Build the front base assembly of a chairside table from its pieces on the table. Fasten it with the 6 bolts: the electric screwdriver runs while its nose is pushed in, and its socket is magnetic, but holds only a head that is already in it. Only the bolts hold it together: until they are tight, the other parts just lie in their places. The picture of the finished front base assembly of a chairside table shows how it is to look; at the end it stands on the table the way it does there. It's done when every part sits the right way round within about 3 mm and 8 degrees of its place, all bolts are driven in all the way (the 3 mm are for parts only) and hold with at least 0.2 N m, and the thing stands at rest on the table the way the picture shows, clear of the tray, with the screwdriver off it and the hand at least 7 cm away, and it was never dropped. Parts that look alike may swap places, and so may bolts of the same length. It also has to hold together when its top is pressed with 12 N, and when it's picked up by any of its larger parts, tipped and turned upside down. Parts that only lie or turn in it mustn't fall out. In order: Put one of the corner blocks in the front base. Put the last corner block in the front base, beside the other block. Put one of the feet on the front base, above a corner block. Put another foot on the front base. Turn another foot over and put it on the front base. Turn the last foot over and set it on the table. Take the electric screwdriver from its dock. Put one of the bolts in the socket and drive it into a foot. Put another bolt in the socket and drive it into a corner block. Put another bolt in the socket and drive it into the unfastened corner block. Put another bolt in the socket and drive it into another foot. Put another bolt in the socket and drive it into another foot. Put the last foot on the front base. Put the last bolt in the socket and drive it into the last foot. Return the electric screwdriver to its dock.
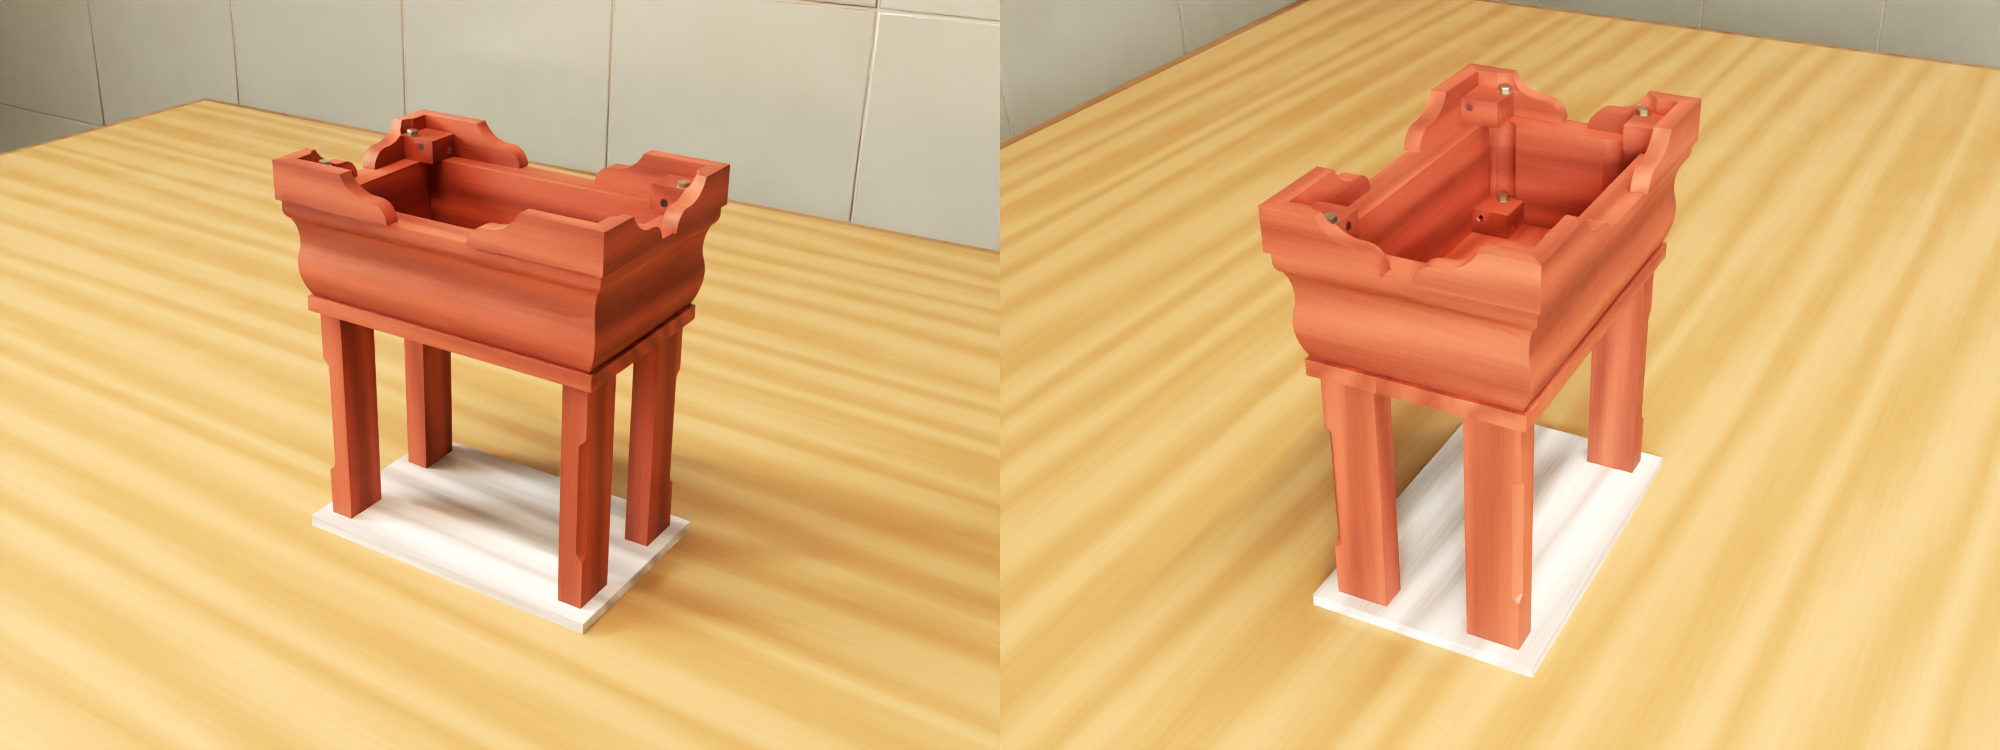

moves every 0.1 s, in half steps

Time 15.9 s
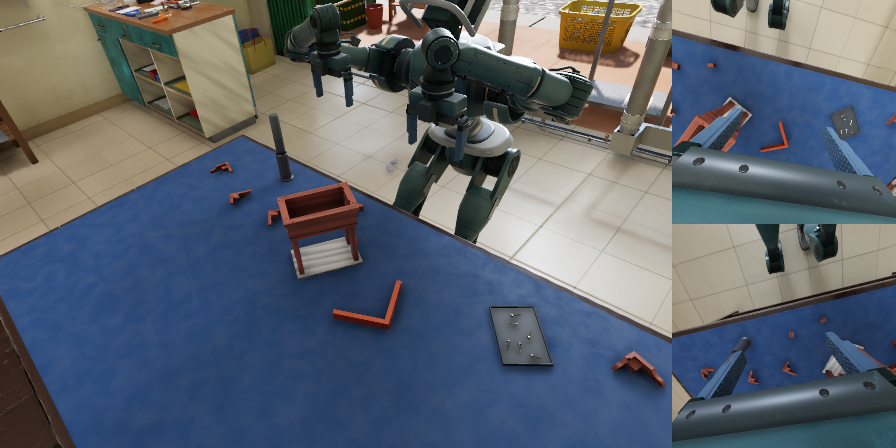C540 R480631542499600500571500429110e454610604 L537628458499600500570501429110e604606465

hold
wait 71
R500500500500500500460
R501504501504500499460
R506510503510498499460e506490494
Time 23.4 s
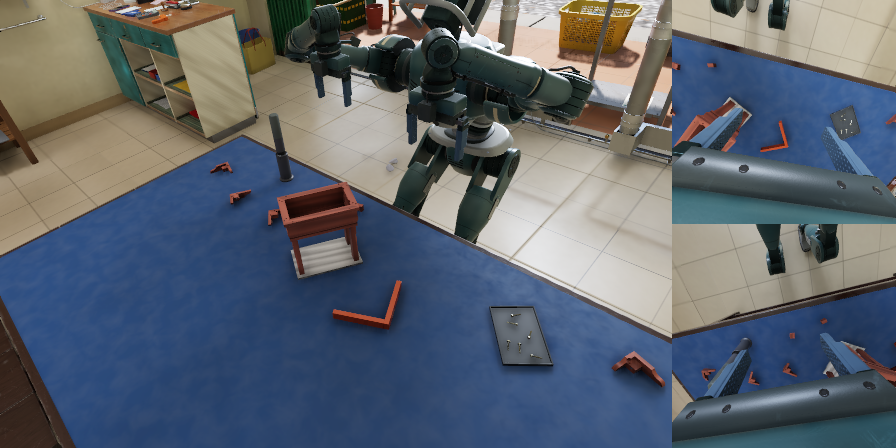C540 R480632543500600502571501429092e454610604 L537628458499600500570501429110e604606465

R513524504518496499460e508486489
R521538504521496499460e507488482
R528556503521496499460e507488482
R533570498516496499465e510486487
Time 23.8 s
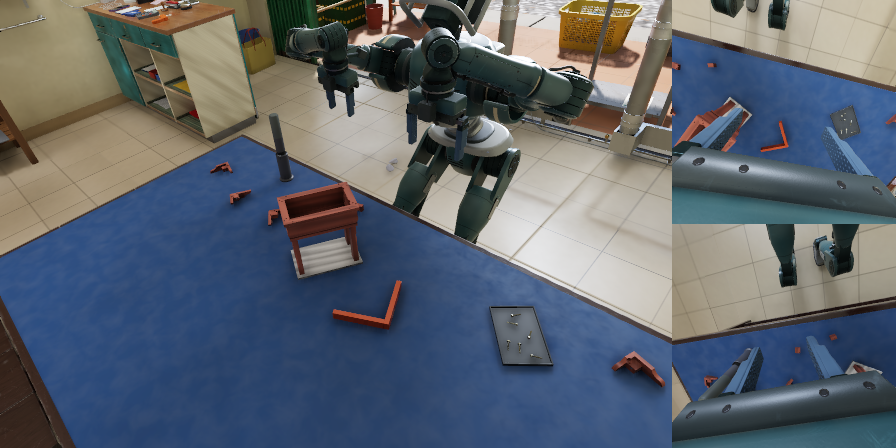C540 R485642543501599517573511433057e455607601 L537628458499600500570501429110e604606465

R535580490504498499500e510482496
R534580483490500499500e503492500
R531568483483502500500
R525550486482502501500
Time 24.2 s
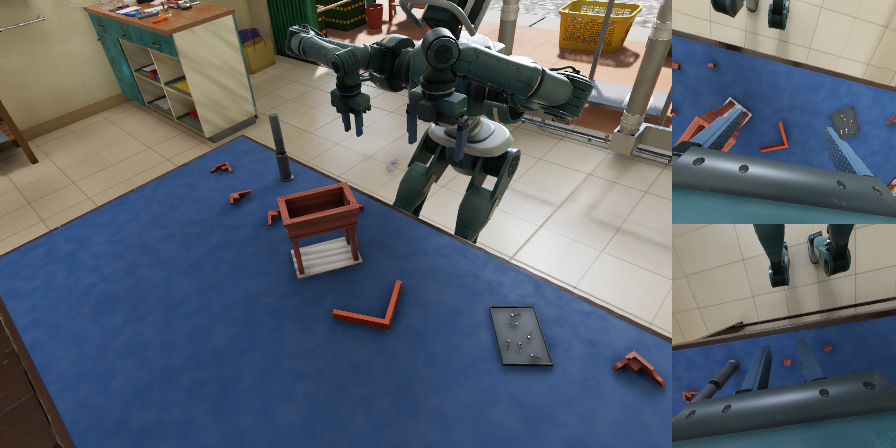C540 R492658540501599511573507432035e456606600 L537628458499600500570501429110e604606465

R518532490486502500500
R511516494490502499500
R504506499
hold
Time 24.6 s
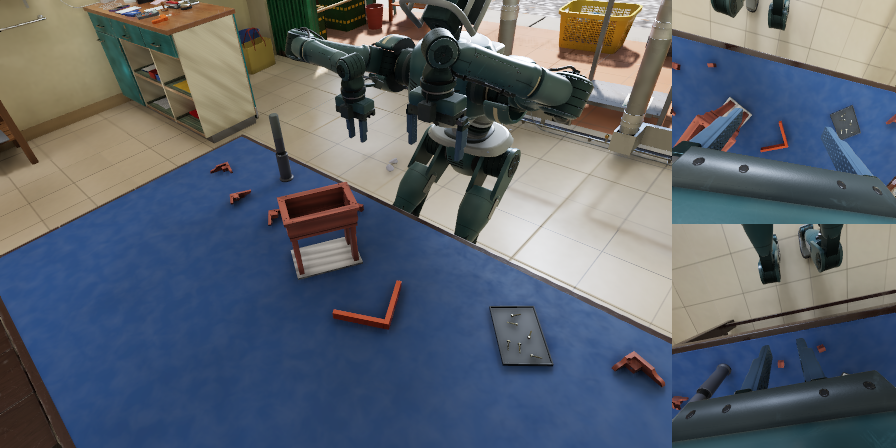C540 R494661539501600505572503431035e455608601 L537628458499600500570501429110e604606465

hold
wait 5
B505503500
B517508500
B532515500
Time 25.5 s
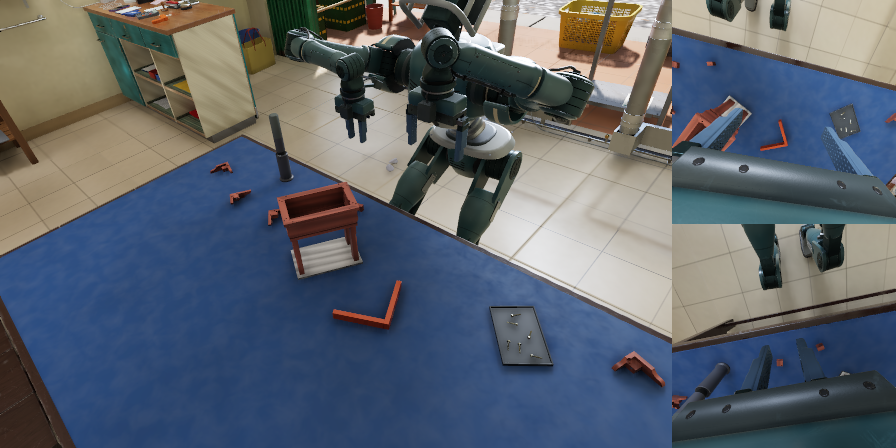C540 R494661536501600504572502431035e454608598 L536628455499600500570500429110e603606461

B543520501
B547523501
B545522501
B537518500
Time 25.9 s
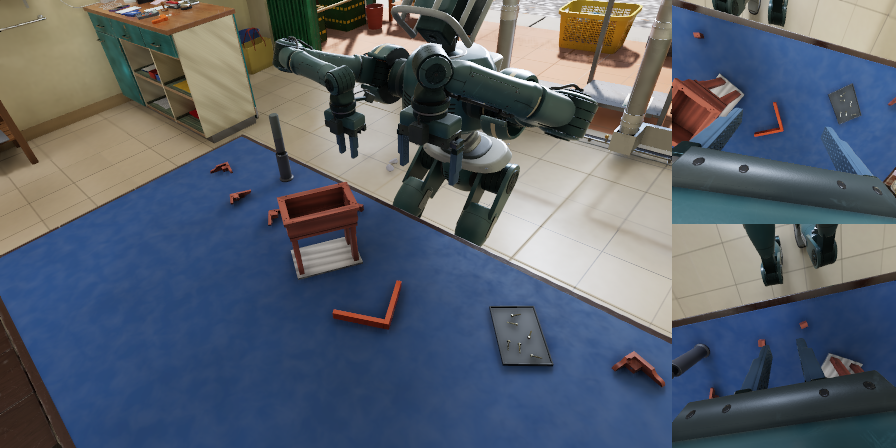C540 R486661515501600505573503431035e447608577 L529628434499600500570501429110e596606441

B525512500
B510505500
hold
hold
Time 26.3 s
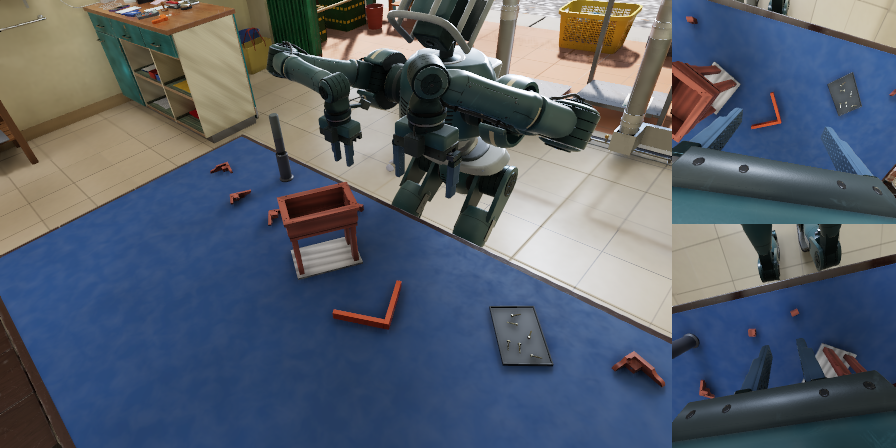C540 R484661508501600505573503431035e444608570 L526628427500600500570501429110e594606434

hold
hold
hold
hold
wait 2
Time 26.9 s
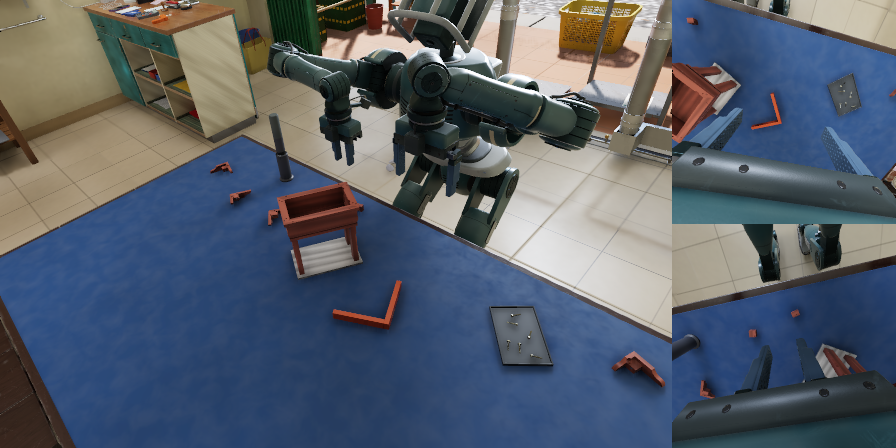C540 R484661509501600505573503431035e444608570 L527628428499600500570501429110e594606435

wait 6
R501502499
R504508499497500503500
R507520496493498504500
R514538494490494507500
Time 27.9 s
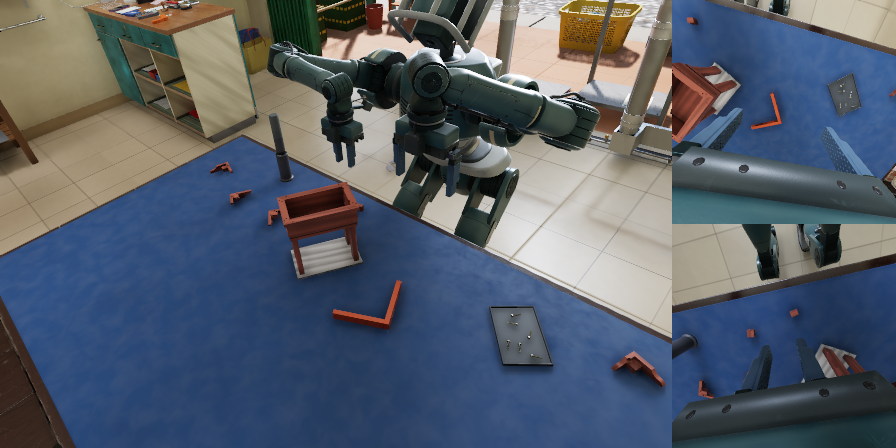C540 R485663508499600502573502432035e444609570 L527628428499600500570501429110e594606434

R523556492486490508500
R528572491484484510500
R528578494486482508500
R523570497490480504500e499524482
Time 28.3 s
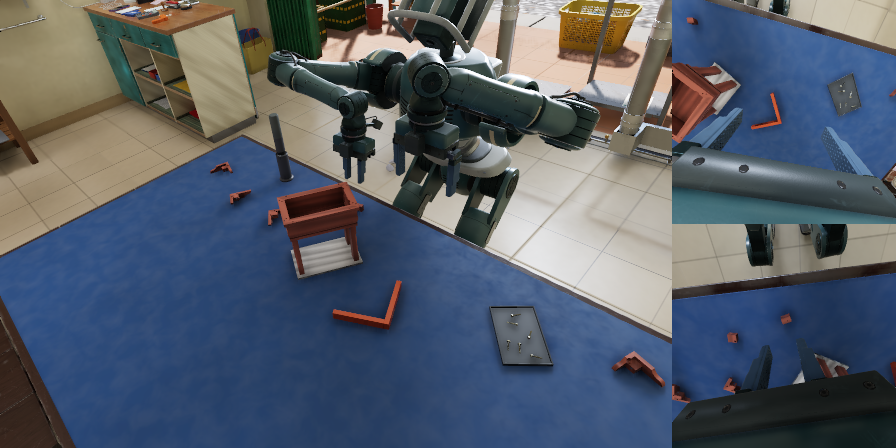C540 R490678506493599491580501440035e443614566 L527628428499600500570501429110e594606434

R517556500494482503500
R510538501496488501500
R504522501497494500500
hold
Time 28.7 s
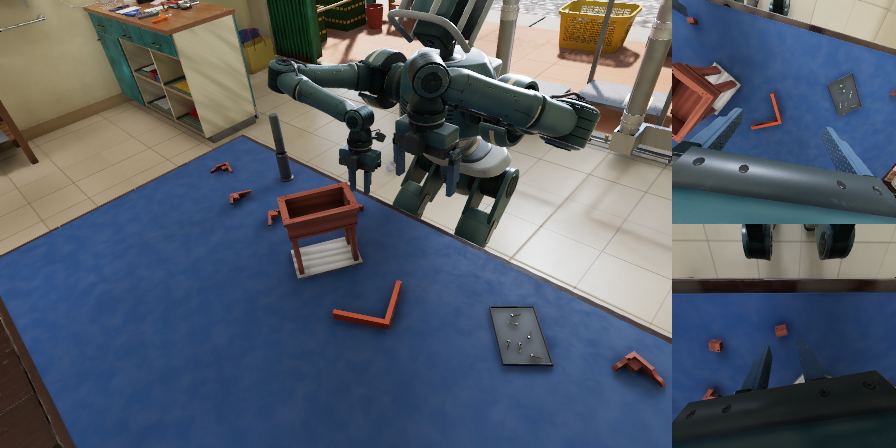C540 R493687506492599487585500448035e443618564 L526628428499600500570501429110e594606434

hold
R500500500
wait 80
R500500500499498501500
R501502499494494506500
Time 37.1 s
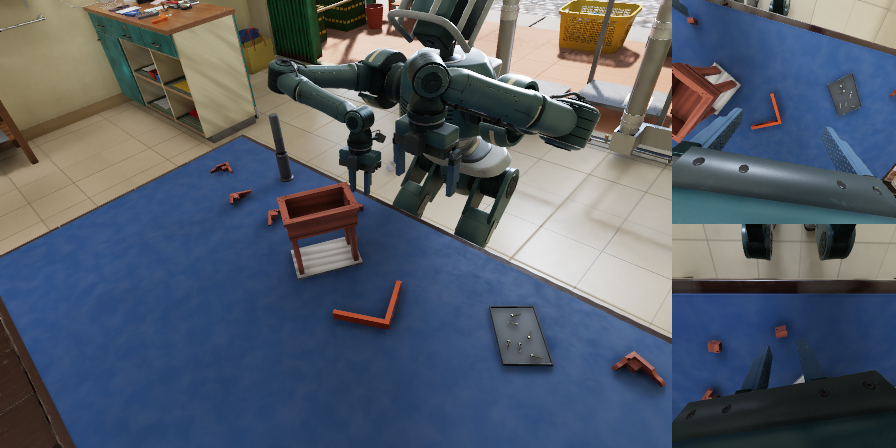C540 R493688507492599487585500448035e443618564 L526628428499600500570501429110e594606434

R503504494486488511500
R506508489479482518500
R508510483475476523500
R508512480476474521500
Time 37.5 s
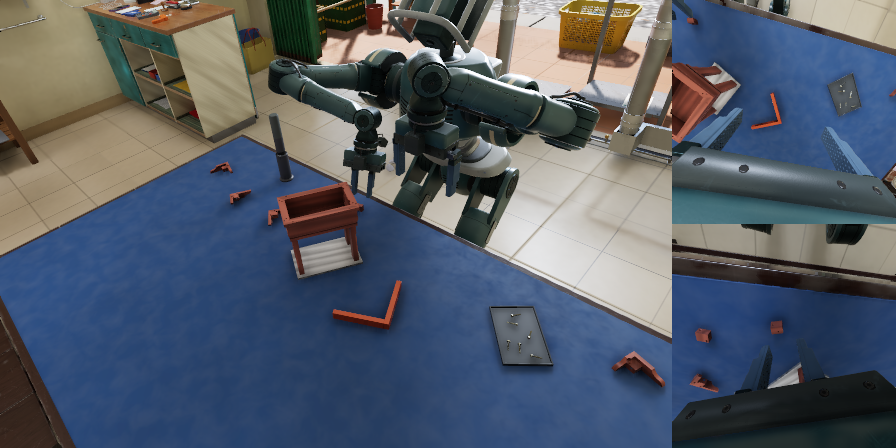C540 R494689504482594471591505460035e444618562 L527628428499600500570501429110e594606434

R504516482490480513500
R496518487510492499500
R490518493527504487500
R487514499537512477500
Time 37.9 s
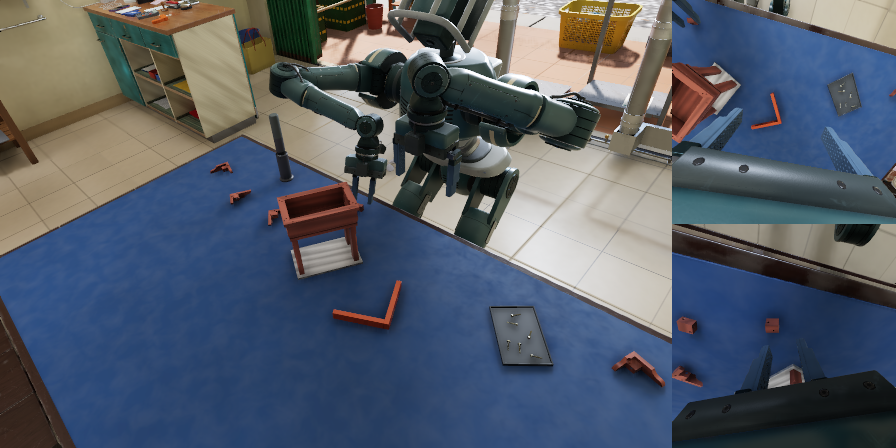C540 R494693501484595474594507466035e445619559 L527628428499600500570501429110e594606434

R489508503541518473500
R487506507544520473500
R490506507542518475500
R493506507538518476500
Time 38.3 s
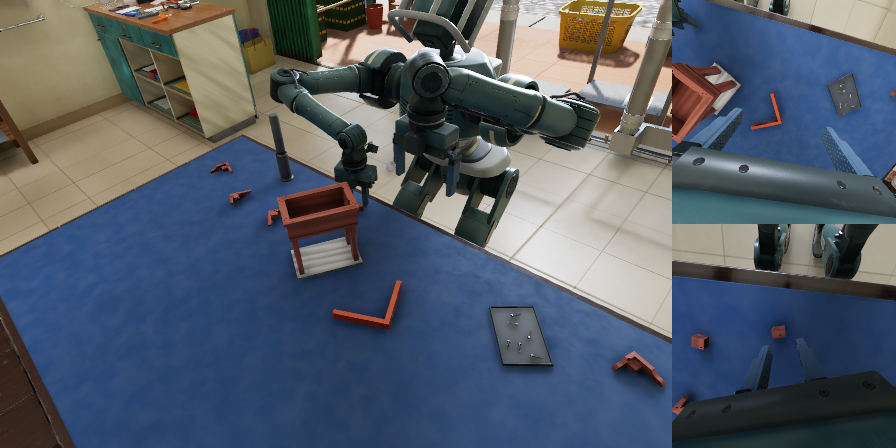C540 R491695502502600507589501455035e445623557 L526628428499600500570501429110e594606434

R496512510530514482500
R497520508517508489500e503514492
R500526506507504496500
R503524506503502500500
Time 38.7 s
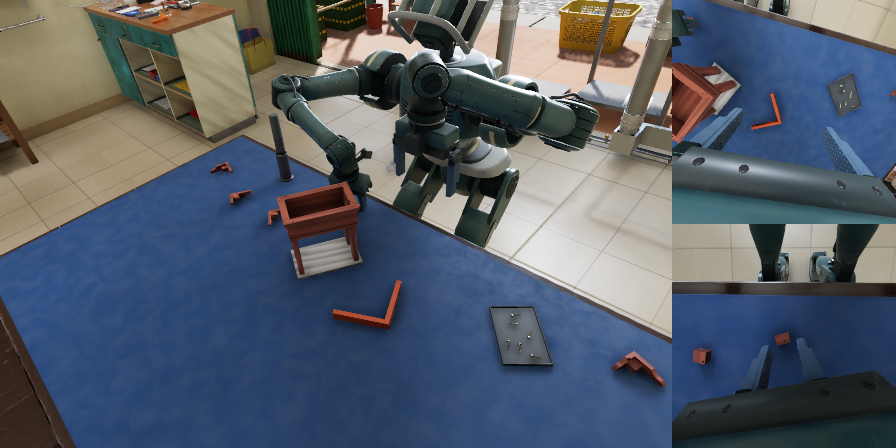C540 R490699504513597521586500449035e445627555 L527628428500600500570501429110e593607435

R503520506
R503512503
R501506501500500500495
hold
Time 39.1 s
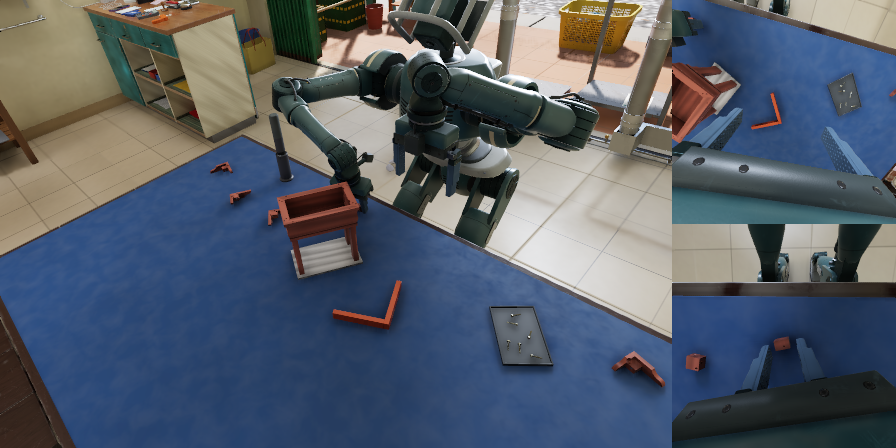C540 R491702505513597522586500448031e445628554 L526628428499600500570501429110e593607435

R500502500500500500495
hold
R500500500500500500495
hold
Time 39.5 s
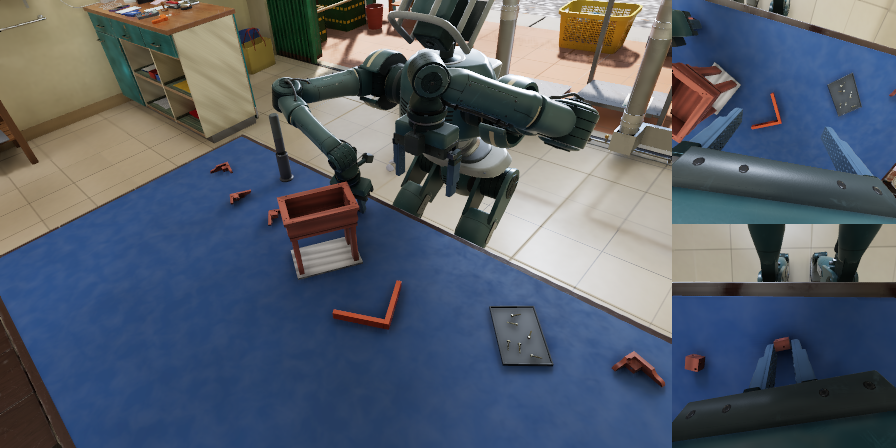C540 R491702505513597522586500448021e445629554 L526628428499600500570501429110e593607435

R500498500500500500495
hold
R500500500500500500495
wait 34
L499500501500500500460
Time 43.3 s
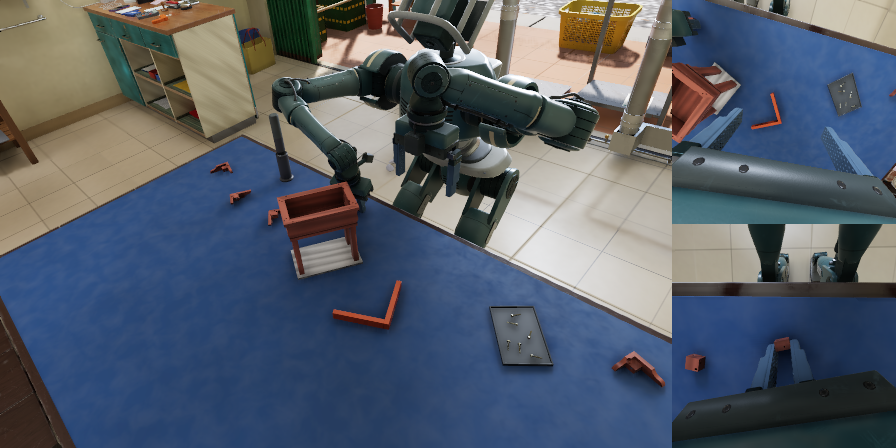C540 R491702505513597522586500448019e445629554 L527628428499600500570501429110e593607435

R500496500 L497500506501500501460e503492500
R499488499 L497498511504500501460
R499478499499504499500 L494498517506500503460e504490504
R499466499496510496500 L490498524507500504460
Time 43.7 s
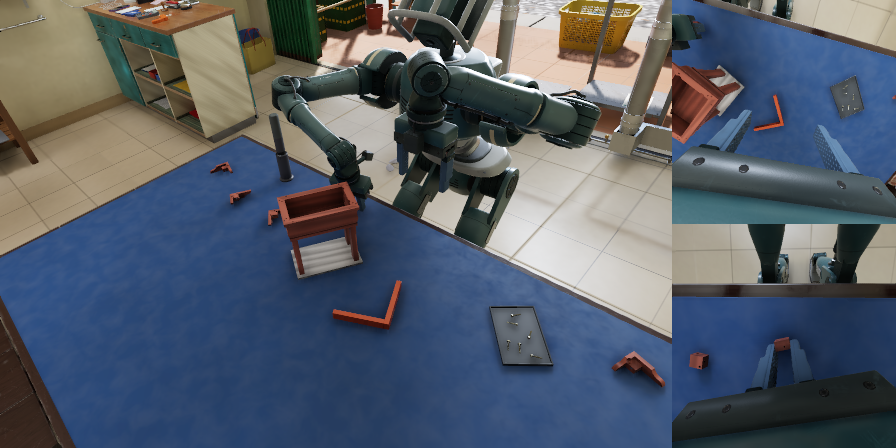C540 R491699505514597521585500447019e445627555 L526628430498600503570503429082e594605435

R501454499492518492500 L487496533508500506460e504484507
R504448496489528489500 L483494542510502507460
R504446496486538486500 L480492551514502508466e501490504
R504446493483544483500 L477492557516502510500
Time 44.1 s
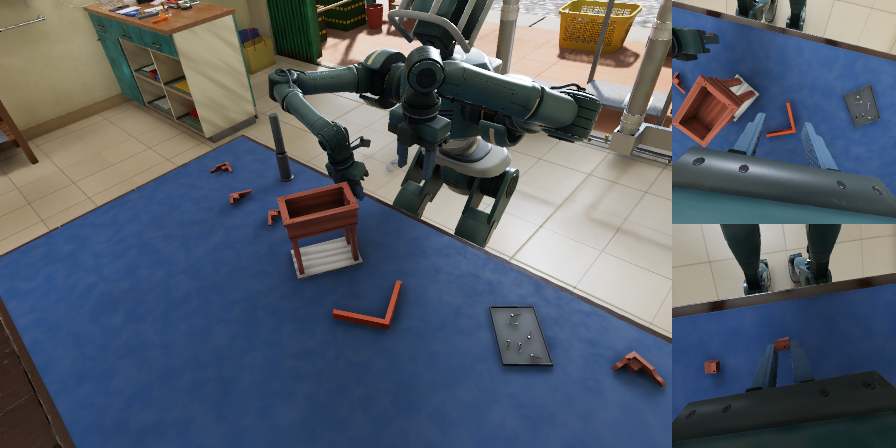C540 R491688504524597509572488432019e442624564 L522627439493599511569513429046e594603436

R506444492480546480500 L476492561516500513500
R507444493480548480500 L475494562516502516500
R506442492482548479500 L472496559514502517500
R506440489483548477500 L469494559514502520500
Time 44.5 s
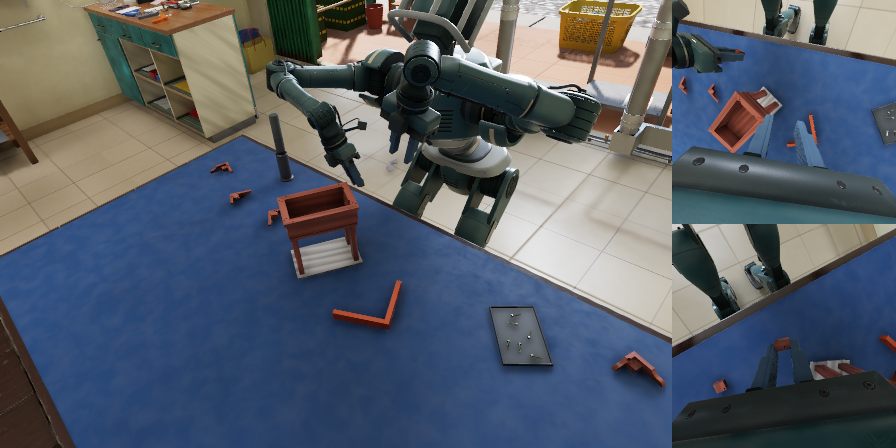C540 R493676502537591484540468414019e439623579 L516625452483596522566528431030e594604436

R503438489483548477500 L468494561513502521500
R500438492483546477500e501488561 L469494562513504521500
R499438490484546476500 L465492561510504524500
R497438486486546475500 L463490557509502525500
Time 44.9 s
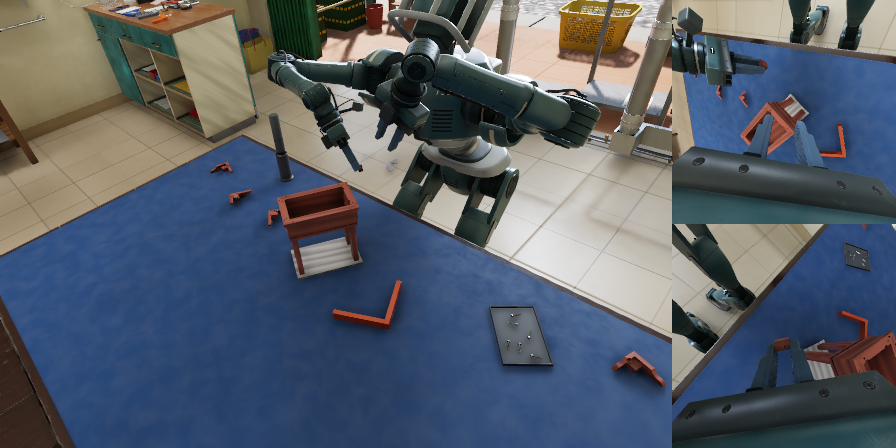C540 R493662500542581458501454411019e439621592 L509624466468590530559544432030e594605435

R494434483486546472500 L463492551509502528500
R493432484487544470500 L465492547507502530500
R490430484489542469500 L468494547506502528500
R487432484490538465500 L469492545504504527500
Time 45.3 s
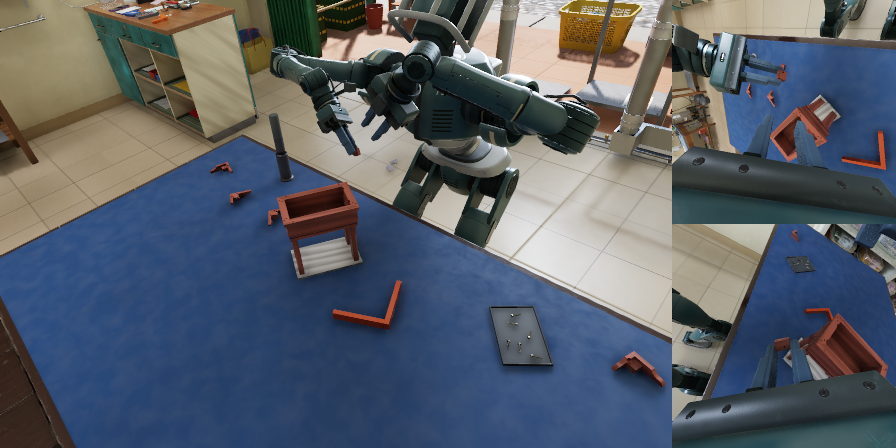C540 R491647497541566437462450422019e440620600 L501622477450579535547559434030e593608434

R484434482494532460500 L472494537501504524500
R484440479497524460500e503496511 L476496530501502521500e500500500
R486452480497516463500 L480496523501500516500
R489464483500508469500 L486496517500500511500
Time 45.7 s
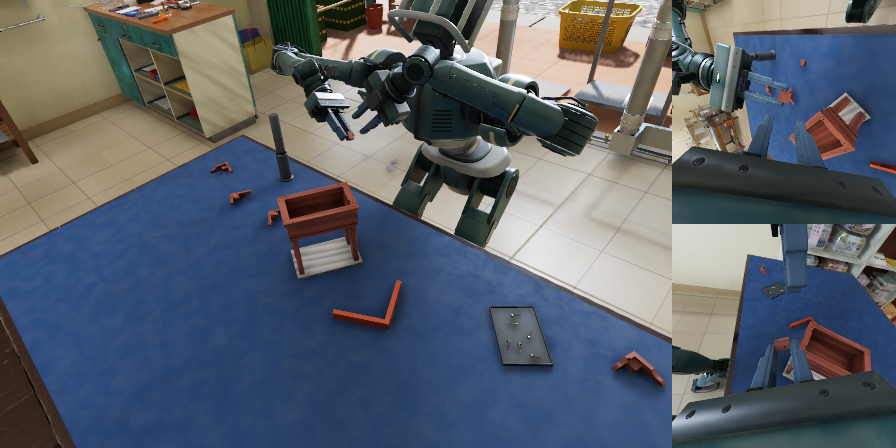C540 R488634493545552427435463434019e441620603 L496621483439570537536566434030e593609434

R492478489501502479500 L489500514500500508500
R496490493500500489500 L493500507500500506500
L497500503
hold
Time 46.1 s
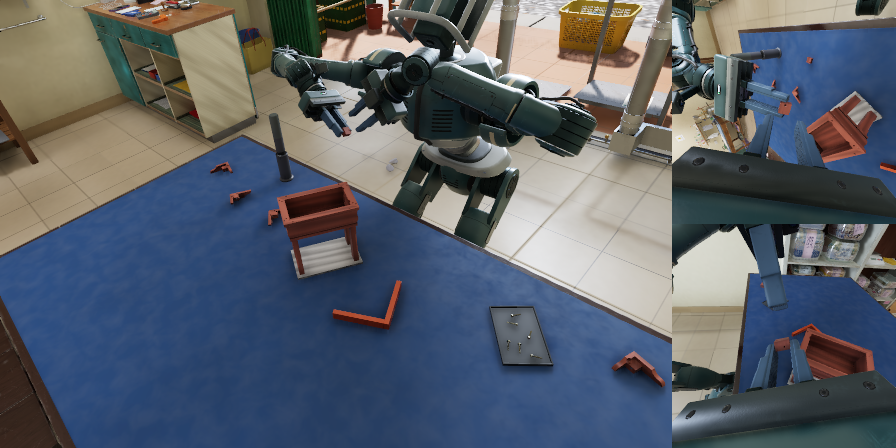C540 R487631491549547427431470434019e440621602 L494621486436568537533567434030e592609434

L500500500
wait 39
L499502501
L496508504
L492514508
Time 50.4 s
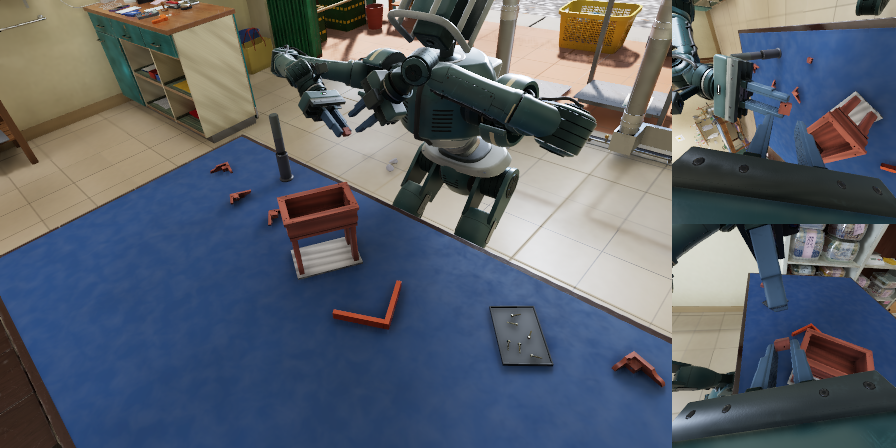C540 R487631491549547427431470434019e440621602 L494622486436568537533567434030e592609434

L486520511
L482526516
L480526514
L483520511
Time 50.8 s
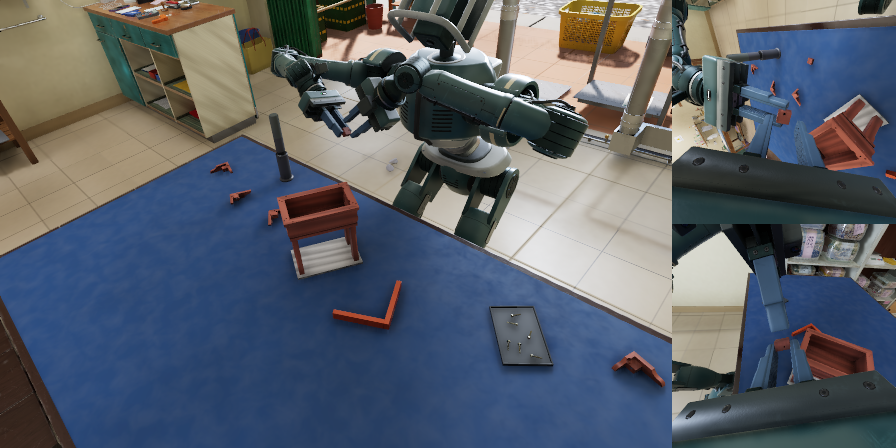C540 R487631491549547427431470434019e440621602 L490627489436568537533567434030e588610434

L486514508
L490508507
L496504501
hold
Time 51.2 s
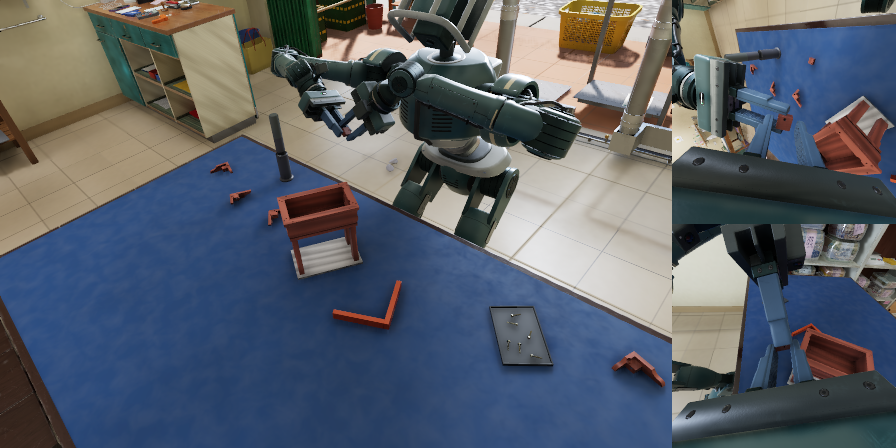C540 R487631491549547427431470434019e440621602 L488629490436568537534567434030e586610434

L500500500
L500500500500500500495
hold
L500500500500500500495
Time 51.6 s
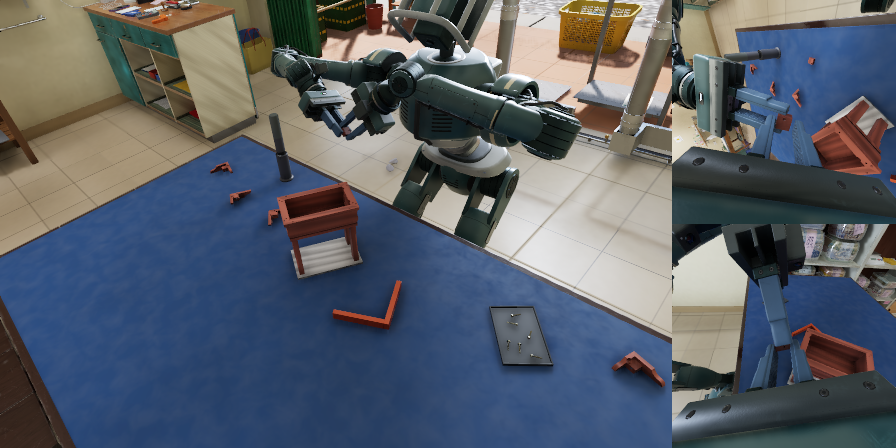C540 R487631491549547427431470434019e440621602 L488629490436568537533567434025e586610434

L500500500500500500495
hold
L500500500499500499495
hold
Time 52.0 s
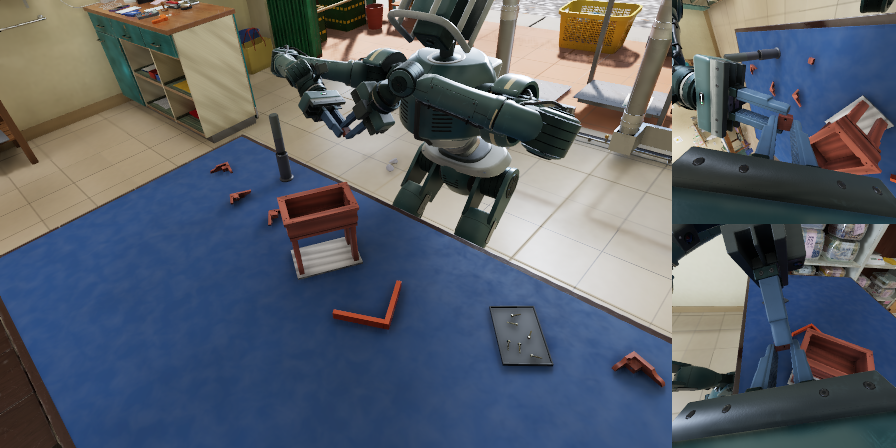C540 R487631491549547427431470434019e440621602 L488629490437568536534567434019e586610434

L500500500500500500500
hold
L500500500500500500495
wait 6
R500500500500500500515
R500500500500500500509
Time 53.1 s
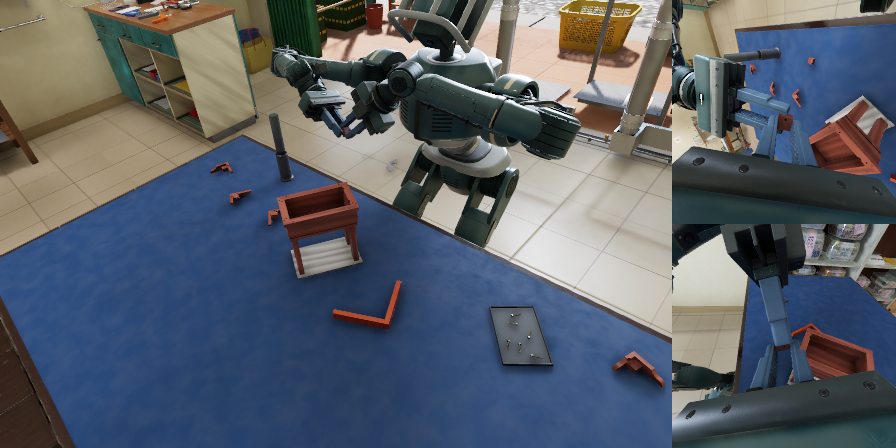C540 R487631491549547427431470434024e440621602 L488629490437568536534567434019e586610434

hold
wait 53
L501500499
R500498503 L503498497
R496494507 L503496494
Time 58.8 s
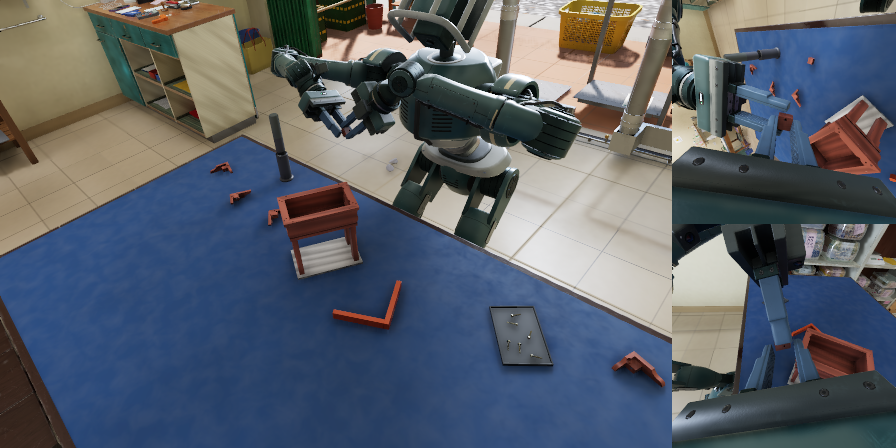C540 R487631491549547427431470434028e440621602 L488629490437568536534567434019e586610434

R490488513 L508494489
R487484518 L513496479501504499500
R483488525501504499500 L511504469504508496500
R477494528506508497507 L501518462506514489500
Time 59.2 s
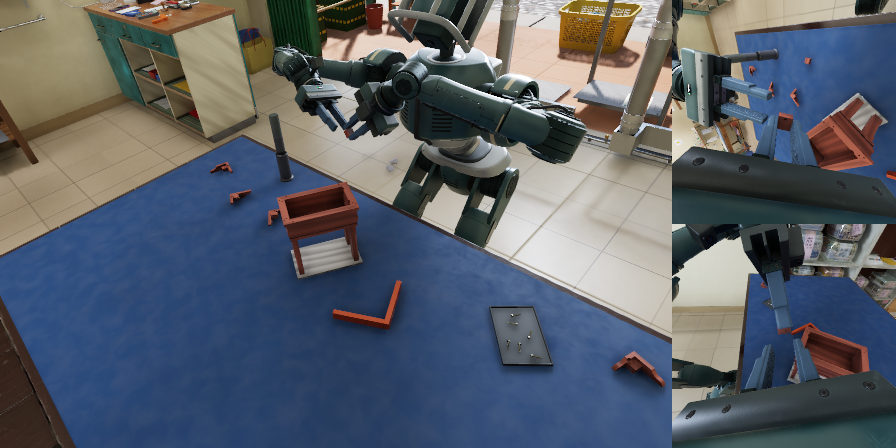C540 R484628495549547426430471435028e441622607 L490628485439568539533567434019e589613433

R476506530511516494500 L489536455504522482500
R476518527517524492500 L479554448503528477500e455528500
R476534524523532489500 L473566448500534475500
R476544521527538487500 L470568451494536475500
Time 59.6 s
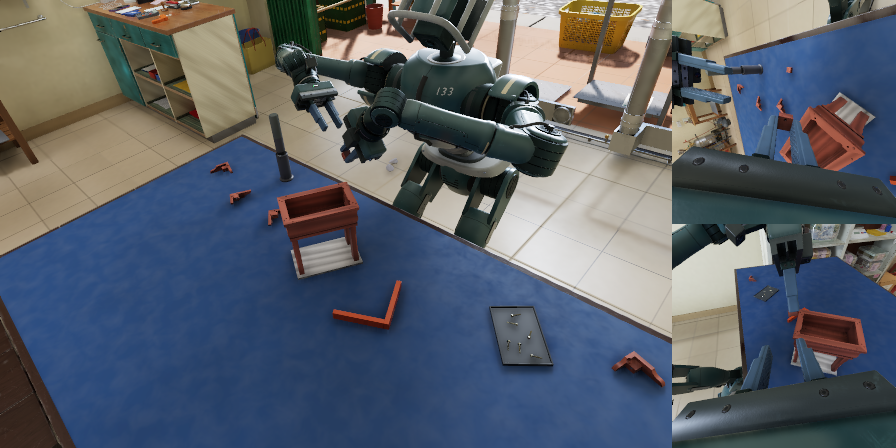C540 R479632501539553425418483446035e443622614 L486639475460576552529564429019e579619433

R476548521527540487500 L467564459491534475500
R477550520527542487500e508488514 L469554466490530479500
R477552520530544487500 L479546476490522484500
R477554523530542487500 L489544486493512490500
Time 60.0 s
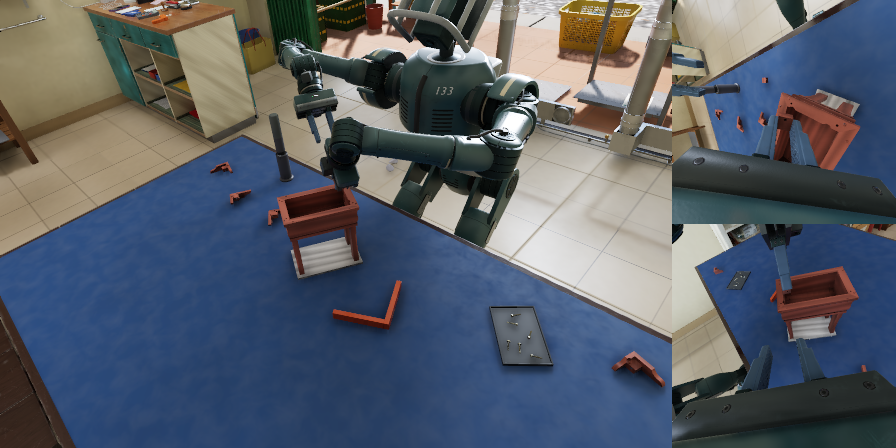C540 R474643506521566428404501473035e445620617 L480651467484583553521556420019e562622438

R479558524530542487500 L494542492496506496500
R479560521530542487500 L496540496
R482560521531542489500 L497536497
R484562524531542489500 L501532499
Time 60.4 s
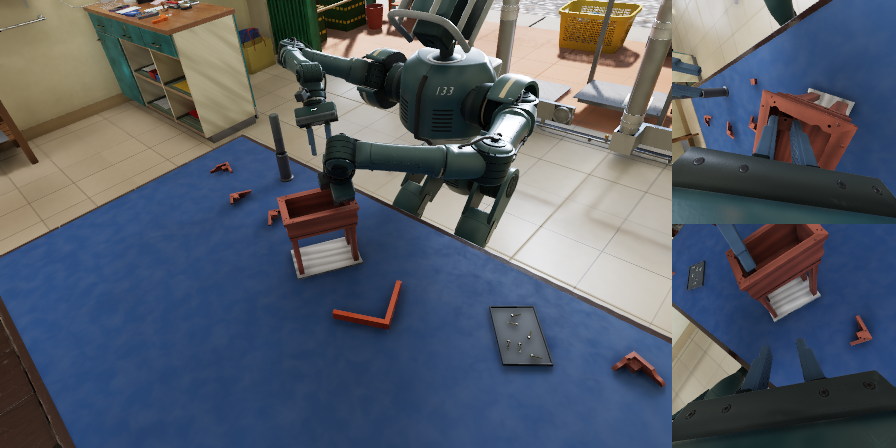C540 R469656511507580440401513505035e445619616 L479660466488584552520554418019e560625438

R487562524531542489500e494486475 L501528499
R489562523531542489500 L500522500
R490560521531542489500 L500514500
R492562523531542489500 L503508500e504496499
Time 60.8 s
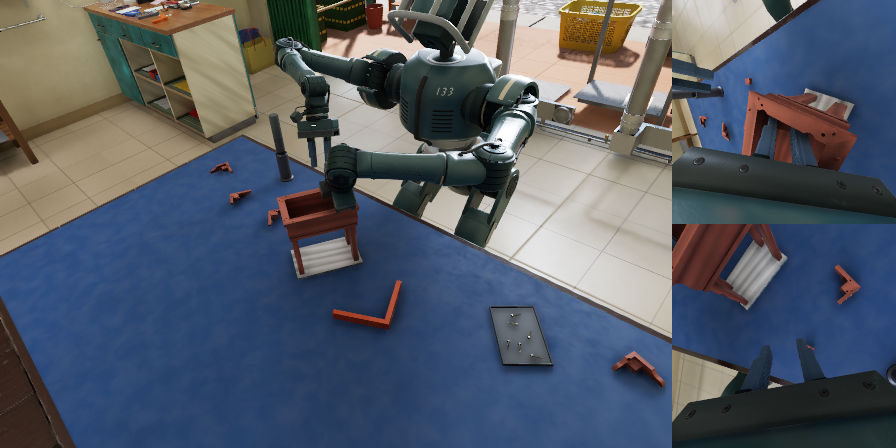C540 R467670516498591459410516540035e443617609 L479665466487584552520554418019e561628438

R490564521533542490500
R490562518531540491500e490490451
R492562520530540490500
R494560520530538490500
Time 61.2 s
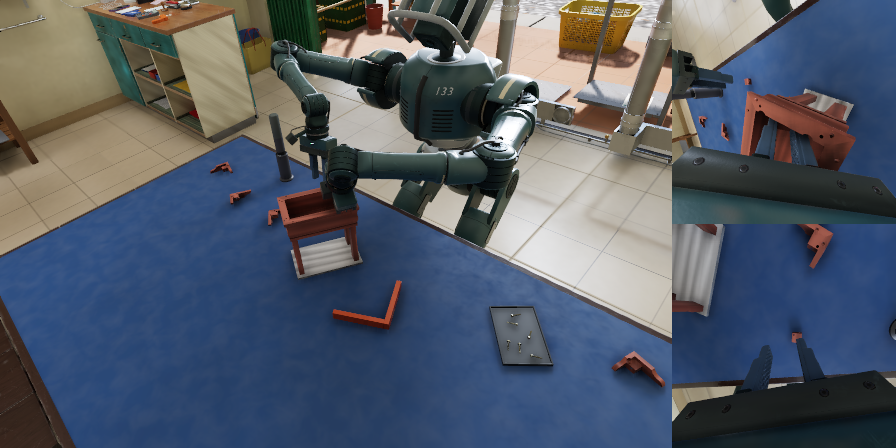C540 R465684520497598483428509569035e441616599 L480665466487584552520554418019e561627438

R496552518525532491500
R496540513520524494500
R497526508513516496500
R499514504507508499500
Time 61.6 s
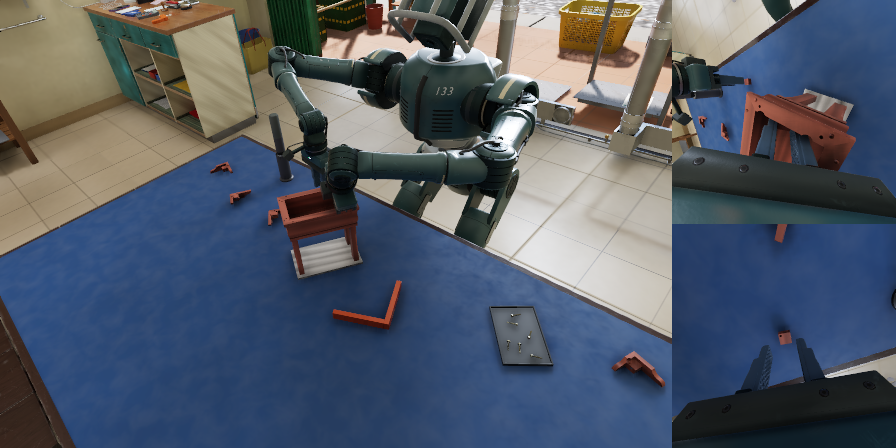C540 R464693523500600499443501582035e440618592 L480665466487584552520554418019e561627438

hold
R500502500500500500500
hold
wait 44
L501502501
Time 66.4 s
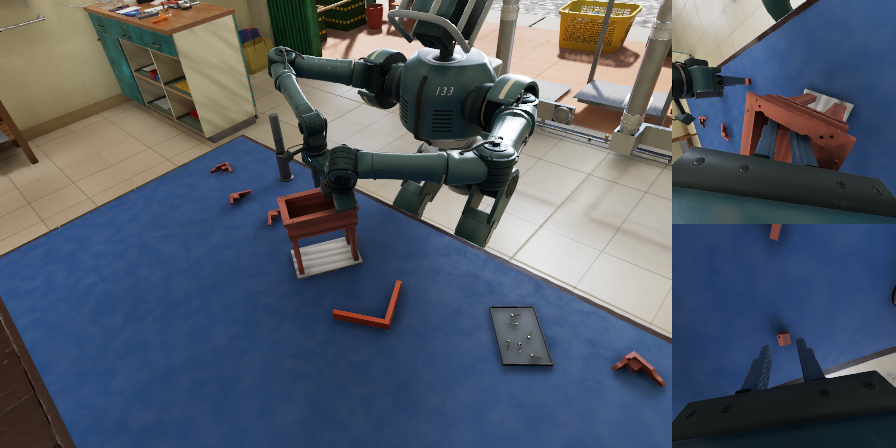C540 R464694524500600500444500583035e440618592 L480665466487584552520554418019e561627438

L503502503499500499500
L504504504
L503504506
L503504506
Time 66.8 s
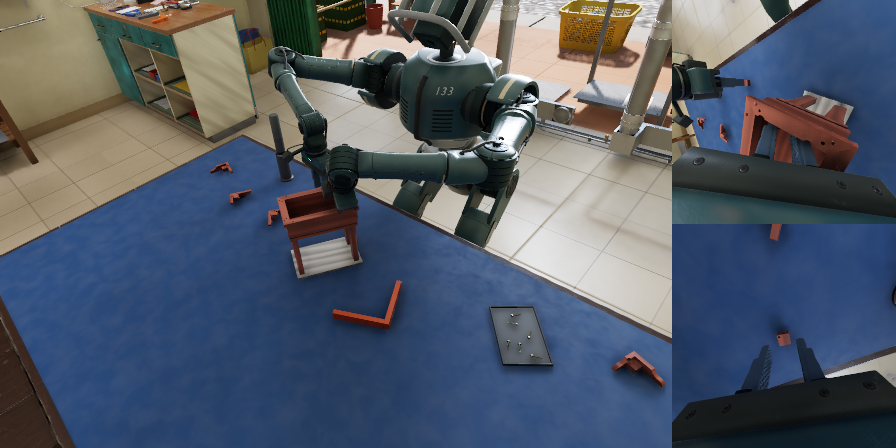C540 R464694524500600500444500583035e440618592 L480666467488585552520553418019e562627437

L503504503
L501504501
hold
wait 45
L503500500
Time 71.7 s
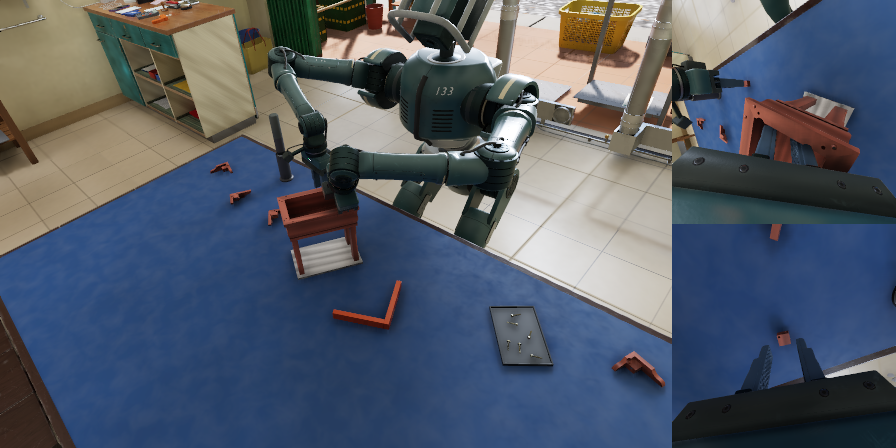C540 R464694524500600500444500583035e440618592 L481667467488585552520553418019e562628437

hold
L503500500
hold
hold
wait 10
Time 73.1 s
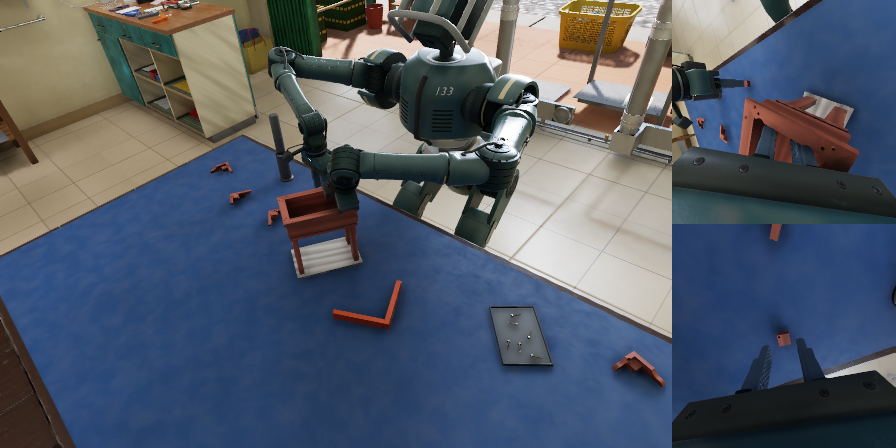C540 R464694524500600500444500583035e440618592 L481667467487585552520553418019e563628437

L503500500500500500515
L503500500500500500504
hold
L499498499
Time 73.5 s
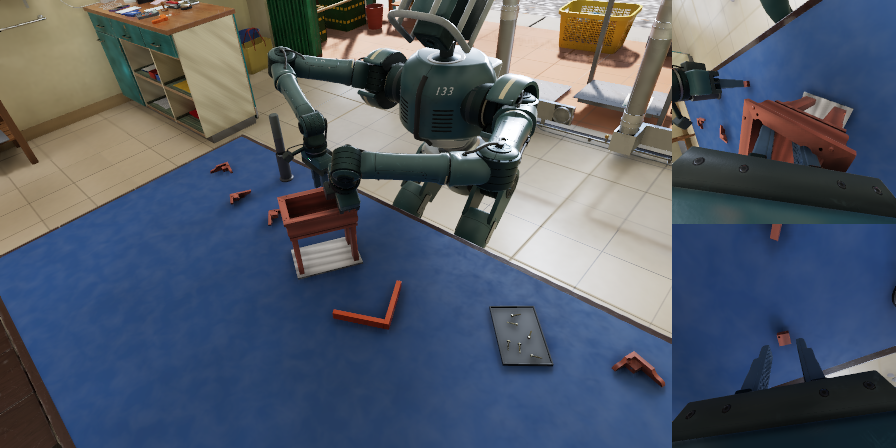C540 R464694524500600500444500583035e440618592 L481667467487585552520553418023e563628437

L500494497
L500492494496500499500
L499490493489500497477
L499492493480500497500
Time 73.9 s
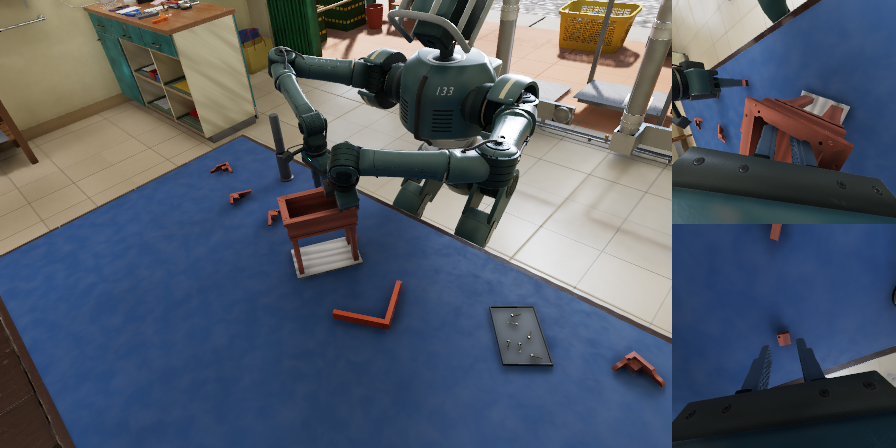C540 R464694524500600500444500583035e439618592 L481665466488587548521550416014e562626437

L500494492472500494500
L501498490467500493500
L501500487466500492500
L504504487466500492500
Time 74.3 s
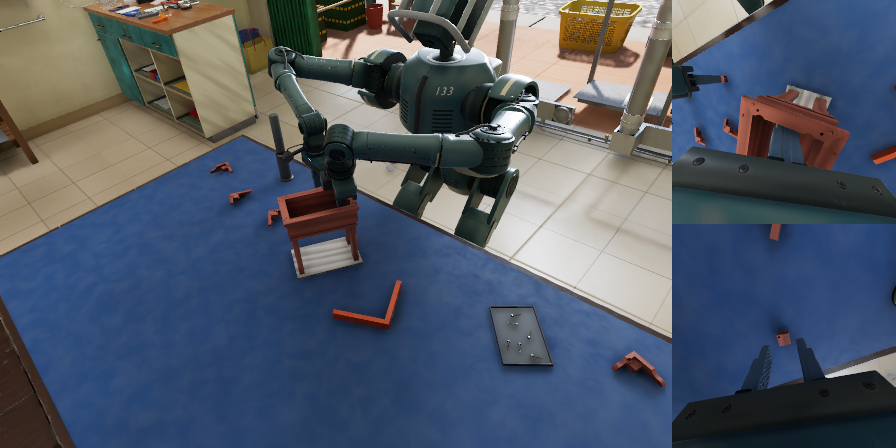C540 R464694524500600500444500583035e439618592 L481664464493596527523528407000e560619440

L504506490469500492500
L501510493470500493500
L500514497475500494500
L501512499482500496500
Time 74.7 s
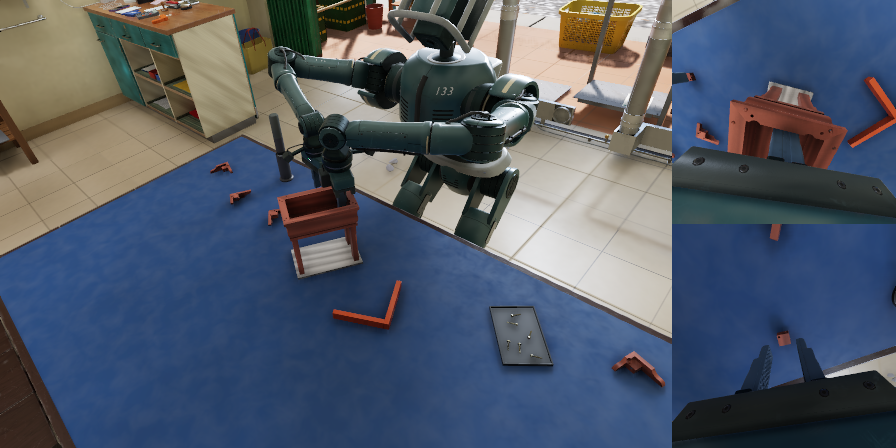C540 R464694524500600500444500583035e439618592 L482667462498600505524506403000e556614443

L501510501489500497500
L500508503494500497500
L497506506
L499504507
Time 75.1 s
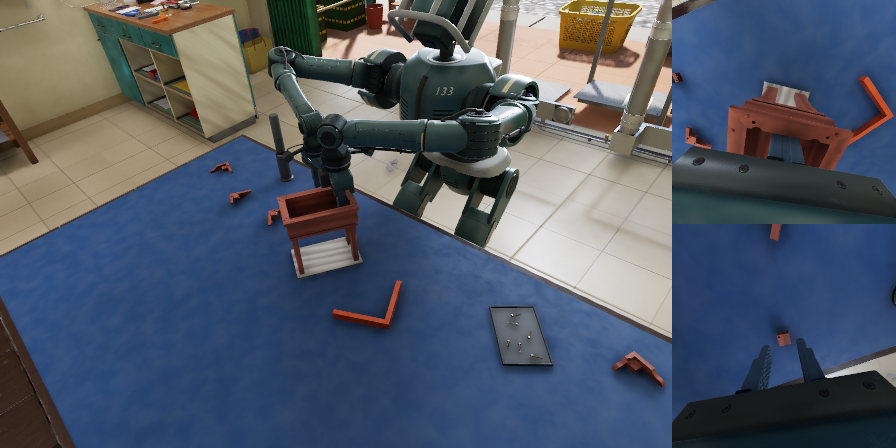C540 R464694524500600500444500583035e439618592 L482668463500600500524500403000e555614445

L499502507
L499500507
L497498506
L499498504
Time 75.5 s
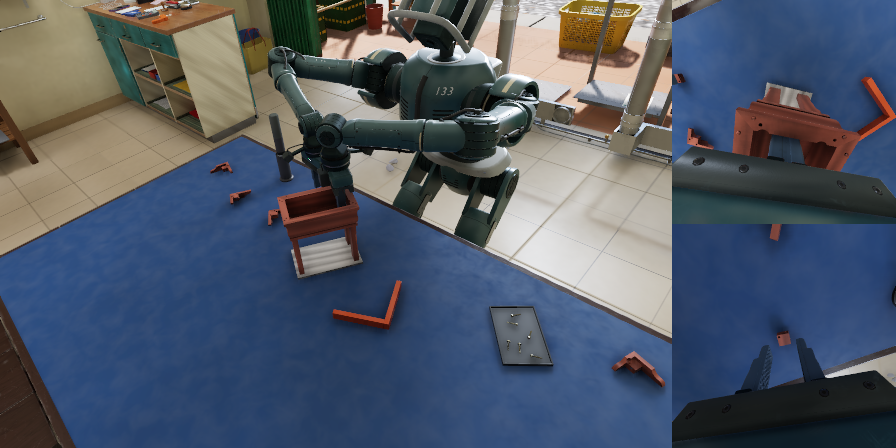C540 R464694524500600500444500583035e439618592 L482669464500600500524500403000e554614445

L500500503
L500500503
hold
L500498497
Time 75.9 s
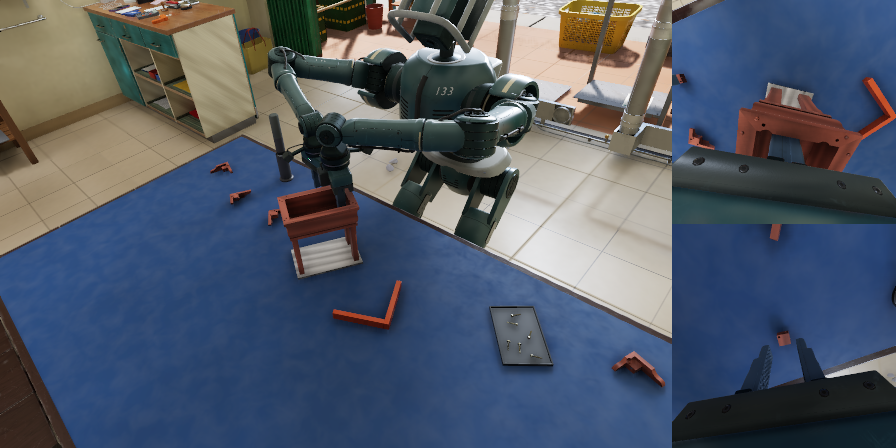C540 R464694524500600500444500583035e440618592 L482668465500600500524500403000e554614445

L500496494
L500490494
L500486497
L500486503
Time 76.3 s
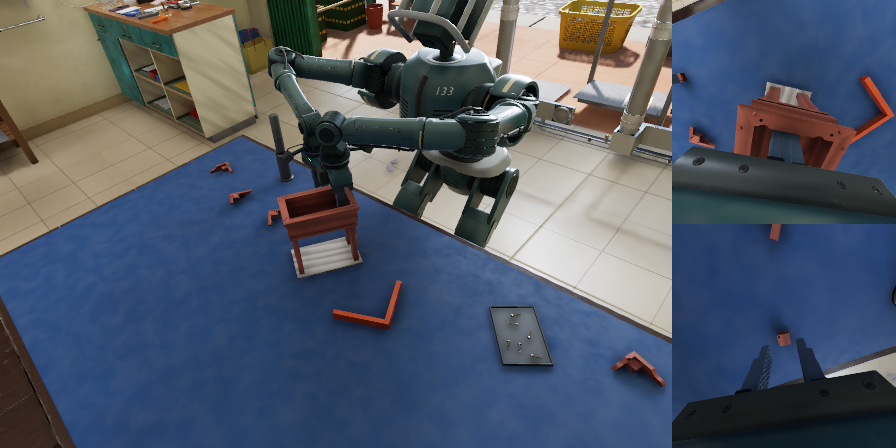C540 R464694524500600500444500583035e440618592 L482667464500600500524500403000e554613445

L499490510
L497494514
L494500517
L497504514
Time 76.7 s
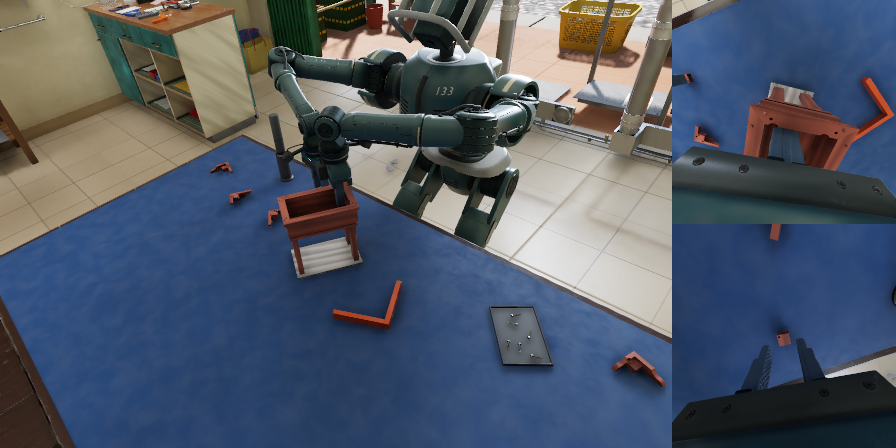C540 R464694524500600500444500583035e440618592 L481665466500600500524500403000e553612446

L497508508
L500510503
L500510500
hold
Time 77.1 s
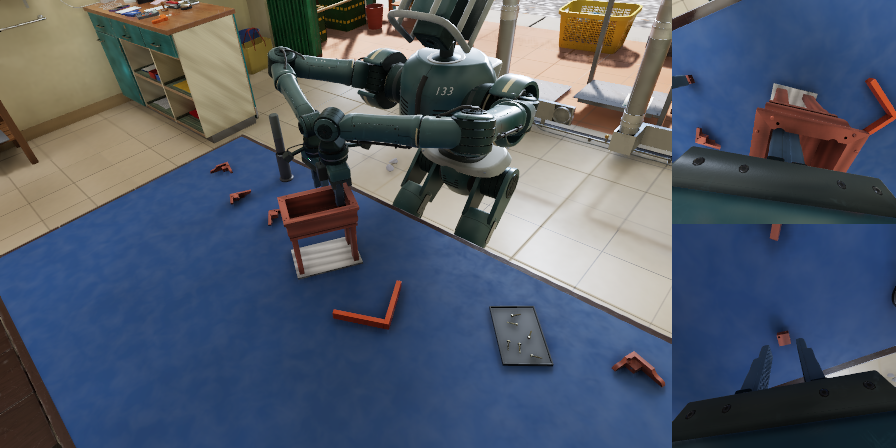C540 R464694524500600500444500583035e439618592 L481667468500600500524500403000e552613446

hold
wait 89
R501502499
R503508500
R503516500500502500500
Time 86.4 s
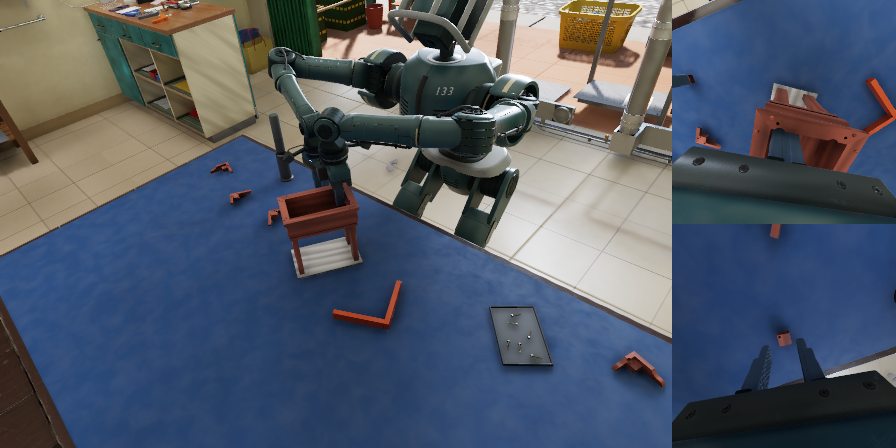C540 R464695524500600500444500583035e439618591 L481667468500600500524500403000e552613446

R503524503
R503526503
R501526501
R499522499e499502493
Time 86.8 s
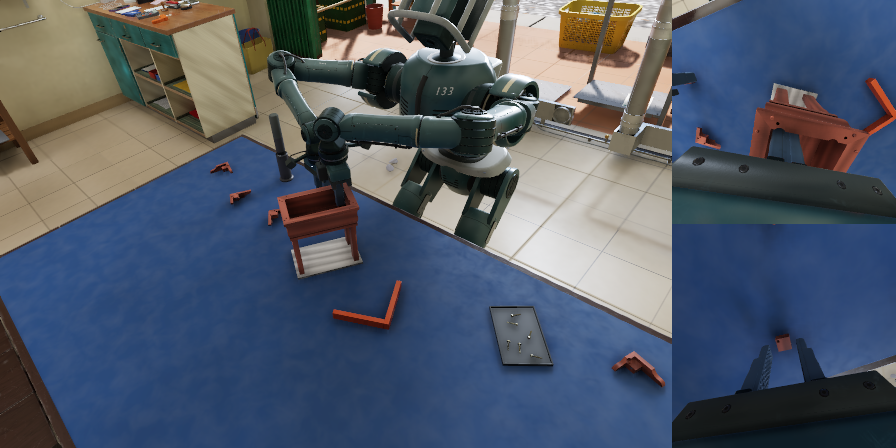C540 R465700524500600500444500583035e439621590 L481667468500600500524500403000e552613446

R499516499
R499510499
hold
hold
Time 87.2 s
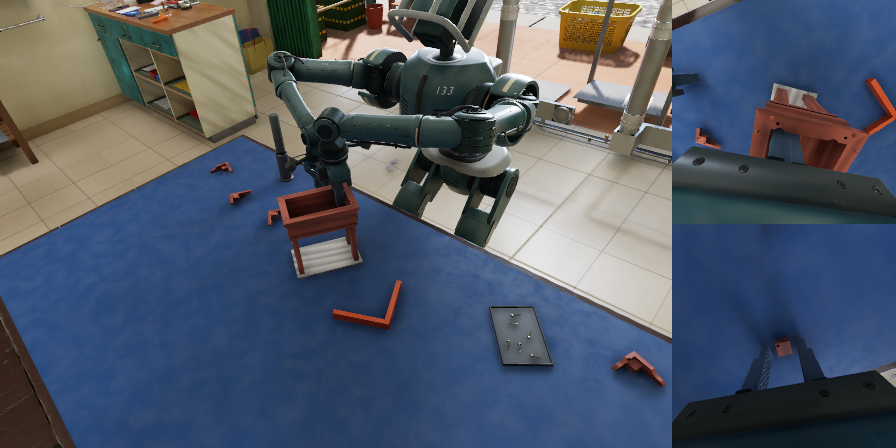C540 R465702524500600500445500583035e439621589 L481667468500600500524500403000e552613446

R500498500500500500495
hold
R500500500500500500495
hold
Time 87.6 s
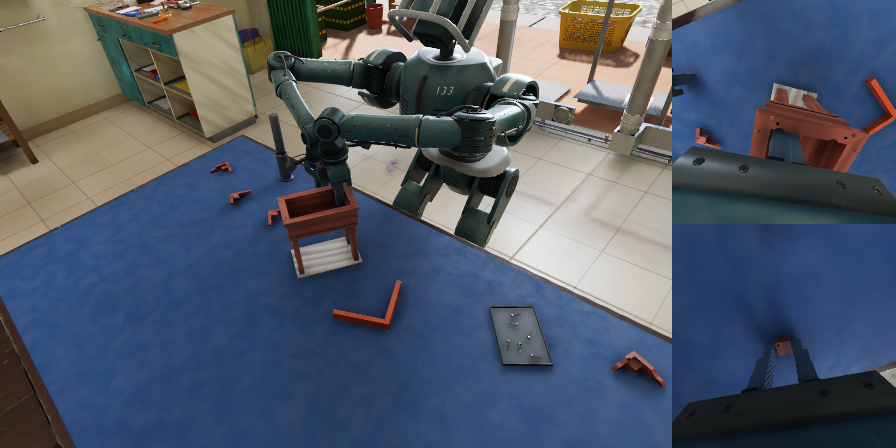C540 R465702524500600500445500583025e439621590 L481667468500600500524500403000e552613446

R500502500500500500495
hold
R500500500500500500495
hold
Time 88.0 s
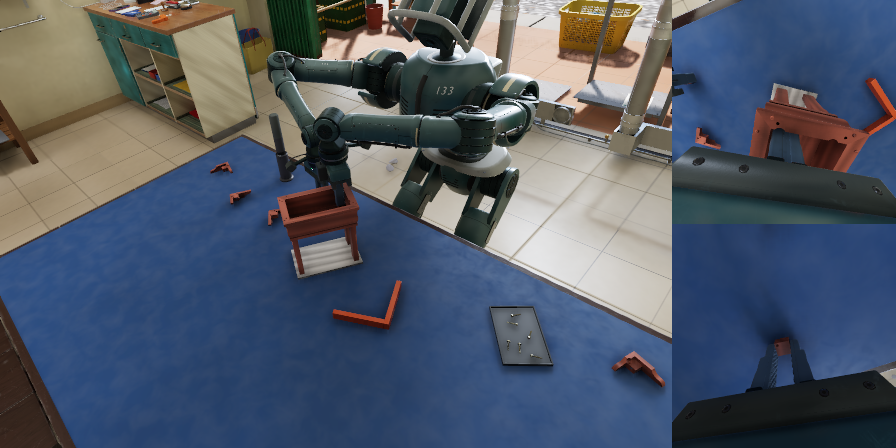C540 R465702524500600500445500583019e439621590 L481667468500600500524500403000e552613446

hold
hold
R500500500500500500495
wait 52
R500496500 L500504500
R500490500 L500502500
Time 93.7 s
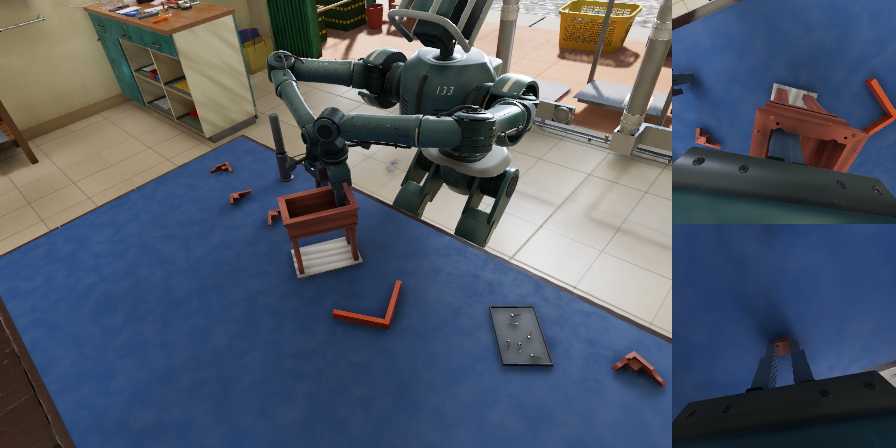C540 R465701524500600500445500583019e439621590 L481667468500600500524500403000e552613446

R499478499500496500500 L500500500
R499466496499492501500 L501496499
R501452487499484504500 L501488499
R504442479499474507500 L500478497
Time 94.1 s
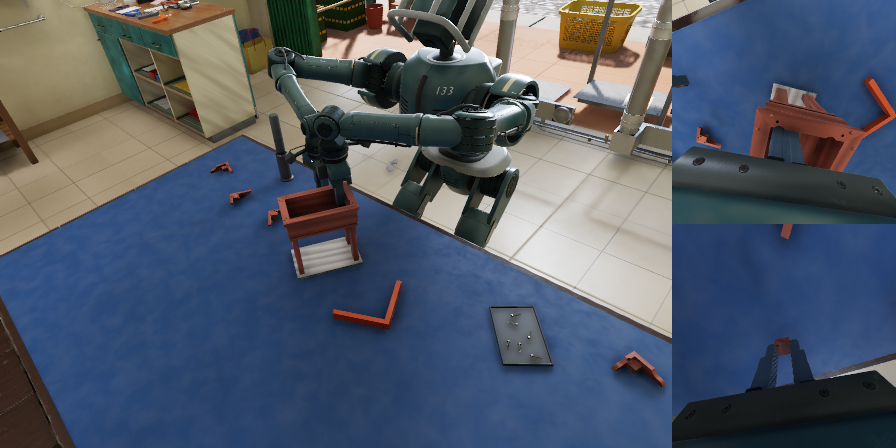C540 R465693522498600499437500578019e439618590 L481665468500600500524500403000e553612446

R508432469497462508500 L499470496
R510428462494454511500 L499464496
R508426455493450513500e514460475 L504458493500498500500
R510430450494450511500 L514458489501496499500
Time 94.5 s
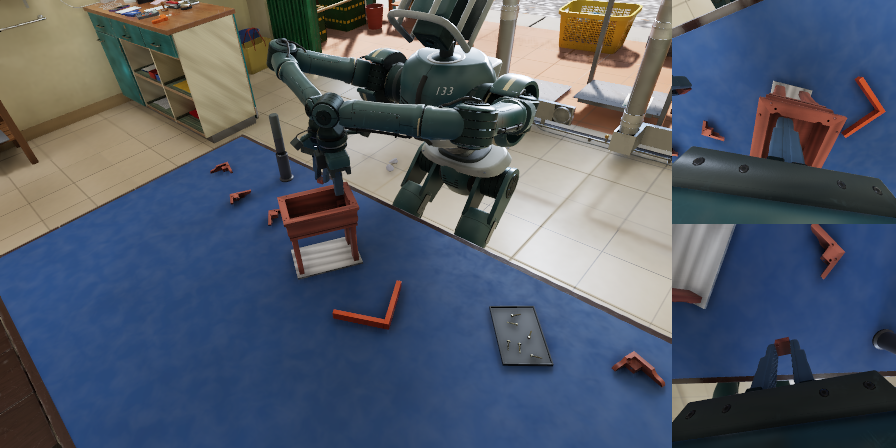C540 R467677513491599493414496551019e442610586 L481657466500600500525500403000e553609447

R510434450494450511500 L533468476503494494500e527482490
R510438450493448513500 L548480463504490493540
R510442453494448514500 L564490450506484492540
R511448455494448514500 L575500442506480489540
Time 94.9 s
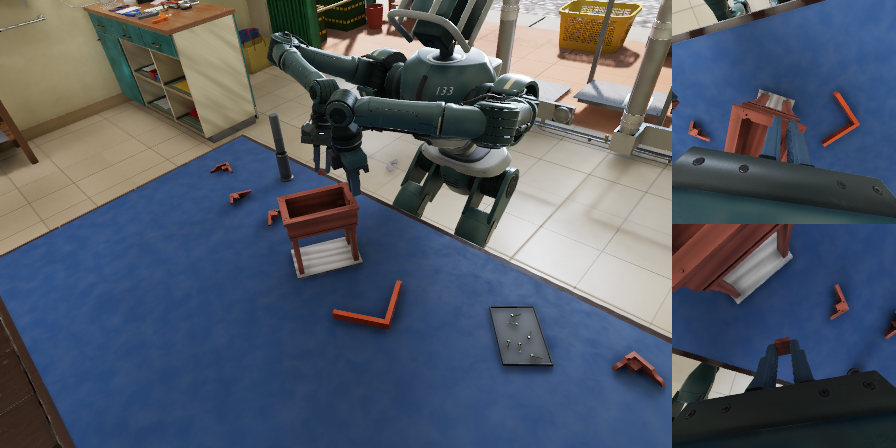C540 R469663503485598484402488515019e444604580 L493653457506600504534502406014e561607443

R511454455493448513500 L578506439507480487534
R510458456493450513500 L579508441508480489500
R511466455493450513500e508490483 L582510443506478489500e571508474
R511470452493448513500 L586514445506476489500
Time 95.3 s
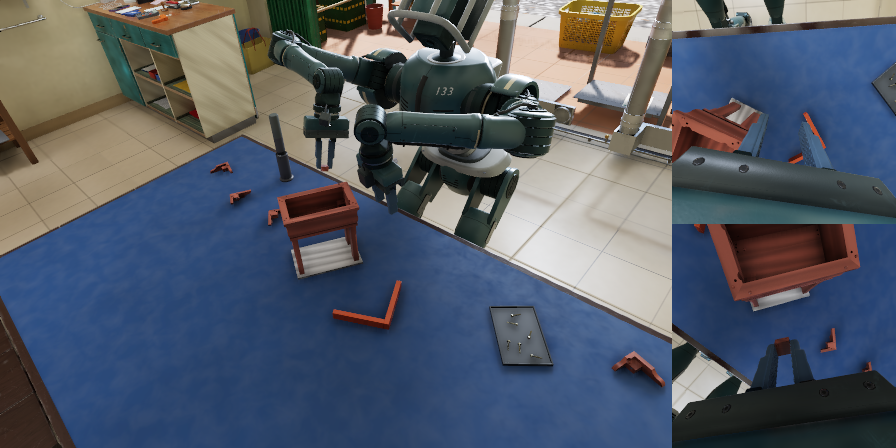C540 R471655493484595473405478477019e446602575 L511655444513599510549503413043e576610436

R511470455493448513500 L589512445504476490500
R513472456493448513500 L589512442503476492500
R513476456492448514500 L586514442503474492500e575512490
R514480455492448514500 L582518441504474493500
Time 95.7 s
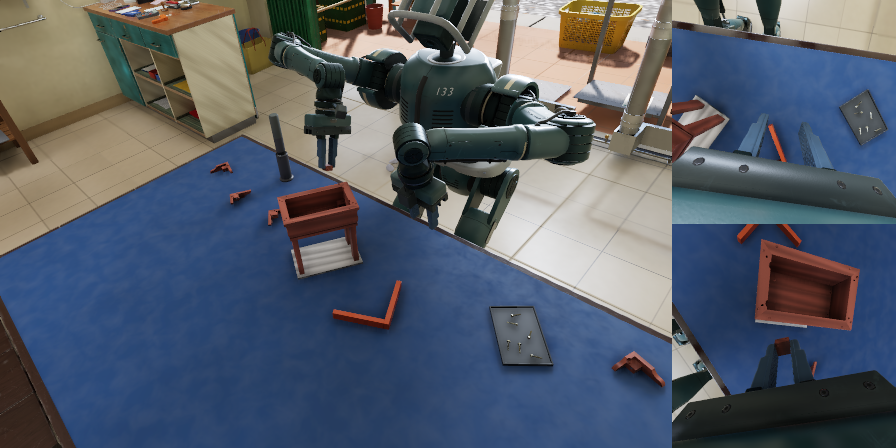C540 R474649483487592462424467444019e447602571 L530658432516597516565502424043e593613432

R513484453493450513500 L581518439503474494500
R511488455493450513500e500506480 L583522439500472494500
R514492458493448513500 L582524438499472493500
R514494458493448513500 L582526438499472496500
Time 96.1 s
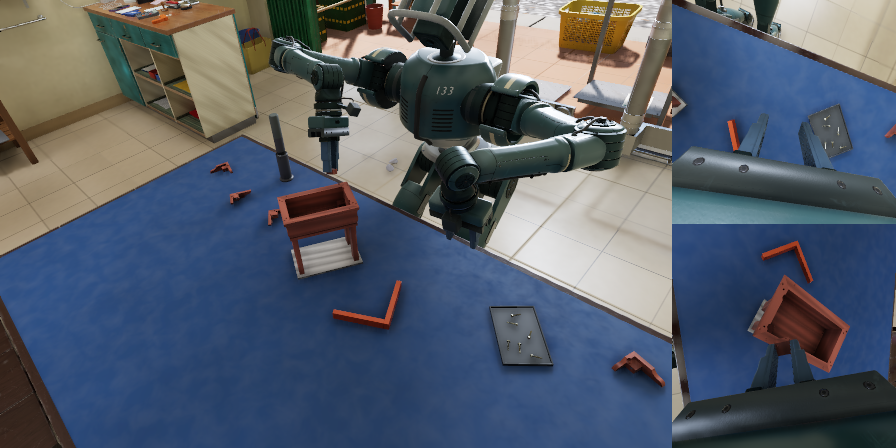C540 R477646473495589454454457422019e447604566 L548663418516597520579500439043e608617432

R514502458493448513500 L583530439499472496500
R516504456492448514500 L585530441496470496500
R513508459492448514500 L583530442494470497500
R511514460493450513500 L583530442496470499500e550516516
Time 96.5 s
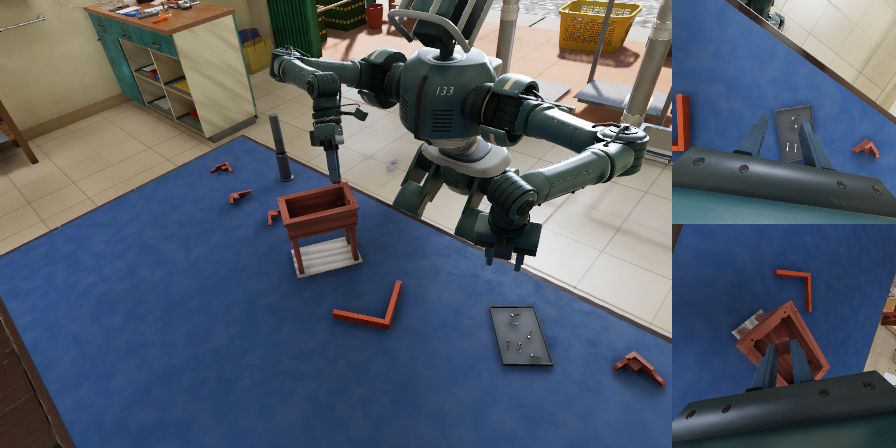C540 R480648463505586450492450414019e447609561 L567669405513597521591497459043e621623434

R511518463493454510500e501522476 L582528441494468497500
R513522470494462508500 L579526441493466499500
R510526479494472508500 L578532445492466500500
R506532486497480506500 L578536448489466500500
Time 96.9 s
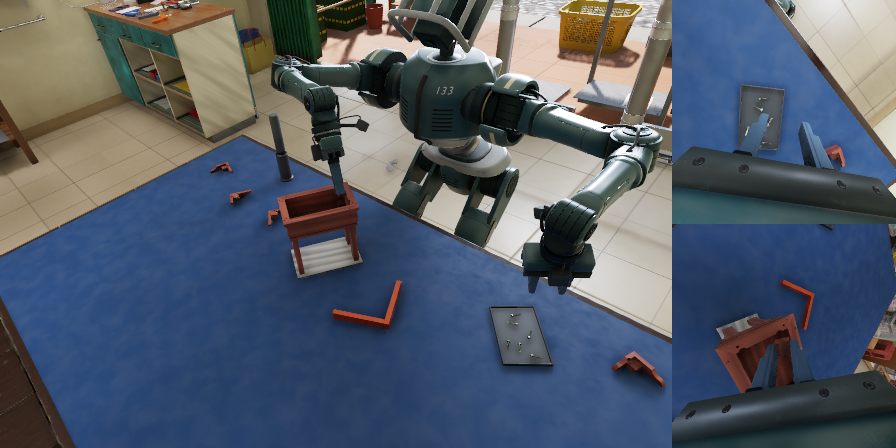C540 R482653457513585448518447417019e447614556 L585676393508598519599495484043e630626437

R501536493 L575536442489466500500
R501540499500496500500 L576540438489466500500
R500540500 L578542436487464501500
R500536500 L579542438484462501500
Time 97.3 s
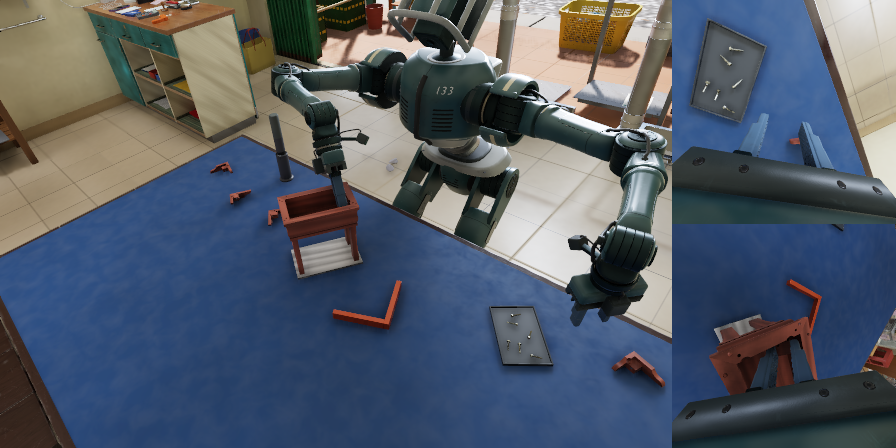C540 R482661457514585449521447418019e446618555 L602685379503599512599496512043e634630439

R501528501 L576540441484462501500
R501522501 L571538446484464501500
R500514500 L559534455487468501500
R499508499 L545528463490476501500
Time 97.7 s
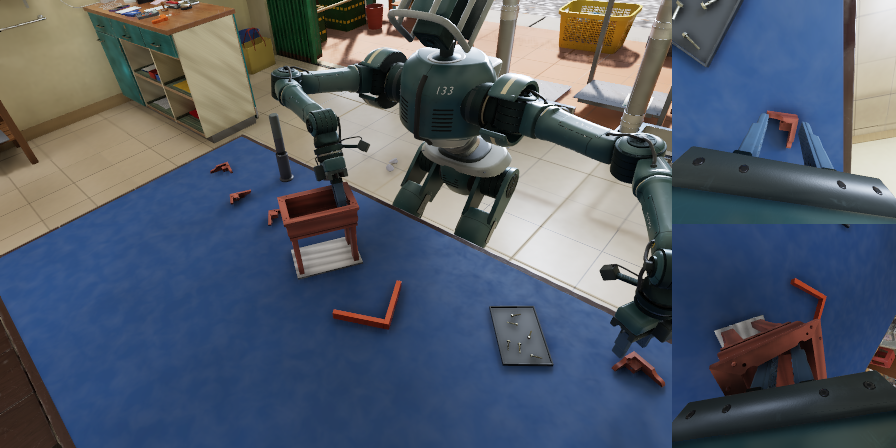C540 R482666457514585449521447418019e446621555 L616693368500600503593499537043e635632439

L528518475492484500500
R500500500 L516510484494492500500
L508504492497496500500
hold
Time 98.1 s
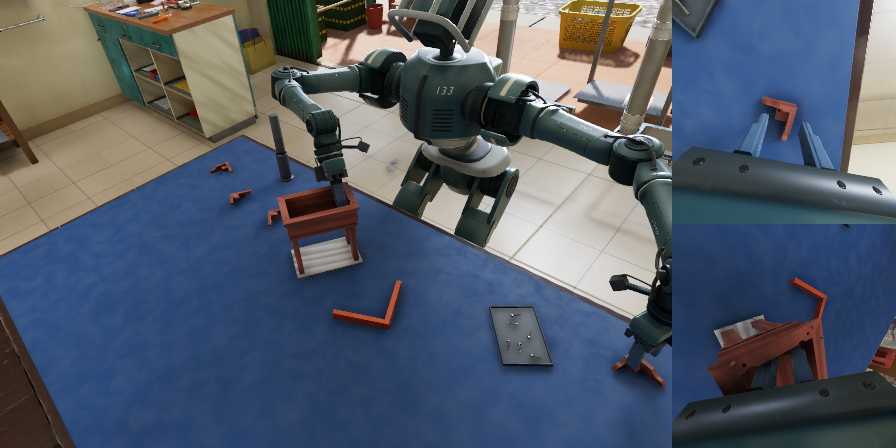C540 R482666457514585449520447418019e446621555 L620695365499600500590501543043e634633439

hold
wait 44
R501502499
R504502499
R504504499
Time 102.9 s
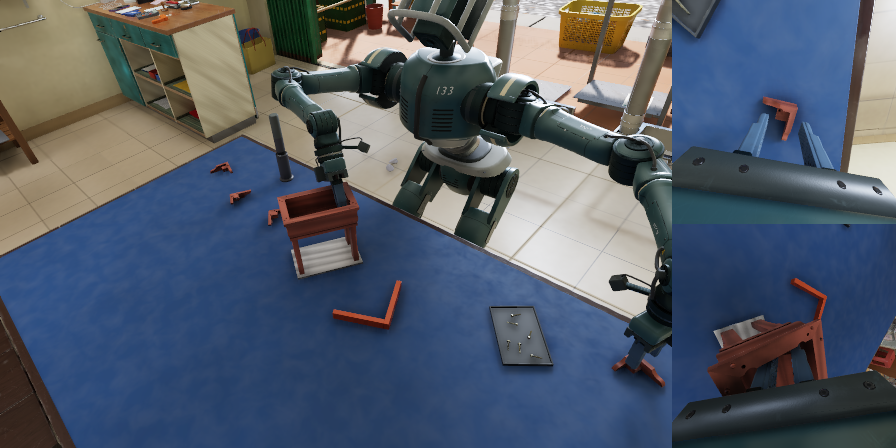C540 R483666457514585449520447418019e446621554 L620695365500600499590501543043e634633439

R504504499
R504506499
hold
R501502499
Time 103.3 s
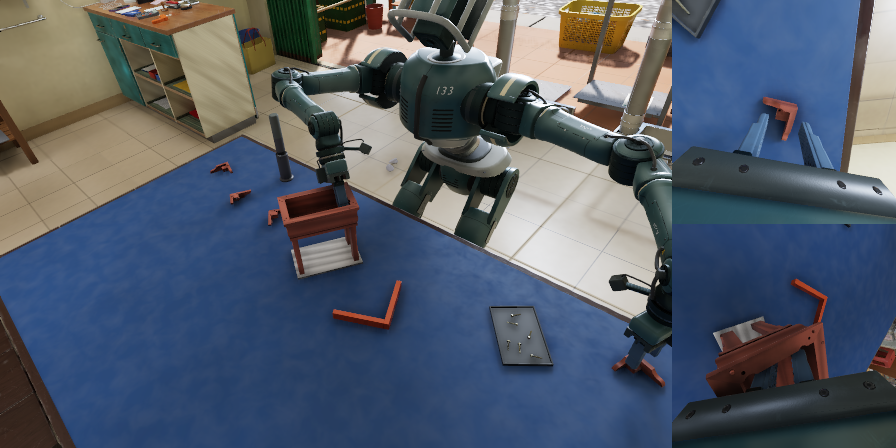C540 R483667456514585449520447418019e446621554 L620695365500600499590501543043e634633439

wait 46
R501500501
hold
R501500504
R500500503500500500500
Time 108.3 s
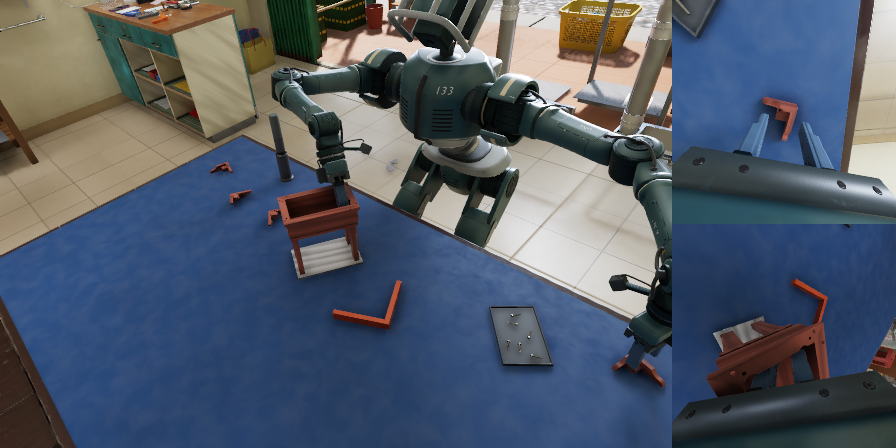C540 R483667456514585449520447418019e446621554 L620695365500600499590501543043e634633439

R501500501
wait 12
R500500500500500500514
R500500500500500500503
hold
R500496503
R499492504501500501500
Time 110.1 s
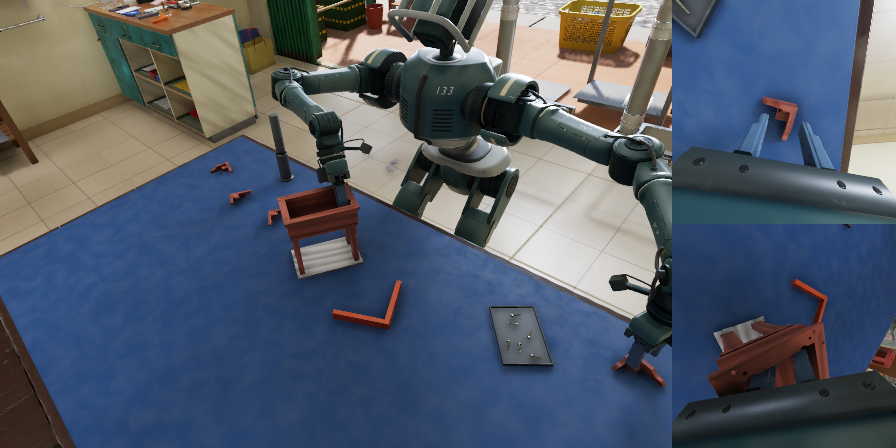C540 R484667457514585449521447418022e446621554 L620695365500600499590501543043e634633439

R496490504507502504500
R496490507514502506478
R497490508521500507500
R497494511528500508500
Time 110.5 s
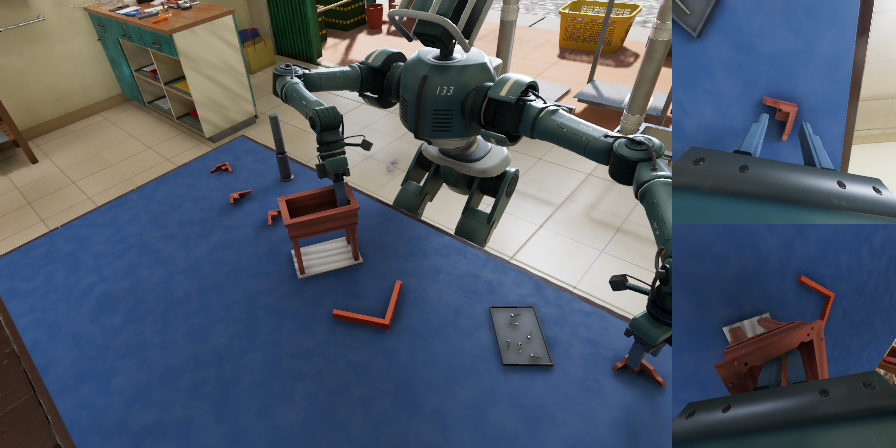C540 R483665458510590457522456413004e448618551 L620695365500600499590501543043e634633439

R497498511531500508500
R497502511534500508500
R499506510534500508500
R499508507531500508500
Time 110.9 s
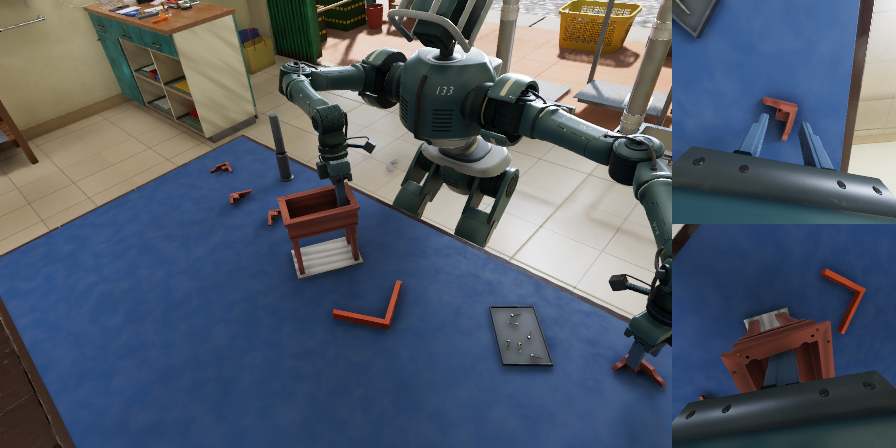C540 R482665461504598481524480405000e455614543 L620695365500600499590501543043e634633439

R500510506527500507500
R500512503523500506500
R500512500516500504500
R500510497510500504500
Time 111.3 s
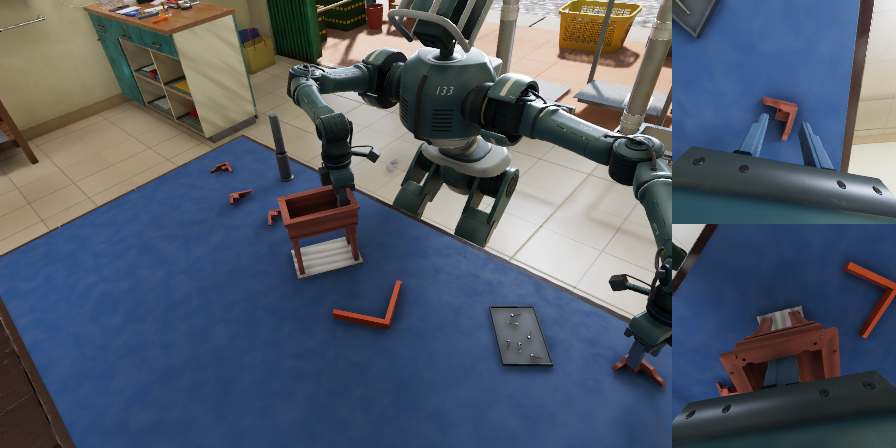C540 R482667462500600498524498403000e461614535 L620695365500600499590501543043e634633439

R500508494504500501500
R500504494
R501502493
R501500493
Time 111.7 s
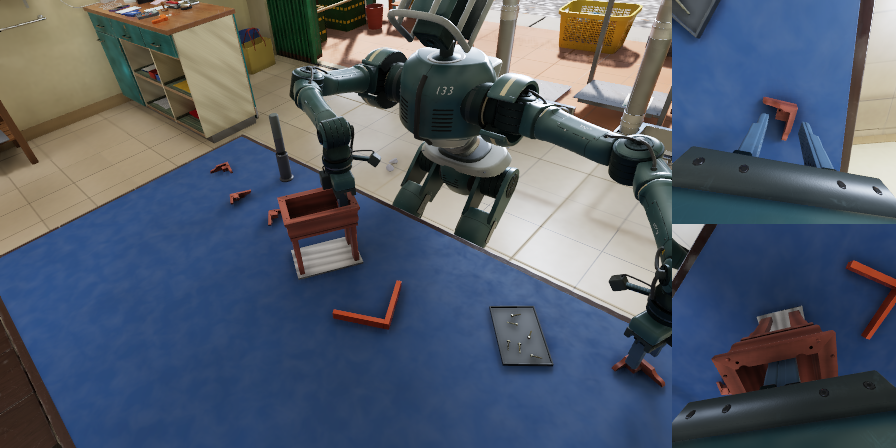C540 R482668460499600500524500403000e463615533 L620695365500600499590501543043e634633439

R501500493
R503502494
R503504494
hold
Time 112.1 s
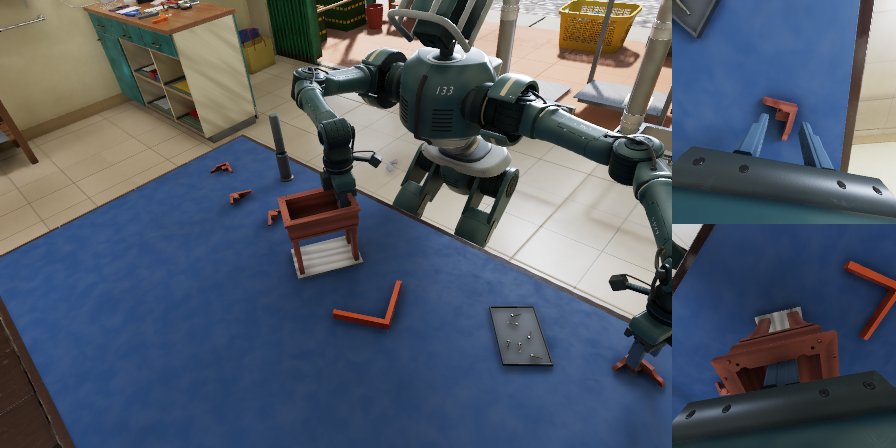C540 R483669459499600500524500403000e464615532 L620695365500600499590501543043e634633439

R500502497
R499500499
R499496501
R499492504
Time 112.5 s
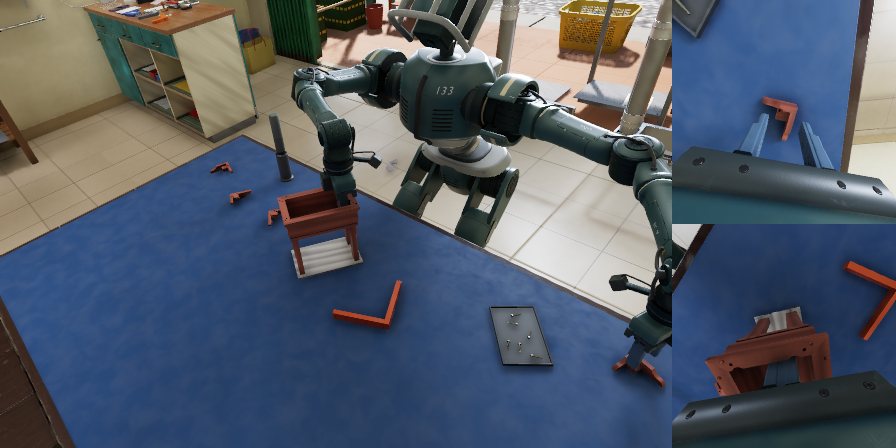C540 R483668459499600500524500403000e464615532 L620695365500600499590501543043e634633439

R497488503
R497486500
R500488494
R504492490
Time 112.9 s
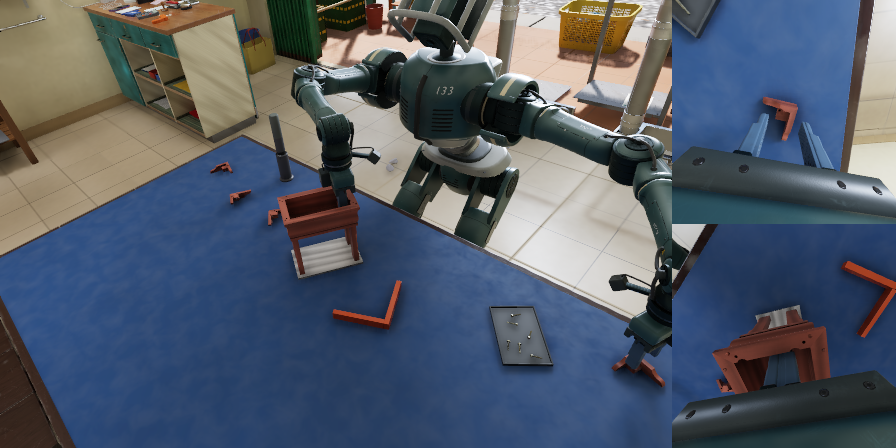C540 R482666459499600500524500403000e465614532 L620695365500600499590501543043e634633439

R506498486
R504502484
R503508489
R501510496
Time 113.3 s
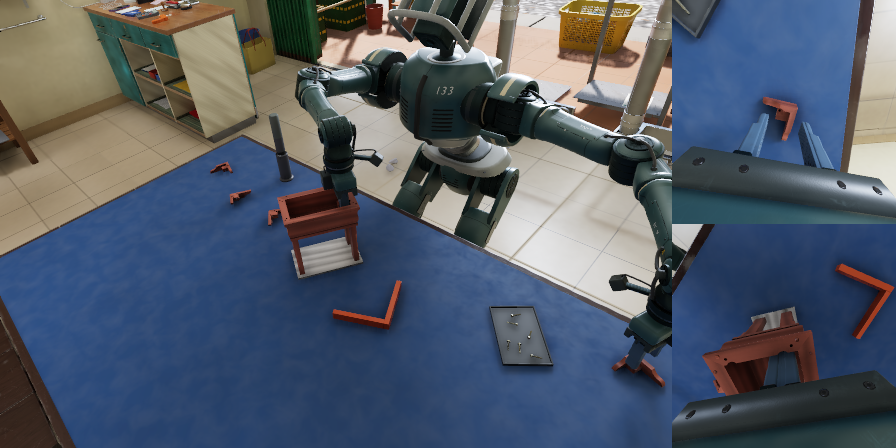C540 R483666456499600500524500403000e467614530 L620695365500600499590501543043e634633439

R499510499
R499508499
hold
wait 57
E503499
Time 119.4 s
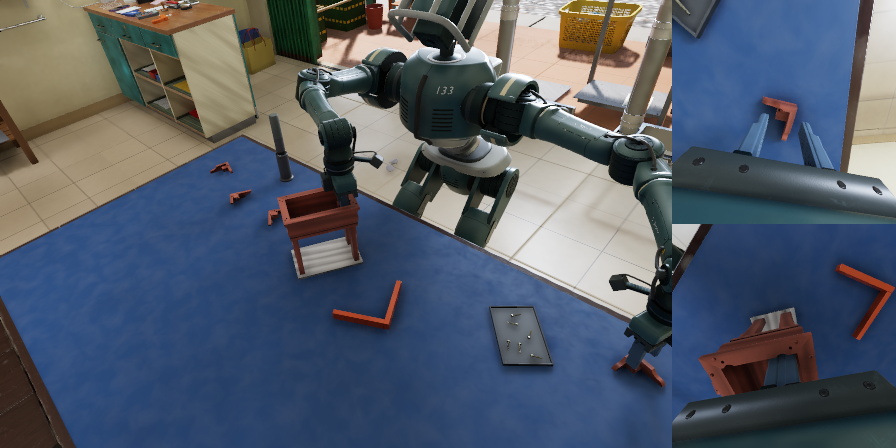C540 R483667456500600500524500403000e467615530 L620695365500600499590501543043e634633439

E521494
E549487
E575481
E583479
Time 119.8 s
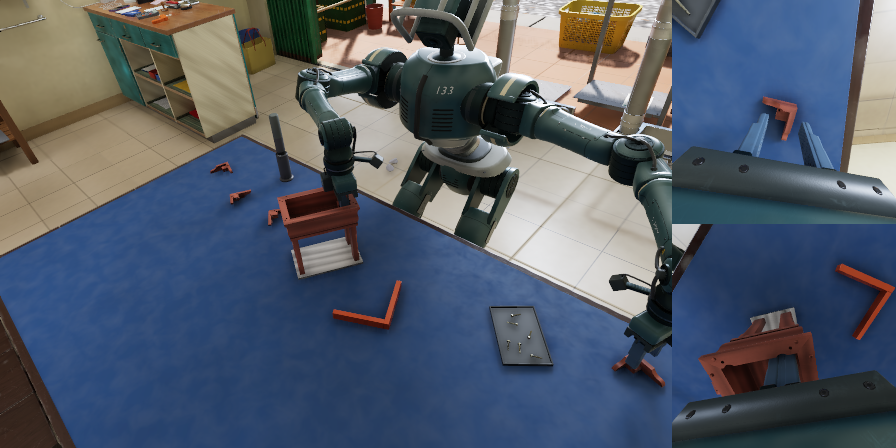C540 R483667456500600500524500403000e467615530 L620695365500600499590501543043e634633439

E568482
hold
hold
hold
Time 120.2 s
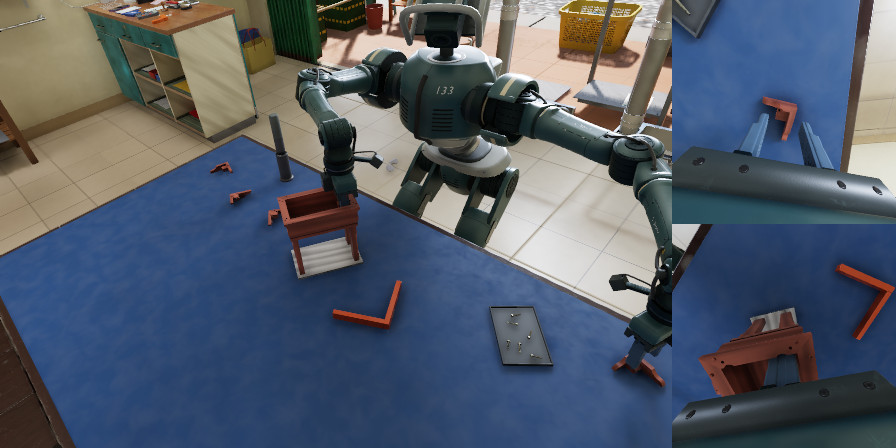C540 R483667456500600500524500403000e467615530 L620695365500600499590501543043e634633439

hold
hold
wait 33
L500506500
L500510500502502499500
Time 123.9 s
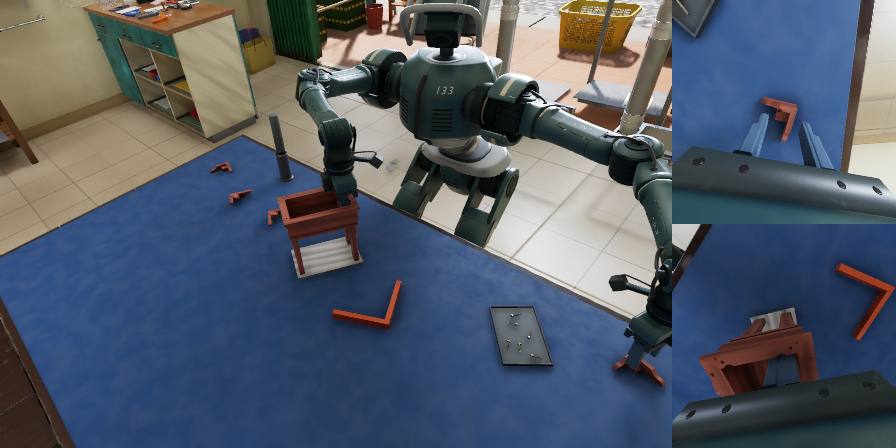C540 R483667456500600500524500403000e467615530 L620696366500600499591501542043e634633439

L498518501
L498524501
L501526502
L502524499
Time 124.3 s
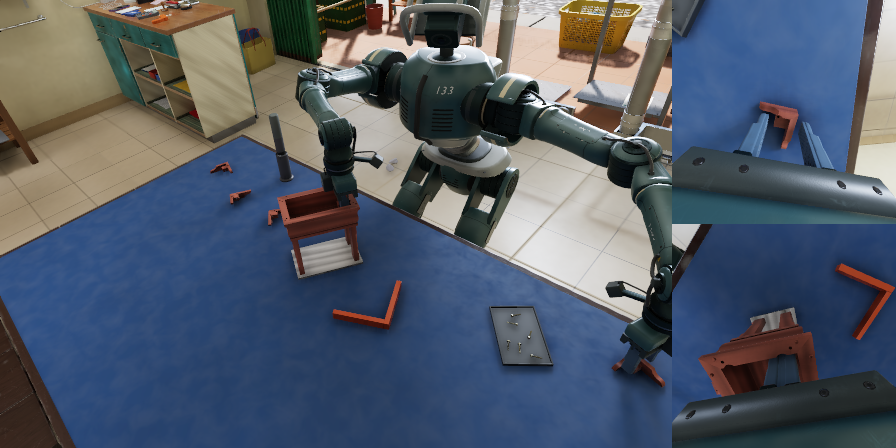C540 R483667456500600500524500403000e467615530 L620700366500600500591500542043e634634438

L502520499
L500514500
L500508500
hold
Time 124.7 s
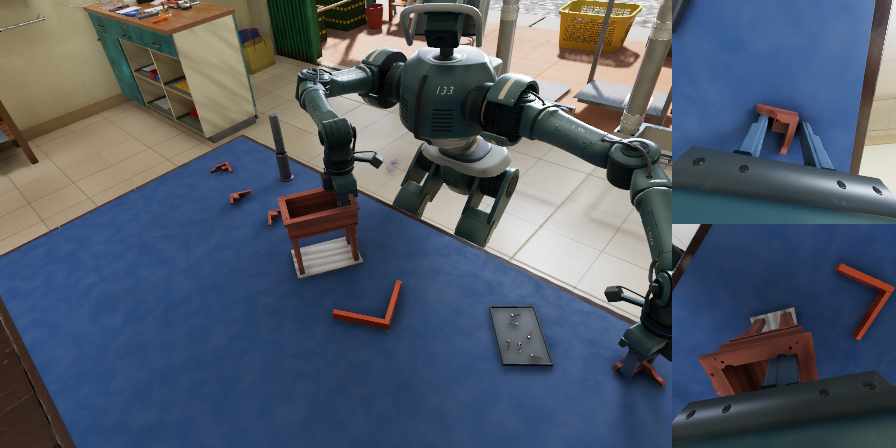C540 R483667456500600500524500403000e467615530 L620703366500600500591500542043e633635438

L499500498
L499500498499500498493
hold
hold
L500500500501500502493
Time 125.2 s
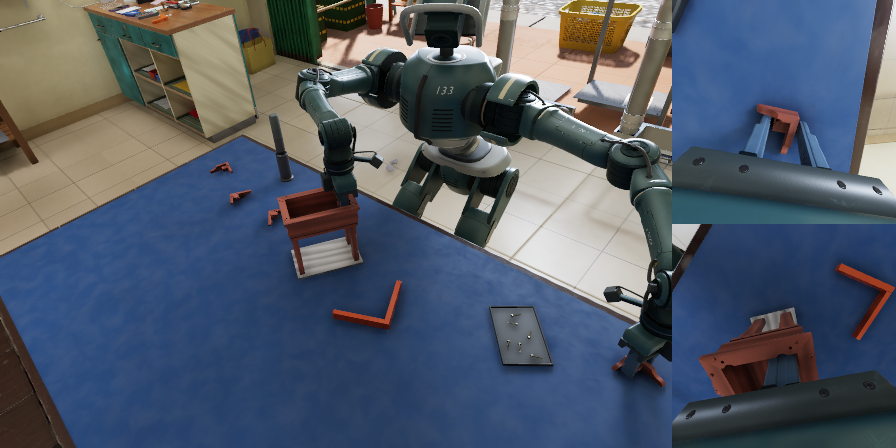C540 R483667456500600500524500403000e467615530 L620703366501600500591500542036e633635438

hold
L500500500500500500493
hold
hold
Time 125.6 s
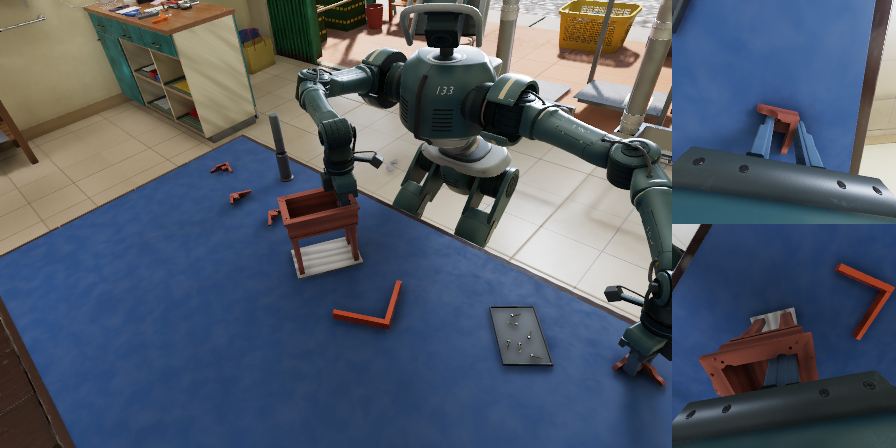C540 R483667456500600500524500403000e467615530 L620703366500600500591500542027e633635438

hold
L500502500502500499493
L500502500502500499504
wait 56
L499500498
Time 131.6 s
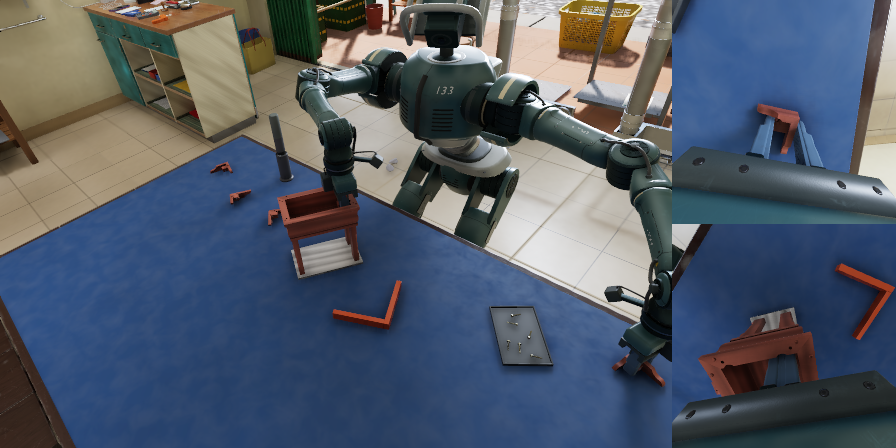C540 R483667456500600500524500403000e467615530 L620703366500600500591500542027e633635438

L499496498
R498506501 L497488499
R498504501 L492480501500502500500
R500500500 L483472507500504500500
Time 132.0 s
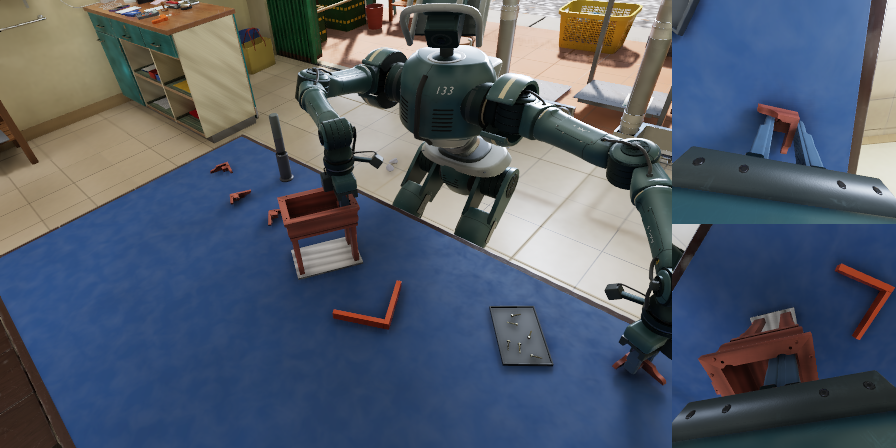C540 R483667456500600500524500403000e467615530 L619700366500600500591500541027e633634438

R499490503 L468462517503510497500
R499478503 L449456529505516496500
R497466503 L432456540507520495500
R495460504 L426458547509524494500e496482500
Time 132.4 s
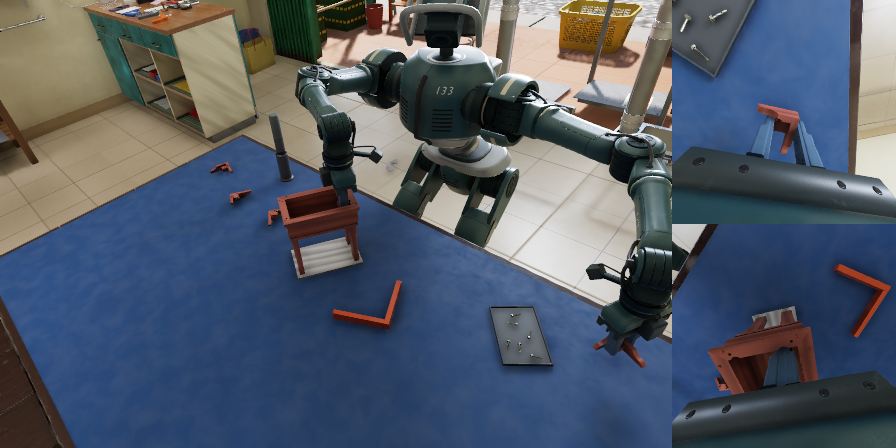C540 R483662456499600500524500403000e467613530 L609691372503600503595496531027e635632439

R493456509 L423458549509528494500
R483458518500502500500 L421458549509528496500
R469462530500504500500 L417462551509528496500
R454470540502506499524e469478541 L415464551509528496500
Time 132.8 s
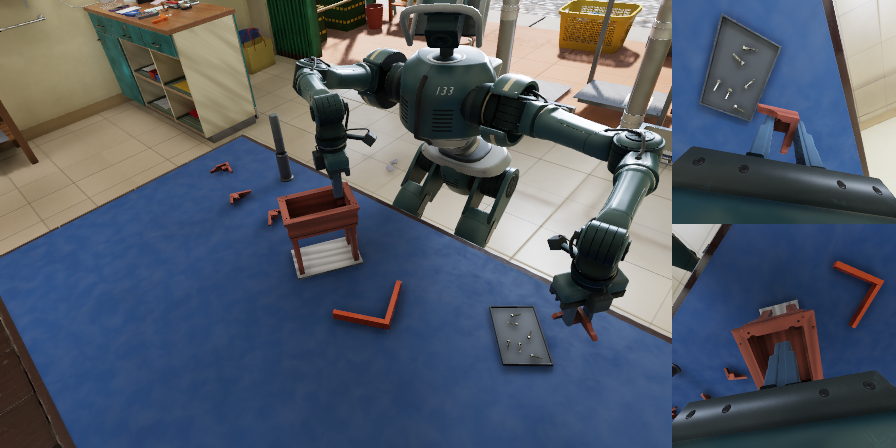C540 R479653460499600500523500403000e465608534 L591682382508599508599491510027e632629438

R437480553502510499500 L416466553507530497500
R427488564502512499500 L418468553506530498500
R421494573501512497500 L419468550506530498500
R422498575502512499500 L418468548506530498500
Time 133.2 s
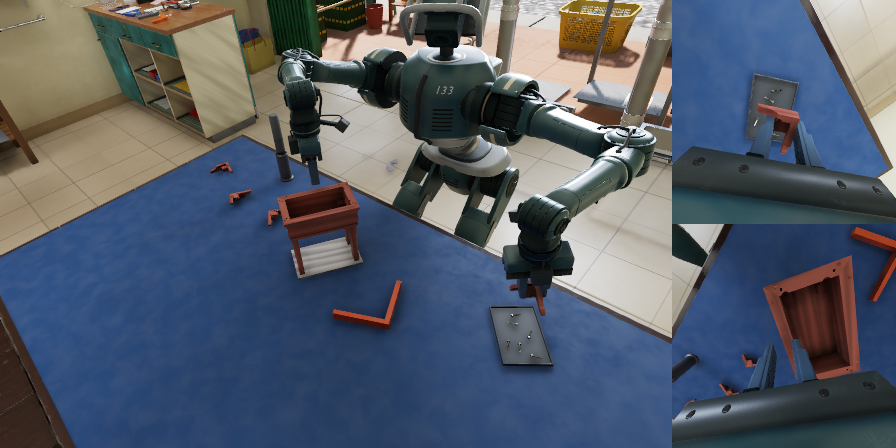C540 R464650474500600501515500401024e455606548 L573675394513599510598488486027e625625435

R423504576503514501500 L419470550504530499500e452474489
R425508576503516501500e463504575 L418472553504530500500
R426510573503518501500 L417470557503532503500
R429510570501518502500 L416474560503532503500
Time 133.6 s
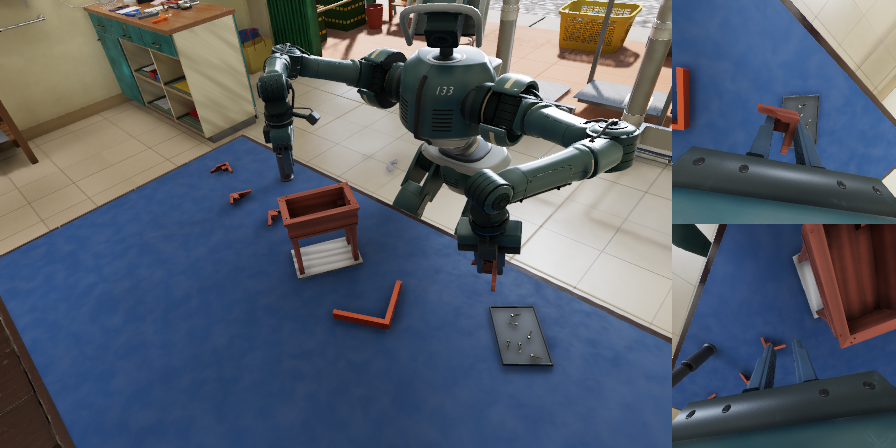C540 R447651490500600501503501400024e446608564 L555668406515598509592489463027e614619433

R429516570503520501500 L417478557503532503500
R427518570503520503500 L416476553503532503500
R430520572503522503500 L414474554501532504500
R430520573503524503500 L414474554500532504500
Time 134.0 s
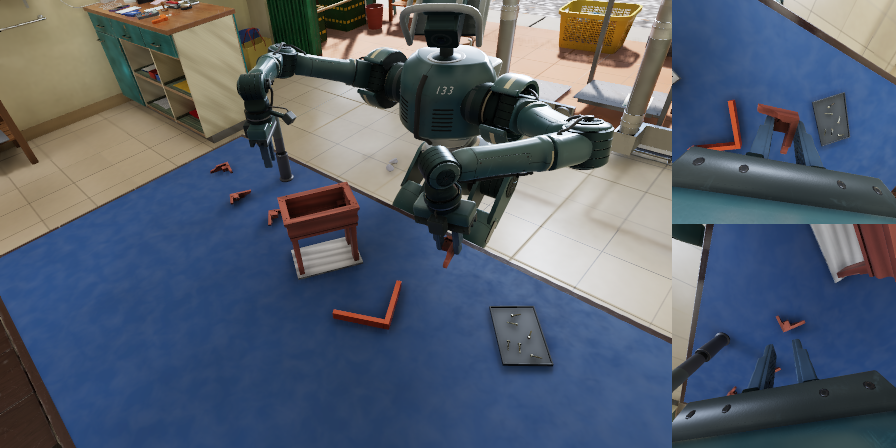C540 R432655506498600503487503401024e442611578 L536663418515599507581491442027e600615431

R432520577504524505500e493510563 L417472555500534506500
R433524581503524507500 L418472554501534508500
R435528580502526506500 L423474555501534508500
R437534579504526505500 L424478557501534508500e440480516
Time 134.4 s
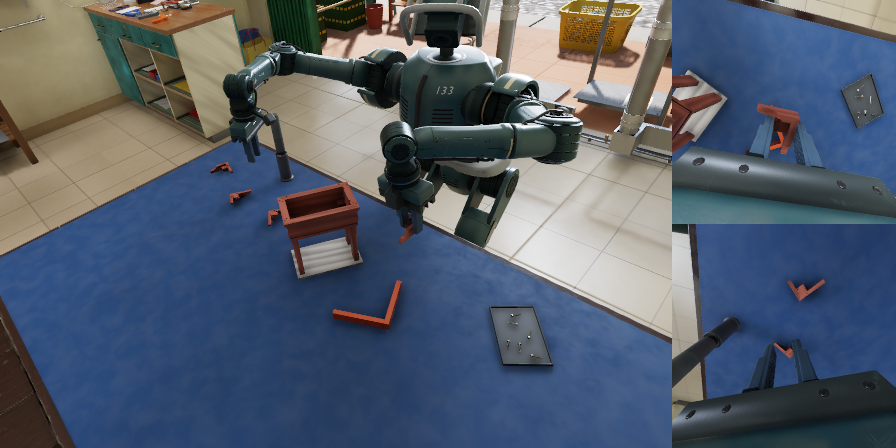C540 R417660524496600506469504405024e440615592 L518657430512599503563495423027e586612433

R440538576505528507500 L415482558499534509500
R442542575505528507500 L414484559499536509500
R440546576505530507500 L415488558500536511500
R440548576504530509500e505518539 L425494554500532511500
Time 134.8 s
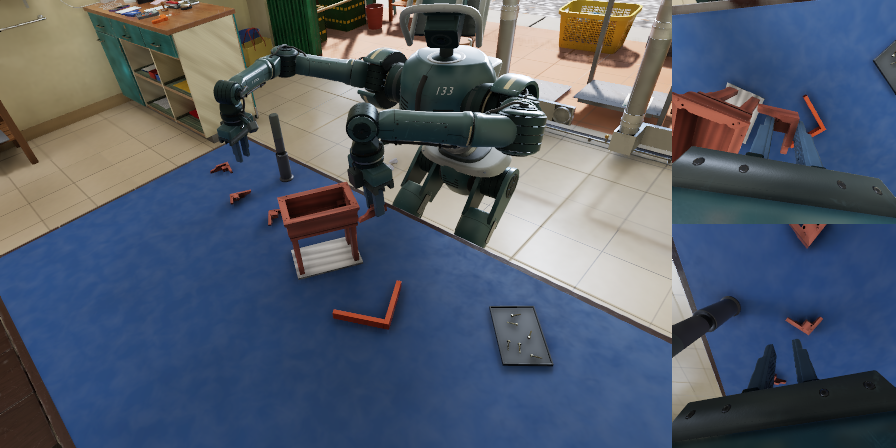C540 R404670541493599510449505414024e440620602 L500653443506600501541499409027e571609438

R443552579504530509500 L436498545499526509500
R446552580504532509500 L450500535499522509500e463496519
R447550577506534509500 L466504522500514506500
R447548573506534509500 L481508512499506503500
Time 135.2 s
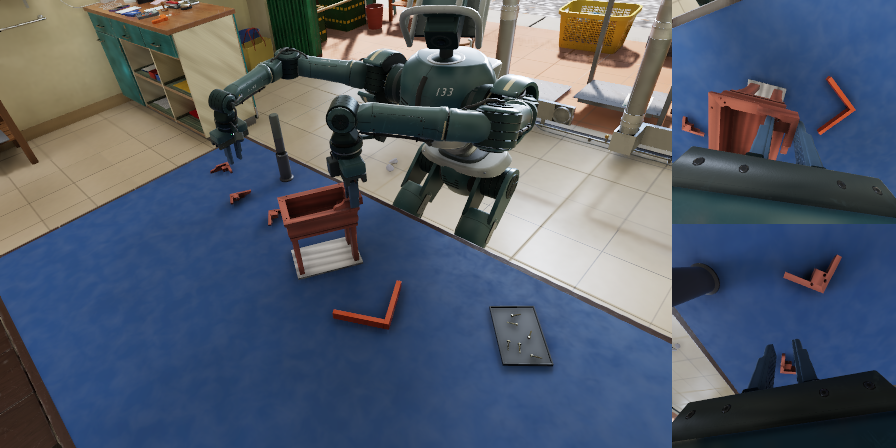C540 R392681558490598516429504430024e442625610 L489653451500600500525500403027e562609442

R447550571506532509500 L493510505
R452550569506530509500 L500506500500500500500
R460542557504526509500 L502502499
R473532541503520507500
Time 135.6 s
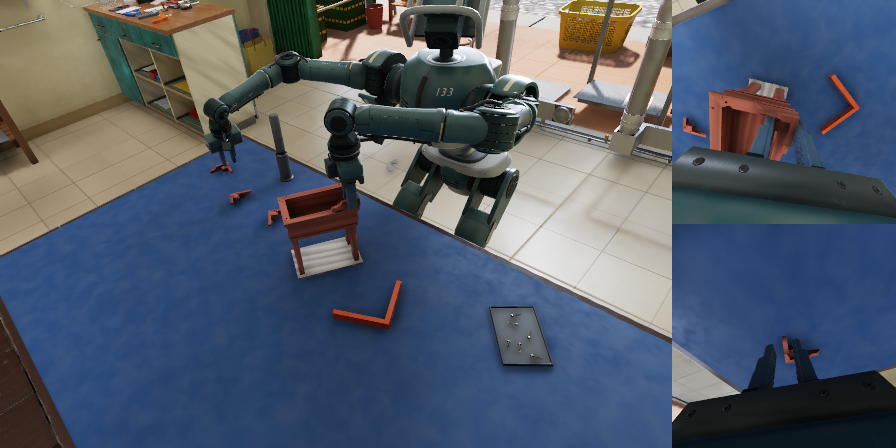C540 R381691573488597522415501448024e442629612 L488655451500600500524500403027e562609442

R484522524501512504500
R490514513501506502500
hold
hold
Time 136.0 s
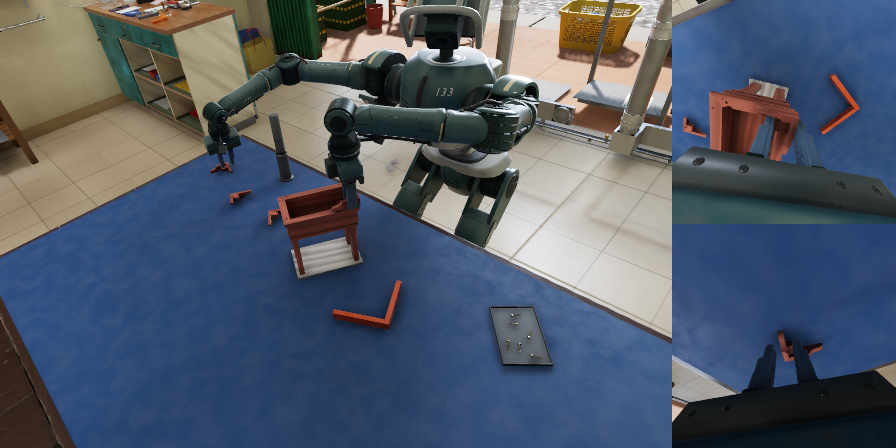C540 R379695576488596523412500453024e442630612 L488655451500600500524500403027e562609442

hold
hold
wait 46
L500504500
L500508500
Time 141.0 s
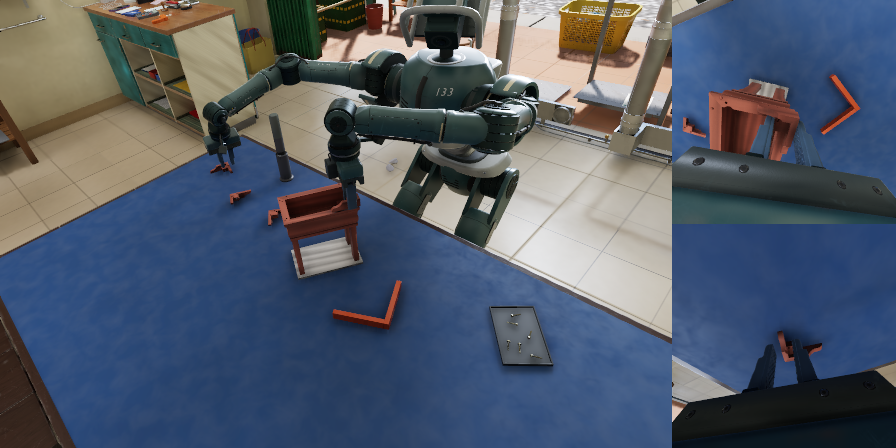C540 R379695576488596523412500453024e442630612 L488655451500600500524500403027e562610442

hold
L500504500
L500504500
L500504500
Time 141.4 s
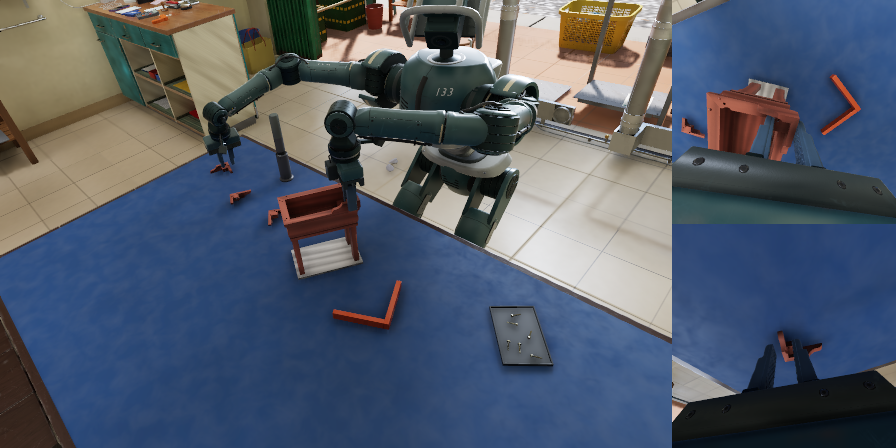C540 R379695576488596523412500453024e442630612 L488656451500600500524500403027e562610442

L500504500
L499504498
hold
hold
R500500500
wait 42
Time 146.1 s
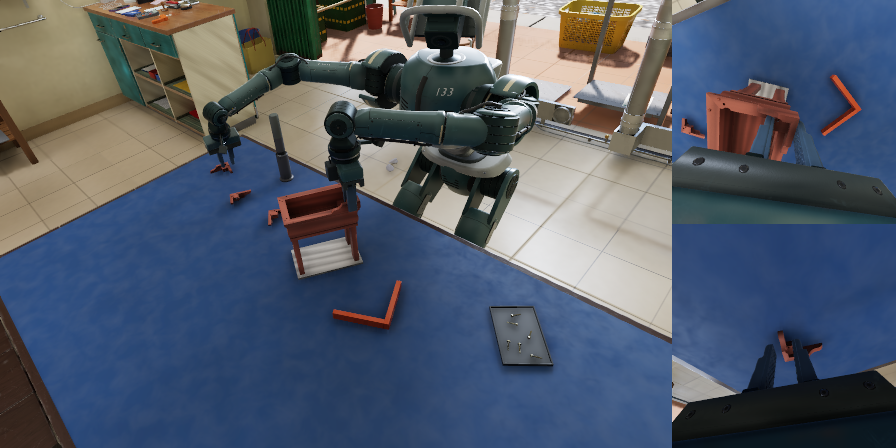C540 R379695576488596523412500453024e442630612 L488656451500600500524500403027e562610442

L499502498500500500515
L499502498500500500509
hold
L501500502
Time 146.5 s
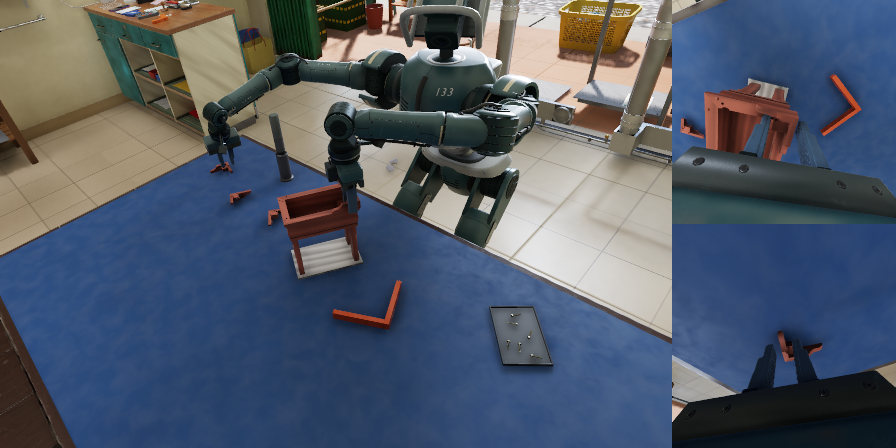C540 R379695576488596523412500453024e442630612 L488657451500600500524500403036e562610442

hold
hold
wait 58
E486500
E459500
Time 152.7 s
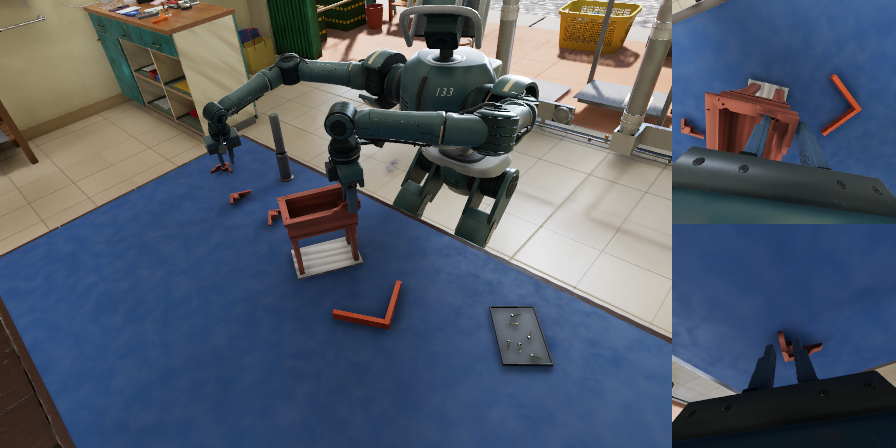C540 R379695576488596523412500453024e442630612 L488657451500600500524500403036e562610442

E425500
E400500
E391500
E401500
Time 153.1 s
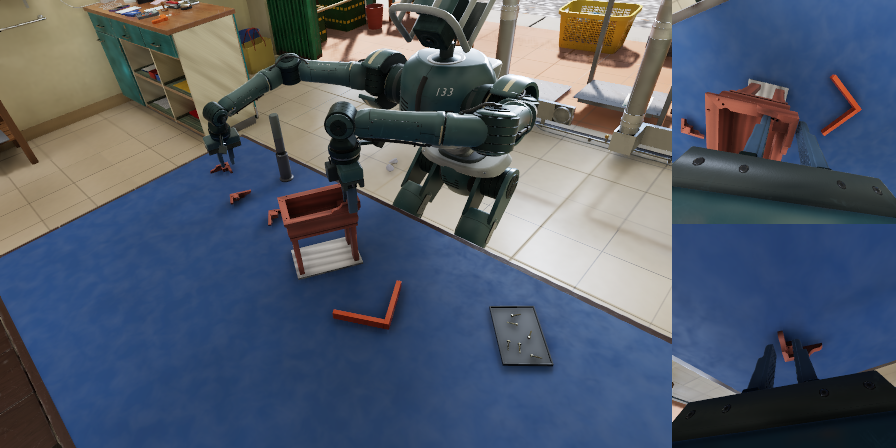C540 R379695576488596523412500453024e442630612 L488657451500600500524500403036e562610442

E430500
hold
hold
hold
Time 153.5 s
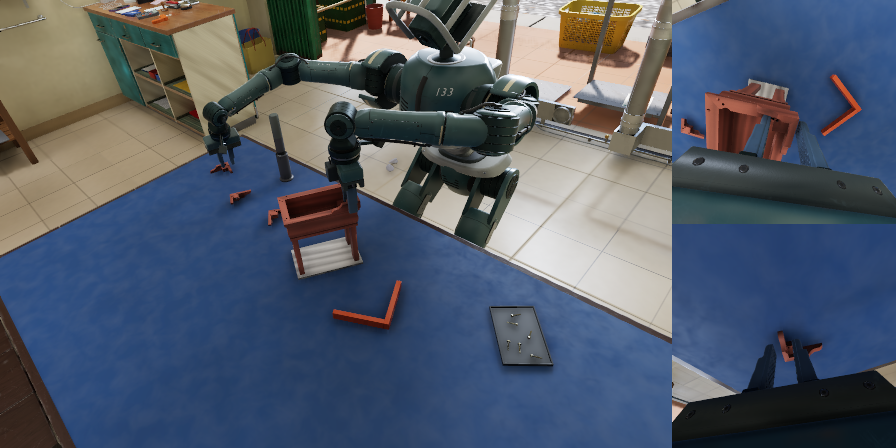C540 R379695576488596523412500453024e442630612 L488657451500600500524500403036e562610442

hold
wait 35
R501504503
R501510506e501496503
R502520508
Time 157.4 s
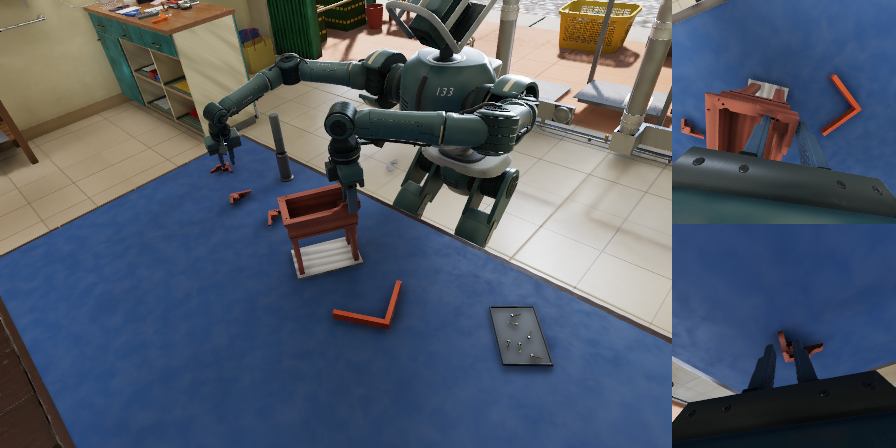C540 R379696577488596523412500453024e442630612 L488657451500600500524500403036e562610442

R502524508
R499526509
R499522506
R498518503
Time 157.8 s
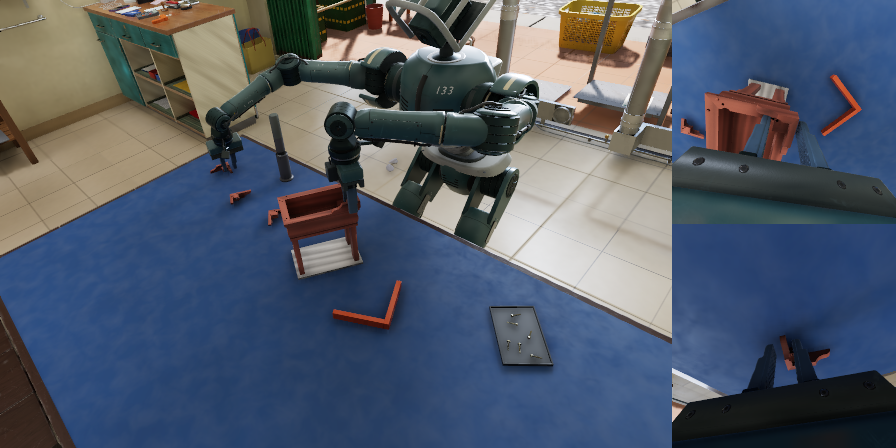C540 R379701578488596524412500453024e442631613 L488657451500600500524500403036e562610442

R497510501
hold
hold
R500500500500500500493
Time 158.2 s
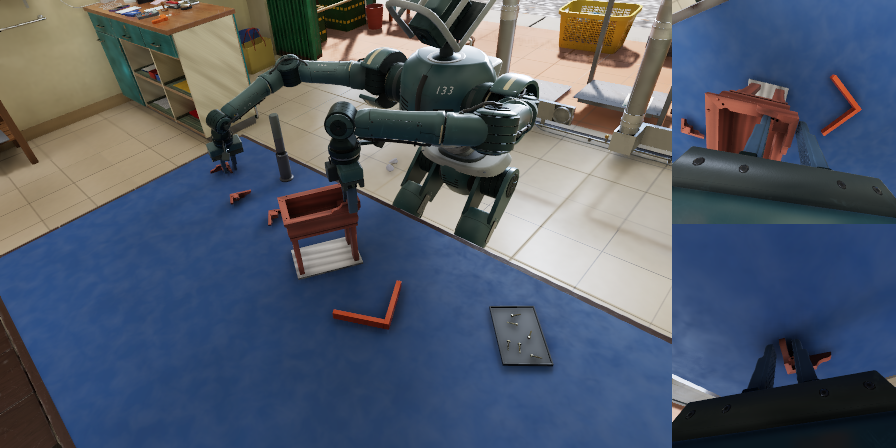C540 R379702579488596523412500453024e442632612 L488657451500600500524500403036e562610442

hold
R500500500500500500493
R500500500500500500493
R500500500500500500495
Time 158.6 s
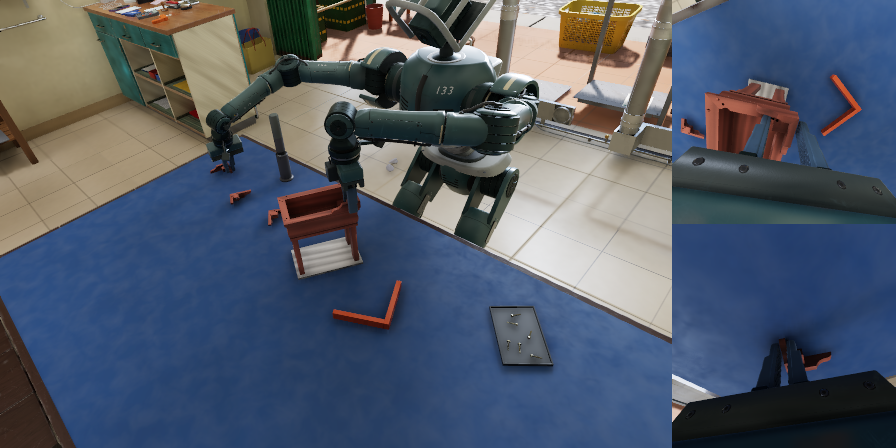C540 R379702579488596523412500453008e442632612 L488657451500600500524500403036e562610442

hold
R500500500500500500497
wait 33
L500498500
R500496500 L499492502
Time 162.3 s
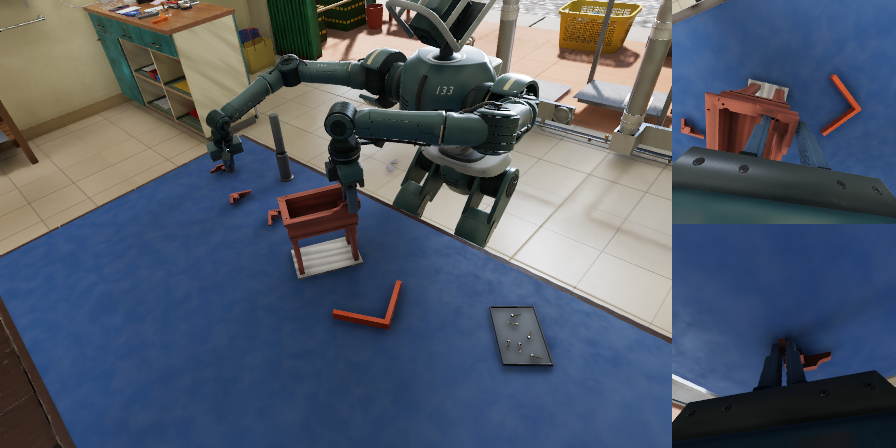C540 R379702579488596523412500453007e442632612 L488657451500600500524500403036e562610442

R500490500500502500500 L499484502
R504476498500504500500 L499472502
R507464488500510500500 L499462502
R515452472498520499500 L500460500
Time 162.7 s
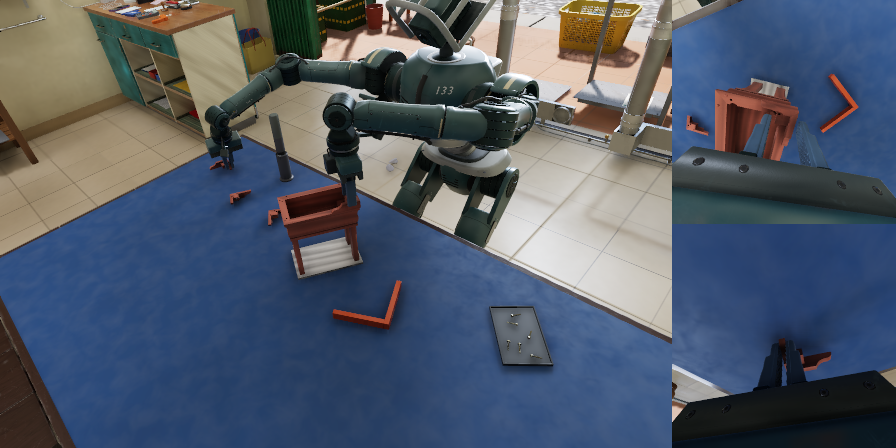C540 R379697578489596524410500457007e442630613 L488651452500600500524500403036e561607443

R523444456498530499500 L500466500
R530440441498540499500 L500476500
R535440432497548498500 L500486500
R539440430497554498500e493472455
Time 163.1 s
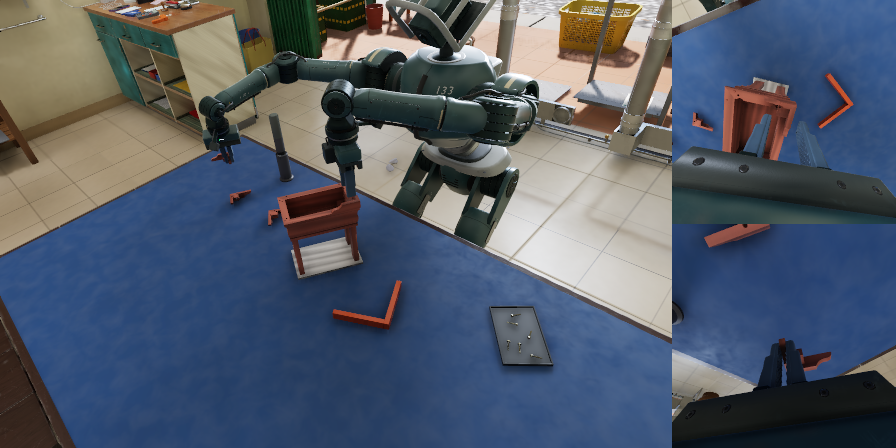C540 R386685566496597524401500484007e440626606 L488645452500600500524500403036e561605444

R540440428497554498500
R537442426498554499500
R535446425498554499500
R538450425497554498500
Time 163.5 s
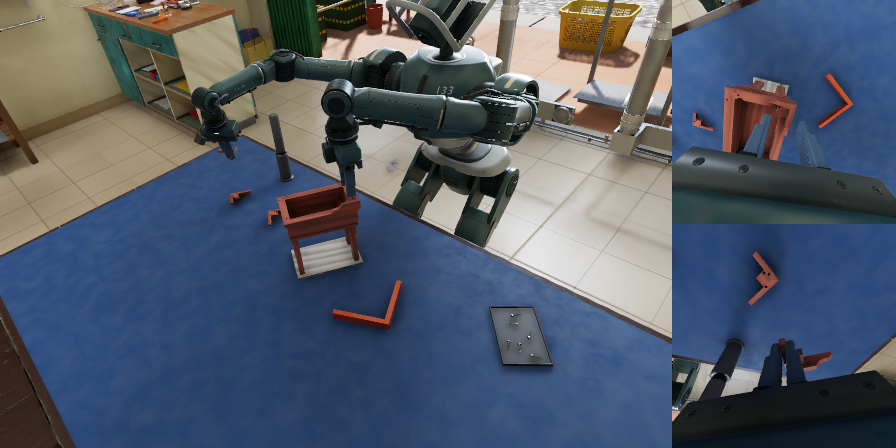C540 R394672549507598521403501525007e439621595 L488645452500600500524500403036e561605444

R541452424497554498500
R542456425498554499500
R542460425498554499500
R543462428498554499500e508478458
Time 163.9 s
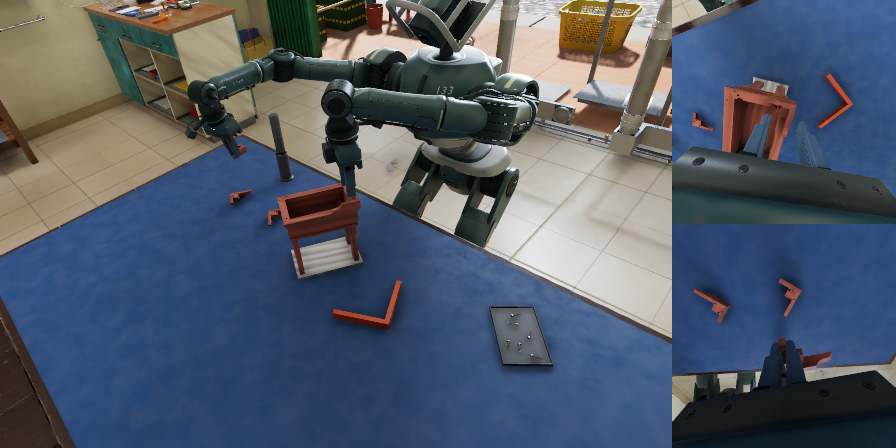C540 R404662533515598515421503562007e440617585 L488645452500600500524500403036e561605444

R542464429499554497500
R539466430499554497500
R537468429498554499500
R540468428498554499500
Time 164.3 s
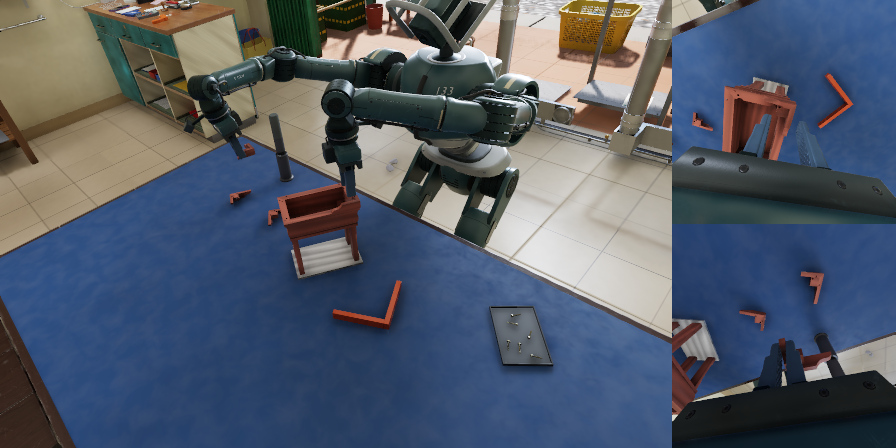C540 R413654517521598506453504588007e442613575 L488645452500600500524500403036e561605444

R540472428499554497500
R536476431499554497500
R535482430499554497500
R535488430499554497500
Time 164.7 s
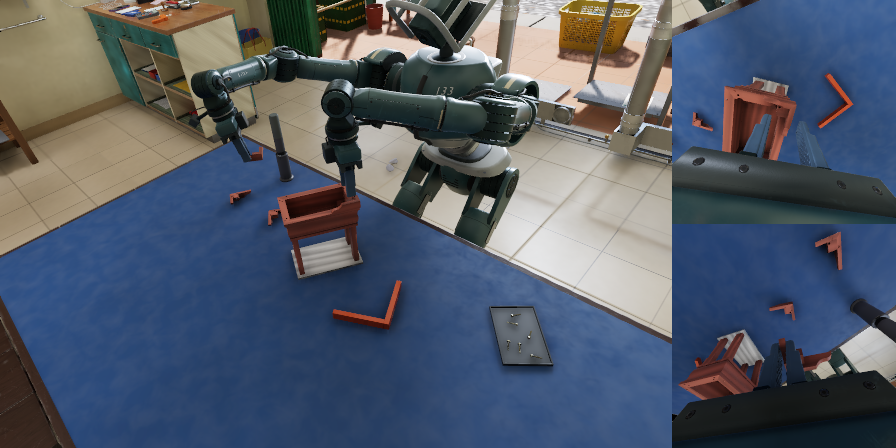C540 R421649501523597497492505600007e444610567 L488645452500600500524500403036e561605444

R537492426499554497500
R538492425501554498500
R538492425501554498500
R537496426499556497500
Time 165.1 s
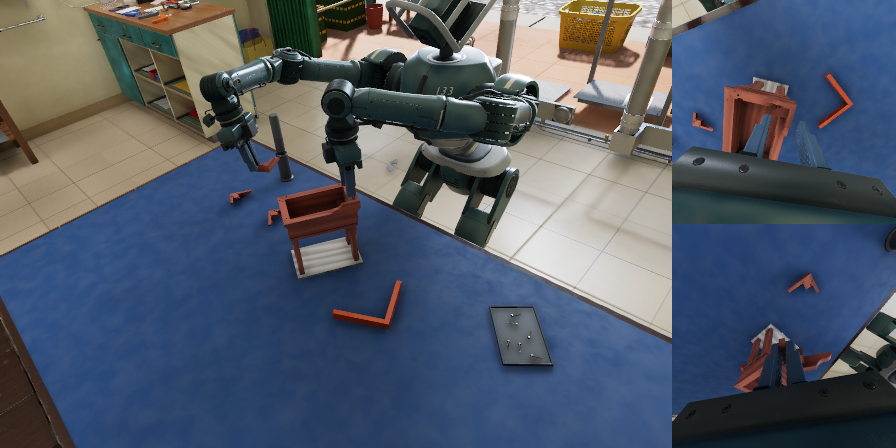C540 R429647485521597488533505594007e448609558 L488645452500600500524500403036e561605444

R535500430499556497500
R536504431499554497500e524490465
R536506431499554497500
R535508430499554497500
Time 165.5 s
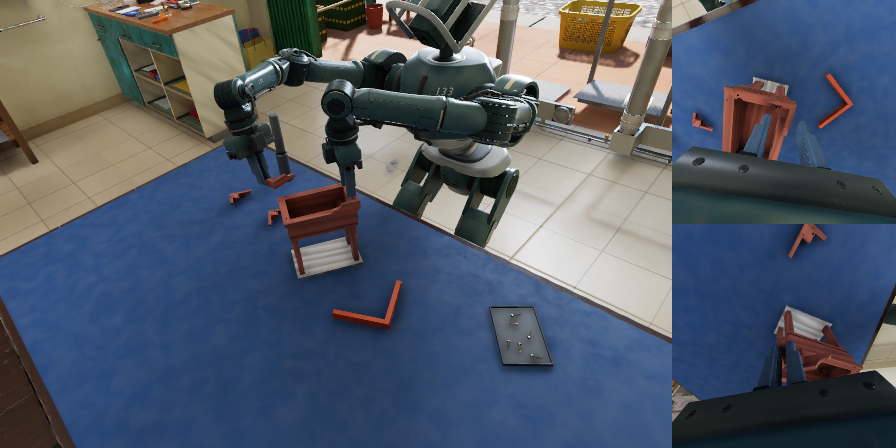C540 R437648469517596479568504573007e453607550 L488645452500600500524500403036e561606444

R533510429499554497500
R532512430501552498500
R530512436501548498500
R527516446499542497500
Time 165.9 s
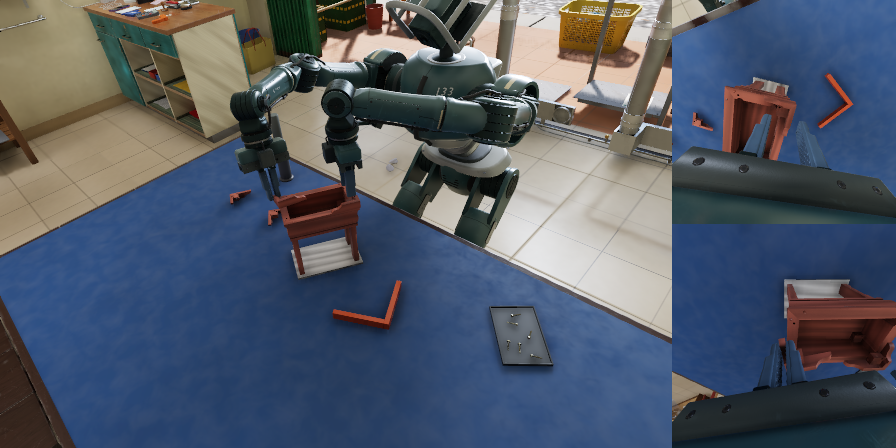C540 R444650454509596475591502541007e461608538 L488645452500600500524500403036e561606444

R521518459498534499500
R513518475498522499500
R507514488500510500500
R502508497500504500500
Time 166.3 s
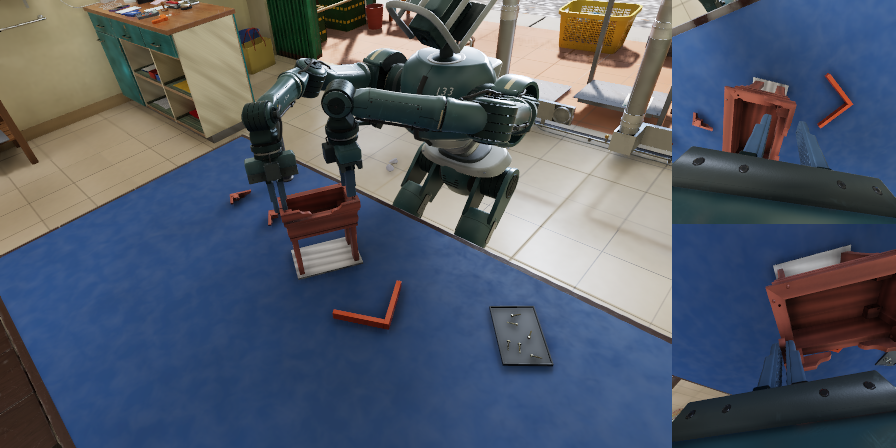C540 R447654448505596473597501524007e465610534 L488645452500600500524500403036e561606444

hold
hold
R500500500
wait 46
R500502500
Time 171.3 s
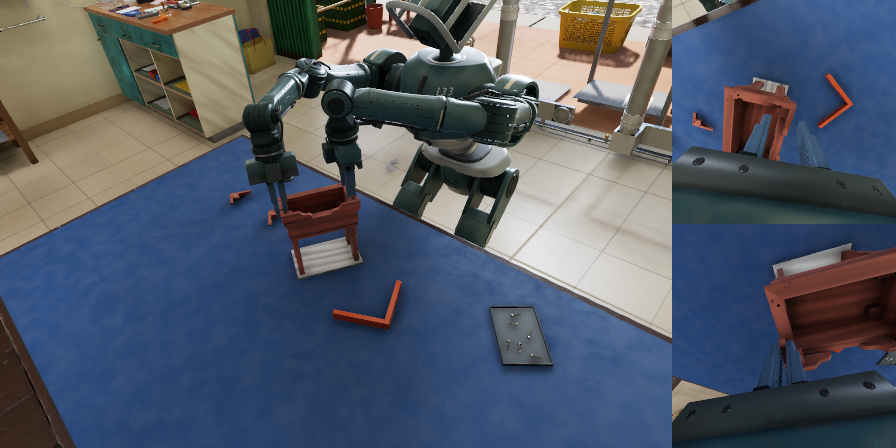C540 R448654447505596473597501524007e464610534 L488645452500600500524500403036e561606444

R499504502
R499506502
hold
R500502500
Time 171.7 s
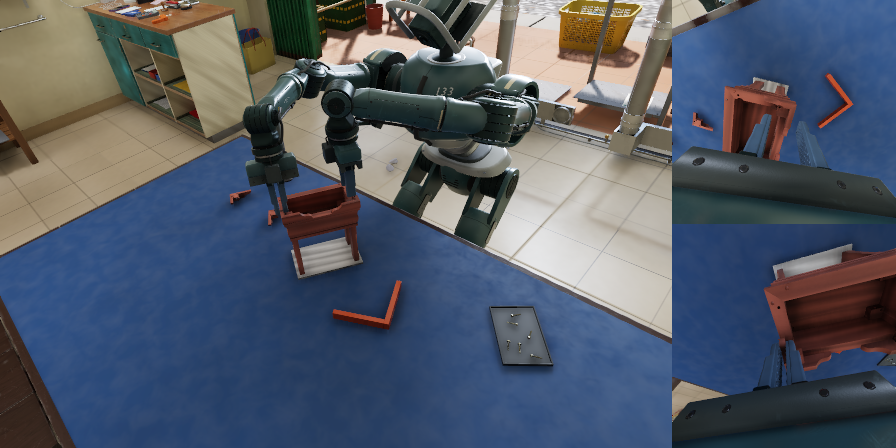C540 R447655448505596473597501524007e464610535 L488645452500600500524500403036e561606444

R500504500
hold
R500504500
hold
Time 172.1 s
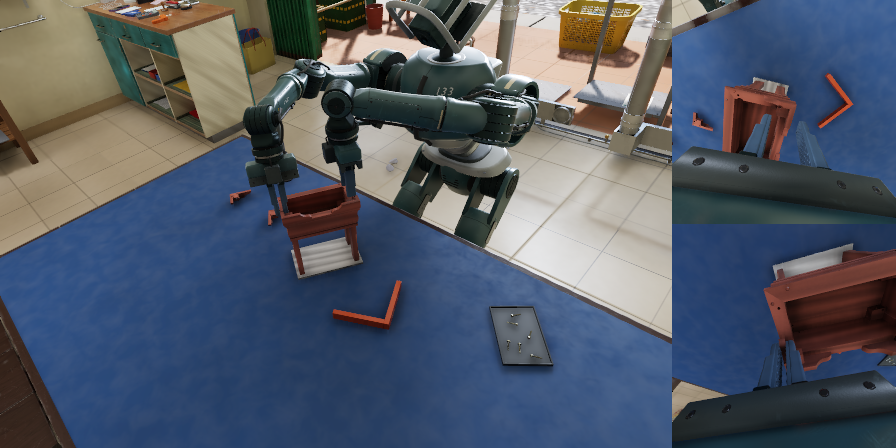C540 R447656448505596473597501524007e464610535 L488645452500600500524500403036e561606444

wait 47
R500502500500500500509
hold
hold
hold
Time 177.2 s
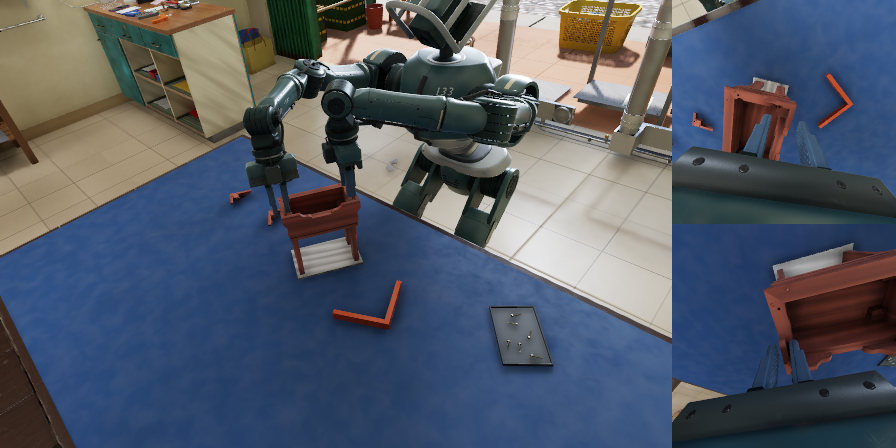C540 R447656448505596473597501524016e464610535 L488645452500600500524500403036e561606444

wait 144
E505495
E521479
E541459
E550450
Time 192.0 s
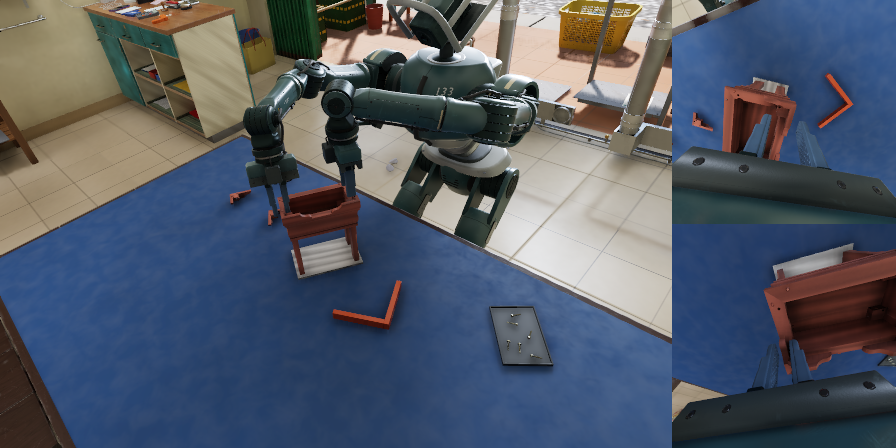C540 R447656448505596473597501524016e464610535 L488645452500600500524500403036e561606444

E539461
hold
hold
hold
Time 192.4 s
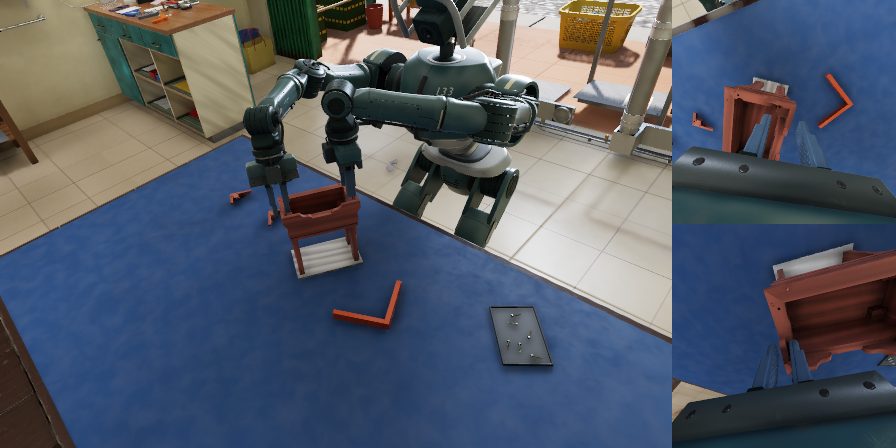C540 R447656448505596473597501524016e464610535 L488645452500600500524500403036e561606444

hold
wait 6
R500498500
R500496500
R500488503
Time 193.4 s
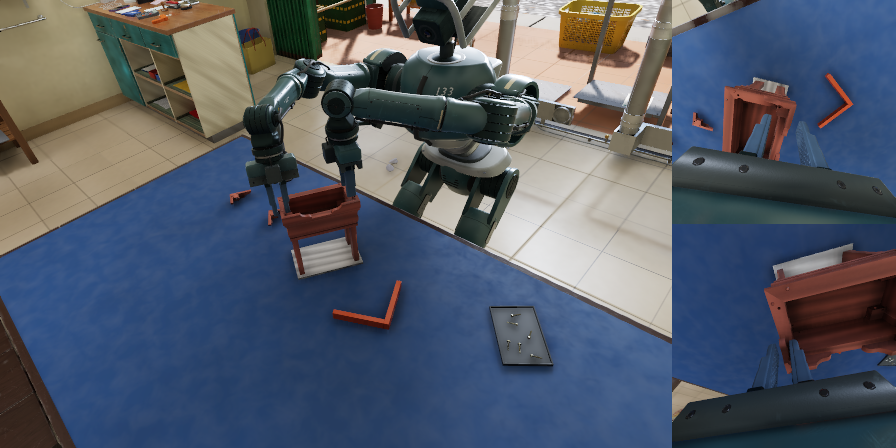C540 R447655448505596473597501524016e464610535 L488645452500600500524500403036e561606444

R499480507
R497472511
R497466517503496503500
R498468528507492507508
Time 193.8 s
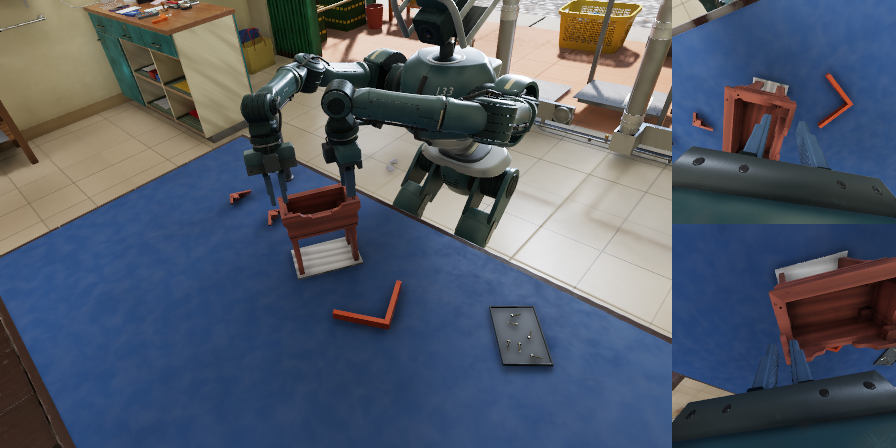C540 R447649451504597474597503526018e464607536 L488645452500600500524500403036e561606444

R492476545513488510500
R488486561519482515500
R487496568522474521500
R487506574524468524500
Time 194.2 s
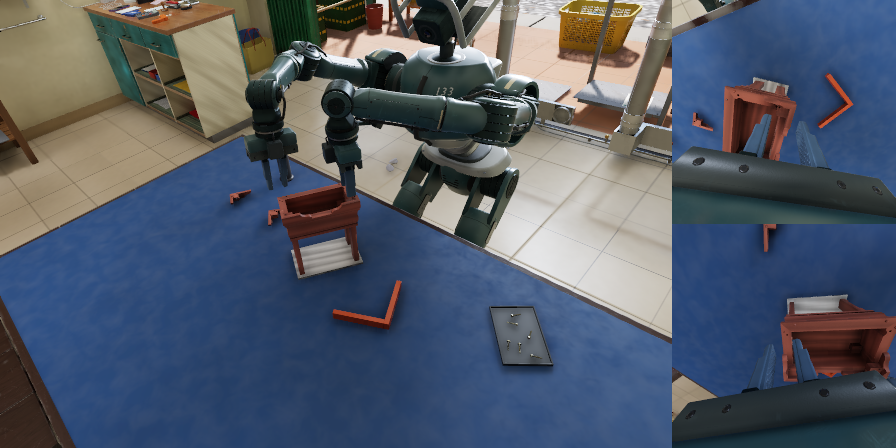C540 R445647464494599488590510542024e461601543 L488645452500600500524500403036e561606444

R484518579526464525500
R483528581524462524500
R484536574523460522500
R485544567522458521500
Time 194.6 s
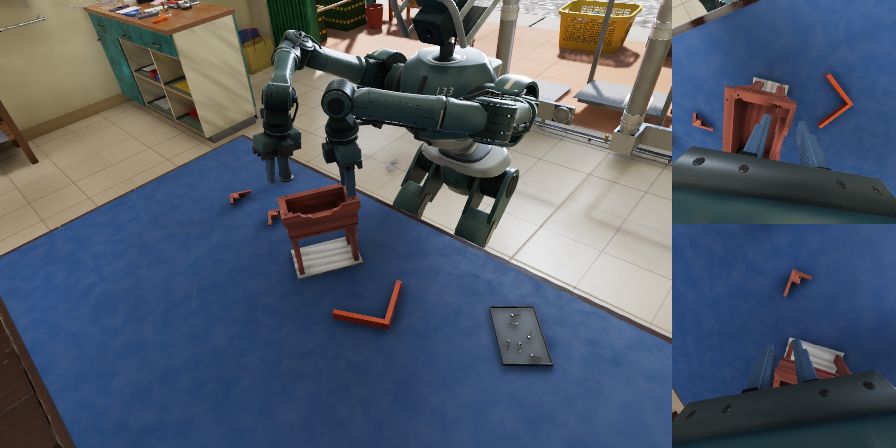C540 R441653481477597501571516569024e456597554 L488645452500600500524500403036e561606444

R485554561520456520500e482492541
R485564561517456520500
R487568560516456518500
R488572558516454515500
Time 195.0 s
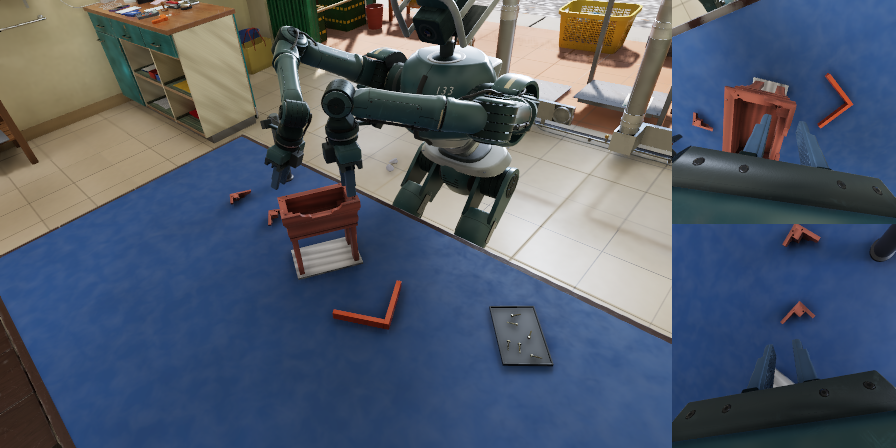C540 R438668494463593503541514590024e452597564 L488645452500600500524500403036e561605444

R491578555517452514500
R494584552516454512500e472538534
R495584545514456511500e467554534
R495578537510458510500e467558532
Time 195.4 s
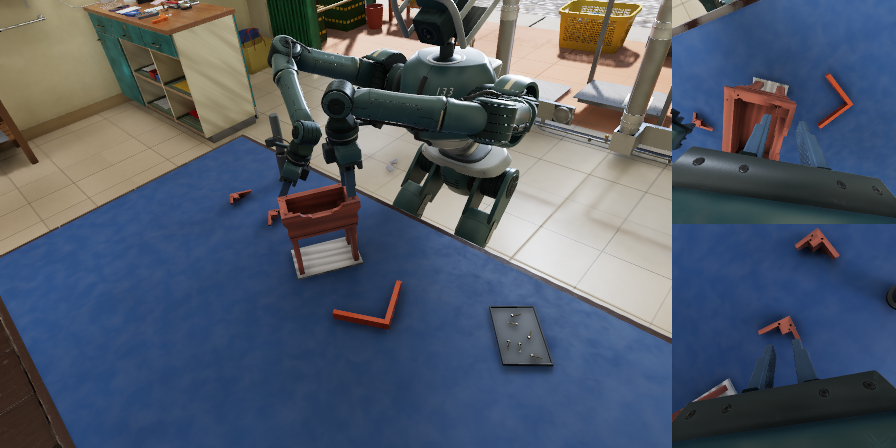C540 R437686505454589499507505600024e446605572 L488645452500600500524500403036e561606444

R496564530509464508500e472554529
R499548524509474506500e479546524
R500528514506484503500
R500512506501492501500
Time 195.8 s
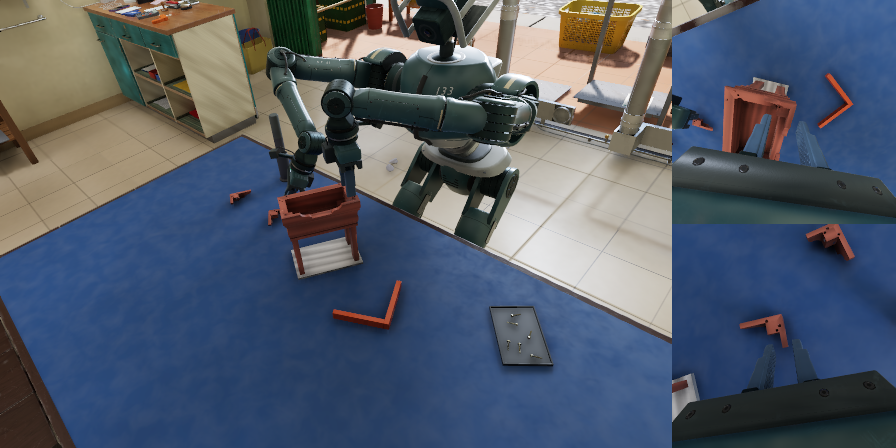C540 R436695510451587494489500599024e441614577 L487645452500600500524500403036e561605444

hold
hold
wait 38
R499502499
R496508499
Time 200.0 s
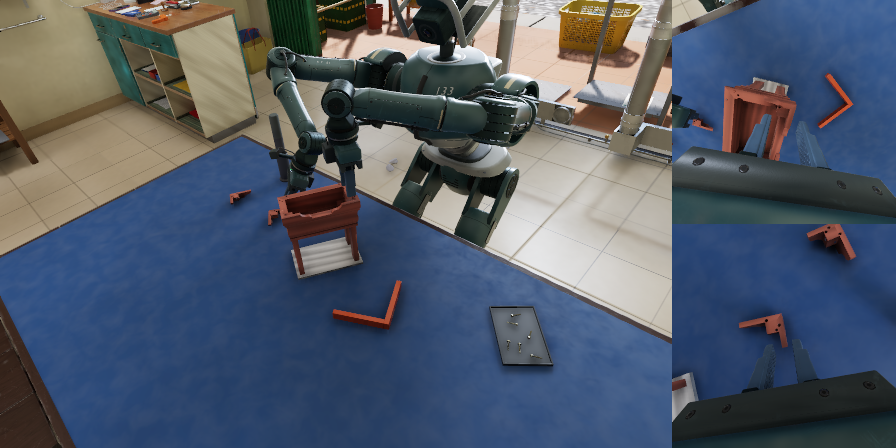C540 R436695510451587494489500599024e441614577 L488645452500600500524500403036e561605444

R493514499
R489522500
R487526499e493526502
R487522499
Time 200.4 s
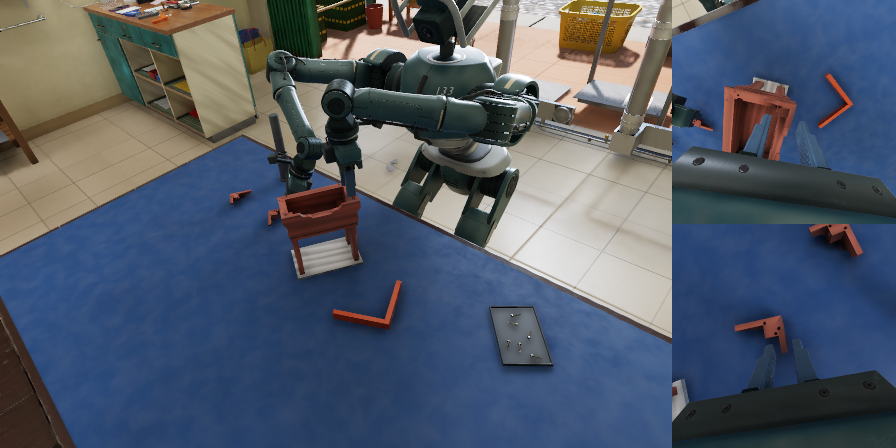C540 R434699509451587494489500599024e440618576 L488645452500600500524500403036e561605444

R492516500e496524504
hold
hold
hold
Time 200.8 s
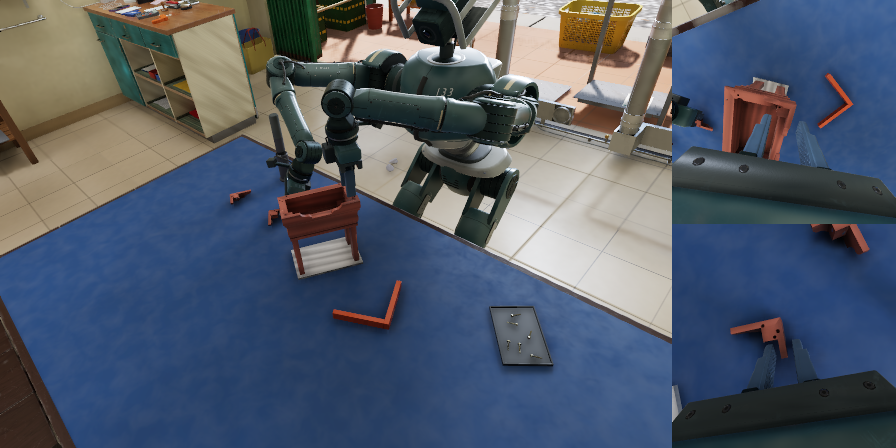C540 R433701509451587494489500599024e440621577 L488645452500600500524500403036e561606444

R500500500500500500493
hold
hold
R500500500500500500493
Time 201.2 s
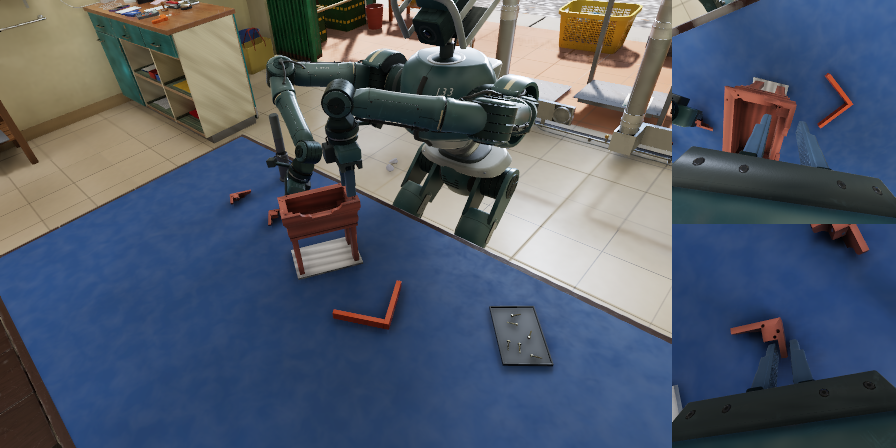C540 R433701509451587494489500599017e440621577 L488645452500600500524500403036e561606444

hold
R500500500500500500496
hold
hold
hold
R500500500500500500497
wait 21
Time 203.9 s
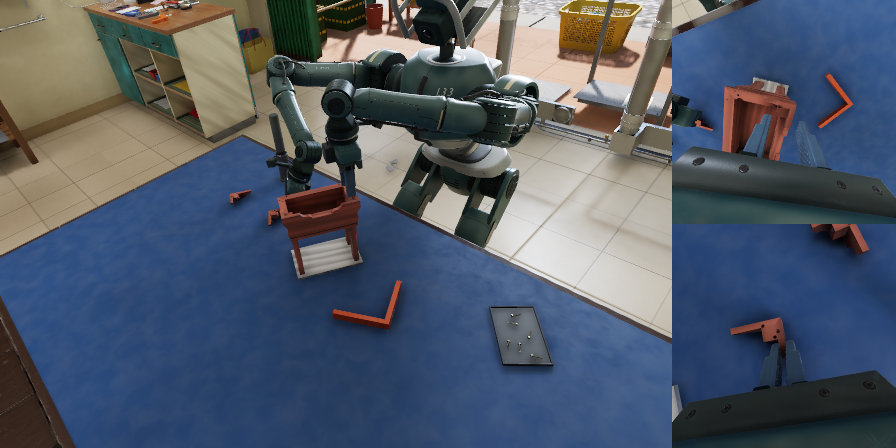C540 R433701509451587494489500599007e440621577 L488645452500600500524500403036e561606444

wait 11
R500498500 L499498501501500501493
R500494500 L499496504504500501500
R501484499 L502494507510498501500
R504474499497500497500 L502488510514496503493
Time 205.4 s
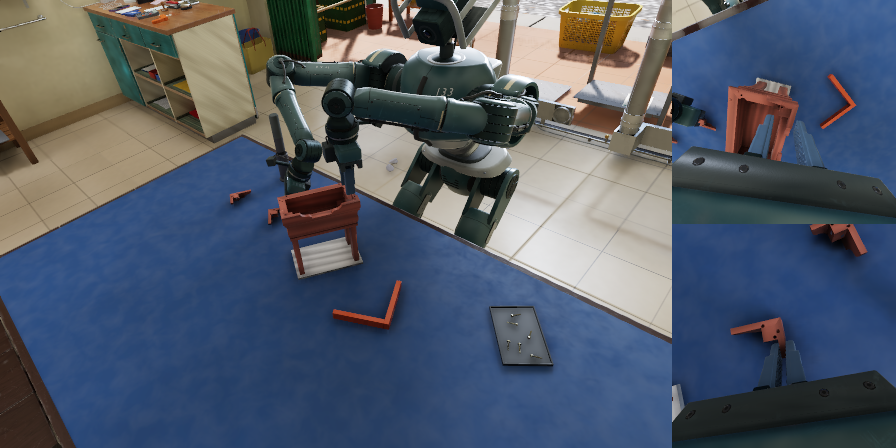C540 R433700509451587494489500599007e440620577 L487644452499600504525504403029e561606444

R510458496496500490500 L500482514521494504500
R518442493494500483500 L500476520528494505500
R530428490490500473500 L502472524535492507500
R539418491485500466500 L503468525540490508500
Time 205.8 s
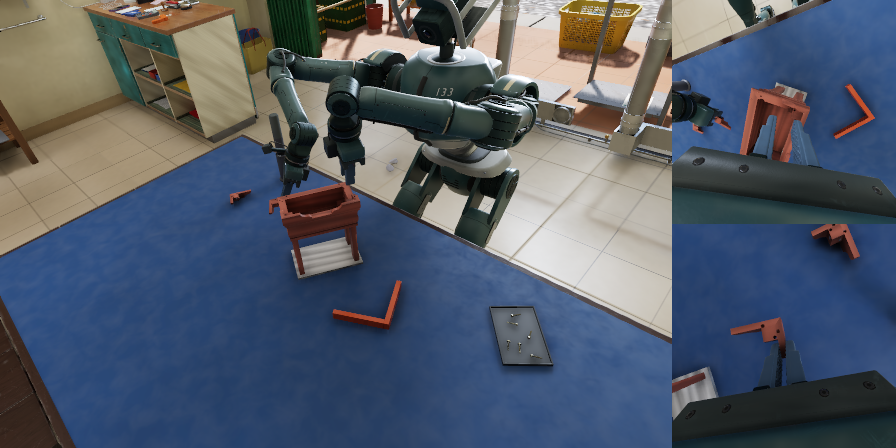C540 R437688508462592489489507599007e440616584 L488639457495597524529525408022e562608442

R545412491485502461500e503478542 L502466530541492509500
R548412488485502458500 L500464528540492511503
R549412484487502456500 L500464528541490512500
R549410484488502458500 L500464528541490512495
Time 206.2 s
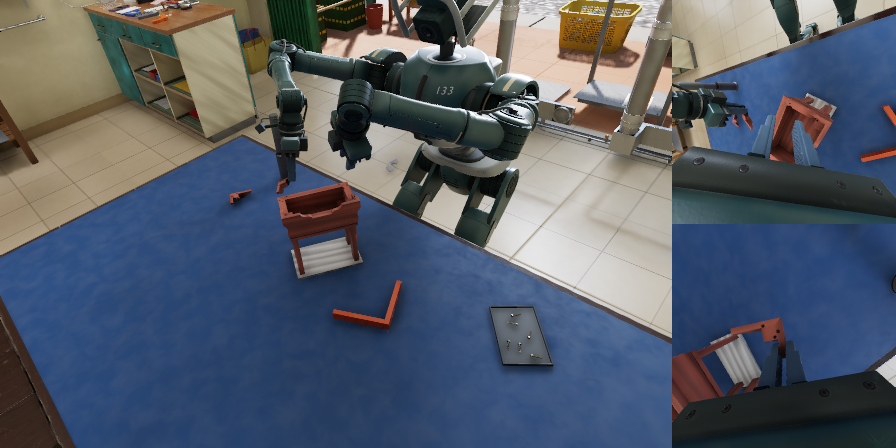C540 R448668505492597479495521598007e441612591 L488632463484584552532554422025e566612438

R551404485488500458500 L499462527541492515500
R549402487491500458500 L498460525538492518500e528524483
R548402488494500458500 L498458525537492519500
R548404488495500456500 L500460525537492522500
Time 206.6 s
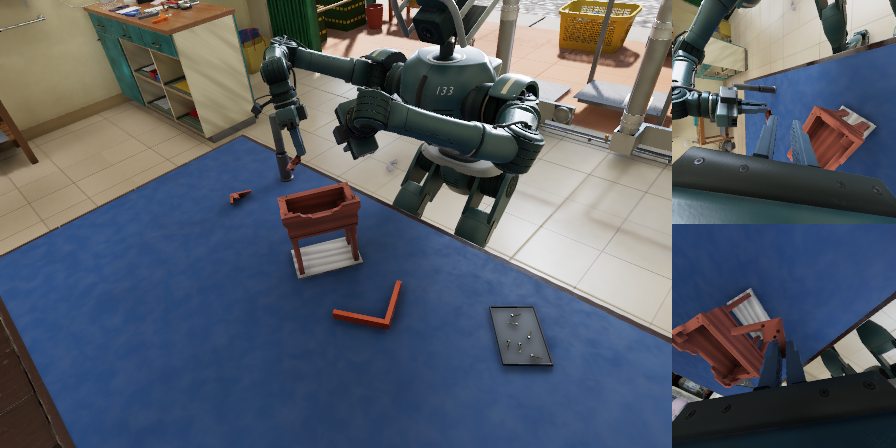C540 R459646502522593472503528596007e442610591 L488623469471563572528578443020e572618435

R548406488497500458500e505482483 L500460525536492524500
R549404489498500459500 L500460523533490526500
R554402488501500459500 L499460524530490529500
R555404486504498459500 L498462523529490531500
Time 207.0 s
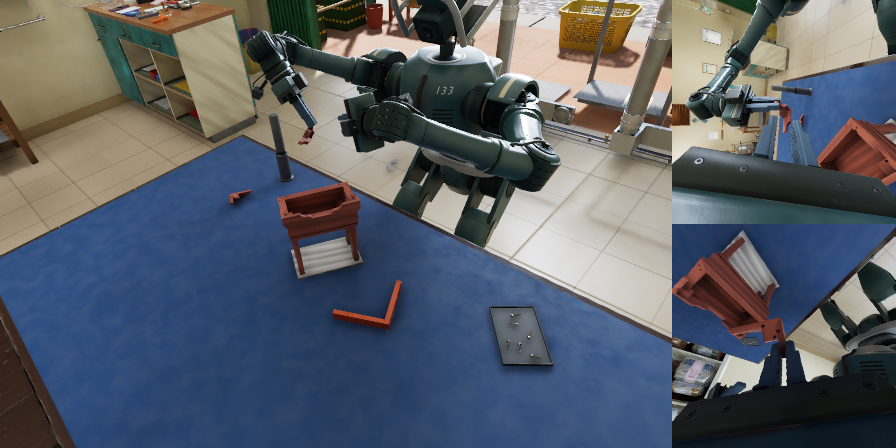C540 R470625500550581470512527595007e443606586 L488614474456536582514593466020e579627431

R554408485505496460500 L496466521526492531500
R551410485507496462500 L496468521522492529500e523534494
R544418487507498467500 L499472518519492527500
R538430490505498472500 L499478513514492522500
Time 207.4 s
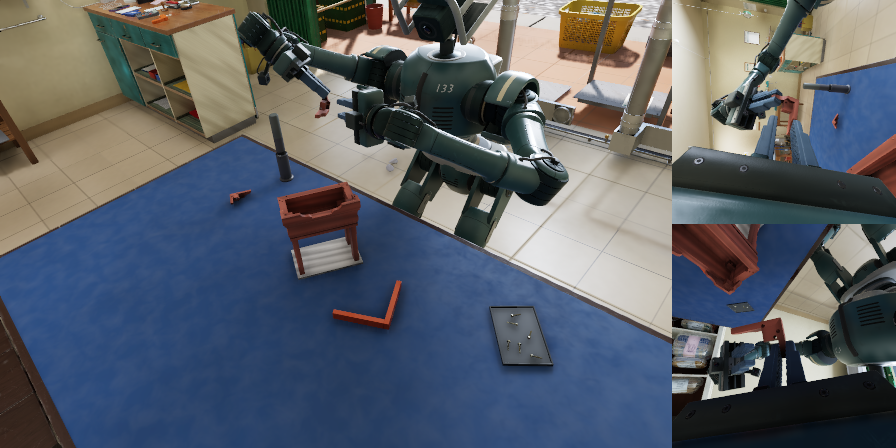C540 R481605497571566475517519597007e445602578 L487607479445511583494598483020e584634430

R527448493504498479500 L497486506510494515500
R515468496504498487500 L499490504506496511500
R508486500501498493500 L500494503
R503496500
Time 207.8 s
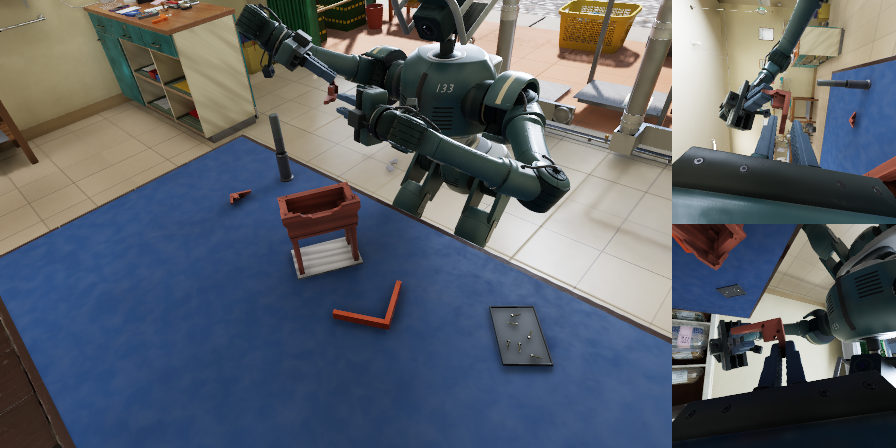C540 R485597496579558478517515597007e446601574 L487604480442502581486598488020e585638430

hold
hold
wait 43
L499502501
L494502509
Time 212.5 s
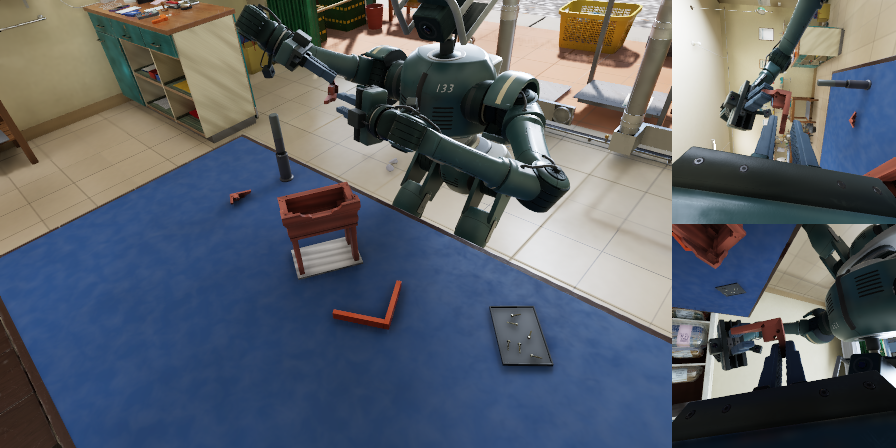C540 R485597496579557478517515597007e446601574 L486604480442502581486598487020e585638430

L490504519501502501500
L488504527
L485504527
L486502526
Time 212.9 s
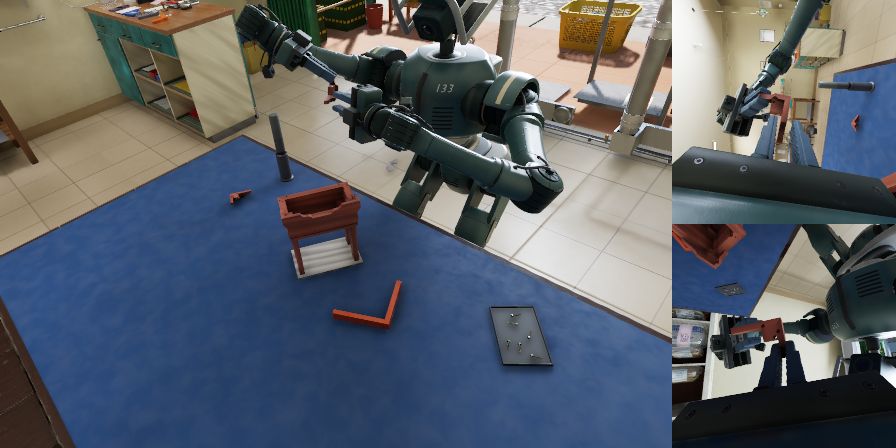C540 R485597496579557478517515597007e446601574 L484605485442501582485598488020e582638430

L489502520
L490500513
L494500509
hold
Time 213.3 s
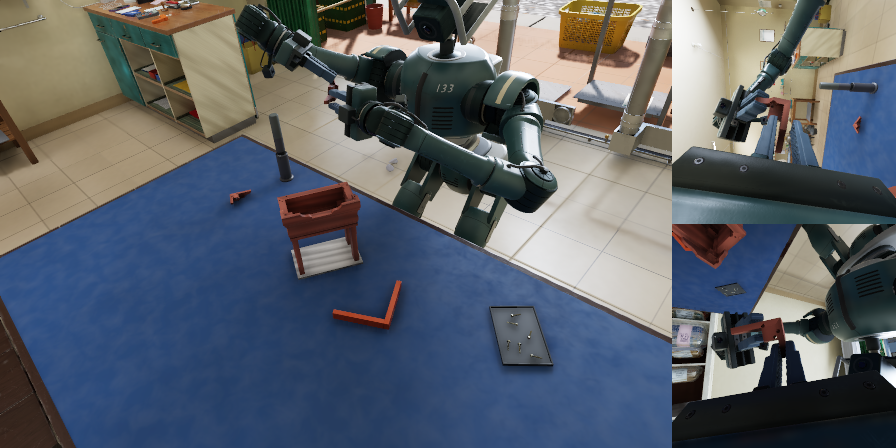C540 R485597496579557478517515597007e446601574 L482605488442501582485598488020e580638431

hold
L500500500500500500493
hold
L500500500500500500494
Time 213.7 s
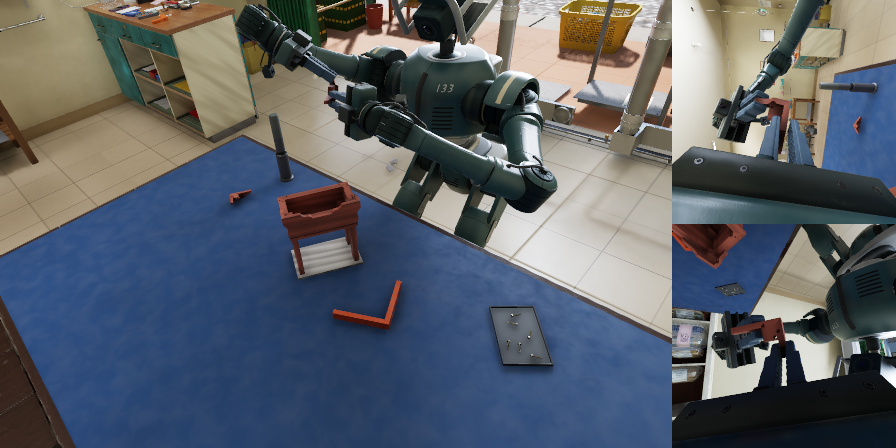C540 R485597496579557478517515597007e446601574 L482605488442501582485598488013e580638431

hold
L500500500499500499497
hold
hold
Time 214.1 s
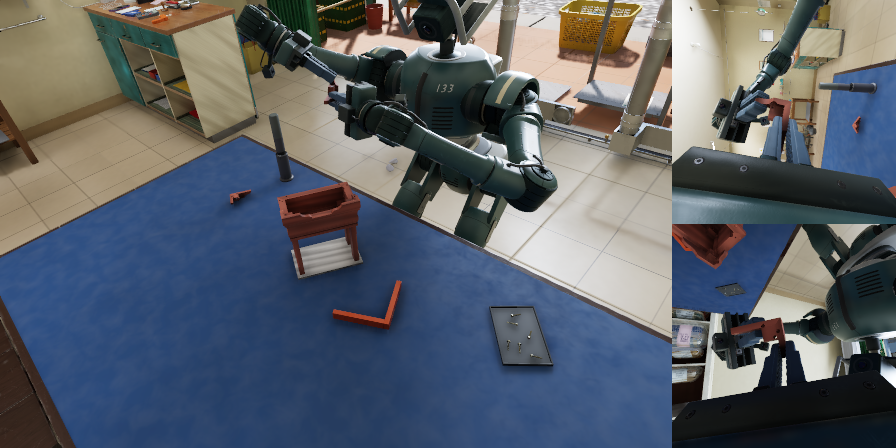C540 R485597496579558478517515597007e446601574 L482605488442502582486598488008e580638431

hold
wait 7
R500500500500500500510
hold
hold
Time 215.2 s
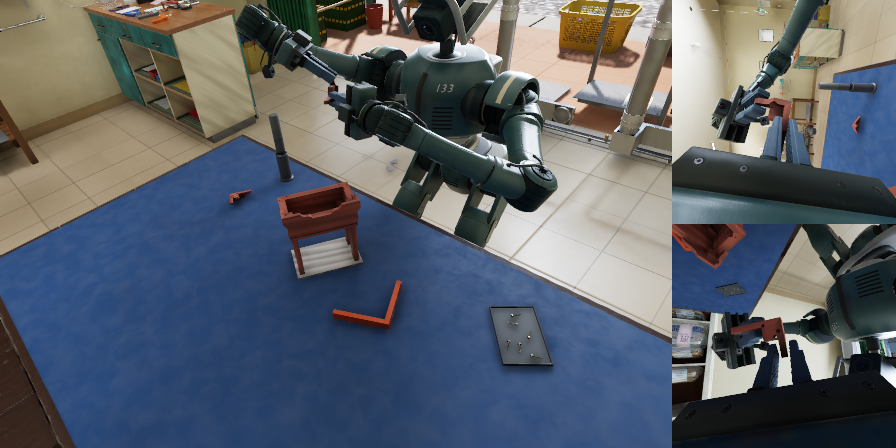C540 R485597496579558478517515597017e446601574 L482605488442502582486598488008e580638431

hold
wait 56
R500498500 L501500499
R496496501 L504502496
R489490503 L508502491501500501500
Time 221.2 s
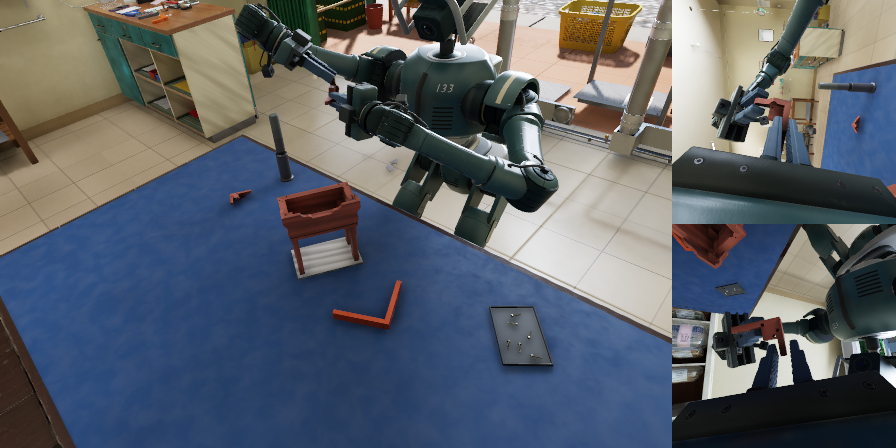C540 R484596496579558478517515597017e446601574 L482605488442502582486598488008e580638431

R477484506 L511504486503498500500
R466484509501502501500 L512506479508494497500
R456486513504504504500 L510506476515490496500
R447494518509506508507 L502506475524484493500
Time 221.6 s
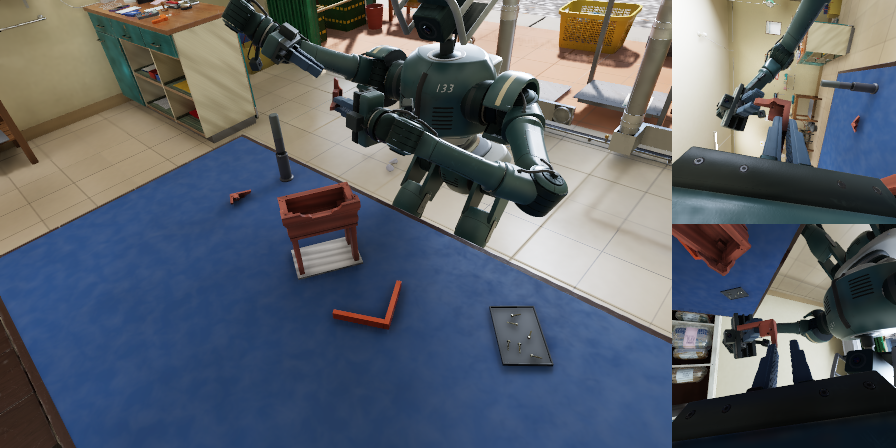C540 R476593498577560477519513597018e447599574 L485607483438496578489599496008e585641430

R432508524514510514500 L491508478532478490500
R421526529520516517500 L483510480539474488500e531518500
R416540535524520521500 L479512482542472488500
R410548538527522526500 L476514482542472485500
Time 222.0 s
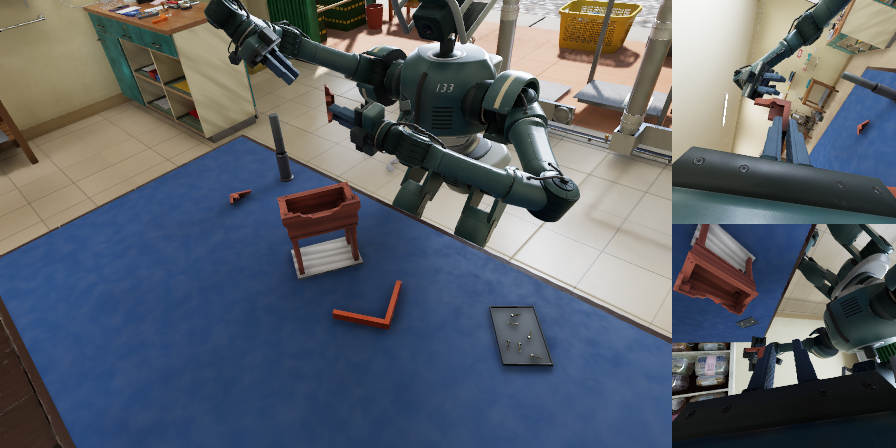C540 R458600505565573479530501595024e447598576 L481609479423482561496597524008e592645430

R407554538529522528500e506488514 L476514482544470484500
R407560538529522528500e510480515 L474518481542470482500
R409564537529524528500 L476522479542470482500
R411568534529524528500e502494507 L476524479541470481500
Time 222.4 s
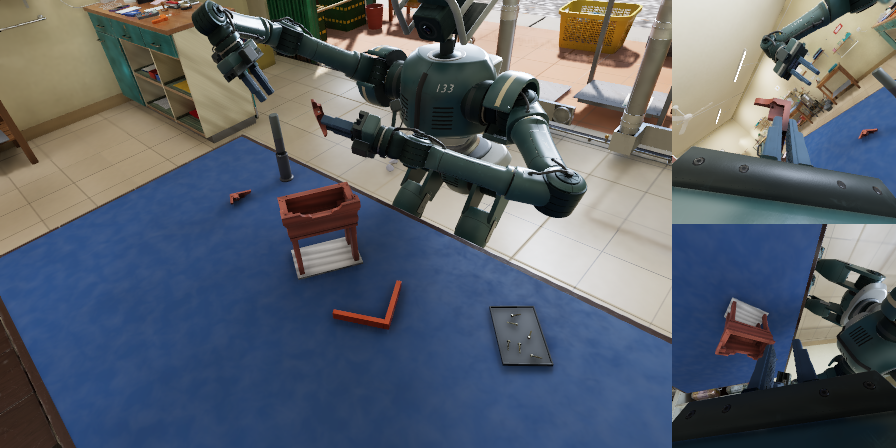C540 R438613513545588487548489587024e448595579 L475613474409478535500585553008e594642429

R416576530529524528500 L474526481541470478500
R418578527529524528500 L473526482539470477500e482454499
R421584524529524528500e494514494 L473528482538470475500
R425588522529524528500 L473534482539472474500
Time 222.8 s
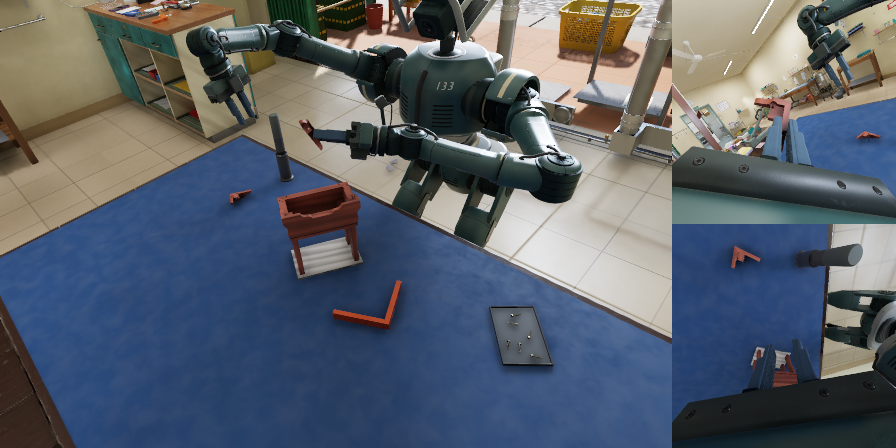C540 R420631519525597501565482574024e447596579 L469620470401488508499565576008e590632429

R431590519527524526500 L473538485538472473500
R439586516524524527500 L473532488536472471500
R444592515524524527500 L473536490536474468500
R448594511526524525500 L470540491536476468500
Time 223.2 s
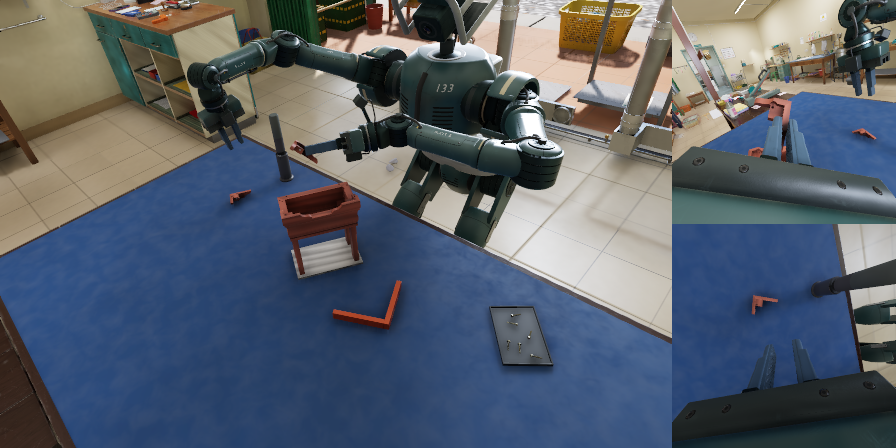C540 R407651523508598517581484557024e445602576 L463627468401511488494542591008e581625431

R452596509524522524500 L472542492535476467500
R458598506522522524500 L472546495535476464500
R462600502522522524500 L469548498535478461500
R465600496520520522500 L467550499533480463500
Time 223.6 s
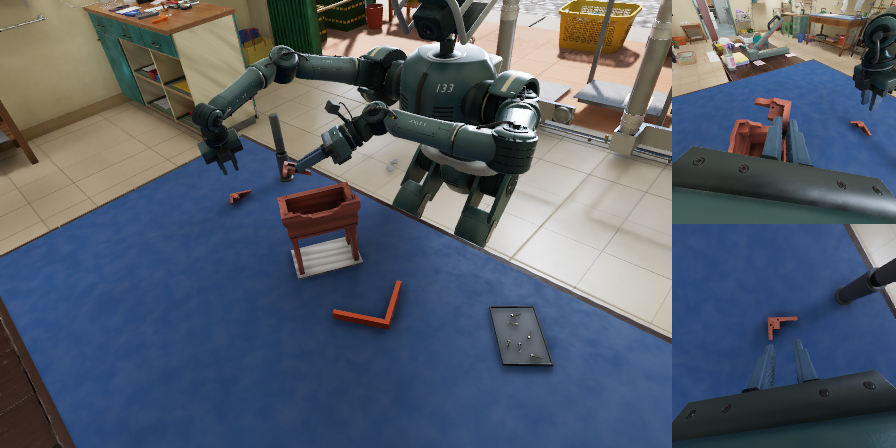C540 R398673524495594534591490539024e444610567 L457638466412542479486520597008e569618435

R470598491519520521500 L469550500533482463500
R476588490517518520500e503574448 L472550503531486463500
R483576492514514517500 L475546506525488469500
R489558495509512511500 L482540507518490476500
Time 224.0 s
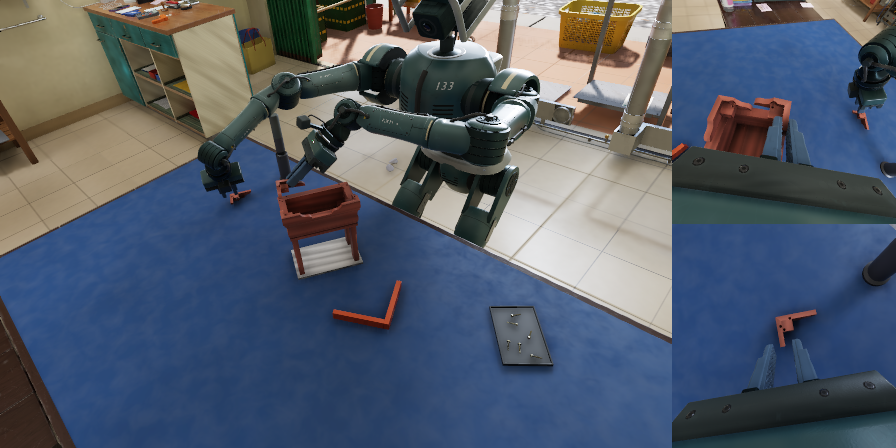C540 R393691522489588546596498527024e445625555 L451649467428567481478503597008e558615441

R491536494504506507500 L490532504512494484500
R496516496504502504500 L494518500507498493500
R499506499 L497510500
R500502500500500500500
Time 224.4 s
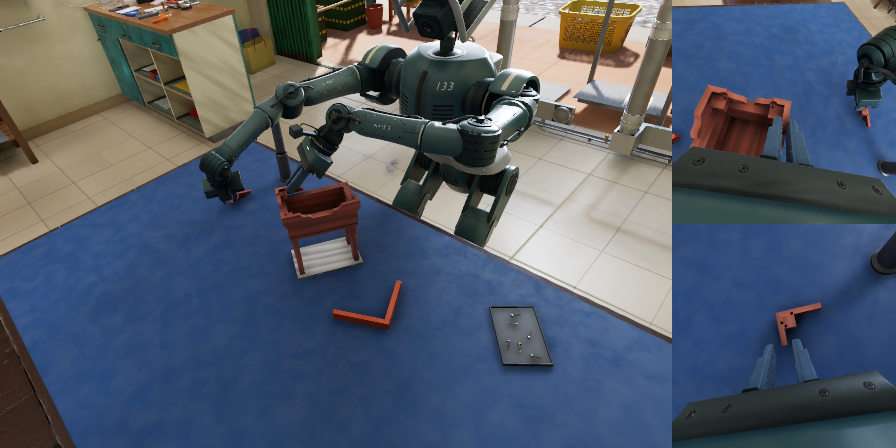C540 R392695522487587548597500525024e447631550 L449652468432571483476500597008e554617443

L499502501500500500500
hold
hold
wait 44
L500504503
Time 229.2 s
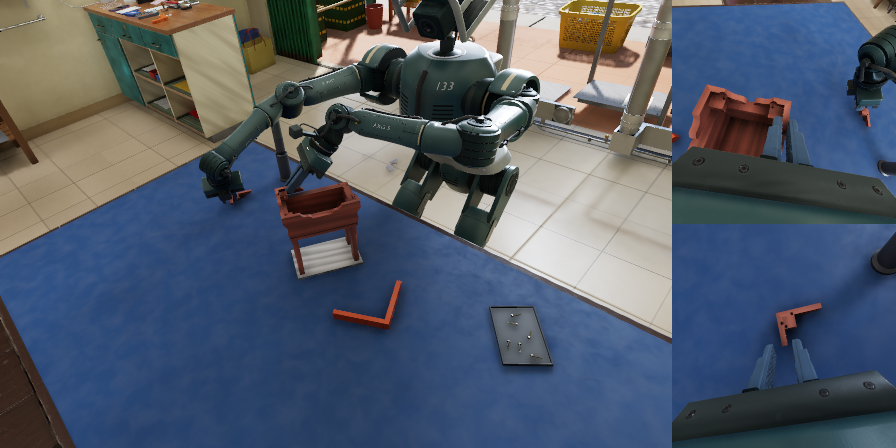C540 R392695522488587548597500525024e447630550 L449652468432571483476500597008e554617443

L500506503
L500506503
L499504501
L499504501
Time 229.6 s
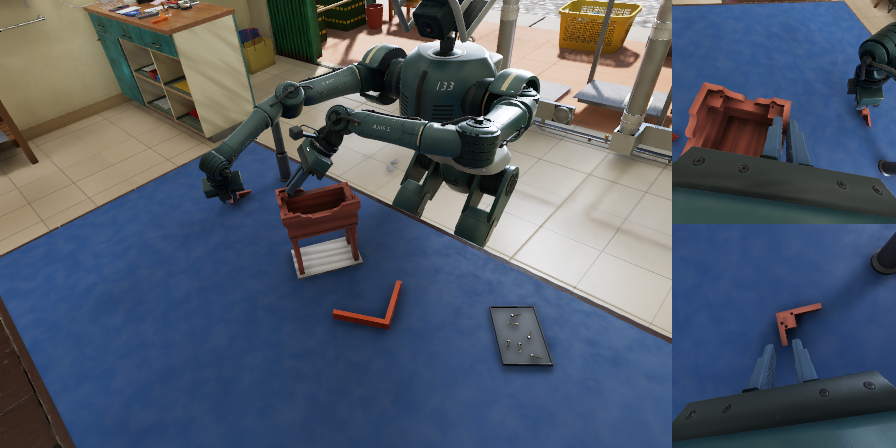C540 R392695522488587548597500525024e447630550 L449654468432571483476500597008e554618443

L500504500
hold
hold
hold
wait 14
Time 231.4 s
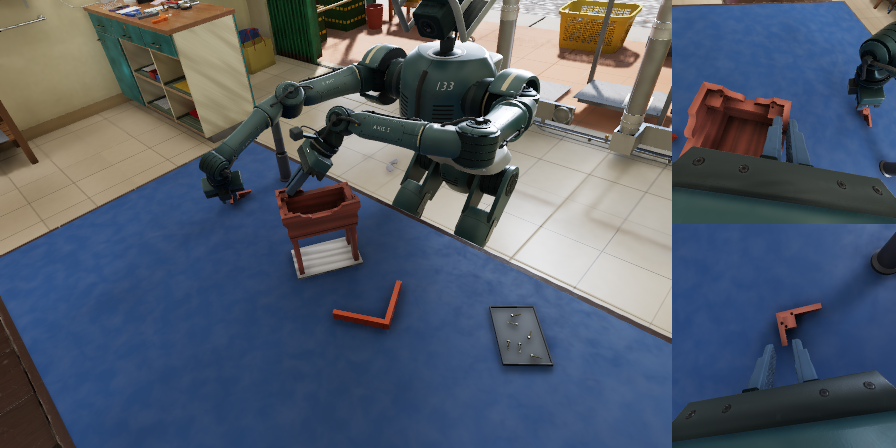C540 R392695522488587548597500525024e447630550 L449654468432571483476500597008e554618443

hold
hold
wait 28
L501500501500500500509
hold
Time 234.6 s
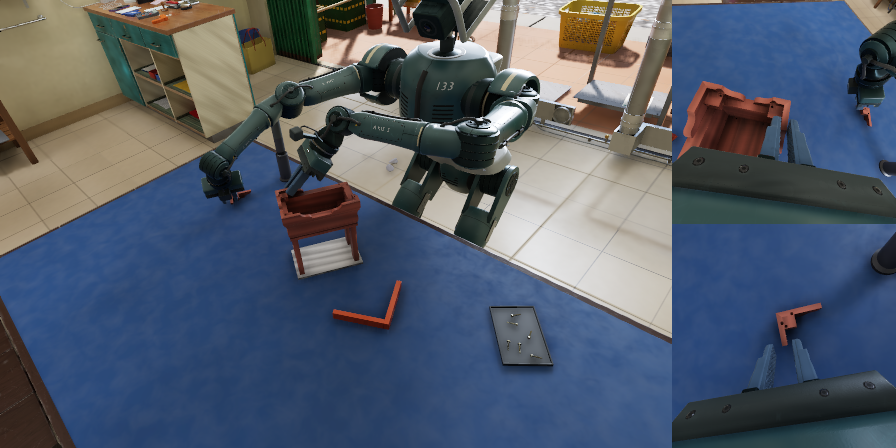C540 R392695522488587548597500525024e447630550 L449654468432571483476500597016e554618443

hold
hold
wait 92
R500494500 L500496500
R500482500 L500482500e500482500
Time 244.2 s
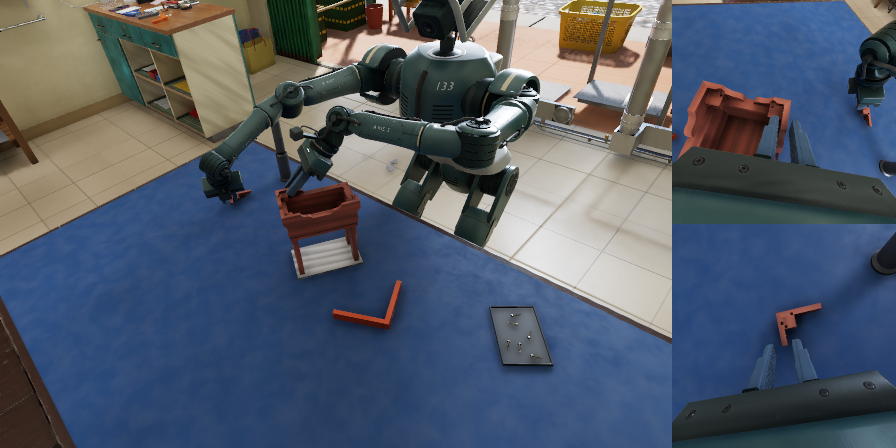C540 R392694522488587548597500525024e447630550 L449654468432571483476500597017e554618443

R500466500e501466499 L500466500e500464500
R500454500e501452499 L500452500e500452500
R500448500e500446500 L500448500e500446500
R500444500e500444500 L500444500e499442499
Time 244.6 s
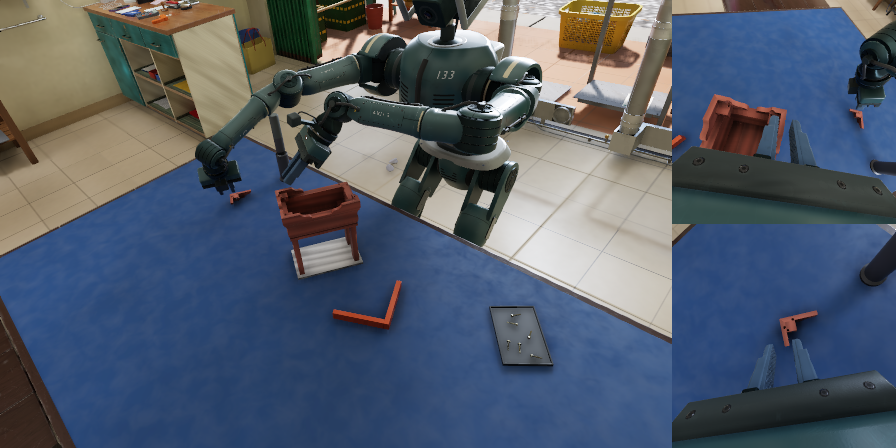C540 R392685522487587548597500525024e447620550 L449644468432571483476500597017e554608443

R500446500e500446500 L500448500e499446499
R501456499 L500456500e497456497
R500470500 L500470500
R500488500 Le497486497
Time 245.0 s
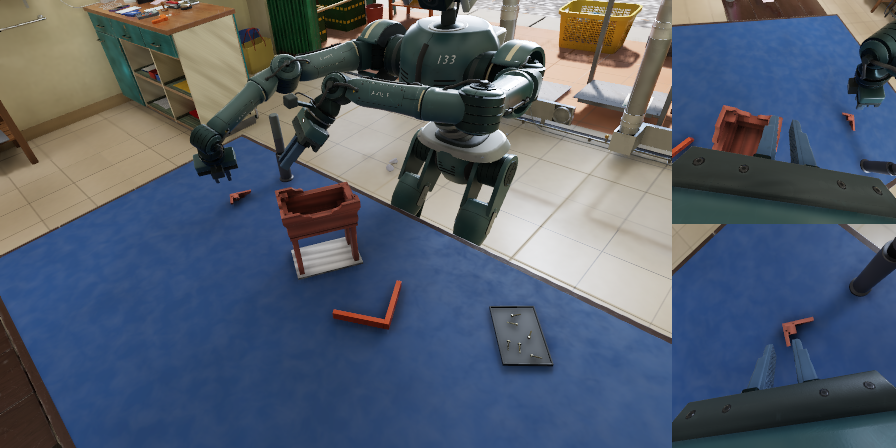C540 R392675522487587548597500525024e447611550 L449634468432571483476500597017e554599443

hold
hold
hold
hold
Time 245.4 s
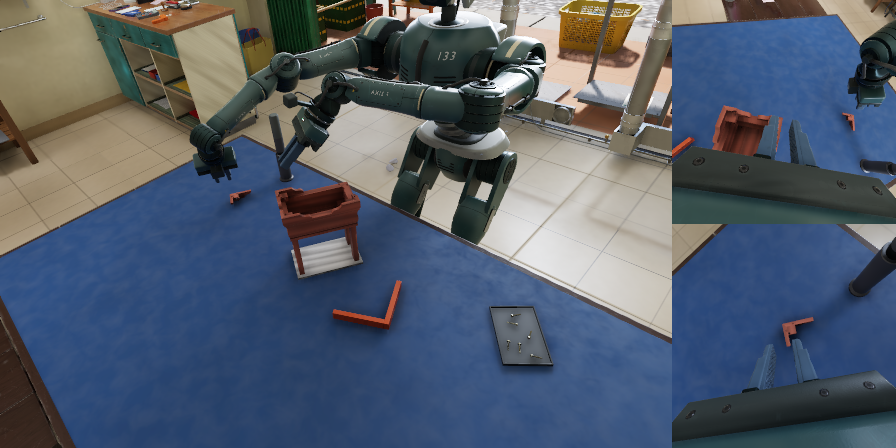C540 R392675522488587548597500525024e447610550 L449634468432571483476500597017e554598443

hold
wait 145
E500508
E500528
E500549
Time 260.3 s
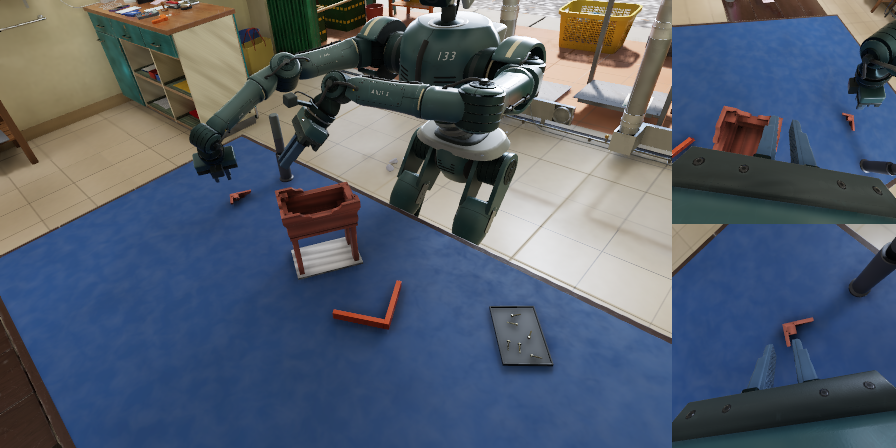C540 R392675522488587548597500525024e447610550 L449634468432571483476500597017e554598443

E500557
E500543
hold
hold
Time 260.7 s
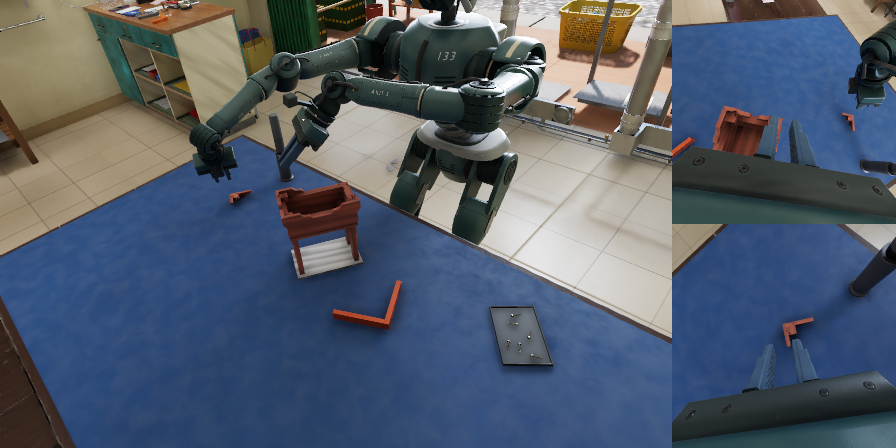C540 R392675522488587548597500525024e447610550 L449634468432571483476500597017e554598443

hold
hold
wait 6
R500500500500498500500
R497502500499494499500
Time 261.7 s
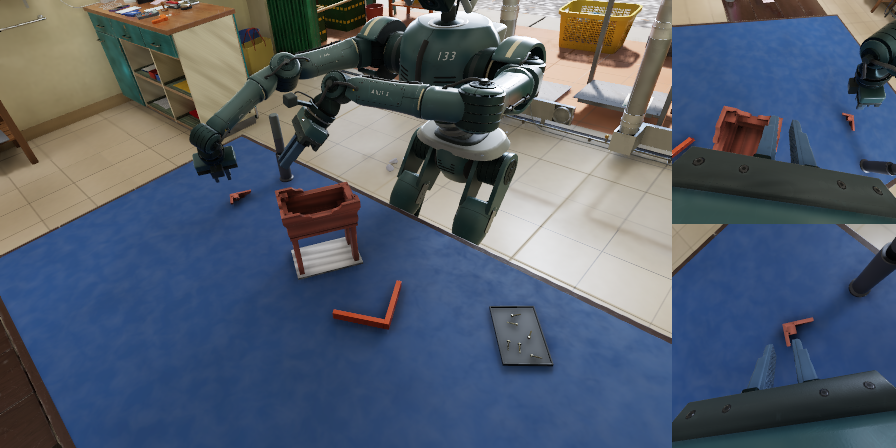C540 R392675522487587548597500525024e447610550 L449634468432571483476500597017e554598443

R494504500496488496500
R493504499493478493500
R490506499491466489500
R489510497490458487500
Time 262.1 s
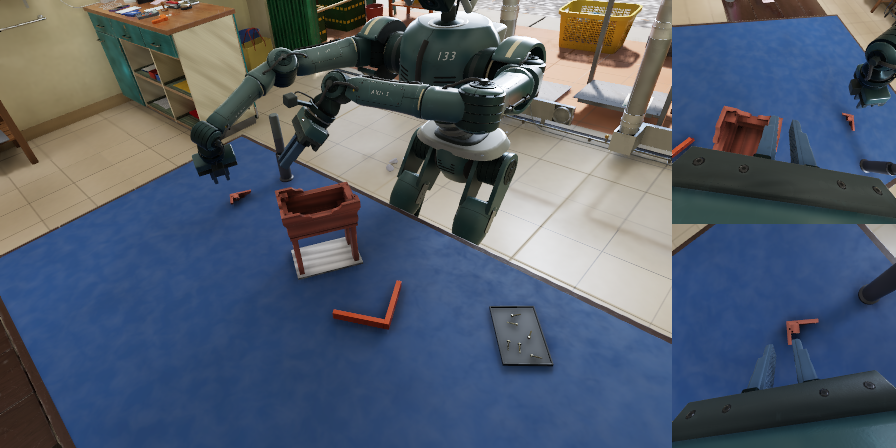C540 R390676521485590542591497541024e445608555 L449634468432571483476500597017e554598443

R487510496488452486500
R486510497488450486500
R486510497490448487500
R486510497489448489500
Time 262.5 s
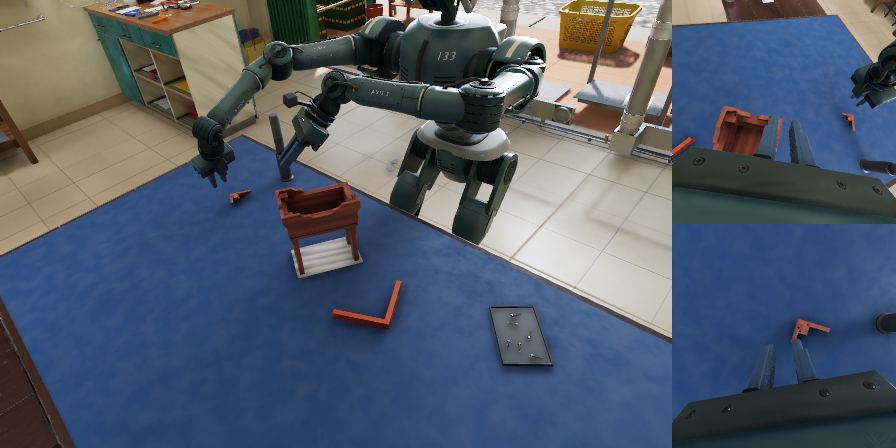C540 R387678521481594528569493572024e442606563 L449634468432571483476500597017e554598443

R489510497490448490500
R492510500491446492500
R493512499490446493500
R493510499490446496500
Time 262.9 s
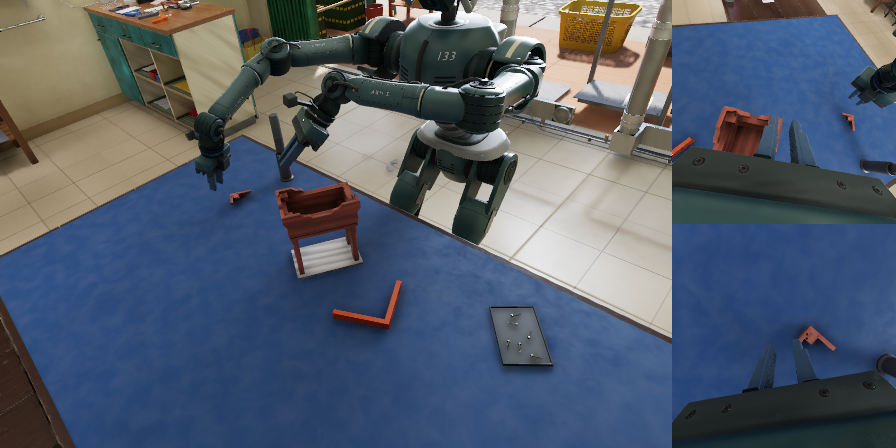C540 R385680521479597512534496594024e439606572 L449634468432571483476500597017e554598443

R494512500490446496500
R494510500491448497500
R496512501493446499500
R499512501492446500500
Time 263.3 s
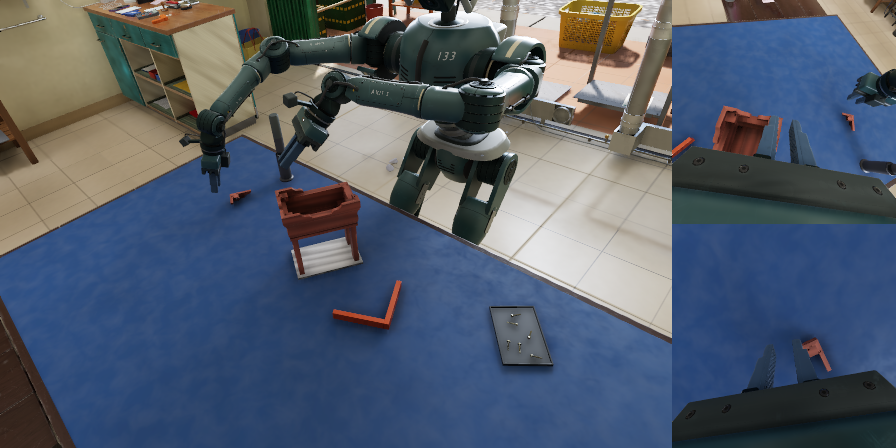C540 R384683521479598498493501600024e438607580 L449634468432571483476500597017e554598443

R500512503492446500500
R499512504492446500500
R500512503492446503500
R501512504490446504500
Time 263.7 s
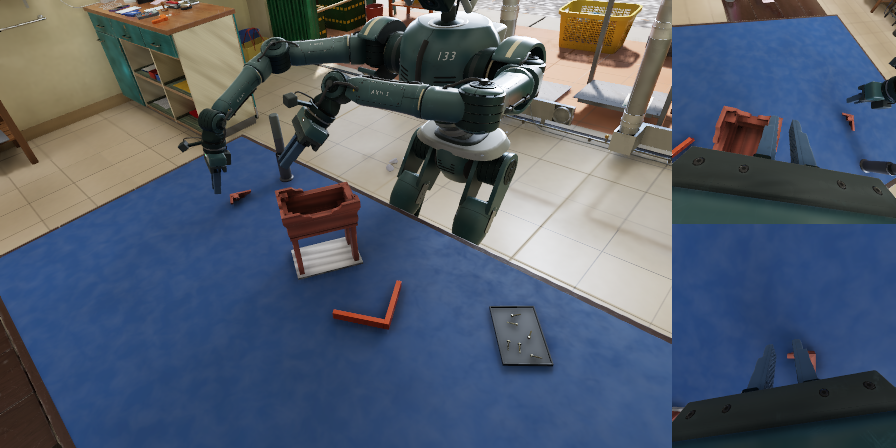C540 R384685521482597483454507589024e437610588 L449634468432571483476500597017e554598443

R506512506490446504500
R506512508490448507500
R506512508490448507500
R507512507490448507500
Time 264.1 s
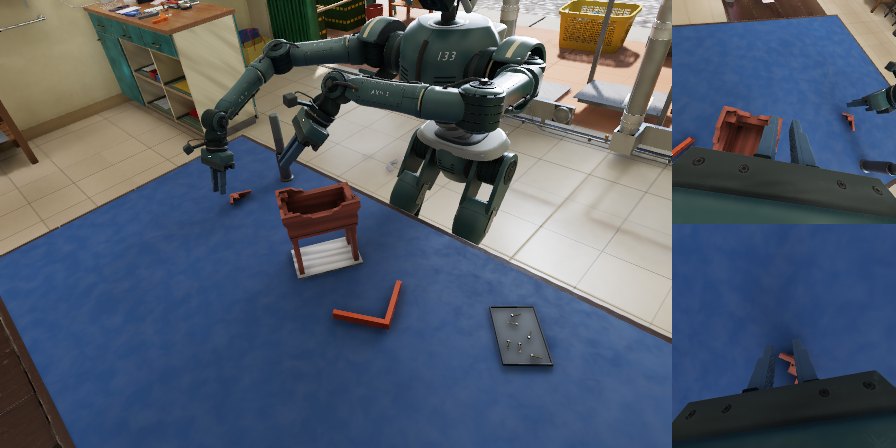C540 R385688523487594470423509563024e438614595 L449634468432571483476500597017e554598443

R507512507490448507500
R509512508490448507500
R509512508490448507500
R509512508490450507500
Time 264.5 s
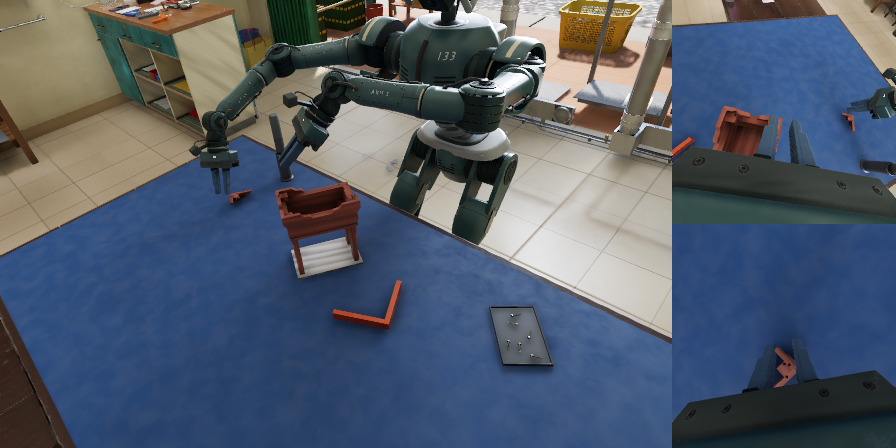C540 R387691525496591460404508528024e439618599 L449634468432571483476500597017e554598443

R510512507490450507500
R511512508489450509500
R511512508490454507500
R507510510492462506500
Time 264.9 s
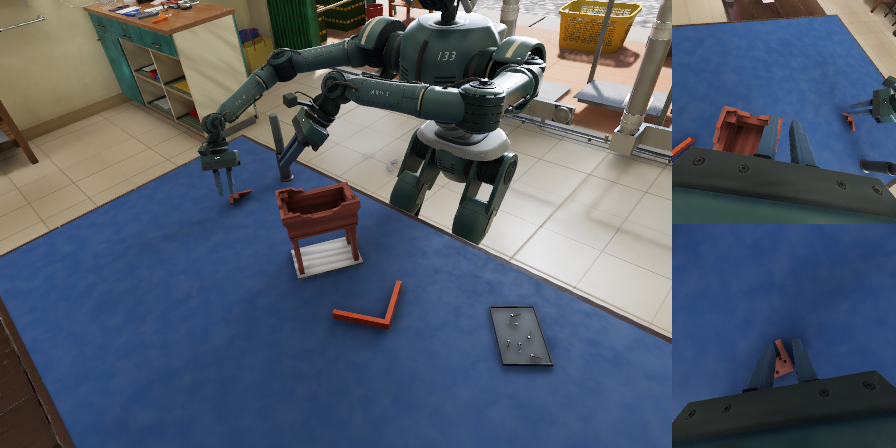C540 R389693527507588453400503491024e439622600 L449634468432571483476500597017e554598443

R506506506493472504500
R504504504497482503500
R501500501499490501500
hold
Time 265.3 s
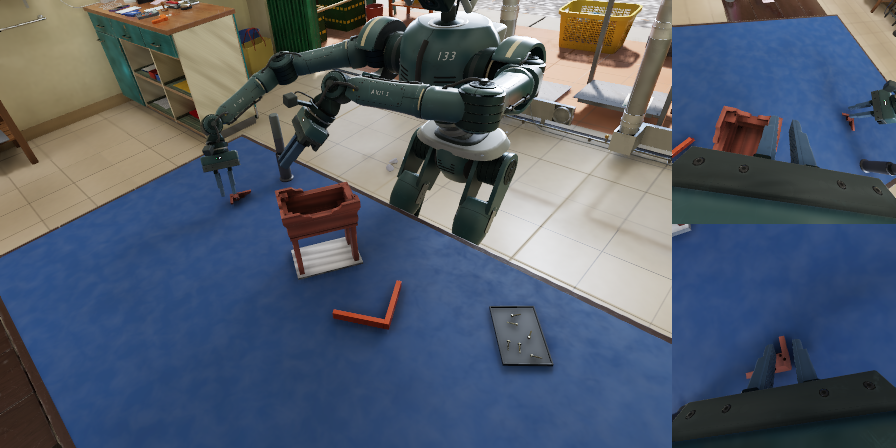C540 R390694527512587452403500476024e439624599 L449634468432571483476500597017e554598443

hold
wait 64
R501502499
R503506497
R503510494
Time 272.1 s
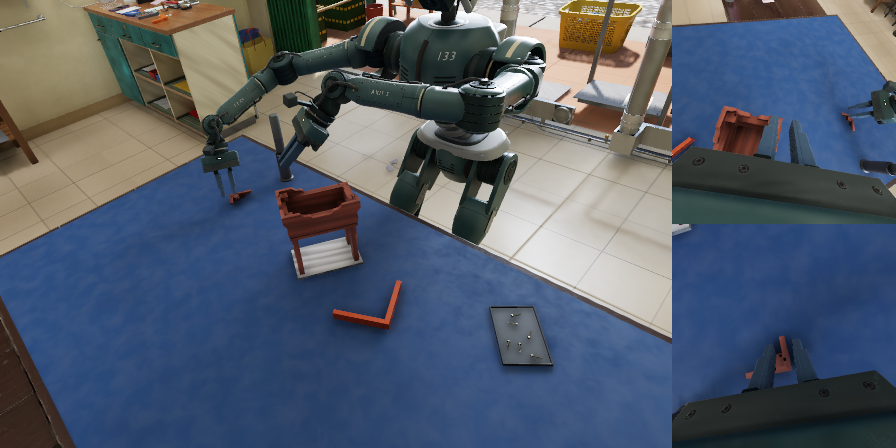C540 R390695527512587452403500476024e439624599 L449634468432571483476500597017e554598443

R504516490
R505522486
R505522486
R503518489
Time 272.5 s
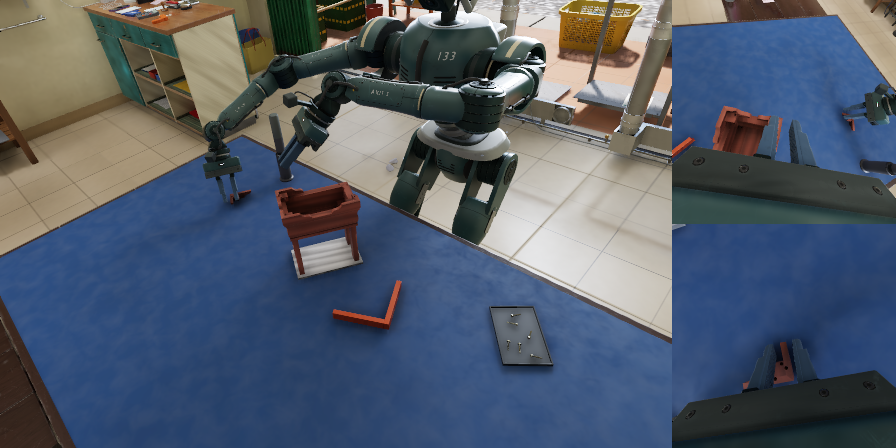C540 R391699525512587452403500476024e439627596 L449634468432571483476500597017e554598443

R503512494
R501508496
hold
hold
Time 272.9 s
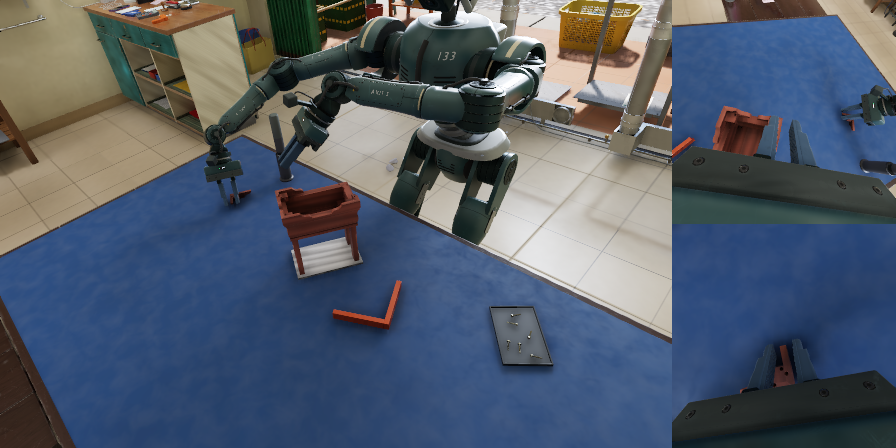C540 R391701524512587452403500476024e439628595 L449634468432571483476500597017e554598443

hold
R500500500500500500493
hold
hold
R500500500500500500493
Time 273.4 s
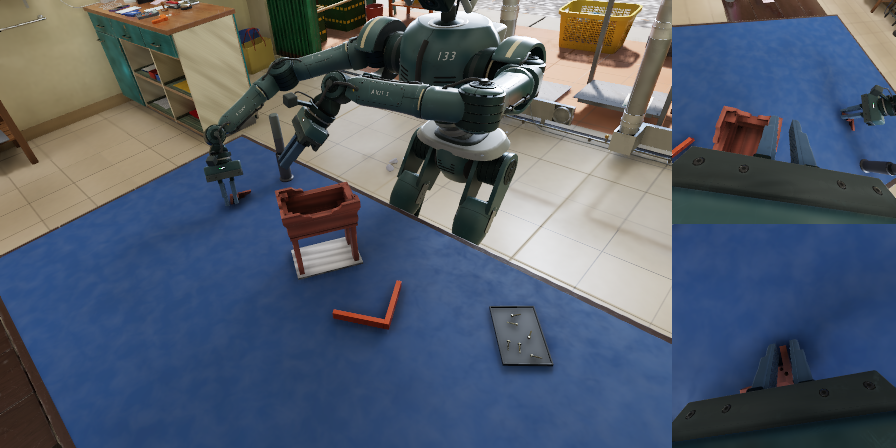C540 R391701524512587452403500476013e439628595 L449634468432571483476500597017e554598443

hold
R500500500500500500497
hold
R500500500500500500497
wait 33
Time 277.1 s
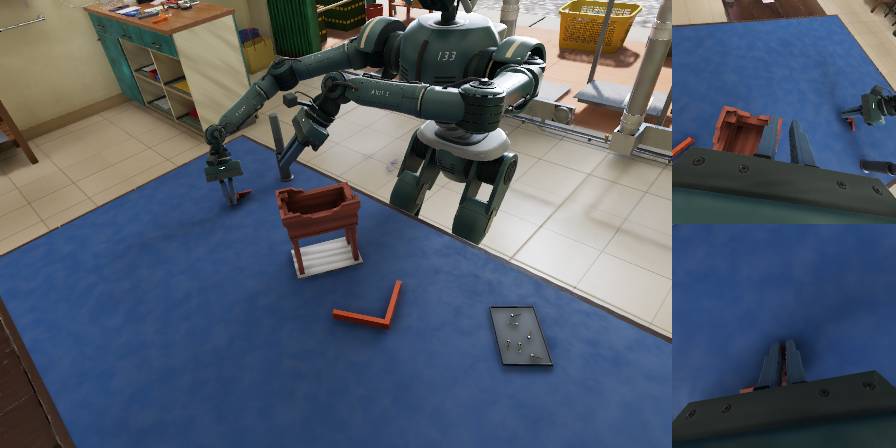C540 R391701524512587452403500476007e439628595 L449634468432571483476500597017e554598443

L500500500500500500504
R500496500 L500498503
R500492500 L503496506503500500500
R501486499501502499500 L509494511504500501500
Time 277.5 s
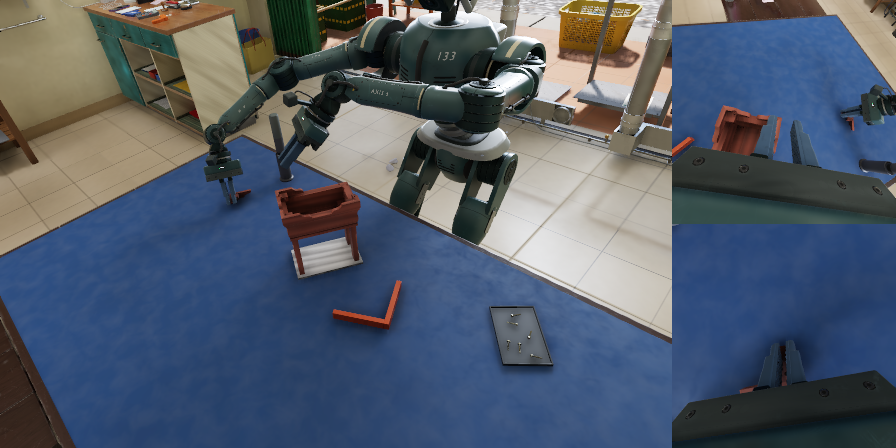C540 R391700524512587452403500476007e439627596 L450634469432571484476500597021e554598443

R506478497e497480506 L514492514506500503500
R518464495504506493500 L517490520509500506500
R532452495505512486500 L522488524510500507500
R549446492510516479500 L527488532513502507500
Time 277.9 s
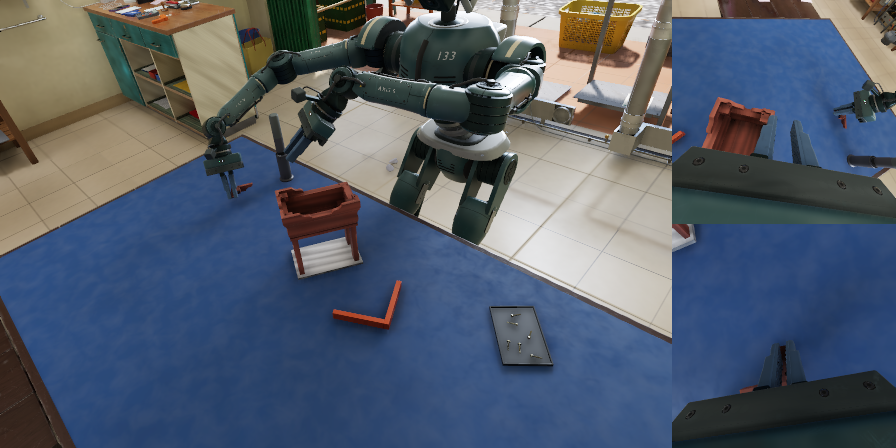C540 R395693523515587454402506481007e439622598 L453632473429570488476493597021e557598441

R565444488514520472500 L532484539516502510500
R576442485515524467500 L536484543519502510500
R586444483518526464500 L539484546520502511500
R590448485521526462500 L539486546524500512500
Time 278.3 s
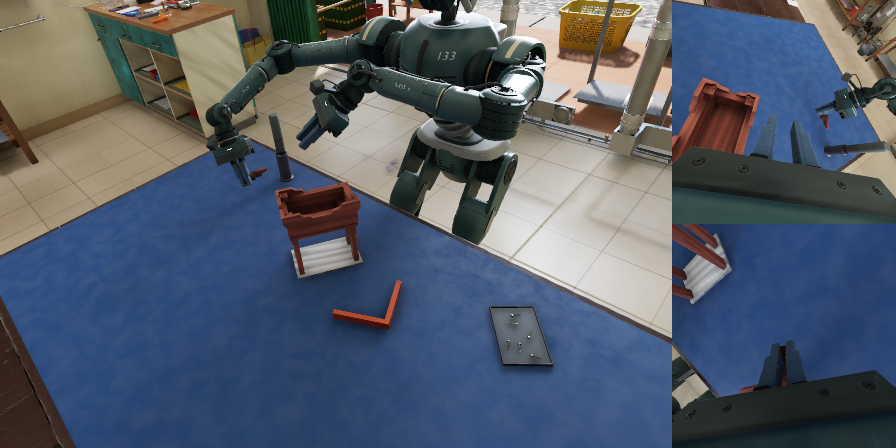C540 R412680520527587460405530500007e439616602 L461628482424565498479479595021e562600438

R592450486522526460500 L537490545526500514500
R587452485523526461500 L539496543526502514500
R586452480526524461500 L539498540528502514500
R586454480526524461500e497480480 L537502539528502514500
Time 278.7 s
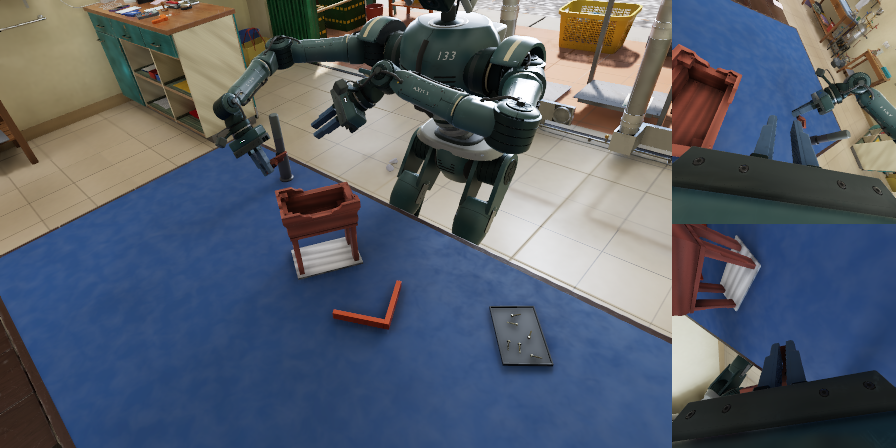C540 R431670516545583468419554525007e439612601 L470627492418556510483458589021e569606434

R582456485526524461500 L536508538528502514500
R579462488528524460500 L532516533528502514500
R579466485528522460500 L526520528528502514500
R576470482529520461500 L524524524528500514500
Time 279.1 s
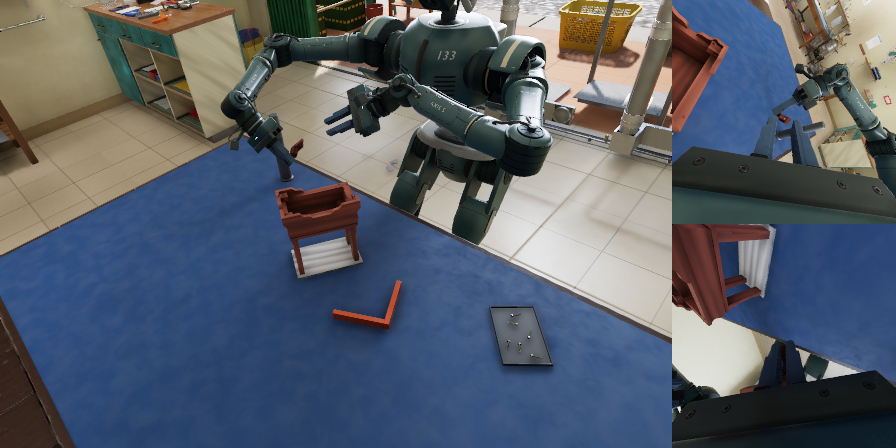C540 R449661513563573474444566551007e438610597 L477630499412543522489438578021e575618432

R575474483529520461500 L524524521528500514500
R573478485529520461500 L521522518524502512500
R569480489529518461500 L517520514519502510500
R559484491526516467500 L511518511516500507500
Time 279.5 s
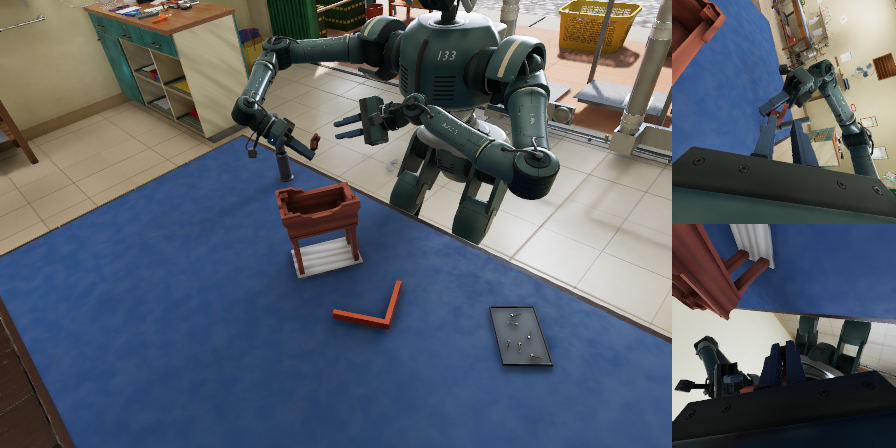C540 R465655509579557479473564572007e438611593 L481634503409530529496424565021e582633433

R547486492521512473500 L509514508514500505500
R532490495514508480500 L506510506510500504500
R518494495508506489500 L504506501506500503500
R510498498506504494500 L501504501503500503500
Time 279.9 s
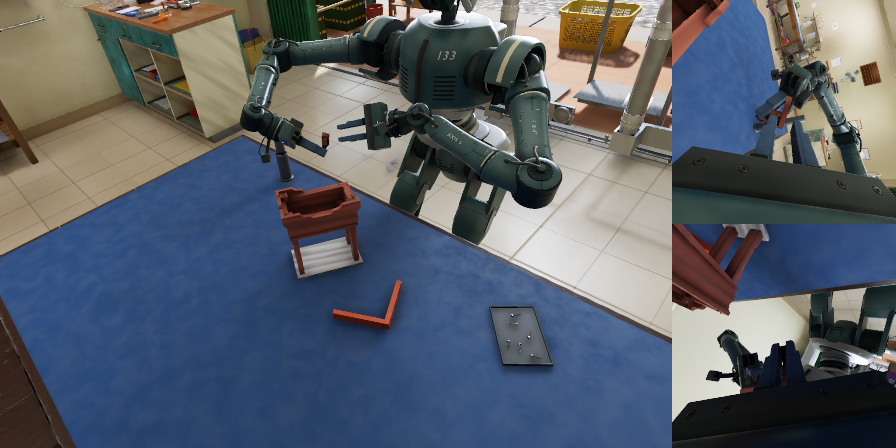C540 R473653508585547479488558581007e438612592 L483637504408525531498419559021e585639434

L501502501501500501500
R500500500 L500500500
hold
hold
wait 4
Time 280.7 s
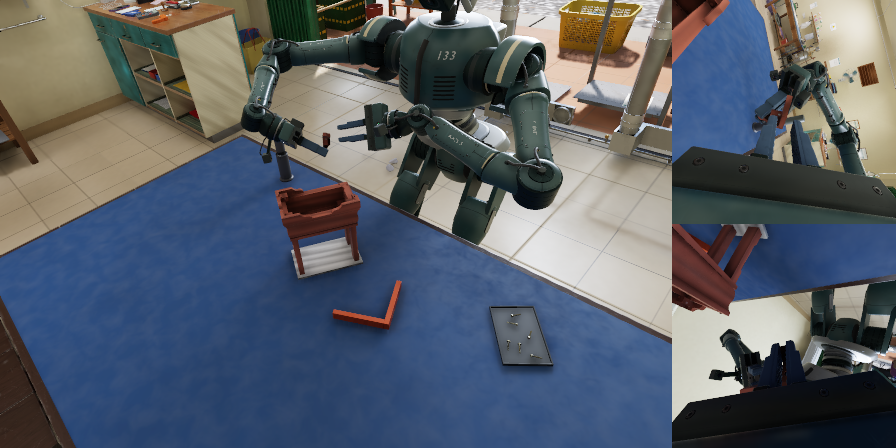C540 R473653508586547479489557581007e438612592 L483637504408524531499419558021e585640435

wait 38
L499502501
L492502503
L485504504501502501500
L478506509
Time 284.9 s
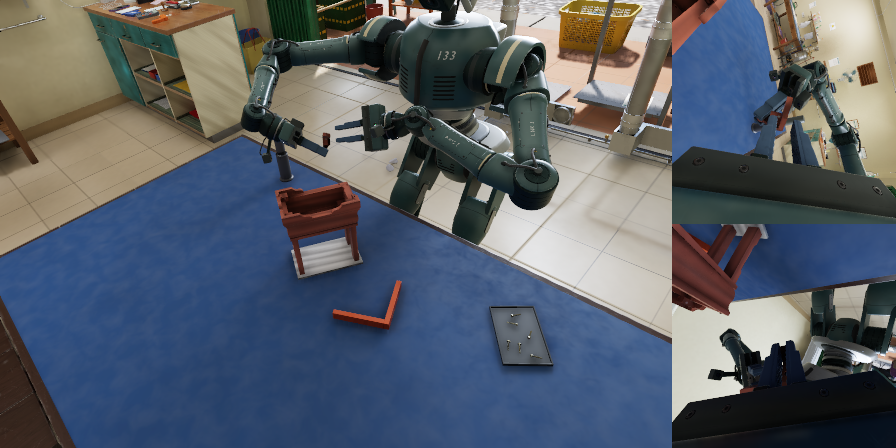C540 R473653508586547479489557581007e438612592 L480638505408523532500418558021e584640435

L472508512500502503500
L472506512500502503500
L476504510
L483502506
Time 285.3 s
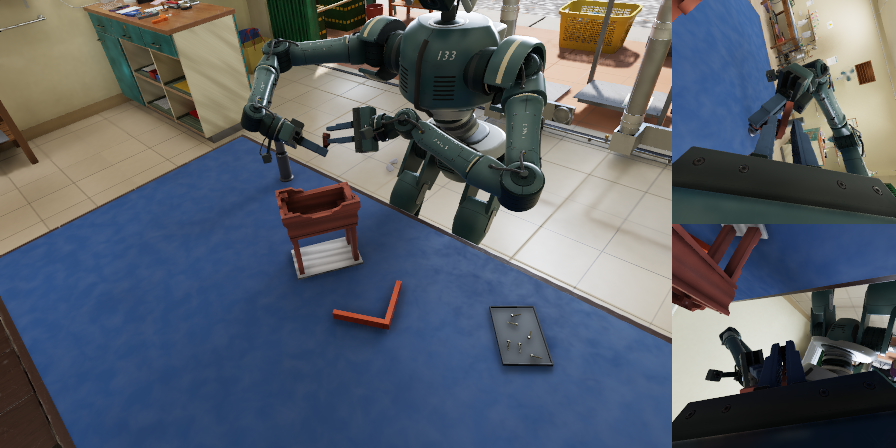C540 R473653508586547479489557581007e438612592 L475639508408522533501418558021e578642437

L490502502
hold
hold
L501500501500500500493
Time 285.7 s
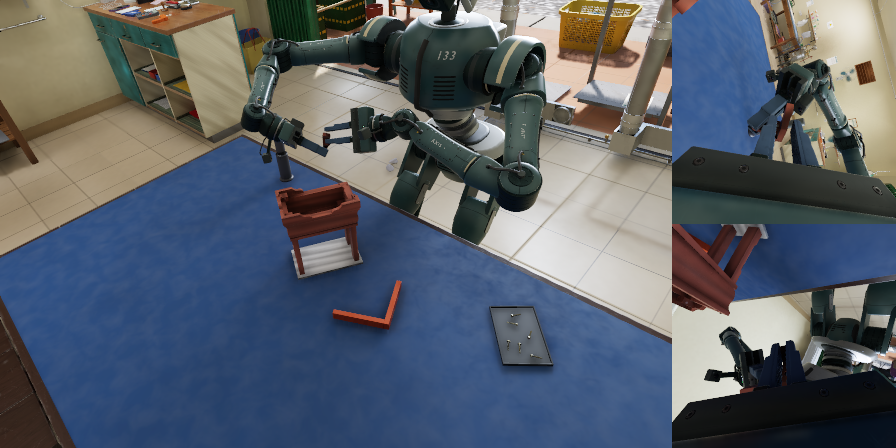C540 R473653508586547479489557581007e438612592 L474639508408522533501418558020e577643438

hold
L500500500500500500494
hold
L500500500500500500497
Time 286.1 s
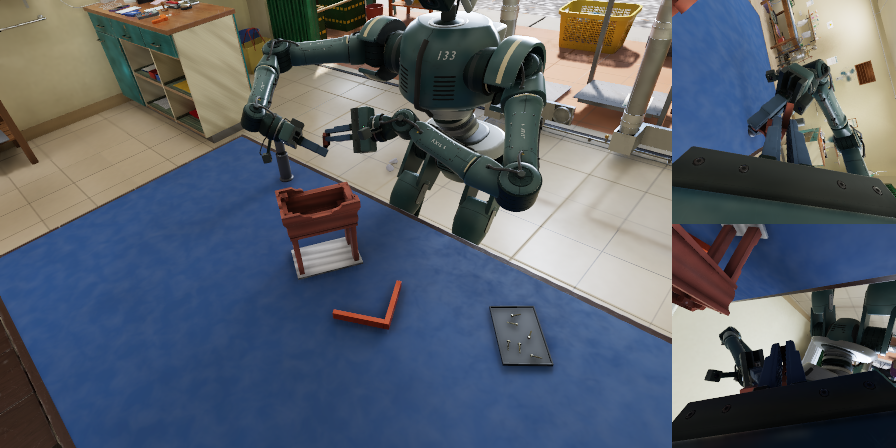C540 R473653508586547479489557581007e438612592 L474639508408522533501418558008e577643438

hold
hold
hold
L500500500500500500497
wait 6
R500500500500500500510
hold
hold
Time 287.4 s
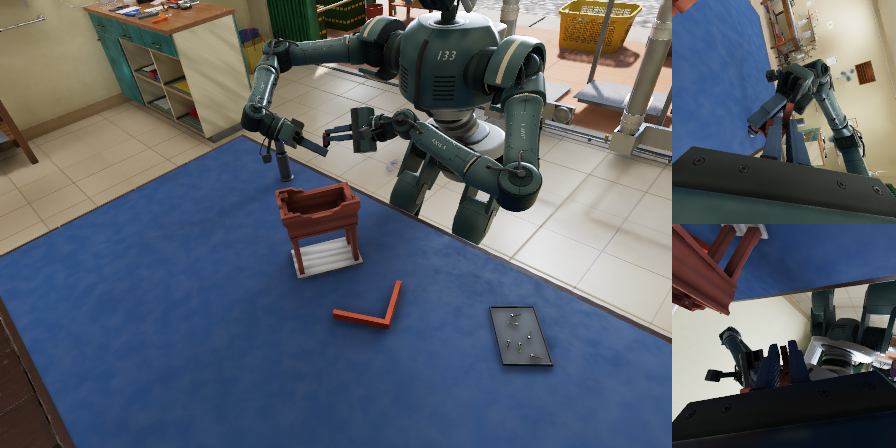C540 R473653508586547479489557581017e438612592 L474639508408522533501418558008e577643438

hold
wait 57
R499498501 L501500499
R494496503 L506500497
R486494503e500490500 L515502493500498497500
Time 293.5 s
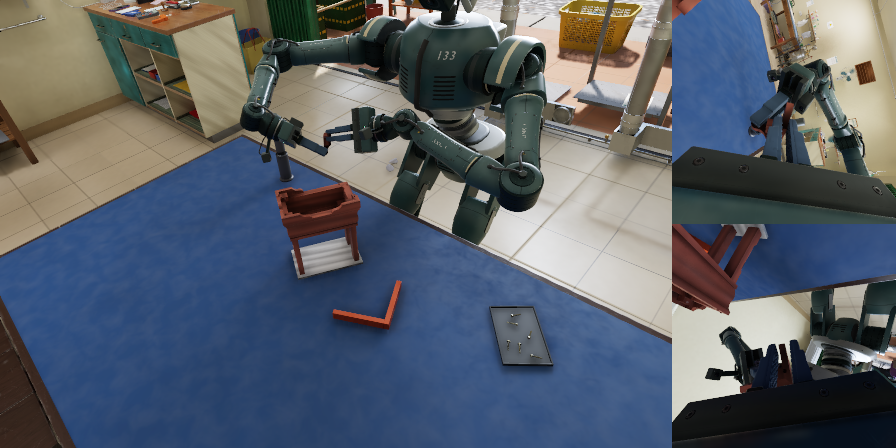C540 R473652508586547479489557581017e438612592 L475639507408522533501418558008e578643437

R477490506 L525506488499498496500
R466484512496500501500 L534510474497498492500
R456480516492498503538 L540516458494498486500
R441478521485498507500 L544522443490498479500
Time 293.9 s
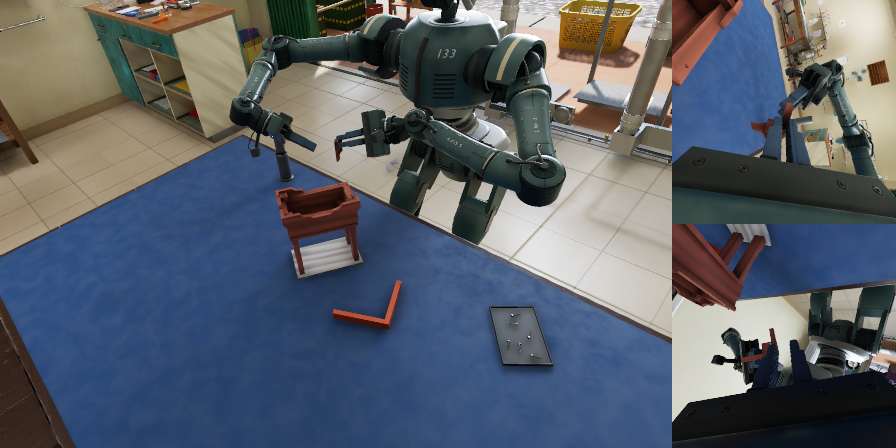C540 R464649511585547478487561578022e438610594 L483642500410531530493421561008e586637434

R428482525475498512500 L546532430488500475500
R420486531463498515500 L547536423487500470500
R417490537456496519500 L547538423488500466500
R416492538452496521500 L547542429488502463500
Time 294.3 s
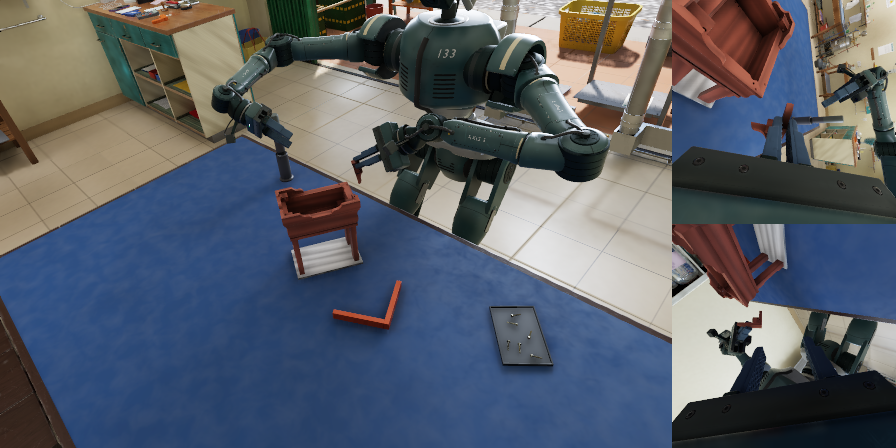C540 R446646519579550465476578558055e439611602 L493650484420553527476430567008e600620429

R419494538452496521500 L547548434491502461500e535458498
R423494539452496521500e508506532 L549554436494502458500
R427492541451496522500 L554556438494504455500e520482503
R434492542452496523500 L560558441494506452500
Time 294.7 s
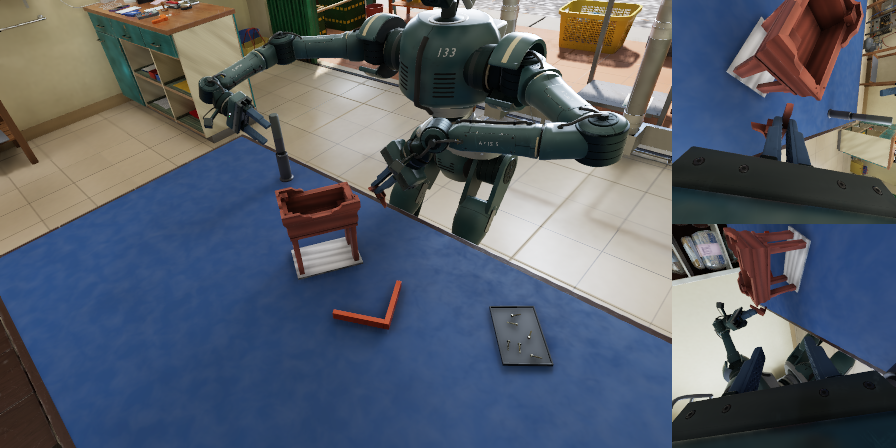C540 R430644527573546449461589525055e440612609 L505661470442577525457445572008e607613430

R440500542452494523500 L561566445498506448500
R445498542451494522500 L562560451499506446500
R453498543451494522500 L566558458501506448500
R460500544452494523500 L566562461502506446500
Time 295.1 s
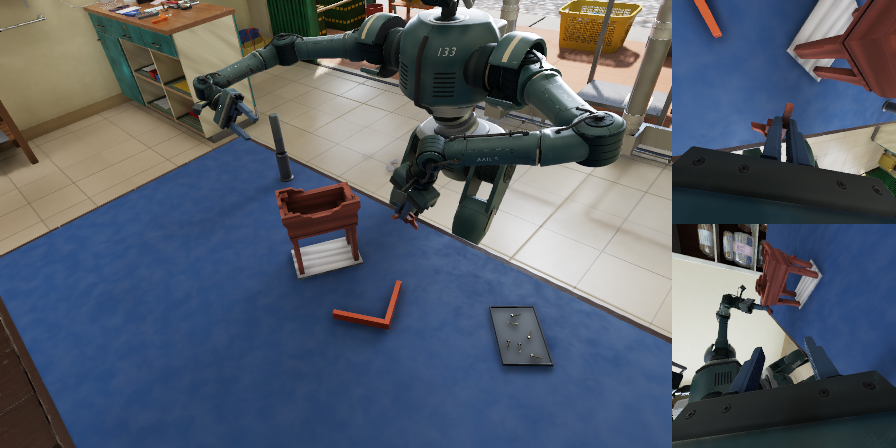C540 R418644537568537437446584491055e442614613 L519675459477593527443464574008e606613429

R467506543452494523500 L562566465502506446500
R472514543452494523500 L560566469502504446500e453506496
R479516547451494525500e507522515 L560562475505504446500
R488518550452494526500 L553556479505504452500
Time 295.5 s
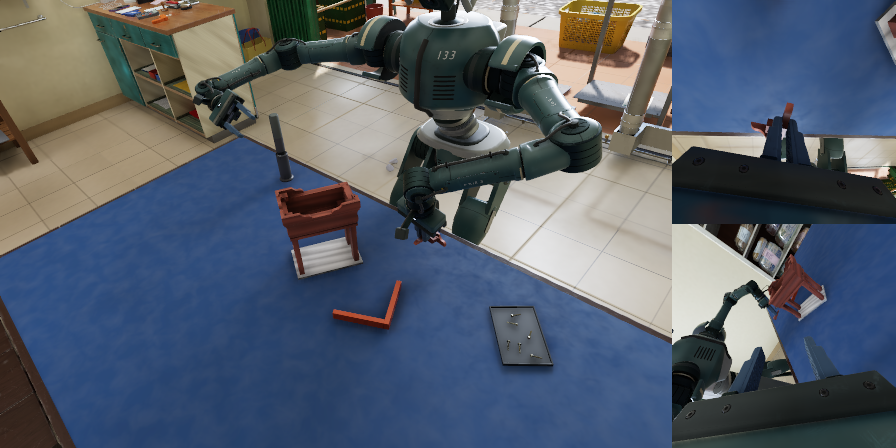C540 R413647547565525428433563461055e444619617 L532689453516594531436486575008e597614429

R498522548454494525500 L545554485504506456500
R508530549454492525500 L537548488502504466500
R513532549454492525500 L525532491501502479500
R525536549454494525500 L517520494501502487500
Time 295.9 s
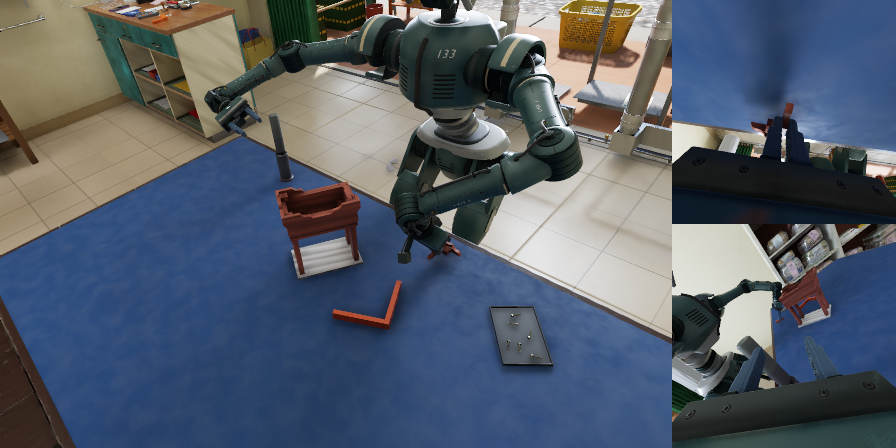C540 R415653558566511425427532440055e446623620 L540698451537587533436499577008e588619430

R536540549457494525500 L507512496
R539538543465494522500 L501506499
R536532535472494517500
R526522525479496513500
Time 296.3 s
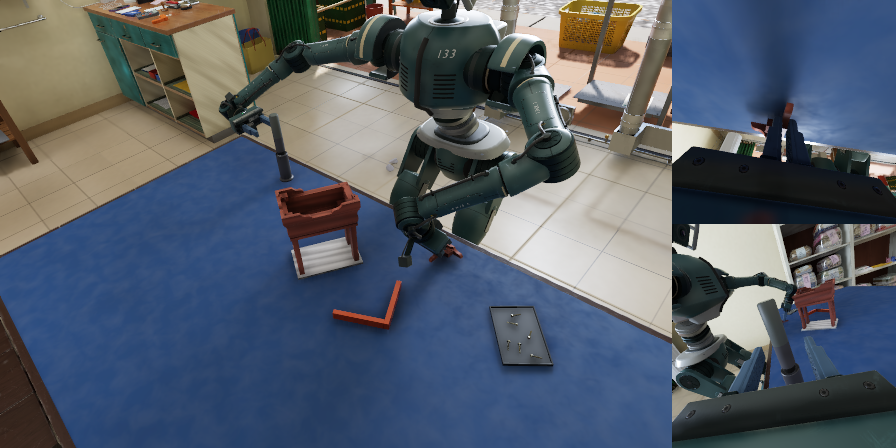C540 R422661566568502426426505433055e449625626 L540699451539586532436499577008e587620430

R514514514487498507500
R506506506494498503500
hold
hold
R500500500
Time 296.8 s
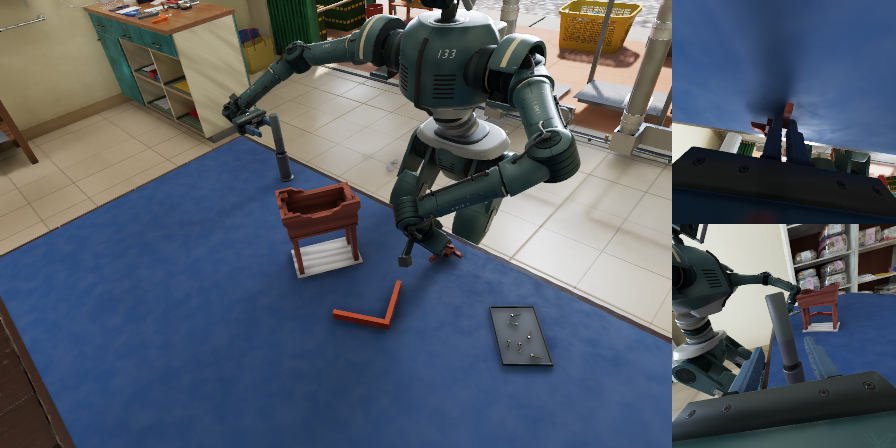C540 R424662568568501427427500432055e450626626 L540699451538586532436499577008e587620430

hold
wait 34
L500506500
L501508499
L501506499
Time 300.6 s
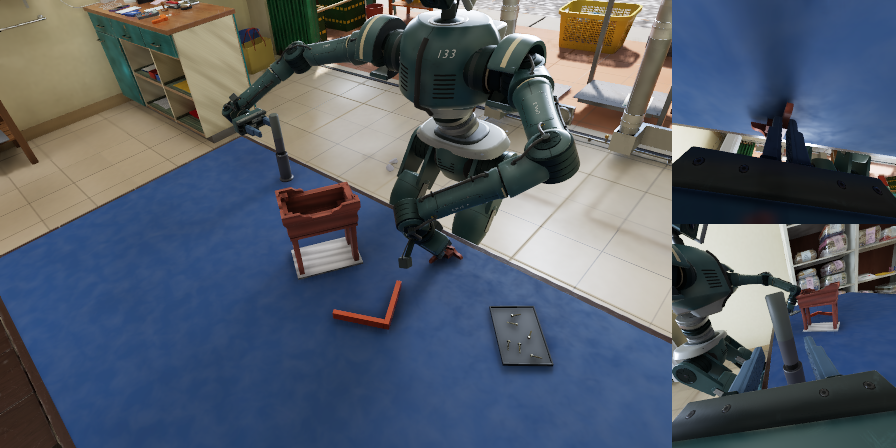C540 R424662568568501427427500432055e449626626 L540700450538586532436499577008e587620430

L500504500
L500504500
hold
hold
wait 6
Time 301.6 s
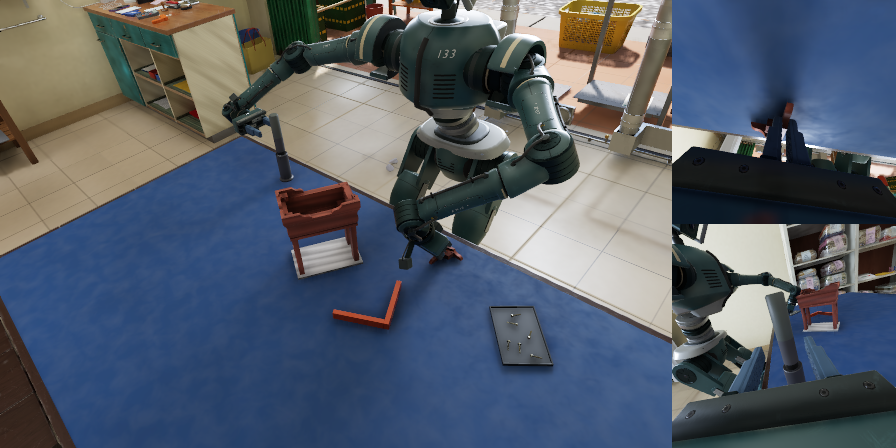C540 R424662568568501427427500432055e449626626 L540700450538586532436499577008e587621430

L500500500500500500513
hold
hold
hold
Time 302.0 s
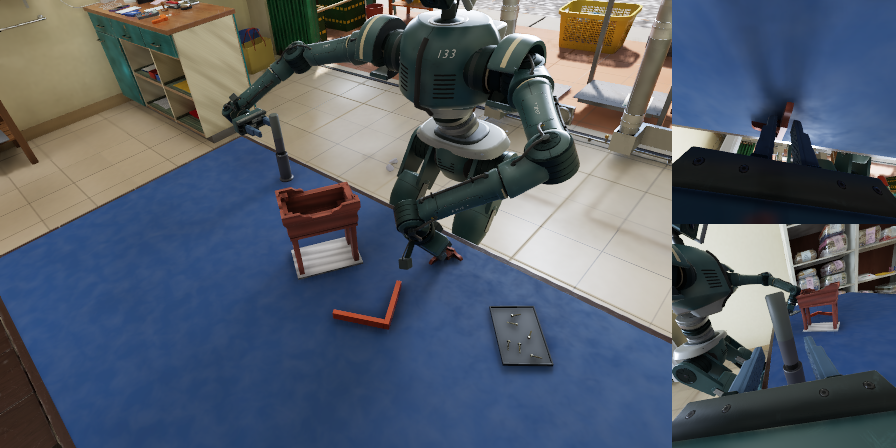C540 R424662568568501427427500432055e449626626 L540700450538586532436499577021e587621430

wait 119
R501500499
R508500491
R517500480
R525500469499500501500
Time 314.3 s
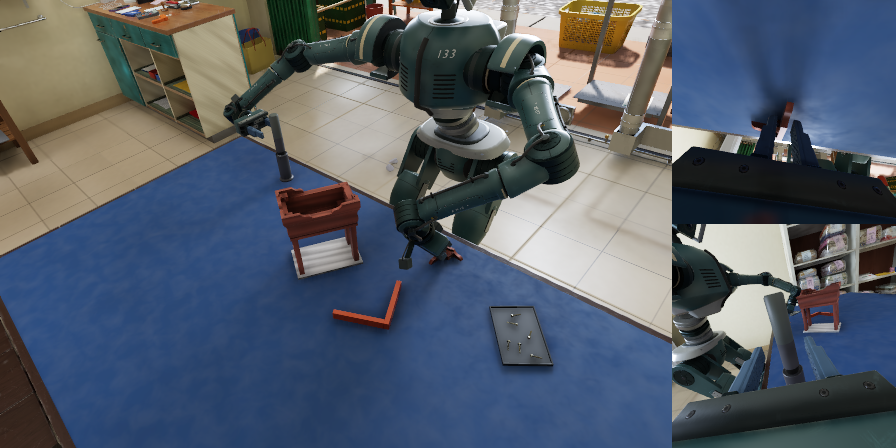C540 R426662565568501427427500432055e450625627 L540700450538586532436499577021e587621430

R533500460
R535500461
R531500468
R521500478
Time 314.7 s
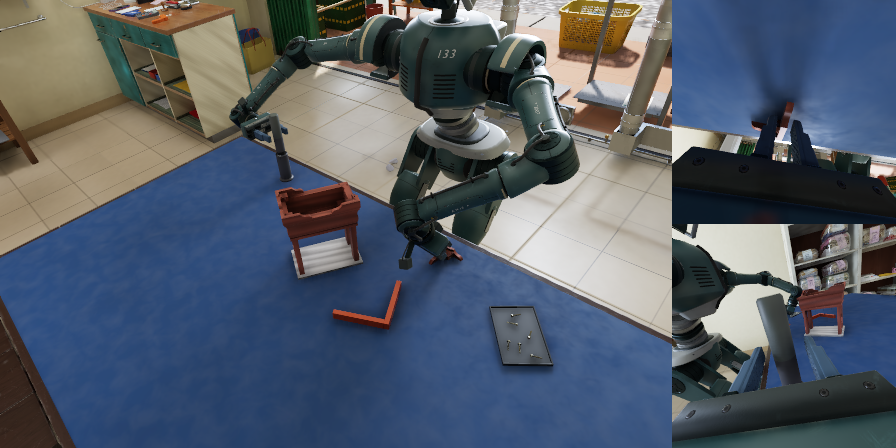C540 R433662557568501427427499432055e451623630 L540700450538586532436499577021e587621430

R512500484
hold
R501500499
R500500500500500500460
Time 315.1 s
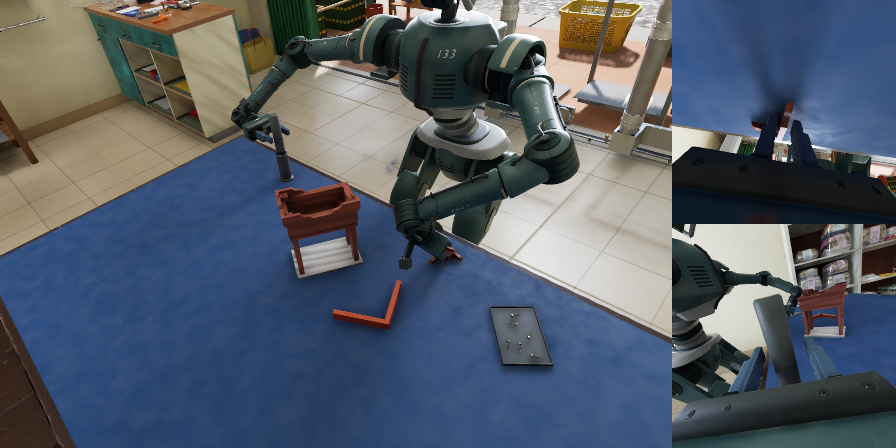C540 R434662555568501427427499432055e451623630 L540700450538586532436499577021e587621430

R500500500500500500460
R500500500500500500460
R500500500500500500460
R500500500500500500463
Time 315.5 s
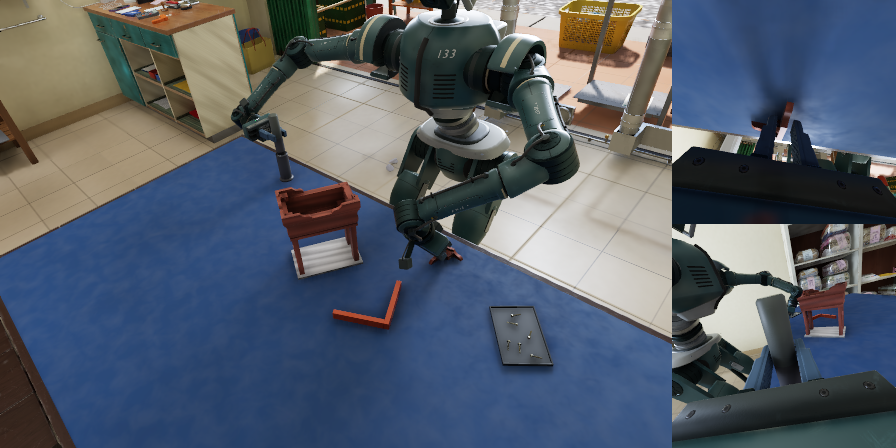C540 R434662555568501427427499432030e451623630 L540700450538586532436499577021e587621430

R500500500
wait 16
R500498500 L499498499
R500496500 L496494499
R499486501 L493486496
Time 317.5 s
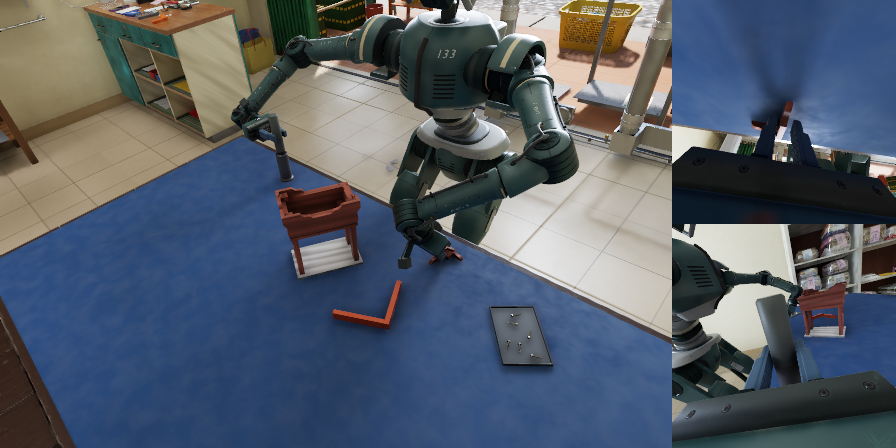C540 R434662555568501427427500432030e451623630 L540700450538586532436499577021e587620430

R499472501 L490478490
R500460500 L491468480497496500500
R500450500 L494462472494494503493
R501444499 L508460460487488507500
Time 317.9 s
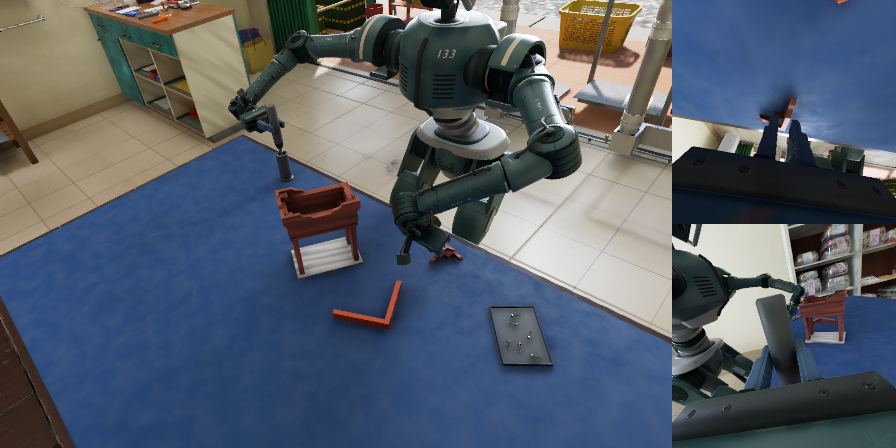C540 R434653556568501427427500432030e453620633 L538692445536588531434501575014e588617429

R503444500 L526464447480480512494
R503446500 L541468431475470515495
R500444500 L553470420471464516500e598470506
R500446500e510486515 L555476414469462515500
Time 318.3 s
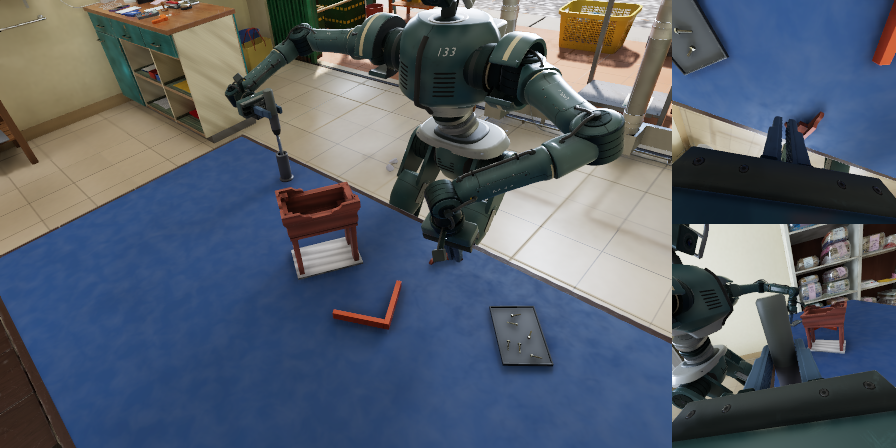C540 R434640555568501427427499432030e455615636 L548685429520596519418506556007e606612429

R501448501 L555482414469460515500e588486518
R504448493497502497500e512496514 L550490423475462512500
R507446482494504497500 L540492433479468510500e551494516
R515452464490506496500e506500508 L530500451485476504500
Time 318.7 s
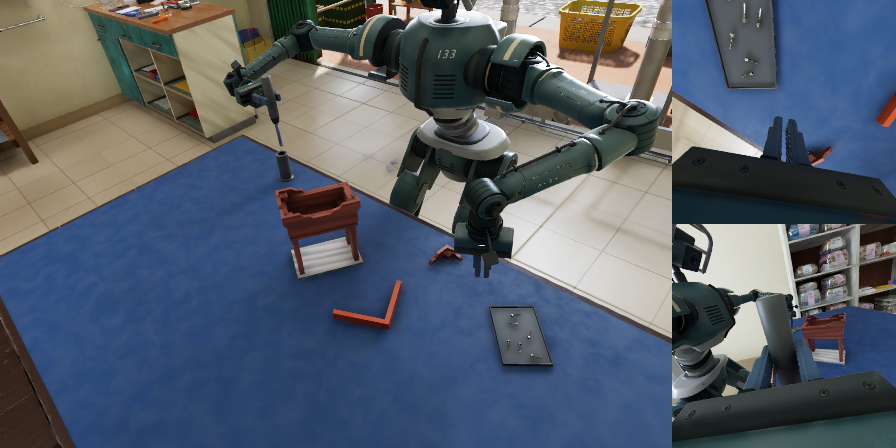C540 R436629553567498425425499433030e457613638 L558683414508600504405507531007e622611433

R522444449484510496500 L518496470490484502500
R530448432483512495500 L510500487496492501500
R534448416482514493500
R537452408482516493500
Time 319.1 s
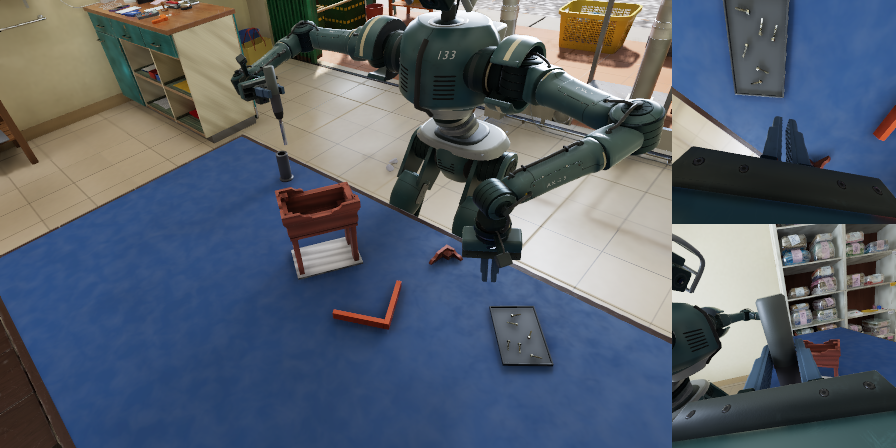C540 R442618536559485421419494441030e457613638 L559683411507600502404507526007e625611434

R540454407486516495500
R544458412489516495500
R547462414490516496500e483506478
R548466416494516497500
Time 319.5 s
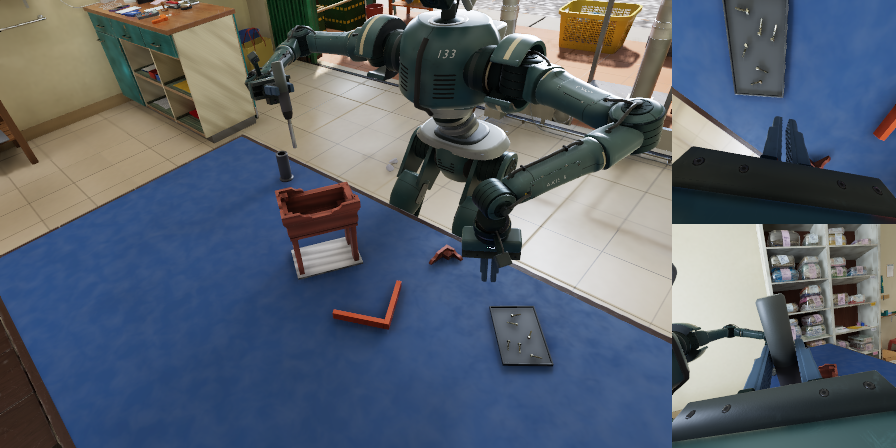C540 R452609517549477416413492452030e453615634 L559683411507600502404507526007e624610434

R550466414499516499500
R552468414504514499500e472512457
R554470416507514498500
R555476417510514501500
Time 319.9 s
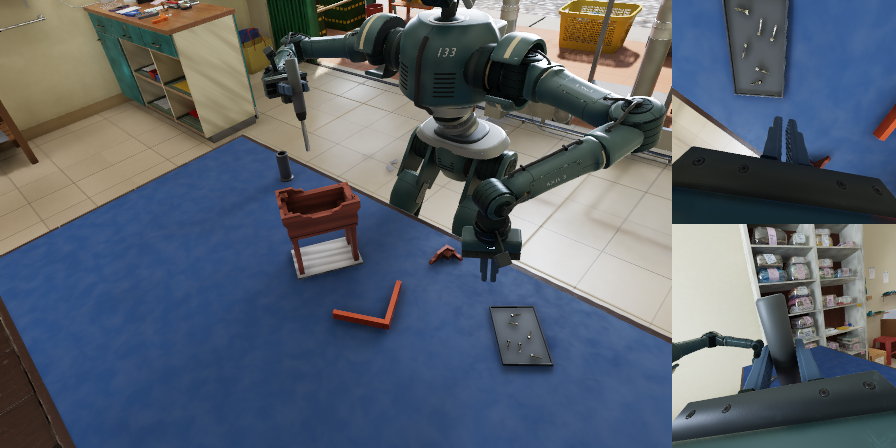C540 R463603498539479410408494461030e447618625 L559683411507600502404507526007e624610434

R557482419513514501500
R557484419517514500500
R555486420520514503500
R550488429520512503500
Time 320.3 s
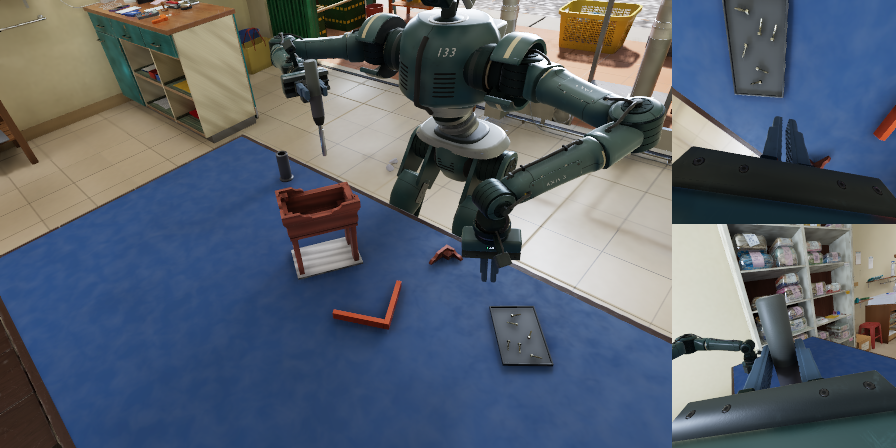C540 R475599481530492405405498470030e440613608 L559683411508600502404507526007e624610434

R542492443517510503500e488436432
R532496461513506501500 Le501502501
R518500476510504501500
R508496489
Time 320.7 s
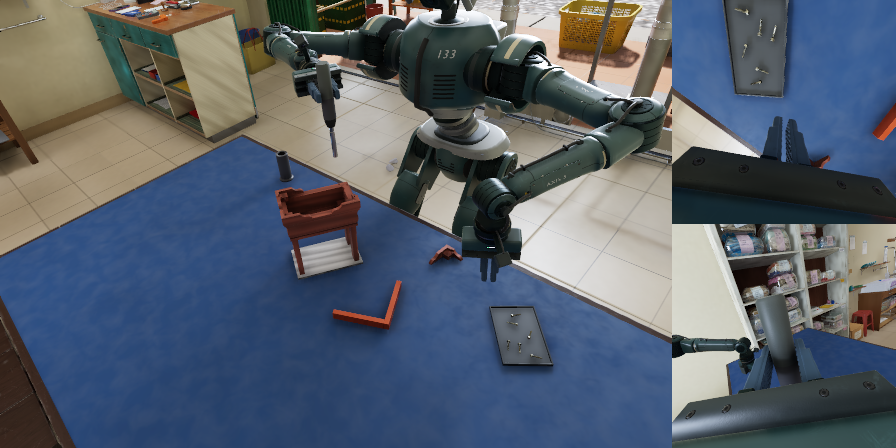C540 R481599473526501403403500474030e439602597 L559683411507600502404507526007e624610434

hold
hold
hold
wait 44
B500502500
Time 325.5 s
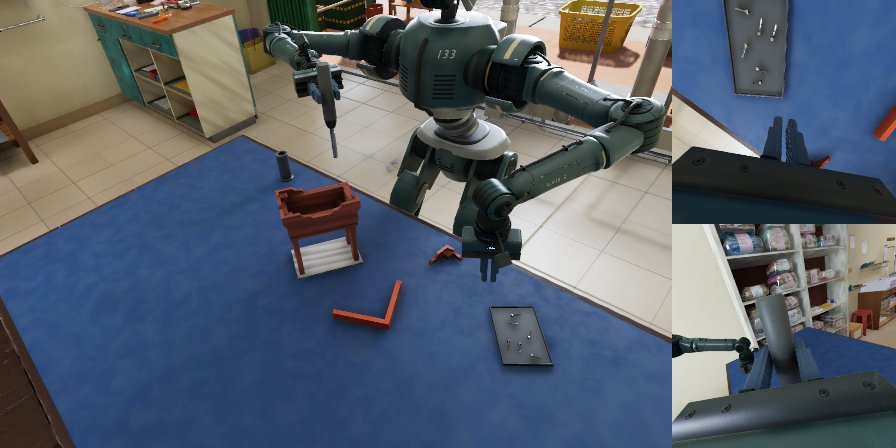C540 R481599473526501403403500474030e439601596 L559683411507600502404507526007e624610434

B500508500
B500517500
B501524499
B501528499
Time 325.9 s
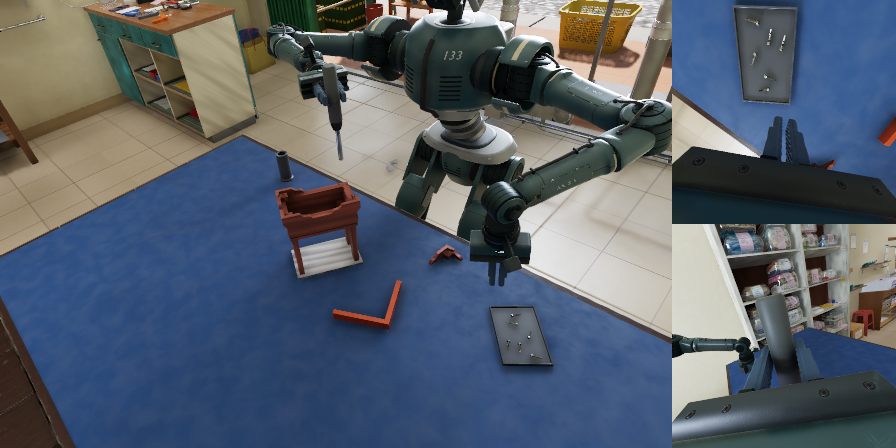C540 R486599469526501403403500474030e443601592 L564683406507600502404507526007e629610429

B501529499
B501526499
B500520500
B500511500
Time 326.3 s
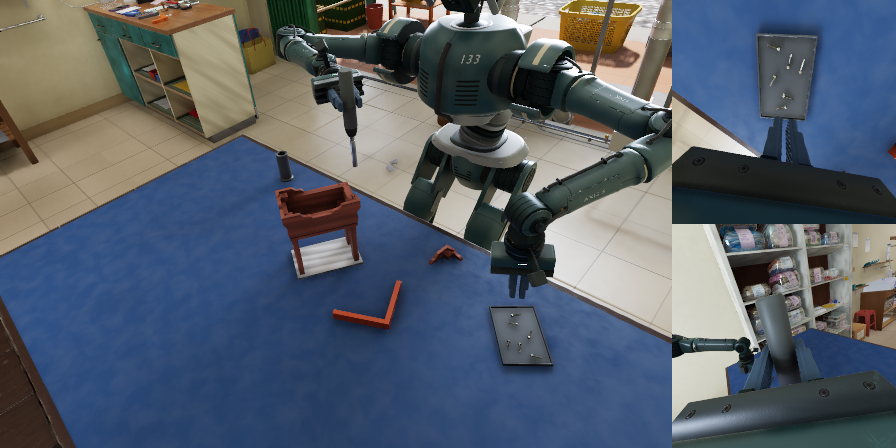C540 R494599460526501403403500474030e451601584 L571683398507600502404507526007e636610421

hold
hold
hold
hold
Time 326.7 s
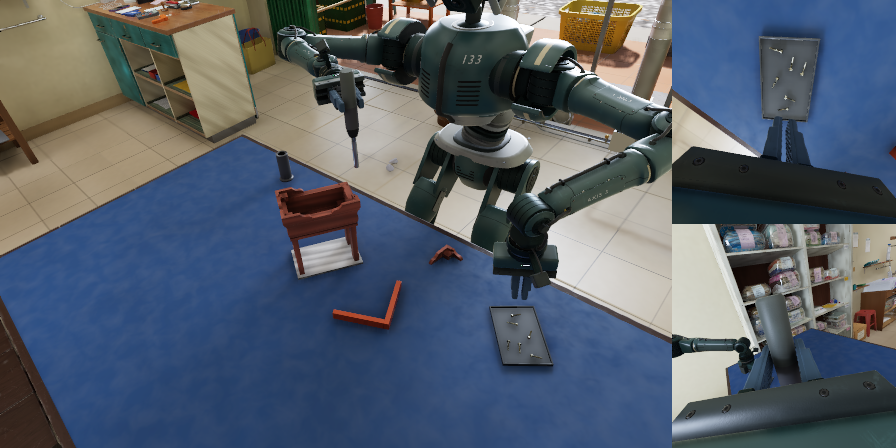C540 R494599460526501403403500474030e451602583 L571683398507600502404507526007e637610421

hold
hold
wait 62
L501502499
L506506491499504501500
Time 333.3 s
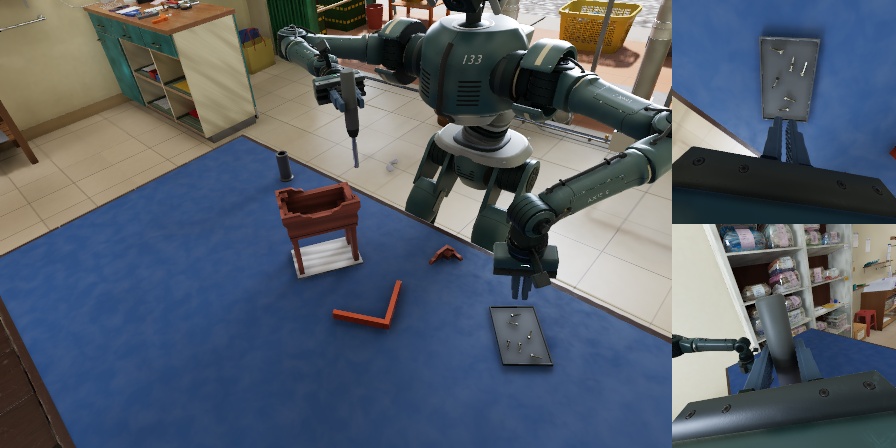C540 R494599460526501403403500474030e451601583 L572683397507600502404507527007e637610421

L511514483500510503500
L517526474500518506500
L519538469500524508500
L518548467500528508500
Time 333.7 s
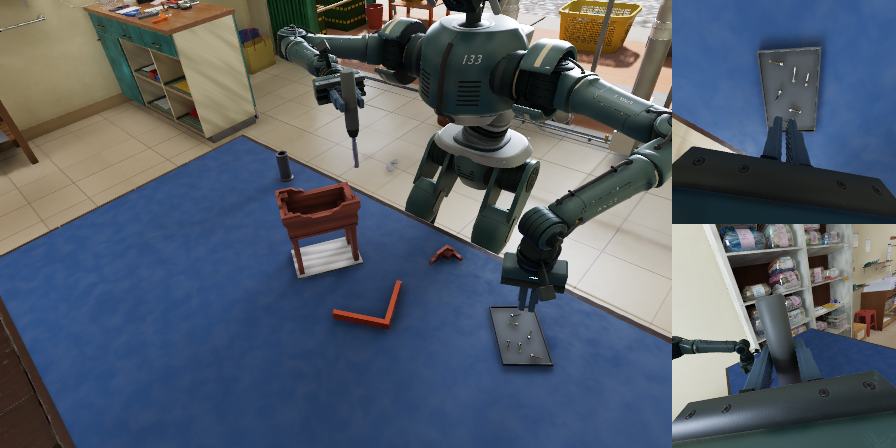C540 R494599460526501403403500474030e451601583 L575689392504600501408503538007e639612421

L512550470499526507500
L507544481499518504500
L504534493499510501500
L503520500
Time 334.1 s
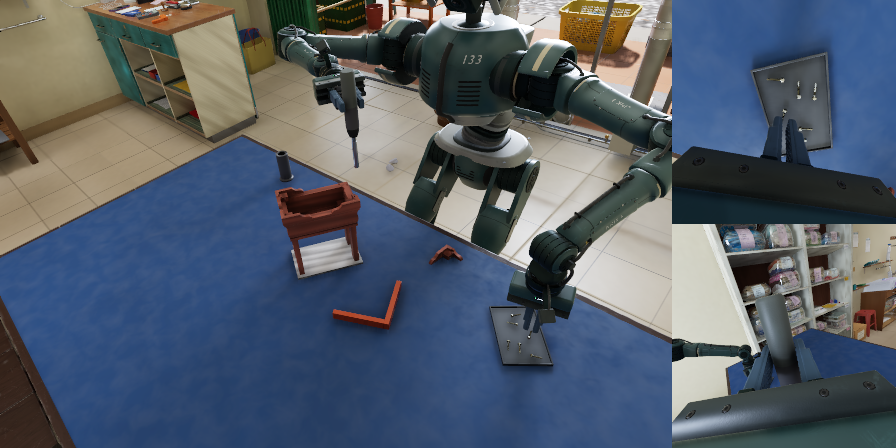C540 R494599460526501403403500474030e451601583 L577698388500600501414500551007e638615421

L501508501
hold
L500500500
hold
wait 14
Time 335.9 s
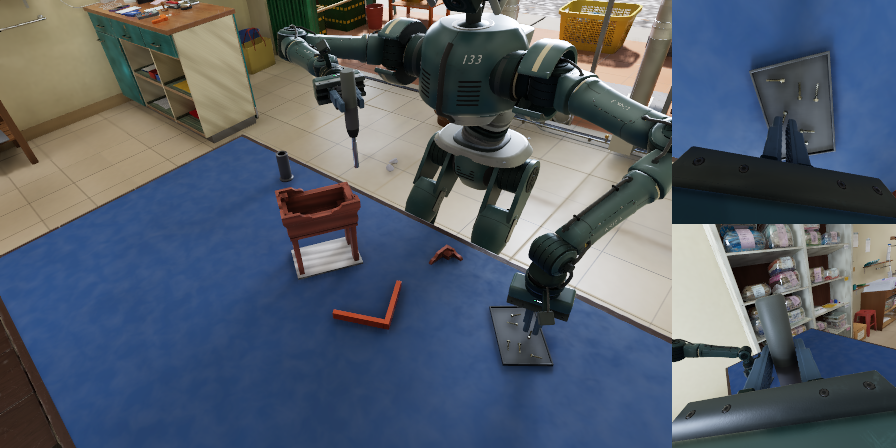C540 R494599460526501403403500474030e451601583 L577699388500600500414500551007e638615421

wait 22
L500502500
L503510500500504500500
L503514500500506500500
L500512500
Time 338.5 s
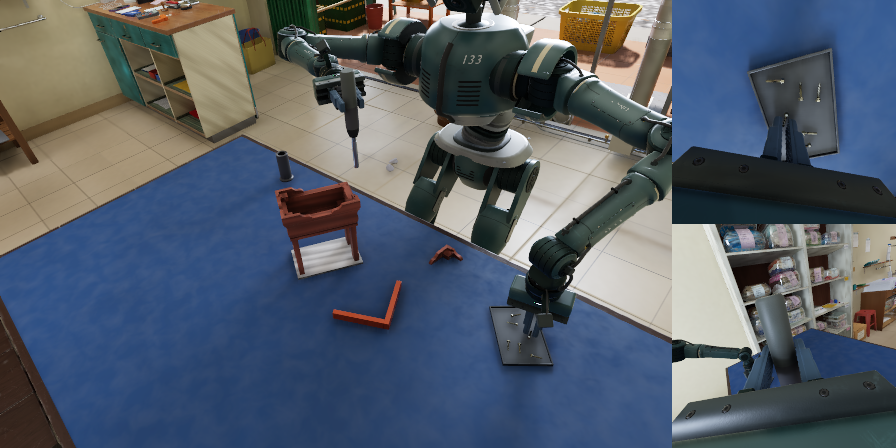C540 R494599460526501403403500474030e451601583 L577701388500600500416500554007e637615421

L500508500
L500504500
L500502500
hold
L500500500500500500493
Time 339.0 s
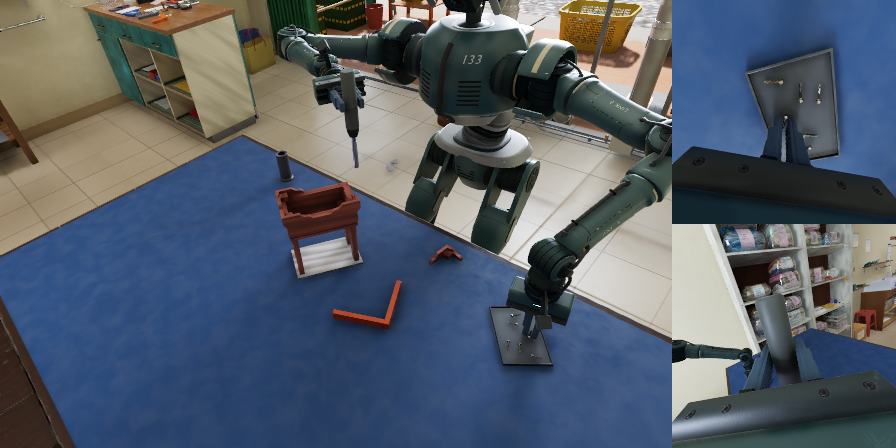C540 R494599460526501403403500474030e451601583 L577702388500600500416500554007e637616421

hold
hold
hold
hold
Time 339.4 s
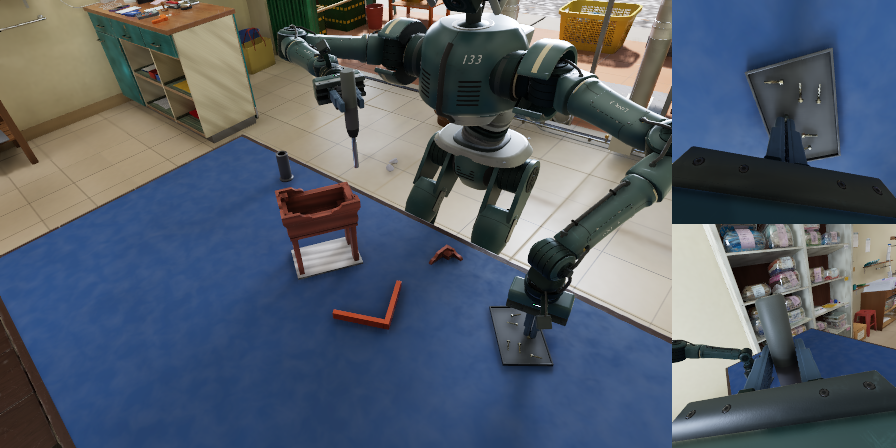C540 R494599460526501403403500474030e451601583 L577702388500600500416500554002e637616421

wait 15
R500498497 L501498501
R500498494500498500500 L501494501
R500496492 L496484501499498501500
R500496492499498501500 L489472503496498504500
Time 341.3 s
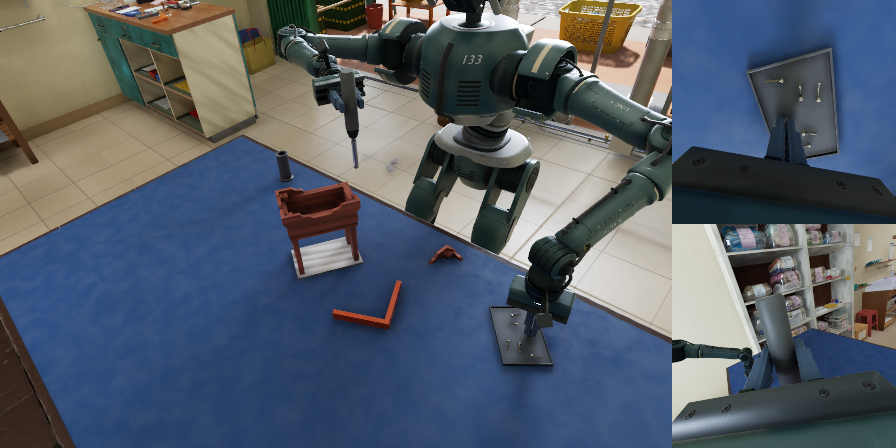C540 R494599459527501404404500473030e451601582 L577701388500600500415500553002e638615421

R503496486500496503500 L475460509490500510500
R502494477501496501500 L461448515485502513500
R504494470501494501500 L445442522478504517500
R504496467499494501500 L434440531474508522500e516484507
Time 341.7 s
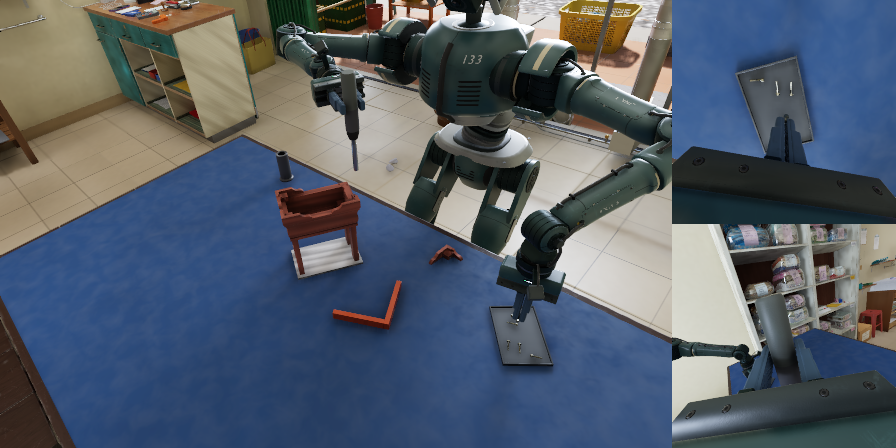C540 R494598454530502405405499470030e451598577 L569690391490599488416498554002e641613423

R505498463499494501500 L428436534471510525500
R506498456500494500500 L424436535468508527500
R509498450501494501500 L421438535467508529500
R513498449500494500500 L420440537468508527500
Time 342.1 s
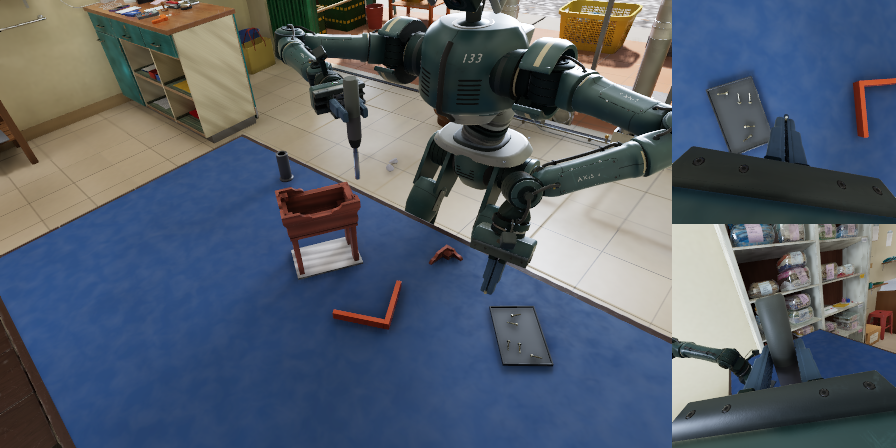C540 R496598445535502406406498465030e452597568 L552676399470589466420496560002e642611423

R512504450500496500500 L416444538467508529500
R510508452500496500500 L414446540467508529500e456498482
R510510455499496499500 L412448543464508529500
R511510460 L410452544464506529500
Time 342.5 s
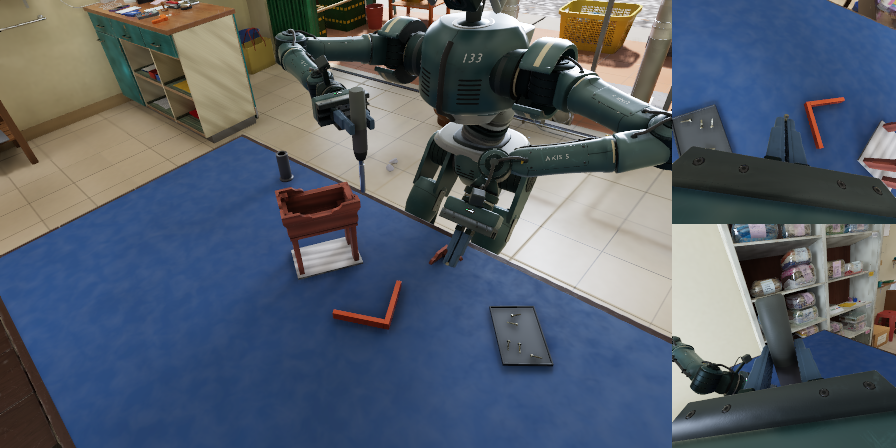C540 R498599434538502408408498462030e453598556 L534664407451570448425497566002e633611419

R511512466499498499500 L410460547464506529500
R511512469 L415460548462504530500e405522483
R509512473501498499500 L417462551464504532500
R508512480 L418466554465504530500
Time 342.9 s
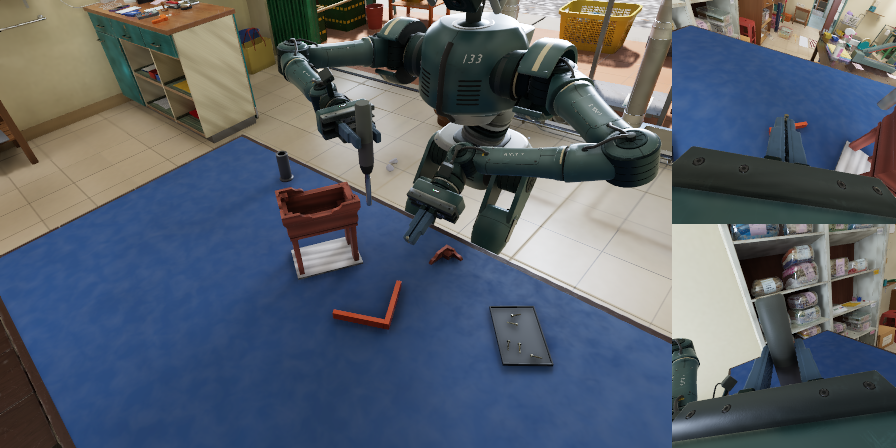C540 R501602426540501408408499460030e455601549 L514655418436540434428499569002e612616416

R507510487 L426472548468504527500
R504508490 L439478541472504523500e417524511
R504506493 L458486529482502516500
L475492515489500509500
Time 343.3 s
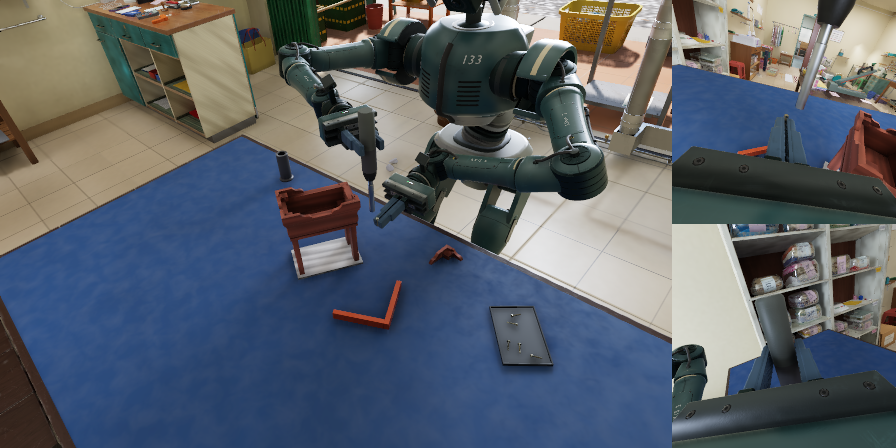C540 R502604424540502408408499460030e456603546 L501651427430515430430500571002e594622417

R501500499 L487496507494500506500
R500500500
L500498500
R501500501
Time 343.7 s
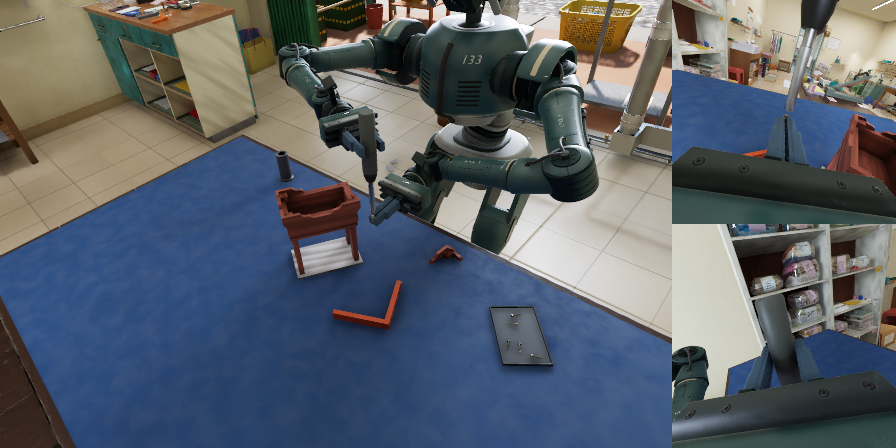C540 R502605424540502408408499460030e456603546 L499650428430512430430500571002e592623418

hold
hold
hold
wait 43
R499502499
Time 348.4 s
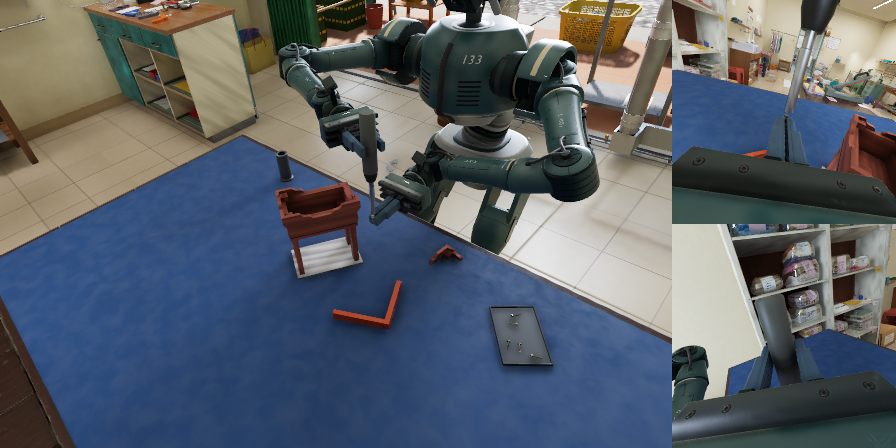C540 R502605424540502408408499460030e456603546 L499650428430512430430500571002e592623418

R497504497
R500506497
R501504499
R501504501499500499500
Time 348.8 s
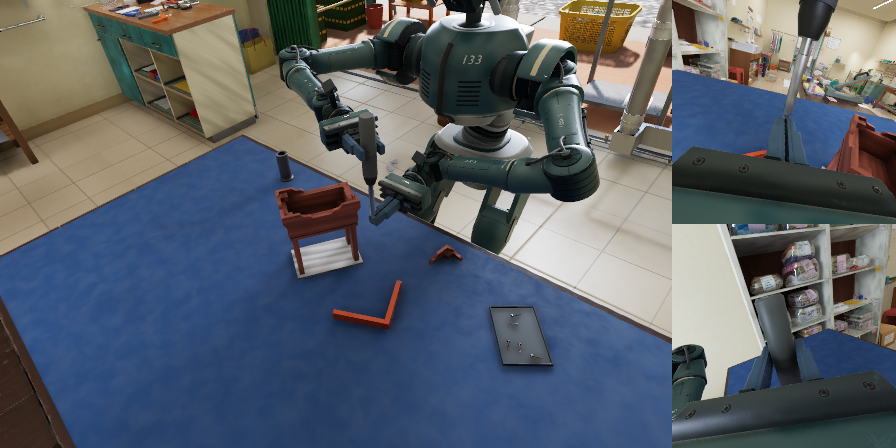C540 R502606423540501408408499460030e456604546 L499650428430512430430500571002e592623418

R499506501
R499508501
R500510500
R503516500
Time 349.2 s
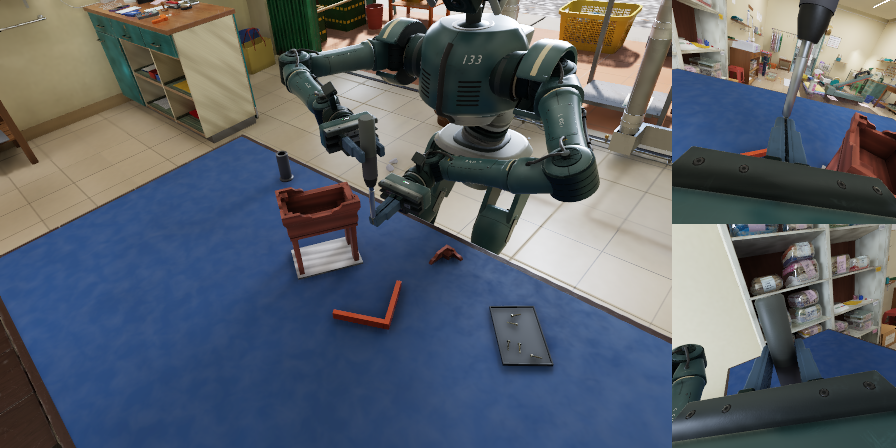C540 R502607423540501408408499460030e456607546 L499651428430513430430501571002e592623418

R503518500
R501516499
hold
hold
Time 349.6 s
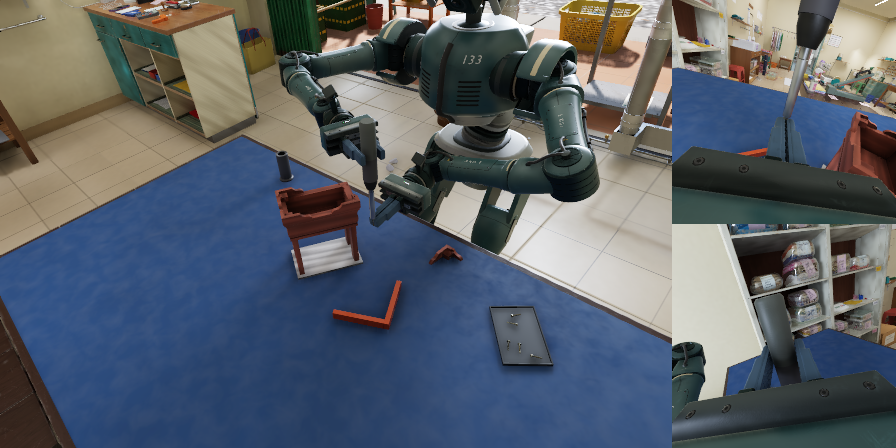C540 R502609423540501408408499460030e456608546 L499651428430513430429500571002e592623418

R501506499
R500500500
R500492500
R500494500
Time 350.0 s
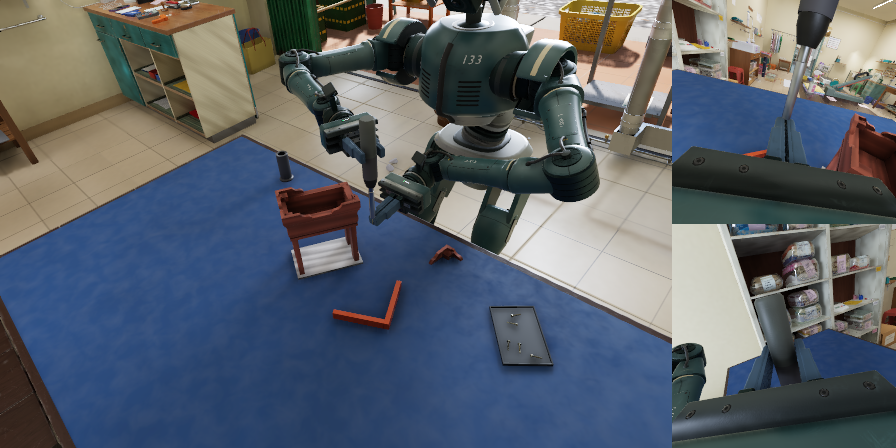C540 R502608423540501408408499460030e456607546 L499650428430512430430500571002e592623418

R499496499
hold
hold
hold
hold
hold
hold
hold
hold
R500498500499500501500
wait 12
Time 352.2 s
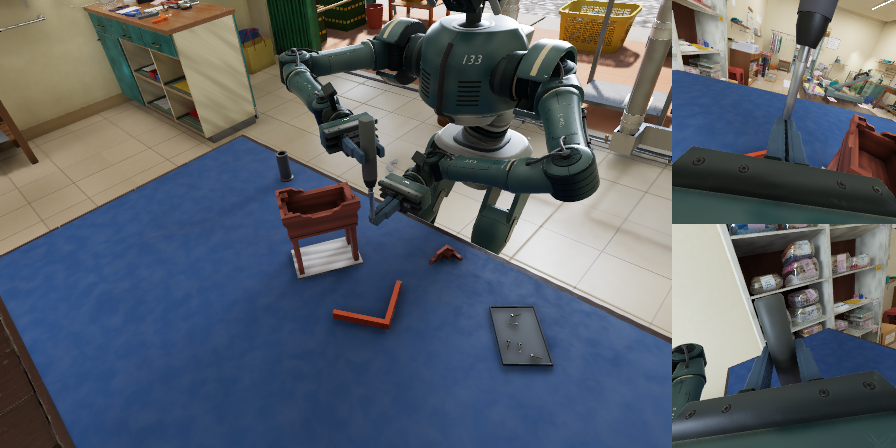C540 R502608423540501408408500460030e456606545 L499650428430512430430500571002e592623418

hold
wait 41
L501502501500500500514
L501502501500500500507
hold
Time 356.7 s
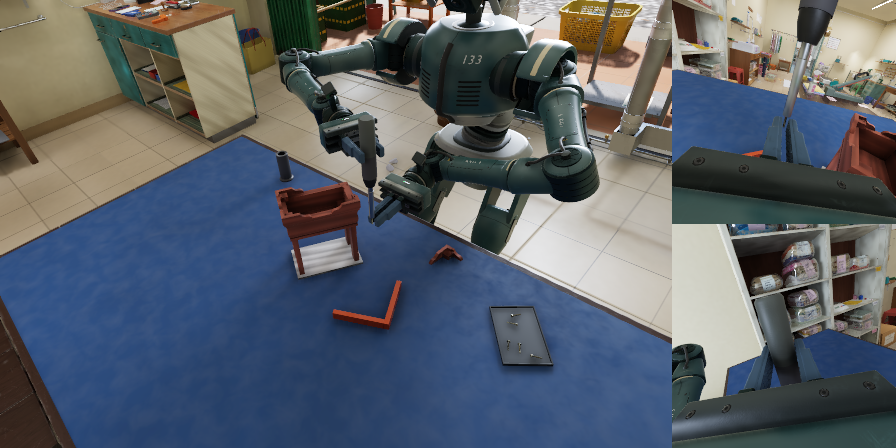C540 R501607423540501408408499460030e456606545 L499650428430512430430500571009e592623418

hold
R503498500
R503494500 L503500503
R501486504 L507502510500502500500
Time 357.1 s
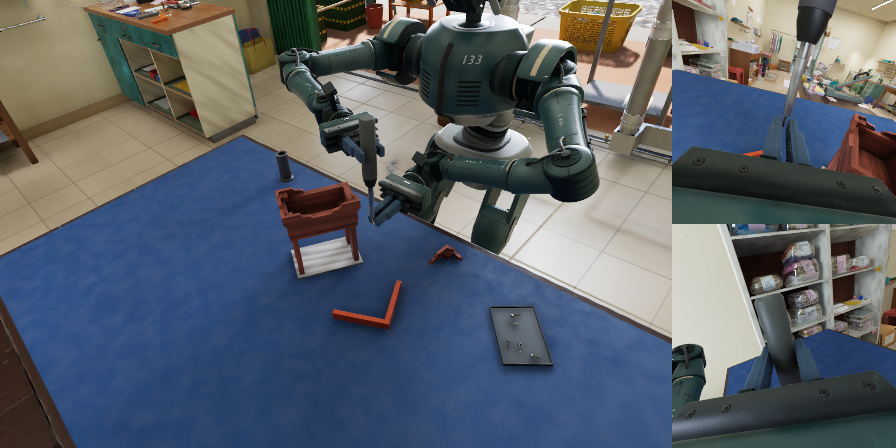C540 R502607423540501408408499460030e456606545 L499650428430512430430500571008e592623418

R497478511 L513504518499504499500
R492474526 L516512529500510497539
R482472544 L515524545503518497500
R473476563499498499500 L511540558503528497500
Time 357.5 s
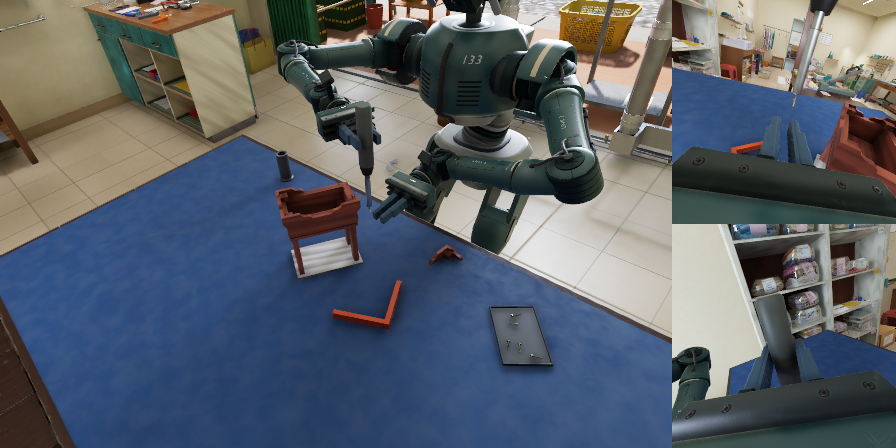C540 R500602429540501408408499460030e454601551 L503653435424514436435501576016e594624418

R469486576 L504558571503536497500
R469500576 L494570572503540494500e506518503
R472512567500498500500 L483574567504540493500
R477522553 L476570554503536494500
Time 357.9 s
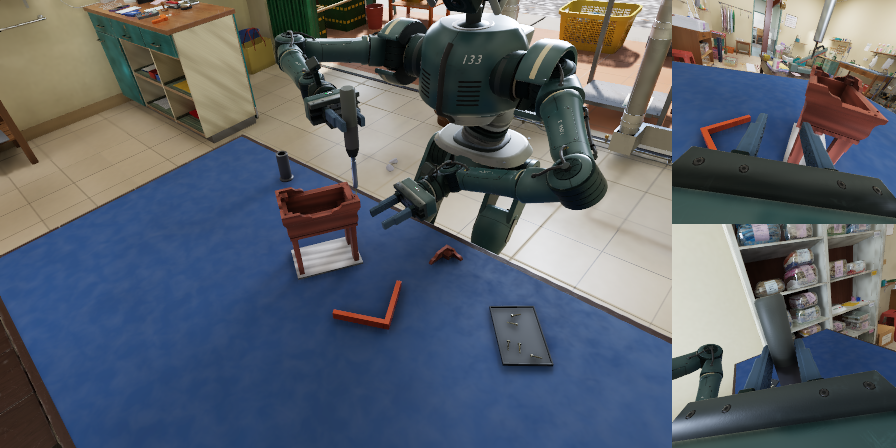C540 R493601445541500409409499459030e451601568 L501667450410518460460501591047e596629418

R486526534500498500500 L468562539503528494500
R493522519 L462548522501520496500
R497516509 L458530509500512497500
L456520499e468500508
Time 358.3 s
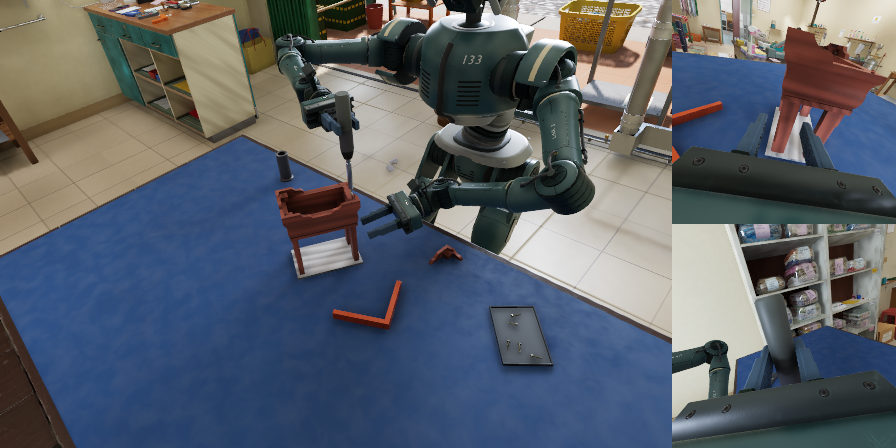C540 R491606450541501409409499459030e451605573 L493678455405521475475501597047e591632420

R500502500 L457512492501502499500
L464508491
L473504493
L483504497
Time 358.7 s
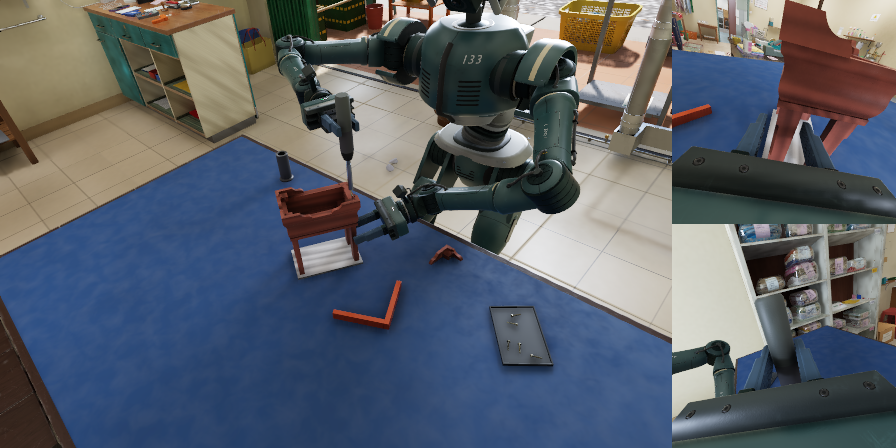C540 R491607450541501409409499459030e450605573 L485680454405521476476501597047e586632422

L490502499
L494500500500500500460
L497498500500500500460
L500498500500500500460
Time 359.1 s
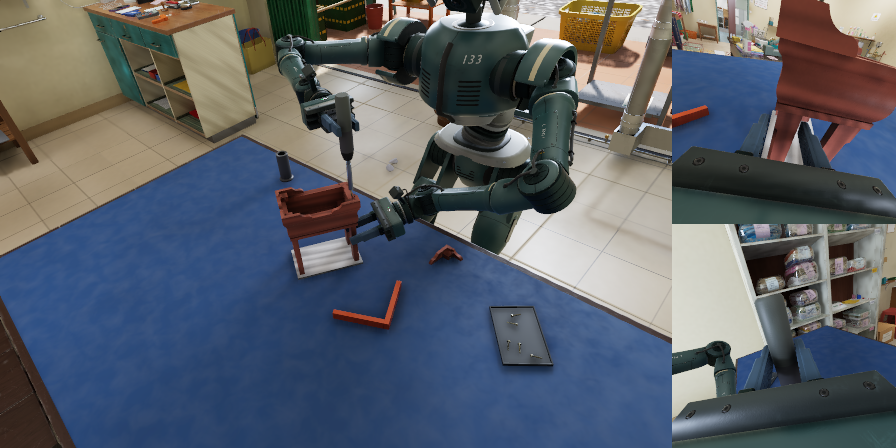C540 R491607450541501409409499459030e450605573 L484681454405522476476501597037e584632422

L501498501500500500463
L501500499
L501500499
hold
R500498500
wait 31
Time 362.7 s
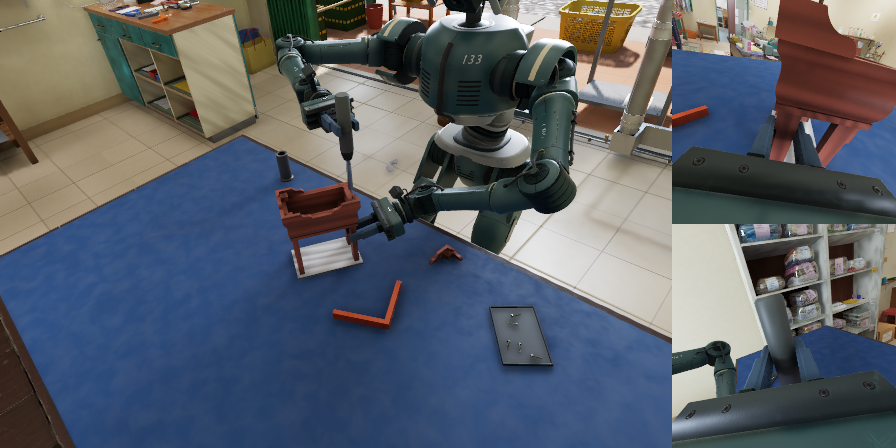C540 R491607450541501409409499459030e450605573 L484680454405522476476501597026e584632422

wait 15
R501500501
R501504501
R501508501
R503508503
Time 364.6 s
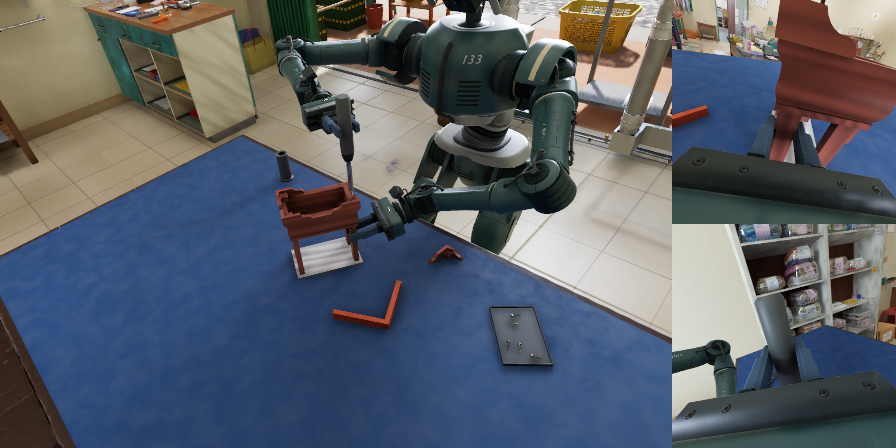C540 R491608450541501409409499459030e450606574 L484680454405522476476501597026e585632422

R503506503
R501506501
R500504500
R500504500
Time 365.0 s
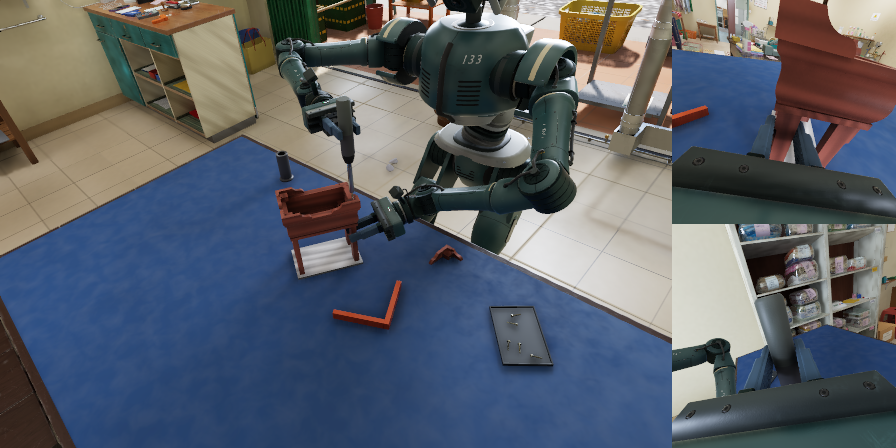C540 R491609450541500409409499459030e450607574 L484680454405522476476501597026e585632422

hold
R501504499
hold
hold
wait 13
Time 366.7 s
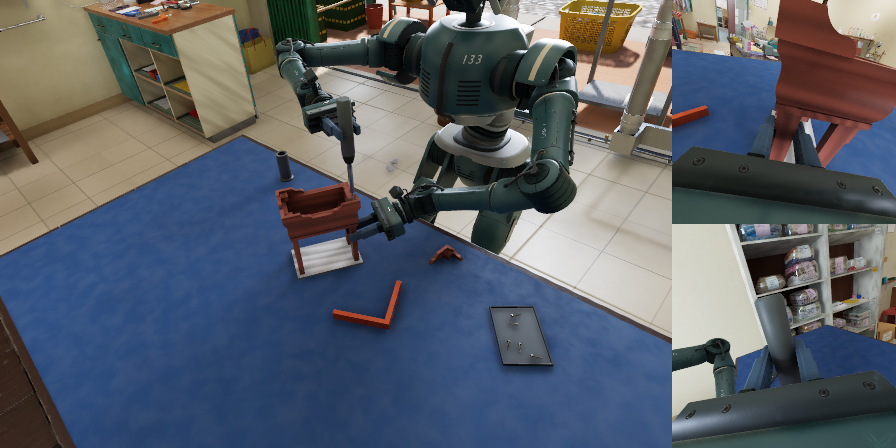C540 R491609450541500409409499459030e450608574 L484680454405522476476501597026e585632422

R500502500
R500498500
R500496500
R501494499
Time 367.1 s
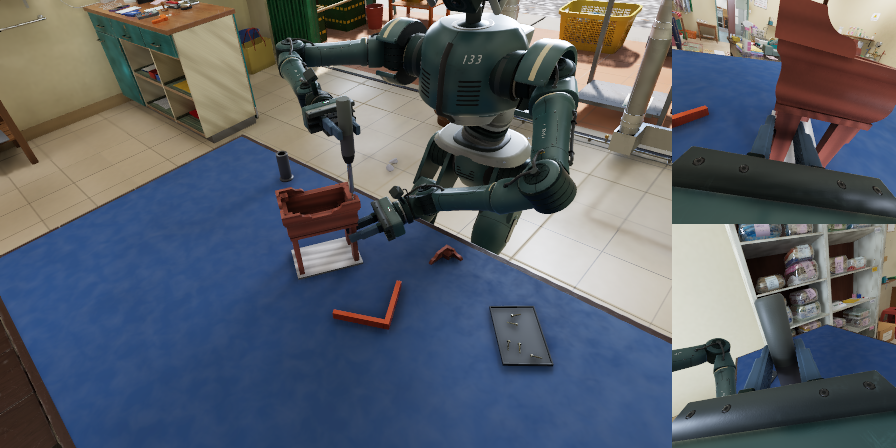C540 R491609450541501409409499459030e450607574 L484680454405522476476501597026e585632422

R501496499
R501500499
hold
R500502500
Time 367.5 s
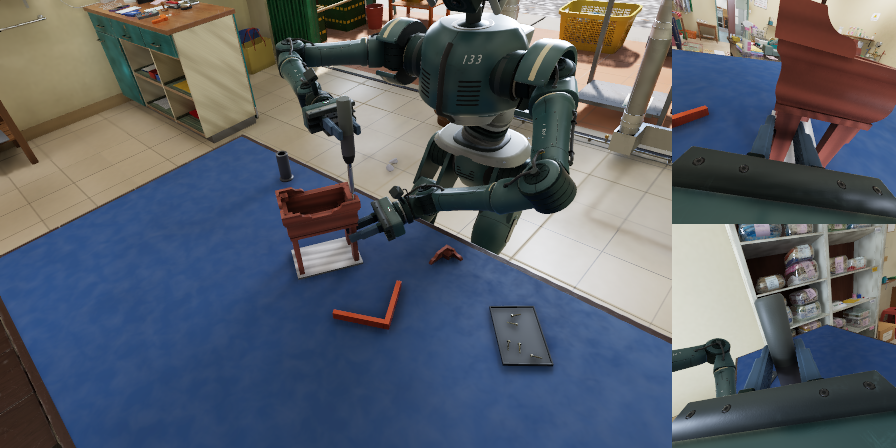C540 R491609450541501409409499459030e450607574 L484680454405522476476501597026e585632422

hold
hold
R500500500
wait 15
R501500501
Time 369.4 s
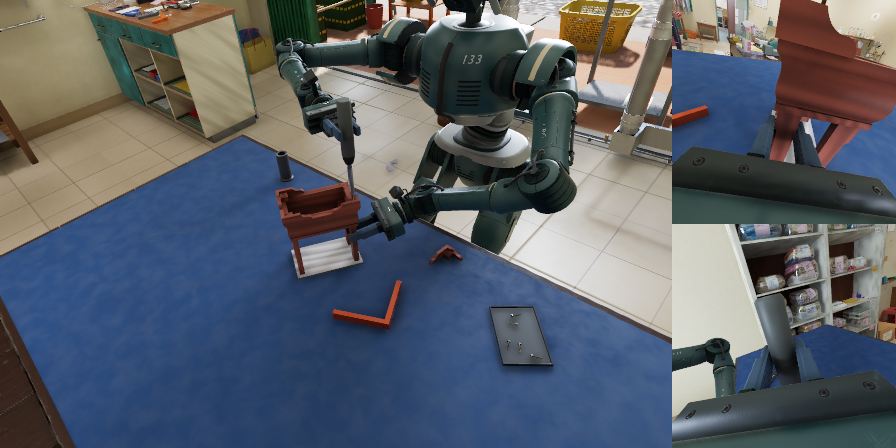C540 R491610450541501409409499459030e450608574 L484680454405522476476501597026e585632422

R501504501
R500508500
R500508500
R500506500
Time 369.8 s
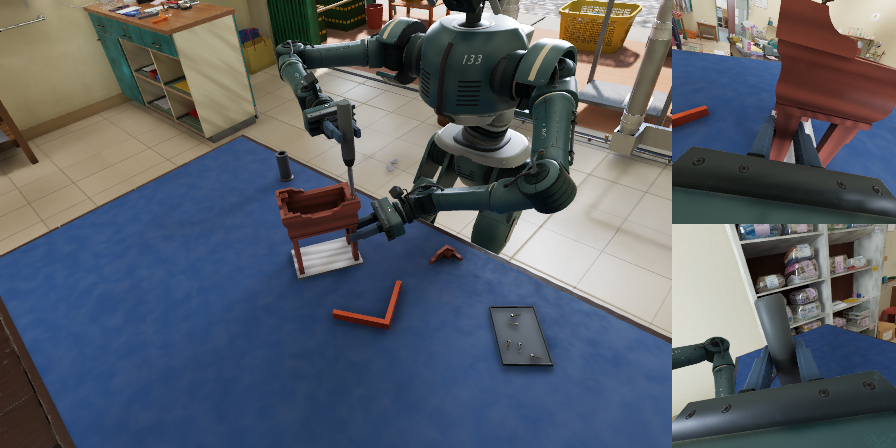C540 R491611450541500409409499459030e450609574 L484680454405522476476501597026e585632422

R500506500
R500508500
R500508500
R500510500
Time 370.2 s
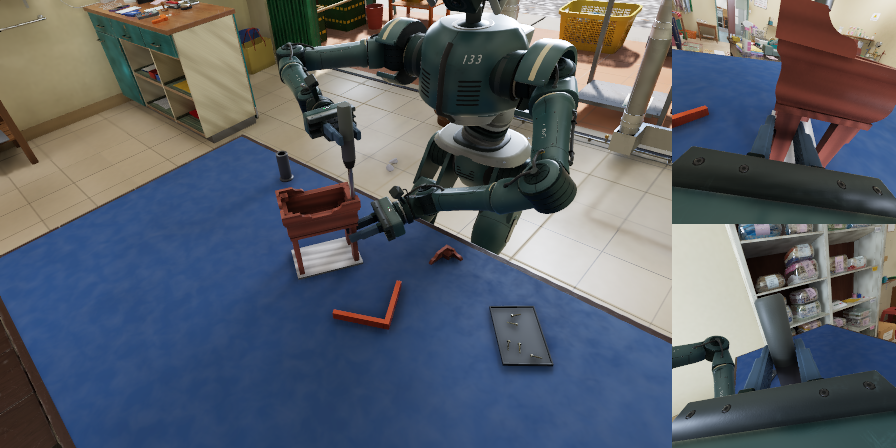C540 R491612450542500409409499458030e450611574 L484680454405522476476501597026e585632422

R499512499
R499512499
R499512499
hold
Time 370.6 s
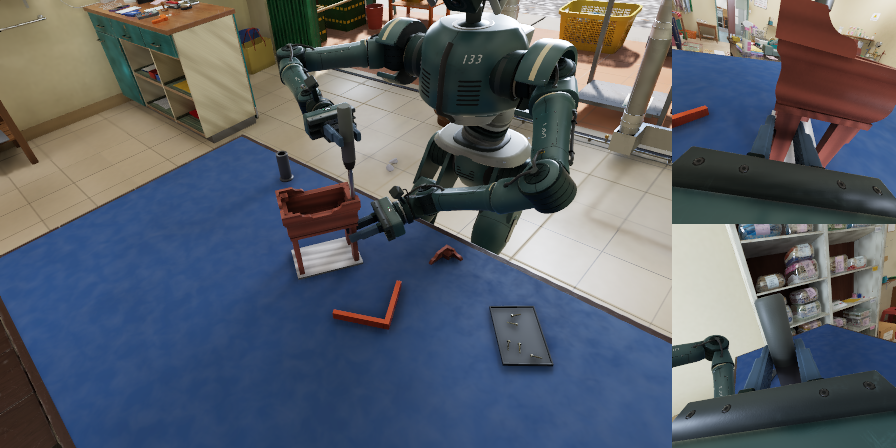C540 R491613450542500409409499458030e450612574 L484681454405522476476501597026e585632422

hold
R499510499
hold
hold
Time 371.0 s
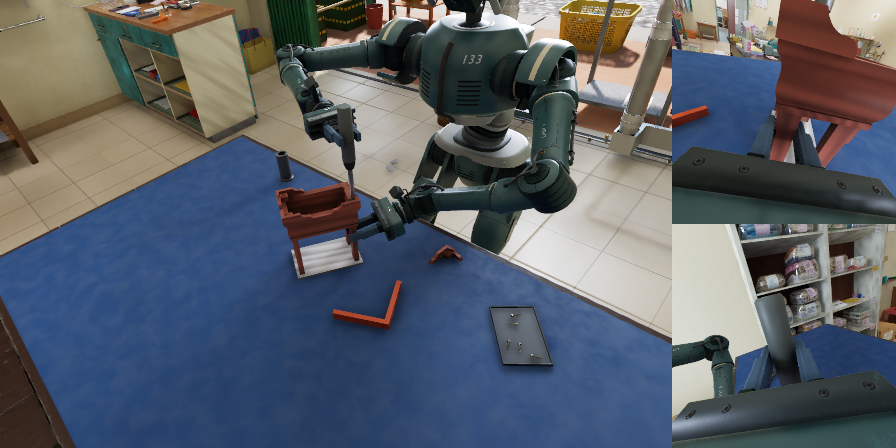C540 R491613450542500409409499458030e450612574 L484681454405522476476501597026e585632422

hold
hold
hold
hold
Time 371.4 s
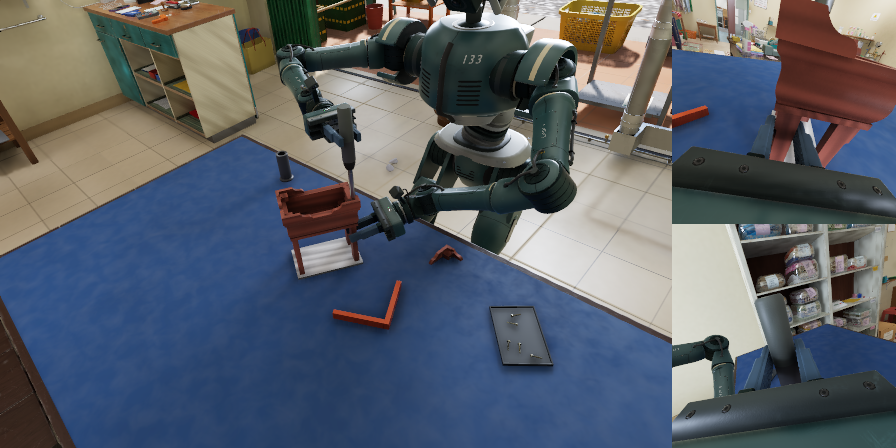C540 R491613450542500409409499458030e450612574 L484681454405522476476501597026e585632422

hold
hold
hold
hold
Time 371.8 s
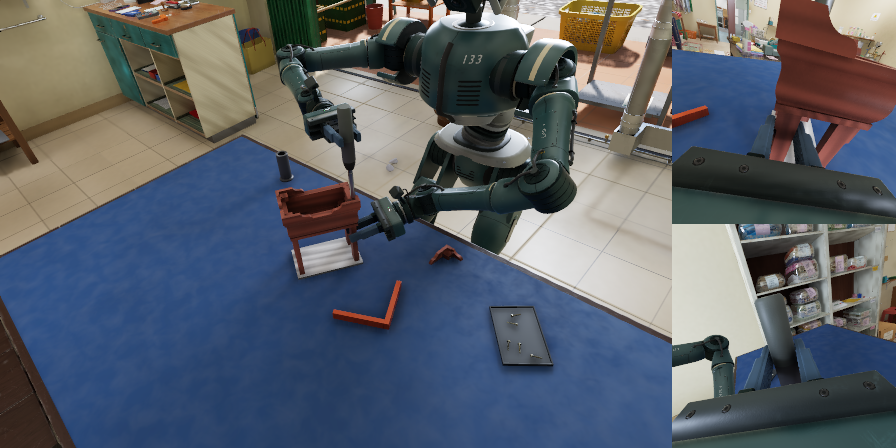C540 R491613450542500409409499458030e450612574 L484681454405522476476501597026e585632422

hold
hold
hold
hold
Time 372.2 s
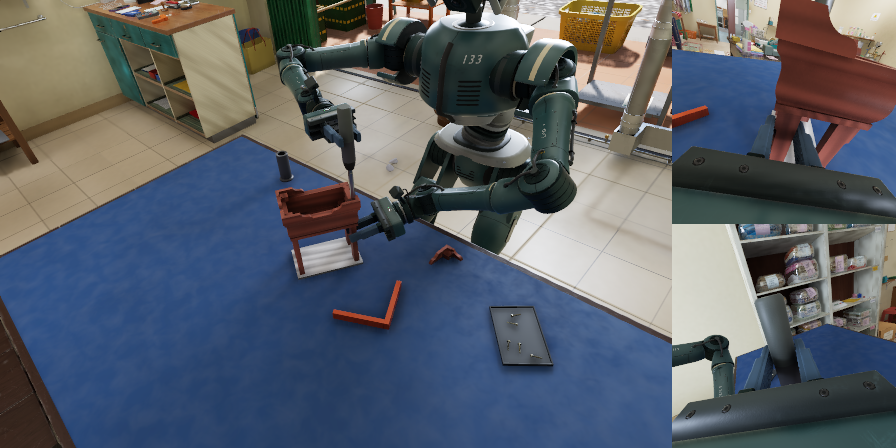C540 R491613450542500409409499458030e450612574 L484681454405522476476501597026e585632422

hold
hold
hold
hold
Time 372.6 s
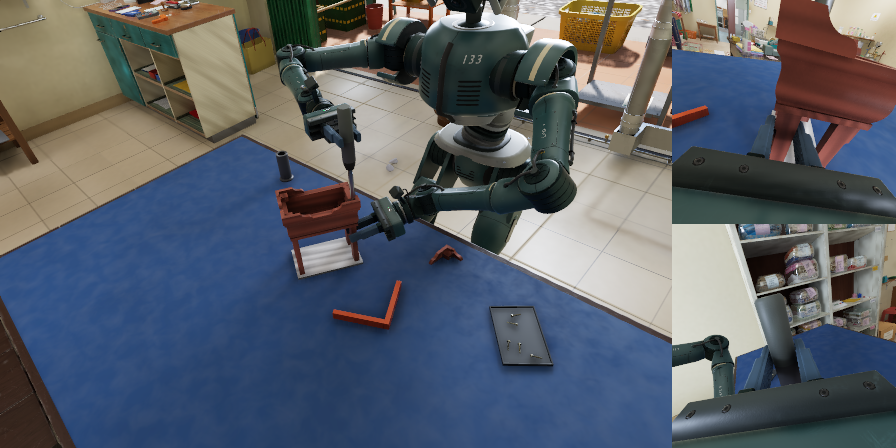C540 R491613450542500409409499458030e450612574 L484681454405522476476501597026e585632422

R500510500
hold
hold
R499510499
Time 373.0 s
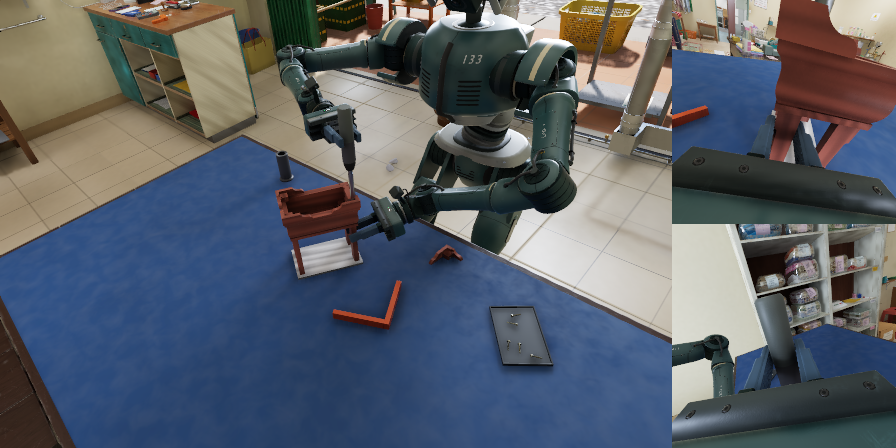C540 R491614451542500409409499458030e450612574 L484681454405522476476501597026e585632422

hold
hold
hold
hold
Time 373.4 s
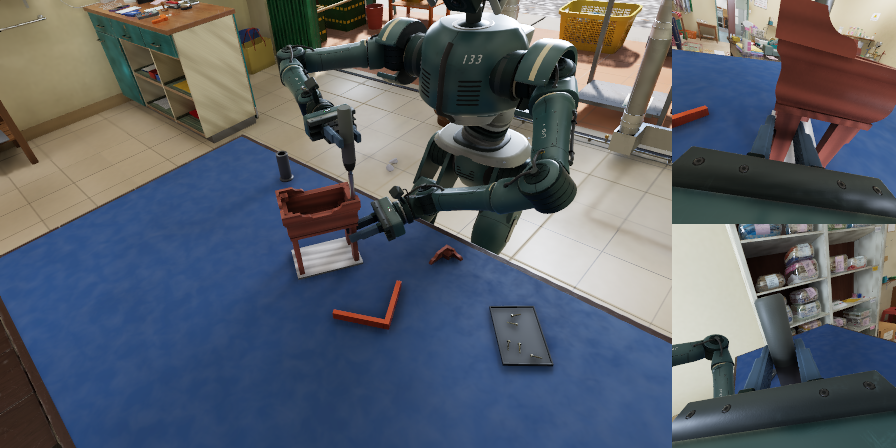C540 R491614450542500409409499458030e450612574 L484681454405522476476501597026e585632422

hold
R499510499
hold
hold
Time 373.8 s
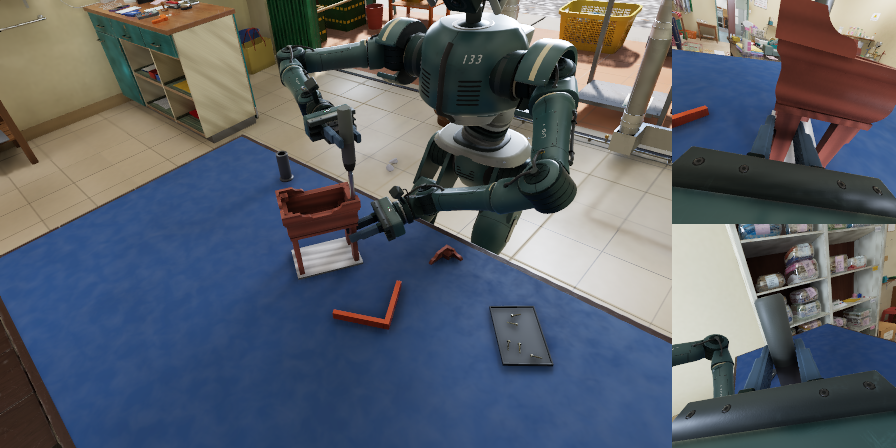C540 R491614450542500409409499458030e450613574 L484681454405522476476501597026e585632422

hold
hold
R499510499
hold
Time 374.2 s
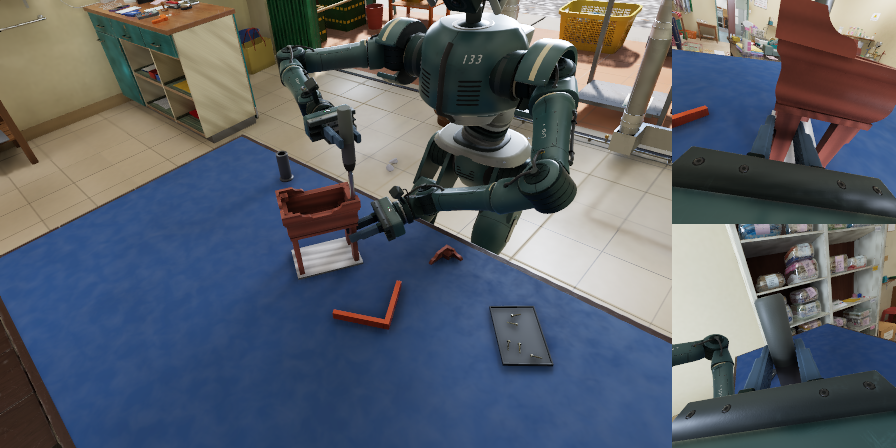C540 R491614450542500409409499458030e450613574 L484681454405522476476501597026e585632422

R499510499
hold
hold
hold
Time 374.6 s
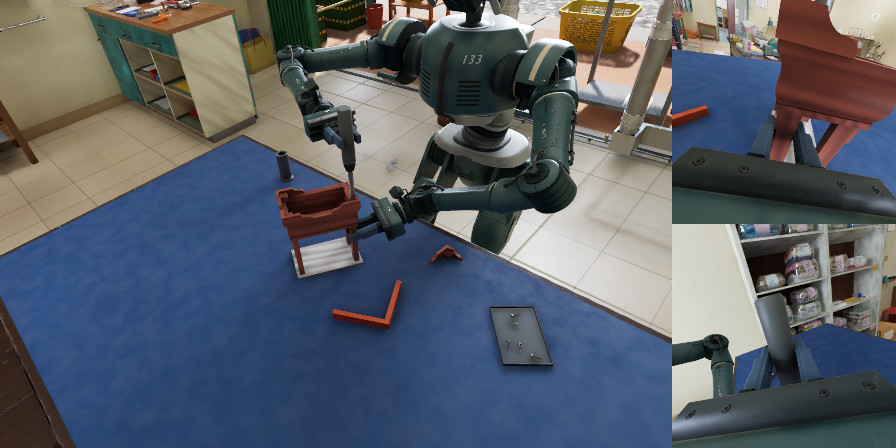C540 R491614450542500409409499458030e450613574 L484681454405522476476501597026e585632422

R499510499
hold
hold
hold
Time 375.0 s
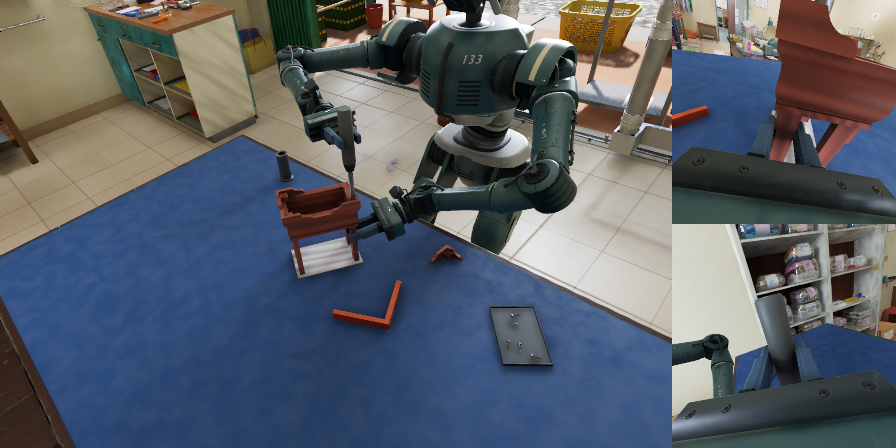C540 R491614450542500409409499458030e450613574 L484681454405522476476501597026e585632422

hold
hold
hold
hold
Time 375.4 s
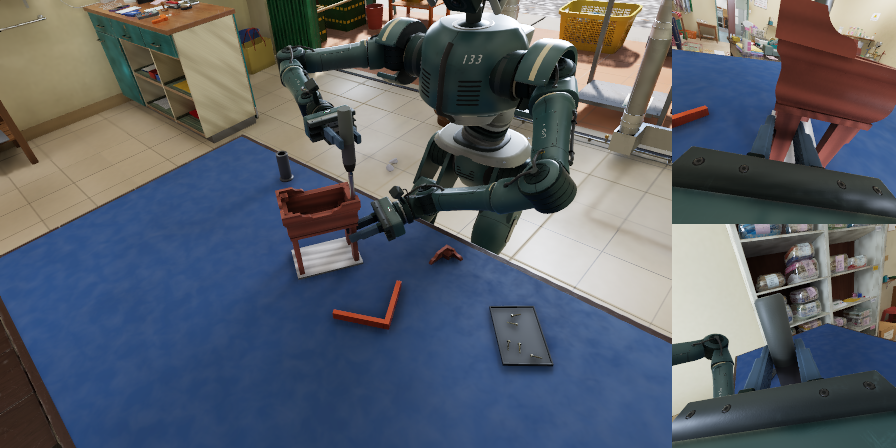C540 R491615450542500409409499458030e450613574 L484681454405522476476501597026e585632422

hold
R499510501
hold
hold
R499510499
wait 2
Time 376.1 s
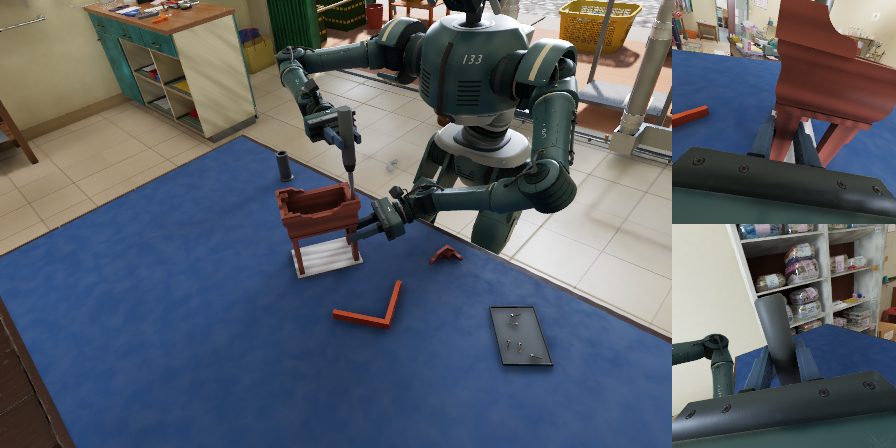C540 R491615451542500409409499458030e450613574 L484681454405522476476501597026e585632422

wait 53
R499508499 L500502500
R499504499 L500504500
R499496499 L501506499
R499486499
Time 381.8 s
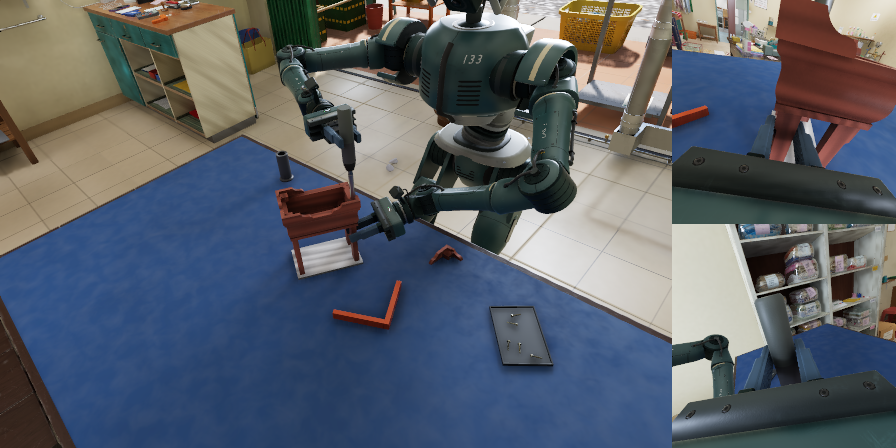C540 R491614450542500409409499458030e450612574 L484680454405521476476501597026e585632422

R500468494 L501504499500500500521
R501446490500502500500 L500502500
R509442476500504497500 L501498501
R519442460500508497500
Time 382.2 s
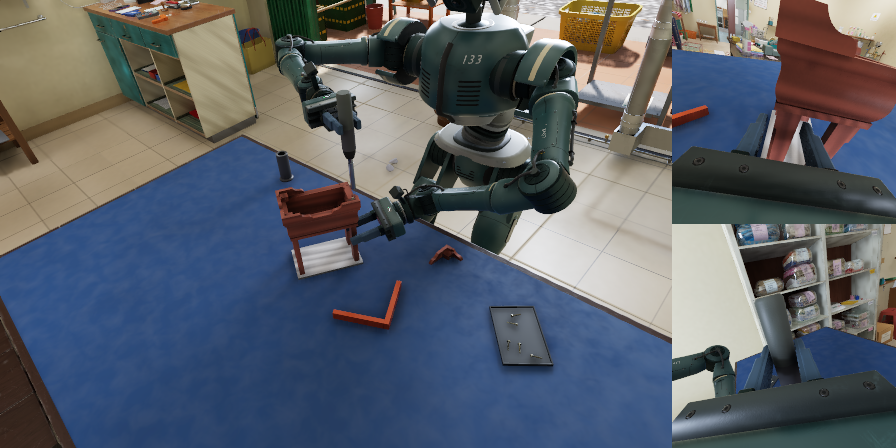C540 R492603446540500408408501460030e451604571 L484681454405522476476501597047e585633422

R532452444500510497500
R538466429500510497500
R540480424500508500500
R538490429e521504420 L504500501
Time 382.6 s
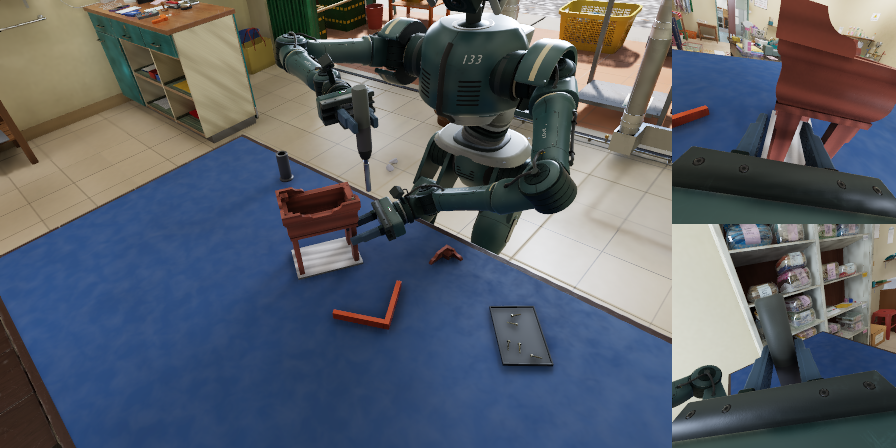C540 R501597431534500406406501466030e454598555 L484680454405522476476501597047e585632422

R532498444497502503500 L513498504
R518504464 L523496505e510494496
R507500484499502501500 L533492506
R501500496 L543492511500498500500
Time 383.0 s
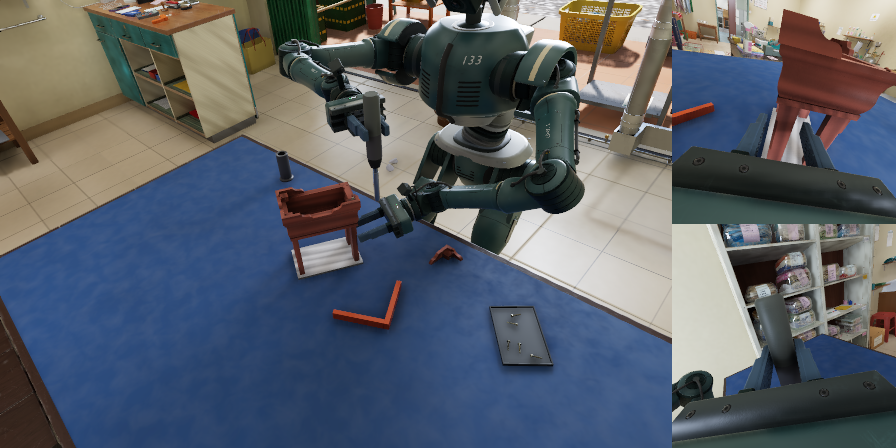C540 R504597424533500405405500467030e456601546 L490679455405522476476501597047e587632421

L547492506503496500500
R500500500 L548490499508492500500
L548490491514484500462
L545490479523474500500
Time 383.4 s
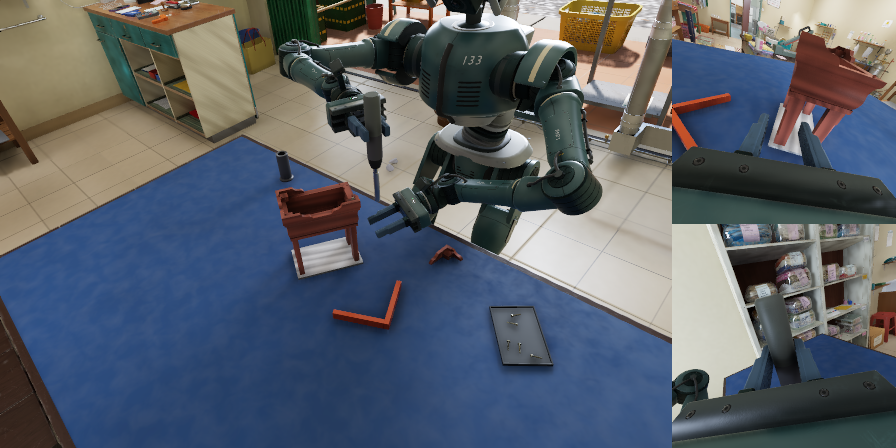C540 R504597424533500405405500467030e457601545 L501677454408524469467493594038e595632419

R500500500 L545490468528466499500
L546490461532462498500e527500498
L546492458535460498500
L546494458535460498500
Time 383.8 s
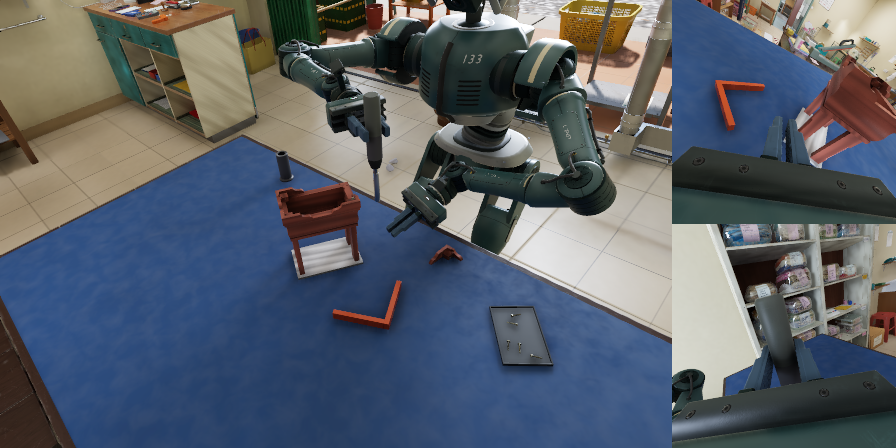C540 R504597424533500405405500467030e456601545 L511675445420536452441472576007e601633419

L547500457535460498500
L546502455535458498500
L544504457534458497500
L547506457534458497500
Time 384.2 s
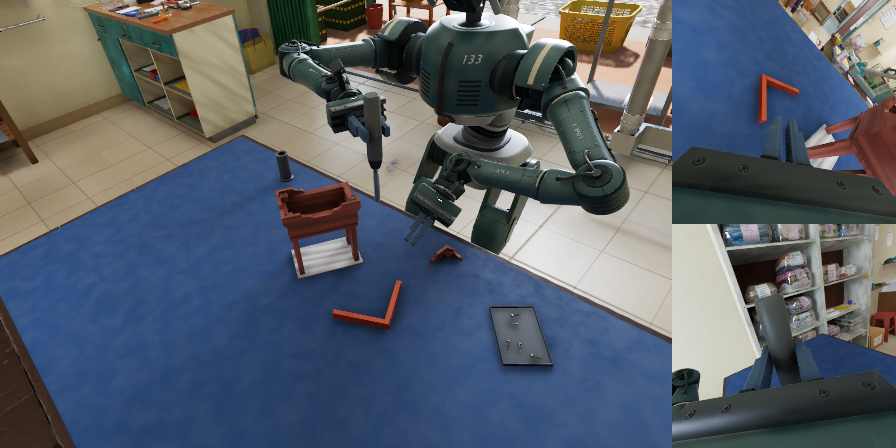C540 R504597424533500405405500467030e456601545 L521676436438551441422457544007e608633418

L549508458535458498500e531488497
L549510458535460498500
L550510457534460497500
L553512457534458497500
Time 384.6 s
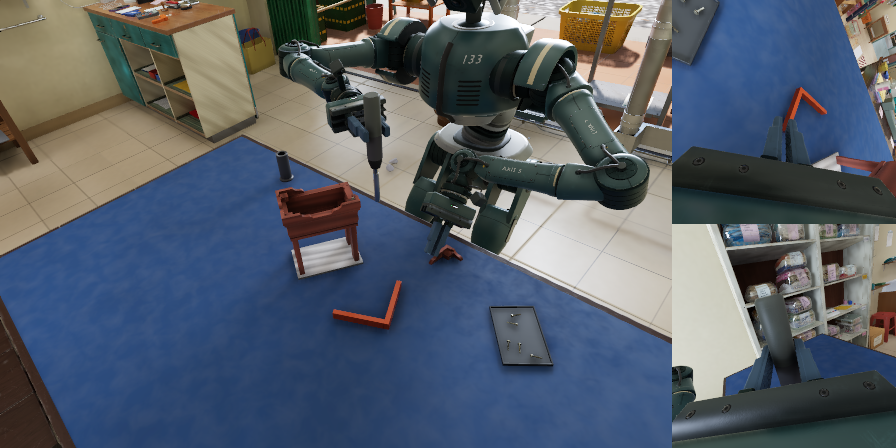C540 R504597424533500405405500467030e456601545 L532678426458568441413451506007e616630418

L553514457535458498500
L553516457535460498500
L553518457534460497500
L554520458535458495500
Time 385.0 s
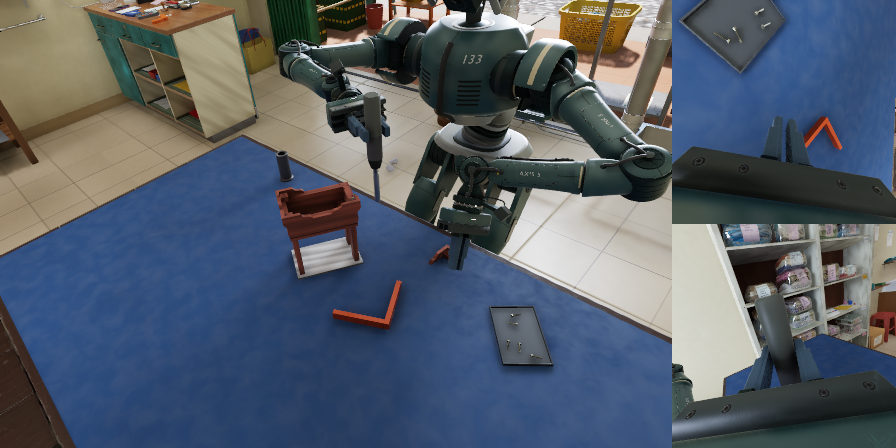C540 R504597424533500405405500467030e456601545 L544682417477584451417457466007e626627419

L554522455537458497500
L552524455535460498500
L552526455534460497500
L551524452534460497500
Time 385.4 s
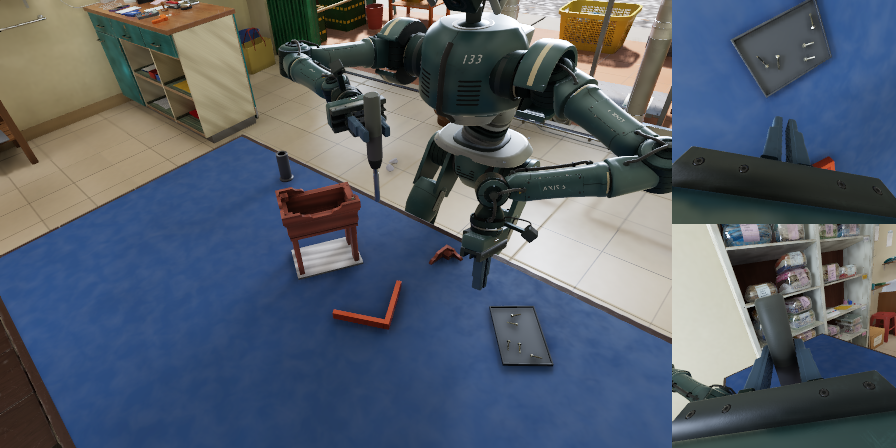C540 R504597424533500405405500467030e456601545 L556687407492595470432473432007e634624421

L553526451534460497500
L553530454534460497500
L549532461531464497500
L539530471525472497500e503496500
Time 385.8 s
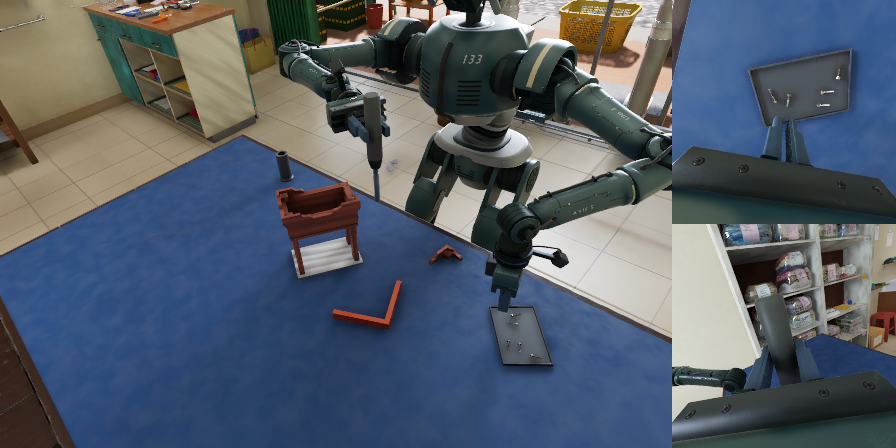C540 R504597424533500405405500467030e456601545 L566694398499600493454494411007e638624422

L528528480518480498500
L515522487510488498500
L506518494504494499500
L500512497
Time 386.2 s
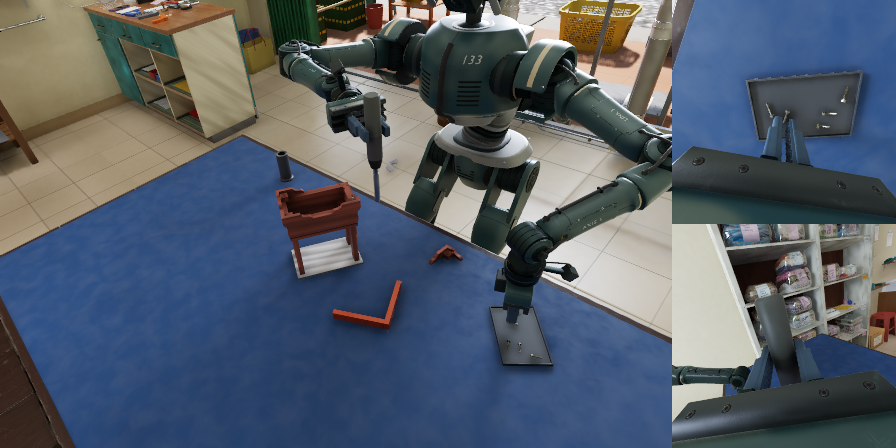C540 R504597424533500405405500467030e456601545 L569698395500600501462501407007e637624422

hold
L500502500
hold
hold
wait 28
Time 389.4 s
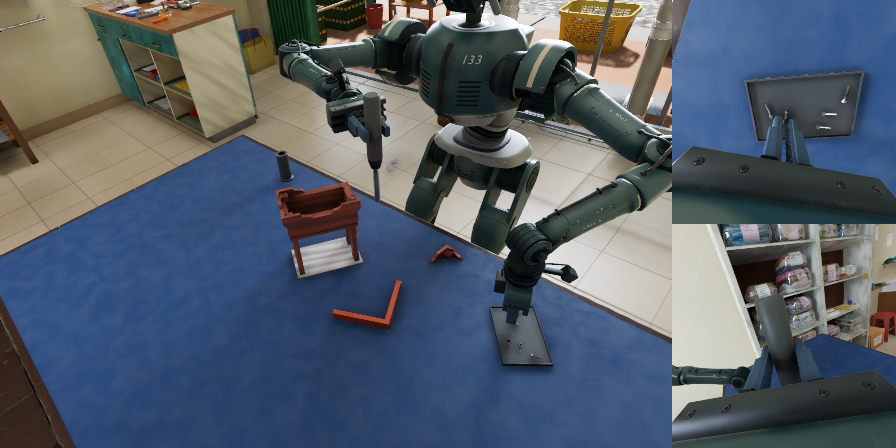C540 R504597424533500405405500467030e456601545 L569699395500600500462500408007e637624422

L500508500500502500500
L500516500500506500500
L499518499
L499512499
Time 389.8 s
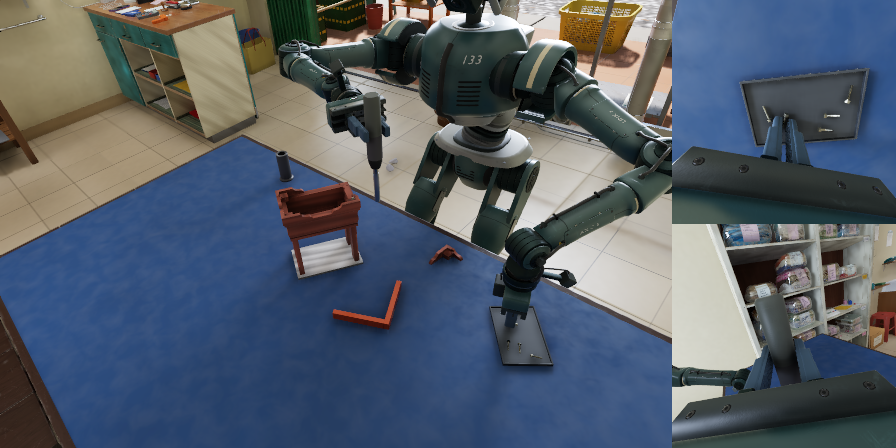C540 R504597424533500405405500467030e456601545 L569702395500600500459500409007e636625422

L499506499
L501504499
hold
hold
L500502500500500500493
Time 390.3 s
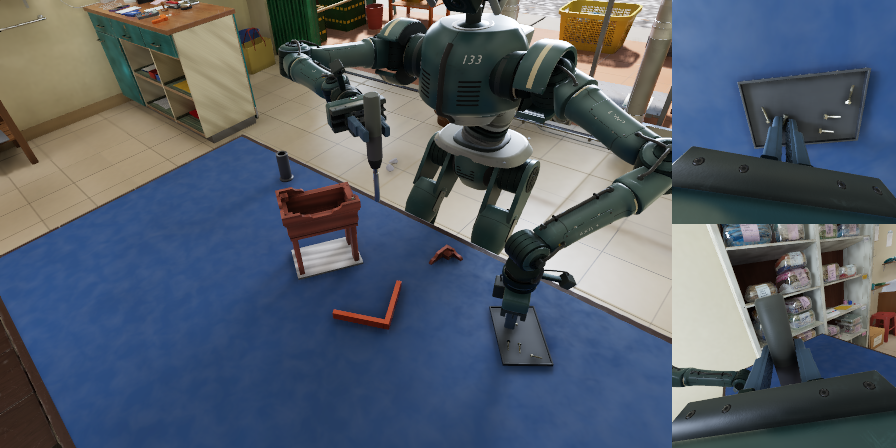C540 R504597424533500405405500467030e456601545 L569702395500600500459500409007e636626422

hold
hold
L501502501
hold
hold
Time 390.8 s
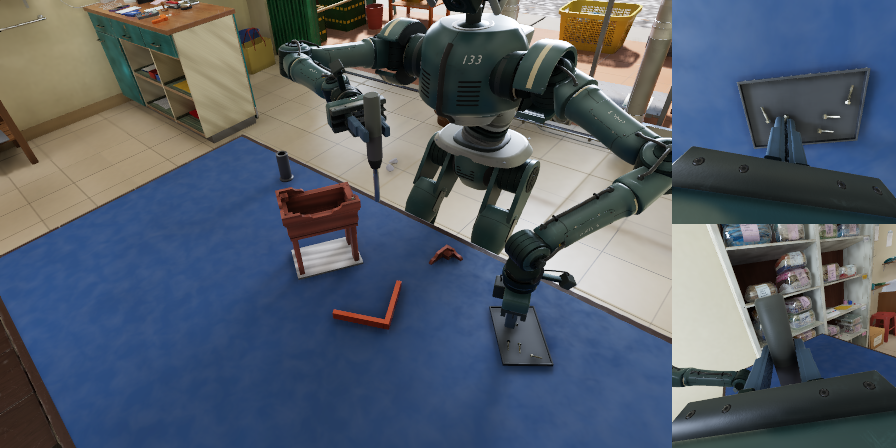C540 R504597424533500405405500467030e456601545 L569702395500600500459500409002e636626422

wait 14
L500498500
L499492501
L496476501494502500500
L492460503489506500500
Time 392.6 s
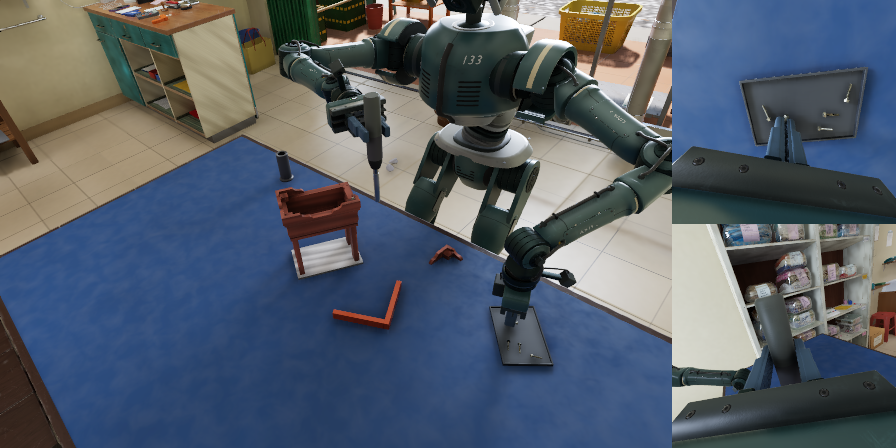C540 R504597424533500405405500467030e456601545 L569700395500600499459499409002e636625422

L485446507482512499500
L475438512474520498500
L465434513467528496500
L459434516462532496500
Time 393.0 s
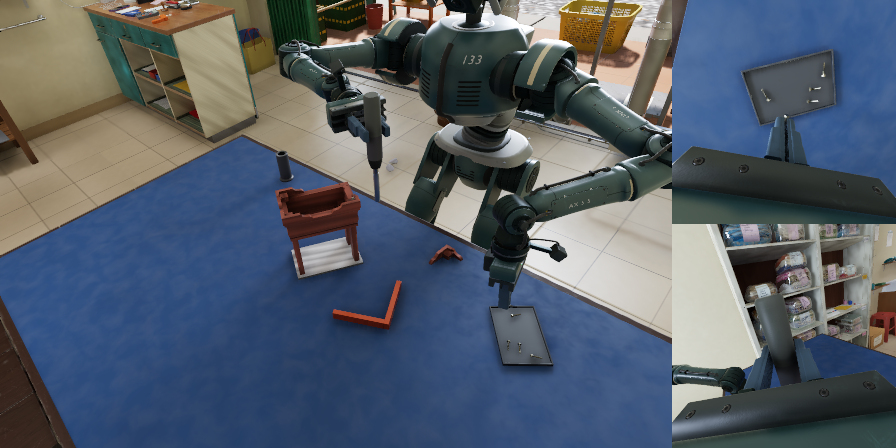C540 R504597424533500405405500467030e456601545 L563687397500598480446483418002e637622421

L455434521457536495500
L454436522459536494500
L452440521459536494500
L449444521459536494500
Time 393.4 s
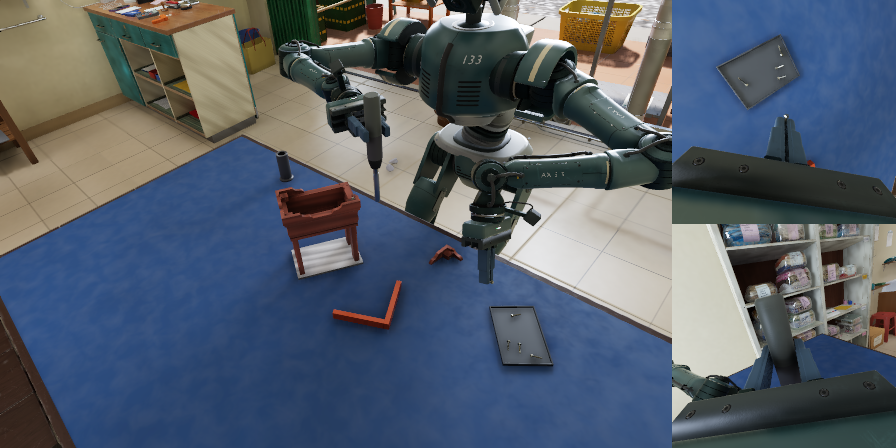C540 R504597424533500405405500467030e456601545 L553673402494587451425464444002e631621419

L447444521459536494500e454490487
L445444522460534492500
L442446522459534491500
L441450524459536491500
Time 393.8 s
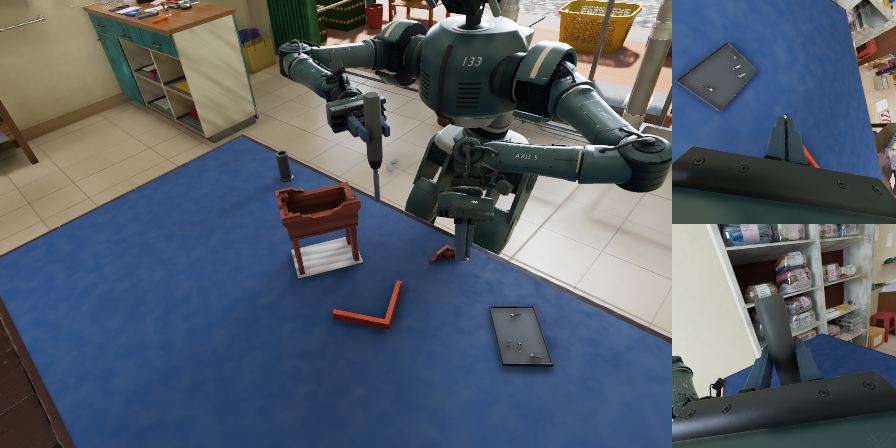C540 R504597424533500405405500467030e457601545 L541661406483569430412457479002e620619416

L441456527459536491500
L438462529457534489500
L434466531459534488500
L430470532459534488500
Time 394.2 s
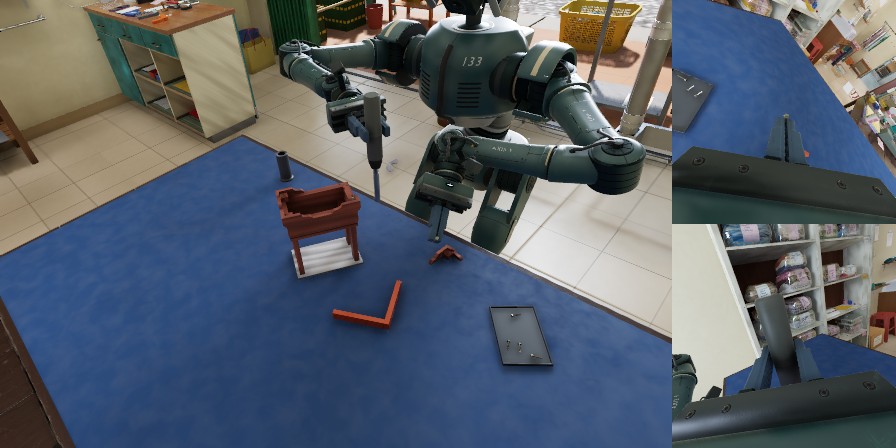C540 R504597424533500405405500467030e457601545 L527652413467547418408463516002e607618416

L431474534459534488500
R499502501 L434480537459534488500
R499504501500498500500 L436482538460534487500
R500506500 L439486541462532488500e451484508
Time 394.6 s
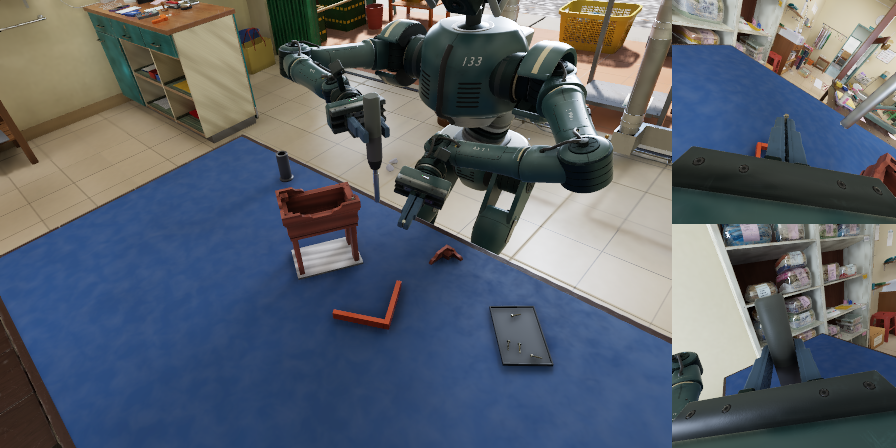C540 R504598424533500406406500467030e456601546 L512647420449525418414483548002e595617417

R501506499 L448492536467526491500
R503506500 L458494529474520492500
R501502501 L472496520484514493500
R500502503 L485500510490508496500
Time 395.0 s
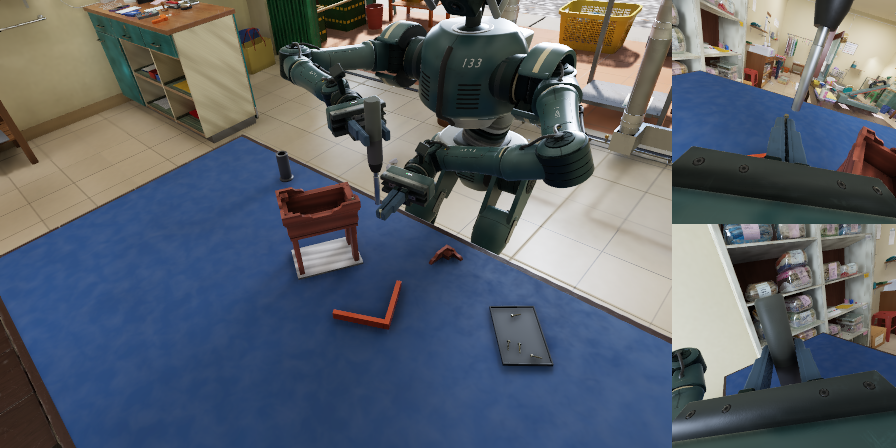C540 R504599424533500406406500467030e456603545 L503646427438512423422499563002e587615418

L493500504
R500500500
hold
hold
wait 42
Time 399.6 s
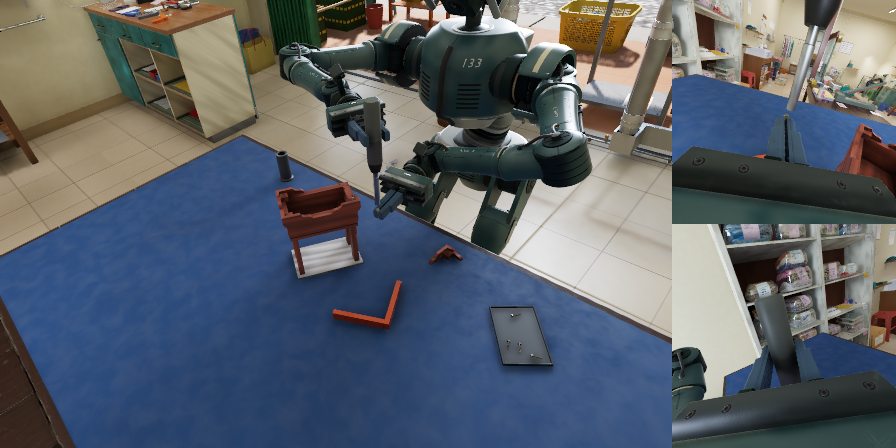C540 R504600424533500406406500467030e456603546 L502646427436511424423501564002e587614419

R501502499
R500506494
R498508493
R499508499
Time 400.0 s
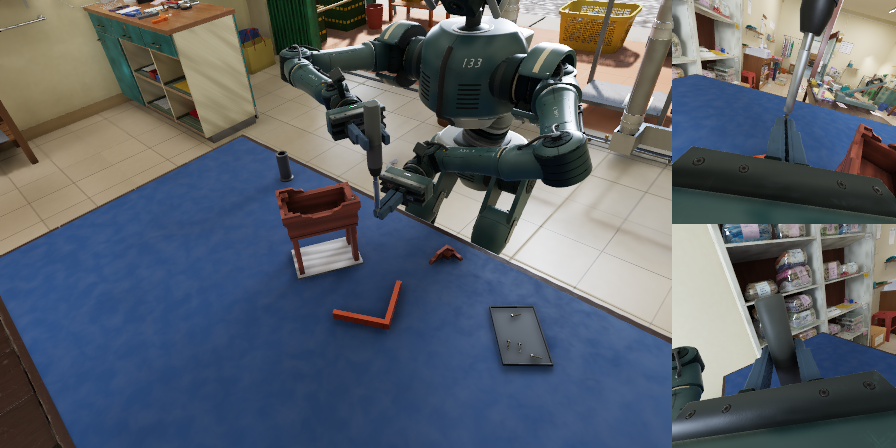C540 R504601423533500406406500467030e457604545 L502646427436511424423501564002e587614419

R499506501
R499506501
R500506500
R503508500
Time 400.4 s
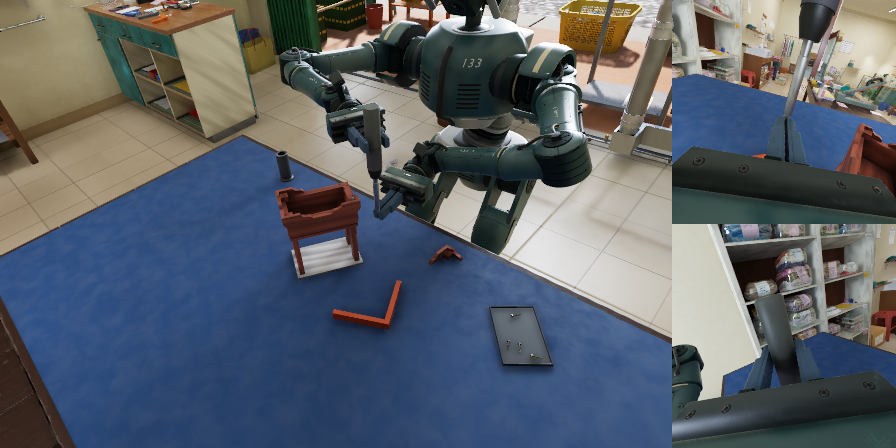C540 R504603423533500406406500467030e456606545 L502646427436512424423501564002e587614419

R503512500
R503518500
R501518499
hold
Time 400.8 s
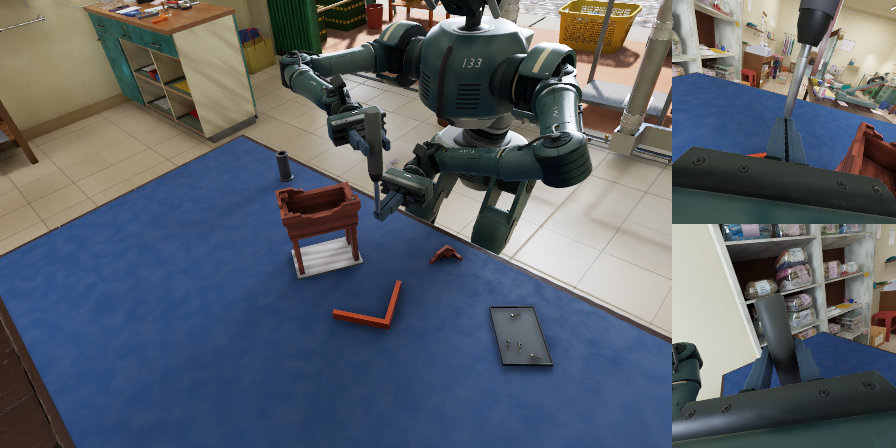C540 R504604423533500406406499467030e456608545 L502647427437513424423501564002e587615419

hold
R503510500
R500506500
R500498500
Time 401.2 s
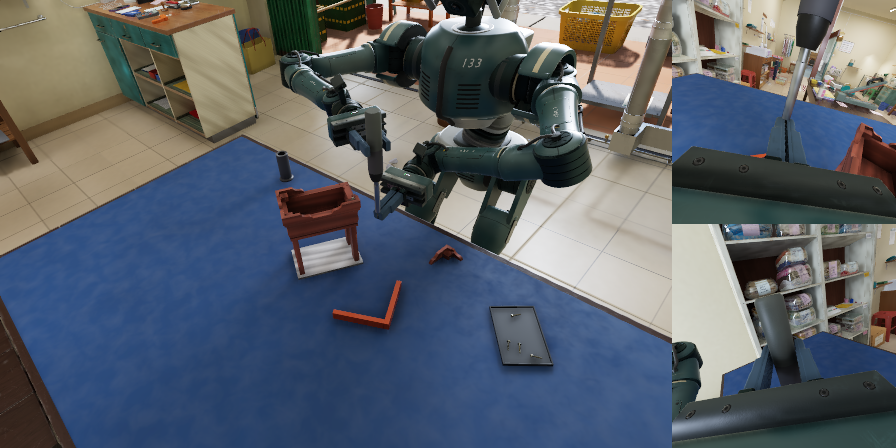C540 R504604423534500406406499466030e456608545 L502646427437512424423501564001e587615419

R501494501
R501496501
hold
hold
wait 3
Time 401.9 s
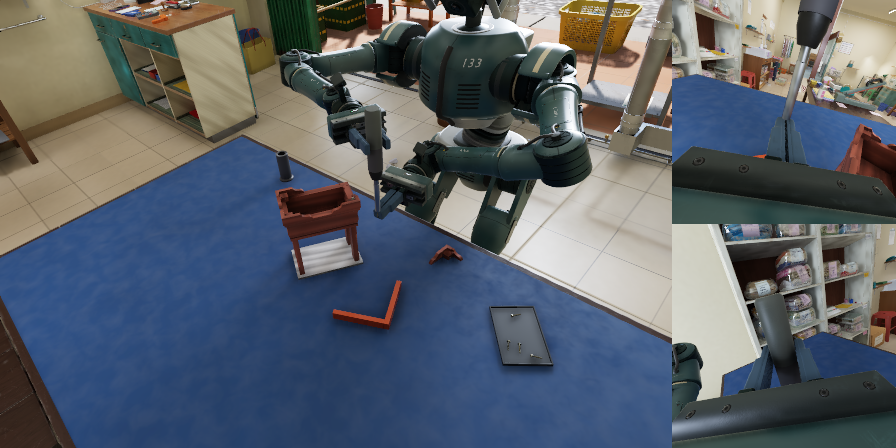C540 R504603423533500406406499467030e456607545 L502646427436511424423501564001e587614419

hold
hold
hold
hold
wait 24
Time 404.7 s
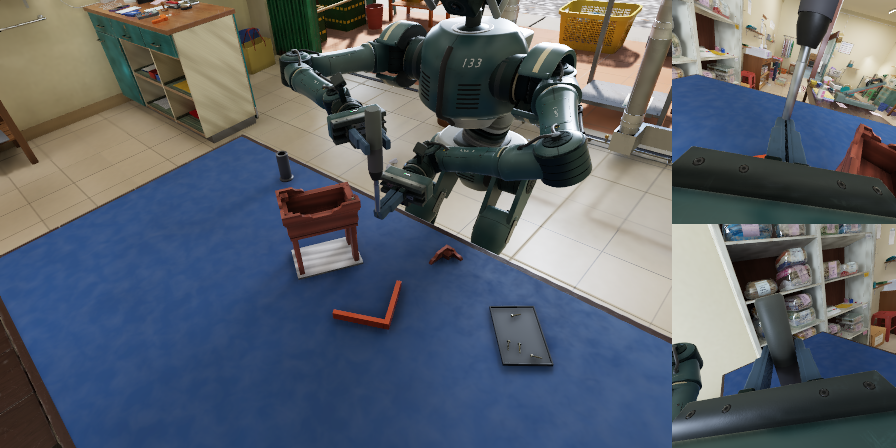C540 R504603423533500406406499467030e456607545 L502646427436511424423501564001e587614419

hold
hold
hold
hold
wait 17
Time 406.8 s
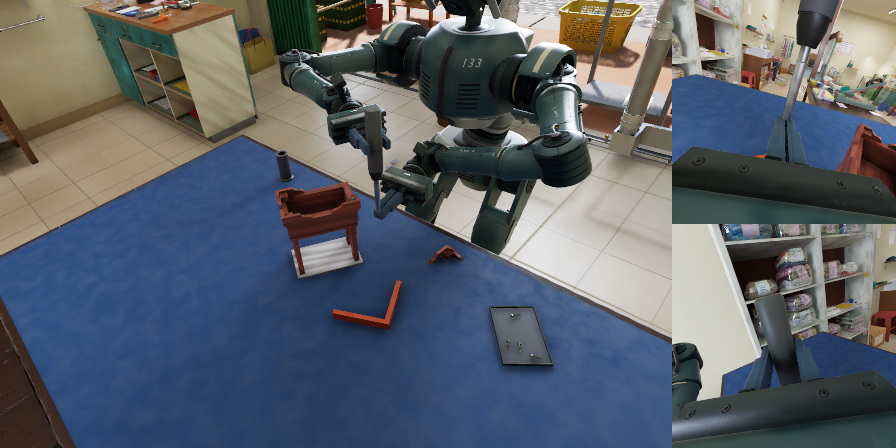C540 R504603423533500406406499467030e456607545 L502646427436511424423501564001e587614419

hold
hold
hold
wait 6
L500500500500500500514
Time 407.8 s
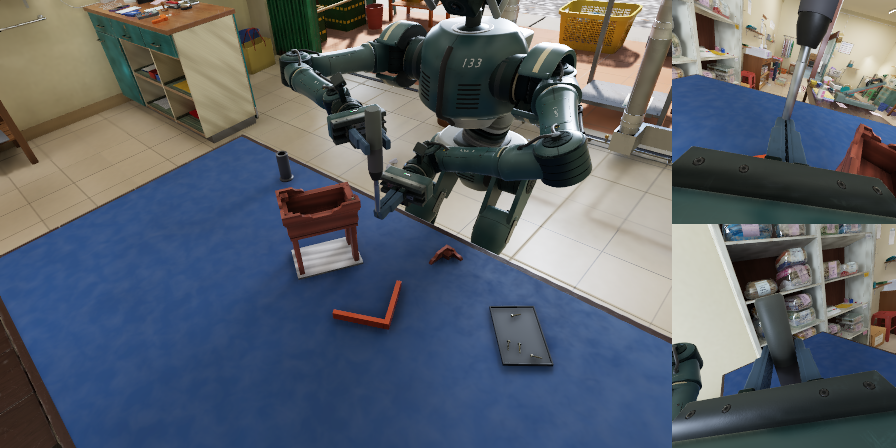C540 R504603423533500406406499467030e456607545 L502646427436511424423501564002e587614419

L500500500500500500507
hold
hold
R500496500 L500500503
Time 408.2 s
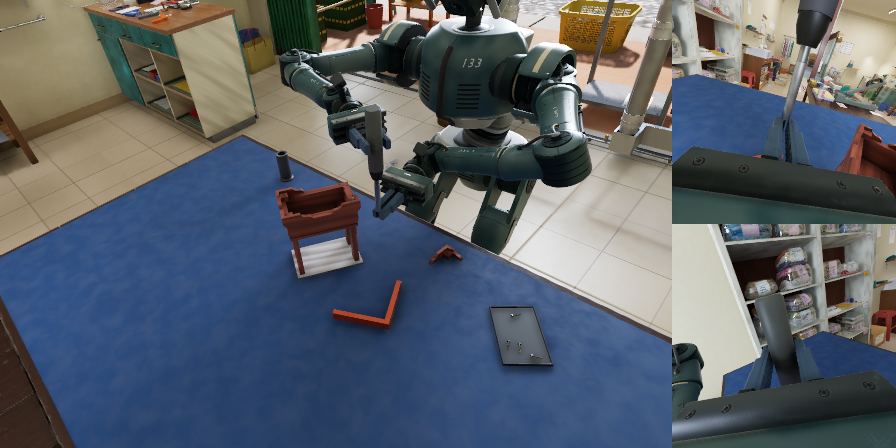C540 R504603423533500406406500467030e456607545 L502646427436511424423501564006e587614419

R500494500 L503500506
R500488503 L506502511500502500500
R496482507 L510506521500504500500
R489476517 L512516531499510499540
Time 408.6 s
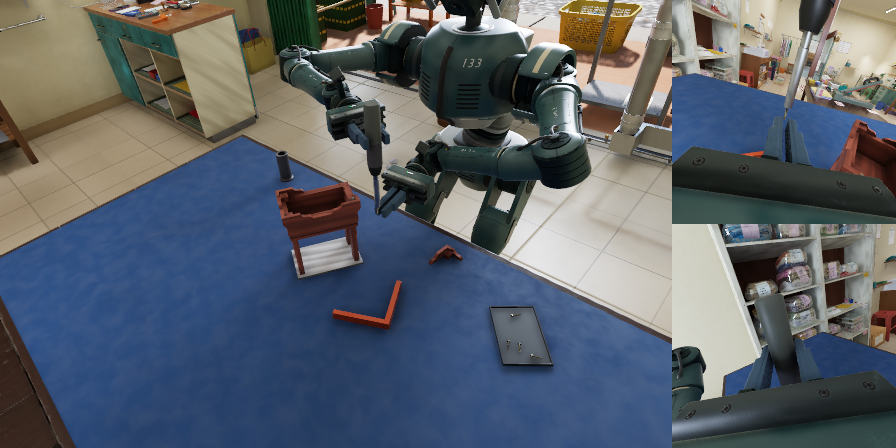C540 R504600425533500406406500467030e456604546 L504647431435511425425501566006e586615419

R478476532 L509532545497520497500
R468480547 L501550557500530497500
R460490564 L493566565501538496500
R455502573 L486576567501544493500
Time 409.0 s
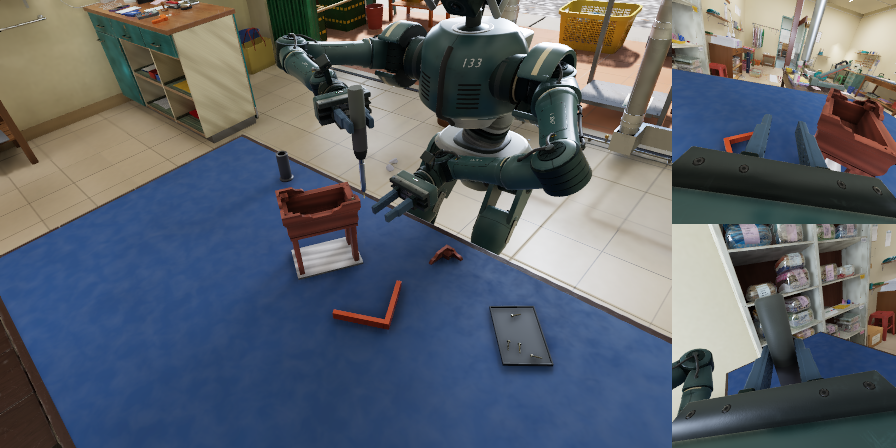C540 R496598436533500406406500467030e453600557 L503659444419513443443503582039e587620419

R453512572 L483580567506548491500
R459520563500500500500 L478578557507544490500e514526500
R467522552501500499500 L471570542507536490500
R477518539 L464556526506528494500
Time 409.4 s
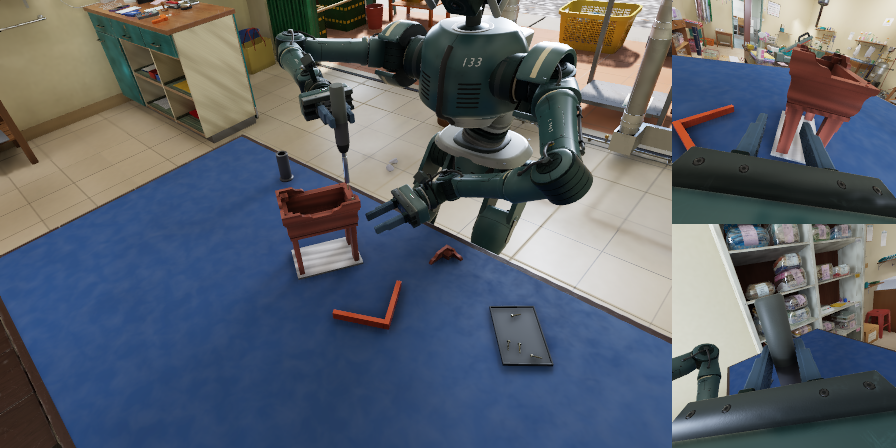C540 R488602449533500406406501467030e451602573 L497675455407521470470502595046e588625419

R485512524 L456538511504518496500
R493506513 L453526499503508497500
L457518495
R500500500 L465514494
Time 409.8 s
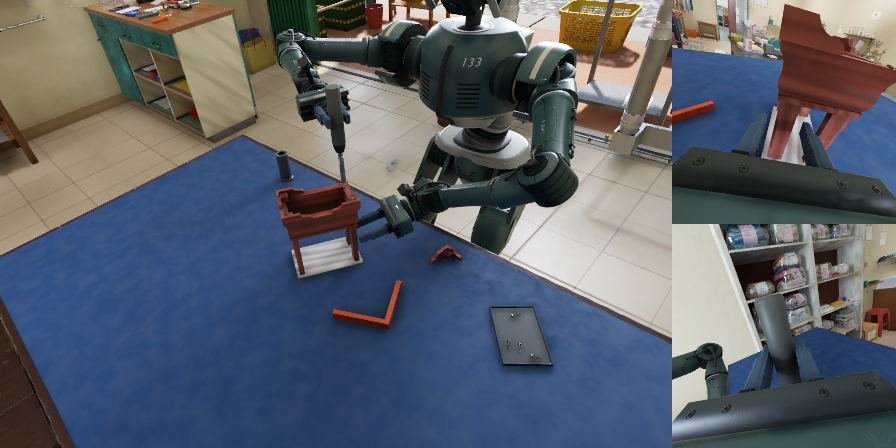C540 R486603452533500406406501467030e451603577 L488681455405523476476501597046e583627421

L473506493
L480500495
L489498497
L494498497500500500460
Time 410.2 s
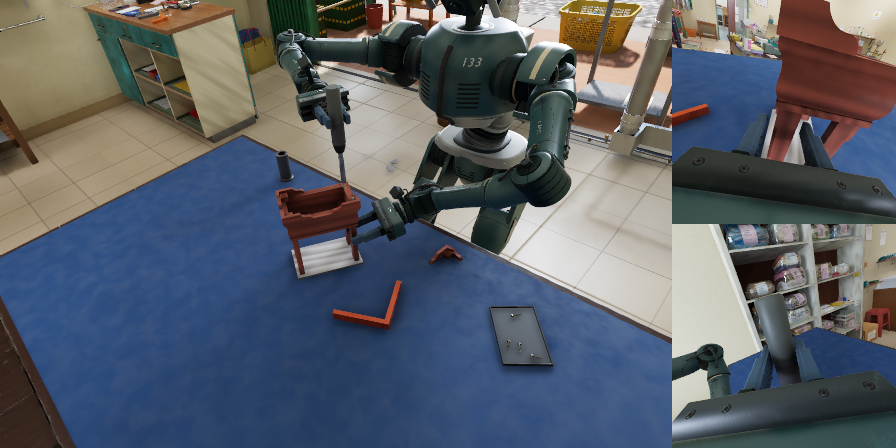C540 R486603452533500406406501467030e451603577 L484681454406523476476501597046e581628422

L499500499500500500460
L500500500500500500460
L500500500500500500466
hold
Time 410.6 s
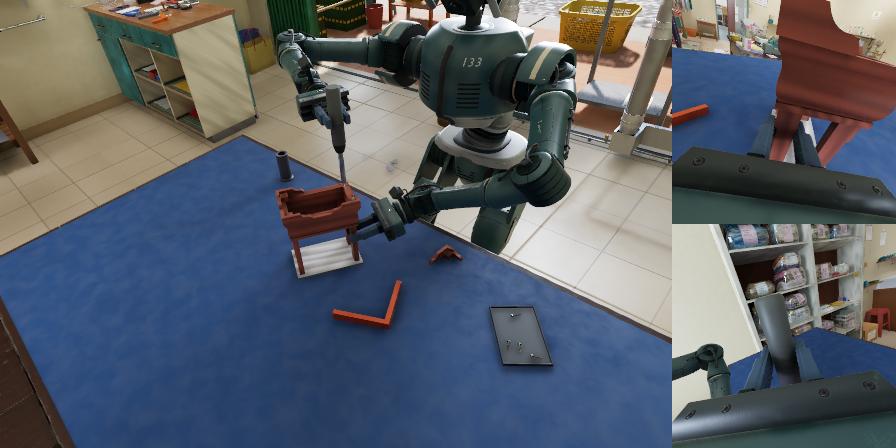C540 R486603452533500406406501467030e451603577 L484681454405523476476500597026e581628422

hold
hold
hold
hold
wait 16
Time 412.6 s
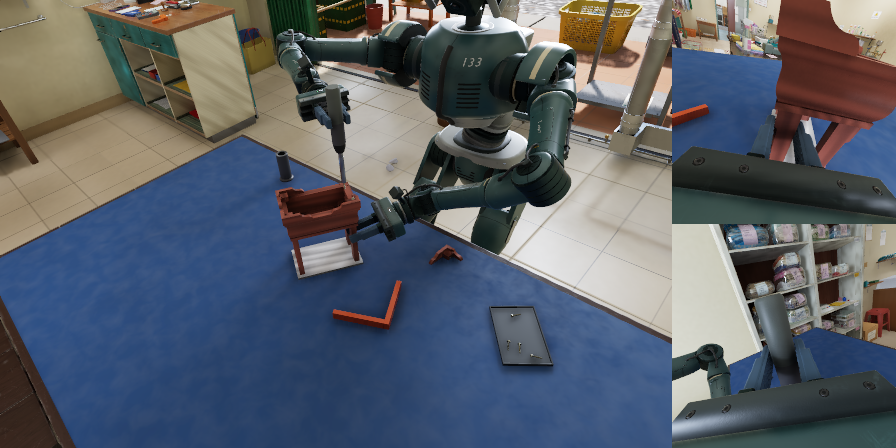C540 R486603452533500406406501467030e451603577 L484681454405523476476500597026e581628422

hold
hold
hold
hold
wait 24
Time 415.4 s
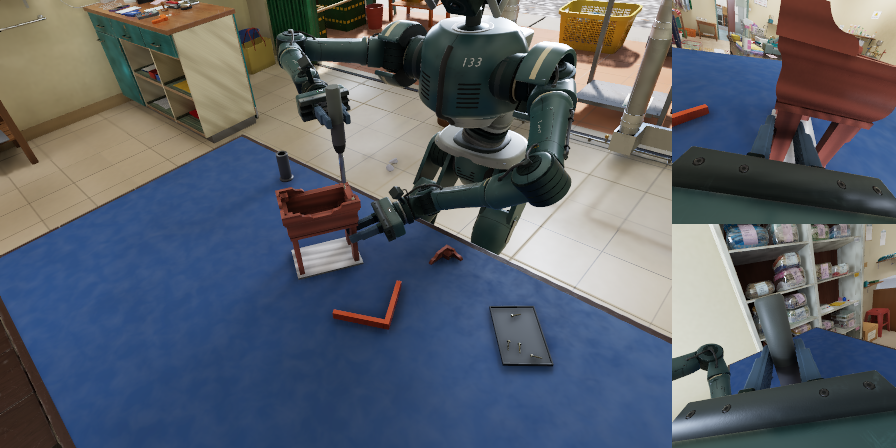C540 R486603452533500406406501467030e451603577 L484681454405523476476500597026e581628422

R500502500
R501510499
R503524500503500500500
R504540499
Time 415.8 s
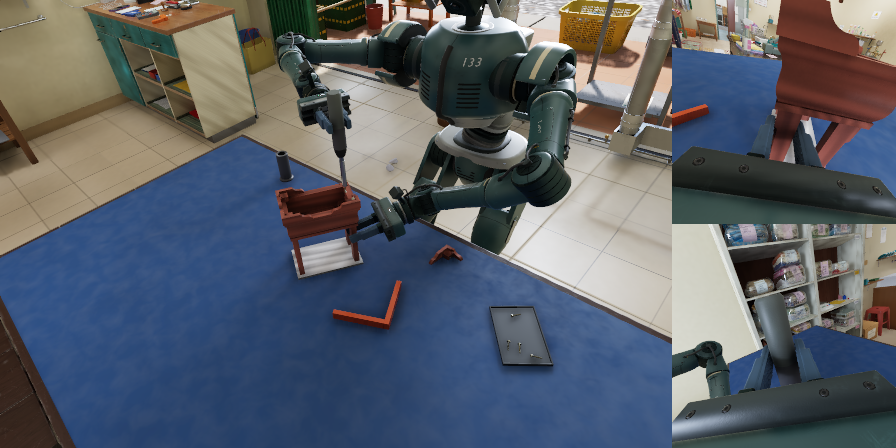C540 R487607452533502406406501467030e451604577 L484681454405523476476500597026e581628422

R503550500503500500500
R504554501
R504548501
R503540500
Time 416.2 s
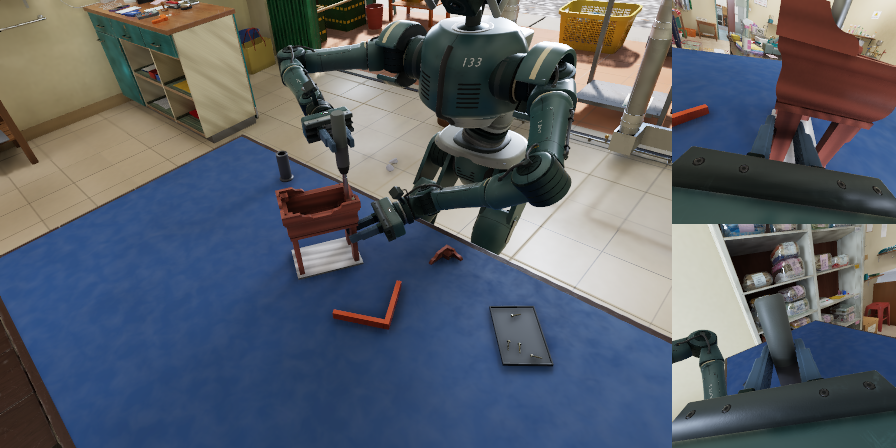C540 R487618452533502406406501467030e450613577 L484681454405523476476500597026e581628422

R503528500
R500524500
R499524499
hold
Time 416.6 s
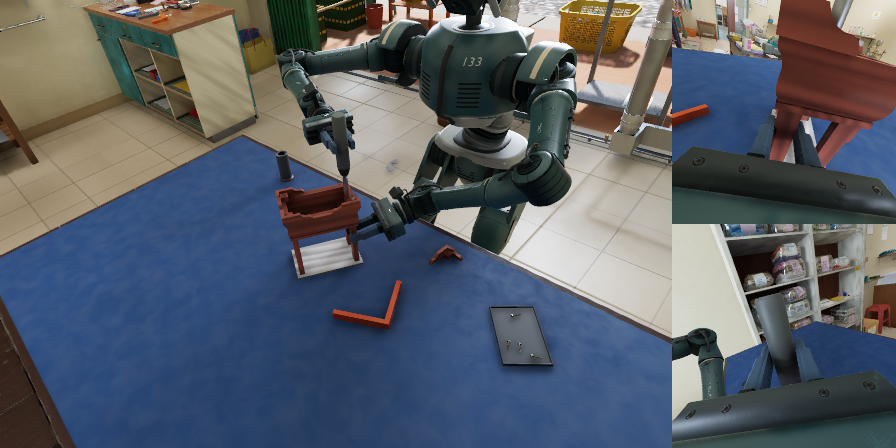C540 R487618452533501406406500467030e450616577 L484681454405523476476500597026e581628422

hold
hold
hold
hold
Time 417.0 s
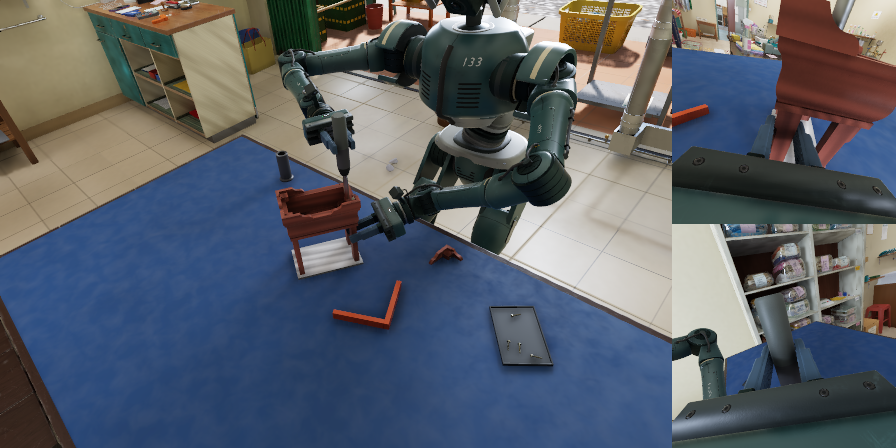C540 R488618452533501406406500467030e450616577 L484681454405523476476501597026e581628422

hold
hold
hold
hold
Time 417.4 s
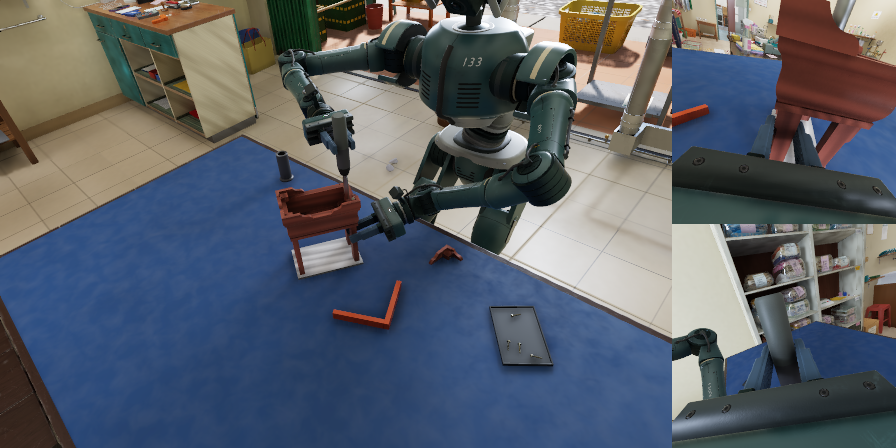C540 R488619452533501406406500467030e450616577 L484681454405523476476501597026e581628422

hold
hold
hold
hold
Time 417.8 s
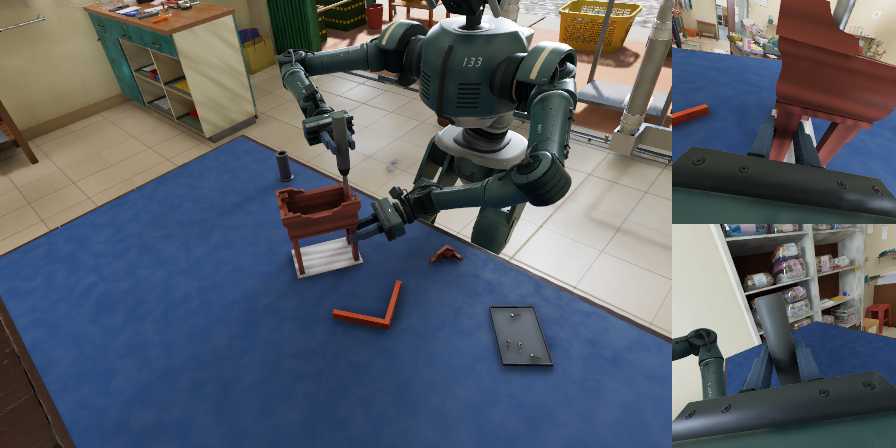C540 R488619452533501406406500467030e450616577 L484681454405523476476501597026e581628422

hold
R499524499
R499526499
R497530500
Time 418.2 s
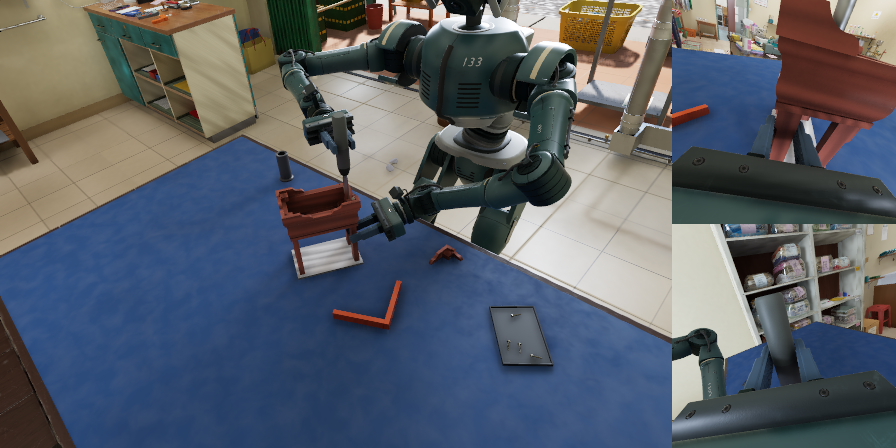C540 R488619452533501406406500467030e450617577 L484681454405523476476501597026e581628422

R496538499
R496542499
R497546497506502500500
R496548496
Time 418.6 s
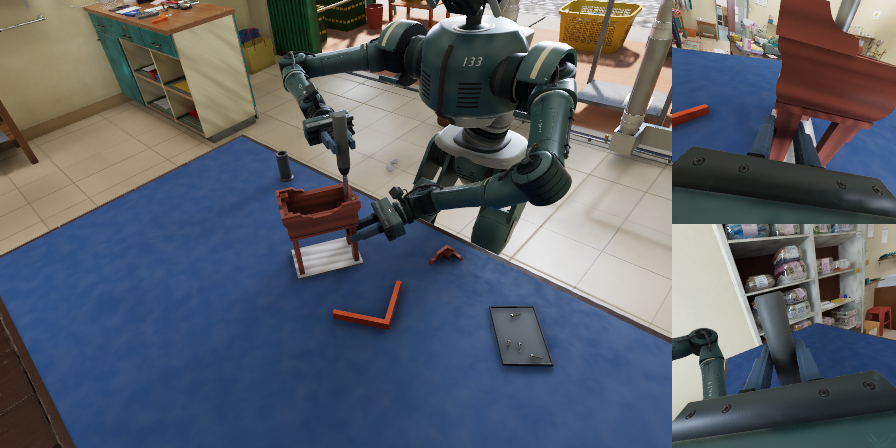C540 R488619453533500406406500467030e450618577 L484681454405523476476501597026e581628422

hold
R494548494
R493550496
hold
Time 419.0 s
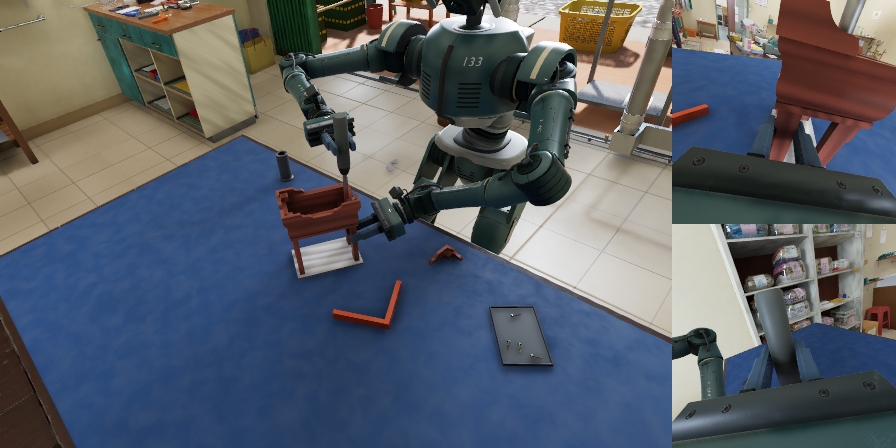C540 R488620452533500406406500467029e451619577 L484681454405523476476501597026e581628422

hold
hold
hold
hold
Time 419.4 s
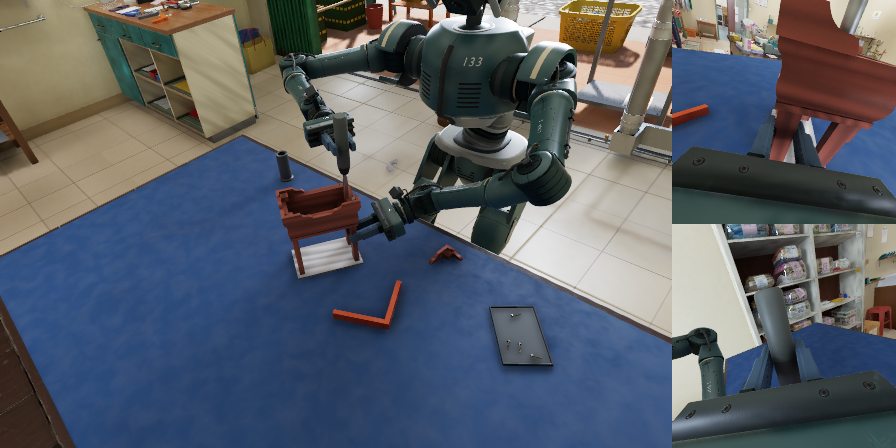C540 R488620452534500406406500466029e451620577 L484681454406523476476501597026e581628422

hold
hold
hold
hold
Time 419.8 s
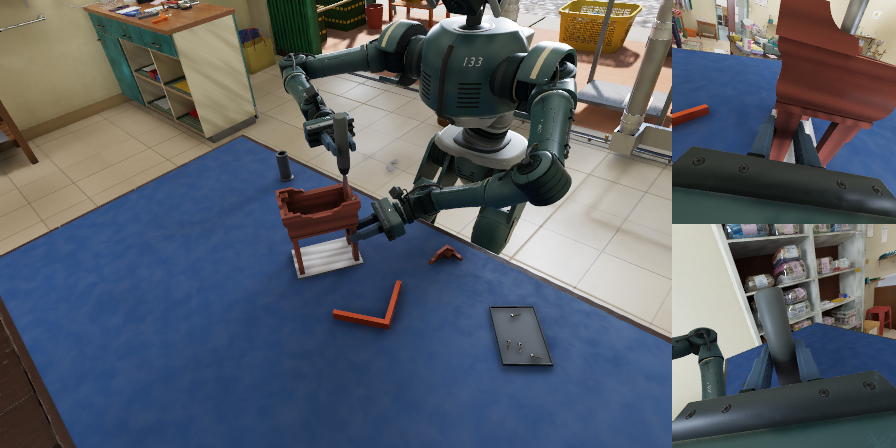C540 R488620452534500406406500466029e451620577 L484681454406523476476501597026e581628422

hold
hold
hold
hold
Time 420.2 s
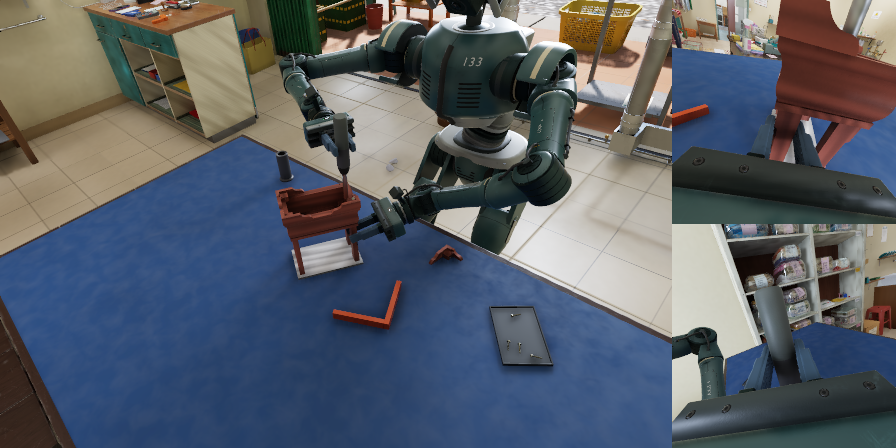C540 R488620452534500406406500466029e451620577 L484681454406523476476501597026e581628422

hold
hold
hold
hold
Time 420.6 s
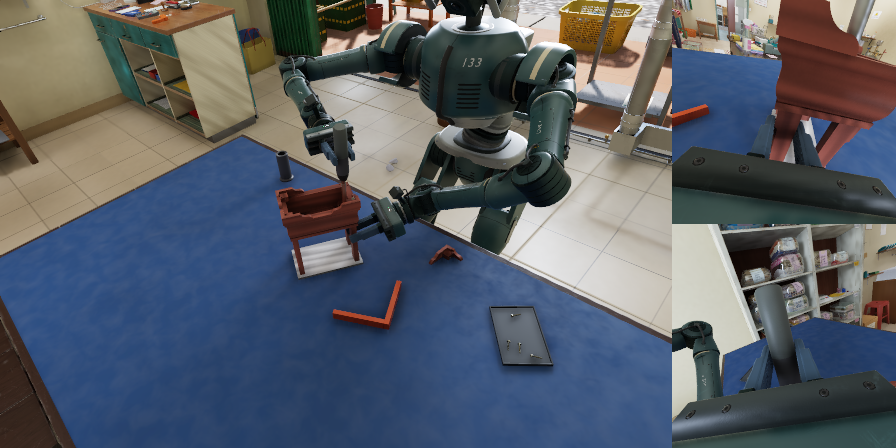C540 R487625452533503406406501467029e451621577 L484681454406523476476501597026e581628422

R500494500
R499488501
R497476503
R497472503
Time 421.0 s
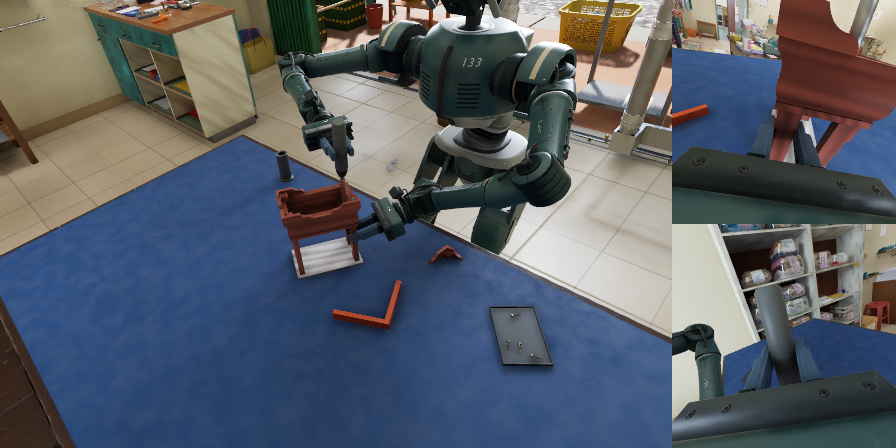C540 R486622452533503406406501467029e450618578 L484681454406523476476501597026e581628422

R499484501
R500496500
R500504500
hold
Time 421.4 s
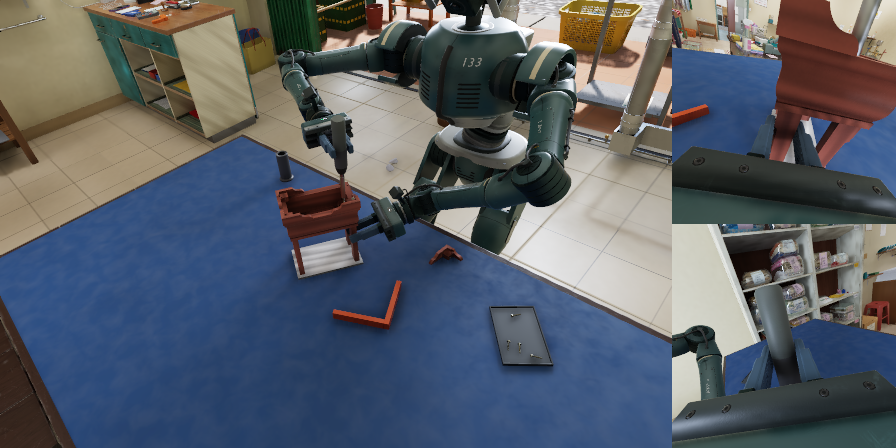C540 R486621452533503406406501467029e450617578 L484681454405523476476501597026e581628422

R501504501
hold
R500500500
hold
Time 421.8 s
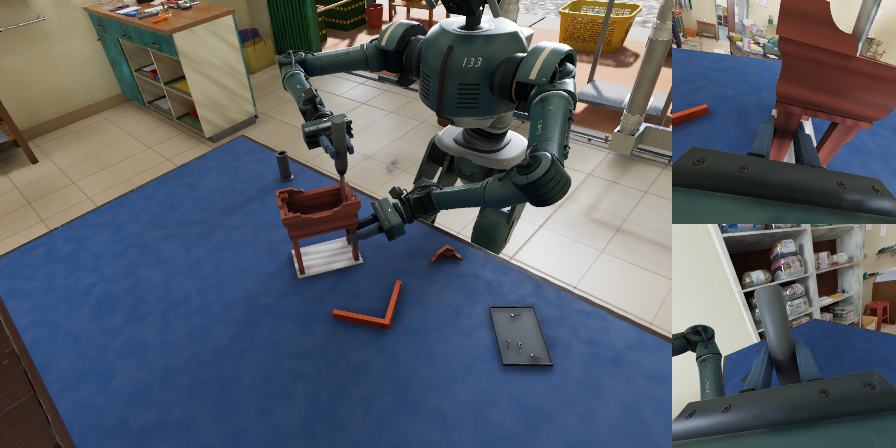C540 R486622452533503406406501467029e450617578 L484681454405523476476501597026e581628422

hold
hold
hold
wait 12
R501496499
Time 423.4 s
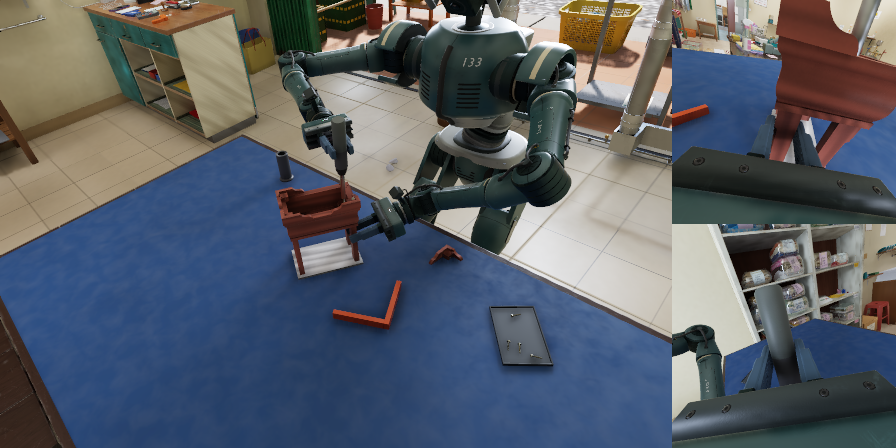C540 R487622452533503406406501467029e450617578 L484681454405523476476501597026e581628422

R501492499
R500498500
R500504500
R500506500
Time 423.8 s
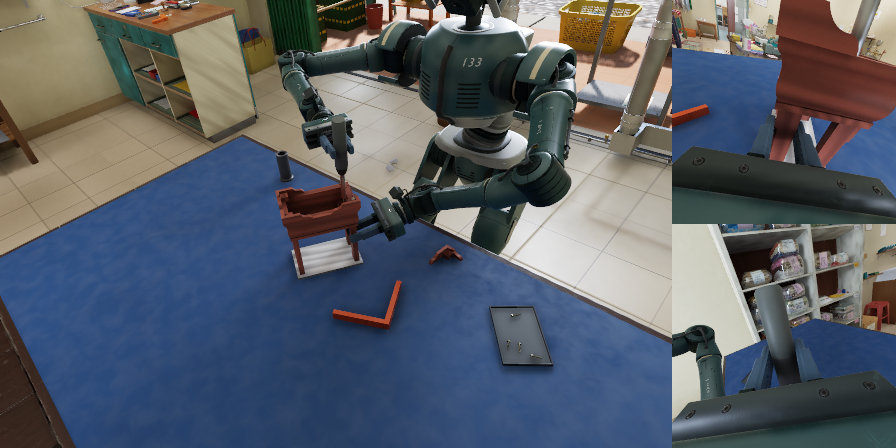C540 R487622452533503406406501467029e450617577 L484681454405523476476501597026e581628422

R500504500
R500504500
R500504500
R500502500
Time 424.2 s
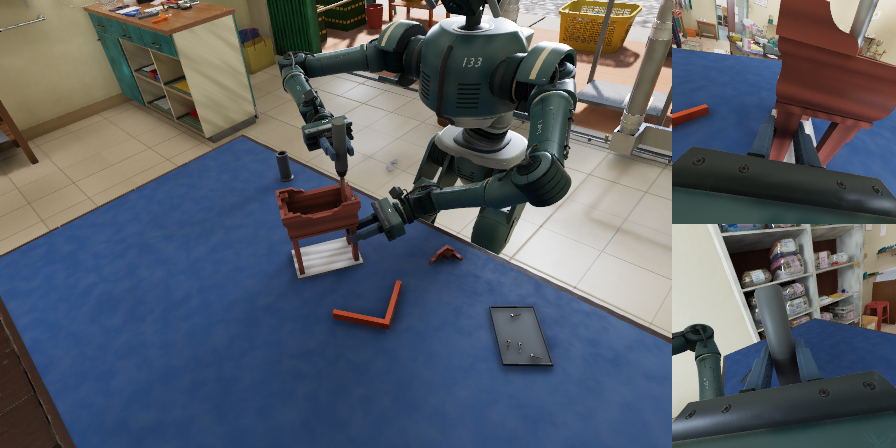C540 R487623452533503406406501467029e450618577 L484681454405523476476501597026e581628422

hold
hold
hold
hold
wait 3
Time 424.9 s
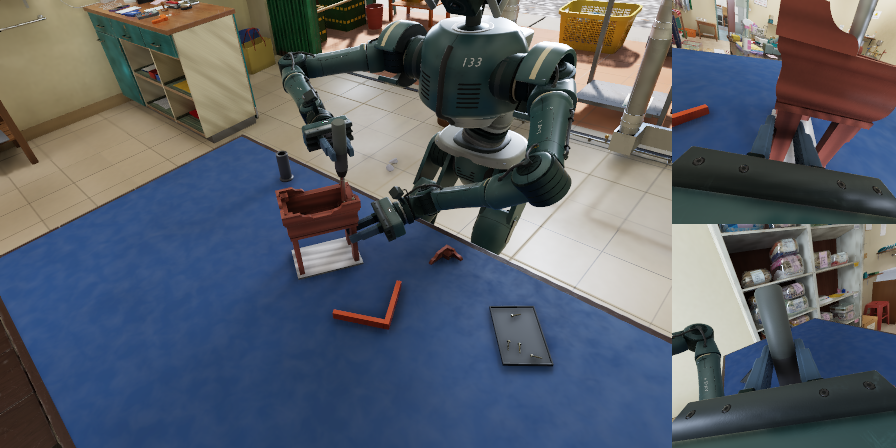C540 R486623452533503406406501467029e450618577 L484681454405523476476501597026e581628422

hold
hold
hold
hold
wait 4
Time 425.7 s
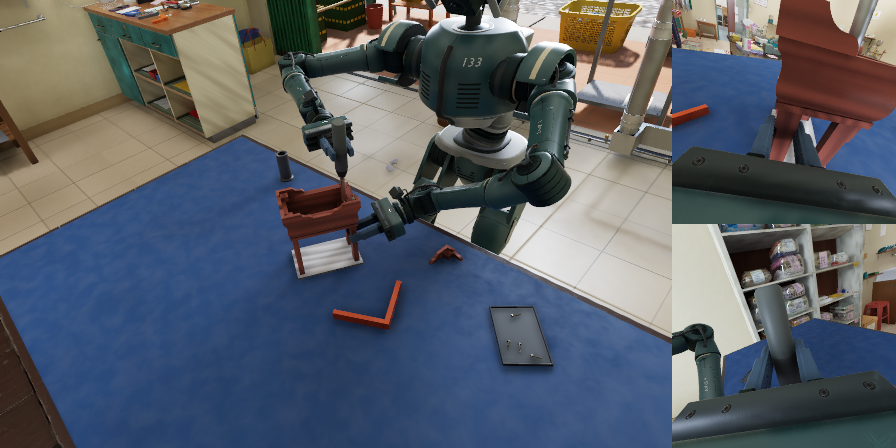C540 R486623452533503406406501467029e450618577 L484681454405523476476501597026e581628422

hold
hold
hold
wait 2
R500500500
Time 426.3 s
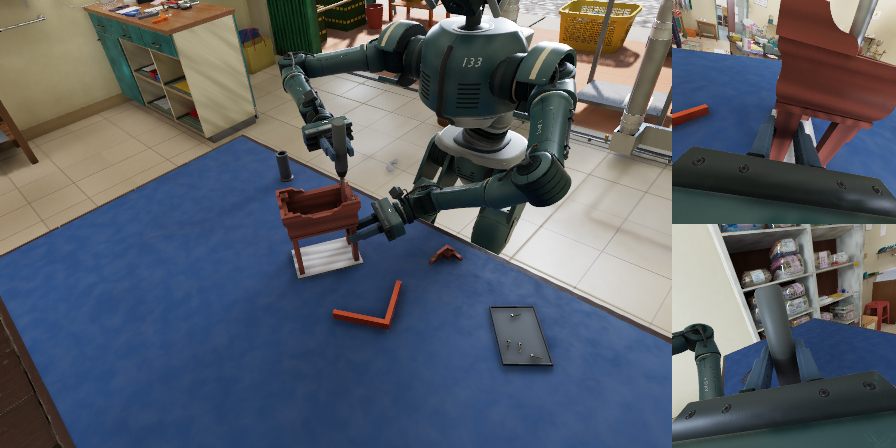C540 R486623452533503406406501467029e450618577 L484681454405523476476501597026e581628422

R501502501
R501504501
R500506503
hold
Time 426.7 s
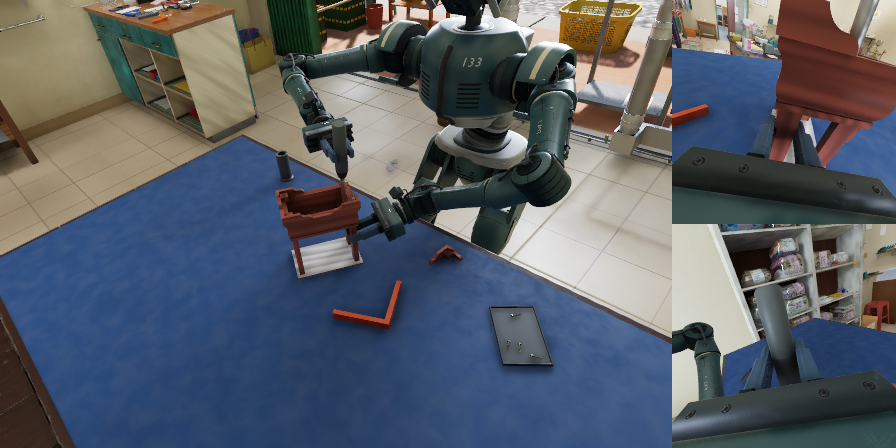C540 R487624453533503406406501467029e451619578 L484681454405523476476501597026e581628422

hold
R500500500
R501502499
hold
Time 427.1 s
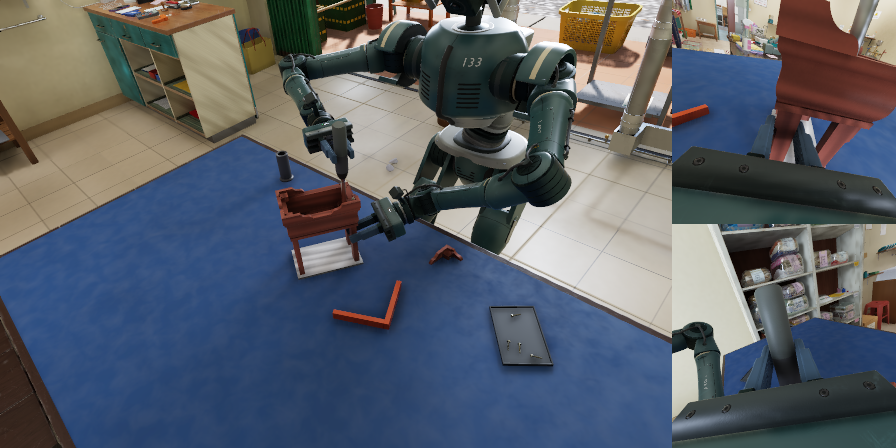C540 R487625452533503406406501467029e451620578 L484681454405523476476501597026e581628422

hold
hold
hold
hold
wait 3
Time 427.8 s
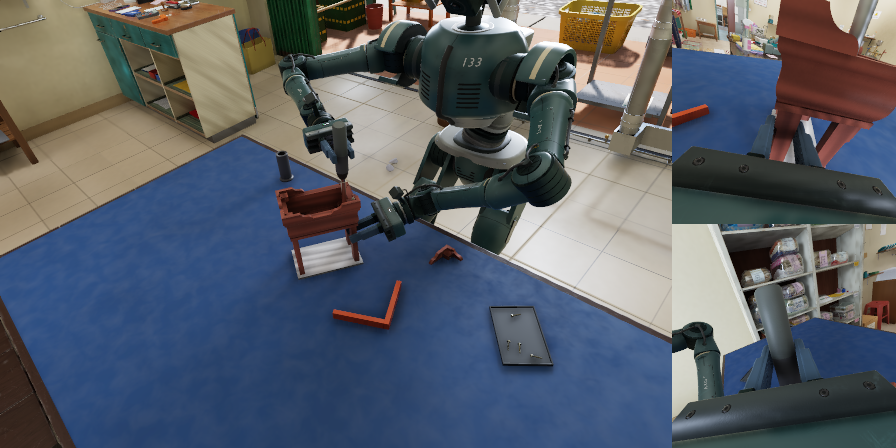C540 R487625452533503406406501467029e451620578 L484681454405523476476501597026e581628422

hold
hold
hold
hold
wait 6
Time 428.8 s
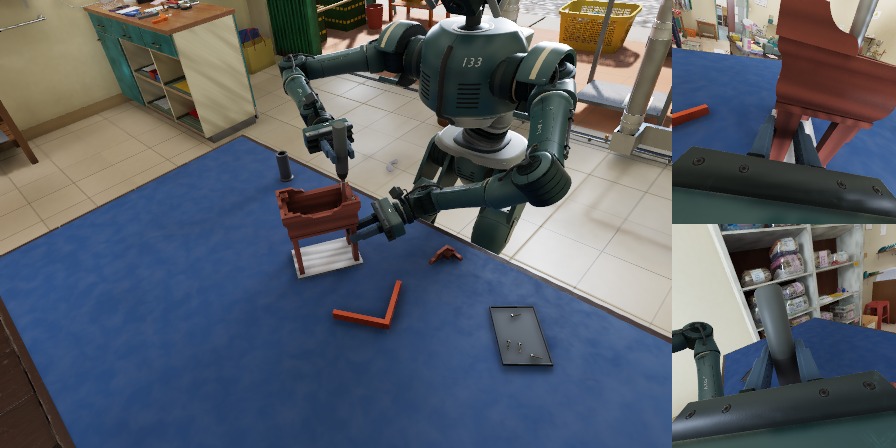C540 R487625452533503406406501467029e451620578 L484681454405523476476501597026e581628422

hold
hold
hold
hold
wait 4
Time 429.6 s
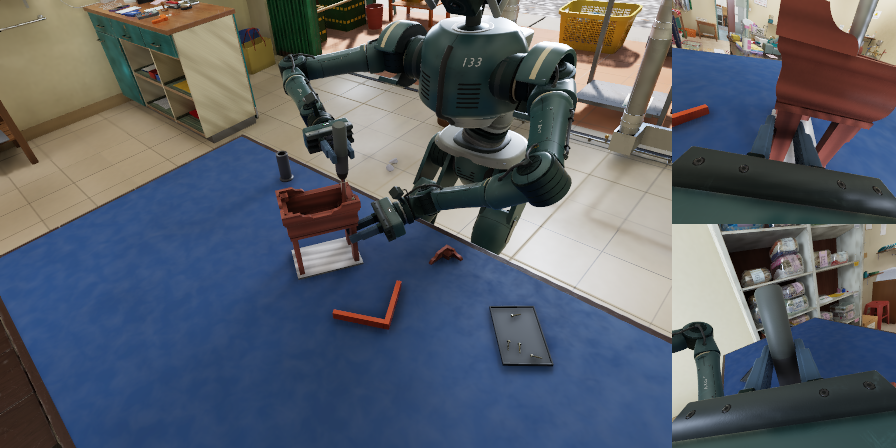C540 R487625452533503406406501467029e451620578 L484681454405523476476501597026e581628422

hold
hold
hold
hold
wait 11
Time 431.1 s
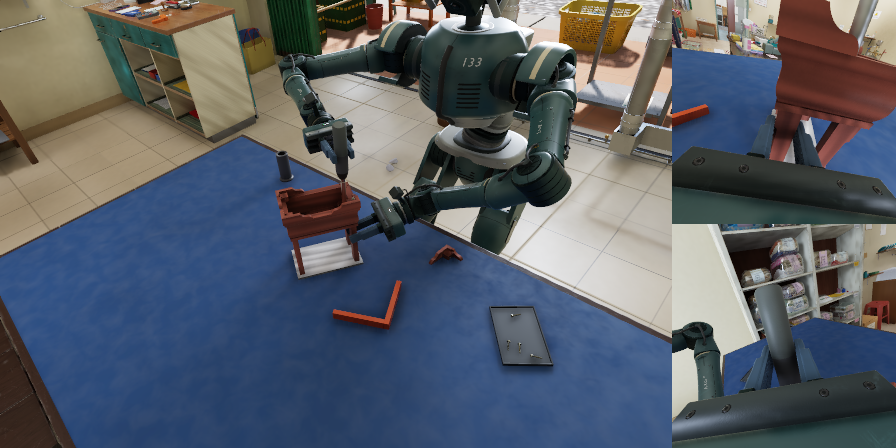C540 R487625452533503406406501467029e451620578 L484681454405523476476501597026e581628422

hold
hold
hold
hold
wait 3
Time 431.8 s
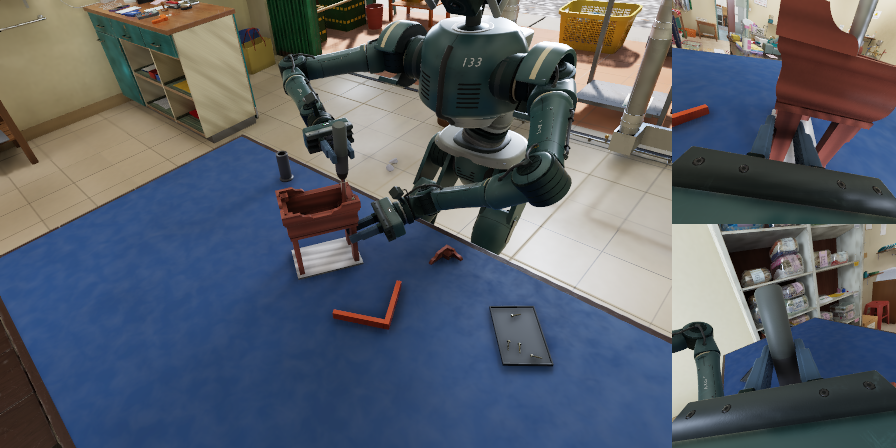C540 R487625452533503406406501467029e451620578 L484681454405523476476501597026e581628422

hold
hold
hold
hold
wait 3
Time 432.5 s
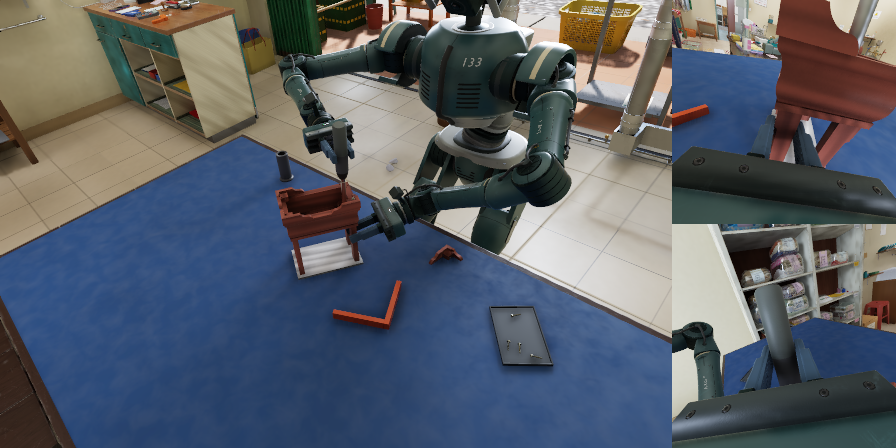C540 R487625452533503406406501467029e451620578 L484681454405523476476501597026e581628422

hold
hold
hold
hold
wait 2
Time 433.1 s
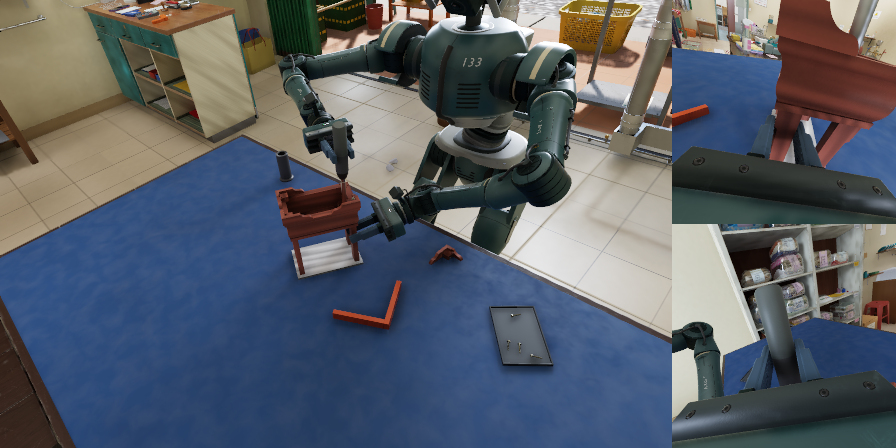C540 R487625452533503406406501467029e451620578 L484681454405523476476501597026e581628422

hold
hold
hold
hold
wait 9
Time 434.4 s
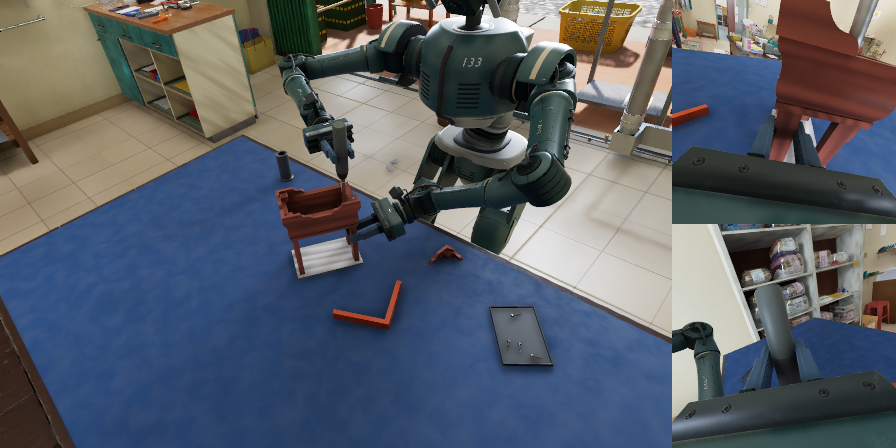C540 R487625452533503406406501467029e451620578 L484681454405523476476501597026e581628422

hold
hold
hold
hold
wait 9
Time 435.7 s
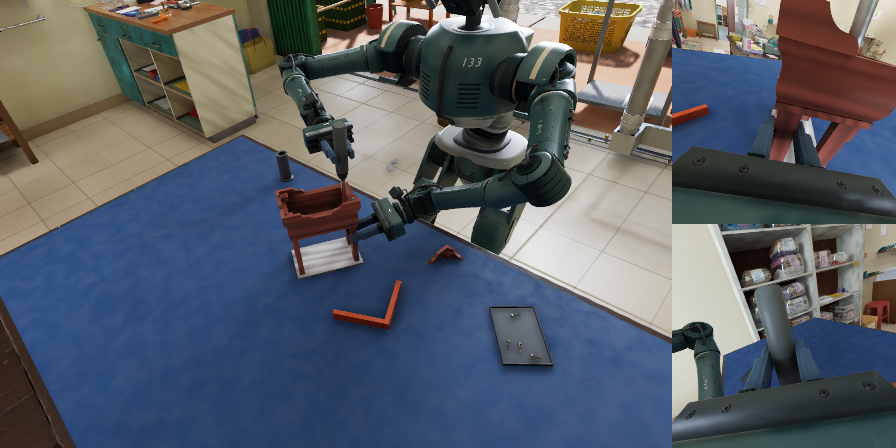C540 R487625452533503406406501467029e451620578 L484681454405523476476501597026e581628422

hold
hold
hold
hold
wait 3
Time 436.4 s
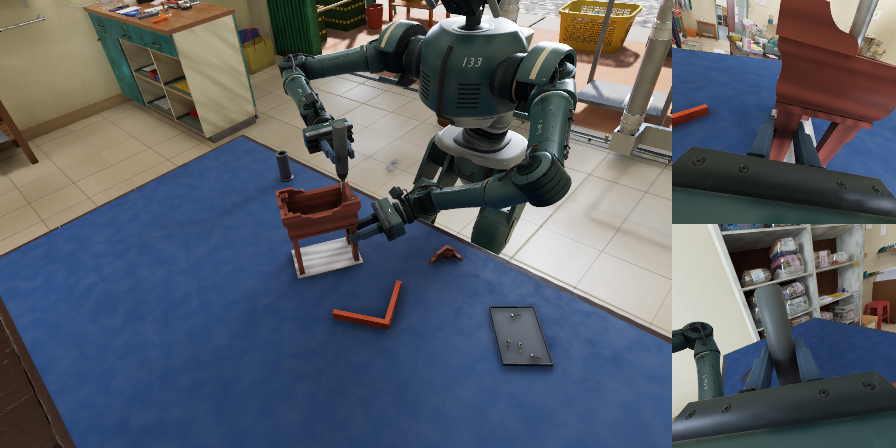C540 R487625452533503406406501467029e451620578 L484681454405523476476501597026e581628422

hold
hold
hold
hold
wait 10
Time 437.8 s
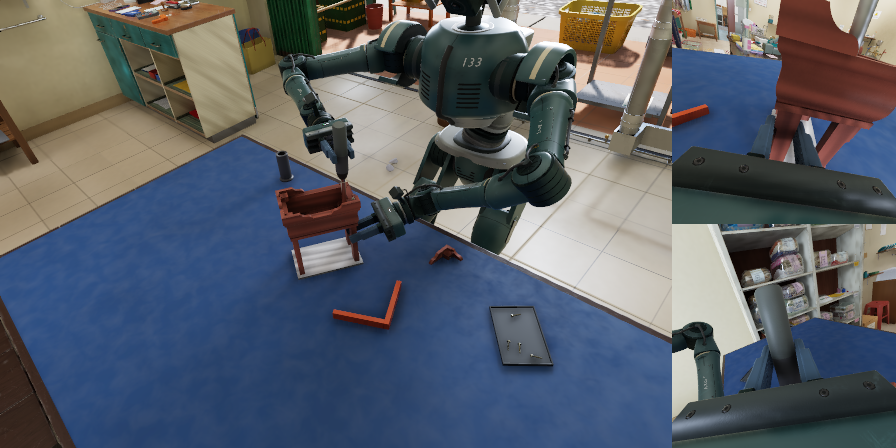C540 R487625452533503406406501467029e451620578 L484681454405523476476501597026e581628422

hold
hold
hold
hold
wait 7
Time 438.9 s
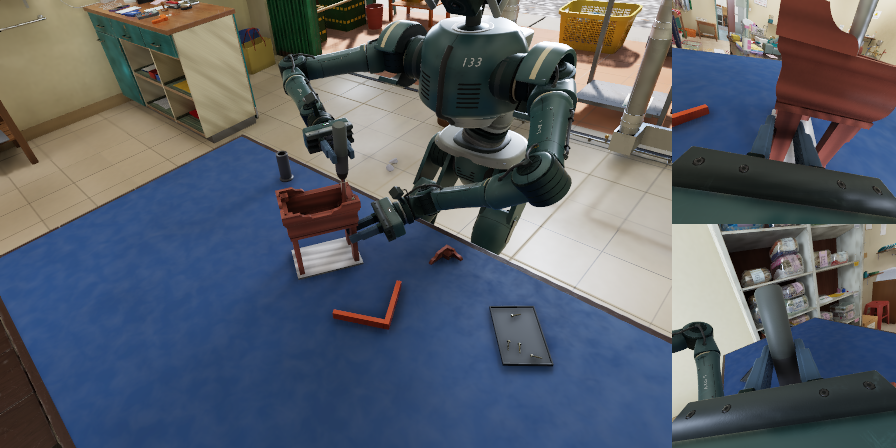C540 R487625452533503406406501467029e451620578 L484681454405523476476501597026e581628422

hold
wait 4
R497498500
R496496499
R494492500499500499500
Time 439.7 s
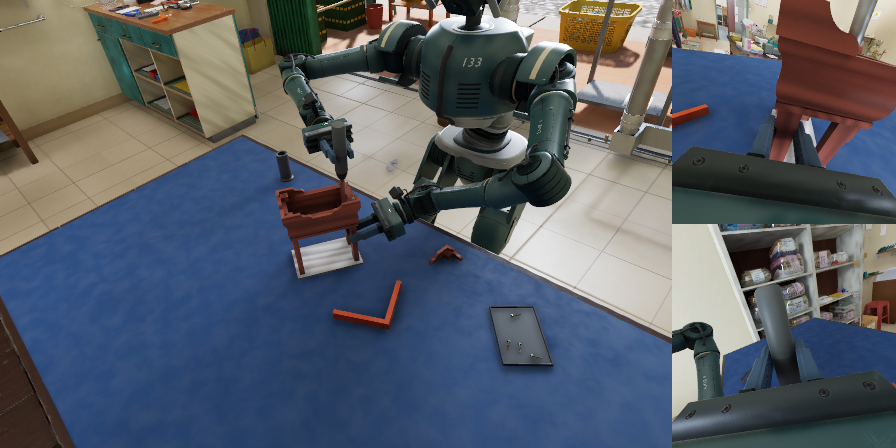C540 R486624452533503406406501467029e451620578 L484681454405523476476501597026e581628422

R493488502497500500500
R492484506494500500500
R493478510491500497500
R493478513490500496500
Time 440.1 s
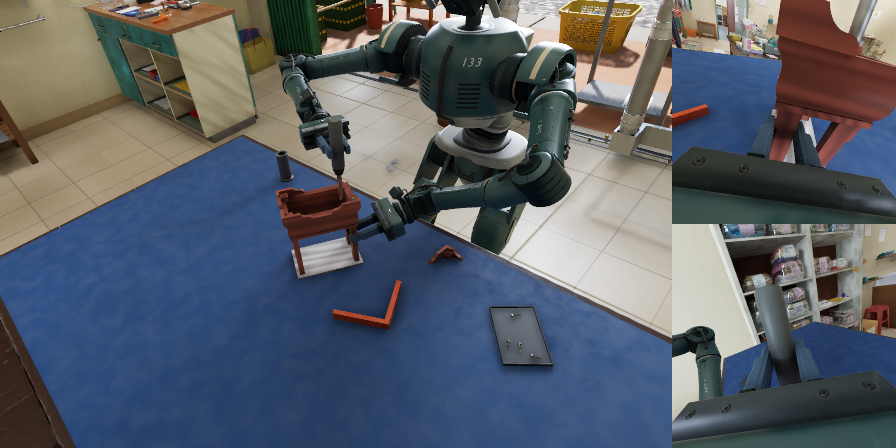C540 R485621453533499406406501467029e451621579 L484681454405523476476501597026e581628422

R495478514489500497500
R495478514489500497500
R495478514491500497500
R495478514491500497500
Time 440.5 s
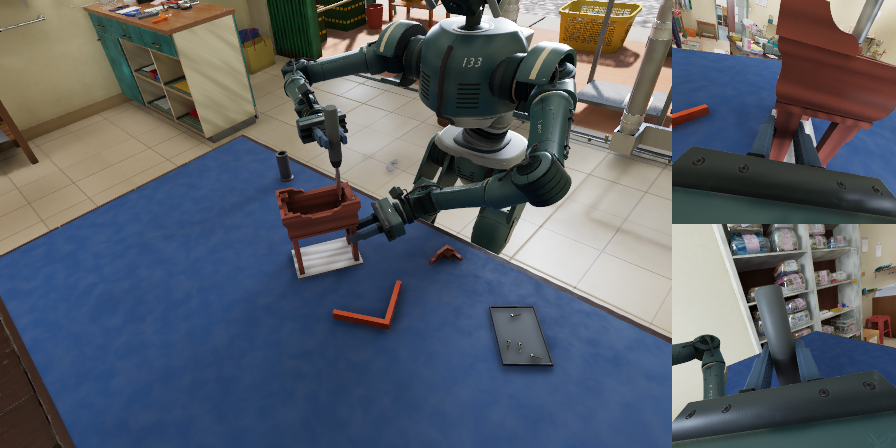C540 R483616457533491406406500467029e452625583 L484681454405523476476501597026e581628422

R495478511491500497500
R496484507493500499500
R499490504496500499500
hold
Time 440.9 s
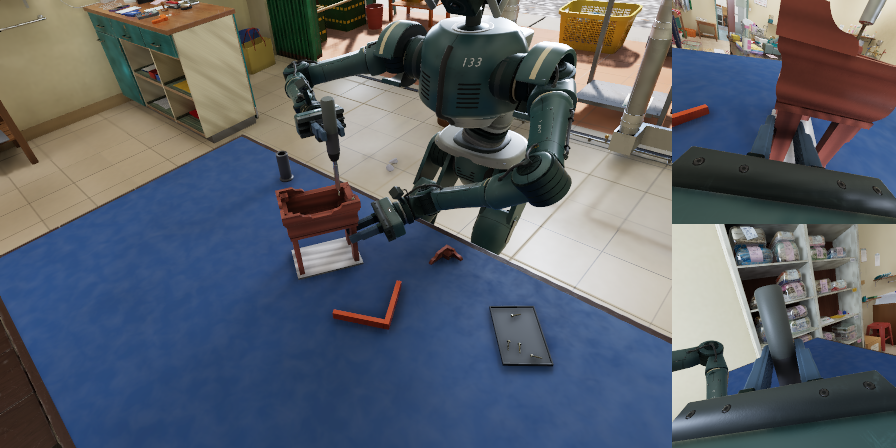C540 R482613458533486406406500467029e452628584 L484681454405523476476501597026e581628422

hold
hold
hold
hold
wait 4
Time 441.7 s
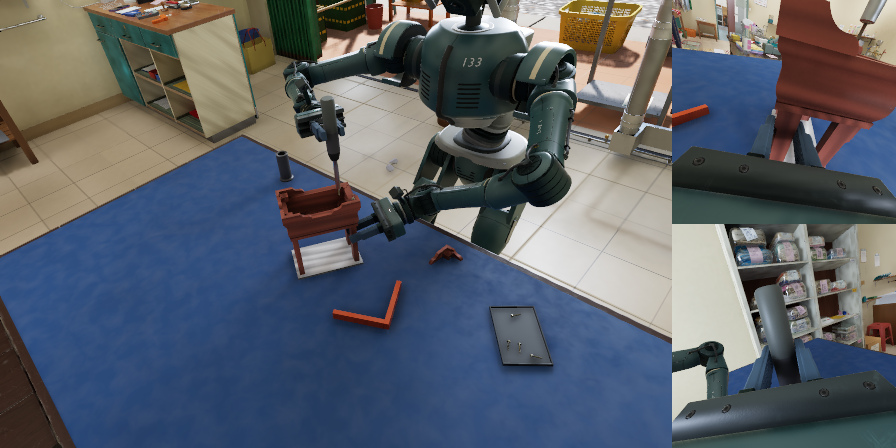C540 R482613458533486406406500467029e452628584 L484681454405523476476501597026e581628422

hold
hold
hold
hold
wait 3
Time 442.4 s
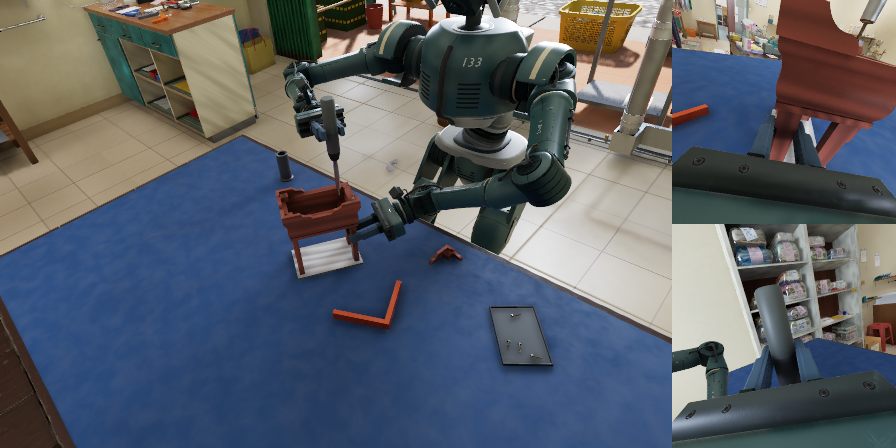C540 R482613458533486406406500467029e452628584 L484681454405523476476501597026e581628422

hold
hold
hold
hold
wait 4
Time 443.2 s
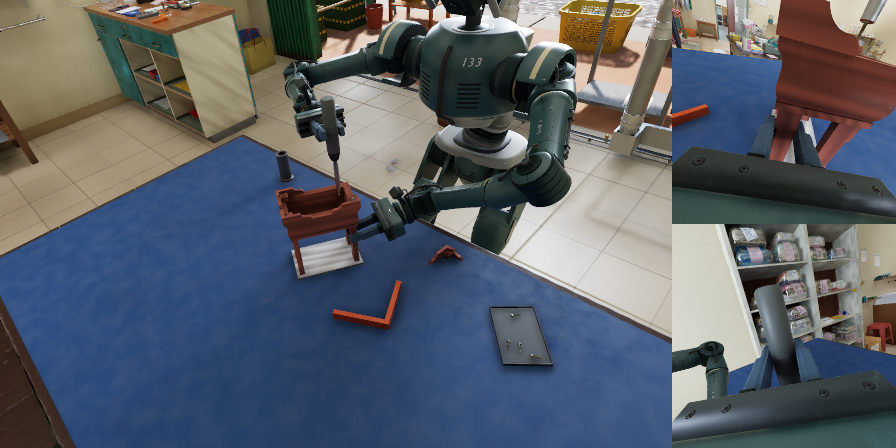C540 R482613458533486406406500467029e452628584 L484681454405523476476501597026e581628422

hold
hold
hold
hold
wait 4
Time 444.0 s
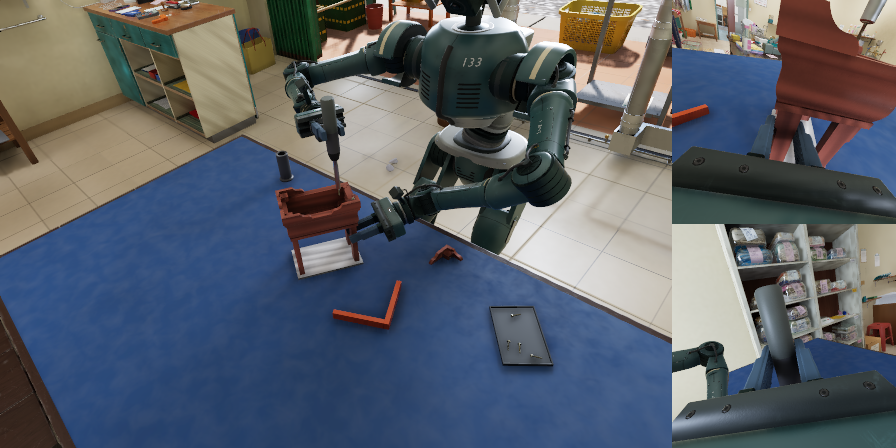C540 R482613458533486406406500467029e452628584 L484681454405523476476501597026e581628422

hold
hold
hold
hold
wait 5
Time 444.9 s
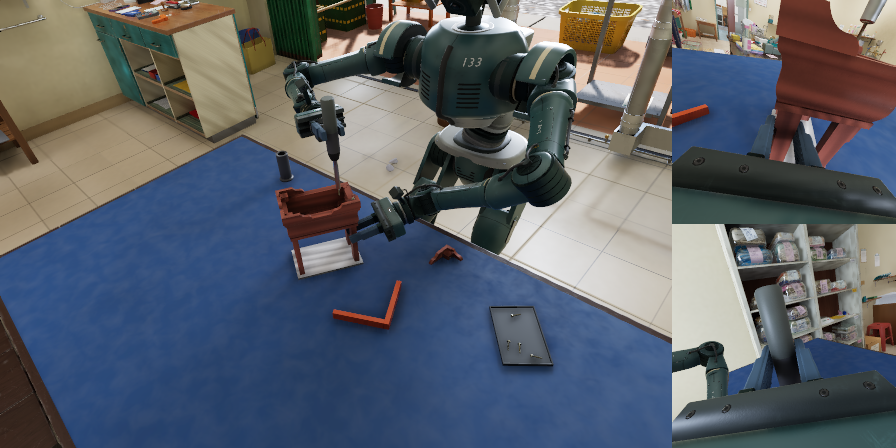C540 R482613458533486406406500467029e452628584 L484681454405523476476501597026e581628422

hold
hold
hold
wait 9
R501500499
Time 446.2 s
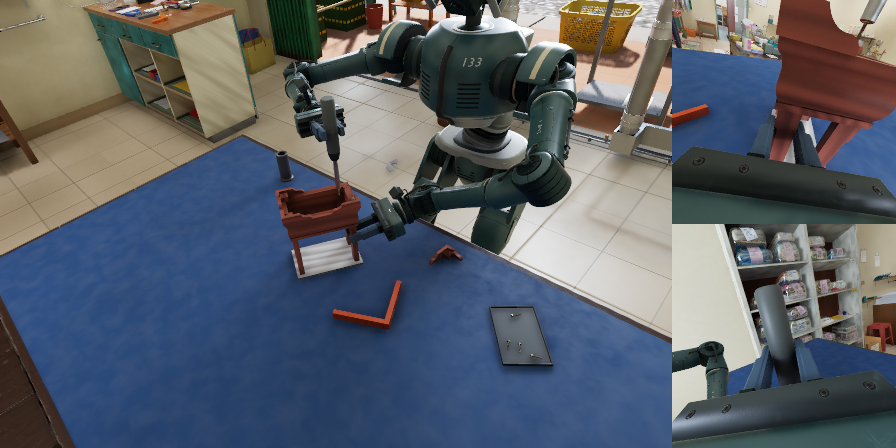C540 R482613458533486406406500467029e452628584 L484681454405523476476501597026e581628422

R504504496
R506508491
R507512487
R508514486
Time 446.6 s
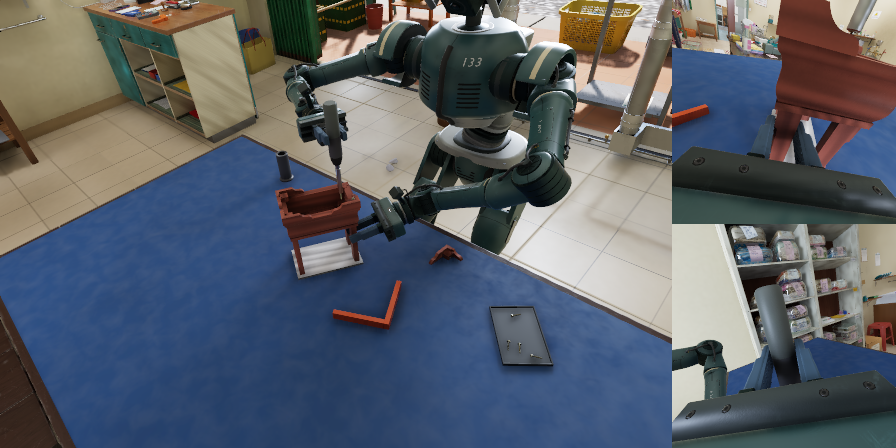C540 R484615456533486407406500467029e452630582 L484681454405523476476501597026e581628422

R510516484499500499500
R508516486
R507516487
R504510490
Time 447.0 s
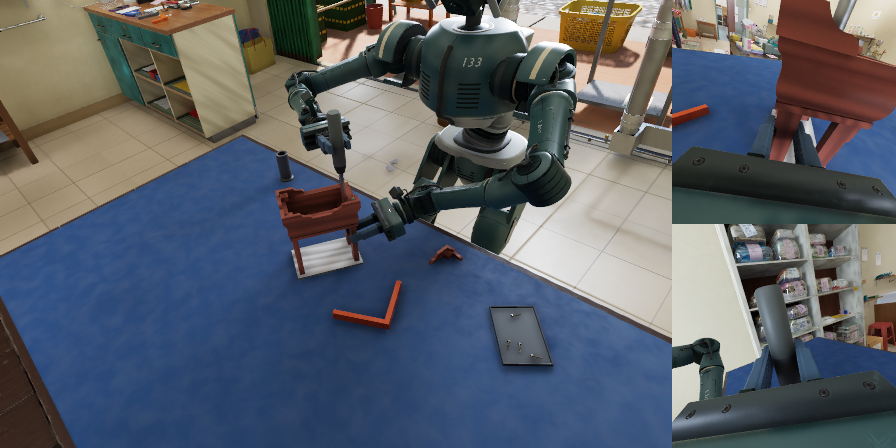C540 R485619453533485407406500467029e453634579 L484681454405523476476501597026e581628422

R503504494
hold
hold
hold
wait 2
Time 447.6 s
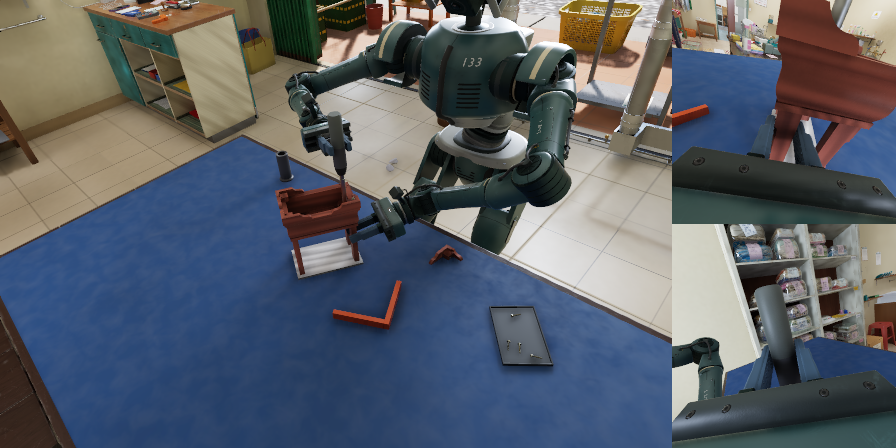C540 R486619453533485407406500467029e453635578 L484681454405523476476501597026e581628422

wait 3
R500500500
hold
hold
R500498500
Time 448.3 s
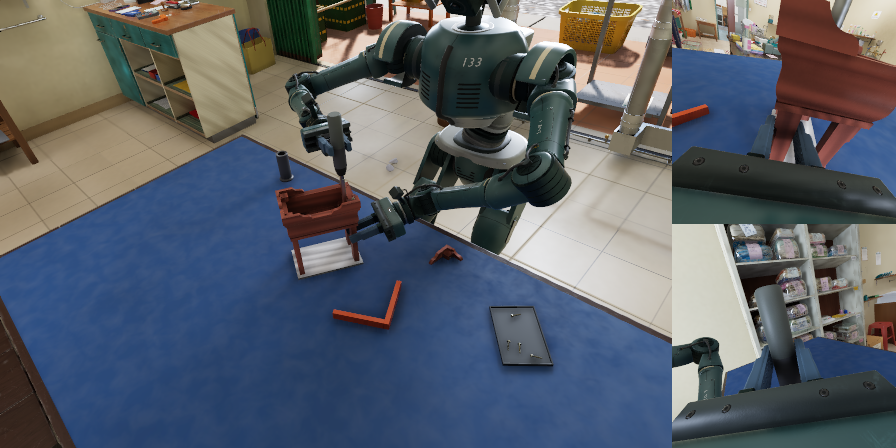C540 R485619453533485407406500467029e454635578 L484681454405523476476501597026e581628422

hold
hold
hold
hold
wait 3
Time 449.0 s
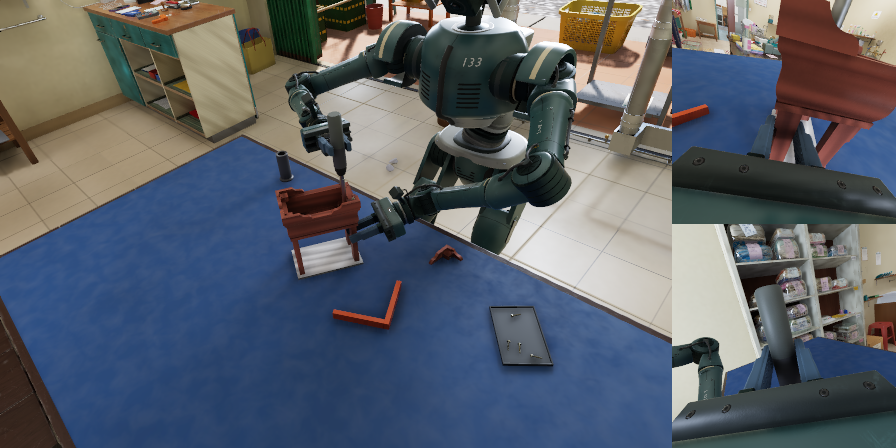C540 R485619453533485407406500467029e453635578 L484681454405523476476501597026e581628422

hold
hold
hold
hold
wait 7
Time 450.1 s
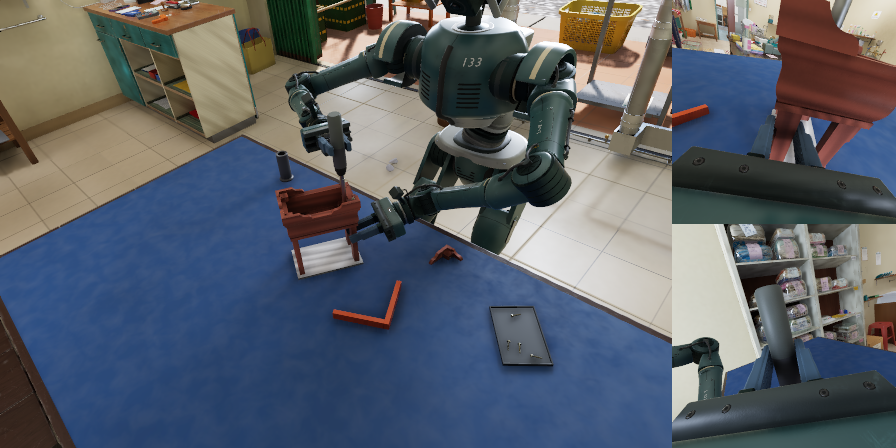C540 R485619453533485407406500467029e453635578 L484681454405523476476501597026e581628422

hold
hold
hold
hold
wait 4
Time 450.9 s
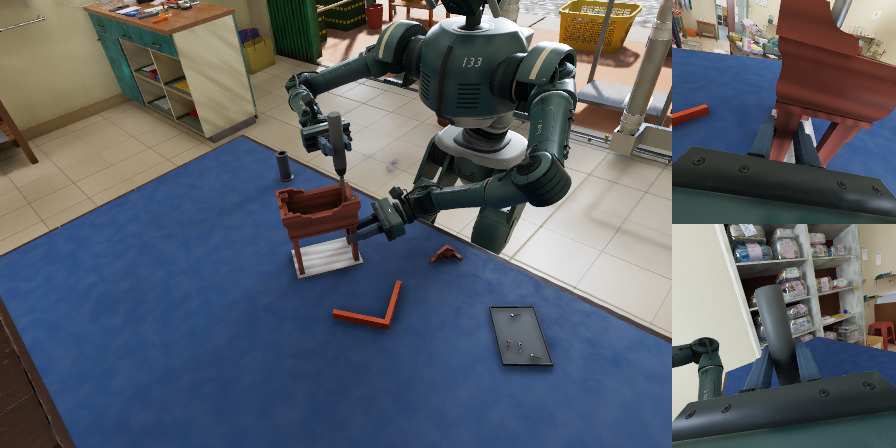C540 R485619453533485407406500467029e453635578 L484681454405523476476501597026e581628422

hold
hold
hold
hold
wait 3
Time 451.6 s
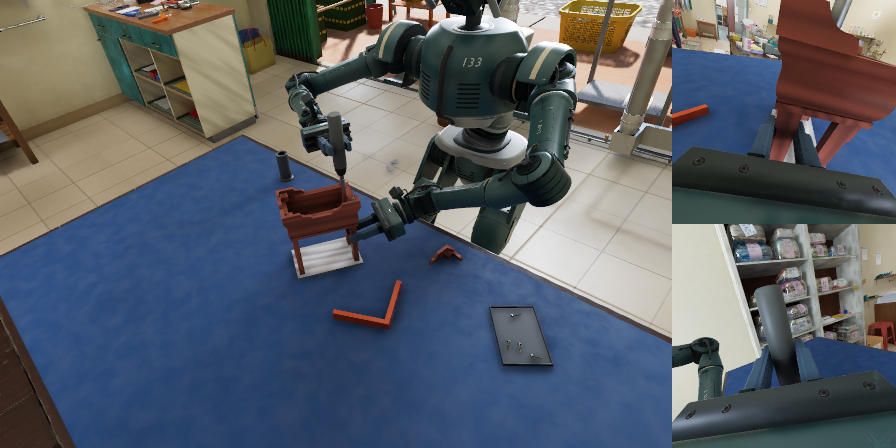C540 R485619453533485407406500467029e453635578 L484681454405523476476501597026e581628422

hold
hold
hold
hold
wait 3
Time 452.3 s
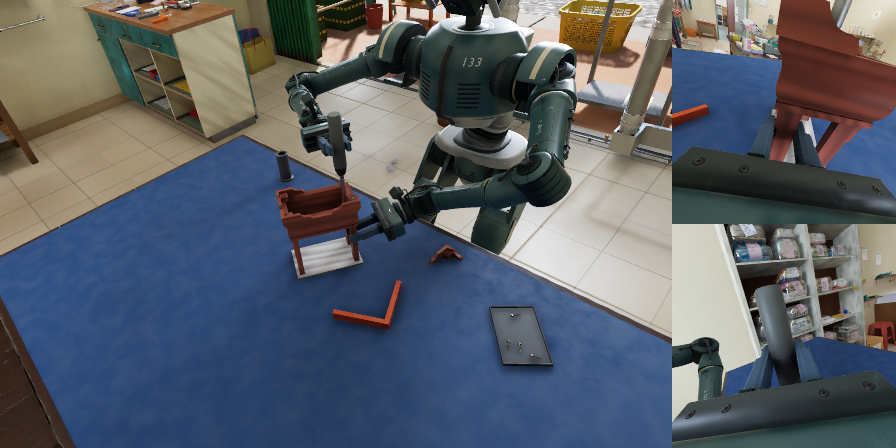C540 R485619453533485407406500467029e453635578 L484681454405523476476501597026e581628422

hold
hold
hold
hold
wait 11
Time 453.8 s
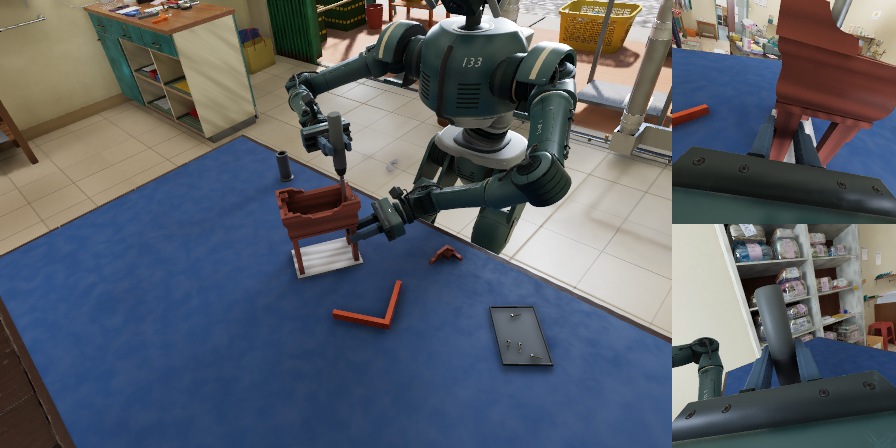C540 R485619453533485407406500467029e453635578 L484681454405523476476501597026e581628422

hold
hold
hold
hold
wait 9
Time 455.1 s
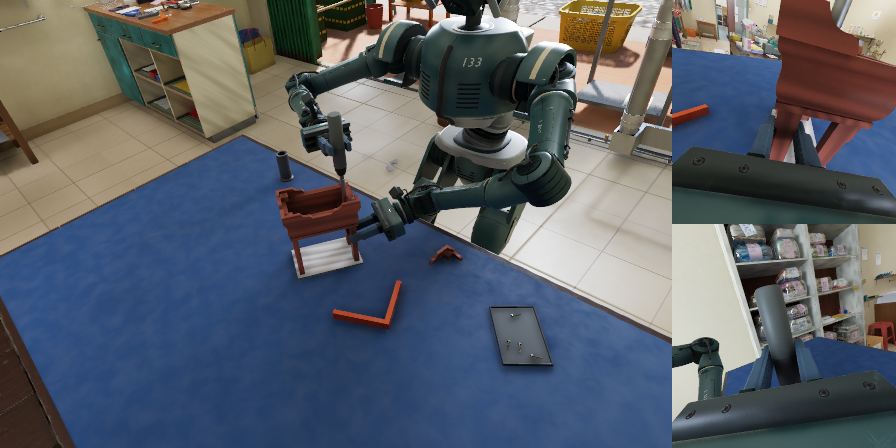C540 R485619453533485407406500467029e453635578 L484681454405523476476501597026e581628422

hold
hold
hold
hold
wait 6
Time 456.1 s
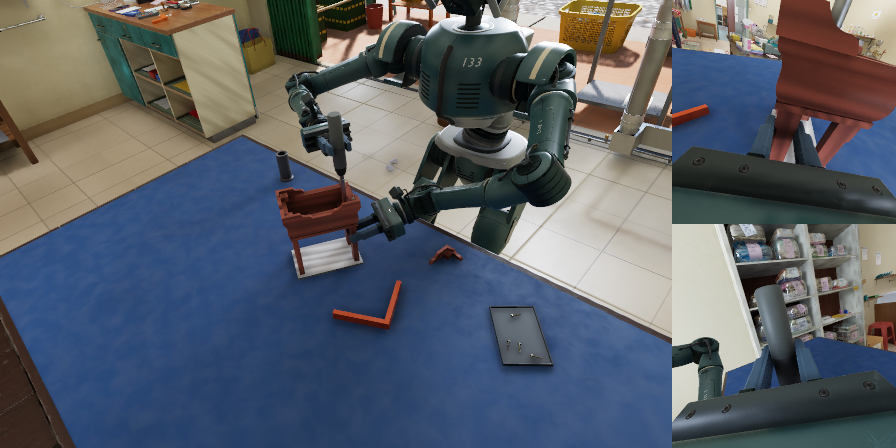C540 R485619453533485407406500467029e453635578 L484681454405523476476501597026e581628422

hold
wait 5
R503502500
R506506497
R507510496
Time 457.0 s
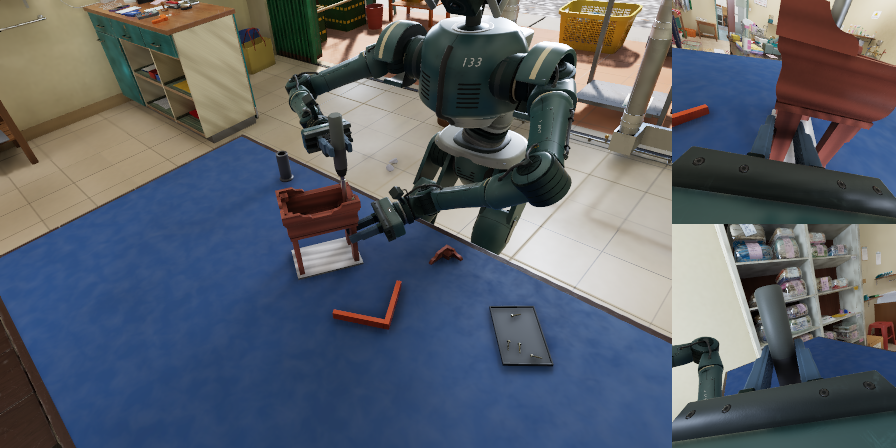C540 R486620452533485407406500467029e454636578 L484681454405523476476501597026e581628422

R507512496
R508510497
R506506497
R503506500
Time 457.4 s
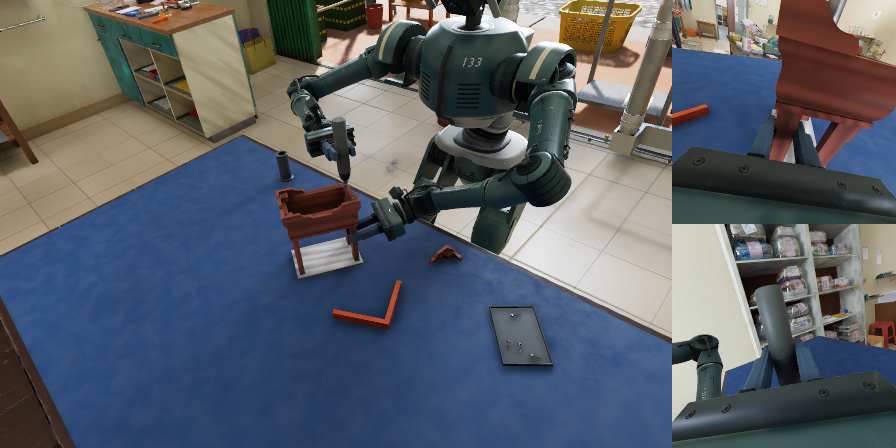C540 R487622452533485407406500467029e454638577 L484681454405523476476501597026e581628422

R500506500
R500504500
R500502500
hold
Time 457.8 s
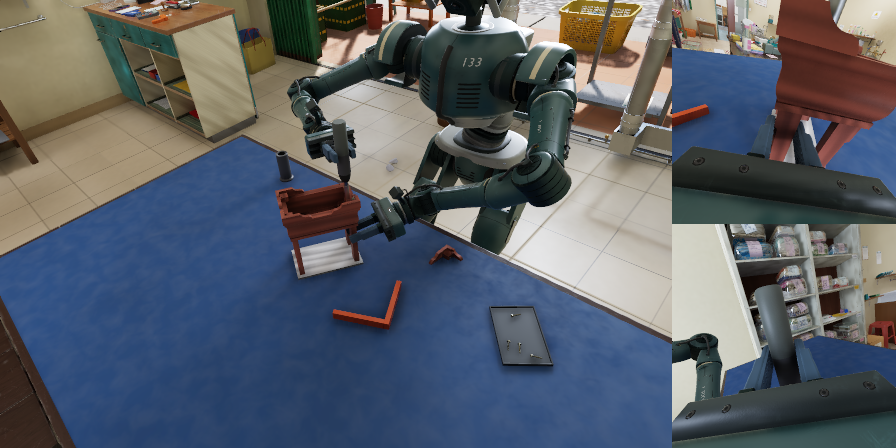C540 R487623452533485407406500467029e455639577 L484681454405523476476501597026e581628422

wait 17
R500500500
R500496500
R500494500
R501494501
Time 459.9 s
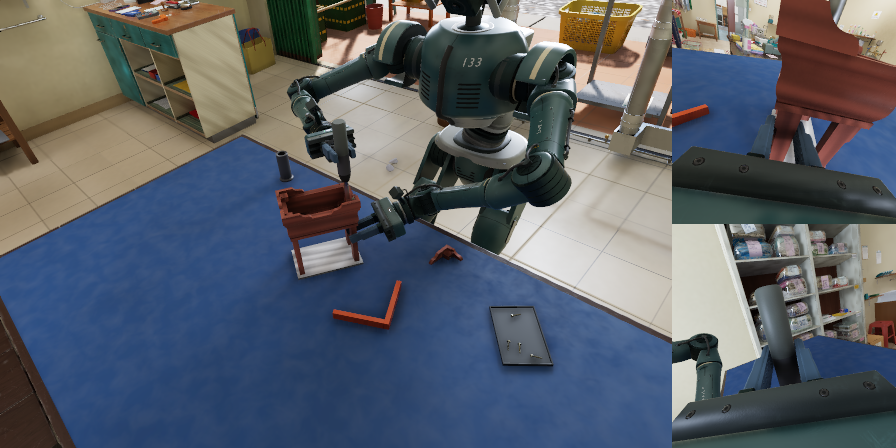C540 R487623452533486407406500467029e455639577 L484681454405523476476501597026e581628422

hold
R500498503
R500500503
R501502501
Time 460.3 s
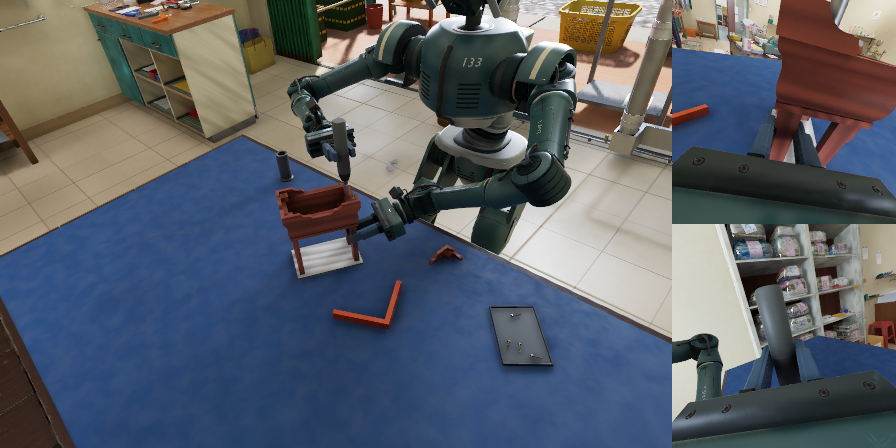C540 R487623452533485407406500467029e455639577 L484681454405523476476501597026e581628422

R503504500501498499500
R501502501
hold
R501500501
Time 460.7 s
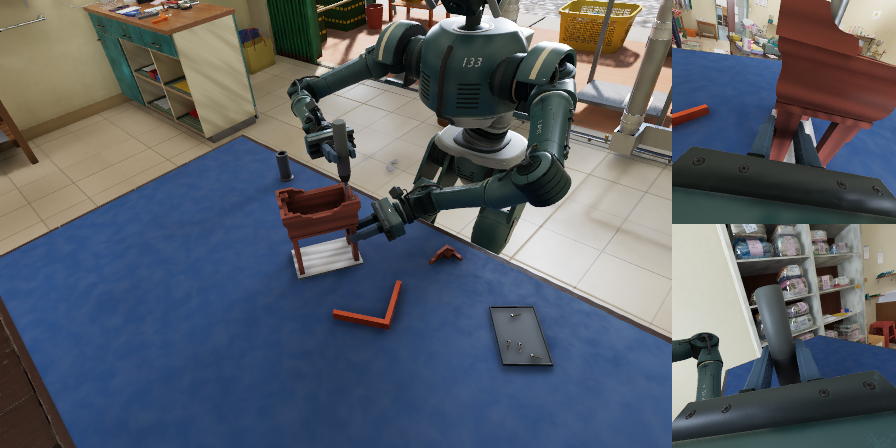C540 R487624452533485407406500467029e455639577 L484681454405523476476501597026e581628422

hold
hold
hold
hold
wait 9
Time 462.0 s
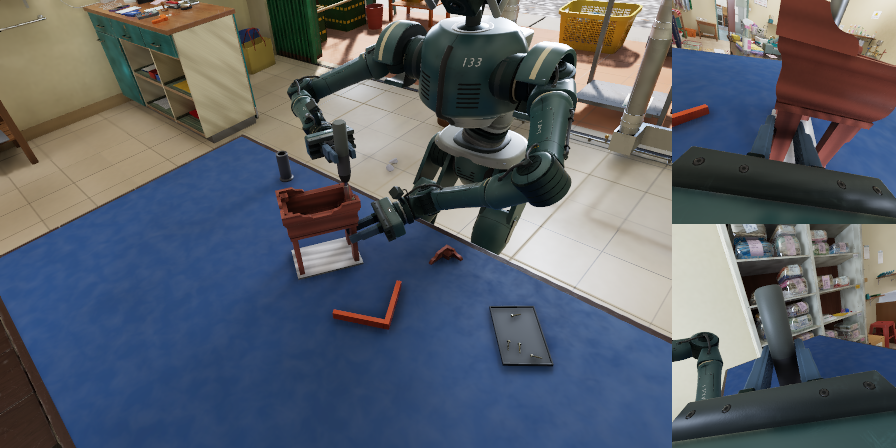C540 R487624452533486407406500466029e455639577 L484681454405523476476501597026e581628422

hold
hold
hold
hold
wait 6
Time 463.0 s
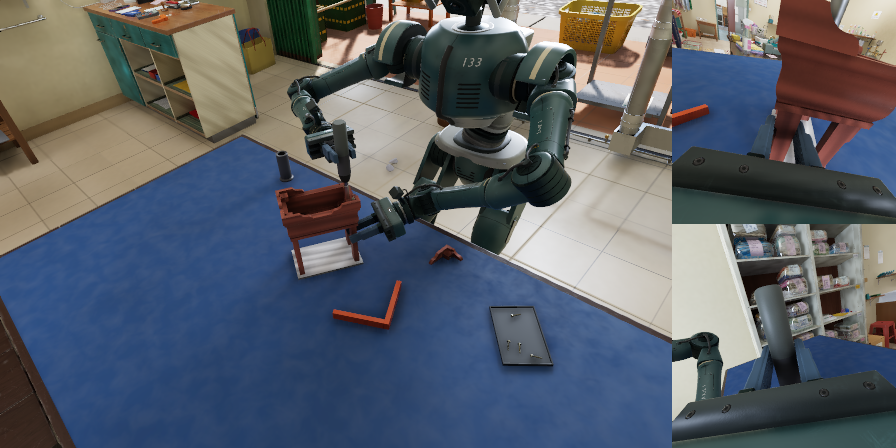C540 R487624452533486407406500466029e455639577 L484681454406523476476501597026e581628422

hold
hold
hold
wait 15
R500502500
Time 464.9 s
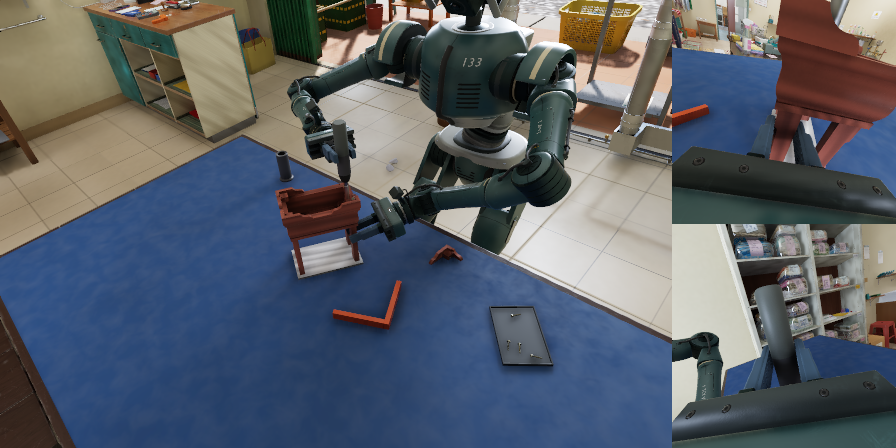C540 R487624452533485407406500466029e455639577 L484681454406523476476501597026e581628422

R499506499
R501510499
R501510499
R500506500
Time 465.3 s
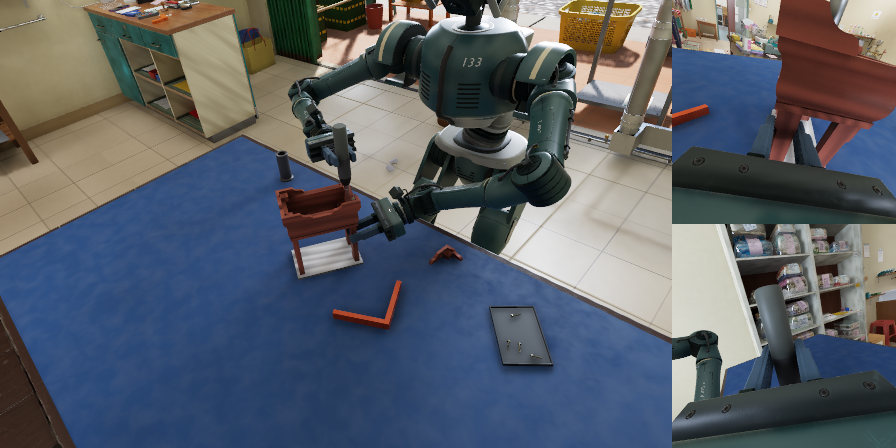C540 R487626452533486407406500466029e455640577 L484681454406523476476501597026e581628422

R500504500
R500506500
R500508500
R500510500
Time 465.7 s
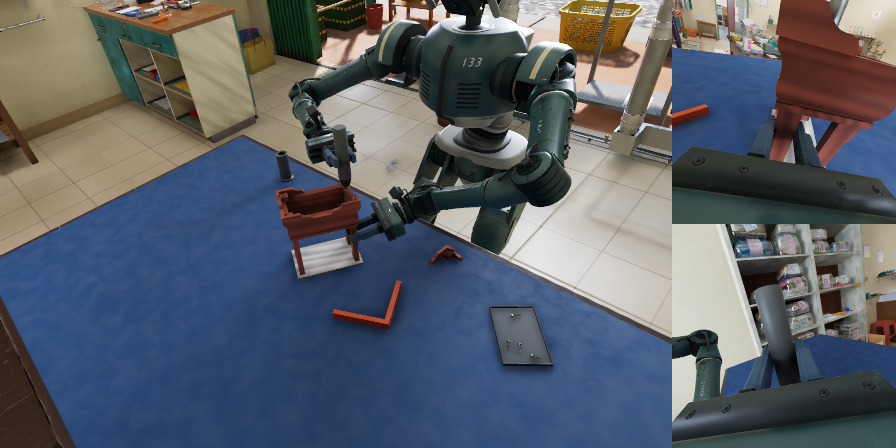C540 R488627452533485407406500466029e455641577 L484681454406523476476501597026e581628422

R500510500
R500510500
hold
R499510499
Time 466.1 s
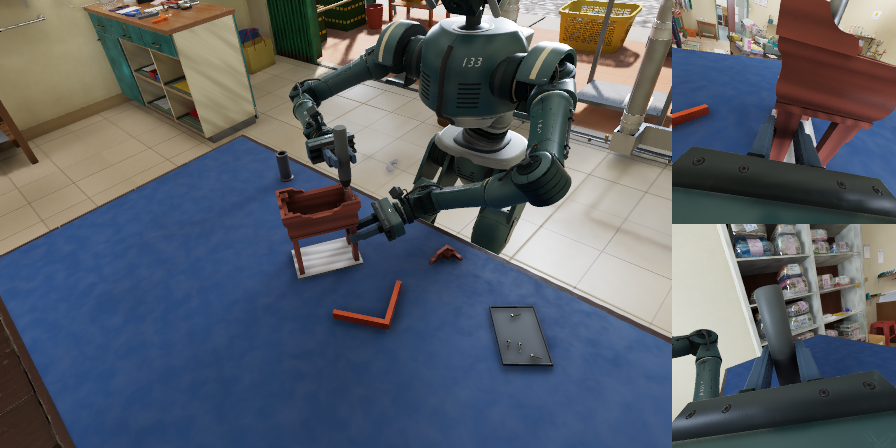C540 R488627452533485407406500466029e456641577 L484681454406523476476501597026e581628422

hold
R499510499
hold
hold
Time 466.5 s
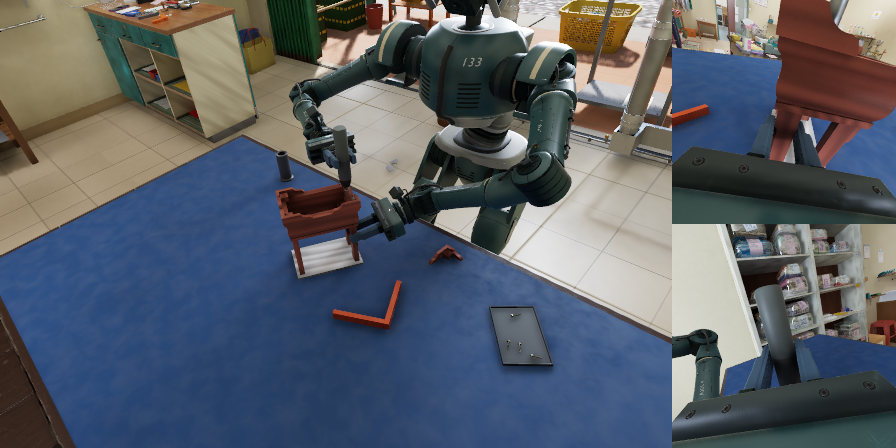C540 R487627452533485407406500466029e456641577 L484681454406523476476501597026e581628422

hold
hold
hold
hold
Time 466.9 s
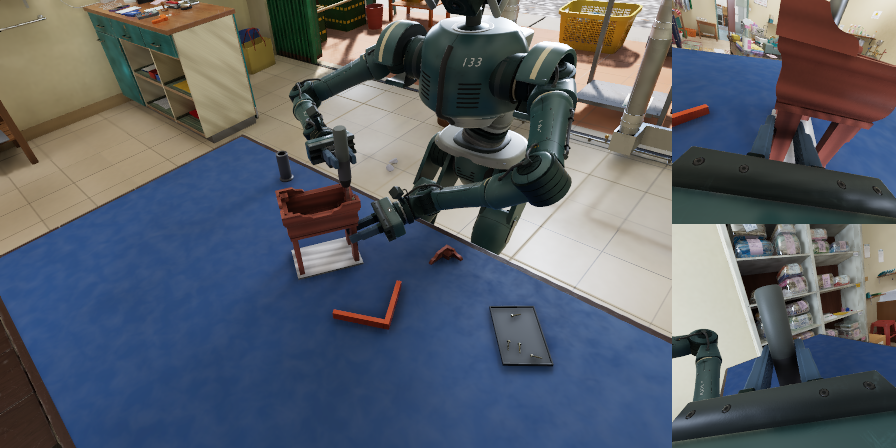C540 R488627452533485407406500466029e456641577 L484681454406523476476501597026e581628422

hold
hold
hold
hold
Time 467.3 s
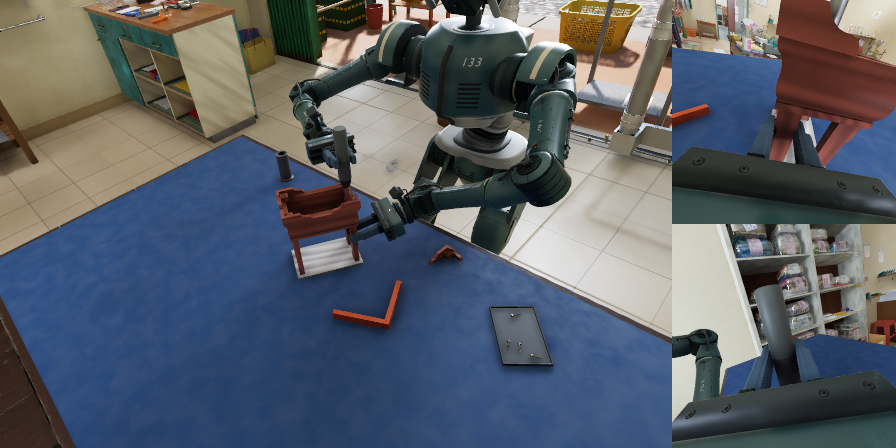C540 R487627452533485407406500466029e456641577 L484681454406523476476501597026e581628422

hold
hold
hold
hold
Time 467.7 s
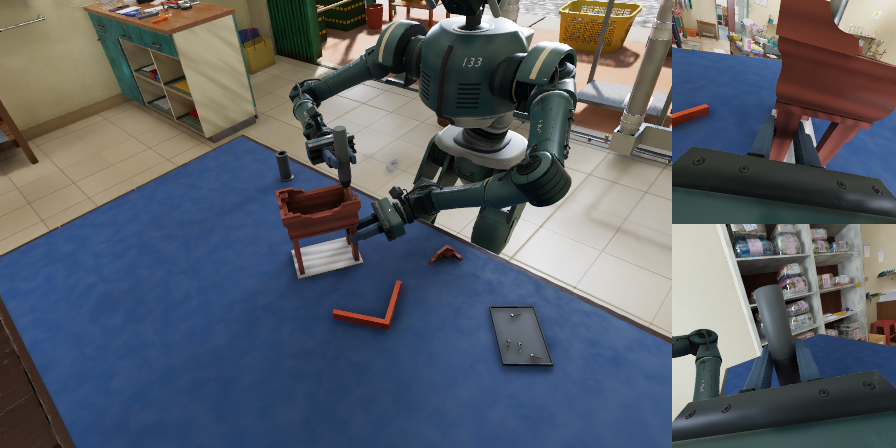C540 R487627452533485407406500466029e456641577 L484681454406523476476501597026e581628422

hold
hold
hold
hold
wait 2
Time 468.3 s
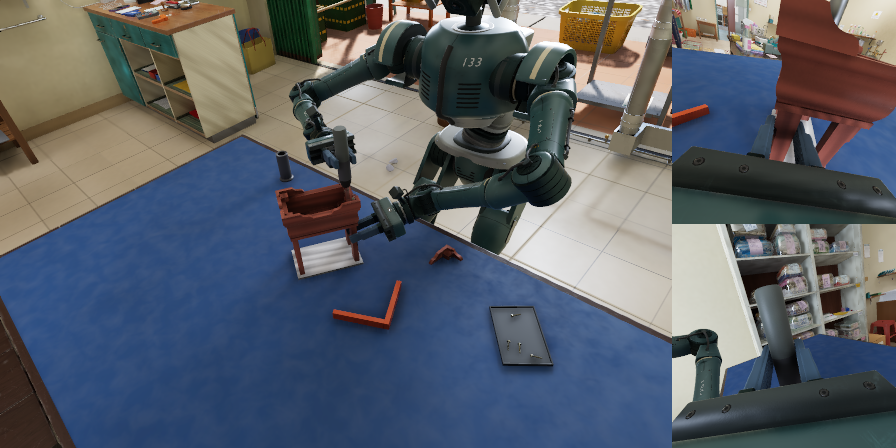C540 R487627452533485407406500466029e456641577 L484681454406523476476501597026e581628422

R499510499
R499514499
hold
hold
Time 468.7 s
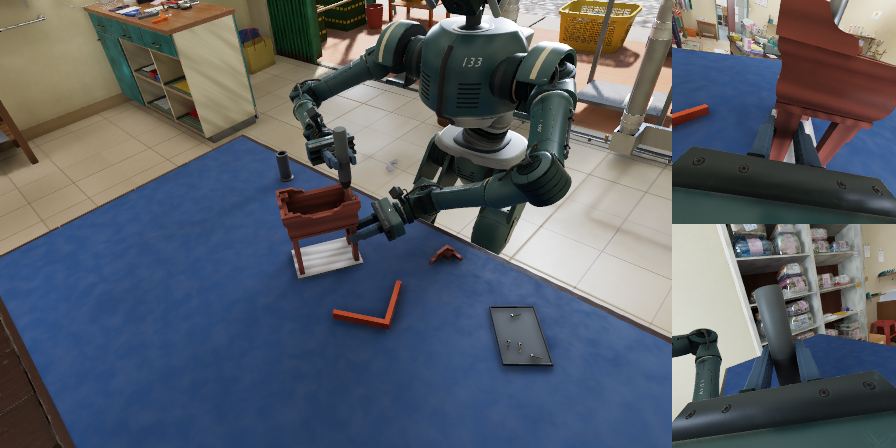C540 R487628452533485407406500466029e456642577 L484681454406523476476501597026e581628422

hold
hold
hold
hold
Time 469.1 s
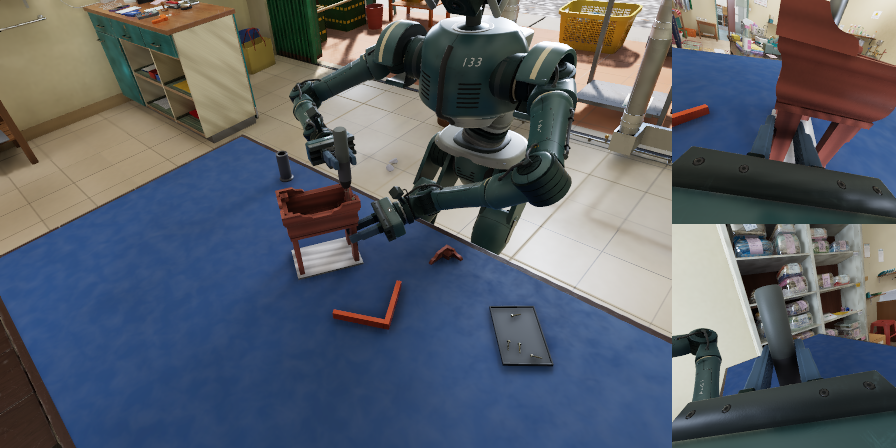C540 R487628452533485407406500466029e456642577 L484681454406523476476501597026e581628422

R499510499
hold
R499512499
hold
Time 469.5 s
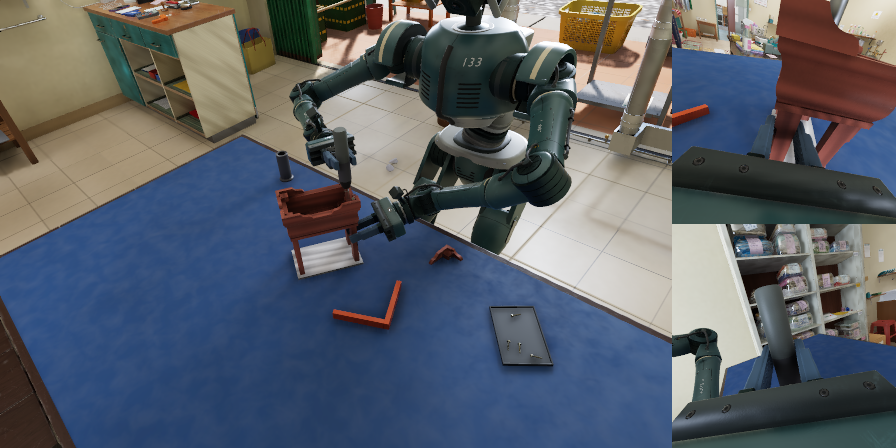C540 R487628452534485407406500466029e456642577 L484681454406523476476501597026e581628422

hold
hold
hold
hold
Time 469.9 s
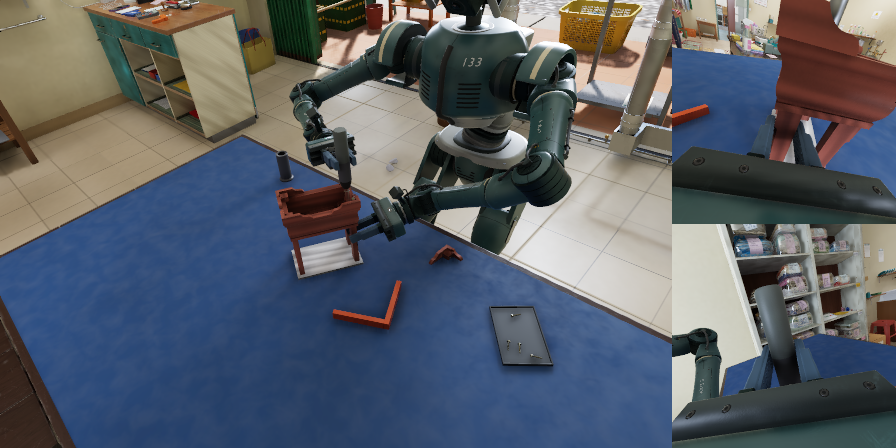C540 R487628452534485407406500466029e456642577 L484681454406523476476501597026e581628422

hold
hold
R499512499
hold
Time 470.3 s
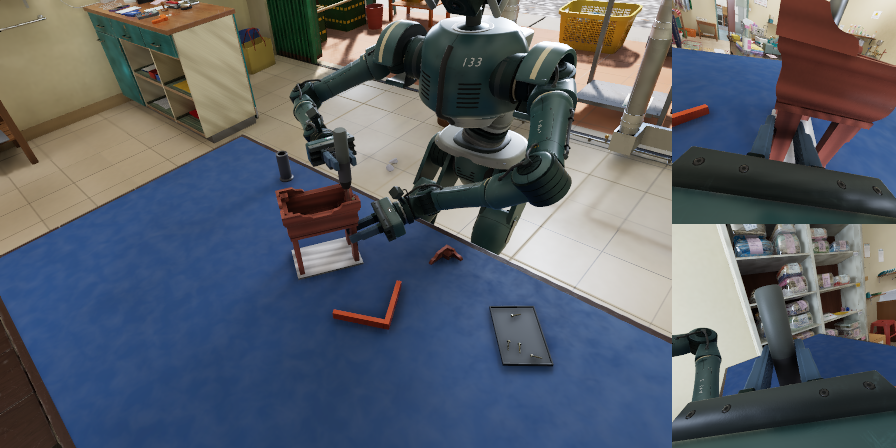C540 R487629452533485407406500466029e456642577 L484681454406523476476501597026e581628422

R499512499
hold
hold
hold
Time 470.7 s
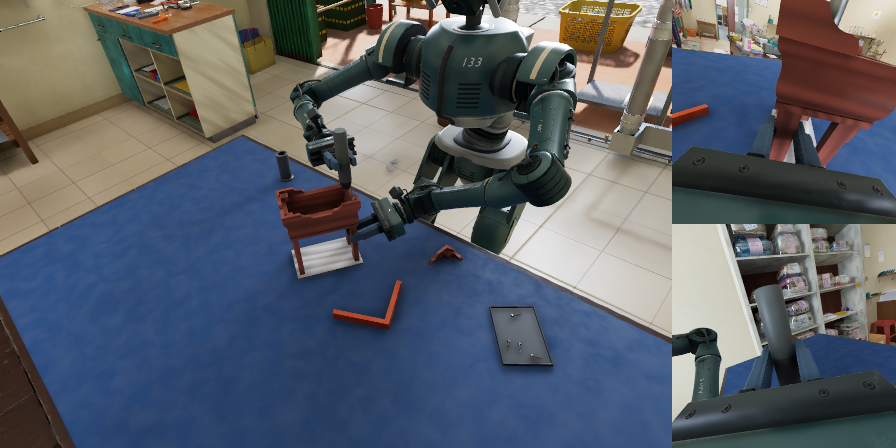C540 R487629452533485407406500466029e456642577 L484681454406523476476501597026e581628422

R499512499
hold
hold
hold
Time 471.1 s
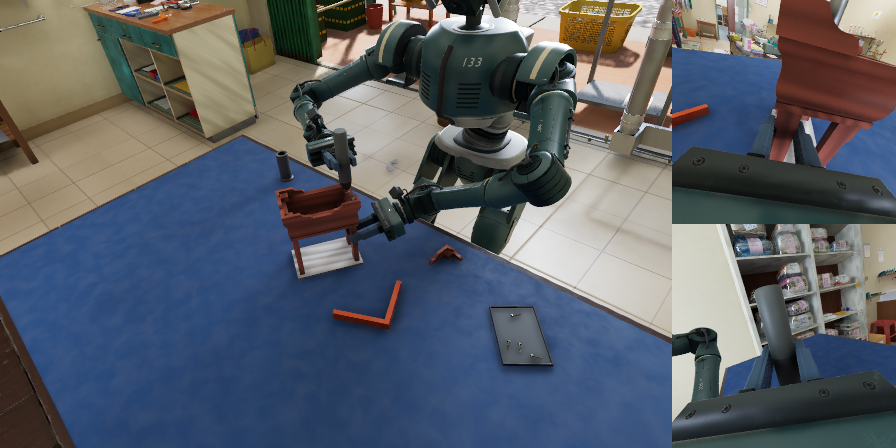C540 R487629452533485407406500466029e456643577 L484681454406523476476501597026e581628422

hold
hold
hold
hold
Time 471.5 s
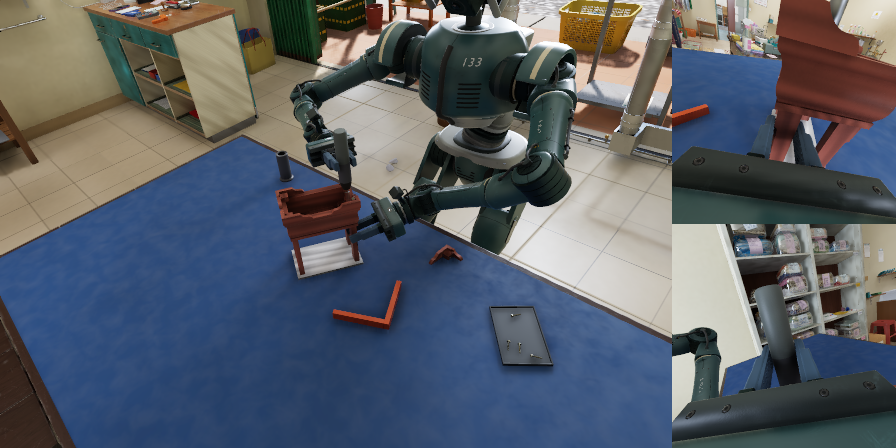C540 R487629452533485407406500466029e456643577 L484681454406523476476501597026e581628422

hold
hold
hold
hold
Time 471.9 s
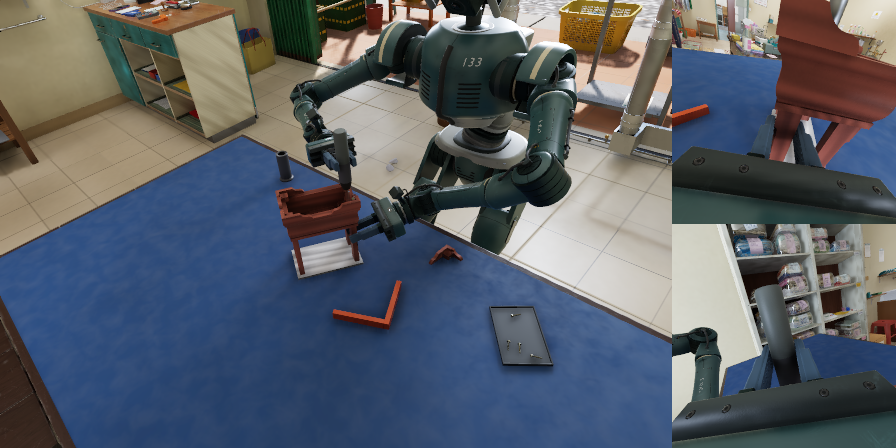C540 R488629452534485407406500466029e456642577 L484681454406523476476501597026e581628422

hold
hold
hold
hold
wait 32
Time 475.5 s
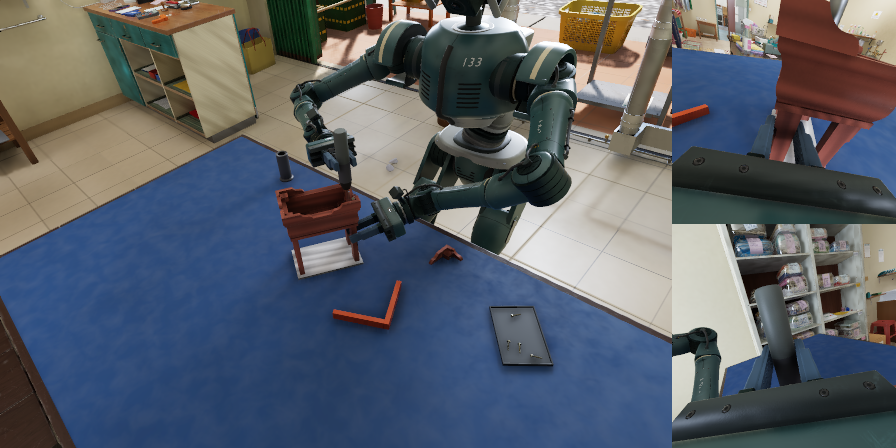C540 R488629452534485407406500466029e456643577 L484681454406523476476501597026e581628422

hold
hold
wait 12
R499508499 L500502500
R499506499 L500504500
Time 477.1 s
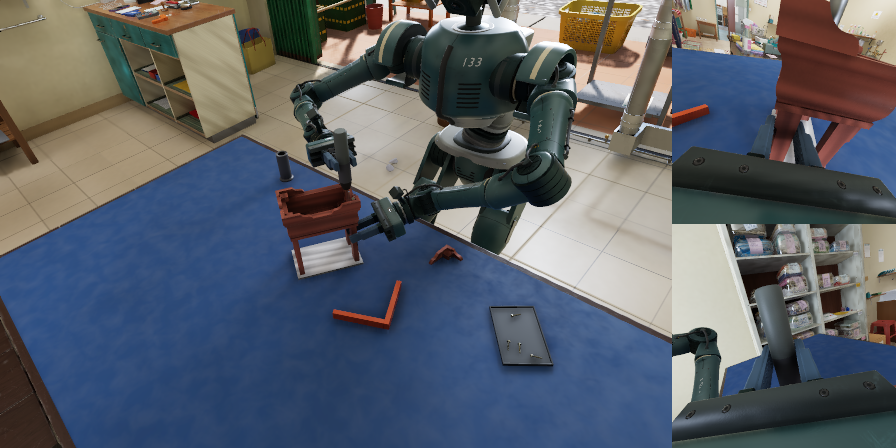C540 R488629452534485407406500466029e456643577 L484681454406523476476501597026e581628422

R500498500
R500486500 L501506499
R499470501 L501504499500500500521
R500446503 L501502499
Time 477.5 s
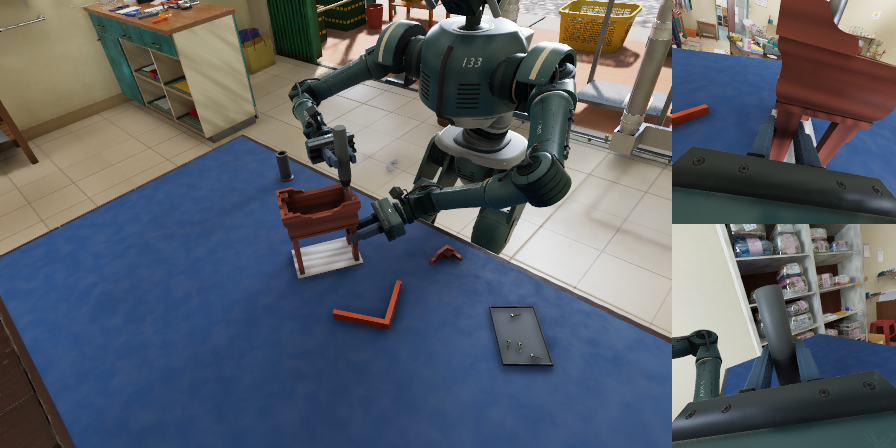C540 R487625452533486407406500466029e455640577 L484681454405522476476501597026e581628422

R500438500 L501500499
R499432499 L500498500
R500430494500502500500
R510434487501506501500
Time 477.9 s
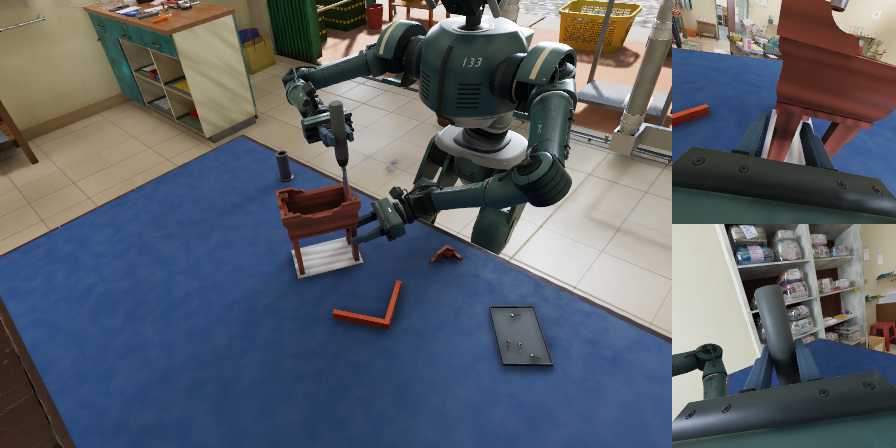C540 R487611451533486407406501467029e452628576 L484681453405523476476501597047e581628422

R526444473504510501500 L503500500
R543456458504514501500 L507498501
R553470445504518501500e507494418 L513496504
R561484437501518501500 L520494505
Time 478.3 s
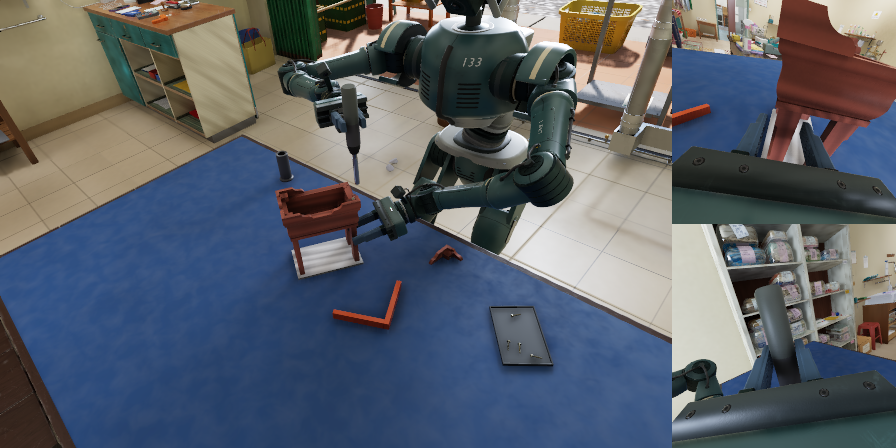C540 R495601443523489403403501477029e451621563 L485681454406523476476501597047e582627422

R561498434497514500500 L530492509
R554506438494510500500 L543488511
R542510451494506500500 L550488506497504497500
R526508470 L552492498496508493500e558490483
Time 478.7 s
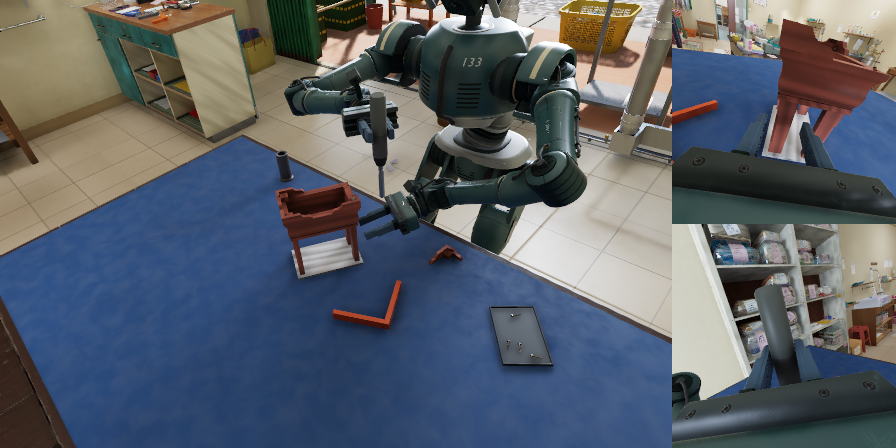C540 R507602430515487402401500484029e458628544 L494678456405523477477502597047e588626419

R512506484 L551494485493514490462e582490482
R506502494 L548494471488522486500e600480483
L545496460487530482500e607468487
L542498451484534479500
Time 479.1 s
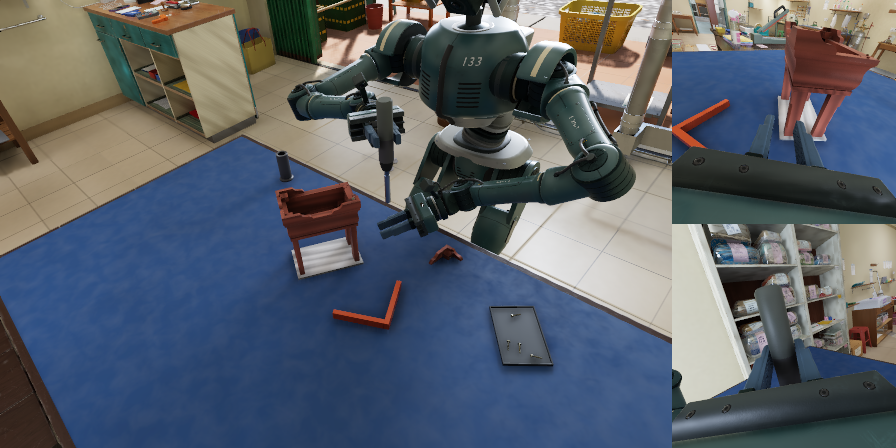C540 R509603428515486402401500484029e459630542 L505677450406532490493511599023e608621416

L543500450483536478500
L543500450481534476500
L546504450481534476500
L546504447483534478500
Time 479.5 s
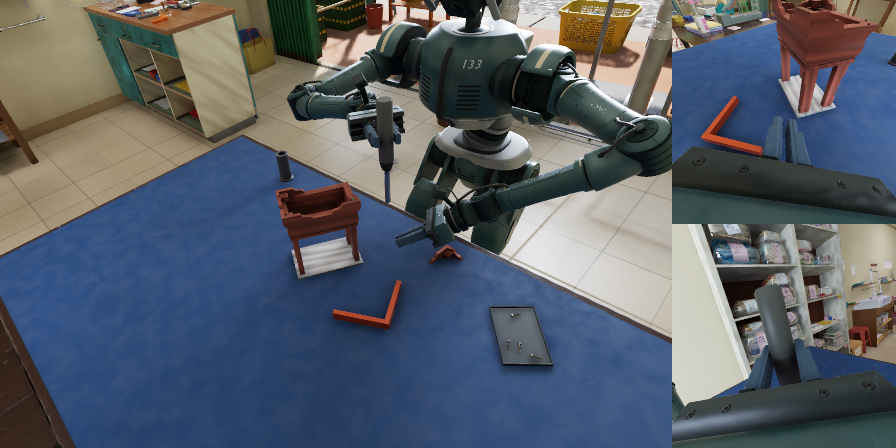C540 R509603428515486402401500485029e459630541 L514677439412548508522523595007e623609417

L547506445481534479500
L549508447480536478500
L551508447478536476500e521484507
L556510442477538475500e523500505
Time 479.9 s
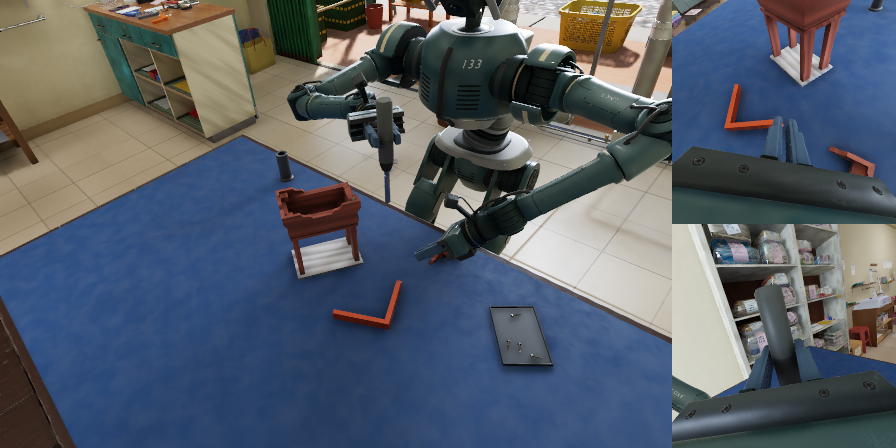C540 R509603428515487402401500485029e459630542 L525678427426563522550531581007e630604419

L558514440475538474500e516510504
L558520437475540474500e507514501
L557520435475540474500e497516497
L560520435474540475500
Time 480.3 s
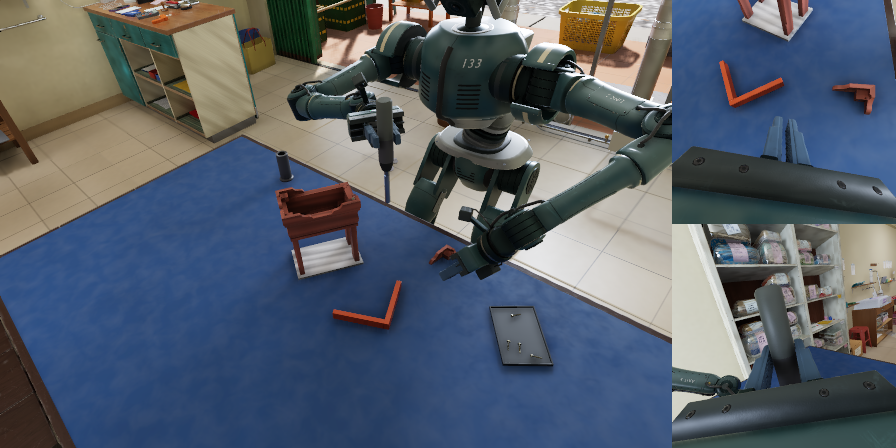C540 R509603428515487402401500485029e459630542 L538682413447580527577532556007e632607419

R500500500 L560522435474542475500
L557520435473542474500
L558520434471542475500
L562524432473542476500e487510496
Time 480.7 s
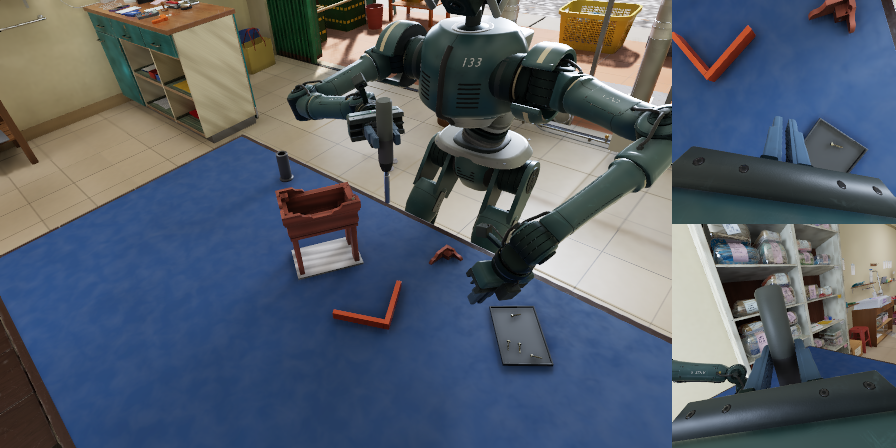C540 R509603427515486402401500485029e459630542 L551687398472593522595524522007e629607418

L561528434473540476500
L558530434473540476500
L548530438473538479500
L539532448477530483500
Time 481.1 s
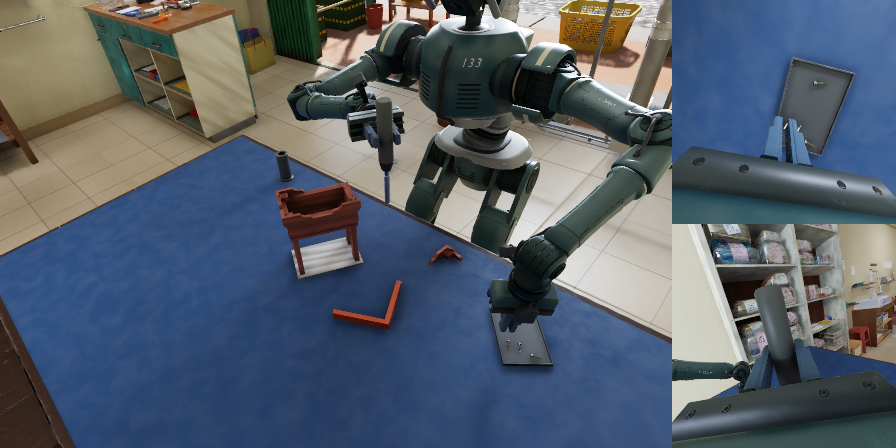C540 R509603427515487402401500485029e459630542 L564693384493599508599508489007e626609417

L528530463484522488500
L518526478491514492500e496516499
L510520490494508497500
L506512497
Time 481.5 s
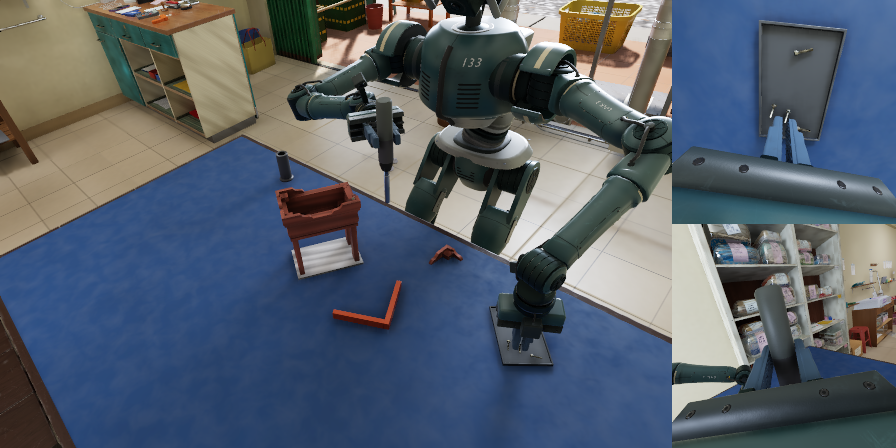C540 R509603427515487402401500485029e459630542 L569699378499600500597501477007e624612417

L501506501
hold
L500500500
hold
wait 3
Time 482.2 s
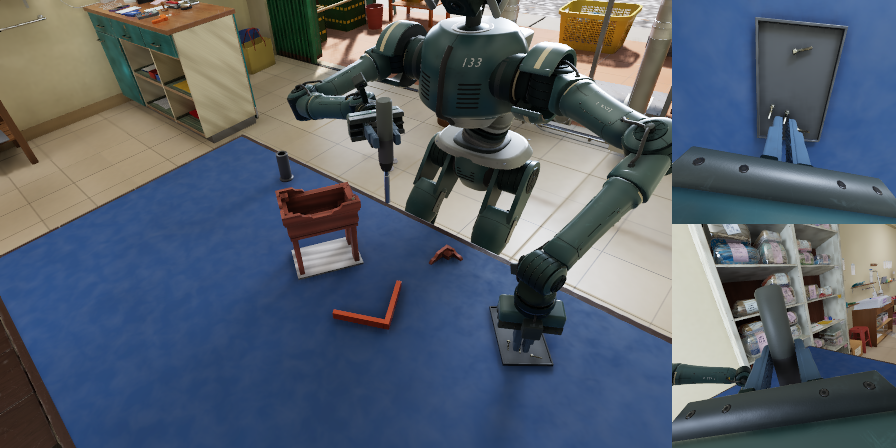C540 R509603427515486402401500485029e459630542 L569700378499600500597501477007e624612417

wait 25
L500502500
L501510501501500499500
L501516501
L501512501
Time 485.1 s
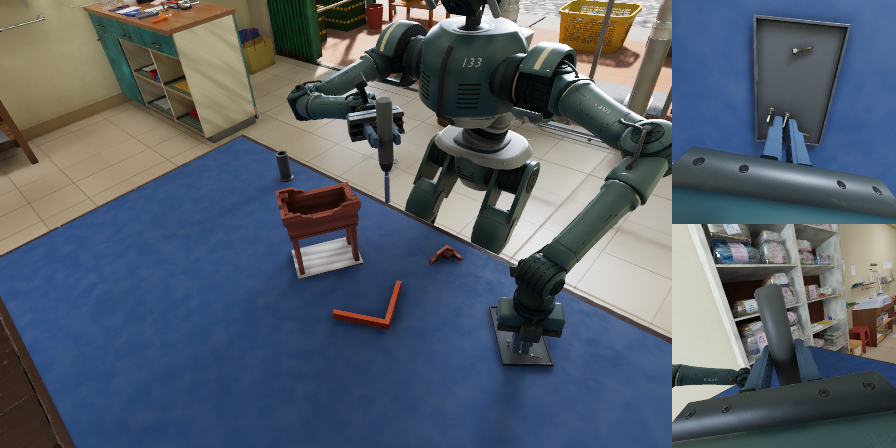C540 R509603427515487402401500485029e459630542 L569702378500600500597500477007e623613417

L501508501
L501506501
L501504501
L501502501500500500493
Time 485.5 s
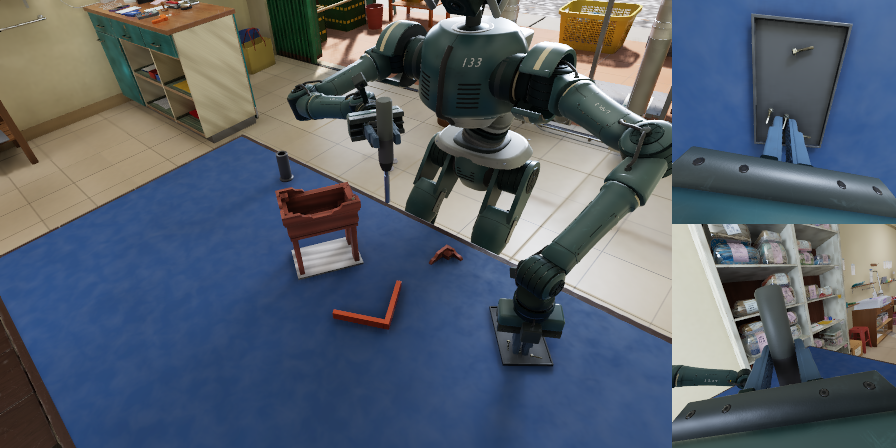C540 R509603428515486402401500485029e459630542 L569702378500600500597500477007e623613417

hold
hold
L500502500
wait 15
L500500500
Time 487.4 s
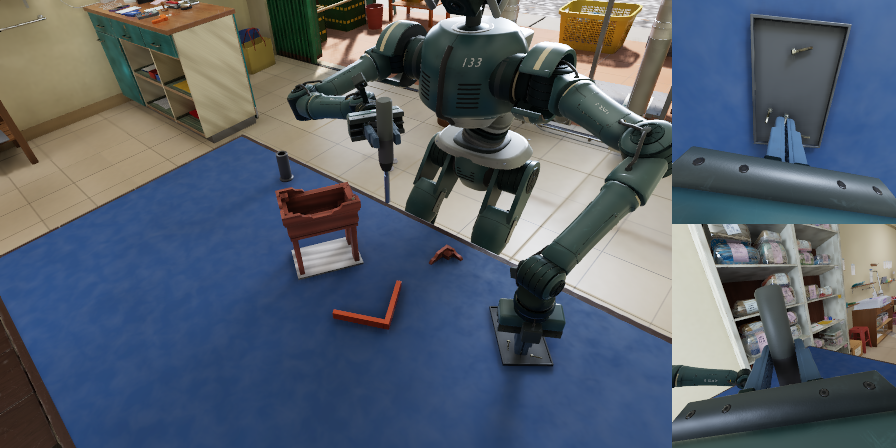C540 R509603428515486402401500485029e459630542 L569702378500600500597500477002e624613417

L499494501
L493482504503498500500
L487468510509494503500
L478454520517490505500
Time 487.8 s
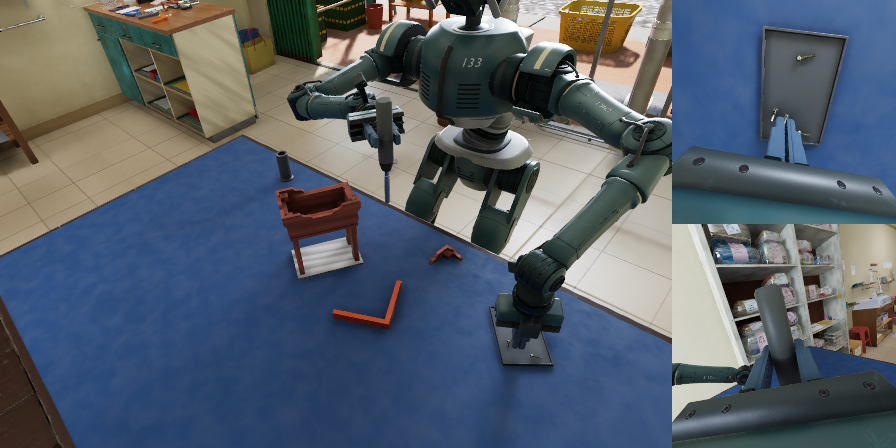C540 R509603427515486402401500485029e459630542 L567698380499600505598502480002e624612417

L468440530526486508500
L454430542536482509500
L442428552544478512500
L435428559548478510500
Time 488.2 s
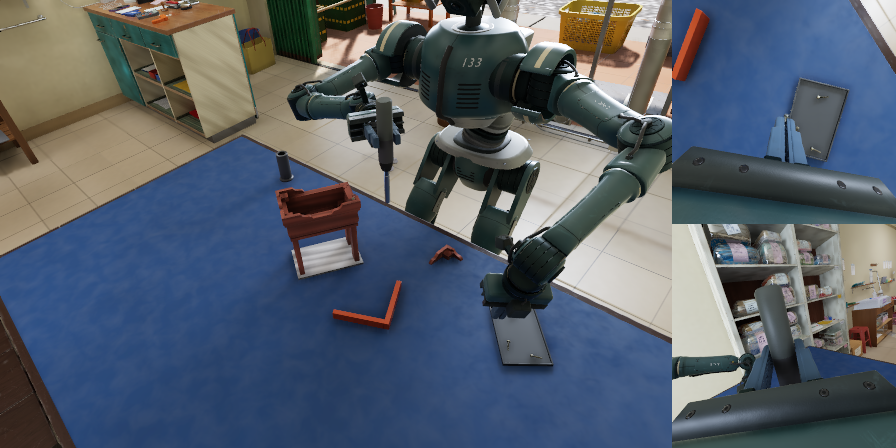C540 R509603427515486402401500485029e459630542 L556682390488594532599514497002e621610416

L436428563548478510500
L436432563550480509500
L435438565551480510500e466504498
L429444568552482509500
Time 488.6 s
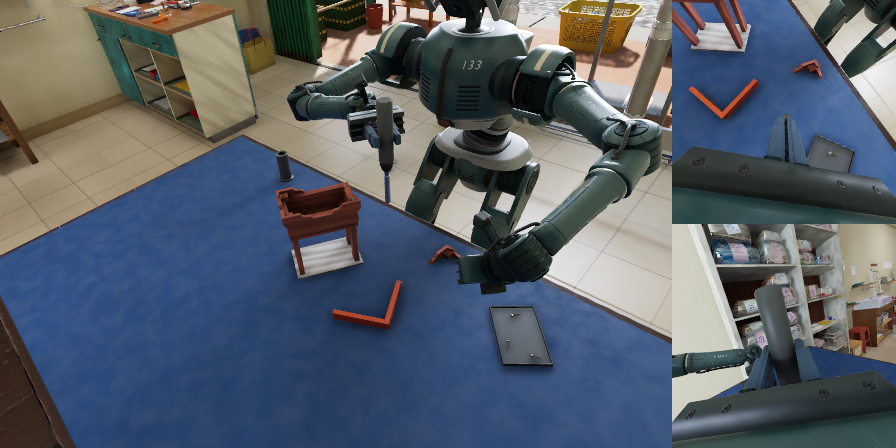C540 R509604427515487402401500484029e459630541 L542668404475575561597518518002e614611416

L428446572552482509500
R500496500 L425450572552484509500
R501502499 L422456569552486506500
R501506499 L421458568552486506500e462526502
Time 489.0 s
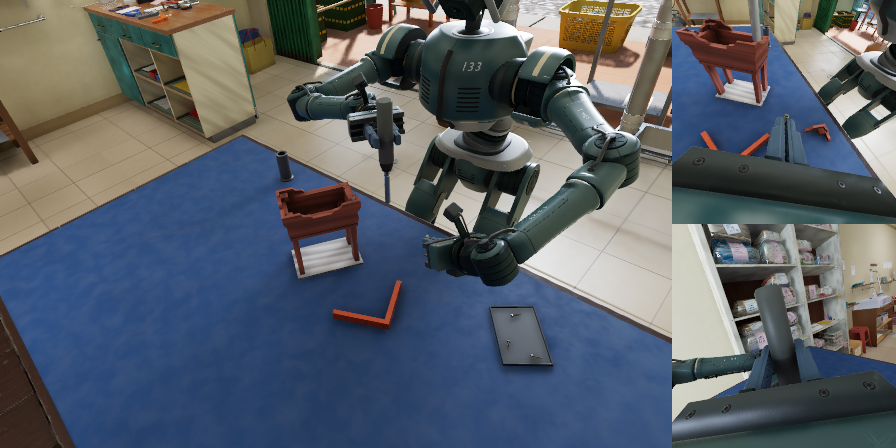C540 R509604427515486402401500485029e459630541 L525657419464544582593512535002e606616415

R503508500 L423462568552486506500
R504508501497502500500 L433470561545490505500
R503512500 L443482551537492505500
R501506501 L458486535527494504500
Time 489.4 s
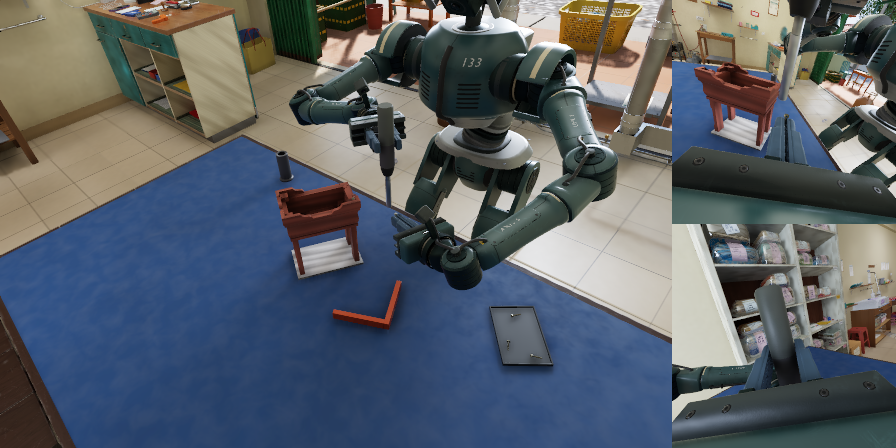C540 R509606427514486402401500486029e460633541 L511651432456515589590502544002e599622416

R503502503 L478492520516496501500
L490496507507498501500
L496498501
hold
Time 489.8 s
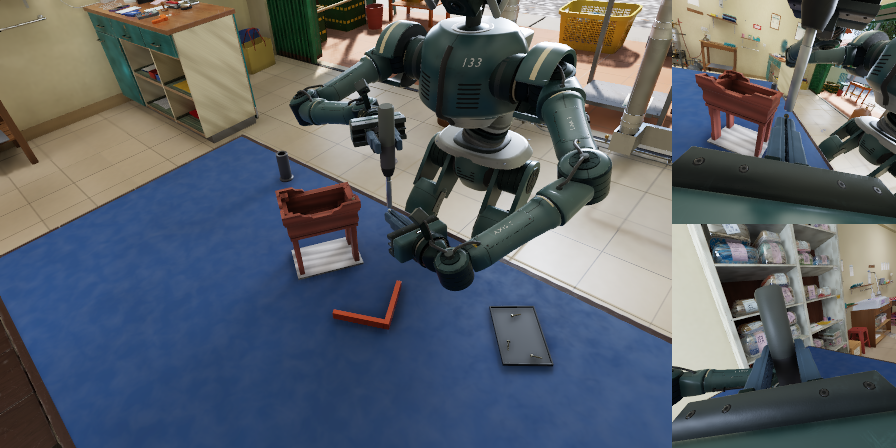C540 R510606427514486402401500486029e460634541 L509650433455510589589500545002e598625417

hold
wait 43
R500502503
R499506504
R497508503
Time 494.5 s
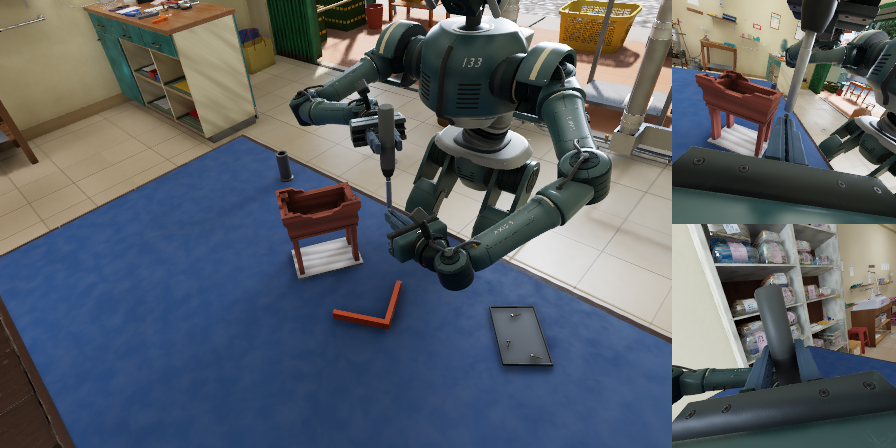C540 R509607428514486402401500486029e460634542 L509650433455510589589501545002e598625417

R497508500
R499506499
R500504500
R501506501
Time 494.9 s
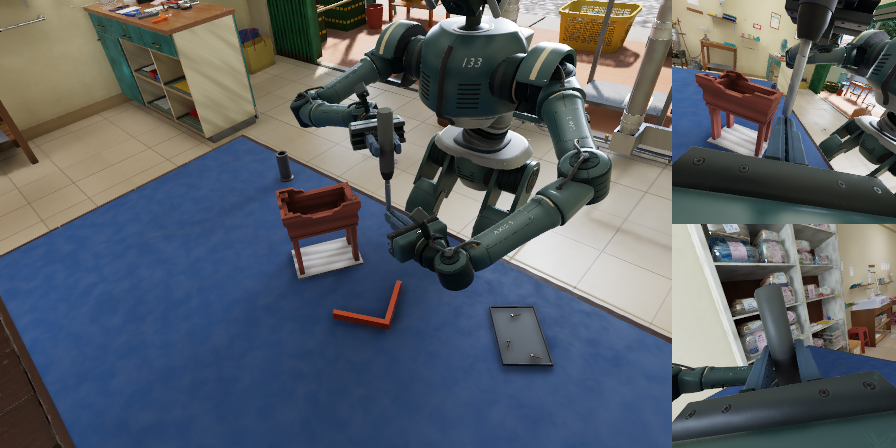C540 R509608428514485402401500486029e461636542 L509650433455511589589501545002e598625417

R501510501
R500514500
R500518500
hold
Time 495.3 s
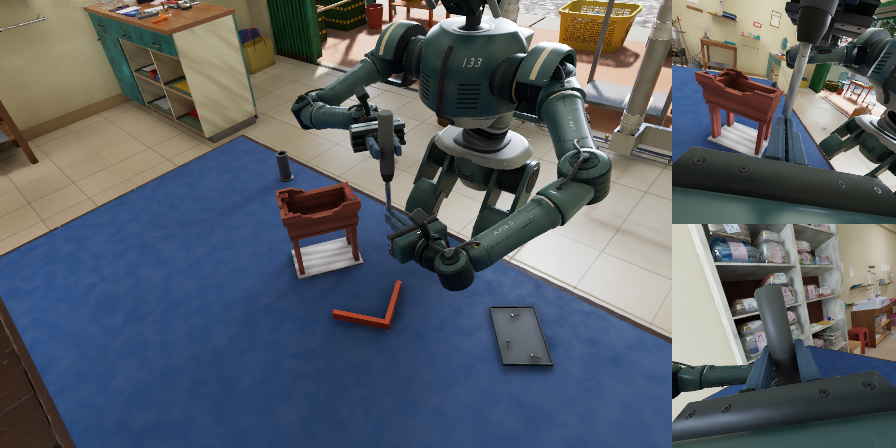C540 R509610428514485402401499485029e461638543 L509651433455511589589500545002e598625417

R501512499
hold
R499510499 L500492500
R499502499
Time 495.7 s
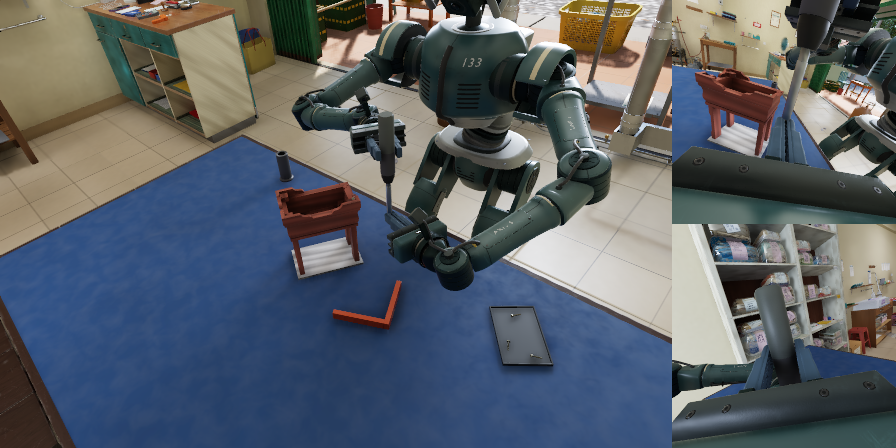C540 R509610428515485402401500485029e461638543 L509651433455511589589501545002e598624417

R499496499
R499496499
R500498500501500501500
hold
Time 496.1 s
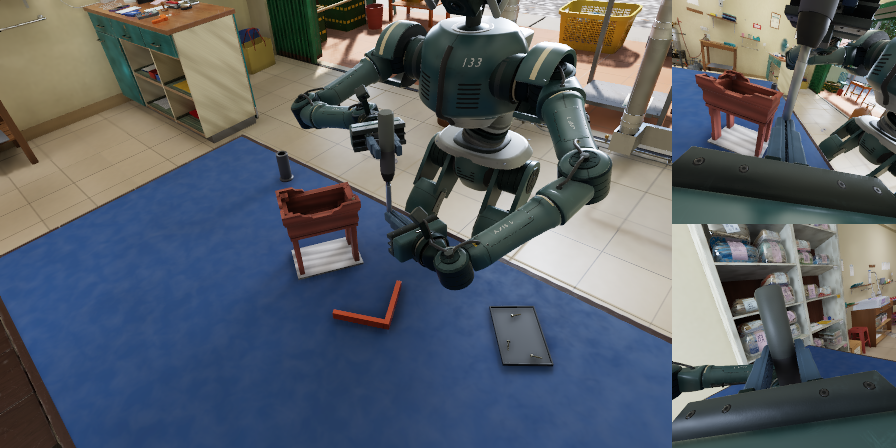C540 R509609428515485402401500485029e461636542 L509650433455511589589501545001e598624417

hold
hold
hold
hold
R500500500
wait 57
L500500500500500500514
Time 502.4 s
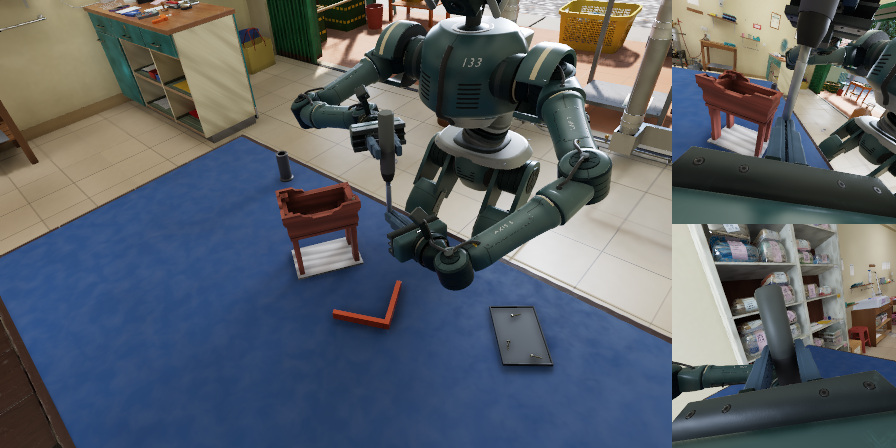C540 R509609428515485402401500485029e461636542 L509650433455511589589501545001e598624417

L500500500500500500507
hold
hold
hold
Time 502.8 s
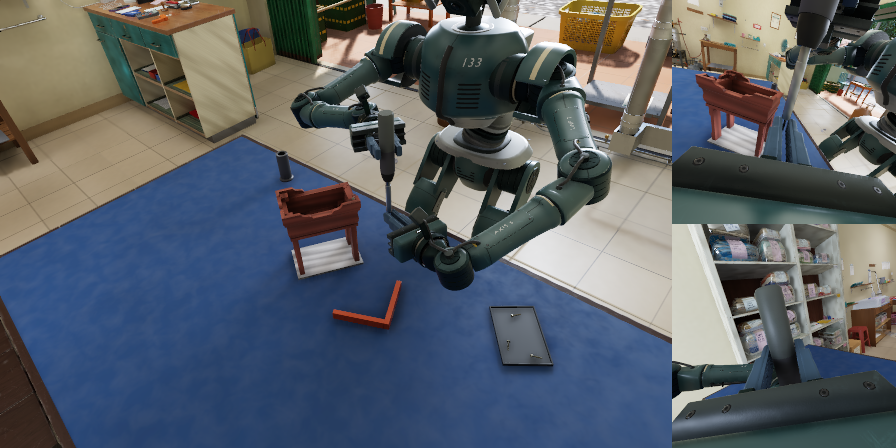C540 R509610428515486402401500485029e461636542 L509650433455511589589501545007e598624417

R500494500 L503500497
R500490500 L504500493
R496484504 L503504486497502500500
R492478511 L498510484494504500530
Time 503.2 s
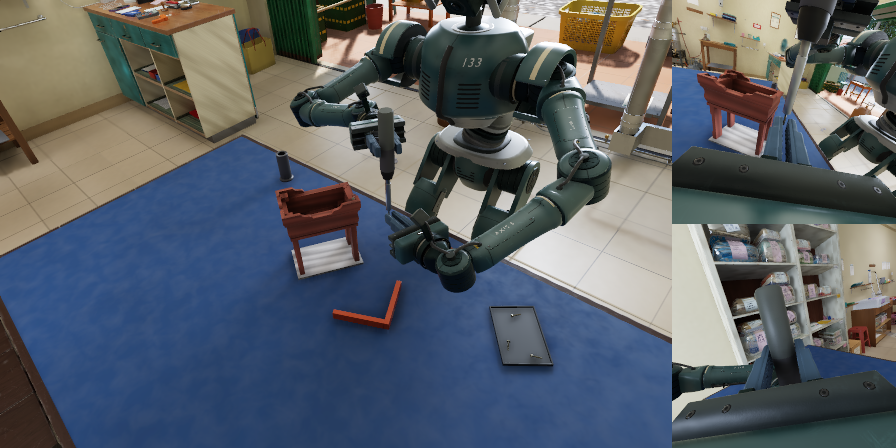C540 R509608428515486402401499485029e460635543 L509651431456511589590501544006e597625417

R481472523500498500500 L487522490490508499500
R471470536 L475536500486512497500
R459478552501498499500 L459552519480514495500
R452486565 L450562538476516493500e421502527
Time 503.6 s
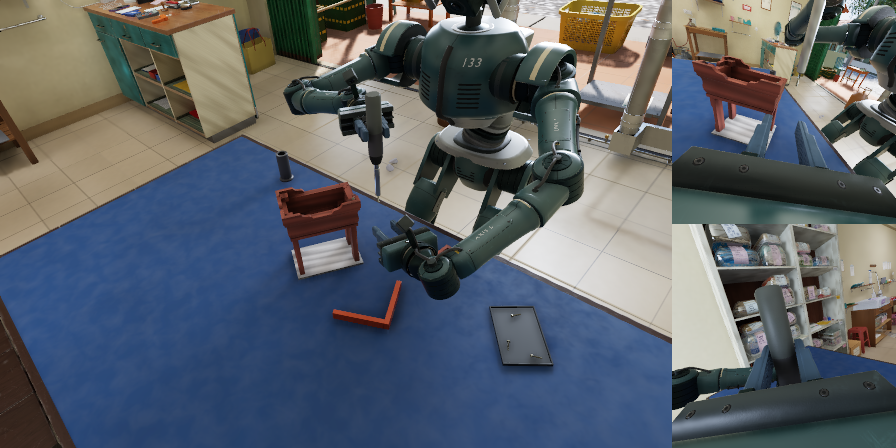C540 R503602436516487402401500484029e455628552 L504658432463521591593503537036e585626420

R445496575500498500500 L447568549474516492500
R442500577500498500500 L449568556476514491500
R443502576 L453562557480510492500
R448504572 L460552556484506493500
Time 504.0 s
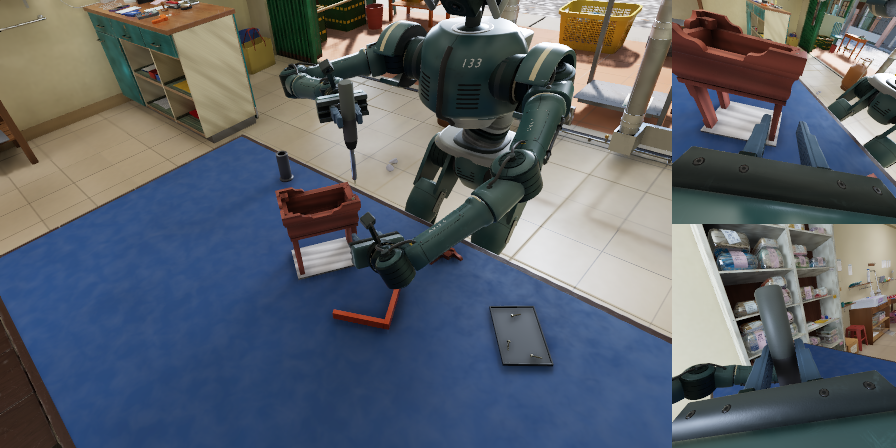C540 R491602452517487402401500483029e451625574 L493673443475539589597503526036e570628428

R457506559500500497500 L470544551490504493500
R470506546 L480534550496502496500
R481506529 L487526543
R489504514 L492520534
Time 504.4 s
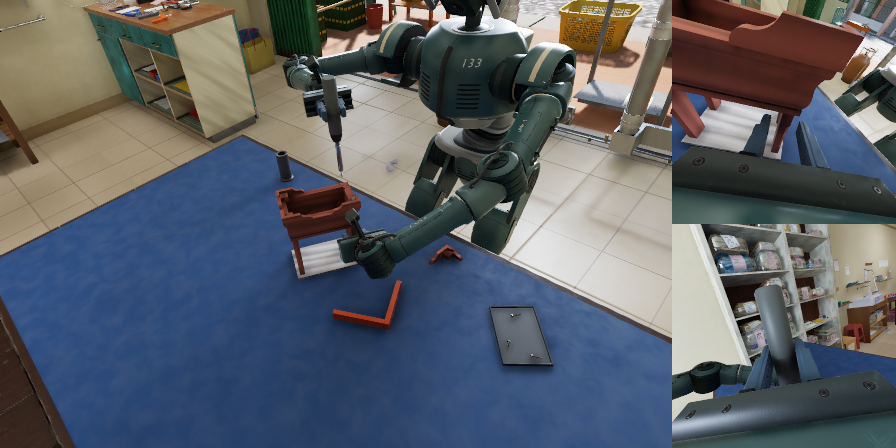C540 R483604463517487402401502483029e452624588 L488681454478544587597501524036e565631431

R496502504 L493514524
L495510517
L497506511
L499504507
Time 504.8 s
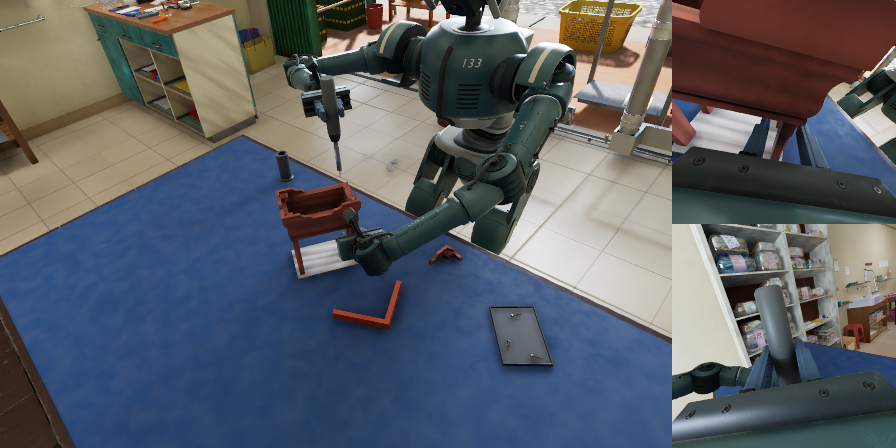C540 R483604464517487402401502483029e452624589 L486683458478543587597501524036e565632431

R500498500
hold
L500498500499500499464
hold
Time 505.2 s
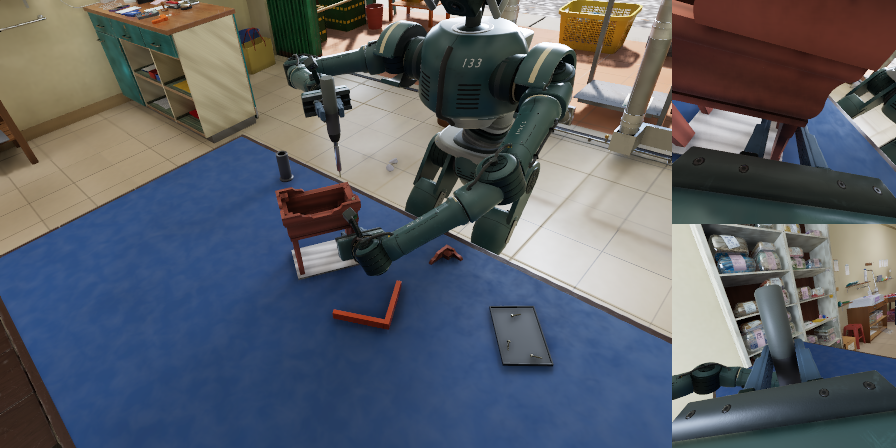C540 R483604464517487402401502483029e452624589 L486684459478544587597500524030e565632432

hold
hold
hold
hold
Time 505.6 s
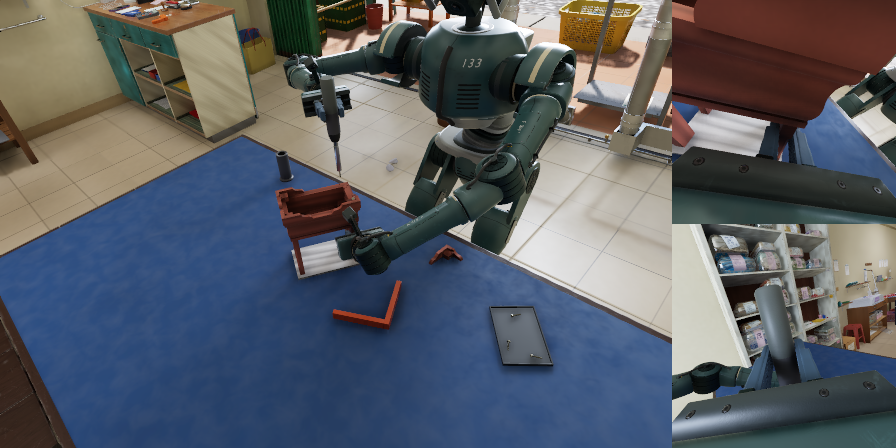C540 R483604464517487402401502483029e452624589 L486683459479544587597500524013e565632432

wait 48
R497506500
R494516500
R493532499
R494548497
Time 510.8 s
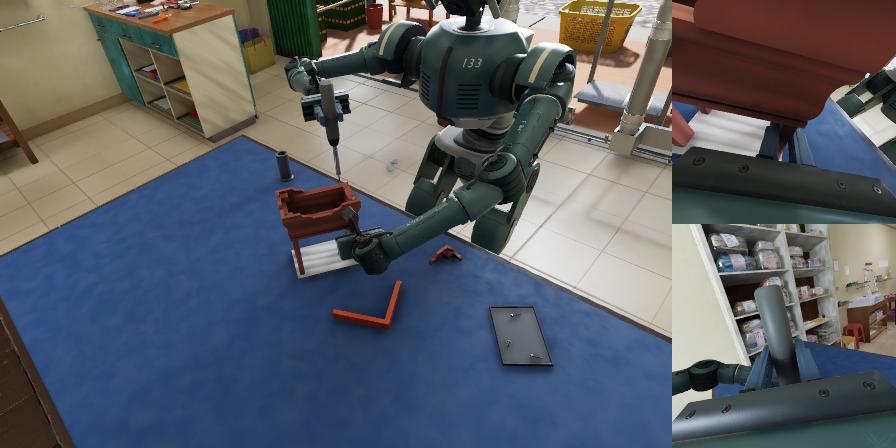C540 R482608464517487402401502483029e453628589 L486683459479544587597500524013e565632432

R497556500
R500556503
R503546506
R507532507
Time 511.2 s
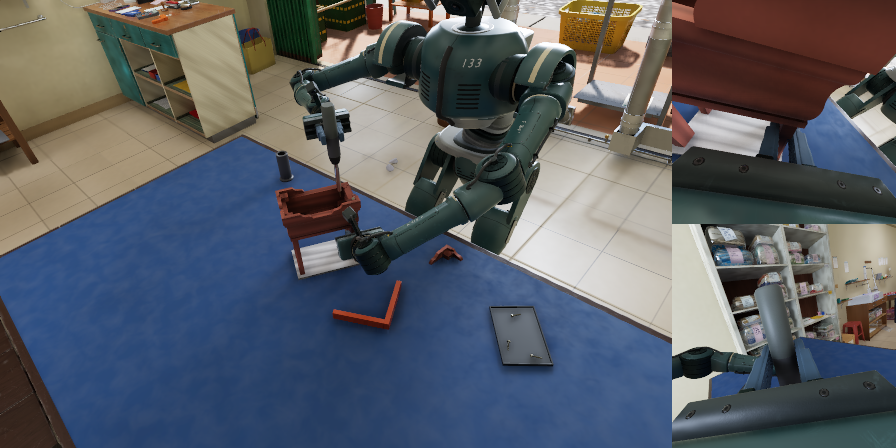C540 R481620464517487402401501483029e456638591 L486683459479544587597500524013e565632432

R509518506
R507510504
R504506501
R503504500
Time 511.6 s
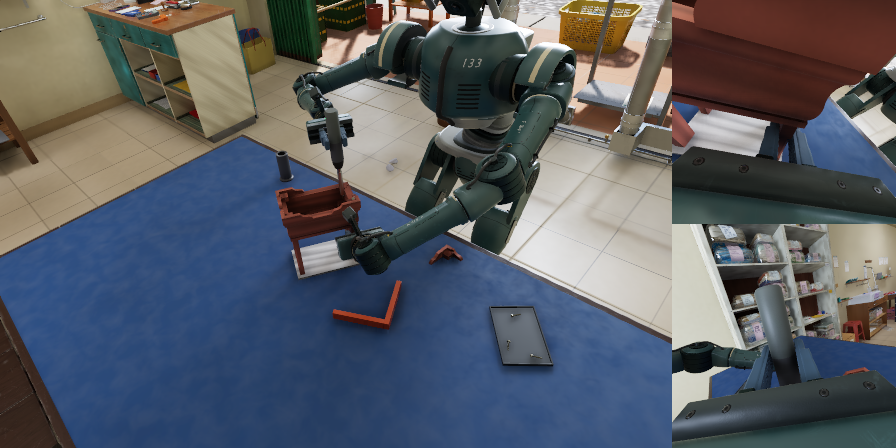C540 R483623465517487402401501483029e457641592 L486683459479544587597500524013e565632432

R500504500
R500504500
hold
hold
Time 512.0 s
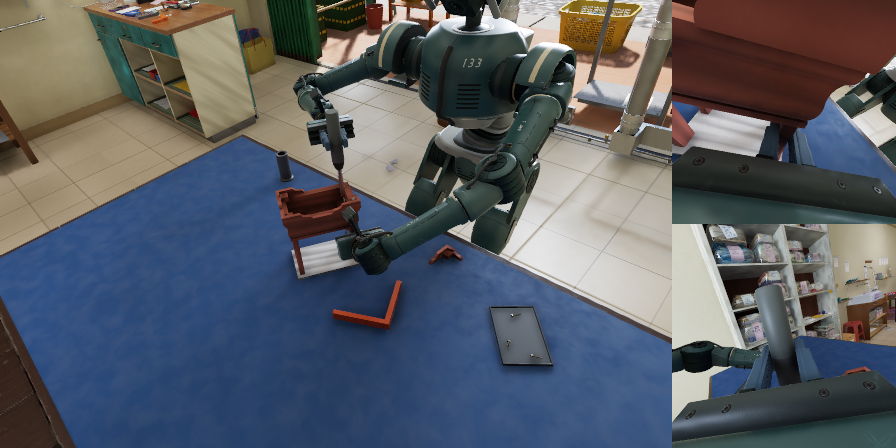C540 R483624465517487402401501483029e458642592 L486683459479544587597500524013e565632432

hold
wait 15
R499500499
R500496497
hold
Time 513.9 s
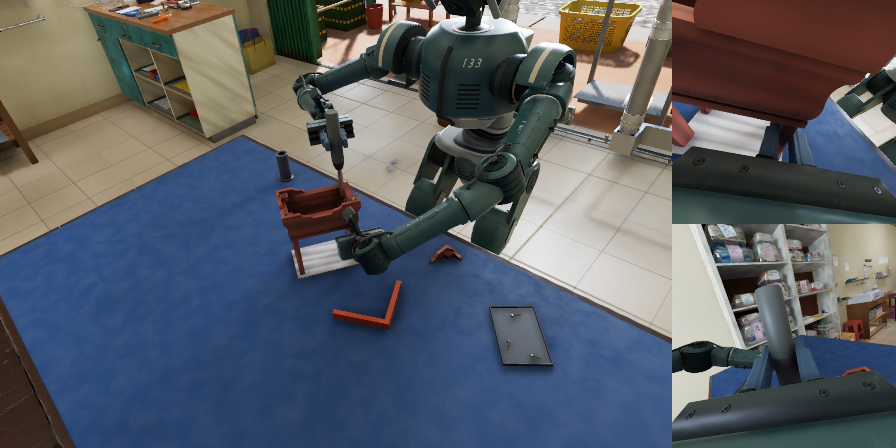C540 R483623464517487402401502483029e457641591 L486683459479544587597500524013e565632432

R503494500
R503496500
R503498500
R503500500
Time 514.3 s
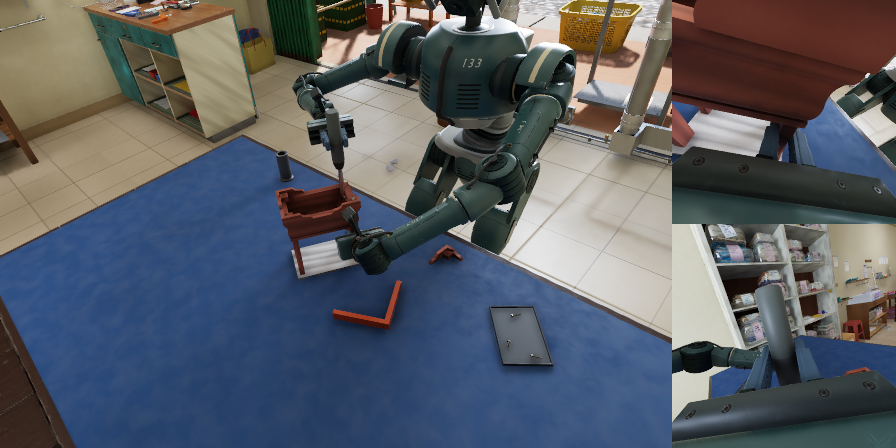C540 R483623464516487402401501483029e457641591 L486683459479544587597500524013e565632432

R501502501
hold
R500502500
R500502500
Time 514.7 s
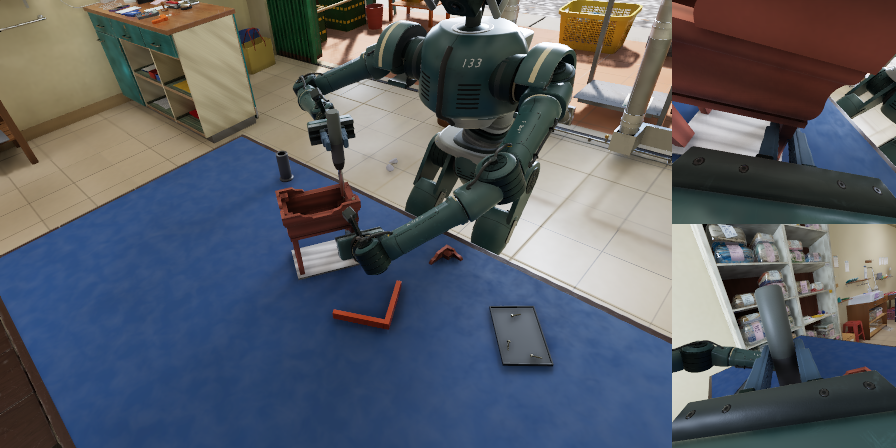C540 R483624465517487402401501483029e458642591 L486683459479544587597500524013e565632432

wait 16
R500500500
R500496500
R500494500
hold
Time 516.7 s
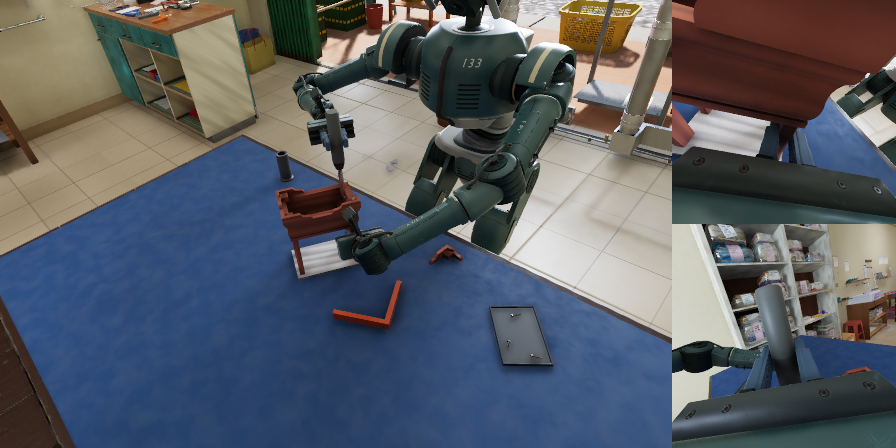C540 R483623465517487402401502483029e457641591 L486683459479544587597500524013e565632432

hold
R500498500
R500500500
R499502501
R499504501
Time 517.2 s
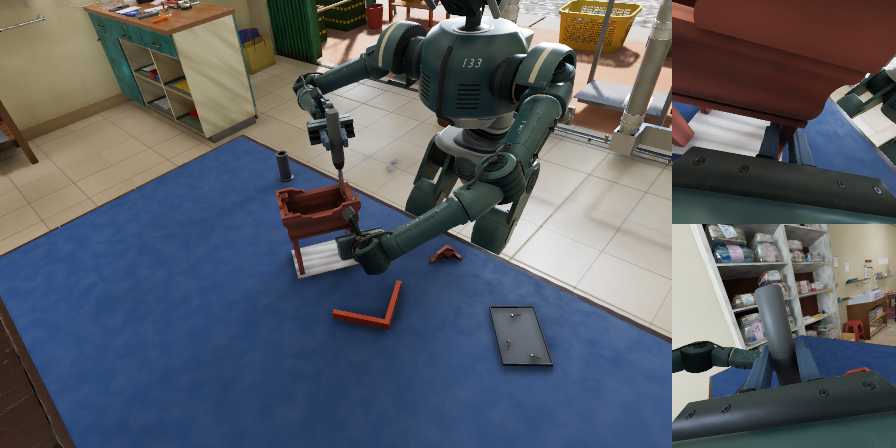C540 R483623465517487402401501483029e457641591 L486683459479544587597500524013e565632432

R500502500
R501502499
hold
hold
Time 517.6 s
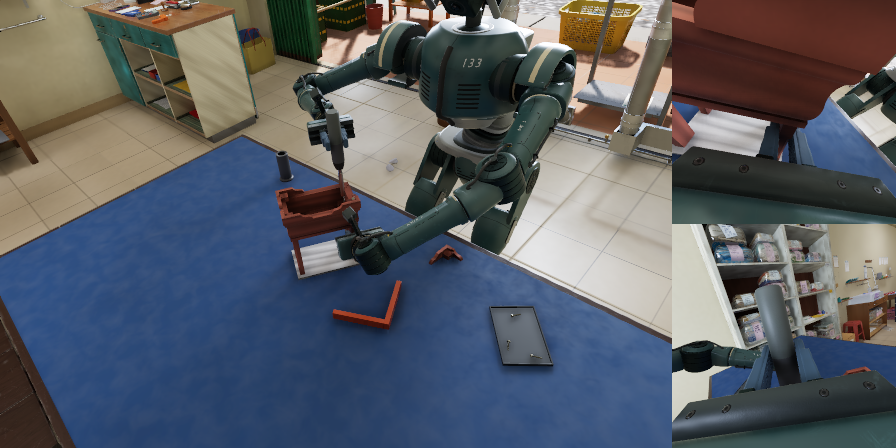C540 R483624465517487402401501483029e458641591 L486683459479544587597500524013e565632432

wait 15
R500500500
R500496500
R501494499
hold
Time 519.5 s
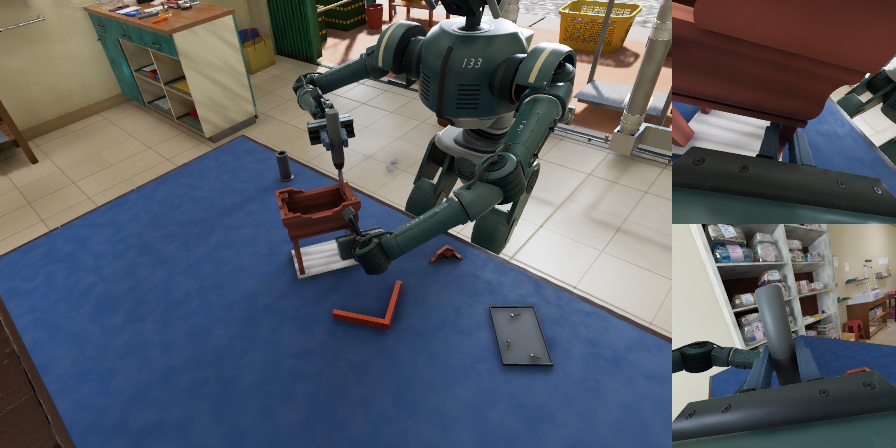C540 R483623464516487402401501483029e457641591 L486683459479544587597500524013e565632432

R501496499
R501498499
hold
R503500500
R501502501
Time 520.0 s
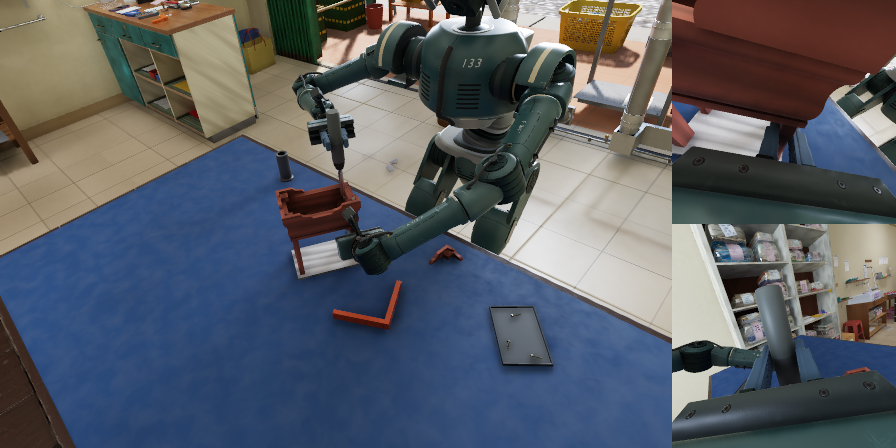C540 R483623464517487402401501483029e457641591 L486683459479544587597500524013e565632432

hold
R501502501
hold
hold
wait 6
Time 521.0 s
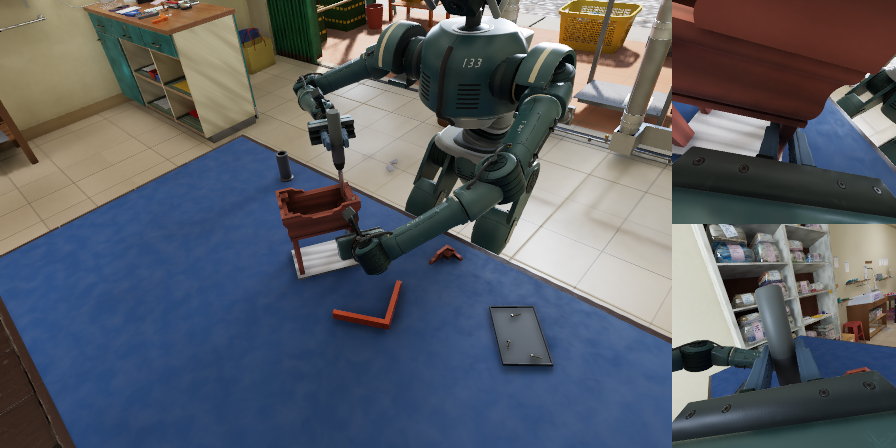C540 R484624465517487402401501483029e458642591 L486683459479544587597500524013e565632432

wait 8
R500500500
R500498500
R499494499
hold
R501494499
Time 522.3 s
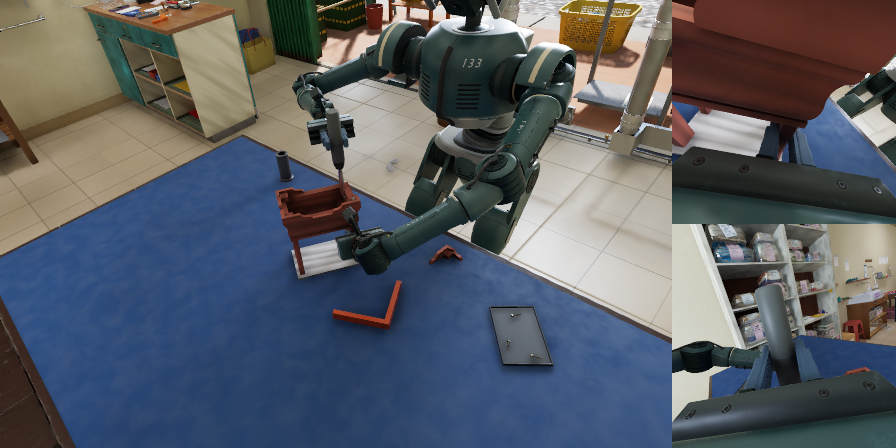C540 R483623464517487402401501483029e457641591 L486683459479544587597500524013e565632432

R501498499
hold
R500502500
R500504500
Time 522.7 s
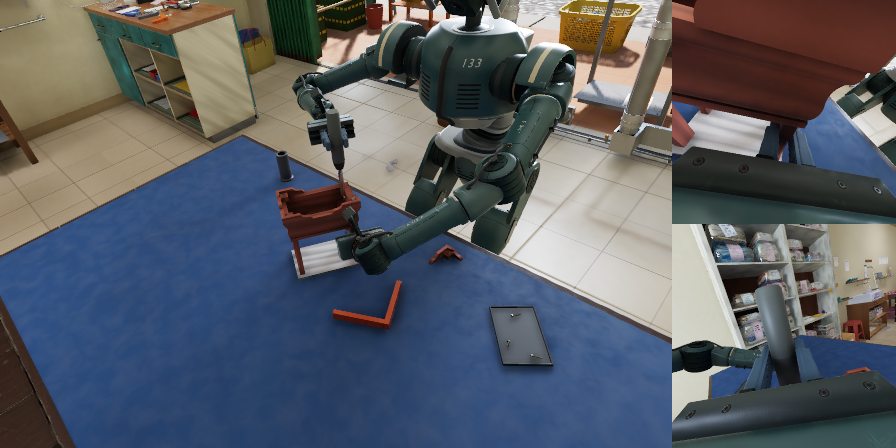C540 R483624464517487402401501483029e457641591 L486683459479544587597500524013e565632432

R499504499
hold
hold
hold
hold
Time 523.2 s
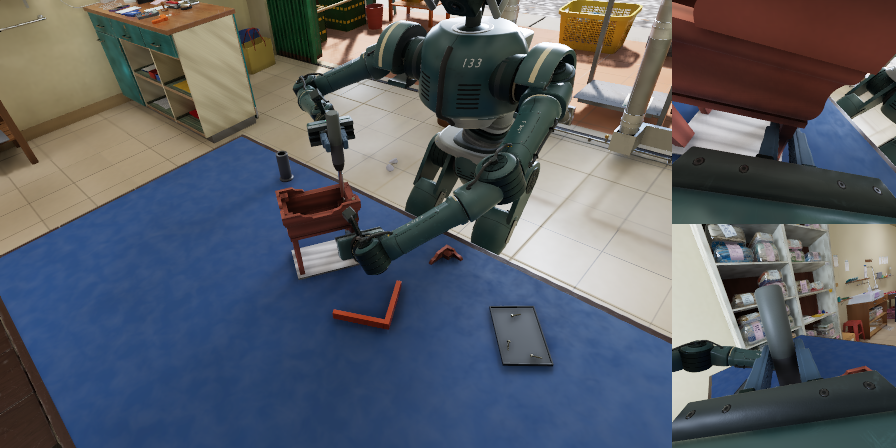C540 R483624464517487402401501483029e458642591 L486683459479544587597500524013e565632432

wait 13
R500500500
R501504499
R501506499
R503508500
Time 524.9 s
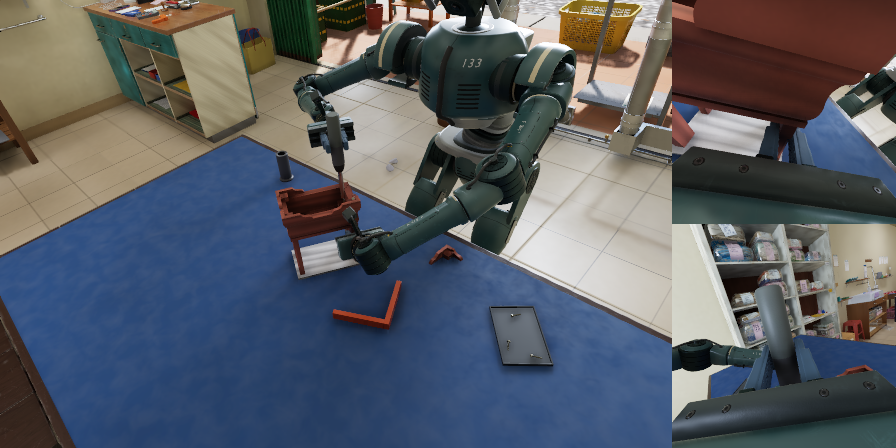C540 R483625464517487402401501483029e458642591 L486683459479544587597500524013e565632432

R501506501
R501506501
R501506499
R501506499
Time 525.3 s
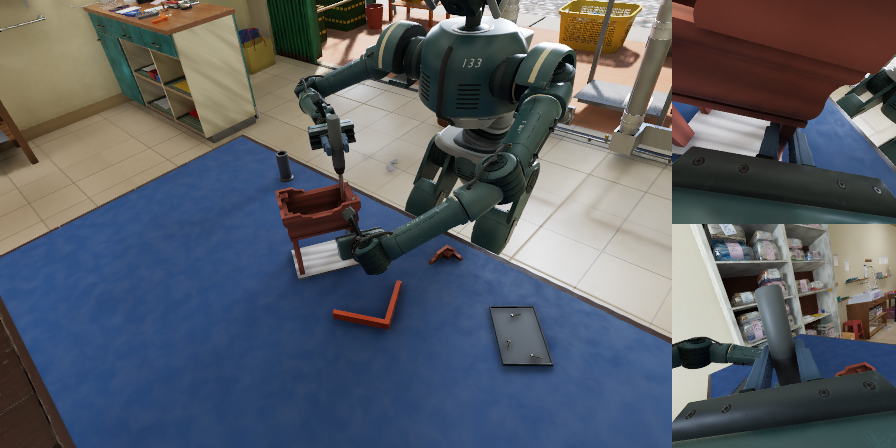C540 R483627464517487402401501483029e458644591 L486683459479544587597500524013e565632432

R501508499
R500510497 L500500500
R500510497
hold
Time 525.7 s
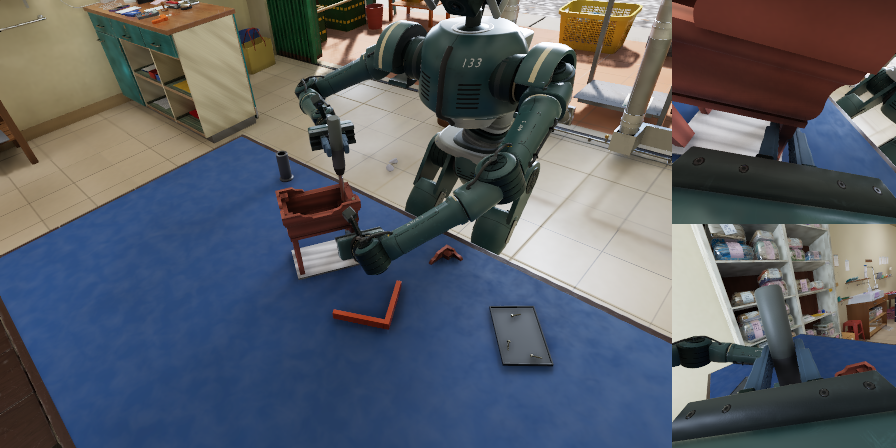C540 R483627464517487402401501483029e459644591 L486683459479544587597500524013e565632432

R501508499
R501508499
hold
hold
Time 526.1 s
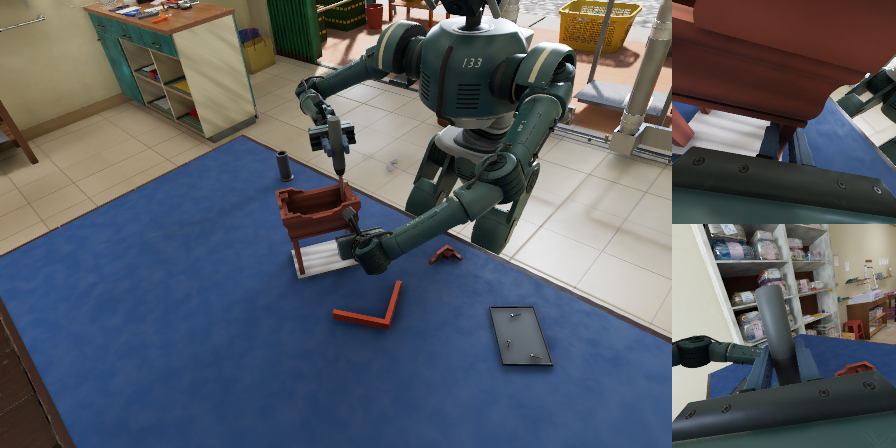C540 R484628464517487402401501483029e459645591 L486683459479544587597500524013e565632432

hold
hold
R501508499
hold
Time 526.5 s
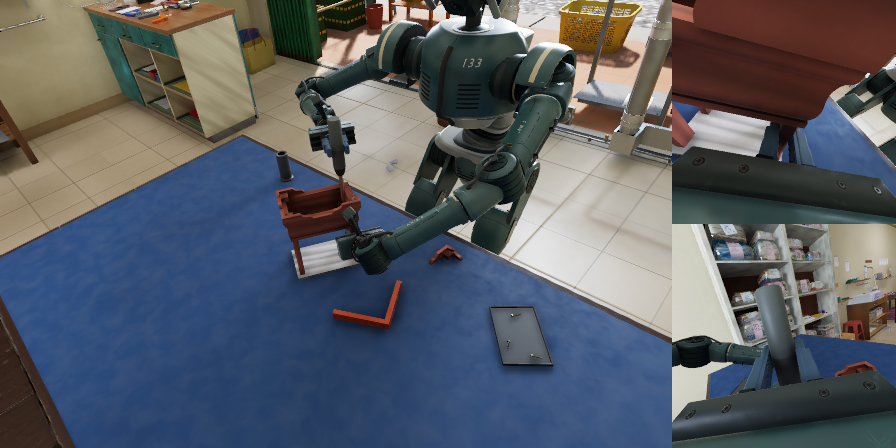C540 R484628464517487402401501483029e459645591 L486683459479544587597500524013e565632432

hold
hold
hold
hold
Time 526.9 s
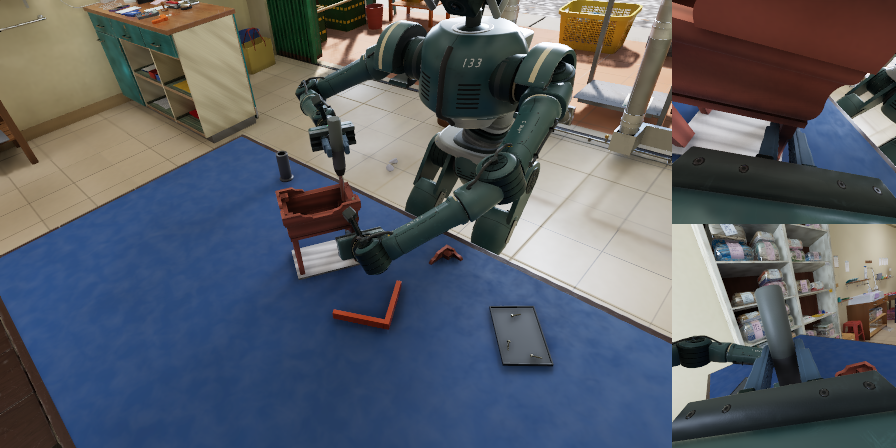C540 R484628464517487402401500483029e459645591 L487683459479544587597500524013e565632431

hold
hold
hold
hold
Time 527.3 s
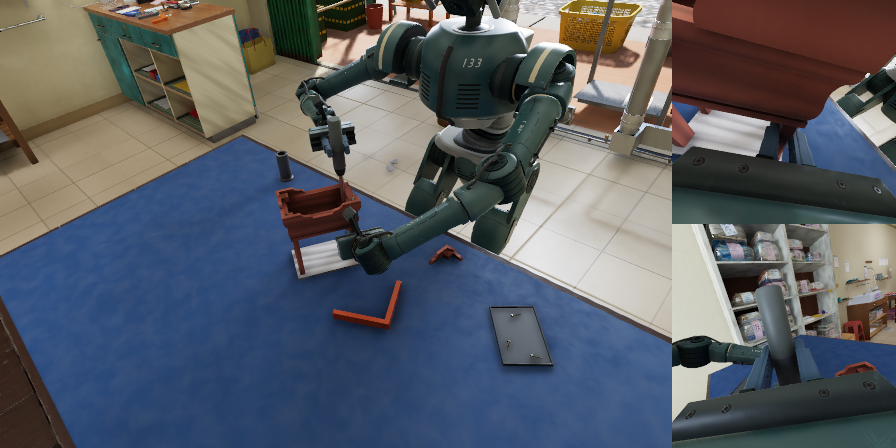C540 R484628464517487402401500483029e459645591 L487683459479544587597500524013e565632431

hold
hold
hold
hold
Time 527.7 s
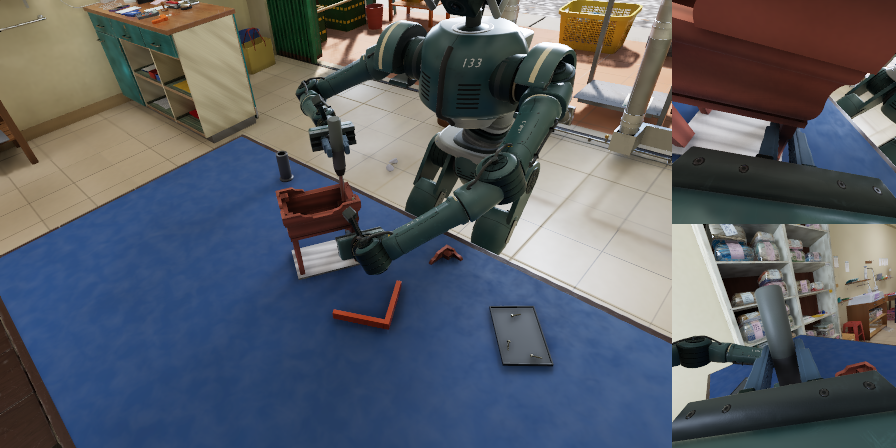C540 R484628464517486402401501483029e459646591 L487683459479544587597500524013e565632431

hold
R500508500
R500510500
R500512500
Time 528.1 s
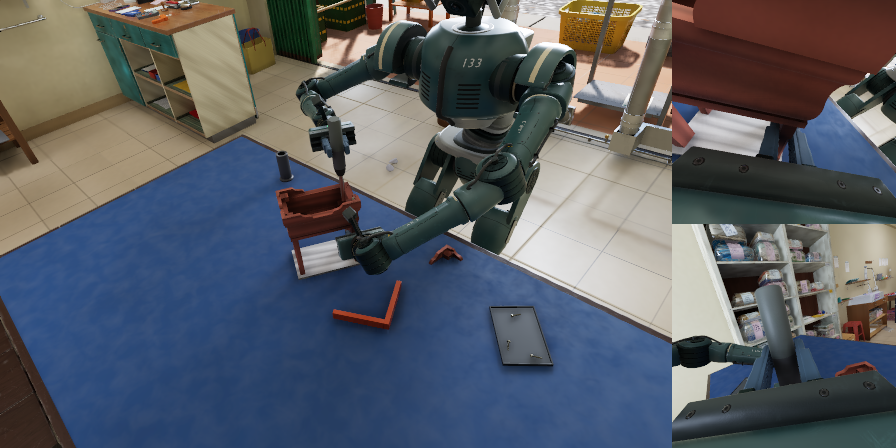C540 R484628464517486402401500483029e459646591 L487683459479544587597500524013e565632431

hold
hold
hold
hold
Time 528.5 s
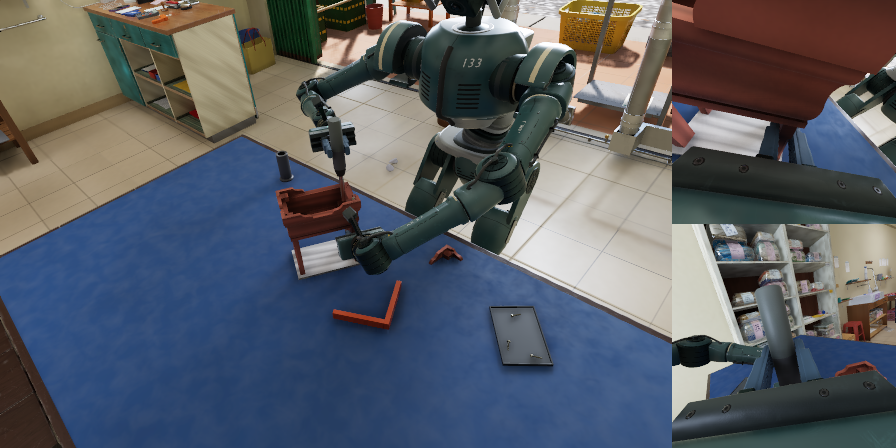C540 R484628464517486402401500483029e460646591 L487683459479544587597500524013e565632431

hold
R500510500
hold
hold
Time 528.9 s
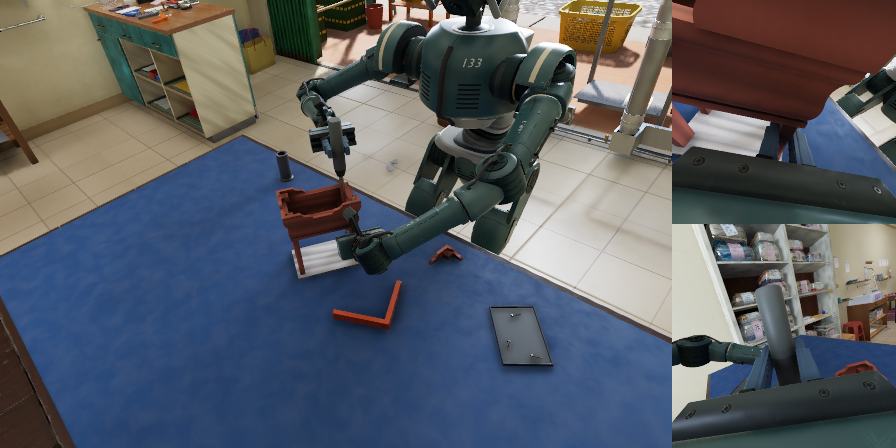C540 R484628464517486402401500483029e460646591 L487683459479544587597500524013e565632431

hold
hold
hold
hold
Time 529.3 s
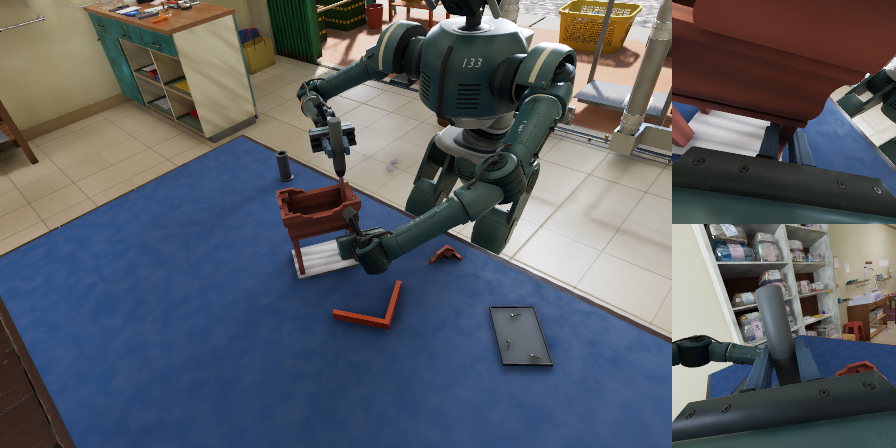C540 R484628464517486402401501483029e460647591 L487683459479544587597500524013e565632431

hold
R499510501
hold
hold
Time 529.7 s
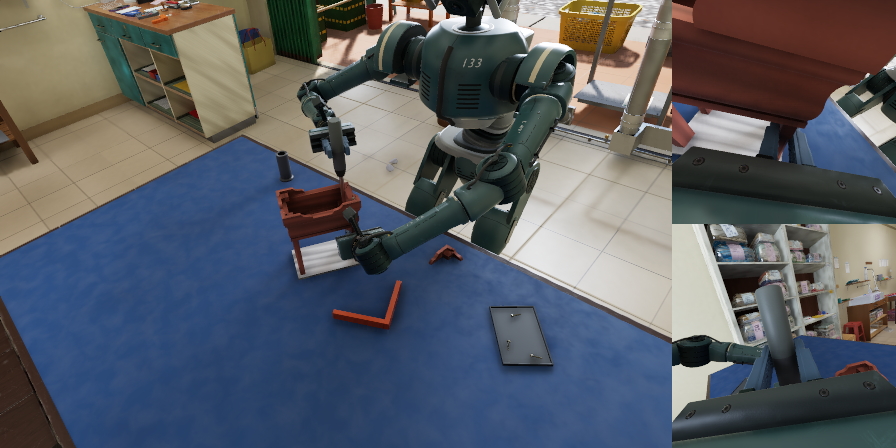C540 R484628464517486403401501483029e460647591 L487683459479544587597500524013e565632431

hold
hold
R500510500
hold
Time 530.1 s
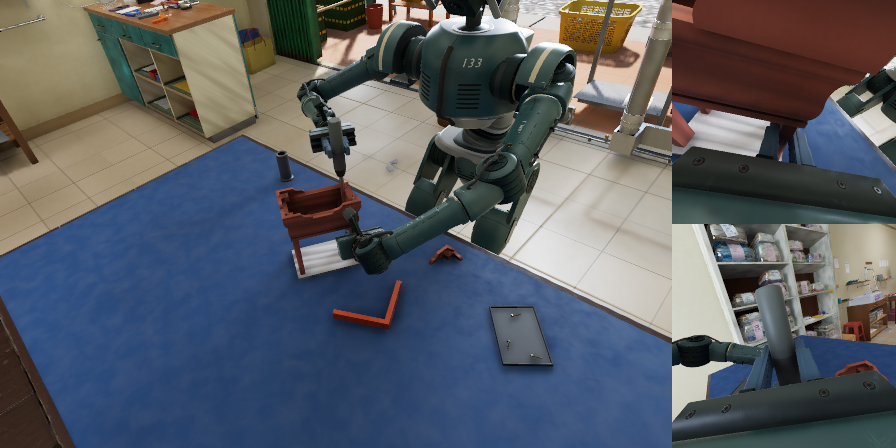C540 R484628464517486402401501483029e460647591 L487683459479544587597500524013e565632431

R500510500
hold
hold
hold
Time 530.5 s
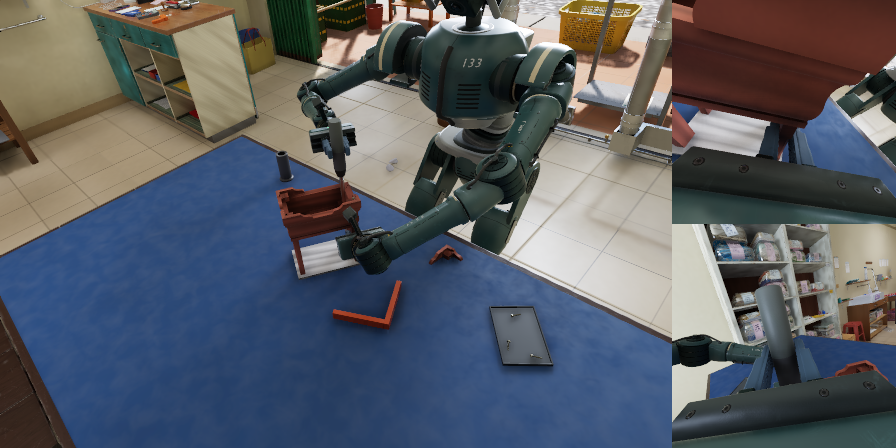C540 R484628464517486402401500483029e460647591 L487683459479544587597500524013e565632431

R497512500
hold
hold
hold
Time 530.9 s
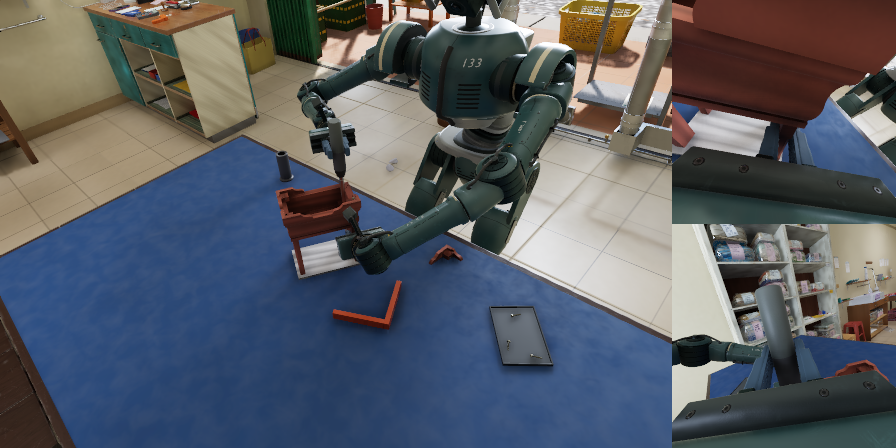C540 R484629464517486402401501483029e460647591 L487683459479544587597500524013e565632431

hold
hold
hold
hold
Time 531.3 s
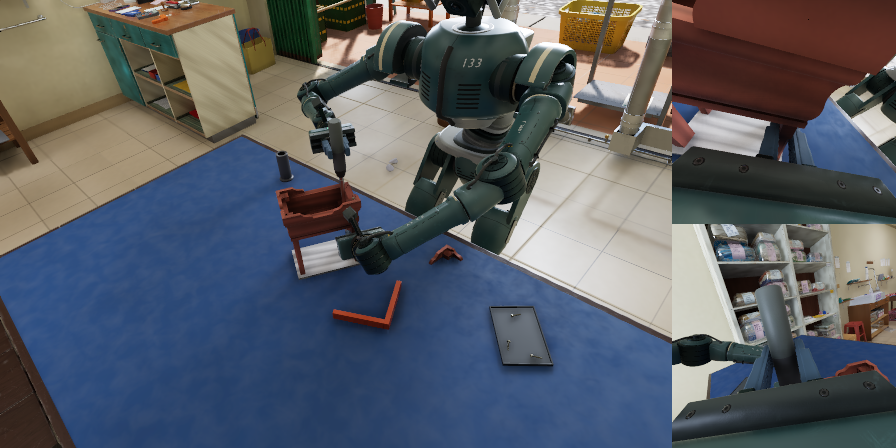C540 R484629464518486403402500482029e460647591 L487683459479544587597500524013e565632431

hold
hold
hold
hold
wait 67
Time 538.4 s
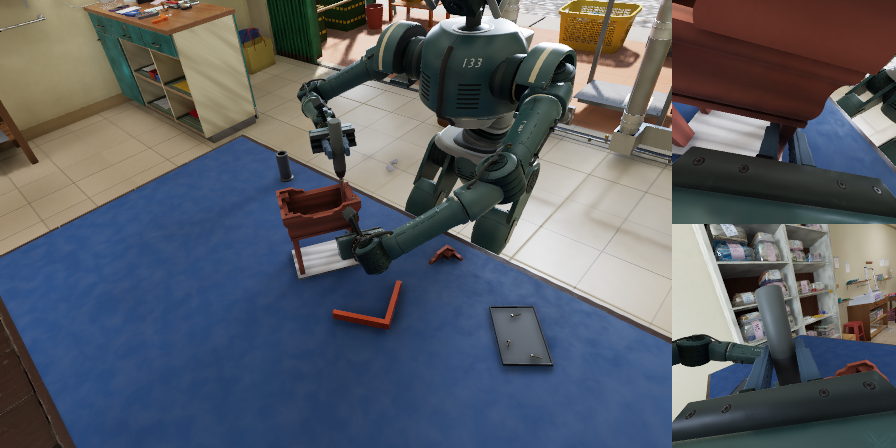C540 R484629464517486402401501483029e460647591 L487683459479544587597500524013e565632431

hold
hold
hold
hold
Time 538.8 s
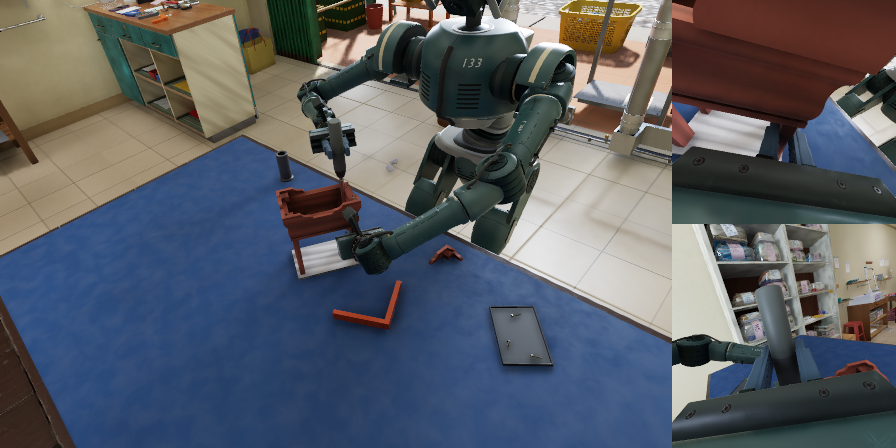C540 R484629464517486402401501483029e460647591 L487683459479544587597500524013e565632431

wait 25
L499502499
R499506501 L499506499
R499498501 L499508499
R500486500
R501470499 L499506499500498500523
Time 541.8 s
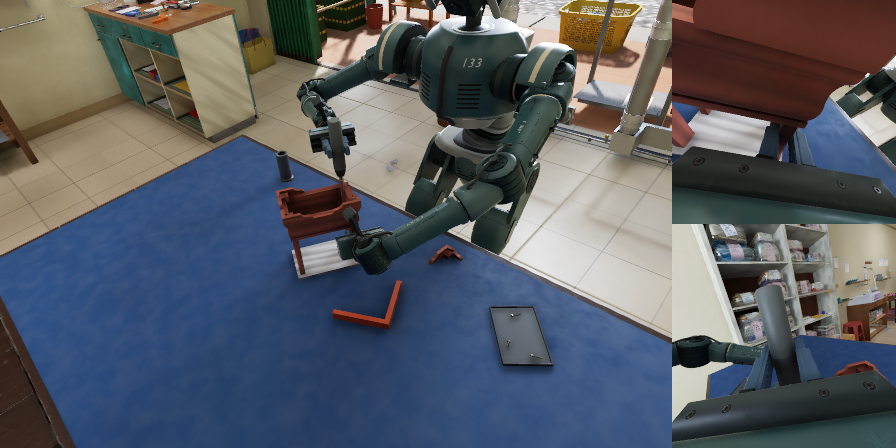C540 R484628464516486402401501483029e460646591 L487683459479544587597500523013e565632432

R501446499 L499504499
R500440497 L499498499501500501500
R499430496
R500430489499502499500
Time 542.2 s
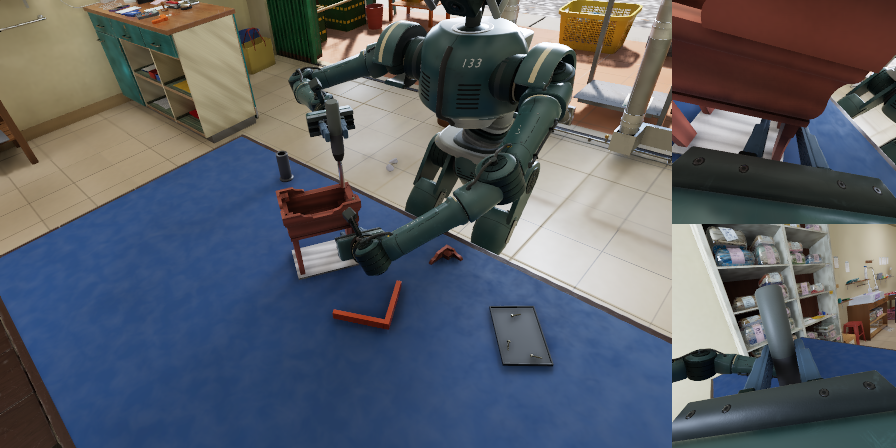C540 R484615463517487402401502483029e454634589 L486683458478544587597501524036e565632432

R507436479497504500500e488468466
R518444464494508500500 L501500499
R529456447493512499500 L503498494
R540468430493514499500 L503496489
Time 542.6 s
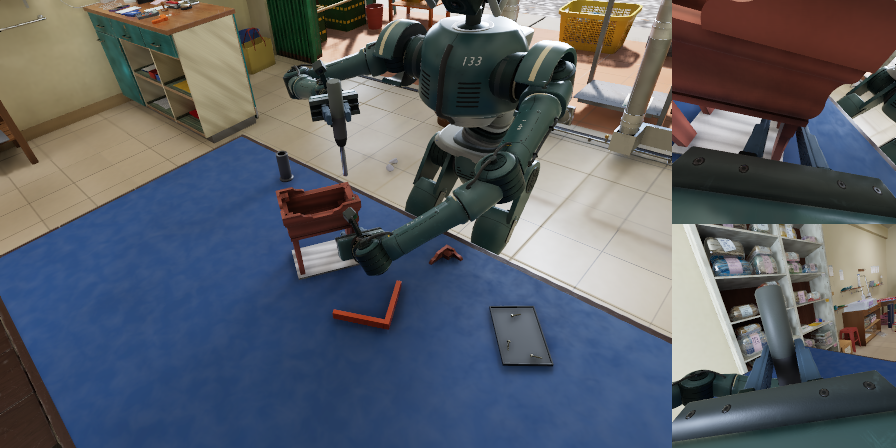C540 R487603456511484402401502489029e452630577 L486683458478544587597501524036e565632432

R545480419496512499500 L505488480
R548488413497508500500 L508482472
R548496413 L512478462
R545502416500500503500 L519476457501498499500
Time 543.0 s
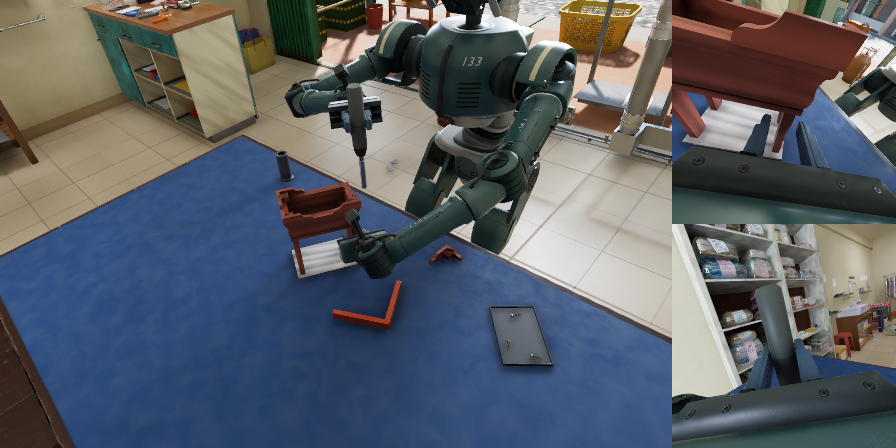C540 R497600437505482402400502495029e457634552 L488680452478544587597501524036e565630431

R541508426501496504500 L530474457503492497500
R534510441 L544474457507488496472
R523508464501496501500 L559472459511482494500e583478452
R512504481 L569474461514474491500
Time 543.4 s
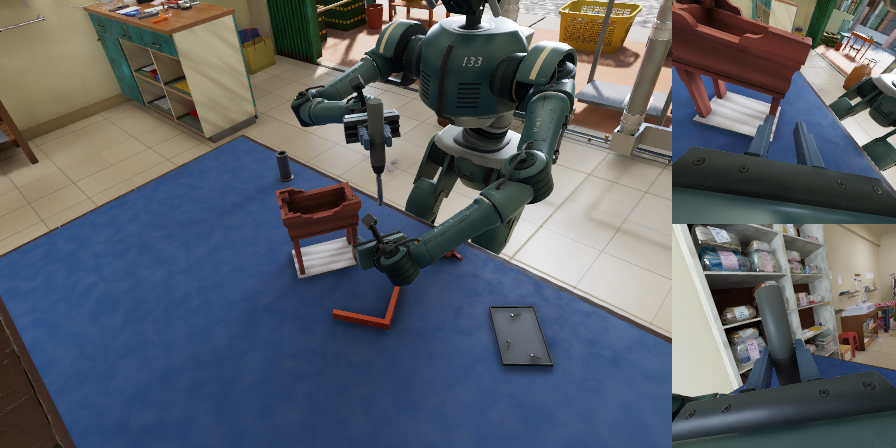C540 R505602424507483402400500492029e462633539 L497674442471540587594496533025e578626423

L578476459515470487500
L584478456517466486500
L583482455512464484500e618476481
R500498500 L583486452508464480500
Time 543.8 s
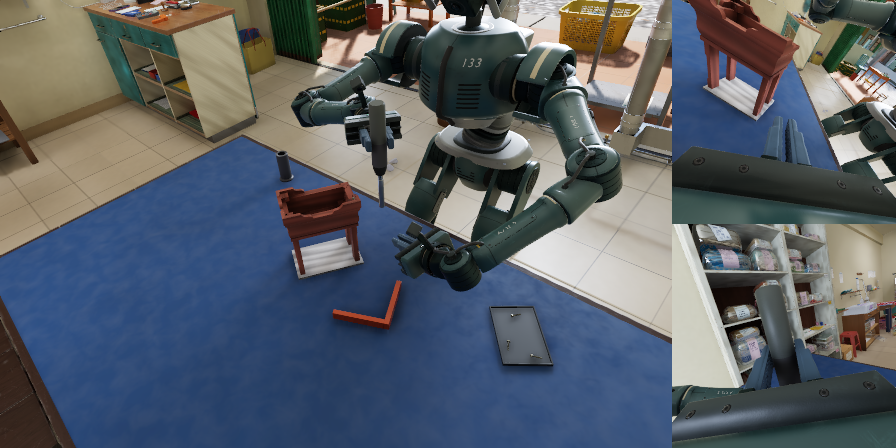C540 R505602423508483402400500492029e462633538 L515669433453535581582482555007e605622416

L590492450504464476500
L592500450501464473500
L590504453497464469500
L584510456492464465500
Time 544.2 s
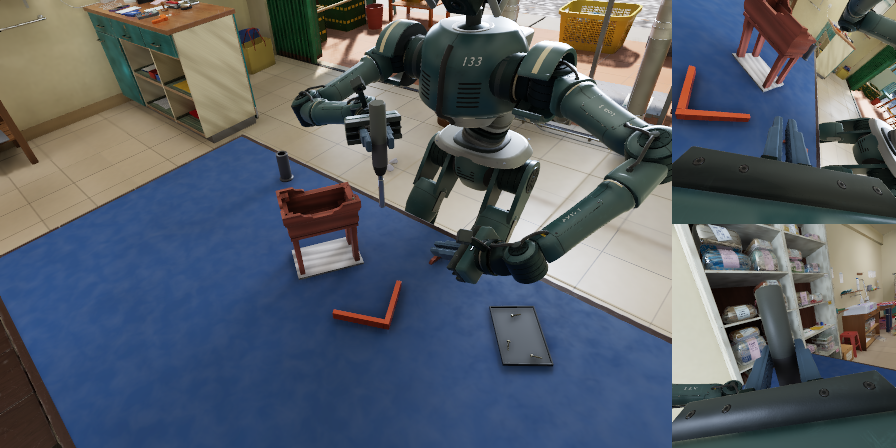C540 R505602423508483402400500492029e462633538 L535669422440545566558467575007e629615418

L580520458488466463500e575470525
L576528459484470462500
L571534463481472459500
R500502500 L566540466479474455500
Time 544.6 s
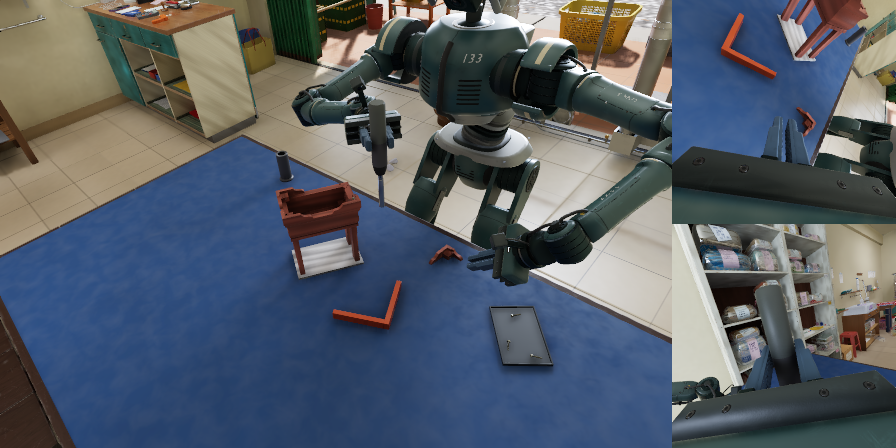C540 R505602423508483402400500492029e462633538 L551674413443569545528464589007e644610424

L562542468479476455500e527502515
L557544469477478455500
L553544471475480454500
L549542472477480455500
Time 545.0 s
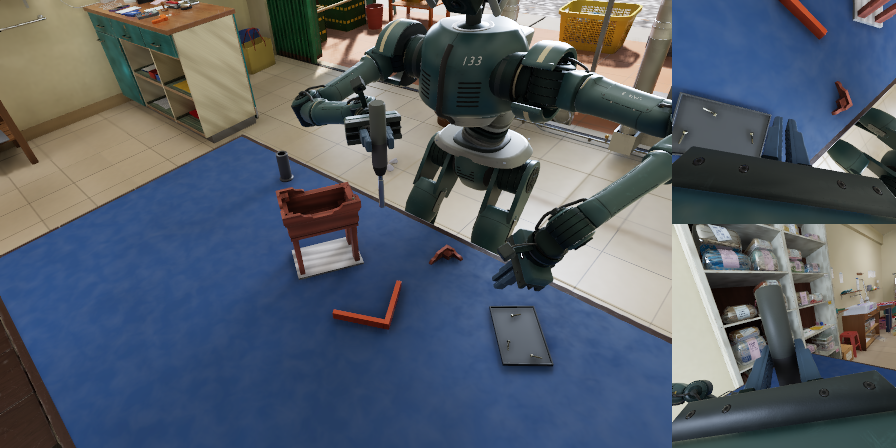C540 R505602423508483402400500492029e462633538 L564684407465591523501475597007e647610426

L548548471477480455500
L543548472477484458500e476504488
L534544480481488465500
L522536485485490475500e477510489
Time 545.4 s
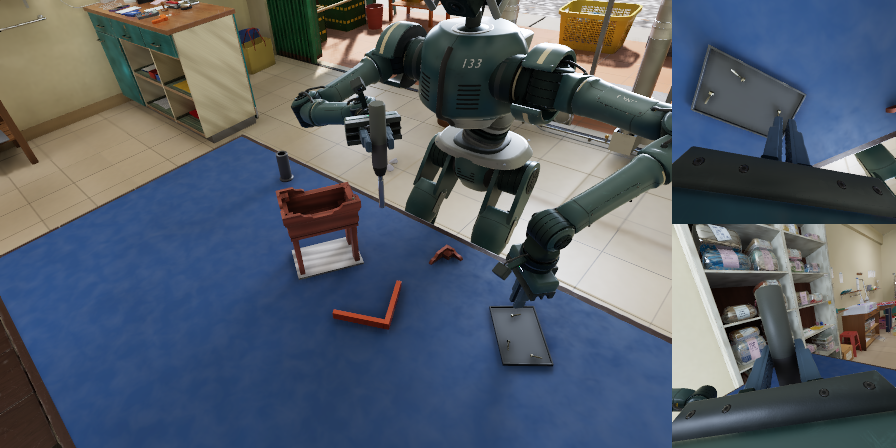C540 R505602423508483402400500492029e462633538 L573694401492600505484493599007e643611423

L513528493490494485500
L507522498494496492500
L503512500
L501508501
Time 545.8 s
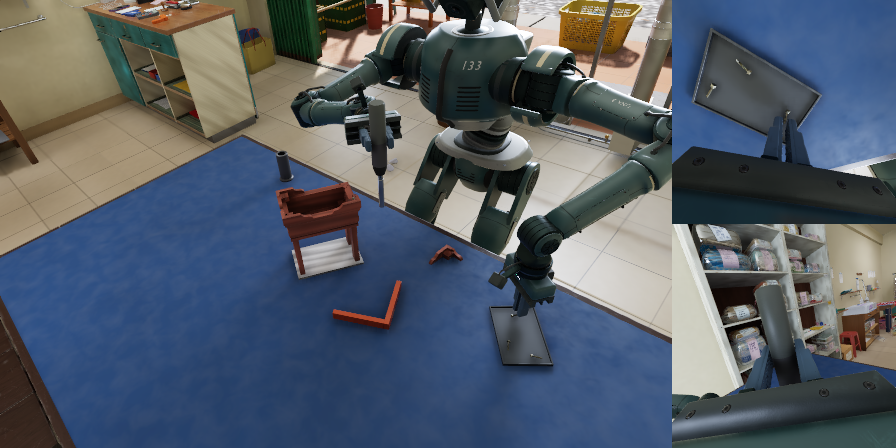C540 R505602423508483402400500492029e462633538 L575699400500600500480500598007e640612422

hold
hold
hold
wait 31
L499506501501502499500
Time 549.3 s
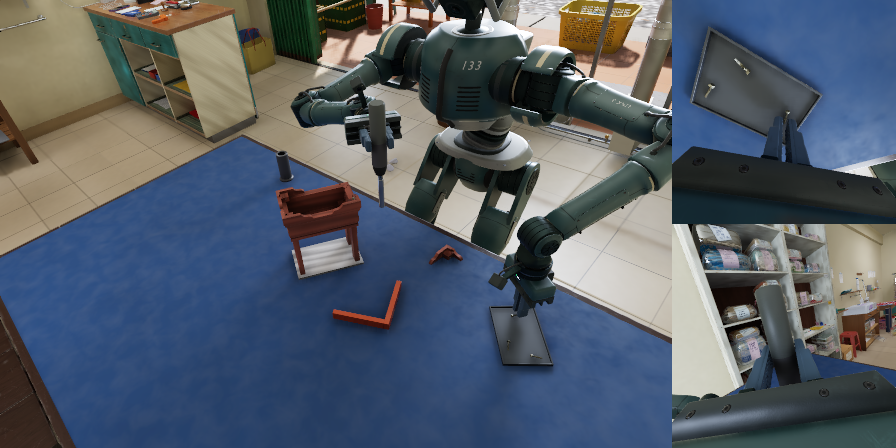C540 R505602423508483402400500492029e462633538 L575700400500600500480500598007e640612422

L497512503501504499500
L497512503e499510499
L497510500
L500506500
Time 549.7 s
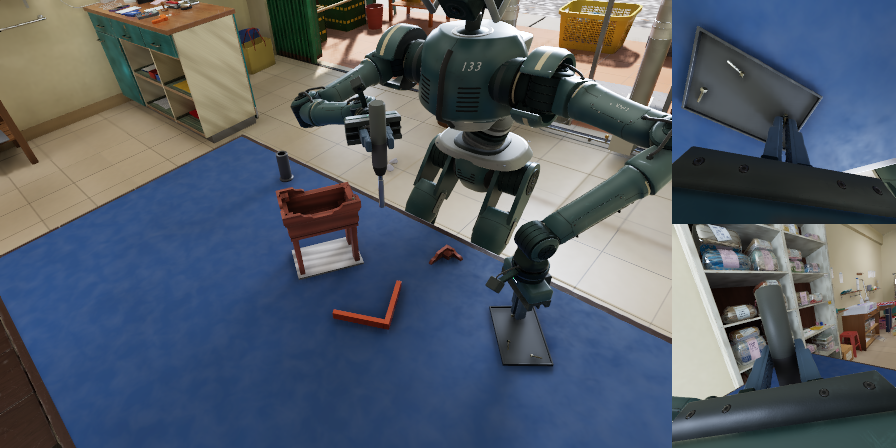C540 R505602423508483402400500492029e462634538 L575702401500600501482499598007e639613421

hold
L501500499499500501494
hold
L500500500500500500500
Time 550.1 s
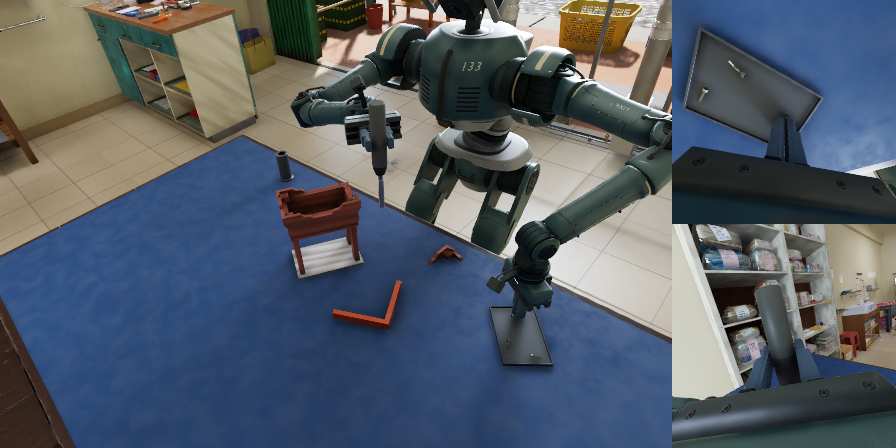C540 R505602423508483402400500492029e462633538 L575702400500600500482500598002e639613421

hold
hold
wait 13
L500496500
L497488500501500501500
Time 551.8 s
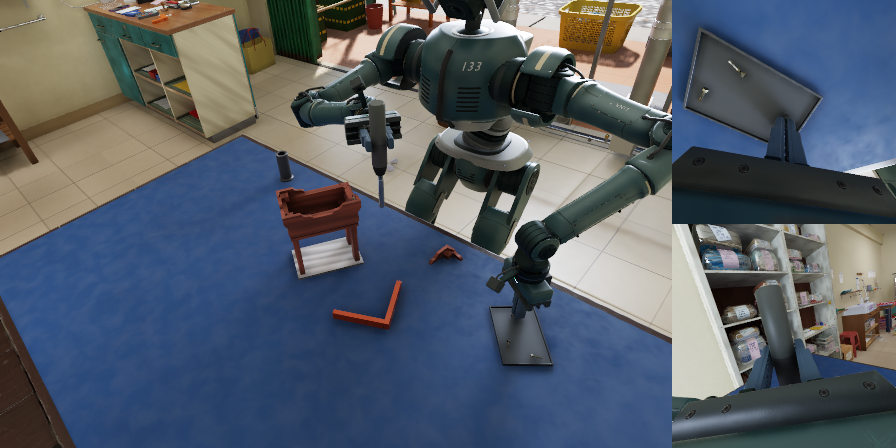C540 R505602423508483402400500492029e462633538 L575702400500600501482499598002e639613421

L492474503503504506500
L482462505504508510500
L469454506507514518500
L456448508513520527500
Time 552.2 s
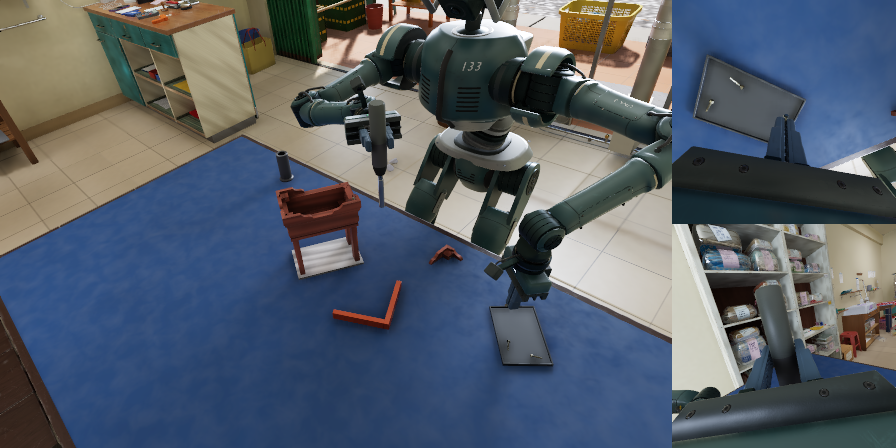C540 R505602423508483402400500492029e462633538 L569693402489599506491493599002e641613423

L445442511516526532500
L437436514518530536500
L434436517519532541500
L432440521519530543500
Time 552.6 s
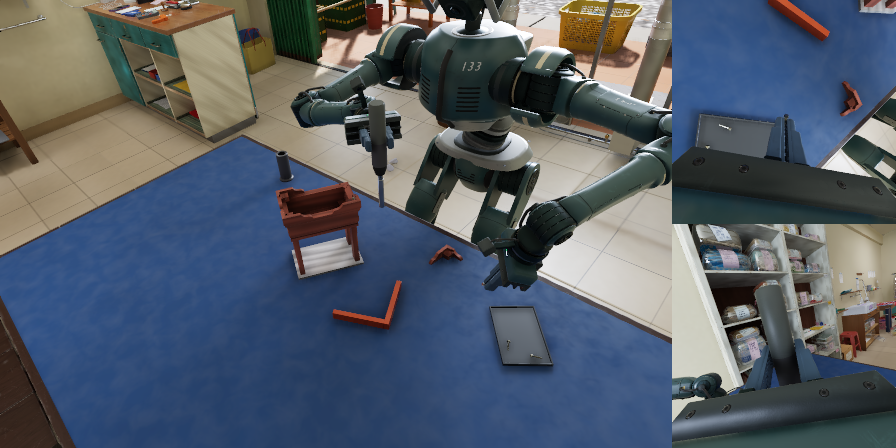C540 R505602423508483402400500492029e462633538 L555679405465591524517481597002e641612423

L431442522518530542500
L428444525518530542500
L427446527519530543500
L426450528519528543500
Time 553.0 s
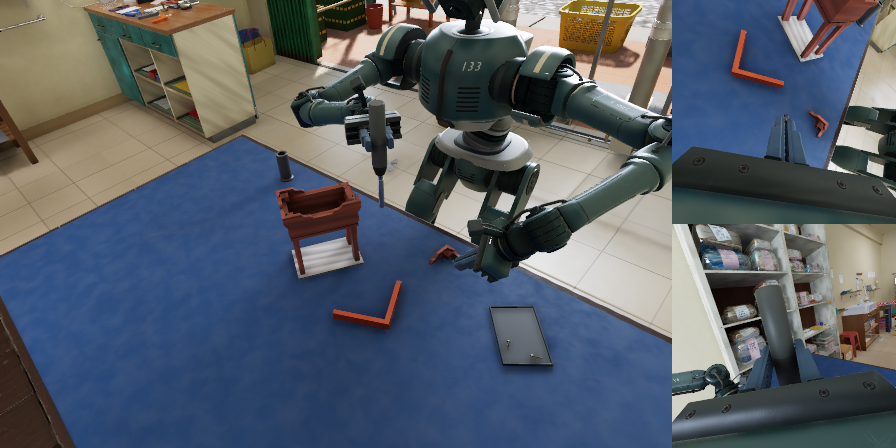C540 R505602423508483402400500492029e462633538 L540667410446571545544478587002e636614420

L424452533519528543500
L423454540519528543500e443516484
R500500500 L422456541521526542500
R503504500 L422458541521526542500
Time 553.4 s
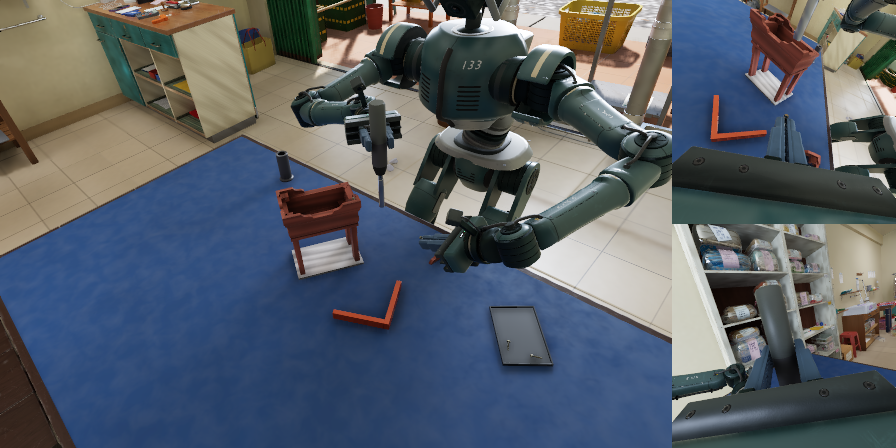C540 R505602423508483402400500492029e462633538 L523657418439544566567484572002e623618417

R503506500 L424462541519526543500
R503506500 L429466539521522542500
R501506501 L440474536518518536500
R501506501 L452482529513514527500
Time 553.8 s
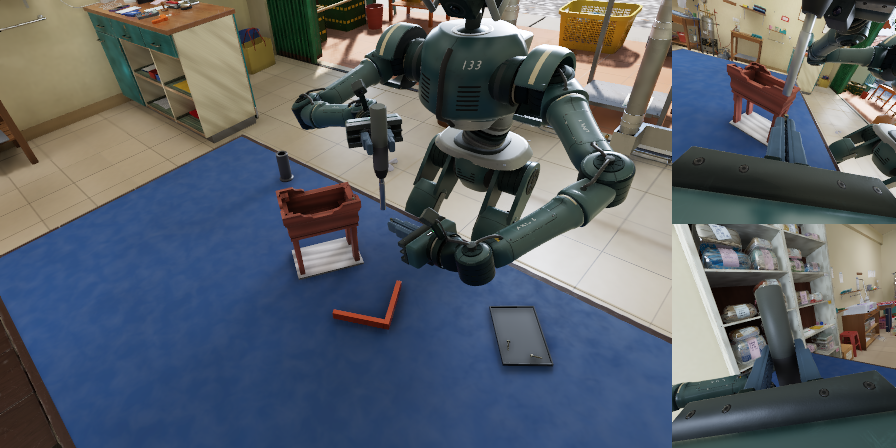C540 R506604423508483402400500492029e462635538 L508650426442517580581497559002e607627416

R501504501 L471488519509510517500
R500502500 L485492510504506510500
L493496504
R500500500
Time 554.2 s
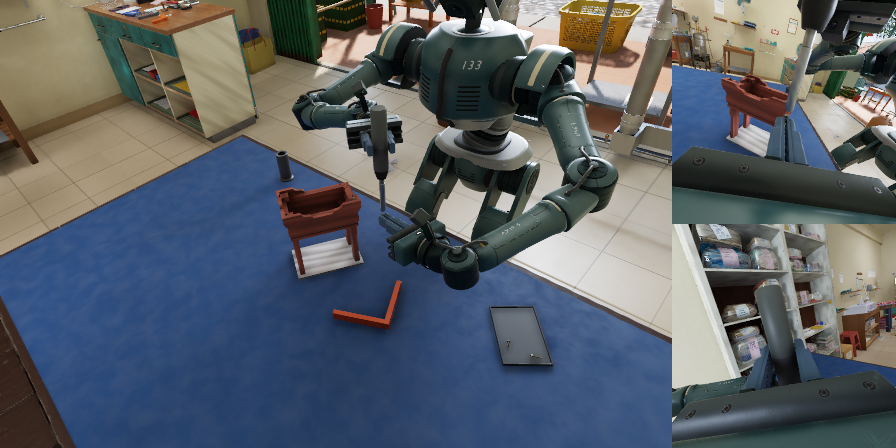C540 R506605423508483402400500492029e462636538 L505649428444511582583501556002e601629417

hold
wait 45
R499502501
R499506501
R499508501
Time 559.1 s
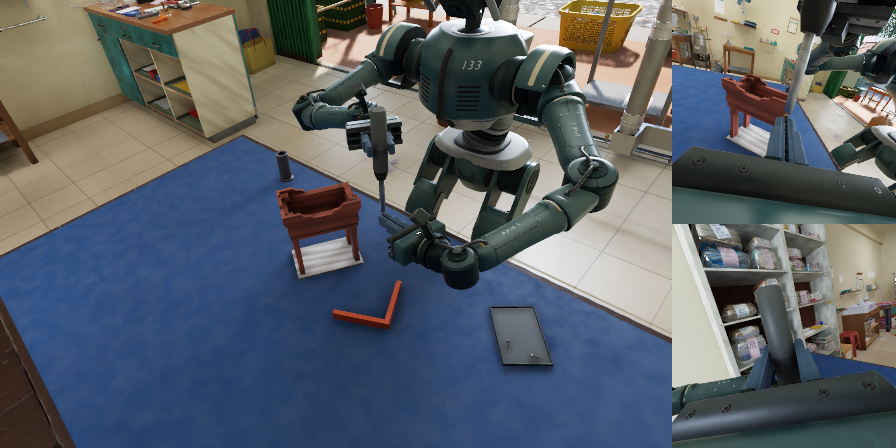C540 R505606423508483402400500492029e462636538 L505649428444511582583501556002e601629417

R500506500
R501504501
R501504501
R501506499
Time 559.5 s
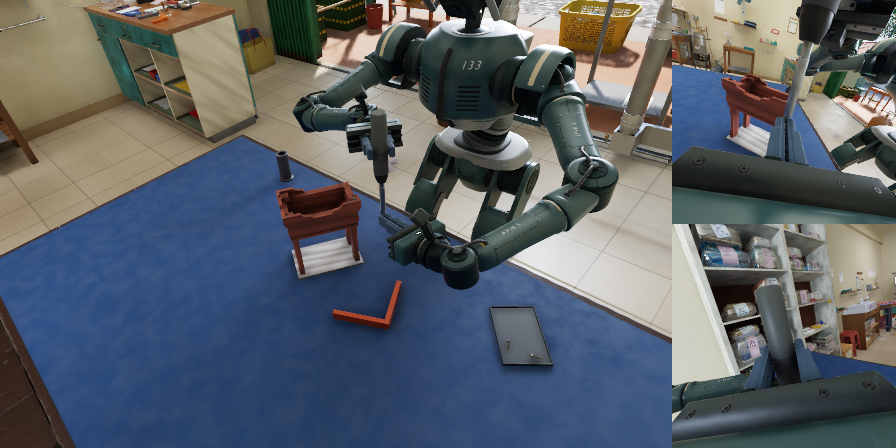C540 R506607423508483402400500492029e463638539 L505649428444511582583501556002e601629417

R501510499
R500516500
R499520501
R499516499
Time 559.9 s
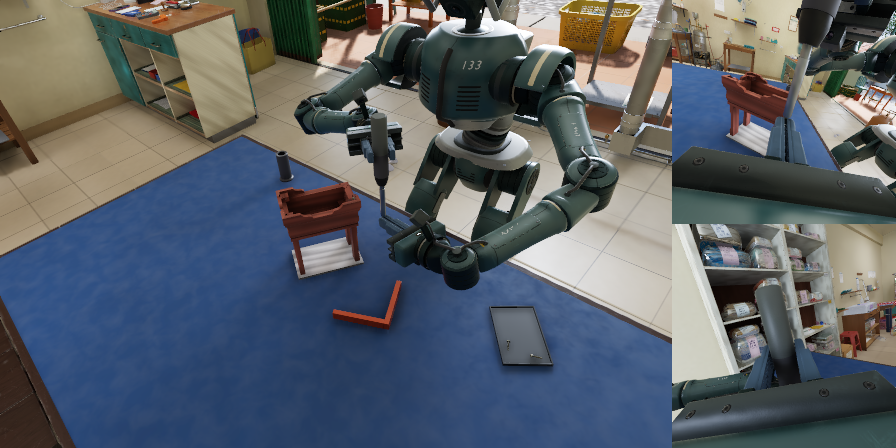C540 R506609423508482402400500492029e463640539 L505650428445512582583500556002e601629417

R499512499503500500500
hold
R501508499
R501500499
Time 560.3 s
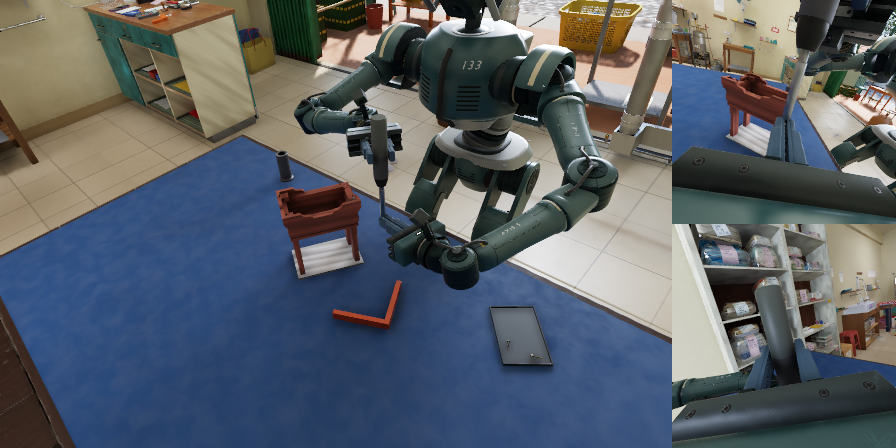C540 R505609423508483402400499492029e463639539 L505649428445512582583501556002e601629417

R500496500
R500494500
R500496500
R500498500
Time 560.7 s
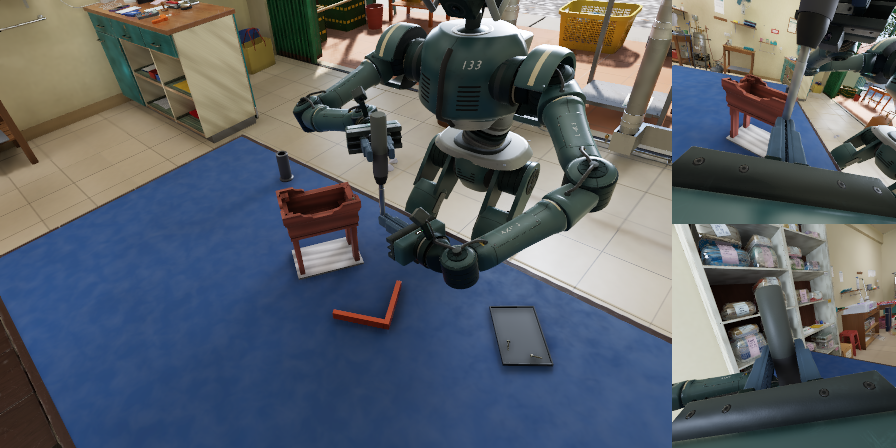C540 R505608423508484402400499492029e463638539 L505649428445511583583501556001e601629417

hold
hold
hold
hold
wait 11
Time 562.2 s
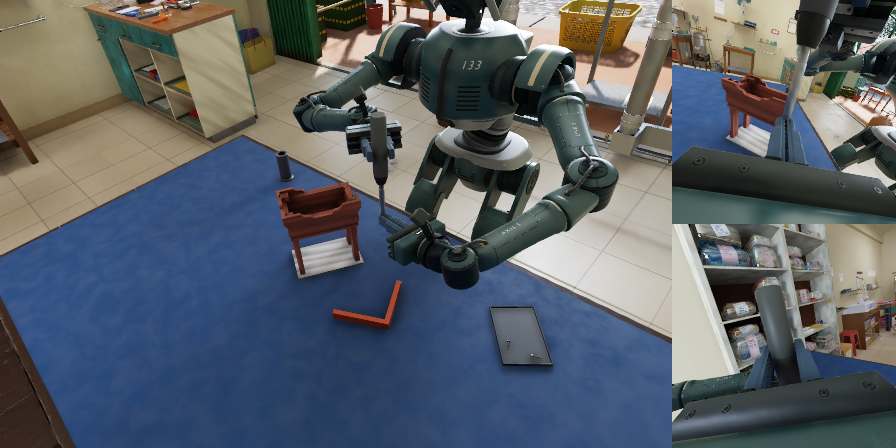C540 R505608423508483402400500492029e463638539 L505649428445511582583501556001e601629417

hold
hold
hold
hold
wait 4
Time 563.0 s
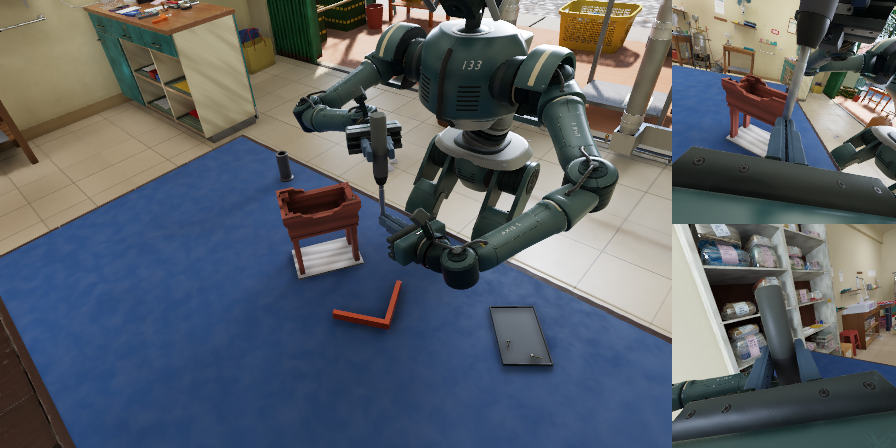C540 R505608423508483402400500492029e463638539 L505649428445511582583501556001e601629417

hold
hold
hold
hold
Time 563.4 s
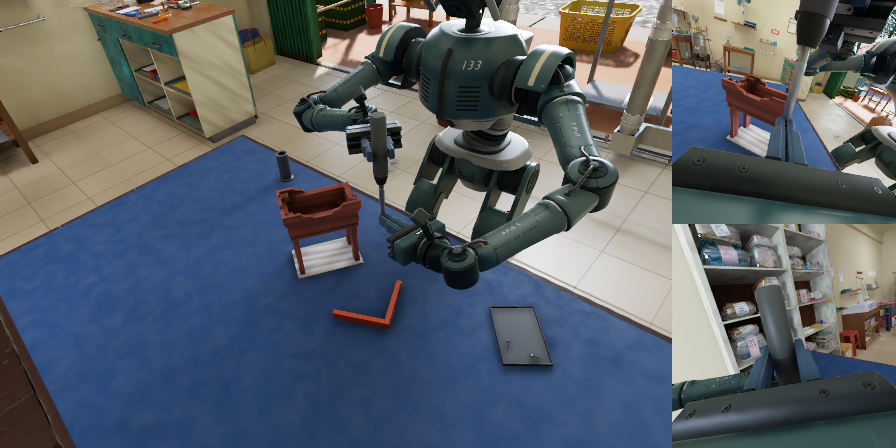C540 R505608423508483402400500492029e463638539 L505649428445511582583501556001e601629417

hold
hold
hold
hold
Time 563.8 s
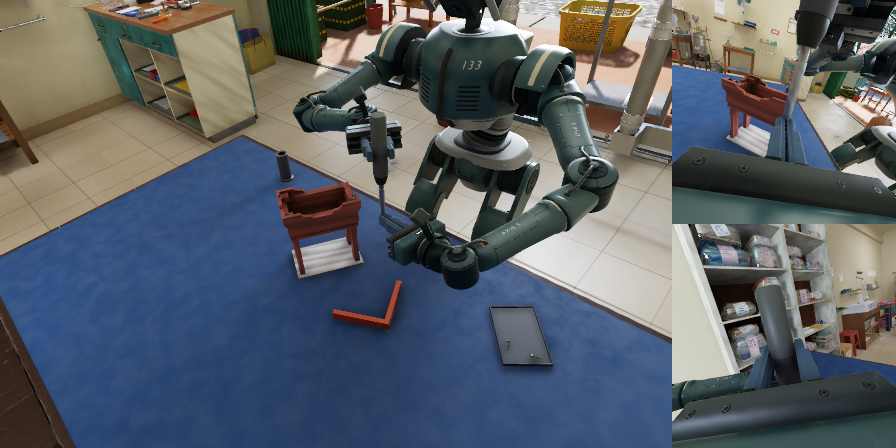C540 R505608423508483402400500492029e463638539 L505649428445511582583501556001e601629417

hold
hold
hold
hold
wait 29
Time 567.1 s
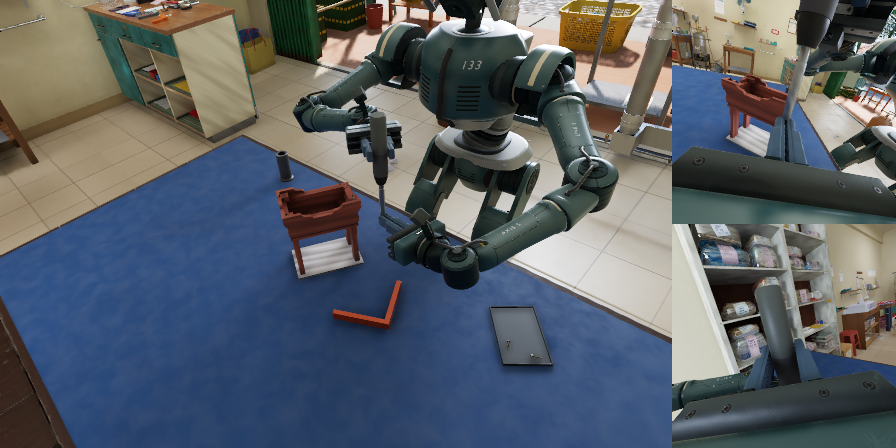C540 R505608423508483402400500492029e463638539 L505649428445511582583501556002e601629417

L500502500500500500514
L500502500500500500507
hold
R500498500 L503498497
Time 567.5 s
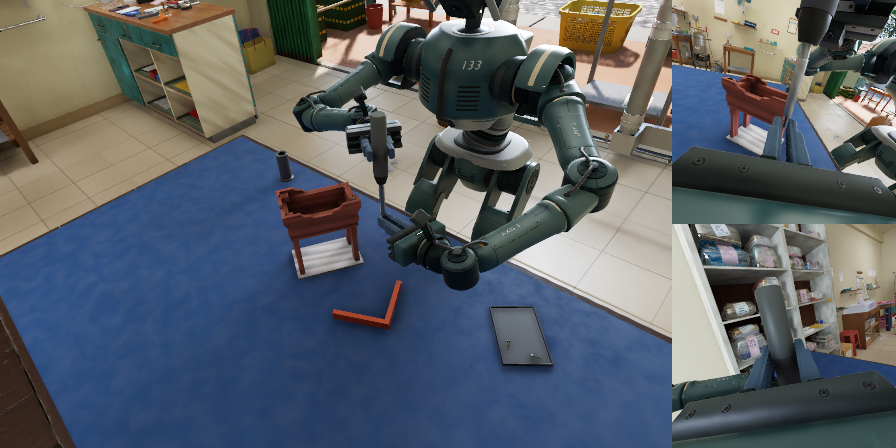C540 R505608423508484402400500492029e463637539 L505649428444511582583501556008e601630417

R500492500 L506498494
R496484504 L507500490497502500500
R487476510 L504504490496506499500
R473468519500498500500 L496516501494512497500
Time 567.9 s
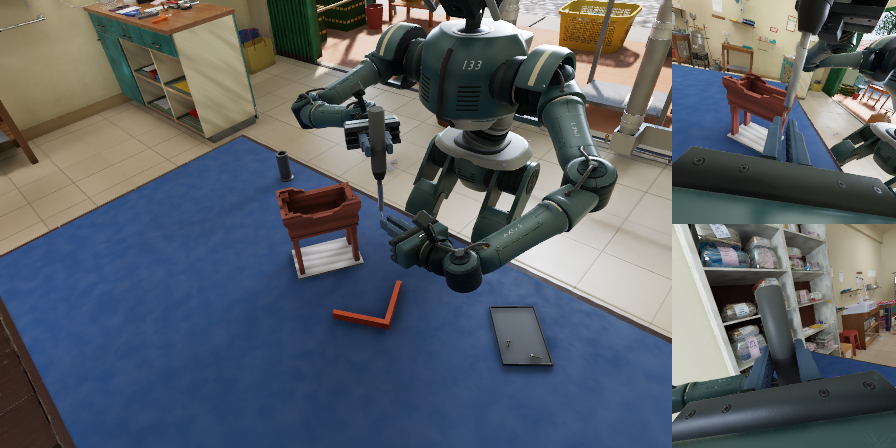C540 R504605424508484402400500492029e461635540 L506649426446512583584501554008e600629417

R461466526 L486530517490518496528
R444466538 L474548533486524495500e431500514
R430470547499498499500 L464564546483526495500
R422476550 L456572552481524493500
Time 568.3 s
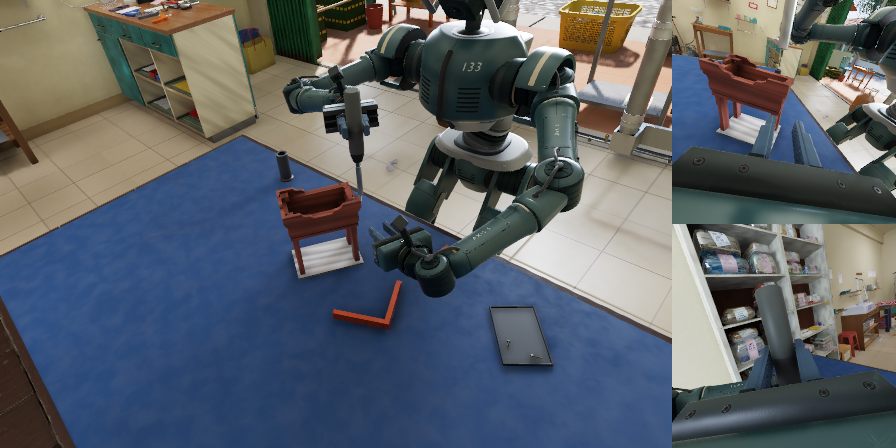C540 R492598432509484402400500490029e455627551 L501660433461522589592503539029e585630420

R422482550 L454574553481522490500
R420492548 L457568553484518493500
R417498548 L463560553487512496500
R416506547500498500500 L471548550490506496500
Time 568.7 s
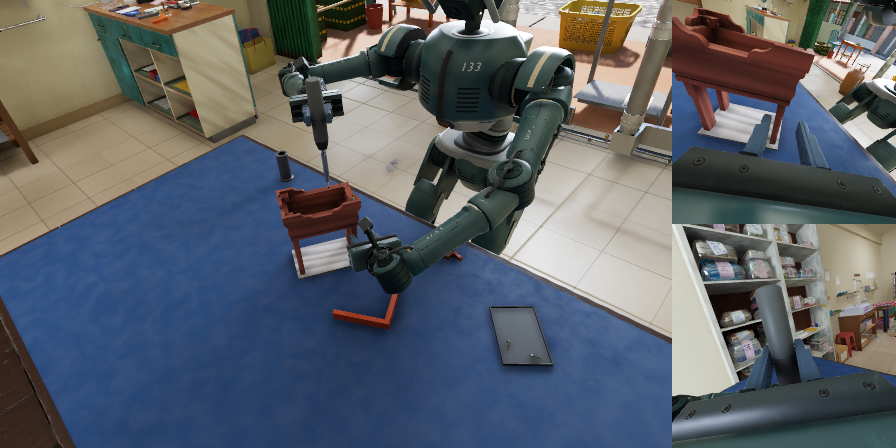C540 R475596443510483402401500490029e451622568 L492674445475534591597502526036e569635429

R419512547 L475536549494504497500
R419518544 L482524544
R420524542 L488520538
R431530537499498501500 L493516530
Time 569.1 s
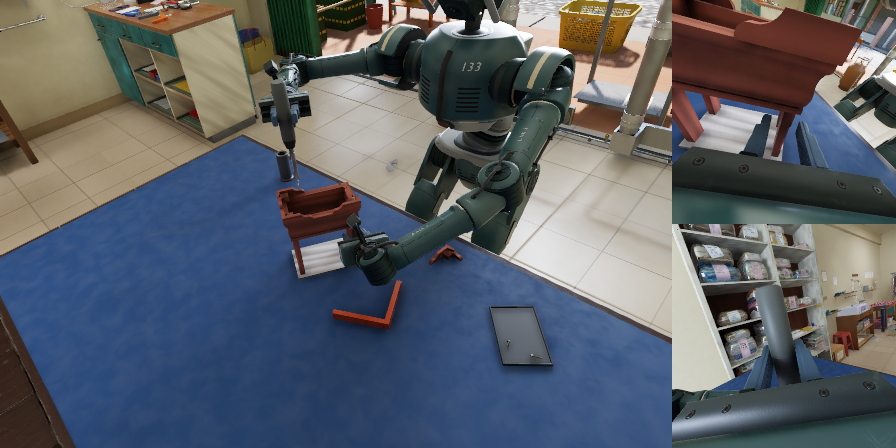C540 R457600453511483402401500489029e451621581 L487681454477537590597501524036e566637432

R445536528 L495510523
R462532516 L497506514
R480524509 L499502507500500500465
R492514503 L500500503
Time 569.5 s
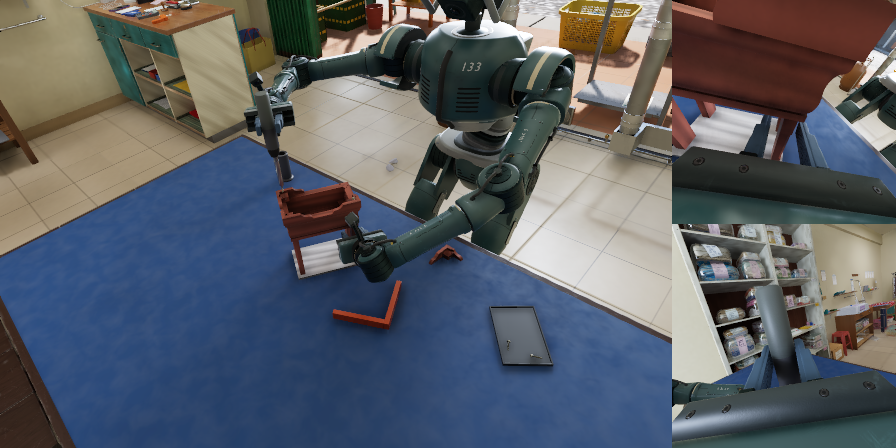C540 R448607457512483402401500488029e452625586 L487683458477537590597501524031e566638432

R496506501
hold
R500500500
hold
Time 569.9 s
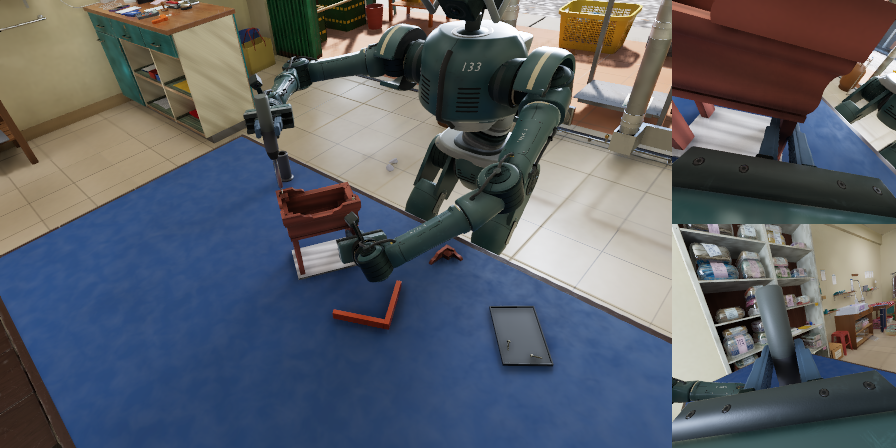C540 R447608458512483402401500488029e452625586 L487683458478537590597501524013e566638432

hold
hold
hold
hold
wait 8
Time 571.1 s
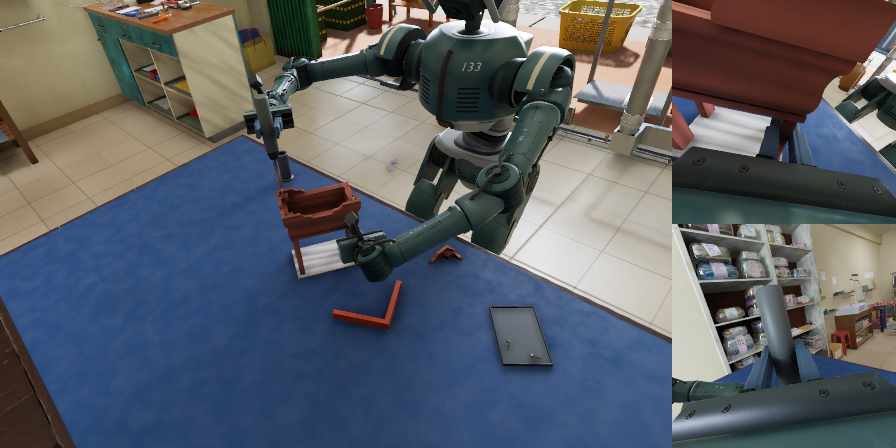C540 R447608457512483402401500488029e452625586 L487683458478537590597501524013e566638432

hold
hold
hold
hold
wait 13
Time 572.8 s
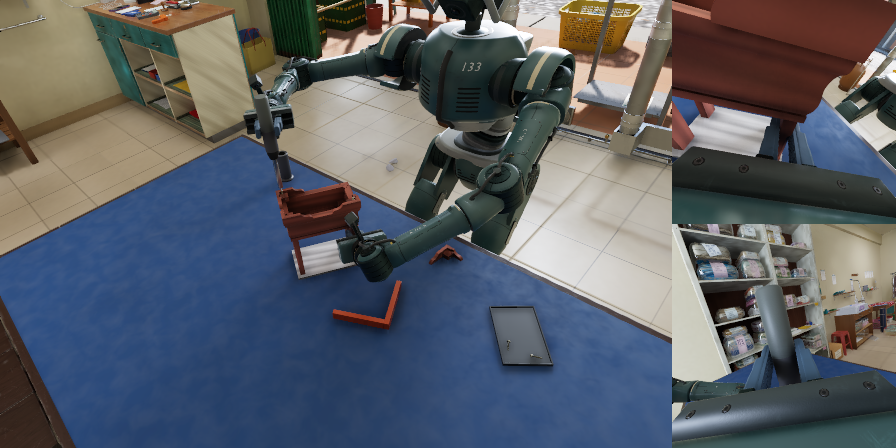C540 R447608457512483402401500488029e452625586 L487683458478537590597501524013e566638432

hold
hold
hold
hold
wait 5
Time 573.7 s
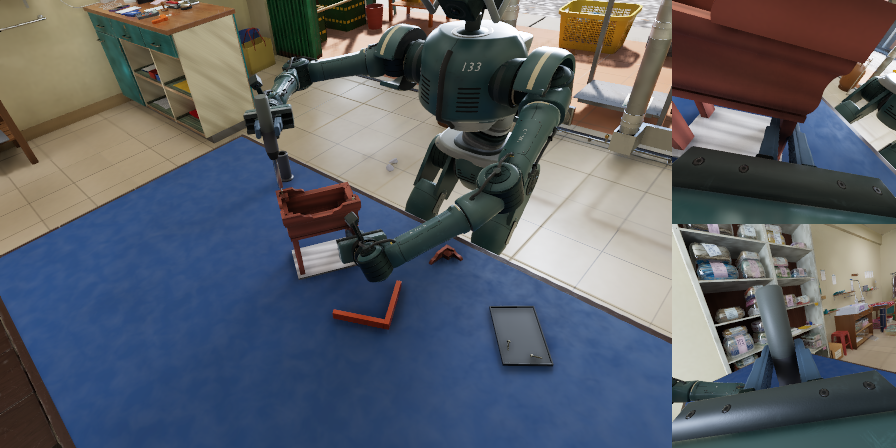C540 R447608457512483402401500488029e452625586 L487683458478537590597500524013e566638432

hold
hold
hold
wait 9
R501500499
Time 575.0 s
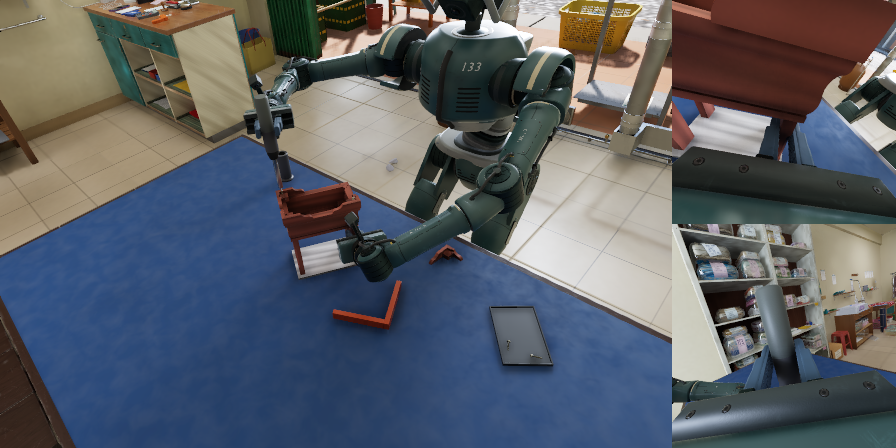C540 R447608457512483402401500488029e452625586 L487683458478537590597500524013e566638432

R500504497
R497508497
R497510497
R499508499
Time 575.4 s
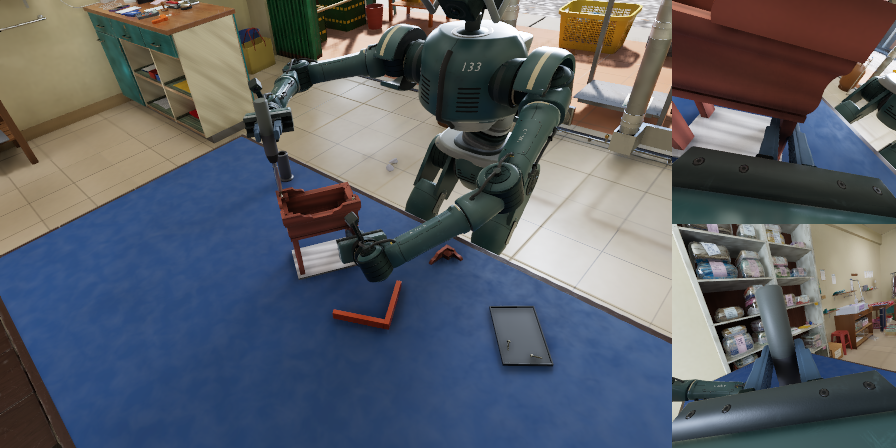C540 R447610457512483402401500488029e452627585 L487683458478537590597500524013e566638432

R501504501
R501502501
R501502499
hold
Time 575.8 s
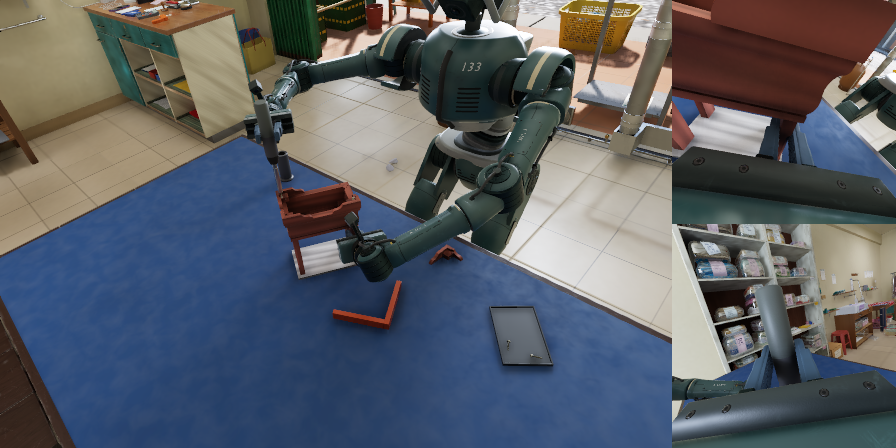C540 R447611457512483402401500488029e452627585 L487683458478537590597500524013e566638432

hold
hold
hold
hold
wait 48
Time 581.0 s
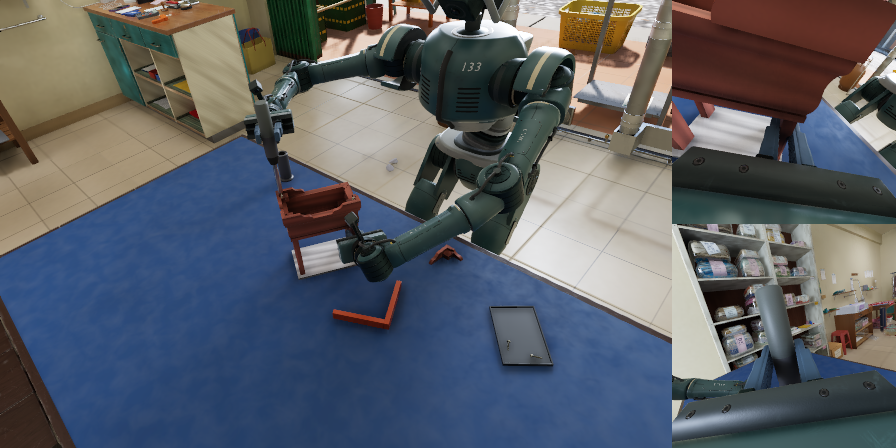C540 R447611457512483402401500488029e452627585 L487683458478537590597500524013e566638432

hold
hold
R500500500
R500504500
R501506501
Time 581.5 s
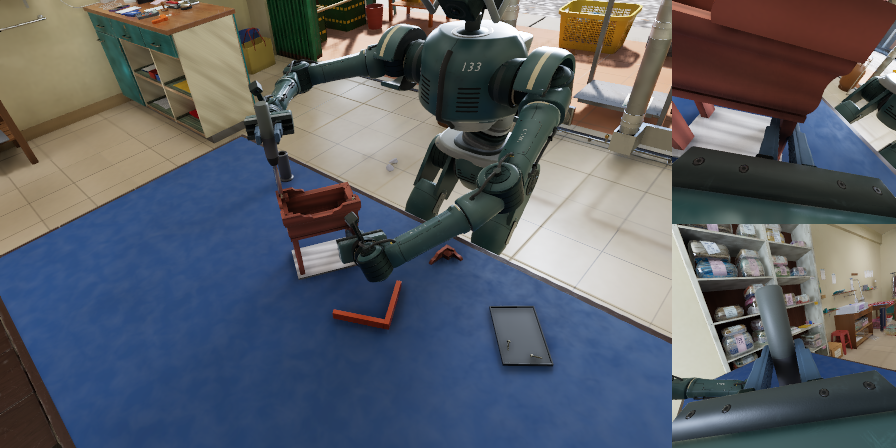C540 R447612457512483402401500488029e452628585 L487683458478537590597500524013e566638432

R503506500
R501506499
R500506500
R501508501
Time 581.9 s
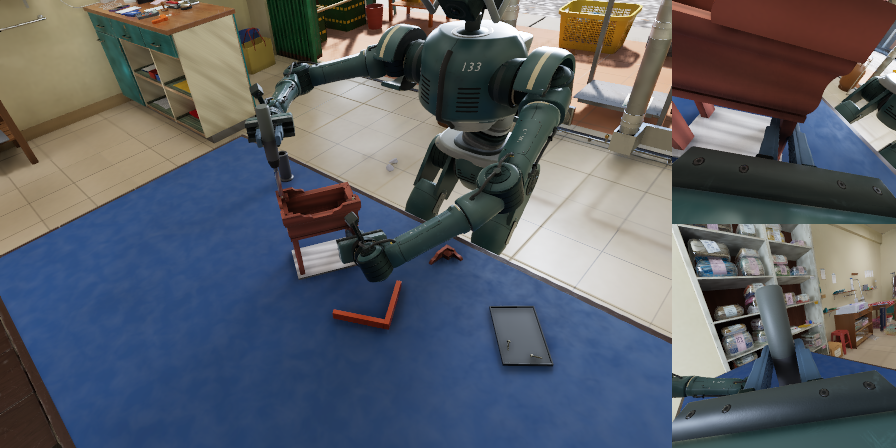C540 R447613457512483402401499488029e452629585 L487683458478537590597500524013e566638432

R500510500
R501510499e501500499
R501514499500500497500
hold
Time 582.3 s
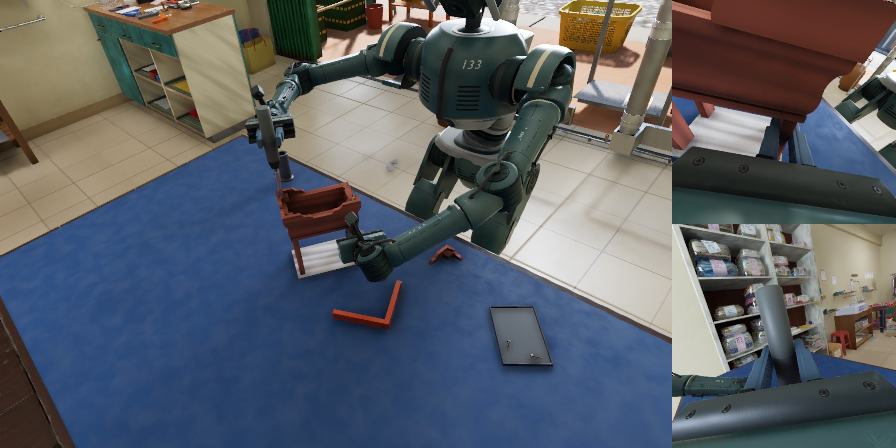C540 R447614457512483402401499488029e452629585 L487683458478537590597500524013e566638433

R501512499
hold
hold
R499510499
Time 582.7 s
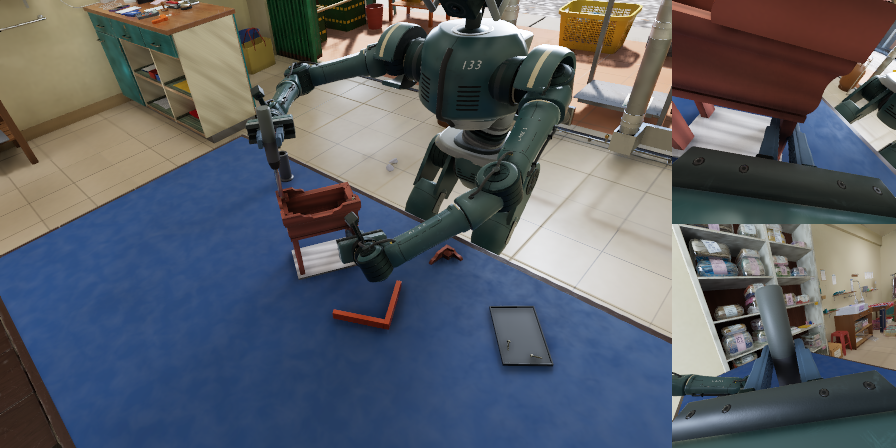C540 R447614457512483402401499488029e452629585 L487683458478537590597500524013e566638433

hold
hold
hold
R501510499
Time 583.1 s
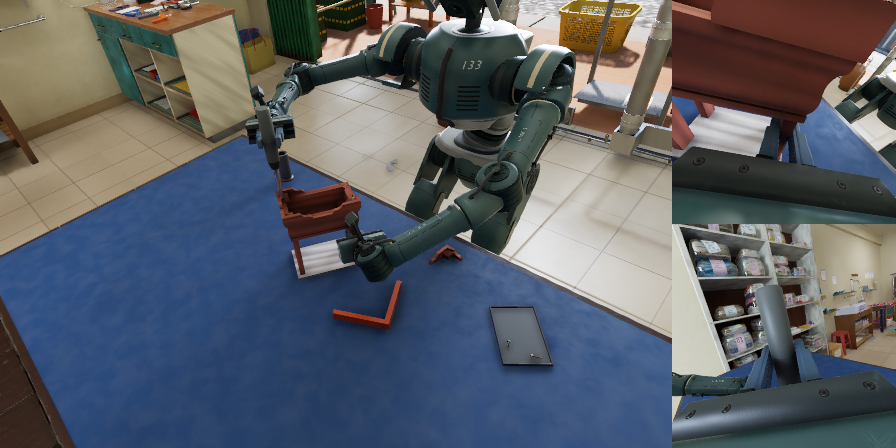C540 R447614457512483402401499488029e452629585 L487683458478537590597500524013e566638433

hold
hold
hold
hold
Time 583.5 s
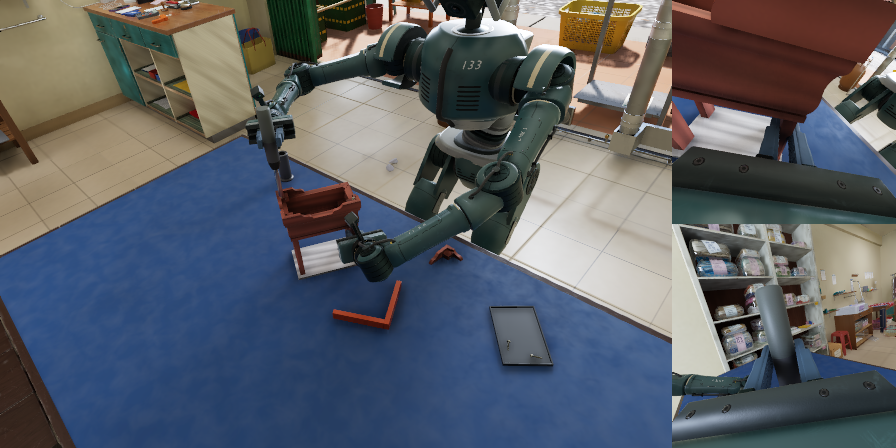C540 R447615457512482402401499488029e453630585 L487683458478537590597500524013e566638433

hold
hold
hold
hold
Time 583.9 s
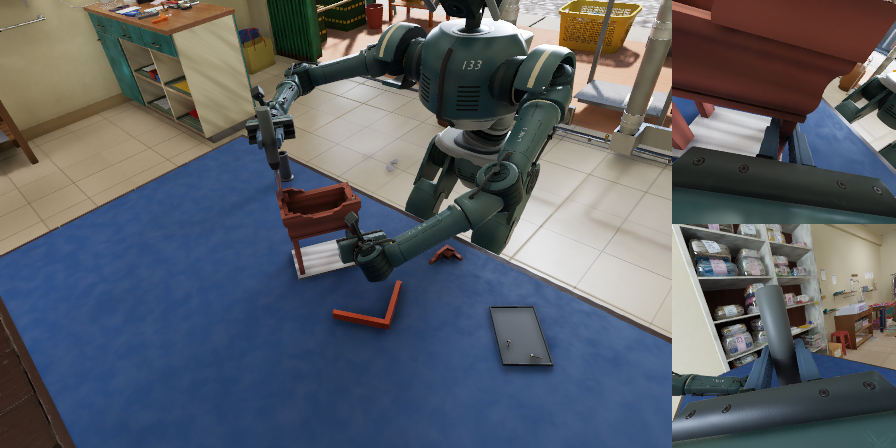C540 R447615457512483402401499488029e453630585 L487683458478537590597500524013e566638433

hold
hold
hold
hold
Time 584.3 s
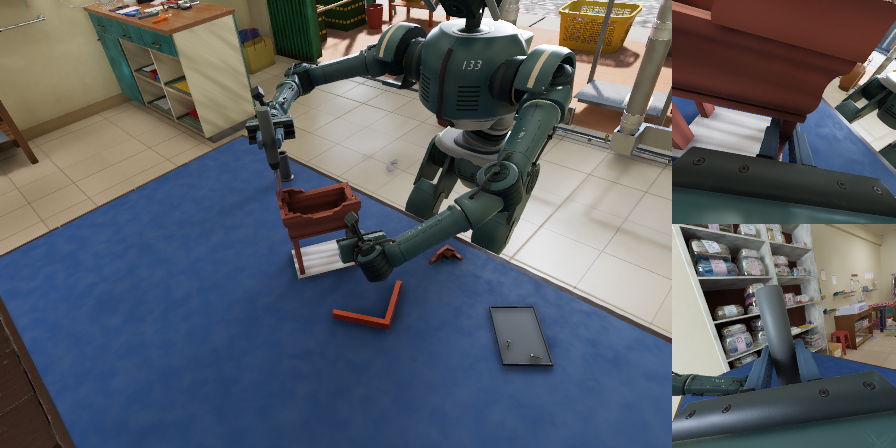C540 R447615457512483402401499488029e453630585 L487683458478537590597500524013e566638433

hold
hold
R500508497
R500510497
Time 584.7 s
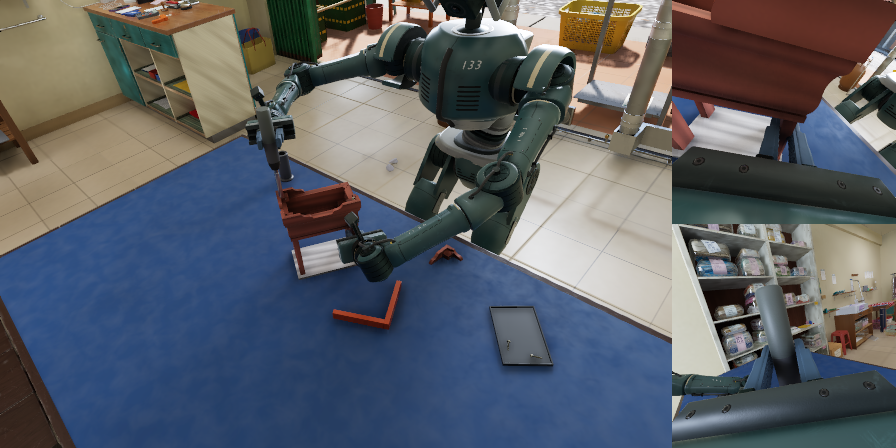C540 R447615457512483402401499488029e453630585 L487683458478537590597500524013e566638433

R501512499
R501512499
hold
hold
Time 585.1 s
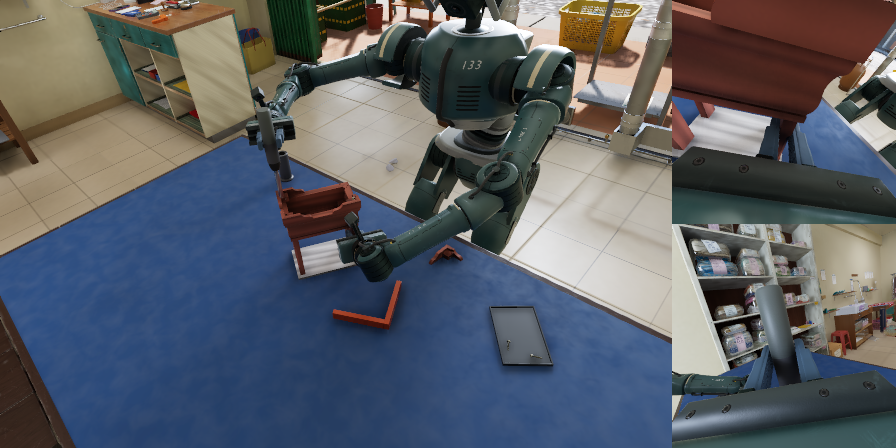C540 R447615457512483402401499488029e453630585 L487683458478537590597500524013e566638433

hold
hold
R501510499
R501512499
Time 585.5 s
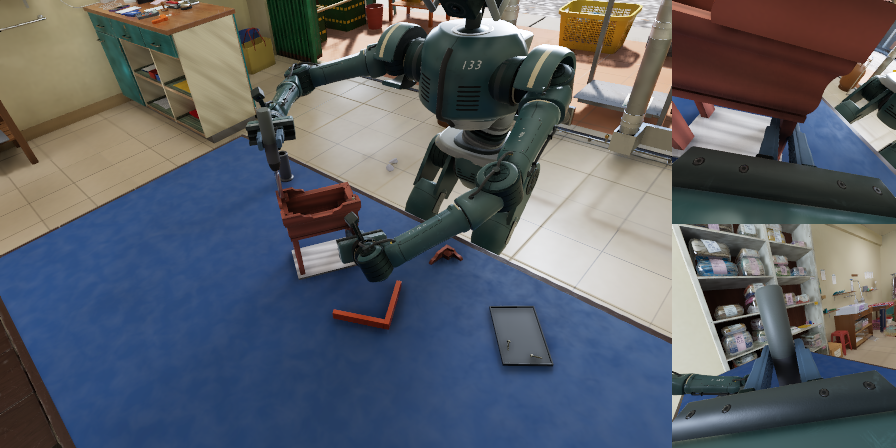C540 R447615457512482402401499488029e453630585 L487683458478537590597500524013e566638433

hold
hold
hold
hold
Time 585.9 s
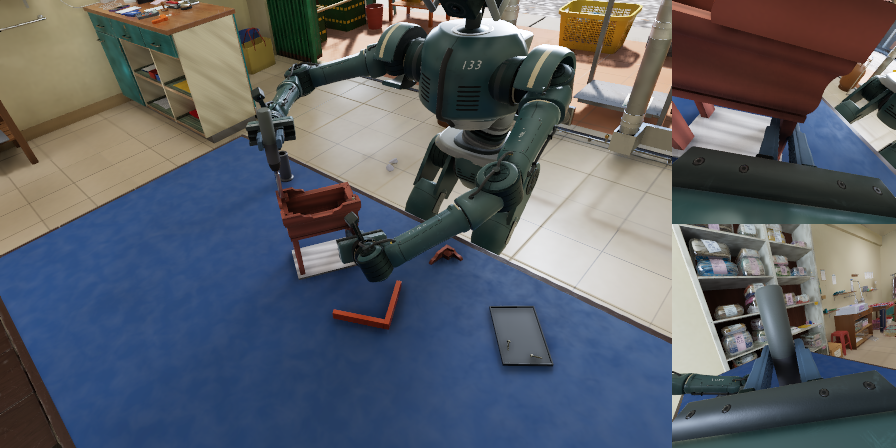C540 R447616457512482402401499488029e453630585 L487683458478537590597500524013e566638433

hold
R501512499
hold
hold
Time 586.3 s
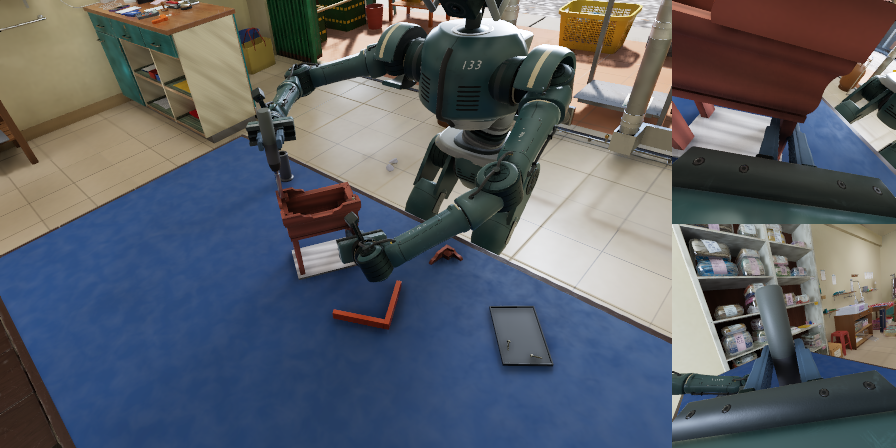C540 R447616457512482402401499488029e453631585 L487683458478537590597500524013e566638433

hold
hold
hold
hold
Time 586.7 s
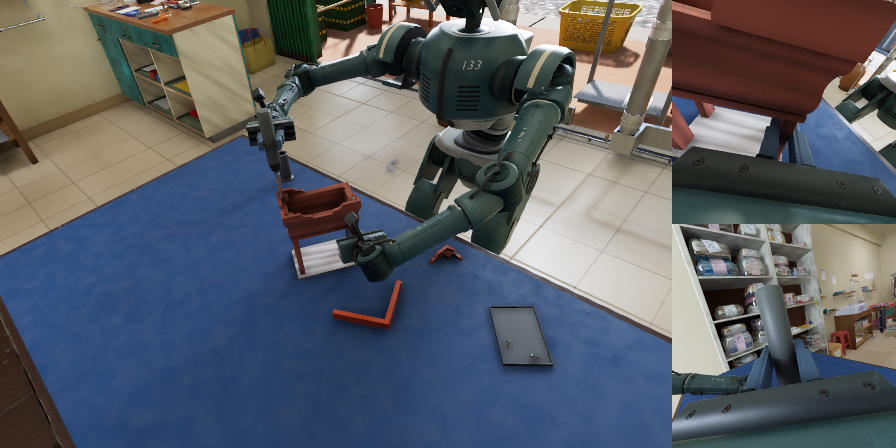C540 R447616457512482402401499488029e453631585 L487683458478537590597500524013e566638433

hold
R501512499
hold
hold
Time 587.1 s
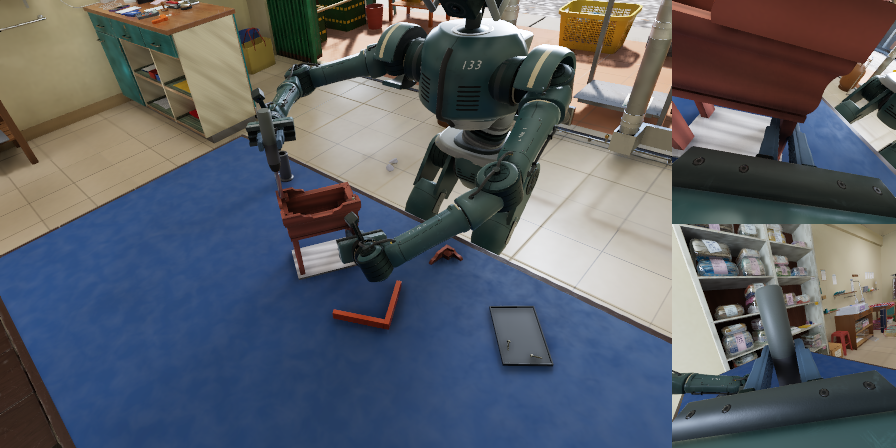C540 R447616457512482402401499488029e453631585 L487683458478537590597500524013e566638433

hold
hold
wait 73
R501506499 L497506500
R501500499 L497510500
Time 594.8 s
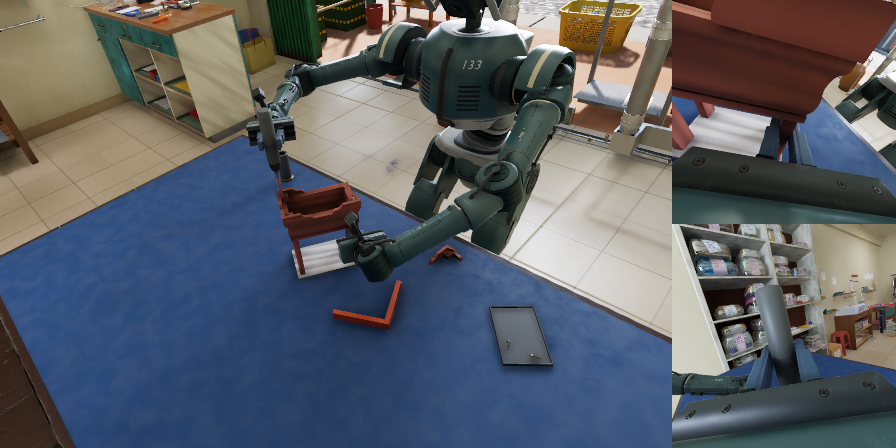C540 R447615457512482402401498488029e453631585 L487683458478537590597501524013e565638433

R500488497 L497512500
R500474497 L497512500499498501523
R503454500 L497506500
R501454499 L500498500
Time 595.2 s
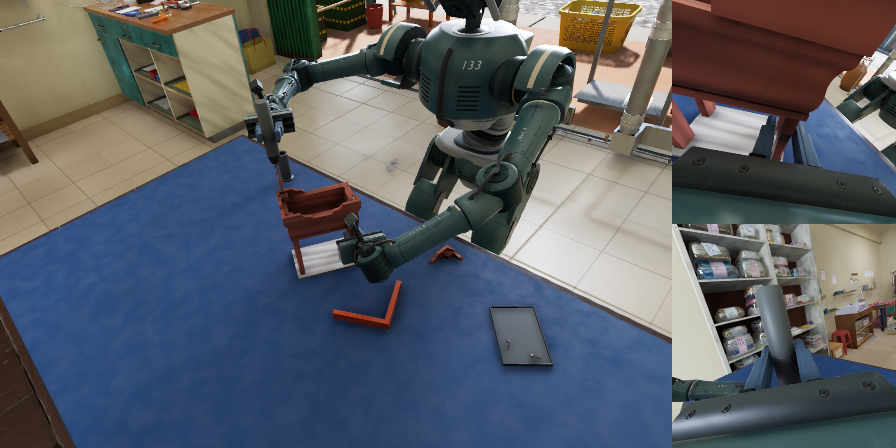C540 R447609457512483402401500488029e452627585 L486683458477537590597501524028e566638433

R501462499 L501492501500500500500
R503474500
hold
R500496500 L501500499
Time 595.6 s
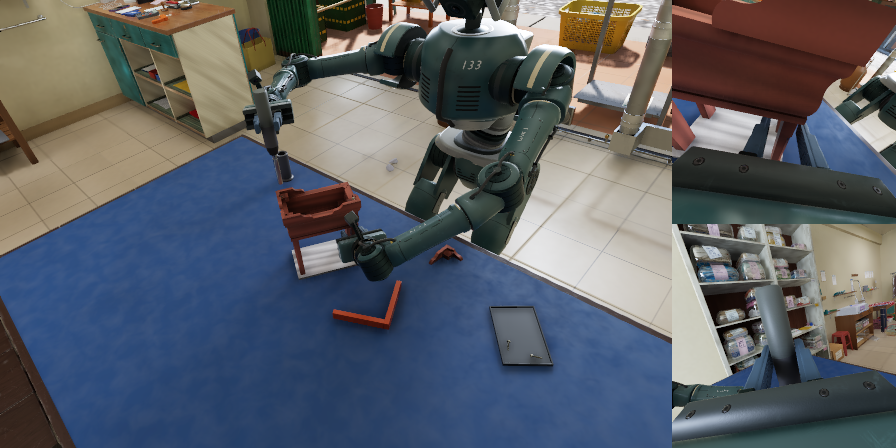C540 R448605457512483402401500488029e451623585 L486682458477537590597501524036e566638432

L503498494
L504496490
L504492482
L505490474
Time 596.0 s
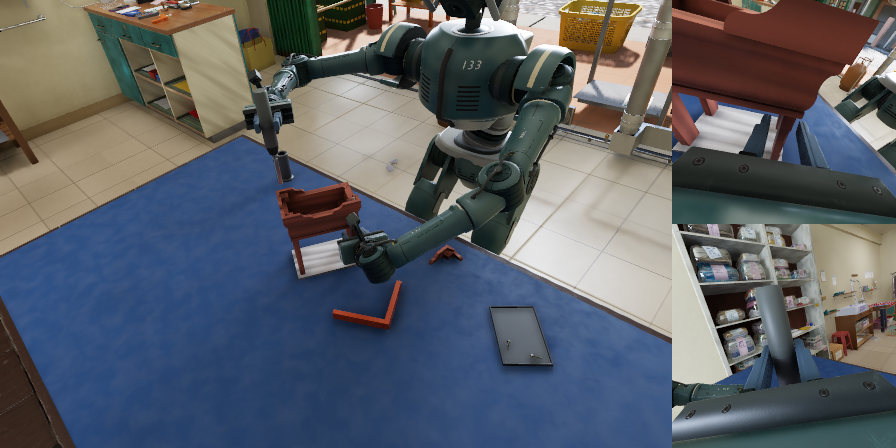C540 R448605457512483402401500488029e451623585 L487681455477537590597501524036e566637432

L509486464
L513486454499500499500
L523486447496498496500
L536488443493494493476
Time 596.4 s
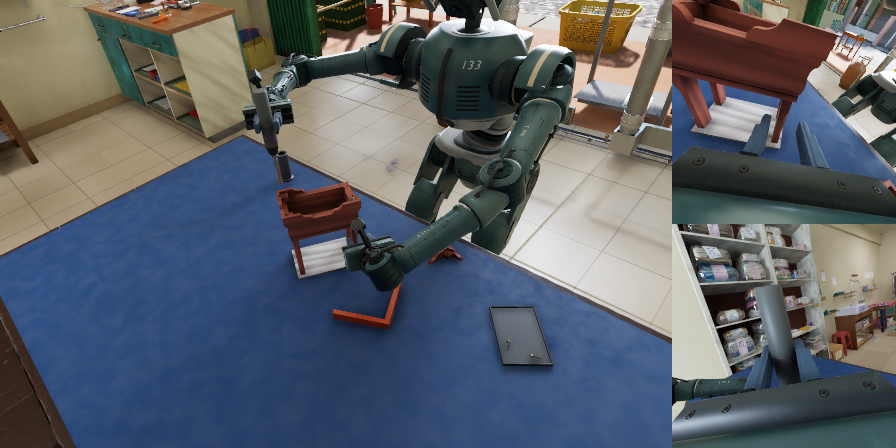C540 R448605457512483402401500488029e451623585 L491678445477539589597499526036e566635431

L551494438488490489500
L564498437484488485500e571464452
L577502435481484479500
L582506432480482478500
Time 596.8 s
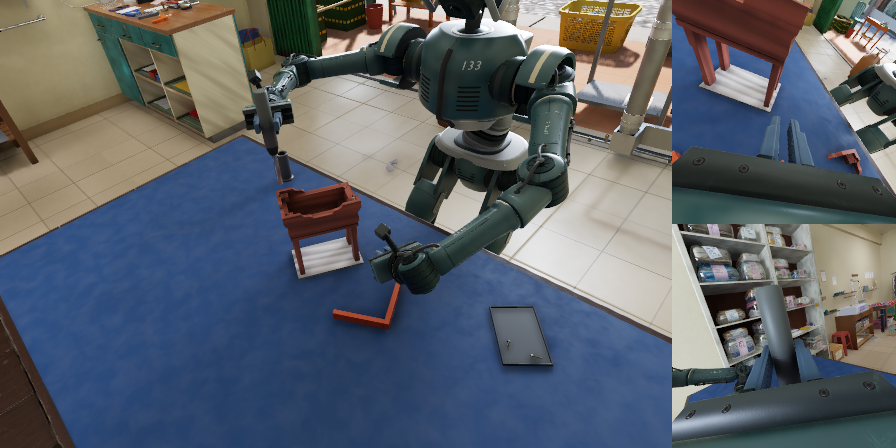C540 R448605457512483402401500488029e451623585 L506678431473553580593491537012e582628421

L585512432477480478500
L585516432476478476500
L586518431474478475500e576460484
L586520431474478475500
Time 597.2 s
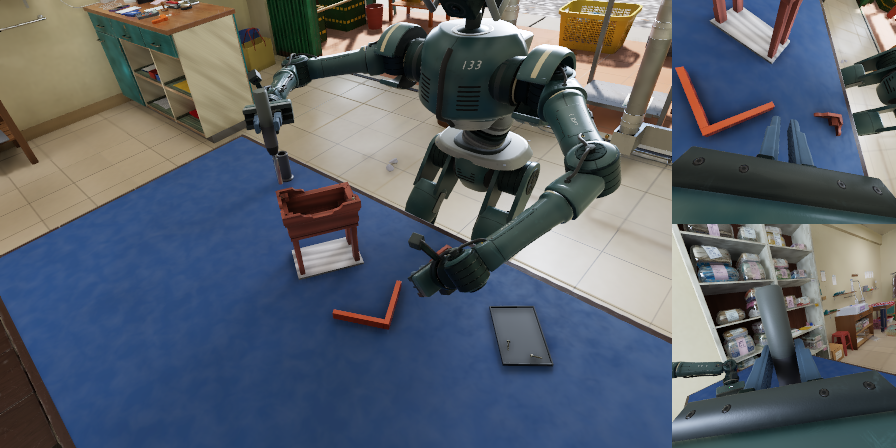C540 R448605457512483402401500488029e451623585 L525682415473572564583483554012e600620416

L586520431473476474500
L586520428471474475500
L585518426471472475500
L586520425470472474500e551472505
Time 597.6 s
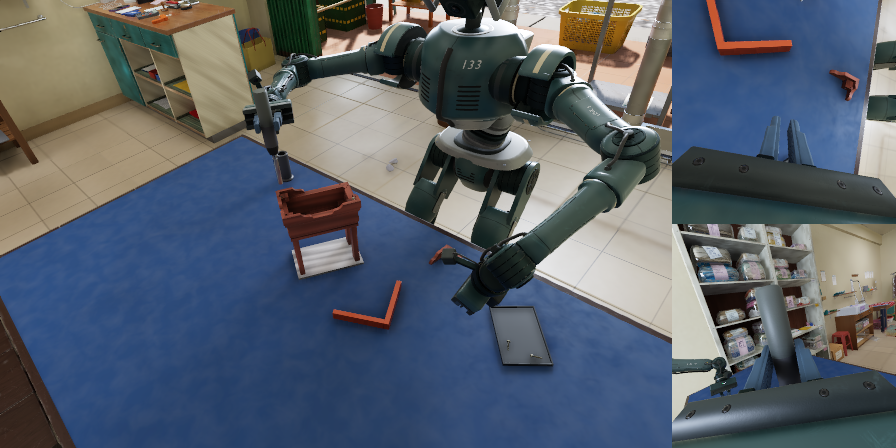C540 R448605457512483402401500488029e451623585 L544686400477588542566483573012e615614416

L588522423470472474500
L588522423468470475500
L586526425467470474500
L581526428468470475500
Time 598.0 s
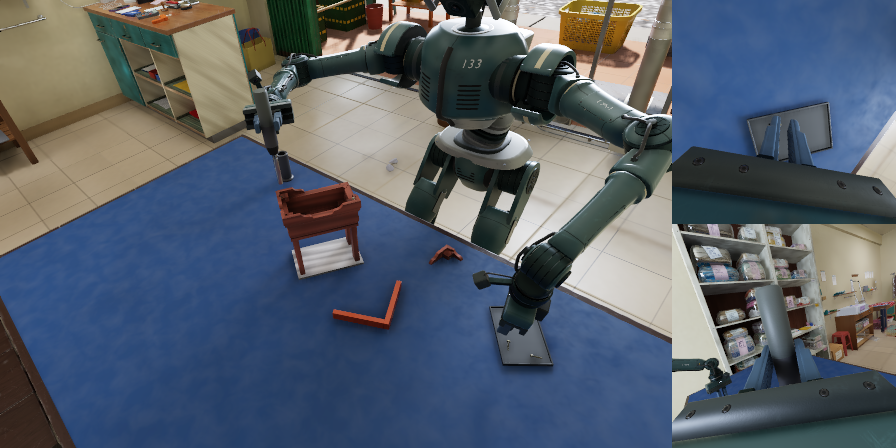C540 R448605457512483402401500488029e451622585 L563691383489598515545491589012e624610417

L568528441474474478500
L554528452478480482500
L535528470486488489500e504514501
L517524486491494494500
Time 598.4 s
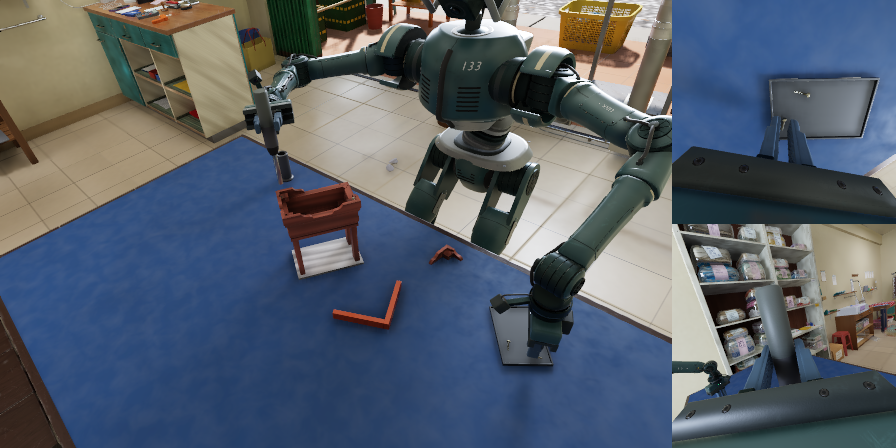C540 R448605457512483402401500488029e451623585 L573698374499600501532499595012e626612417

L506514497
L499506501499498499500e501508499
hold
hold
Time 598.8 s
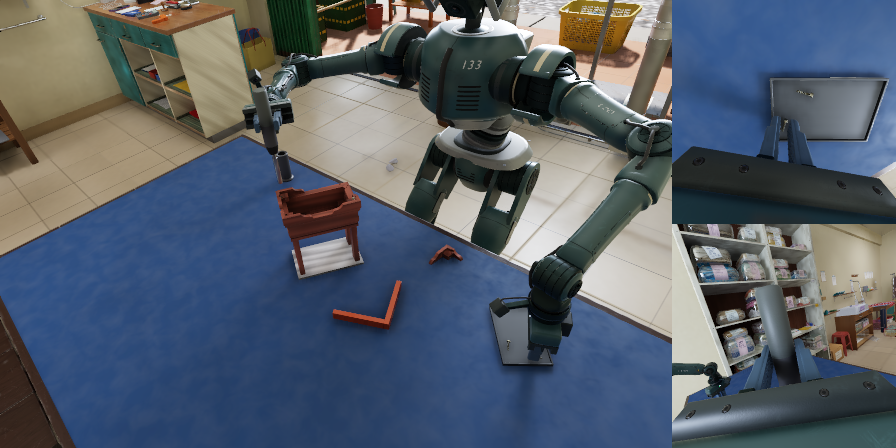C540 R448605457512483402401500488029e451622585 L573699374500600500531500595012e627614417

L500500500
hold
hold
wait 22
L500502500
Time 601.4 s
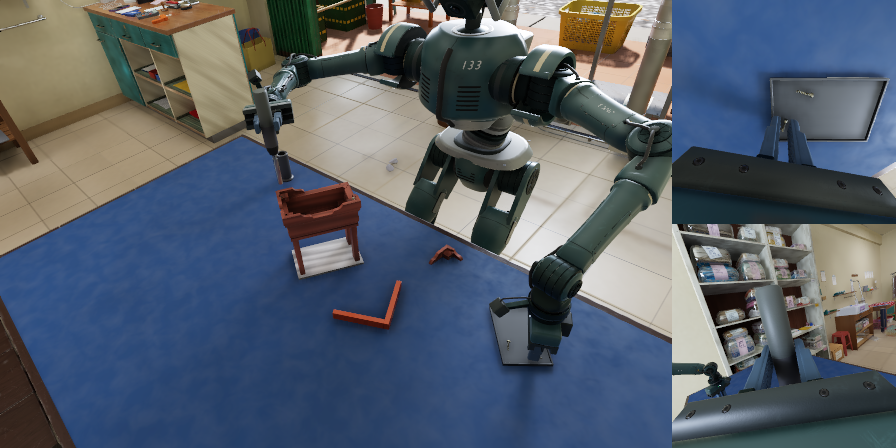C540 R448605457512483402401500488029e451623585 L573699374500600500531500595012e627614417

L501506504
L502510507
L500510506
L499508501
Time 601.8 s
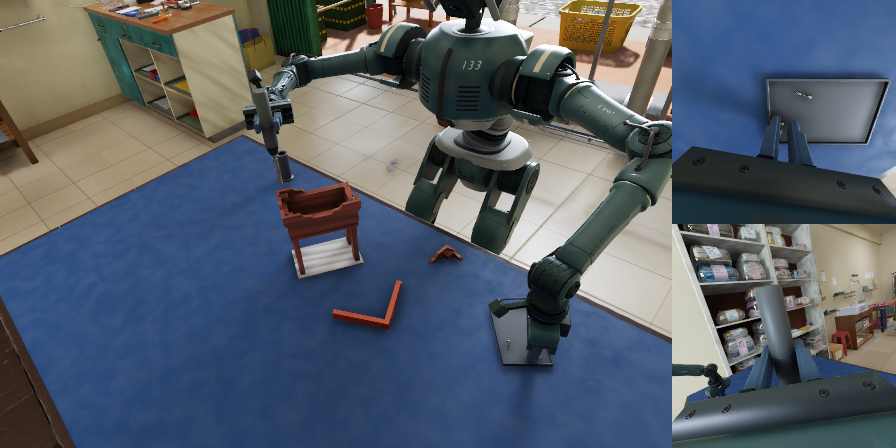C540 R448605457512483402401500488029e451623585 L573701375500600500531500595012e627614417

L497506500
hold
hold
L500500500500500500494
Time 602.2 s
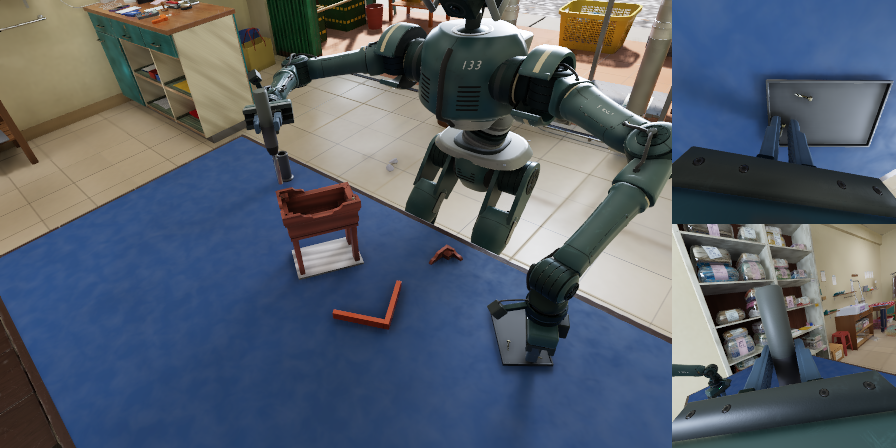C540 R448605457512483402401500488029e451623585 L573702375500600500531500595012e626615417

hold
hold
hold
L501500501500500500497
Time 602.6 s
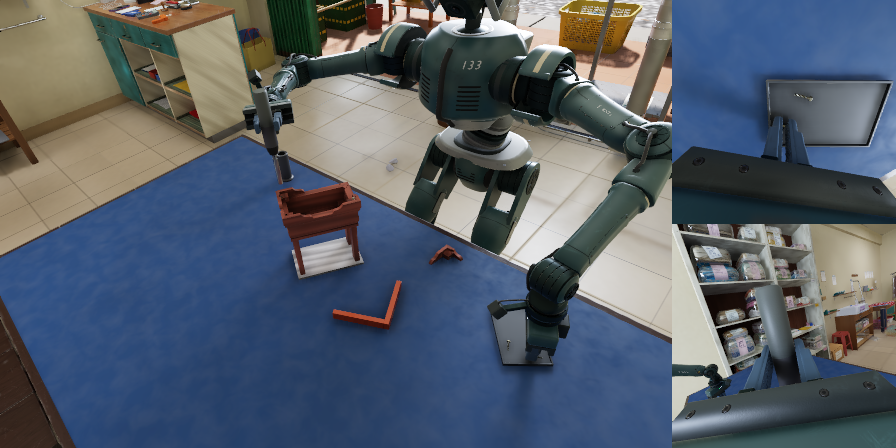C540 R448605457512483402401500488029e451623585 L573702375500600500531500595006e626615417

hold
hold
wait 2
L499500504
L499498510
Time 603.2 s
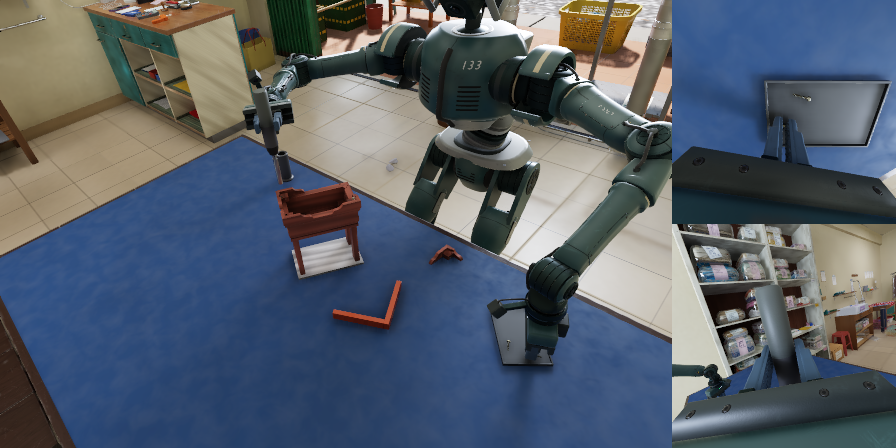C540 R448605457512483402401500488029e451623585 L573702376500600500531500595006e627614417

L496498513500502500500
L496500513500502500506
L497500509
hold
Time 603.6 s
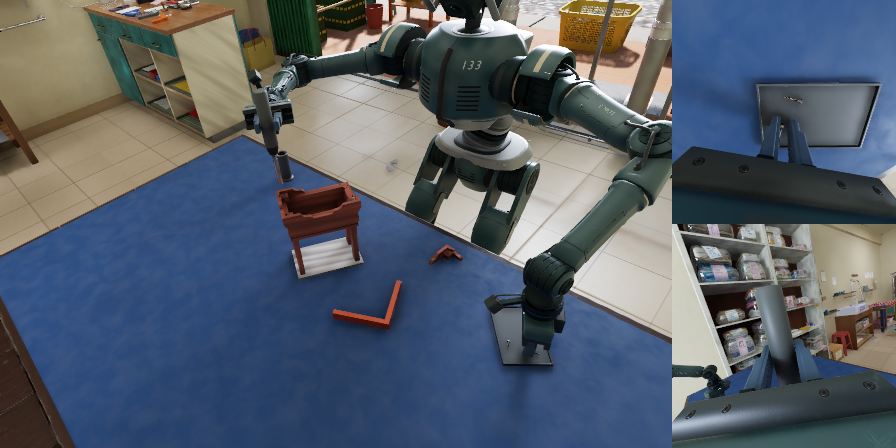C540 R448605457512483402401500488029e451623585 L572702378500600500532500595012e627614418

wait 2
L500496500
L500492503
L499486501
L500484500
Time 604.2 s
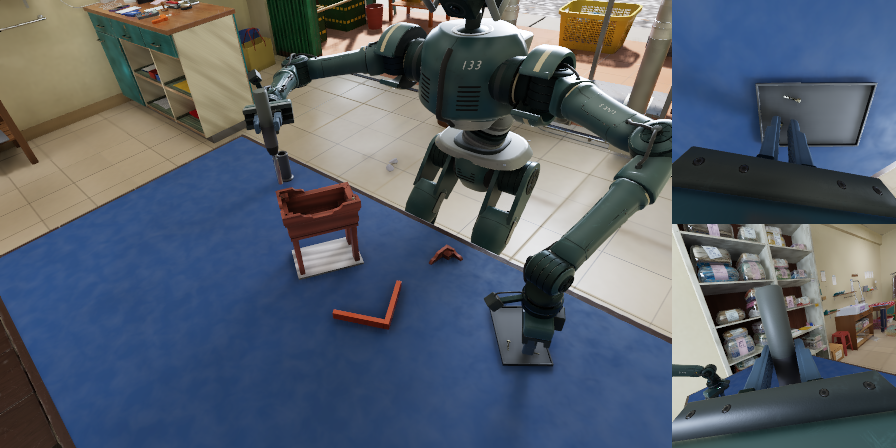C540 R448605457512483402401500488029e451623585 L572700378500600500532500595012e628614418

L501488499
hold
hold
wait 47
L500498500500500500496
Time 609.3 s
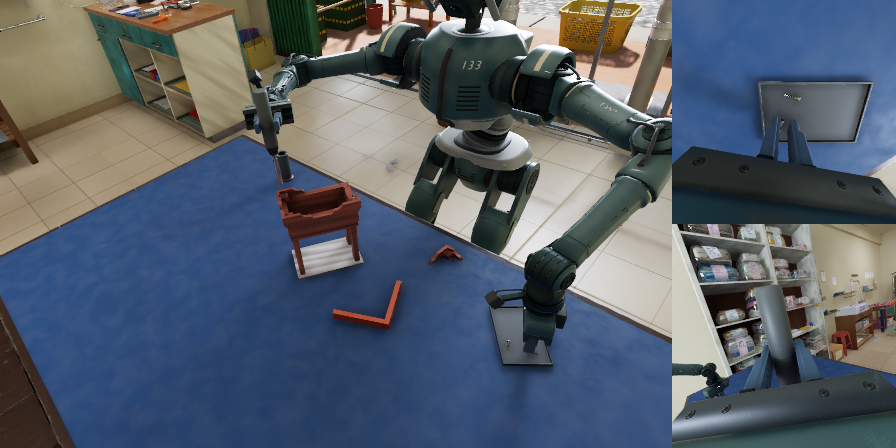C540 R448605457512483402401500488029e451623585 L572698378500600500532500595012e628613418

L503492500500502500500
L507488498500506503500
L514492497500508503500
L515498495500510500500
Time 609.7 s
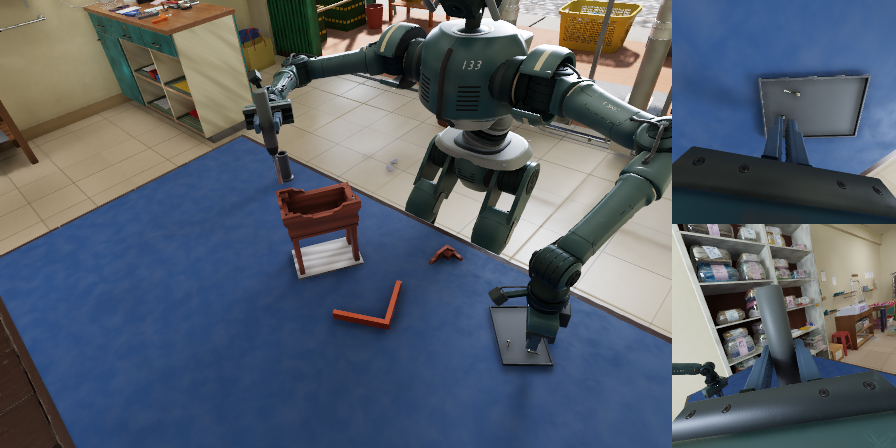C540 R448605457512483402401500488029e451623585 L574697378499600500535500594006e631613419

L514504494500508497500
L511510497500506497500
L507510498
L501506499
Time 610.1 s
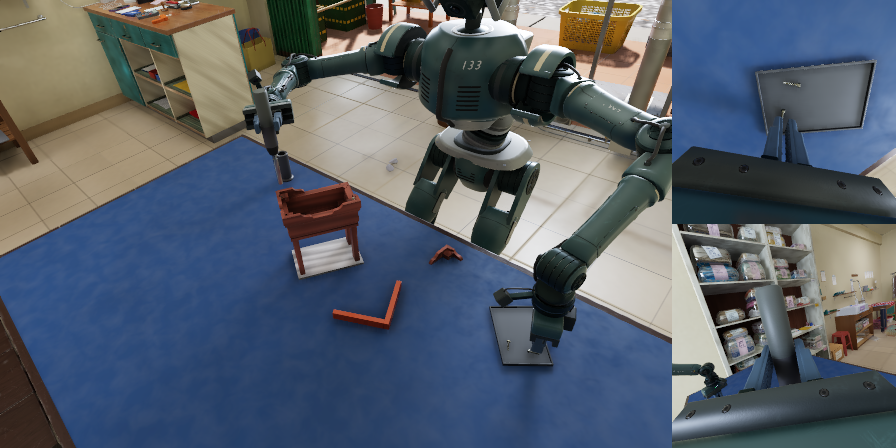C540 R448605457512483402401500488029e451623585 L576698377500600500540500592006e631613419

hold
hold
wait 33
L500502500
L500510500
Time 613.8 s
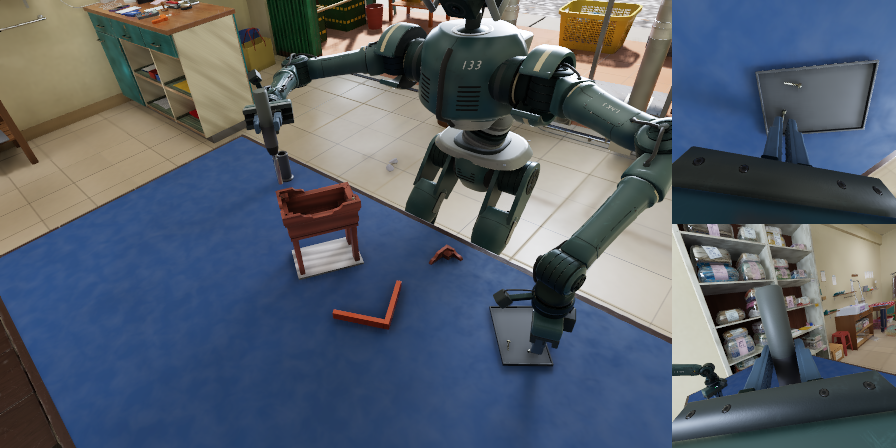C540 R448605457512483402401500488029e451623585 L576699377500600500539500592006e631614418

L500520497
L499518496
L499510499
L500504500
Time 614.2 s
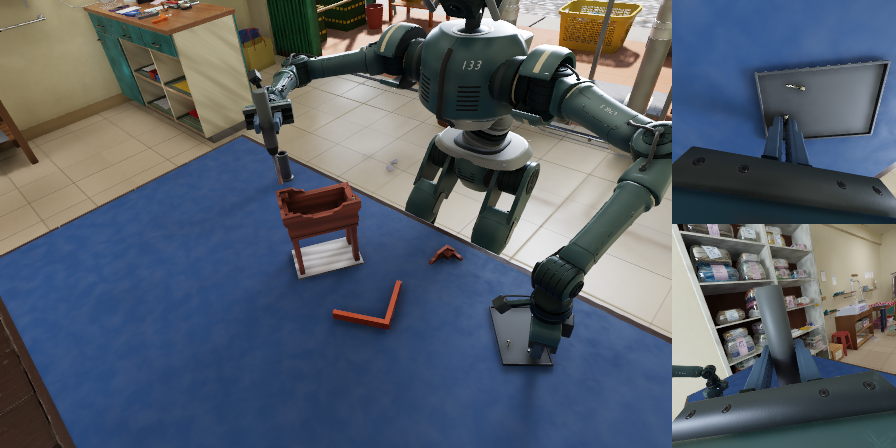C540 R448605457512483402401500488029e451623585 L576702376500600500539500592006e629615418

L501504499
hold
hold
L500500500500500500494
hold
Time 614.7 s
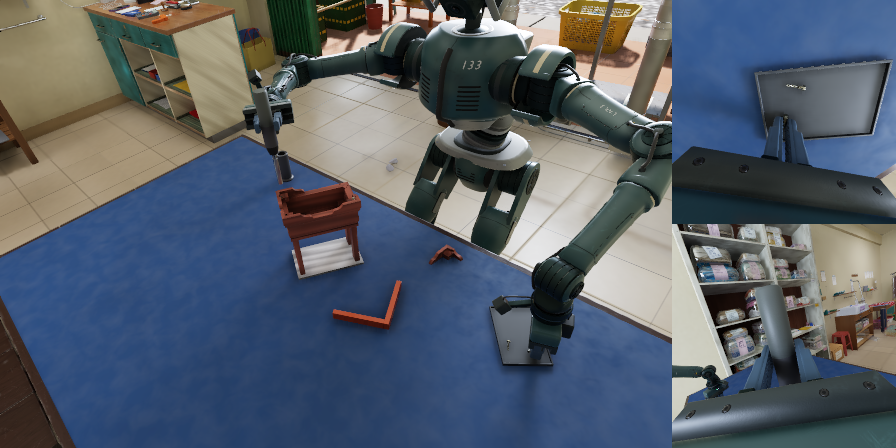C540 R448605457512483402401500488029e451623585 L576702376500600500539500592003e629615418

hold
hold
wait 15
R506498497 L500496500
R510496493501500501500 L499490501500500503500
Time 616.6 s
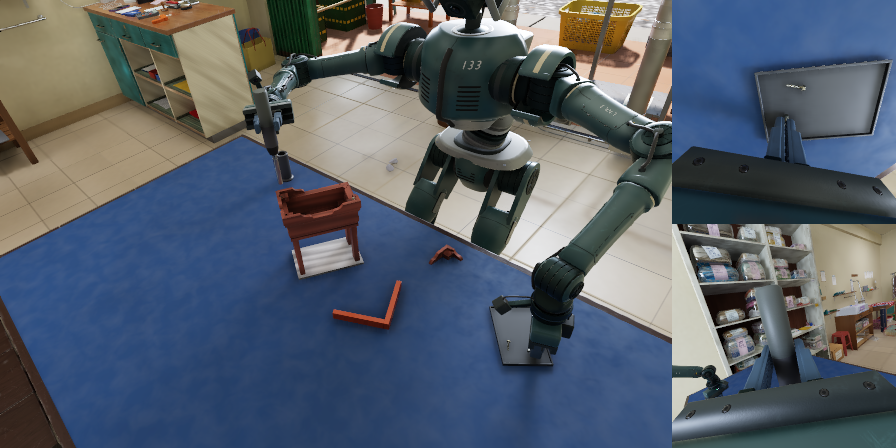C540 R448605457512483402401500488029e451623585 L576702376500600500540500592002e629615418

R513494490501498501500 L490478504503502506500
R515492490 L480468509506504508500
R521490484500498500500 L466454515510508515500
R528486477501496499500 L454442522513512524500
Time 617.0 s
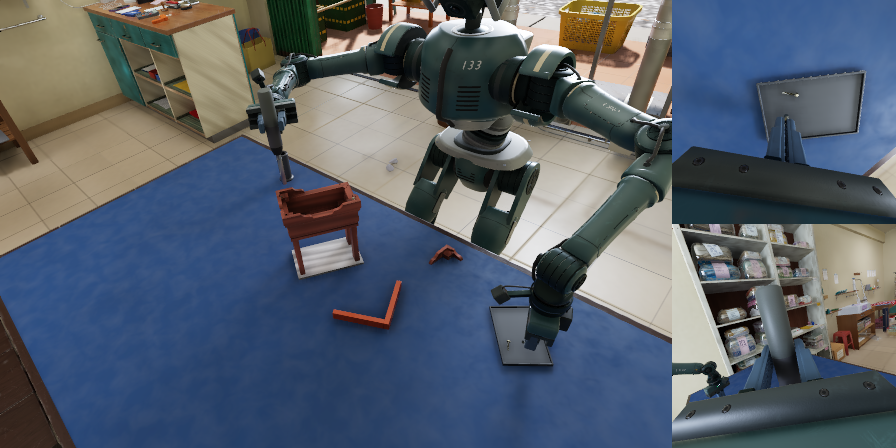C540 R451603454513484402401500487029e451621582 L572695378493600504543499590002e631614419

R532486473 L438434532518516531500
R536484471501496501500 L427432538520518536500
R540484470501496501500 L421434538525518538500
R545482468500496500500 L421436538525518538500e480496495
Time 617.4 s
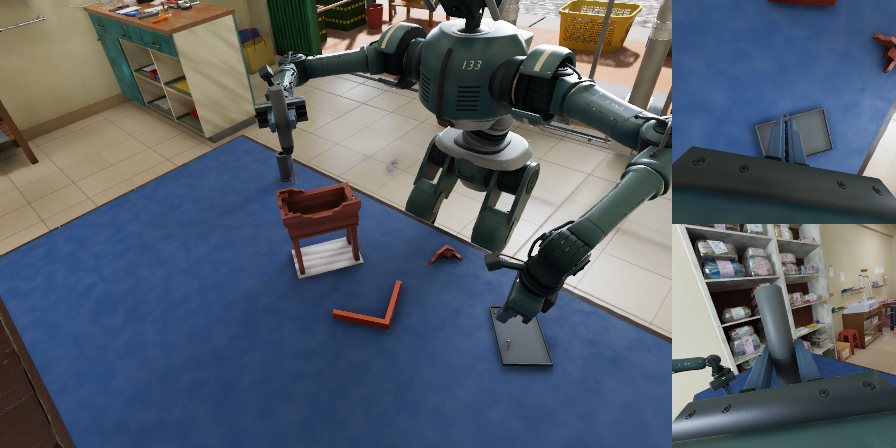C540 R459600447516485402401500484029e450618576 L556681385470593521554499584002e631613419

R547486465501494499500 L419440544525518538500
R547488462500494500500 L415442548525516538500
R547494460500496500500 L415448548525514535500
R547498457500496500500 L415450548526512533500
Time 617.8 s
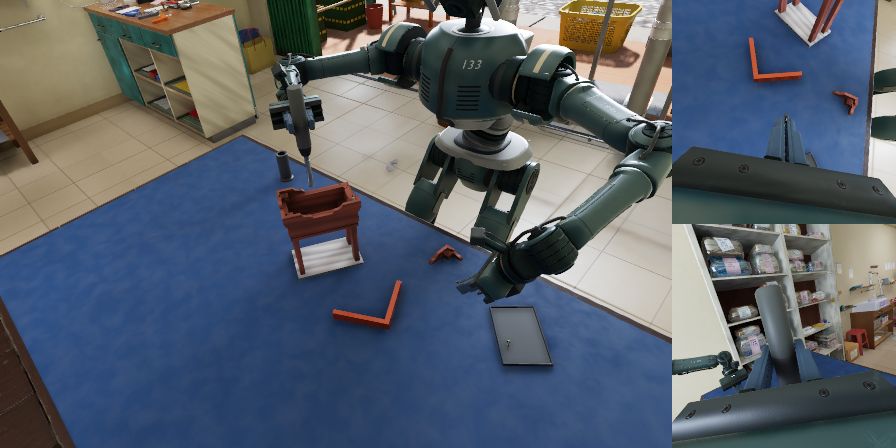C540 R470598439520485403402500480029e451617567 L538668395450576542564500576002e625614417

R546502458500494500500 L415454551526512533500
R546506458499494501500 L413458553526512531500
R546506461497496500500 L413458553527510529500e446518495
R543506464499496499500 L412460554527508529500
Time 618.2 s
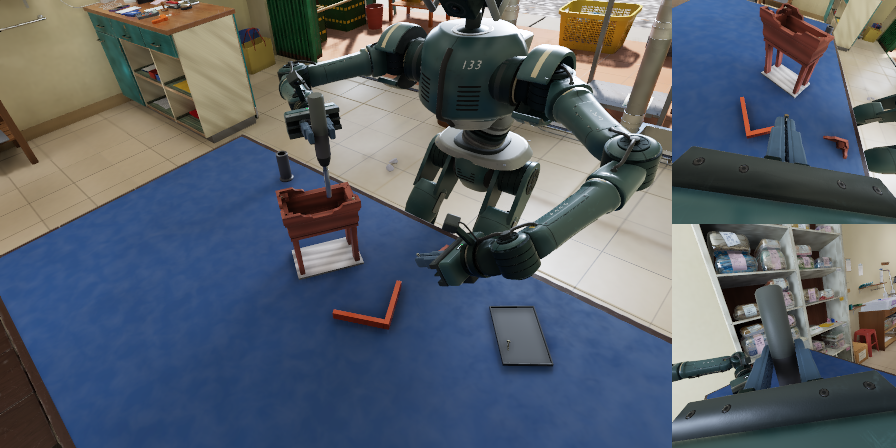C540 R480599430524485404403500476029e453619556 L519658407439552560571501571002e614618416

R539508468499496499500 L413464553526506528500
R532512470499496501500 L415470551526506525500
R525510474 L417476548526506522500
R519506480497498500500 L422480544523504519500
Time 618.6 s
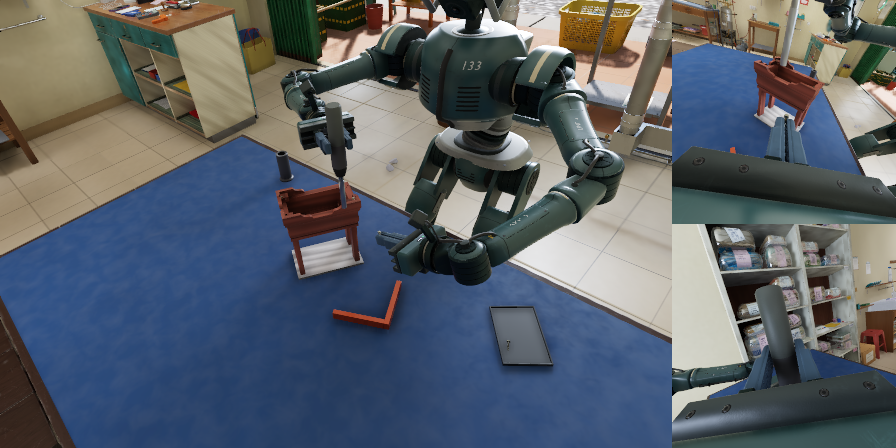C540 R487601423526484405404499473029e455622548 L500651418435527571574501567002e600625417

R518506487 L434486537520504517500
R514506491 L448492528516502512500e451516514
R508506494500498500500 L468494519510500507500
R503506497 L485496510504500504500
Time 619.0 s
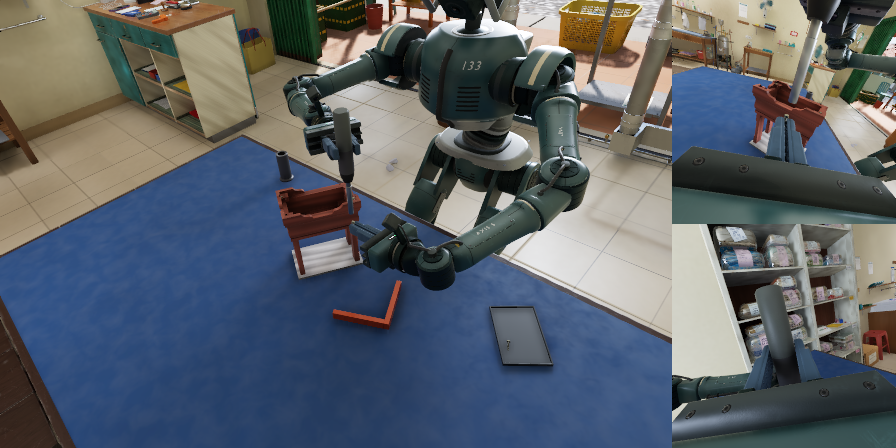C540 R490603420527483405404499472029e457625545 L488649424435512575575501566002e589629419

hold
R500500500
hold
hold
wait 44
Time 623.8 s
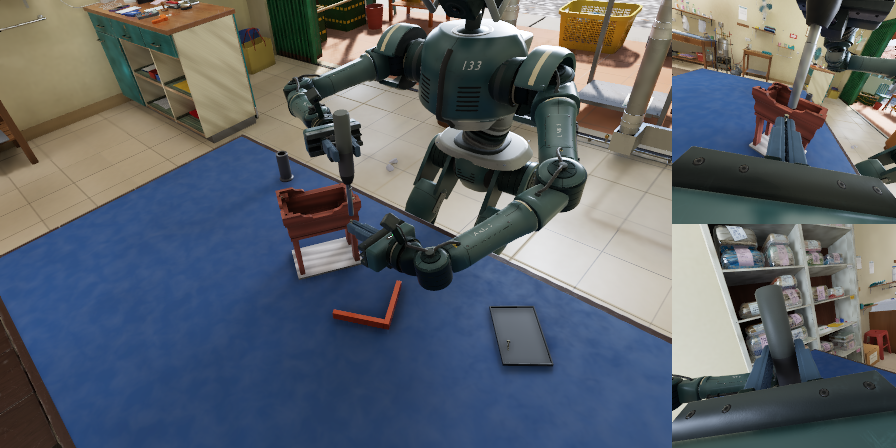C540 R490604420528483405404499472029e457625545 L488649425435511575575501566002e588630419

R501502499
R499508496
R497512494
R499510496 L500498500
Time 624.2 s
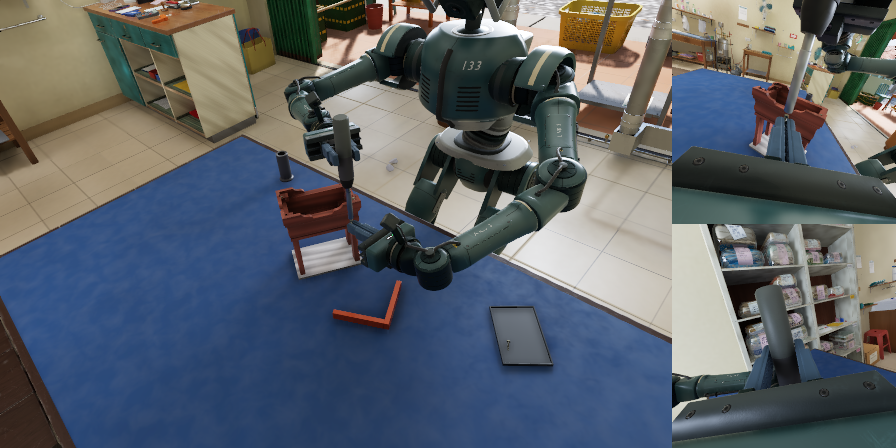C540 R490606419528483405404499472029e457627544 L488649425435511575575501566002e588630419

R500506500
R501506501
R501506501
R501508501
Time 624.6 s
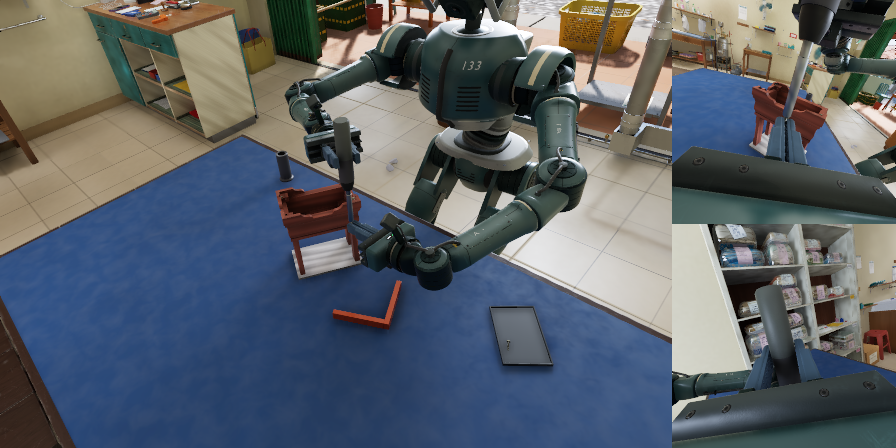C540 R490607420528483405404499472029e457629544 L488649425435512575575501566002e588630419

R500512500
R500520500
R500524500
R501520499 L499492501
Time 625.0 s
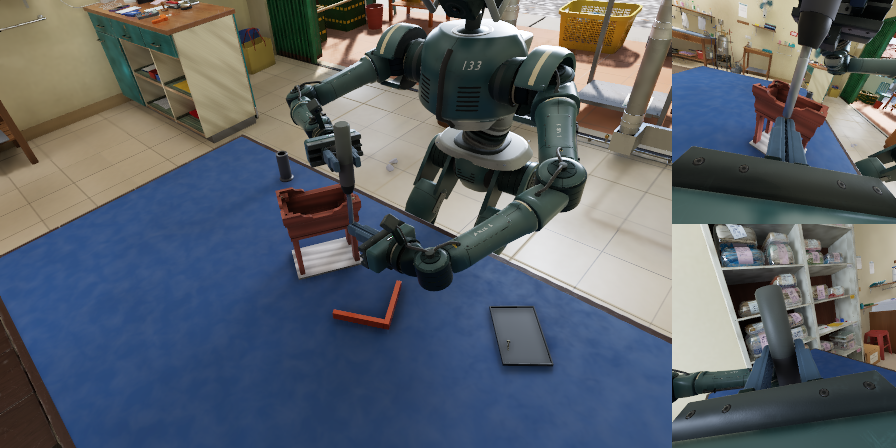C540 R490609420528482406404499472029e458631544 L488650425435513575575500566002e588630419

R501516499
hold
R500508500
R499498499
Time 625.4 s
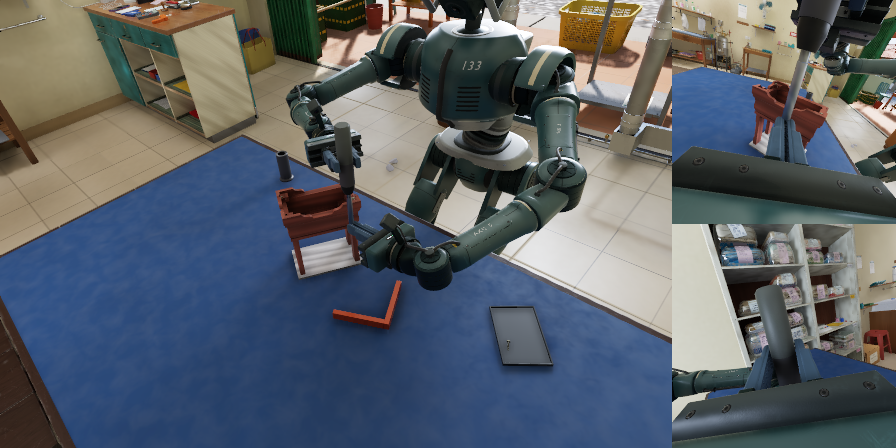C540 R490609420528483406404499472029e458631544 L488649425435512575576501566002e588630420

R501494499
R501496499
R501500499
hold
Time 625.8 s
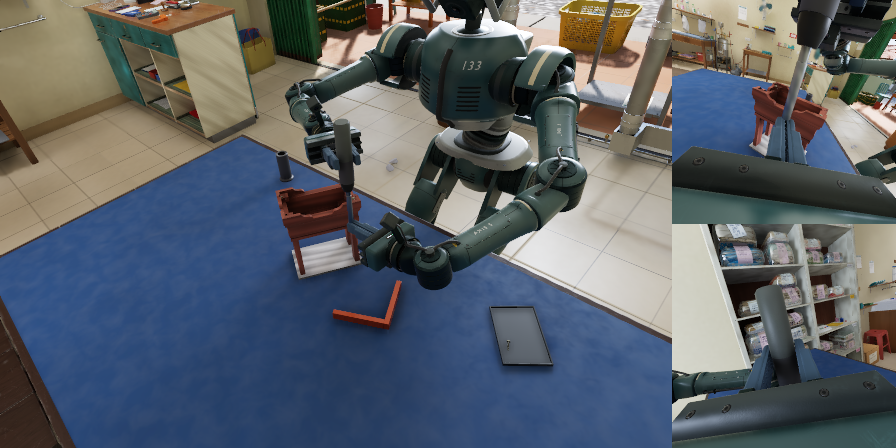C540 R490608419528483405404499472029e458629544 L488649425435511575575501566001e588630419

hold
hold
hold
hold
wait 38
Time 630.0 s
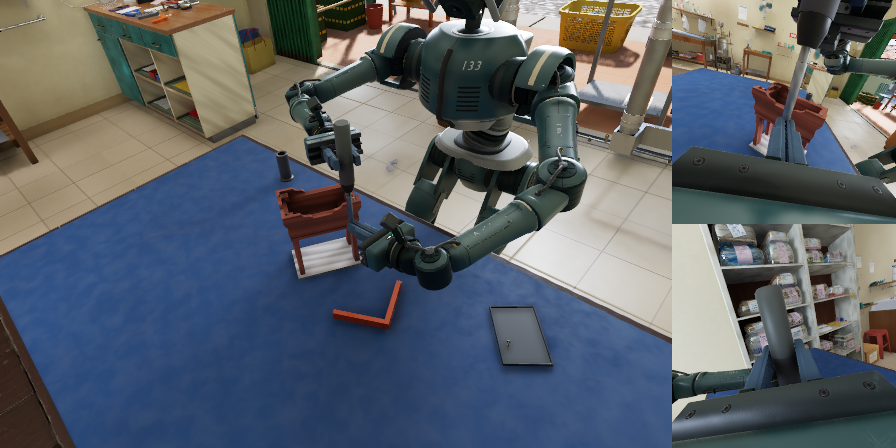C540 R490608419528483405404499472029e458629544 L488649425435512575575501566001e588630419

hold
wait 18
L500498500500500500514
L500498500500500500507
hold
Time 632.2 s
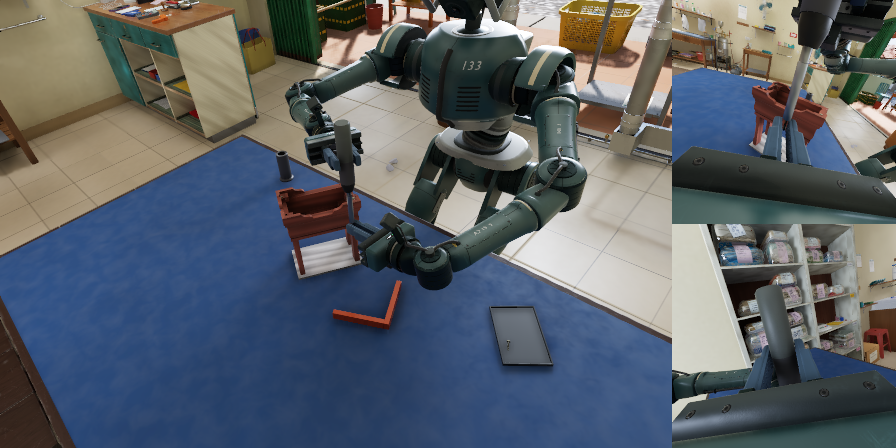C540 R490608419528483405404499472029e458629544 L488649425435512575575501566006e588630419

hold
hold
R501496501 L504498499
R500492500 L507498496
R492484503 L511502494500502500500
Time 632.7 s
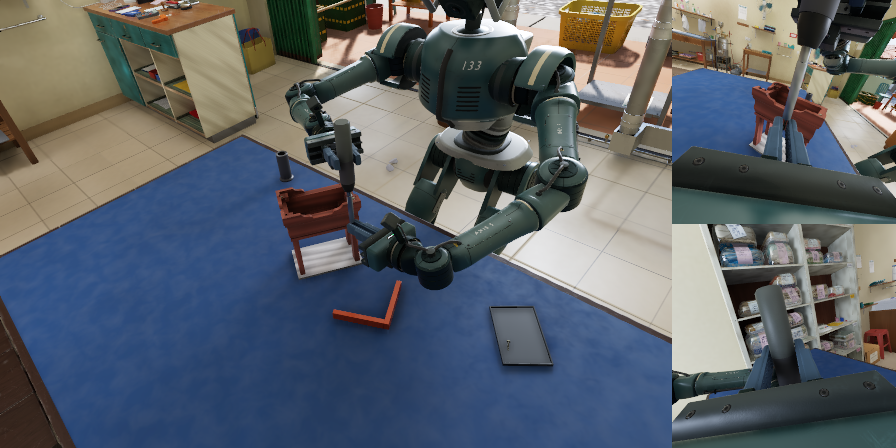C540 R490607419528483405404500472029e458629544 L488648424435512575576501566006e589630419

R482476507 L513508496499506499500
R464472518497502503500 L511520508494512494500
R444474529 L508532524489520492530
R426482542497500503500 L501552542484528490500
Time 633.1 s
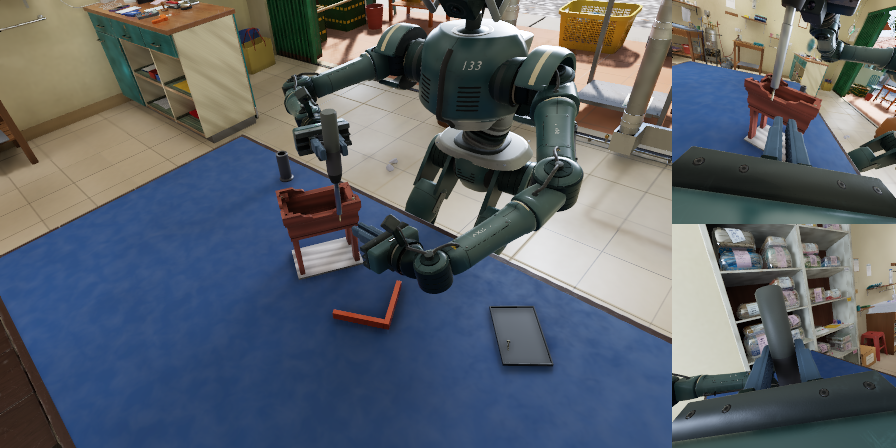C540 R482603423527483405404498473029e455624549 L491652426442517580581501558006e586629420

R416494550e481482557 L497568558483534489500
R413500550497502500500 L496576565480536489500
R416502547499502499500 L498576565479534490500
R424514541501502499500e492490543 L500568561481528493500
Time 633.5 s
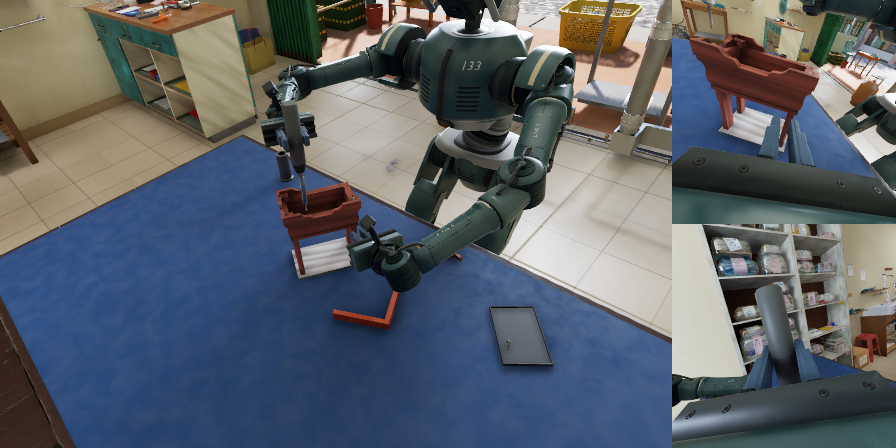C540 R464603434526482405404498474029e452622561 L490668439466533588594501535017e572632427

R437520534503502497500 L498558557486520495500
R457522525 L494546552490514496500
R472522517 L491536547494508497500
R486514509 L489526543
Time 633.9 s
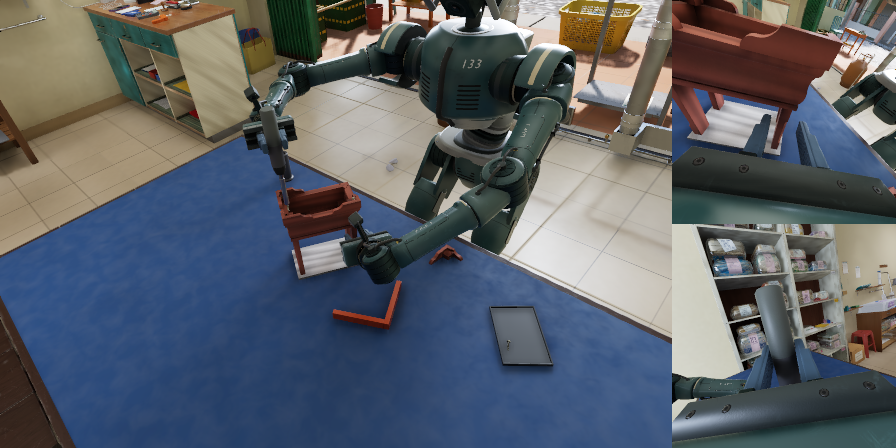C540 R453607440525483405403499474029e451622567 L489679451478540589597500524036e567634431

R496508504 L489518537
L492514528
L495510520
R501498499 L497506511
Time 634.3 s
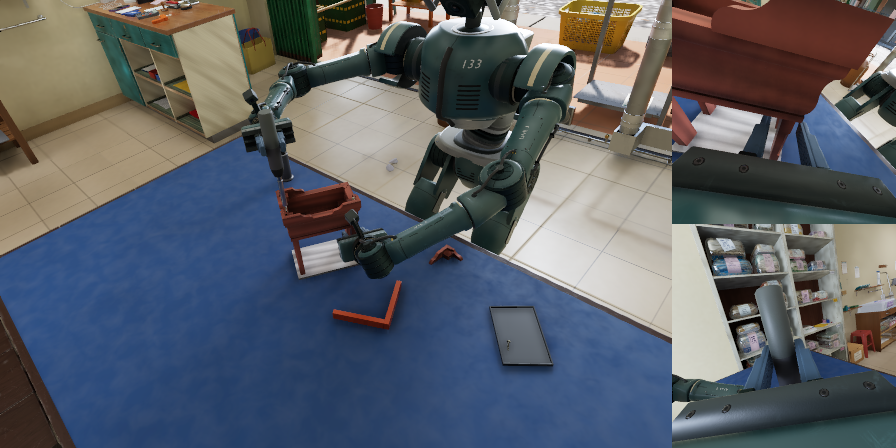C540 R452609440525483405403499474029e451623567 L487682458478541589597500524036e567636431

L499502504499500501464
L500500503
L500498500500500500500
L500498500
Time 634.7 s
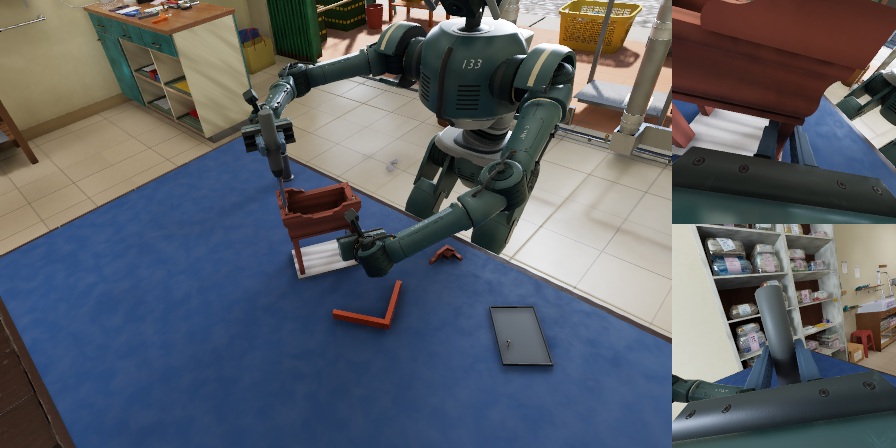C540 R452609440525483405403499474029e451623567 L487683458478541588597501524013e567636431

hold
hold
hold
hold
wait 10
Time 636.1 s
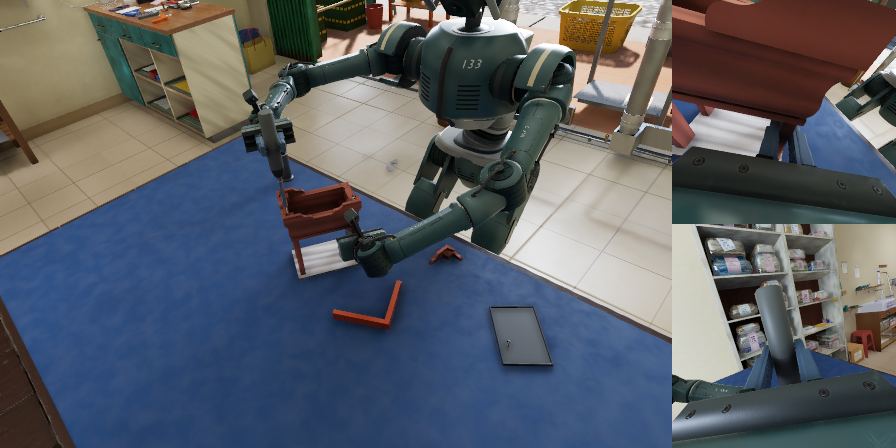C540 R452609440525483405403499474029e451623567 L487683458478541589597500524013e567636431

hold
hold
hold
hold
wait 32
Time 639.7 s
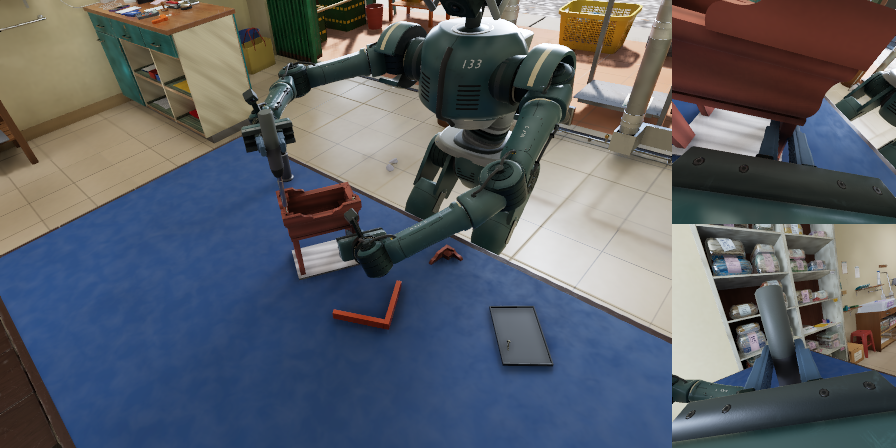C540 R452609440525483405403499474029e451623567 L487683458478541589597500524013e567636431

hold
R500500500
hold
R500502500
R500504500
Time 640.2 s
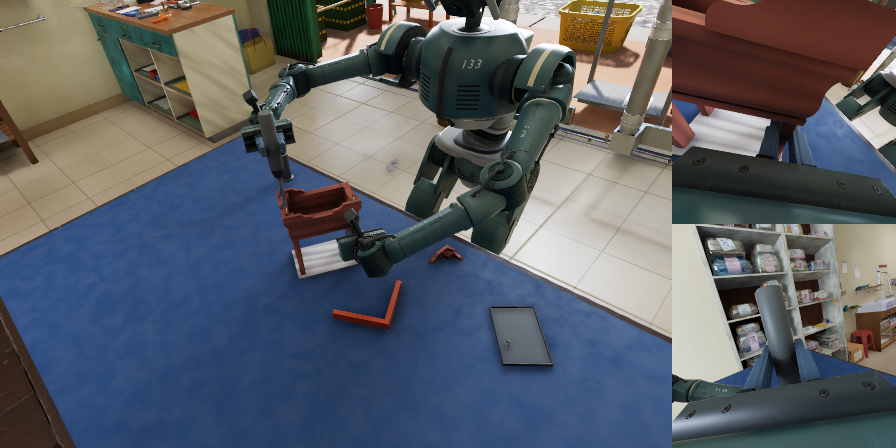C540 R452609440525483405403499474029e451623567 L487683458478541589597500524013e567636431

hold
R499502501
hold
hold
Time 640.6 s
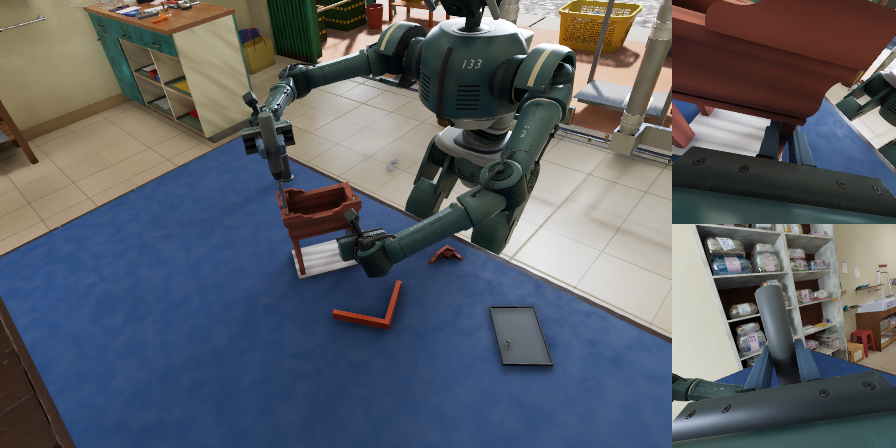C540 R452610440525483405403499474029e451624567 L487683458478541589597500524013e567636431

R500500500
hold
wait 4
R501498501
hold
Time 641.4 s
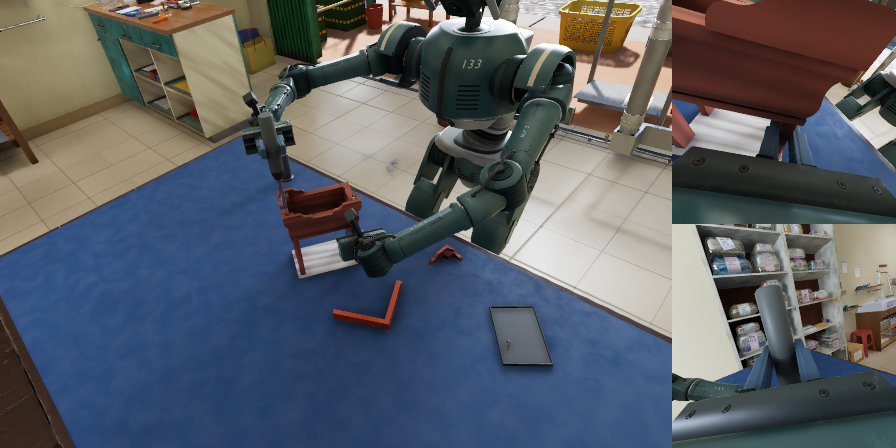C540 R452610440525483405403499474029e451624567 L487683458478541589597500524013e567636431

hold
hold
hold
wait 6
R500500500
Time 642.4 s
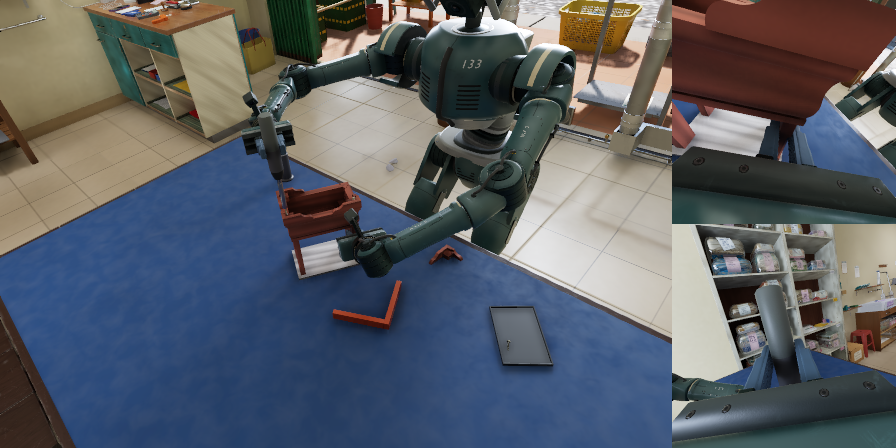C540 R452610440525483405403499474029e451624567 L487683458478541589597500524013e567636431

hold
hold
hold
hold
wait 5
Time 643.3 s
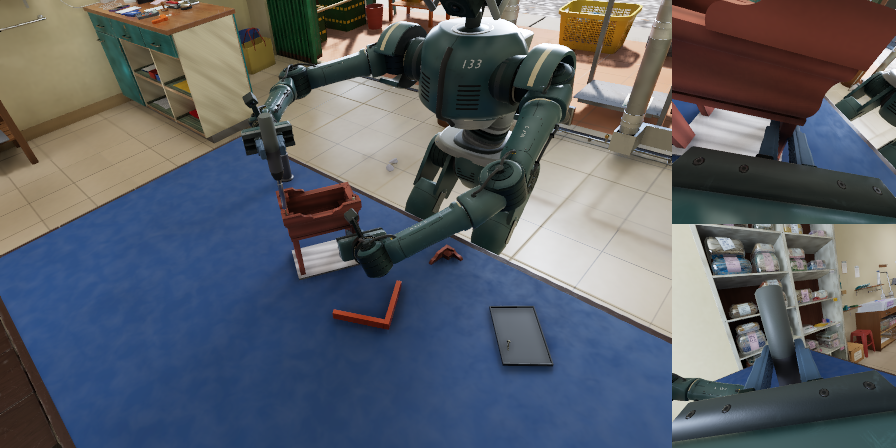C540 R452611440525483405403499474029e451624567 L487683458478541589597500524013e567636431

hold
hold
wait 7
R501496501
R503492500
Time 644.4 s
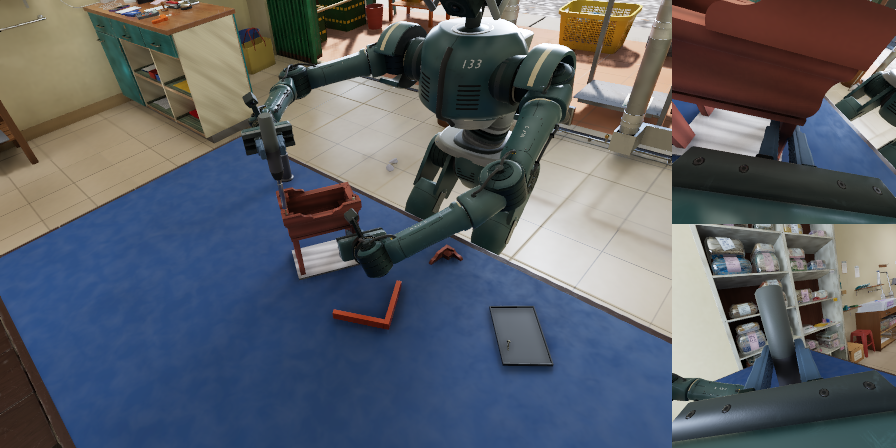C540 R452610440525483405403499474029e451624567 L487683458478541589597500524013e567636431

hold
R503496500
hold
hold
R499500501
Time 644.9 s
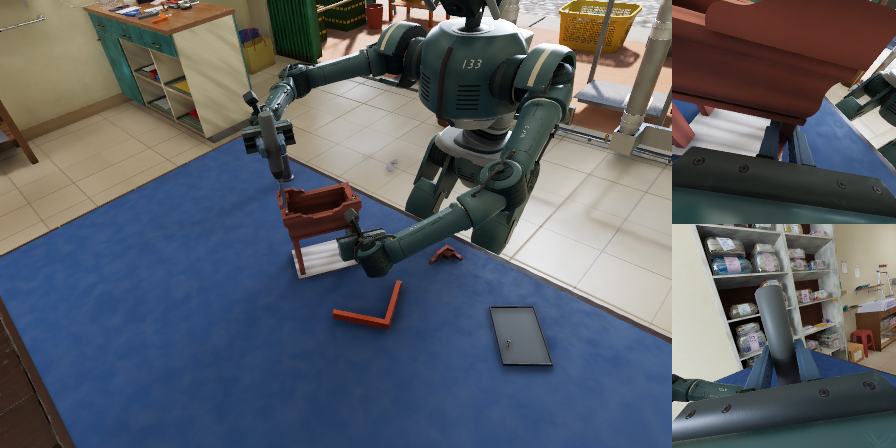C540 R452610440525483405403499474029e451624567 L487683458478541589597500524013e567636431

R499502501
R500502500
R500502500
hold
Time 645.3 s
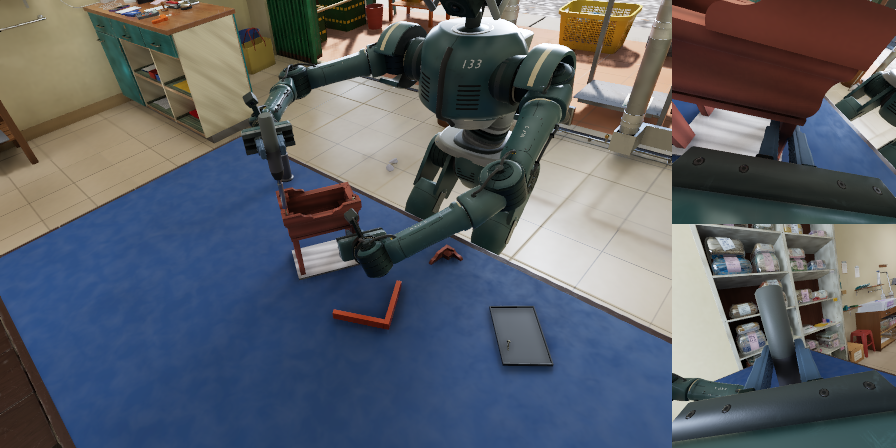C540 R452611440525483405403499474029e451624567 L487683458478541589597500524013e567636431

hold
hold
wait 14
R500500500
hold
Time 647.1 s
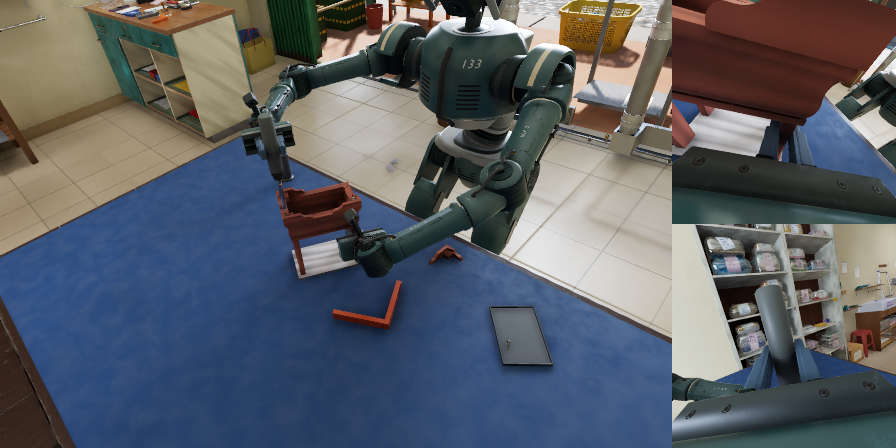C540 R452611440525483405403499474029e451624567 L487683458478541589597500524013e567636431

hold
hold
hold
hold
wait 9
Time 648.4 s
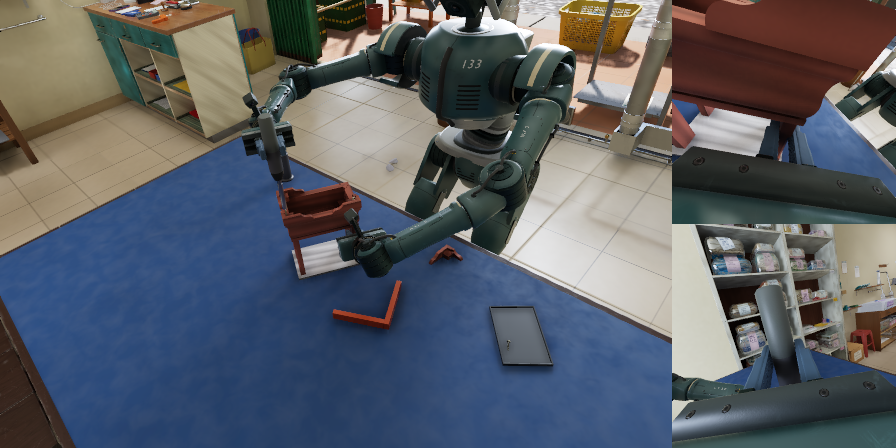C540 R452611440525483405403499474029e451624567 L487683458478541589597500524013e567636431

hold
hold
hold
hold
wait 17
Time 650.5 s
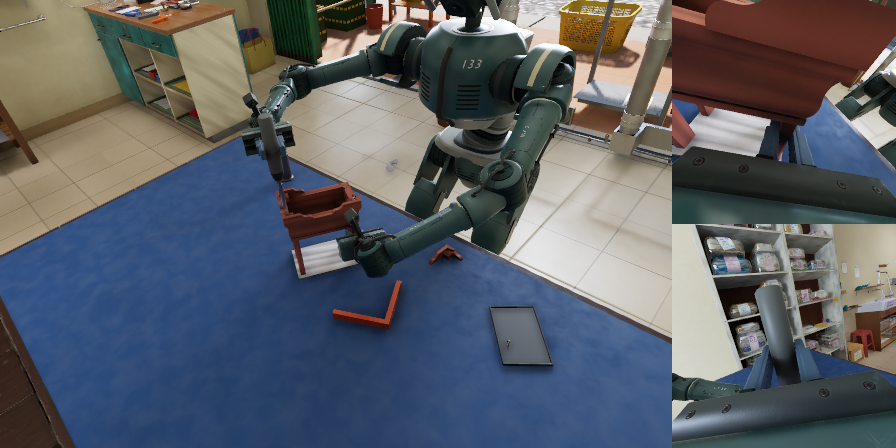C540 R452611440525483405403499474029e451624567 L487683458478541589597500524013e567636431

hold
hold
hold
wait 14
R500500500
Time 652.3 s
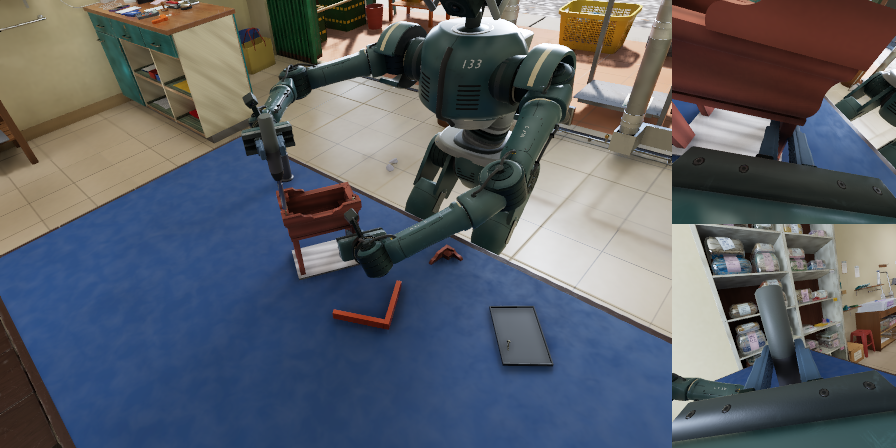C540 R452611440525483405403499474029e451624567 L487683458478541589597500524013e567636431

R500502500
hold
hold
hold
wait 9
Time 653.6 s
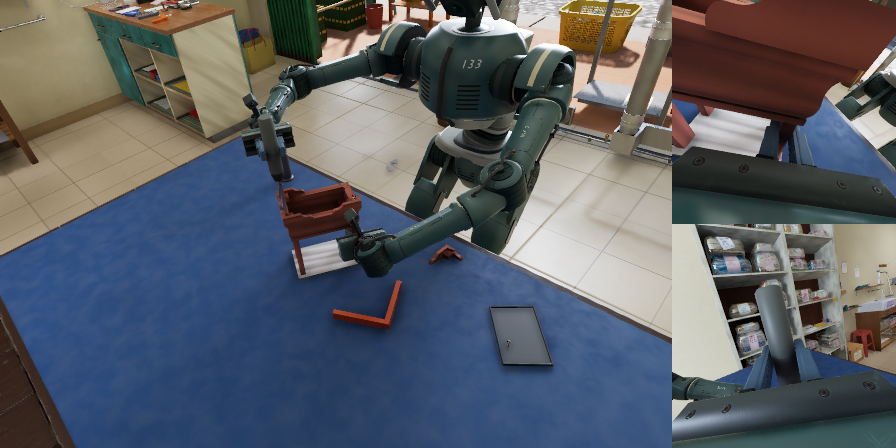C540 R452611440525483405403499474029e451625567 L487683458478541589597500524013e567636431

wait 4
R501500501
R501502501
R501504501
R501506501
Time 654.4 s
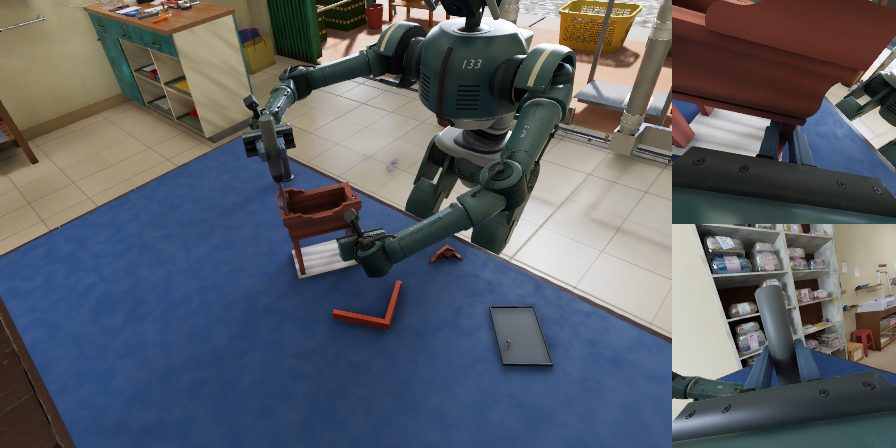C540 R452612440525483405403499474029e451625567 L487683458478541589597500524013e567636431

R501506501
R500506500
R500506500
R500506500
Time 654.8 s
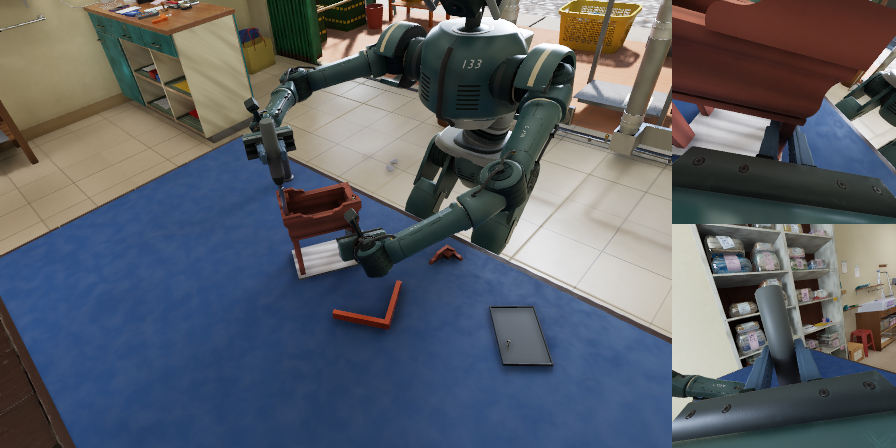C540 R452614440525483405403499474029e452626567 L487683458478541589597500524013e567636431

R501510499
R503514500501500499500
R503514500
hold
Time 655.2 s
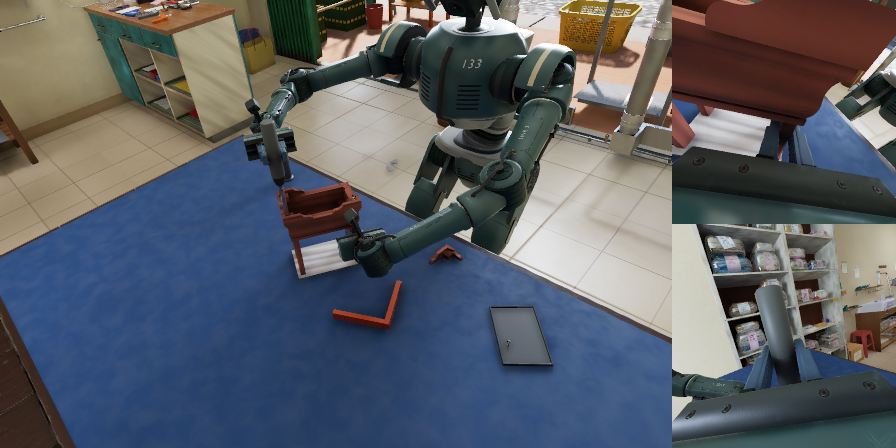C540 R452614440525482405403499474029e452627567 L487683458478541589597500524013e567636432

R501512499
R501514499
R500514500
hold
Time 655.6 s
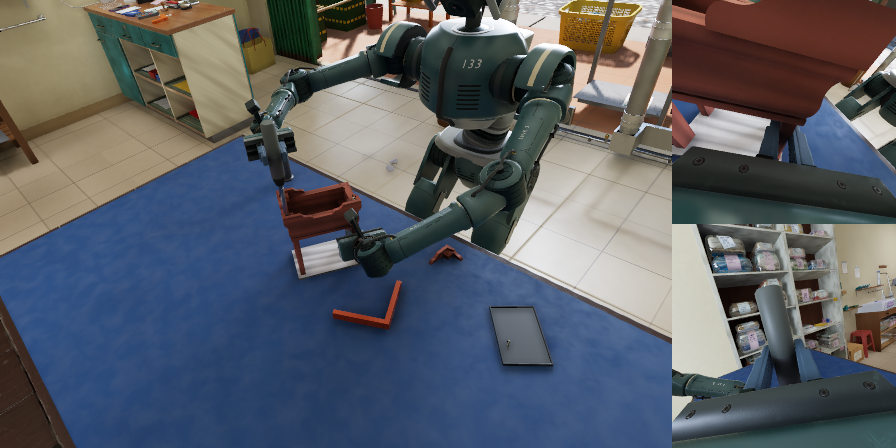C540 R452614440525482405403499474029e452627567 L487683458478541589597500524013e567636432

hold
hold
hold
hold
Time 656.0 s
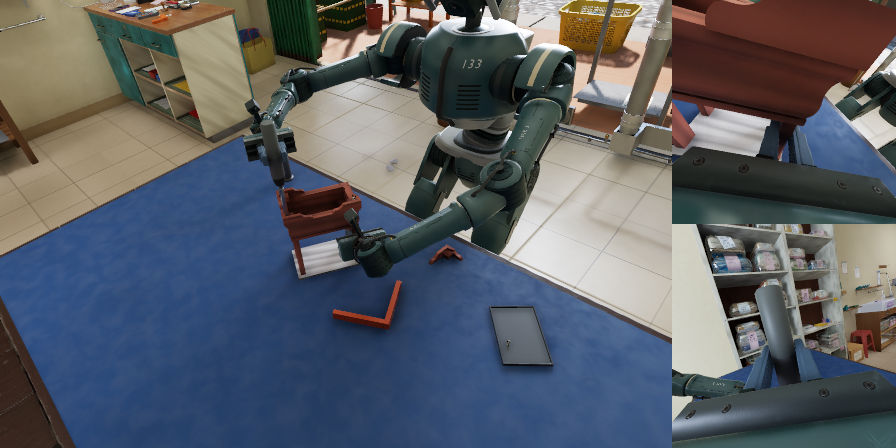C540 R452615440525482405403499474029e452628567 L487683458478541589597500524013e567636432

hold
hold
hold
hold
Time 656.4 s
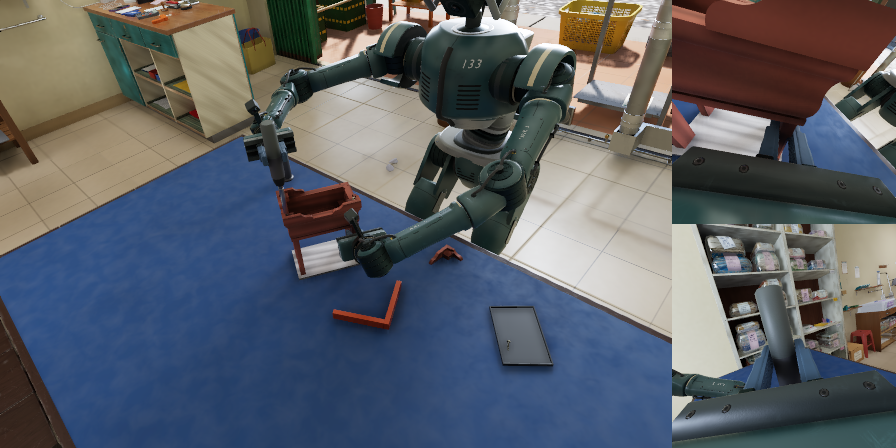C540 R452615440525482405403499474029e452628567 L487683458478541589597500524013e567636432

hold
hold
hold
hold
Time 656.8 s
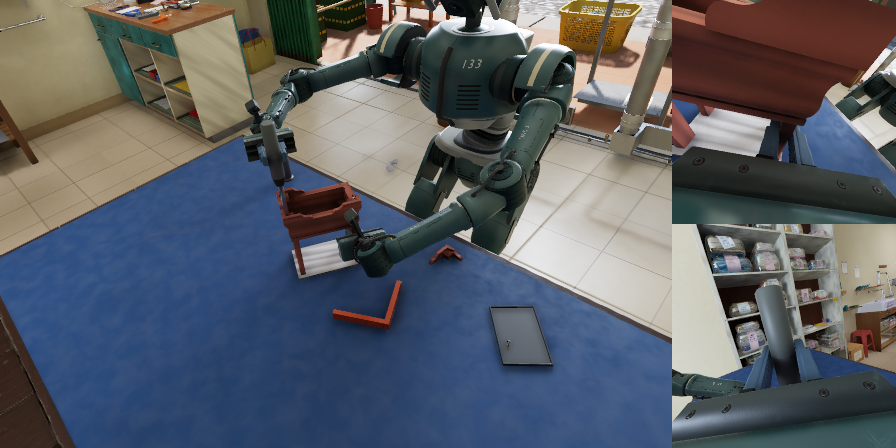C540 R452615440525482405403499474029e452628567 L487683458478541589597500524013e567636432

hold
hold
hold
hold
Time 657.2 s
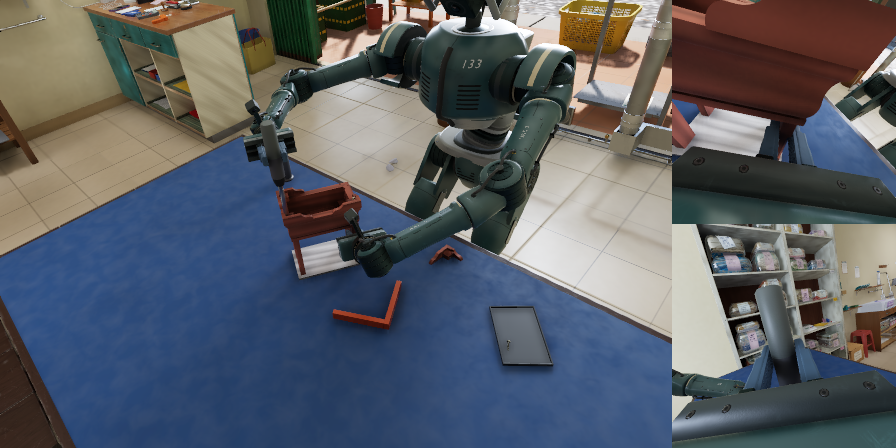C540 R452615440525482405403499474029e452628567 L487683458478541589597500524013e567636432

hold
hold
R501512499
R501514499
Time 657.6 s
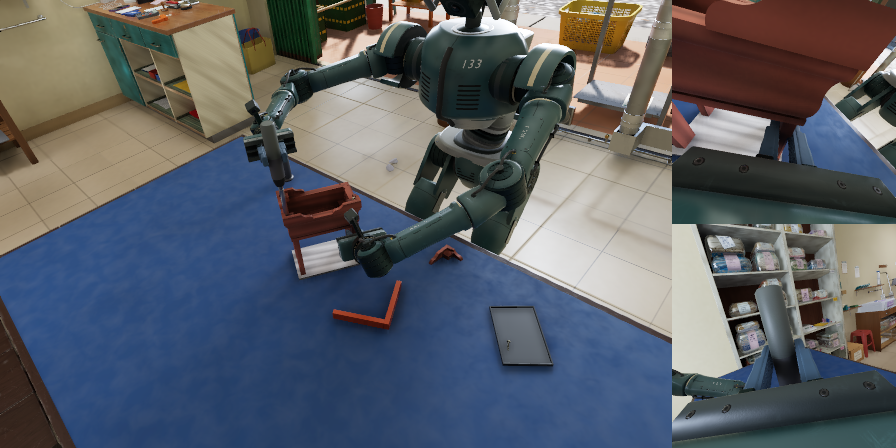C540 R452615440525482405403499474029e452628567 L487683458478541589597500524013e567636432

hold
hold
hold
hold
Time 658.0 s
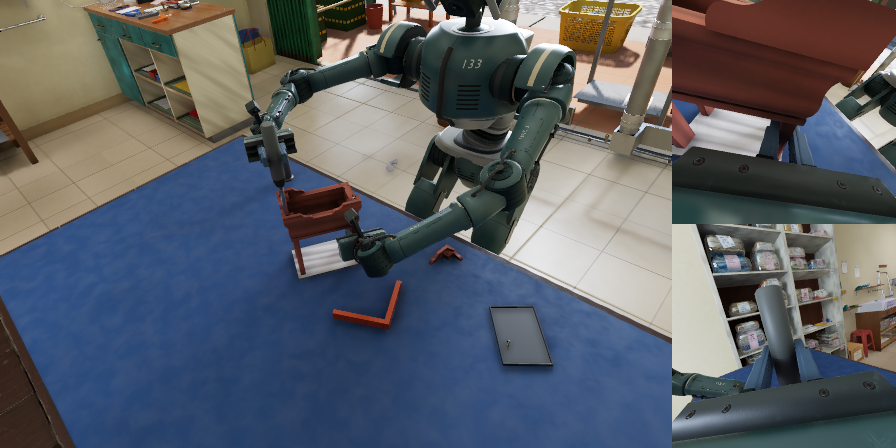C540 R452615440525482405403499474029e452628567 L487683458478541589597500524013e567636432

hold
hold
hold
hold
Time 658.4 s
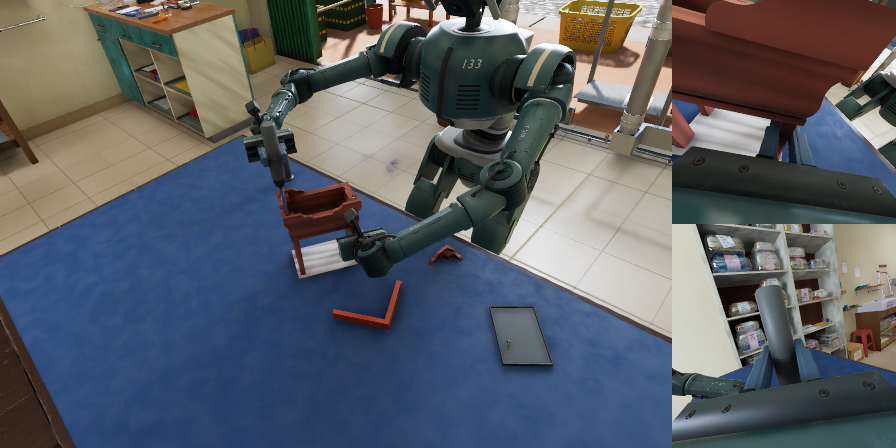C540 R452615440525482405403499474029e452628567 L487683458478541589597500524013e567636432

R501512499
hold
hold
hold
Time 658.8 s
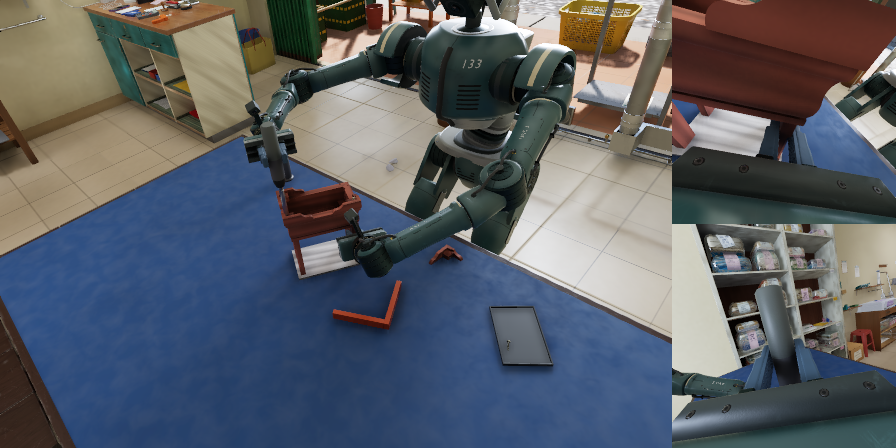C540 R452616440525483405403499474029e452628567 L487683458478541589597500524013e567636432

hold
hold
R500512500
hold
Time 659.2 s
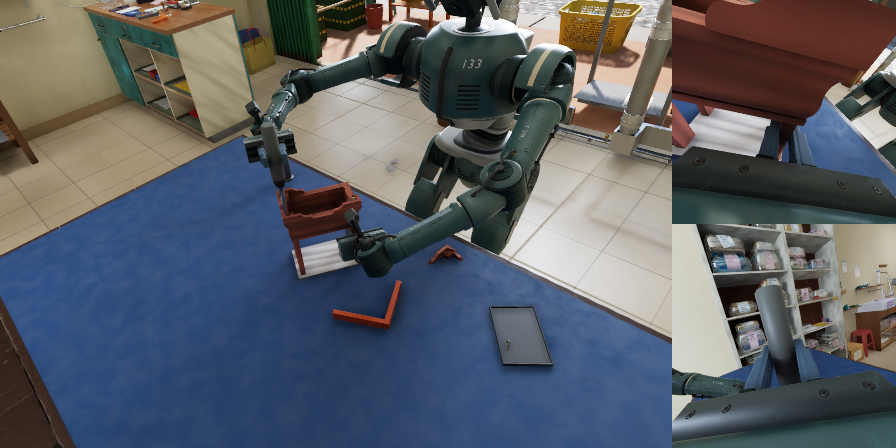C540 R452616440525482405403499474029e452628567 L487683458478541589597500524013e567636432

hold
R503512500
hold
hold
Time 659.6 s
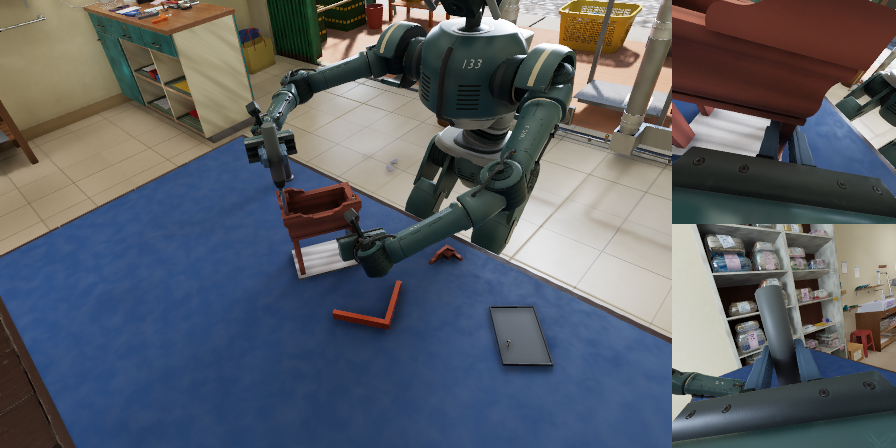C540 R452616440525482405403499474029e452628567 L487683458478541589597500524013e567636432

hold
hold
R500512500
hold
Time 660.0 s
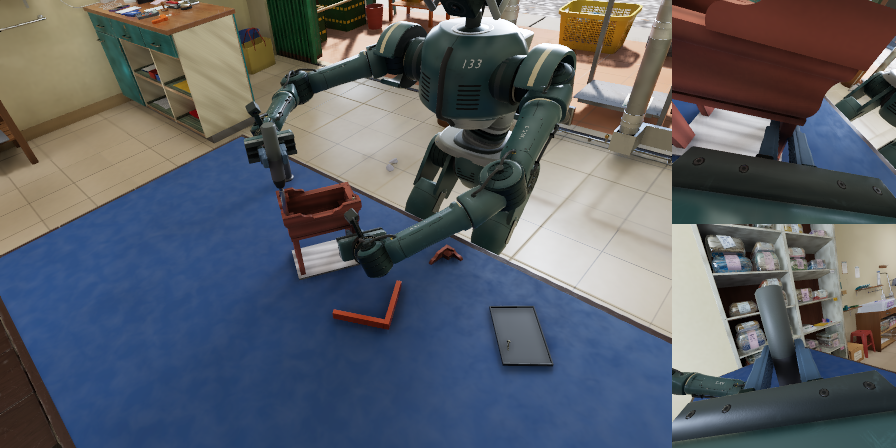C540 R452616440525482405403499474029e452629567 L487683458478541589597500524013e567636432

hold
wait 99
L500500500
R501508499 L499506499
R501504499 L499512499
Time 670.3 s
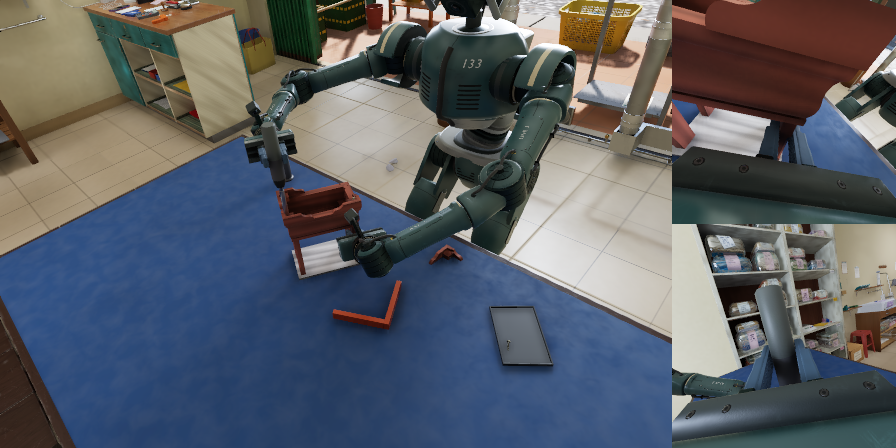C540 R452616440525482405403498474029e452629567 L487683458478541589597500524013e567636432

R501492499 L499514499
R500480500
R499462501501498499500
R494450503501496499500 L500514497499498501523
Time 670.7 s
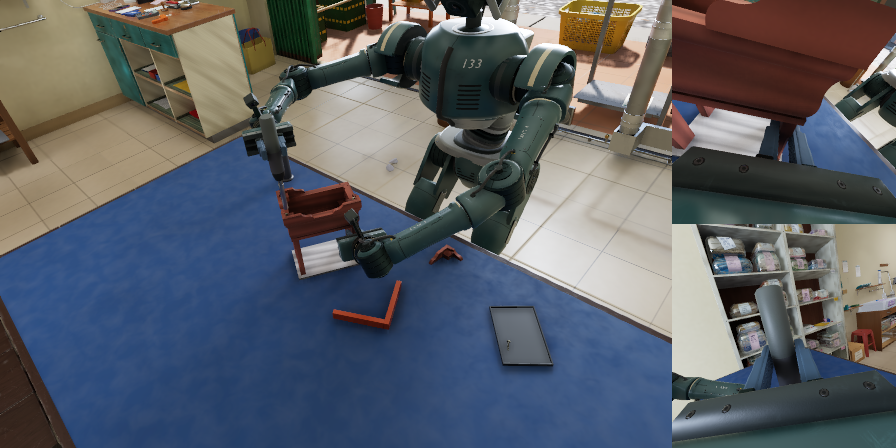C540 R452610441526483405404499473029e451625567 L487683458478540589597501524014e566637432

R482452499500496500500 L501508499
R472456498500494500500e497460489 L501496501500500500500
R476466499500494500500 L501490501e504492493
R480480500500496500500
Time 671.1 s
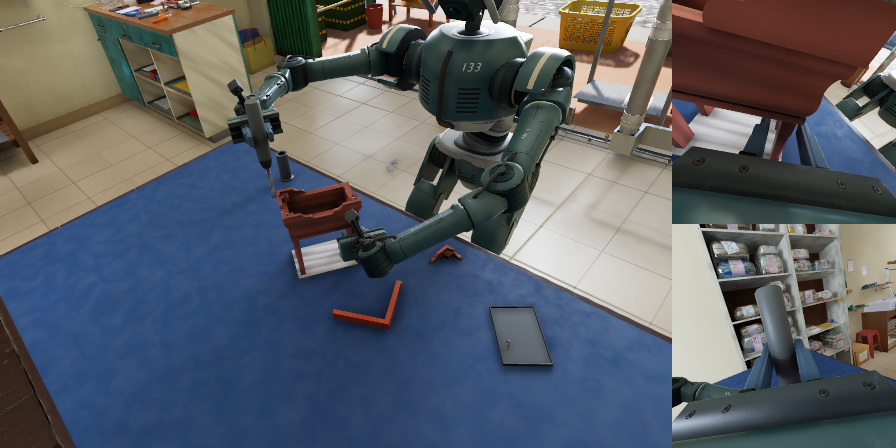C540 R447602440530483406405500470029e451617565 L487682458478540589597501524036e567637431

R490492502 L500498500
hold
L500500497
R500498500 L501498493
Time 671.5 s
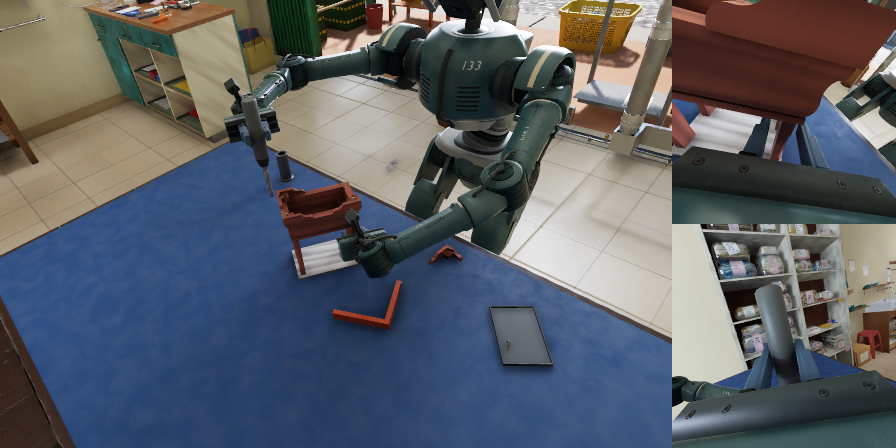C540 R446602440531483406405500469029e451616564 L487682458478541589597501524036e567636431

R500498500 L503494486
L507490479
L508484469
L509480459499500501500
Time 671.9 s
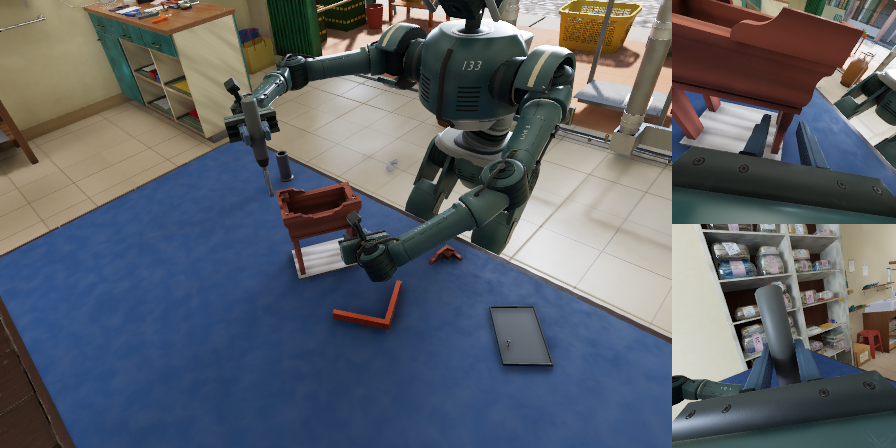C540 R446602440530483406405500469029e451616564 L488680452478541589597501524036e567635431

L518480459494504503500
L530484460490510504507
L545490465482516507500
L557492472475522509500
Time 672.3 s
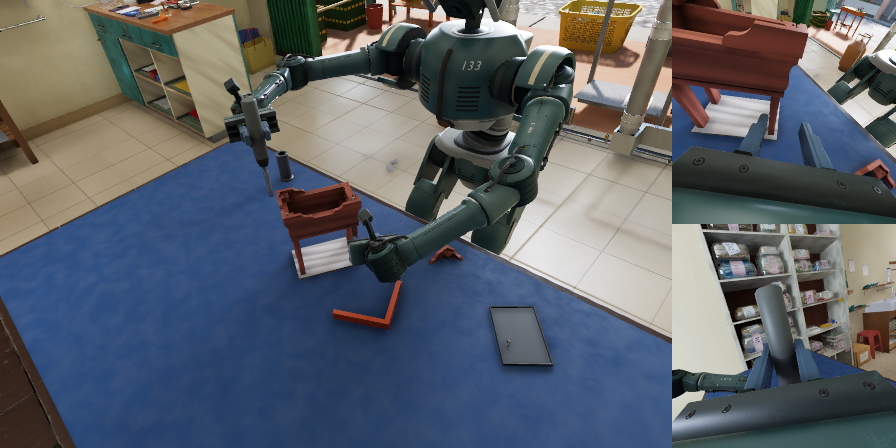C540 R446602440531483406405500469029e451616564 L496677444483549586599508515043e570631427

L569498480469528512500
L575502486465532516500
L576506490462532516500e564452468
L573508493461532515500
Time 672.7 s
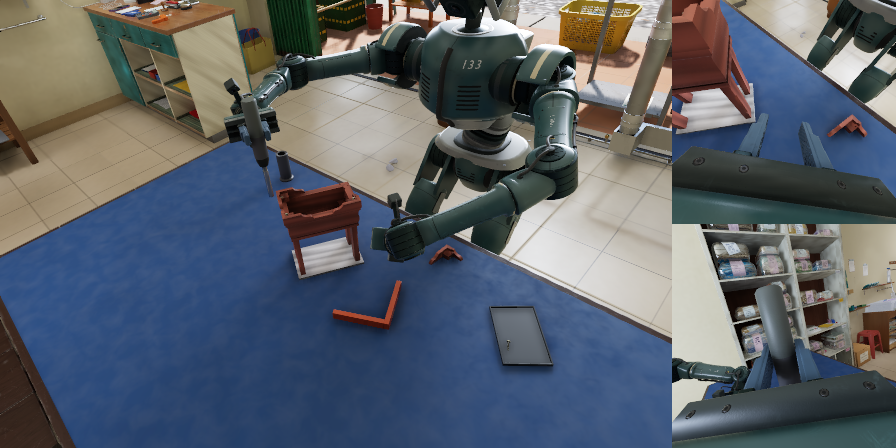C540 R446602440531483406405499469029e451616564 L512677441495570572597519488043e584622420

L568514499462534513500
L565520502462534513500
L564524506461534512500
L562526510461532512500
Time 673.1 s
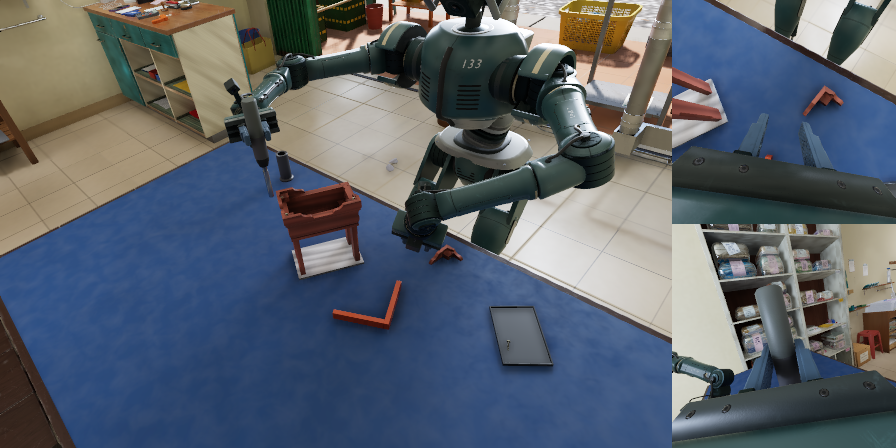C540 R446602440531483406405500469029e451616564 L527682442502588548588520458043e596615416

L560530516461532512500
L558534520459532511500
L556536523461532509500e523478500
L551534525462530508500
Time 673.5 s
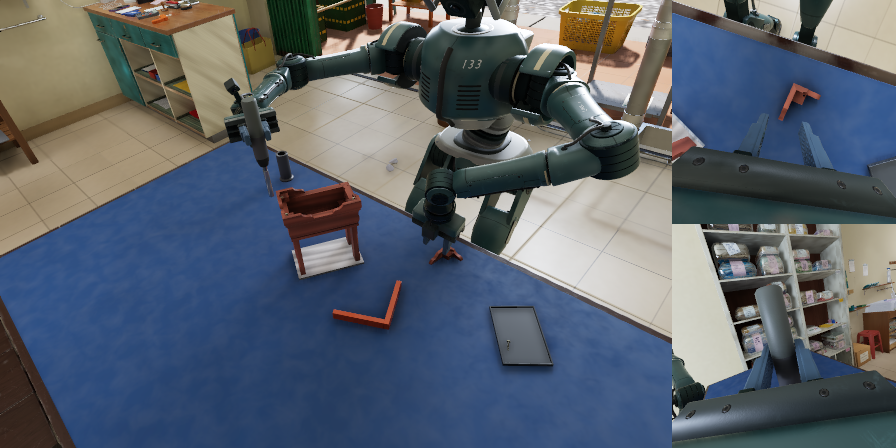C540 R446602440531483406405500469029e451616564 L539690446503598519574510433043e604610416

L541530526468526508500
L530526523475520506500
L517520517483512503500
L509512511490508502500
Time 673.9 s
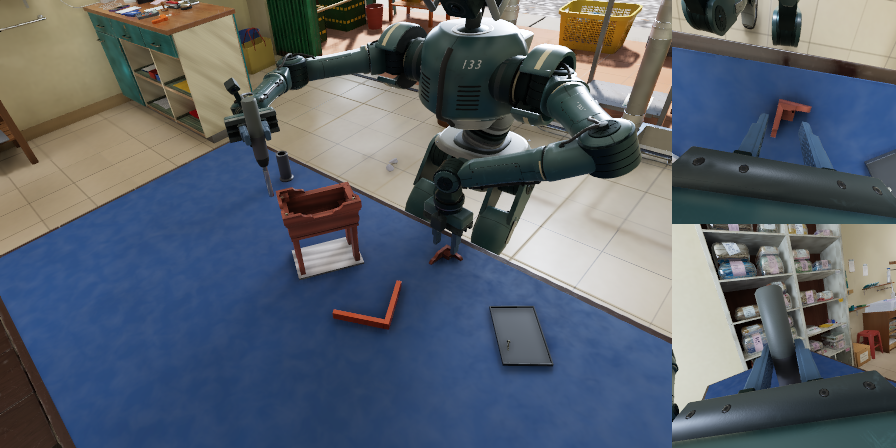C540 R446602440530483406405500469029e451616564 L545695451500600501564501423043e604609416

L503504506496504501500
L501500501
hold
hold
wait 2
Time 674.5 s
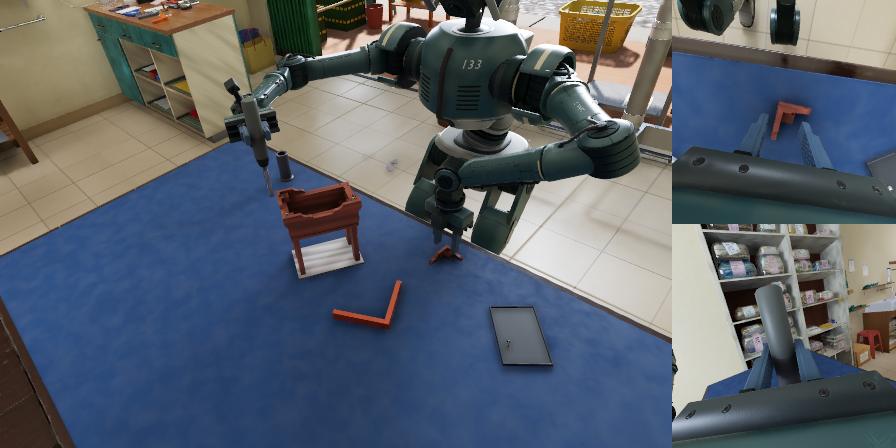C540 R446602440530483406405500469029e451616564 L545695451500600500563500423043e604610416

hold
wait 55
L500508500
L501516499
L504524499
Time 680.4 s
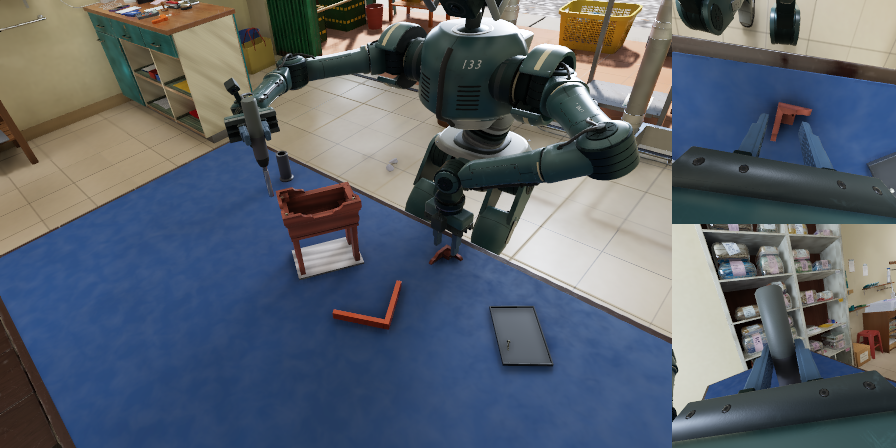C540 R446602440530483406405500469029e451616564 L545697451500600500563500423043e604611416

L504528499
L501524499
L499516499
L500508500
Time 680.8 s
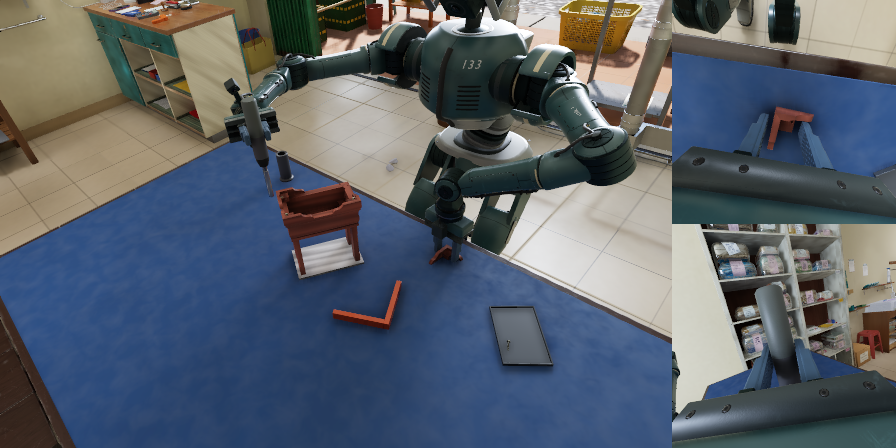C540 R446602440530483406405500469029e451616564 L545702451500600500563500423043e603613416

hold
L500500500
L500500500500500500493
hold
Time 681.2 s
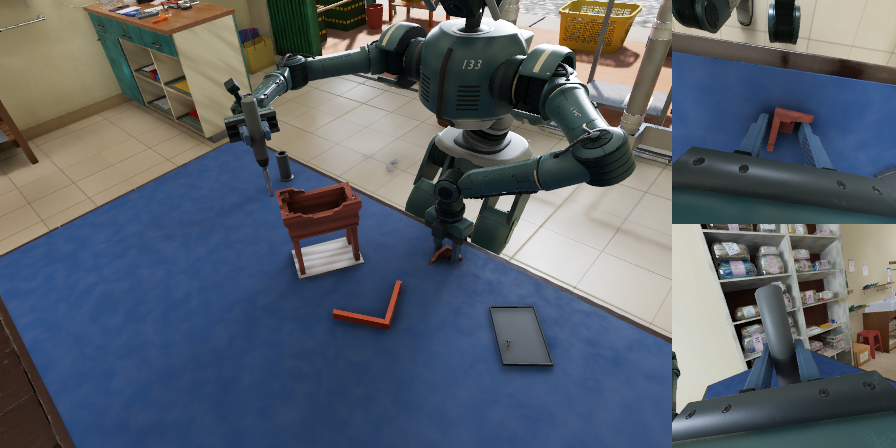C540 R446602440530483406405500469029e451616564 L545702451500600500563500423040e603614416

L500500500500500500493
L500500500500500500493
L500500500500500500493
L500500500500500500493
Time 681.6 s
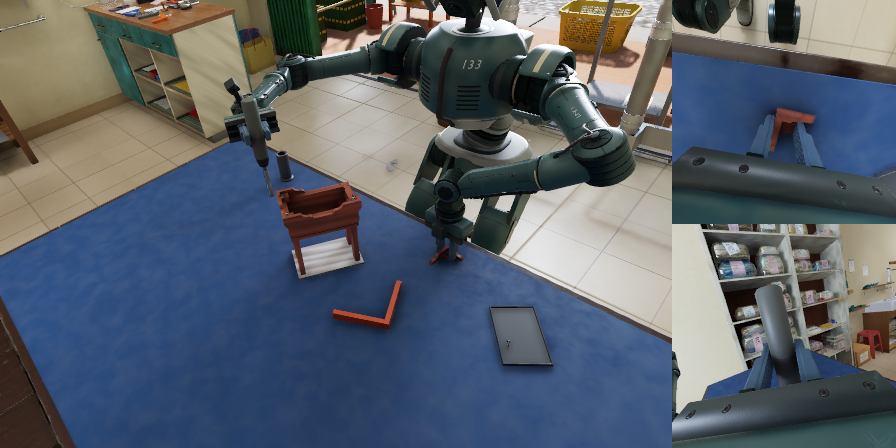C540 R446602440530483406405500469029e451616564 L545702451500600500563500423027e603614416

hold
hold
L500500500500500500493
L500500500500500500504
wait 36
L500496500
L500490500
L497478503
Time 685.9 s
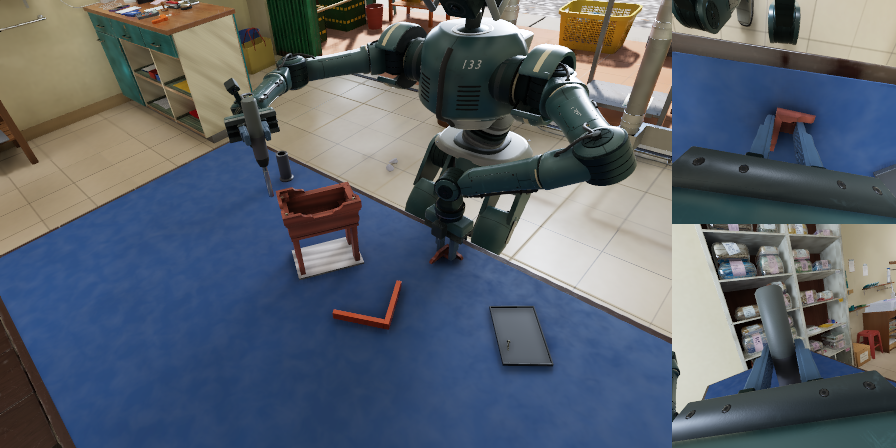C540 R446602440531483406405500469029e451616564 L545701451500600500563500423027e603613416

L490466507500502500500
L480448515499504501500
L469432520499506501500e475460506
L455424526499508501500
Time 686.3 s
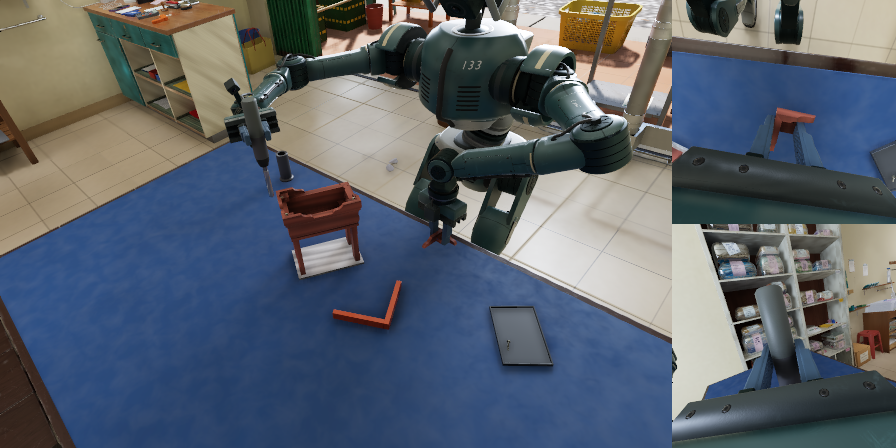C540 R446602440531483406405500469029e451616564 L540688454499600500561500421027e600607416

L441420532499508501500
L438420535499510501500
L440420536499512501500
L437422534499512501500
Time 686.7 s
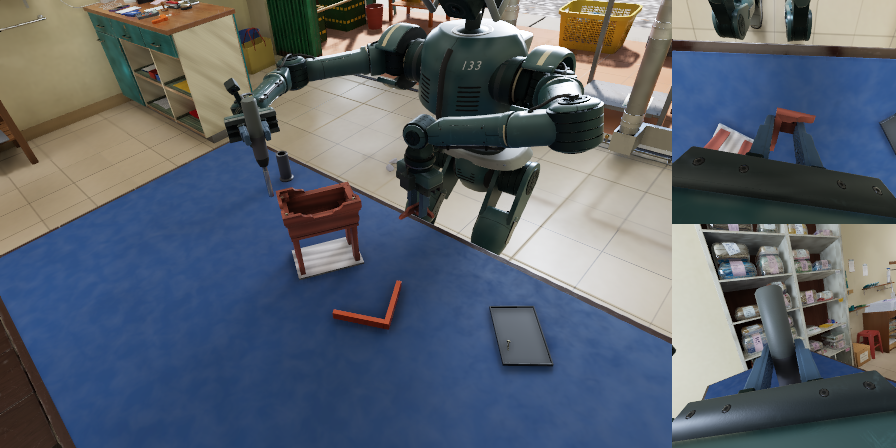C540 R446602440530483406405500469029e451616564 L527671462498600498554500416027e589598420

L434424531499512501500e447460529
L431426531500514503500
L427428532500516503500
L421438533500516500500
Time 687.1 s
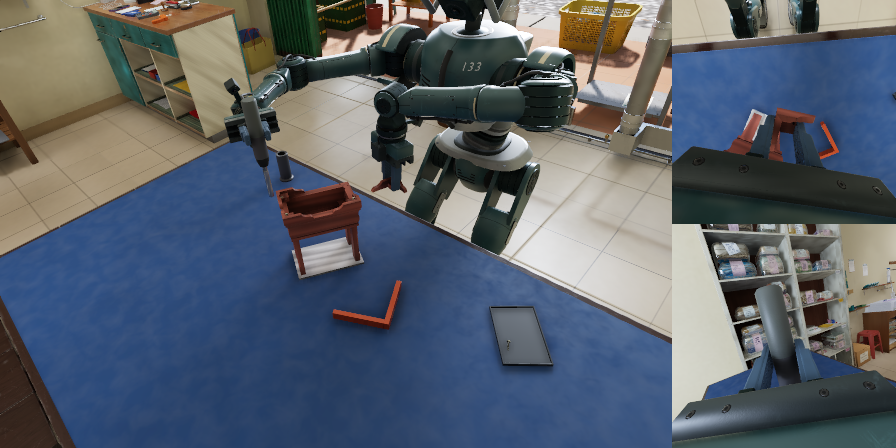C540 R446602440530483406405500469029e451616564 L511655469496600499544500410027e576591427

L417450531500518500500
L413468527501518499500
L411486520500518497500e427502552
L418504510501518496500
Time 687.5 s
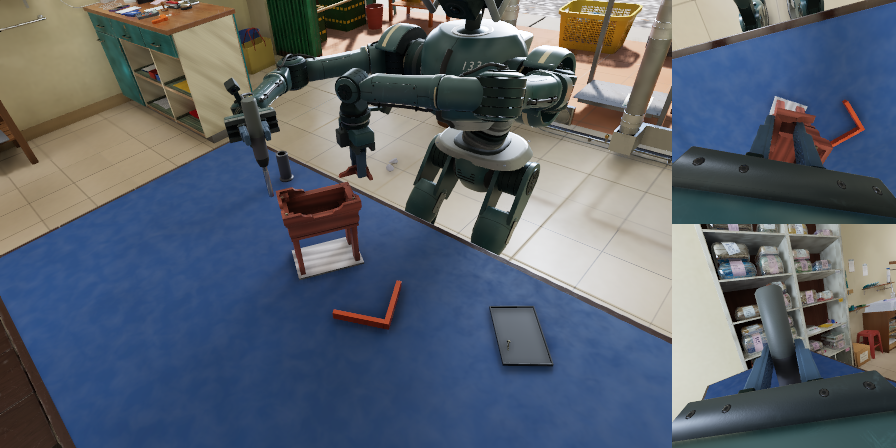C540 R446602440530483406405500469029e451616564 L492649474499600500531500405027e560590438

L431520500501516499500
L453526497501510499500
L472522498500506500500
L487516499
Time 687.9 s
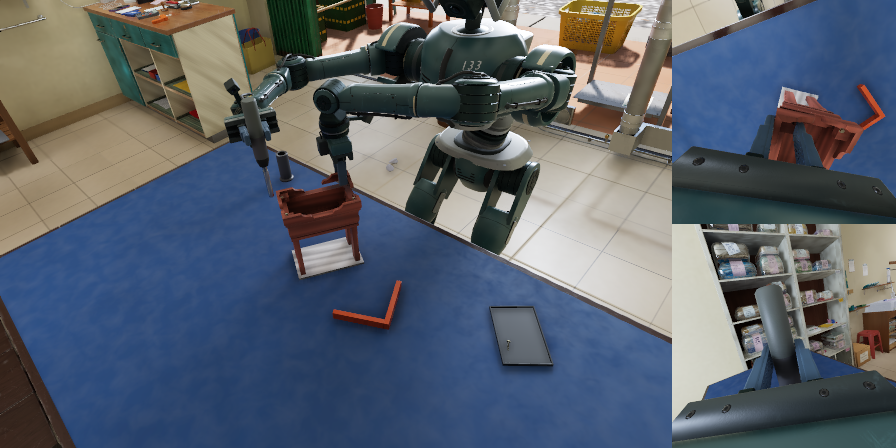C540 R446602440530483406405500469029e451616564 L482653474500600501524501403027e552595444

L497510497
L501504499500500500500
hold
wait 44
L500502500
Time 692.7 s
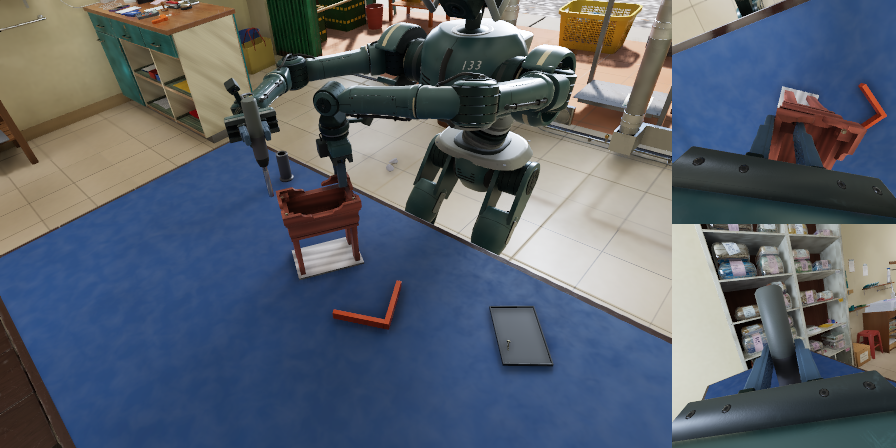C540 R446602440530483406405500469029e451616564 L482654473500600501524501403027e551595444

L501504499
L503506500499500501500
L503506500
L501504499
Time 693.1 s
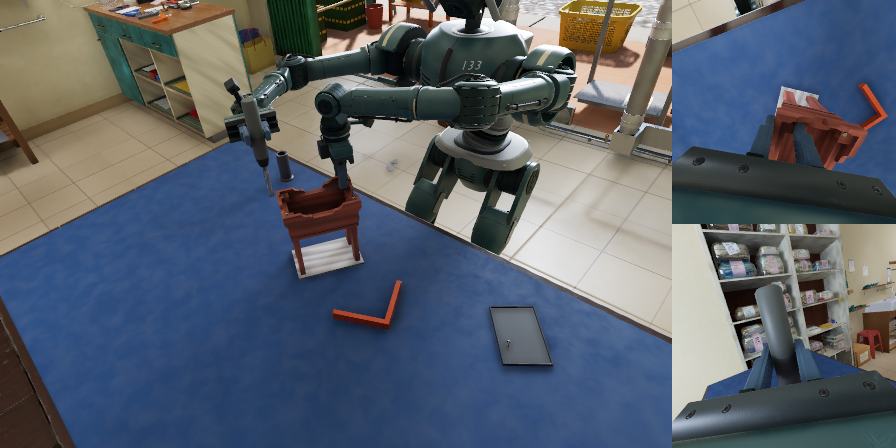C540 R446602440531483406405500469029e451616564 L483655473500600500524500403027e552596444

hold
L500502500
L500504500
hold
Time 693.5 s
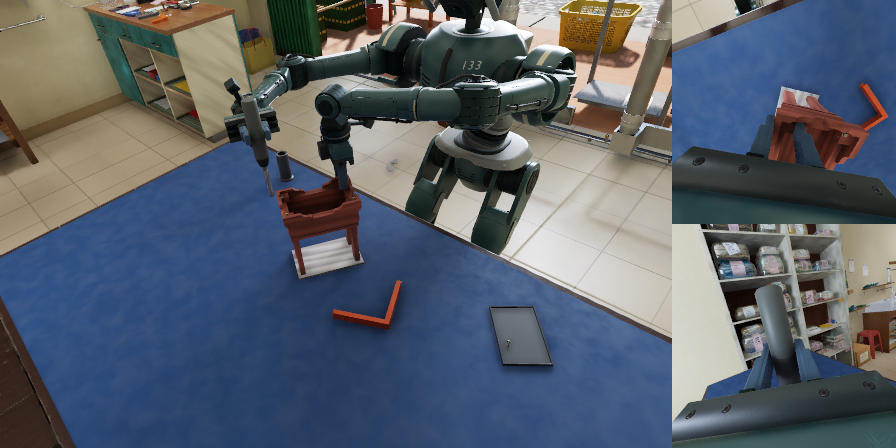C540 R446602440530483406405500469029e451616564 L483656473500600500524500403027e552596444

L501502499
hold
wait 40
L501502499500500500515
L501502499500500500508
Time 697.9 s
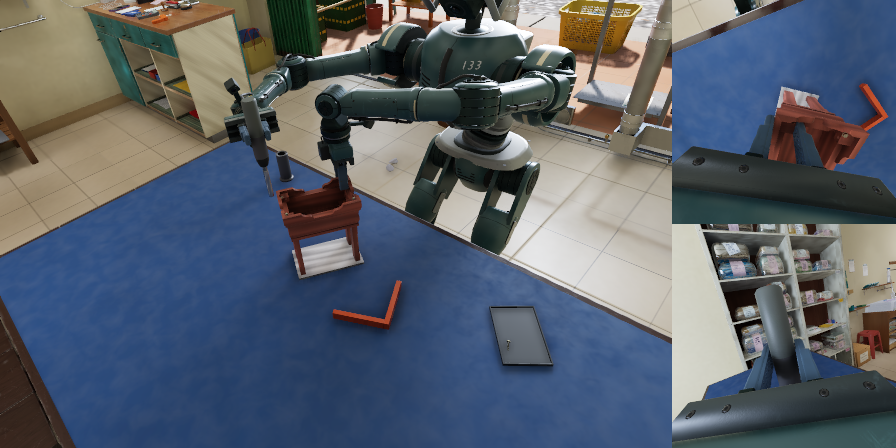C540 R446602440530483406405500469029e451616564 L483656473500600500524500403032e552596444

hold
hold
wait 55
L500498500
L500494500
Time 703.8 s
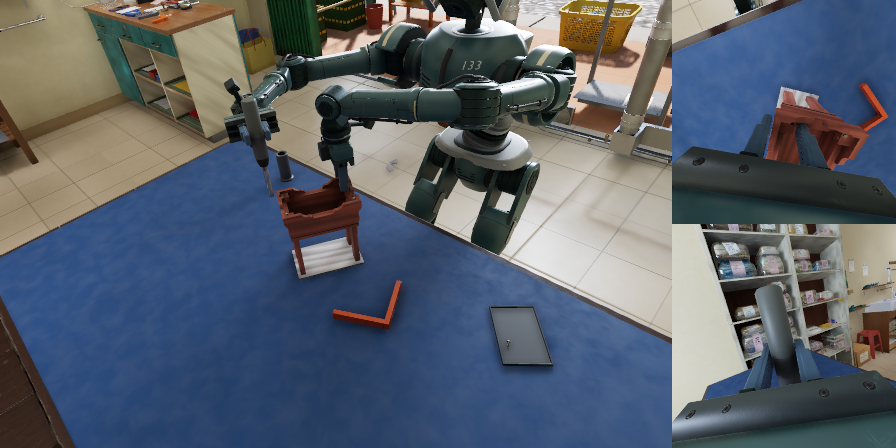C540 R446602440530483406405500469029e451616564 L483656473500600500524500403035e552596443

L500490503
L501480501
L503470497
L508464491500498500500
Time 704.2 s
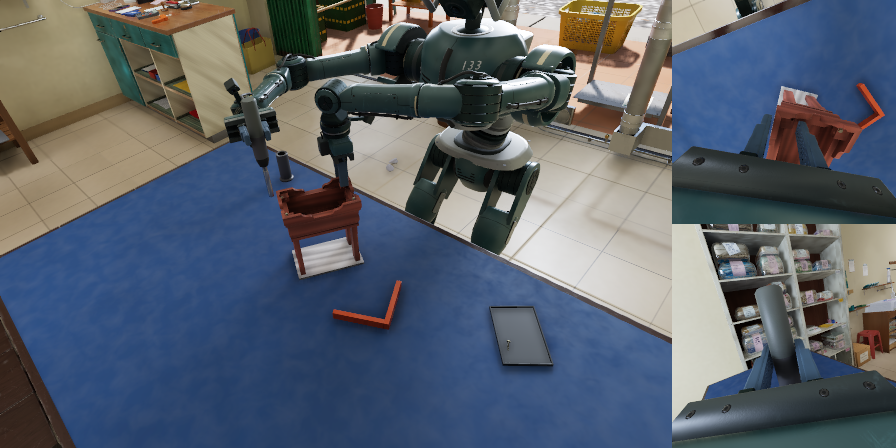C540 R446602440530483406405500469029e451616564 L483652473500600500524500403035e552594444

L514464486500494500493
L529472473500490500500
L546484458500486500500
L561496445501480501493
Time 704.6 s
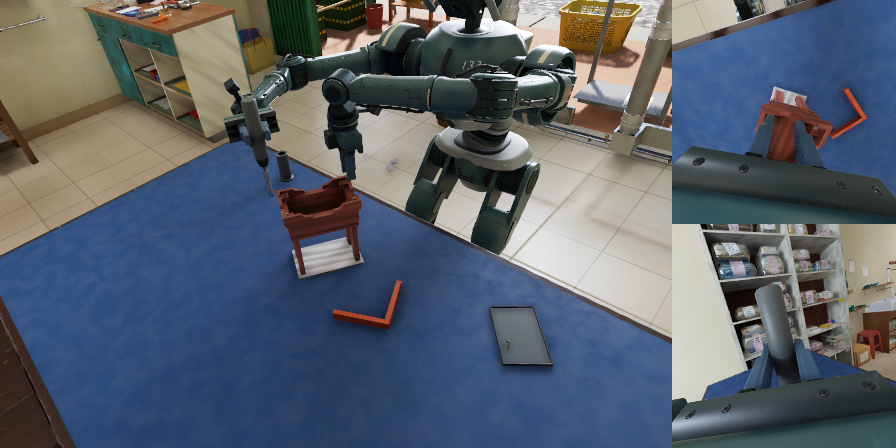C540 R446602440531483406405500469029e451616564 L489646467499600500531500405028e559591438

L572508436501476501500e577494443
L578516431501474499493
L577520429501476499500
L574522427501476499500
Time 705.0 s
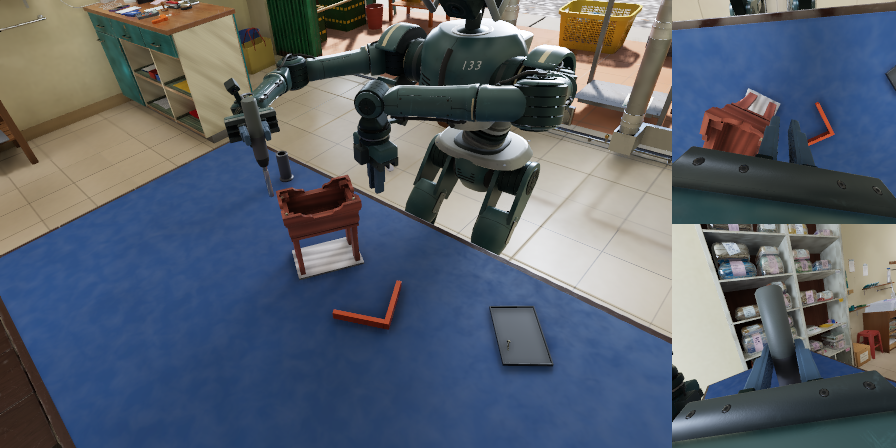C540 R446602440531483406405500469029e451616564 L506649452499600501548502412014e577591426

L572522425500476500500e584510465
L569528428500476500500
L569534431500476500500
L568538429501476499503
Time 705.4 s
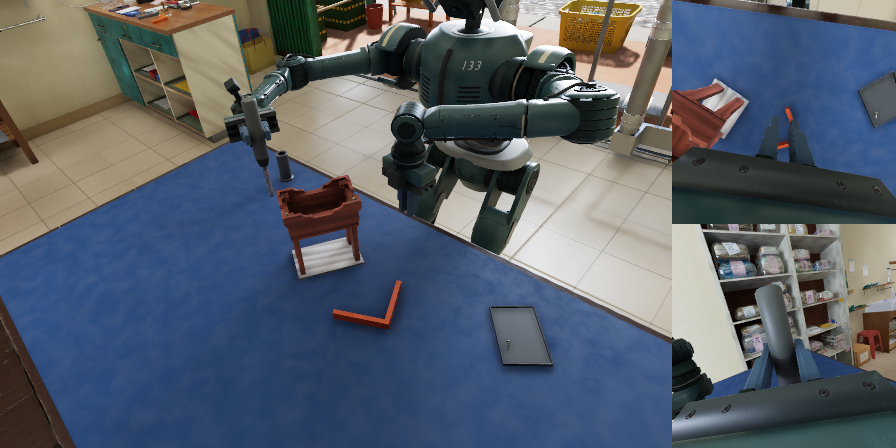C540 R446602440531483406405500469029e451616564 L521655436498600501564502423014e595595419

L565540430501478499500
L562544432499478499500e565520490
L561546434499478499495
L561546431500478500500
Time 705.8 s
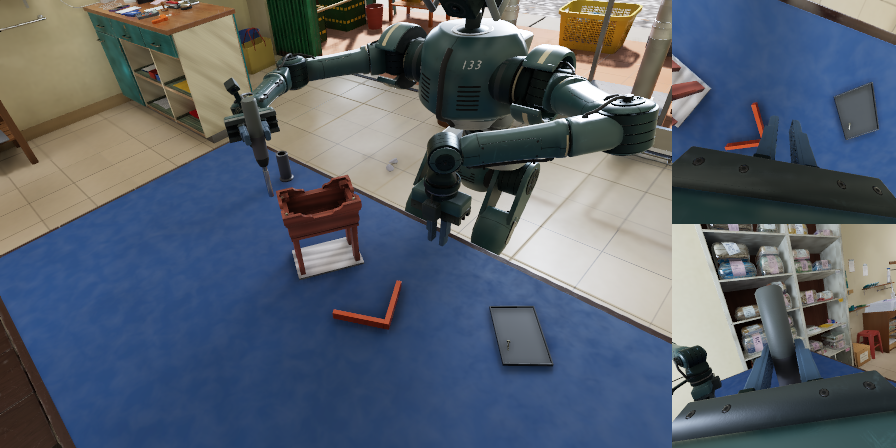C540 R446602440531483406405500469029e451616564 L535665421499600501576502435015e610600417

L561546428500478500500
L561548428499478499500
L558550428499480499500
L557554432499480499500e534518505
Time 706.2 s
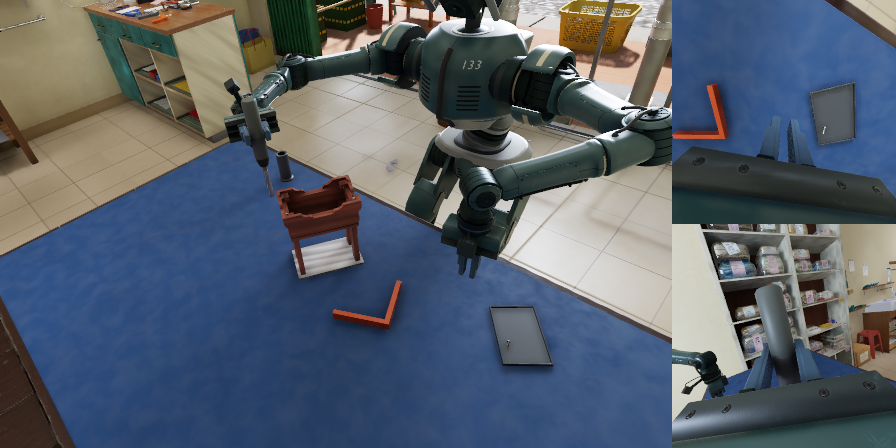C540 R446602440531483406405500469029e451616564 L548676405499600501585502448012e622607417

L555558437499480499500
L554556438499480499500
L554554441500482500500
L544552448500484500500
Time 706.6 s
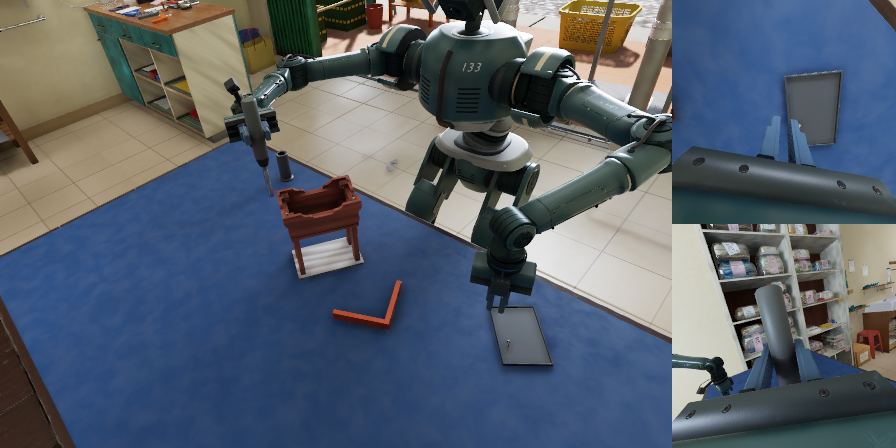C540 R446602440530483406405500469029e451616564 L560688392499600501592501461012e628611418

L532548461499488499500
L518538476499492499500
L510528487
L506518494
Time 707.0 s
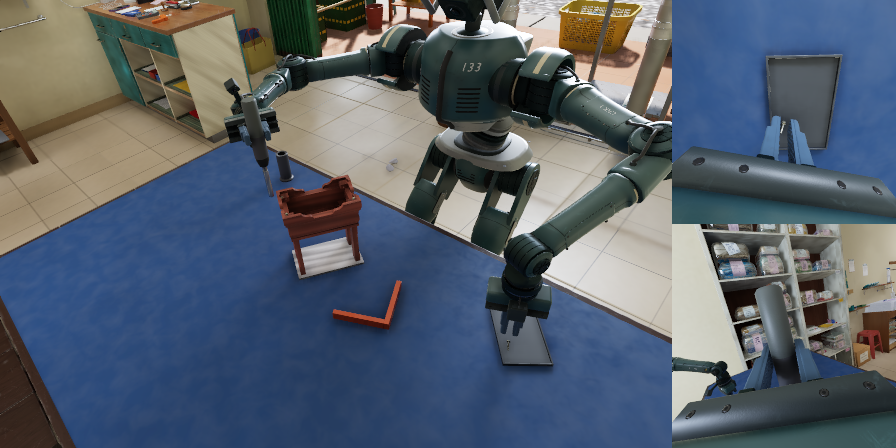C540 R446602440530483406405500469029e451616564 L565697386500600501595500468012e628615418

L503510497
hold
hold
hold
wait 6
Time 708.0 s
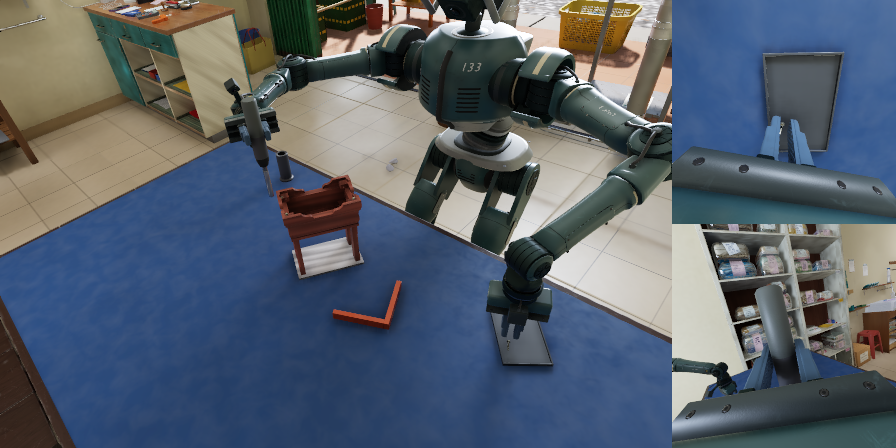C540 R446602440530483406405500469029e451616564 L566698385500600500595500468012e627615418

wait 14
L500502500
L500510500
L499520501499498499500
L499520499
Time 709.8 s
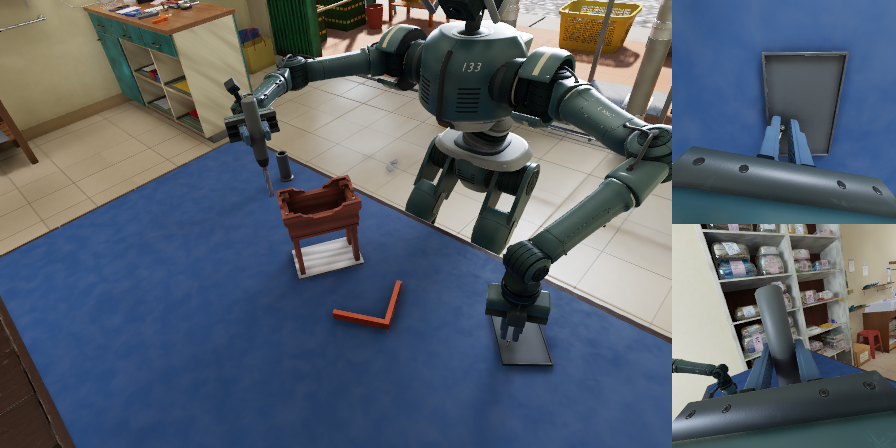C540 R446602440530483406405500469029e451616564 L565701385501600500595499468012e627616417

L500512497
L499506499
L500504500
L500502500
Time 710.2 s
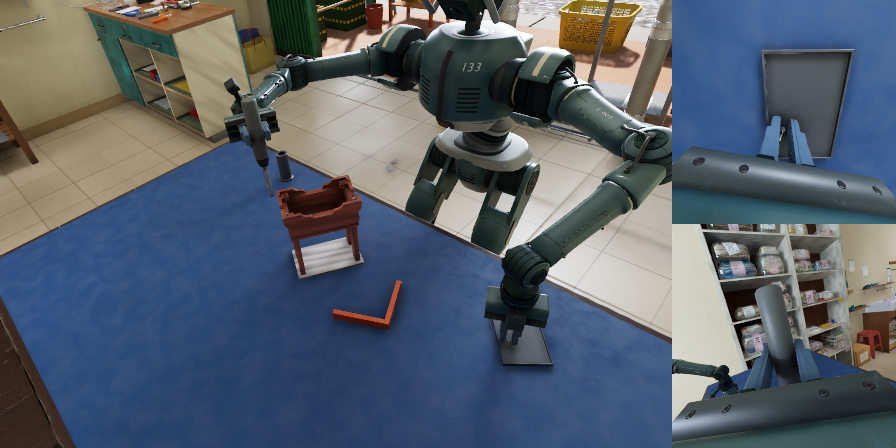C540 R446602440530483406405500469029e451616564 L565702385501600500595499468012e626617417

hold
L500500500499500501495
hold
hold
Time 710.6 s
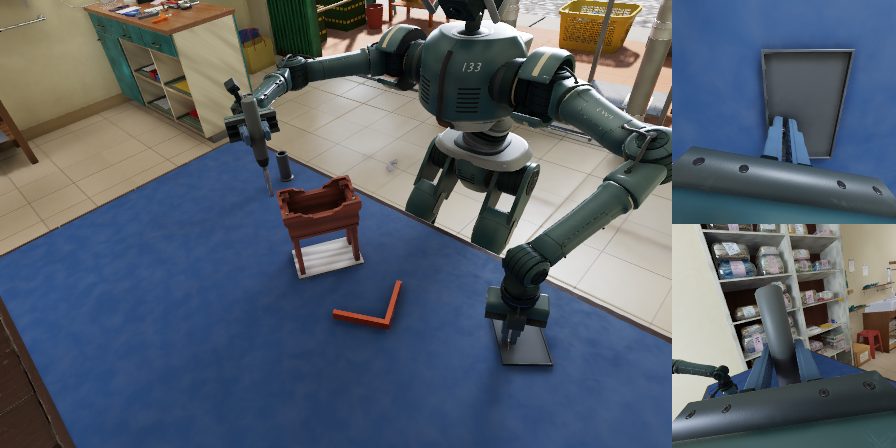C540 R446602440530483406405500469029e451616564 L565702385500600499595500468007e626617417

L500500500500500500497
hold
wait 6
L504500499
L508500497
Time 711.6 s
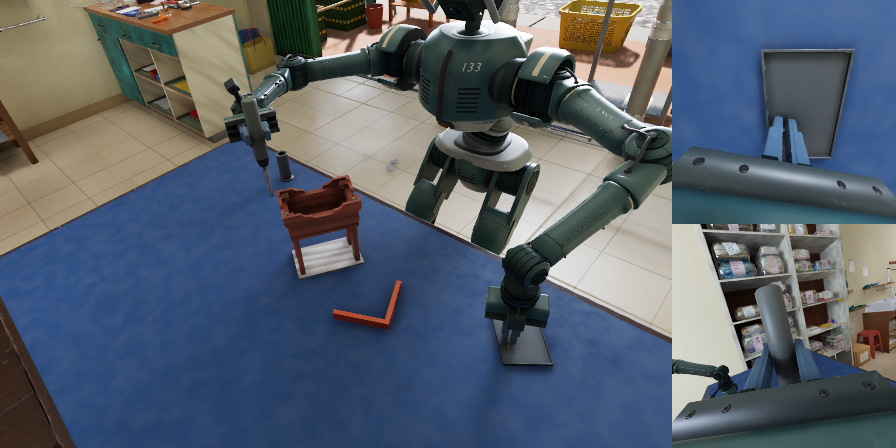C540 R446602440530483406405500469029e451616564 L566702385500600499595500468006e626617417

L510500496e503494500
L508500497500502500506
hold
hold
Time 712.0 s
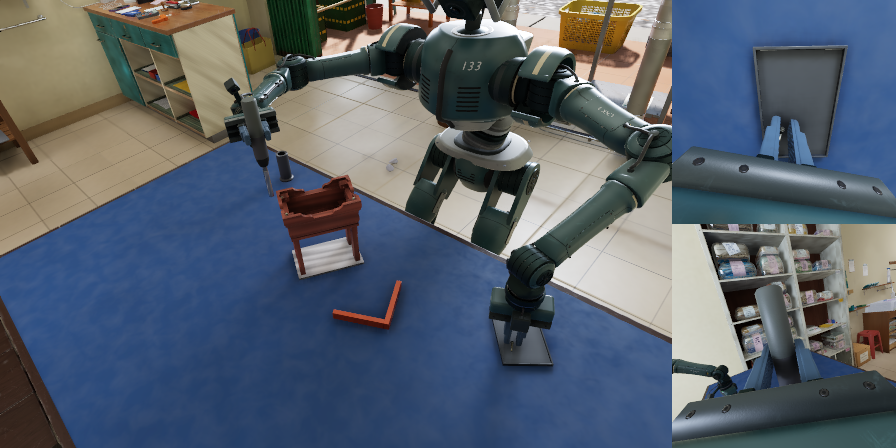C540 R446602440531483406405500469029e451616564 L567702384500600499595500468012e627616417

L501500501
hold
L501494501
L500488500
L499482499
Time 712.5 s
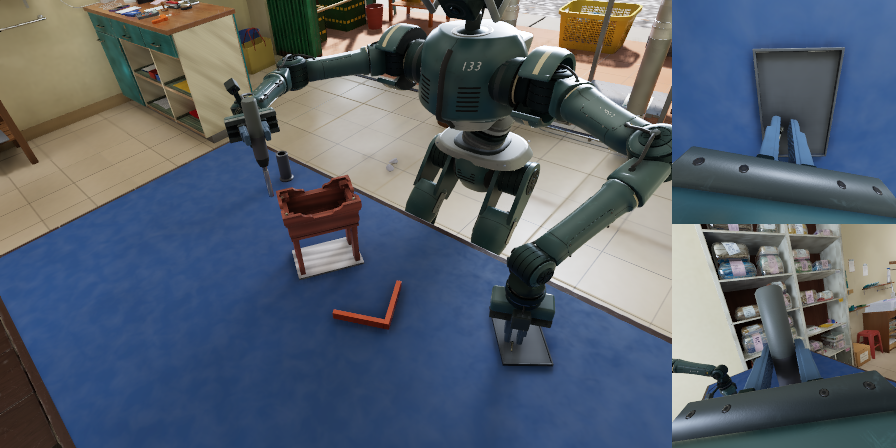C540 R446602440531483406405500469029e451616564 L567701384500600499595500468012e627616418

L500482500
hold
hold
L499500501
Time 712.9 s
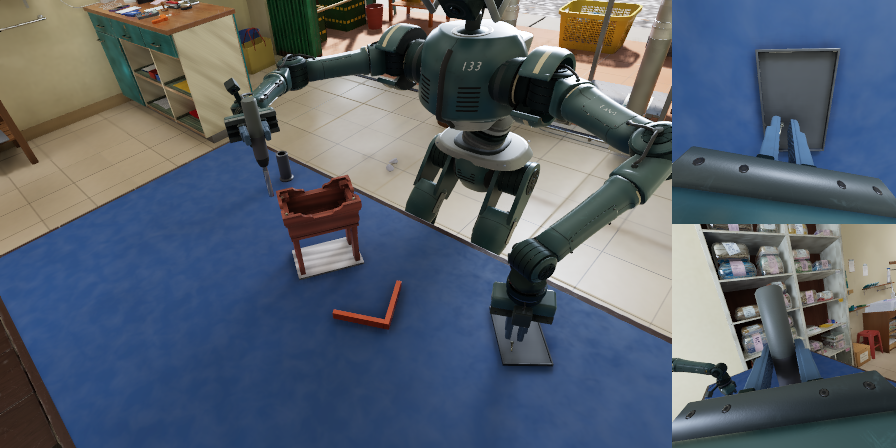C540 R446602440530483406405500469029e451616564 L567699384500600499595500468012e628615418

hold
hold
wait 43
L501498499500500500496
L501496499501500499500
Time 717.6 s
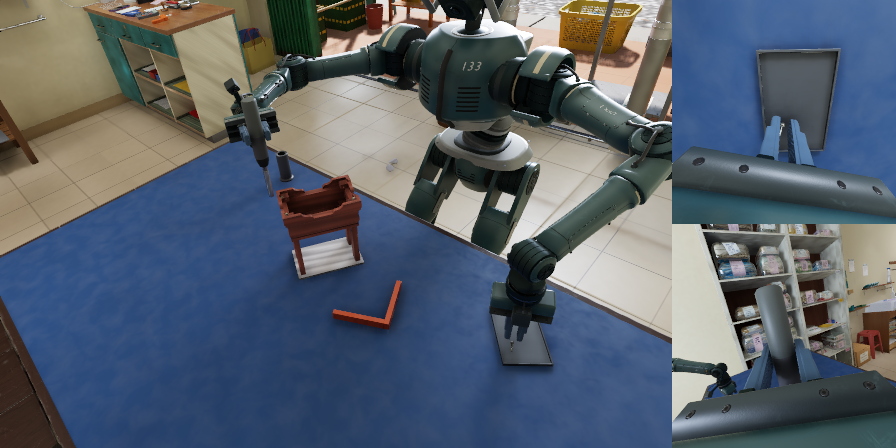C540 R446602440530483406405500469029e451616564 L567699384500600499595500467011e628615418

L500492494
L497490489501502499500
L494488483501504499500
L494494483500504500500
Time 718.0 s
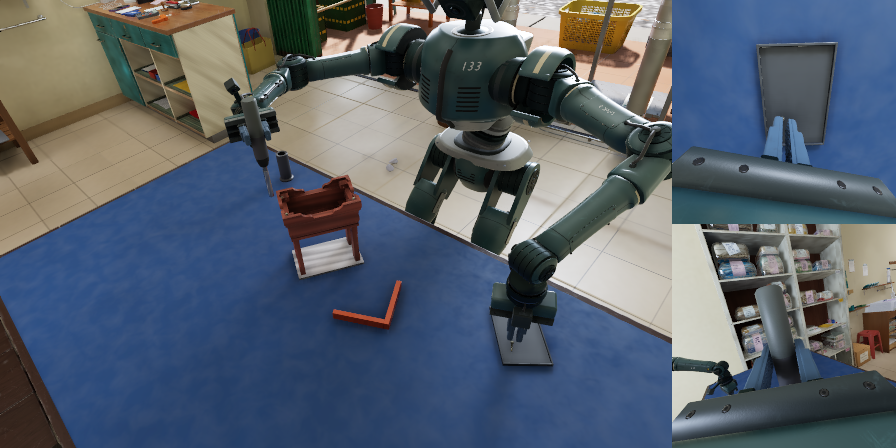C540 R446602440530483406405500469029e451616564 L567697382501600500594499466006e626614417

L493502485499504501500
L494510489
L496512493500502503500
L499510496
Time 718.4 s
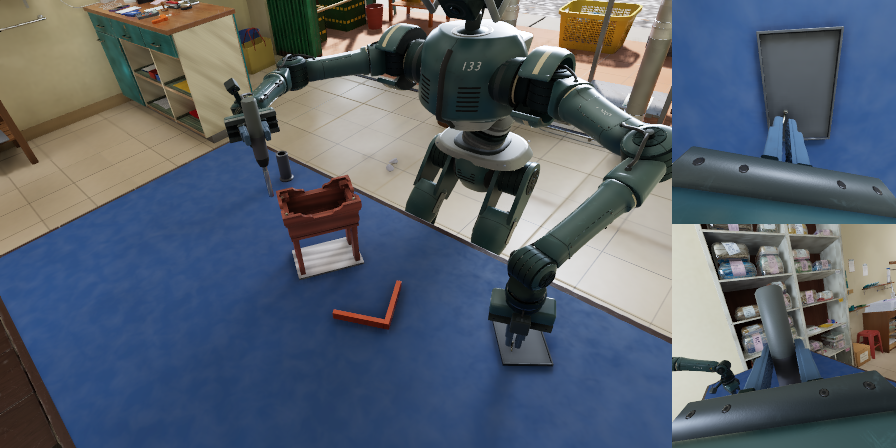C540 R446602440530483406405500469029e451616564 L565698380500600500593500464006e624615417

L499506499
hold
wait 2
L501500501
hold
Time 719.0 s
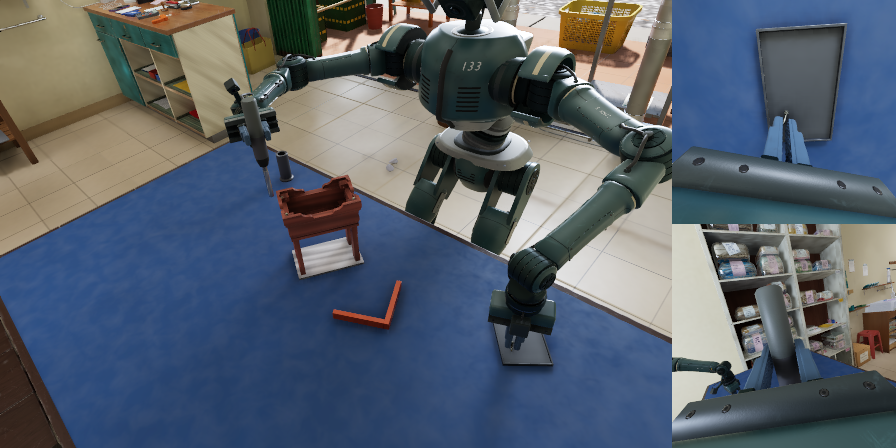C540 R446602440530483406405500469029e451616564 L565699380500600500593500464006e624616417

hold
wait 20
L500504500
L501512499499502499500
L501516499
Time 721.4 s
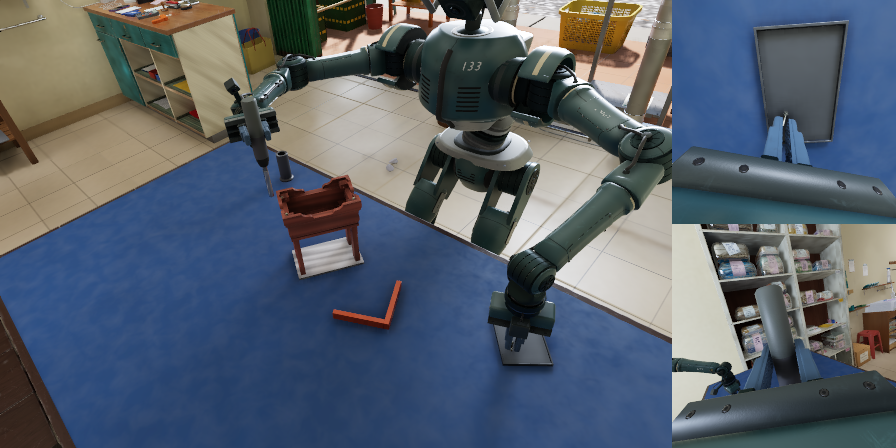C540 R446602440530483406405500469029e451616564 L565701379500600500593500463006e624616417

L503512500
L501506501
L501504499
hold
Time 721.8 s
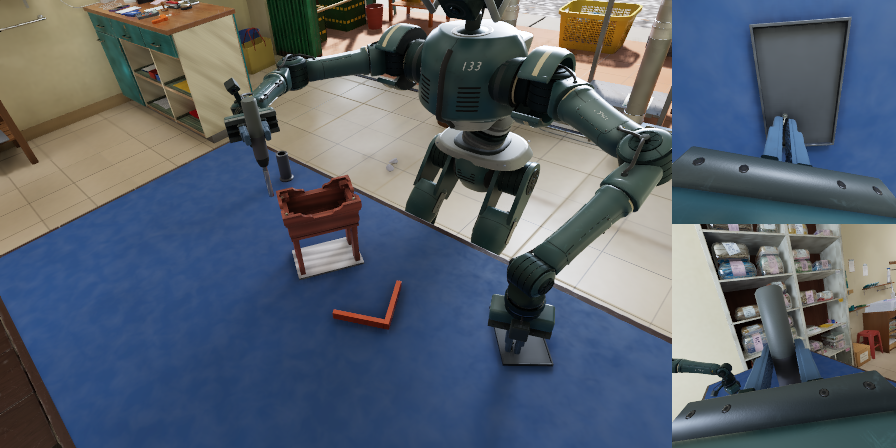C540 R446602440530483406405500469029e451616564 L566702379500600499593500463006e623617417

hold
L500500500500500500494
hold
hold
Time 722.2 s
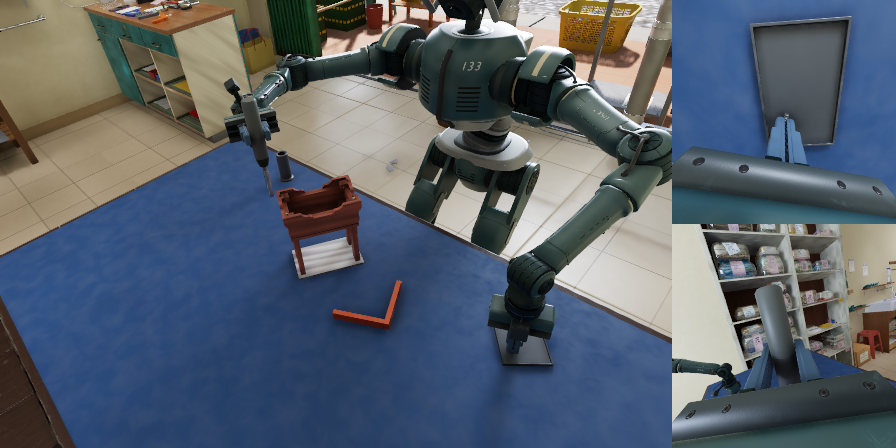C540 R446602440530483406405500469029e451616564 L566702379500600500593500463001e623617417

hold
hold
hold
hold
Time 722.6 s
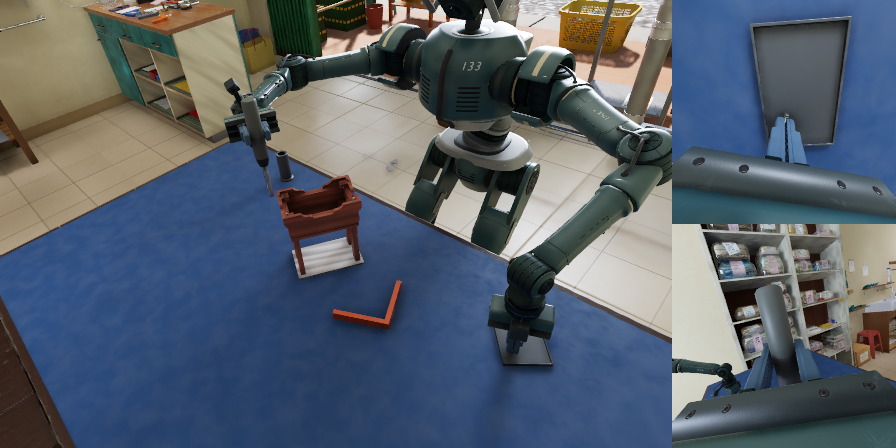C540 R446602440530483406405500469029e451616564 L566702379500600500593500463001e623617417

hold
hold
hold
hold
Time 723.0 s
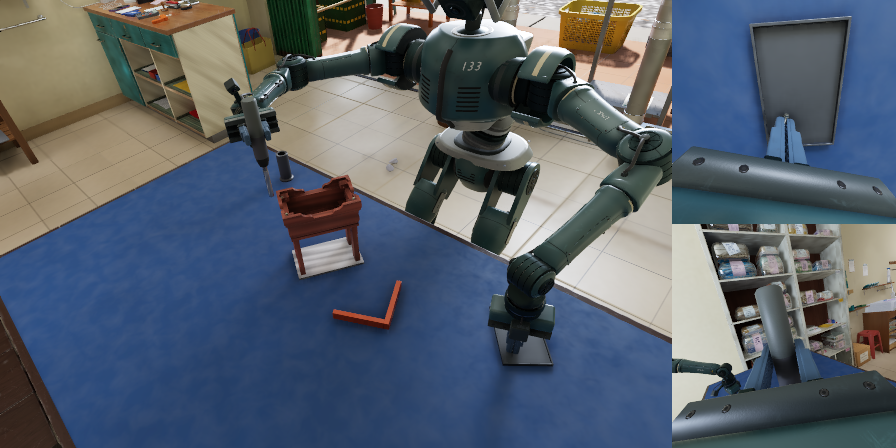C540 R446602440531483406405500469029e451616564 L566702379500600499593500463002e623617417

hold
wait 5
R507496501499500499500 L500496500
R514494503 L499490501
R524490507 L494476509506498500500
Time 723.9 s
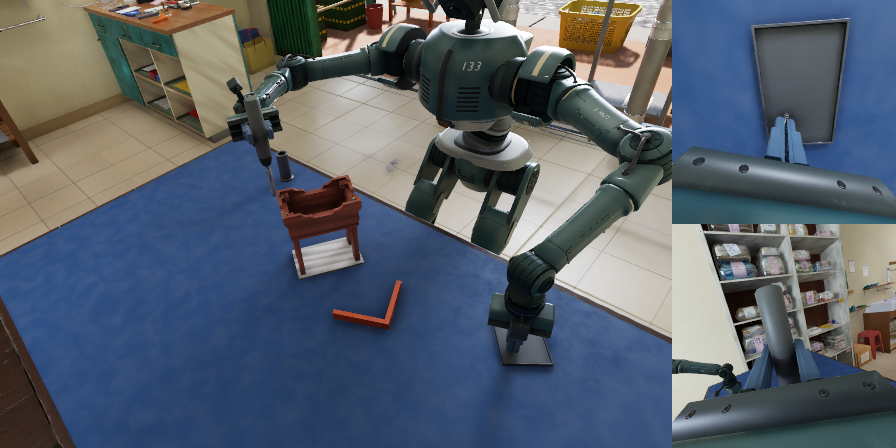C540 R448601441530483406405500469029e451616565 L565701380500600500593500463002e623617417

R534484511497500500500 L489464517511496500500
R550478512496500499500 L477448533520494497500
R564476512497500497500 L466438547530490495500
R572476511497500497500 L459430560539488494500e457480495
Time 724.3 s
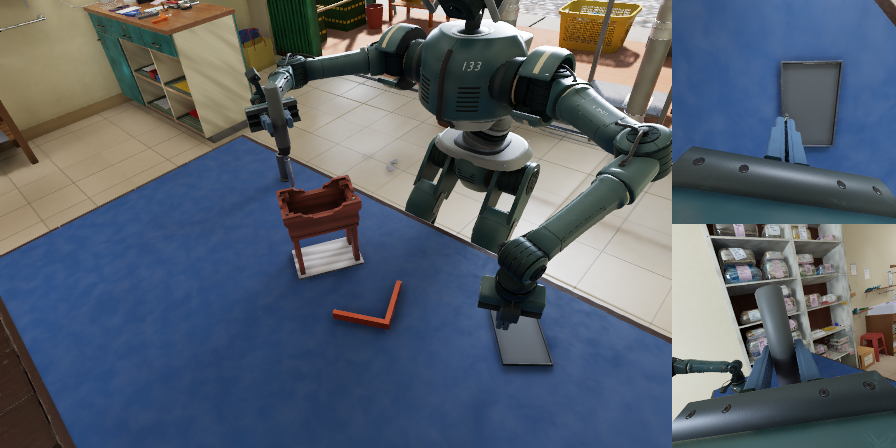C540 R460597443530480407405501470029e450617569 L560689388502598518595504469002e621614416

R578478511497498497500 L456426572547488492500
R585480510 L450426574549486492500
R591484507 L446432576549484492500
R591490504 L445434577551484493500
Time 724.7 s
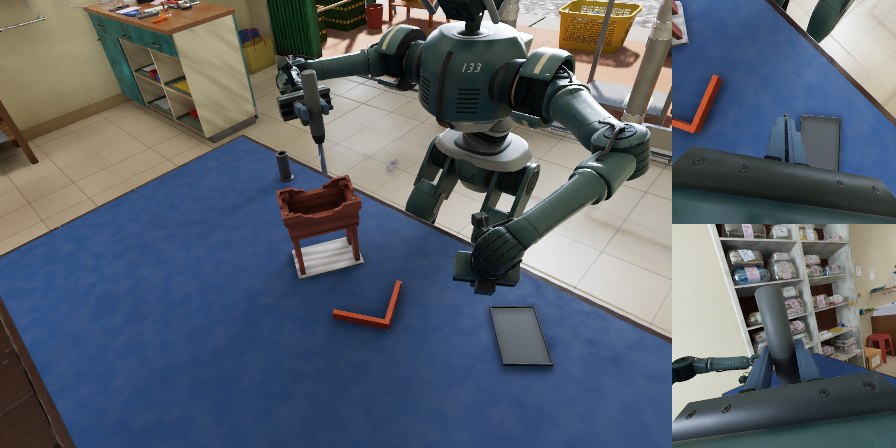C540 R479593445530479407405501469029e450619570 L548673404503585552598507482002e610612415

R586496500497498500500 L443432579552482495500
R588502496 L445438580551482496500
R589510491501498501500 L443444579551482496500e472512501
R585512487 L441446579552480498500
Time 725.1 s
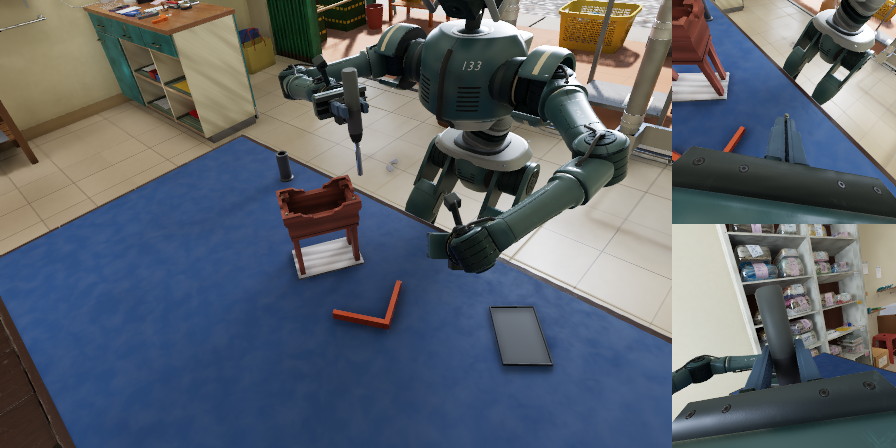C540 R498594444531479407405501468029e451623563 L536659421496559581600508499002e602614416

R579512484501496501500 L438450579552478498500
R572516483503496503500e513520452 L439458577551478499500
R565514485 L440462570548478499500
R555514489501498501500 L446468559542480499500e494522503
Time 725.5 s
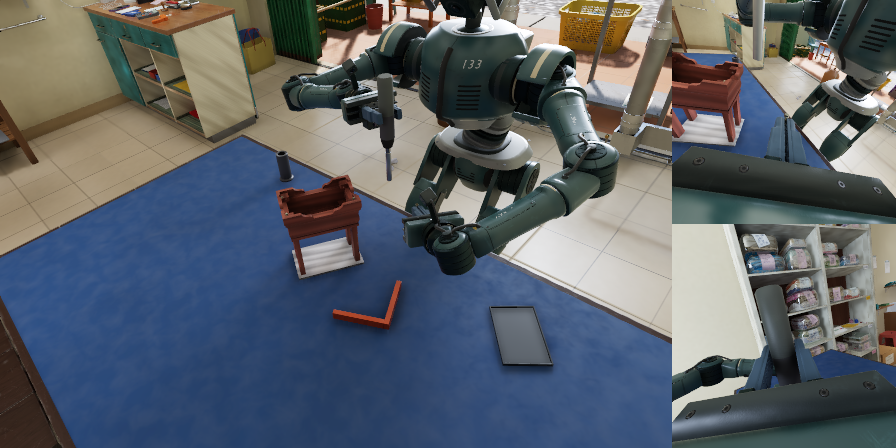C540 R513598440533481408406500466029e454627553 L523650438483526595599504517002e599620416

R542516491501498501500 L456472546533484501500
R527516492 L469482529521490501500
R517514494 L483492514513494501500
R508508497 L493496507506496500500
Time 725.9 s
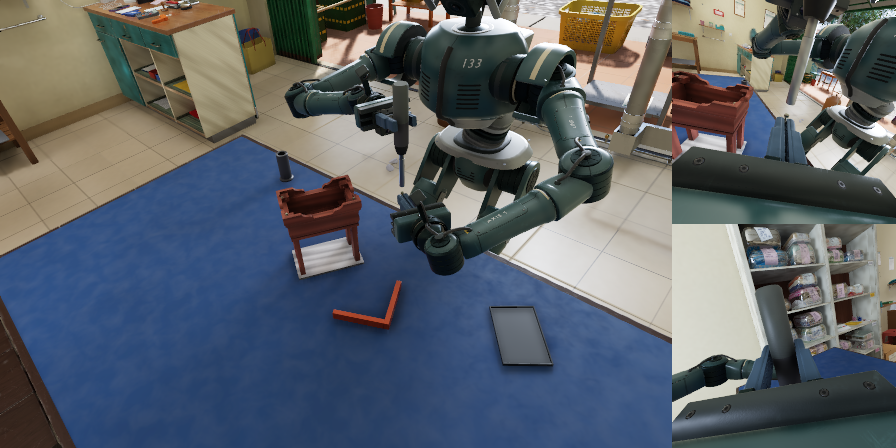C540 R519601438534482408406500466029e457631548 L517647443476511596597501524002e598623417

R503502500
R501500501
hold
hold
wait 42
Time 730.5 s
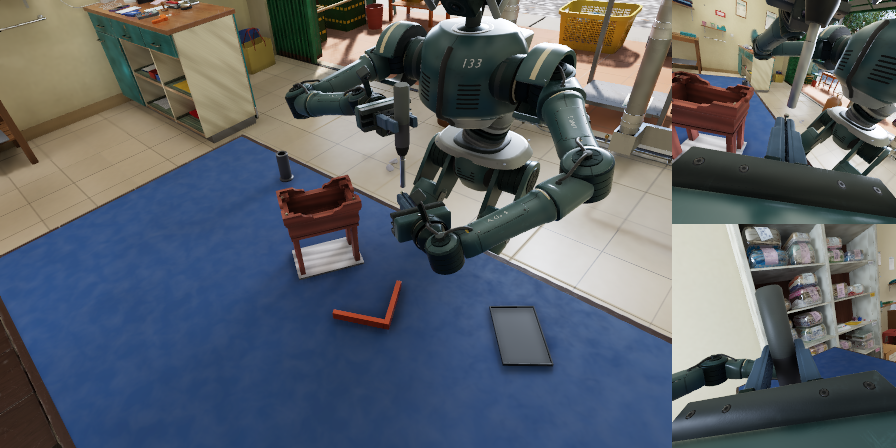C540 R519601439534482408406500466029e457631548 L517647443476511596597501524002e598623417

R499502499
R499508499
R499514499
R499510501
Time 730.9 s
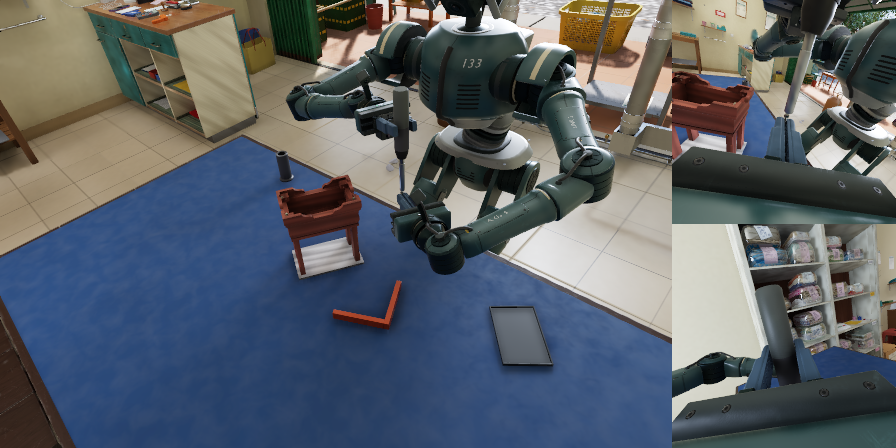C540 R518604438534482408406500466029e457633548 L517647443476511596597501524002e598623417

R499506501500500500500
R500504500
R500506500
R501506499
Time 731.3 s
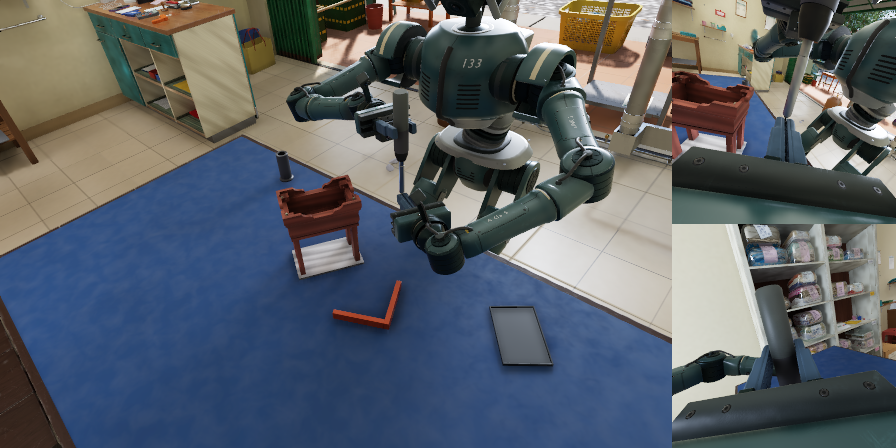C540 R518605438534482408406500466029e457634549 L517647443476512596597500524002e598623417

R501508499 L500498500
R501512499
R501514499
R500512500
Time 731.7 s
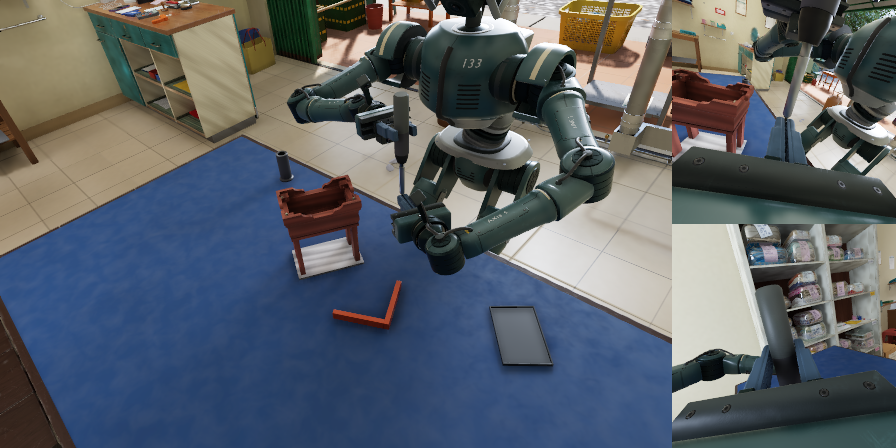C540 R519606438534482408406499466029e458635549 L517647443476512596597500524002e598623417

hold
hold
hold
R500502500
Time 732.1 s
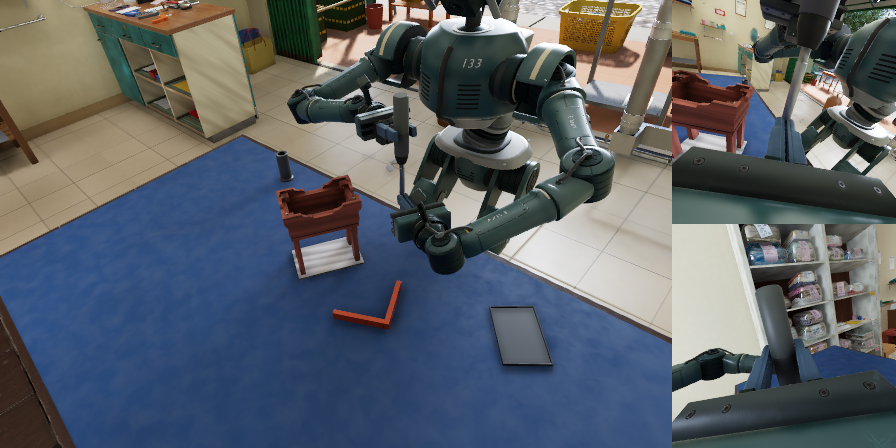C540 R518606438534482408406499466029e458636549 L517647443476512596597501524002e598623417

R500498500
R501500499
R500502497
R501502499501500499500
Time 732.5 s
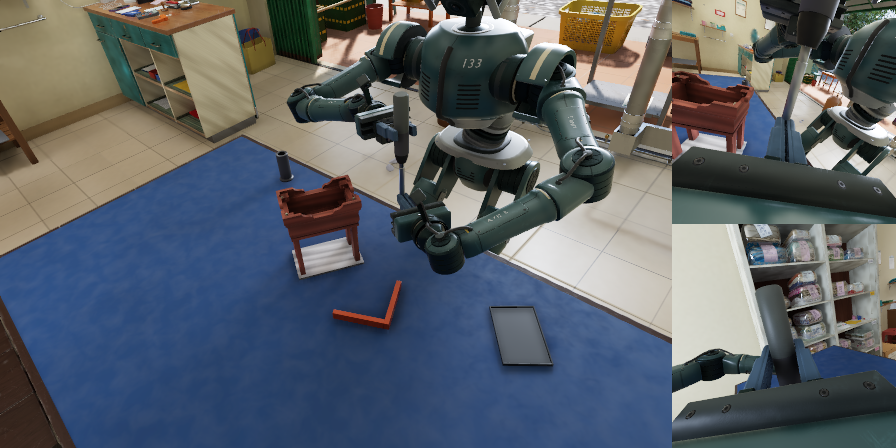C540 R518606438534482408406499466029e458635549 L517647443476512596597501524002e598623417

hold
hold
R500500500
hold
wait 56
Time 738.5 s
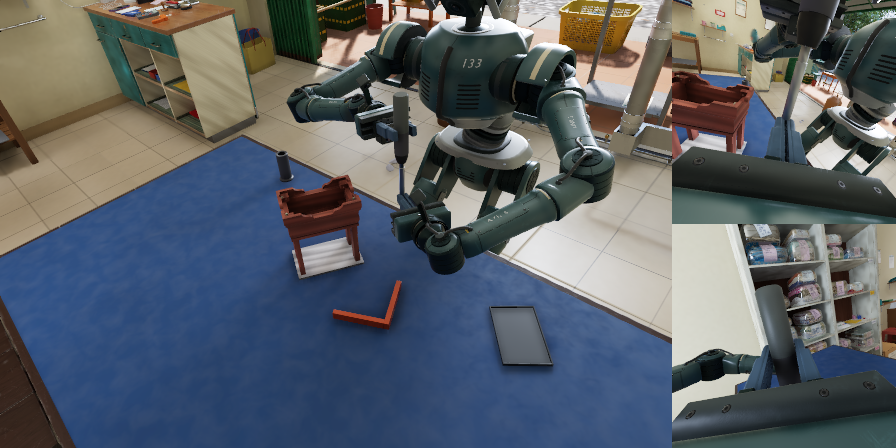C540 R518606438534483408406500466029e458635549 L517647443476512596597501524002e598623417

L500500500500500500514
L500500500500500500507
R500500500
hold
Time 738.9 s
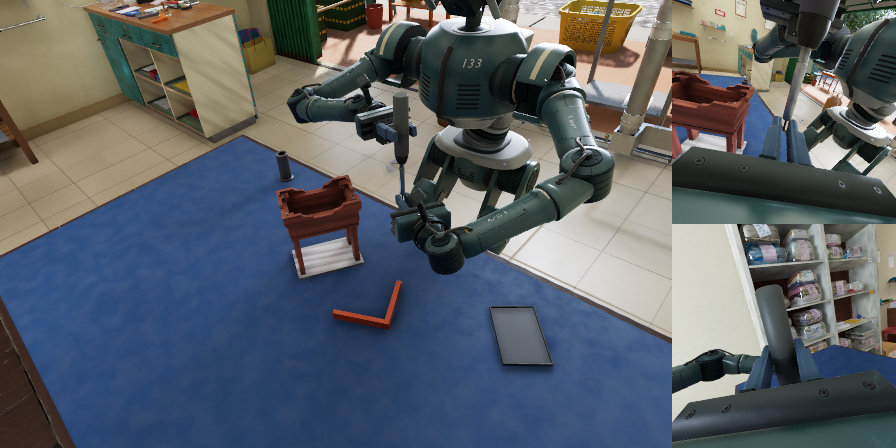C540 R518606438534483407406500466029e458635549 L517647443476512596597501524008e598623417

hold
R500494500 L501498496
R499488501 L501498490
R494480509 L495500485
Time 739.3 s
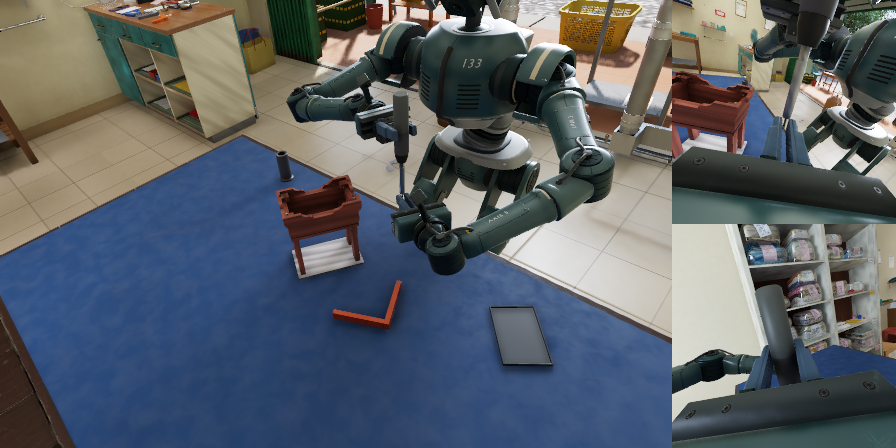C540 R518605438534483407406500466029e457634549 L517646442476512596597501524008e598623417

R483476520 L487506482497498500528
R467472535 L469518484493498499500
R454474550500502500500 L450532485490498496500
R440482562 L438548498486498495500
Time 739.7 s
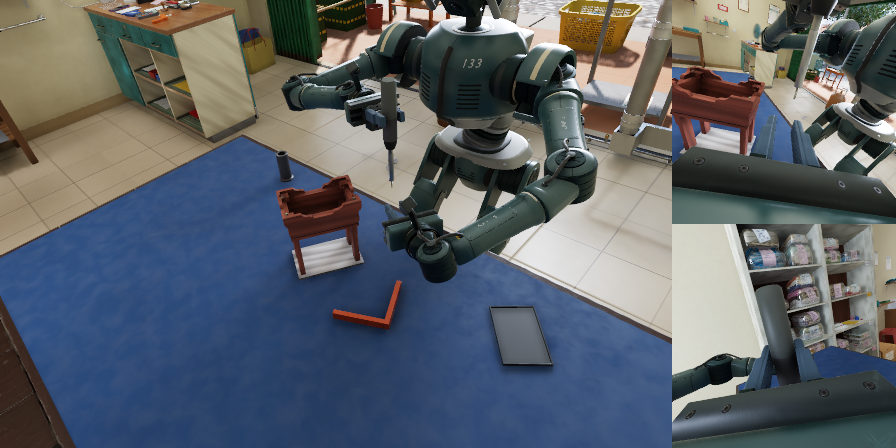C540 R512600445533483407406500466029e453628558 L510650438475516595597501526026e590624419

R432494568499502501500 L432560510483498495500
R426504565499504501500 L435576518480498495500
R426514559500506500500 L442586525479500496500
R436524552500506500500 L452584532482502496500
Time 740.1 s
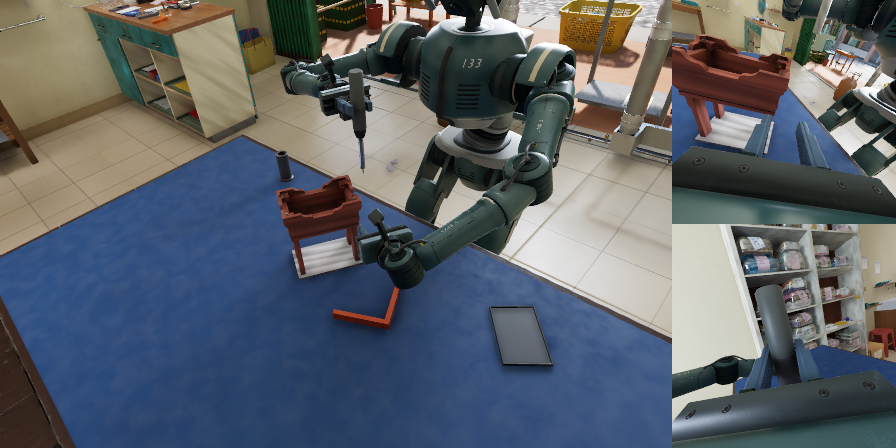C540 R496601460530483406405500469029e451625580 L497666442475530592597501526036e574629425

R448530542500506500500 L460572536486502497500
R464530526499504499500 L470556540490502499500
R479526513 L475540543493500499500e485506513
R489516506500502500500 L484528543
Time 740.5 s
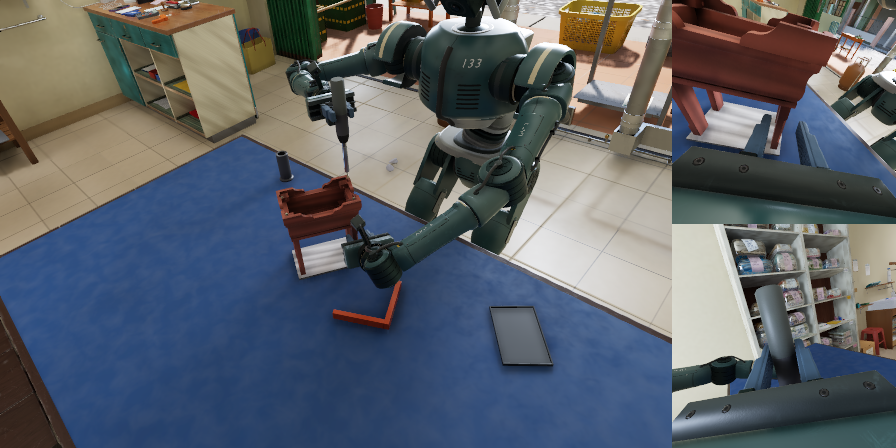C540 R488607466528483405404500472029e454630590 L489679451477538590597501524036e566633431

R494508503 L489518540
L492512531
L493508521
L496504513
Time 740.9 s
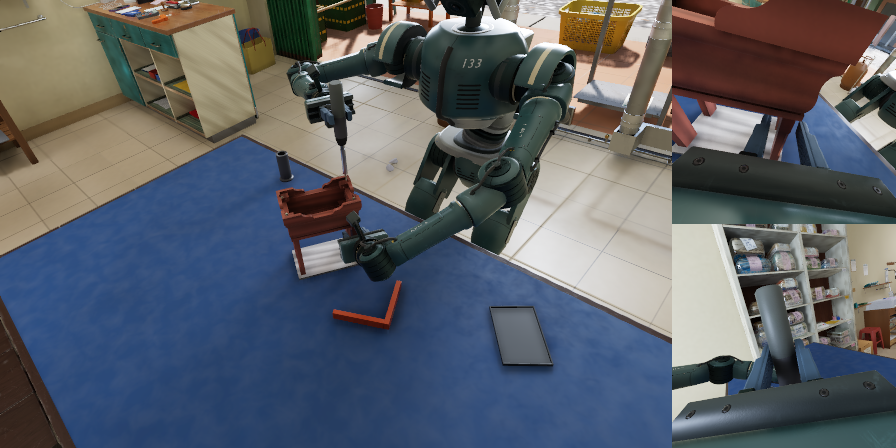C540 R487608467527483405404500473029e454631591 L487682458477538590597501525036e566634431

L499502507
L500500503
hold
hold
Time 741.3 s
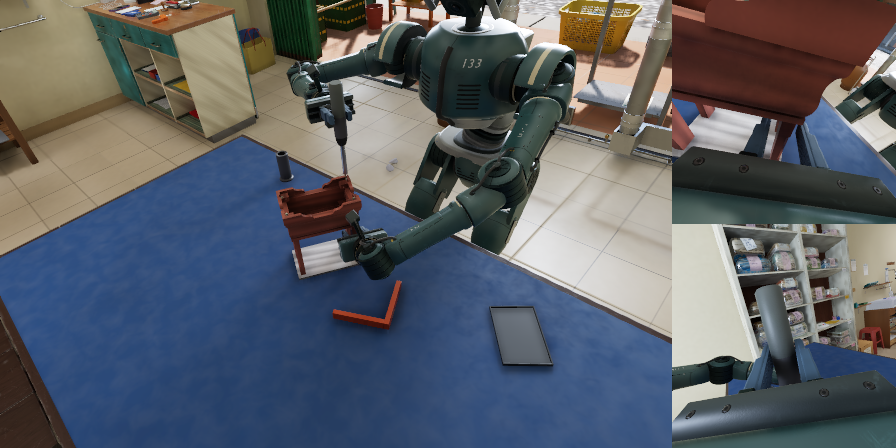C540 R487608467527483405404500473029e454631591 L487682459477538590597501525036e566635431

L500500500500500500464
hold
hold
hold
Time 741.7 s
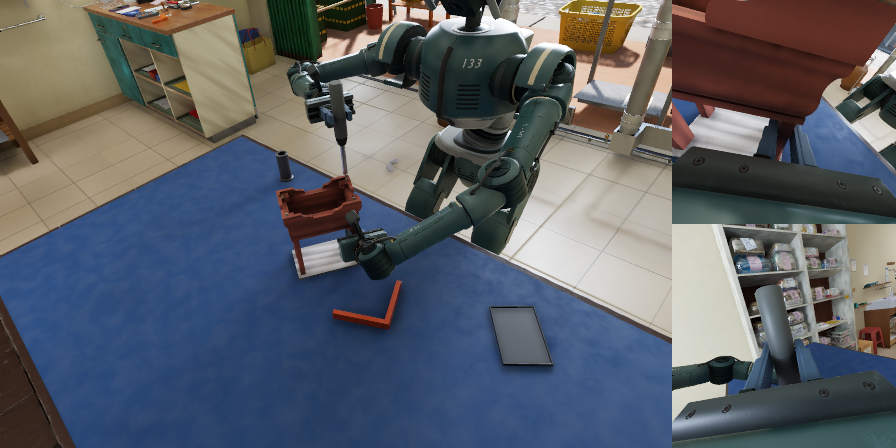C540 R487608467527483405404500473029e454631591 L487682459477538590597501525014e566635431

hold
hold
hold
hold
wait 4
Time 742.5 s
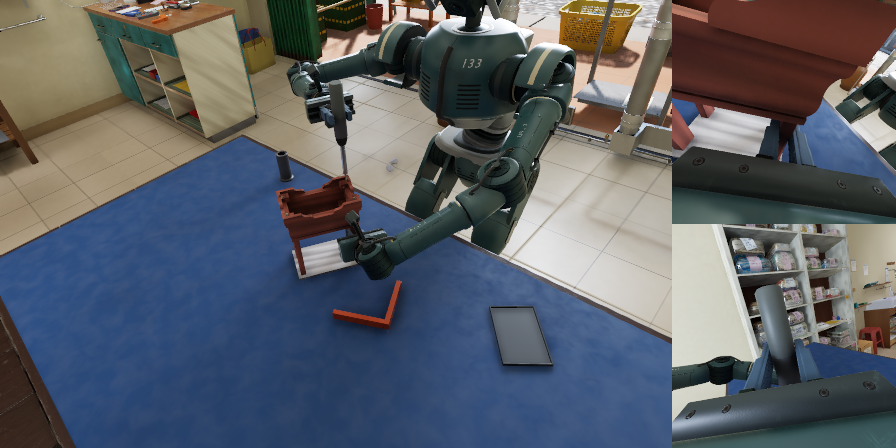C540 R487608467527483405404500473029e454631591 L487682459477538590597500525013e566635432

hold
hold
hold
hold
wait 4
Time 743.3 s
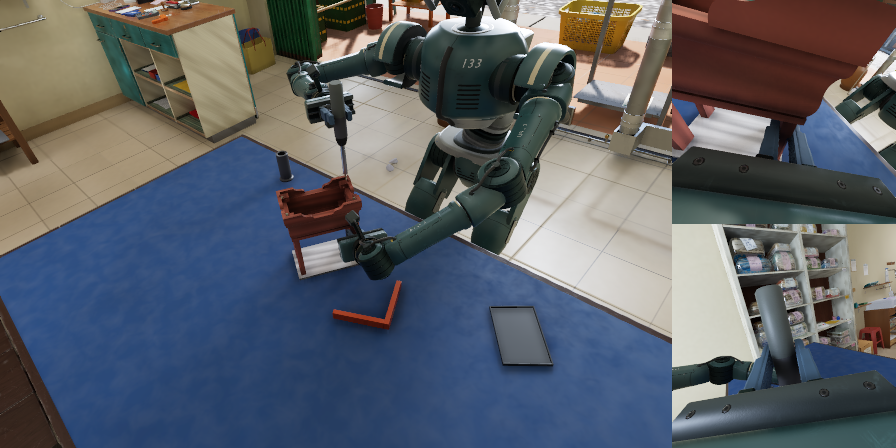C540 R487608467527483405404500473029e454631591 L487682459477538590597500525013e566635432

hold
hold
hold
hold
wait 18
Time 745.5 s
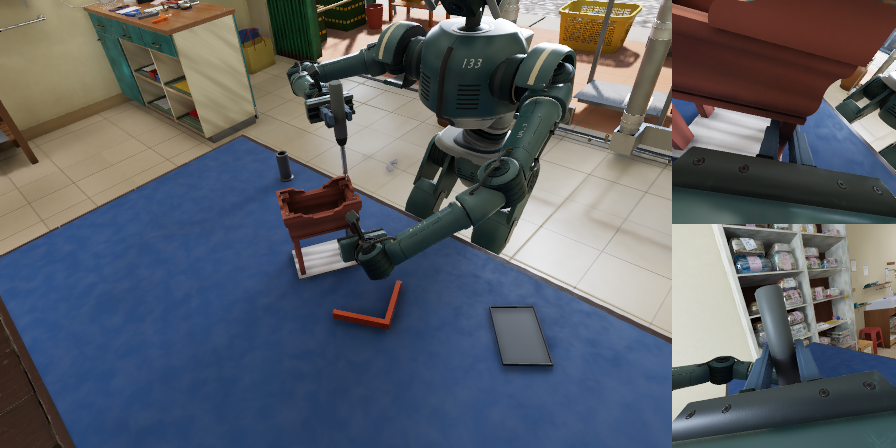C540 R487608467527483405404500473029e454631591 L487682459477538590597500525013e566635432

hold
hold
hold
hold
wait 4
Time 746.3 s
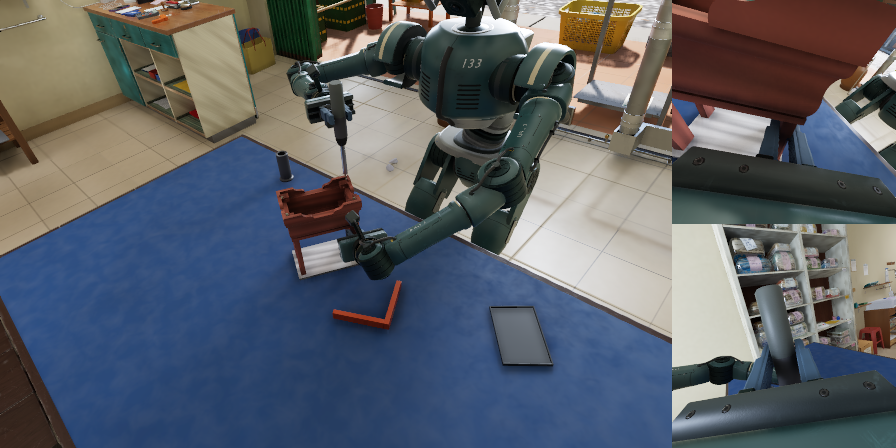C540 R487608467527483405404500473029e454631591 L487682459477538590597500525013e566635432

hold
hold
hold
hold
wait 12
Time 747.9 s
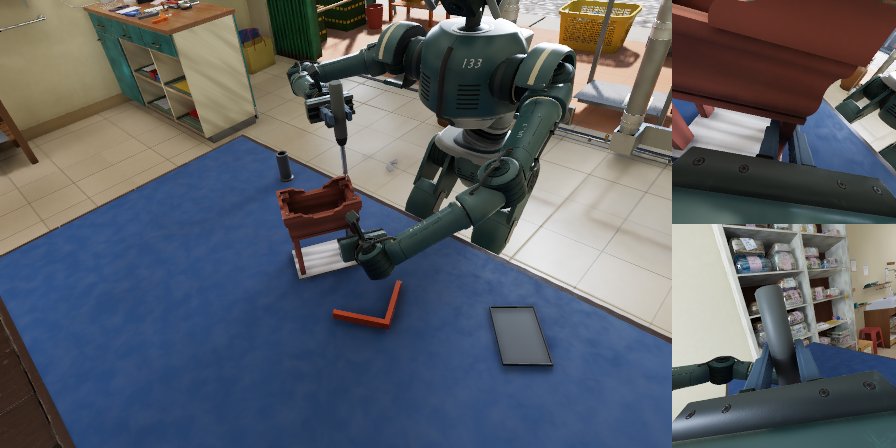C540 R487608467527483405404500473029e454631591 L487682459477538590597500525013e566635432

hold
hold
hold
hold
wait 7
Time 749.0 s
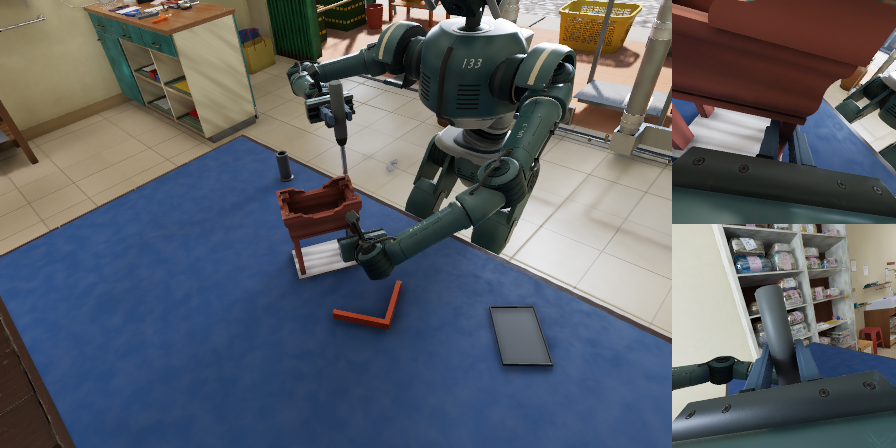C540 R487608467527483405404500473029e454631591 L487682459477538590597500525013e566635432

hold
hold
hold
hold
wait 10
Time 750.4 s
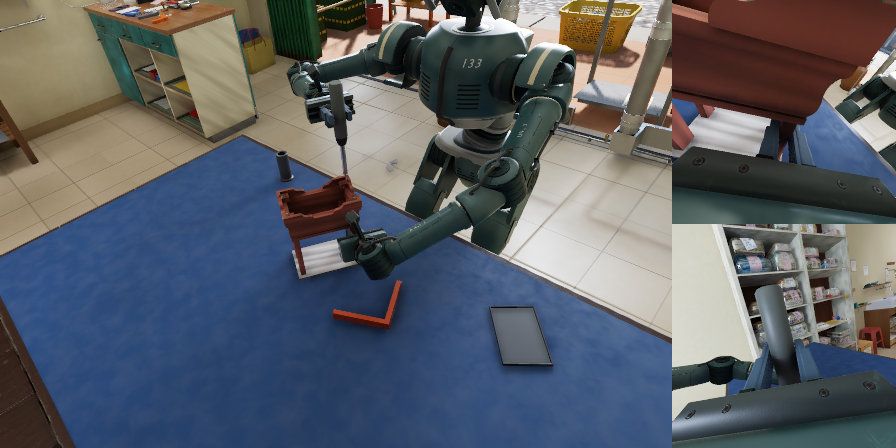C540 R487608467527483405404500473029e454631591 L487682459477538590597500525013e566635432

hold
hold
hold
hold
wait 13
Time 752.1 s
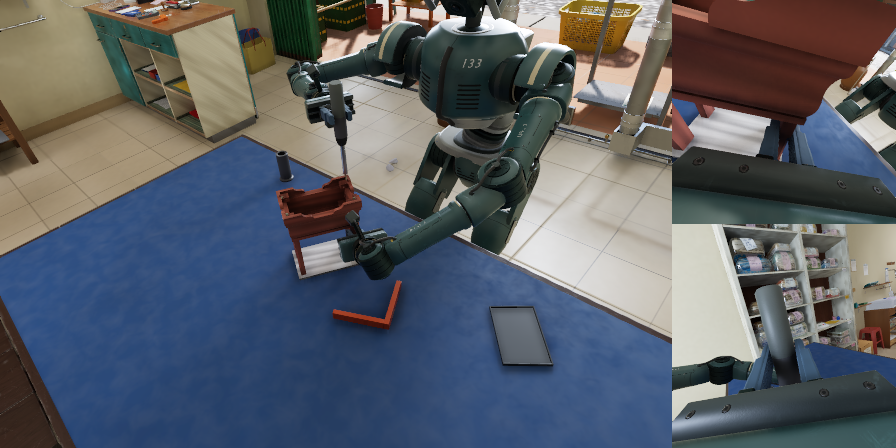C540 R487608467527483405404500473029e454631591 L487682459477538590597500525013e566635432

hold
hold
hold
hold
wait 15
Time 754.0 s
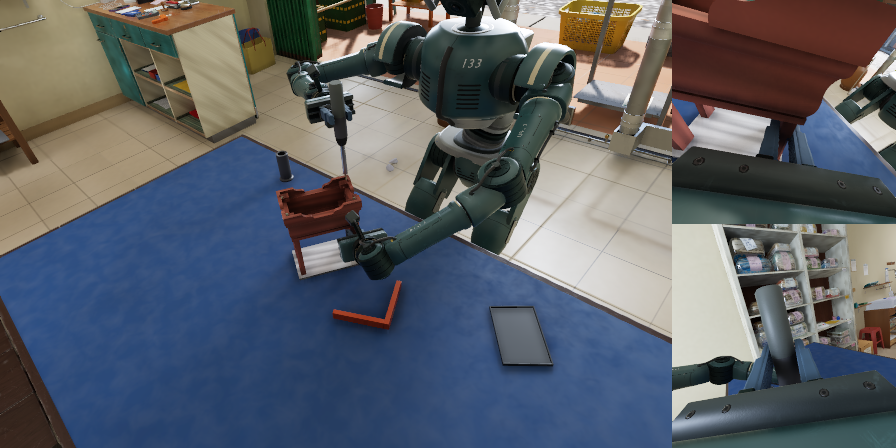C540 R487608467527483405404500473029e454631591 L487682459477538590597500525013e566635432

hold
hold
hold
hold
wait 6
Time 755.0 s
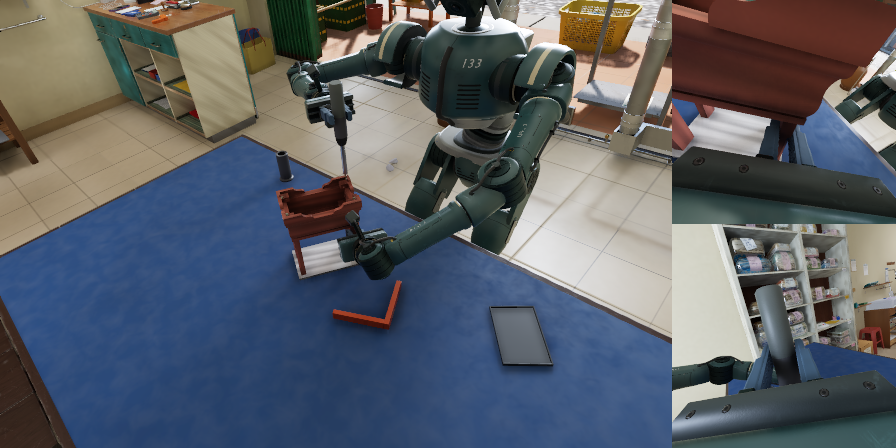C540 R487608467527483405404500473029e454631591 L487682459477538590597500525013e566635432

R501502501
R500506503
R499508501
R500506500
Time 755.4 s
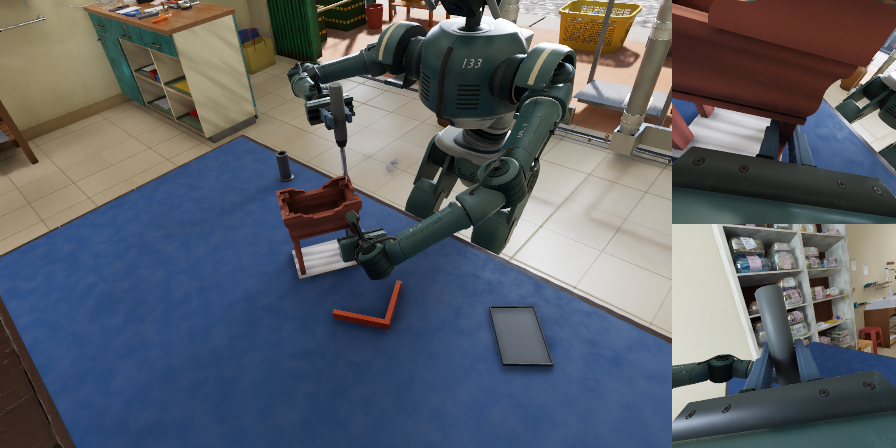C540 R487610467527483405404500473029e454632591 L487682459477538590597500525013e566635432

R500504500
R499504499
hold
R500502500
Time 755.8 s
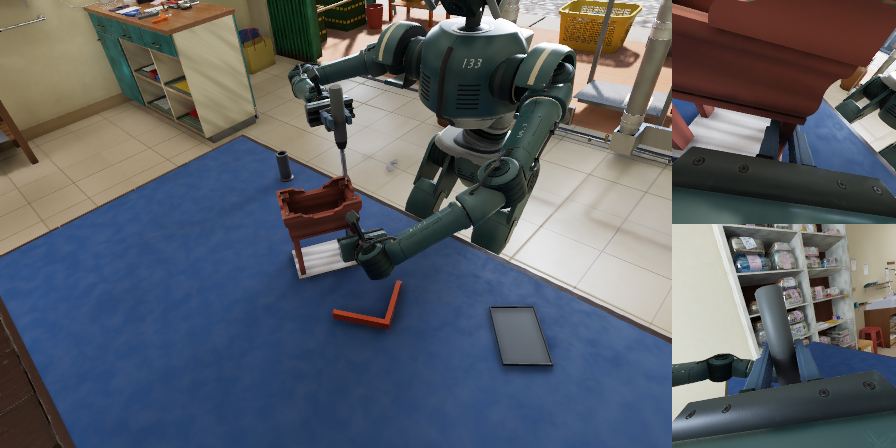C540 R487611467527483405404500473029e455633591 L487682459477538590597500525013e566635432

hold
hold
hold
hold
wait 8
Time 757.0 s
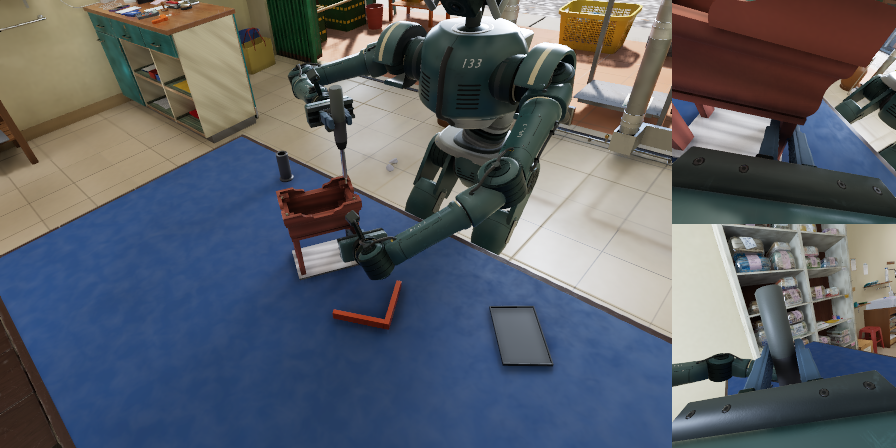C540 R487611467527483405404500473029e455633591 L487682459477538590597500525013e566635432

hold
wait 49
R500500500
R499504501
R499506501
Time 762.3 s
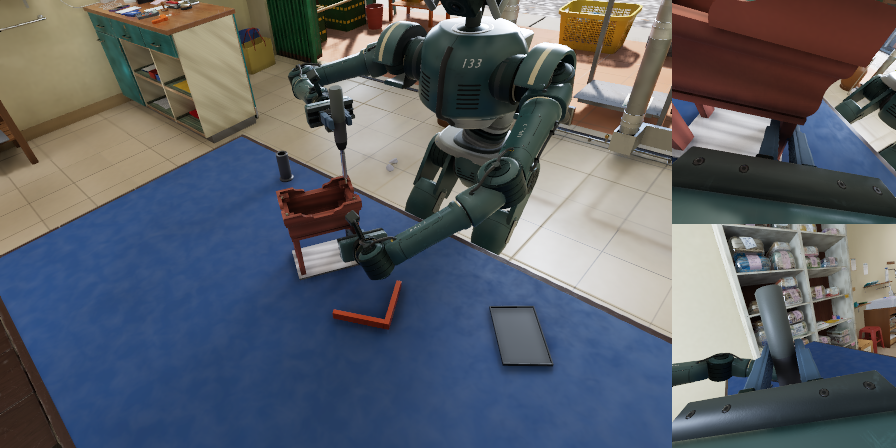C540 R487611467527483405404500473029e455633592 L487682459477538590597500525013e566635432

R499508501
R500508500
R500508500
R500506500
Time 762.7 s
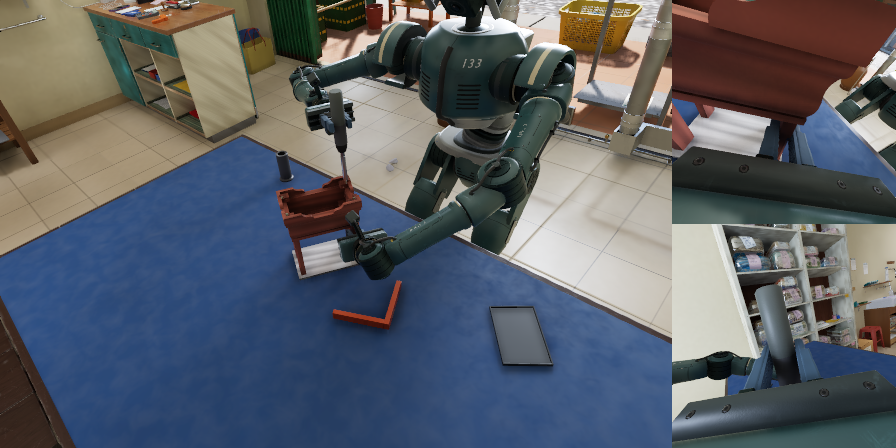C540 R486613467527483405404500473029e455635592 L487682459477538590597500525013e566635432

R500506500
R500506500
R500510500
R499510499
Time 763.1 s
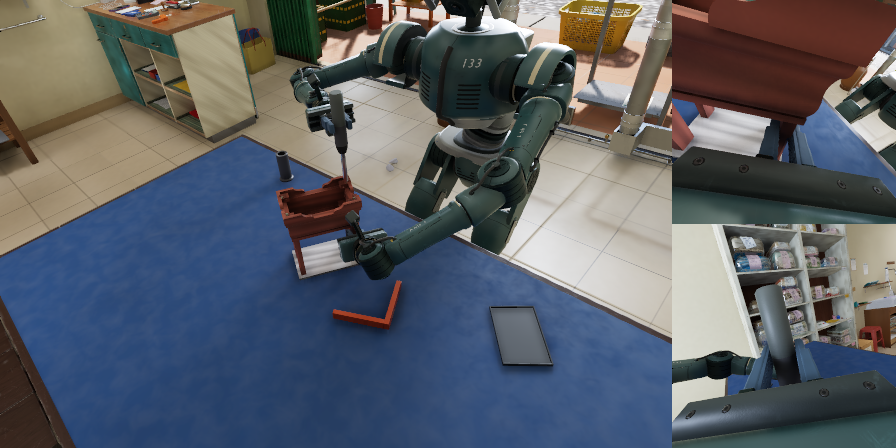C540 R487614467527482405404500473029e456636592 L487682459477538590597500525013e566635432

hold
R499508499
hold
hold
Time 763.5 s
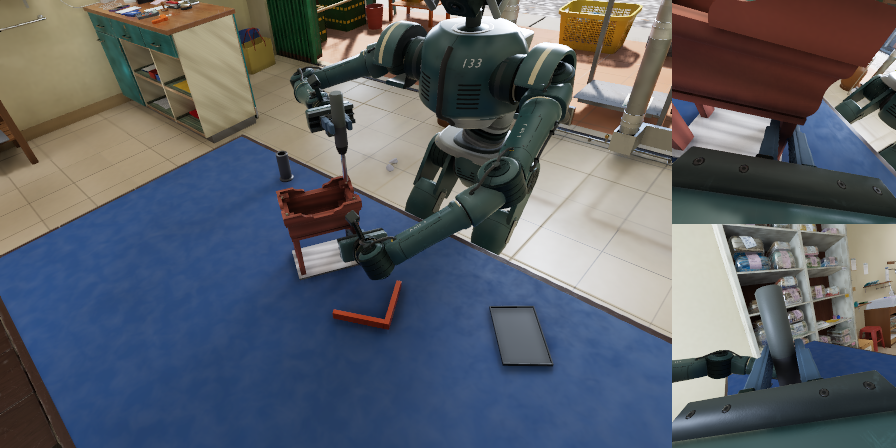C540 R487614467527482405404500473029e456636592 L487682459477538590597500525013e566635432

hold
hold
hold
hold
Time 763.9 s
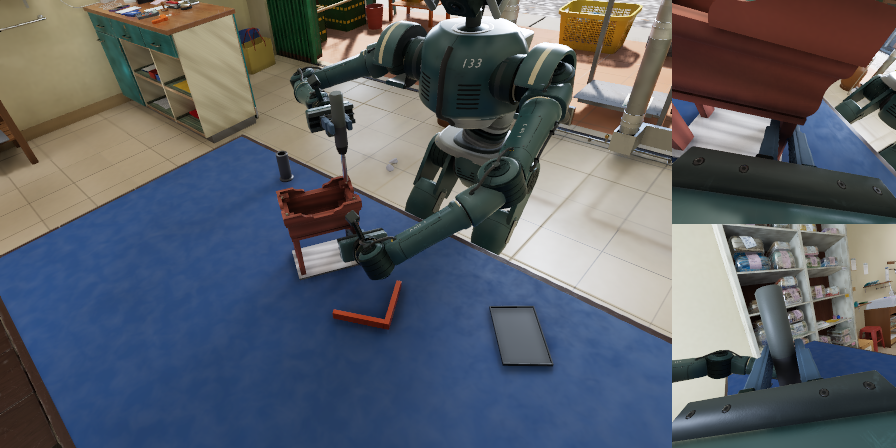C540 R487614467527483405404500473029e456636592 L487682459477538590597500525013e566635432

hold
hold
hold
hold
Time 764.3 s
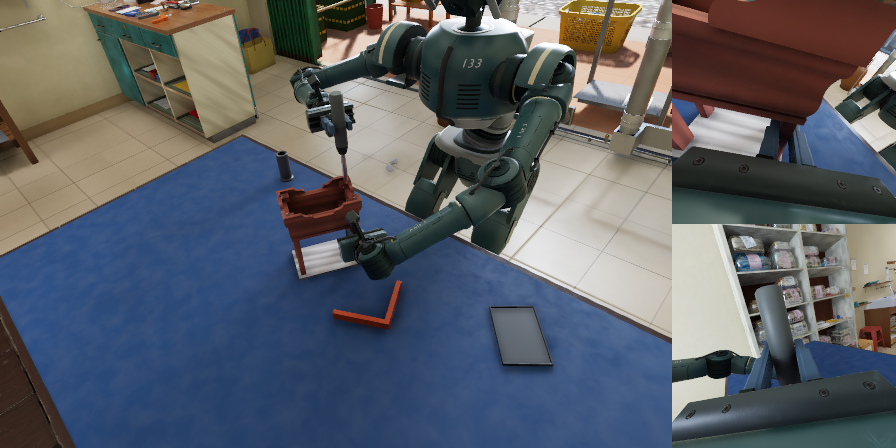C540 R487614467527483405404500473029e456636592 L487682459477538590597500525013e566635432

hold
hold
hold
hold
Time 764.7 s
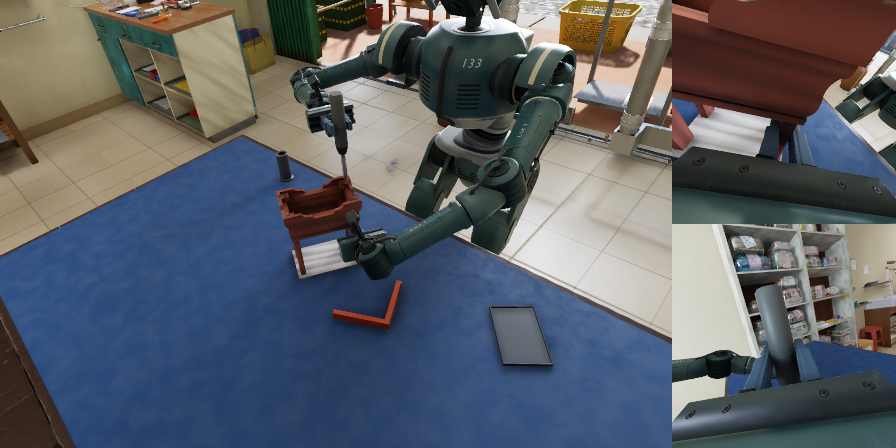C540 R487614467527483405404500473029e456636592 L487682459477538590597500525013e566635432

hold
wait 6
R499508499
R499512499
R500512500
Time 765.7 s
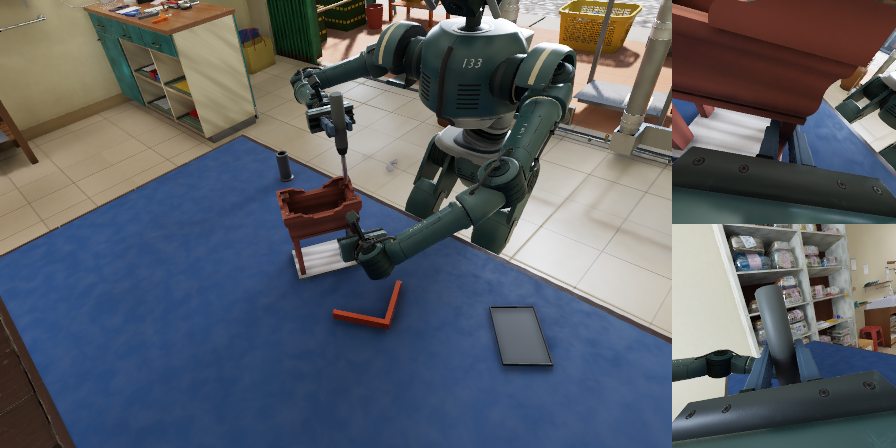C540 R487615467527482405404500473029e456637592 L487682459477538590597500525013e566635432

hold
R500510497
hold
hold
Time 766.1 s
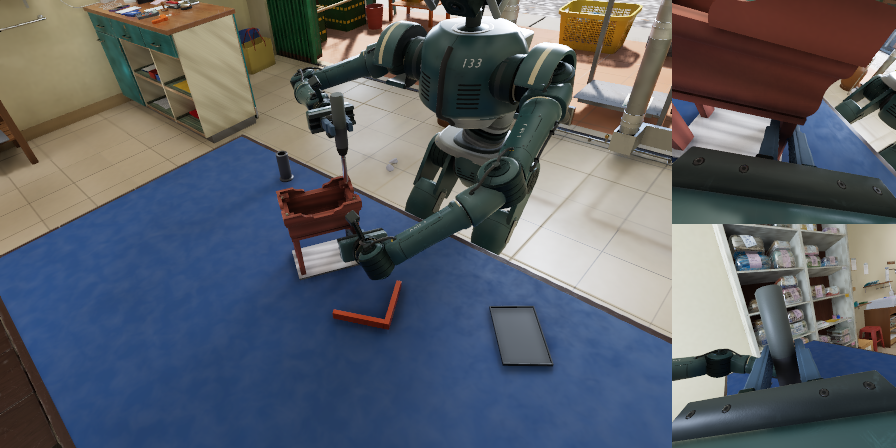C540 R487615467527483405404500473029e456637592 L487682459477538590597500525013e566635432

hold
hold
hold
R499510499
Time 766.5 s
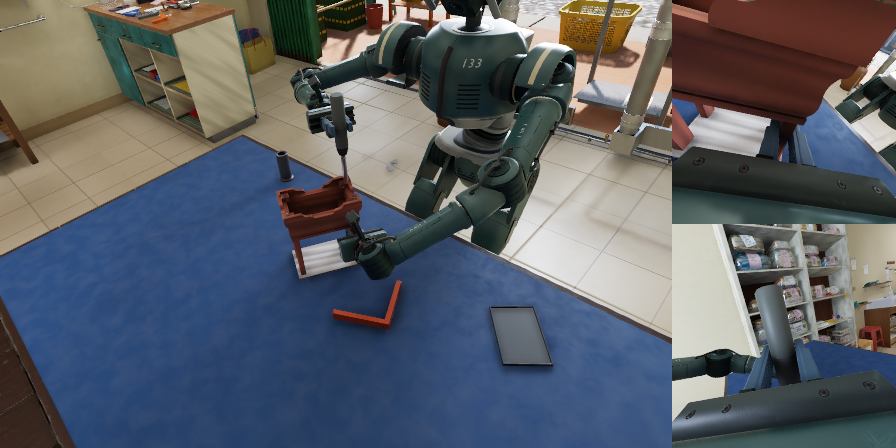C540 R487615467527483405404500473029e456637592 L487682459477538590597500525013e566635432

hold
R499510499
hold
hold
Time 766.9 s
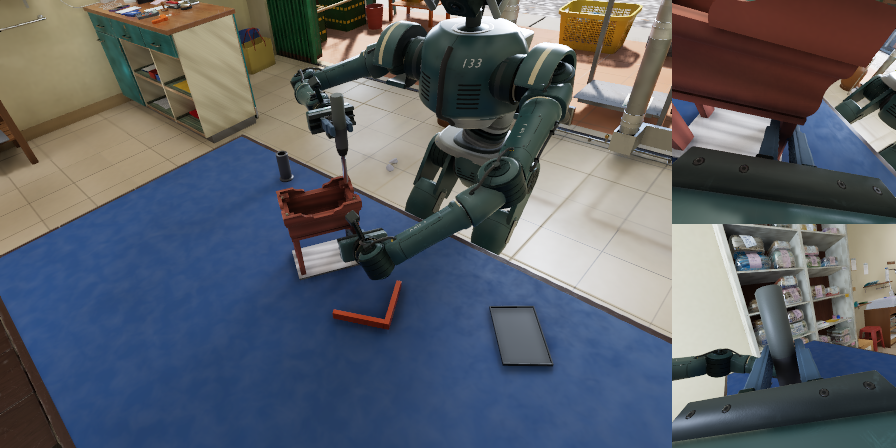C540 R487615467527483405404500473029e456637592 L487682459477538590597500525013e566635432

hold
hold
R499510499
hold
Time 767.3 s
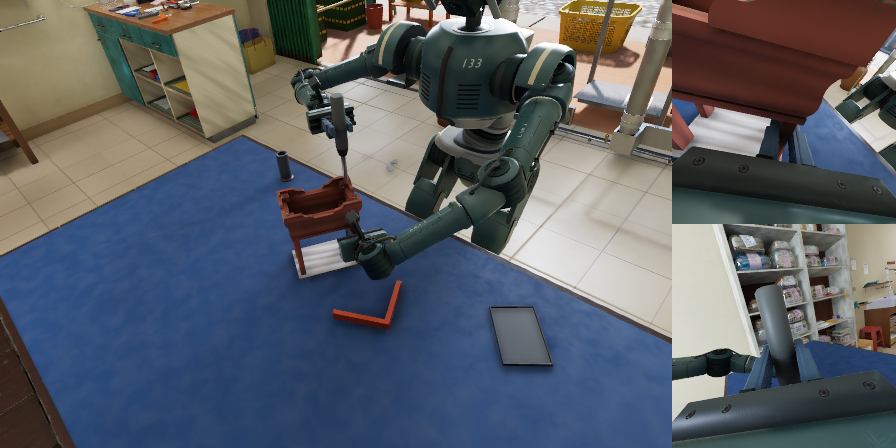C540 R487616467527483405404500473029e456637592 L487682459477538590597500525013e566635432

hold
hold
hold
hold
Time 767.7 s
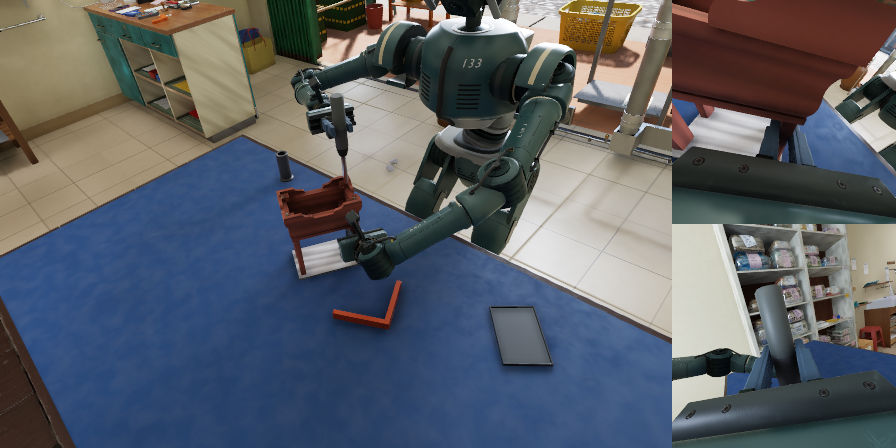C540 R487616467527483405404500473029e456638592 L487682459477538590597500525013e566635432

R499510499
R499512499
hold
hold
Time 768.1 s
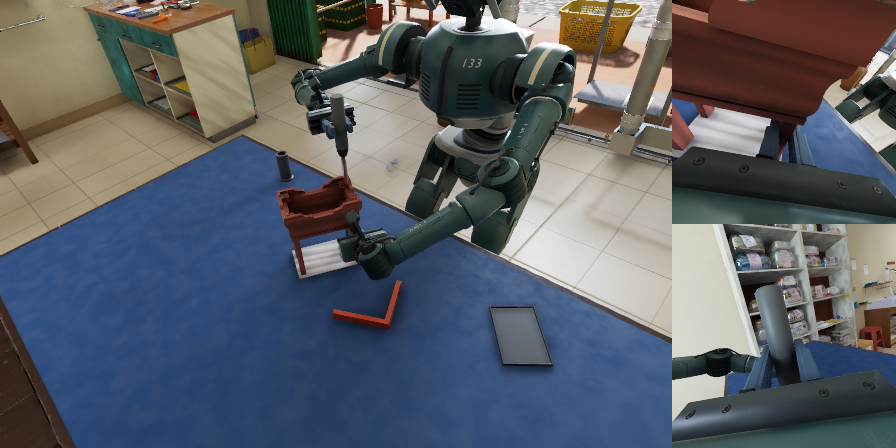C540 R487616467527482405404500473029e456638592 L487682459477538590597500525013e566635432

hold
hold
hold
hold
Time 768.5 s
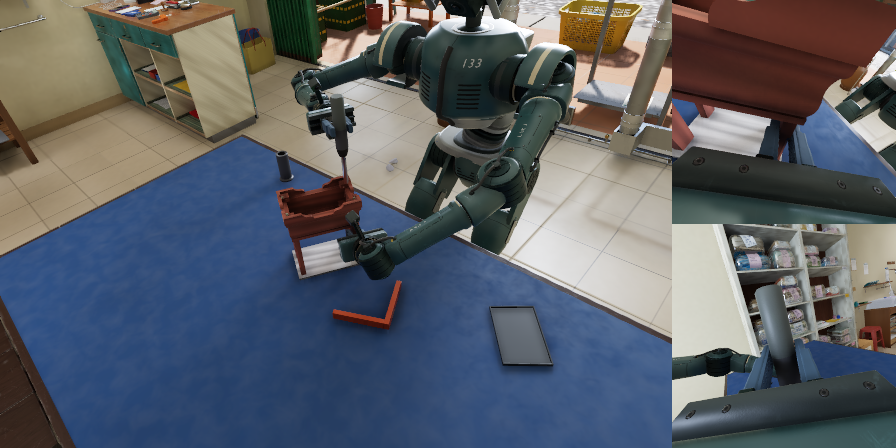C540 R487616467527482405404500473029e456638592 L487682459477538590597500525013e566635432

hold
R499510499
hold
hold
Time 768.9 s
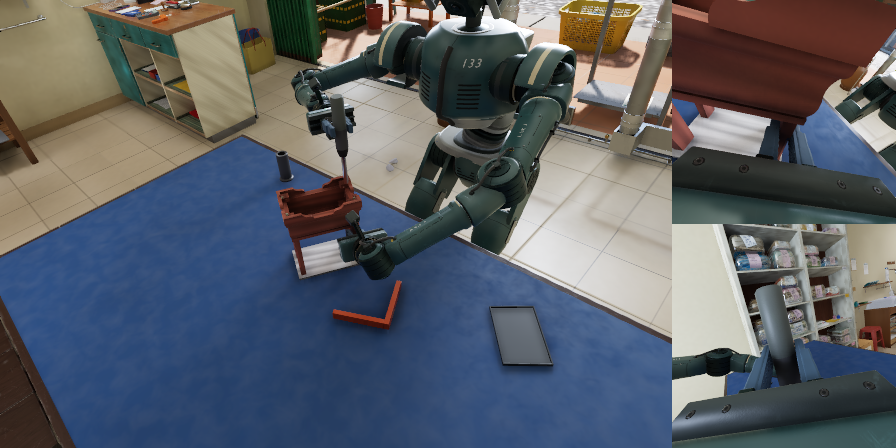C540 R487616467527482405404500473029e456638592 L487682459477538590597500525013e566635432

hold
hold
hold
hold
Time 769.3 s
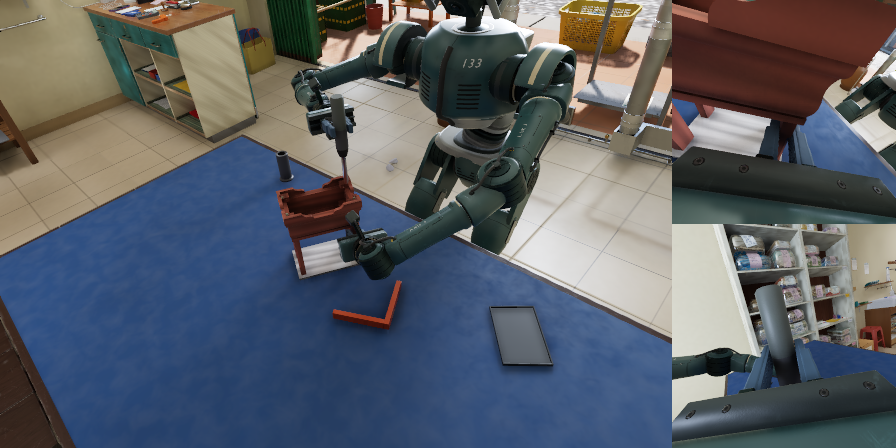C540 R487616467527482405404500472029e456638592 L487682459477538590597500525013e566635432

hold
hold
hold
hold
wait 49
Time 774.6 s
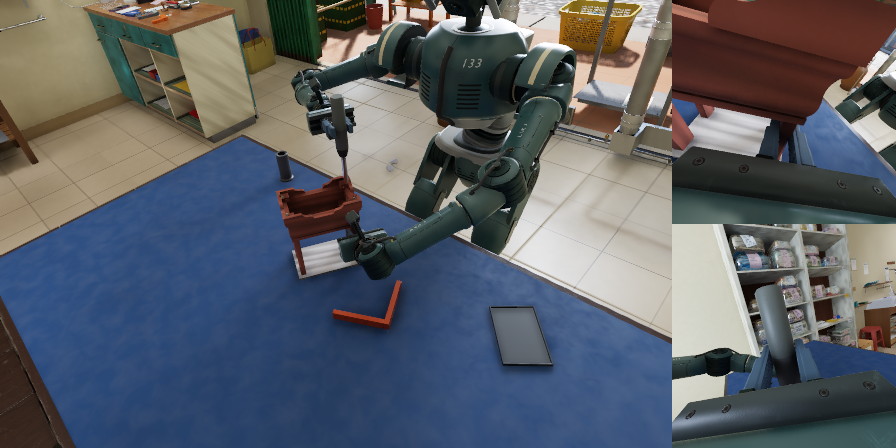C540 R487616467527482405404500473029e456638592 L487682459477538590597500525013e566635432

hold
hold
hold
hold
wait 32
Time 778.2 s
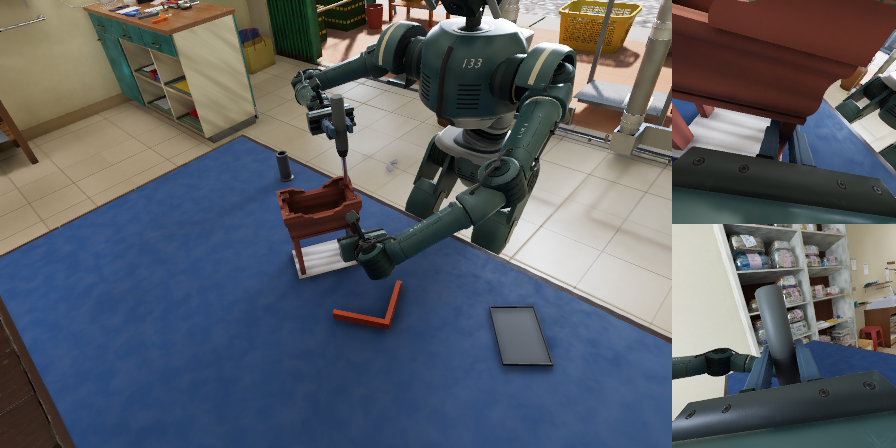C540 R487616467527482405404500473029e456638592 L487682459477538590597500525013e566635432

hold
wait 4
E495499
E478497
E459493
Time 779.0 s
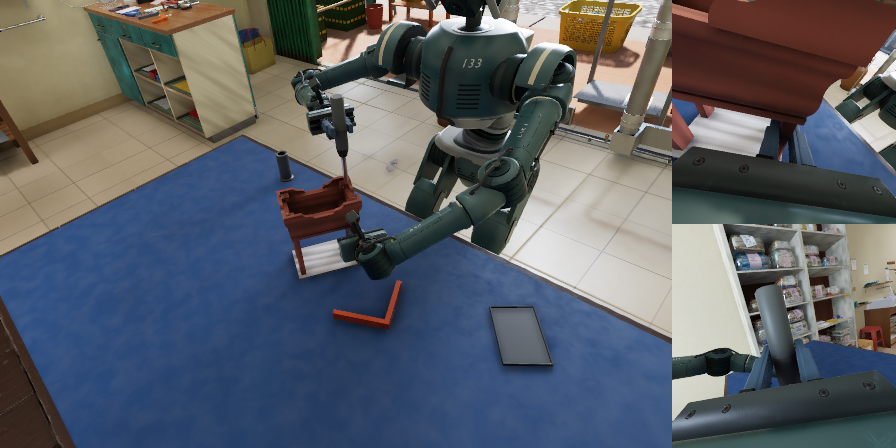C540 R487616467527482405404500473029e456638592 L487682459477538590597500525013e566635432

E450492
E461493
hold
hold
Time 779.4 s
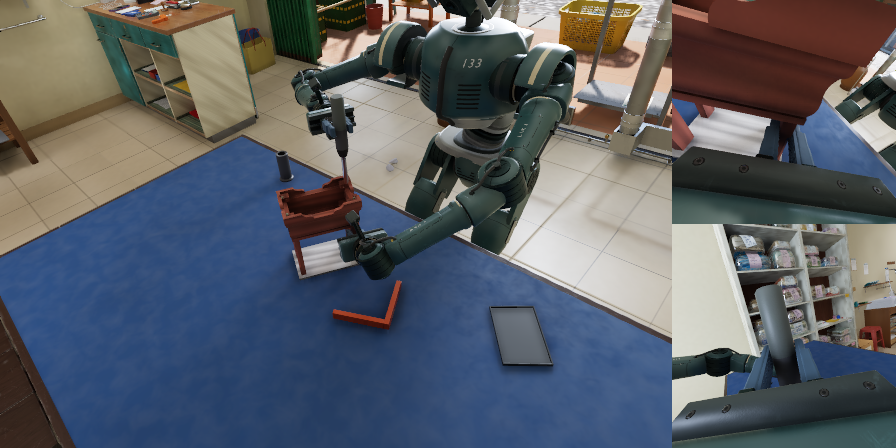C540 R487616467527482405404500473029e456638592 L487682459477538590597500525013e566635432

hold
hold
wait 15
R497506498 L500504500
R497500498 L500506500
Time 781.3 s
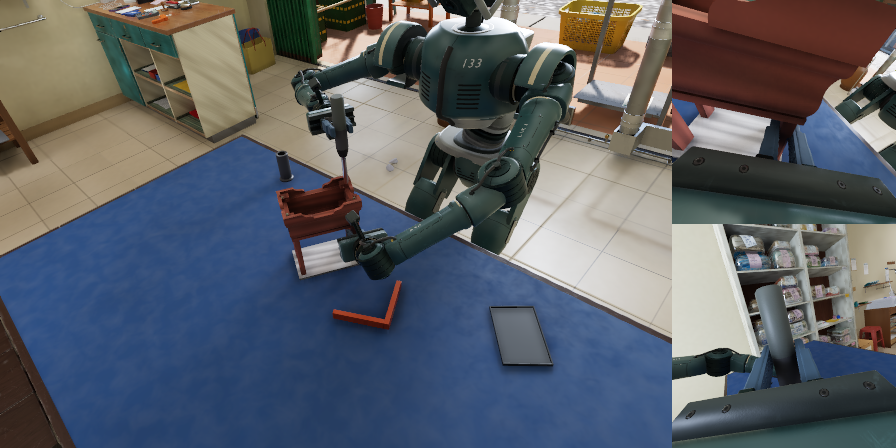C540 R487616467527482405404500473029e456638592 L487682459477538590597500525013e566635432

R498488496
R497474498 L500506500500500500523
R491456504497502501500 L498502499
R483452513494504501500 L498498499
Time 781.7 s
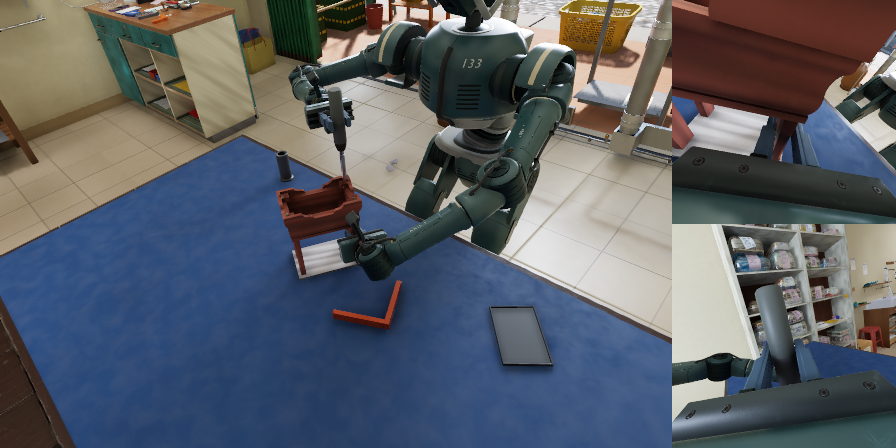C540 R486611467526483405404500473029e455633592 L487683458477538590597500525026e566635432

R467456527492506502500
R451466540488510500500 L500498500
R436478554485512498500
R429488562484514499500
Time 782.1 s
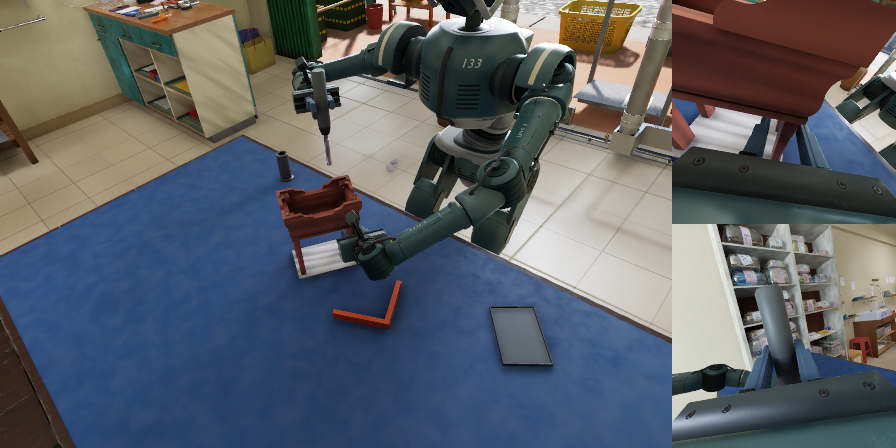C540 R475603475520475405402498480029e458635601 L487682458477538590597500525036e566635432

R428498563486514500500 L500498496
R431506565488512500500e540524558 L504496490
R433512569490508501500 L506494483
R436514573490506501500 L509490475
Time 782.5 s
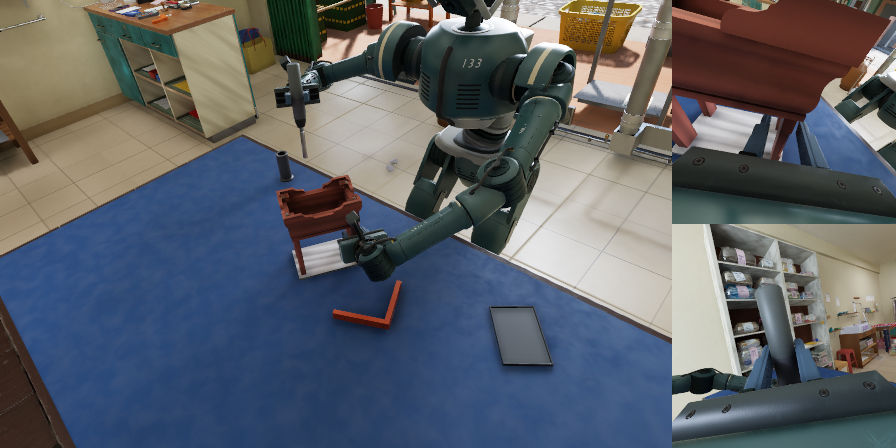C540 R460604490512467406401496489029e467640614 L487682456477538590597500525036e566634432

R435518578493506500500 L511486467
R438520581 L514484462
R444522583 L519482458
R450526584503500499500 L527482456502498501504
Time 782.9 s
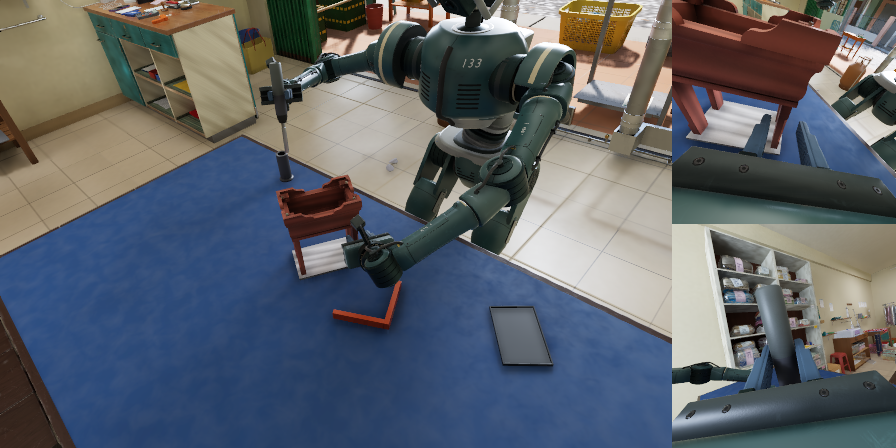C540 R447609508510465407400496491029e475637626 L491678448477538590597500525036e567633430

R457530589506498499500 L540480454503496499500
R465534591506494499500 L554480451503494499500
R468536593507492500500e537502528 L567482450502490501500e579480457
R470538594510492499500 L575488448501486503500
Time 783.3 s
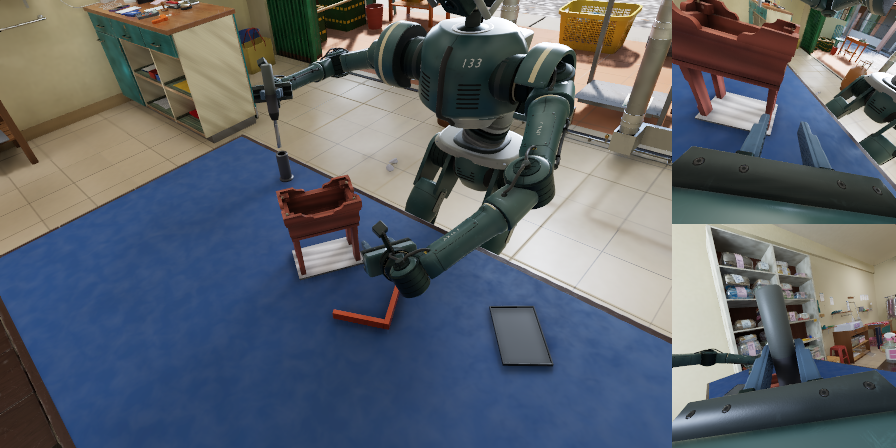C540 R438616528513469406401497488029e484637634 L502674437472537589595500530040e579630423

R474540595512490500500 L579492448498480503500
R476544591512488500500 L575496452497478505500
R480546584513488498500e508490510 L561496463497480505500
R485544573513490498500 L542498474496484502500
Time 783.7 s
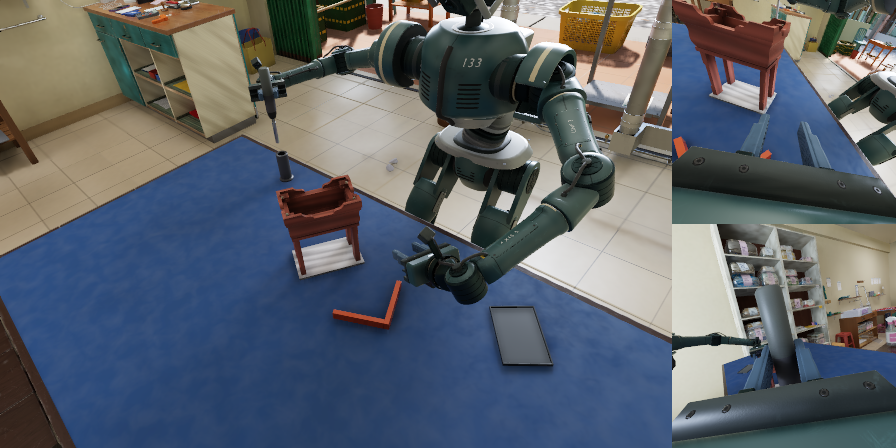C540 R433626547520479404402498480029e488636637 L517673427458537583590504544040e602627417

R492540551508492498500 L526498485496490502500e540486497
R495534530504496500500 L512500491497494501500
R497524512 L505502496
R498512503 L503502499500500500500
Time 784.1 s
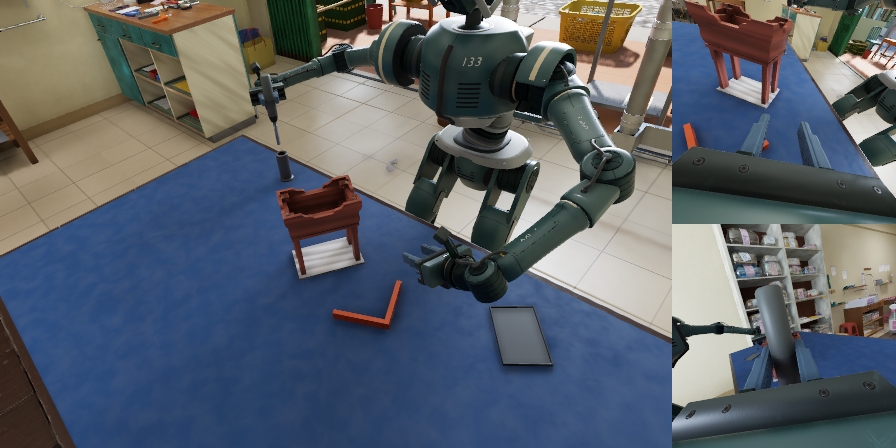C540 R432633555524483404403499476029e488635637 L521673425453539579587506549040e608625416

R500504500
hold
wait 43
R500500500
R500504500
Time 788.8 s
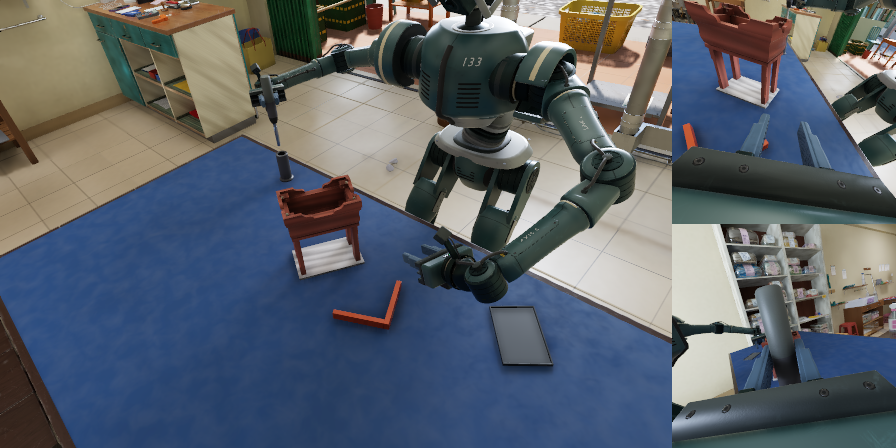C540 R432634555524483404403500476029e488635637 L521673425453538579587506549040e608625416

R499512497
R500526496
R500542496499500497500
R499558497
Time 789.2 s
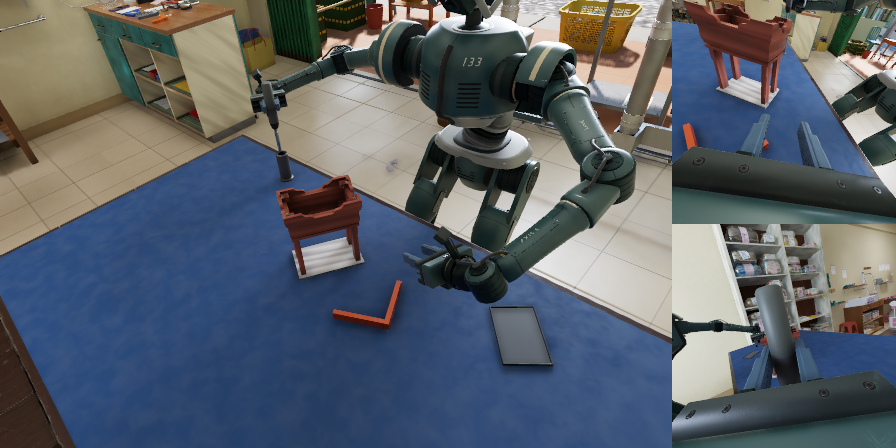C540 R432640554524483404403500476029e487636636 L521673425453538579587506549040e608625416

R501568498e486508492
R503570499
R506566499502500501500
R506556499
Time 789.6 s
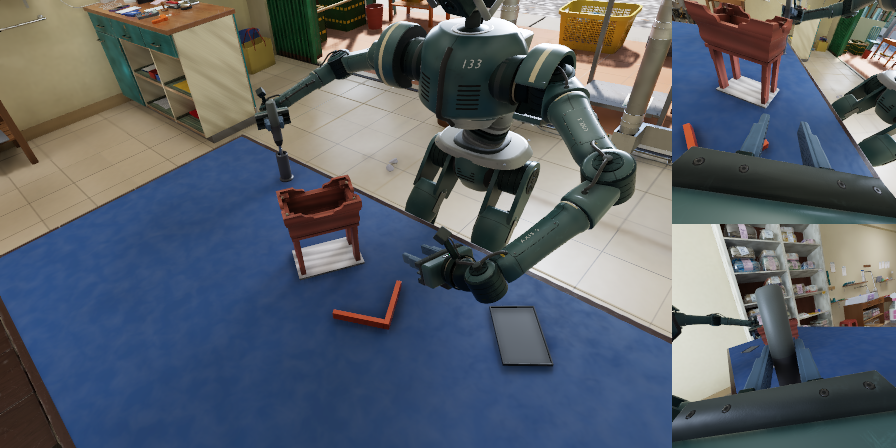C540 R432654554524483404403500476029e485639634 L521673425453539579587506549040e608626416

R503548499
R499534497
R499522497
R500514500
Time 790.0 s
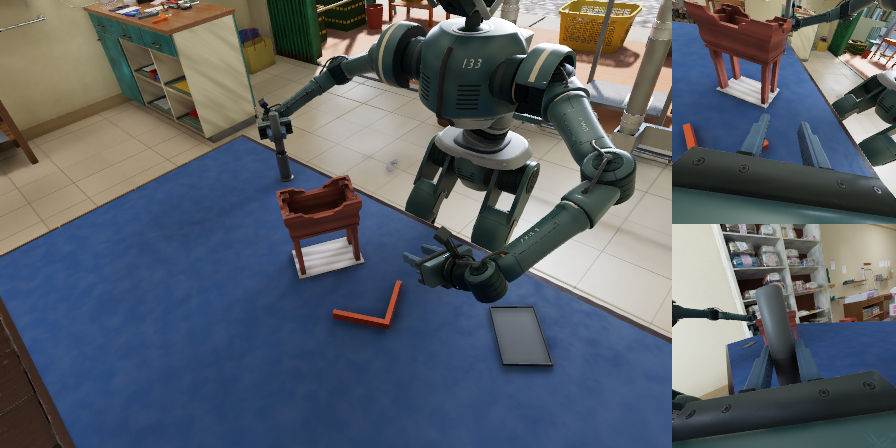C540 R432662554524483404403500476029e484643632 L521672425453539579587506549040e608626416

hold
R501502498
hold
hold
hold
R502502497
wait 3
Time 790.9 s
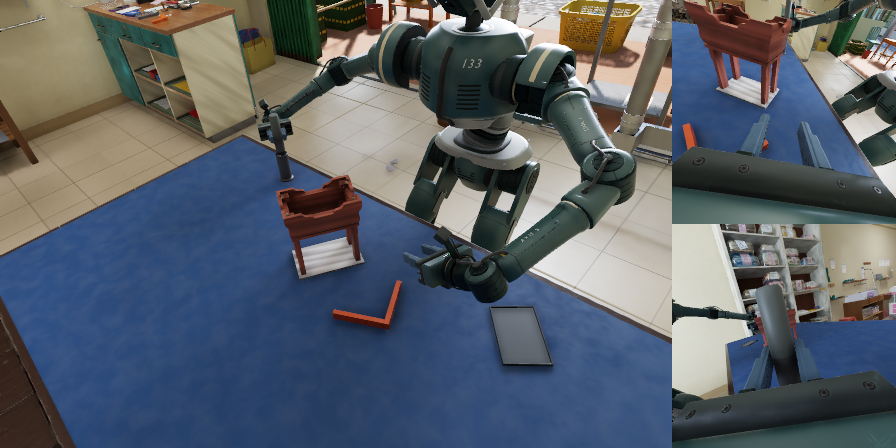C540 R432663554524483404403500476029e484643631 L521673425453538579587506549040e608626416

R502502497498500499525
hold
hold
R500500500
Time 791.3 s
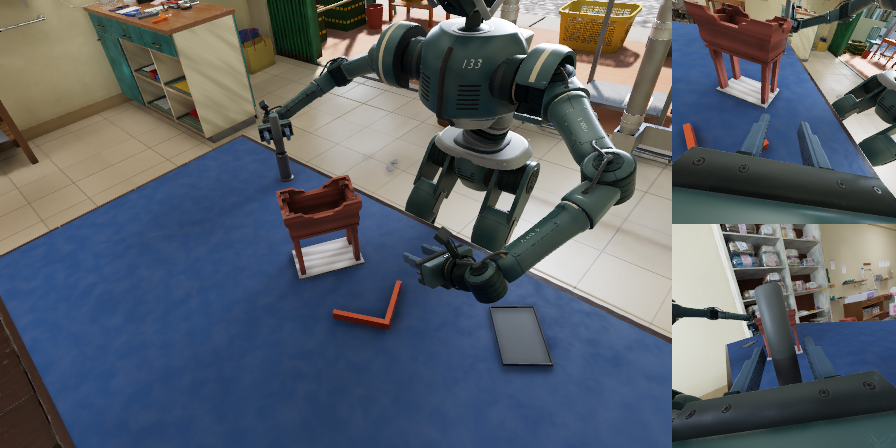C540 R433664554524483404403500476054e484644631 L521673425453538579587506549040e608626416

hold
hold
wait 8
R499500506
R496502514
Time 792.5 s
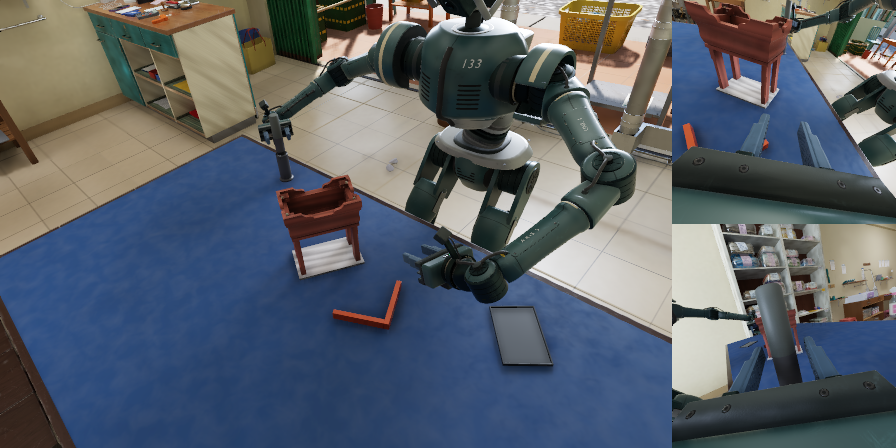C540 R432664555524482404403500476054e484644631 L521673425453538579587506549040e608626416

R492506528e494492499
R489508540
R489508548
R491510549
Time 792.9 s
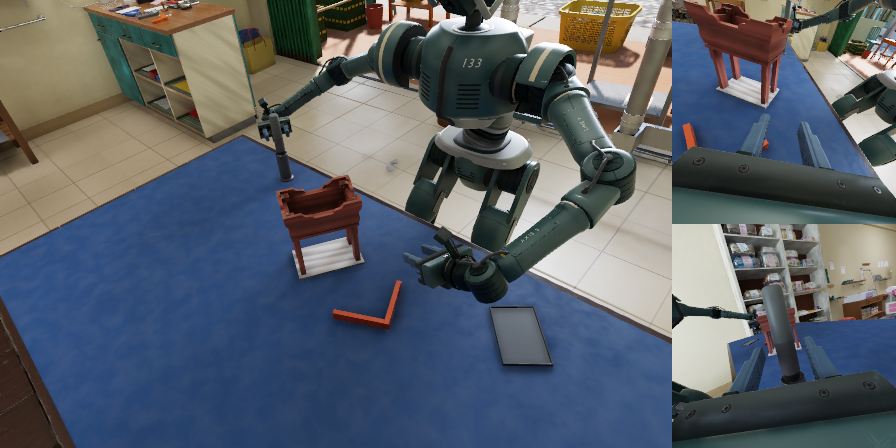C540 R430666564523483404403500476054e484643631 L521673425453538579587506549040e608625416

R491508537
R493504522
R498502511
R500500504
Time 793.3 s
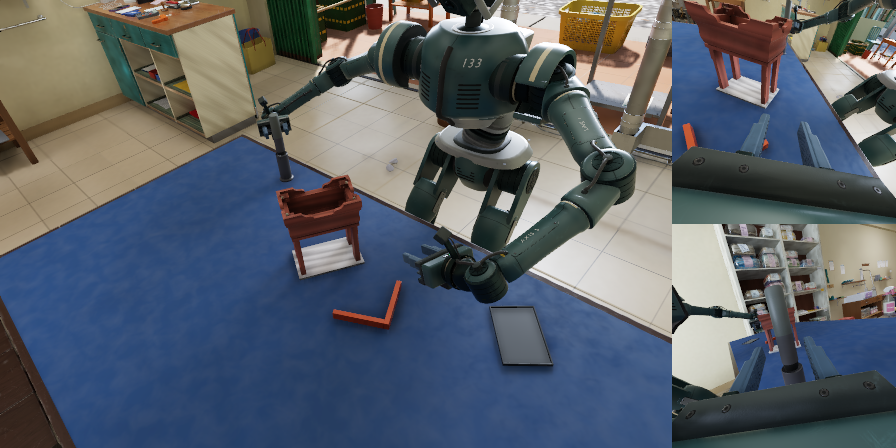C540 R429666568524483404403500476054e483643630 L521673425453538579587506549040e608625416

hold
hold
hold
hold
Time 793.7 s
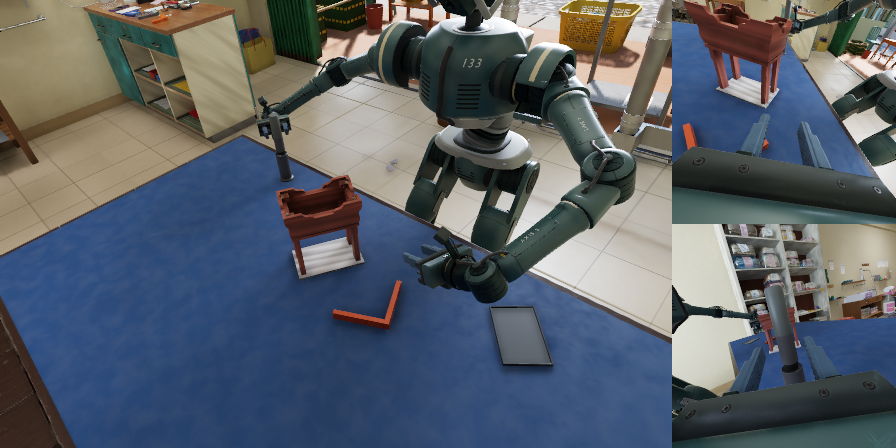C540 R429666568524483404403500476054e483643630 L521673425453538579587506549040e608625416

hold
hold
hold
hold
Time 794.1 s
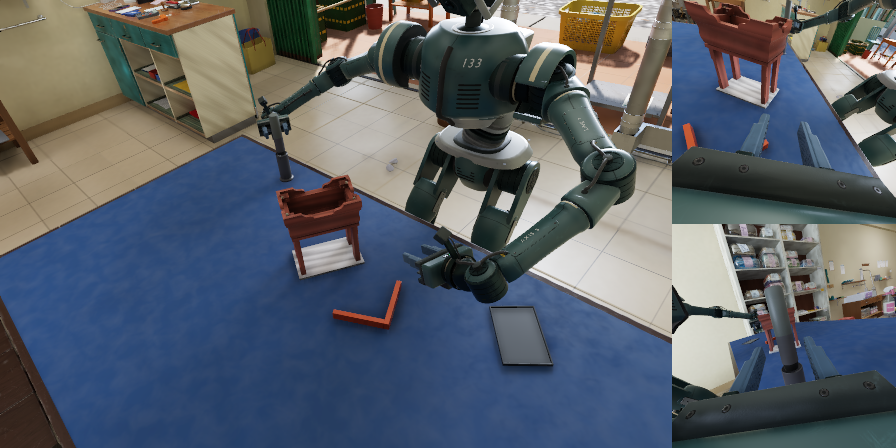C540 R429666568524483404403500476054e483643630 L521673425453538579587506549040e608625416

done
